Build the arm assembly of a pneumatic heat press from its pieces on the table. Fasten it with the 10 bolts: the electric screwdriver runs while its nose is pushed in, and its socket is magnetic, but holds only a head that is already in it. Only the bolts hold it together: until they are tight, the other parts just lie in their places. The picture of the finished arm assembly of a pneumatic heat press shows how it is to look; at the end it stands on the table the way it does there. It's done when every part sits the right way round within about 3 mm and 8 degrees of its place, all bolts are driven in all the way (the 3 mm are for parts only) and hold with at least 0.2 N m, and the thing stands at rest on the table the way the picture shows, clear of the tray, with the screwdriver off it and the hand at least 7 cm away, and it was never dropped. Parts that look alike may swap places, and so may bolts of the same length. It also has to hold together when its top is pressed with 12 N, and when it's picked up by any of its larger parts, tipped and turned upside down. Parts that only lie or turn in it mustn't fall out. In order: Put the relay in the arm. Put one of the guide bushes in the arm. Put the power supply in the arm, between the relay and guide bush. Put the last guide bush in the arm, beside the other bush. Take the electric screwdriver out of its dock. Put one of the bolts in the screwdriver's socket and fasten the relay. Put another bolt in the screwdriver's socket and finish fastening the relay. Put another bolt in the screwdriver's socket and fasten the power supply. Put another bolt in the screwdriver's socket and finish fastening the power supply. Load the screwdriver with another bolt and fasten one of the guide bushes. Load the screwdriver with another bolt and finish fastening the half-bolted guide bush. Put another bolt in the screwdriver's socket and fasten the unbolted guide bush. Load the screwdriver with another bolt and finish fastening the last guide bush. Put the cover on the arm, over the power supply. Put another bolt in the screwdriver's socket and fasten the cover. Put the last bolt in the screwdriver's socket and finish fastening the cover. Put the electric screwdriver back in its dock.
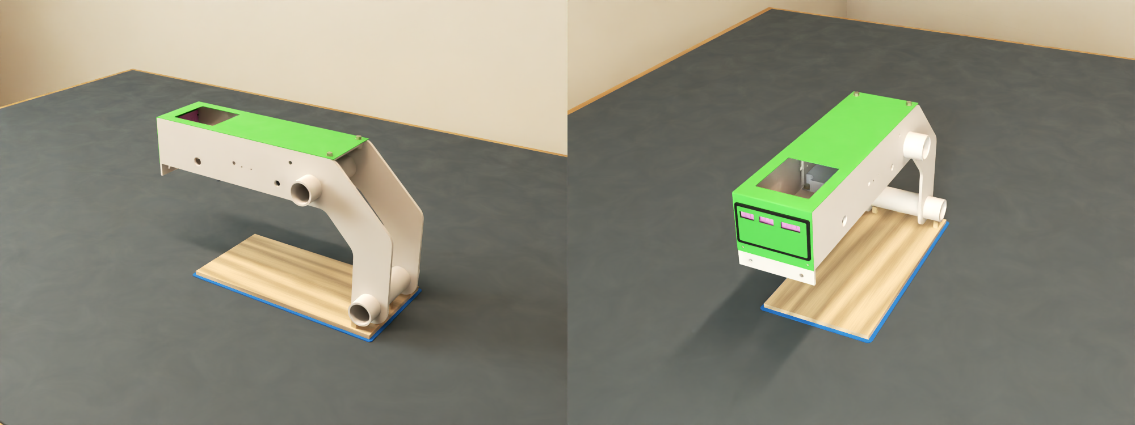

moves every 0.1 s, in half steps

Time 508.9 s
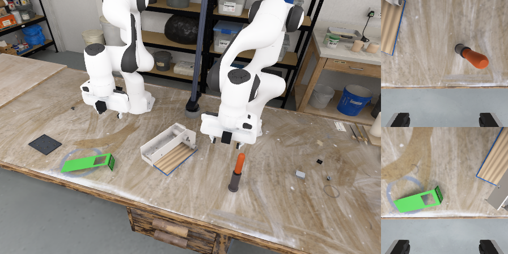C540 R421654450500600499596499472080e424563563 L541653410500600500596500472080e591564512

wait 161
L502500500500500500460
L516502497500498500460
L536506495500498500460
L565514493500496500460
L587520492500494500473
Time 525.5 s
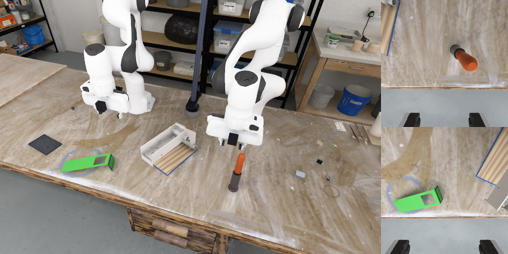C540 R421654450500600499596499472080e424563563 L548655409500600500596500474049e592563513

L603524490500492500500
L603528492500494500500
L603534494500494500500
L601536495500494500500
L598538499500492498500
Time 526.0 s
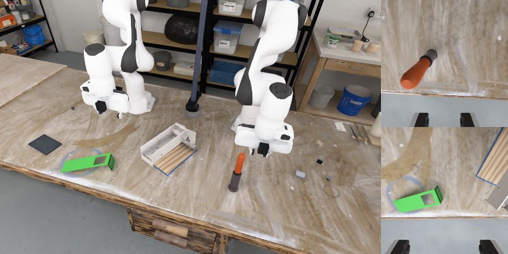C540 R421654450500600499596499472080e424563563 L576663407500600501598501479036e596563514

L596538501498492498500
L596538505500494500500
L596538509500494500500
L597538515500492498500
L599538519498492498500
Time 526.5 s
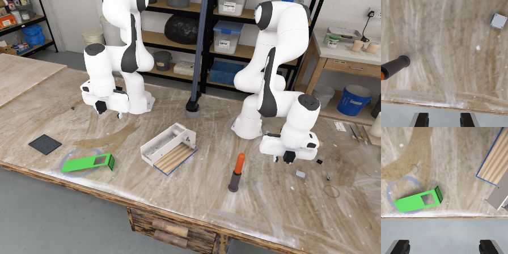C540 R421654450500600499596499472080e424563563 L602673408500600501599500486036e599564511

L594538525498492500500
L590538531500494500500
L590538537500494498500
L589536541500492498500
L587538542500492500500
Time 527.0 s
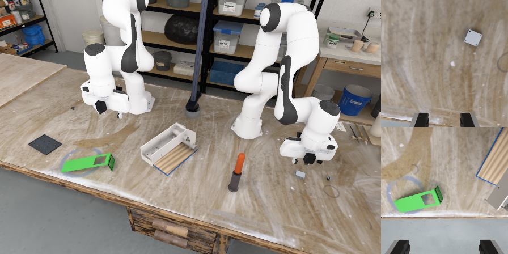C540 R421654450500600499596499472080e424563563 L628684417500600500600500492036e602564509

L587540544500494500500
L583540550500494498500
L580536554500492498500
L578536558500492498500
L578536562500494500500
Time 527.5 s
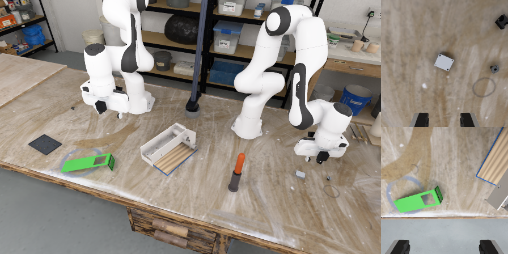C540 R421654450500600499596499472080e424563563 L650694431500600500600500498036e606565505

L576538564500494500500
L575538566500494498500
L571540565500494498500
L570540563500494498500
L570542561500494498500
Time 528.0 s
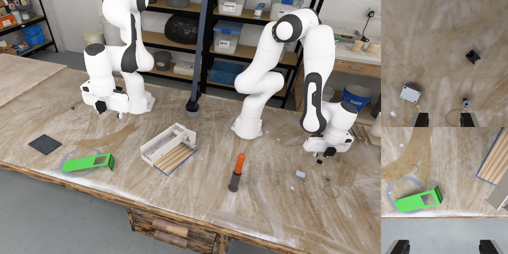C540 R421654450500600499596499472080e424563563 L670704449500600500600500503036e611568496

L568542559500494498500
L553536546500494500500
L534526531
L517512513
hold
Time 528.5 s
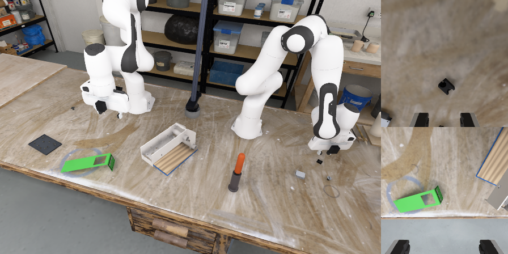C540 R421654450500600499596499472080e424563563 L682712459499600500600501506036e618572488

hold
hold
hold
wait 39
L500500500500498500495
L500504500500494498500
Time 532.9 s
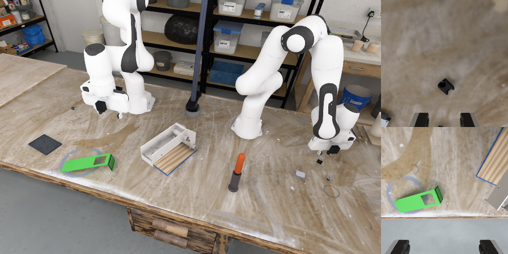C540 R421654450500600499596499472080e424563563 L682712459500600500600500508036e618572488

L502508500498488498500
L500512502498478498500
L502514502496468496500
L500518500494464496500
L500518502494464496500
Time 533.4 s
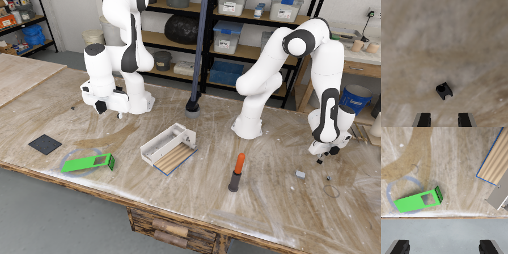C540 R421654450500600499596499472080e424563563 L682716460503600497594498533031e619574484

L500516500494466496500
L500516500494464498500
L498518500492464497500
L500518500492466497500
L500520500492466497500
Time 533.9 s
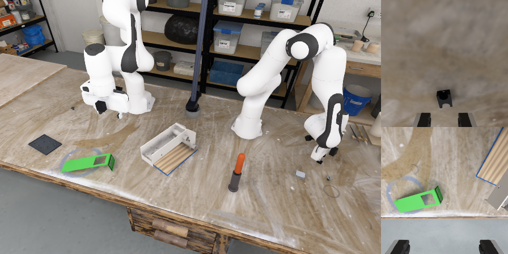C540 R421654450500600499596499472080e424563563 L682721460508599492578498563031e623577481

L500520500494466498500
L500522502496478500500
L502524502
L500520502
L498512500500500500500
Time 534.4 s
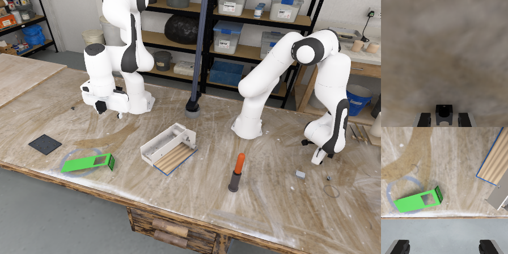C540 R421654450500600499596499472080e424563563 L682726460510599491568500573031e629581479

hold
hold
hold
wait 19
L500498500
hold
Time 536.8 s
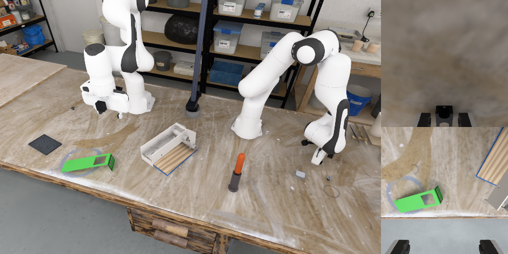C540 R421654450500600499596499472080e424563563 L682726460510599491568500573031e629582479

hold
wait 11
L500500500500500500493
hold
hold
L500500500500500500493
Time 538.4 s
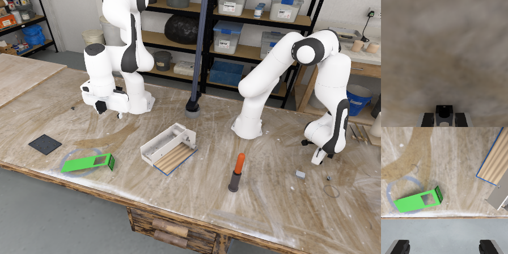C540 R421654450500600499596499472080e424563563 L682726460510599491568500573019e629582479

hold
L500500500500500500493
hold
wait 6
L502490500
L502480498
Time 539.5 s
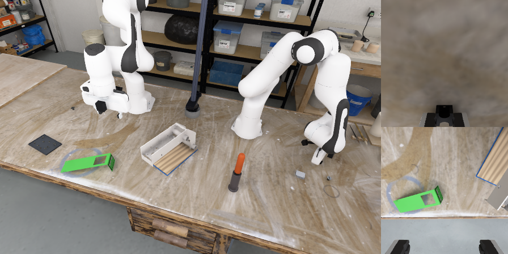C540 R421654450500600499596499472080e424563563 L682726460510599491568500573018e628581479

L502462496
L500452498
L500456498
L498472500
L500484500
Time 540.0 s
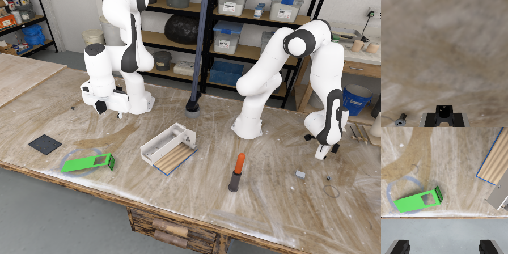C540 R421654450500600499596499472080e424563563 L682716460510599491568500573018e620575484

L500494500
hold
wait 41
R500500500500500500460
R488504505500500500460 L488494495500504500500
R471512510500500500460 L475484488502510500500
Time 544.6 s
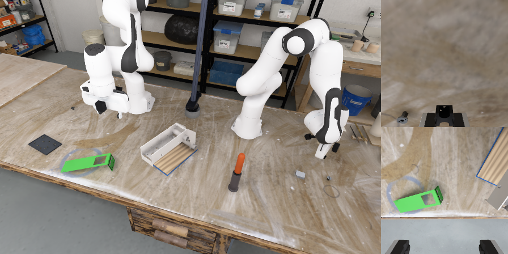C540 R420655450500600499596500472079e424563563 L681715459510599491569500572018e618574485

R451522518 L460470477504516498500
R434528527500500500471 L442460468504522498500
R432528529 L439458463502524498500
R444524524 L448464470502520500500
R453518519 L456468473502518502500
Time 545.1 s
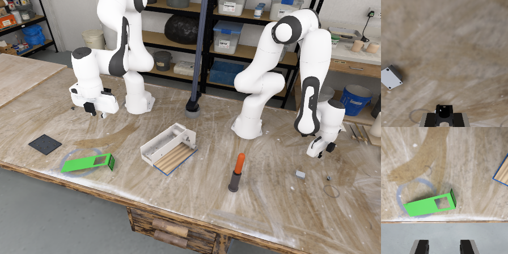C540 R405661456501600499596499472036e423563565 L668705452510599492581496559018e609567497

R455518517 L456468475502516502500
R440522524 L444462470502522502500
R421532532 L431452463504528500500
R411536540 L423444458504532500500
R410538546 L423444456506532500500
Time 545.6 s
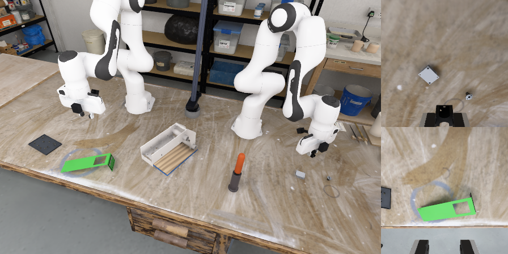C540 R386669464501600499596499472036e420563564 L652695442509599494592494539018e609564518

R414536548 L421446454506532500500
R420536550 L419448454506532500500
R424534553 L419448458504534502500
R426534557 L417450460506536502500
R427536561 L417450462506536502500
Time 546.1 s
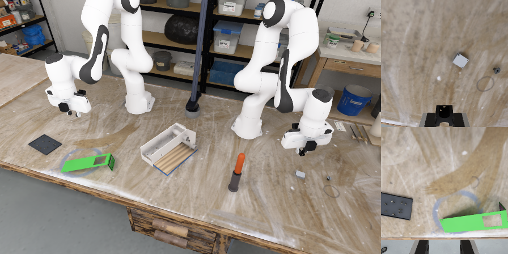C540 R364678478500600499596499472036e416564563 L630681431507600496599493509018e608565529

R429538567 L417450462506536502500
R433538571 L414452464506536502500
R438536574 L410454465506536502500
R442534576 L410456469504536502500
R446534578 L410460473504538502500
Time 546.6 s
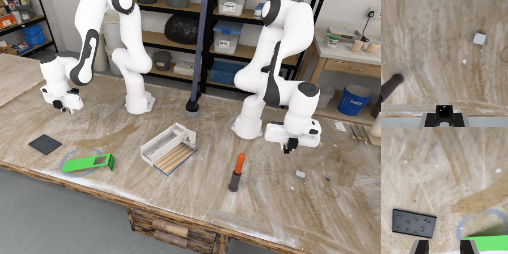C540 R346688497500600499596500472036e412564562 L606669422506600499597494475018e609565530

R450536583 L409466479506538502500
R452536583 L411470483506538502500
R454534585 L413474486504536504500
R456534587 L415476490504536504500
R457536589 L416478496506536502500
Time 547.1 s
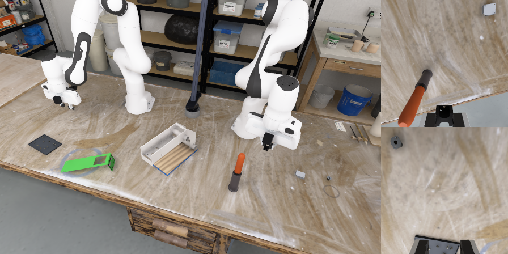C540 R333697521500600499596500472036e405565560 L583661418504600502582498443018e608565525

R459536591 L418478500504538504500
R461534591 L419484504504538504500
R463534592 L419488508504536504500
R463536592 L417492512506536504500
R465536590 L419496516504536504500
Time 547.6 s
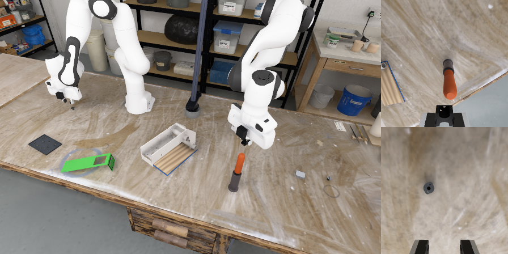C540 R323707546500600499596500472036e396568555 L560656419502600505557503418018e606564520

R473530572 L420500520504536504500
R482520549 L420502524504536504500
R490508525 L422506526504536504500
R495502510 L424508530504536506500
L423512534504536506500
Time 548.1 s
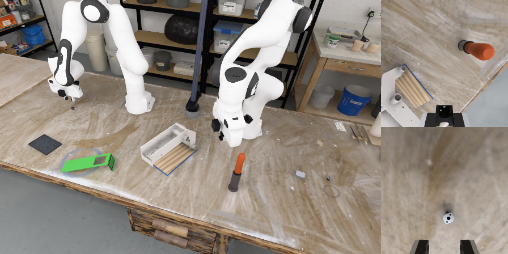C540 R318711558499600500596501472036e389571554 L539657426500600508525508403018e601564515

L423516538504536506500
L423518540502536506500
L425518539502536506500
L427518543504536506500
L428524547503538508500
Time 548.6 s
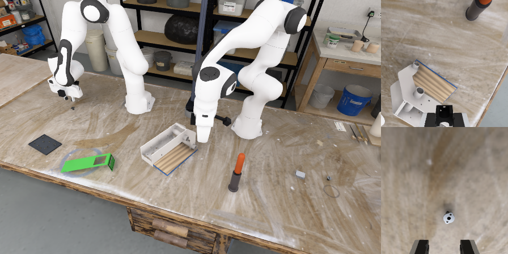C540 R318711558499600500596501472036e389571554 L518662437499599511490511401018e594563511

L428528551501536508500
L430530555501536508500
L430530555501536508500
L430530555501536508500
L428532557504536506500
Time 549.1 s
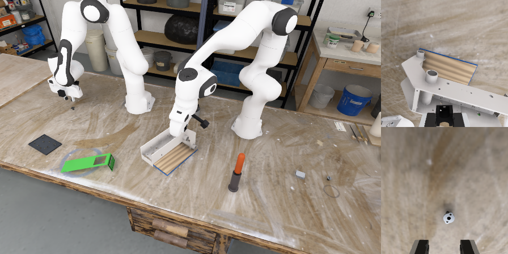C540 R318711558499600500596501472036e389571554 L498670452497599513456511411018e585564509

L428530555501536508500
L442526546502528506500
L459520533502518506500
L479512518502510504500
hold
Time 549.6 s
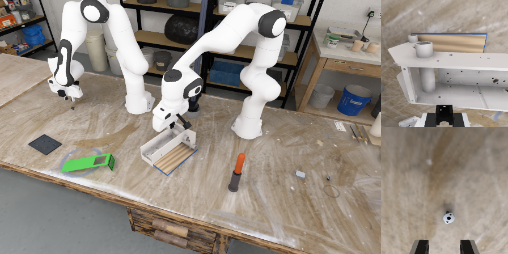C540 R318711558499600500596501472036e389571554 L485676462496599516436509424018e576566507

hold
L500500498
hold
hold
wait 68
R500500500500500500497
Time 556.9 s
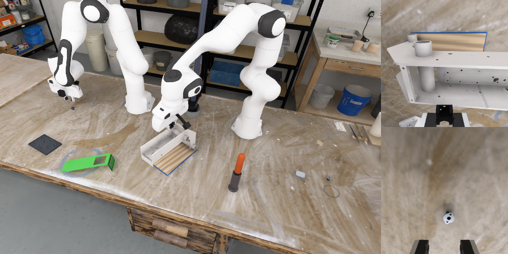C540 R318711558499600500596501472036e389571554 L485676462495599516436509424018e576566507

R500502500500506500500 L500506500
R500504498500512498500 L502514500
R502508498500522496500 L502530500
R500510498502530496500 L502540500
R500510498502534494500 L502546500500498500500
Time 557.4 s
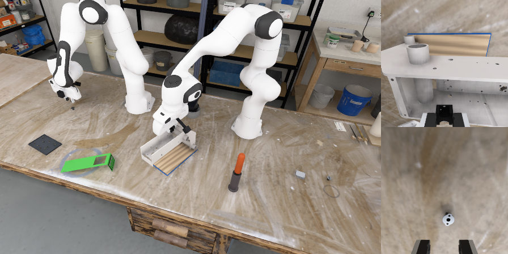C540 R318713557502600501589499454033e388572552 L485683462496599516436510424018e573567505

R500510498502536494500 L500542498
R502512498502536494500 L500536498
R500512498502534496500 L500528500
R500510498502534494500 L500522500
R500510498502536494500 L500518500
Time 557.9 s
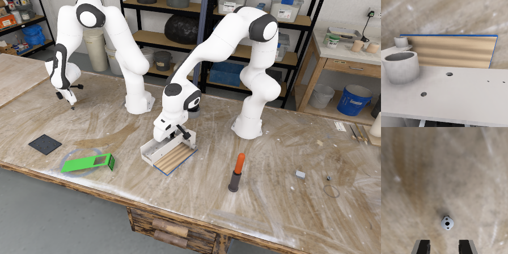C540 R319716557508600501568495427033e385575548 L485692462495599516436509424018e568569503

R500510498504536494500 L500512500
R502512498504534494500 L500508502
R502510498504534496500
R502512498506534496500 L500502500
R500510496506534494500
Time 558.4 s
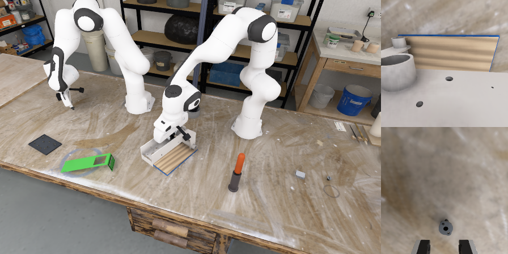C540 R319719556513599502540497408033e383577544 L485693462495599516436509423018e566570502

R502512496506534494500
R500512498506534494500
R500512500506534496500
R500516500504524496500
R500522500500510498500
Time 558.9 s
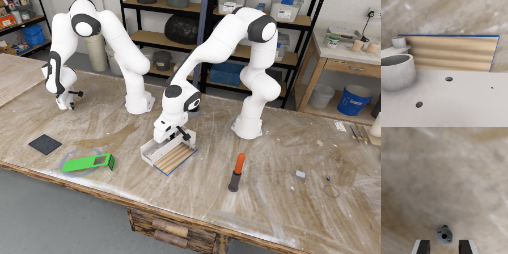C540 R319723556517598502513500401033e380581539 L485693462495599516436509423018e566570502

R500520500500502500500
R500512502
hold
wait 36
R500500500500500500467
hold
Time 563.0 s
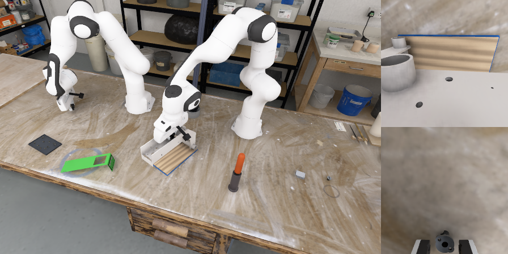C540 R319725556517599502512500401033e378583538 L485693462495599516436509423018e566570502

hold
hold
hold
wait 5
R500498500
R500490500
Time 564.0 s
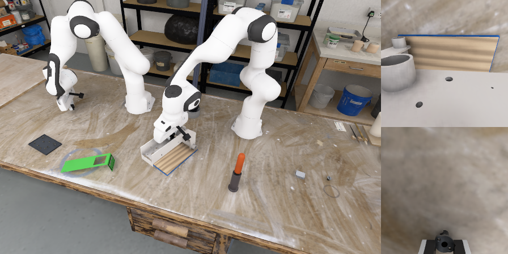C540 R319725556517598502512500401020e378582538 L485693462495599516436509423018e566570502

R500478498
R500460496
R500452498
R500460500
R500474500
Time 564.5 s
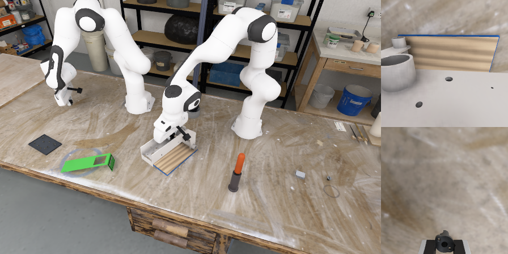C540 R319715556517599502512500401020e385576542 L485693462495599516436509423018e566570502

R500488500
hold
hold
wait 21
L498502500
hold
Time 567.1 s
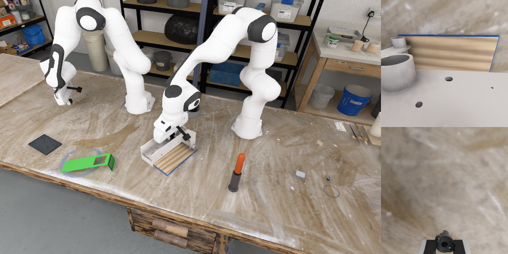C540 R319714556517599502512500401020e386576543 L485693462495599516436509423018e566570502

L498502500
hold
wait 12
L502500500
hold
hold
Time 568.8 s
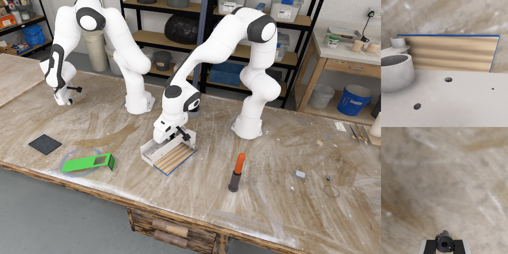C540 R319715556517599502512500401020e386576543 L485694462495599516436509423018e566570502

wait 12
L500500500500500500514
L500500500500500500504
hold
hold
hold
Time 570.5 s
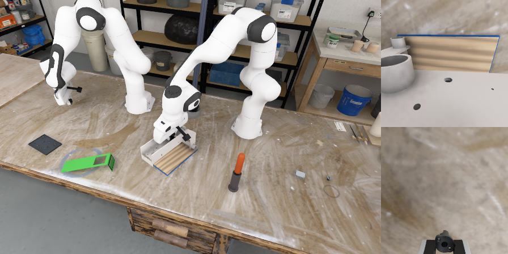C540 R319715556517599502512500401020e386576543 L485694462495599516436509423022e566570502

L500498500
L500494500
L500484500
L500474500
L500458500
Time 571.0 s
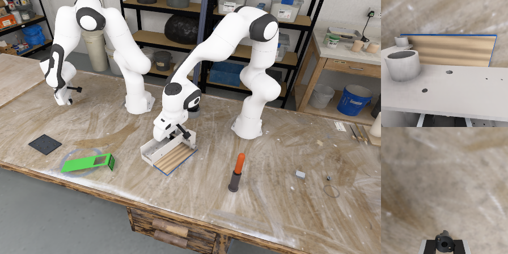C540 R319715556517599502512500401020e386576543 L485689462495599516436509423022e568569503

L500444500
L500436500
L500440500
L500454498
L502472498
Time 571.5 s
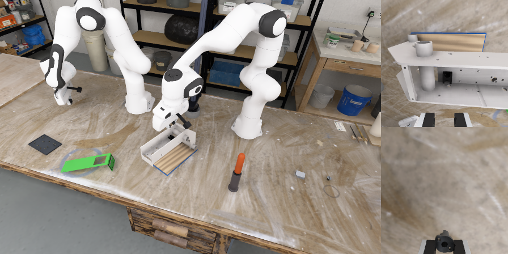C540 R319715556517599502512500401020e386576543 L485675462495599516436509423022e577566507

L502488500
hold
hold
hold
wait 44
R504496494500498500500 L504496496500498500532
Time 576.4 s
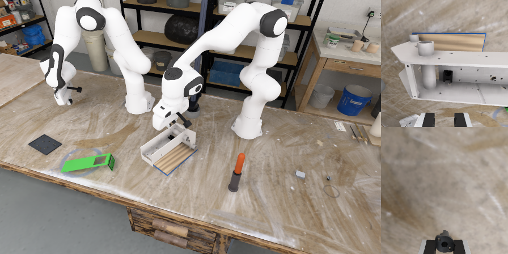C540 R319714555517599502512500401020e386576543 L485674462495599516436509423022e577566507

R511488483498494500500 L515486489500496500500
R523478464498486502500 L534470478498492498500
R538468443498478502500 L553454466498486496500
R549462429498474502500 L565446457498482498500
R556464426498472502500 L571448455500482498500e561494515
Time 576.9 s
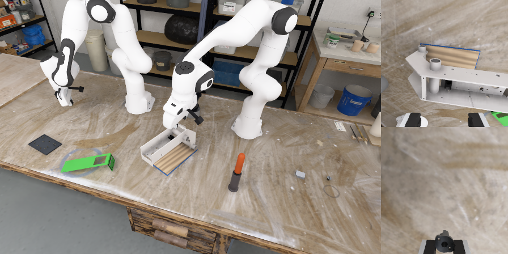C540 R329707542515599503529499404020e396569550 L498664454495599514446509416054e587564511

R560466424496470502500 L575452455498482496500
R562468420496470502500 L577454456498480494500
R560472420496470502500 L579460456498478494500
R560476418496468502500 L582470454498478496500
R562480418496468502500 L586480454498478496500
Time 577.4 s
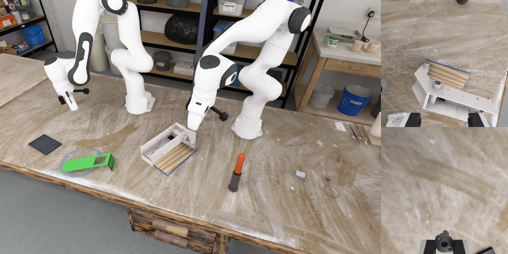C540 R345700520511599504556497417020e406565563 L519653442495599512464509407054e601563516

R564480420496468502500 L592492455498478494500
R566482423496468502500 L595506457498478494500
R566480423498468502500 L597516461498478496500
R566480425498468502500 L597520465498478496500
R568480427498466502500 L596524471496478496500
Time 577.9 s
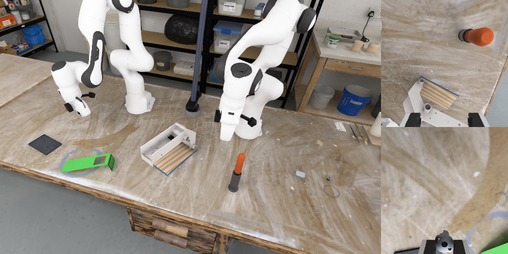C540 R363694499507600505578498438020e410564565 L545656431497599510484509402054e608564521

R571482429498466502500 L598526477496478496500
R573484429498466502500 L598522481498478496500
R577484433500466502500 L599522483498478496500
R579482436500466500500 L601522489496478496500
R579480436500464500500 L601522493496478496500
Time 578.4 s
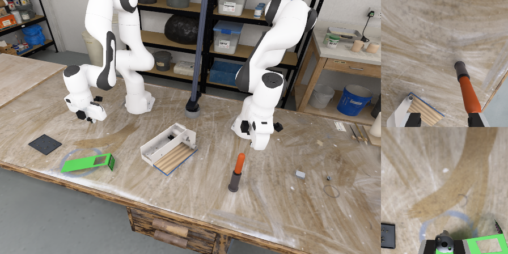C540 R384689480503600507594500466020e414564562 L572662427498600507505507400054e613566527

R581482436500464500500 L599522495498478498500
R583484440500464502500 L598524499498480498500e512506521
R582482448500466502500 L598530505496480496500
R584478454502464502500 L594534507496480496500
R585476456502464500500 L590538507498482498500
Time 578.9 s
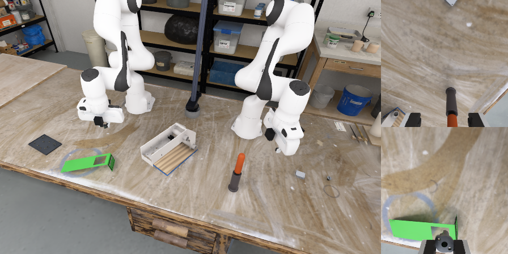C540 R407684466498600508600502500020e418564557 L598670428498600504524505403054e615567532

R589476458502464500500 L588544508498482498500
R591478461502464500500 L583552510498482496500
R593480461504464502500 L581558510498484496500
R593484461504464502500 L579562512498484498500
R593484463504464500500 L579562514498484498500
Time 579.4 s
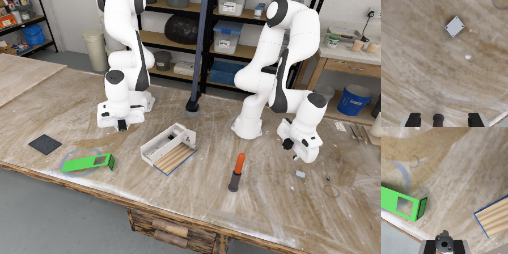C540 R432679455493599510594503534020e423565551 L621685431499600503539503408054e612566526

R593486467504464500500 L577562516498486498500
R594488471504464500500 L575566518498486498500
R596494473504464500500 L571572517498486498500
R592500475504468500500 L567570513498486498500
R584504478504470500500 L563562511498488498500
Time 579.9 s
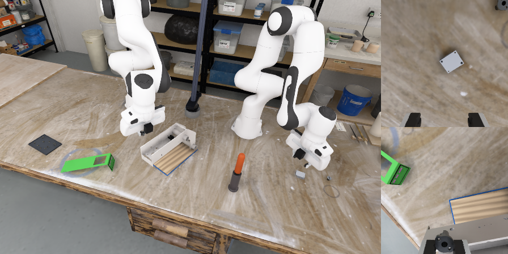C540 R457677447489599511578502563020e430568542 L640703435499600501551502414054e607565505

R576506479504472500500 L560554508498490498500e454522388
R561506484504478500500 L546546507498492496500
R543508489502486500500 L530536506500494498500
R523504494500492498500 L514520501
L504508500
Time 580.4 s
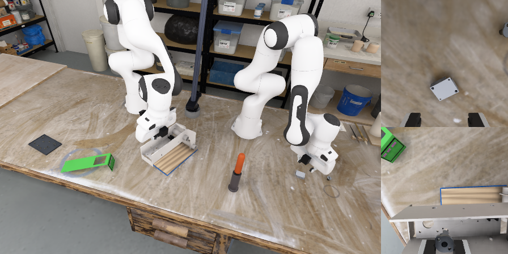C540 R469678444487598512567500575020e434571535 L649712437499600500555501417054e601570485

R500500500500500500500
hold
hold
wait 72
R500502500 L500500500498500500493
R500510500 L500500498498506500500
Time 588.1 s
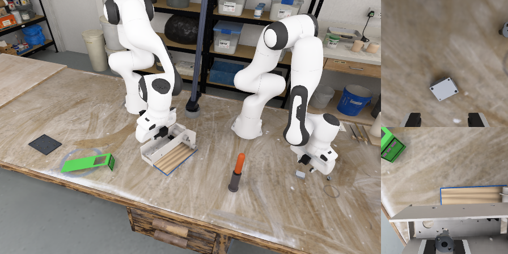C540 R469679444487598512567500574020e435571535 L649712436500600500555500417054e601570485

R500520500e510504495 L500500498500514500500
R502534502500498500500 L500500500502522500500
R502542502 L500500500500530500500
R502544504502498502500 L498502500500536500500
R500536502 L498504500500536500500
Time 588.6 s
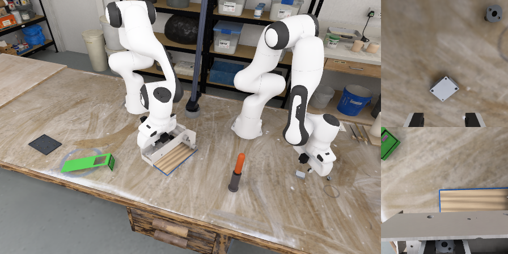C540 R470688445486598513566500575020e437573531 L649712436500600500531500405047e602570485

R500528500 L498508500500536500500
R498520498 L498510500500536500500
R500516500 L498512500500536500500
R500510500 L500516500500536500500
R500504500 L500520500500534500500
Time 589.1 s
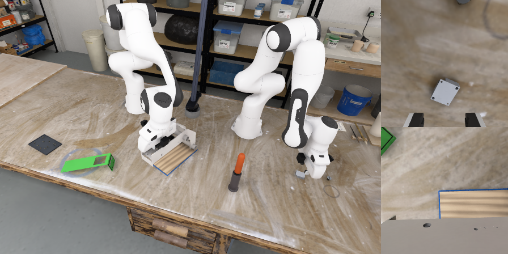C540 R470693444486598512566500575020e438575528 L648715436500600500497500400047e603572482

L498520498500534500500
L498522498498536500500
L500524500500536500500
L500526500500534500500
L498528498500532500500
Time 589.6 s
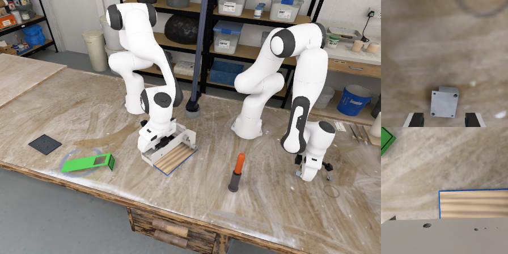C540 R469693445486598512566500575020e438575528 L648722436500600500464500407047e607575477

L500528500500522500500
L500526500500510500500
L500518502
L500510500
hold
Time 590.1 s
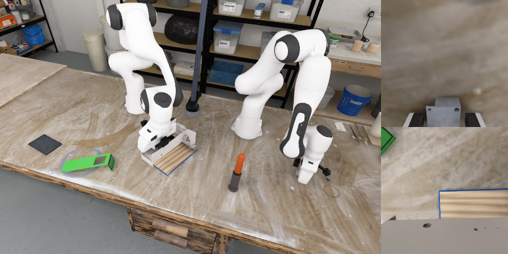C540 R469693445486598512566500575020e438575528 L648727436500600500457500410047e611579472

hold
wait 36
L500500500500500500493
hold
R500502500
L500500500500500500493
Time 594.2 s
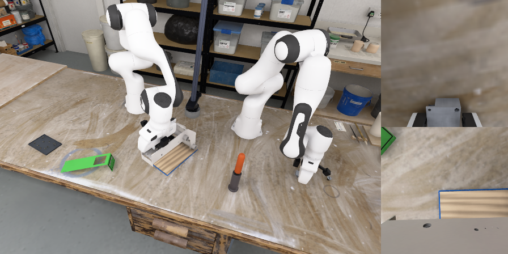C540 R469693445486598512566500575020e438575528 L648727436500600500457500410035e611579472

hold
L500500500500500500493
hold
L500490500
L500478500e483486515
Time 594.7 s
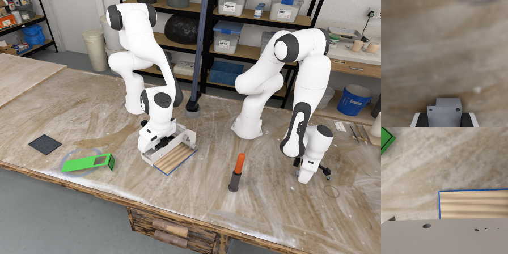C540 R469693445486598512566500575020e438575528 L648725436500600500457500410034e610578473

L500460500
L498452502
L500458500
L498472502
hold
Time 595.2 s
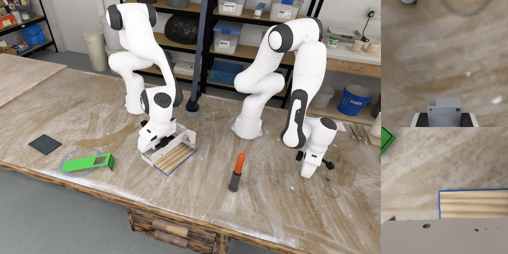C540 R469693445486598512566500575020e438575528 L647716436500600500457500410034e605572482

L500496500
hold
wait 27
R498500498
hold
hold
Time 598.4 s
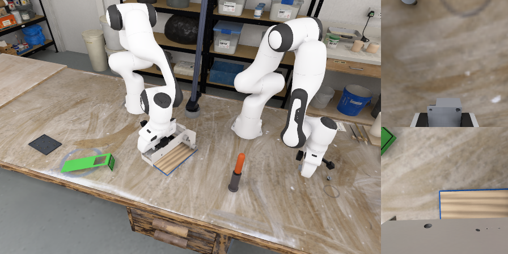C540 R469693444486598512566500575020e438575528 L648716436500600500457500410034e605572483

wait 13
R502500500
R502502500
R502504500
hold
R500502498
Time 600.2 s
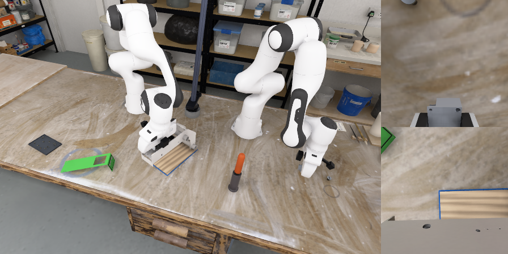C540 R470694444486598512566500575020e439575528 L648716436500600500457500410034e605572483

R500502498
R500502500500498500500
R500502502500496500500
R500502502500496500500
R500504502500496500500
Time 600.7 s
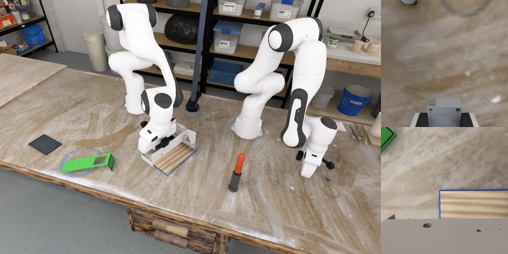C540 R470694444486598512564500577020e439575528 L648716436500600500457500410034e605572483

hold
R500502502500502500500
R498502502500506500500
R498502502500508500500
R498502500502506500500
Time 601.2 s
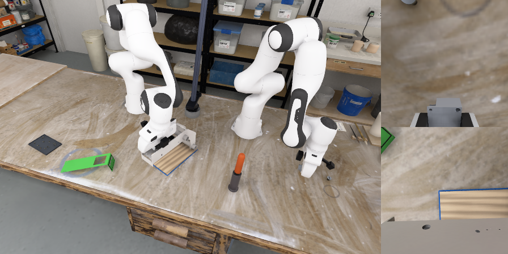C540 R470694444486598512566500575020e438575528 L648716436500600500457500410034e605572483

R498502498502506500500
R500502496500504500500
R502504496
R502504498500498500500
R504504500500494500500
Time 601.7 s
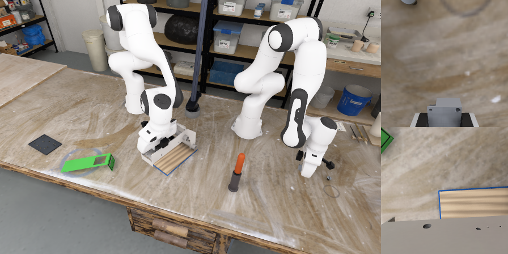C540 R470694444486598513568499574020e439576527 L648716436500600500457500410034e605572483

R502504502
R500504502
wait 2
R500506502
hold
R500506502500498500500
hold
R498506502500500500500
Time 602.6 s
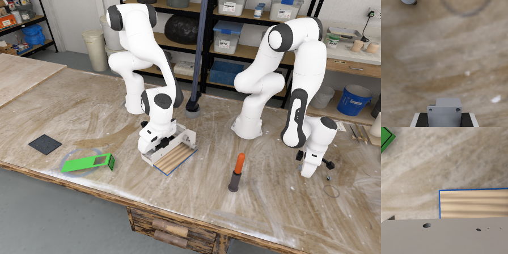C540 R470694444486598512566500575020e439575528 L648716436500600500457500410034e605572483

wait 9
R500502502
R498500502
hold
hold
R500502500
R502502500
R502502502500498500500
R500502502500494500500
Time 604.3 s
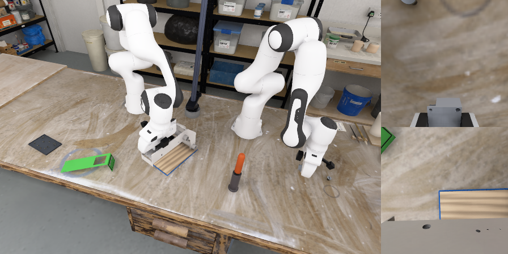C540 R470694444486598512566500575020e439575528 L648716436500600500457500410034e605572483

R498502502500494500500
R496502500
hold
R498502498500504500500
R500502496500506500500
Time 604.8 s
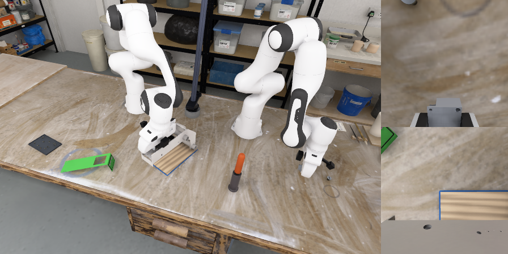C540 R469694444486598512565500576020e438575528 L648716436500600500457500410034e605572483

R502502496500508500500
R502502498500506500500
R502502502500504500500
hold
R500502504
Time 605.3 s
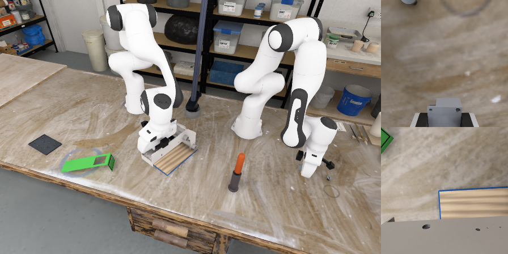C540 R470694444486598513568500573020e439575528 L648716436500600500457500410034e605572483

R498502504500498500500
R496502502500494500500
R498502500
R500504498
hold
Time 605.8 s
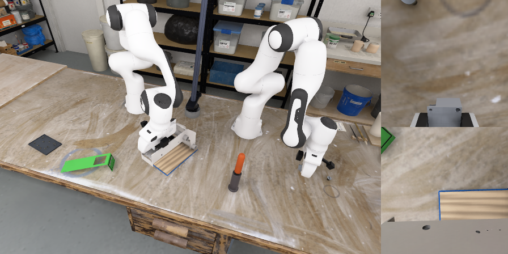C540 R469694444486598513566500575020e438575528 L648716436500600500457500410034e605572483

hold
hold
hold
hold
hold
hold
hold
R500504500
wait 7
R500500500
hold
hold
hold
R498502500
hold
R496502500500496500500
R498502498500494500500
R500502496500496500500
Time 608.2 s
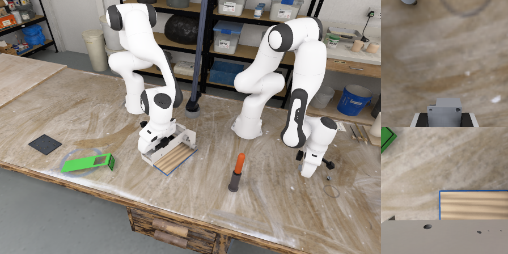C540 R469694444486598512564500577020e438575528 L648716436500600500457500410034e605572483

R502502496
R504502498
R504502500500504500500
R502502504500506500500
R498502506500508500500
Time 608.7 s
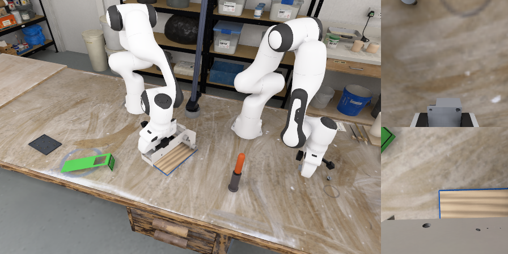C540 R470694444486598513566500575020e439575528 L648716436500600500457500410034e605572483

R496504504500506500500
R496504502500504500500
R494504498
R496504496500500500500
R498502494500496500500
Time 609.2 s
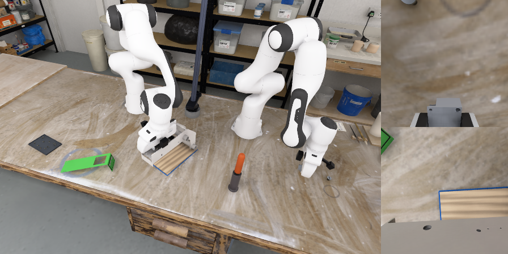C540 R469694444486598513568500573020e438575528 L648716436500600500457500410034e605572483

R502502496500494500500
hold
R502504502
hold
R500504502
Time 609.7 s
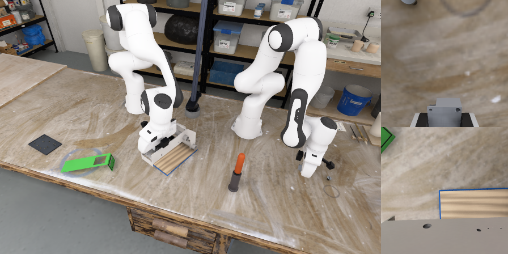C540 R470694444486598512566500575020e439575528 L648716436500600500457500410034e605572483

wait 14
R500500502
R500498502
hold
hold
R500500498
R500500498500498500500
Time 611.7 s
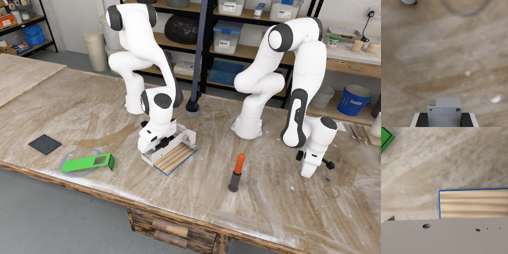C540 R470694444486598513566500575020e438575528 L648716436500600500457500410034e605572483

R500502500500496500500
R502500500500494500500
R500500502
hold
R498502500500502500500
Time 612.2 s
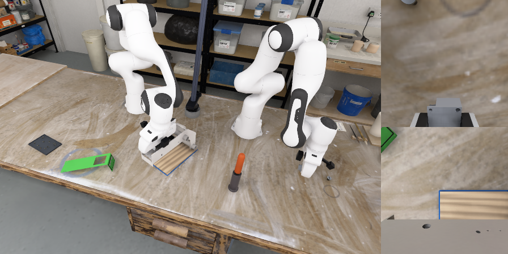C540 R470694444486598512564500577020e438575528 L648716436500600500457500410034e605572483

R498502500500504500500
R498502498500506500500
R498502498500508500500
R498502498500506500500
R500502498500504500500
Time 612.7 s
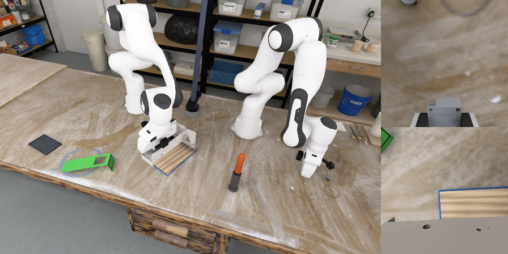C540 R470694444486598513568500573020e438575527 L648716436500600500457500410034e605572483

hold
R502502500500500500500
R502500502500496500500
R502500502500494500500
R500502502
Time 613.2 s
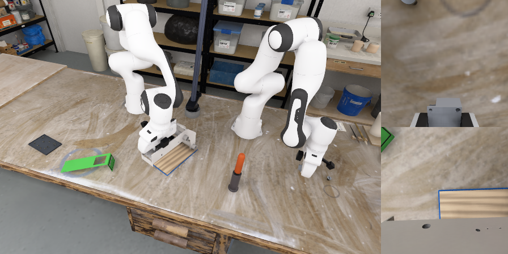C540 R470694444486598513566500575020e438575528 L648716436500600500457500410034e605572483

R498502500
R498504500
R498506500
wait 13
R498504500
R500500500
hold
hold
R500502502
R502502504
R500504504500498500500
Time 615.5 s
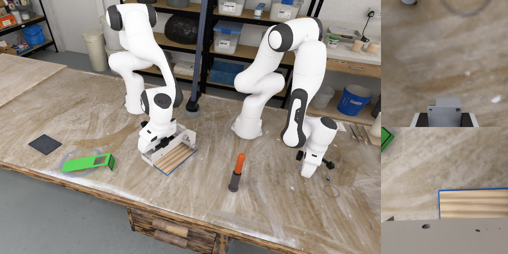C540 R470694444486598512566500575020e438575528 L648716436500600500457500410034e605572483

R498504504500496500500
R496504502500494500500
R496504498
R496504496
R498504496500502500500
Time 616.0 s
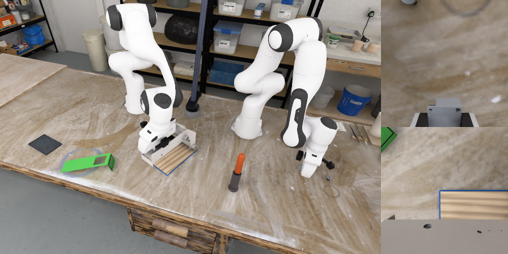C540 R469694444486598512564500577020e438575528 L648716436500600500457500410034e605572483

R502504496500506500500
R502504498500508500500
R502504500500506500500
R502504504500506502500
R500504506
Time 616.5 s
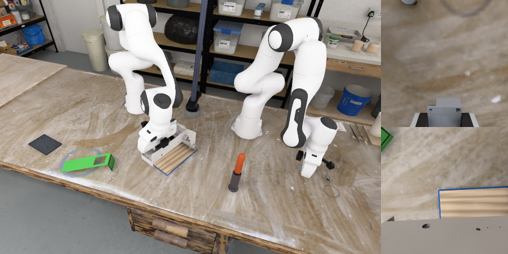C540 R470694444487598512568500574019e438575528 L648716436500600500457500410034e605572483

R498502506
R498502504502498500500
R496502500500496500500
R498502498500496500500
hold
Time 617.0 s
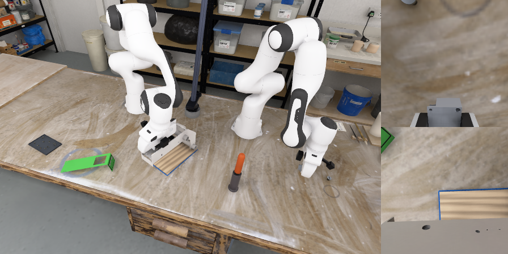C540 R470694444486598513566500575019e438575528 L648716436500600500457500410034e605572483

R502502498
R502504500
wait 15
R500500500
R500498500
hold
R498500500
hold
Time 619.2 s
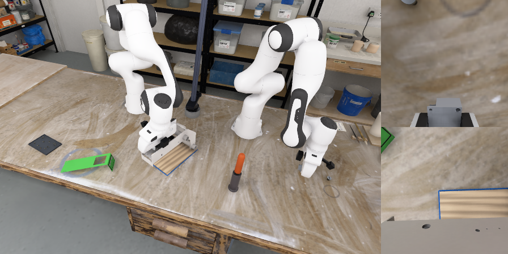C540 R470694444486598513566500575019e438575528 L648716436500600500457500410034e605572483

R498500500500498500500
R498500498500496500500
R500500498500494500500
R502500498
R504502500
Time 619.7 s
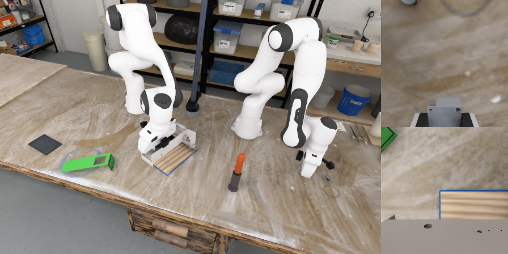C540 R469694444486598512564500577019e438575528 L648716436500600500457500410034e605572483

hold
R502502502500504500500
R498502504500506500500
R496502504500508500500
R496502502500506500500
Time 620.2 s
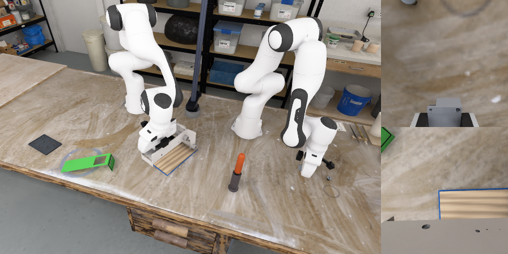C540 R470694444486598512567500574019e438575528 L648716436500600500457500410034e605572483

R494502500500504500500
R496502498
R498502496
R502502496500496500500
R504502496500494500500
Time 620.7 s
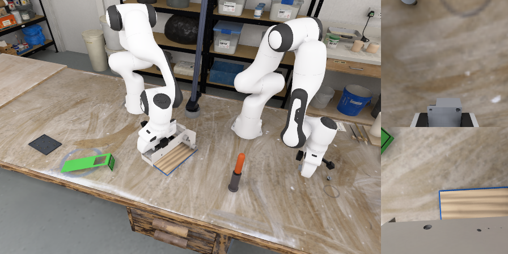C540 R469694444486598513567500574019e438575527 L648716436500600500457500410034e605572483

R502504500
hold
R498504502
hold
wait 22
R500506500
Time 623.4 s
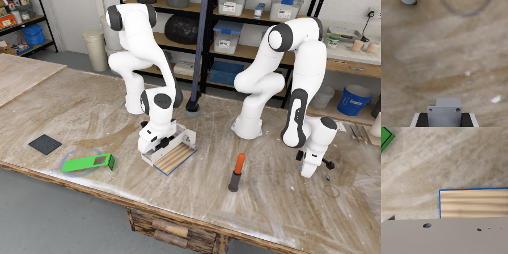C540 R470694444486598512566500575019e438575527 L648716436500600500457500410034e605572483

hold
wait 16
R498504500
R498500502
hold
hold
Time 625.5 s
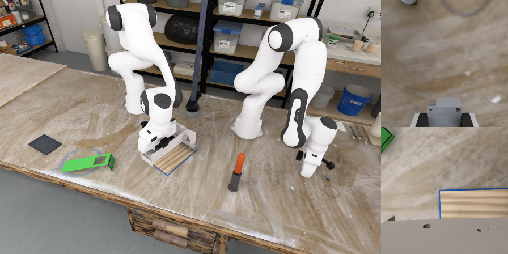C540 R470694444486598512566500575019e438575528 L648716436500600500457500410034e605572483

R502502500
R502502498
R504502498500496500500
R504502502500494500500
R502502506
R498502506500498500500
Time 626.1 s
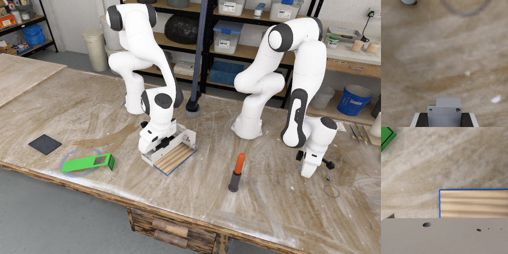C540 R470694444486598511564500577019e438575528 L648716436500600500457500410034e605572483

R496502506
R494502502502502500500
R494502498502506500500
R496502494500508500500
R500502494500508500500
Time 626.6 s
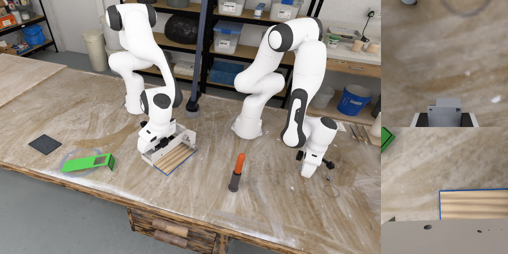C540 R469694444487598513566499575019e438575527 L648716436500600500457500410034e605572483

R504504496
R506504500500502500500
R506504502
R504504506500498502500
R501502508500494504500
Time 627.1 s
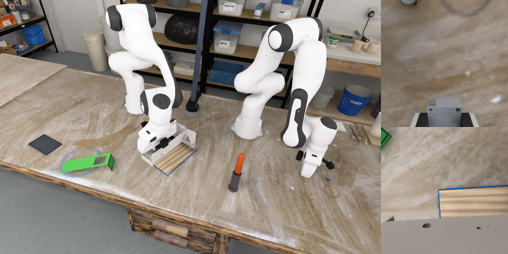C540 R470694444487598513568499574019e438576527 L648716436500600500457500410034e605572483

R500502506
R498502500500498500500
R496502498
R498504498
hold
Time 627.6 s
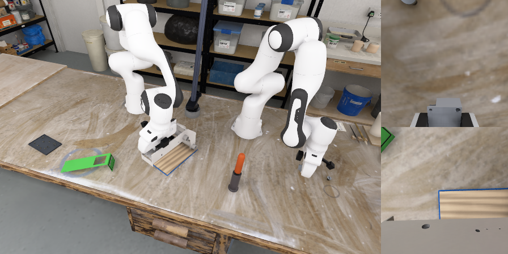C540 R470694444486598513566500575019e438575527 L648716436500600500457500410034e605572483

hold
hold
R498504500
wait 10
R498502500
R498500500
hold
hold
R500500502
hold
R500500502500498500500
R498500500500494500500
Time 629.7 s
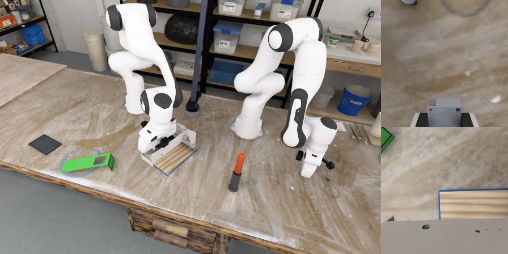C540 R470694445486598512566500575019e438575528 L648716436500600500457500410034e605572483

R496502498
R498502496500498500500
R500502496500500500500
R502502498500504500500
R504502500500506500500
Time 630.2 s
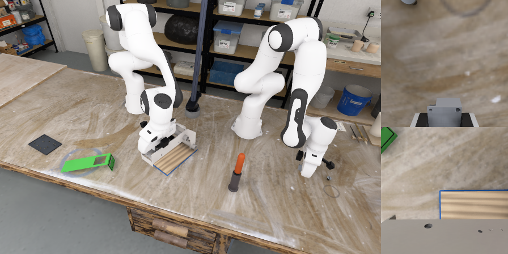C540 R469694444486598512565500576019e438575527 L648716436500600500457500410034e605572483

R504502502500506500500
R502500502500506500500
R500500504500506500500
R498500502
R498500500500500500500
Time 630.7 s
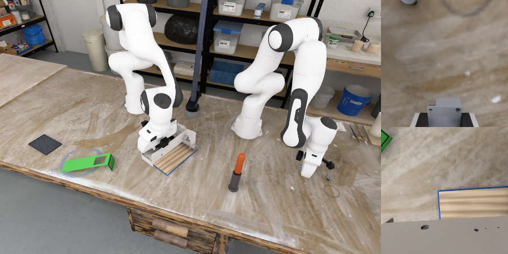C540 R470694445487598513568500573019e438575528 L648716436500600500457500410034e605572483

R498500498500496500500
R498502498500494500500
hold
R500502500
R500504500
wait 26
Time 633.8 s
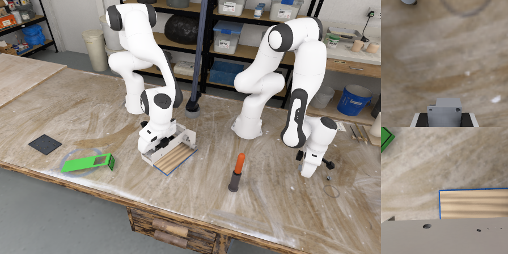C540 R470694444486598512566500575019e438575527 L648716436500600500457500410034e605572483

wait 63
R500502502
R500500502
R500498502
R500494500
R500486500
R500474498
R500466498
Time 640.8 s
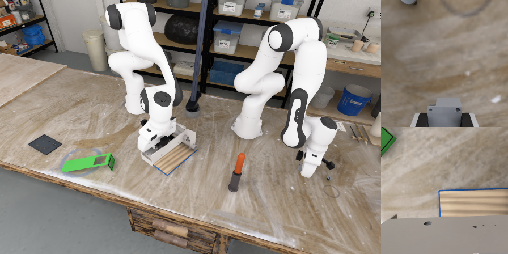C540 R470691444486598512566500575019e438574529 L648716436500600500457500410034e605572483

R500462498
R500464502
R500466502
R500472500
R498480498
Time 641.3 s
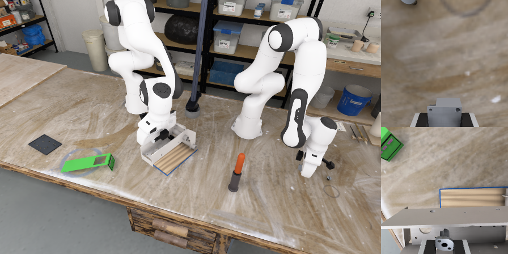C540 R470682444486598512566500575019e436572533 L648716436500600500457500410034e605572483

R498488500
hold
hold
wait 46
R500498500
R500492500
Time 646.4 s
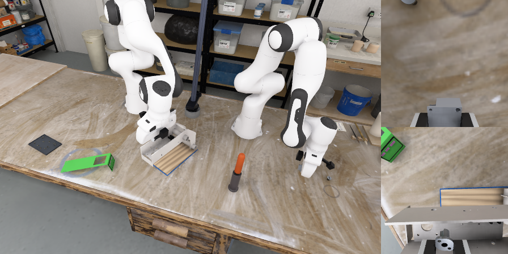C540 R469680444486598513566500575019e435571534 L648716436500600500457500410034e605572483

R500482502
R491460509498500498500
R480444523496500496500
R467464540492500493500
R456506555491500491500
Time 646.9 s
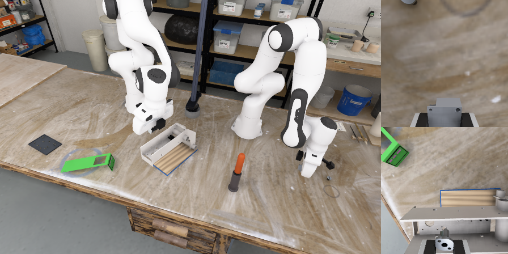C540 R465671449489599509566500575019e431567544 L648716436500600500457500410034e605572483

R451540561491500489500
R451554561491500489500
R454562559491500489500
R454564557491500489500
R454566557491500491500
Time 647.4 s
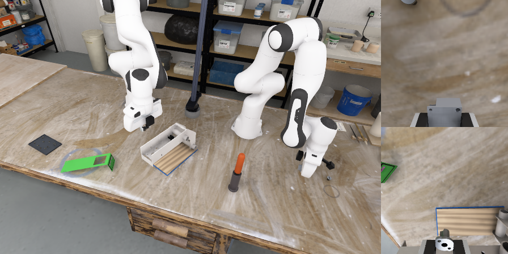C540 R453685465499600500566501575019e425564555 L648716436500600500457500410034e605572483

R454566555491500491500
R456572549493500491500
R465580540495500492500
R476584532494500496500
R482582525494502498500
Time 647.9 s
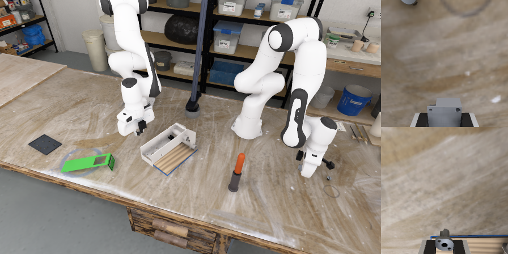C540 R442706477506600493566501575019e427566547 L648716436500600500457500410034e605572483

R487576517
R491572511
R498560506500500500500
R502546502
R502528498
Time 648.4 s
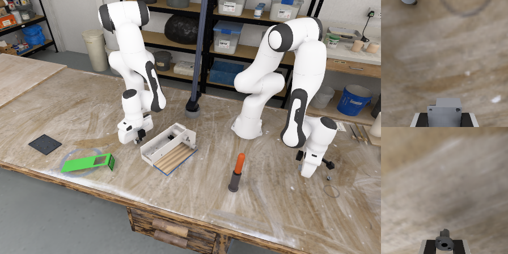C540 R440723480507599491566502575019e430575526 L648716436500600500457500410034e605572483

R500514498
R500506498
R502504500
R502504500
hold
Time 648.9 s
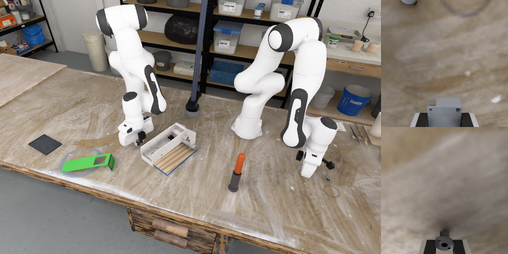C540 R440725480507599491566502575019e428577523 L648716436500600500457500410034e605572483

hold
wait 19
R500500500500500500514
hold
hold
hold
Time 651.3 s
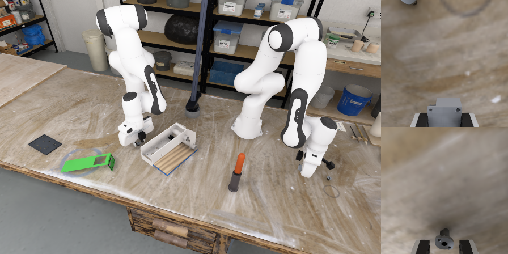C540 R440725480507599491566502575033e428577523 L648716436500600500457500410034e605572483

hold
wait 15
R500502500
R500502502498502498500
R498502502496504496500
R496502502493508491500
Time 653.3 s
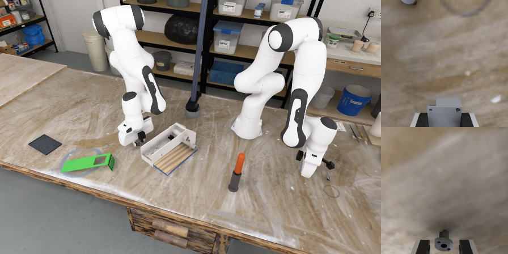C540 R440725480508599489568502573033e425577521 L648716436500600500457500410034e605572483

R496502502491510487500
R496502502493510487500
R498502500495506490500
R498502500496504494500
hold
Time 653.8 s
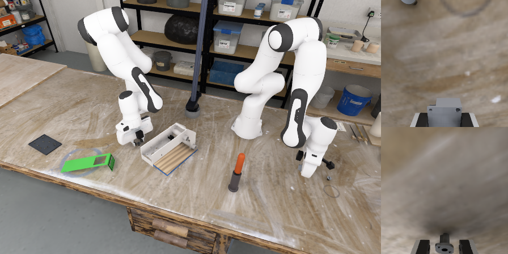C540 R439726481515597483573501569033e409582517 L648716436500600500457500410034e605572483

hold
hold
hold
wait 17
R502498498
hold
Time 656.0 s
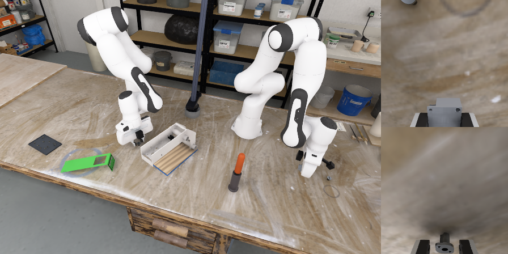C540 R439726480515597483573501569033e408582517 L648716436500600500457500410034e605572483

R502500498
hold
hold
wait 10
R500500500500500500467
hold
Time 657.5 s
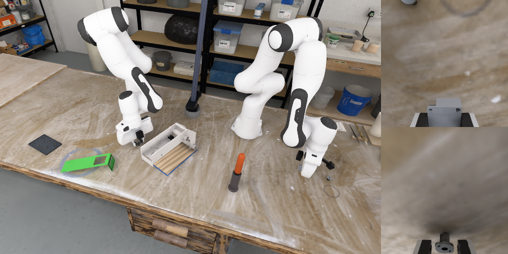C540 R439726480515597483573501569022e408582517 L648716436500600500457500410034e605572483

hold
hold
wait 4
R500498500
R500488500
R500476500
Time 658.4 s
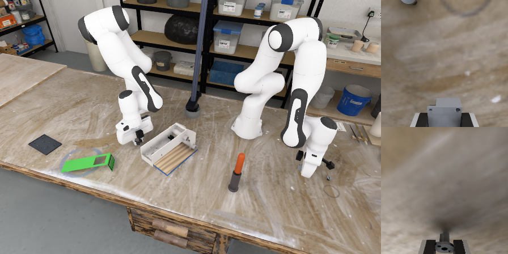C540 R439724480515597483573501569020e409581518 L648716436500600500457500410034e605572483

R500460500
R500452502
R500458500
R498474500
R498488500
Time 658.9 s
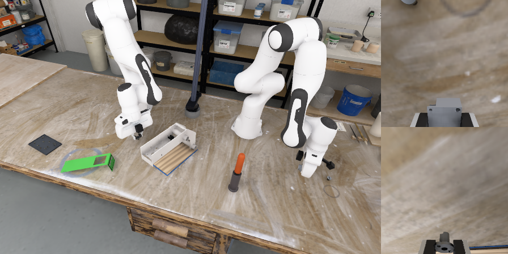C540 R439715480515597483573501569020e415571532 L648716436500600500457500410034e605572483

hold
R500500500
hold
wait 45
R505488492
R509474483
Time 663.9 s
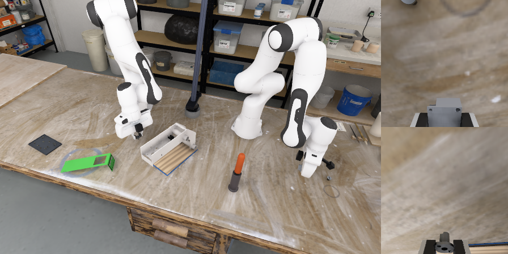C540 R440713479516597483573500568020e416570534 L648716436500600500457500410034e605572483

R518452467502498500500
R525432454
R532420446
R534418444500498500500e571490575
R536418443500496500500
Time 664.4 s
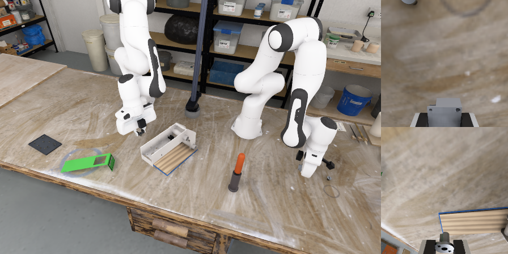C540 R448694466516597484572500569020e434565553 L648716436500600500457500410034e605572483

R536418443
R538420443500498498500
R540420443500498498500
R542422441502496498500
R544426441
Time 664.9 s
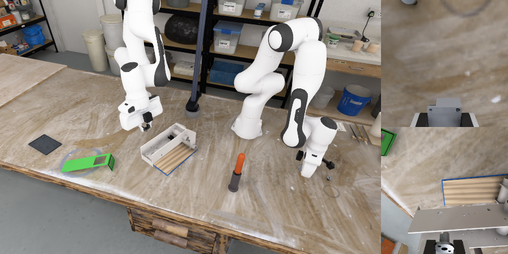C540 R459672451517597486570498571020e439565560 L648716436500600500457500410034e605572483

R553446438502496498500
R565468439502496498500
R562514452500496496500
R554556474500494494500
R541572493
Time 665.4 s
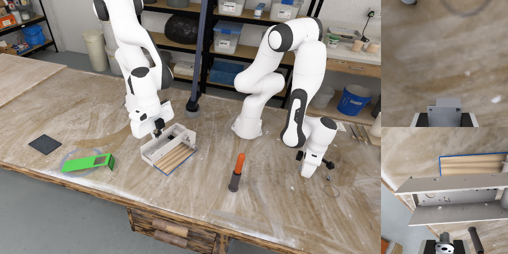C540 R473673439519597489567495574020e422568541 L648716436500600500457500410034e605572483

R528556500500496496500
R514530501
hold
hold
hold
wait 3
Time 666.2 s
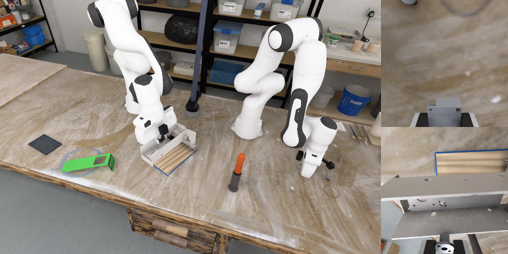C540 R476679439521597489566495575020e417571533 L648716436500600500457500410034e605572483

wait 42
R500502500
R500510500
R502520502
R502534502
R502546500500498500500
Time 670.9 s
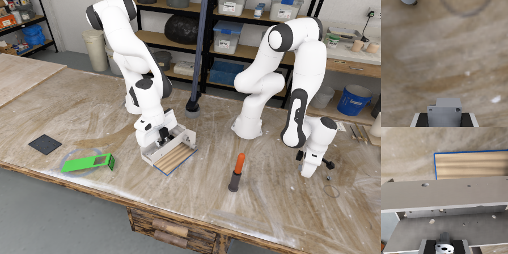C540 R476684439520597489566495575020e416572530 L648716436500600500457500410034e605572483

R500546500
R500536502
R500526502
R502522500
R502516500
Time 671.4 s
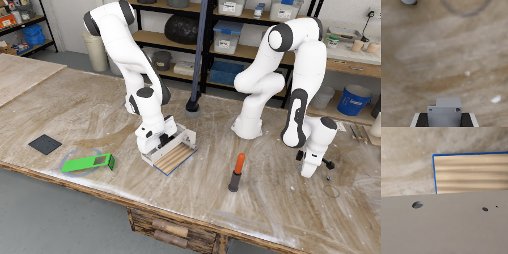C540 R476693439521597489566494575020e415576523 L648716436500600500457500410034e605572483

R500508500
R500504498
hold
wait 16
R500502500
hold
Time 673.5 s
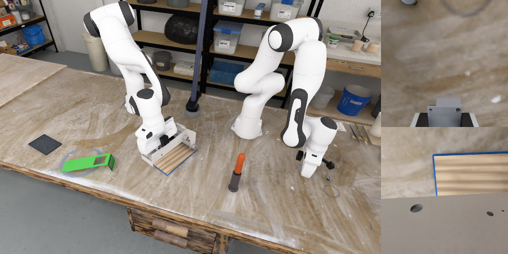C540 R476694439520597489566495575020e415577522 L648716436500600500457500410034e605572483

R502504500
hold
R500504500
R498504500
hold
R498502498
R496502498
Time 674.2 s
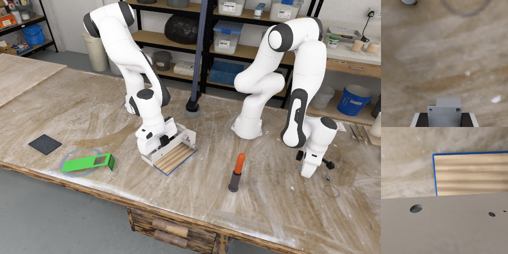C540 R476694439521597489566495575020e414577522 L648716436500600500457500410034e605572483

R496504498
R496504498
R498502498
R500500498
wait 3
R500500500
hold
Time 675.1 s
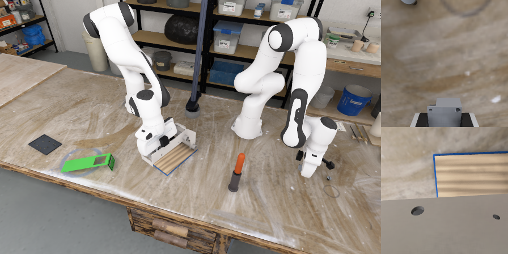C540 R476695439521597489566495575020e414578521 L648716436500600500457500410034e605572483

hold
hold
R502500500
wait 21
R500500498
R500502498
hold
R500504500
hold
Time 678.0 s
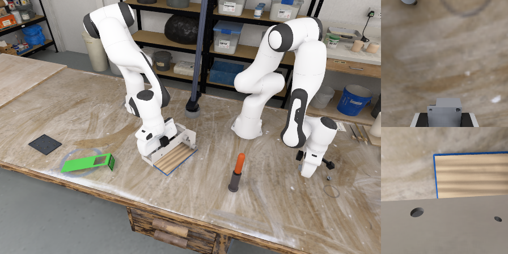C540 R476695439520597489566495575020e414578521 L648716436500600500457500410034e605572483

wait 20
R500502500500500500514
R500502500500500500505
hold
hold
hold
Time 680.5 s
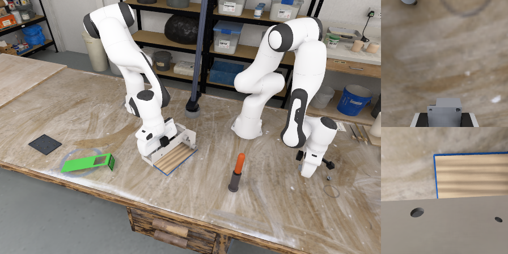C540 R476695439520597489565495575025e415578521 L648716436500600500457500410034e605572483

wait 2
R500500500
R500496500
R500486500e493496508
R500472500
R500458500
R502446500
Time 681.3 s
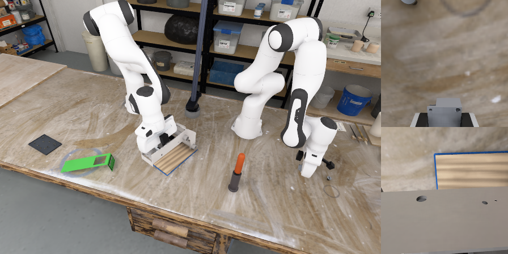C540 R476690439520597489566495575025e414576524 L648716436500600500457500410034e605572483

R500440500
R498442500
R498454500
R500470500
R502486500
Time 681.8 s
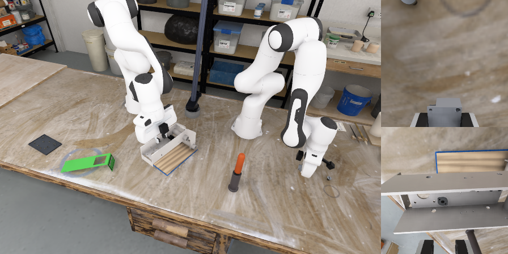C540 R476677439520597489565495575025e417570534 L648716436500600500457500410034e605572483

R500496500
hold
hold
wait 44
R502498498502500498529 L496492500500500502500
R506494494503500492500 L490480497498500504500
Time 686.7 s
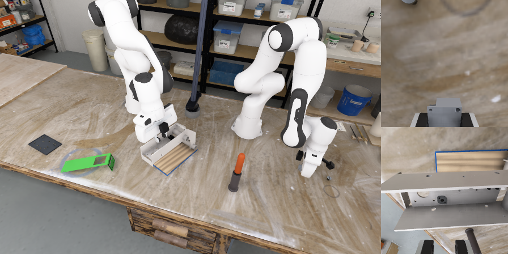C540 R476676439521597490565494575025e417570534 L647715436499600500457500410034e605571483

R513488489505502484500 L478458496498498506500
R519482483510502477500 L466432498497498512500
R524476478512502471500 L456414495497498516500
R526474474514502469500 L446408494497496518500
R526472474514500469500 L440408492497496520500
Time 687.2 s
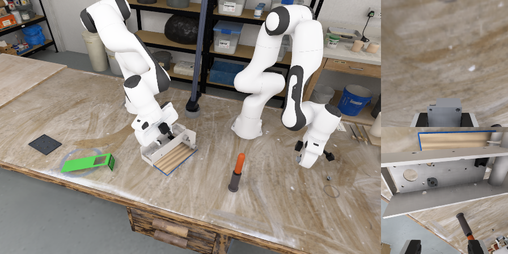C540 R481672435538592496564476573054e408575527 L639700435491600498459494409034e605564509

R526472476514500467500 L437414487496496524500
R526474476516502467500 L431424485496496526500
R526476474516500469500 L423436484496496530500
R528474474516500469500 L415446484496494532500
R528472474516500469500 L409450483496494532500
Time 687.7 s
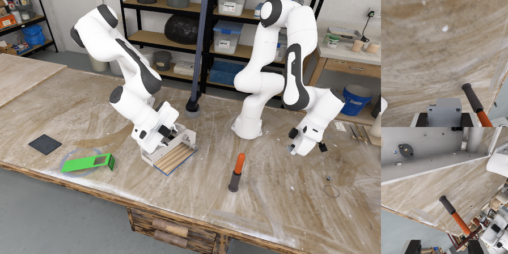C540 R489664427566575510551446567054e397586517 L618678431467594492467481407034e606565530

R526474476516500469500 L407452485496494534500
R524474476516500467500 L407450485494496534500
R526474476518500467500 L407450485496496534500
R528472476518498469500 L407450485496494534500
R528472478518498469500 L407452483496494534500
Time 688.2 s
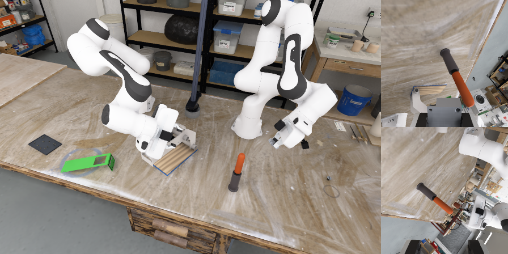C540 R495657421583553520534425557054e391600506 L595666427445582486478470407034e611568539

R526474476518498469500 L405452483496496534500
R526476474518498469500 L405452483498496534500
R526474476518498471500 L407452485498496534500
R524472476518498471500 L409452485498496534500
R524472476518496471500 L409450483498496534500
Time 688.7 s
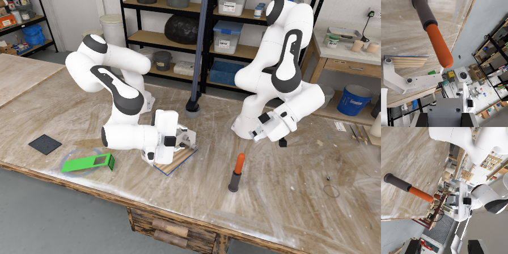C540 R503649414593521530507409542054e392614497 L568652423422560481494463407034e618569538

R520478477516496473500 L409448481498496534500
R515484483511498481500 L407448483498496534500
R509490491507500488500 L407450487498498534500
R504496496 L405452487497498536500
R502500498500500498500 L403462485497498536500
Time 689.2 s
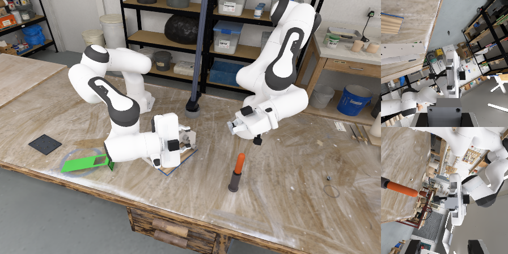C540 R507645410594504533492406533054e395623493 L543639419408533478509462408034e621568530

L401482483497498536500
L405508483500498534500
L413534484500498532500
L431546485498498528500
L451542490499498520500
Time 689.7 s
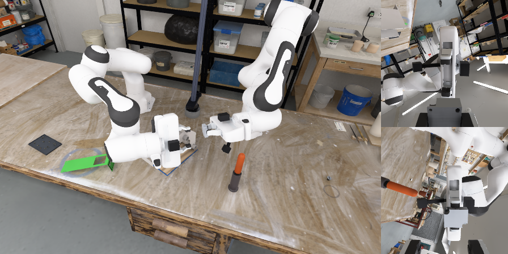C540 R507645410594504533492406533054e396623493 L519642415403505476521465409034e606564510

L472526494499500512500
L488514497500500504500
hold
hold
L500500500
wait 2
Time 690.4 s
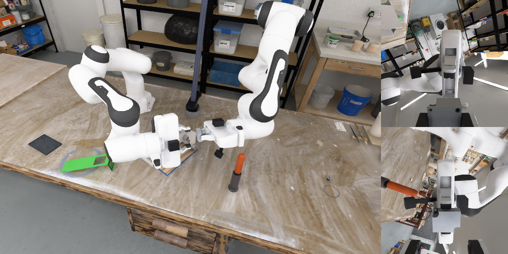C540 R507645410594504533492406533054e395623493 L515646414403500476523466409034e599564506

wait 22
R504500502
R512498505
R523498510
R531498514e506504496
R529498512
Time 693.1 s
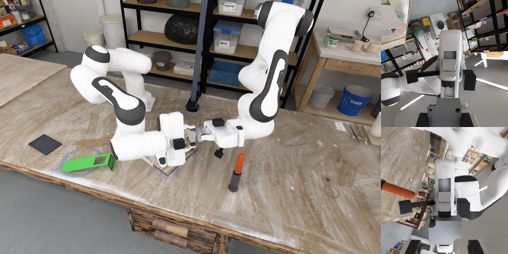C540 R512645412594504533492406533054e396623493 L515646414403500476523466409034e599564506

R523498508
R516498505
R508500503
hold
hold
hold
hold
R500500500
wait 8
R500500500500500500493
hold
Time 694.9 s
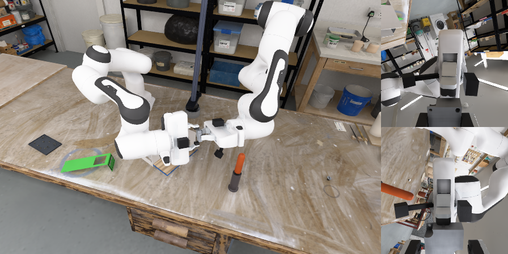C540 R515645413594504533492406533054e398623492 L515646414403500476523466409034e599564506

hold
R500500500500500500504
R500500500500500500493
hold
R500500500500500500493
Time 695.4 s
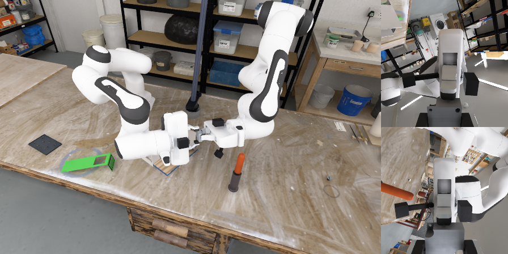C540 R515645413594504533492406533042e398623492 L515646414403500476523466409034e599564506

R500500500500498500493
hold
R500500500500500500500
R500498500500500500504
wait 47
L500500500500500500514
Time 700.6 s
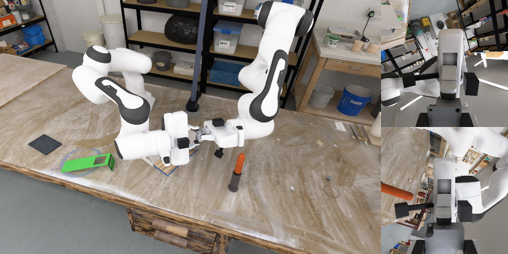C540 R515645413594504533492406533042e398623492 L515645414403500476523466409034e599564506

L500500500500500500512
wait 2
L500500500
hold
L504500500
L512500503
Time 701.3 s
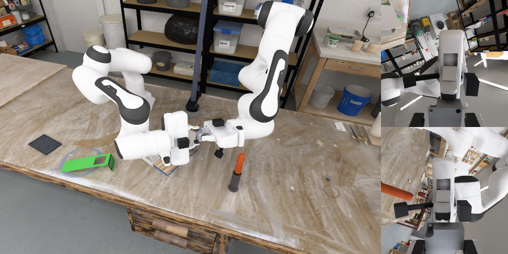C540 R515645413594504534492406533042e398623492 L515646414403500476523466409046e600564506

R496500500 L525498508
R488500495 L541496511
R476504498498500506500 L556478508504500496493
R465512509493498516500 L564452507511500491500
R464518521490496525500 L570432505515500485493
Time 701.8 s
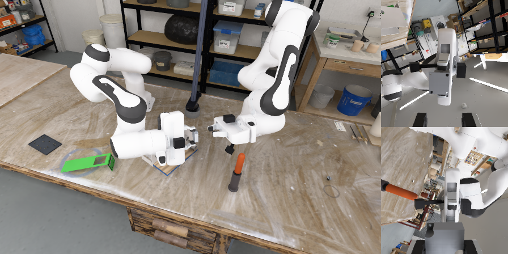C540 R510646413594509533497407535042e395621494 L527641416403504476522468408039e611565515

R470526530488496531500 L576430506517500481497
R473528536485494535500 L584442506520498479500
R473526536485494535500 L592460507522496478500
R475524534485494535500 L596486509524496476500
R476528532485494535500 L597510511524494476500
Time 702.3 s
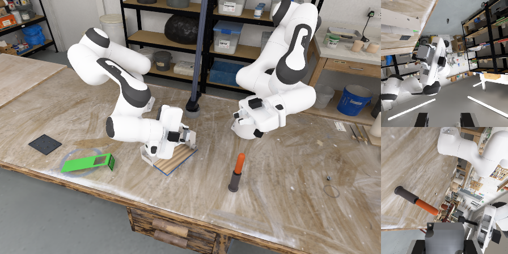C540 R502653422585541534523415547042e394605502 L551628418406526477519483403036e624571537

R475526534485494535500 L597528511524494476500
R473526536485494535500 L598538509524492476500
R473526536485494535500 L596542509524492476500
R473526536487494535500 L594542509522492476500
R473526536487494535500 L594540509522492476500
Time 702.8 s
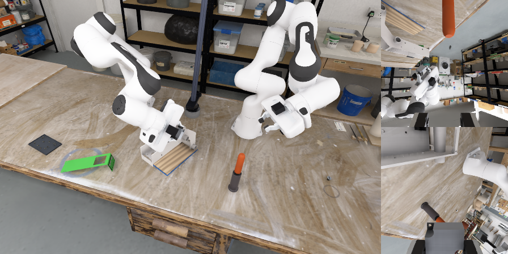C540 R495660432565570530545433559042e398590512 L577638421416550479525500403036e619572545

R475526536487494535500 L596542507522490476500
R475526534485494535500 L598542507522488476500
R476526532485494535500 L598542507522488476500
R476524532487494535500 L600542509522488474500
R473524534487494535500 L599544511520488473500
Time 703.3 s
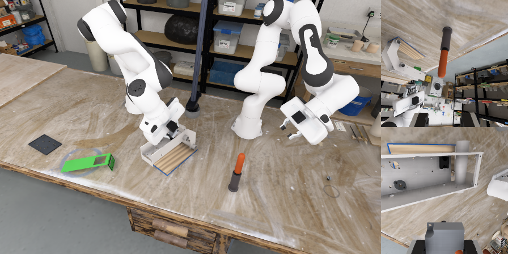C540 R488667441537590523559458569042e408578522 L603649424432571483536512408036e612569542

R471524536487494535500 L599542511518486475500
R471524536487492535500 L600542509518486475500
R473524536487492535500 L600540505518486473500
R473524534488494533500 L600542505518484473500
R478520528490496529500 L602540507516484473500
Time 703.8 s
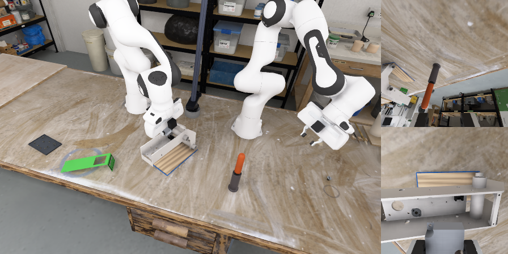C540 R481674451506599513564487576042e419570534 L630660426451586487552517416036e608566532

R482514521492496522500 L602540509516484473500
R491506513495496514500 L600540509514484473500
R496502506 L596544507514482473500
L590552507512484475500
L582562504510484477500
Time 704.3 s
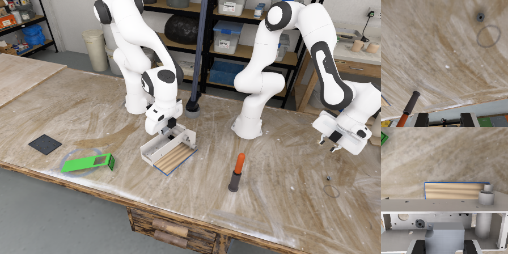C540 R478676454494599508563497578042e423569537 L656671429474596494567514427036e608564517

L576570504508486477500
L568578505508488478500
L562584507507488482500
L556588508505490484500
L550592508503490484500
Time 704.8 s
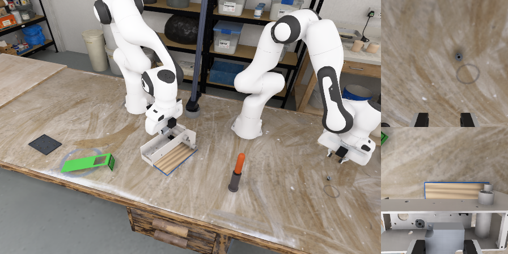C540 R479676454494599508563497578042e423569537 L673692430490599498577506436036e609568493

L548594508503490484500
L542584505503492486500
L530560502503496490500
L516536499500498494500
hold
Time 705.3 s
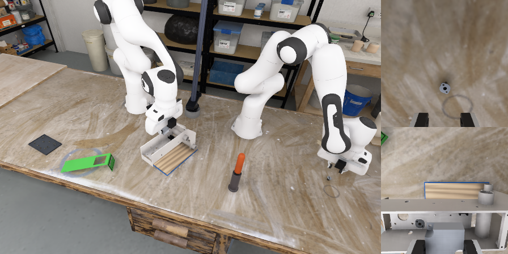C540 R479676454495599509563497578042e423569537 L682710432499600500580501440036e613578474

L502504500
hold
hold
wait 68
R500502500 L500502500500502500496
R500510498 L500504498500506502500
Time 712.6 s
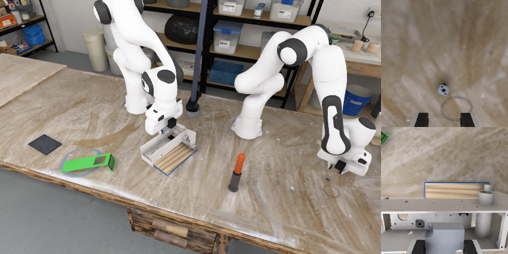C540 R479676454495599509563497577042e423569537 L683711431500600500580500440036e613578474

R500522498 L500510498498512506500
R500534498502500500500 L498518498493520510500
R502544496 L498524500493526512500
R502548496 L500524498491528511500
R502544498 L500522498489528511500
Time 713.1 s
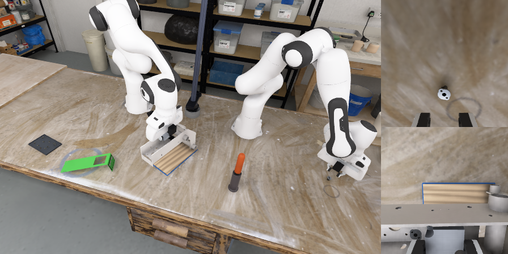C540 R479686453494599510563496577042e419573528 L682716431492600496567503426032e619581473

R500534500e488516473 L498524500489528511500
R500526502 L496524500489528511500
R498520502500502500500 L498524500489526509500
R500516500 L498524500491518507500
R500512500 L498522500496508504500
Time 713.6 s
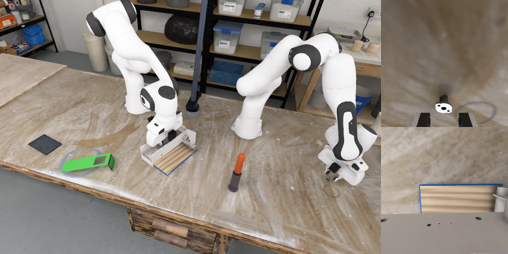C540 R479692453494599510564496577042e417576523 L682722431482598491547500412032e626584472

L500518500
R500502502 L502512502
hold
hold
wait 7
L500502500
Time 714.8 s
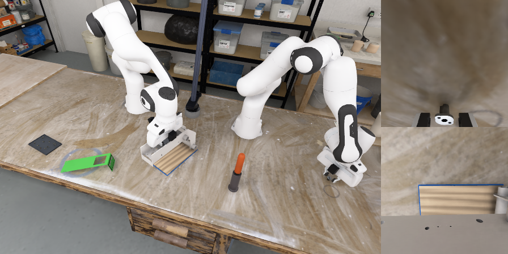C540 R479694453494599510564496577042e417576523 L682725431480598490546500411032e627586471

hold
hold
hold
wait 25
L500500500500500500468
hold
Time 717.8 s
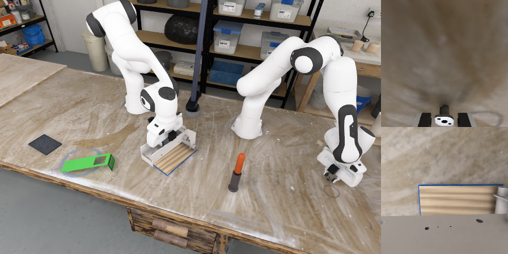C540 R479694453494599510564496577042e417576523 L682726431480598490546500411023e627586471

hold
hold
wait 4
L500496500
L500488500
L500476500
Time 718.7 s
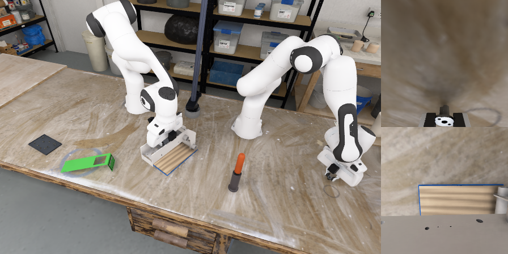C540 R479694453494599510564496577042e417576523 L682724431480598490546500411019e627585472

L500460500
L502452500
L502460500
L500476500
L500488500
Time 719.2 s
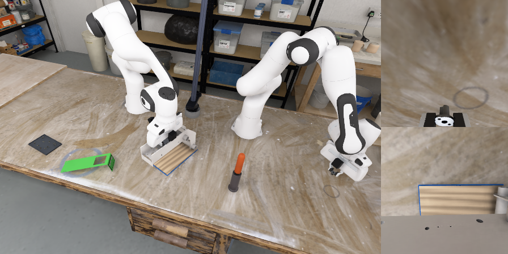C540 R479694453494599510564496577042e417576523 L682715431481598490546500411019e623580477

L500496500
hold
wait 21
R500500498
hold
hold
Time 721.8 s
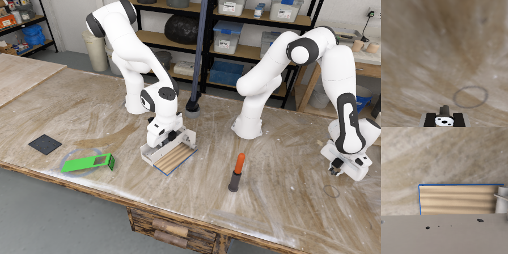C540 R479694453494599510564496577042e417577523 L682714431480598490546500411019e623580477

hold
R498500500
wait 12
R502500502
hold
hold
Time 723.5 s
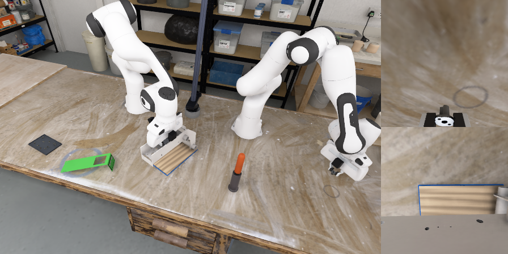C540 R479694453494599510564496577042e417576523 L682714431480598490546500411019e623580477

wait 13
R500502500
hold
R500504500
R498504498
R498504500
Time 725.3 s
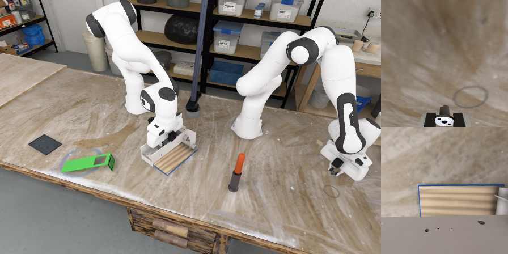C540 R479694453494599510564496577042e417577522 L682714431480598490546500411019e623580477

hold
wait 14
R500502500502500500514
R500502500502500500504
R500502502500500500500
hold
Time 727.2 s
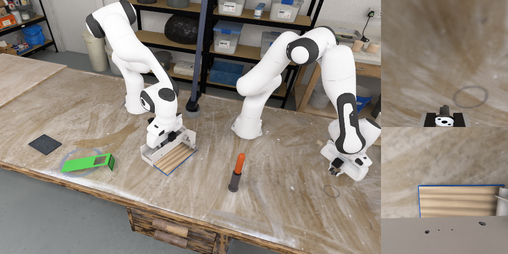C540 R479695453494599510564496577054e417577522 L682714431480598490546500411019e623580477

R500498500
R500498498
R500488498
R500472500
R500456498
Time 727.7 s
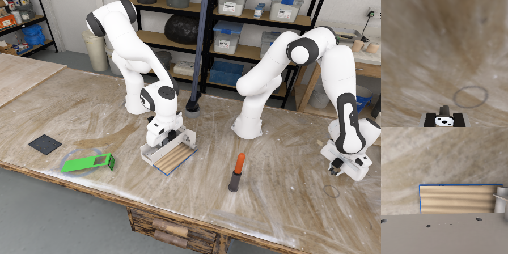C540 R479693453494599510564496577046e417575524 L682714431480598490546500411019e623580477

R500442498
R507436492
R521444484
R528458480
R523472482 L500500500
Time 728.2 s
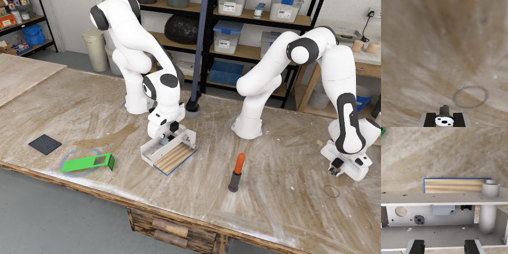C540 R482677450494599510564496577046e420572530 L682714431481598490546500411019e623580477

R515486489
R506496494
hold
hold
hold
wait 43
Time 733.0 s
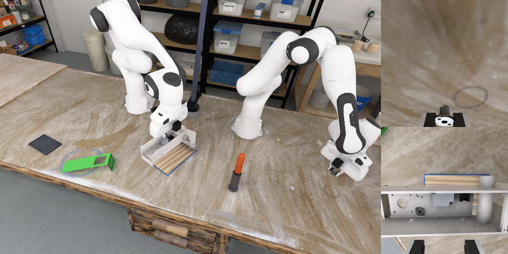C540 R484675449494599510564496577046e420573529 L682714431480598490546500411019e623580477

R496500502 L496498500
R484498505 L484490497500504500500
R469494510 L469478492500506500500
R445490516 L447462486500508500500
R422488520 L429450483500510500500
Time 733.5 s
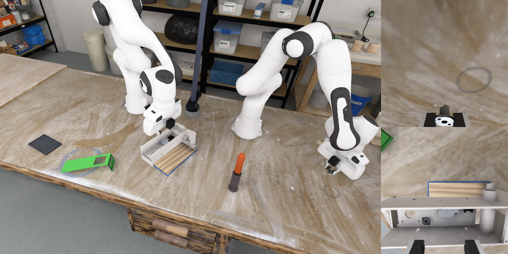C540 R477674451494599510564496577046e421570535 L675710429480597490543500410019e619576481

R412488524 L417444480500512498500
R410488527 L413442482500514500500
R408488527 L411440483500514500500
R408488527e565500571 L413440484502514500500
R408488527 L413442482502514500500
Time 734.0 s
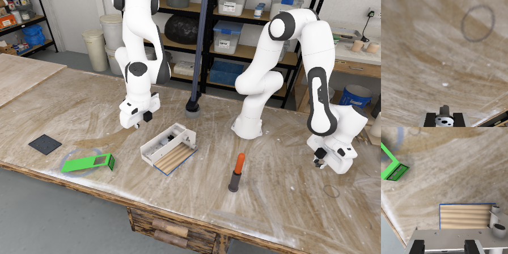C540 R450671458495599509563496577046e438565558 L650693424480598493530499405019e607567497

R408488525 L413442482500514500500
R406488527 L413442482498514500500
R406490529e522504534 L413444484500514500500
R408490529 L411446483500514500500
R416490528 L409448481500514500500
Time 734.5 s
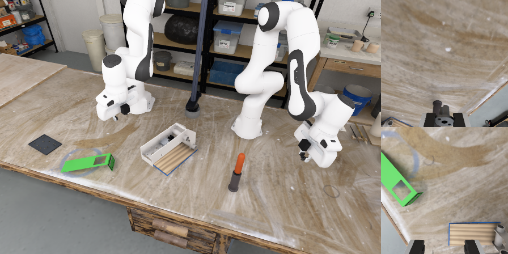C540 R425668466495599509563496577046e444566568 L626677419481598495518498402019e600563514

R436490519 L409450483500514500500
R457494513 L409452487500516502500
R478498504 L406452491500516502500
R494500502 L404454493500516500500
L402456493500516500500
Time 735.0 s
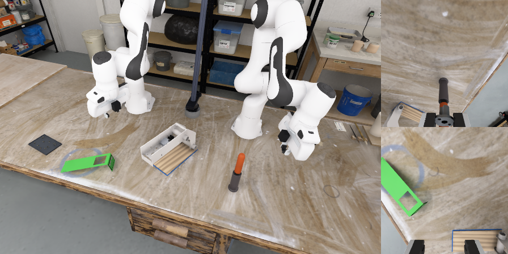C540 R417666468494599509564497577046e445567570 L600665417481598498504498400019e596564524

L402458495500516502500
L400464495500516502500
L398470495500516502500
L396476498500516502500
L397478504500516502500
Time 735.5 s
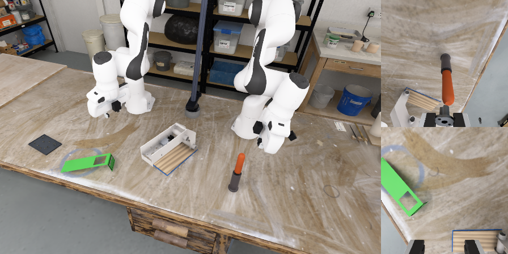C540 R417667468494599509564497577046e445567570 L573656416480598500489498401019e595564528

L397484508500518502500
L397488508498518502500
L395496510500518502500
L395500512500516502500
L396506520500518502500
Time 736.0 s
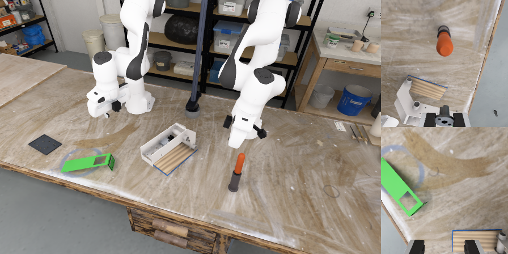C540 R417667468494599509564497577046e445567570 L545654419480598503473498404019e593564524

L396508524498518502500
L398516527500516502500
L402520525500516502500
L404522527500518502500
L402524527500518502500
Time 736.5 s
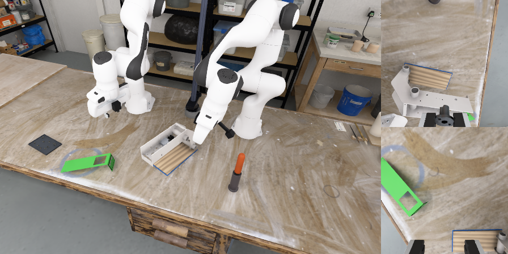C540 R417666468494599509564497577046e445567570 L517659427480598506458497409019e589563517

L402528529500516502500
L403532531498516502500
L405534533498516502500
L407536535500516504500
L409538535500516504500
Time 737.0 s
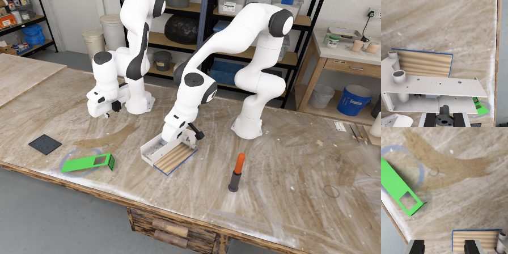C540 R417666468494599509564497577046e445567570 L491668436480598509444497417019e580565505

L411538536500516502500
L411540536500516502500
L413542536500514504500
L434536527500510504500
L457524515498506502500e480516470
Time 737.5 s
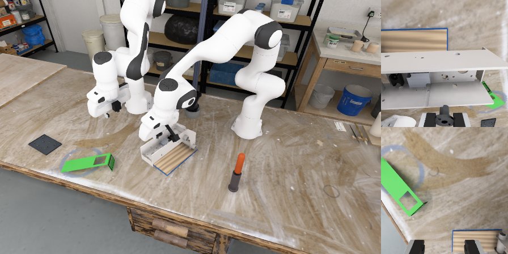C540 R417667468494599509564497577046e445567570 L470677445481597511435496425019e570571493

L480510505498504502500
hold
hold
hold
hold
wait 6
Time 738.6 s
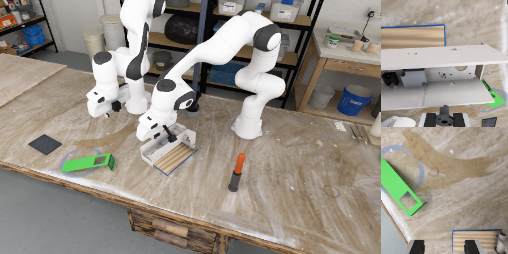C540 R417667468494599509564497577046e445567570 L469678445480597511434495425019e569572491

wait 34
L500502500
L500508500
L500518498
L500530498
L502538498
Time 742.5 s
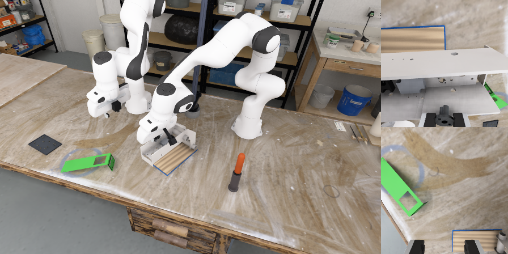C540 R417667468494599509564497577046e445567570 L469683445480597511434495425019e567573489

L502540498
L500536498
L500530498
L500524500
L500518500
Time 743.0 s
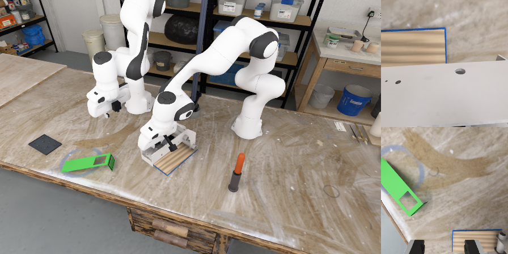C540 R417667468494599509564497577046e445567570 L469692444480597511434495425019e565576485

L498516500
L498512500
L500506502
L500502500
hold
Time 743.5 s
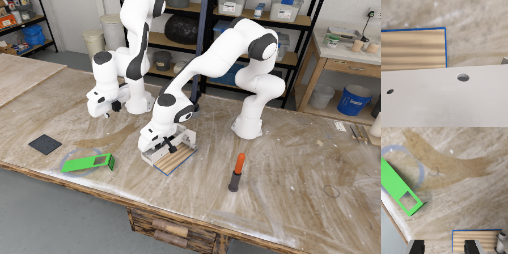C540 R417667468494599509564497577046e445567570 L469694444480597511434495425019e564578483

L500500500502500500500
hold
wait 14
L500502500
L500504500
L500506502
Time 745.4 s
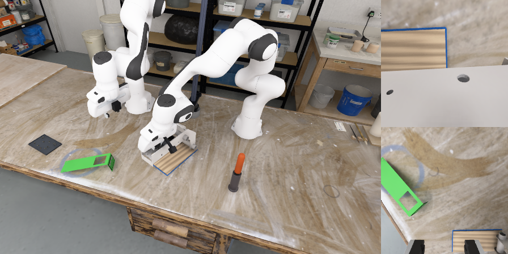C540 R417667468494599509564497577046e445567570 L469694444480597512434495425019e564578483

hold
L502506502
hold
hold
L504504502
hold
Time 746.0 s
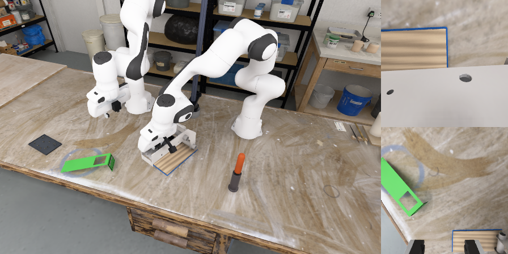C540 R417667468494599509564497577046e445567570 L469694445481597512433496425019e563578483

hold
hold
L502504502
hold
hold
hold
hold
L500504498
hold
hold
hold
hold
hold
L500506498
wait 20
L502502498
L502500498
L500500496
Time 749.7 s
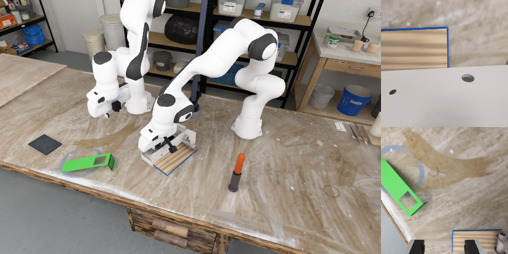C540 R417667468494599509564497577046e445567570 L469694445481597512434496425019e564578483

hold
L498502496
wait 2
L500504498
hold
L502504500
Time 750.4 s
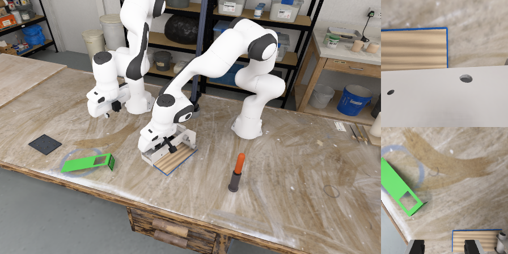C540 R417667468494599509564497577046e445567570 L469694445481597511434496425019e563578483

hold
L502502502
hold
hold
L502504500
L500504500
hold
hold
hold
hold
hold
hold
hold
L500506500
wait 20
L500502500
L500500500
L500498496
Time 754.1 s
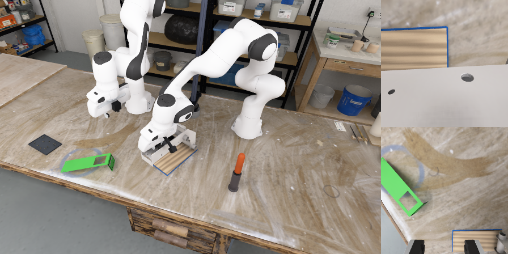C540 R417667468494599509564497577046e445567570 L469694445481597512434496425019e564578483

L502498494
L503500492
L500502496
L500504498
hold
L502504498
L502504500
hold
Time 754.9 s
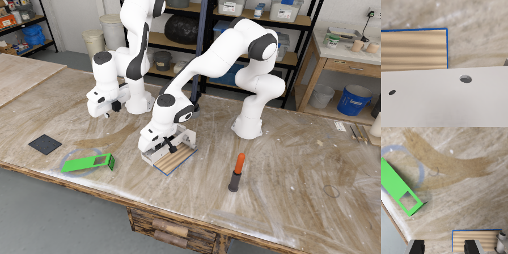C540 R417667468494599509564497577046e445567570 L469694445481598511434496425019e564578483

L502506502
hold
hold
L502504502
hold
hold
hold
L500504500
hold
L500506500
hold
L500506498
hold
L500508498
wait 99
L500506498
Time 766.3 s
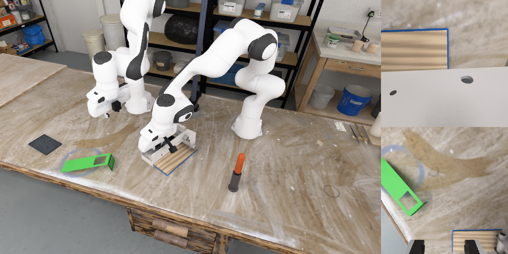C540 R417667468494599509564497577046e445567570 L469694445482598511434496425019e563578483

L500502500
L500500500
L500498498500500504500
L498498496498500504500
hold
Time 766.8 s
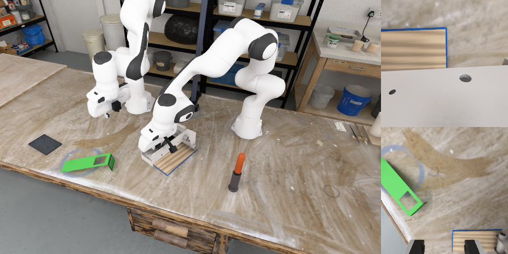C540 R417667468494599509564497577046e445567570 L469694444480597510434494425019e564577483

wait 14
L500504500
L500506500
hold
L500506500
hold
L500506502
hold
hold
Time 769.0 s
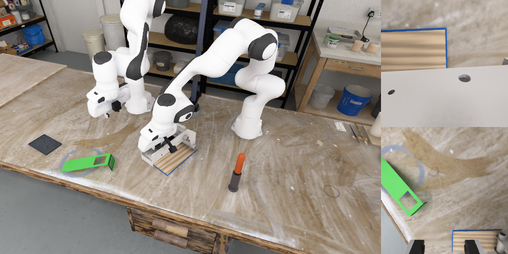C540 R417667468494599509564497577046e445567570 L469694444481598511434495425019e564578483

L502506502
hold
L502506504
hold
L502506504
L500506502
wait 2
L500506500
L498506498
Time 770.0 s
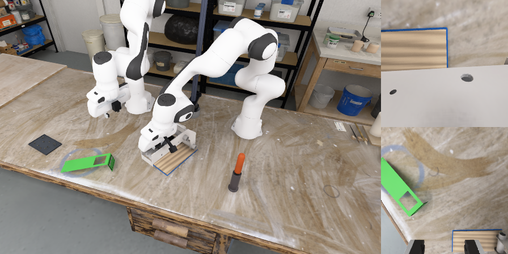C540 R417667468494599509564497577046e445567570 L469694445481598511434495425019e564577483

L500506498
hold
hold
L502506500
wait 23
L502504500
L502500500
L502498500
L500498498
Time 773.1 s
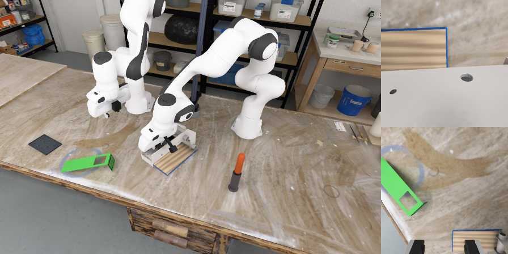C540 R417667468494599509564497577046e445567570 L469694445480597510434494425019e564577484

hold
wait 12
L500502500
L498504500
hold
L498506498
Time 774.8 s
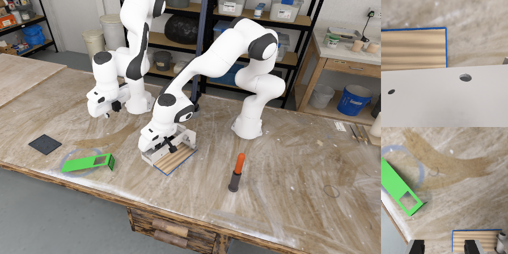C540 R417667468494599509564497577046e445567570 L469694445480597511434494425019e564577483

hold
L500506500
hold
L502506500
hold
hold
hold
L502506502
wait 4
L502504500
hold
hold
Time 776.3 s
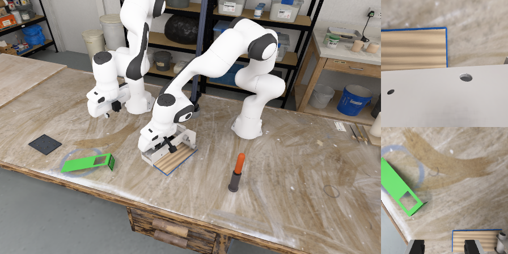C540 R417667468494599509564497577046e445567570 L469694445481598511434495425019e564578483

hold
L502506500
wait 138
L502502500
L502500500
L500498498500496500500
L500500496502494494500
L498500498502496494500
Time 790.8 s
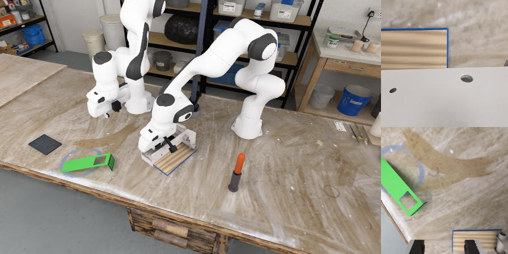C540 R417667468494599509564497577046e445567570 L469694444482598511436497423019e563578483

hold
L500498500
hold
hold
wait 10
L500502500
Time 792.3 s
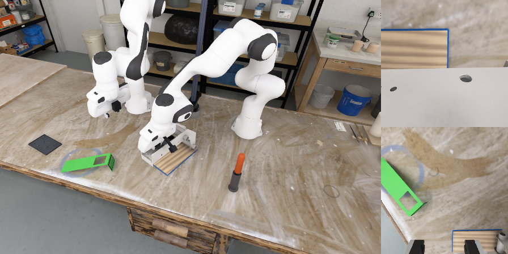C540 R417667468494599509564497577046e445567570 L469694444483598511436497423019e563578483

L498504500
L498504500
L500502500
hold
L502504502
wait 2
L502504502
L502504504
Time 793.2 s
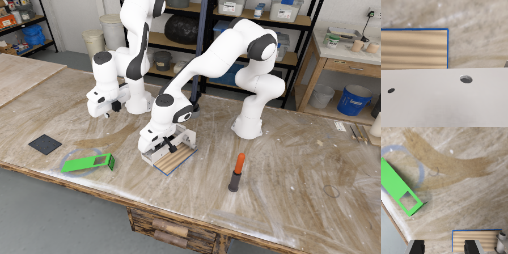C540 R417667468494599509564497577046e445567570 L469694444482598511436497423019e563578483

hold
L502504504
hold
L500502502
L500502500
hold
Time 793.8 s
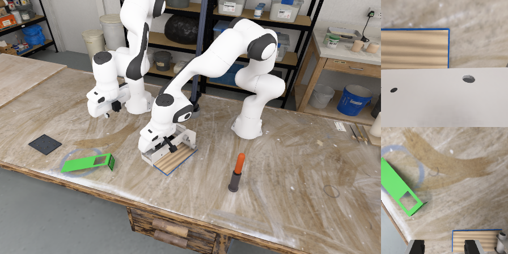C540 R417667468494599509564497577046e445567570 L469694445483598511436497423019e563578483

hold
L500502498
hold
L500504500
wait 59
L500502500
L500500500
hold
L498500498
L498502498
hold
hold
L498504500
hold
hold
L500502500
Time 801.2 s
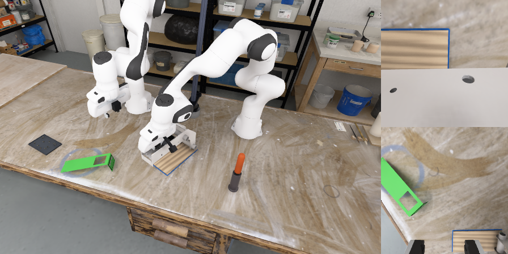C540 R417667468494599509564497577046e445567570 L469694445483598511436498423019e563578483

L500502502
hold
L500504502
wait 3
L498504502
L498504500
hold
hold
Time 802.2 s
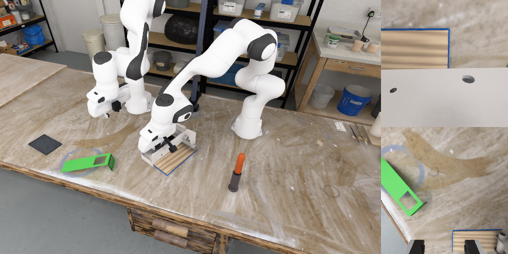C540 R417667468494599509564497577046e445567570 L469694445483598511436497423019e563578483

hold
L500504502
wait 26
L500502502
L500500500
L500500498
L498500496
L498502496
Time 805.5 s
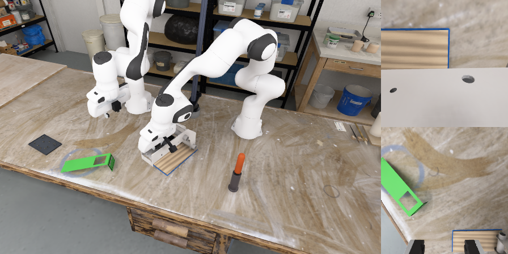C540 R417667468494599509564497577046e445567570 L469694445483598511436498423019e563578483

hold
hold
L500504496
L500504498
hold
L502502500
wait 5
L500502500
hold
L500502498
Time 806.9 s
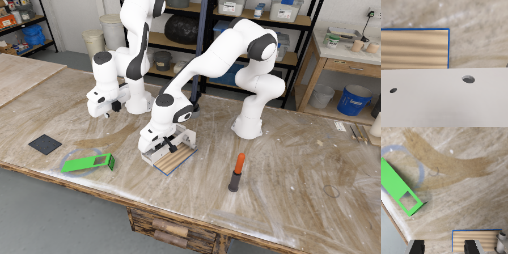C540 R417667468494599509564497577046e445567570 L469694445483598511436497423019e563578483

hold
hold
L500504498
hold
L500504500
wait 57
L500504500500502500500
hold
L500502500502504500500
hold
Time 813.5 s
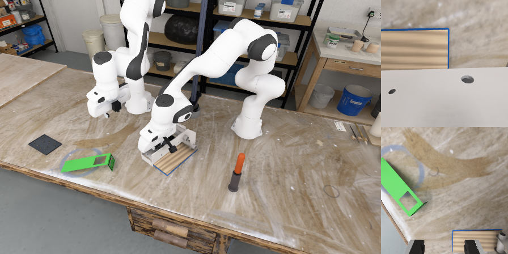C540 R417667468494599509564497577046e445567570 L469694445482598512435498424019e563578483

L500504500500504498500
hold
L498504502500504500500
hold
L498504500
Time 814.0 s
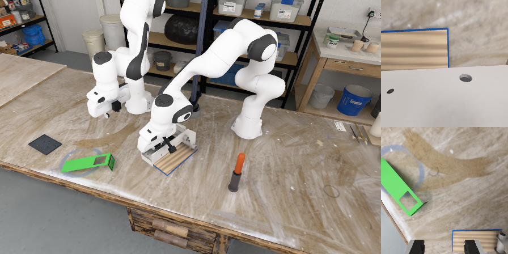C540 R417666468494599509564497577046e445567570 L469694445483598512433498426019e563578483

hold
L498504498500498500500
L500504498
L500504498500498500500
hold
L500504500
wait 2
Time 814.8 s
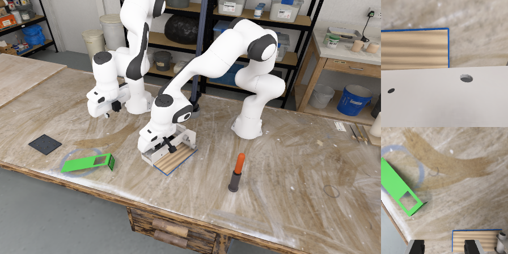C540 R417667468494599509564497577046e445567570 L469694445483598512434498425019e563578483

hold
L500506500
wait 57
L502504500
L502500500
hold
L500498498496500498500
L500498496
hold
hold
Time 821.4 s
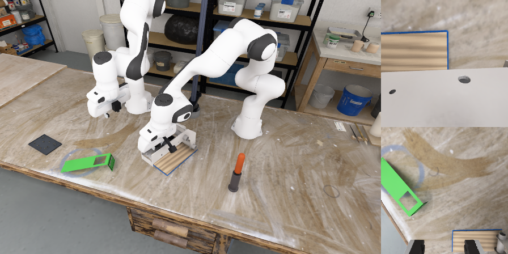C540 R417667468494599509564497577046e445567570 L469694444484598511434497425019e563578483

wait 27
L500502500
L500504500
hold
hold
L500504502
hold
hold
hold
L500504504
hold
hold
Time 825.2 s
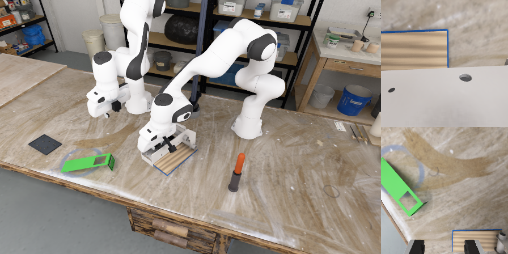C540 R417667468494599509564497577046e445567570 L469694445484598511434497425019e563578483

hold
hold
L500506500
hold
hold
hold
L502504500
L502504502
hold
hold
L500504502
hold
hold
L500502500
hold
L502504500
hold
hold
hold
L500504502
hold
L500504500
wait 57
L500502500
L500500500
L500494500
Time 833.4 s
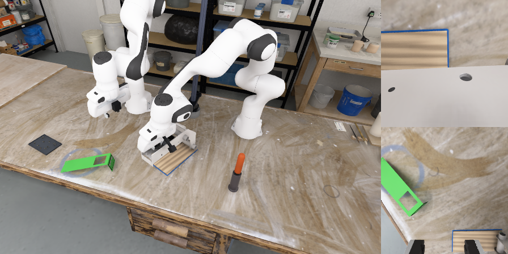C540 R417667468494599509564497577046e445567570 L469694445484598511434497425019e563578483

L502484500
L502470500
L500460500
L498452500
L498452500
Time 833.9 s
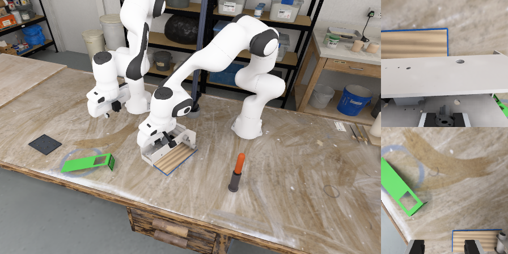C540 R417667468494599509564497577046e445567570 L469686445484598511434497425019e566575487

L498458500
L500472500
L502486500
hold
hold
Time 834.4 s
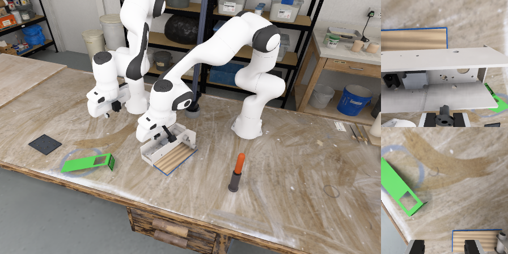C540 R417667468494599509564497577046e445567570 L469679445484598511434497425019e568573490

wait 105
L500502500
L500512498500498500500
L500524498500496502500
L500538498502494502500
L498544496502492502500
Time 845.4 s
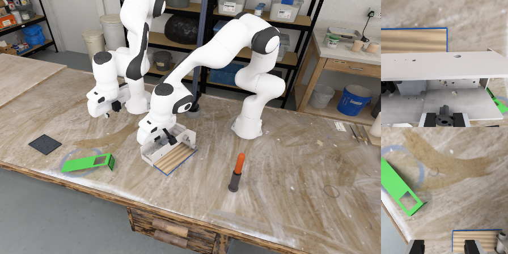C540 R417666468494599509564497577046e445567570 L469684445483598511436497423019e566574488

L498542498500494502500
L498532500
L500526500
L502520500
L500512500
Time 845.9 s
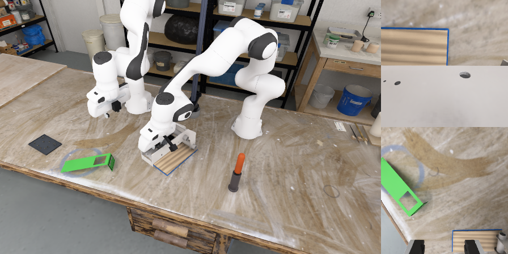C540 R417667468494599509564497577046e445567570 L469693444482598510438497422019e564577484

L500506500
L500504500
L500502500
hold
hold
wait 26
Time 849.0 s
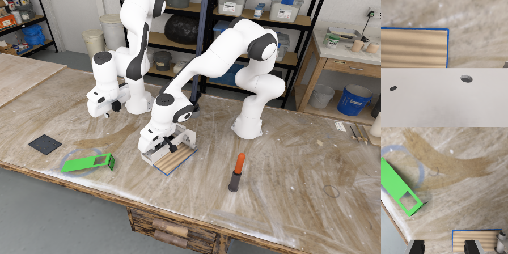C540 R417667468494599509564497577046e445567570 L469694444482598510438497422019e563578483

L502504500
hold
L500504502
hold
L500504502
hold
L502504504
hold
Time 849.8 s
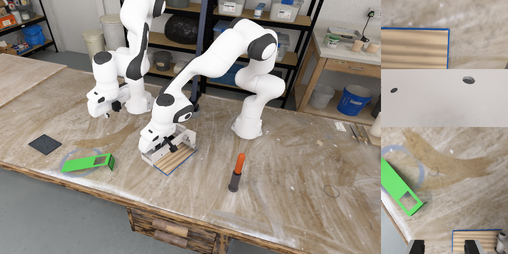C540 R417667468494599509564497577046e445567570 L469694445482598510438497422019e563578483

hold
hold
L500504502500498500500
L498504502500496500500
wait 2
L498504500498500500500
L500504500498502500500
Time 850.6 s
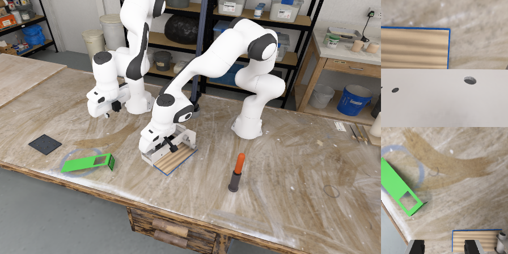C540 R417667468494599509564497577046e445567570 L469694445482598511438497421019e563578483

hold
L502504502500502500500
hold
hold
L500504502500498500500
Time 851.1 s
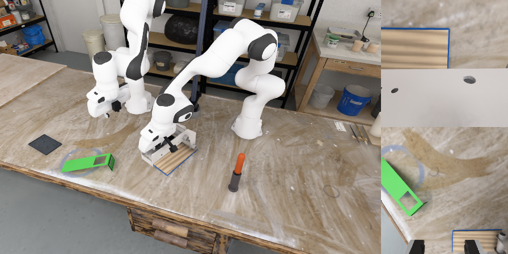C540 R417667468494599509564497577046e445567570 L469694445482598511437497422019e563578483

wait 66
L500504500
hold
L498504500
L498504498
hold
hold
hold
hold
hold
hold
hold
hold
hold
hold
hold
hold
hold
hold
hold
hold
hold
hold
hold
hold
hold
hold
hold
L500504500
hold
hold
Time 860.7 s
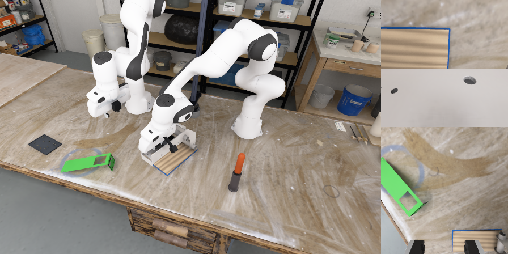C540 R417667468494599509564497577046e445567570 L469694445482598511438497422019e563578483

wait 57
L500502500498498500500
hold
L500502500498496500500
L500502498498494500500
hold
hold
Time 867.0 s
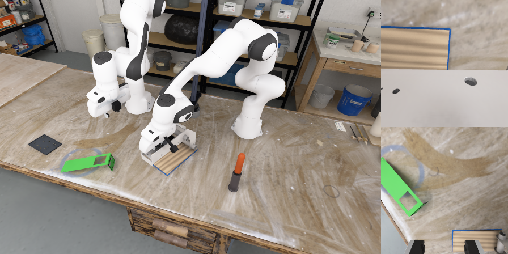C540 R417667468494599509564497577046e445567570 L469694445481598511439497421019e563578483

hold
hold
L498504500
hold
hold
hold
hold
hold
hold
hold
hold
hold
hold
hold
hold
hold
hold
hold
hold
hold
hold
hold
hold
hold
hold
hold
hold
hold
hold
hold
hold
hold
hold
hold
hold
hold
hold
hold
hold
hold
hold
hold
hold
hold
hold
hold
hold
hold
hold
hold
hold
hold
hold
hold
hold
hold
hold
hold
hold
hold
hold
hold
hold
L500502500
hold
hold
hold
hold
hold
hold
hold
hold
hold
hold
hold
hold
L498504500
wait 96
L500504500500498500500
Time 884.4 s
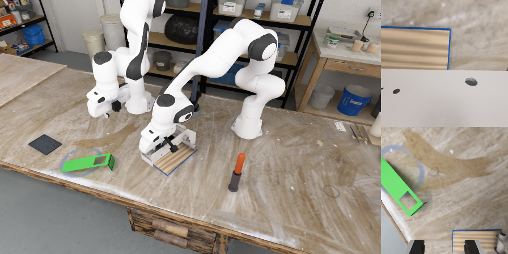C540 R417667468494599509564497577046e445567570 L469694445481598511439497421019e563578483

L500504500502500500500
L500504500502500498500
L500502500502500498500
L498502500502500498500
L498502500502500498500
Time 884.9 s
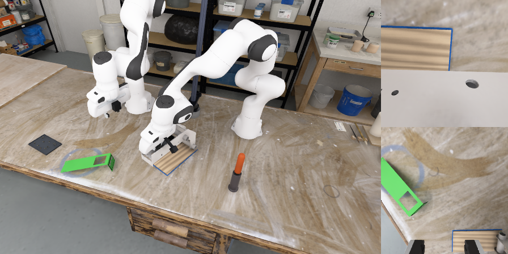C540 R417667468494599509564497577046e445567570 L469695445483598514439500421019e563578482

L500502500502500498500
hold
L498500500
hold
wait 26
L498500500502500500500
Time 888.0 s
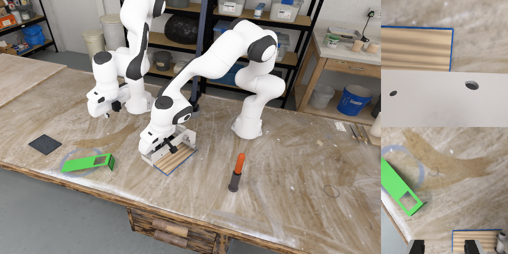C540 R417667468494599509564497577046e445567570 L469695444484598515439502421019e563579482

L498502500
L498502500502500498500
hold
hold
hold
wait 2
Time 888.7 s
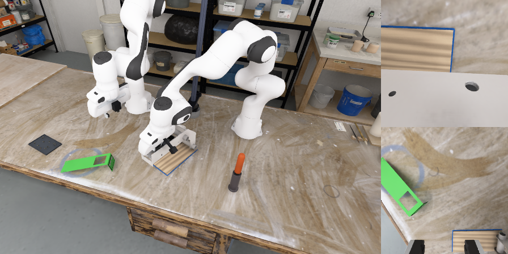C540 R417667468494599509564497577046e445567570 L469695444485597516439504421019e563579481

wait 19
L498500500500500500515
L498500500500500500505
hold
hold
hold
hold
L500500500
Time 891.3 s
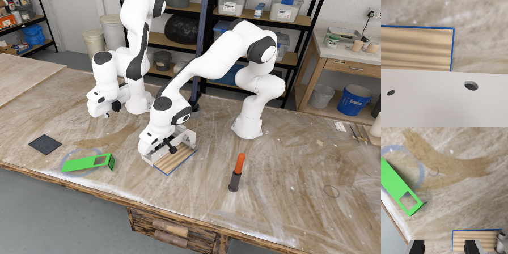C540 R417667468494599509564497577046e445567570 L469695444485597516439504421024e563579481

L500496500
L500488500
L500476502
L500462502
L500448502
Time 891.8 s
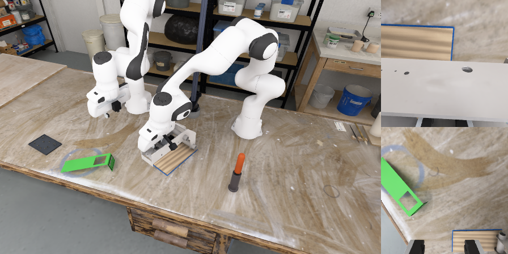C540 R417667468494599509564497577046e445567570 L469689445485597516439503421024e564577483

L500442500
L498442500
L500452498
L500466500
L500482500
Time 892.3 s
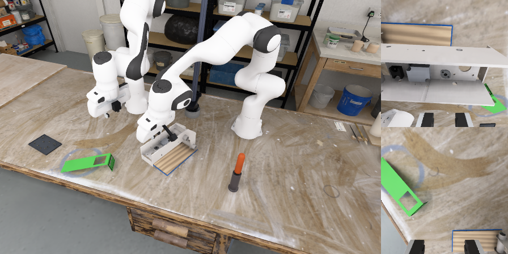C540 R417667468494599509564497577046e445567570 L469677445485598516439503421024e568573489

L498492500
hold
hold
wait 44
R496502500500502500493 L506498498500500500526
R482506499500508500500 L521494493498504500500
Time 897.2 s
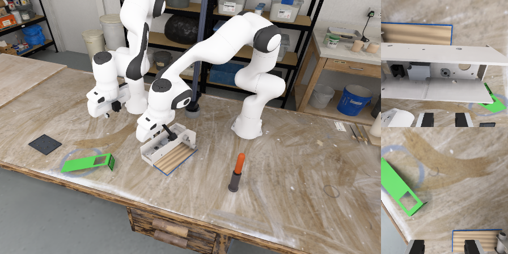C540 R417667468494599509564497577046e445566570 L469676445485598516439504421024e569573490

R464512499498516500500 L539488487496510500500
R438522501496526502493e492498477 L564482479494518500500
R419530504496532502500 L584478472494522500500
R411532506496536502493 L595476469494524498500
R412530504496536502500 L597476469492524497500
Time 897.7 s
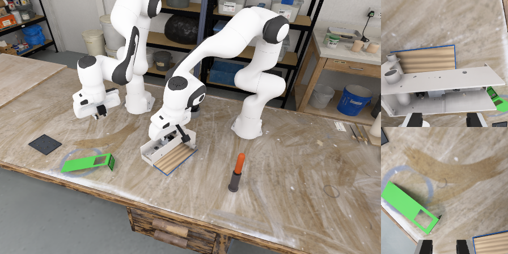C540 R399673469495600508581499559026e440565562 L487671439487598513426500432050e576567499

R410532503496536504493 L596478471492524497500
R410534503494538504500 L596480471492524497500
R412534504494538502493 L597482469494524496500
R412534504496536502500 L597482465494524496500
R412534504496536502500 L601486463492524495500
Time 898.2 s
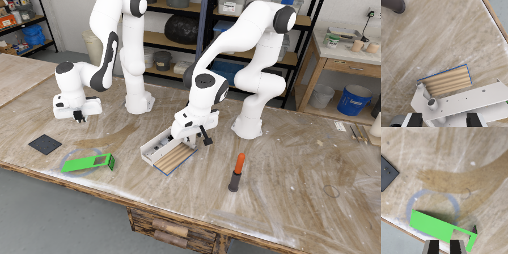C540 R375682470497600506596502527012e423565553 L513666430492599509413497452050e584564511

R410532503496538502500 L601490465492526495500
R408532503496538502500 L601492467494526496500
R408534503496536502500 L601494469494524496500
R407534505496536502503 L599494469494524496500
R409532505496536500500 L599496469494524494500
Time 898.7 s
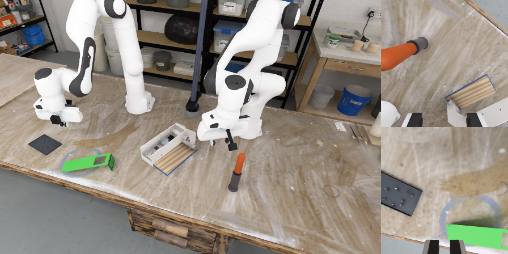C540 R350691471498600504600502492012e401568548 L540664421496600504403497475050e590563518

R410530503496538500500e422528494 L597496469494524494500
R408530501496538502496 L588496470494522496500
R408532503496536502500 L568498477496516496500
R410534503496536500500 L541502487498510496500
R411534506496536500500 L519502493
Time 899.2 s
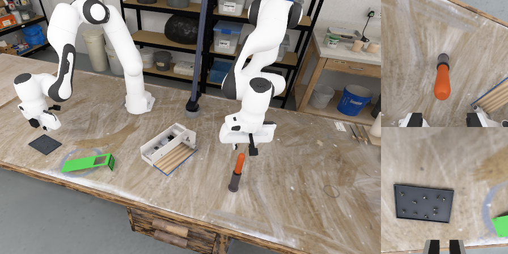C540 R328698472499600501592501461011e382577545 L560663415500600501400500492050e592563519

R421530504496532500500
R440522504498524500500
R462516501498516500500 L498498500500500500500
R484506499
R496502500500502502500 L500500500
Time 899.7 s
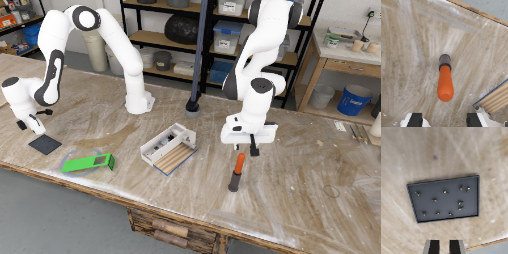C540 R312705473501600499581499441011e374583544 L561663415500600500400500493050e592563519

hold
R500500500
hold
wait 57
L500504500
L498512500
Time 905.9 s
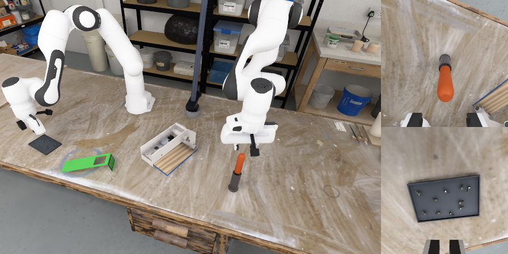C540 R312705473500600499581500441011e374583543 L561663415500600500400500493050e592563519

L498526500
L500542502
L500554502
L498556500
L498550500
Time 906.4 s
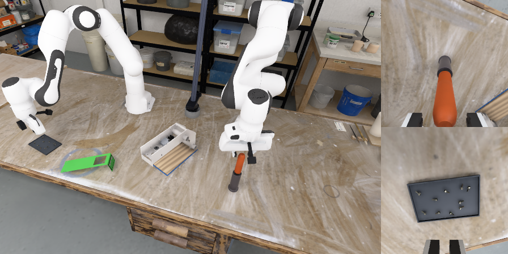C540 R312705473500600499581500441011e374583543 L561675415500600501400500493050e591563512

L498536500
L500524500
L500514498
hold
L500502500
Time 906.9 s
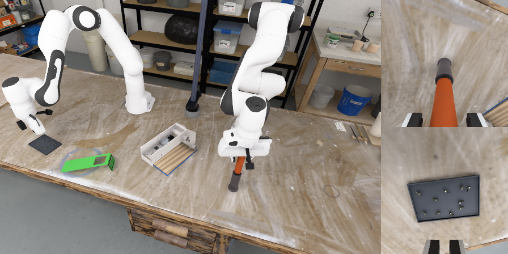C540 R312705473500600499581500441011e374583543 L561681415500600501400500493050e590564508

L500500500498500500460
L500500500500500500460
L500500500500500500460
L500500500500500500468
hold
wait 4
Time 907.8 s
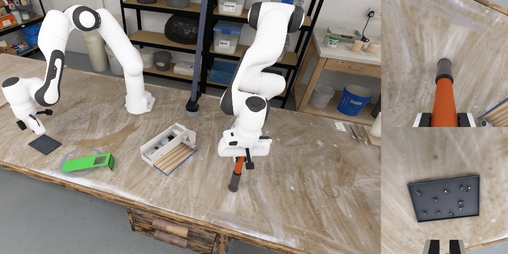C540 R312705473500600499581500441011e374583543 L561681415500600500400500493029e590564508

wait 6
R502502500500496500500
R502504502500492500500
R504508502500484500500
R506512504500474500500
R510518505500468500500
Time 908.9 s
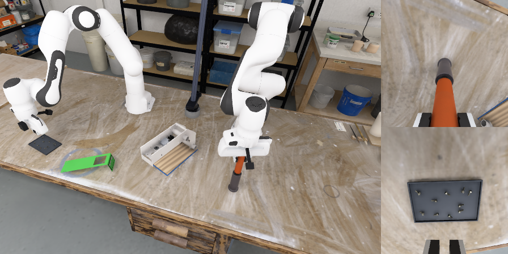C540 R312706473500600499587500451011e373584544 L561681415500600500400500493029e590564508

R508520505500466500500
R510520505500466500500
R508518505500466500500
R508516505500466500500
R510518505500466500500e485508511
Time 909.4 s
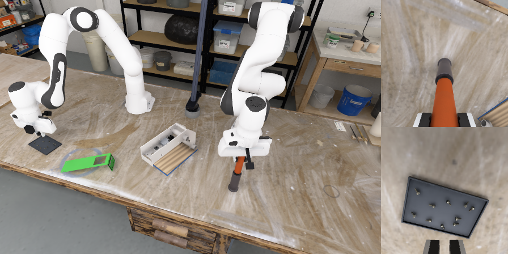C540 R315711475500600500598500482011e371585545 L561681415500600500400500493029e590564508

R512518505500466500500
R510518507500466500500
R508516505498466500500
R508518507500468498500
R508514505500474500500
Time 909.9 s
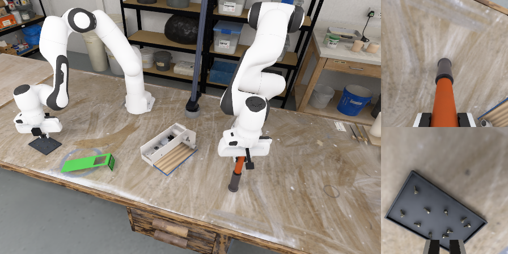C540 R317716476500600500599500515011e367588547 L561681415500600500400500493029e590564508

R506508504500482500500
R504504502500490500500
hold
hold
hold
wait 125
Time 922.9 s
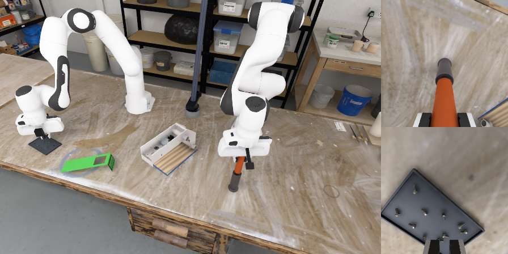C540 R318717477500600500597500524011e367588547 L561681415501600500400501493029e590564508

R500502498500496500500
R500502498500494500500
hold
R500500500500498500500
hold
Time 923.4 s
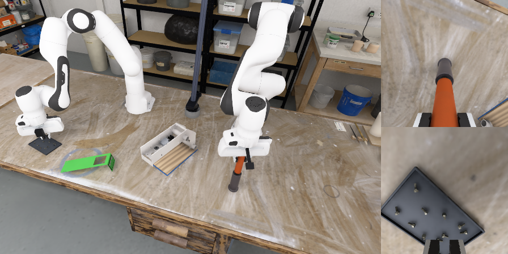C540 R318718477500600500596500527011e366588547 L561681415501600500400501493029e590564508

hold
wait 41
R500504500
R500510500500498500500
R502522500500496500500
R502530498500494500500
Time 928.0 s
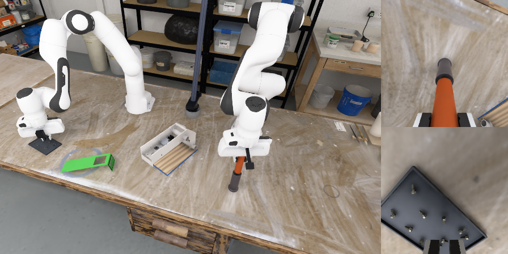C540 R319721477500600500596500529011e365590546 L561681415501600500400501493029e590564508

R502530498500494500500
R500520500500496500500
R498512500
R498508500
R500506500
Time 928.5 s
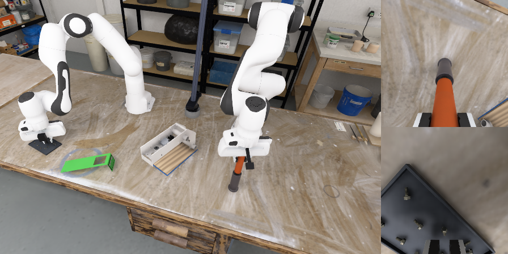C540 R318726476500600500595500531011e363593545 L561681415501600500400501493029e590564508

R500504500
R500504500
hold
R500502500
R500502500
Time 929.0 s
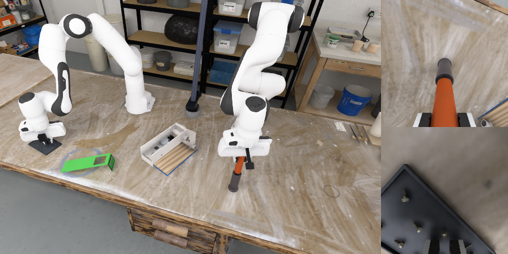C540 R318726476500600500595500531011e362594545 L561681415501600500400501493029e590564508

hold
hold
R500502500
hold
R500502502
hold
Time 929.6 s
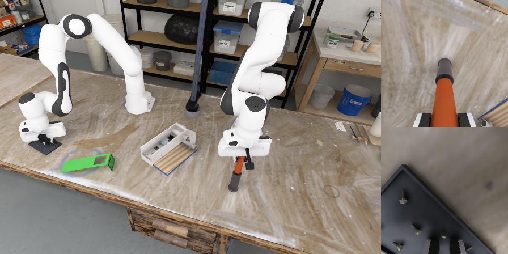C540 R318727477500600500595500531011e362594544 L561681415501600500400501493029e590564508

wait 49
R500502500
hold
R500502500
hold
hold
hold
hold
hold
hold
hold
hold
hold
hold
hold
hold
hold
hold
hold
hold
hold
hold
hold
hold
hold
hold
hold
hold
hold
hold
hold
hold
hold
hold
hold
hold
hold
hold
hold
hold
hold
hold
R500498500
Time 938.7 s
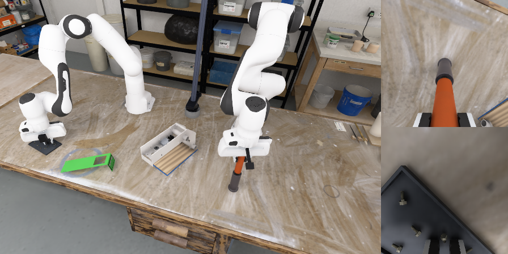C540 R318727477500600500595500531011e362594544 L561681415501600500400501493029e590564508

R502492500
R502482500
R500472500
R500464500
R500462500
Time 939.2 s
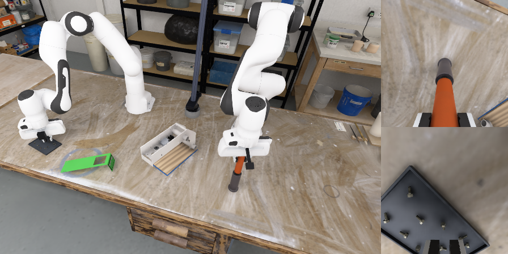C540 R319722477500600500595500532011e365590546 L561681415501600500400501493029e590564508

R500470500
R500484500
R500494498
hold
hold
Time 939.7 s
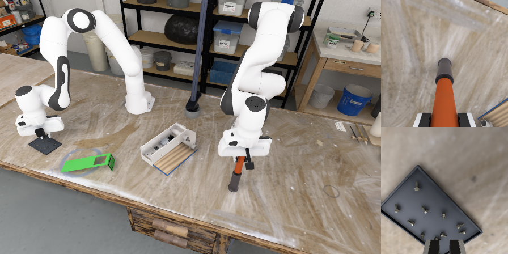C540 R318717477500600500595500531011e367588547 L561681415501600500400501493029e590564508

hold
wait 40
R500506500
R500514500
R502526502500498500500
R500534502
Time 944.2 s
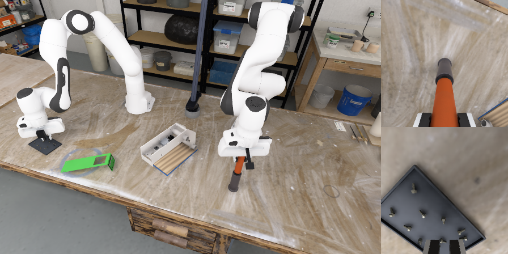C540 R319721477500600500595500532011e365590546 L561681415501600500400501493029e590564508

R498532502
R498522500
R498514498
R500510498498498500500
R502506500
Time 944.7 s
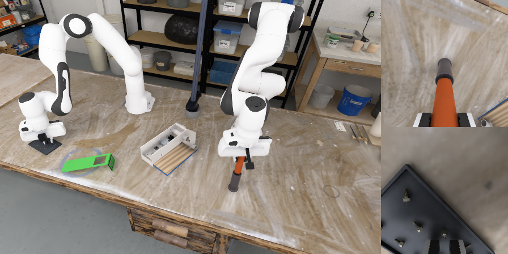C540 R318726477500600499594500533011e363593545 L561681415501600500400501493029e590564508

R500504502500500500500
R500504500
R500504500
hold
R500502500
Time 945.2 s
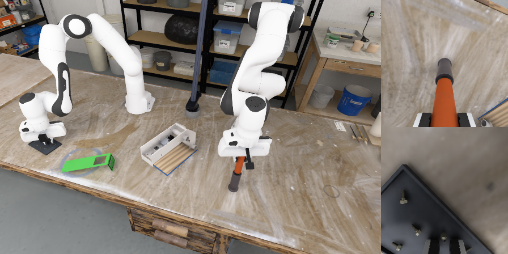C540 R318727477500600499594500533011e362594544 L561681415501600500400501493029e590564508

hold
hold
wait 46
R500500500500500500496
hold
hold
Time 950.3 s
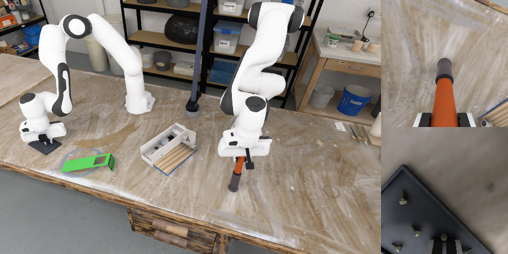C540 R318727477500600499594500533004e362594544 L561681415501600500400501493029e590564508

R500500500500500500497
hold
hold
hold
hold
R500500500500500500504
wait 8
R500496500
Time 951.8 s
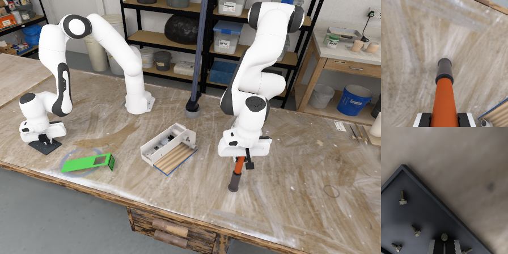C540 R318727477500600499594500533002e362594544 L561681415501600500400501493029e590564508

R500490500
R500480500
R500472500
R500470500
R500478500
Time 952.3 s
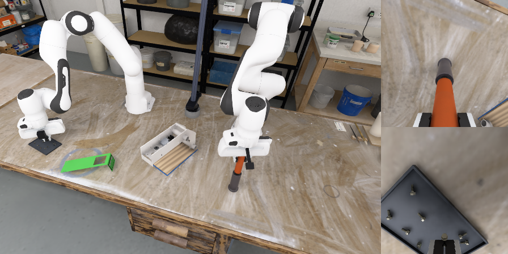C540 R318721477500600499594501533002e365591546 L561681415501600500400501493029e590564508

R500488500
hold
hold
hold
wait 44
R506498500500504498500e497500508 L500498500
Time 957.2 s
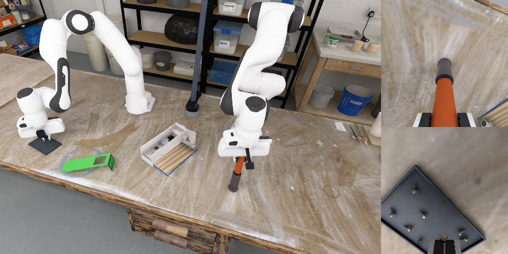C540 R319720477500600499595500533002e365590546 L561681415501600500400501493029e590564508

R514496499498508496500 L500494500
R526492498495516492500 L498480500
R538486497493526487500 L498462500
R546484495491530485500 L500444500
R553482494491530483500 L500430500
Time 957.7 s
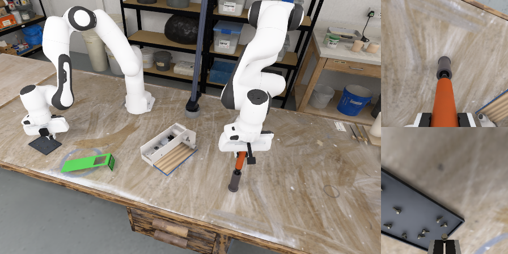C540 R327718476508599494599493515002e367587550 L561674415500600500400500493029e591563513

R552482496493532481500 L500422498
R550484498495532482500 L500420498
R550484498495530482504 L500422498
R550482496495530480500 L498422498
R549482494495530480500 L479430507500504500500
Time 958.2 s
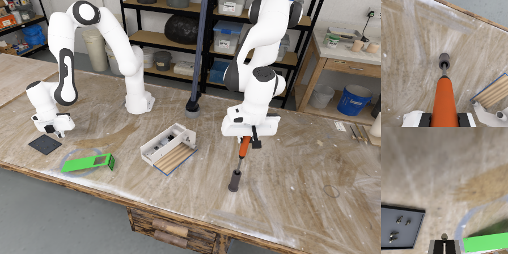C540 R342712475523596483595474483002e371582554 L560651414500600500400500493029e594563523

R549484494497530480500 L450444520500510500500
R551484494500530478500 L424460530500514500500
R549482494500528478500 L407468533500516500500
R547480493500528478500 L401472535500516500500e488500503
R548480496500528476500e504494524 L403474535500516500500
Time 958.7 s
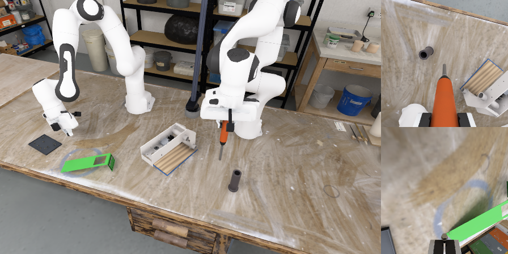C540 R355707473535590474579457458002e374579558 L538641423501600500400501507029e593564527

R550482498500528476500 L407472535500516500500
R550482498502528474500 L409470535502518500500
R550482498504526474500 L407470533500518502500
R550482496504526474500 L407474535500518502500
R550482496504524474500 L407478537500518500500
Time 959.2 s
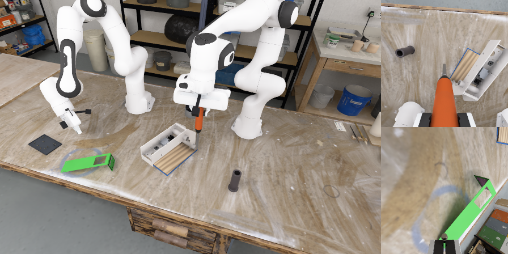C540 R369703472547581465553442438002e376577563 L513634433501600500403501523029e590564524

R551482494504524474500 L405482537500516500500
R551482494506524472500 L403484537502516502500
R550482496506524472500 L403480537502518502500
R548482496506522472500 L403480537500518500500
R549480494508522471500 L403484537500518500500
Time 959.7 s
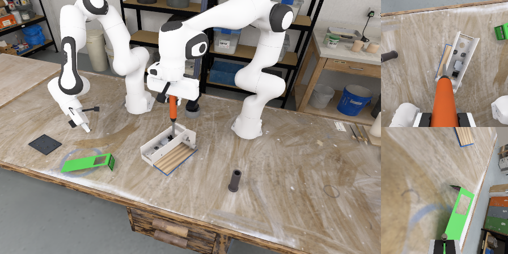C540 R382698471557570457522437426002e376577567 L486629443501600500408501538029e583564515

R550482496508520471500e488508521 L403486537500516502500
R550484498508520471500 L403486535500518502500
R548484500508520471500 L405486535500518502500
R550482498508518469500 L405486535500518502500
R550480498510518469500 L403486537500516502500
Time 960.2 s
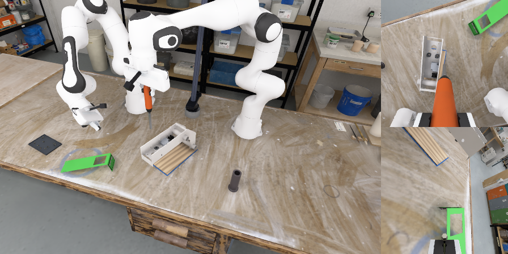C540 R395693470565558451492441420002e374579573 L463626452500600500414501552029e572568502

R548482498512516469500 L401490537500516500500
R546482497510514469500 L403494533500516500500
R548484498510514469500 L405496533502518502500
R548482496512514469500 L432502525502512502500
R548480496512514467500 L471512512
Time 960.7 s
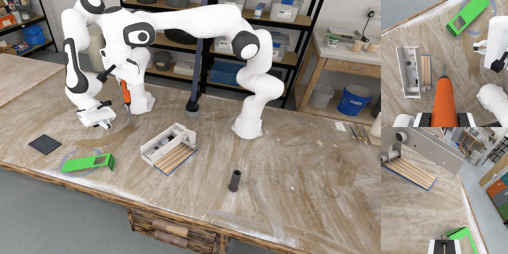C540 R409688469573542446462459417002e369583575 L438625461501600500423500563029e554579491

R548480498512512467500 L494510502
R548480498512510469500 L500504498
R548480496514510469500
R548480496514510467500
R553482494514508467500
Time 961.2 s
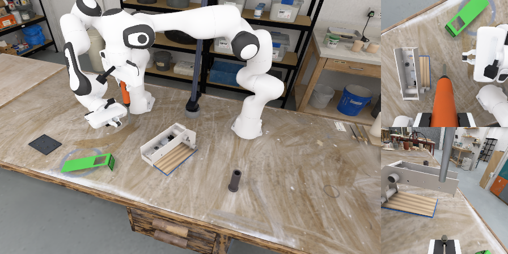C540 R423683468577526442444485418002e363589577 L438627461500600500423500563029e554579491

R557482488514506467500
R557486482510504475500
R554492474505502486500
R544496473502502494500
R530500480
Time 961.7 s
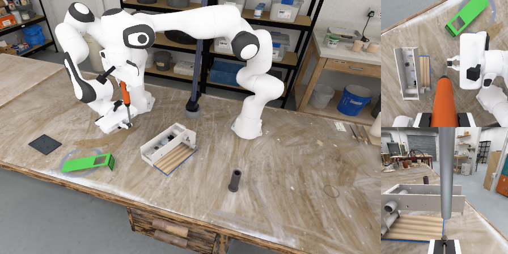C540 R436680462579517441440501420002e356597567 L438627461500600500423500563029e554579491

R515500489500500500500
hold
hold
hold
hold
R500500500
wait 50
L500500502
L500502502
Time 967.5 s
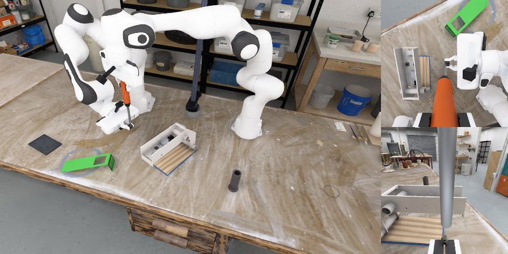C540 R438680461579517441441500420002e355598565 L438627461500600500423500563029e554579491

L500504502
L500510502
L500512502
L498512502
L498508502
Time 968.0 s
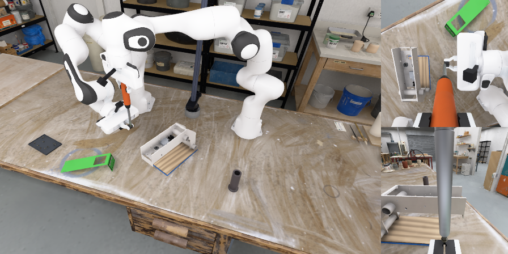C540 R438680461579517441441500420002e355598565 L438629461500600500423500563029e554579491

L500506502
hold
L500500500
L500500500
hold
R500498500 L502500500
hold
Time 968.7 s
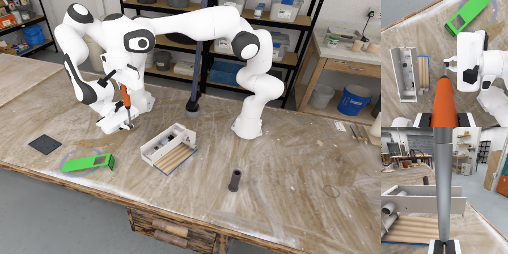C540 R438680461579517441441500420002e355598565 L438631461500600500423500563029e554579491

L500500500
hold
hold
hold
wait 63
L500500500500494500500
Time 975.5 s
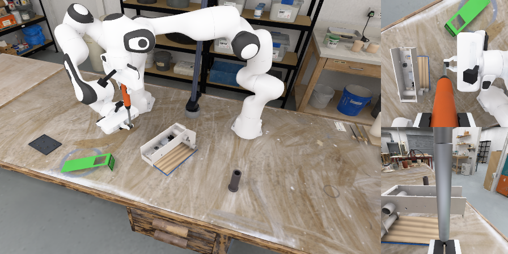C540 R438680461579517441441500420002e355598565 L438631461500600500423500563029e554579491

L500496500500484500500
R500500500500500500504 L500496500500476500500
L500496500500468500500
R500500500 L500496500500464500500
L500496502500466500500
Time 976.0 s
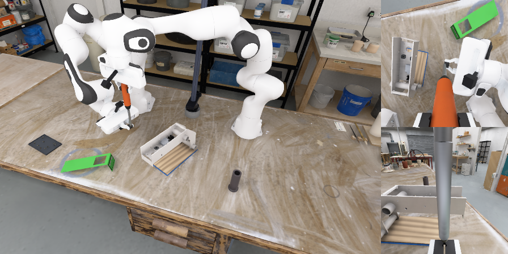C540 R438680461579517441441500420002e355598565 L438630461500600500411500545029e554579492

L500496502500466500500
L500498500500464500500
L500498498500474500500
L500498500500490500500
hold
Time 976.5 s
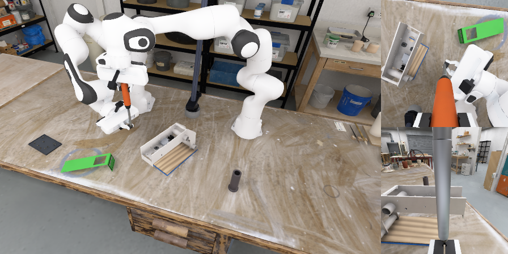C540 R438680461579517441441500420002e355598565 L438630461500600500402500518029e554579492

hold
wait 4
L500496500
hold
L500494500500502500500
L500492500500508500500
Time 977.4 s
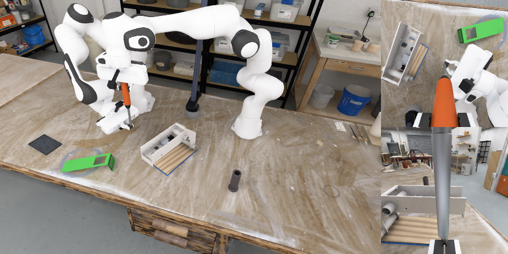C540 R438680461579517441441500420002e355598565 L438629462500600500402500520029e554579492

L500492500500518500500
L500498500500528500500
L500502500500532500500
L500502498500532500500
L500500498500532500500
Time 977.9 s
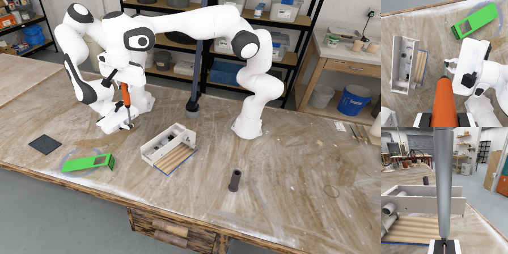C540 R438680461579517441441500420002e355598565 L438629461500600500411500546029e554579492

L500500500500532500500
L500502502500528500500
L500504500500522500500
L500502498500514500500
L500502500
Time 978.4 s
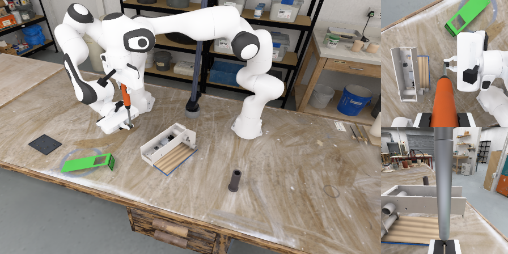C540 R438680461579517441441500420002e355598565 L438630461500600500423500563029e554579491

L500502500
L500502500
L500502500
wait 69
L500500500500498500500
L500498500500490500500
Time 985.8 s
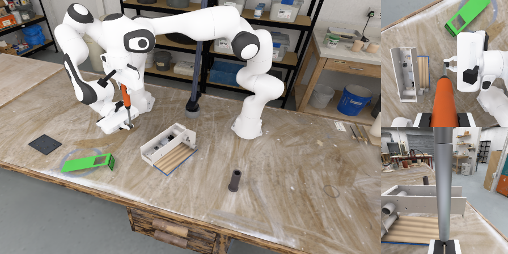C540 R438680461579517442441500420002e355598565 L438631461500600500422500563029e554579491

L500496500500480500500
L500496500500472500500
L500496500500466500500
L500498500500464500500
L500498502500464500500
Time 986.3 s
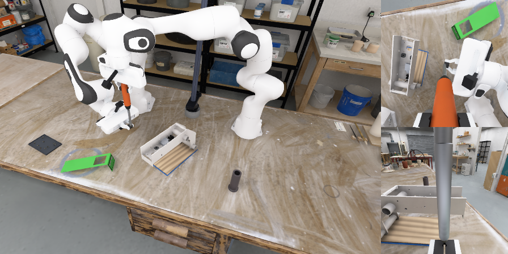C540 R438680461579517441441500420002e355598565 L438630461500600500408500539029e554579492

L500498502500466500500
L500496500500470500500
L500498498500482500500
L500498500
hold
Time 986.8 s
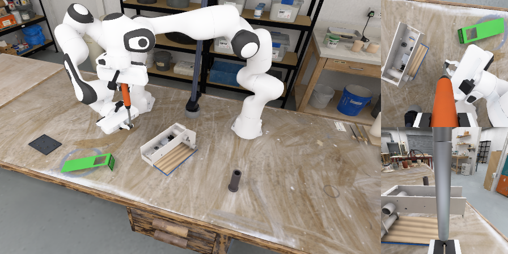C540 R438680461579517441441500420002e355598565 L438630462500600500402500519029e554579492

hold
L500498500500498500500
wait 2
L500498500
L500496500
L502492500500502500500
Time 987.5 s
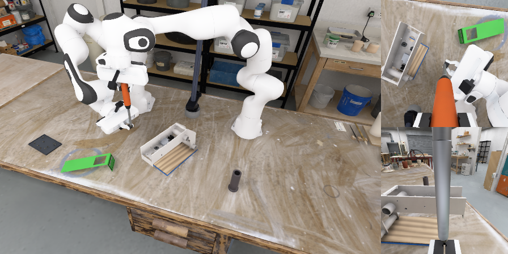C540 R438680461579517441441500420002e355598565 L438630462500600500402500518029e554579492

L502490500500508500500
L500492498500514500500
L500498498500524500500
L500502498500530500500
L500502500500532500500
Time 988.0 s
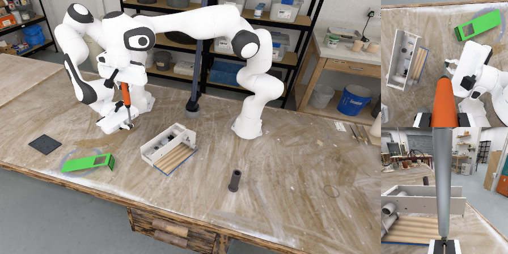C540 R438680461579517441441500420002e355598565 L438629461500600500406500535029e554579492

L500502500500532500500
L500502500500532500500
L500500500500530500500
L500502498500526500500
L500502498500518500500
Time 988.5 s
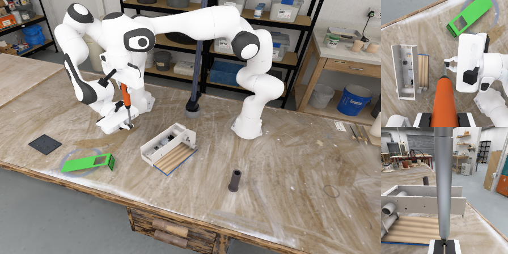C540 R438680461579517441441500420002e355598565 L438630461500600500420500561029e554579491

L500502500
L500502502
hold
L500502500
L500502500
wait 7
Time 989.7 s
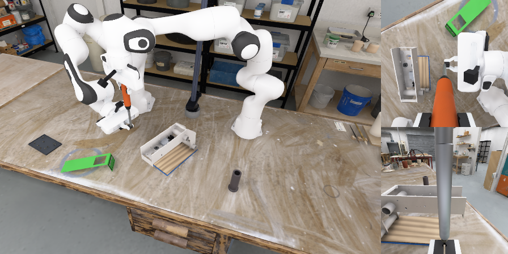C540 R438680461579517442441500420002e355598565 L438631461500600500422500563029e554579491

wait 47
L500498500
hold
hold
hold
hold
L500500502
hold
hold
hold
L498500500
hold
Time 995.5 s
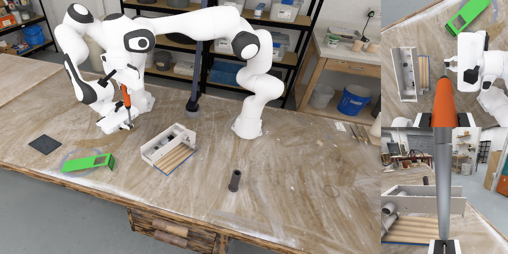C540 R438680461579517441441500420002e355598565 L438631461500600500422500563029e554579491

L498500500500494500500
L500500500500478500500
L502500500500466500500
L502500500500462500500
L502500500500462500500
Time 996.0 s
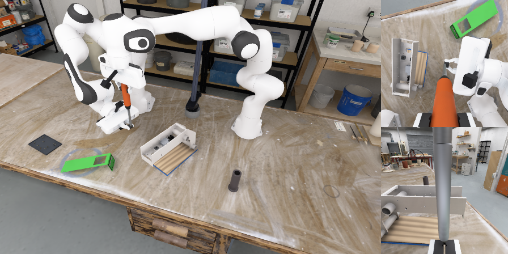C540 R438680461579517442441500420002e355598565 L438631461500600500410500544029e554579492

L502500500500462500500
L500500500500462500500
L500500500500462500500
L500500500500462500500
L500500500500462500500
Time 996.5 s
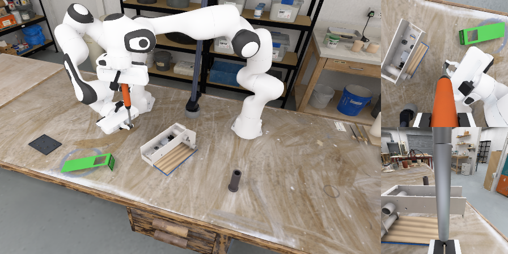C540 R438680461579517441441500420002e355598565 L438631461500600500400500508029e554578493

L500500500500462500500
L500500500500462500500
L500500500500462500500
L500500500500462498500
L502500500500462500500
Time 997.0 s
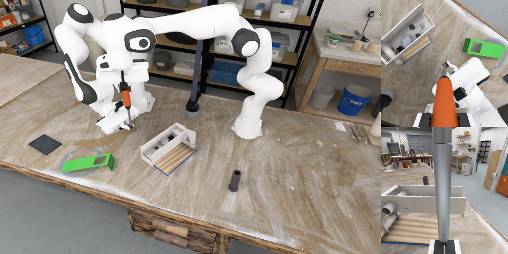C540 R438680461579517442441500420002e355598565 L438631461500600500404500471029e554578493

L502500500500464500500
L500500502498474500500
L500502500500494498500
L500502500500508500500
L500504498500514500500
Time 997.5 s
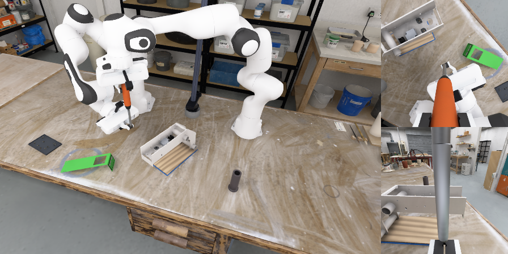C540 R438681461579518441441500420002e355598564 L438631462500600500410500456029e554578494

L500502500500512500500
hold
hold
hold
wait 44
L500502500500496500500
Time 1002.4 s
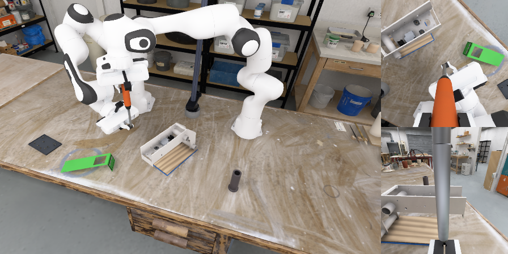C540 R438680461579517442441500420002e355598564 L438631461500600500408500461029e554578494

L500500500500480500500
L500500502500468500500
L500500502500462500500
L500500500500462500500
L500500500500464498500
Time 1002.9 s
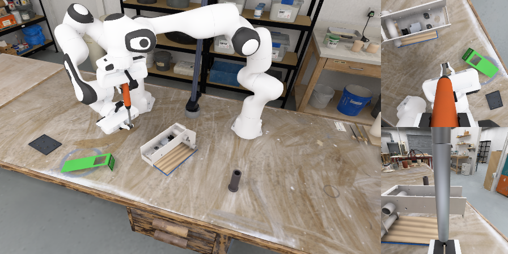C540 R438680461579517442441500420002e355598565 L438631462499600500423500437029e554578495

L498498500500464498500
L500500500500462500500
L500500500500462500500
L500500500500464500500
L500500500500464500500
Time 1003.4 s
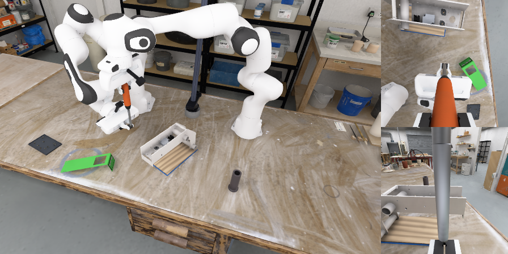C540 R438680461579517442441500420002e355598565 L438631462500600500450500414029e553578495

L502500500500462500500
L500500500500470500500
L500502500500490498500
L500504500500506498500
L500504500500514500500
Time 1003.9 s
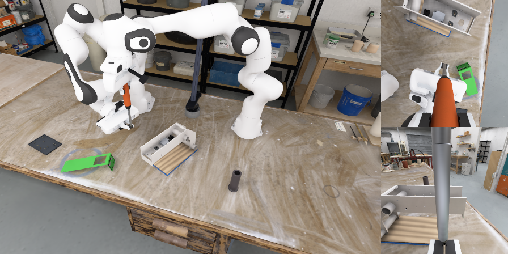C540 R438681461579517442441500420002e355598564 L438631462500600500466500406029e553578496

L500504500500512500500
L500504500500506500500
hold
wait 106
L500502500
L500498500
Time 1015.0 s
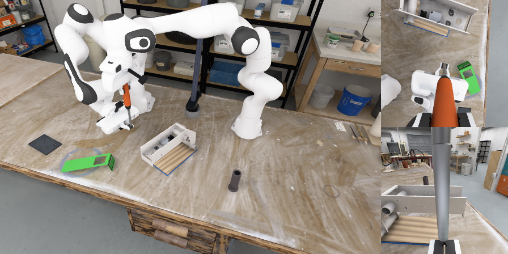C540 R438681461579517442441500420002e355598564 L438631462500600500461500408029e554578496

L500492500
L500484500
L498480500
L498480498
L498488498500502500500
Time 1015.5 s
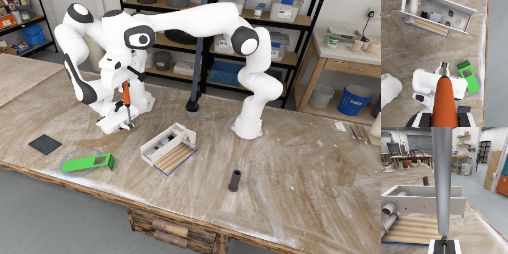C540 R438680461579517441441500420002e355598565 L438628461500600500461500408029e553578495

hold
hold
hold
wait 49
L500500502
L500504502
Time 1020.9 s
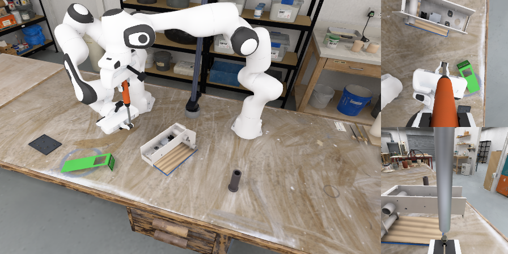C540 R438680461579517441441500420002e355598565 L438627461500600500460500408029e553578495

L498508502
L500512500
L500512500
L500508500
L500506500
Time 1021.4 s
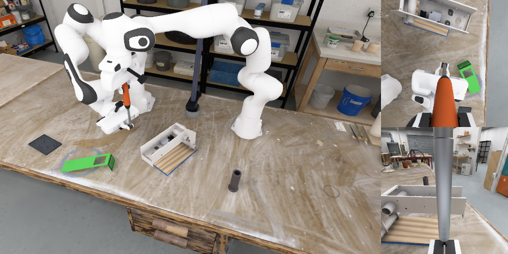C540 R438680461579517441441500420002e355598565 L437630462500600500460500408029e553578495

hold
L500502500
L500502500
hold
hold
hold
hold
hold
hold
hold
L500502500
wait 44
L502500500
L502498500
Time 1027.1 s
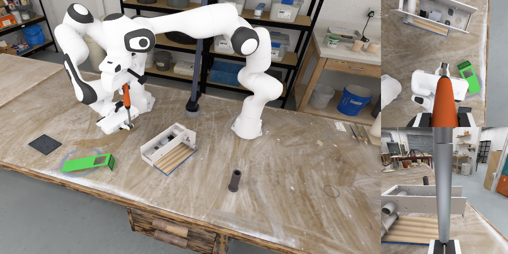C540 R438680461579517442441500420002e355598564 L438631462500600500460500408029e553578495

L500496498
hold
hold
L500498502
hold
L500500500
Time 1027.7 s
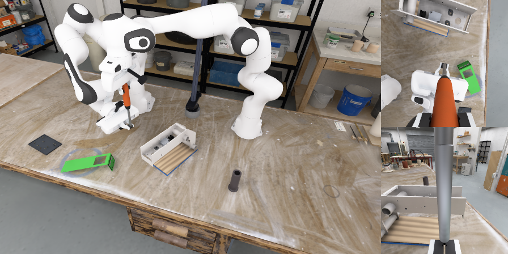C540 R438680461579517441441500420002e355598565 L438631462500600500460500408029e553578495

hold
hold
L500500500
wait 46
L500500500500508500500
L500500500500522500500
L500500500500534500500
L500500500500538500500
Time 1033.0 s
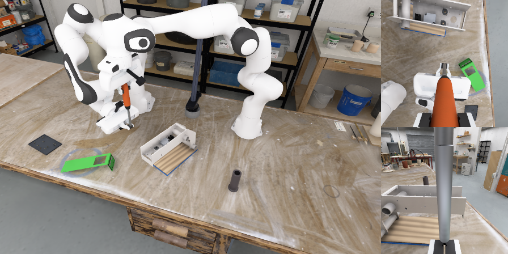C540 R438680461579517441441500420002e355598565 L438631461500600500447500415029e553578495

L500500500500538500500
L500500500500538500500
L500496500500538500500
L500496500500538500500
L500496500500538500500
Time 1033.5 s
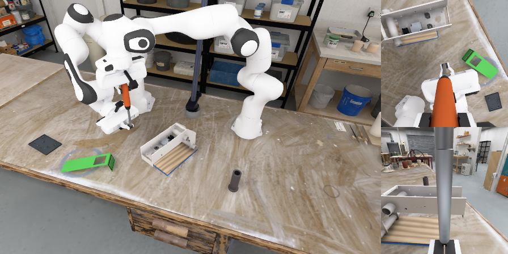C540 R438680461579517441441500420002e355598565 L438631461500600500420500441029e553579494

L500496500500538500500
L500496500500538500500
L500498498502536500500
L500498500500536500500
L500498500500538500500
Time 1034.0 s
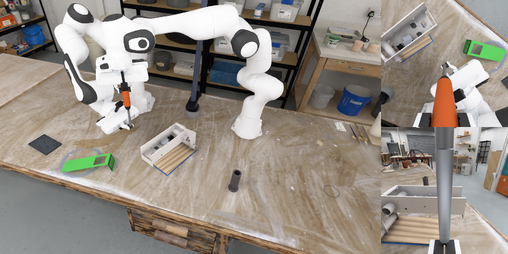C540 R438680461579517441440500420002e355598565 L438631461500600500404500473029e553579493

L500498500500538500500
L500498500500538500500
L500498500500528500500
L500500500500506500500
L500500500500490500500
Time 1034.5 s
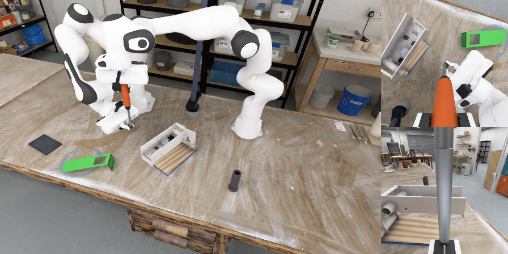C540 R438680461579517441441500420002e355598565 L437631461500600500400500499029e554579492

L500500502500486500500
L500500502500490500500
hold
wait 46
R500500500500500500514
R500500500500500500512
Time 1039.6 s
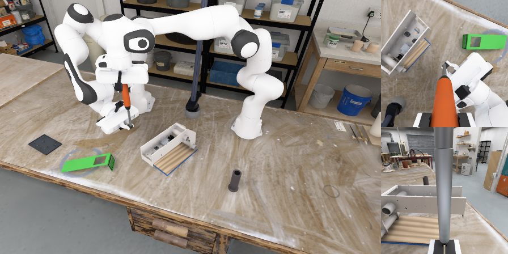C540 R438680461579517441441500420002e355598565 L437631462500600500400500492029e554579493

L500500500
hold
hold
hold
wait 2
R498500502
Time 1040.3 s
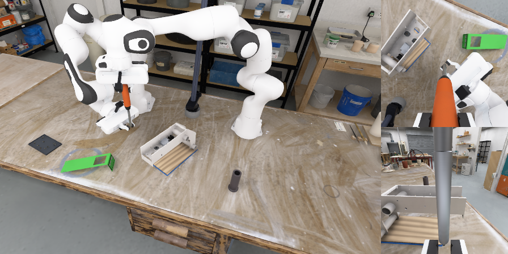C540 R438680461579517441441500420014e355598565 L437631462500600500400500492029e554579492

R492498503
R485496509
R479494516
R474496520
R479496516
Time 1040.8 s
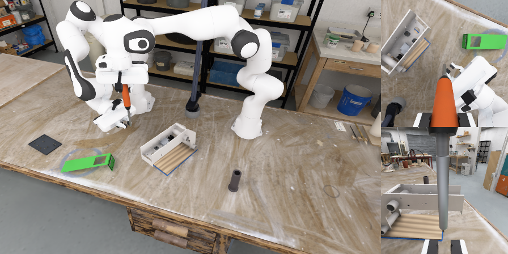C540 R433679464579517441440500420014e357595571 L438631461500600500400500492029e554579492

R487496509
hold
hold
hold
R500500500
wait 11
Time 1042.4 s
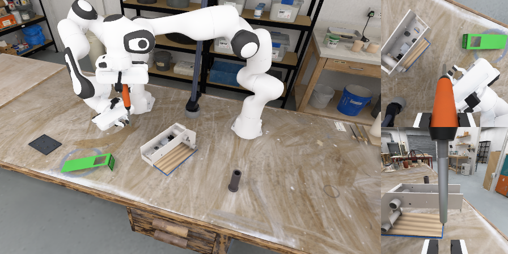C540 R432679465579517441441500420014e358594573 L437631462500600500400500492029e554579492

hold
hold
hold
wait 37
R498500502 L502498500
R489498507 L512494499500506500500
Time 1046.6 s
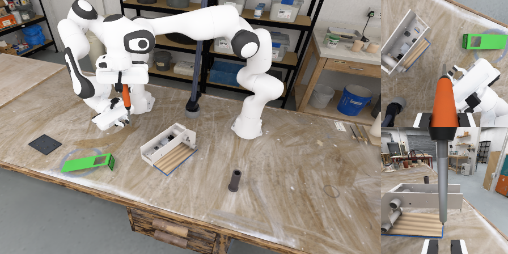C540 R431679466579517441441500420014e358594574 L438631462500600500400500493029e554579492

R477498514500500502497 L528490498500514500500
R452502523504500506507 L552484500500522500500
R430512525507500513500 L570482501500530500500
R414524518512500521500 L576482502500534500500
R407532509516500525500 L578486500500534498500
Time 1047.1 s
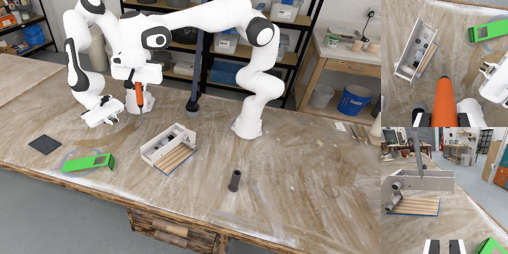C540 R414682471576530443440499420011e368586581 L454628462500600500402500519029e566571500

R403536509518498527500 L578490500500534500500
R399536509520498530500 L578494500500534500500
R399532509520500532500 L578500498498534498500
R399530507518500531500 L580504498498534498500
R397534506518500529500 L578508500500534498500
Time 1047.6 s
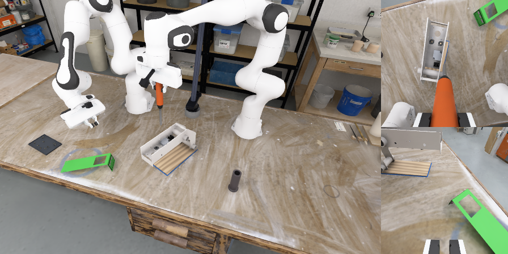C540 R387691473565559452442497418011e381574572 L475628461500600500414500551029e581564515

R397536504520498530500 L574514499500532498500
R397536506520498530500 L558532500500524498500
R399534509518500531500 L536546501500514500500
R399536509518500531500 L516558499500506498500
R401536507520498532500 L504558498
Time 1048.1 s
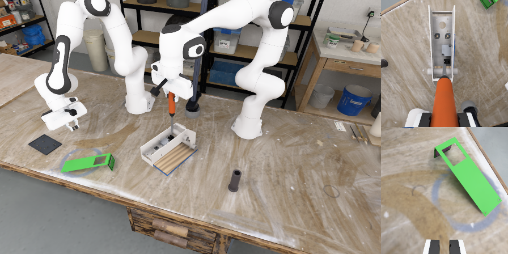C540 R359701476547581465445496417011e382574561 L486640461500600500423500564029e587564523

R401536505520498530500e472520474 L500550500
R401536505520498530500 L500534502
R403536507520498532500 L498518500
R405534509518498531500 L500510500
R403534511518498529500
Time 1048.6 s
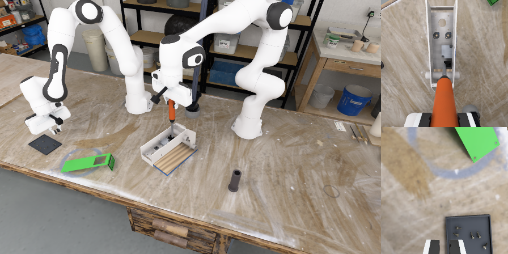C540 R332709479524596482447497415011e375579553 L486647461500600500423500564029e586564521

R401534511520498530500
R401534507520498530500e475532460
R410534503518498529500
R432528503514498523500
R458518501509498515500
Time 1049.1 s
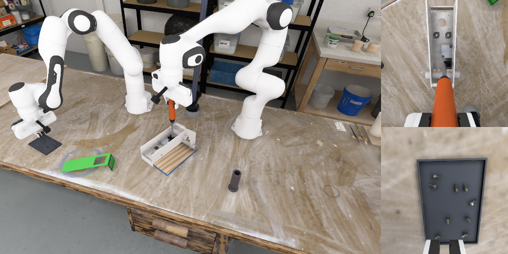C540 R309716481502600498449499414011e369587544 L486647461500600500423500564029e586564521

R480510501505500508500
hold
hold
hold
hold
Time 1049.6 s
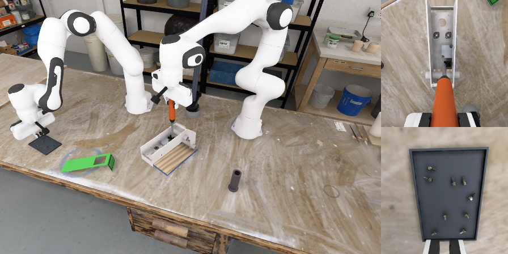C540 R308717480499600500449499414011e369588542 L486647461500600500423500564029e586564521

R500502500
hold
hold
hold
hold
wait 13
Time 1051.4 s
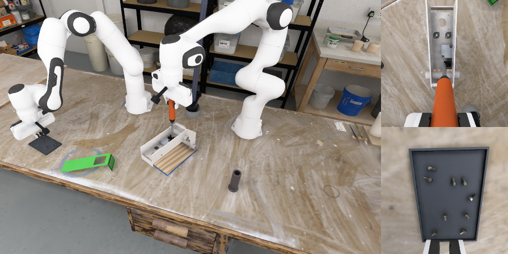C540 R308718480499600500449499414011e368589542 L486647461500600500423500564029e586564521

hold
hold
hold
hold
hold
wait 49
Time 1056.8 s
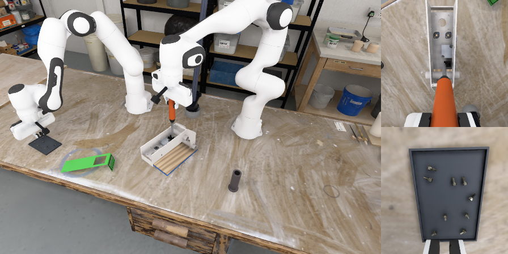C540 R308718480499600500449499414011e368589542 L486647461500600500423500564029e586564521

hold
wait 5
R500508500500496500500 L500500500
R498516500500494500500 L498502500
R498528500500490500500 L500504500
R498532500500488500500 L500502500
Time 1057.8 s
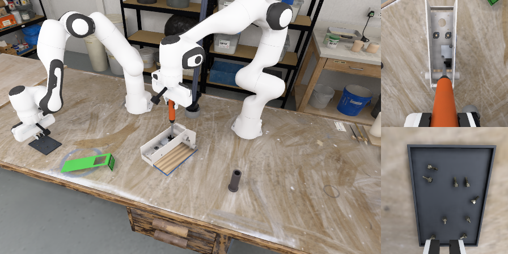C540 R307721480499600500453499411011e367591541 L486648461500600500423500564029e586564521

R500528500500490500500 L500502500
R498518498498494500500 L500502500
R498512498 L500502500
R498510500500500500500 L500500502
R500506500e494506504 L500500502
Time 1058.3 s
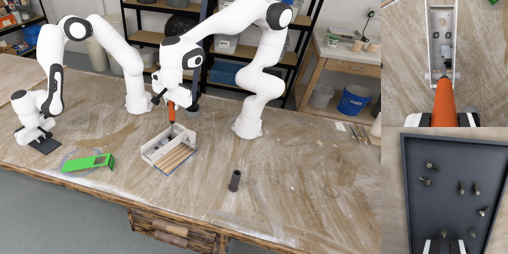C540 R307726480500600499458499409011e364594540 L486648461500600500423500564029e586564520

R500506500
hold
R502502498
R500502500
hold
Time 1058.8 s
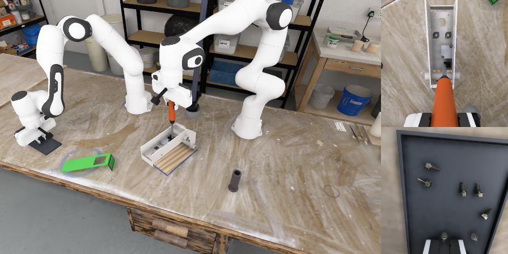C540 R307727480500600499458499409011e363595540 L486649462500600500423500564029e586564520

hold
R500500500
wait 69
L500500500
R502500498
L500502500
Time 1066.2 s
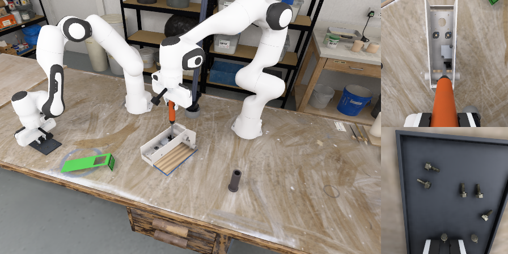C540 R307727480500600499458499409011e363595540 L486649462500600500423500564029e585564520

hold
hold
hold
hold
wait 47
R500500500500500500496
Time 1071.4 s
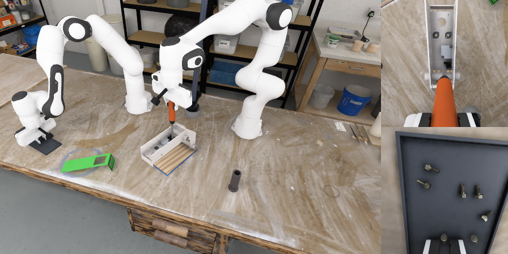C540 R307727480500600499458499409011e363595540 L486649462500600500423500564029e585564520

L500500500
R500500500500500500497
L500500500
hold
hold
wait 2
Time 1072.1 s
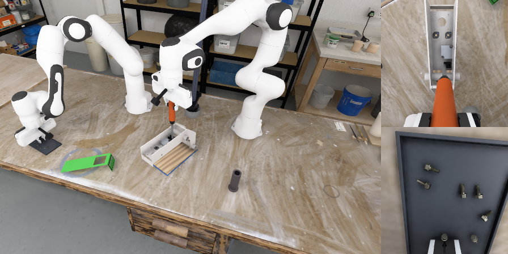C540 R307727480500600499458499409002e363595540 L486649461500600500423500564029e585564520

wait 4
R500498500
R500494500
R500486500
R500474500
R500468500
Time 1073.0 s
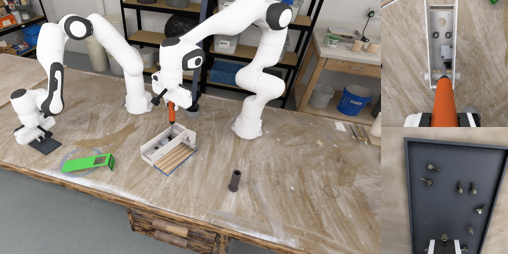C540 R307723480499600499458499409002e365593541 L486649461500600500423500564029e585564520

R500474500
R500484500
hold
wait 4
R500498500
hold
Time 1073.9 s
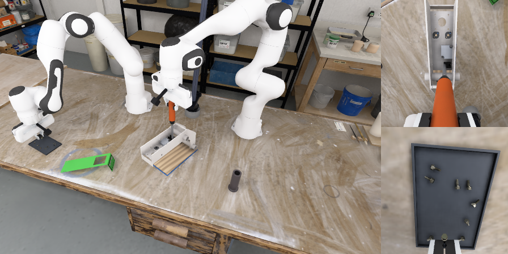C540 R308720480500600499458499409002e366591542 L486649461500600500423500564029e585564520

hold
hold
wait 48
L500500500
L498502500
hold
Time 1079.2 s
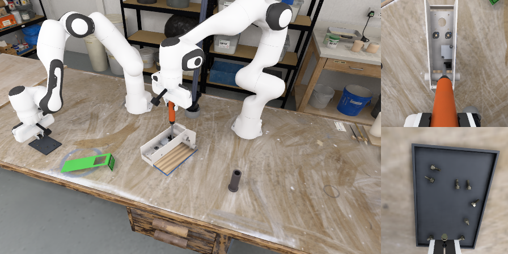C540 R308720480500600499458499409002e366590542 L486650461501600500423501564029e585564520

hold
hold
hold
hold
hold
hold
hold
hold
hold
hold
hold
hold
hold
hold
hold
hold
hold
hold
hold
hold
L500502500
L500504500
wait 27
L500500500
L502496500
L502496500
hold
L500498502
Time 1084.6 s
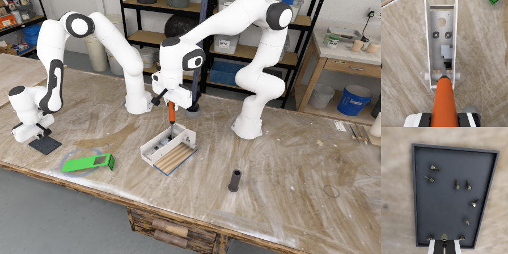C540 R307720480500600499458499409002e366590542 L486649461500600500423500564029e585564520

L498498502
L498498500
L498500498
L498500496
L500498496
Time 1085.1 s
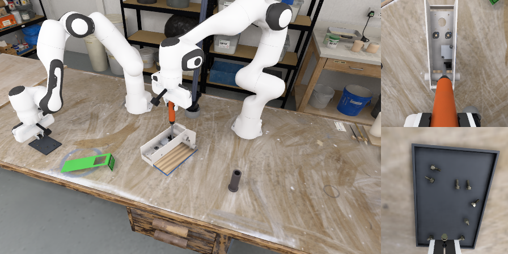C540 R308720480500600499458499409002e366590542 L486649461501600500423501564029e585564520

L502498498
L504498500
hold
L502500502
L500500504
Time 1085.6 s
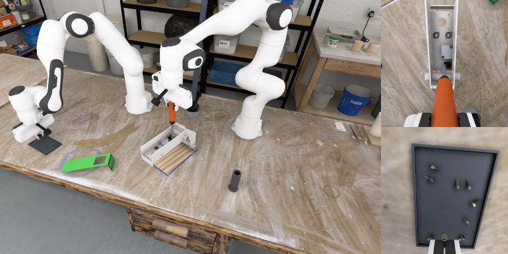C540 R307720480500600499458499409002e366590542 L486649461500600500423500564029e586564520

hold
L498500502
L496500500
hold
L498500498
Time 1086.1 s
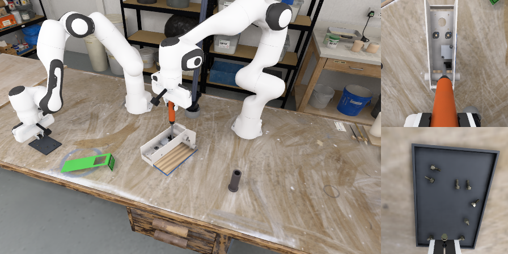C540 R308720480500600499458499409002e366590542 L486650461501600500423501564029e585564520

L500500498
L502500498
hold
L502500500
L502500502
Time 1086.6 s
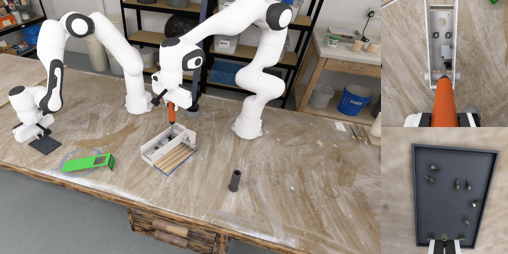C540 R308720480500600499458499409002e366590542 L486650461500600500423500564029e585564520

hold
L500500502
L498500502
L498500500
hold
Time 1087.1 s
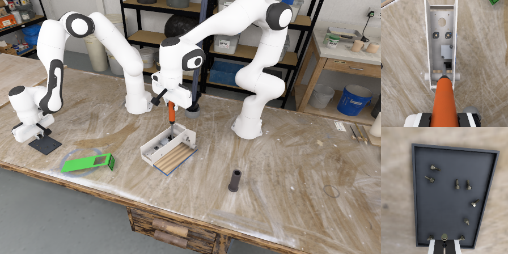C540 R308720480500600499458499409002e366590542 L486650462501600500423501564029e585564520

L500500498
hold
hold
L502500500
hold
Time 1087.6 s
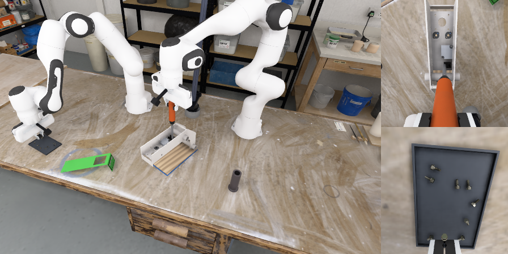C540 R308720480500600499458499409002e366590542 L486650461500600500423500564029e585564520

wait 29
L500502502
L500504502
L500506500
L500508500
L500508500
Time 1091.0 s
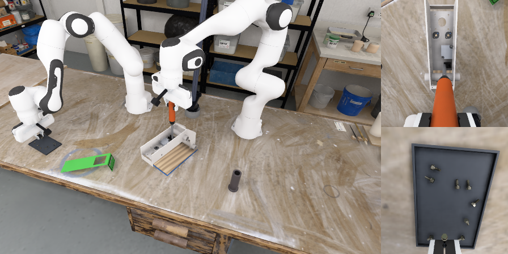C540 R308720480500600499458499409002e366590542 L486650461500600500423500564029e585564520

hold
L500506498
hold
L500508500
hold
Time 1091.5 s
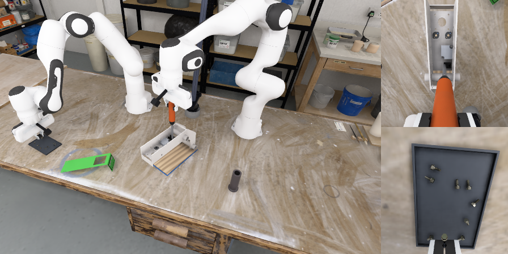C540 R308720480500600499458499409002e366590542 L486650461500600500423500564029e585564520

hold
hold
hold
hold
hold
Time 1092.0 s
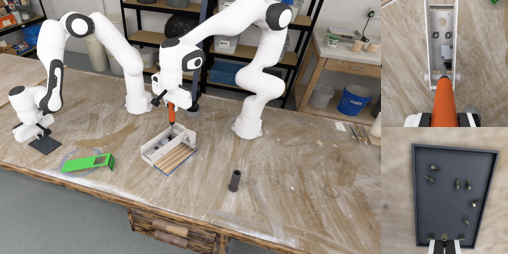C540 R308720480500600499458499409002e366590542 L486650461501600500423500564029e585564520

hold
hold
L502508502
hold
hold
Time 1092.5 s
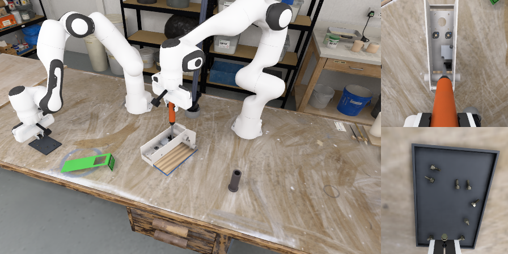C540 R308720480500600499458499409002e366590542 L486651461500600500423500564029e585564520

L500508500
hold
hold
hold
hold
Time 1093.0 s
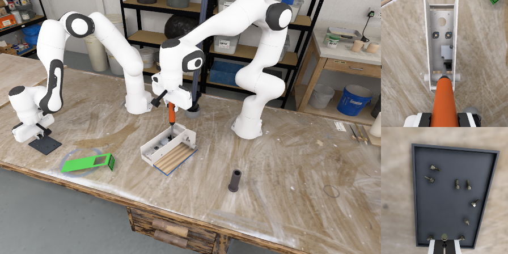C540 R308720480500600499458499409002e366590542 L486651461500600500423500564029e585564520

L500506500
hold
hold
hold
L500508500
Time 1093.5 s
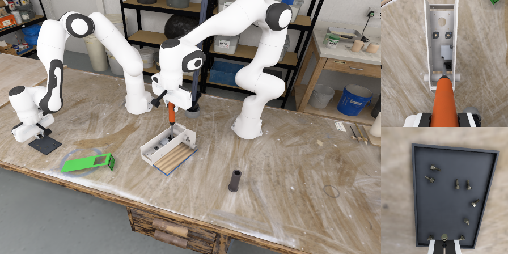C540 R308720480500600499458499409002e366590542 L486651461500600500423500564029e585564520

hold
hold
hold
hold
hold
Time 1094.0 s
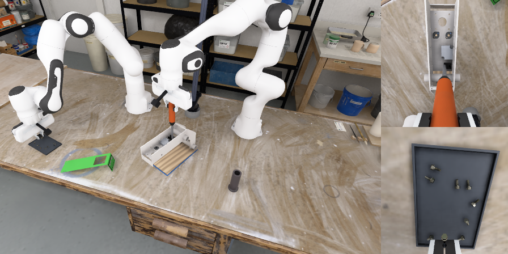C540 R308720480500600499458499409002e366590542 L486651461500600500422500563029e585564519

hold
hold
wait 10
L500502500
L500496500
L500492500
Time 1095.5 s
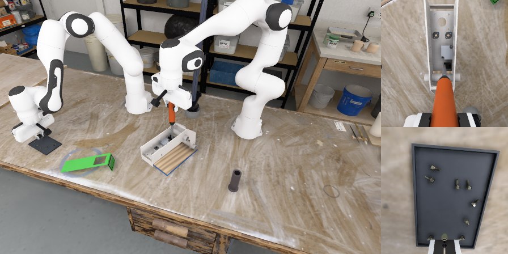C540 R308720480500600499458499409002e366590542 L486650461501600500423500564029e585564520

L500488500
L500486500
hold
hold
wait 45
R502500500
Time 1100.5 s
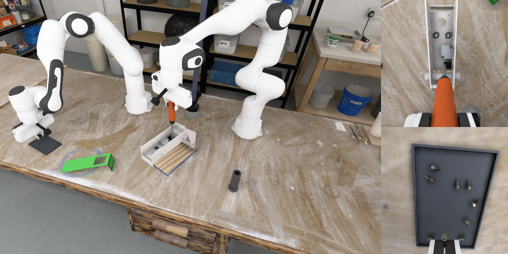C540 R308720480500600499458499409002e366590542 L486649461500600500423500564029e585564520

R516496499496500496500 L500494500
R536488497493502489500 L500486500
R565478493487504483500 L500464500
R589474488484504477500 L500444500
R599468489482504473500e517470543 L496428500
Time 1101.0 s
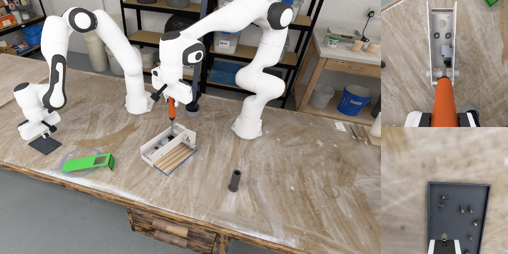C540 R321716478510599490456496410002e370585547 L486642461500600500423500564029e587564522

R601468491482504471500 L488426501
R599466491482504471500 L458436499
R599468491482504469500 L428452499
R599468491480504468500e511484543 L412468502
R601468489480502468500 L407476505
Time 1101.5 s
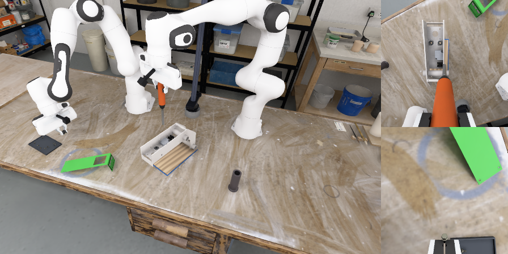C540 R347707476534590473450493414002e375579558 L473627461501600500423501564029e580565514

R601468489482502469500 L407480505
R601468489482504469500e503496542 L406482501
R601466489482504469500 L404486499
R601466489482502469500e484510551 L404494499
R601466487482502469500 L412504500
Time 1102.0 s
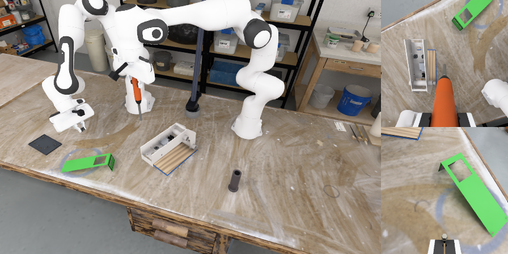C540 R375699473554573459446493416002e376577569 L447623462501600500423501564029e562573497

R601466487480502466500 L424512500
R601464489482502467500 L456516501
R601464489482502469500 L484514501
R603464488482502469500
R603464488482502469500 L502500500
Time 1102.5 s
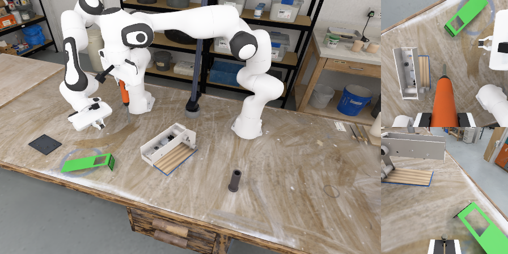C540 R402690470571547447442496419002e365588581 L437626462500600500423500564029e552580492

R601466489484500471500
R599468491484500471500
R593472489486500473500
R589474487488500475500
R574480479493500485500e446612464
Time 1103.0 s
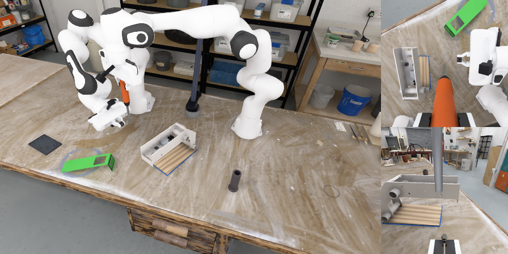C540 R428682467579520442441500419002e348613582 L437626462500600500423500564029e553580492

R556490472496500494500
R538496475
R523498482
hold
L500500500
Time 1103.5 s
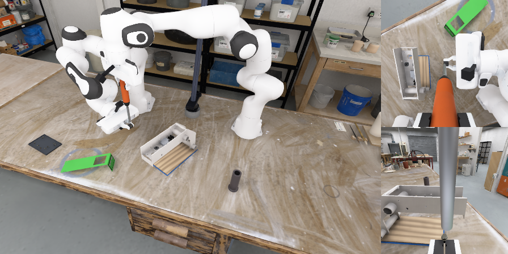C540 R438680462580517442441500419002e342630573 L437626462500600500423500564029e553580492

R500500500
hold
R500500500
hold
hold
L500498500
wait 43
L500500500
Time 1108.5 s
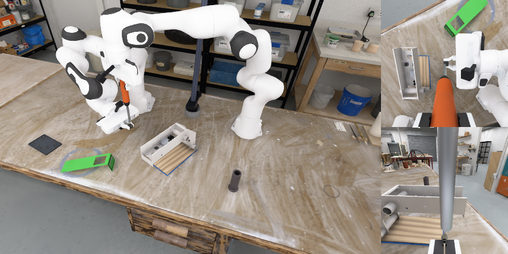C540 R438680462580517442441500419002e342630573 L437626462500600500423500564029e553580492

L500502500
L502508500
L502514500
L502514502
L502510502
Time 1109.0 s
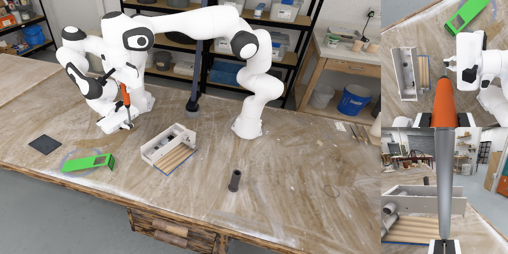C540 R438680462580517442441500419002e342630573 L437630462500600500423500564029e553579492

L500504500
L500504498
hold
L500502500
hold
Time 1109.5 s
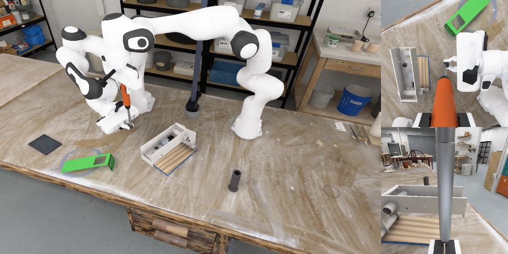C540 R438680462580517442441500419002e342630573 L437631462500600500423500564029e553579492

hold
hold
hold
hold
hold
hold
hold
hold
hold
hold
hold
hold
hold
hold
hold
hold
hold
hold
hold
hold
L500500500
hold
hold
hold
hold
hold
hold
hold
hold
hold
hold
hold
hold
hold
hold
hold
hold
hold
hold
hold
hold
hold
L500500500
L500502500
hold
R500498500 L500502500
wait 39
L500500500
L500498500
L502496500
L504494500
L504496498
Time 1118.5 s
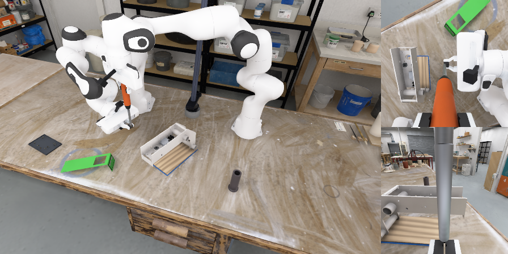C540 R438680462580517442441500419002e342630573 L438630462500600500423500564029e554579492

L502500498
L500502500
L500502500
hold
L500502500
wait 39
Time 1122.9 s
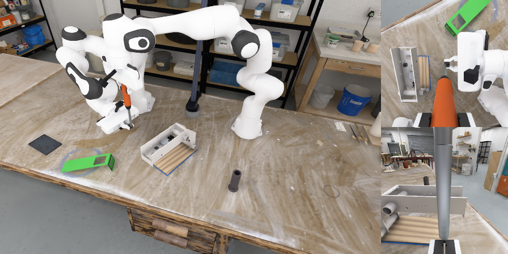C540 R438680462579517442441500419002e342630573 L438631462500600500423500564029e554579492

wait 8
L500500500
L500498500
L498496500
L498494500
L500496500
L500498500
L500502500
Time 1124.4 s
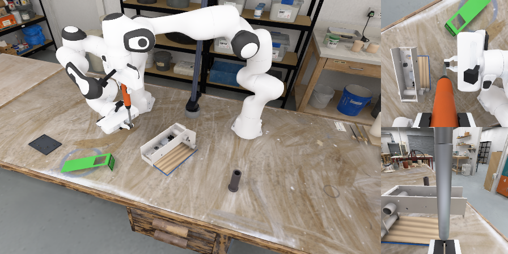C540 R438680462580517442441500419002e342630573 L438630462500600500423500564029e554579492

L500502500
hold
L500500498
hold
hold
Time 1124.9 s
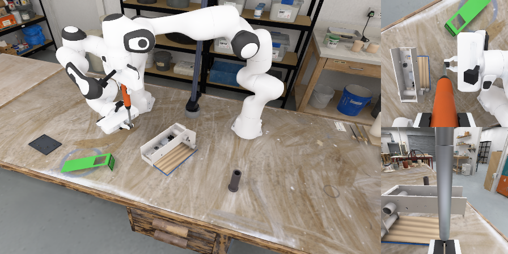C540 R438680462579517442441500419002e342630573 L438631461500600500423500564029e554579492

hold
hold
hold
hold
hold
hold
hold
hold
hold
hold
hold
hold
hold
hold
hold
hold
hold
hold
hold
hold
L498502500
hold
hold
hold
hold
hold
hold
hold
hold
hold
hold
L500502500
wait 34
L500500500500486500500
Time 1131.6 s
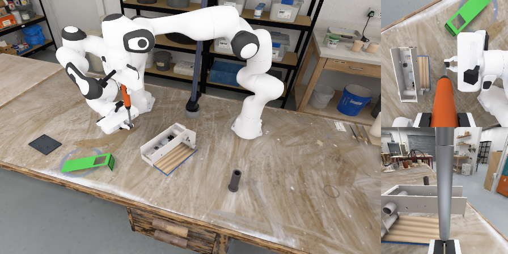C540 R438680462579517442441500419002e342630573 L438631462501600500423500564029e554579492

L500500500500470500500
L500500500500464500500
L500500502500462500500
L500500502498462500500
R500500500500500500497 L500500502500462500500
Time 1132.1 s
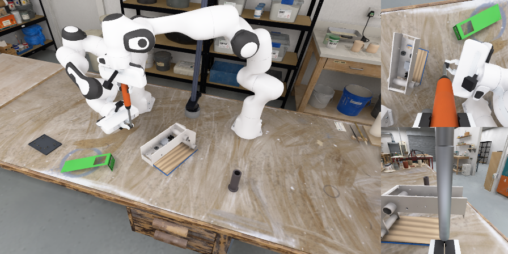C540 R438680462580517442441500419001e342630573 L438631462501600500406501535029e554579493

R500500500500500500504 L502500500500462500500
L502498500500462500500
L500498500500462500500
L500498498500464500500
L500498500500464500500
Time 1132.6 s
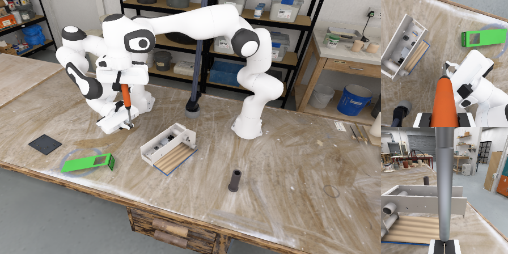C540 R438680462580517442441500419001e342630573 L438631461500600500400500499029e554579494

L500498502500462500500
L500498500500462500500
L500498500500464500500
L500498500500464500500
L500498500500464500500
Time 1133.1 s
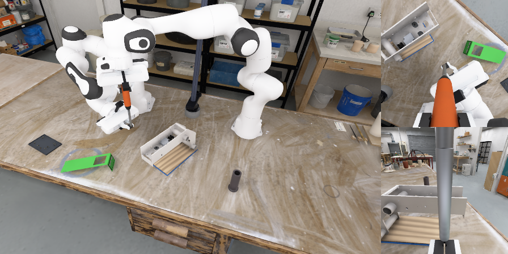C540 R438680462580517442441500419002e342630573 L438631462500600500407500463029e553578494

hold
L500500500500500500500
L502502500500512500500
L502502500500514500500
L500500500500508500500
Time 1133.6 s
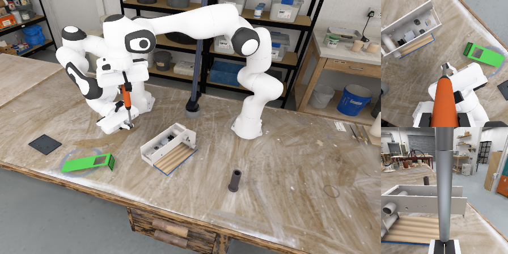C540 R438680462580517442441500419001e342630573 L438631461500600500408500460029e554578495

L500500500
hold
hold
hold
hold
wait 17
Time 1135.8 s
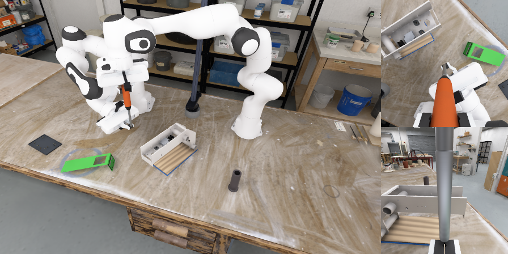C540 R438680462580517442441500419001e342630573 L438632461500600500407500462029e554578495

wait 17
R500498500500500500514
R500500500500500500513
hold
hold
hold
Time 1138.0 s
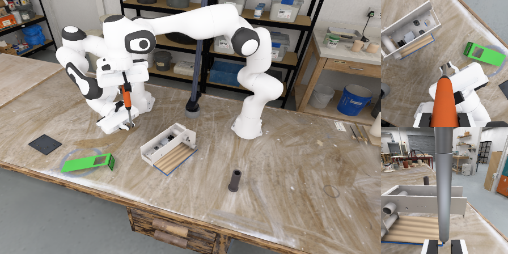C540 R438680462580517442441500419014e342630573 L438632461500600500407500462029e554578494

hold
hold
R496498502
R491498507
R485496513
R479494518
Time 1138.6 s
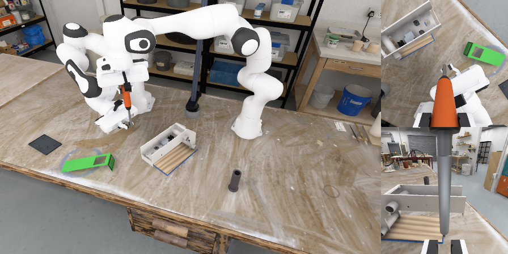C540 R436680463579517442441500419014e343626576 L438632461500600500407500462029e554578495

R477494518
R481498513
R489500507
R496500504
hold
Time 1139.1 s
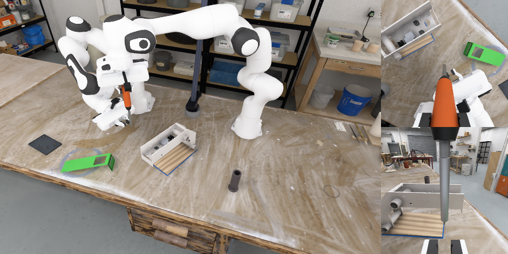C540 R432679466579517442441500419014e346619582 L438632461500600500407500462029e554578495

hold
hold
R500500500
hold
hold
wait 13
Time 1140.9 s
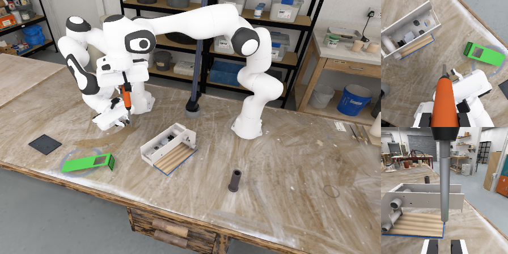C540 R432679466580517442441500419014e346619582 L438632461500600500407500462029e554578495

hold
hold
hold
hold
hold
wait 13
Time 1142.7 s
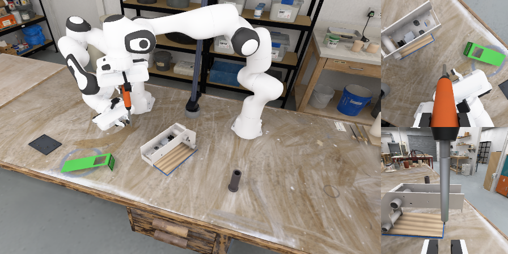C540 R432679466580517442441500419014e346619582 L438632461500600500407500462029e554578495

hold
hold
hold
hold
hold
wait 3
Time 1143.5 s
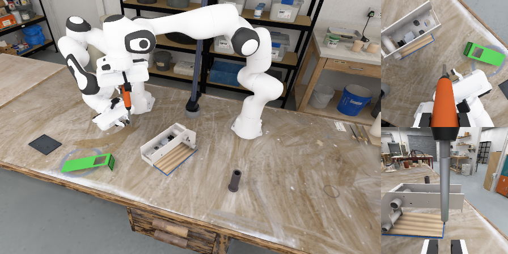C540 R432679466580517442441500419014e346619582 L438632461500600500407500462029e554578495

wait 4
R492498505 L506494500500504500500
R481496511500502500497 L516490501500512500500
R457498507504502502507 L530484502500522500500
R434500499506500504500 L544482503500530500500
R417506482510500507500 L552482502500534500500
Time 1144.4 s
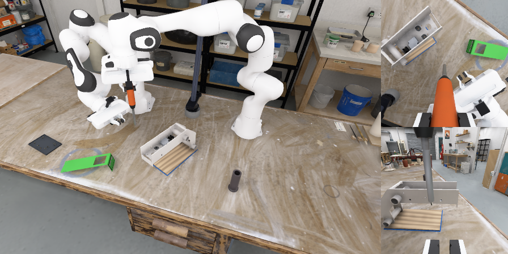C540 R423679467579520442440501420011e351608587 L444629462500600500403500477029e559574497

R410512465513502509500 L554484504500534500500
R409518455515502511500 L556490502500534500500
R409522453517502511500 L554490504500536500500
R411522453517502513500 L552494504500536498500
R411520455517504513500 L552496504500534498500
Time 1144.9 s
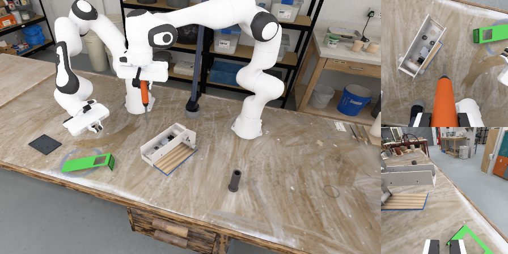C540 R401683457576534444439507421011e359593575 L457627463500600500400500508029e571568505

R409520457517504513500 L552498502500534500500
R405520459517504513500 L552496502500536500500
R403522461517504515500 L554500502498536500500
R403524461517506515500 L554504502498534500500
R404526465519506517500 L552510504500534498500
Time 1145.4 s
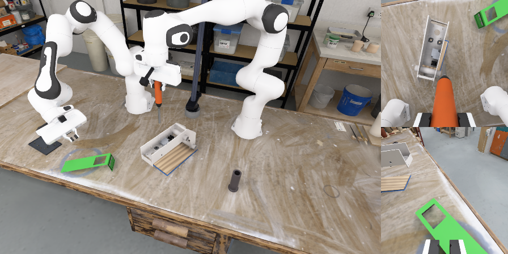C540 R373689445569553450435512425011e362589560 L473627464499600500410499544029e582564515

R402528471521506518500e499508454 L552514504500534498500
R401526479521506518500 L542526501500528498500
R401530485521508520500 L528542500500520500500
R404530493522508522500 L516558499500510498500
R405534505524510524500 L504562502
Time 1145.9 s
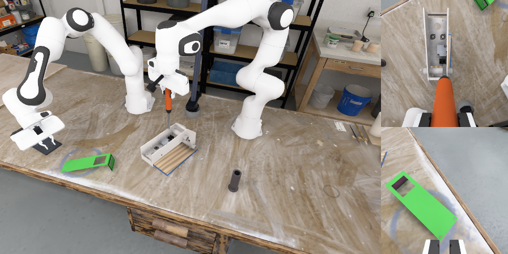C540 R346697440556572459429516431011e363592547 L483637464500600500423500564029e587564520

R406536519526510524500e504508472 L500554504
R412536530526510526500 L500540502
R418538546526512526500 L498522500
R428534557524512526500 L498512502
R435536569524512526500
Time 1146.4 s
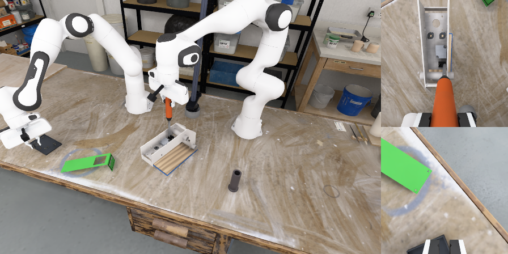C540 R325705448537589473420515441011e364593541 L482647464500600500423500564029e585564518

R442536578524512528500
R452536587524510526500e514486501
R459534593522510526500
R465532598520510526500
R471528596518510523500
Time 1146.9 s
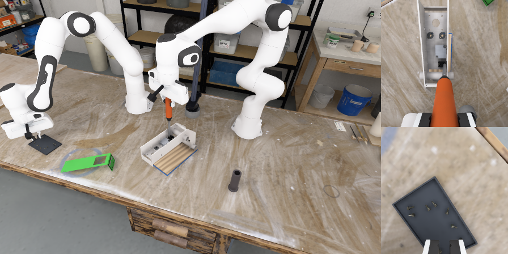C540 R309714473510599491412505453011e368589541 L482647464500600500423500564029e585564518

R478524579515508517500
R486518553511506513500
R496512528
hold
hold
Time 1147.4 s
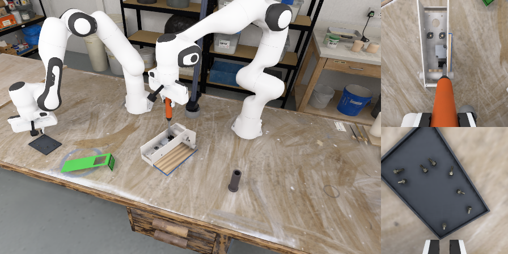C540 R306718485500600499409499458011e370587540 L482647465500600500423500564029e585564518

R500500500
hold
hold
hold
hold
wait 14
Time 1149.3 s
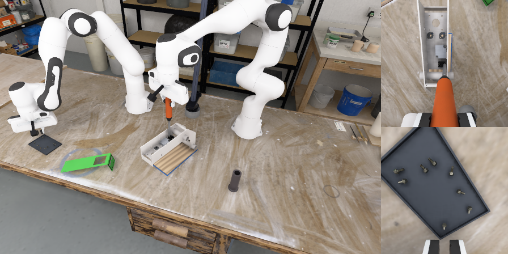C540 R306718485500600499409499458011e370587540 L482647464500600500423500564029e585564518

hold
hold
hold
hold
hold
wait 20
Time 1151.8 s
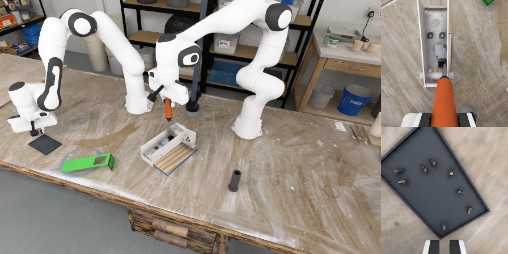C540 R306718485500600499409499458011e370587540 L482647464500600500423500564029e585564518

hold
hold
hold
hold
hold
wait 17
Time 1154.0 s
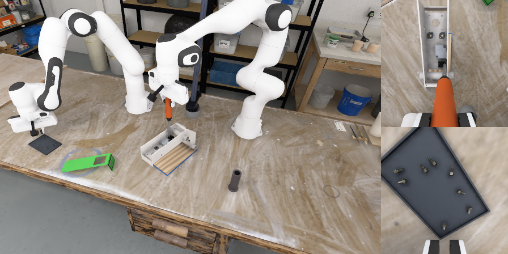C540 R306718485500600499409499458011e370587540 L482647464500600500423500564029e585564518

hold
hold
hold
hold
hold
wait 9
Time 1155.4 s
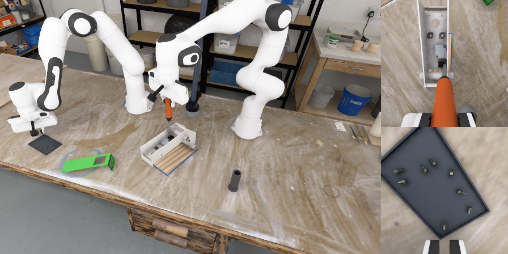C540 R306718485500600499409499458011e370587540 L482647464500600500423500564029e585564518

R500502500 L500500500
R500506500500498500500 L500502500
R500514500 L500504500
R500524502500496500500 L500504498
R500530502500494500500
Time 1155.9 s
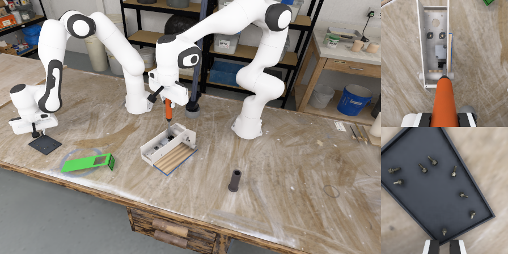C540 R306722486500600499411500455011e369589540 L482648464500600500423500564029e585564518

R498526502
R498518502500498502500
R500512502
R502508500e503504488 L502498502
R500506498
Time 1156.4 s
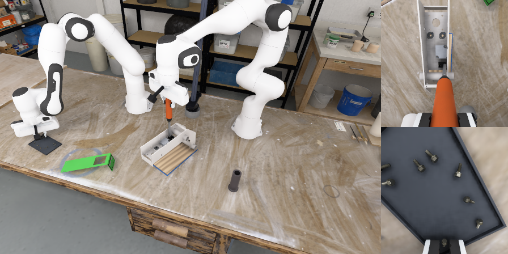C540 R305726486499600499411499454011e367592538 L483648464500600500423500564029e585564518

R500504498 L500498502
R500504502e503502492 L496500500
R502504500
hold
R500504502 L500498498
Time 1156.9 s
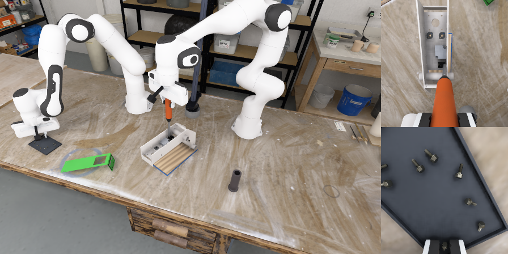C540 R305727486499600499411499454011e368592536 L482648464501600500423500564029e585564518

R500502500
L502498498
hold
hold
L502500500
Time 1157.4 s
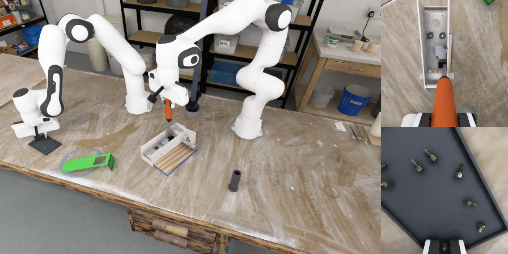C540 R305727486499600499411499454011e368592536 L483648464500600500423500564029e585564518

L502500502
hold
L498500504
hold
L498500500
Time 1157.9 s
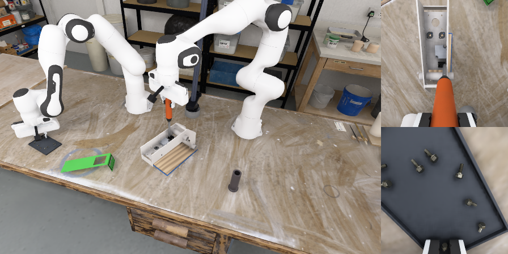C540 R305727486499600499411499454011e368592536 L482648465500600500423501564029e585564518

L498500498
L498498498
hold
L502498500
L502500500
L500500500
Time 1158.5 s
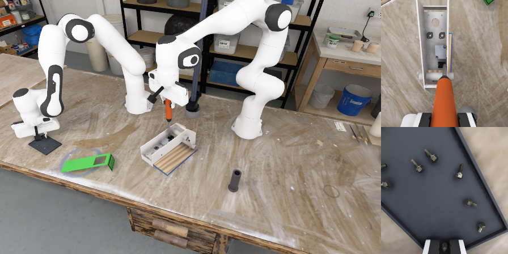C540 R305727486499600499411499454011e368592536 L482649464500600500423500564029e585564518

hold
hold
hold
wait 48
R500502500 L500500500
L500502500
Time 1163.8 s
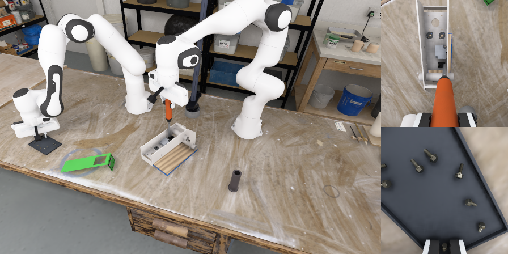C540 R305727486499600499411499454011e368593536 L482649464500600500423500564029e585564518

hold
L500500500
hold
L500500500
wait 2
L498500500
hold
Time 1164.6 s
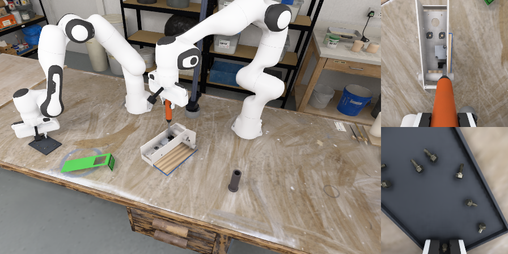C540 R305727486499600499411499454011e367593536 L482650464501600500423501564029e584564518

L500500500
hold
hold
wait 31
R500500500500500500496
hold
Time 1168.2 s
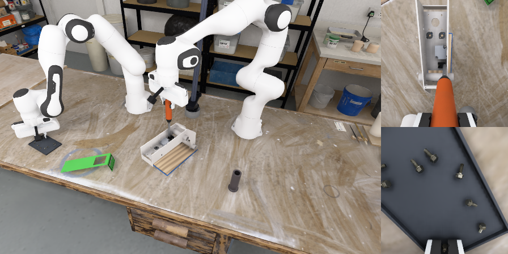C540 R305727486499600499411499454007e367593536 L482650464501600500423500564029e584564518

R500500500500500500497
L500502500
L500506500
L500508500
L500508500
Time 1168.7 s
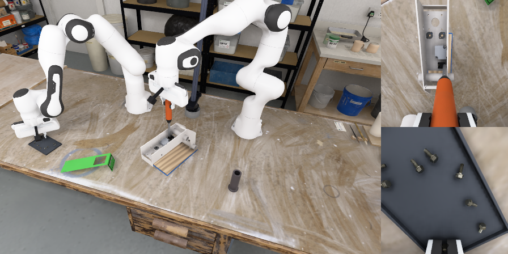C540 R305727486499600499411499454006e367593536 L482650464501600500423501564029e584564518

hold
hold
R502500498
R502500496 L500508500
R505500492
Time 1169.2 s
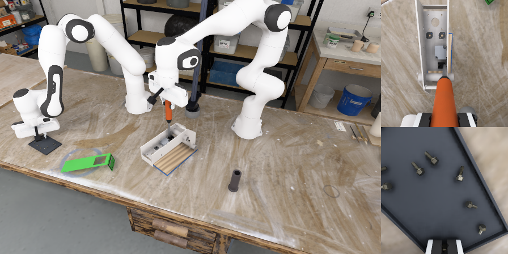C540 R306727485499600499411499454006e368593536 L482650464501600500423501564029e584564517

R505500488
R507500486
R507500488
R505500490 L502508500
R502500494500500500505
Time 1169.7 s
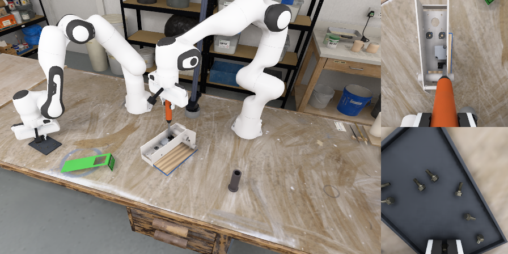C540 R307727482499600499411499454006e368593534 L482650464500600500423500564029e584564517

hold
R500500498e505500492
L500508500
hold
hold
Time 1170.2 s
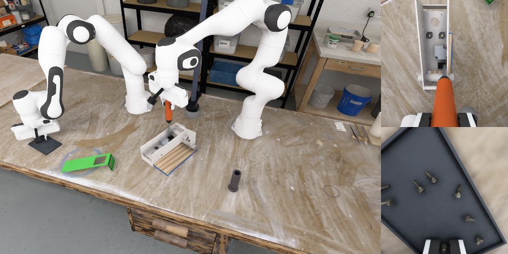C540 R307727482499600499411499454011e369593533 L482651464501600500423500564029e584564517

hold
hold
hold
R500500502 L500508500
R500502504
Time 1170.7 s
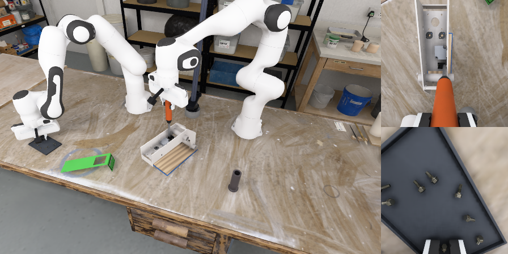C540 R307727482499600499411499454011e369593533 L482651464501600500423501564029e584564517

R495502508
R493500512 L500506502
R493500514
R495500512
R495500508 L500508500
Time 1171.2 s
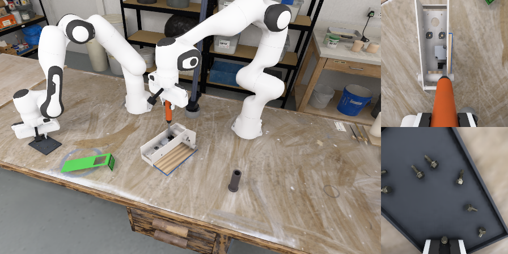C540 R306727485499600499411499454011e368593534 L482651465501600500423501564029e584564517

R496498506
R498500504 L502508500
hold
hold
hold
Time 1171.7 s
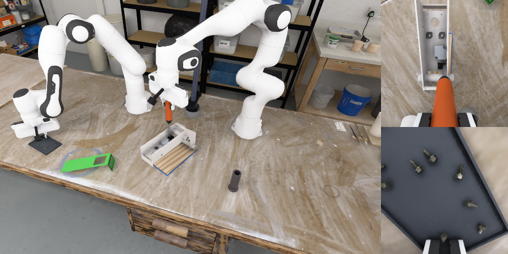C540 R305727486499600499411499454011e368593535 L482651465500600500423500564029e584564517

hold
hold
L500506500
hold
hold
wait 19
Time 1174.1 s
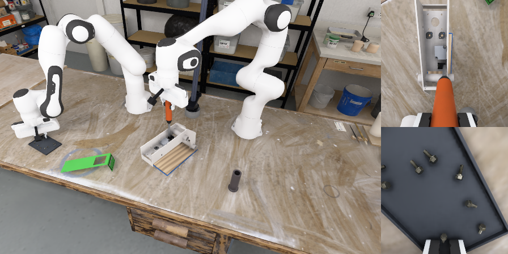C540 R305727486499600499411499454011e368593535 L482651464500600500423500564029e584564517

hold
hold
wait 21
L500504500
R502500502 L500500500
L500494500
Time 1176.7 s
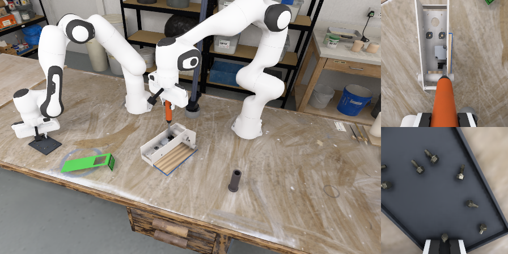C540 R306727486499600499411499454011e368593535 L482650464500600500423500564029e584564517

L500490500
L500488500
L500488500
hold
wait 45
R500502500
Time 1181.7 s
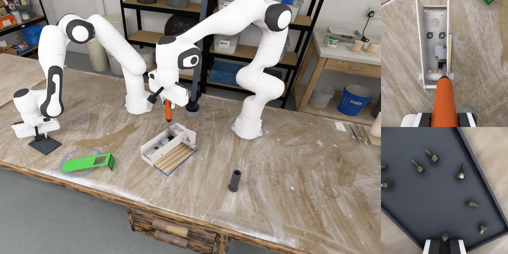C540 R306727486499600499411499454011e368592535 L482649464500600500423500564029e585564518

R500502498
hold
hold
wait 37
R500500500500500500496
hold
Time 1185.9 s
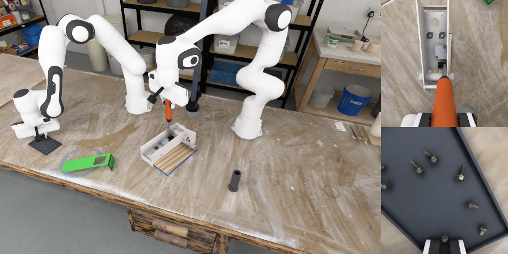C540 R306727486499600499411499454011e368593535 L482649464500600500423500564029e585564518

hold
R500500500500500500497
hold
hold
hold
hold
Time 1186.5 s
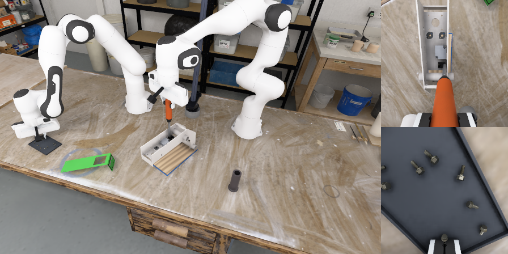C540 R306727486499600499411499454002e368593535 L482649464500600500423500564029e585564518

R500500500500500500504
hold
hold
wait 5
R500496500
R500492502
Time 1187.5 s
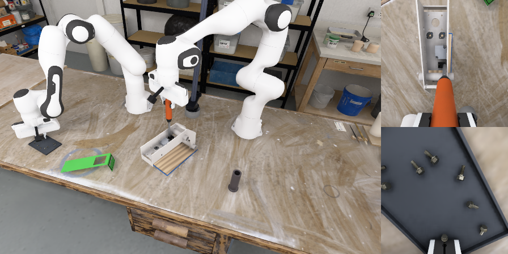C540 R306727486499600499411499454002e368593535 L482649464500600500423500564029e585564518

R498482502
R500474500
R500470500
R500476500
R500486502
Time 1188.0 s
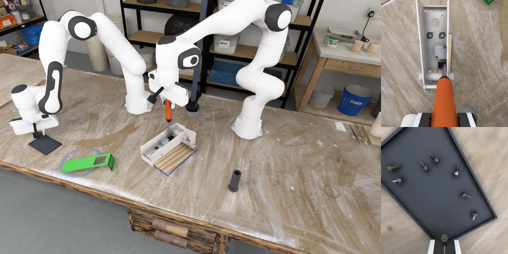C540 R306721486499600499411499454002e371589536 L482649464500600500423500564029e585564518

R500494500
hold
hold
hold
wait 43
R506498498 L500496500
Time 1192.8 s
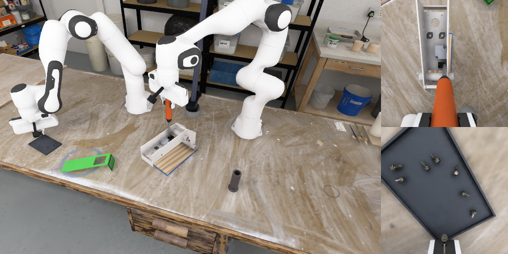C540 R306720486499600499411499454002e371588537 L482649464500600500423500564029e585564518

R520492497496498496500 L500492500
R543486493491494489500 L500480498
R569478491485492481500 L500456498
R591470487482490475500 L498434500
R599466485480490474500 L488424499
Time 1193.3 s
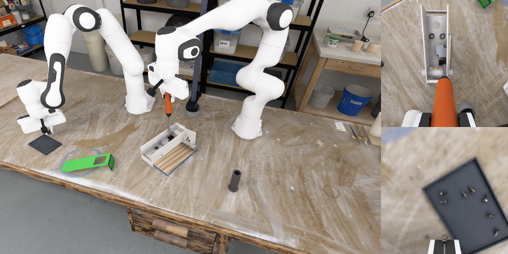C540 R323715483513598488415505448002e375583543 L482638464500600500423500564029e586564520

R601466483480490472500e523470540 L470428498
R602466481478490472500 L440440496
R600466481476490472500 L412456496
R602470481476490472500 L400470495
R600470481476490474500 L396476494
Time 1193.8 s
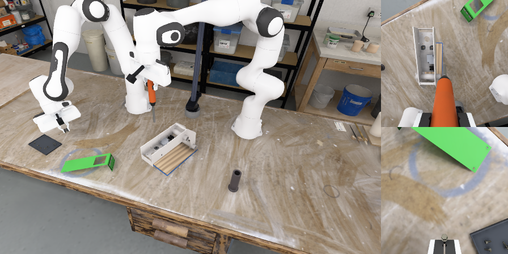C540 R347707479535590472421512439002e383575551 L465626463501600500423501564029e575566509

R602468481476490474500 L396482494
R601468483476490474500 L398490497
R603468486476490474500 L402504495
R605468486474490474500e536484507 L418514494
R607466486474492474500 L456518497
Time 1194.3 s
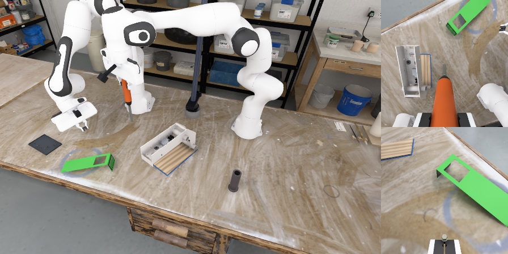C540 R375699475555572458430513430002e394570552 L439625462501600500423501563029e554578494

R605466488474492474500 L488512501
R603468486474492476500
R601468485472494476500
R601464485472494476500 L500498498
R599462487472494476500
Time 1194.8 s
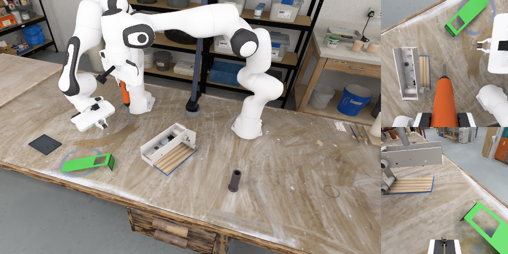C540 R405689471572544446437508423002e406567550 L437627462500600500423500564029e553579494

R599462485472494478500
R599464483472496478500
R598466481474496478500
R590470479477498482500
R574480471487498489500
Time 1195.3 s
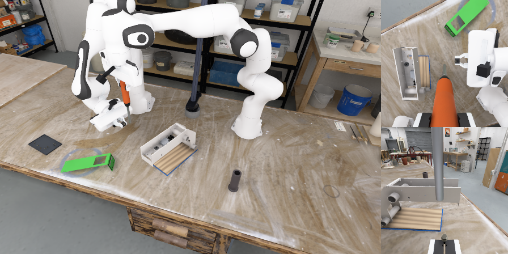C540 R429682466578520441440500420002e413566548 L437627462500600500423500564029e553579494

R556488472
R538492479
R523496486
R511498493
hold
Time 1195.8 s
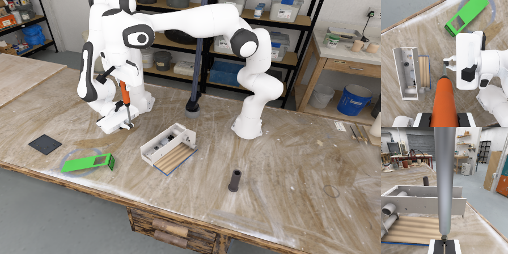C540 R438680461579517442441500419002e413566547 L437627462500600500423500564029e553579494

hold
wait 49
L500500500
L502504500
L502510500
L504512498
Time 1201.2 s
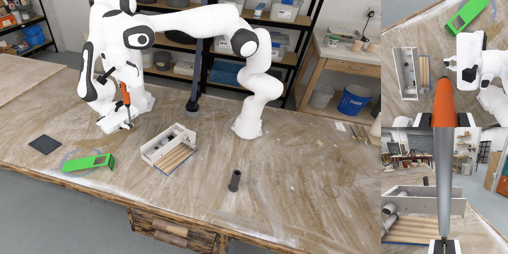C540 R438680461579517442441500419002e414566547 L438628462500600500423500564029e553579494

L502510498
L502506500
L500506500
hold
L500504498
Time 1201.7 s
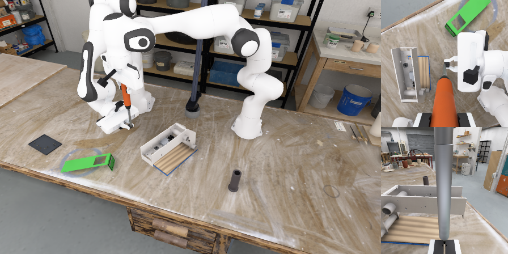C540 R438680461579518442441500420002e413566547 L438630461500600500423500564029e554578494

L500504500
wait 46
L498502500
L498498500
L498496500
hold
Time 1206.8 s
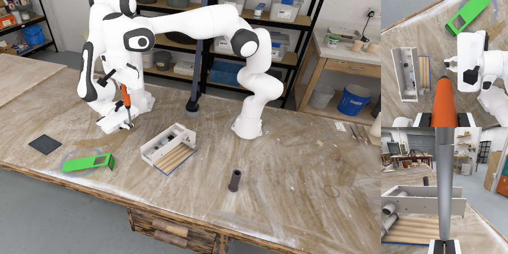C540 R438680461579517442441500419002e414566547 L438630461500600500423501564029e553579493

L500500500
hold
hold
hold
L500500500
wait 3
L500500500500492500500
L500500500500476500500
L500500500500464500500
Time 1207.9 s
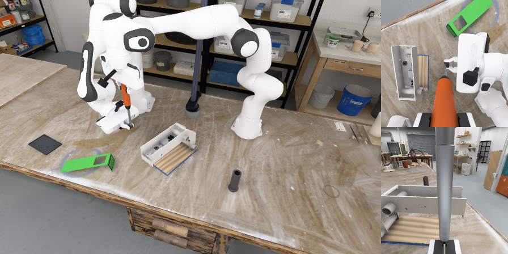C540 R438680461579518442441500419002e414566547 L438630461500600500418500557029e553579494

L500500500498462500500
L500500500500462500500
L500500500500462500500
L500500500500462500500
L500498500498462500500
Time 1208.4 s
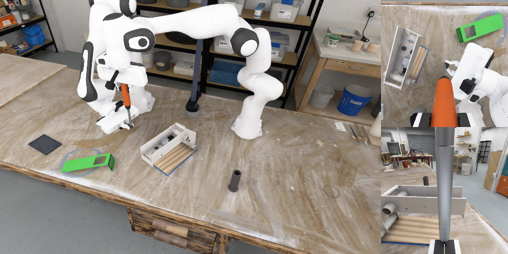C540 R438680461579518442441500419001e414566547 L438630461500600500403500523029e553579494

L500498498500462500500
L500498498500462500500
L500500500498462500500
L502500502498464500500
L502498500498464500500
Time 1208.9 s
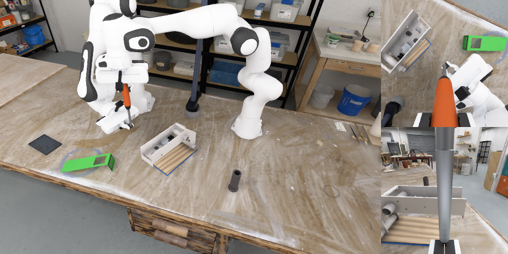C540 R438680461579517442441500419002e414566547 L438631461500600500401500486029e553578495

L500496498500462500500
L500496500500462500500
L500496500500462500500
L500496500498474500500
L500498500498496500500
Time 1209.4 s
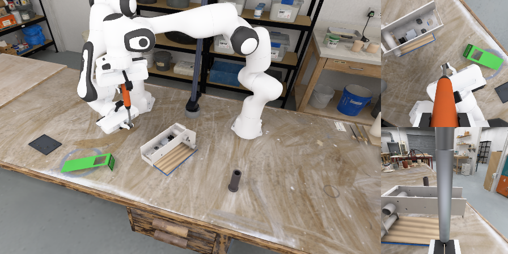C540 R438680461579517442441500419001e414566547 L438631461500600500411500455029e553578496

L500500498500510500500
L500500500500514500500
L500500500498512500500
hold
hold
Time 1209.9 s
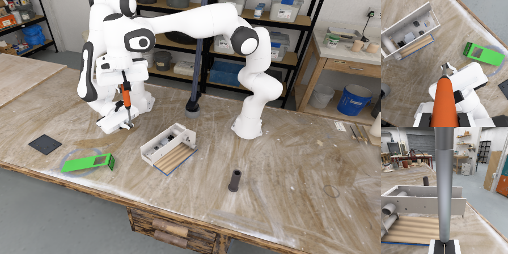C540 R438680461579517442441500420001e414566547 L438631461500600500407500462029e553578496

hold
hold
L500500500
hold
hold
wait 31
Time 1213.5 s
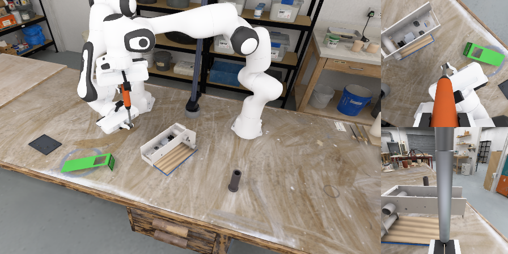C540 R438680461579517442441500420002e414566547 L438631461500600500407500462029e553578496

hold
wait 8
R500500500498500500514
R500500500498500500513
hold
hold
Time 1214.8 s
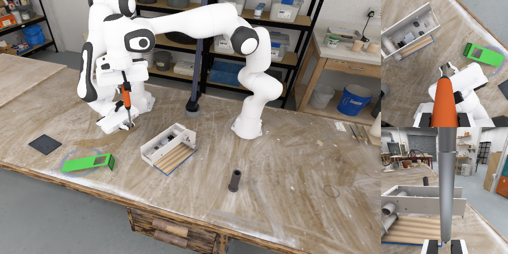C540 R438680461579517441441499419014e413566547 L438631461500600499407500462029e553578496

hold
hold
hold
R496498504 L500498500502498500500
R489498507
R479496512 L500498500500500500500
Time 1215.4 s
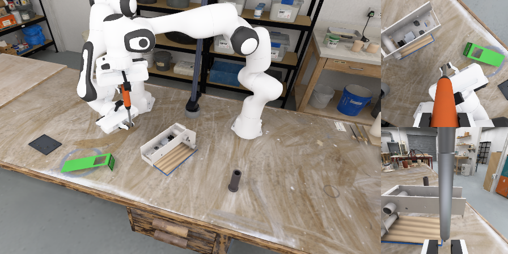C540 R437680462579517441441499419015e414566547 L438631461500600500408500461029e553578496

R475496518
R477496516 L500498500
R485496511
R494496506
R498500502
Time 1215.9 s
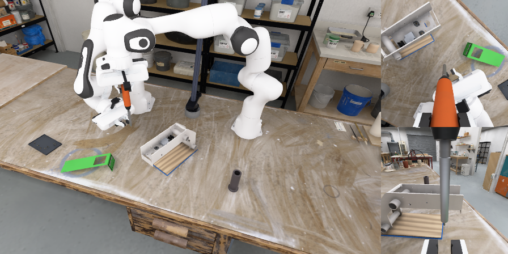C540 R432679465579517441441499420015e419565548 L438631461500600500408500462029e553578496

Re502500496
hold
hold
hold
hold
hold
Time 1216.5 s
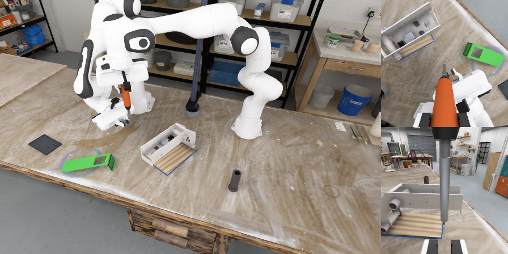C540 R432679465579517441441499420015e419566548 L438631461500600500408500462029e553578496

hold
hold
hold
hold
hold
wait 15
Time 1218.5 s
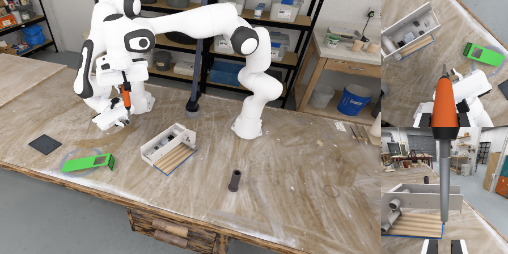C540 R432679465579517441441499420015e419566548 L438631461500600500408500462029e553578496

hold
hold
hold
hold
hold
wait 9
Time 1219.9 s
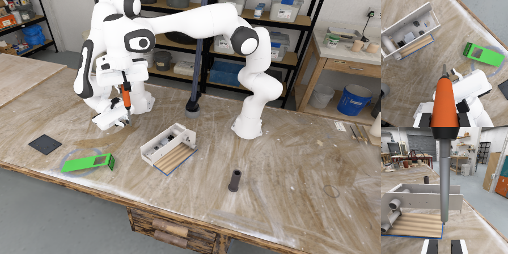C540 R432679465579517441441499420015e419566548 L438631461500600500408500462029e553578496

hold
hold
hold
hold
hold
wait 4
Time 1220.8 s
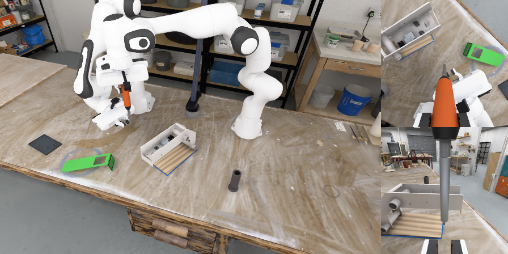C540 R432679465579517441441499420015e419566548 L438631461500600500408500462029e553578496

R498498502
R491496507 L508496499500506500500
R481496513502500500497 L520494497500514500500
R459498513504500502507 L534488497500522500500
R435502509506500506500 L546484495500530500500
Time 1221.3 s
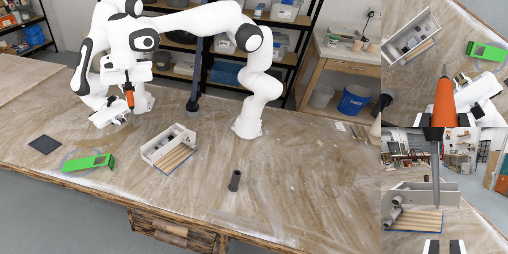C540 R425678468579519442441500420012e422565548 L443630461500600499403500474029e557576497

R418512494511500511500 L553482492500534500500
R411522477515500513500 L555486490500536500500
R408524471517502515500 L555488492500536498500
R406524469517502517500 L553490492500536498500
R408522471517502519500 L553492492500534500500
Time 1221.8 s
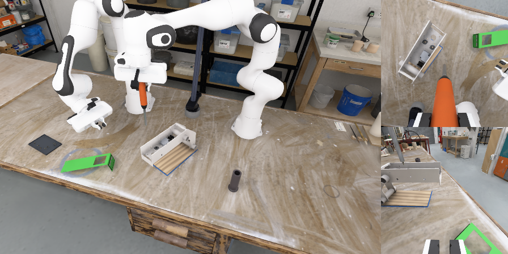C540 R401684462575537445440504420012e400568551 L458627458500600499400500509029e568569503

R408524473519504519500 L553496492502534500500
R406526473519504519500 L555498492500536498500
R404528475519504519500 L553502494500536498500
R403528479518504521500e450524496 L553504494500534500500
R403528481518504521500 L555506490500534500500
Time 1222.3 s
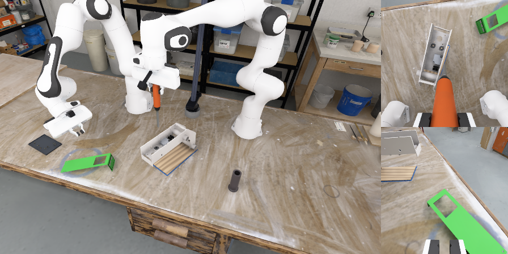C540 R375691456566558452437507422012e385574551 L472628456499600500409499542029e579565510

R401528485518504521500 L553508492500536498500
R401528487518504521500 L551510494500534498500
R400530493520504524500 L540526495500526500500
R404532497520504526500 L528542496500516500500
R406532501520506526500 L516558499500508498500
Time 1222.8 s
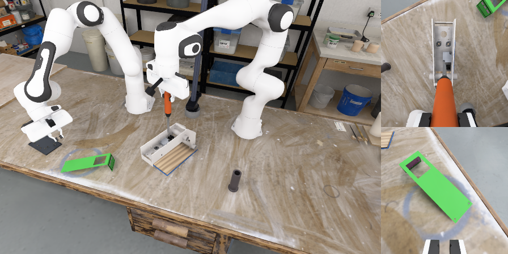C540 R351698455553576461434508425012e376581546 L483634455499600500422500563029e585564516

R403532507522506526500 L506560498
R404534517522506526500 L502552500
R408534523522506528500e485520483 L500536500
R410534529522506528500 L500520500
R411534536522506530500 L500512500
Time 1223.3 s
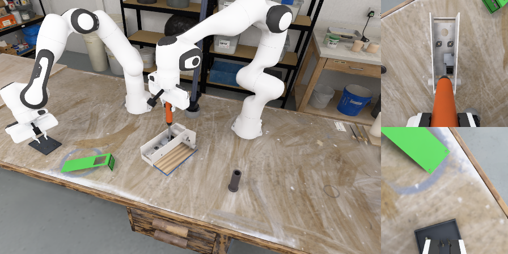C540 R324708461530593478428507431012e371586541 L484647455500600500423500564029e584564514

R415536542522506530500 L500504500
R418536546522506530500
R422534550522506530500
R426530549520506528500
R443524538516504521500
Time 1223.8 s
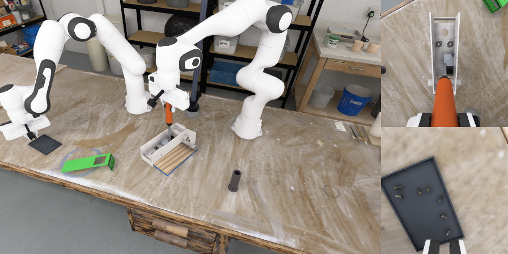C540 R302716474505600496423501436012e370591535 L483647455500600500423500564029e583564514

R464518525511502515500
R485508509505500510500
R496502502
hold
hold
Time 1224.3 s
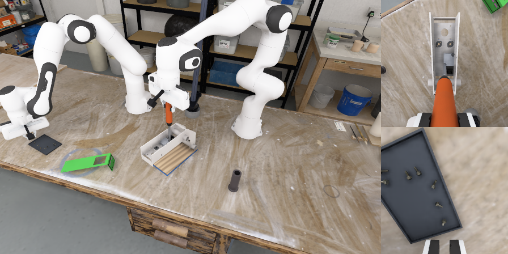C540 R299718476499600499423499436012e370592533 L483647455500600500423500564029e583564514

hold
hold
hold
hold
hold
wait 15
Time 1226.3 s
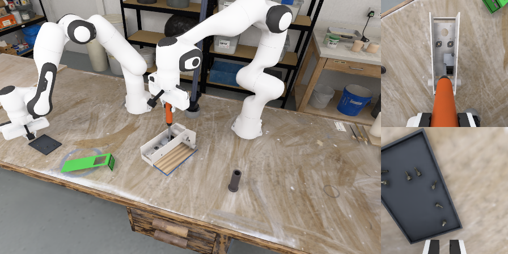C540 R299718476499600499423499436012e370592532 L483647455500600500423500564029e583564514

hold
hold
hold
hold
hold
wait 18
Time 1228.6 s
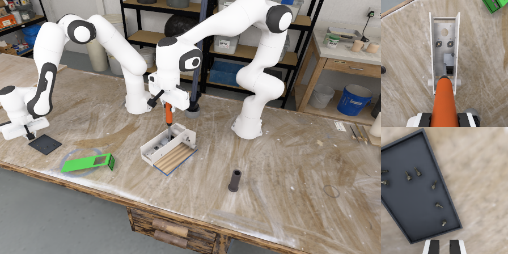C540 R299718476499600499423499436012e370592532 L483647455500600500423500564029e583564514

hold
hold
hold
hold
hold
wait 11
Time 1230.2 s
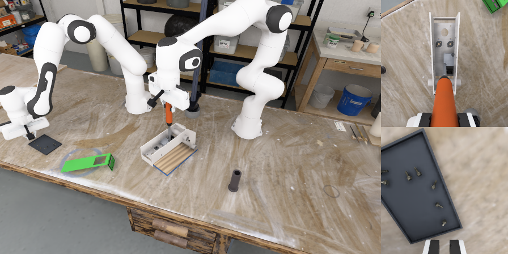C540 R299718476499600499423499436012e370592532 L483647455500600500423500564029e583564514

hold
hold
hold
hold
hold
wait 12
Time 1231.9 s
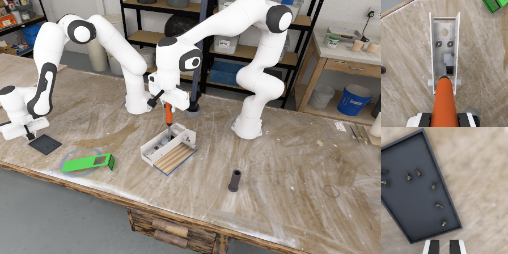C540 R299718476499600499423499436012e370592532 L483647455500600500423500564029e583564514

R500502500500502500503
R500506502 L498500500
R500512502500504500500 L498502500
R500522500500506500495 L498504500
R500530500500508500500e486518495
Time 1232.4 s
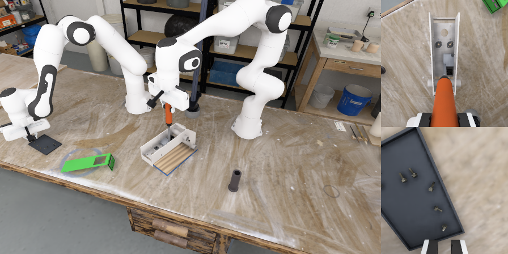C540 R299721476499600499421499439015e369594532 L483648455500600500423500564029e583564514

R500528500500508500500 L500500498
R498520502500506500500 L502500498
R500510498 L502500500
R500510500
R500506498 L500498502
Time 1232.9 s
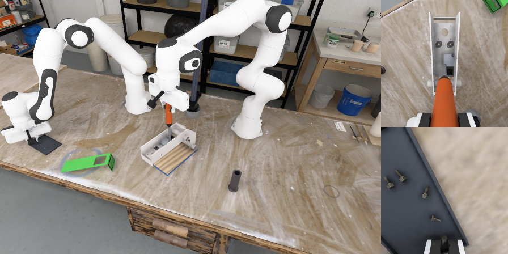C540 R299725476499600500419499442009e367597530 L483648455500600500423500564029e583564514

R500506500
L498500502
R502504500
L498498500
R500504500 L498498498
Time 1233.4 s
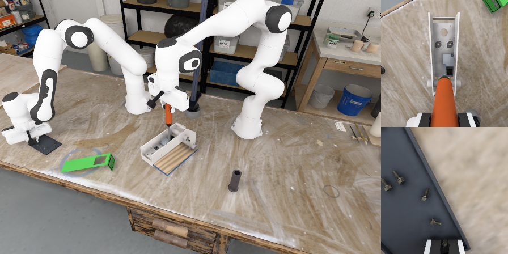C540 R299727476499600500419499442009e367597530 L483648455500600500423500564029e583564514

hold
L500500498
L502498498
hold
L502498500
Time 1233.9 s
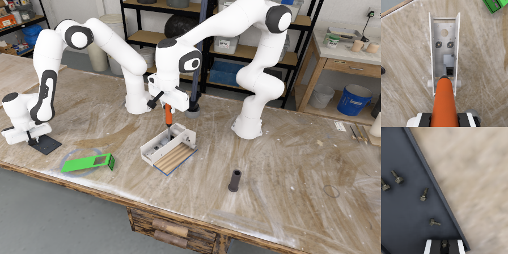C540 R299727476499600500419499442009e367598530 L483648455500600500423500564029e583564514

L502500502
hold
L498498502
hold
hold
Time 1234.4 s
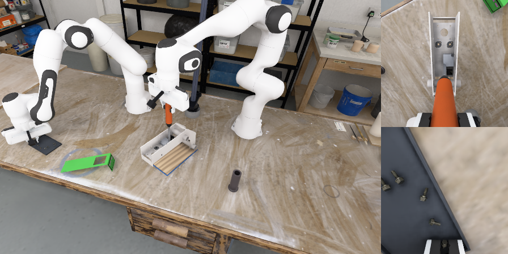C540 R299727476499600500419499442009e367598530 L483648455500600500423500564029e583564514

L498500500
L498500498
hold
L500498498
L502498498
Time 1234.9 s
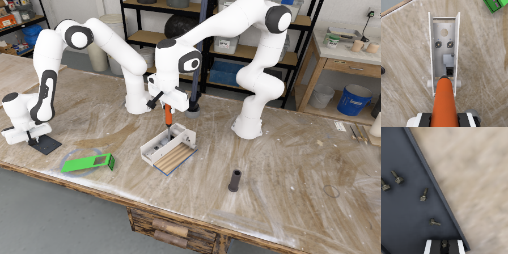C540 R299727476499600500419499442009e367598530 L483648455500600500423500564029e583564513

L504500498
L504500500
L502500502
L500498502
L498498502
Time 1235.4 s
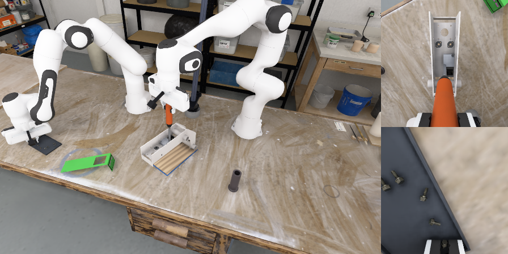C540 R299727476499600499419499442009e367598530 L483649455500600500423500564029e583564514

L496500500
hold
hold
hold
hold
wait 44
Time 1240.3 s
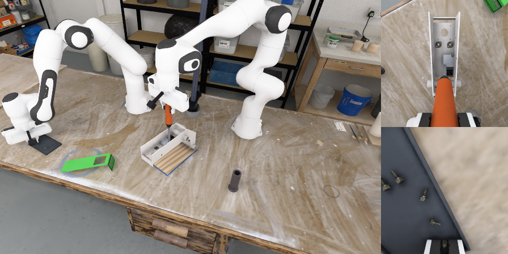C540 R299727476499600500419499442009e367598530 L483649455500600500423500564029e583564513

R500500502500500500497
L500500500
R500500500
L500500500
R500500500500500500497 L500500500
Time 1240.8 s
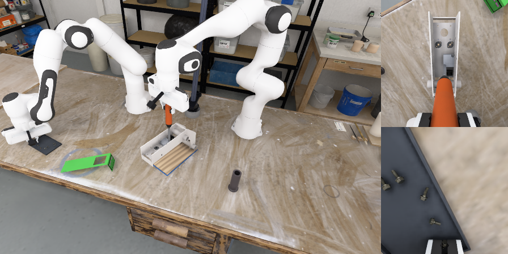C540 R299727476499600499419499442006e367598530 L483649455500600500423500564029e583564513

R500500500
L502500500
R500500500500500500504
L500500502
R502500498 L498500502
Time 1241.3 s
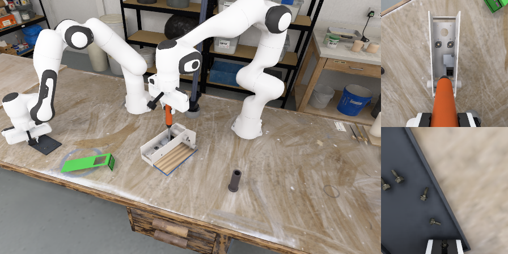C540 R299727476499600499419499442006e367598530 L483650455500600500423500564029e583564514

R506500496 L498500500
R511498493
R511498493
R508500495
R506500496500500500514
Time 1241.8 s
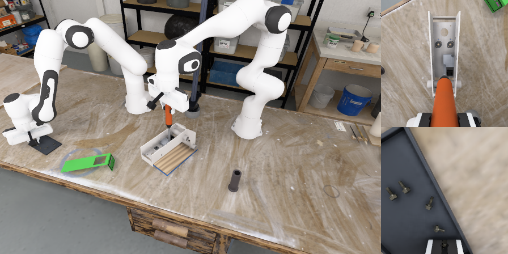C540 R302727475499600500419499442006e367597529 L483650455500600500423500564029e582564513

R504500496500500500505
hold
hold
hold
hold
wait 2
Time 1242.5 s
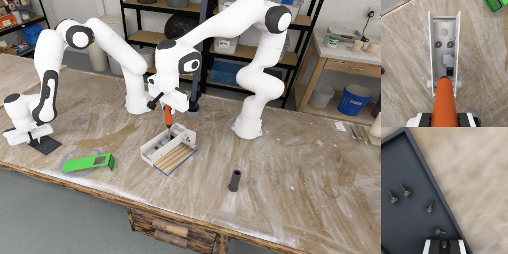C540 R302727474499600500419499442011e368597529 L483650455500600500423500564029e583564513

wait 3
R498500502
R498500504
R495500508
R493500510
R493500510
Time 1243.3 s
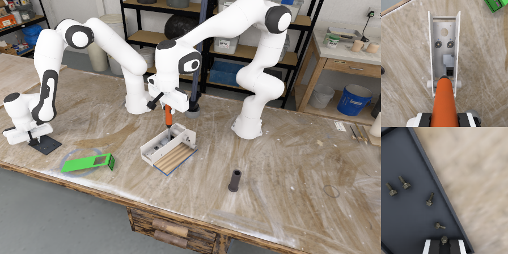C540 R301727476499600500419499442011e367597530 L483650455500600500423500564029e583564513

hold
R498500502
hold
hold
hold
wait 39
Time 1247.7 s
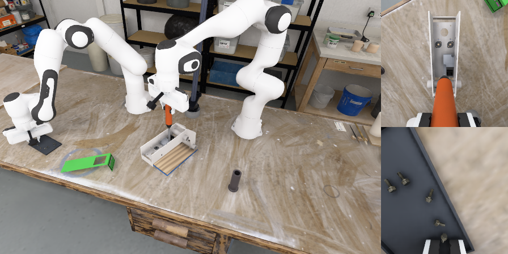C540 R300727477499600500419499442011e367597530 L483650455500600500423500564029e582564513

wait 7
R500502500
R502502502
R502502502 L500502500
L500506500
L500508500
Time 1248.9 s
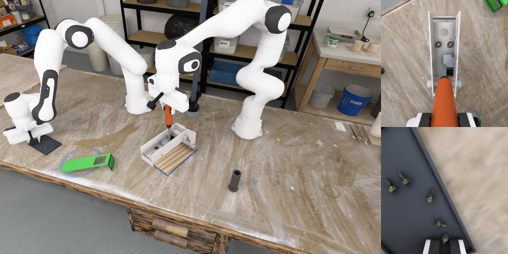C540 R301727477499600500419499442011e367597530 L483650455500600500423500564029e582564513

L500508500
L500508502
hold
hold
hold
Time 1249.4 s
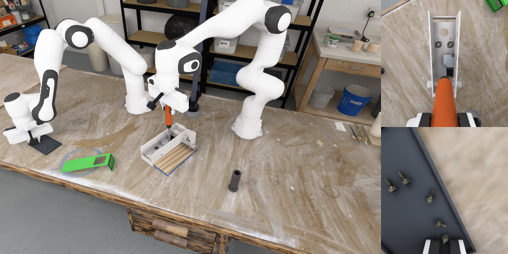C540 R301727477499600500419499442011e367597530 L483650455501600500423501564029e582564513

L502508500
hold
hold
hold
L500508500
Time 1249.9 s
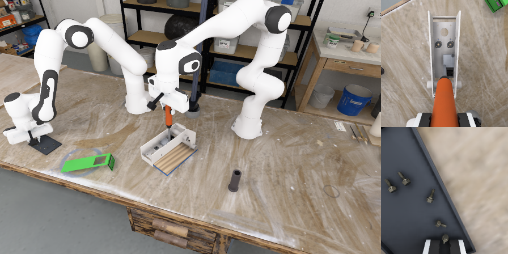C540 R301727477499600500419499442011e367597530 L483650455500600500423500564029e582564513

hold
hold
hold
hold
L502508500
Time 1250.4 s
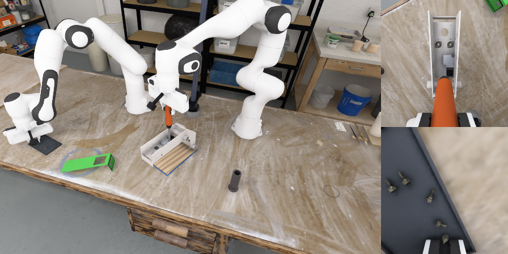C540 R301727477499600500419499442011e367597530 L483650455500600500423500564029e582564513

hold
L500508500
hold
hold
hold
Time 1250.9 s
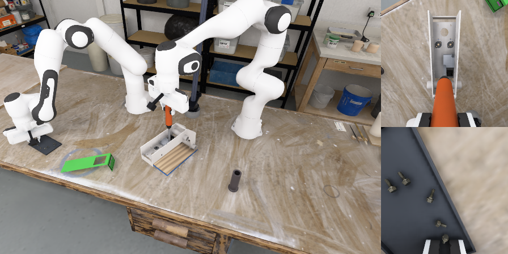C540 R301727477499600500419499442011e367597530 L483651455500600500423500564029e582564513

hold
L500508500
hold
hold
hold
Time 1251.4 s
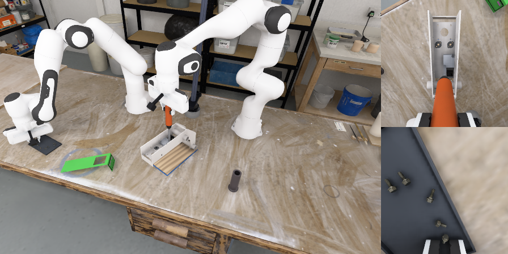C540 R301727477499600500419499442011e367597530 L483651455501600500423500564029e582564513

L502508500
hold
hold
hold
hold
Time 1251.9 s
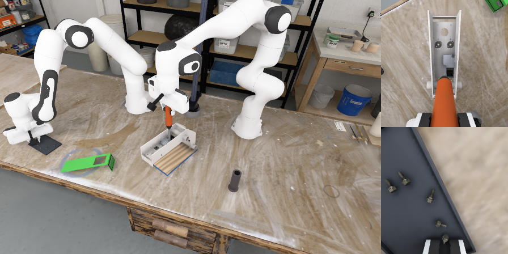C540 R301727477499600500419499442011e367597530 L483651455500600500423500564029e582564513

hold
hold
hold
hold
hold
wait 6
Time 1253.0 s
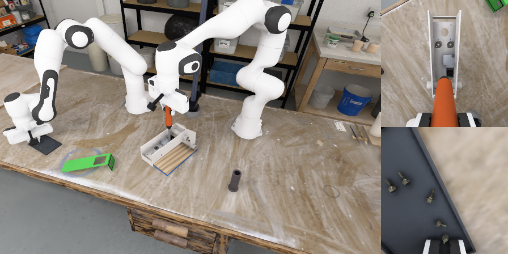C540 R301727477499600500419499442011e367597530 L483651455500600500423500564029e582564513

hold
hold
hold
hold
hold
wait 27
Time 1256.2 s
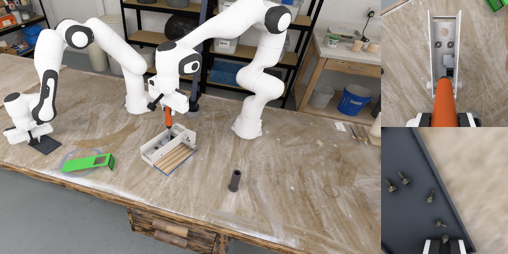C540 R301727477499600500419499442011e367597530 L483651455500600500423500564029e582564513

R500500502 L500502502
R498500502 L500498502
R498500502 L500494502
L500490500
L500488500
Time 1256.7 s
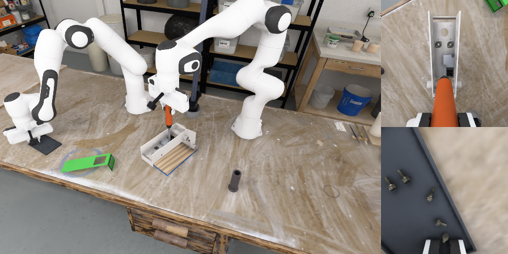C540 R300727477499600500419499442011e367597530 L483650455500600500423500564029e583564513

hold
hold
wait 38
R500500500500500500496
hold
hold
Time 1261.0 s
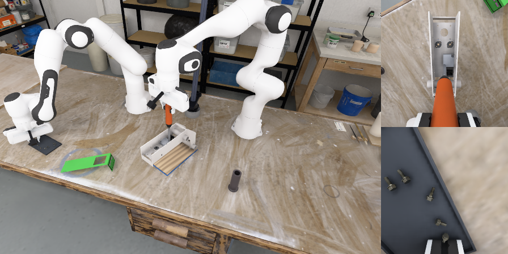C540 R300727477499600500419499442004e367597530 L483649455500600500423500564029e583564514

R500500500500500500497
hold
hold
hold
hold
R500500500500500500504
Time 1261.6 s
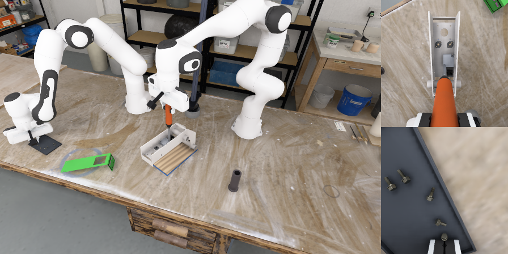C540 R300727477499600500419499442002e367597530 L483649455500600500423500564029e583564514

hold
hold
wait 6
R500496500
R500488500
R500478500
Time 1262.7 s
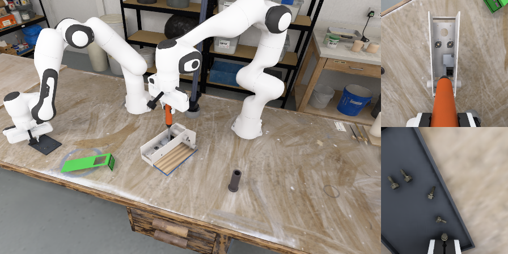C540 R300726477499600499419499442002e367596530 L483649455500600500423500564029e583564514

R500470500
R502472500
R502480500
R502492500
hold
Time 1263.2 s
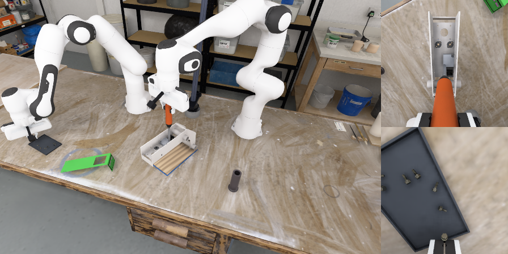C540 R301720477499600500419499442002e370593532 L483649455500600500423500564029e583564514

hold
hold
hold
hold
hold
hold
hold
R500498500
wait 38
R506498498498500498500 L500496500
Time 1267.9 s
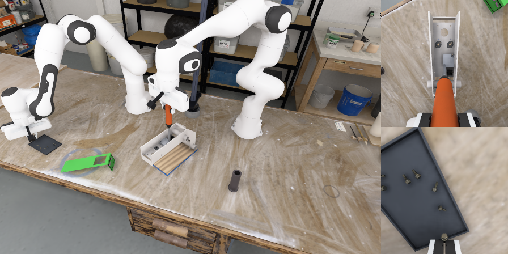C540 R301720477499600500419499442002e370593532 L483649455500600500423500564029e583564514

R522494498496498494500 L500492500
R544488497493498489500 L500474500
R571482495487496483500 L500448500
R587474492482494477500e513466543 L494426500
R595470491480494474500 L482420501
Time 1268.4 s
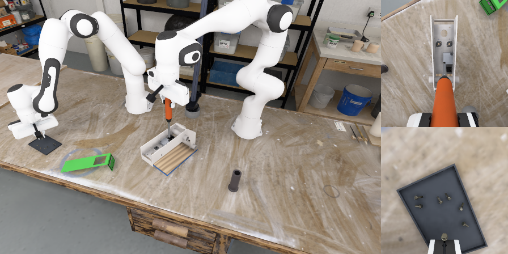C540 R315716476511599490421503439002e373587538 L483639455500600500423500564029e584564515

R599468493480492474500 L460428503
R601468491482492475500 L431444507
R599468491482494473500 L411460513
R599470489480494472500 L399474517
R599470491478494474500e524476528 L395480514
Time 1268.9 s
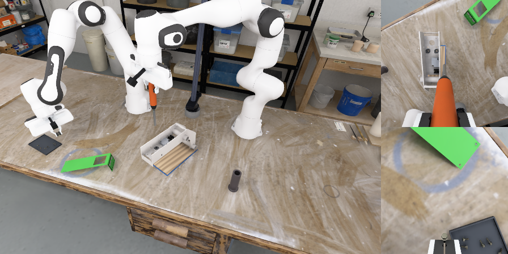C540 R341708473533591474426508433002e380578546 L464625457500600500423500563029e574567506

R601470491478492474500 L395484512
R599468491478494474500 L399492511
R597470491480494474500 L405506511500502502500
R595470491480494476500 L425518511
R597468491478494476500 L461518507
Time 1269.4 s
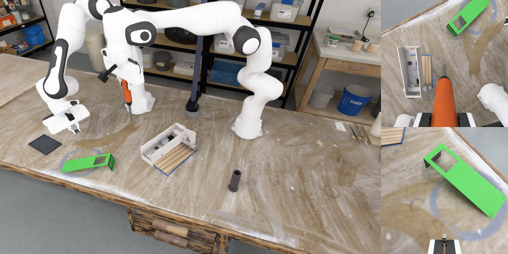C540 R368700471553575460432510428002e389572550 L438625460501600500423501564029e553578495

R597466491476494476500 L490512503
R597466491476494476500
R597466491478496476500 L502500500
R597466493478496476500
R597468493476496476500
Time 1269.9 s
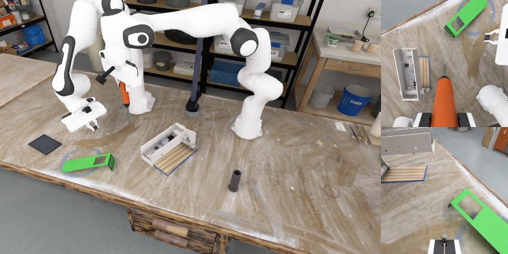C540 R394691469567553449437507423002e402568550 L437627461500600500423500564029e553579494

R599470493476496476500
R599468493476496476500
R599468493476496476500
R597470491478496478500
R593472487479498480500
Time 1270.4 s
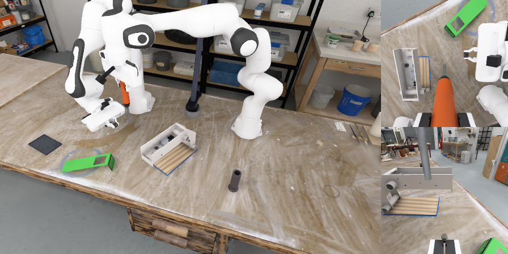C540 R418684467577529443440503420002e411566549 L437627461500600500423500564029e553579495

R582476482485498485500
R566484477491500491500
R548492477496500496500
R531496484e490502497
R517498489
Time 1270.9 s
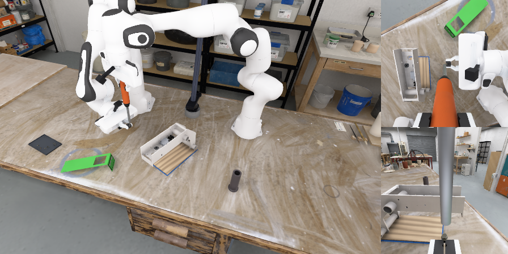C540 R437680462579517442441500420002e412566547 L437627461500600500423500564029e553579495

R506498494
hold
R500500500
hold
hold
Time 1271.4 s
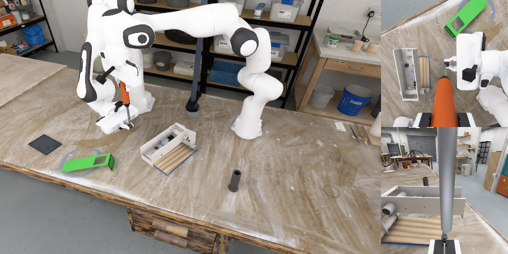C540 R438680461579517441440500420002e411566547 L437627461500600500423500564029e553579495

hold
L500498500
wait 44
L500500500
L500504500
L500508500
L502510502
L502510502
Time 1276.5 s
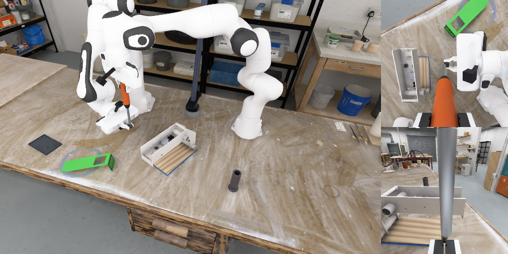C540 R438680461579517441441500420002e411566547 L437629461500600500423500564029e553579495

L502508502
L502506500
hold
L500502500
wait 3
R500498500
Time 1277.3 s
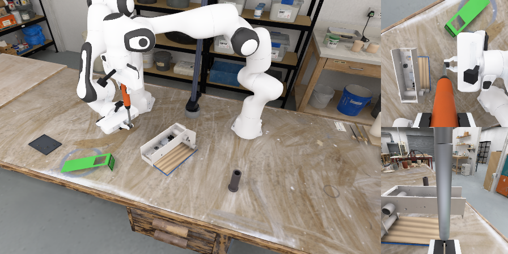C540 R438680461579517441441500420002e411567547 L438630461500600500423500564029e553578495

hold
hold
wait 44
L500502500500496500500
L500502500500482500500
L500500502500468500500
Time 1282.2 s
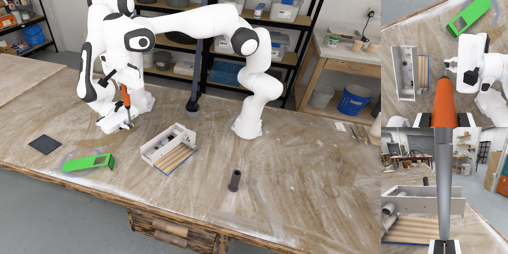C540 R438680461579517441441500420002e411566547 L438630461500600500418500557029e553578495

L500500502500462500500
L500500500500462500500
L500500500500462500500
L500500500500462500500
L500500500500462500500
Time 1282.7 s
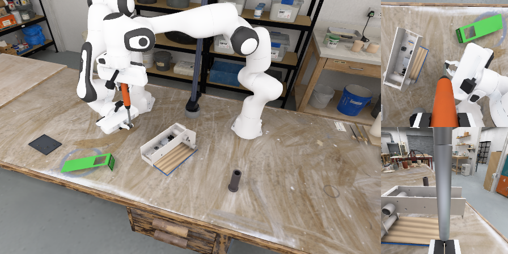C540 R438680461579517441441500420001e412566547 L438630461500600499403500523029e553578496

L500500500500462500500
L500500500500462500500
L500500500500462500500
L500498498500462500500
L500496500500464500500
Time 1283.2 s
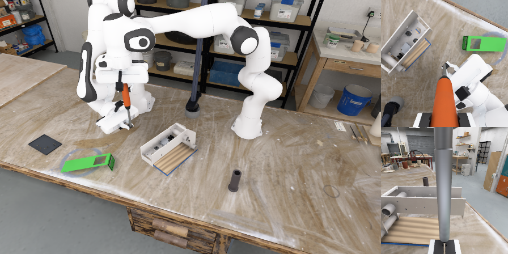C540 R438680461579517441441500420002e412566547 L438631461500600499401500486029e553578496

L500498500500464500500
L500498500500462500500
L500498500500462500500
L500498500500468500500
L500498500500488500500
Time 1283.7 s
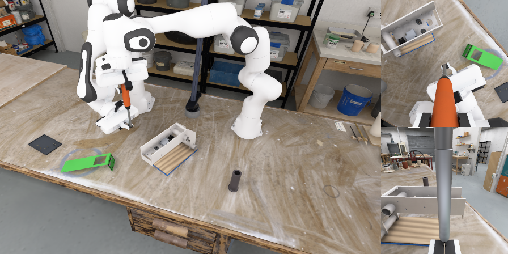C540 R438680461579517441441500420002e412566547 L438631461500600500411500455029e552578497

L502500500500506500500
L502500500500514500500
L500500500500512500500
hold
hold
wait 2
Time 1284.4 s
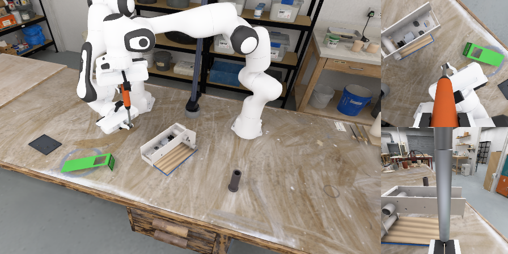C540 R438680461579517441441500420001e412566547 L438631461500600499407500462029e553578497

hold
hold
hold
hold
hold
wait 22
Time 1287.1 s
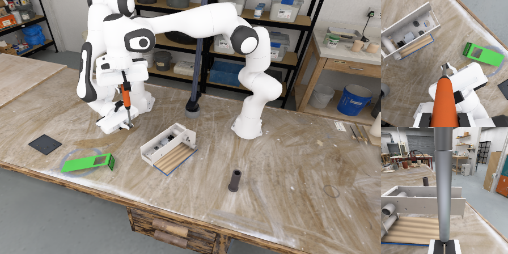C540 R438680461579517441441500420002e412566547 L438631461500600499407500462029e553578497

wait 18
R500500500500500500514
R500500500500500500512
hold
hold
hold
hold
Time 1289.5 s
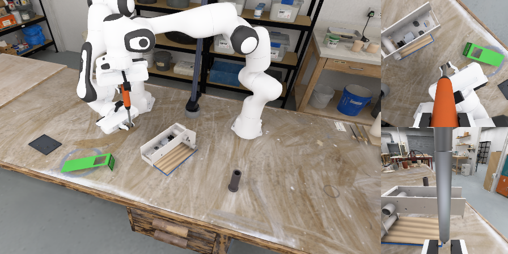C540 R438680461579517441441500420014e412566547 L438631461500600499407500462029e553578497

hold
R496500504
R489498509
R479496514
R475494518
R477494516
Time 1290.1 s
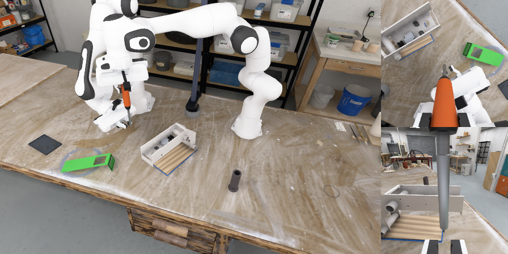C540 R434679464579517441440500420014e417566548 L438631461500600499407500462029e553578497

R485496511
hold
hold
R500500500
hold
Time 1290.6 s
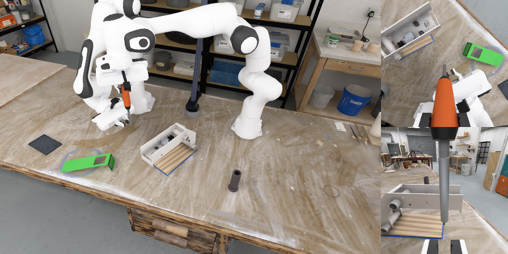C540 R432679465579517441441500420014e418566548 L438631461500600499407500462029e553578497

hold
hold
hold
hold
hold
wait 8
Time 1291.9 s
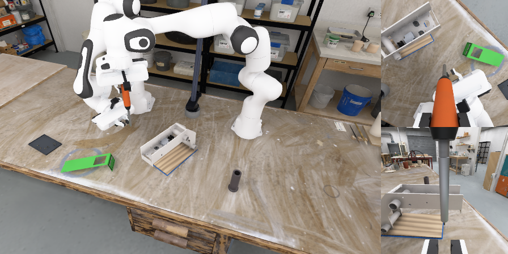C540 R432679465579517441441500420014e418566548 L438631461500600499407500462029e553578497

hold
hold
hold
hold
hold
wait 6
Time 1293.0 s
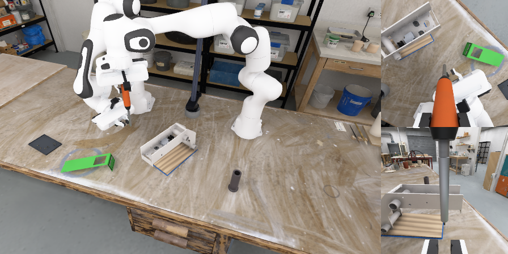C540 R432679465579517441441500420014e418566548 L438631461500600499407500462029e553578497

hold
hold
hold
hold
hold
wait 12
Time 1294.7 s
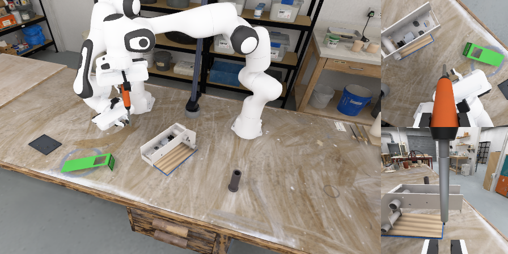C540 R432679465579517441441500420014e418566548 L438631461500600499407500462029e553578497

hold
hold
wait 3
R494498506 L506496498500504500500
R483498513500500500496 L512494497500512500500
R458502519502500506500 L523490494500520500500
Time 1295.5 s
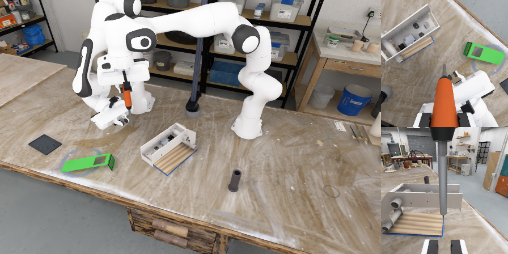C540 R429678467579517441440500420014e420565548 L439630461500600499405500468029e554577497

R434508521503498514500 L533488492500528500500
R417516516504496522500 L539484491500534500500
R407526505506496531500 L541486491500536500500
R402532499507496535500 L541488489500536498500
R400534499509494537500 L541490489500534498500
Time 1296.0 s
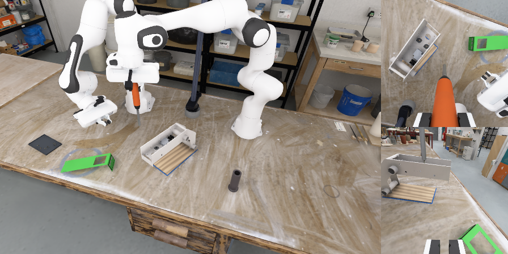C540 R405684470574539446445490417010e413566550 L450627458500600499400500501029e562572500

R398536501509494537500 L543494489500534500500
R398536499509492539500 L543494487500536500500
R398536499511492539500 L543496487500536500500
R400536499511492537500 L543500489500534498500
R400536501511492537500 L541502491500534498500
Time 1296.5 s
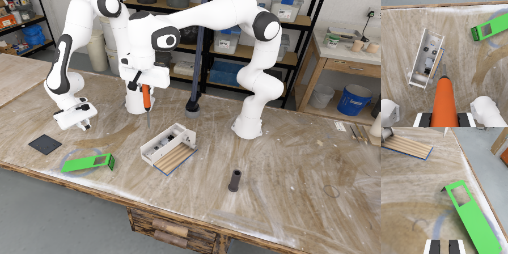C540 R378694471560566456457481412010e397569552 L462627455500600499406500534029e571568504

R400534499511490537500e446520504 L541506489500534498500
R400534499513488537500 L541508489500534500500
R398534501513490535500 L541510489500536500500
R400536499513488535500 L535522493500530500500
R398538501513488535500 L524540496500520500500
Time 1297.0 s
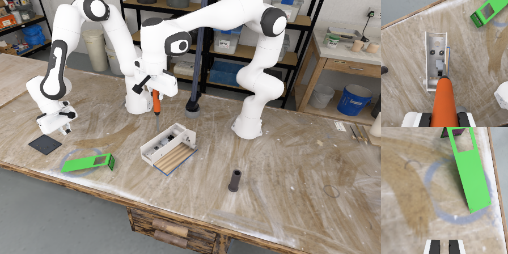C540 R351703471540587472473481405010e383575551 L472632453499600499421500562029e577566509

R398536501513486535500 L512554497500510498500
R398534501514486533500 L506560498
R402534497516486533500 L500554502
R402534497516486533500 L498542502
R402534497518486531500 L498524502
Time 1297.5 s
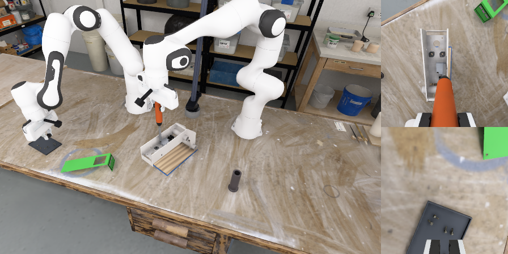C540 R323712471516598489491490401010e374583543 L473646453500600500423500564029e576566507

R402534499518486531500 L500512502
R422526498514488527500e480534468 L500504500
R444518500511492519500
R468510500505494510500
L500498500
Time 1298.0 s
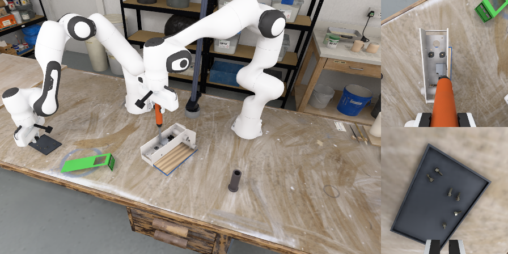C540 R308717472501600500500500400010e369591536 L473647453500600499423500564029e576566507

R498500498
R502500496500500502500
hold
hold
hold
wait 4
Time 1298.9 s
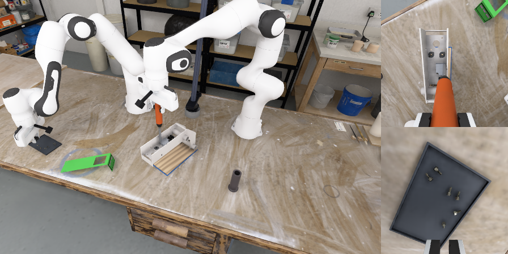C540 R308717471500600500500500400010e369591535 L473647453500600499423500564029e576566507

hold
hold
hold
hold
hold
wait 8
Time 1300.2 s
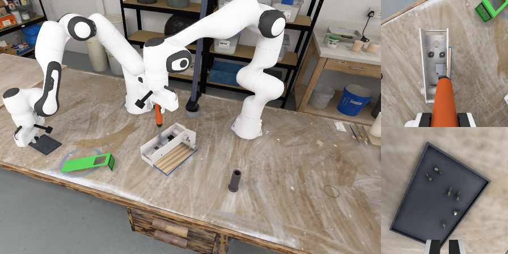C540 R308717471500600500500500400010e369591535 L473647453500600499423500564029e576566507

hold
hold
hold
hold
hold
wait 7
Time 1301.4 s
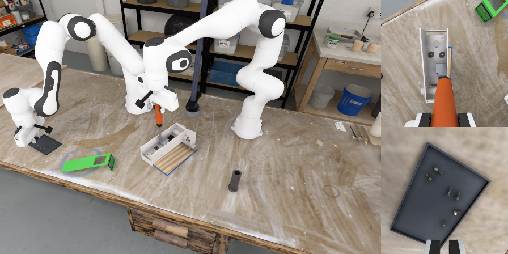C540 R308717471500600500500500400010e369591535 L473647453500600499423500564029e576566507

hold
hold
hold
hold
hold
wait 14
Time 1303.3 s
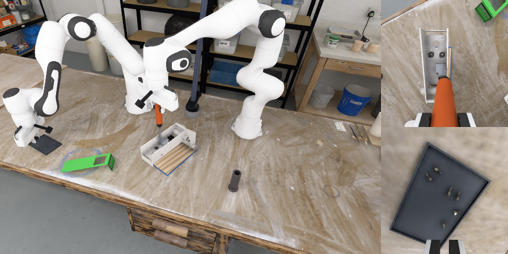C540 R308717471500600500500500400010e369591535 L473647453500600499423500564029e576566507

hold
hold
hold
hold
hold
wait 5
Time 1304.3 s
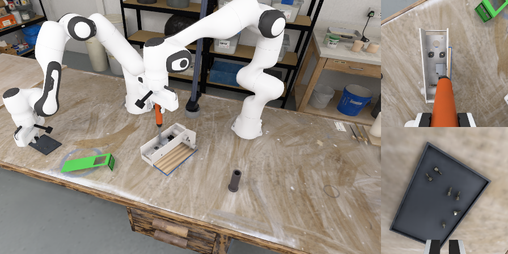C540 R308717471500600500500500400010e369591535 L473647453500600499423500564029e576566507

hold
hold
hold
hold
hold
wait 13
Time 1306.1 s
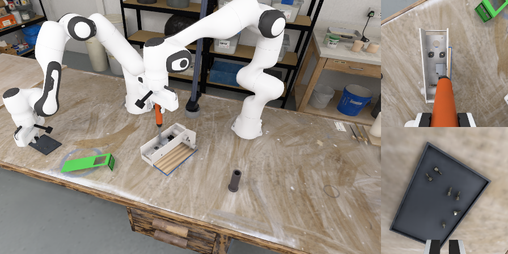C540 R308717471500600500500500400010e369591535 L473647453500600499423500564029e576566507

R500506500 L498500500
R500514502 L498502502
R500526502500498500500 L498502500
R498532502500496500500 L498500498
R500530502
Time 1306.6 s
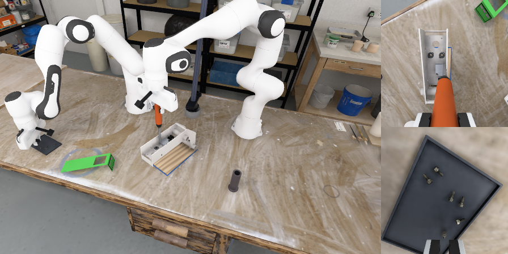C540 R307723472500600500502500400010e367594534 L472648453500600500423500564029e576566507

R498520502 L500500500
R498512500 L500500502
R500510500
R502506500 L500498502
R502506500 L500498502
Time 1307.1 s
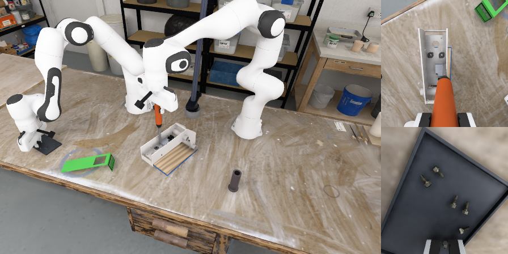C540 R307726472500600500502500400010e366596533 L472648453500600499423500564029e575566507

R500504500
R502504500 L498500502
R500502500 L498500500
L498498498
hold
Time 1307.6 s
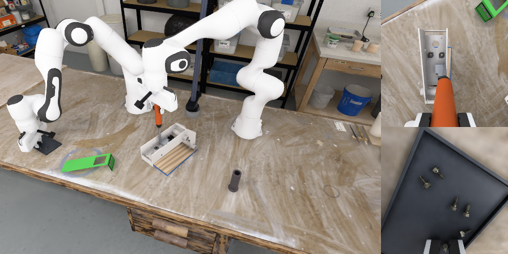C540 R307727472500600500502500400010e366596533 L472648453500600499423501564029e575566506

L500498498
hold
L502500500
hold
L502498502
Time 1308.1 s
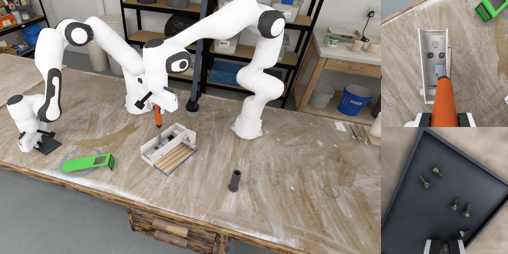C540 R307727472500600500502500400010e366596533 L472648453500600499423500564029e575566507

hold
L500500502
L498500502
hold
L498498500
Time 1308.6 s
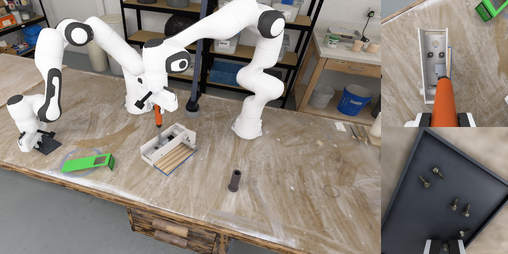C540 R307727472500600500502500400010e366596533 L472648453501600499423501564029e575566507

L498500498
L500500496
hold
L502498498500500502500
L502498500
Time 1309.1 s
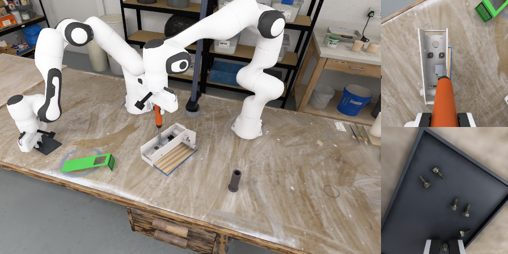C540 R307727472500600500502500400010e366596533 L472649453500600500423500564029e575566506

L502498500
L502498502
L500500500
L498500500
L498500500
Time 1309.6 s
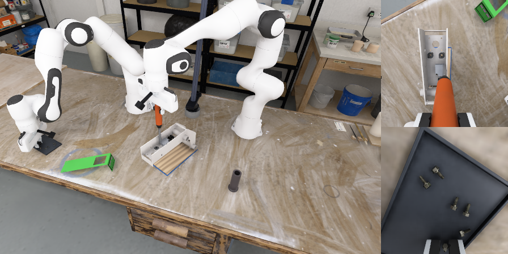C540 R307727472500600500502500400010e366596533 L472649453500600500423500564029e576566507

hold
hold
L500500500
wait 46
R500500500500500500497
hold
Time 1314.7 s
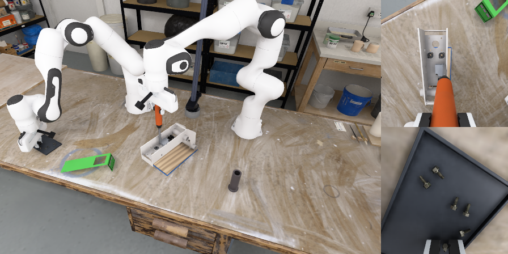C540 R307727472500600500502500400006e366596533 L472649453500600500423500564029e575566507

R500500500500500500497 L498500500
hold
hold
hold
L500500500
hold
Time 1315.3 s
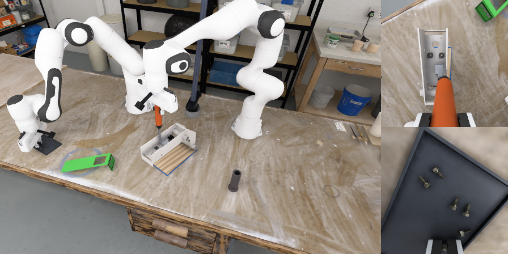C540 R307727472500600500502500400006e366596533 L472649453500600500423500564029e575566506

L500500500
L500500500
hold
R500500502
R504500504 L498500500
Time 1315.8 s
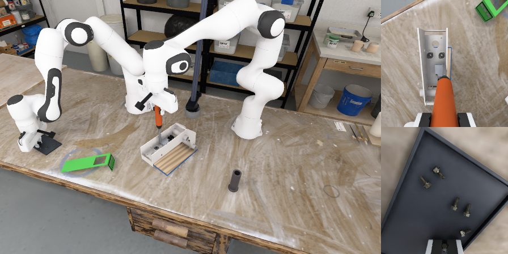C540 R308727472500600500502500400006e366596533 L472650453500600500423500564029e575566506

R506500506
R509500509
R509500509 L500500500
R508502507500498500505
hold
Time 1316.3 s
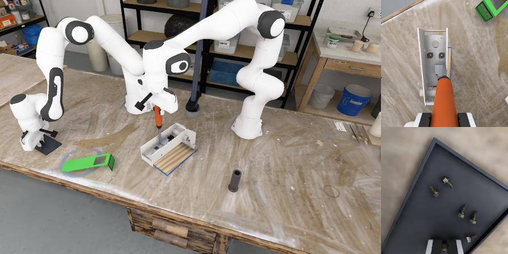C540 R309727474499600499503500400006e367595533 L472650453500600500423500564029e575566506

hold
hold
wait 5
R498498500
R496498500
R494500500
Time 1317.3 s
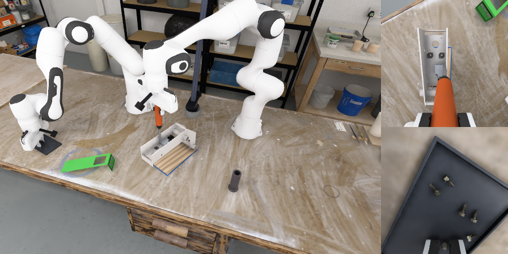C540 R309727474500600500503500400011e367595534 L472650453500600500423500564029e575566506

R490502499
R488502499
R486500499
R490500499
R492500499
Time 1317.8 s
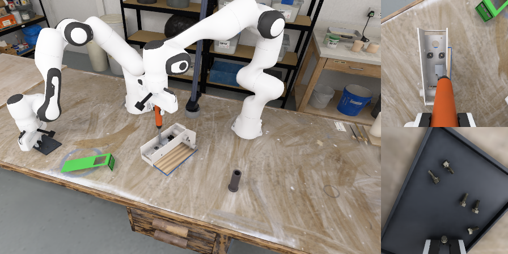C540 R306727474500600500503500400011e365596534 L472650453500600500423500564029e575566506

hold
R498500500
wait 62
R498502502 L500502500
R498502504 L500504500
L500506502
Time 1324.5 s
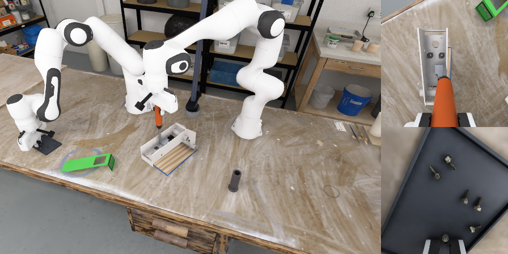C540 R305727474500600500503500400011e365597534 L472650453500600500423500564029e575566506

R500500500 L500508502
L498508500
L498508500
hold
hold
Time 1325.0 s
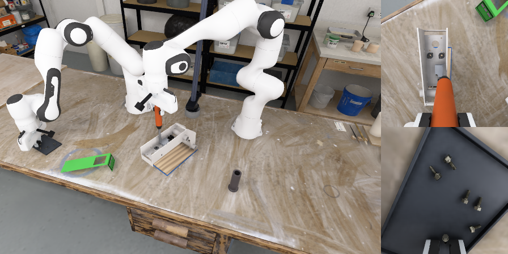C540 R305727474500600500503500400011e365597534 L472650453500600499423501564029e575567506

hold
hold
L500508500
hold
hold
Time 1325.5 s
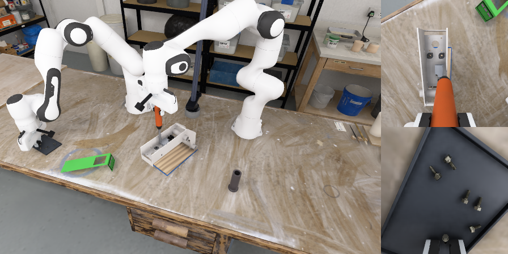C540 R305727474500600500503500400011e365597534 L472650453500600500423501564029e575567506

hold
L500508500
hold
hold
hold
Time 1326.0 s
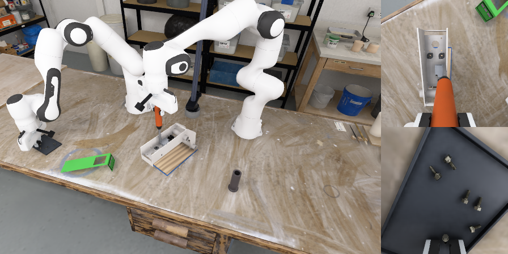C540 R305727474500600500503500400011e365597534 L472650453500600499423501564029e575567506

hold
L502508502
hold
L500508500
hold
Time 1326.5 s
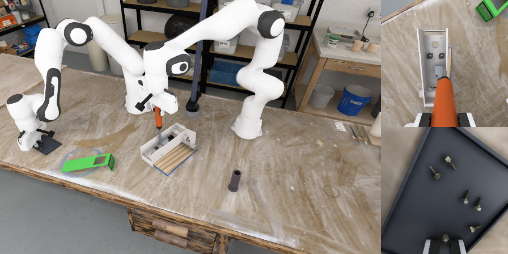C540 R305727474500600500503500400011e365597534 L472651453500600499423500564029e575566506

hold
hold
hold
L500508502
hold
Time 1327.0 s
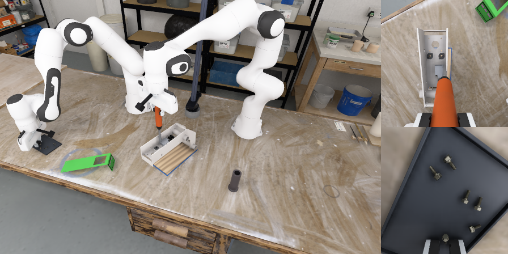C540 R305727474500600500503500400011e365597534 L472651453500600499423500564029e575566506

hold
hold
hold
L498508502
hold
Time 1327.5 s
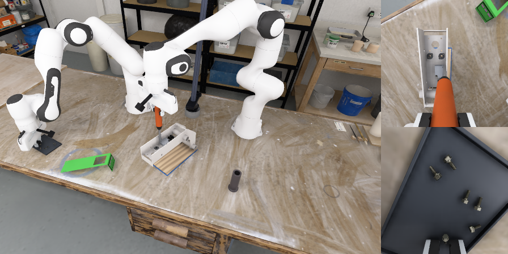C540 R305727474500600500503500400011e365597534 L472651453500600499423501564029e575566506

hold
hold
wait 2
L500506502
hold
hold
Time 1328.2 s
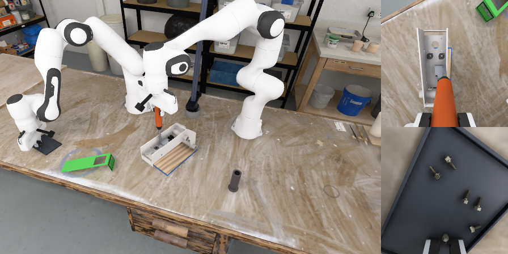C540 R305727474500600500503500400011e365597534 L472651453500600499423501564029e575567506

hold
hold
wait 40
R500500500500500500496
L500502502
R500500500500500500497 L500496502
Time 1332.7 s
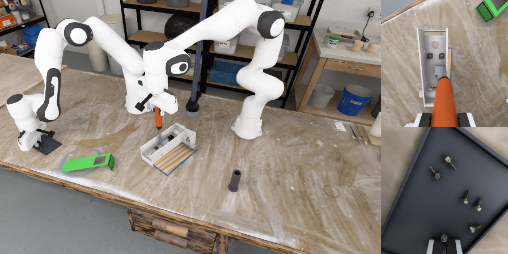C540 R305727474500600500503500400002e365597534 L472651453500600499423501564029e575566506

L500490502
R500500500500500500497 L498488502
L498486500
hold
R500500500500500500504
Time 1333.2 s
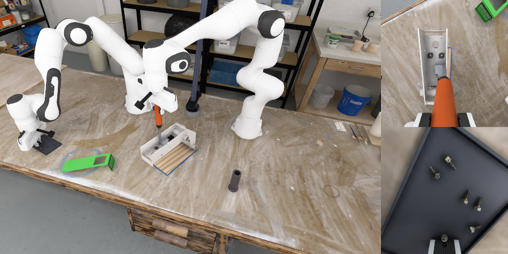C540 R305727474500600500503500400002e365597534 L472649453500600499423501564029e575566507

hold
hold
hold
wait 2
R500494500
R500486500
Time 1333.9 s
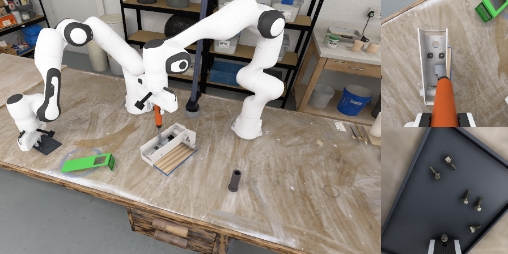C540 R305727474500600500503500400002e365596534 L472649453500600499423501564029e575566507

R500476500
R502470500
R502474500
R500482500
R500492502
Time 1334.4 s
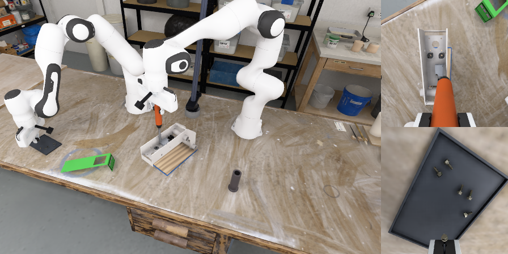C540 R306721474500600500503500400002e368593535 L472649453500600499423501564029e575566507

hold
hold
hold
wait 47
R512496499498502496500 L500496500
R530490498495504492500 L502490500
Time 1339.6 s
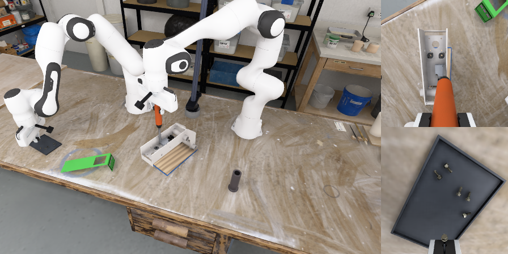C540 R307720474502600499502499400002e368592536 L472649453500600499423501564029e575566507

R554482496489508485500 L502472500
R581476494486512479500 L504454498
R597472491484514473500e517466539 L502434498
R603472492484514471500 L498424498
R603470496484514469500 L476428504
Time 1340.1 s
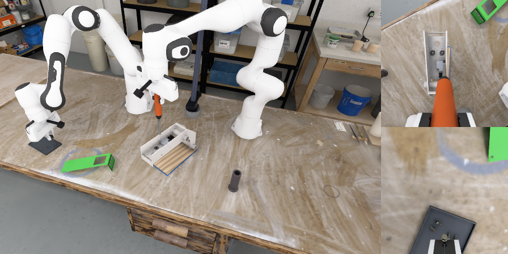C540 R328714472519597485490487401002e373584544 L472636453499600499423500564029e578565509

R605466494484514467500 L447442510
R603466494484514467500 L426458521
R603468494486514467500e522476532 L416468524
R603466496486512467500 L410476523
R604466498487512465500 L408484523
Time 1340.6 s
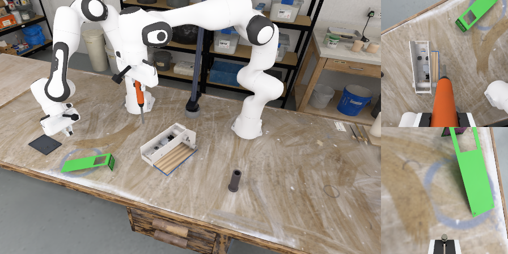C540 R358704471543584467470478407002e380576552 L451624458500600499423500564029e566570501

R605464496489512465500 L416498520e432538475
R603466494489510463500 L424512519
R601466491489510465500 L451518510
R601466491489510463500e529484508 L480516503
R603462494489508463500 L498506500
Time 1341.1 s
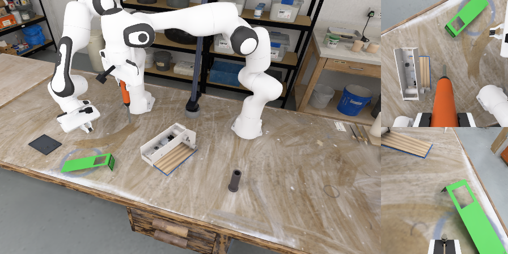C540 R386695469563562453453482413002e390571555 L437627461500600499423500564029e552578496

R601462495489508463500
R601462495491508463500e547486493 L500498500
R601464495491506463500
R601464493491504463500
R601462493491504463500e533494490
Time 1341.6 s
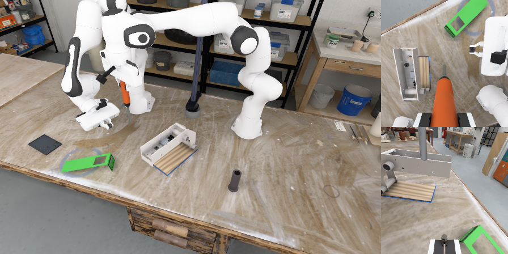C540 R413686467575536444443492418002e404567552 L437627461500600499423500564029e553578496

R597464491491504465500
R595468489492504467500e475504510
R581474484494502475500e453510511
R564484475497500488500
R544494475
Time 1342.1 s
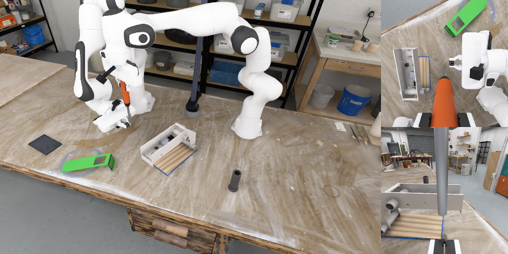C540 R434680464579517441441500420002e400568552 L438627461499600499423500564029e553578496

R529498482
R515500491 L500498500
R504500496
hold
hold
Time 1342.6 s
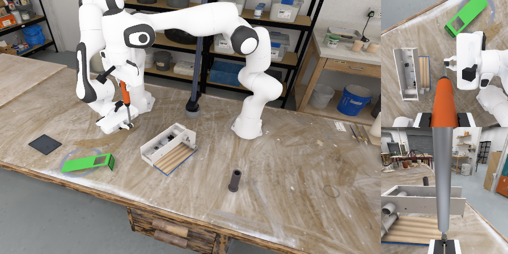C540 R437680461579517442441500419002e399568551 L437627461500600499423500564029e553578496

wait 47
L500502500
L500504500
L498508498
L496512498
L498512500
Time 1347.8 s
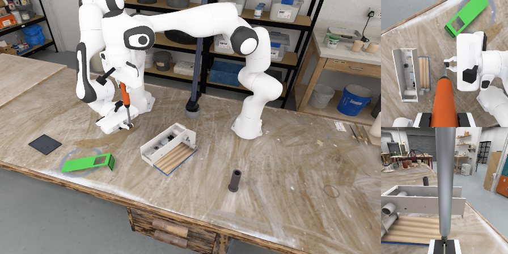C540 R437680461579517442441500419002e399568551 L437629461500600499423500564029e552578496

L500508500
L500504500
hold
L500502500
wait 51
L502500500
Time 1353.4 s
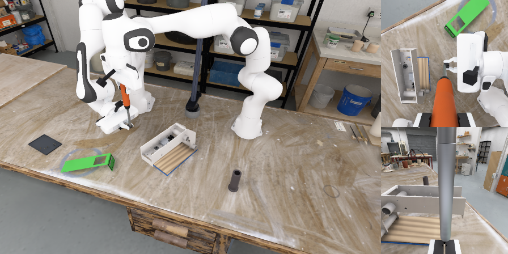C540 R438680461579517442441500419002e399568550 L437630461500600499423500564029e552578496

L502496500
L500494500
hold
L500498502
hold
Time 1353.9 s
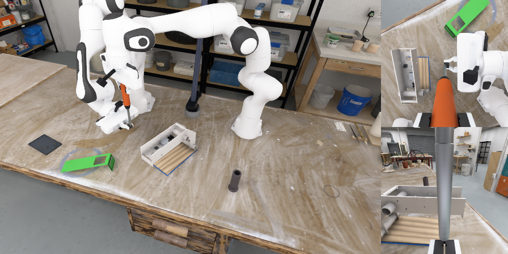C540 R437680461579517442441500419002e399568551 L437630461500600499423500564029e553578496

L502500500
hold
L500500500
hold
L500500500
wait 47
L500500500500488500500
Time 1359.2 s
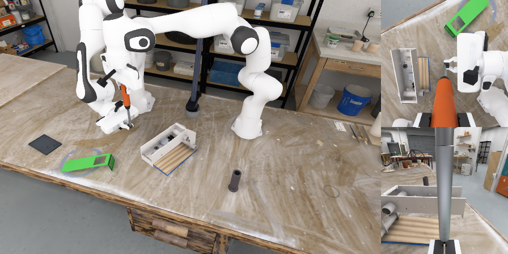C540 R438680461579517442441500419002e399568551 L437630461499600499423500564029e553578496

L500500500500470500500
L500498500500462500500
L500498500500462500500
L500498500500464500500
L500498500500464500500
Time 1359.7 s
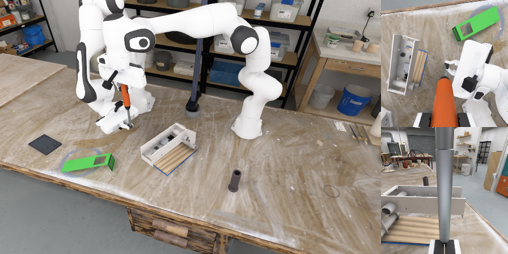C540 R437680461579517442441500419002e399568551 L437631461500600499407500536029e553578497

L500498500500462500500
L500498500500462500500
L500498502500462500500
L500498502500462500500
L502498500500462500500
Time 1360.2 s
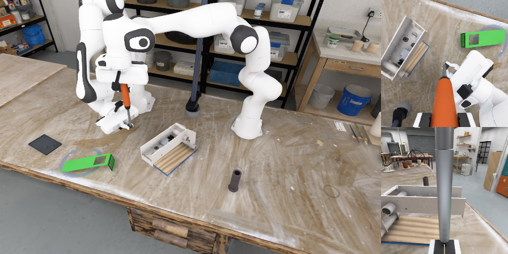C540 R437680461579517442441500419001e399568551 L437631461500600499400500499029e552578497

L502498500500464500500
L502498500500464500500
L500498500500462498500
L500498500500462498500
L500498500500464500500
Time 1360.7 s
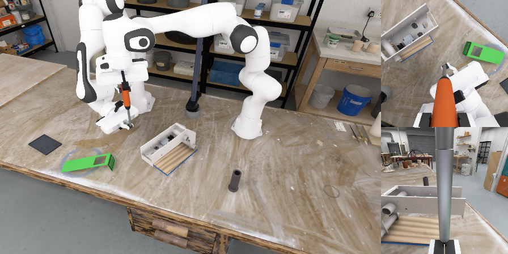C540 R438680461579517442441500419002e399568551 L438631461500600499407500463029e552578498

L502498502500480500500
L500498500500500498500
L500500500500512498500
L500500500500514500500
L500500500500508500500
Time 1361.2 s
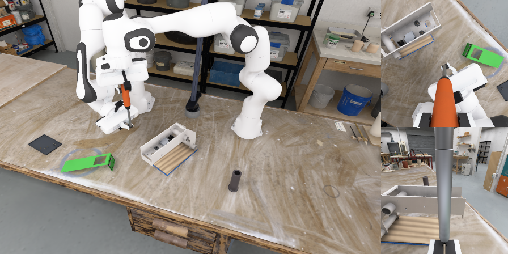C540 R437680461579517441441500420002e399568551 L438631461500600499408500461029e552578498

L500500500
hold
hold
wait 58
L500498500500508498500
L500496500500518498500
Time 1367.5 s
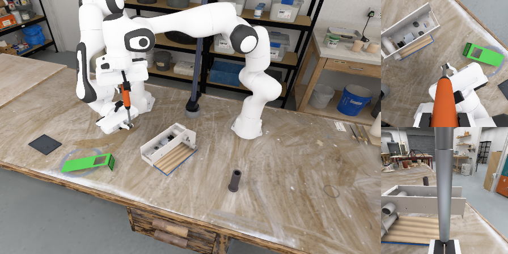C540 R438680461579517442441500419002e399568551 L438631461501600499407500464029e552578498

L500496500500526500500
L500496500500532500500
L500498500500534500500
L500498500500536500500
L500498500500536500500
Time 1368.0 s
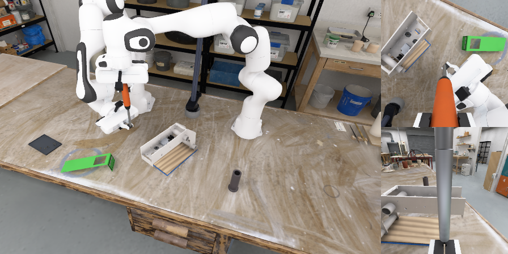C540 R437680461579517442441500420002e399568551 L437631461500600499400500494029e552578497

L500496500502534500500
L500496500500522500500
L500496502500510500500
hold
R500500500
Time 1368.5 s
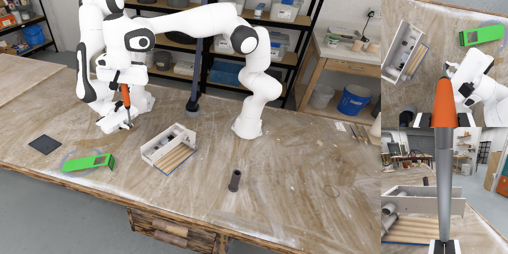C540 R437680461579517442441500419001e399568551 L437631461500600499401500512029e553578497

L500498500
hold
hold
R500500500500500500514
R500500500500500500513
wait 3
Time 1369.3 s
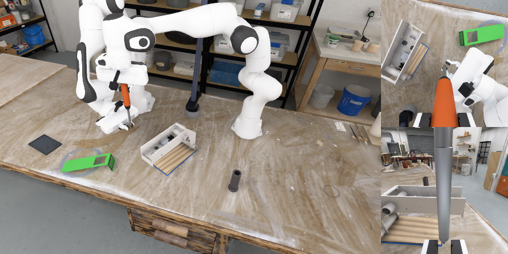C540 R437680461579517442441500420014e399568551 L437631461500600499401500512029e553578497

hold
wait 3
R494500504
R487498509e499498510
R479494516e486500525
R474492520e473502534
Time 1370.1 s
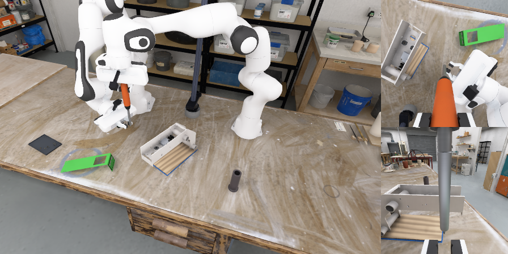C540 R434679464579517441440500420014e398568553 L437631461500600499401500512029e553578497

R479494516
R487496509
hold
L500498500
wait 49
R500500502
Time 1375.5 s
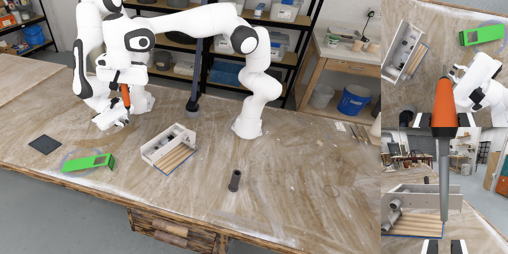C540 R432679465579517441441500420014e395568557 L437631461500600499401500512029e553578497

R494498506 L508494495500504500500
R483496511500500500503 L521490489500510500500
R461500513498498506500 L540486481500518500500
R439504510495498514500 L554484474500526500500
R426510493492496523495e517494491 L565482467500532500500
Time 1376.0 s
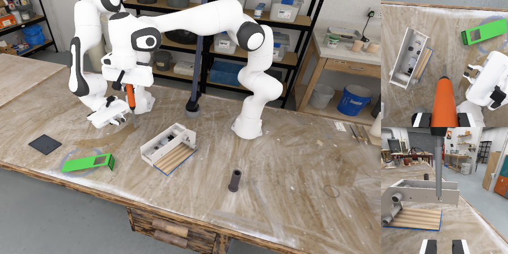C540 R424679468579520442441495419017e393569562 L445628457500600499403500525029e559574498

R424516474490494529500 L569486467500532500500
R426520467490490533500 L569496467500532500500
R426522469490490533500 L566504469500534498500
R428524469490490533500 L569510465498532498500
R428524469489490535500 L569516465498530500500
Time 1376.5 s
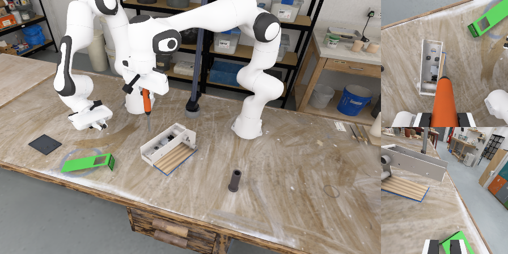C540 R403684461576537446453471416013e390571556 L464628448499600499416500555029e571568503

R428522471491490535500 L550532476500522500500
R428522473492488533500 L523550488500512498500
R432522473492486533500 L506560496
R434522475492486533500 L500558498
R434520477492486531500 L500546500
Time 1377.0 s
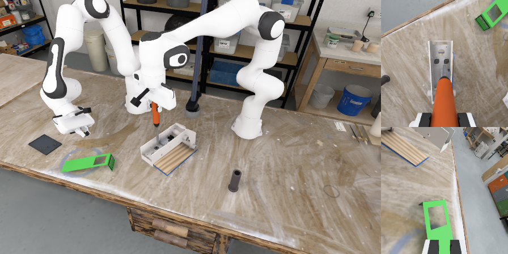C540 R384690454568555451477453415013e381576553 L470641445500600499423501564029e574567504

R433522481492484531500 L500534502
R435520483494482532500 L500518502
R435520485494482532500 L500510500
R437520489494482530500e481516491
R440520494496482530500 L500500500
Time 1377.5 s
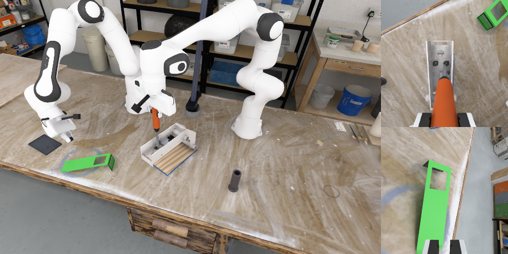C540 R366695450558570458506445417013e375581549 L471647445500600499423501564029e573568503

R442518496496480530500
R442518498496478530500
R442520504498478528500
R445520506498476526500
R447522508498476526500
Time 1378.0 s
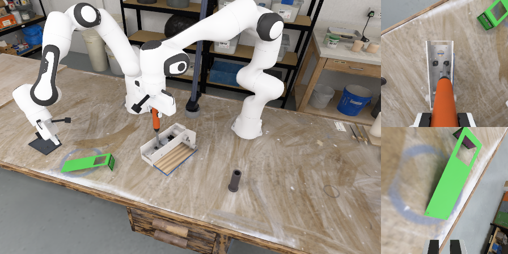C540 R350701450546583467538448424013e372584546 L471647445500600499423501564029e573568503

R449522510500476526500
R451520512500476526500
R451520514500474526500
R453522519502474524500
R455520519502474524500
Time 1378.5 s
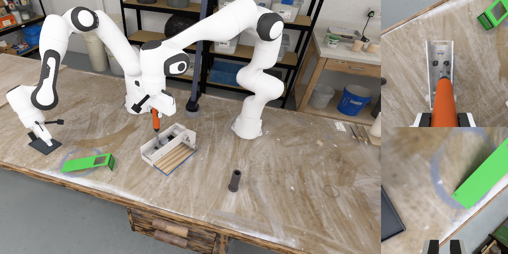C540 R338706453533591476564459435013e370587543 L470647445500600499423501564029e573568503

R454520521504474524500
R454518523504472522500
R456518525506472523500
R456520527506472523500
R460522527507472521500e492510497
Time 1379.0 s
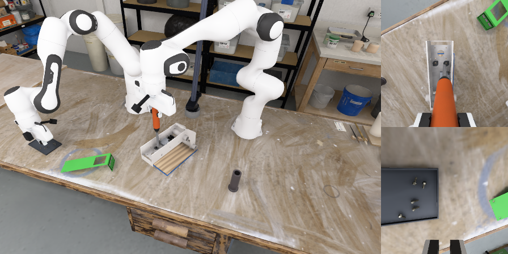C540 R324712460516598488588480457013e369589541 L470647445500600499423501564029e573568503

R458522529509472519500
R460520529509472519500
R460516527509472519500
R466512524509478515500
R477510514507484509500
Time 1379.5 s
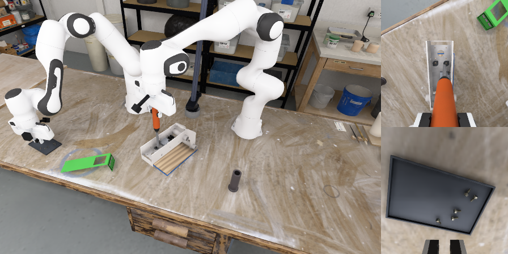C540 R313717468502600498598498480013e367591539 L470647445500600499423501564029e573568503

R489506507504492504500
hold
hold
hold
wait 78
R500502500
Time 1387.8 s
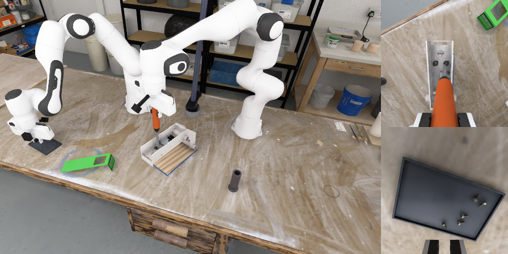C540 R312717468500600500599500483013e367591539 L470647445500600499423501564029e573568503

R500506500 L500500500
R500514500 L500502502
R500526500 L500502500
R500532498 L498502500
R500528498 L500500498
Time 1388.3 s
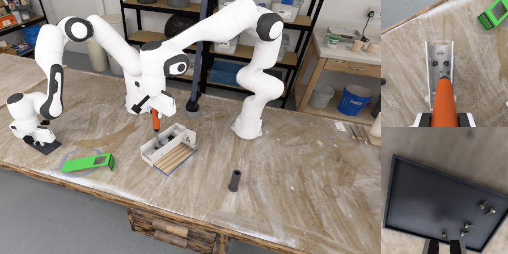C540 R312723468500600500599500484013e365594537 L470648445500600499423501564029e573568503

R500520498
R500512500 L502498500
R500510500
L500498502
R500504500 L498498502
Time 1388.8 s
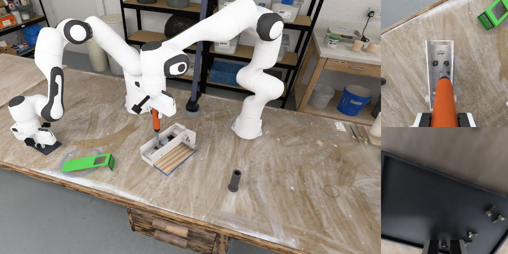C540 R312726468500600500599500483013e364597536 L471648445500600499423501564029e573568503

R500502500
R500504500
R500504500
hold
R500502498 L500500498
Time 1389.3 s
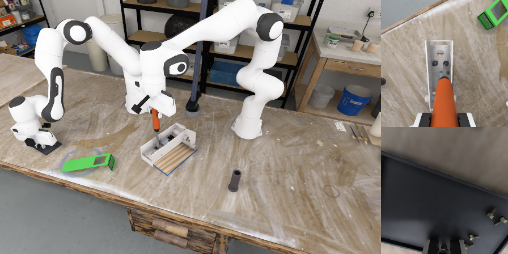C540 R312727468500600500599500483013e364597536 L470648445500600499423501564029e573568503

R500500498
L502500498
L504500500
hold
L502500502
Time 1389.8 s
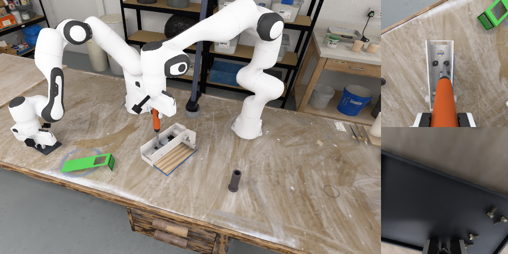C540 R312727468500600500599500483013e364597536 L471648445499600499423500564029e573568503

hold
L498500504
hold
L496500502
L498498498
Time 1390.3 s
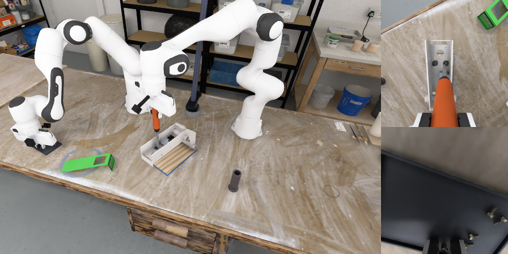C540 R312727468500600500599500483013e364597536 L470648445500600499423501564029e573568503

L498498498
L500498498
L502500500
L502500500
hold
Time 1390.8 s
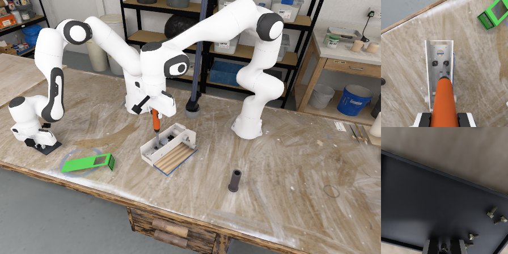C540 R312727468500600500599500483013e364597536 L471648445499600499423501564029e573568503

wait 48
R500500500500500500495 L500500500
hold
L498502500
L498502498
R500500500500500500497
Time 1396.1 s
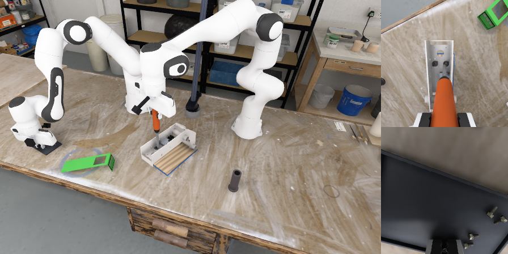C540 R312727468500600500599500484007e364597536 L470649445500600499423501564029e572568502

L502500500
hold
hold
R500500500500500500504 L500500502
R500500502 L498500502
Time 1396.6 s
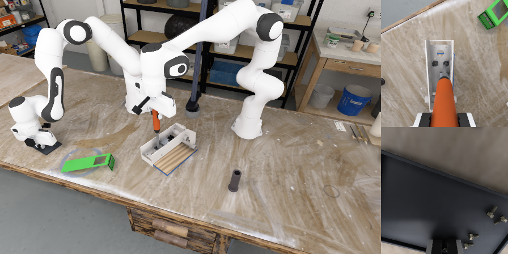C540 R312727468500600500599500484006e364597536 L471649445500600499423501564029e573568503

R500502506
R497502512
R497502516
R497502518 L500500500
R497502518
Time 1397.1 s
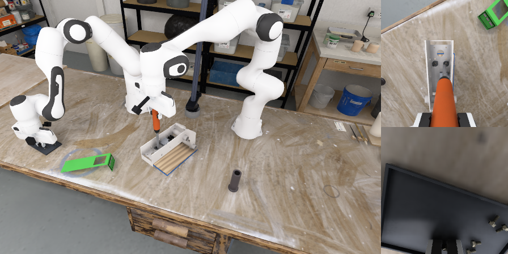C540 R311727471500600500599500484006e363596537 L470649445500600498423501564029e572568503

R497502518
R497502516
R499502512
R499502508500500500514
R500502504500500500507
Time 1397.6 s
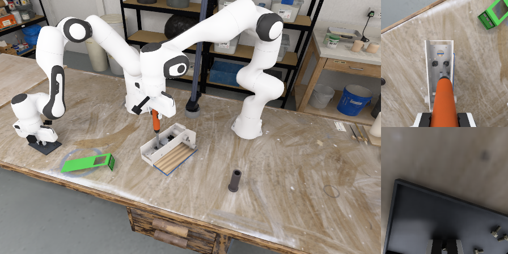C540 R311727475500600500599500484013e363595539 L470649445500600498423501564029e572568503

hold
hold
hold
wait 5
R500498500
R500496500
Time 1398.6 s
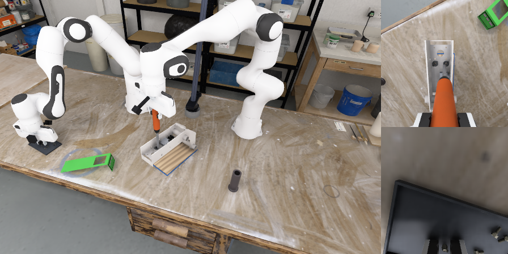C540 R311727475500600500599500484013e363595539 L470649445500600498423501564029e572568503

R500490498500496500500
R500482494500486500500
R501476490500474500500
R501474490500468500500
R501476490500466500500
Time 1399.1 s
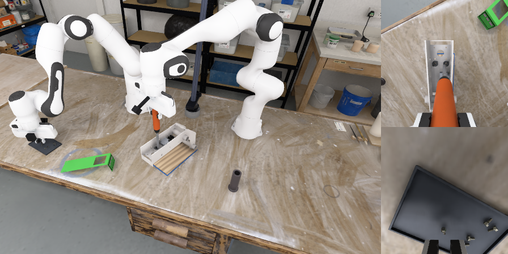C540 R311722473500600500600500500013e364593540 L470649445500600498423501564029e572568503

R501478488500466500500
R501480488500468500500
R501484492500476500500
R500490496500486500500
R500496498
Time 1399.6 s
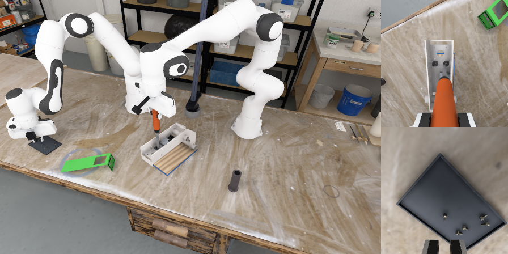C540 R311717470500600500596500526013e365592542 L470649445500600498423501564029e572568503

hold
hold
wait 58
R500500500500500500503
R500498500500504500500 L500502500
R500494502500508500497
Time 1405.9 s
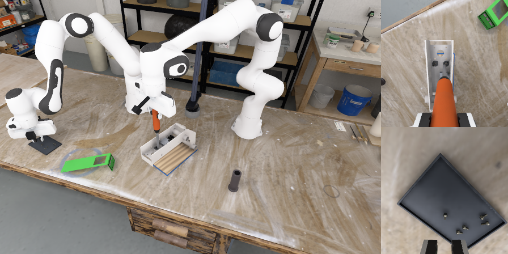C540 R311717470500600500597500525016e365592542 L470649445500600498423501564029e572568503

R502486502500516500500 L500506500
R504480502500524500500e510488507 L500508500
R504476502500528500500 L500508500
R504476504500532500500 L500508500
R504474502500532500500
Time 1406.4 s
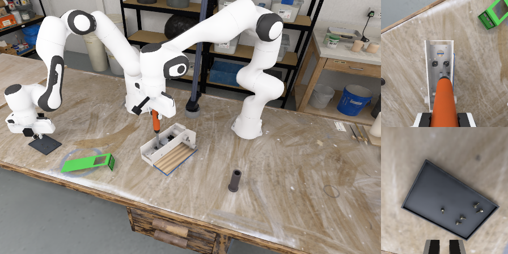C540 R312712471499600499600501502011e368588543 L470650445500600499423501564029e572568502

R504476504500530500500 L500508500
R504476504500530500500
R504478504500528500500
R502482502500522500500
R502488502500514500500
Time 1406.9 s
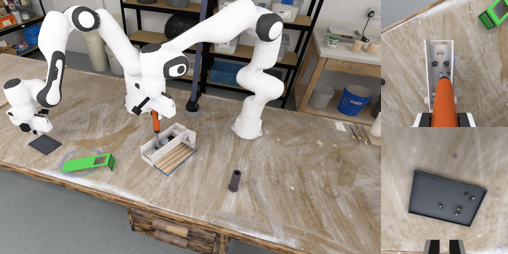C540 R313706472499600499597501477011e373584543 L470650445500600499423501564029e572568502

R502496500502508498500 L500508500
hold
R500500500500500500500
L500508500
hold
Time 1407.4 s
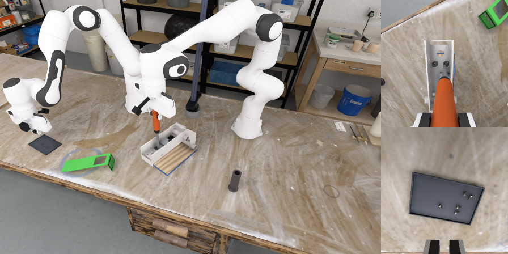C540 R313705472500600499596500471011e374583543 L470650445500600499423501564029e572568502

hold
hold
hold
hold
hold
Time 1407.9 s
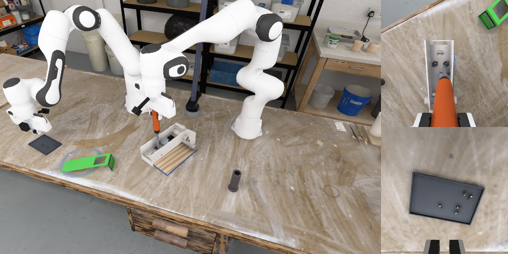C540 R313705472500600499596500472011e374583543 L470650445500600499423501564029e572568502

L500508500
hold
hold
hold
hold
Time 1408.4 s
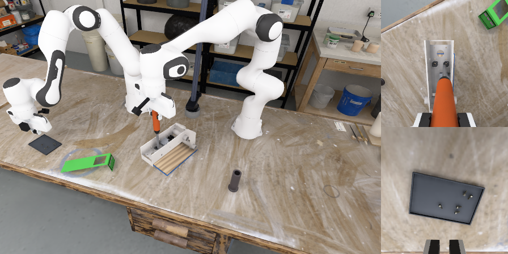C540 R313705472500600499596500472011e374583543 L470650445500600499423501564029e572568502

L502508500
hold
hold
hold
L500508500
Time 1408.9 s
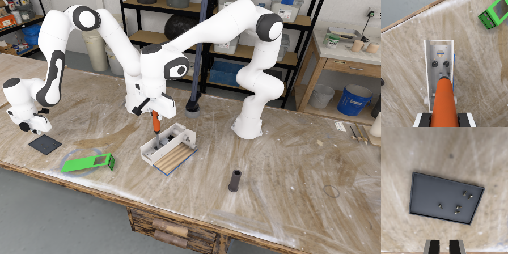C540 R313705472500600499596500472011e374583543 L471651445500600499423501564029e572568502

hold
hold
hold
hold
hold
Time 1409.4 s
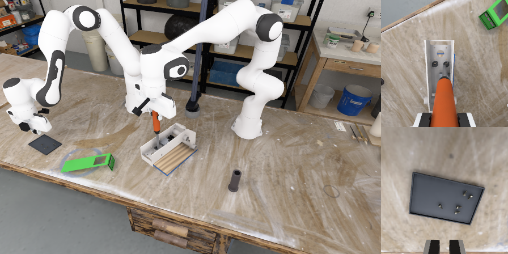C540 R313705472500600499596500472011e374583543 L471651445500600499422501563029e572568502

hold
hold
hold
hold
hold
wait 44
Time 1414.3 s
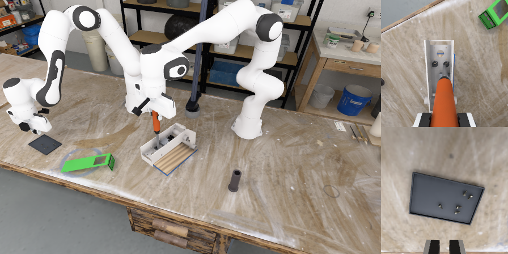C540 R313705472500600499596500472011e374583543 L471651445500600499423501564029e572568502

hold
hold
L500504500
L500500498
L500494500
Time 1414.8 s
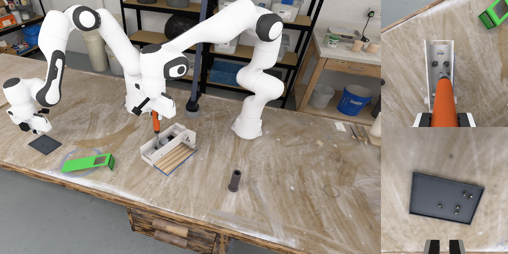C540 R313705472500600499596500472011e374583543 L470650445500600499423501564029e572568502

L500490500
L500488500
hold
hold
L500498500
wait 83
R500504498500496500500
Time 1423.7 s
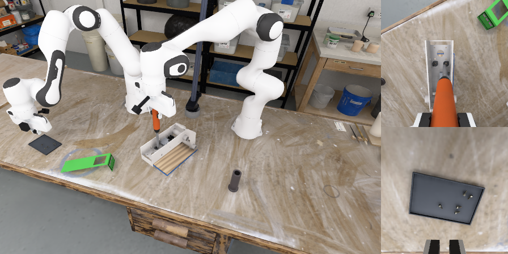C540 R313705472500600499596500472011e374583543 L471649445500600499423501564029e573568503

R498508498500490500500
R498516498500482500500
R496522498500474500500
R496528498500468500500
R494530498500466500500
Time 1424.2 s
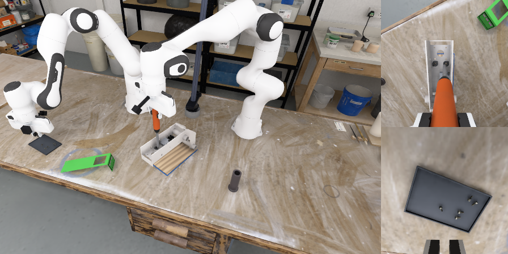C540 R312710472500600500600500491011e370586543 L471649445499600499423500564029e573568503

R496532498500466500500
R496530498500468500500
R496524498498476500500
R498516498498484500500
R498508498500490500500
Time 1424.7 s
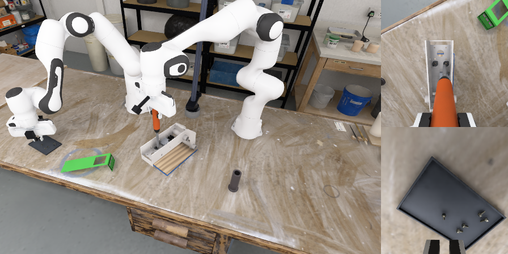C540 R311717471500600499599500517011e366591542 L471649445500600499423501564029e573568503

R500504498
hold
hold
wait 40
R500502500
R500508500
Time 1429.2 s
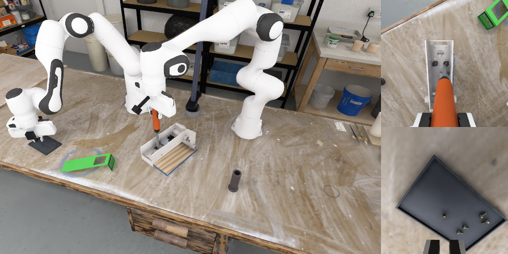C540 R311718471500600500598500519011e365592542 L470649445500600499423501564029e573568503

R500520500
R500530500
R502532498
R500526498
R498518498
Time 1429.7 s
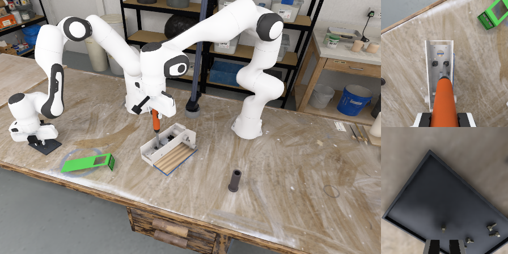C540 R311724471500600500598500519011e363596540 L470649445500600499423501564029e573568503

R500512500
R502506498
R500506500
R500506500
R500506500
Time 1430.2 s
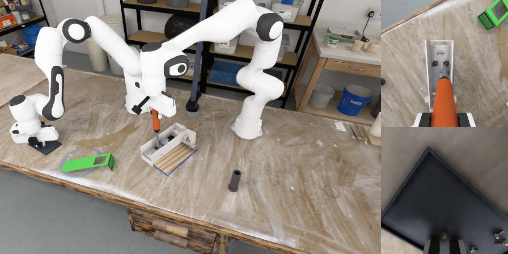C540 R311727470500600500598500519011e362597539 L471649445500600499423501564029e573568503

R500504500
hold
hold
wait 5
R500502500
hold
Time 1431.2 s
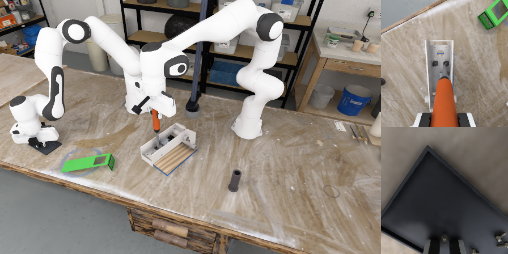C540 R311728470500600500598500519011e361598539 L470649445500600499423501564029e573568503

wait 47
R500498500
hold
hold
hold
hold
hold
hold
hold
hold
hold
hold
hold
hold
hold
hold
hold
hold
hold
hold
hold
hold
hold
hold
hold
hold
hold
hold
hold
hold
hold
hold
hold
hold
hold
hold
hold
hold
hold
R500500500500500500496
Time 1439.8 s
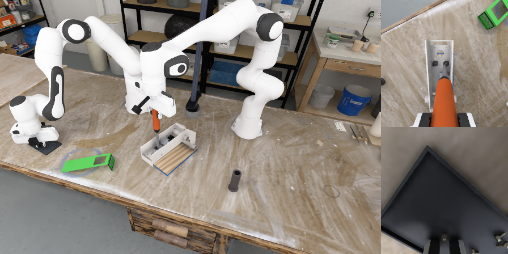C540 R311727470500600500598500519011e362598539 L471649445500600499423501564029e573568503

hold
hold
R500500500500500500497
hold
hold
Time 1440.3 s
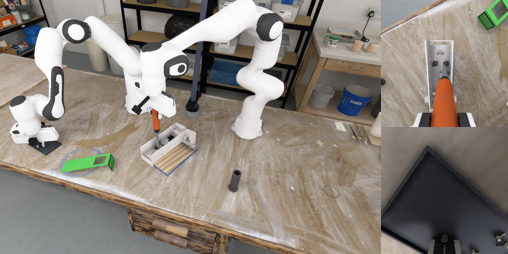C540 R311727470500600500598500519002e362598539 L471649445500600499423501564029e573568503

hold
hold
R500500500500500500504
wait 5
R500498500
R500492500
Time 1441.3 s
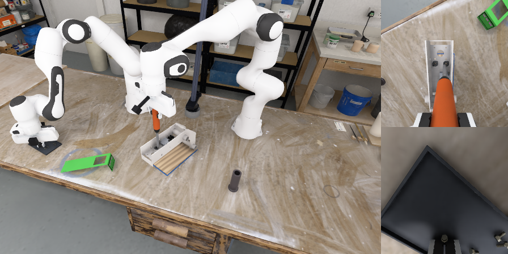C540 R311727470500600500598500519002e362597539 L470649445500600499423501564029e573568503

R500482500
R500474500
R500470500e507484515
R498476500
R498486500
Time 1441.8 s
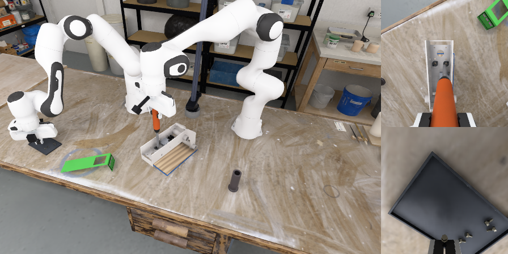C540 R311721471500600500598500519002e363594541 L471649445500600499423500564029e573568503

R500492500
R500496500
hold
hold
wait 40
R506498500498504498500 L500496500
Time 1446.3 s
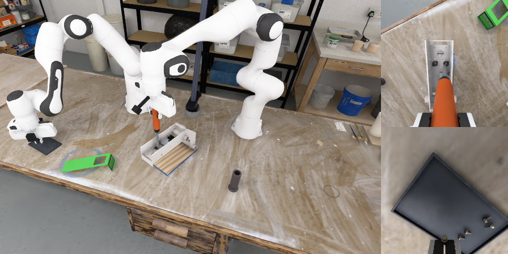C540 R311720470500600499598500518002e364594542 L470649445500600499423501564029e573568503

R516494501498508496500 L500490500
R530490500497516492500 L500474500
R544486497493526487500 L500454498
R552484498491530485500 L498436498
R556482498491530483500 L496426498
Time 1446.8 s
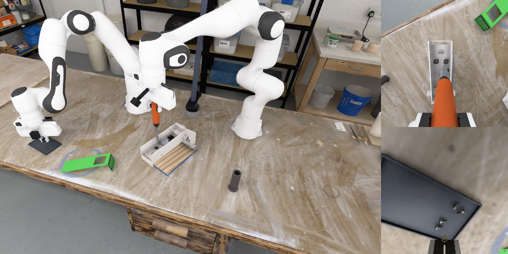C540 R322717470509599493600491498002e366589544 L470638445499600499423500564029e574567504

R556484498493530479500 L477428508
R554482496493532479500 L450440522
R556482496493532479500 L429458537
R558480496495530480500 L421470540
R556480498496530478500 L417478542
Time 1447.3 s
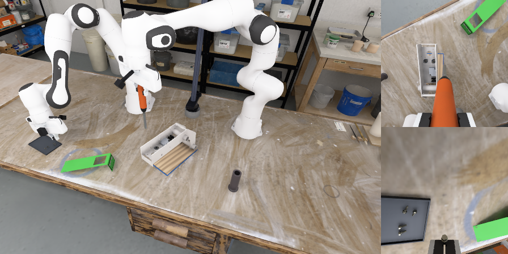C540 R337712469524596482591472470002e371584549 L455625452500600499423501564029e567570501

R556482500498528478500 L417482544e441528486
R556482500498528478500 L423494542
R558482498500528476500 L431510537
R556482498500528476500e509488521 L452520525
R554482496500528476500 L477516510
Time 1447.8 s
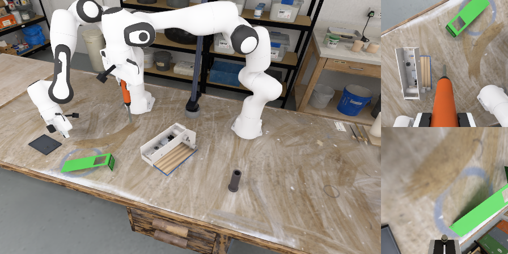C540 R353707469537589472571454447002e375580554 L438626462500600499423501564029e553578497

R554480498502528474500 L494506500
R554480500502526474500
R554480498502526474500 L502500500
R554480496504526472500
R554480498506524472500
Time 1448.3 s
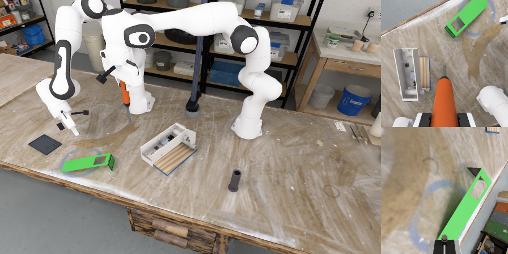C540 R367702468549579463542442430002e378577557 L437627461500600499423501564029e553578497

R554480500506522472500
R556480500506522472500e509492515
R556482498506522472500
R556482498506522470500
R556482498506522470500
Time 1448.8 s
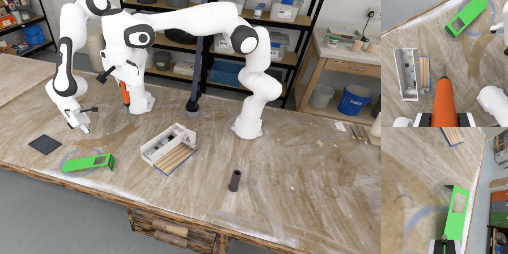C540 R383697468560567456509439421002e382574560 L437627461500600499423501564029e553578497

R556482498508520471500
R556482498508518469500
R556482500510518469500
R554480500510516469500
R554478498510516469500
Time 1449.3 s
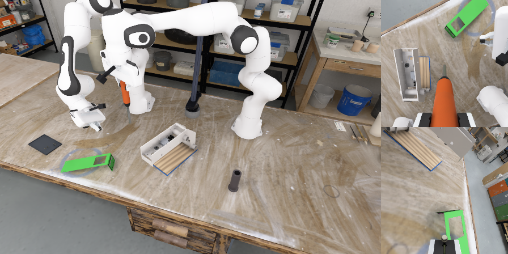C540 R398692467568553450478449417002e383573563 L437627461500600499423501564029e553578497

R552478498510516467500
R554480498510514467500e483508515
R554480498510512467500
R556480500512512469500
R554480500512512469500
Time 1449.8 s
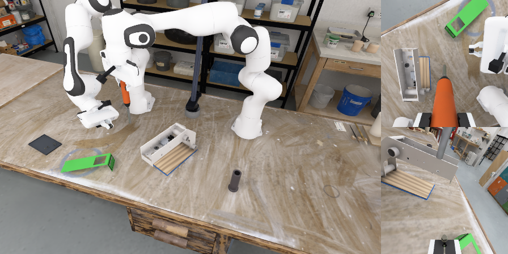C540 R413686467575537445454469417002e381574566 L437627461500600499423501564029e553578497

R554480500512510467500
R554480500512508467500
R558480500512508467500
R562482497512508467500
R561486486510504475500
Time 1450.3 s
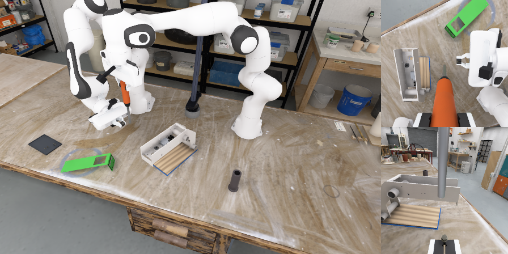C540 R429681466579519442441496419002e375578567 L437627461499600499423501564029e553578497

R556492474505502484500
R544494471502500494500
R528498480
R515498489
hold
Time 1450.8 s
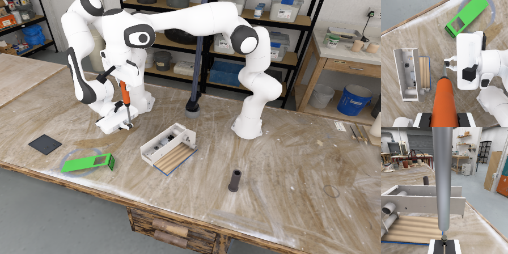C540 R438680461580517442441500419002e372581559 L437627461500600499423501564029e553578497

hold
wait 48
L498500500
L498504500
L498510500
L498514500
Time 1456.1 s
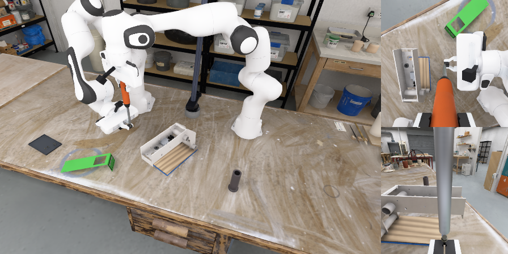C540 R437680461580517442441500419002e372581559 L437628461500600499423501564029e552578497

L500514500
L500510502
L500504502
L500502500
hold
L500502498
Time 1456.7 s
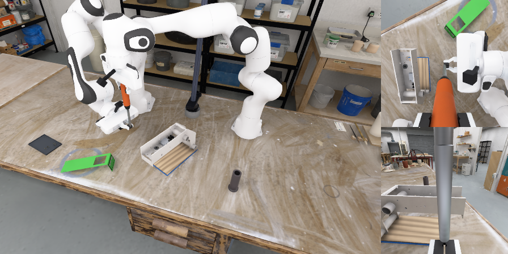C540 R437680461579517442441500419002e372581559 L437631462500600499423501564029e552578497

hold
hold
hold
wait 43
L500502500500496500500
L500500500500482500500
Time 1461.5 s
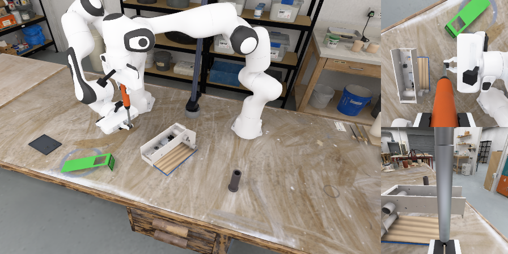C540 R437680461579517442441500419002e372581559 L437631461500600499422500563029e552578497

L500500500500468500500
L500500500500462500500
L500500500498462500500
L500500502498462500500
L500496500500462500500
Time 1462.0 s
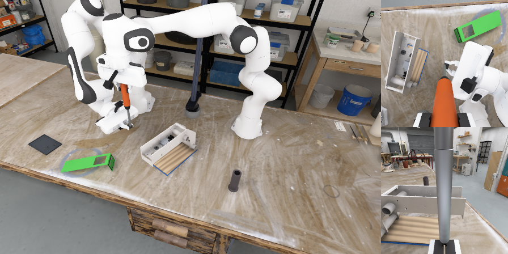C540 R437680461580517442441500419002e372581559 L437631461500600498404501529029e552578497

L500496498500462500500
L500498500500464500500
L500498502498464500500
L500498500500462500500
L500498500500462500500
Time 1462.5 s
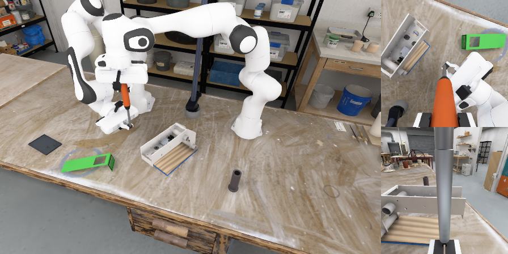C540 R437680461580517442441500419002e372581559 L437631461501600499400500493029e552578498

L500498500500462500500
L500498500500464500500
L500498500500464500500
L502498500500462500500
L500498500500466500500
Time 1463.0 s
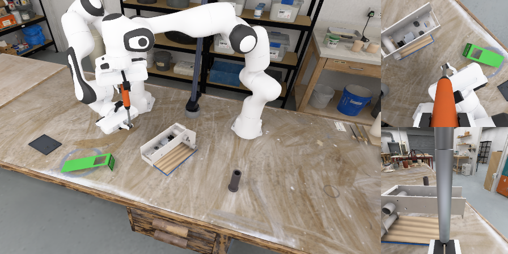C540 R437680461580517442441500419002e372581559 L437631461501600499408500461029e551578498

L500498498500486500500
L500500500500506500500
L500500500500514500500
L500500500500512500500
hold
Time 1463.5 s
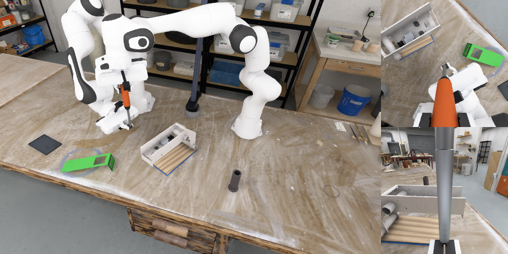C540 R437680461579517442441500419002e372581559 L437631461501600499408500462029e551578498

L500500500500502500500
hold
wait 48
R500500500500500500514
R500500500500500500512
hold
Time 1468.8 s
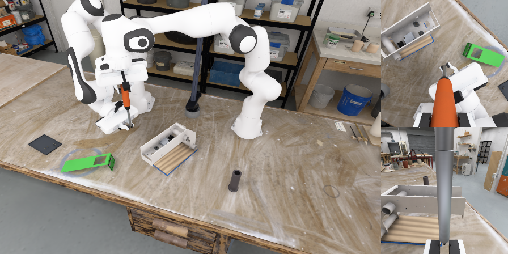C540 R438680461580517442441500419014e372581559 L437631461501600499407500462029e551578498

hold
hold
hold
R498500502
R494498506
R485496511
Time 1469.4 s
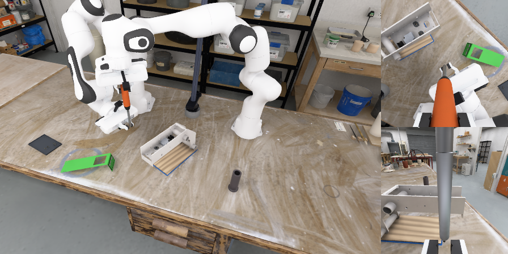C540 R437680461579517442441500419014e372581560 L437631461501600499407500462029e551578498

R477494516
R475496518
R481496515
R487498507
hold
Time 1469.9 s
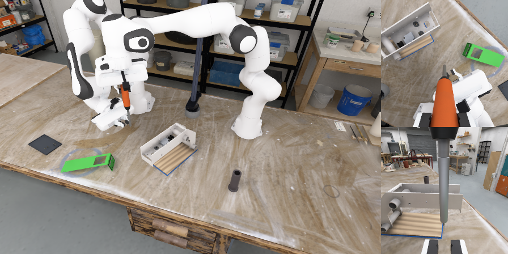C540 R431679465579517442441500419014e373579566 L437631461501600499407500462029e551578498

hold
hold
hold
hold
hold
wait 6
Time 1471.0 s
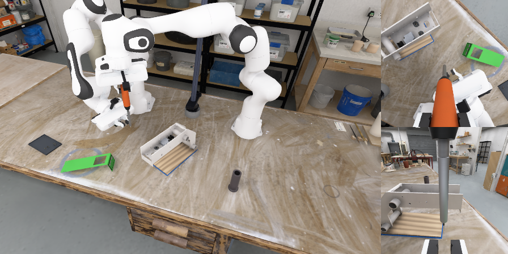C540 R431679465579517442441500419014e373579566 L437631461501600499407500462029e551578498

hold
hold
hold
hold
hold
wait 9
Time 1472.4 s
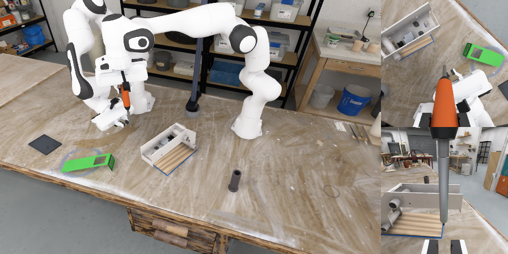C540 R431679465579517442441500419014e373579566 L437631461501600499407500462029e551578498

hold
hold
hold
hold
hold
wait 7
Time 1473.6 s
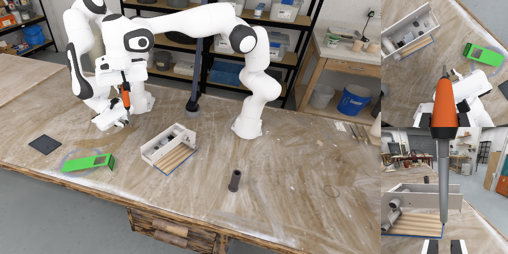C540 R431679465579517442441500419014e373579566 L437631461501600499407500462029e551578498

hold
hold
hold
hold
hold
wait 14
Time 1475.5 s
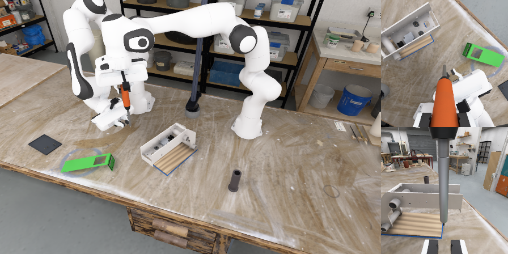C540 R431679465579517442441500419014e373579566 L437631461501600499407500462029e551578498

hold
hold
hold
hold
hold
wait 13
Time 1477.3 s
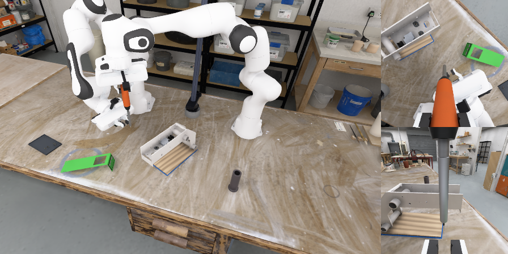C540 R431679465579517442441500419014e373579566 L437631461501600499407500462029e551578498

hold
hold
hold
hold
hold
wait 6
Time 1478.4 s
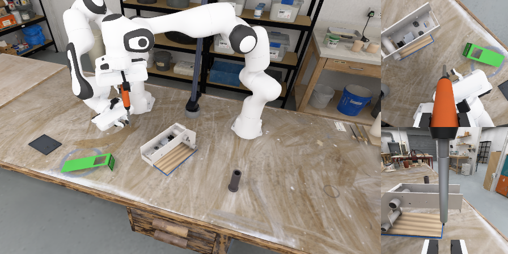C540 R431679465579517442441500419014e373579566 L437631461501600499407500462029e551578498

hold
hold
hold
hold
hold
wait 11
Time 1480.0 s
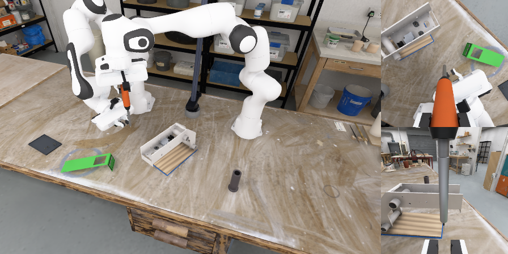C540 R431679465579517442441500419014e373579566 L437631461501600499407500462029e551578498

hold
hold
hold
hold
hold
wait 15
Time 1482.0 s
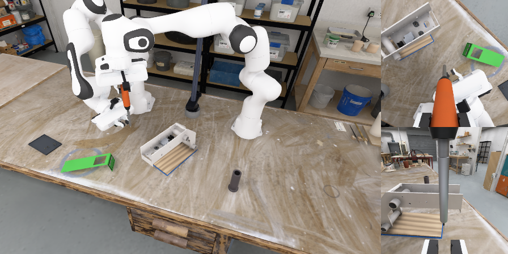C540 R431679465579517442441500419014e373579566 L437631461501600499407500462029e551578498

hold
hold
hold
hold
R494498506 L504496498500504500500
R483496513500500500495 L510494497500510500500
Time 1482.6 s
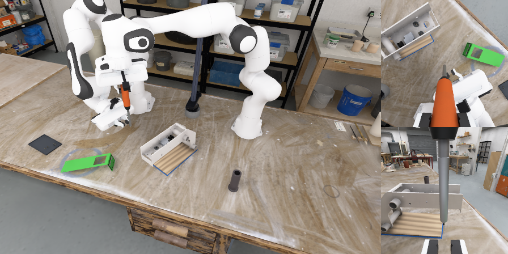C540 R431679466579517442441500419014e373579567 L437631461501600499407500463029e552578498

R469498518496500506500 L521490489500520500500
R454500523491498513495 L529488484500528500500
R453504517486494523500 L534484480500534500500
R457510507484492529500 L534484480500536500500
R464512499482492531500 L534488480500534500500
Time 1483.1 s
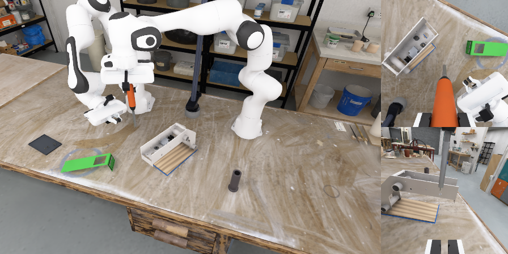C540 R420679470578524443445483418008e377577574 L445628457500600499401500490029e558575499

R464514499482490531500 L534492480500534500500
R466514500482490531503 L534494480500534500500
R464516499482490531503 L534494478500534500500
R464516499484488529496 L534496480500534500500
R464516497484488529500 L536500481500536500500
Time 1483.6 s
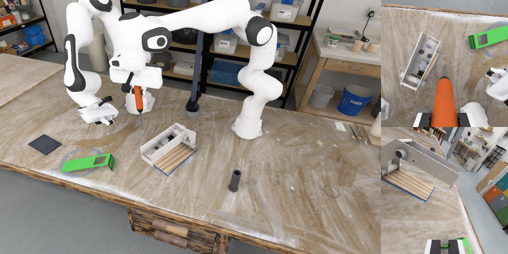C540 R411683470575536445463455419004e380575573 L454627452500600499403500523029e565571500

R466516498484488531500 L535502483500536498500
R466514500484486529500 L536504481500534498500
R464514497484486529500 L536506481500534500500
R464514497484486529500 L536510481500534500500
R466514500486484529500 L529522484500528500500
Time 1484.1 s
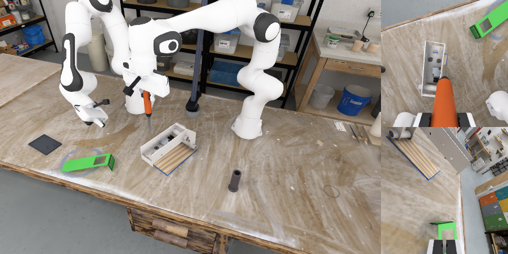C540 R401687469571548448489435425004e381574571 L464629447499600499417500555029e570568502

R464516499486484529500 L523538488500520500500
R464516499486482529500 L513552493500512500500
R466514500486482527500 L502560498
R464514499486482527500 L498556500
R462516499488480529500 L498542500
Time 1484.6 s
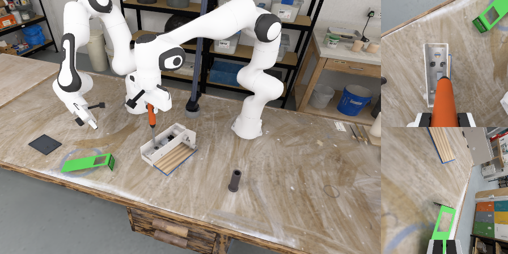C540 R391691469565560453520427435004e381574568 L466643445500600499423500563029e571569502

R464516499488478527500 L500524500
R466514500488478527500 L502514500
R464514499488480527500 L500506500
R464514499488478525500
R464514499488476525500 L500498500500502500500
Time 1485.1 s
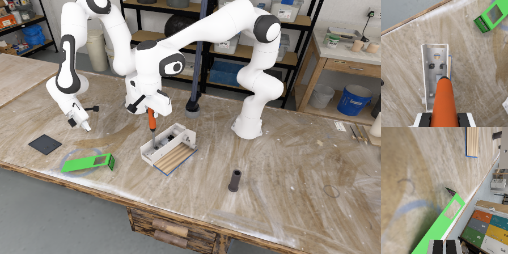C540 R381695469558570458551429452004e380575565 L466647445499600499423500563029e570569501

R464514499490476525500
R466514500490476525500
R464512501490476525500
R464512501492476523500
R464514499492474523500
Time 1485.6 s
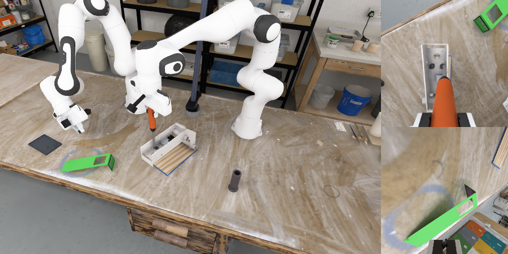C540 R372698469550578463574439471004e379576562 L466647445499600499423500564029e570569501

R464516499492474523500
R464516501492472523500
R464516501494472522500
R462514499494472522500
R464514499494472522500
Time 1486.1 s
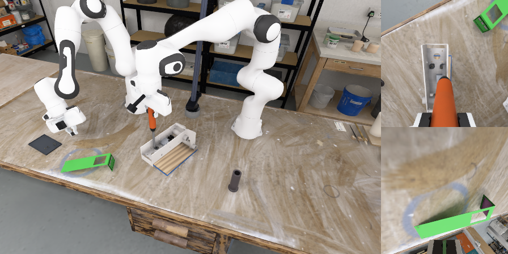C540 R361703469541586471590457500004e376578559 L466647445499600499423500564029e570569501

R464514501496472522500
R464514501496470522500
R464514499497470520500
R464514499497470520500
R466514501499470520500
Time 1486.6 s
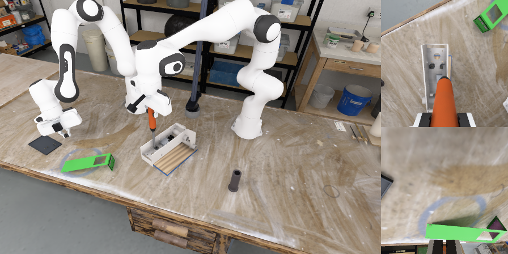C540 R352707469531592478593476528004e373580556 L466647445499600499423500564029e570569501

R464512501499470518500
R464512501501468518500
R462514501501468518500
R466516500501468518500
R464516499501468516500
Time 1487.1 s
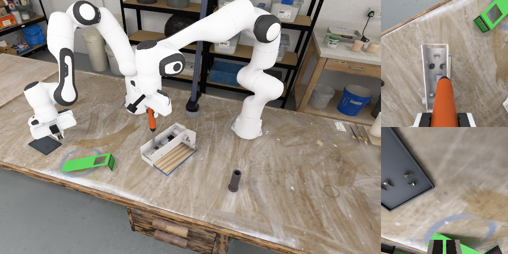C540 R342711470520597485583491556004e371583553 L466647445499600499423500564029e570569501

R464512497503468516500
R464512499503468516500
R466512500503468516500
R464512499505468514500
R462512499505466514500
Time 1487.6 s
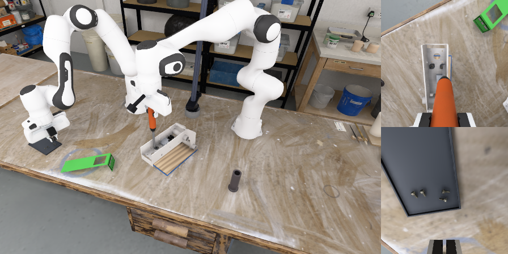C540 R332714469510599493562499579004e368586549 L466647445499600499423500564029e570569501

R464514499505468512500
R464514501507468513500
R472512500505474510500
R480508501503482508500
R490504501502490506500
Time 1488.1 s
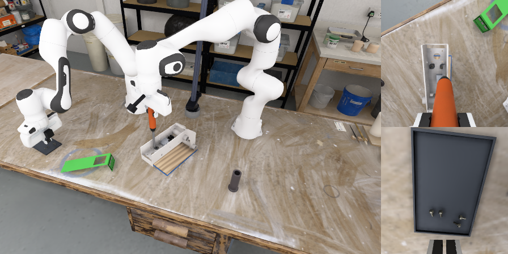C540 R324718470501600499538500592004e365590546 L466647445499600499423500564029e570569501

hold
hold
R500500498
hold
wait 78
R500502500 L500500500
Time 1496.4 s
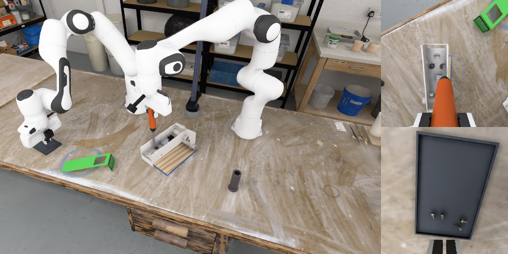C540 R323718469499600499537501593004e365590546 L466647445499600499423500564029e570569501

R502506500 L502502498
R502516500500498500500 L502504498
R502526502500496500500
R500530502500496498500 L500500500
R500524500500496500500
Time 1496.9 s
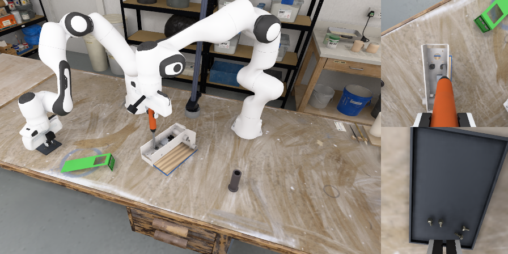C540 R323723470500600500535500594004e363593544 L467648444499600499423500564029e570569501

R500516500
R500508500
R500506502 L500500500
R502504500 L500500502
R500504500
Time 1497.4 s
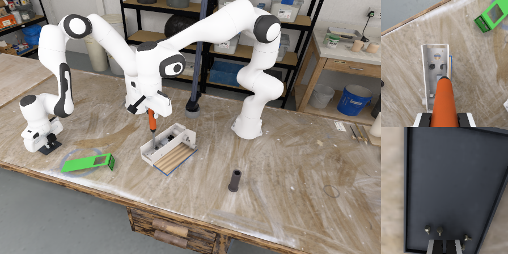C540 R324726470500600500534501594004e362594543 L467648444499600499423500564029e570569501

hold
R500502502 L498498500
R500502500
L498500498
R500502502
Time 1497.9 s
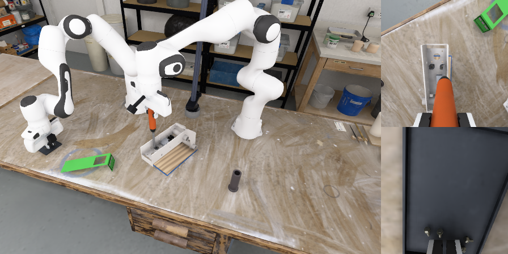C540 R324726470500600500534501594004e362595543 L466648445499600499423500564029e570569501

R496500504 L502498498
R492500503
R490500501 L504500500
R492500501
R492500503 L502500502
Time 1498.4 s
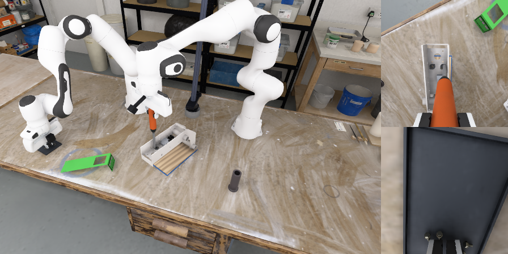C540 R322726470500600500534501594004e361595544 L467648444499600499423500564029e570569501

R492500503 L500500504
R490500503
R490498501 L498500502
R490500503 L496500500
R490500503 L496500498
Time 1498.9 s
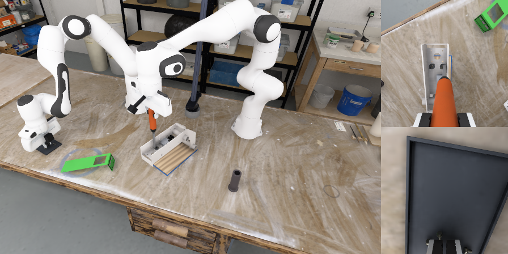C540 R319726471500600500534501594004e361596544 L467648445499600499423500564029e570569501

R490500503
R490500503 L500498498
R490500505 L502498498
R490500505 L502500498
R490500503 L500500500500500502500
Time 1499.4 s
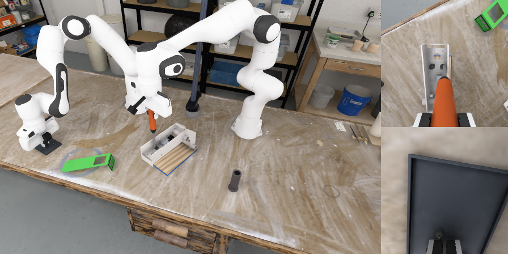C540 R316726472499600499534501594004e360596545 L467649444499600499423500564029e570569501

R490500503 L500500500
R492500503
R494500502
R496498500
R498496500
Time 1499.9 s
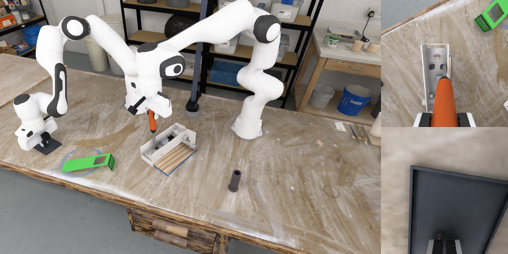C540 R314726473500600500534501594004e359597546 L467649444499600499423500564029e570569501

R500492500
R500486500
R498476498500500500507e503490512
R498468496
R498466496
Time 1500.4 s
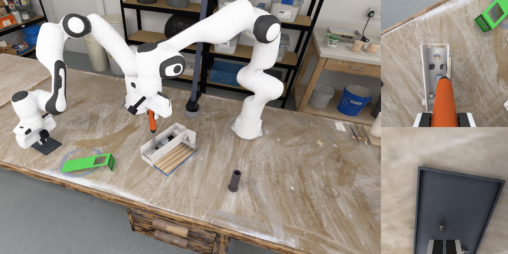C540 R314721473499600500534501594005e361594548 L467649444499600499423500564029e570569501

R500474496
R498486500
hold
hold
hold
hold
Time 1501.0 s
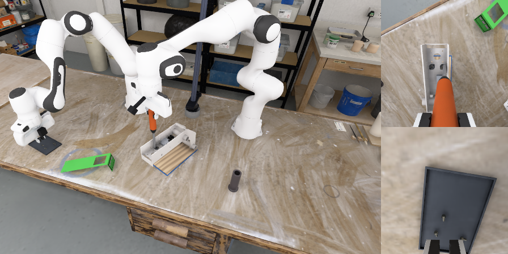C540 R314718472500600500534501594011e362592548 L467649445499600499423500564029e570569501

hold
hold
hold
hold
hold
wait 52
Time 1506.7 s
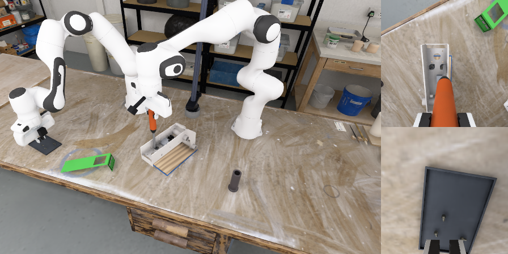C540 R314718472500600500534501594011e362592548 L467649445499600499423500564029e570569501

hold
hold
R500502500
R502508500
R502518498500502500500
R502530498500506500500 L500500500
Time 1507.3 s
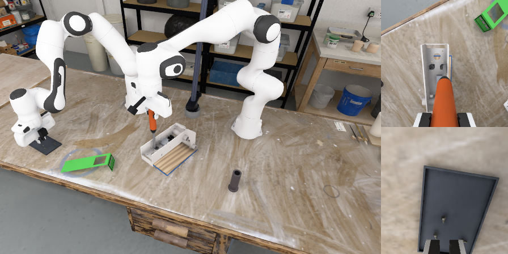C540 R314719472500600500535500594011e361594548 L467649444499600499423500564029e570569501

R502534498500506500500 L500502500
R500528498500504500500
R500516496500502500500
R500510500500502500500
R500508500
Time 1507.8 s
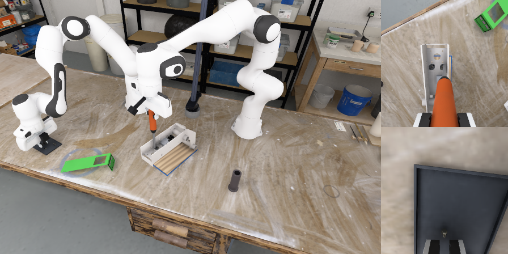C540 R314726471500600500538500592011e359597545 L467649445499600499423500564029e570569501

R500506500 L498500502
R500506498
R500504498 L498500500
hold
R502502500
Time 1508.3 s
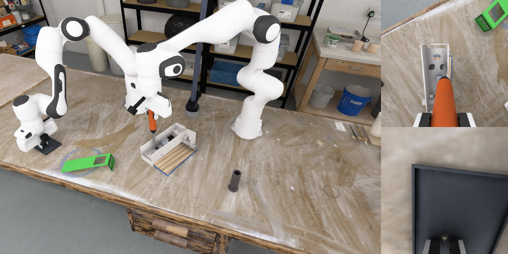C540 R314727471500600500538500592011e359598545 L467649445500600499423500564029e570569501

L500500500
hold
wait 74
R498500500 L500500500
hold
L500504500
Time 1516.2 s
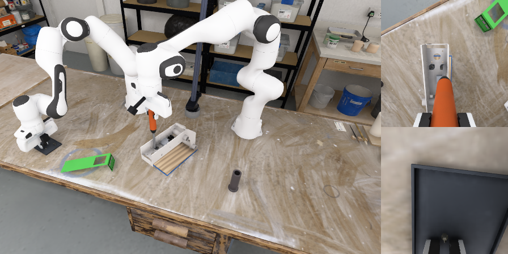C540 R314727471500600500538500592011e359598545 L467649445499600499423500564029e570569501

L500506502
L500508502
L500508502
L500508500
L500508500
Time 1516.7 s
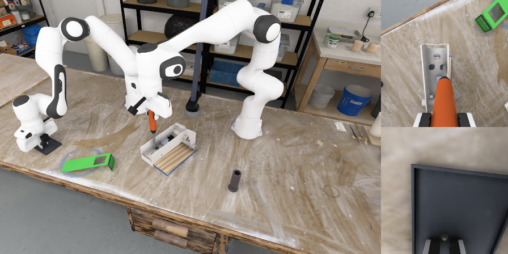C540 R314727471500600500538500592011e359598545 L467650445499600499423500564029e570569501

hold
L500508500
hold
L500508500
hold
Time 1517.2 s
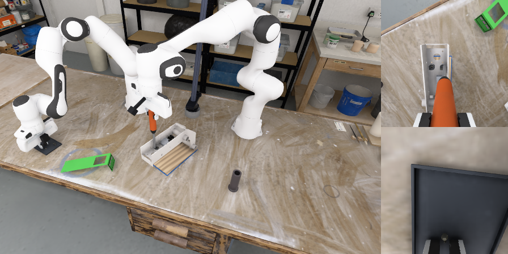C540 R314727471500600500538500592011e359598545 L467650445499600499423500564029e570569501

hold
hold
hold
hold
L500508500
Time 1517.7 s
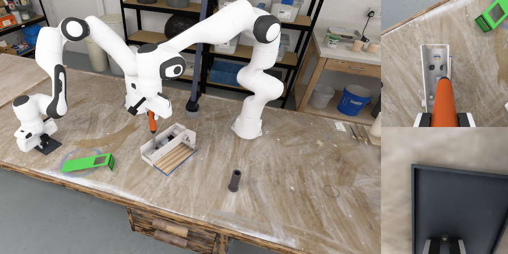C540 R314727471500600500538500592011e359598545 L467650445499600499423500564029e570569501

hold
hold
hold
hold
hold
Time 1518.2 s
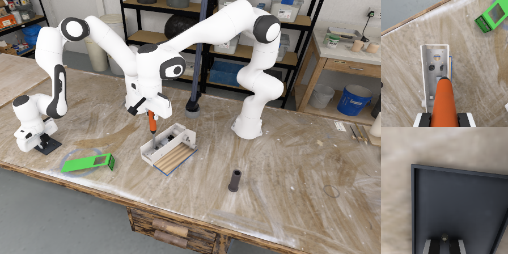C540 R314727471500600500538500592011e359598545 L467650445499600498423500564029e570569501

L500508500
L500510502
hold
hold
hold
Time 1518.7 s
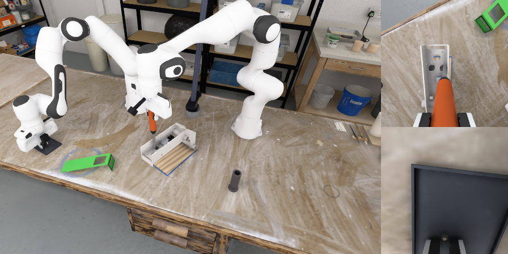C540 R314727471500600500538500592011e359598545 L467650444499600498423500564029e570569501

hold
hold
L500508502
hold
hold
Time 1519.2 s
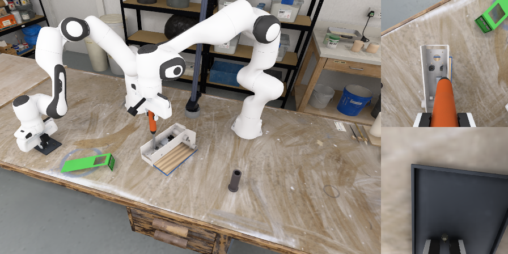C540 R314727471500600500538500592011e359598545 L466651444499600498423500564029e570569501

hold
hold
L502508502
hold
hold
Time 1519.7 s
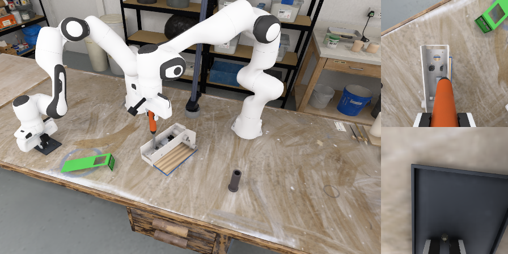C540 R314727471500600500538500592011e359598545 L467651445499600498423500564029e570569501

hold
hold
hold
hold
hold
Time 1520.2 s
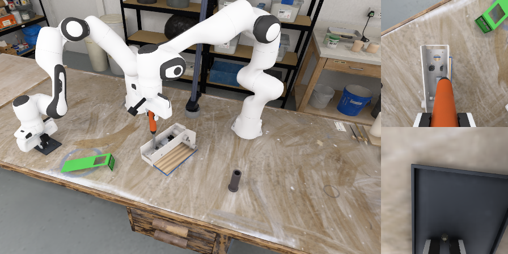C540 R314727471500600500538500592011e359598545 L467651444499600498423500564029e570569501

hold
hold
hold
hold
hold
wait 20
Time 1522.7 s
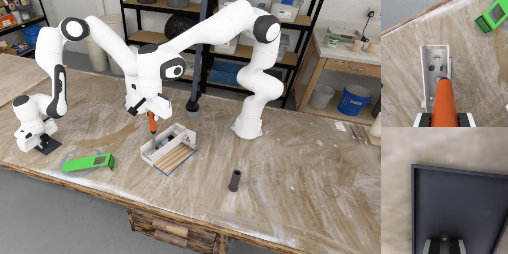C540 R314727471500600500538500592011e359598545 L467651444499600498423500564029e570569501

hold
hold
hold
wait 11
R500500500500500500496
L500508502
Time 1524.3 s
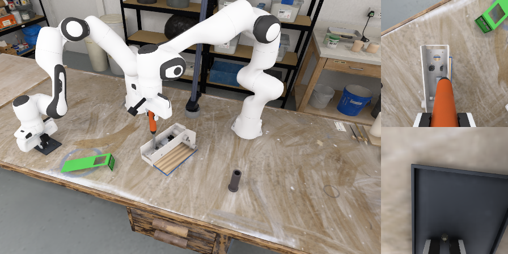C540 R314727471500600500538500592007e359598545 L467651444499600498423500564029e570569501

L500510502
R500500500500500500497
hold
hold
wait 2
R500500500500500500504
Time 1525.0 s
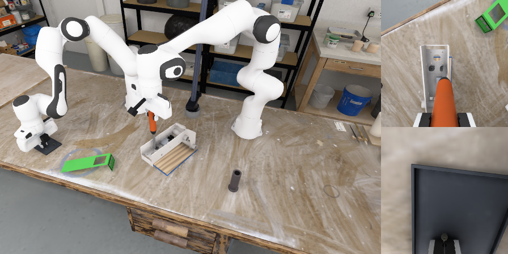C540 R314727471500600500538500592002e359598545 L467651444499600498423500564029e570569501

hold
hold
hold
R500498500
R500492500
R500482500
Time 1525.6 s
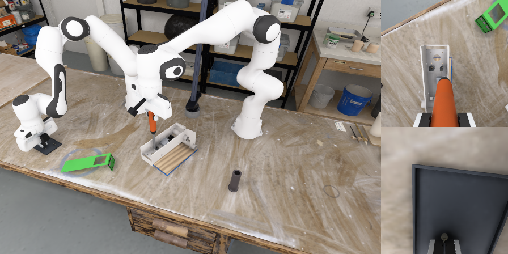C540 R314726471500600500538500592002e359598545 L467651444499600498423500564029e570569501

R500472500
R500470500
R500478502
R498488502
hold
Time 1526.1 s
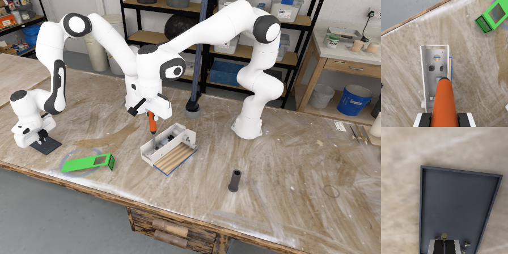C540 R314720471500600500538500592002e361594547 L467651444499600498423500564029e570569501

hold
hold
hold
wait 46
L502506502
L502504500
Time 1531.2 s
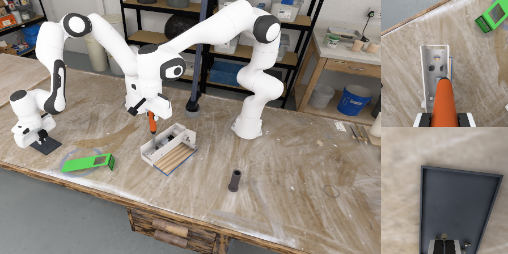C540 R314720471500600500538500592002e361594547 L467651445498600498423500564029e570569501

L502500500
L500500502
L500498502
L500496502
hold
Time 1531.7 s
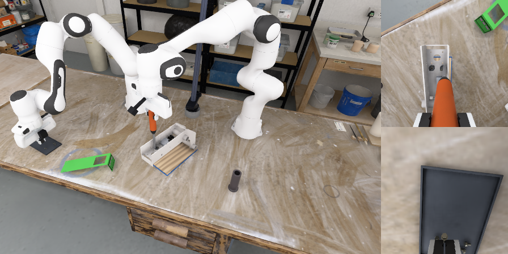C540 R314721471500600500538500592002e361594547 L467650444498600498423500564029e570569501

hold
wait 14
L500500500
L502504500
L502506502
L502510502
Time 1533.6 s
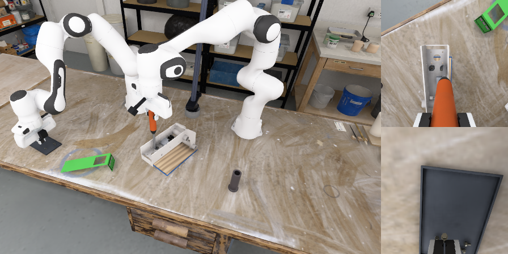C540 R314720471500600500538500592002e361594547 L467650444498600498423500564029e570569501

L500512502
hold
L502510500
hold
hold
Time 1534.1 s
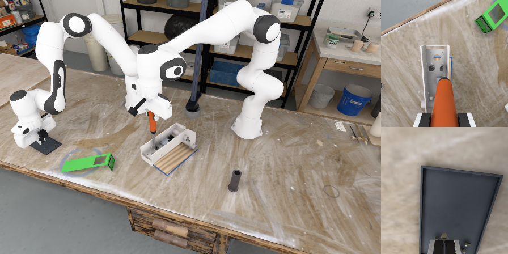C540 R314720471500600500538500592002e361594547 L467651444498600498423500564029e570569501

hold
hold
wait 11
L500506502
L500500502
L500496502
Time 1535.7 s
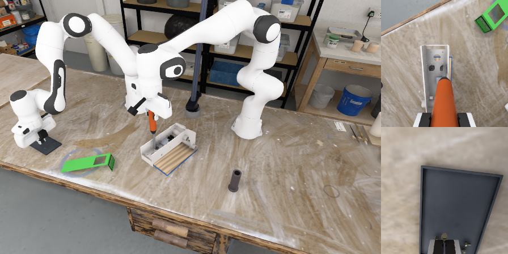C540 R314721471500600500538500592002e361594547 L467650444499600498423500564029e570569501

L500492502
L500488502
L500488502
hold
hold
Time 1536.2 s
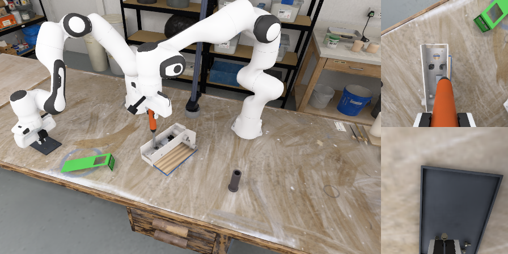C540 R314721471500600500538500592002e361594547 L467649445499600499423500564029e570569501

hold
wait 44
R502498494500504498500 L500494500
R505496484498510496500 L500486498
R512492473496520494500 L502462498
R517488465495528490500 L502438500
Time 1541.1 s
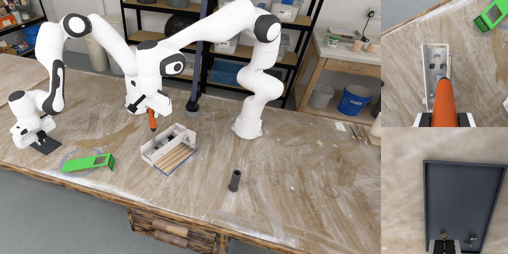C540 R315720468503600498546500589002e361595546 L467646445499600499423500564029e571568502

R519484457493530487500 L494420506
R519486455493532487500 L481418511
R519486455495532488500 L458430525
R517486459495532486500 L433448537500500498500
R517486459495532486500 L416464548
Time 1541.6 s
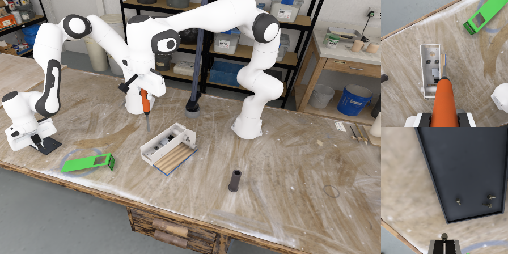C540 R320716458512599491568498573002e361596543 L461628448499600499423500564029e568570501

R521488459497532484500 L412472550
R521488459497532484500 L412490550e437534489
R521486463499532484500 L416508546
R523486464499530484500 L446518530
R523484462499530484500 L479516511
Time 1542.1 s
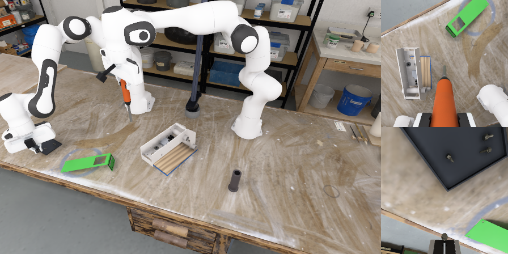C540 R326712446524596483588486546002e361598540 L438625461500600499423501564029e552578498

R523486466499532484500 L498506500
R522488468501532482500
R526488470501530482500 L502498500
R528486472501528480500
R528486474501528480500
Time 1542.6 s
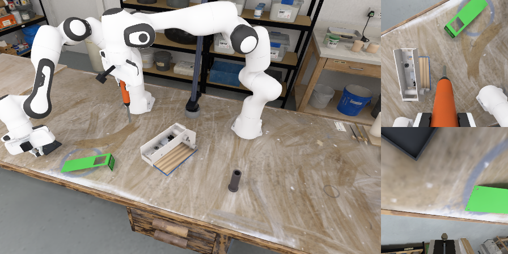C540 R333708437534591476594470518002e361599538 L437627461499600499423500564029e552578498

R528488478503530480500e498504502
R530488480503530480500
R529488482505528480500
R533488484506528478500
R535484485506528478500
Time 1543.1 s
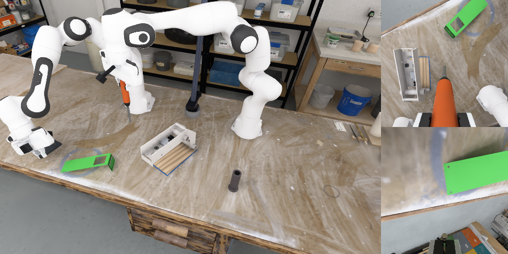C540 R341705432543585469587452490002e361598538 L437627461499600499423500564029e552578498

R535484489506526478500
R535484491508526478500
R534486495508526477500
R538486495508526477500
R540488499510524477500
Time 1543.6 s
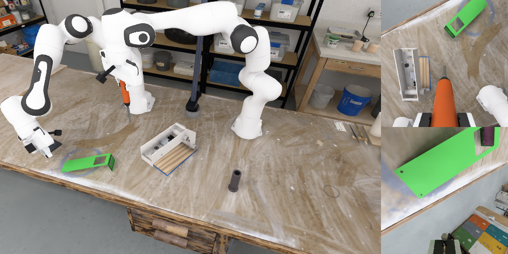C540 R351701429551577462569437466002e363596539 L437627461499600499423500564029e552578498

R542486499510524475500
R542486501510524475500
R544486505510522475500
R546484507510522475500
R545484509512522475500
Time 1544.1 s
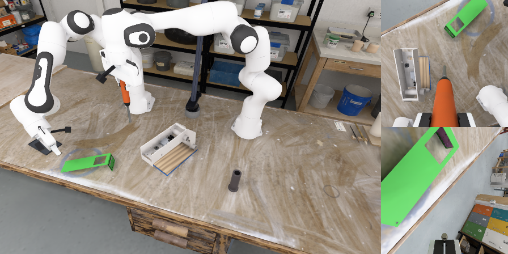C540 R363697430559568456543427446002e364593542 L437627461499600499423500564029e552578498

R547484513512520475500
R549486516512520473500
R549486520514520473500e503488520
R551486522514518473500
R553484522514516473500
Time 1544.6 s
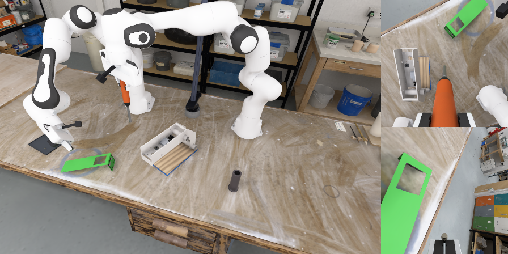C540 R376693435565558451512428431002e366589546 L437627461499600499423500564029e552578498

R556486524514516471500
R554486526514516471500
R552484528514516473500
R554484530516514473500
R558484534516514471500
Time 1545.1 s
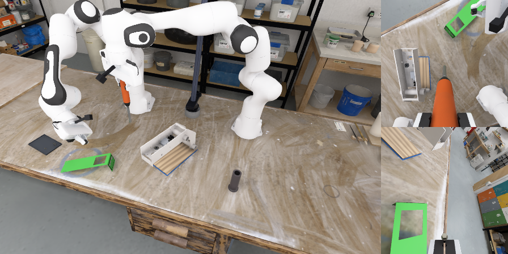C540 R391689442571547447482440422002e370584551 L437626461499600499423500564029e552578498

R557484536516514469500
R557484536516512469500
R559486536516510471500e508490525
R561486539516510471500
R561486539516510469500
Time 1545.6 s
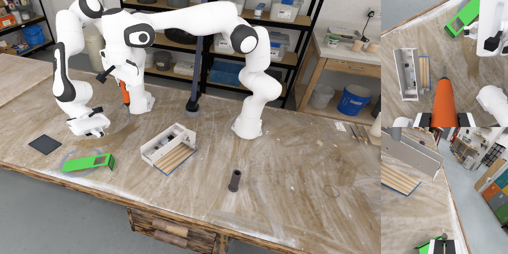C540 R407685452575535444457461418002e373580558 L437627461499600499423500564029e552578498

R561484539516508469500
R561484541518508469500
R559486540518508469500
R563486539516506469500
R568486535516504471500
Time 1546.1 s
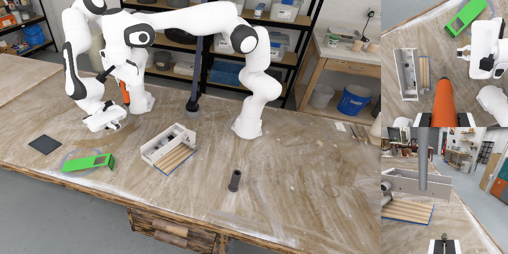C540 R422682462578523442444487419002e375578564 L437627461499600499423500564029e552578498

R565490515511504481500
R557496488505502490500
R542498479
R525498482
R513498491500500500500
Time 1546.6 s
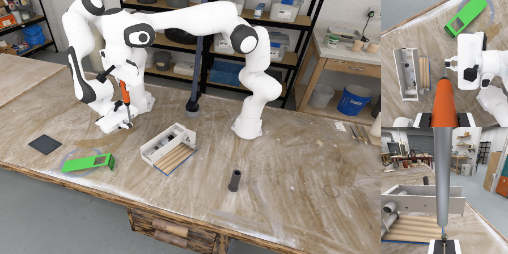C540 R437680462579517442441499419002e373580559 L437627461499600499423500564029e552578498

hold
hold
hold
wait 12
R500500500502502500500
hold
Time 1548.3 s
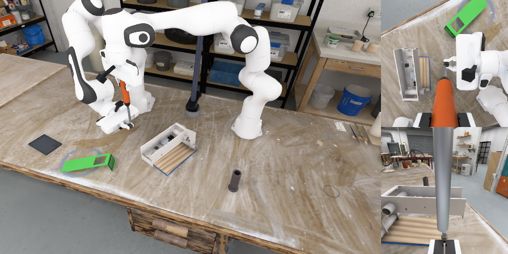C540 R438680461579517441440500420002e373580559 L437627461499600499423500564029e552578498

R500500500500500500500
hold
hold
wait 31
L500500500
L500502500
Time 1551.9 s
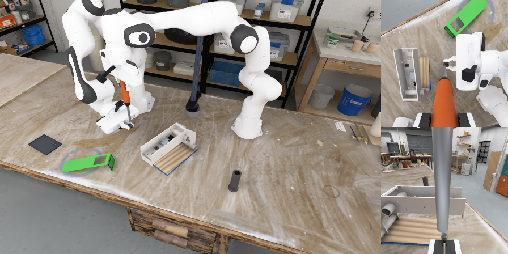C540 R438680461579517441440500420002e373580559 L437627461499600499423500564029e552578498

L500506498
L500510498
L500512498
L500508500
L500504500
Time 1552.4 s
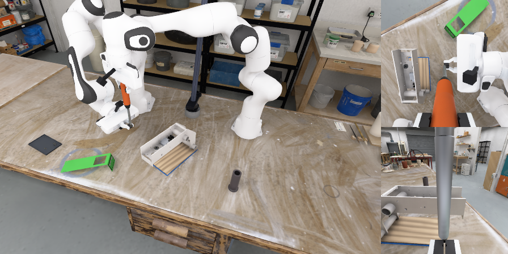C540 R438680461579517441440500420002e373580559 L437629461499600499423500564029e552578497

L500502500
L500502498
hold
L500500500
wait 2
L500498500
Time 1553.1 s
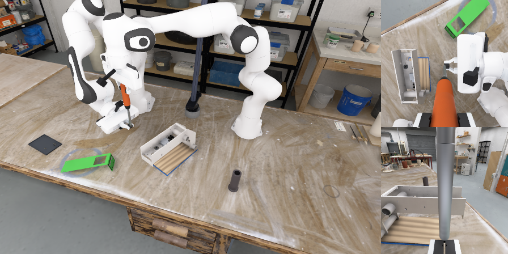C540 R438680461579517441440500420002e373580559 L437630461499600499423500564029e552578497

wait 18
L500500500
hold
hold
L498500502
hold
hold
L500500500
hold
hold
L500500500
hold
hold
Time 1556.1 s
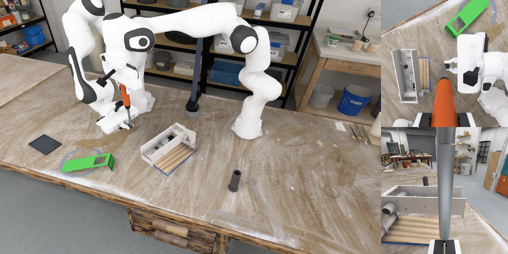C540 R438680461579517441440500420002e373580559 L437630461500600499423501564029e552578497

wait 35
L500500500500498502500
L500500500500484502500
L500500498502468500500
L500500498502462500500
L502500500500462500500
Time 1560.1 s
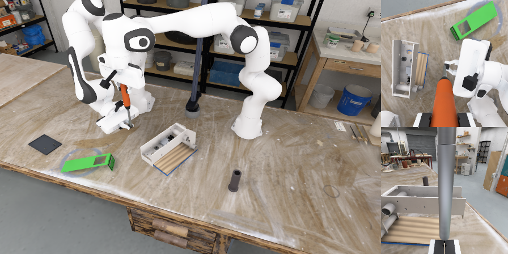C540 R438680461579517441440500420001e373580559 L437630461500600499410500544029e552578497

L502498502500462500500
L502498500500462500500
L502500498500462500500
L500500500500462500500
L500498500500464500500
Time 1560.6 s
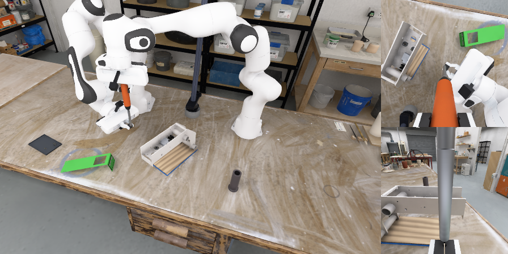C540 R438680461579517441440500420002e373580559 L438631460500600499400500508029e552578498

L500496500500464500500
L502496500500462500500
L502496500500462500500
L502496502500462500500
L502496500500462500500
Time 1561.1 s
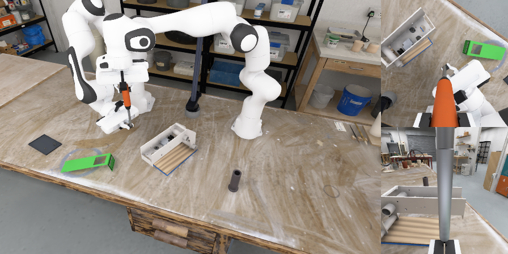C540 R438680461579517441440500420002e373580559 L438631461500600499404500472029e552578499

L502496500500462500500
L500496500500466500500
L500498502500486500500
L500498502500506500500
R500500500 L500500500500514500500
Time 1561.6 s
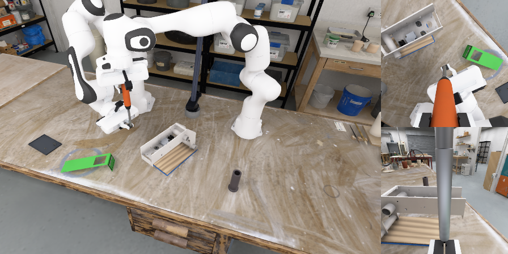C540 R438680461579517441440500420002e373580559 L438631461501600498409500458029e552578499

L498500498502512500500
hold
L500500500500502500500
hold
hold
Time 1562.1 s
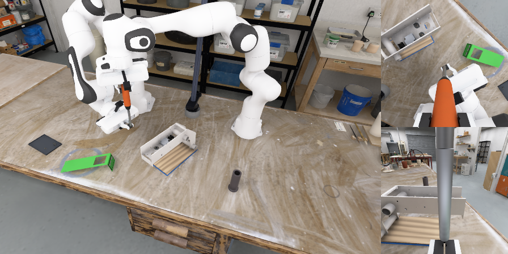C540 R438680461579517441440500420002e373580559 L438631461501600499407500462029e552578499

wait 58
L500498500500508500500
L500496500500518500500
L498496500500528500500
L498498502500534500500
L498498500500536500500
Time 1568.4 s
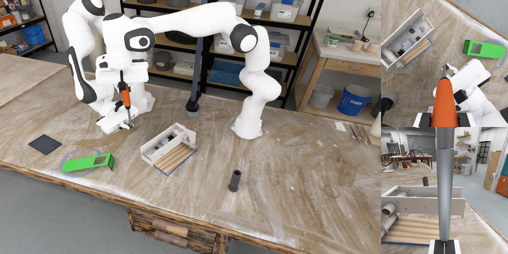C540 R438680461579517441440500420001e373580559 L438631461501600498402500481029e552578499

L500498500502534500500
L500498500502534500500
L500498500500534500500
L500498500500522500500
hold
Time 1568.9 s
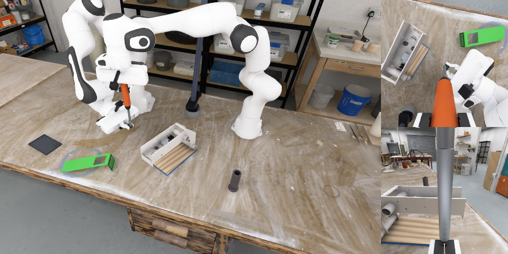C540 R438680461579517441440500420002e373580559 L438631461500600498401500511029e552578498

L500498500
hold
hold
hold
R500500500500500500514
R500500500500500500513
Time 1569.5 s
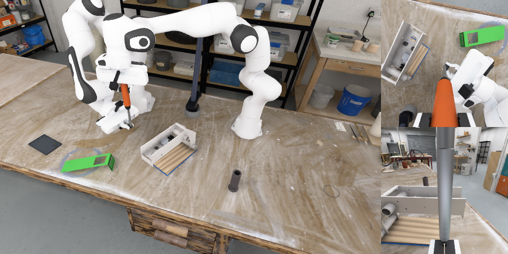C540 R438680461579517441440500420001e373580559 L438631461500600498401500511029e552578498

L500498500500502500500
hold
hold
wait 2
R496500502
R492500505
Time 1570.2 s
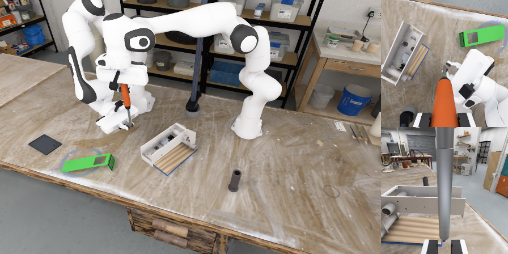C540 R437680461579517441440500420014e373580559 L438631461500600498401500512029e552578498

R483498511
R475496516
R475496518
R483496513
R491498507
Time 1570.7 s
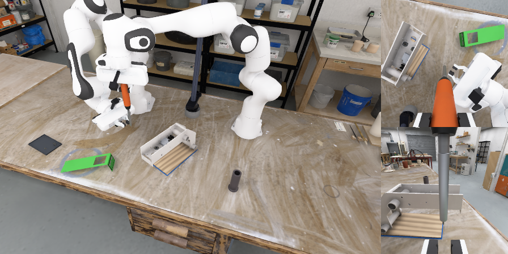C540 R432679465579517441440500420014e374579565 L438631461500600498401500512029e552578498

hold
hold
hold
hold
hold
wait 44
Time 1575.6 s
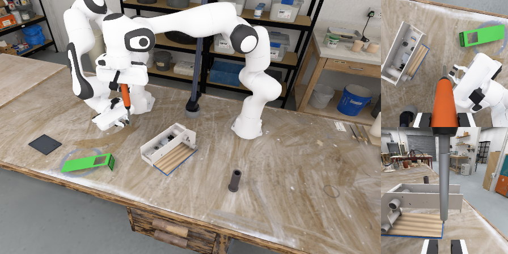C540 R432679465579517441440500420014e374579566 L438631461500600498401500512029e552578498

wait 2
R496498502 L504496498500502500500
R487496507 L517494491500506500500
R473496512498500504497 L534488480500512500500
R453500513493498512507 L554484470500522500500
R441504506489494519500 L571482461500530502500
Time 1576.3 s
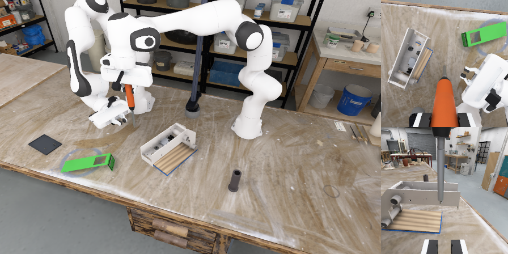C540 R428678467579518441440498420014e375578571 L443629458500600498402500519029e558575499

R445508490484492527500 L581482456500532500500
R451512478482492531500 L586488454500532500500
R454514475482492531500 L585498456500532500500
R454516477482490531500 L586506454498532500500
R454516477484490531500 L584512454498532498500
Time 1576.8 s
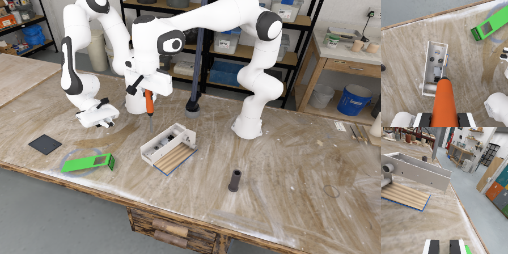C540 R413681464577529443451470418011e377577567 L465627446498600498413499549029e573567504

R454514477484490531500 L571522459498528498500
R455514479484490531500 L544540475500518498500
R457516481484488531500 L519556489
R457516481484486529500 L506562498
R453516481484486529500 L500556500500500500500
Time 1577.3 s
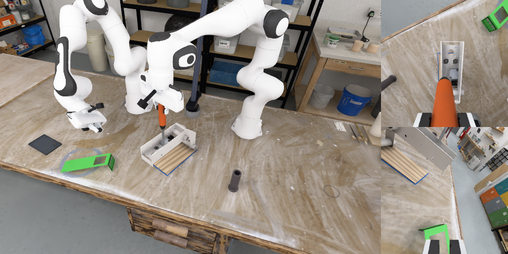C540 R400686457573543447476444421011e377577562 L478640439499600498423500564029e577566505

R453516483484486529500 L498540500
R455514483484484529500 L500526500
R455512483484484529500 L500514500
R455512483486484529500 L498508500
R455512485486482529500
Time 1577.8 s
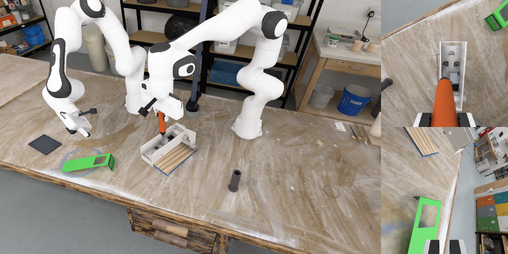C540 R388689453568553450502430428011e374579558 L478647439498600498423500564029e576567504

R457514487486482529500
R459514489486482527500
R463514489486480527500
R461516491488478527500
R461516491488478527500
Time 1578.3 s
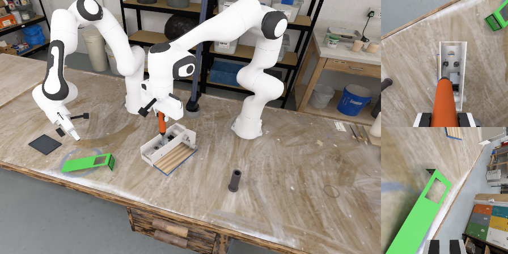C540 R376693450561565456538427443011e372582555 L478647439498600498423500564029e576567504

R460516493488478527500
R460514493488478525500
R462514493490478525500
R462514495490476525500
R464514495490474525500
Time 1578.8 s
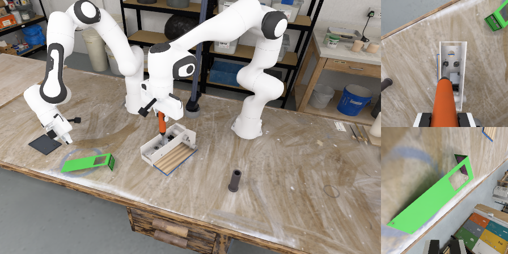C540 R366697448553575461566434463011e370584552 L478647439498600498423500564029e576567504

R464516499490476523500
R464514499490474523500
R464514501492474523500
R466512503492474523500
R466514505494472524500
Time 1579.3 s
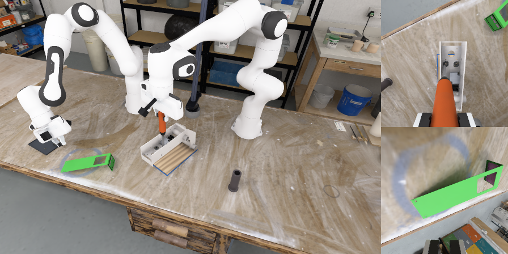C540 R356701448545583467585449488011e368586549 L478647439499600498423500564029e576567504

R466514503494472522500
R468514504494472522500
R467516510494470522500
R469514510496470522500
R467514512497472520500
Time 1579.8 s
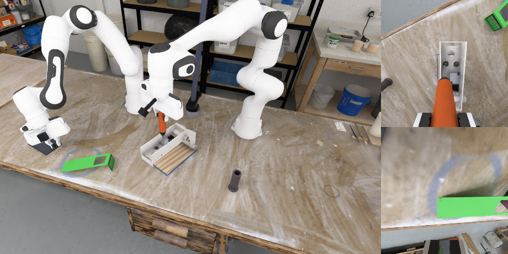C540 R348705450536589473593466513011e367588547 L478647439499600498423500564029e576567504

R471512510497470520500
R471516512499468520500
R471514512499468518500
R469514516499470518500
R471512516501468518500
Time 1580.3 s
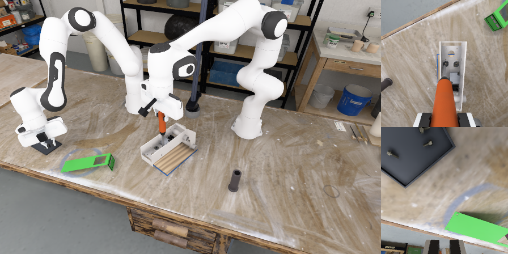C540 R338709453526595481589485544011e366589546 L478647439499600498423500564029e576567504

R475512518501468518500e494506502
R475514518501468516500
R472514520503468516500
R473512516503468516500
R470512520503468514500
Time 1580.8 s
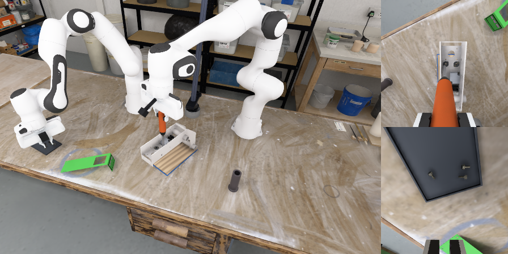C540 R331712458515598489572497570011e365590546 L478647439499600498423500564029e576567504

R470514520505466514500
R472514520505466514500
R474514520505468514500
R474514522507468513500
R479512516507470511500
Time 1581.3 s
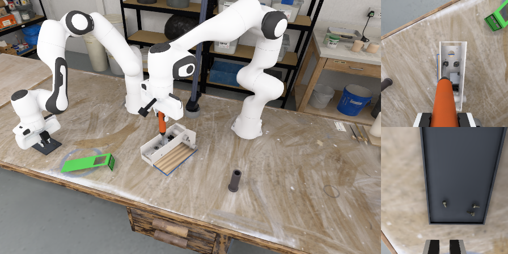C540 R324716464504600497546501589011e364592545 L478647439498600498423500564029e576567504

R483508513505478508500
R489504507502488506500
R496502504
hold
R500500500500500500500
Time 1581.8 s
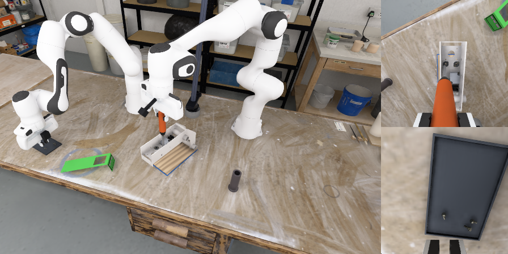C540 R321718466500600499535501593011e363592545 L478647439499600498423500564029e576567504

hold
hold
hold
hold
hold
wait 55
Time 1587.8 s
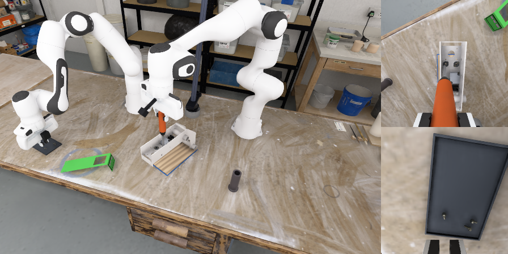C540 R321718466500600499536501593011e363592545 L478647439499600498423500564029e576567504

hold
hold
hold
hold
hold
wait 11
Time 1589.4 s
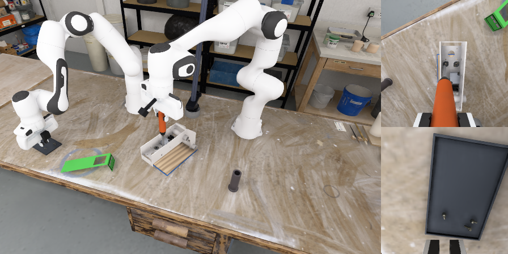C540 R321718466500600499536501593011e363592545 L478647439499600498423500564029e576567504

R500502500500498500500
R500508500500496500500 L502502498
R500518500500492500500
R500530500500488500500 L500504498
R500534500500486500500 L500502498
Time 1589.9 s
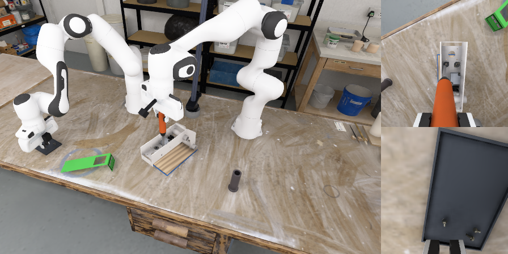C540 R321722466500600499529500596011e362595544 L478648438499600498423500564029e576567504

R500528500500488500500
R498516500500494502500
R500510502 L502496502
R500508500
R500506500 L500498502
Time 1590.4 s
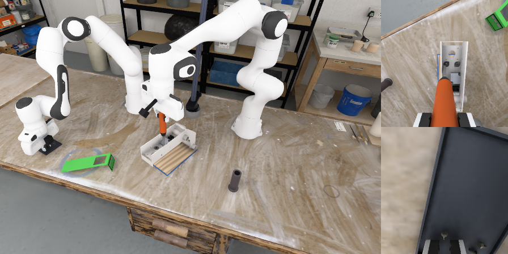C540 R321726466500600500525501597011e360598543 L478648439498600498423500564029e576567504

R500504500 L498500502
R500504500
L496498500
R500502500 L496498498
hold
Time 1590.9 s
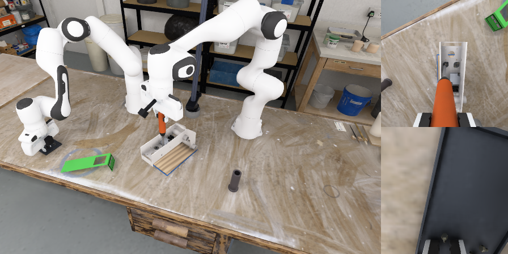C540 R321727466500600499525501597011e359598543 L477648439499600498423500564029e576567504

L502498498
hold
L502498498
L502498500
hold
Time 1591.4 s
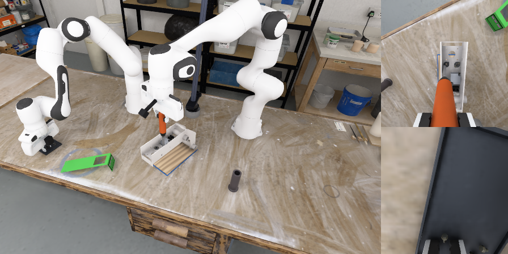C540 R321727466500600499525501597011e359598543 L478648438499600498423500564029e576567504

L502500502
L500500502
L498498502
hold
L498500500
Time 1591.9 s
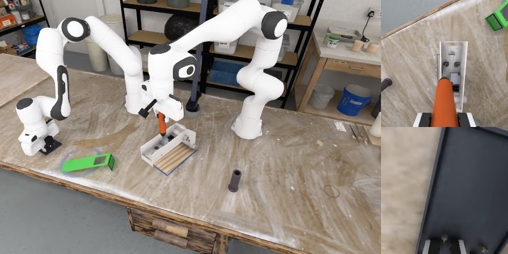C540 R321727466500600499525501597011e359598543 L478648439499600498423500564029e576567504

hold
L500500498
hold
L502502498
hold
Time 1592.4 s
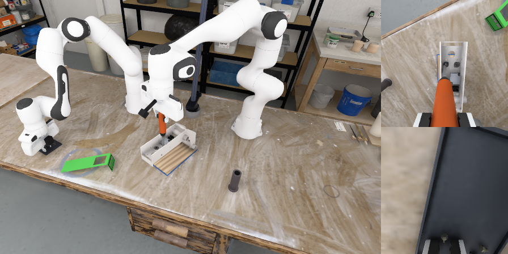C540 R321727466500600499525501597011e359598543 L478648438498600498423500564029e576567504

hold
hold
hold
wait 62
L500500500
R500502500 L500498500
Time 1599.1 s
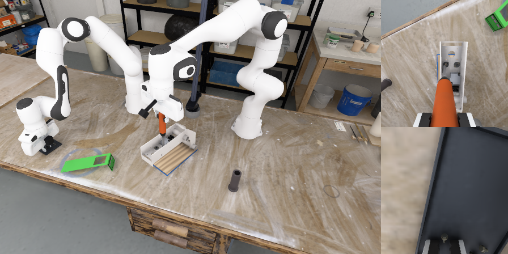C540 R321727466500600499525501597011e359598543 L478648438498600498423500564029e576567504

L500496500
L500492500
hold
L500492500
hold
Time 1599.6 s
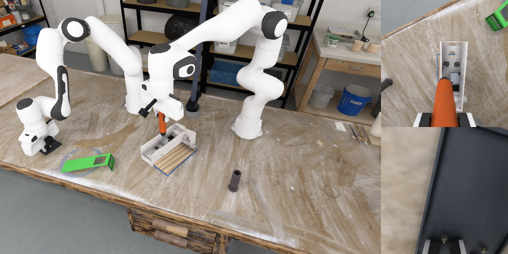C540 R321727466500600499525501597011e359598543 L478647438499600498423500564029e576567504

hold
hold
hold
hold
hold
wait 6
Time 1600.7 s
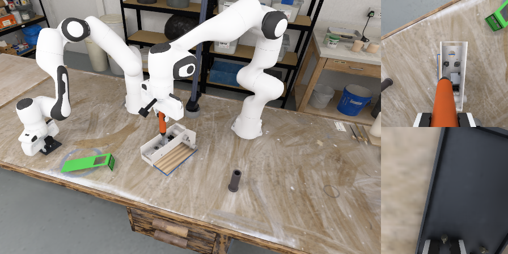C540 R321727466500600499525501597011e359598543 L478647438499600498423500564029e576567504

hold
hold
hold
hold
hold
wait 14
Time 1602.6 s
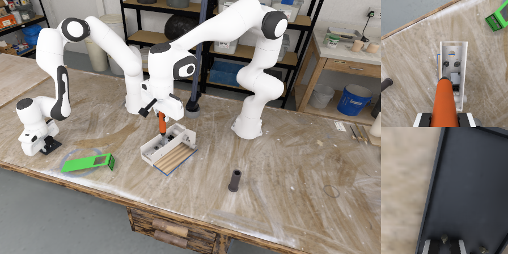C540 R321727466500600499525501597011e359598543 L478647438499600498423500564029e576567504

hold
hold
hold
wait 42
R500500500500500500496
L498500500
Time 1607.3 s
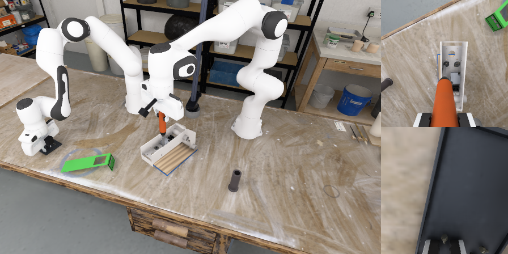C540 R321727466500600499525501597006e359598543 L478647438499600498423500564029e576567504

L498502500
R500500500500500500497 L500502502
L502500502
hold
L500500500
L498500500
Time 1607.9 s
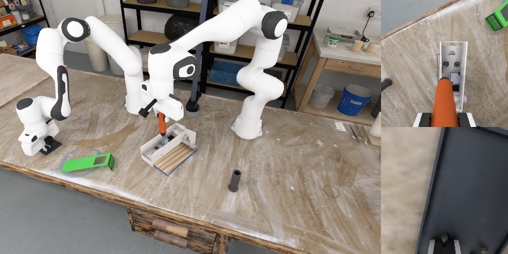C540 R321727466500600499525501597002e359598543 L478648439498600498423500564029e576567504

R500500500500500500504 L496498500
hold
L500498498
hold
R500498500 L502500498
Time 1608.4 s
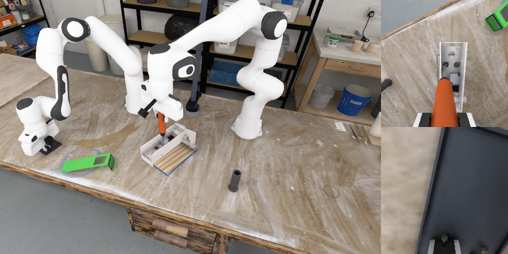C540 R321727466500600500525501597002e359598543 L477648438499600498423500564029e576567504

R500494498 L502500498
R500486498 L502498498
R502476500 L502498500
R500468500 L502498504
R500472500
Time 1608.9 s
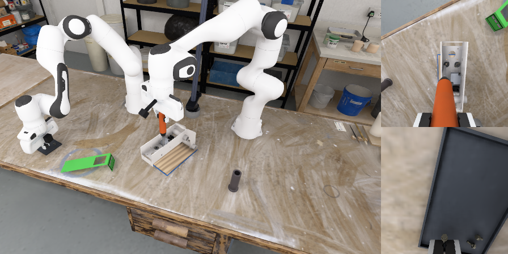C540 R321723466499600499525501597002e361595544 L478648438499600498423500564029e576567504

R500484502
R500492500 L498498500
hold
R500500500 L498500500
hold
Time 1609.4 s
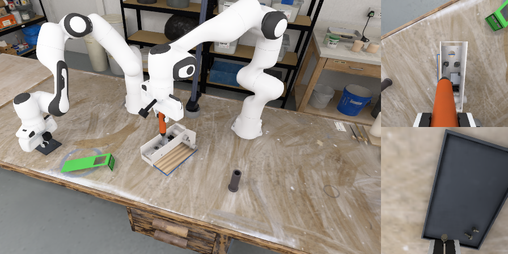C540 R321720466500600500525501597002e362594545 L478648439499600498423500564029e576567504

L500498498
hold
L502498498
hold
hold
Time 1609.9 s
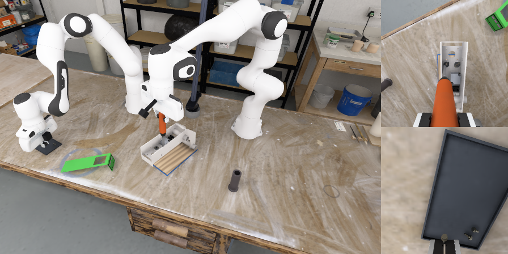C540 R321720466500600499525501597002e362594545 L478648438499600498423500564029e576567504

L502498502
L500498502
L498498502
hold
L498500500
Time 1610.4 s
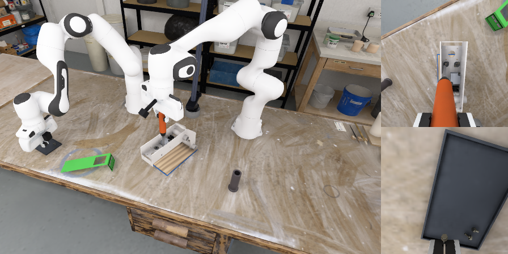C540 R321720466500600499525501597002e362594545 L478648439499600498423500564029e576567504

hold
hold
hold
L502500500
L500502500
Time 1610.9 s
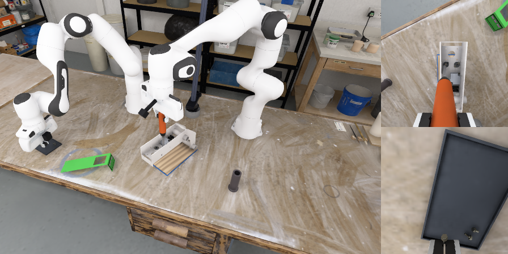C540 R321720466500600499525501597002e362594545 L478648439498600498423500564029e576567504

hold
hold
hold
hold
hold
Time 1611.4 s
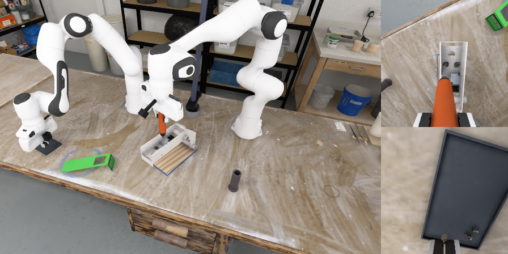C540 R321720466500600499525501597002e362594545 L478648439499600498423500564029e576567504

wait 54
L500500500
L500498500
L500494500
L500492500
L500490500
hold
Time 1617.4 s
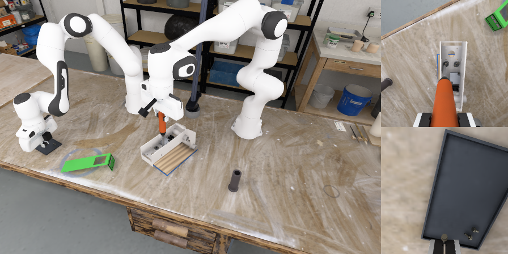C540 R321720466500600499525501597002e362594545 L478647439499600498423500564029e576567504

hold
hold
hold
hold
hold
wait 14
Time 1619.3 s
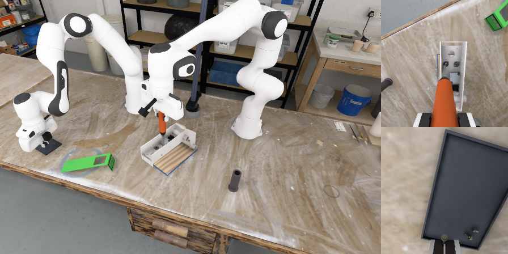C540 R321720466500600499525501597002e362594545 L478647439499600498423500564029e576567504

hold
hold
hold
hold
hold
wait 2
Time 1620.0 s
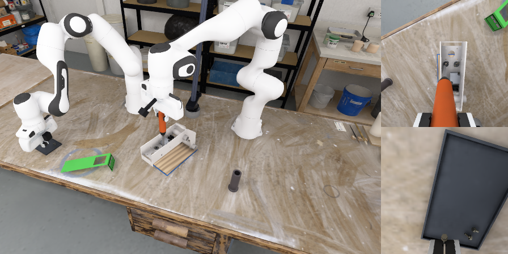C540 R321720466500600499525501597002e362594545 L478647439499600498423500564029e576567504

hold
hold
hold
hold
hold
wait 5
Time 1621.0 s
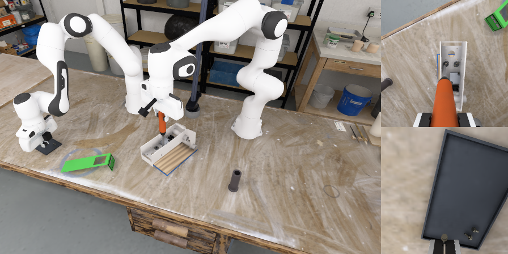C540 R321720466500600499525501597002e362594545 L478647439499600498423500564029e576567504

hold
hold
hold
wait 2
L500502500
L500504500
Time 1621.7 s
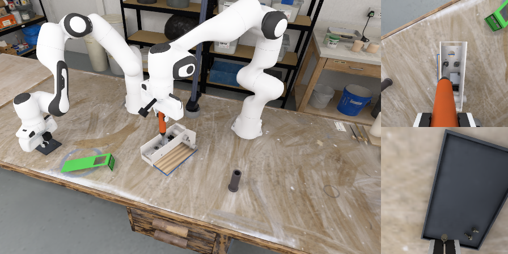C540 R321720466500600499525501597002e362594545 L478647439499600498423500564029e576567504

L500502502
L500500502
hold
L498498498
L498498498
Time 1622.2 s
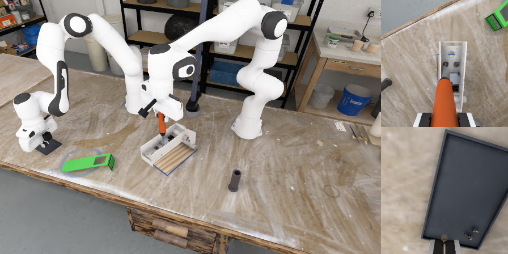C540 R321720466500600499525501597002e362594545 L477648439498600498423500564029e576567504

L500500498
hold
L502498498
hold
hold
L502498500
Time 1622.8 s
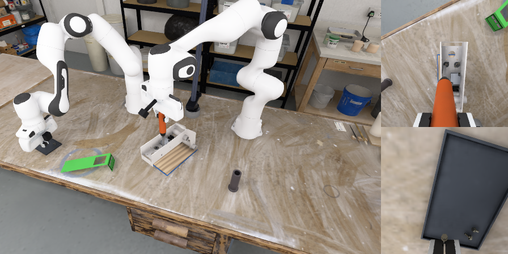C540 R321720466500600499525501597002e362594545 L478648438499600498423500564029e576567504

L502498502
hold
hold
L498498502
hold
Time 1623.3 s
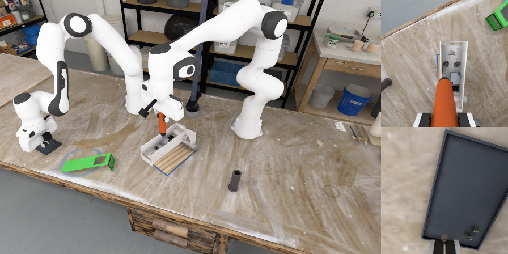C540 R321720466500600499525501597002e362594545 L478648439498600498423500564029e576567504

L496498502
hold
L498500498
hold
L502500496
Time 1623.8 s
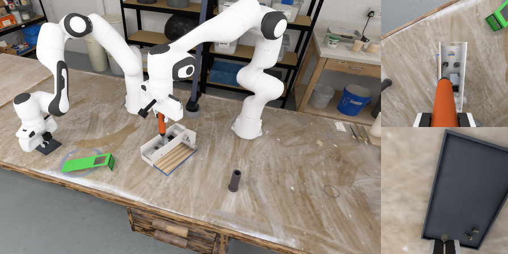C540 R321720466500600499525501597002e362594545 L477648439499600498423500564029e575567504

hold
L504498498
hold
hold
L502498500
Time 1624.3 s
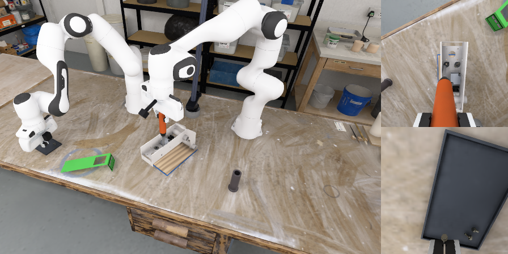C540 R321720466500600499525501597002e362594545 L478648438499600498423500564029e576567504

L502498502
L500498504
hold
L498498504
L498498502
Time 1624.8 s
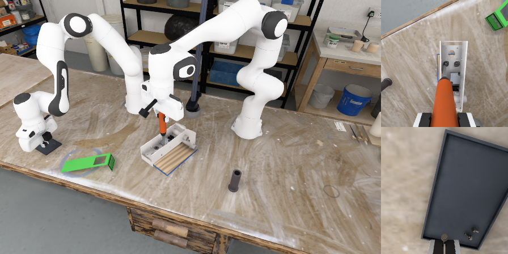C540 R321720466500600499525501597002e362594545 L478648439499600498423500564029e576567504

L496498500
L496500498
L498500498
L498500498
L500500496
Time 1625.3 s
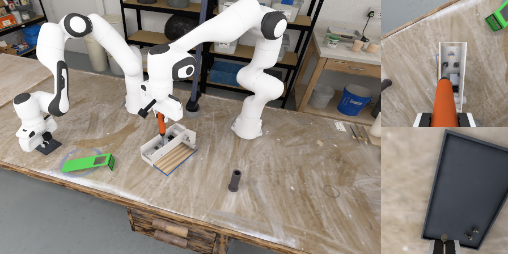C540 R321720466500600499525501597002e362594545 L477648439499600498423500564029e575567504

hold
L504498496
hold
L504500500
L504500502
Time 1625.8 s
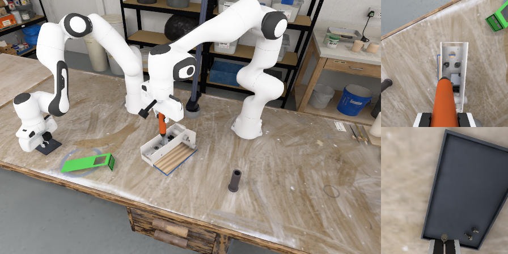C540 R321720466500600499525501597002e362594545 L478648438498600498423500564029e576567504

L504500502
L502500504
L500500504
L496500502
L494500498
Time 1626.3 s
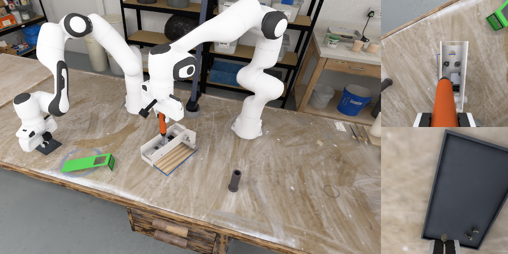C540 R321720466500600499525501597002e362594545 L478648439499600498423501564029e576567504

L496502498
hold
L500500500
hold
hold
hold
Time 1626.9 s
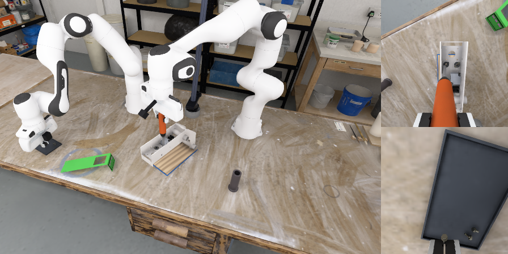C540 R321720466500600499525501597002e362594545 L478649439499600498423500564029e575567504

hold
hold
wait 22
L500500500
hold
L500500500
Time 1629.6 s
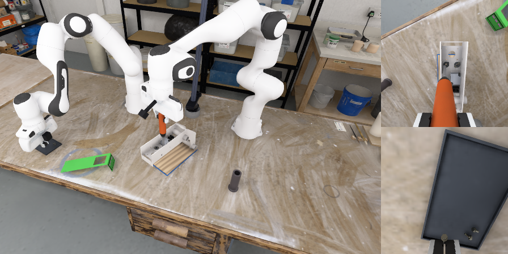C540 R321720466500600499525501597002e362594545 L478649439499600498423500564029e575567504

L500500498
L502500500
L502500500
hold
L498500500
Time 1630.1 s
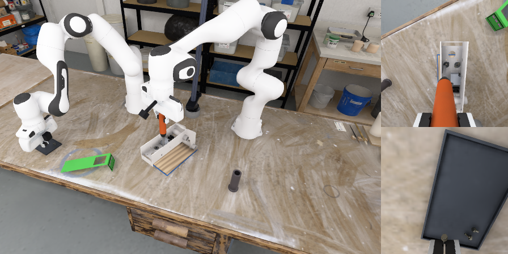C540 R321720466500600499525501597002e362594545 L478649439498600498423500564029e576567504

hold
hold
hold
L500498500
hold
hold
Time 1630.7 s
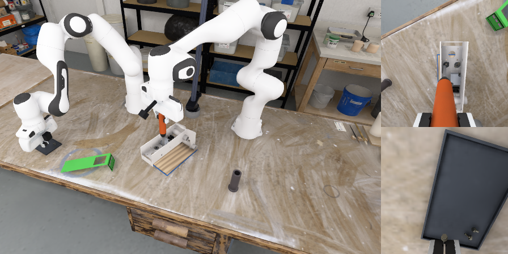C540 R321720466500600499525501597002e362594545 L478649439499600498423500564029e575567504

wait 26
L500500500
hold
L500504500
L500506500
L500508500
L500508502
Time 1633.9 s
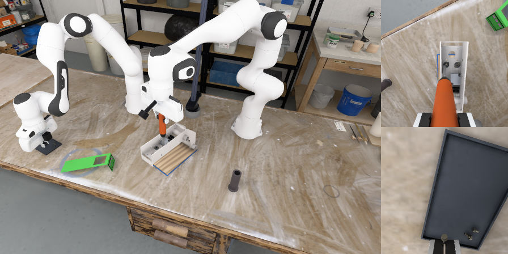C540 R321720466500600499525501597002e362594545 L478649438499600498423500564029e575567504

L500508502
hold
L500508500
hold
hold
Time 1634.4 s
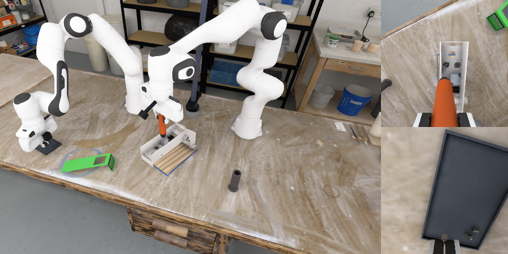C540 R321720466500600499525501597002e362594545 L478650439499600498423501564029e575567503

hold
L500508500
hold
hold
L500510500
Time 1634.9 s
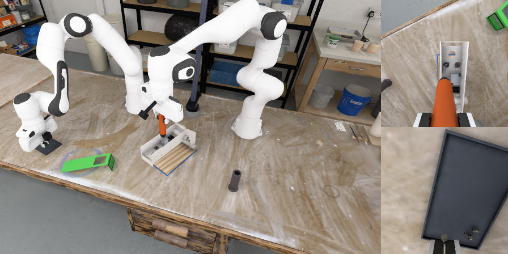C540 R321720466500600499525501597002e362594545 L478650439499600498423501564029e575567503

hold
hold
hold
hold
L502508500
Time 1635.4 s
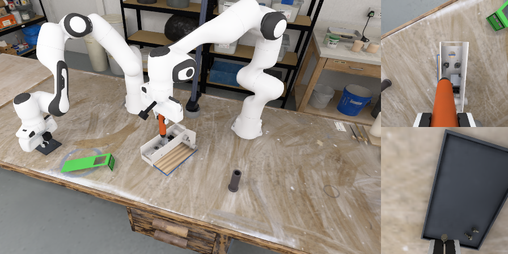C540 R321720466500600499525501597002e362594545 L478650438499600498423500564029e575567503

hold
hold
hold
L502510500
L502510502
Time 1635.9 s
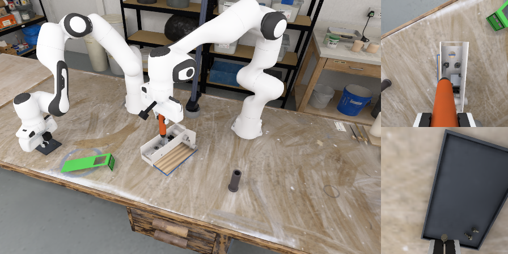C540 R321720466500600499525501597002e362594545 L478650438499600498423500564029e575567503

hold
L500510500
L500510500
hold
hold
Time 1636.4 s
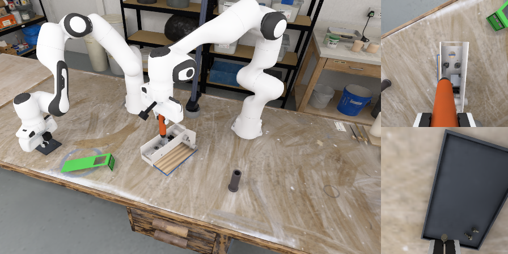C540 R321720466500600499525501597002e362594545 L478650438499600498423500564029e575567503

hold
hold
hold
hold
hold
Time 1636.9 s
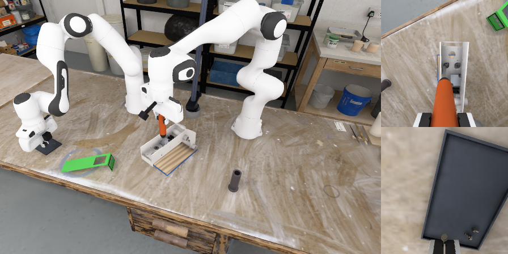C540 R321720466500600499525501597002e362594545 L478650438499600498423500564029e575567503

hold
hold
hold
hold
hold
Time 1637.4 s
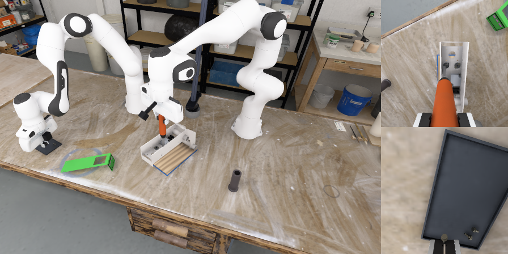C540 R321720466500600499525501597002e362594545 L478650438499600498423500564029e575567503

hold
hold
hold
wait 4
L502510502
hold
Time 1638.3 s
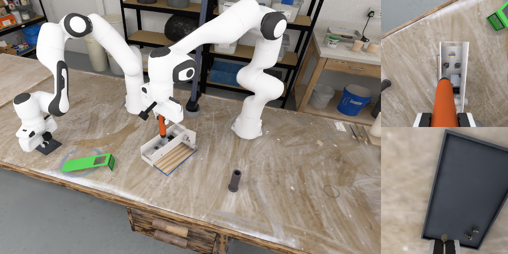C540 R321720466500600499525501597002e362594545 L478651439499600498423500564029e575567503

hold
hold
hold
hold
hold
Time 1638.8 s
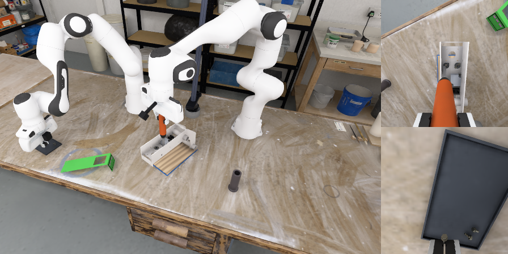C540 R321720466500600499525501597002e362594545 L478651439498600498423500564029e575567503

hold
L500508500
hold
hold
hold
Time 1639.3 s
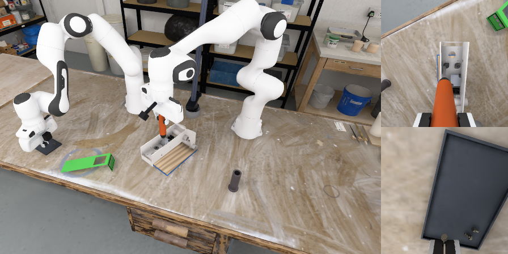C540 R321720466500600499525501597002e362594545 L478651438499600498423500564029e575567503

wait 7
L500506502
L500500502
L500494502
L500490500
L500486500
L500486500
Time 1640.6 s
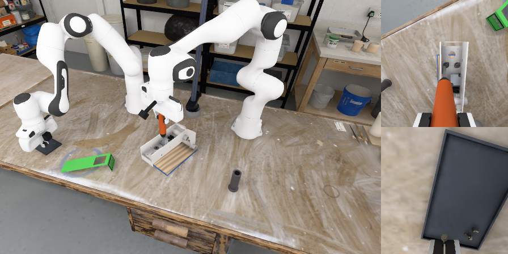C540 R321720466500600499525501597002e362594545 L478649439499600498423500564029e575567504

hold
hold
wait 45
R502498494500504498500 L500496500
R505496488498510496500 L500490500
R510494477496518494500 L500468500
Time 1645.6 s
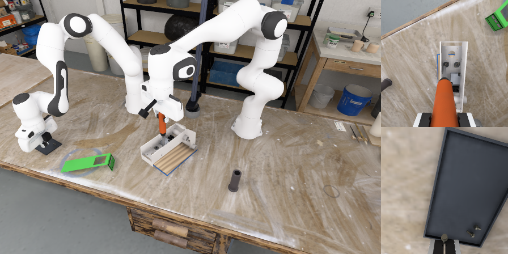C540 R322720465501600499528501596002e362594544 L478648439499600498423500564029e576567504

R512492467495526492500 L500442500
R517488459495532488500 L494426504
R517486459495534488500 L483422509
R517486457493534487500 L460430523
R517486459495532486500 L433444537
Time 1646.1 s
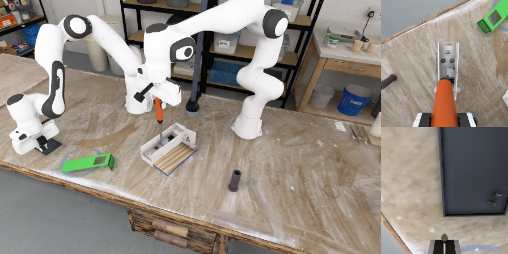C540 R325717455509599493552501585002e362596542 L475632440498600498423500564029e576566505

R519486461495532486500 L414466548
R521486459497534486500 L410478548
R521486459497534484500e494510494 L408484549
R521488461497532484500 L408488553
R521488465497532484500 L412496554e438530491
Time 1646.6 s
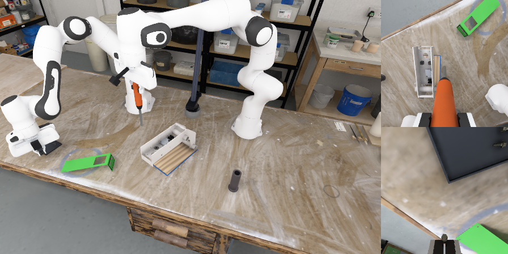C540 R331713444521597484578493562002e361598540 L450623454499600498423500564029e562572499

R523488466499532484500 L418508548
R518486469501532482500 L439516534
R522486468501532480500 L473518514
R524486470501532482500 L496508502
R524486474501532482500 L502502498500500502500
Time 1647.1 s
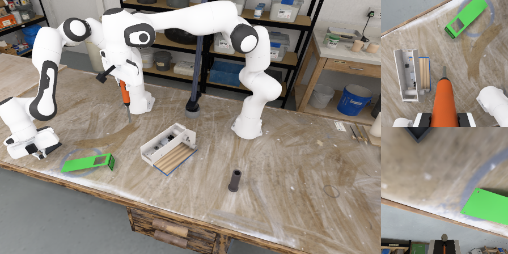C540 R337710435531592477591478535002e361599537 L437627461499600498423500564029e553578498

R524484478503530480500
R526486480503530480500
R530486480503530480500
R532486480506530478500
R529484482506530478500
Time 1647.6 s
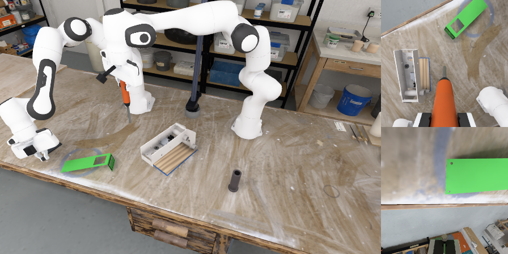C540 R345706429541586470591459506002e362599536 L437627461498600498423500564029e553577498

R531486484506528478500
R531486490506528478500
R535486493508528477500
R534486497508526477500
R538486497510526477500
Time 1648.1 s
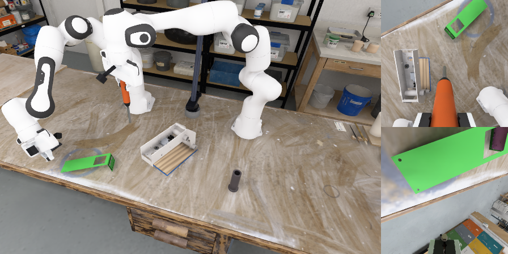C540 R354702426549579463578441479002e363597537 L437627461498600498423500564029e553577498

R536486499510526477500
R538488501510524475500e497496512
R540488507510524475500
R541486509512524475500
R541484509512524475500
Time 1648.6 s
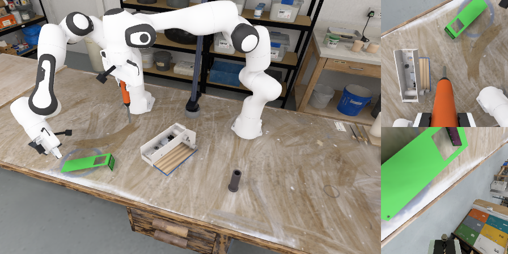C540 R364698427557570458555429456002e363595540 L437627461498600498423500564029e553577498

R541486511512522473500
R545486515512522473500
R545486517514522473500
R547486521514520473500
R546484523514518473500
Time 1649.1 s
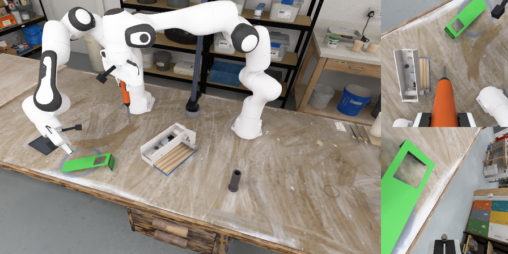C540 R376695431564560452524426437002e365591544 L437627461498600498423500564029e553577498

R548484526514518471500
R550484526514518471500
R550486528516518471500e502490524
R552484528516516471500
R552486532516514471500
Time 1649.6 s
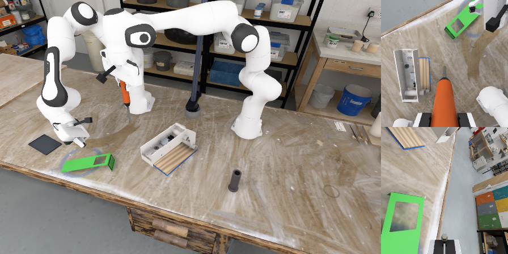C540 R390690438570549448492434426002e366587551 L437627461498600498423500564029e553577498

R554486534516514471500
R554486536516514469500
R554486536516514469500
R552486536518512469500
R551486538518510469500
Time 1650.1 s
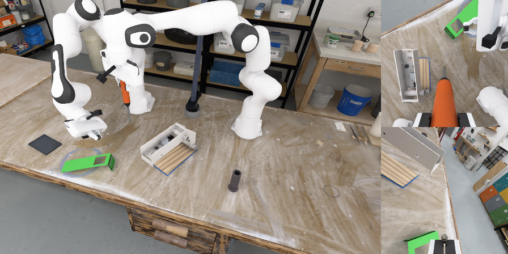C540 R404687448574537445464453420002e368584557 L437627461498600498423500564029e553577498

R553486540518510469500e500496528
R557488544518510469500
R559486544518508469500
R559484544518508469500
R559486542518508469500
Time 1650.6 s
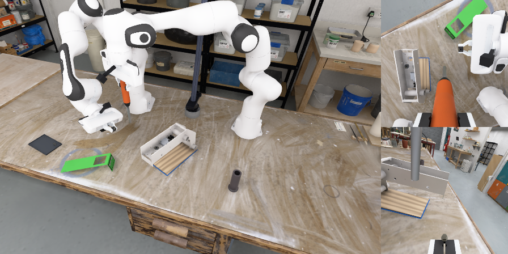C540 R420683460578525443446481418002e369583565 L437627461498600498423500564029e553577498

R561488541518506469500
R563488521514504475500
R559490492507502486500
R548494479502500494500
R532498480
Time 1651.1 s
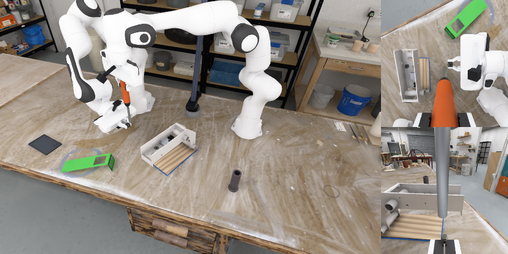C540 R435680462579517442441500419002e366585563 L437627461498600498423500564029e553577498

R517500489
hold
L500498500
hold
hold
R500498500
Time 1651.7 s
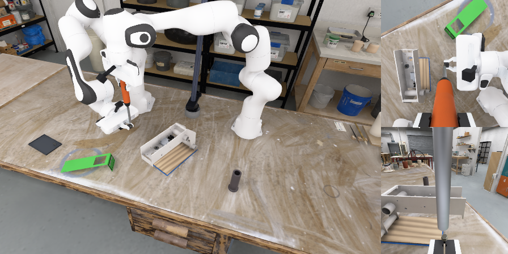C540 R438680461579517442441500419002e366586561 L437627461498600498423500564029e553577498

hold
R500500500
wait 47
L500502500
L500506500
L500510498
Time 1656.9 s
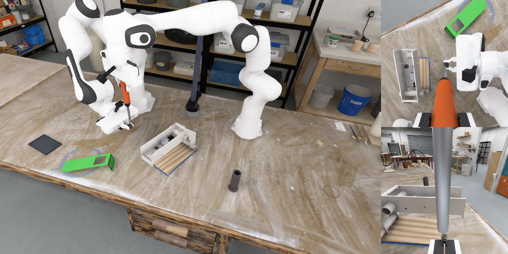C540 R438680461579517442441500419002e366586561 L437628461498600498423500564029e553577498

L498512498
L498510498
L498508500
L500504500
L500504500
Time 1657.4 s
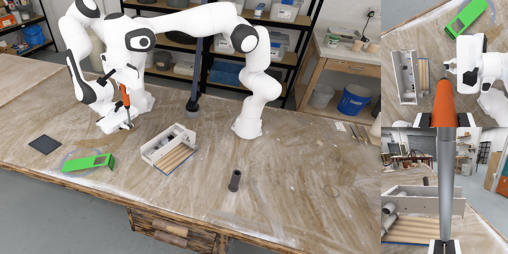C540 R438680461579517442441500419002e366586561 L437630461498600498423500564029e553578498

hold
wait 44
L500498502
hold
L502496502
L502494500
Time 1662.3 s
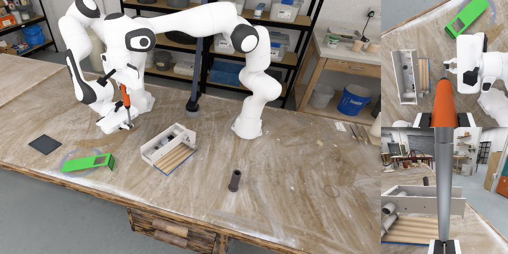C540 R438680461579517442441500419002e366586561 L437630461498600498423500564029e553578498

L500496498
L500500498
L500502500
L500502500
hold
hold
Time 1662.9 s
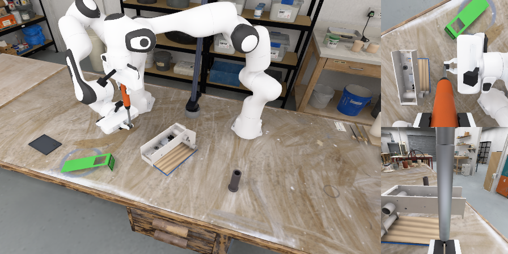C540 R438680461579517442441500419002e366586561 L437631461498600498423500564029e553577498

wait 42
L500500500500494500500
L500500500500478500500
L500500500500466500500
L500500500500462500500
L500500500500462500500
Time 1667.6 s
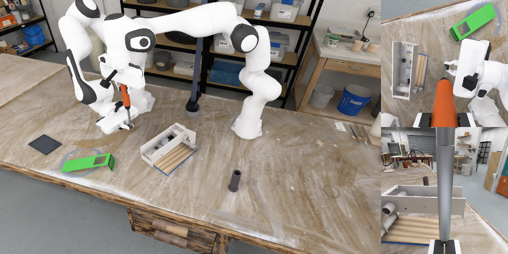C540 R438680461579517442441500419002e366586561 L437631461499600497411500545029e553578498

L500498500500464500500
L500498500500464500500
L502498500500462500500
L502498500500462500500
L502498500500462500500
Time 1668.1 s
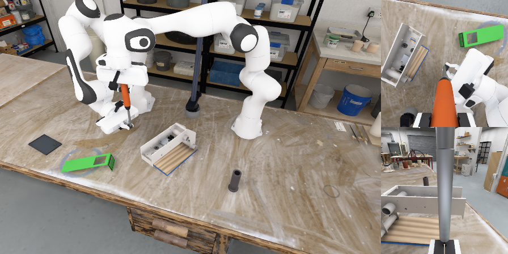C540 R438680461579517442441500419002e366586561 L438631461500600497401500510029e552578499

L500498500500462500500
L500498500500464500500
L502498502500464500500
L502498502500462500500
L502498500500462500500
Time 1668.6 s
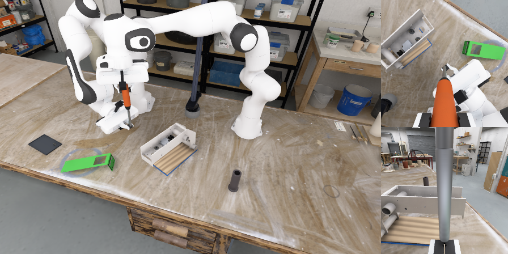C540 R438680461580517442441500419002e366586561 L438631461501600497404500474029e552578500

L500498500502462498500
L500498500500470498500
L500500502500492500500
L500500500500508500500
L500500498502514500500
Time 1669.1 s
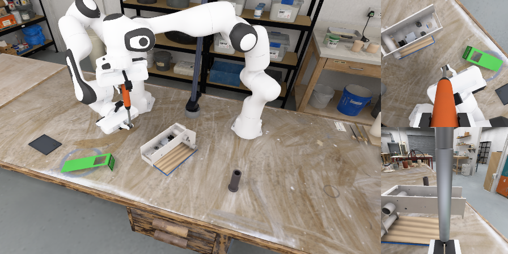C540 R438680461579517442441500419002e366586561 L438631461501600497410500457029e552578500

L500500500500512500500
hold
L500500500
hold
hold
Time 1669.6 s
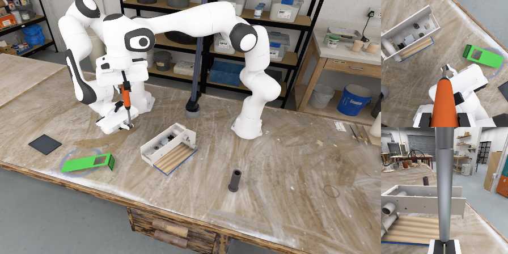C540 R438680461579517442441500419002e366586561 L438631461501600497407500462029e552578500

hold
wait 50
L500498500500508500500
L500496500500520500500
L500496500500528500500
L500496500500532500500
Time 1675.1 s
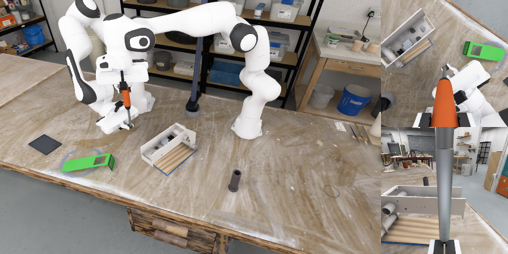C540 R438680461579517442441500419002e366586561 L438631461501600497403500478029e552578499

L500498500500534500500
R500500500 L500498500500536500500
L498498500500536500500
L498498500500534500500
L500498500500520500500
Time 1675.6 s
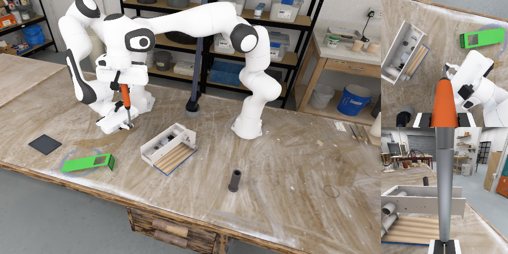C540 R438680461579517442441500419002e366586561 L438631461500600497401500510029e552578499

hold
L500498500500500500500
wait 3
R500500500502500500515
R500500500502500500512 L500498500500502500500
hold
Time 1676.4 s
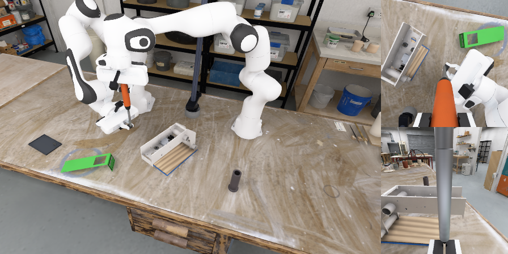C540 R438680461579517442441500419010e366586561 L438631461500600497401500512029e552578499

hold
hold
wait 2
R496500502
R492498505
R483498513
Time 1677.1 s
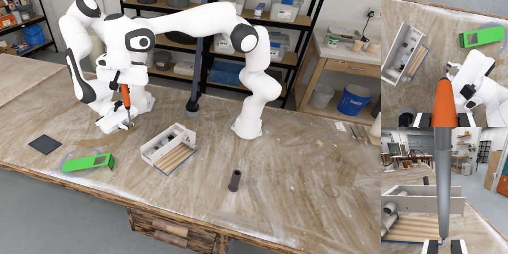C540 R436680462579517442441500419014e366585562 L438631461500600497401500512029e552578499

R474496520
R475496518
R483496513
R491498507
L500498500
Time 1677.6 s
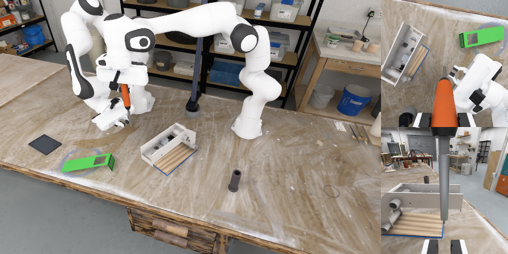C540 R432679465579517442441500419014e368584569 L438631461500600497401500512029e552578499

hold
hold
hold
R500500500
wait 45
R498500502 L502498498
R492498505 L511494493500504500500
R481496511500500502540 L525490484500512500500
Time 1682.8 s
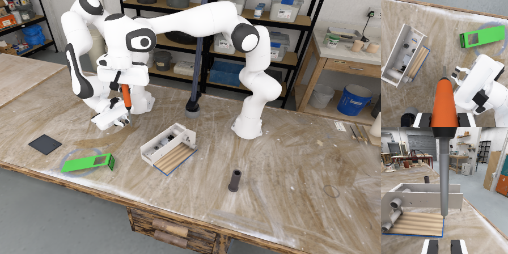C540 R430679466579517442441500419014e368584570 L439630460500600497401500514029e553577499

R465500511501500508540 L546482471500520500500
R455506507503496516540 L563480461500528500500
R456516493504494524540 L572482453500532500500
R461524479508492531538 L574490453500532500500
R464528473508490533500 L576496453500532500500
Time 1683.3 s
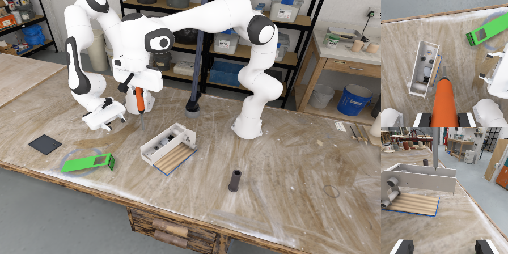C540 R421682466577533446445493417071e375578570 L455627450499600497408500539029e565571501

R464528471507488535500 L577502456500532500500
R466530471509488535500 L576510453500532498500
R468532472509488535500 L569520455498530498500
R466530471508488533500 L546536469500520500500
R466528473508488533500 L521550488500510500500
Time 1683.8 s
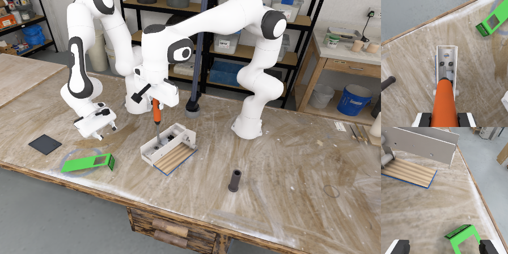C540 R410690457568562460460484410080e386572555 L473633438497600498423499563029e575567504

R464530473510486533500 L506560498
R466530471510484533500 L502558500
R464528471510486533500 L500546500
R464528473512486531500 L498530502
R464530475512484531500 L500516502
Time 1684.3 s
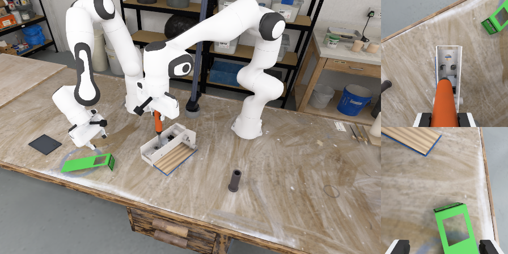C540 R400698450551582476479485403080e390574543 L474646438498600497423500564029e574567503

R464530475512482531500 L500508500
R466530475512482529500 L500502498
R466530475512482527500
R466530475514482527500
R466526475514482527500
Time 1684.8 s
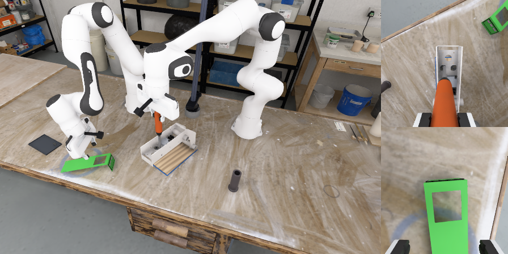C540 R391705443533594493498493400080e390579532 L474647438498600497423500564029e574567502

R473522482511486521500
R483514489507492515500
R492508495503496508500
hold
hold
hold
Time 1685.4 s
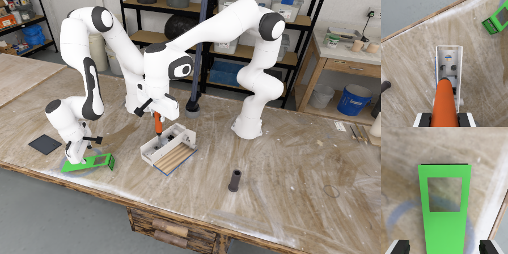C540 R387708440523597501506499400080e390581527 L474647438498600497423500564029e574567502

hold
hold
hold
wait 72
R502506500 L500500502
R504512500 L502502502
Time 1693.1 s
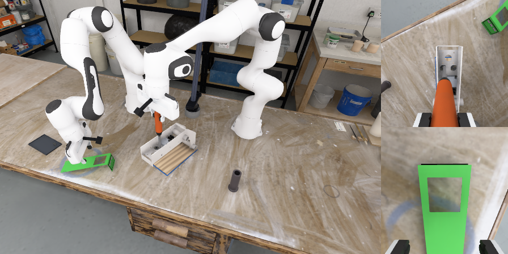C540 R387708440522597500506499400080e390581527 L474647438498600497423500564029e574567502

R508524501 L502502502
R512536501 L500500500
R514540501500498498500 L500500500
R512536499
R506526498
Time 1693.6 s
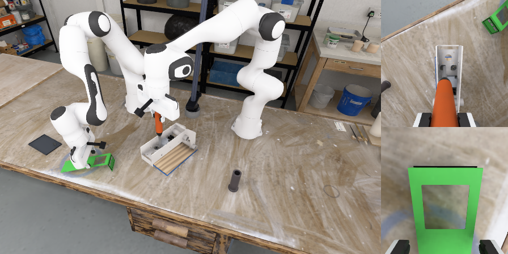C540 R390717440523597501506499400080e388586522 L474648438498600497423500564029e574567503

R506518500
R502510500 L500500502
R502508500
hold
hold
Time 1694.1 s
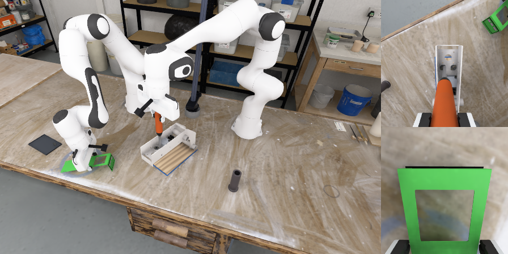C540 R391720440523597501506499400080e387587521 L474648439498600497423500564029e574567503

L498498500
L498498498
hold
L500500496
L502500498
hold
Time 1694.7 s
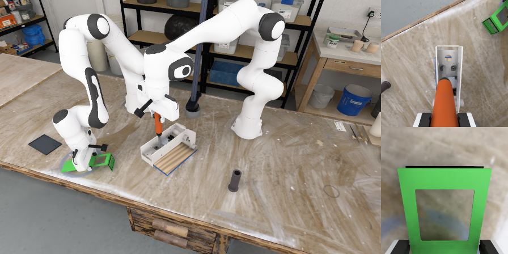C540 R391720440523597501506499400080e387587521 L474648438498600497423500564029e573568502

L502498502
L502498502
hold
L500498502
L498498502
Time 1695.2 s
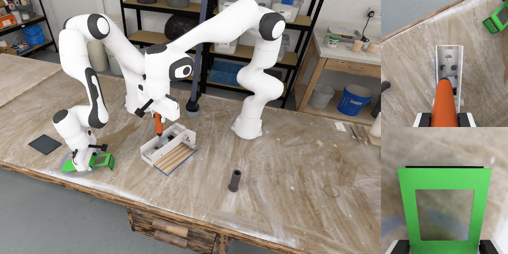C540 R391720440523597501506499400080e387587521 L474648439498600497423500564029e574567503

hold
L498500500
L498498498
hold
L502500498
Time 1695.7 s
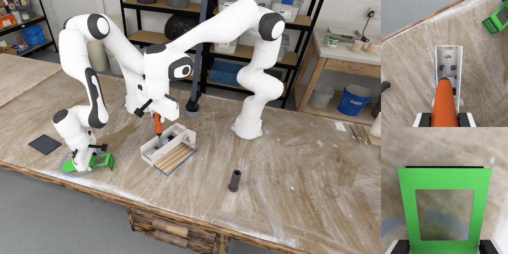C540 R391720440523597501506499400080e387587521 L474648439498600497423500564029e573568502

L502502500
hold
hold
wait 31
R500500500500500500496
hold
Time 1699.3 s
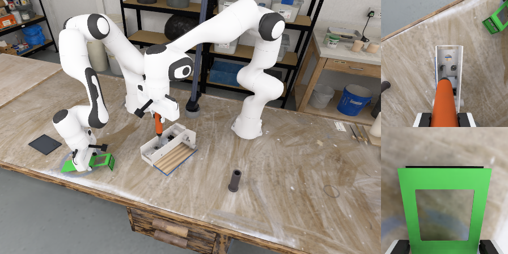C540 R391720440523597501506499400080e387587521 L474648439498600497423500564029e573568502

hold
hold
R500500502500500500496
hold
R500500500500500500496
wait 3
R500498500
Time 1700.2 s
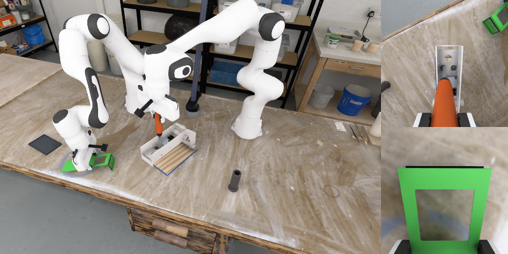C540 R391720440523597501506499400074e387587521 L474648439498600497423500564029e573568502

R500492500
R500484498
R500472498
R500464500
R498460500
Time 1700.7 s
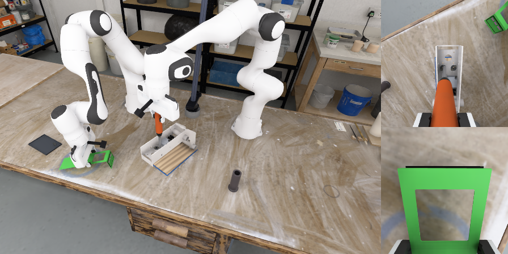C540 R391714440523597500506499400074e389584523 L474648439498600497423500564029e573568502

R500464500e507484519
R498474500
R500486500
R500494500
hold
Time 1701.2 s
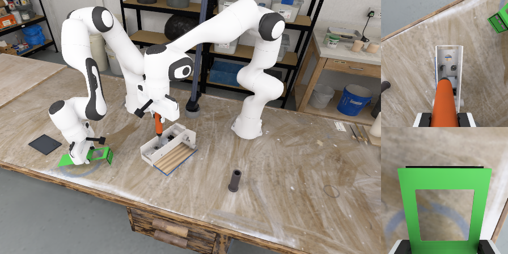C540 R391709440523597501506499400074e391581527 L474648439498600497423500564029e573568502

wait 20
L500500500
L500502500
hold
L500502498
hold
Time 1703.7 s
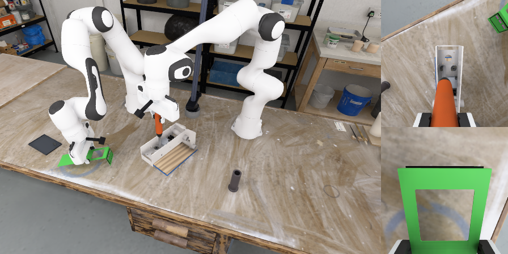C540 R391709440523597501506499400074e391581527 L474649438498600497423500564029e573568502

L500500500
L500500502
hold
hold
L500498500
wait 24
L500500500
hold
hold
hold
hold
hold
hold
hold
hold
hold
hold
hold
hold
hold
hold
hold
hold
hold
hold
hold
hold
hold
hold
L500498500
L500496502
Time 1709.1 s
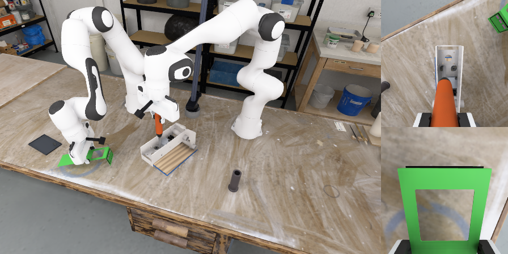C540 R391709440523597501506499400074e391581527 L474649438498600497423500564029e573568502

L498496502
hold
L498500498
hold
L502498498
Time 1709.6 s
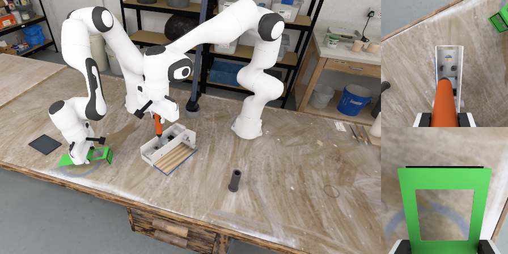C540 R391709440523597501506499400074e391581527 L474649438498600497423501564029e573568502

hold
L504498500
hold
L500500502
hold
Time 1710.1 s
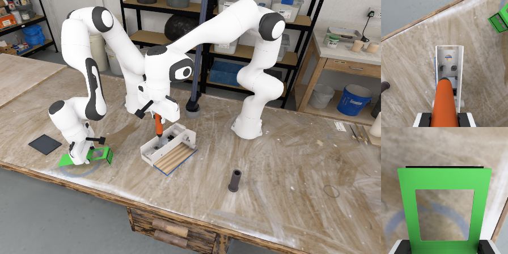C540 R391709440523597501506499400074e391581527 L474649438498600497423500564029e574567502

hold
L498498502
L496498500
L498498498
L500500496
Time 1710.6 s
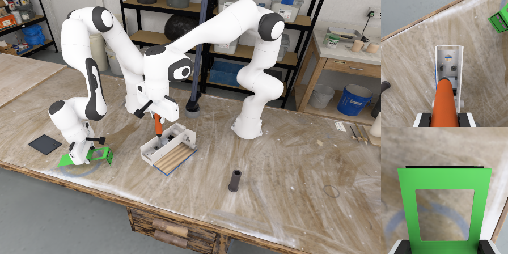C540 R391709440523597501506499400074e391581527 L474649439498600497423501564029e573568502

hold
L502500498
L502500500
L502500502
hold
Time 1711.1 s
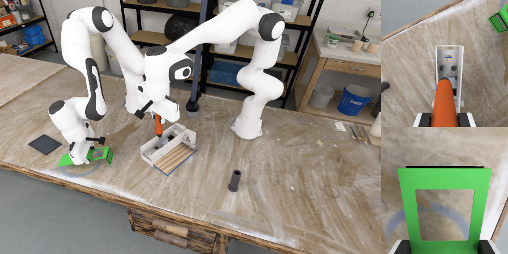C540 R391709440523597501506499400074e391581527 L474649438498600498423500564029e573568502

L500500504
L498500502
hold
L498500500
L498500498
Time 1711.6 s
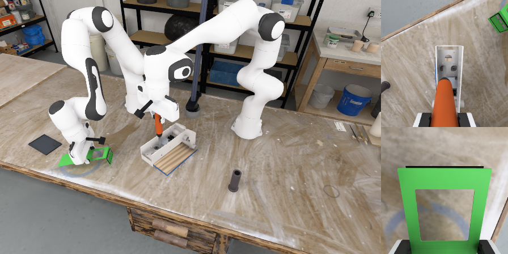C540 R391709440523597501506499400074e391581527 L474649439498600497423501564029e573568502

L500500498
L502500498
hold
L502500500
hold
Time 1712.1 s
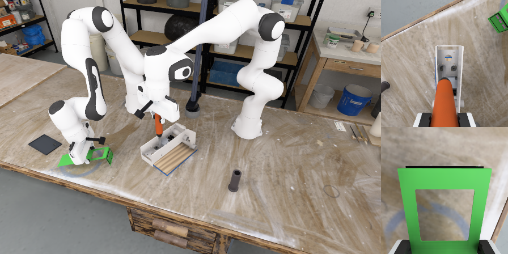C540 R391709440523597501506499400074e391581527 L474649438498600497423500564029e573568502

L502500502
L500500502
L500500500
hold
hold
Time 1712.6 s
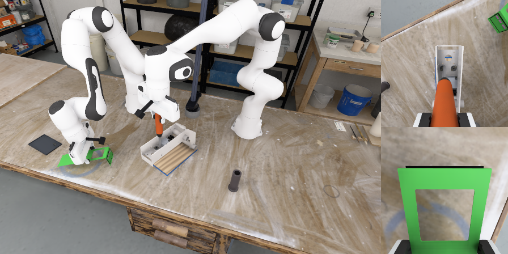C540 R391709440523597501506499400074e391581527 L474649438498600497423500564029e573568502

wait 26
L500502500
L500504500
L500506500
L500508500
L500508500
L500508500
L500508500
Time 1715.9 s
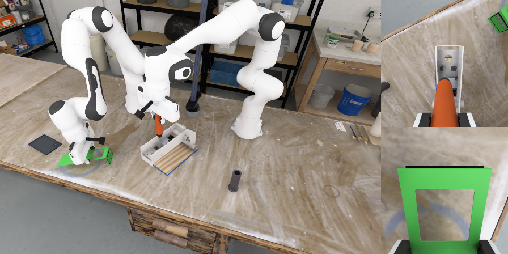C540 R391709440523597501506499400074e391581527 L474650438498600497423500564029e573568502

hold
hold
hold
hold
L500508502
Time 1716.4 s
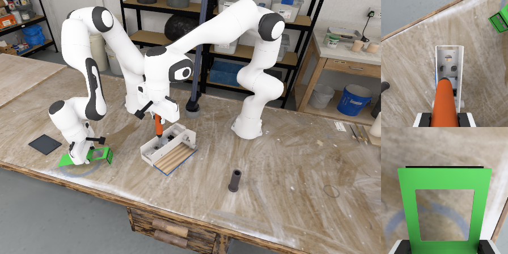C540 R391709440523597501506499400074e391581527 L474650438498600497423500564029e573568502

hold
hold
L500508500
hold
hold
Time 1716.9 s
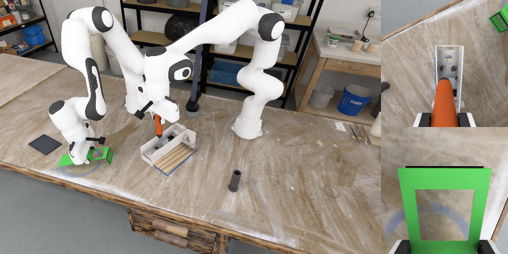C540 R391709440523597501506499400074e391581527 L474650439498600497423500564029e573568502

L500508500
hold
hold
hold
L500508500
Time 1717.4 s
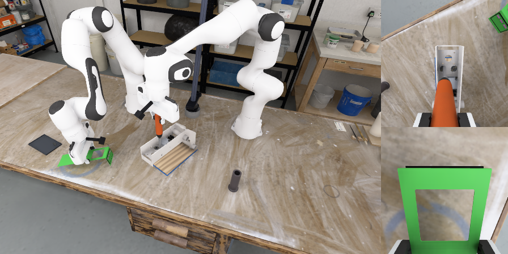C540 R391709440523597501506499400074e391581527 L474650438498600497423500564029e573568502

hold
L502508500
L502508500
hold
L500508500
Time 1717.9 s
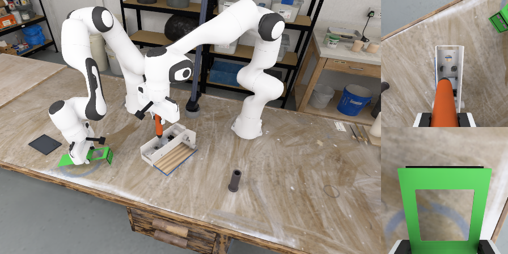C540 R391709440523597501506499400074e391581527 L474651438498600497423500564029e573568502

hold
L500508500
hold
hold
hold
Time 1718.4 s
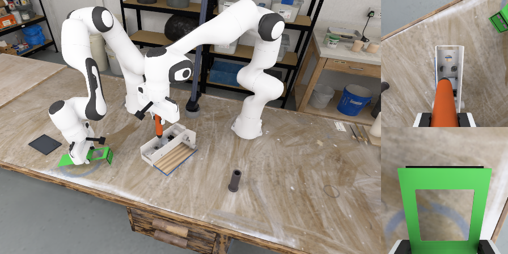C540 R391709440523597501506499400074e391581527 L474651438498600497423500564029e573568502

hold
hold
L500508500
hold
hold
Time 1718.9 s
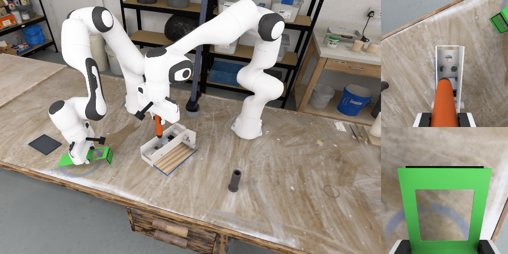C540 R391709440523597501506499400074e391581527 L474651438498600497423500563029e573568502

hold
hold
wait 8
L500508500
L500510500
hold
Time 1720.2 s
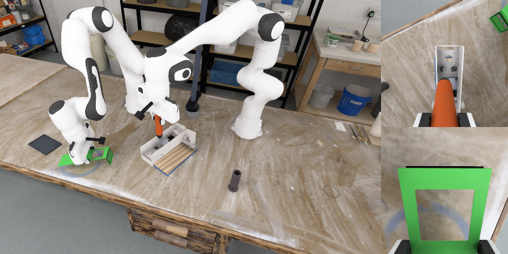C540 R391709440523597501506499400074e391581527 L474651438498600497423500564029e573568502

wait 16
L500506500
L500502500
L500500500
L500500500
L500498500
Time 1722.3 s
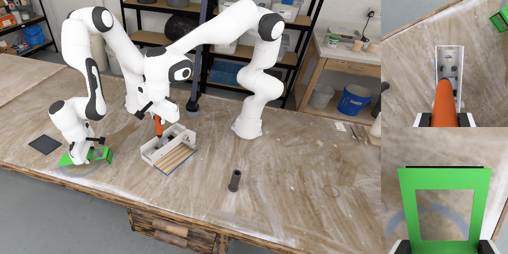C540 R391709440523597501506499400074e391581527 L474650438498600497423500564029e573568502

L500496502
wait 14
L500498500
L500500500
L500504500
L500508500
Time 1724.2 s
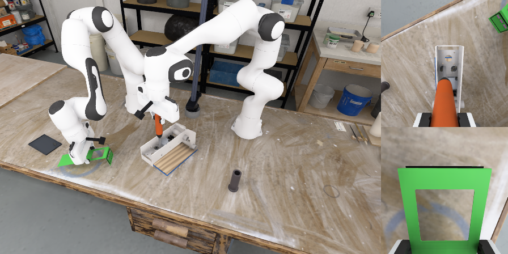C540 R391709440523597501506499400074e391581527 L474650439498600497423500564029e573568502

L500510500
L500512500
hold
L500510502
L500510502
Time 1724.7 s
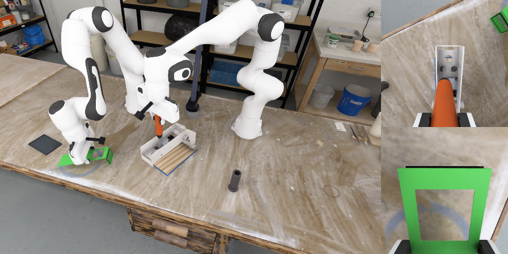C540 R391709440523597501506499400074e391581527 L474651438498600497423500563029e573568502

hold
hold
hold
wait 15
L500502500
L502496500
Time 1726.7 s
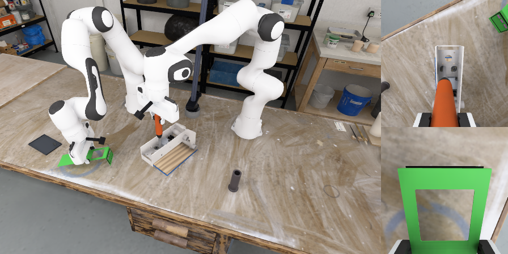C540 R391709440523597501506499400074e391581527 L474650438498600497423501564029e573568502

L502492500
L502488502
L500486500
hold
hold
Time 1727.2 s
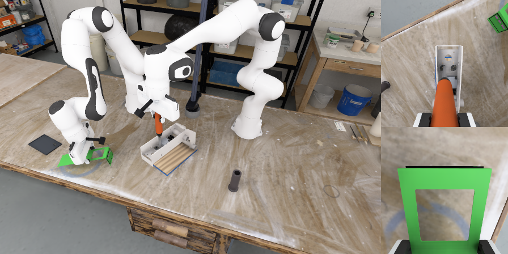C540 R391709440523597501506499400074e391581527 L474649439498600497423500564029e573568502

hold
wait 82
R502496500500496500500 L500496500
R504492502498490500500 L500490500
R510484503496480502500 L500468500
R516476503494470502500 L500442500
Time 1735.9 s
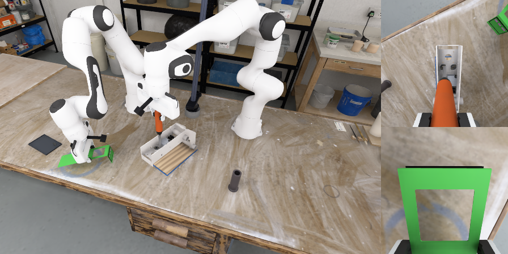C540 R392707441523597501515498401074e391580528 L474646439498600497423500564029e574567503

R520472505492466501500 L506424498
R518474507492464501500 L516422495
R518474507492464501500 L545438487
R519474509492464501500 L576460477
R520472507492466501500 L596482471
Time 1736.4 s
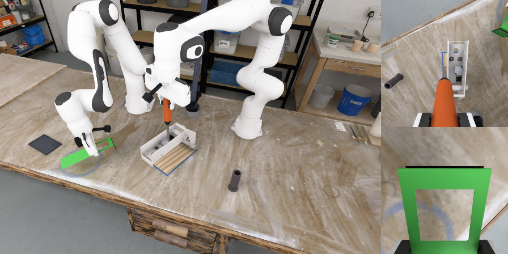C540 R397699443520598500550490414074e396576532 L486629435498600497423500564029e581565508

R518472505494466502500 L600492471
R518472507494464502500 L598496471e550494526
R518472507494464502500 L597498469
R518474507494464502500 L595504469
R518476507494464502500 L592512473
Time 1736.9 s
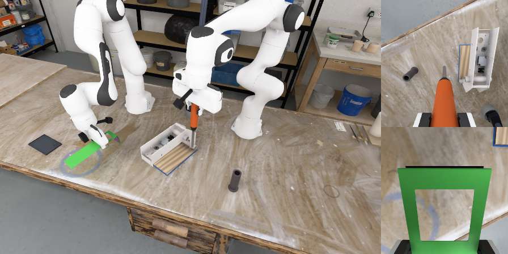C540 R402692445518598501577486437074e402572537 L513629427497600497423500564029e594563516

R516476507494464502500 L576516479
R518478505494464502500e517490517 L551516488
R518478505494466502500 L525512494
R518480507494466502500 L508504497
R517480509494464502500
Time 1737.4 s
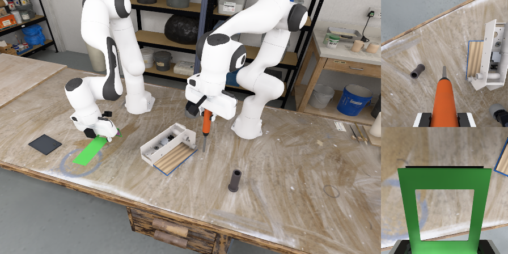C540 R407687446516599500592485465074e408568542 L522633424498600497423500564029e598563519

R518480507494464502500
R520478505494464502500
R520480507496464502500
R520482507496464502500
R518482507496466502500
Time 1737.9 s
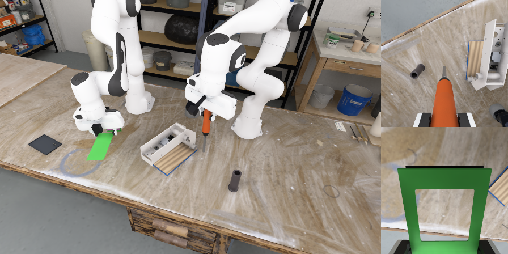C540 R412681448514599501599486503074e418566546 L522633424498600497423500564029e598563518

R518482505494464502500
R518484507494464502500
R520486507496464502500
R520486505496464502500
R520486505496464502500
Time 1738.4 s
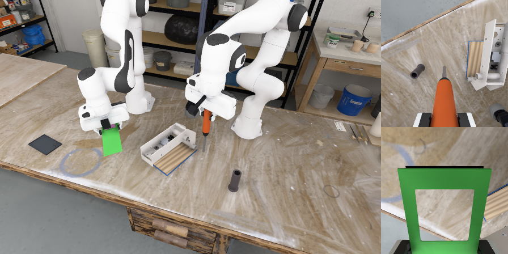C540 R417677450513599500592488538074e427565550 L522633424498600497423500564029e598563518

R518486507496464502500
R518488507496464502500
R518490507496464502500
R520490507496464502500
R520488507496464502500e527502516
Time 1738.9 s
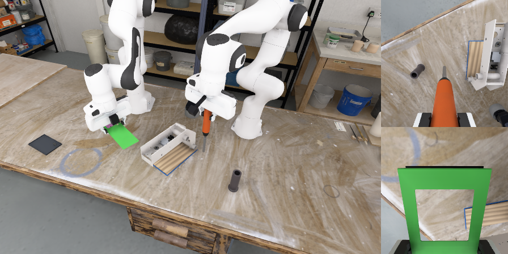C540 R422674452511599500573492568074e433565554 L522633424498600497423500564029e598563518

R518490507496464502500
R518492507496464504500
R517494509498466502500
R517494509498464502500
R516496507498464502500
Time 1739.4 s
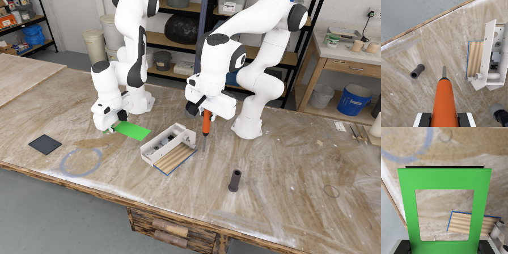C540 R427672454508600500545496589074e438565558 L522633424498600497423500564029e598563518

R516496507498464502500
R518496507498464502500
R518496505496464502500
R518496505498464502500
R518498505498464502500e509502509
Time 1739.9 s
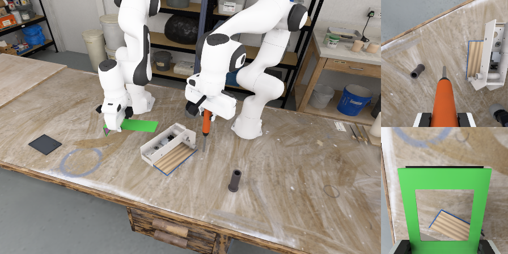C540 R432671456506600500515499599074e439565561 L522633424498600497423500564029e598563518

R518498505498464502500
R518500505498464502500
R518500507498464502500
R518500507498464502500
R518500507498464502500
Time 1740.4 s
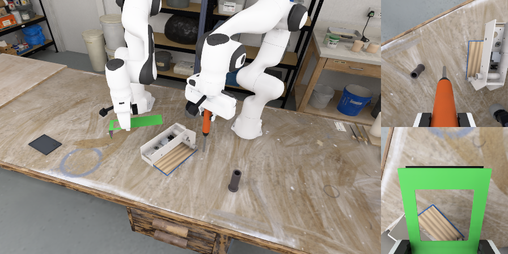C540 R437671458504600499476502597074e440565563 L522633424498600497423500564029e598563518

R520502507500464502500
R520502505500464502500
R518502505500464502500
R518502507498464502500
R520504507498462502500e506502506
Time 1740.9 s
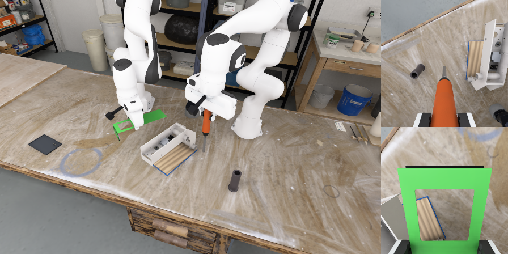C540 R442672460502600499444502583074e440565564 L522633424498600497423500564029e598563518

R520504507500464502500
R518502505500466502500
R514502505500472502500
R510502503500480502500
R508502503500488500500
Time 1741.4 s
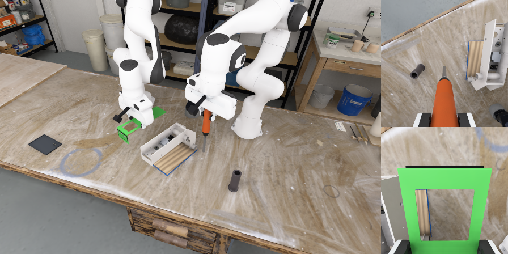C540 R446673461500600499424501565074e440565565 L522633424498600497423500564029e598563518

hold
hold
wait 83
R500500498
R507502492
R517506487
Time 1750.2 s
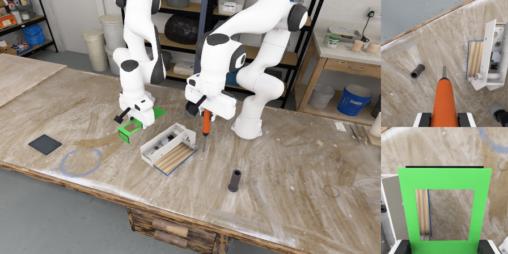C540 R447673460501600499423501564074e439565564 L522633424498600497423500564029e598563518

R532512476
R543514467500498500500
R549516461
R551514458
R553514460
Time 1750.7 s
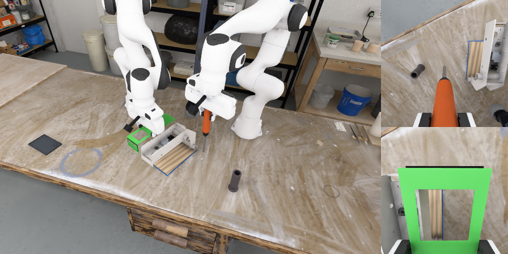C540 R459677450500600500423500564074e429566549 L522633424498600497423500564029e598563518

R553516460
R551516458500498500500
R547516459
R536518475
R523520492
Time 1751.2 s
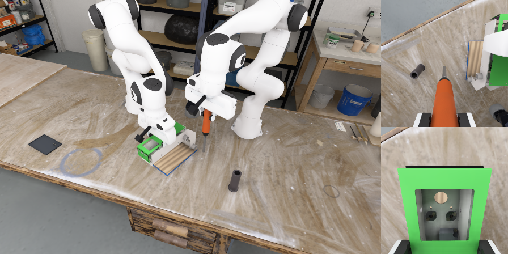C540 R471682441500600501423499563074e419572530 L522633424498600497423500564029e598563518

R512514501
R506508502
R502502502
hold
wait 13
R500500502
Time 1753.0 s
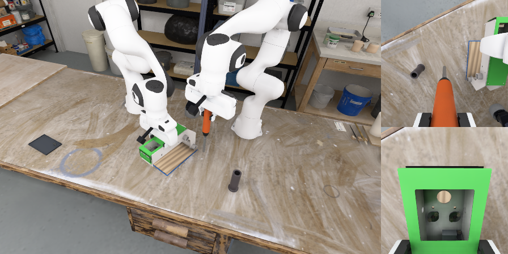C540 R472684442500600500423500563074e418573529 L522633424498600497423500564029e598563518

R502500502
R504500504
R504500504
R504500504
R504500506
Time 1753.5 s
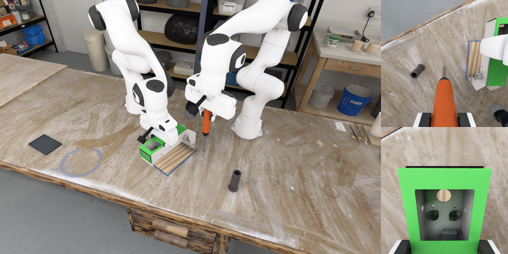C540 R472684442500600500422500563074e419573529 L522633424498600497423500564029e598563518

R506500506
R505500508
R507500509
hold
R508500505
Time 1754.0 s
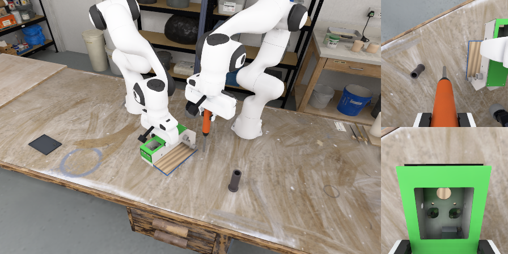C540 R473684443500600500423500564074e419572530 L522633424498600497423500564029e598563518

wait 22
R502502504
R502504504
R502504504502498500514
hold
R502506504
hold
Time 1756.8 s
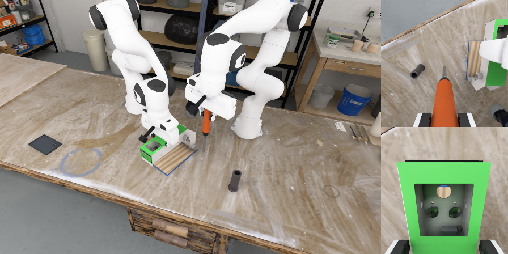C540 R474684444500600500423500563080e419573529 L522633424498600497423500564029e598563518

R498500498500500500500
hold
hold
R502500502
R504502502
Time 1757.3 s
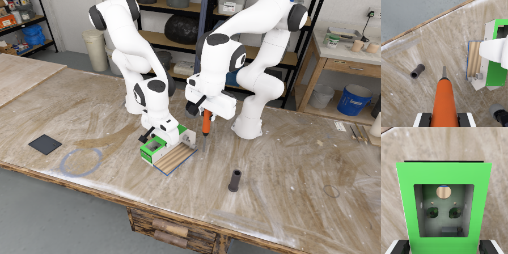C540 R474685444500600500423500563080e419573529 L522633424498600497423500564029e598563518

R509504511
R516504523
R529502536
R539502545
R545500549
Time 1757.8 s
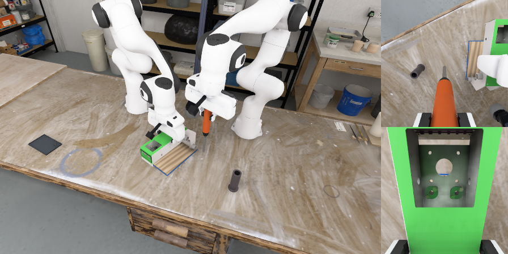C540 R481685452500600500423500563080e422571532 L522633424498600497423500564029e598563518

R542498551
R541500549
R541502549
R535500543
R524498532
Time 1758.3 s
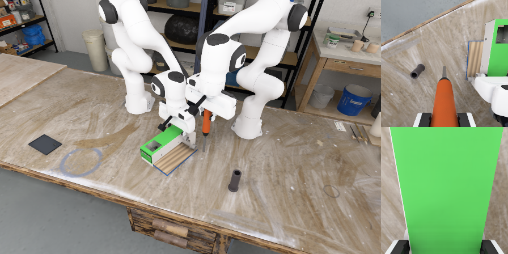C540 R491685465500600500423500563080e428568539 L522633424498600497423500564029e598563518

R511500517
hold
R500500500
R500500500500500500496
hold
R500500500
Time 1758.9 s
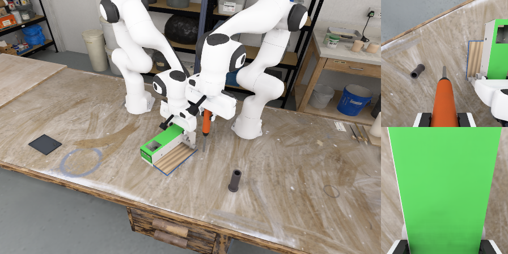C540 R492685466500600500423500563076e429568540 L522633424498600497423500564029e598563518

R500500500500500500496
hold
R498500502500500500496
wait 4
R498500502500500500514
hold
hold
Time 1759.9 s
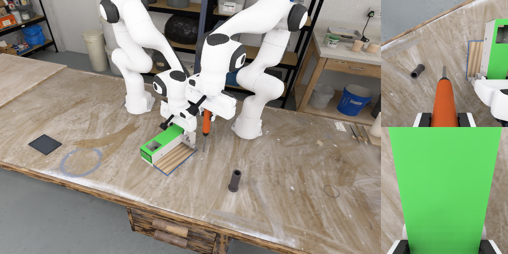C540 R492685466500600500423500563080e429568540 L522633424498600497423500564029e598563518

hold
hold
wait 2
R500494500
R500486500
R500474500
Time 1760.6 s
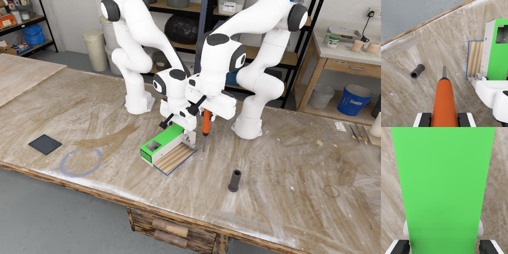C540 R492683466500600500423500563080e429568542 L522633424498600497423500564029e598563518

R500460498
R502450498
R500448498
R500458500e530496550
R500472502
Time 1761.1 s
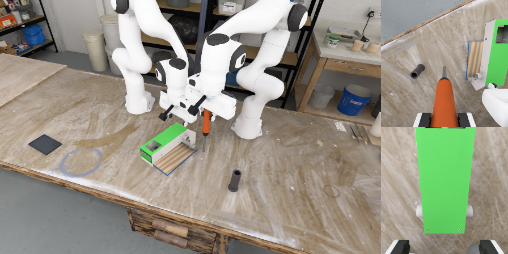C540 R492671466500600500423500563080e437565556 L522633424498600497423500564029e598563518

R500486502
hold
hold
hold
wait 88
R494500500500500500496
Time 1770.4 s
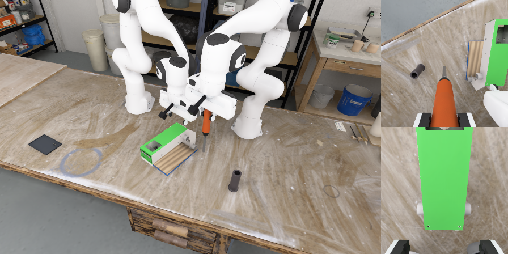C540 R492670466500600500423500563080e438565558 L522633424498600497423500564029e598563518

R480504503
R458510503500502500500
R432514503500502500496
R410518503500504500500
R401520507500504500496
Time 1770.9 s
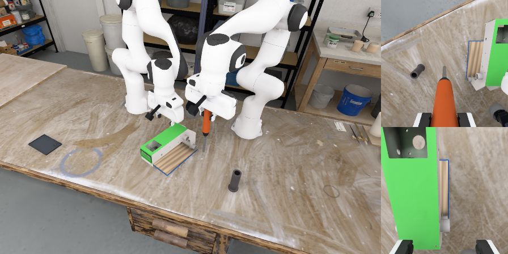C540 R475674467500600500424501565068e441565564 L522633424498600497423500564029e598563518

R401522509500504500500
R403522511500504500496e507502521
R405522513502504502500
R403520511500504502496
R401522511500504502500
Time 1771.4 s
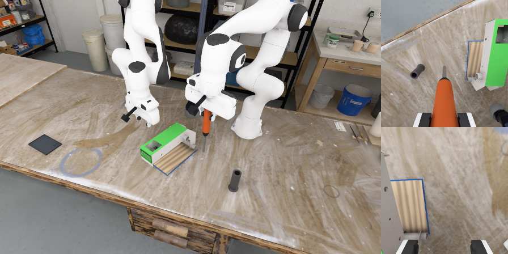C540 R449680470501600499426501567060e441566570 L522633424498600497423500564029e598563518

R401524509500504502496
R401526507502504500500e491498483
R401526505500506500496
R403526505
R405528509500504502496
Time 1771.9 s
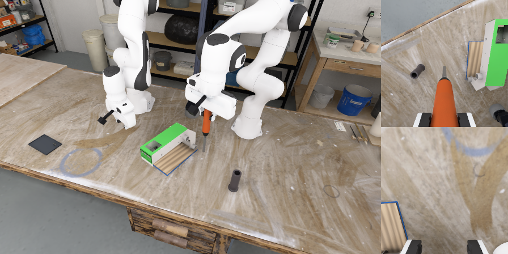C540 R422687472501600499428501570048e437565565 L522633424498600497423500564029e598563518

R405528509500504502500
R405528507500504502496
R405528507500504502500
R405528507500504502496
R407528507500506500500
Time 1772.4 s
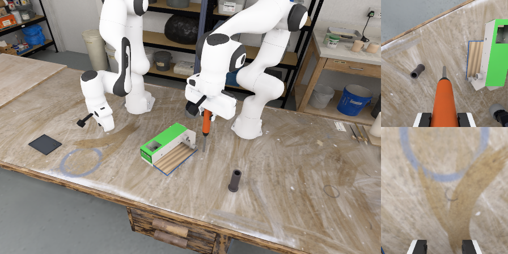C540 R396694474500600500431500572040e426564555 L522633424498600497423500564029e598563519

R407528507500504500496
R405528505500504502500
R404528503500504502496
R403532505498504500500
R403534507498504500496
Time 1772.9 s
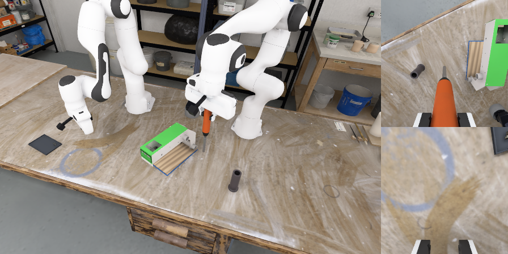C540 R370702476501600500433501574028e408567546 L522633424498600497423500564029e598563518

R403536509500504502500
R403534507500506502496
R403532509e429528487
R403532507498504500496
R405532505498504500500
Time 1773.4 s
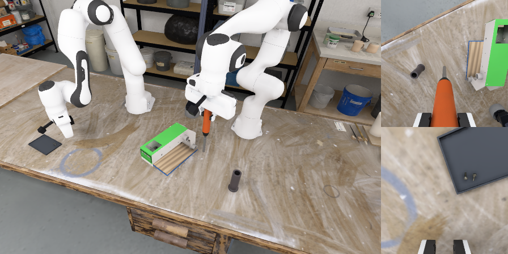C540 R344712478500600500436501577020e389574541 L522633424498600497423500564029e598563519

R405534505500504502496
R415530504500504502500
R440522504500504500496
R464512501
R484504499498500502497
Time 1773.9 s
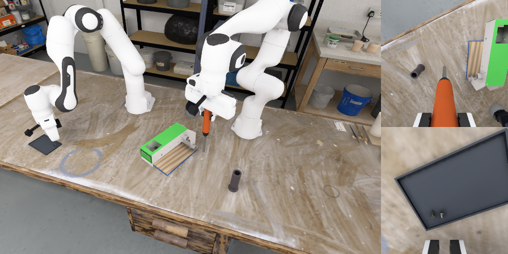C540 R327718479500600500438500578008e377582539 L522633424498600497423500564029e598563518

R496500498
R500500500500500502497
hold
R500500498500500500506
hold
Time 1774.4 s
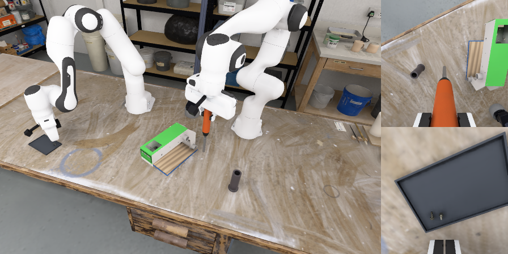C540 R326718479499600500438500578002e377583539 L522633424498600497423500564029e598563518

hold
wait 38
R500504500
R500510502
R500518502
R500528502
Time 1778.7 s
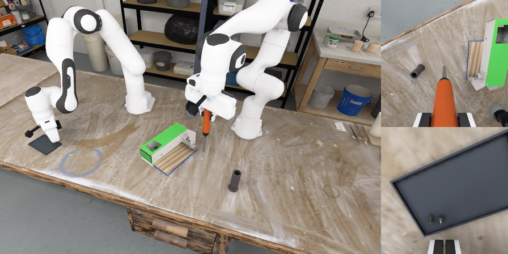C540 R326720479500600500438500578002e376584538 L522633424498600497423500564029e598563518

R502528502
R502522502
R500512498
R500510498
hold
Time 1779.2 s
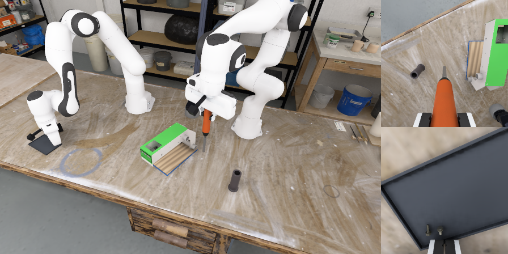C540 R327725479500600500438500578002e373587536 L522633424498600497423500564029e598563518

R500502500
R500502500
R502504500
hold
R500502500
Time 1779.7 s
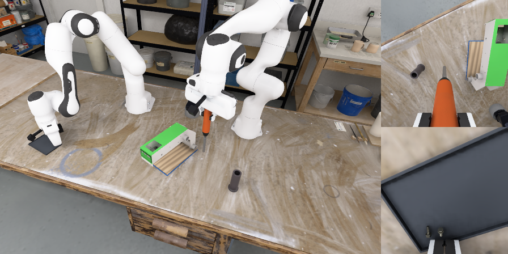C540 R327726479500600500438500578002e373587536 L522633424498600497423500564029e598563518

R498502500
R496502498
R494500496
R494500496
R494500496
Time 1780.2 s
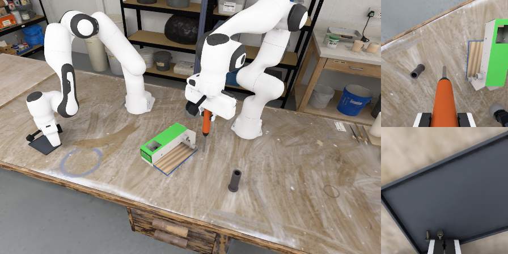C540 R326726479500600500438500578002e373588536 L522633424498600497423500564029e598563518

R492502493
R492500493
R492500493
R491500491
R490502493
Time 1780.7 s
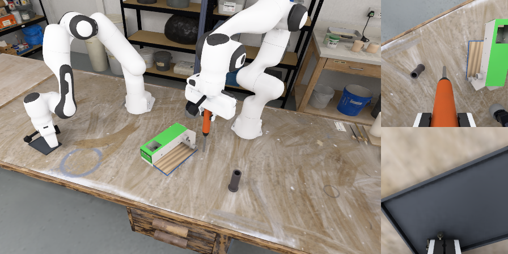C540 R323726477500600500438500578002e372589535 L522633424498600497423500564029e598563518

R492500493
R492500493
R492498493
R492500493
R490500493
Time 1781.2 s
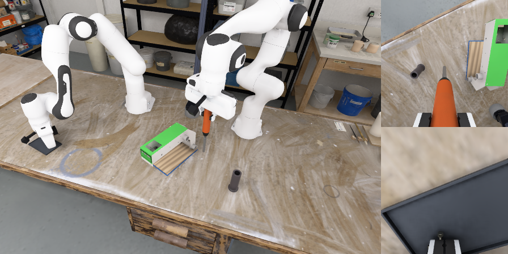C540 R321726475500600500438500578002e371590534 L522633424498600497423500564029e598563518

R492500493
R492500495
R496502498
R498498498
R498496498
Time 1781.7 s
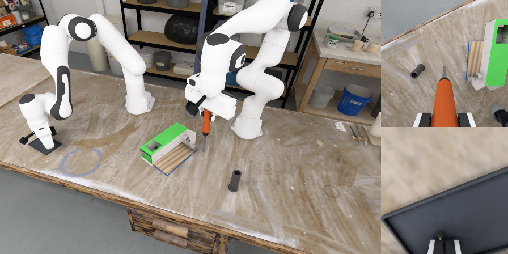C540 R320726474500600500438500578002e370591534 L522633424498600497423500564029e598563518

R500490498
R500482500500500500509
R502472498
R504466496
R504468496
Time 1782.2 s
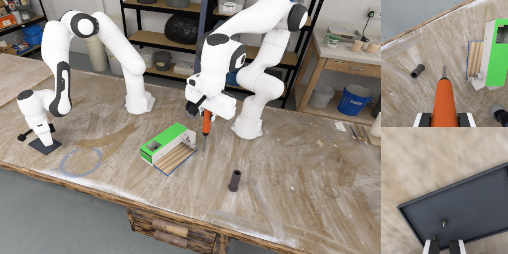C540 R321721473500600499438500578011e373588536 L522633424498600497423500564029e598563518

R500478498
R500490498
R502496498
hold
hold
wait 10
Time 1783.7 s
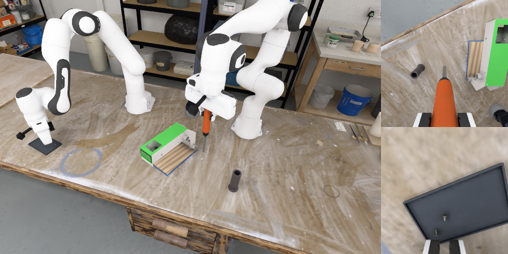C540 R321717473500600500438500578011e374586537 L522633424498600497423500564029e598563518

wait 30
R500502500
R500508502
R500516502500502500500
R500528500500504500500
R502534500500504500500
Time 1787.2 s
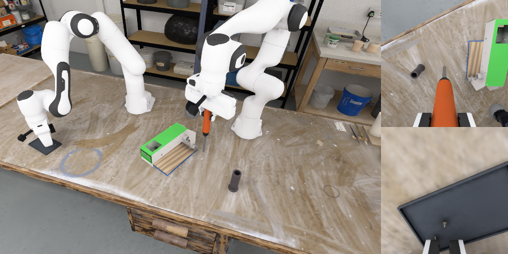C540 R321722473500600500439500579011e373588536 L522633424498600497423500564029e598563518

R502528502
R502518500500502500500
R500512498
R502510500
R500506500
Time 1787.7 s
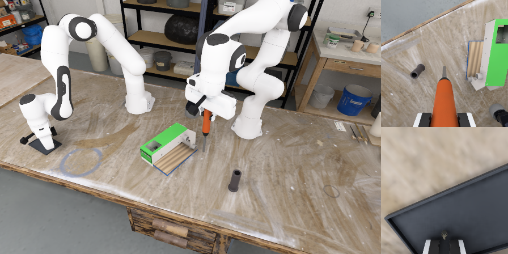C540 R321726473500600500440500580011e370591534 L522633424498600497423500564029e598563518

R500504500
R500504502
hold
R500504500
hold
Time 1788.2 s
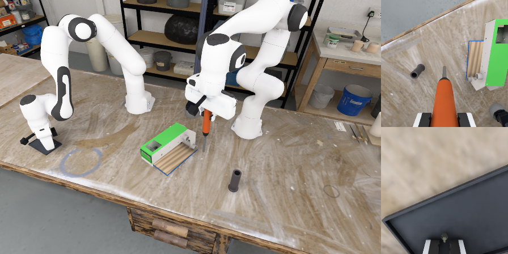C540 R321727473500600500440500580011e370591533 L522633424498600497423500564029e598563518

hold
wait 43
R500500500500500500496
hold
hold
R500500500500500500497
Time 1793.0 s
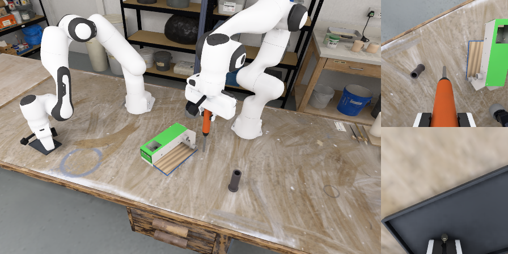C540 R321727473500600500440500580004e370592533 L522633424498600497423500564029e598563518

hold
hold
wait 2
R500500500500500500504
hold
hold
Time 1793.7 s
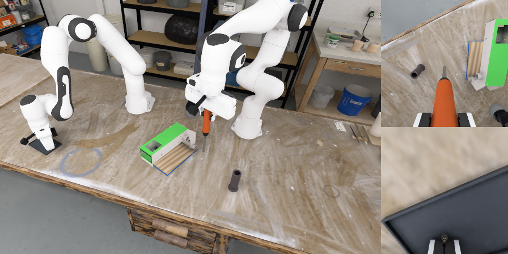C540 R321727473500600500440500580002e370592533 L522633424498600497423500564029e598563518

hold
hold
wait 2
R500496500
R500488500
R500478500
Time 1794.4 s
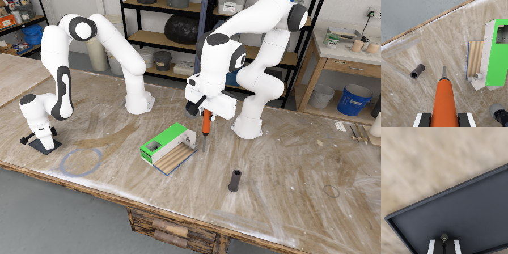C540 R321726473500600500440500580002e370591534 L522633424498600497423500564029e598563518

R500470502
R500472500
R500480498
R500490500
hold
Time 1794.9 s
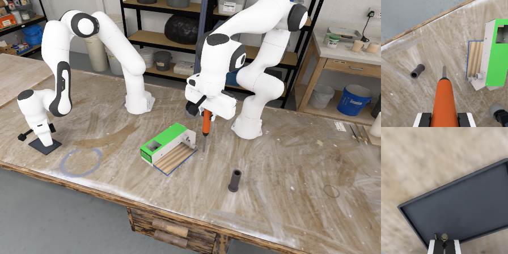C540 R321720473500600500440500580002e373587536 L522633424498600497423500564029e598563518

hold
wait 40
L498498502
R504500500498506500500 L485496507
R510498499498512498500 L469496514
R518494499496520494500 L444494522
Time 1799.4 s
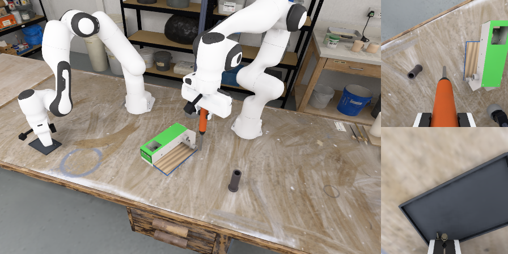C540 R323720473501600498445502584002e373587536 L517632427498600497423500564029e597563518

R526490500497530490500 L422490530
R530488500497534490500 L407488539
R532488498497534490500 L405488541
R530488498497534488500 L407490541
R530490496497534488500 L409490541
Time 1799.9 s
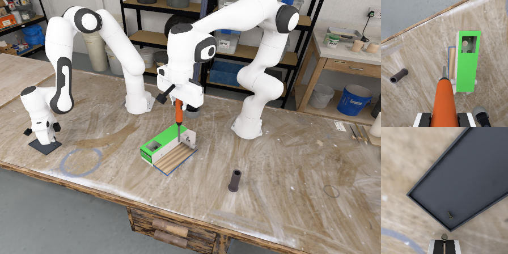C540 R331717473510599493476509597002e376584538 L493630437499600497423501564029e588564513

R530490496497534488500 L409490541
R530490496497534488500 L409488539
R530490498499534486500 L409490539
R532490498499534486500 L409490541
R530488498501534486500 L407490543
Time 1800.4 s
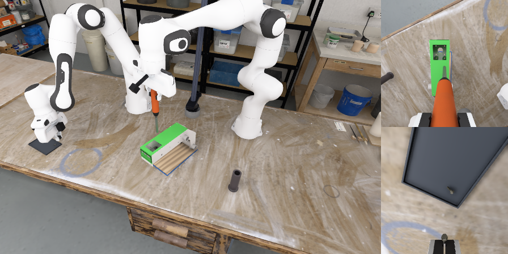C540 R339714472518597486510512599002e379581541 L468627448498600497423501564029e576566507

R530488498501534486500 L404490545
R530488500501532486500 L405490543
R532488500501532484500 L407490541
R530490498503534484500 L411492540
R528488496503532484500 L419498538
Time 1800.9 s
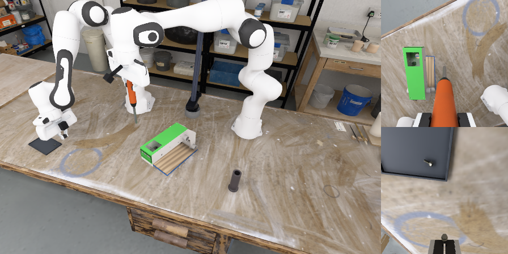C540 R347711472526595480543507590002e383578542 L443625459498600497423501564029e559574500

R530488496503532482500 L448504524
R530488500503532482500 L479510509
R532488498505532482500 L496508498
R532490498505532482500
R530490496505530482500
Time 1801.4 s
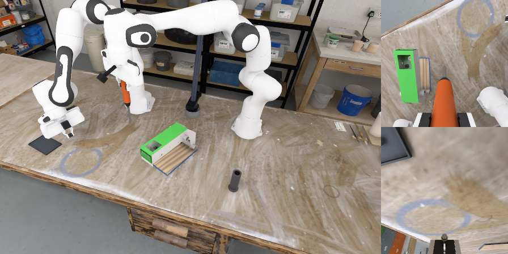C540 R356708471534590474569494572002e387575543 L438627462498600497423500564029e554577499

R528488496505530482500
R530488496507530480500
R532490498507530480500
R532488498507530480500
R530488500507528480500
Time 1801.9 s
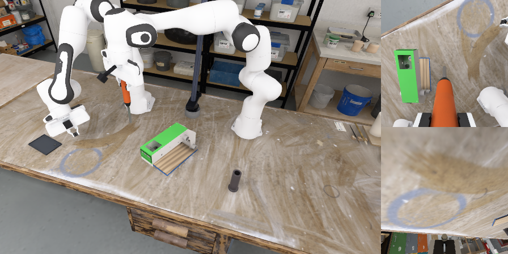C540 R364705471542585469584476548002e391573544 L438627461498600497423500564029e554577499

R530488500507528480500
R530490498510528479500
R530490498510528479500
R530490498510528479500
R530488498510528479500
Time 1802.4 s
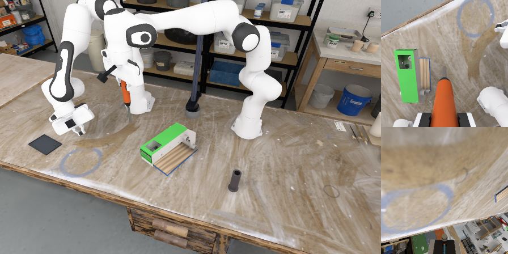C540 R373702470549579464587456521002e395571545 L438627461498600497423500564029e554577499

R530488498512526477500
R530488498512526477500
R532488498512526477500
R532486498512524477500
R532486498514524477500
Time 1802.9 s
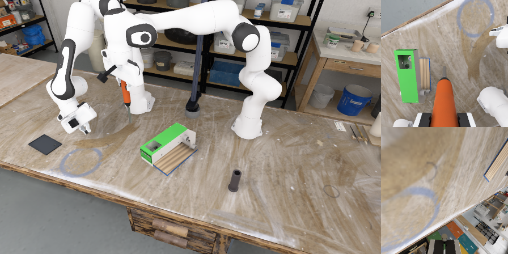C540 R381699470556572459577437494002e399569546 L438627461498600497423500564029e554577499

R530488498514524477500
R530490500514524475500
R530488500514524475500
R530486498514522475500
R530488498514522475500
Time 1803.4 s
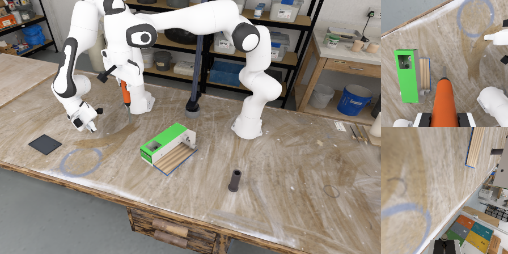C540 R390695469562564455556423468002e403568547 L438627461498600497423500564029e554577499

R530490500516522475500
R530488500516520475500
R530488498516520475500
R530490498516520475500
R530490498516518473500
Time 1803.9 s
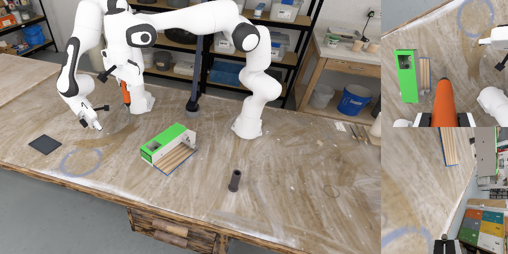C540 R398693469567556451528420447002e406567548 L438627462498600497423500564029e554577499

R528490498516518473500
R528488498518518473500
R530488498518516473500
R530488498518516473500
R530488498518516473500
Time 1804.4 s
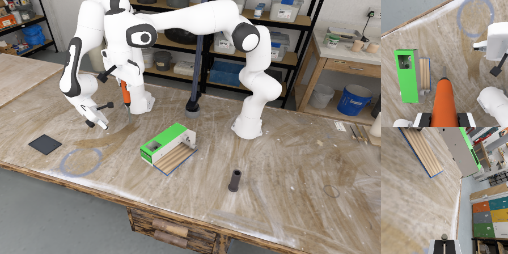C540 R406689468571547448498427432002e408567548 L438627462498600497423500564029e554577499

R530486498518516473500
R532488498518514471500
R530488498518514471500
R530488498518512471500
R530486498518512473500
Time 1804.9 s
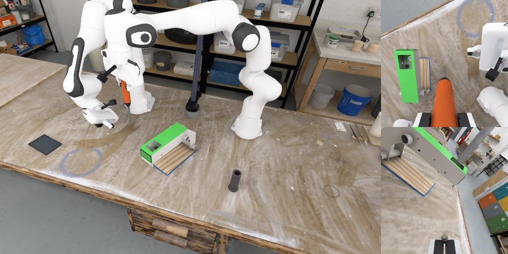C540 R414686468575536445470445422002e411566549 L438627461498600497423500564029e554577499

R532488498520512471500
R530488498520512471500
R528490500520510471500
R530488500520510471500
R530488498520508471500
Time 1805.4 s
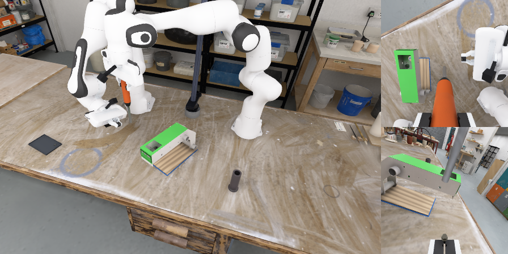C540 R423683467578527443450472418002e413566549 L438627462498600497423500564029e554577499

R530486498520508471500
R532488498520508471500
R536490495518508471500
R543492485514504479500
R548492473507502488500
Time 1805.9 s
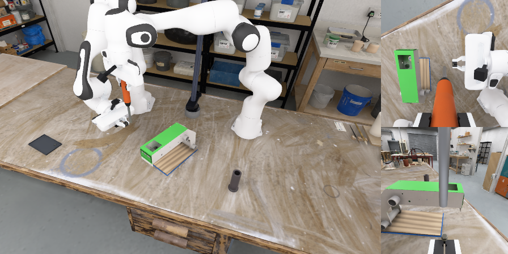C540 R433680465580517442441499419002e414566548 L438627461498600497423500564029e554577499

R540494473502502496500
R527500482
R513500491500500500500
hold
hold
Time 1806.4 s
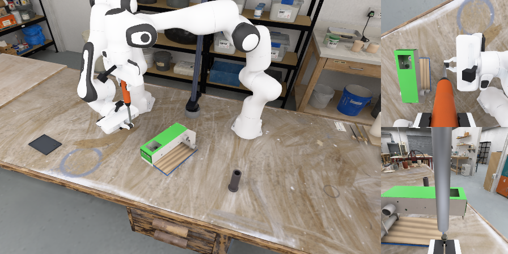C540 R438680461579517441441500420002e415566546 L438627461498600497423500564029e554577499

R500500500
hold
hold
L500498500
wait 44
L500500500
L500502500
L498508500
L498512498
L500514498
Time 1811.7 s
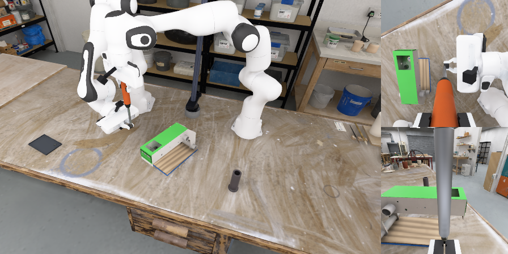C540 R438680461579517441441500420002e415566546 L438629461498600497423500564029e554577499

L500510500
L500506500
L500504500
hold
L500502500
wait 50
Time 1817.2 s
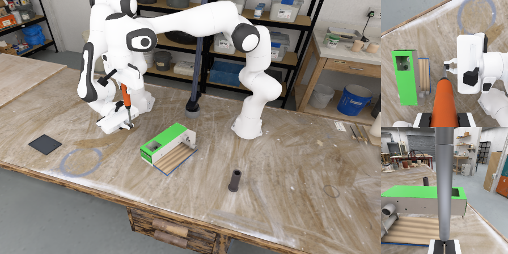C540 R438680461579517441441500420002e415566546 L438630461498600497423500564029e554577498

L500502500500492500500
L500500500500476500500
L500500500500466500500
L500500500500462500500
L500500498500462500500
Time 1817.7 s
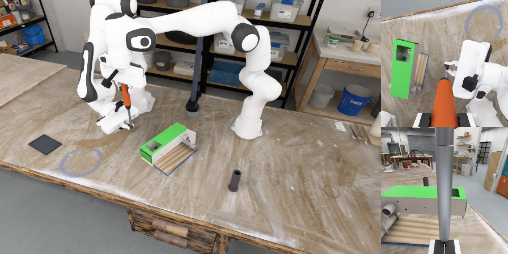C540 R438680461579517441441500419001e415566546 L438630461499600497409500541029e553577499

L500500500500462500500
L500500500500462500500
L500498500500462500500
L500496500500462500500
L500496500500464500500
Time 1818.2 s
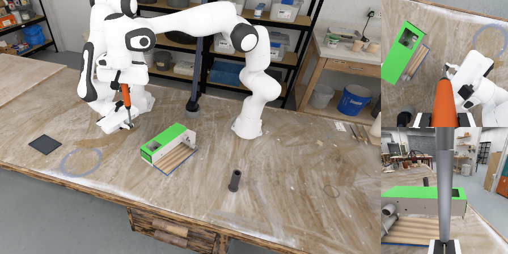C540 R438680461579517441441500419002e415566546 L438631461500600497400500505029e553577499

L500496500500464500500
L500498500500462500500
L500498500500462500500
L502496500498464500500
L502496500498464500500
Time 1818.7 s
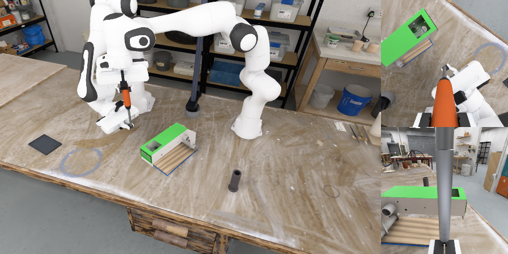C540 R438680461579517441441500420002e415566546 L438631461501600497404500473029e552578500

L502496500500462500500
L500498498500472500500
L500498500500494500500
L500500500498508500500
L500500500498514500500
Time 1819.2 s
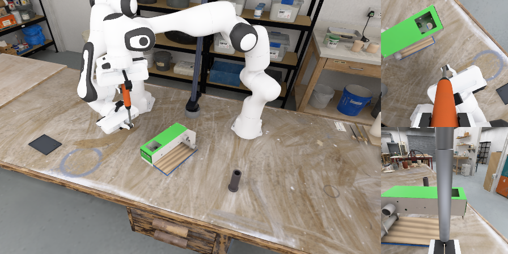C540 R438680461579517441441500420001e415566546 L438631461501600497409500459029e552578500

L500500500498512500500
hold
hold
hold
hold
L500500500
hold
hold
hold
L500500500500500500500
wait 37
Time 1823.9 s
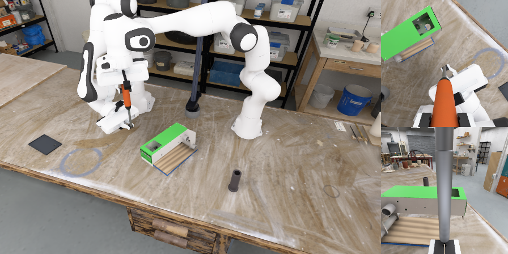C540 R438680461579517441441500420001e415566546 L438631461501600497407500463029e552578500

R500500500500500500514
R500500500500500500513
hold
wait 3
R498500500
R494500504
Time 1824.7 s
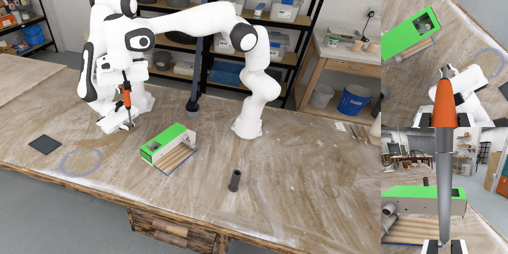C540 R438680461579517441441500419014e415566546 L438631461501600496407500462029e552578500

R487498509
R479496514
R473494516
R479494514
R487496511
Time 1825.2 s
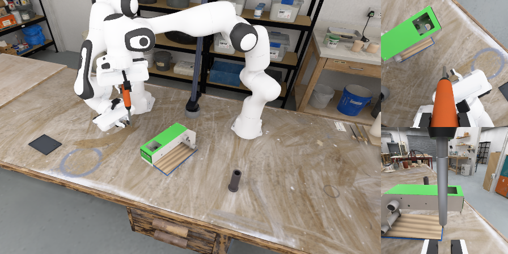C540 R433679464579517441441500420014e416566549 L438631461501600496407500462029e552578500

R494500506
L500498500
hold
hold
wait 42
R496498502 L504498500
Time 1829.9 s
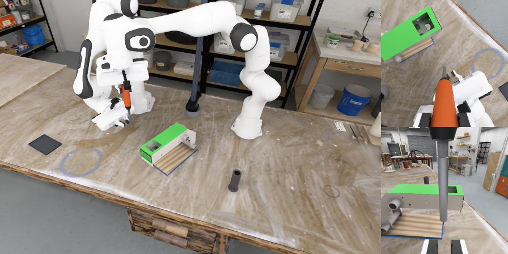C540 R432679465579517441441500420014e416566549 L438631461501600496407500462029e552578500

R487496509 L512496503500506500500
R473498516500500504497 L524492506500514500500
R450502520499498512507 L539488511500524500500
R437510517499496520500 L553486514500530500500
R431520511496494530500 L557484516500532500500
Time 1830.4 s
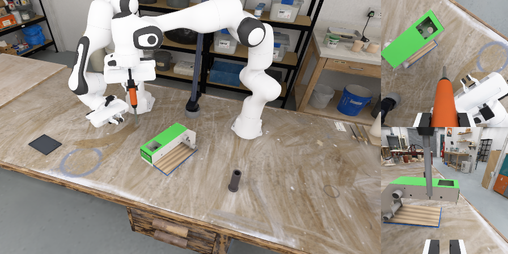C540 R422679469578523442442494419011e416565551 L446629463500600496402500479029e560572503

R434526503496492534500 L557486516502534498500
R434528501497492536500 L557488516502534498500
R436528501497492536500 L557490516500532500500
R436528501497490538500 L559492516500532500500
R434530499497488536500 L561496515500534498500
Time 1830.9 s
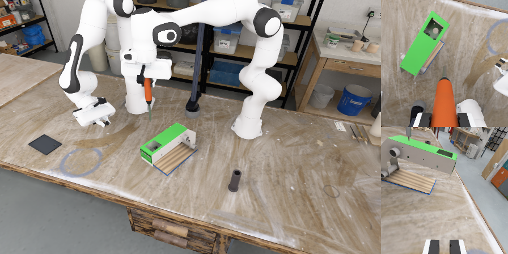C540 R404686470572545447454474415011e412566550 L462627468499600497401500511029e575566510

R436530499499488536500 L559498514500534498500
R436530501499488536500 L557500518500532500500
R434528501499486536500 L559500516500532500500
R432528501500484534500 L557502518500534498500
R434526499501484534500 L557504518500534498500e555498518
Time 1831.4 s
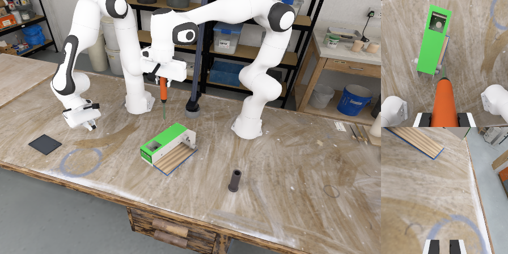C540 R386694471561566456477461411011e404567548 L478628472498600497410500543029e590563518

R436526499501482534500 L555510516500532500500
R436528499502482532500e468510494 L555514514500530500500
R436528501504482532500 L545518511500526498500
R434526501504480532500 L526518506500514498500
R434526501504478530500 L508518501500504500500
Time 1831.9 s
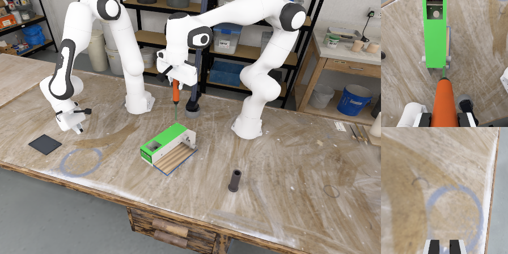C540 R368701471545583467506460408011e396570546 L490632476498600497423500564029e602564522

R434528501504480530500 L500512500
R434528499506478531500 L500506500
R436528499508478529500
R436528499508478529500
R436528499508476529500
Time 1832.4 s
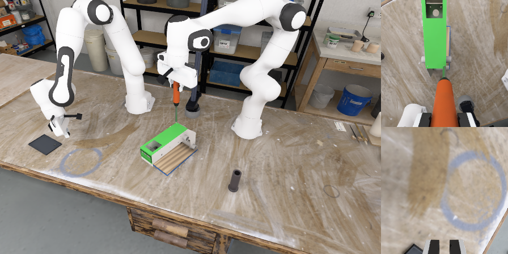C540 R350708471527594480535471411011e388575541 L490634476497600497423500564029e602564522

R434526499508476527500
R434524501510476527500
R436524501512476527500
R436526501512476525500
R440524500512478521500
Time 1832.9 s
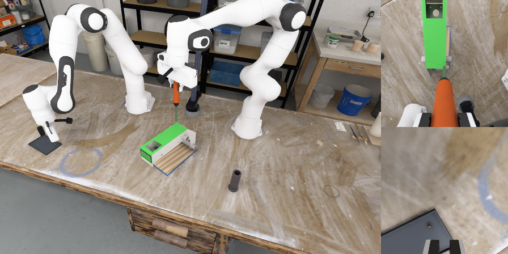C540 R332715472507600494559491420011e382581534 L490634476497600497423500564029e602564522

R456516501509484517500
R474508500505490510500
R488504499
R498502498500498502500
hold
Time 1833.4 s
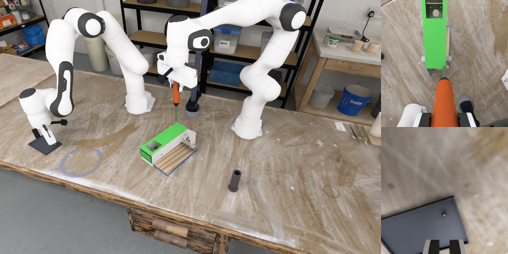C540 R325717472500600499567500426011e381584531 L490634476497600497423500564029e602564522

hold
hold
hold
hold
hold
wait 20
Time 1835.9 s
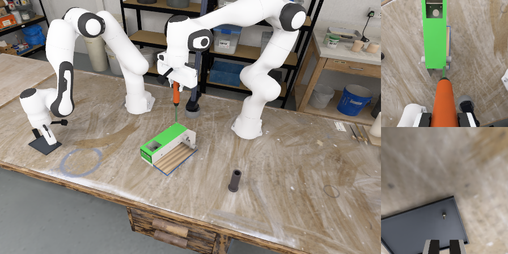C540 R326717472499600499567500426011e381584531 L490634476497600497423500564029e602564522

hold
hold
hold
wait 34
R500504500500498500500 L500500500
R500510500500494500500 L502504498
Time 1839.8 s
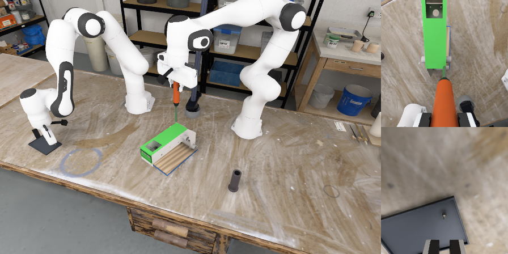C540 R326718472499600499568500426011e381584531 L490634476497600497423500564029e602564522

R502522500500490500500 L502506498
R502532500500484500500 L500504498
R502534500500482500500 L500500498
R500524500500486500500
R500514500500492500500
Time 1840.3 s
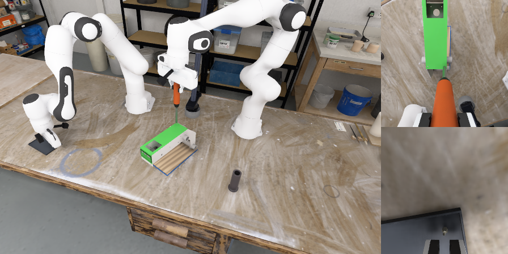C540 R326725472500600500577500436011e377588529 L491635475497600497423500564029e602564522

R500510500500496500500 L500498502
R500508500
R500506500
R500504500 L500500502
R502504500
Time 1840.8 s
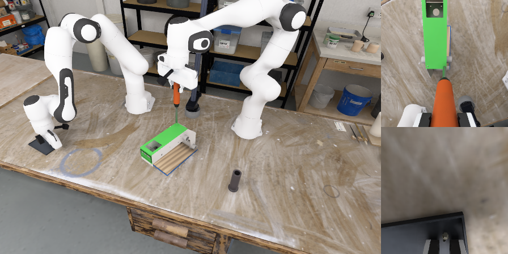C540 R326727472500600500577500437011e376590528 L491635476497600497423500564029e602564522

R500502500 L498500500
R500502500 L498498498
R500502500 L500498496
hold
hold
L502500500
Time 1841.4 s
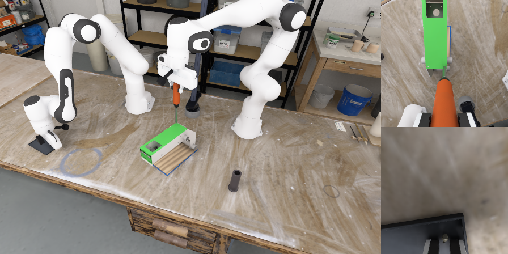C540 R326727472500600500577500437011e376590528 L491635475497600497423500564029e602564522

hold
L502500502
hold
L500500502
L498500500
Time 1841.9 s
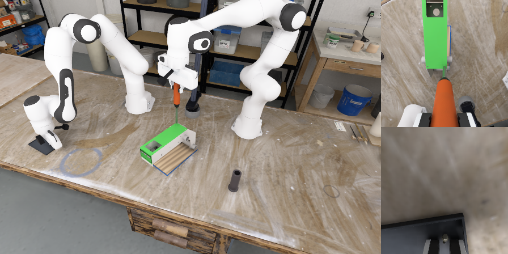C540 R326727472500600500577500437011e376590528 L491636475497600497423500564029e602564522

L498500500
L498500500
hold
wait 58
R500500500500500500496
L500500498
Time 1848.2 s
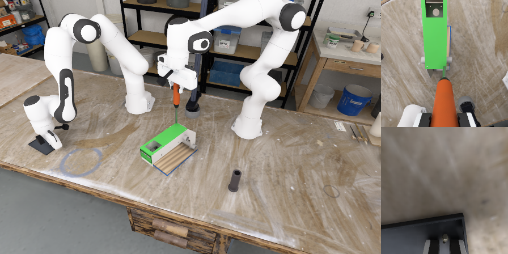C540 R326727472500600500577500437011e376590528 L490636475497600497423500564029e602564522

L498500498
R500500500500500500497 L498502498
hold
L502500500
hold
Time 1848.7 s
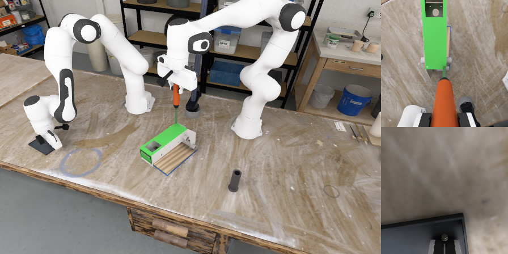C540 R326727472500600500577500437002e376590528 L490636475497600497423500564029e601564522

hold
R500500500500500500504 L500500500
hold
hold
hold
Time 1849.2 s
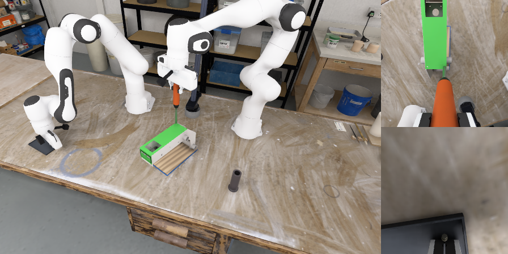C540 R326727472500600500577500437002e376590528 L490636475497600497423499564029e601564522

hold
R500494500
R500484500
R500474502
R500470502
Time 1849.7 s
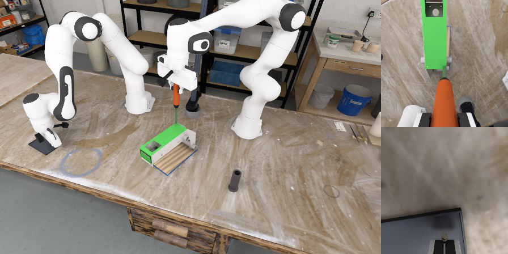C540 R326723472500600499577500437002e377588529 L490636475497600497423499564029e601564522

R500474500e505486516
R500482500
hold
hold
hold
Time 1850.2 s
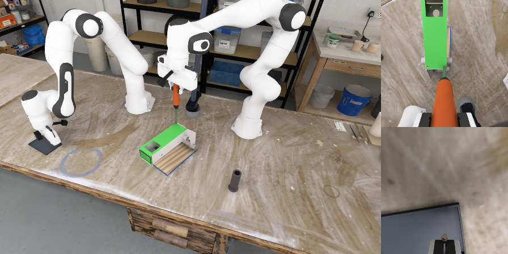C540 R326720472500600500577500437002e378586531 L490637475497600496423500564029e601564522

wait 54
L500500500
hold
L500500500
L500500500
hold
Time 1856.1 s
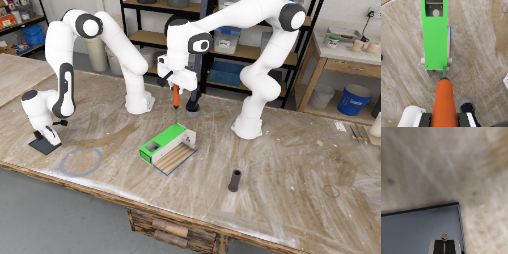C540 R326720472500600500577500437002e378586531 L490637475497600497423500564029e601564522

hold
hold
hold
hold
hold
hold
hold
hold
hold
hold
hold
hold
hold
hold
hold
hold
hold
hold
L500500500
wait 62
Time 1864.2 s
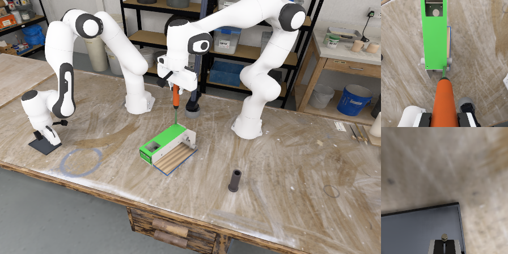C540 R326720472500600500577500437002e378586531 L490637475497600497423500564029e601564522

hold
hold
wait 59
L502496500
L500494500
L500494500
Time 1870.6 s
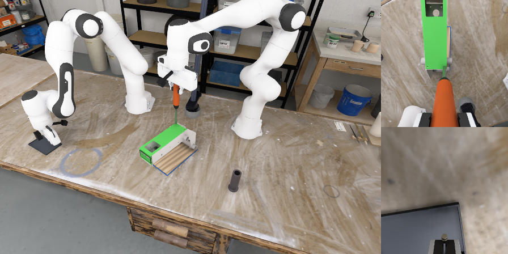C540 R326720472500600500577500437002e378586531 L490637475497600497423500564029e601564522

L500494500
L502494502
hold
L502498502
L502498502
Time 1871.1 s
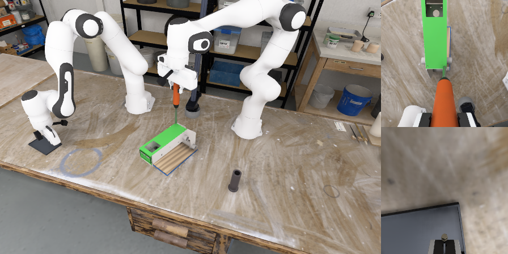C540 R326720472500600500577500437002e378586531 L490636475497600496423500564029e602564522

hold
hold
hold
hold
hold
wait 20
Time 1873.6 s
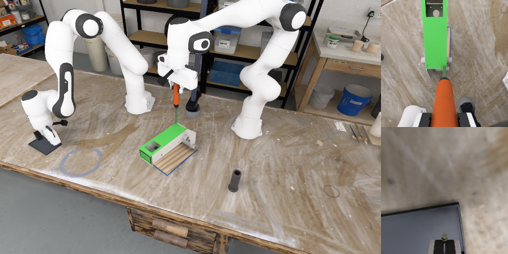C540 R326720472500600500577500437002e378586531 L491636475497600496423500564029e602564522

hold
hold
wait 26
L502496502
hold
L500498500
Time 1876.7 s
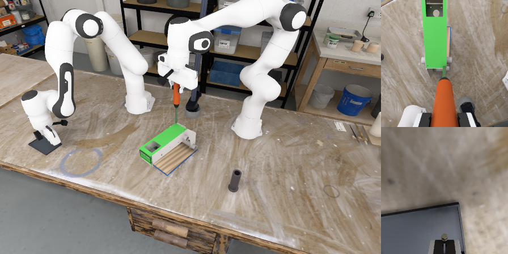C540 R326720472500600500577500437002e378586531 L491636475497600496423500564029e602564522

hold
hold
hold
hold
hold
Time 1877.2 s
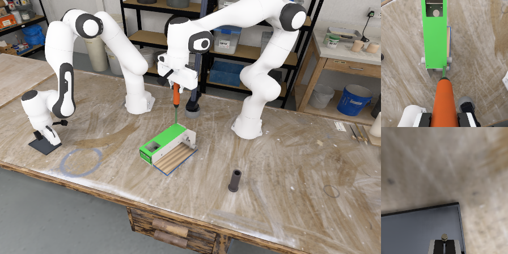C540 R326720472500600500577500437002e378586531 L491636475497600496423500564029e602564522

hold
hold
hold
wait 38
L502498500
hold
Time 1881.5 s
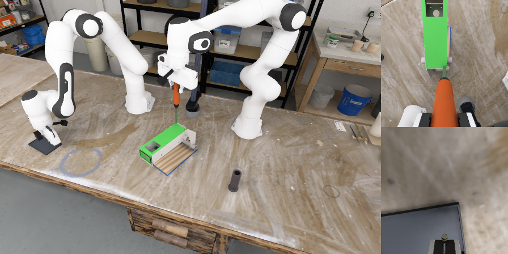C540 R326720472500600500577500437002e378586531 L491636475497600496423500564029e602564522

hold
L498498500
hold
hold
hold
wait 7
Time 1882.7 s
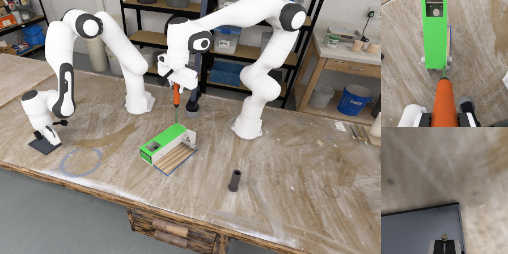C540 R326720472500600500577500437002e378586531 L491635475497600497423500564029e602564522

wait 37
L500498502
hold
L502500502
L502500502
hold
L500498502
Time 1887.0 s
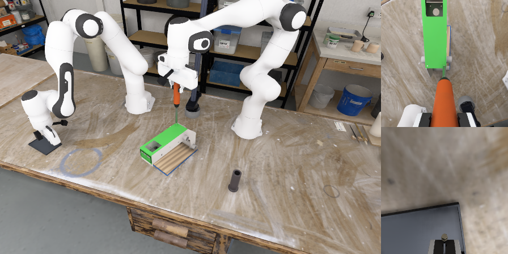C540 R326720472500600500577500437002e378586531 L491636476497600497423500564029e602564522

L502498502
hold
hold
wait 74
L500500498
hold
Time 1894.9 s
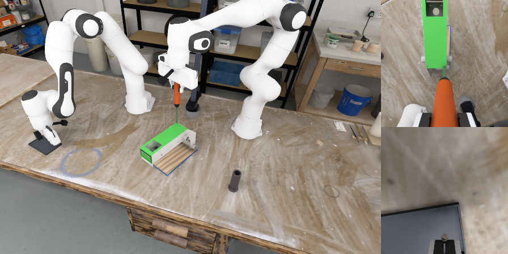C540 R326720472500600500577500437002e378586531 L491636476497600497423500564029e602564522

L500500500
L500500502
hold
L500500500
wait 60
L500498502
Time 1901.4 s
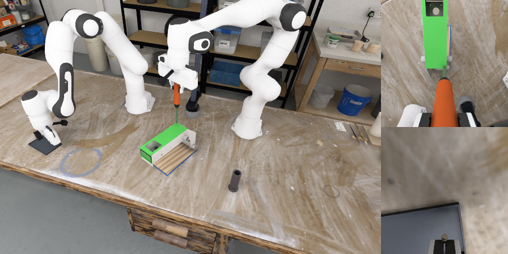C540 R326720472500600500577500437002e378586531 L491636476497600497423500564029e602564522

hold
L500500502
L500502500
hold
L500500500
L500500500
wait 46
L500498498
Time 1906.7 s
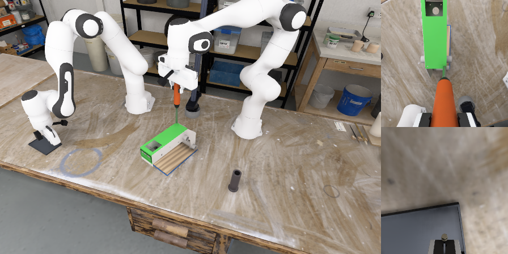C540 R326720472500600500577500437002e378586531 L491637476497600497423500564029e602564522

hold
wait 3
L498498500
hold
L498500498
hold
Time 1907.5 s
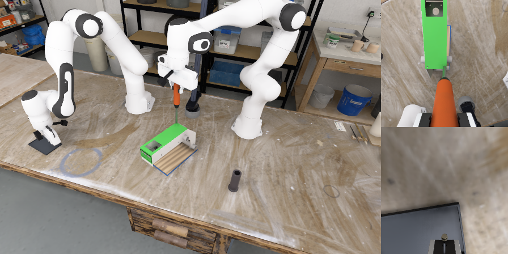C540 R326720472500600500577500437002e378586531 L491637476497600497423500564029e602564522

L500498498
hold
L502498500
hold
L502498502
hold
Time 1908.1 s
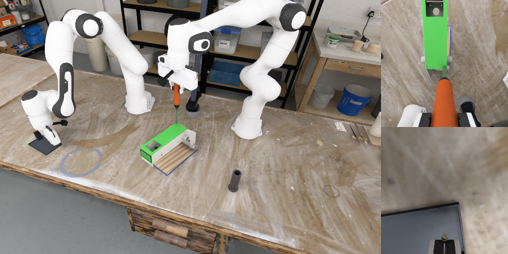C540 R326720472500600500577500437002e378586531 L491637476497600497423500564029e602564522

L498498502
hold
L498500500
hold
L500500498
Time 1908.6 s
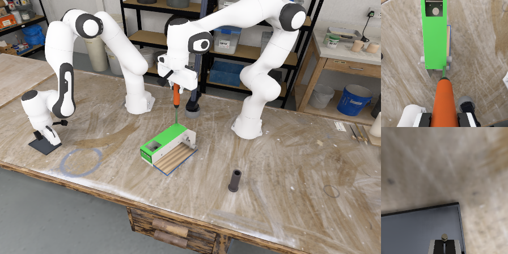C540 R326720472500600500577500437002e378586531 L491637476497600497423500564029e602564522

L502500496
hold
L502500500
L502500502
hold
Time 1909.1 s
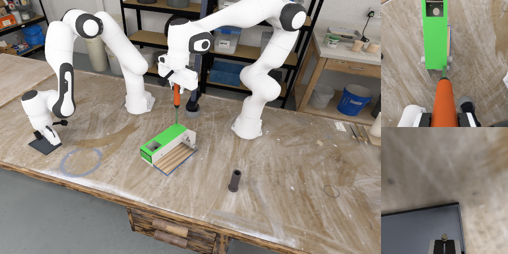C540 R326720472500600500577500437002e378586531 L491637476497600497423500564029e602564522

L500500502
L498500502
L498502502
L498502500
L498500498
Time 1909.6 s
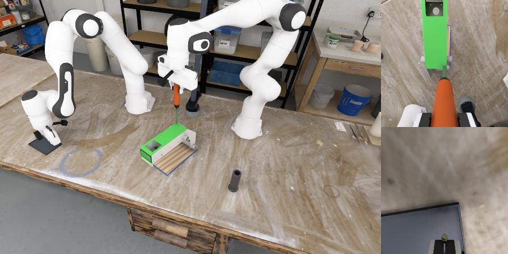C540 R326720472500600500577500437002e378586531 L491637476498600497423500564029e602564522

hold
hold
L502502500
hold
L500500500
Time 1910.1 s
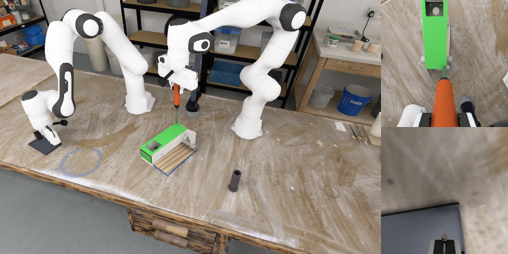C540 R326720472500600500577500437002e378586531 L491637476498600497423500564029e602564522

hold
hold
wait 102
L502500500
L502500502
hold
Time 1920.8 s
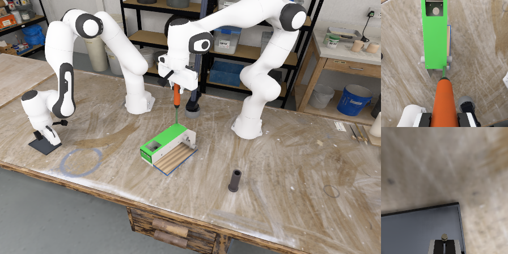C540 R326720472500600500577500437002e378586531 L491637476497600497423500564029e602564522

hold
hold
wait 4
L498500498
hold
hold
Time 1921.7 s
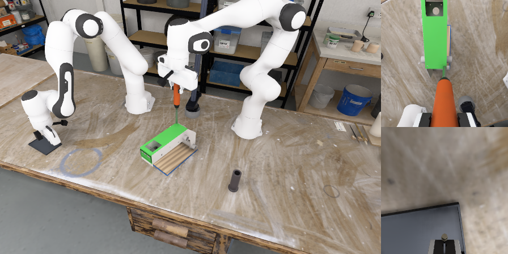C540 R326720472500600500577500437002e378586531 L491637476498600497423500564029e602564522

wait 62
L500498500
hold
L500496502
hold
hold
L502498500
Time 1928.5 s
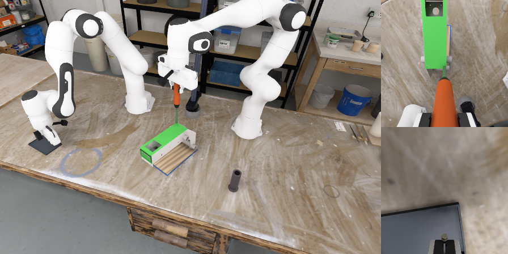C540 R326720472500600500577500437002e378586531 L491636476497600497423500564029e602564522

hold
L502496502
hold
hold
L500500498
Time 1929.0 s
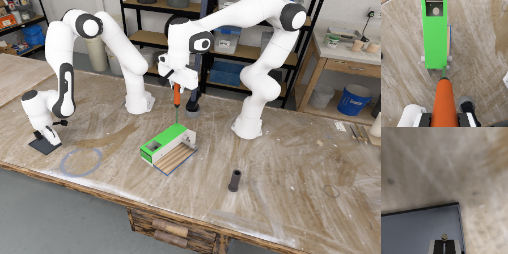C540 R326720472500600500577500437002e378586531 L491636476497600497423500564029e603564523

hold
L498498498
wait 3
L500500500
hold
L500502500
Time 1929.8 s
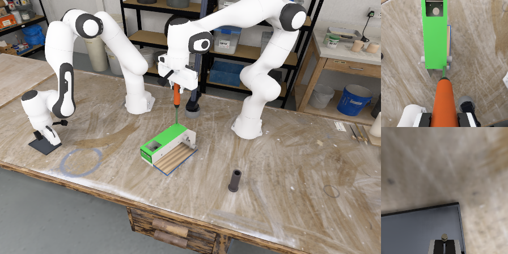C540 R326720472500600500577500437002e378586531 L491636476497600497423500564029e602564522

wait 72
L500500500
hold
L498502500
L498506500
L500508500
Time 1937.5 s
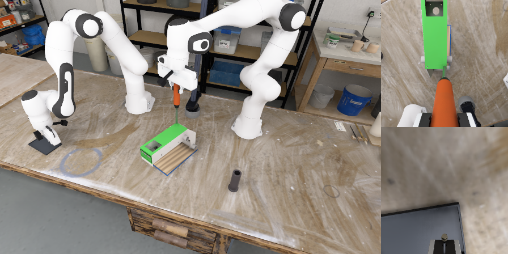C540 R326720472500600500577500437002e378586531 L491637476498600497423500564029e602564522

L500508500
L500508500
hold
L502508500
hold
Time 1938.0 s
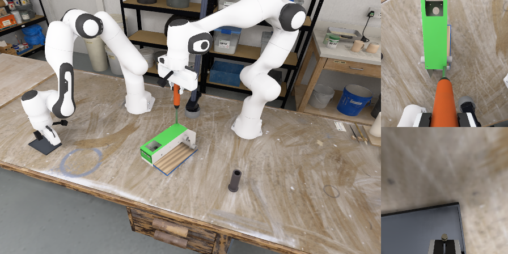C540 R326720472500600500577500437002e378586531 L491637476498600497423500564029e602564522

hold
hold
hold
hold
L502508500
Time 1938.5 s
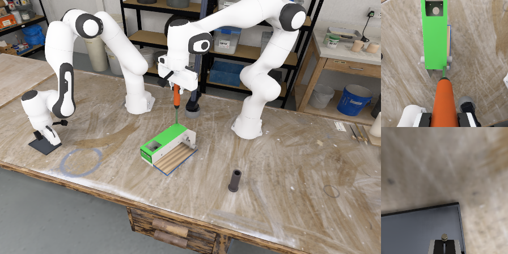C540 R326720472500600500577500437002e378586531 L491637476498600497423500564029e602564522

hold
L500508500
hold
hold
hold
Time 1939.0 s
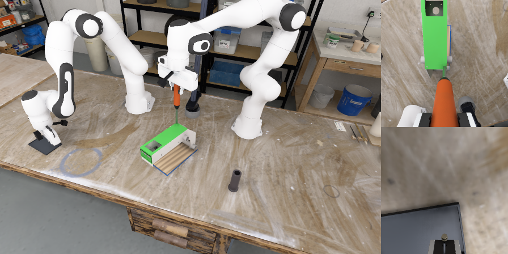C540 R326720472500600500577500437002e378586531 L491638476498600497423500564029e602564522

hold
hold
hold
hold
hold
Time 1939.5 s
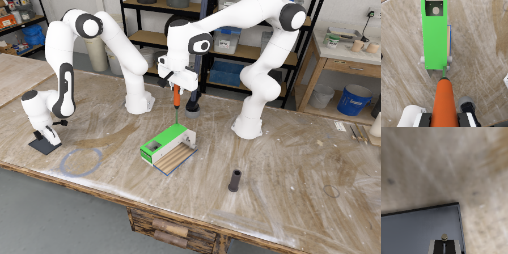C540 R326720472500600500577500437002e378586531 L491638476498600497423500564029e602564522

L500508500
hold
hold
hold
L500508500
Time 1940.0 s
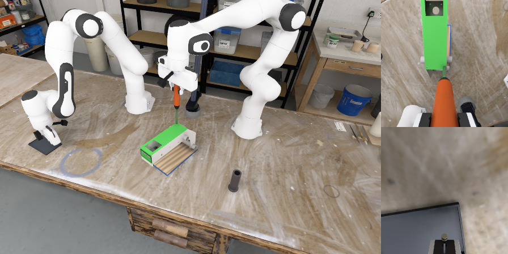C540 R326720472500600500577500437002e378586531 L491638476498600497423500564029e602564522

hold
hold
hold
hold
hold
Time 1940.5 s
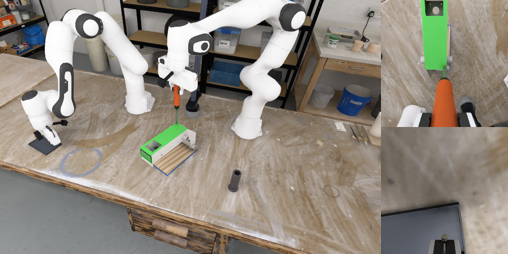C540 R326720472500600500577500437002e378586531 L491638476498600497423500564029e602564522

hold
hold
hold
hold
hold
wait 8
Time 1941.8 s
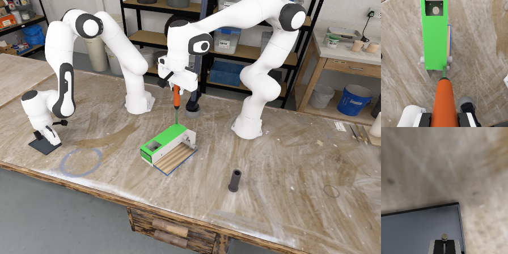C540 R326720472500600500577500437002e378586531 L491638476498600497423500564029e602564522

L500502500
L500496500
L500490500
L500488500
L500488500
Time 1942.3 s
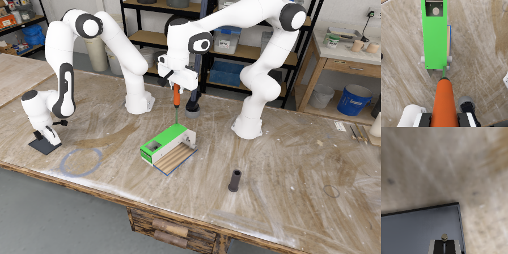C540 R326720472500600500577500437002e378586531 L491636476497600497423500564029e602564522

hold
hold
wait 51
R504498498500502500500
R514494499496506496500 L500492500
R528488498495510492500 L496482500
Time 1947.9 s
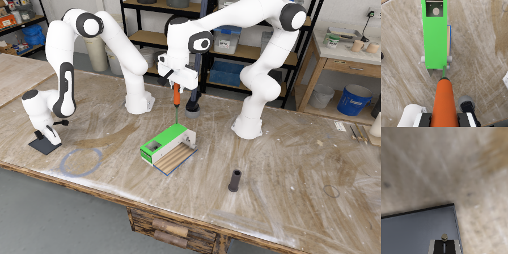C540 R328720472502600498575497434002e379585532 L491635476498600497423500564029e602564522

R544484499491518485500 L484462497
R560480498489524479500 L465452491
R564478499488526477500 L437454483
R566476497490526475500 L415466478
R566476497490528473500 L404476473
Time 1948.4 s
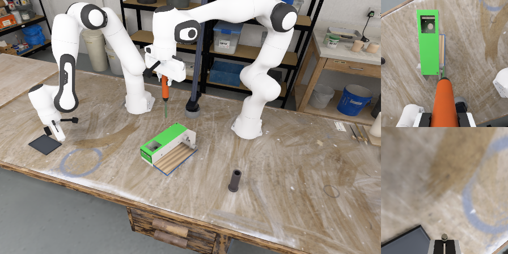C540 R344714471519597485555477420002e382579539 L476625472498600497423500564029e591563517

R567474495492526473500 L400484471
R568474497492524471500 L402486471
R569472495494524471500 L404488473
R567474495494524471500 L406490473
R566474497496524470500 L408500475500500500500
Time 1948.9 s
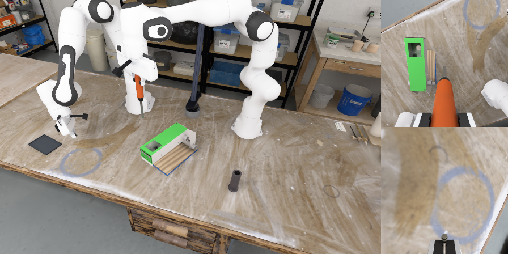C540 R362707470537589472527461412002e389574544 L449622464498600497423500564029e566569506

R566474499496524470500 L413512478
R566474497496522470500 L429522483
R567474495498522468500 L461520489
R565474495499520466500 L488512497
R565472495499520466500
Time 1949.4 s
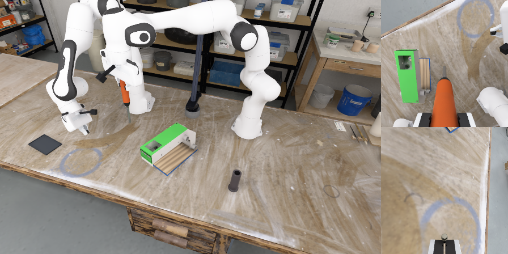C540 R380700469553575460495456410002e397570547 L437626461498600497423500564029e552577500

R565472495500520468500
R566472497500518466500
R568474497500516466500
R566474497503516464500
R564472497503514464500
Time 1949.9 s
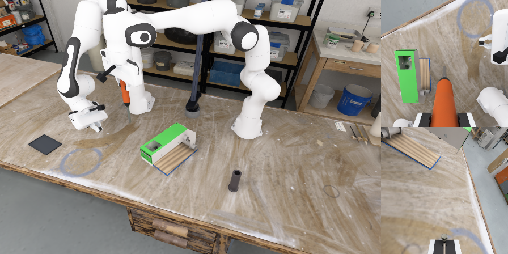C540 R398693468566557451467463413002e405567548 L437626461498600497423500564029e553577500

R564472497503512464500 L500500500
R564472497503512464500
R566472497505512464500
R566472497505510462500
R567472495505508462500
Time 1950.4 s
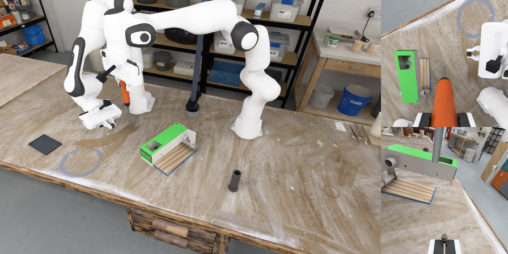C540 R416686467575535444447481417002e411566549 L437627461498600497423500564029e553577500

R567474495505508462500
R569474493505508464500
R569476489504506468500
R562482478503502480500
R552492476501500492500
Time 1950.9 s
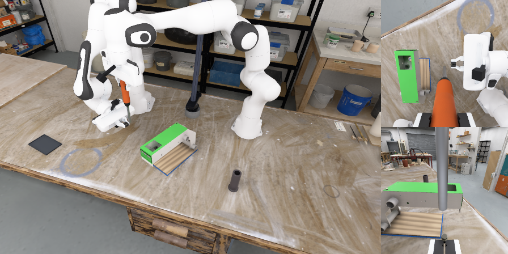C540 R434680463579517442441500419002e414566548 L437627461498600497423500564029e553577500

R536496479
R519500485
R509500493
hold
hold
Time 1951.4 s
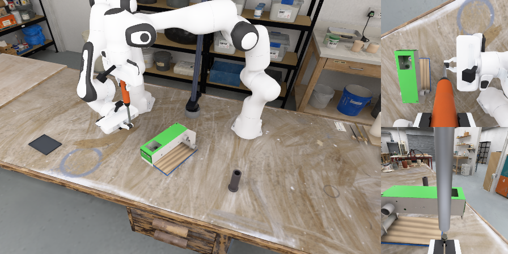C540 R438680461579517441441499420002e414566546 L437627461498600497423500564029e553577500

hold
hold
hold
L500498500
hold
R500500500500500498500
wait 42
L500500500
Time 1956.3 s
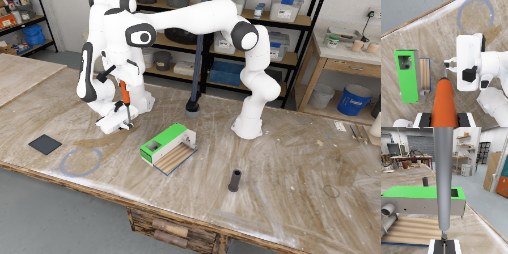C540 R438680461579516441440500420002e414566546 L437626461498600497423500564029e553577500

L500504500
L500508500
L500512500
L502514498
L502512500
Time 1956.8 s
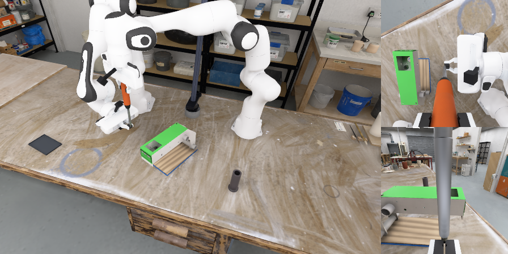C540 R438680461579516441441500420002e414566546 L438629461498600497423500564029e553577500

L500506500
L498502502
L500504500
hold
hold
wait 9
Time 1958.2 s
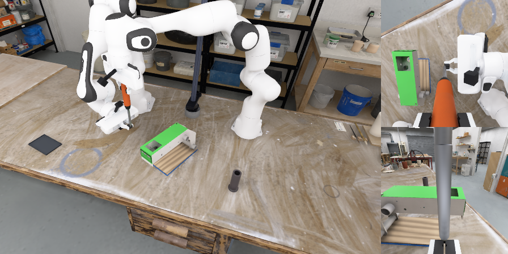C540 R438680461579517441441500420002e414566546 L438630461498600497423500564029e553577500

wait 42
L498500500
L498498502
L498494502
hold
L500498500
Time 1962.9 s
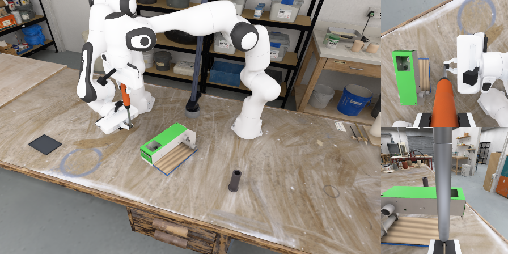C540 R438680461579516441441500420002e414566546 L437630461498600497423500564029e553577500

hold
L502500500
L500502500
L500502500
hold
R500498500
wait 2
L500502500
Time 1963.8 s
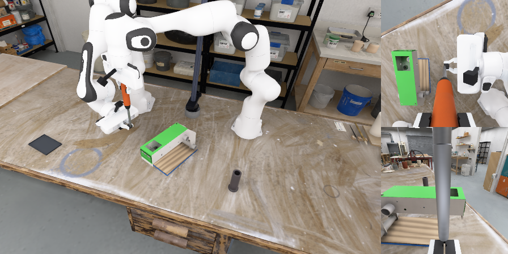C540 R438680461579517441440500420002e414566546 L437630461498600497423500564029e553577500

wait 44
L500500500
L500498498
hold
hold
hold
hold
hold
hold
hold
L500500502
L498500500
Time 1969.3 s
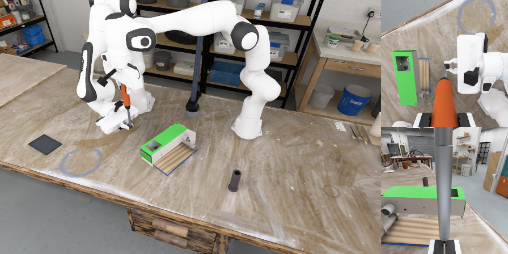C540 R438680461579517441441500420002e414566546 L437630461498600497423500564029e553577500

hold
L498500500500488500500
L500500500500472500500
L502500500500464500500
L502500500500462500500
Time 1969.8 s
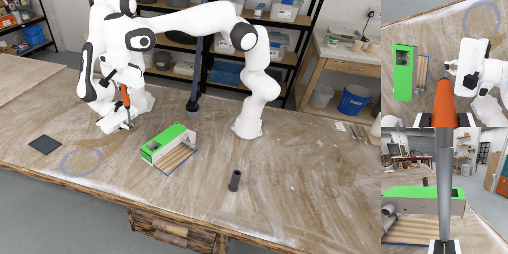C540 R438680461579516441441500420002e414566546 L437631461499600497413500549029e552577500

L502498500500462500500
L500498500500462500500
L500498500500462500500
L500498500500464500500
L500498500500464500500
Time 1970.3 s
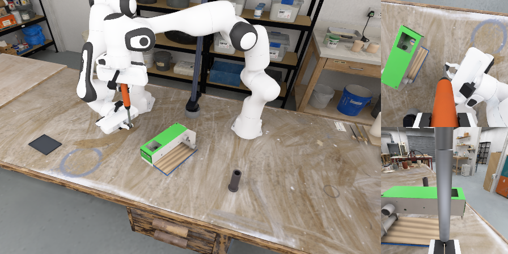C540 R438680461579516441441500420002e414566546 L437631461500600497401500514029e552578501

L500498500500462500500
L500498502500462500500
L500498500500462500500
L500498500500462500500
L500498500500462500500
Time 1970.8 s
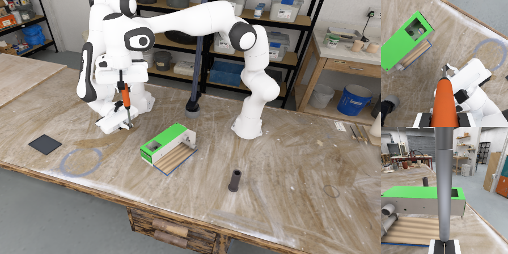C540 R437680461579516441440500420002e414566546 L437631461501600497402500481029e551578501

L500498500500462500500
L500498500500464500500
L500498500500480500500
L500500500500500500500
L500500500500510500500
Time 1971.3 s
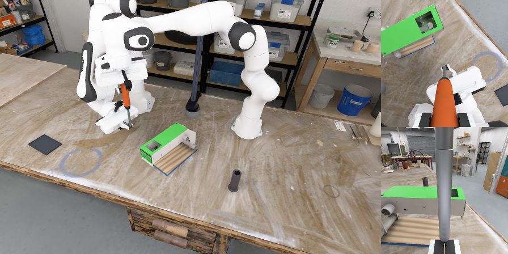C540 R437680461579517441441500420002e414566546 L437631461502600497410500456029e550578501

L500502500500512500500
L500500500500510500500
hold
hold
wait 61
L500500500500506500500
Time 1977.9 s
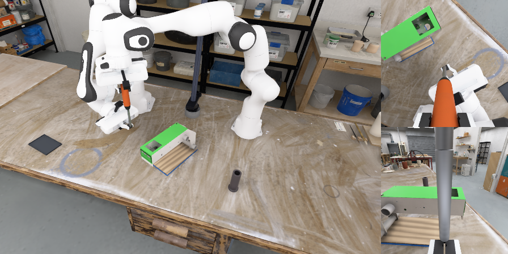C540 R438680461579517441440500420002e414566546 L437631461502600497407500462029e550578501

L500496500500516500500
L500496500500524500500
L500496500500530500500
L500496500500534500500
L500496500500536500500
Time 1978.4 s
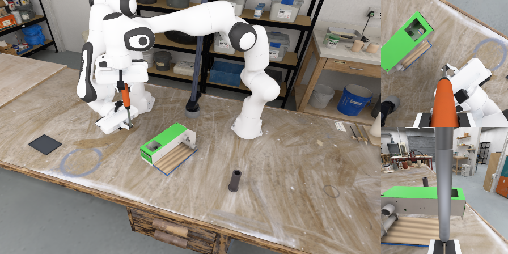C540 R438680461579516441440500420002e414566546 L437631461501600496401500485029e551578501

L500496500500536500500
L500496500500536500500e502498506
L500498500500526500500
hold
hold
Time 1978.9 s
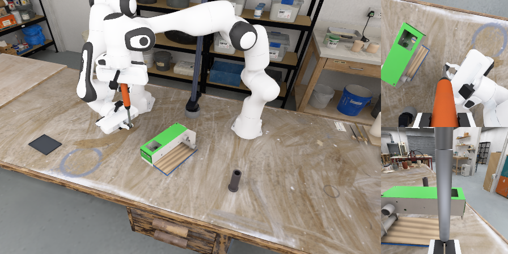C540 R437680461579516441440500420002e414566546 L437631461500600496401500511029e551578502

hold
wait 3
R500500500500500500514
R500500500500500500512
hold
hold
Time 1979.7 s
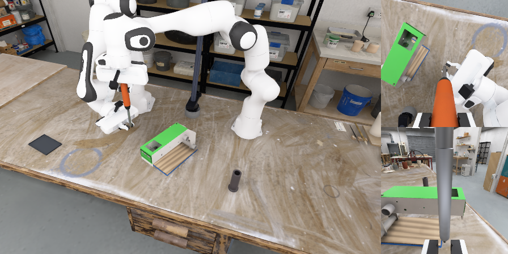C540 R438680461579516441441500420014e414566546 L437631461500600496401500511029e551578502

hold
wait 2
R496500504
R489498507
R479496514
R473494518
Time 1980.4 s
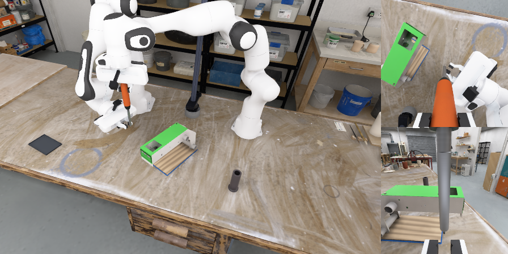C540 R434679463579517441440500420014e415566547 L437631461500600496401500511029e551578502

R477496516
R485498511
R493500508
hold
hold
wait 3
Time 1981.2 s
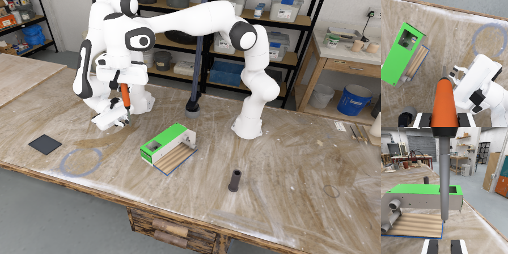C540 R431679465579516441441500420014e416566549 L437631461500600496401500511029e551578502

hold
hold
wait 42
R498498500 L504496500500502500500
R494498506 L516492501500506500500
R485496513 L532486502500508500500
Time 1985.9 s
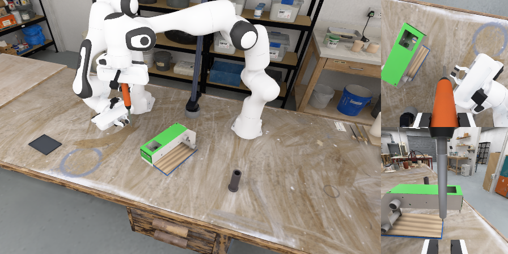C540 R431678466579516441441500420014e416565549 L439630461500600496401501513029e553577502

R474488520 L558482504500514500500
R470476524e547496517 L582480506500520500500
R479452514 L596484507500524500500
R492438503 L600492509500524500500
R500444498 L600496509502524498500
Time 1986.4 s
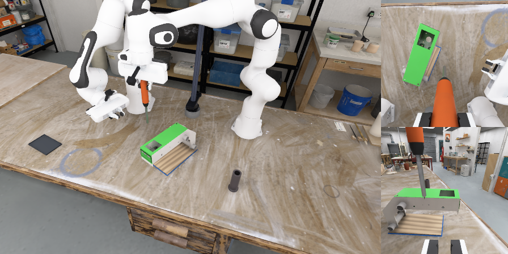C540 R425669470579517441440500420014e433565555 L460627463499600496405500532029e573567509

R500464498 L598496509502524498500
L598498507500524498500
R500496500 L598498507500524500500
R500500500500500500500 L596502507500524498500
L596508507500522498500
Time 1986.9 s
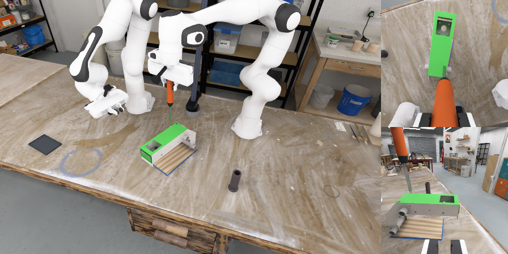C540 R425664469579516441441500420014e438566558 L487627465498600497415500553029e596563518

L588518508500522498500
L574522507500518500500
L542524503500510498500
L514520499
L502516498
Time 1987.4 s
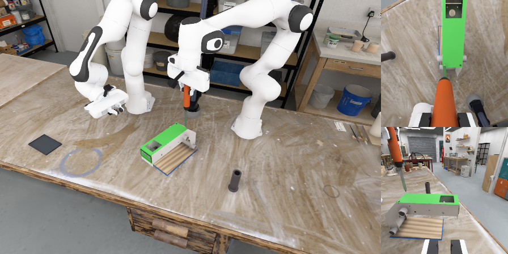C540 R425664469579517441441500420014e438566558 L502633466498600497423500564029e609565523

L498508500
hold
L500498500
hold
L500498500
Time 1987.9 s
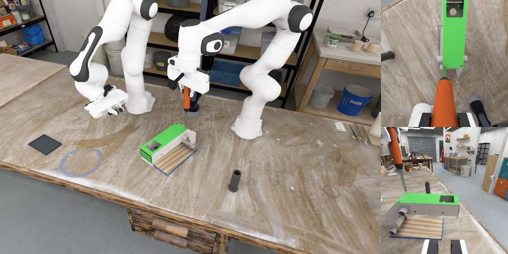C540 R425664469579517441440500420014e439566558 L502634466498600497423501564029e609565523

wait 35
L500500500
L498502500
L498504500
hold
L500500500
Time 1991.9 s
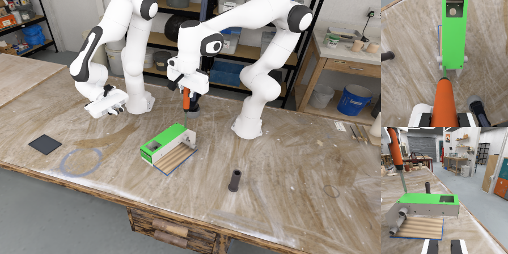C540 R425664469579517441440500420014e439566558 L502635466498600497423501564029e608565523

L502500498
hold
hold
L500500502
hold
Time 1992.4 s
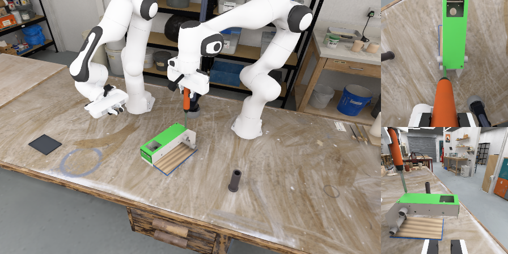C540 R425664469579517441440500420014e439566558 L502636466498600497423501564029e608565523

hold
L500498502
L498498500
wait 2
L500498498
hold
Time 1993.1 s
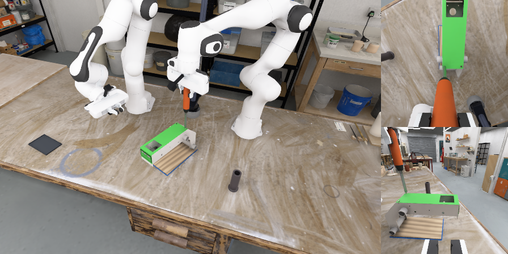C540 R425664469579517441440500420014e439566558 L502636466498600497423501564029e608565523

L502498500
hold
L502498502
L500500502
hold
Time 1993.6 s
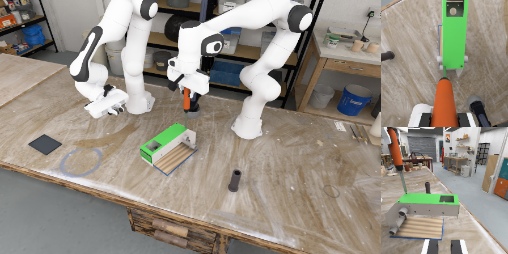C540 R425664469579517441440500420014e439566558 L502636466498600497423500564029e608565523

L500502500
L500502500
hold
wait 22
L498498500
L498498498
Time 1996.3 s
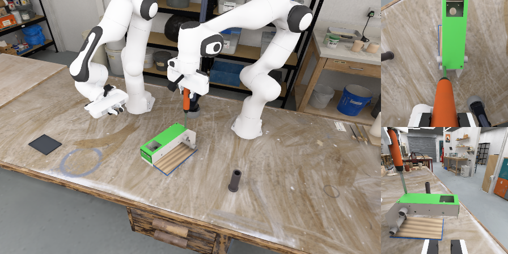C540 R425664469579517441440500420014e439566558 L502636466498600497423500564029e608565523

L498500498
L498502498
L498502498
hold
hold
L500500500
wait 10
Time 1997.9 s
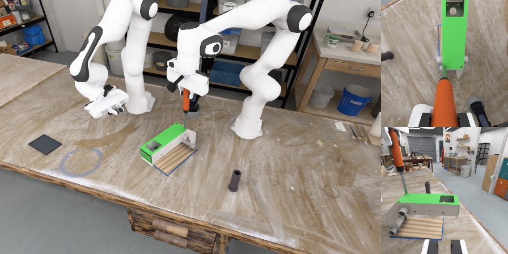C540 R425664469579517441440500420014e439566558 L502637466499600497423501564029e607564523

hold
hold
hold
hold
hold
hold
hold
hold
hold
L500502500
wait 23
L502498502
hold
L502498502
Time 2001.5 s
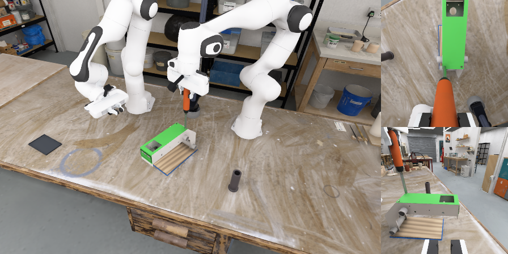C540 R425664469579517441441500420014e439566558 L502637466498600497423501564029e608564523

L500498502
hold
L498498502
L498498500
L498498498
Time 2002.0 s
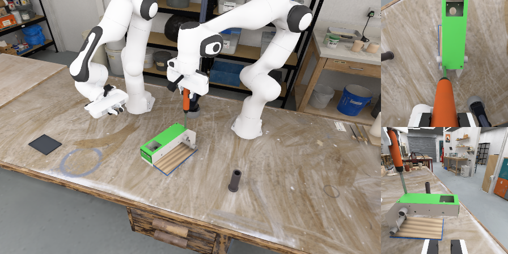C540 R425664469579517441441500420014e439566558 L502637466498600497423501564029e608564523

L498498496
L500498496
L502498498
L504498500
L502500502
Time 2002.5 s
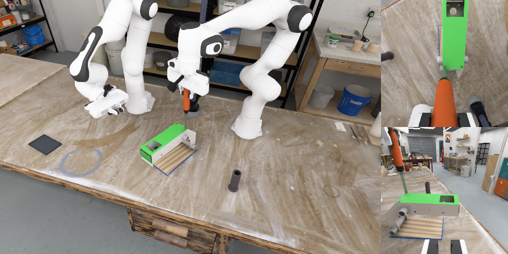C540 R425664469579517441440500420014e439566558 L502637466498600497423500564029e608564523

hold
L498500504
hold
L498498502
L498498498
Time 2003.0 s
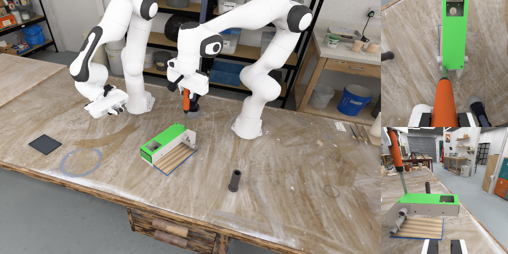C540 R425664469579517441441500420014e439566558 L502637466499600497423501564029e608564523

L498500498
L500500498
L502500498
hold
L502500500
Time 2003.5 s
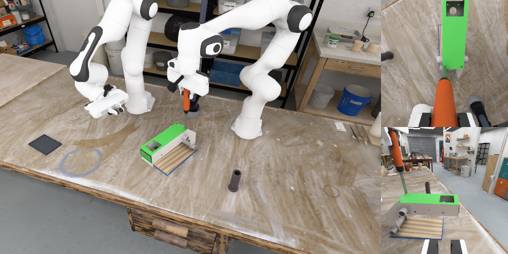C540 R425664469579517441440500420014e439566558 L502637466498600497423500564029e608564523

hold
L500500502
hold
L498500502
L496500500
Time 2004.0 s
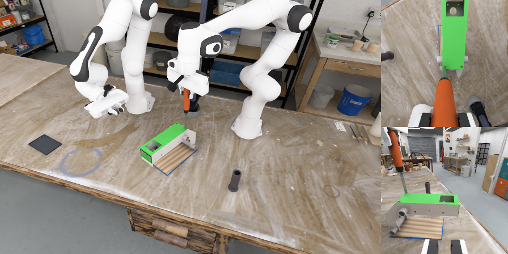C540 R425664469579517441440500420014e439566558 L502637466499600497423501564029e608564523

hold
L498500498
L500500498
hold
L502502500
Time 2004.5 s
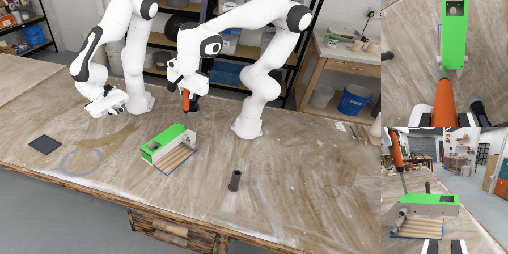C540 R425664469579517441440500420014e439566558 L502637466499600497423501564029e607564523

hold
L500500502500500502500
hold
hold
hold
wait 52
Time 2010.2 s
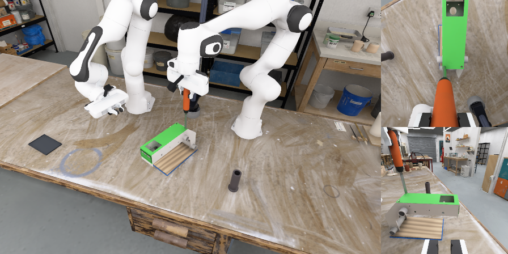C540 R425664469579517441440500420014e439566558 L502637466499600497423501564029e608564523

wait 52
L500502500
L500504500
L500506500
L500508500
L500510498
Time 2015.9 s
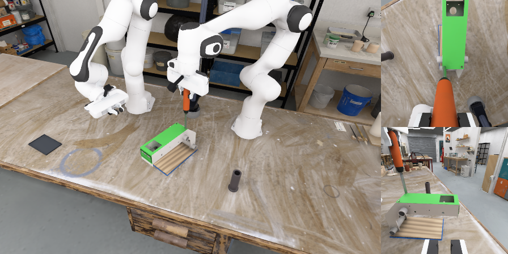C540 R425664469579517441440500420014e439566558 L502637466499600497423501564029e608564523

hold
hold
hold
hold
hold
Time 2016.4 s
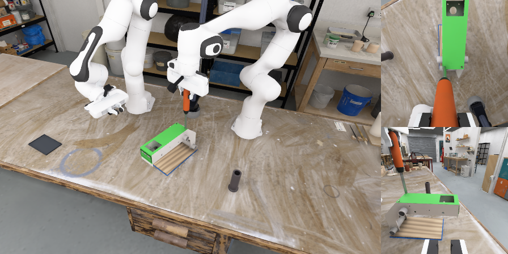C540 R425664469579517441440500420014e439566558 L502637466499600497423501564029e607564523

hold
L500508502
hold
hold
hold
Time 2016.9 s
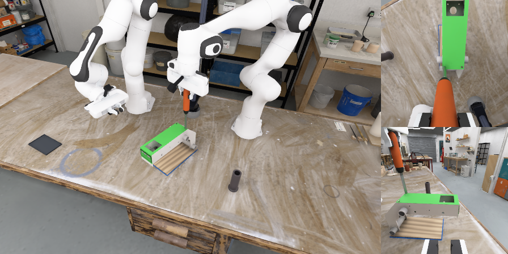C540 R425664469579517441440500420014e439566558 L502638466499600497423501564029e608564523

hold
hold
L500508500
hold
hold
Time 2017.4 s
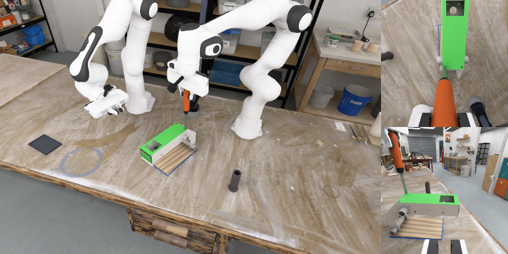C540 R425664469579517441440500420014e439566558 L502638466499600497423501564029e607564523

hold
hold
hold
L500508500
hold
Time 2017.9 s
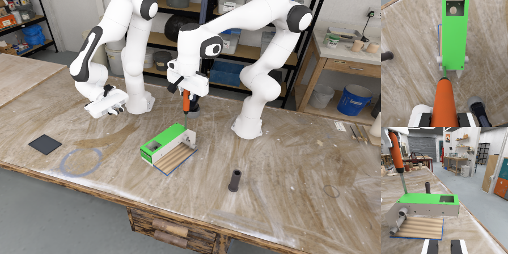C540 R425664469579517441440500420014e439566558 L502638466499600497423501564029e607564523

hold
hold
hold
hold
L500508500
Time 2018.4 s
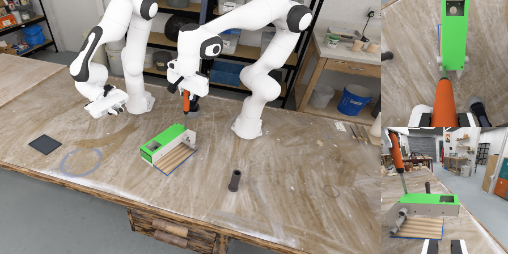C540 R425664469579517441440500420014e439566558 L502638466499600497423501564029e607564523

hold
hold
hold
hold
hold
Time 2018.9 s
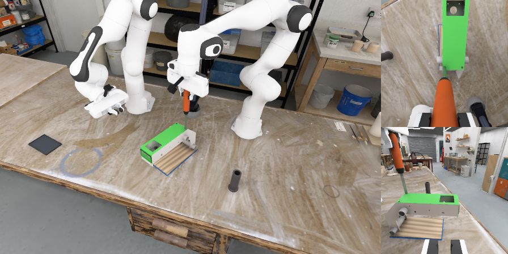C540 R425664469579517441440500420014e439566558 L502638466498600497422501563029e607564523

hold
hold
hold
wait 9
L500502500
L500498500
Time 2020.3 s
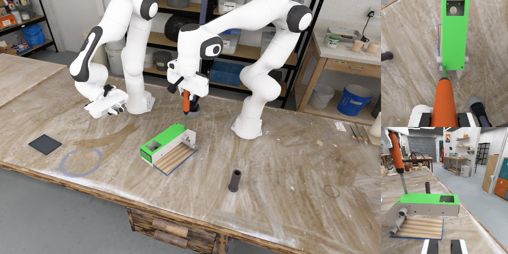C540 R425664469579517441441500420014e439566558 L502638466499600497423501564029e607564523

L500492500
L500490500
L500488500
L500488500
hold
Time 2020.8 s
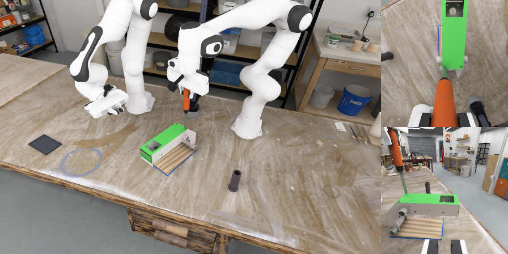C540 R425664469579517441440500420014e439566558 L502636466498600497423500564029e608565523

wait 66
R500500500500500500540
R496488502500500500540 L500496500
R490468505500500500540 L500490500
R488456505500500500540 L504474494500498500500
R486454505500500500539e545512519 L513454485500494500500
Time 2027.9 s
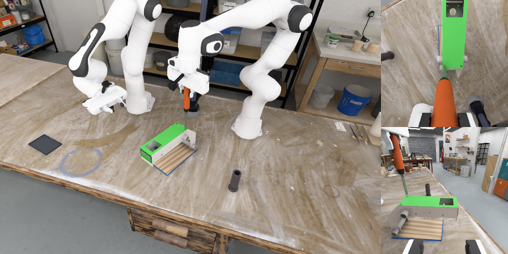C540 R424658470579517441440500420055e444567561 L502634466498600497423500563029e609565523

R490466503 L534450468500486500500
L558466450500480500500
R500498500 L571490439502476500500
L573506437502472498500
L573516437502472498500
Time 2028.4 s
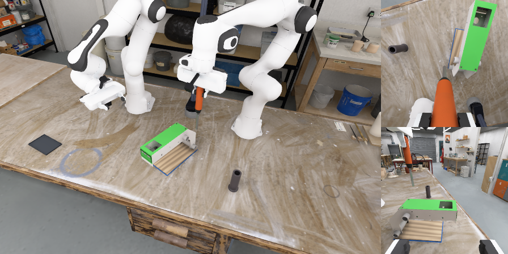C540 R422654471579517441440500420080e449568562 L517628453498600498412500547029e614566526

L575522435500474498500
L575522433500474500500
L573520435500472500500
L573520437500472498500
L571522437502472498500
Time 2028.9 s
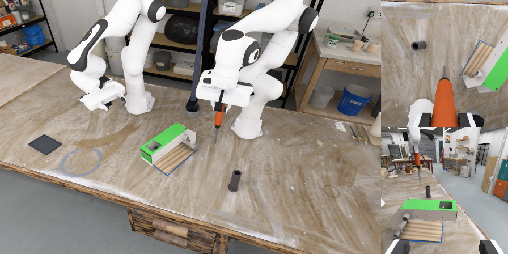C540 R422654471579517441440500420080e448568562 L535633437499600499403499526029e614566527

L571524437502474500500
L575526437500474498500
L573536439500474498500
L564550445500476498500
L549550457500482498500
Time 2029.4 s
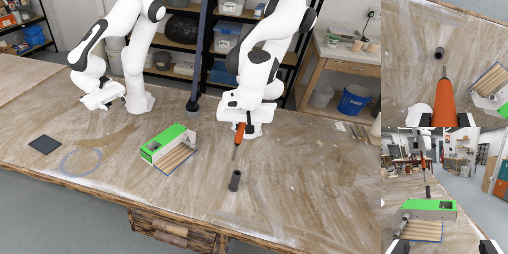C540 R422654471579517441440500420080e449568562 L557643419500600501400500499029e610565523

L530536472498490500500
L515518485498494500500
L504506496
hold
L498498500
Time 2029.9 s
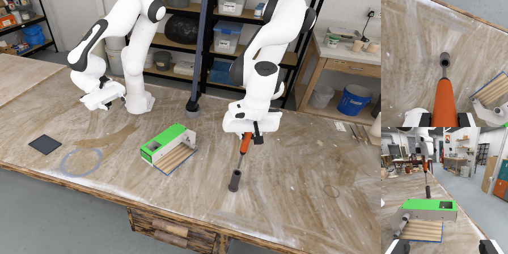C540 R422654471579517441440500420080e448568562 L561649415500600500400500493029e608564520

hold
hold
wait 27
L500502500
L500508500498500500500
L500520500496500500500
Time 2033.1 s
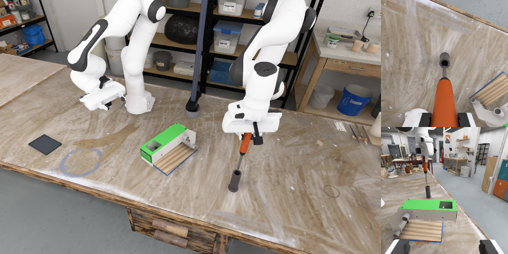C540 R422654471579517441440500420080e448568562 L561650415500600499400500493029e608564520

L498530500494500500500
L498540500
L500544500
L502546502
L502544500
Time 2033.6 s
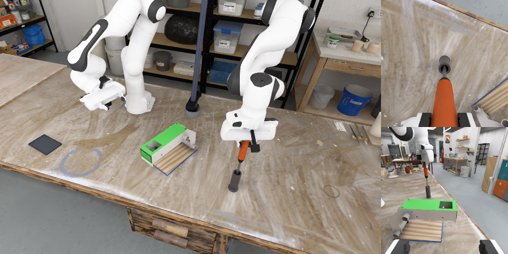C540 R422654471579517441440500420080e448568562 L561660415501600497400500493029e606564517

L500540498
L500534498
L500530498
L500528500
L500524500
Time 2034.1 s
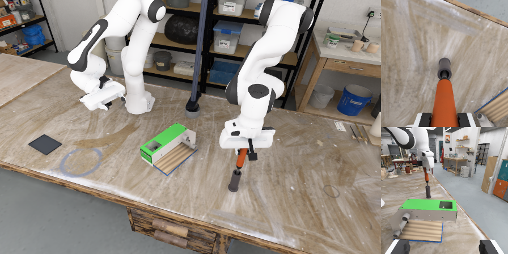C540 R422654471579517441440500420080e448568562 L561670414501600497400500493029e602564513

L500522500
L500522500
L500520502
L500518502
L500516500
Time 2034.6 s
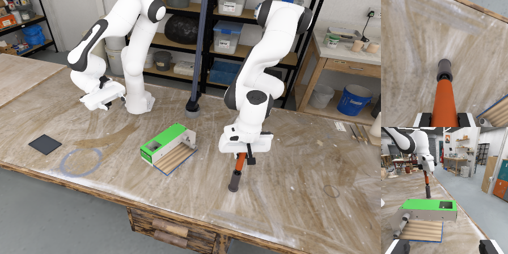C540 R422654471579517441440500420080e448568562 L561676414500600497400500493029e599564509

L500516500
L500514500
L500510500
L500506500
L500504500
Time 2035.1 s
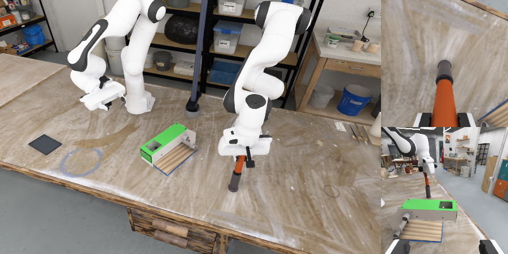C540 R422654471579517441440500420080e448568562 L561680414500600497400500493029e597564507

hold
L500502502
hold
hold
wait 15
L500500500500500500531
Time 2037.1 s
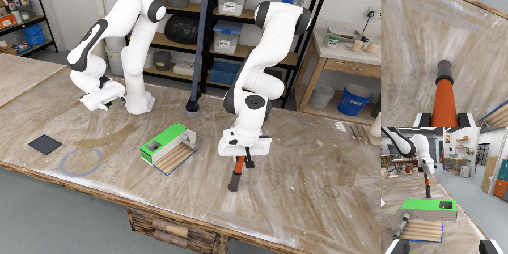C540 R422654471579517441440500420080e448568562 L561681415501600497400500493029e597564507

hold
hold
hold
hold
hold
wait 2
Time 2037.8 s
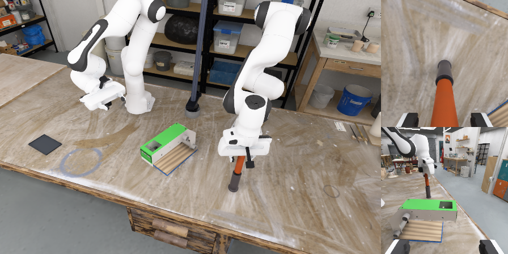C540 R422654471579517441440500420080e448568562 L561681415501600497400500493060e597564507

L500496498
L500488498
L498474500
L498458502
L500448502
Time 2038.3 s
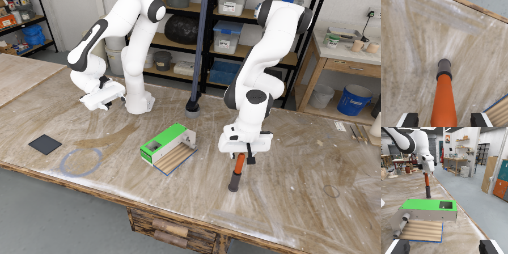C540 R422654471579517441440500420080e448568562 L561674415501600496400500493060e600564510

L500442500
L500438500
L498432502
L498430502
L496430500
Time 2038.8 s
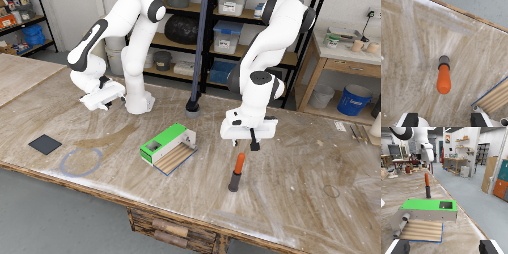C540 R422654471579517441440500420080e448568562 L560656415501600496400500493060e607564519

L498440498
L500458500
L502478500
L502492500
hold
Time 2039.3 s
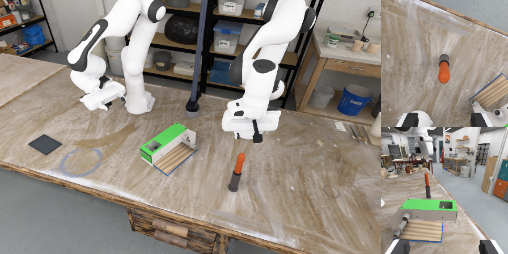C540 R422654471579517441440500420080e448568562 L560648415501600496400500493060e609565522

L500500500
hold
hold
hold
hold
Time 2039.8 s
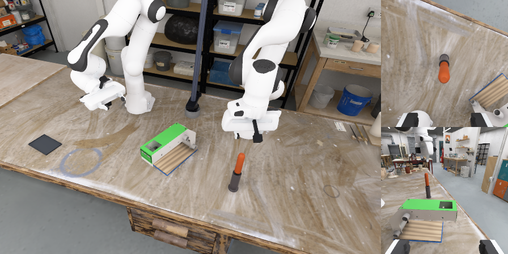C540 R422654471579517441440500420080e448568562 L560648415501600497400500493060e609565522

hold
hold
hold
hold
hold
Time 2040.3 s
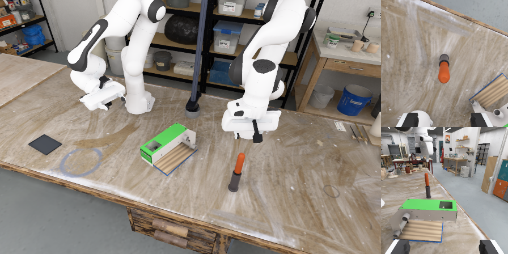C540 R422654471579517441440500420080e448568562 L560648415501600497400500493060e609565522

done
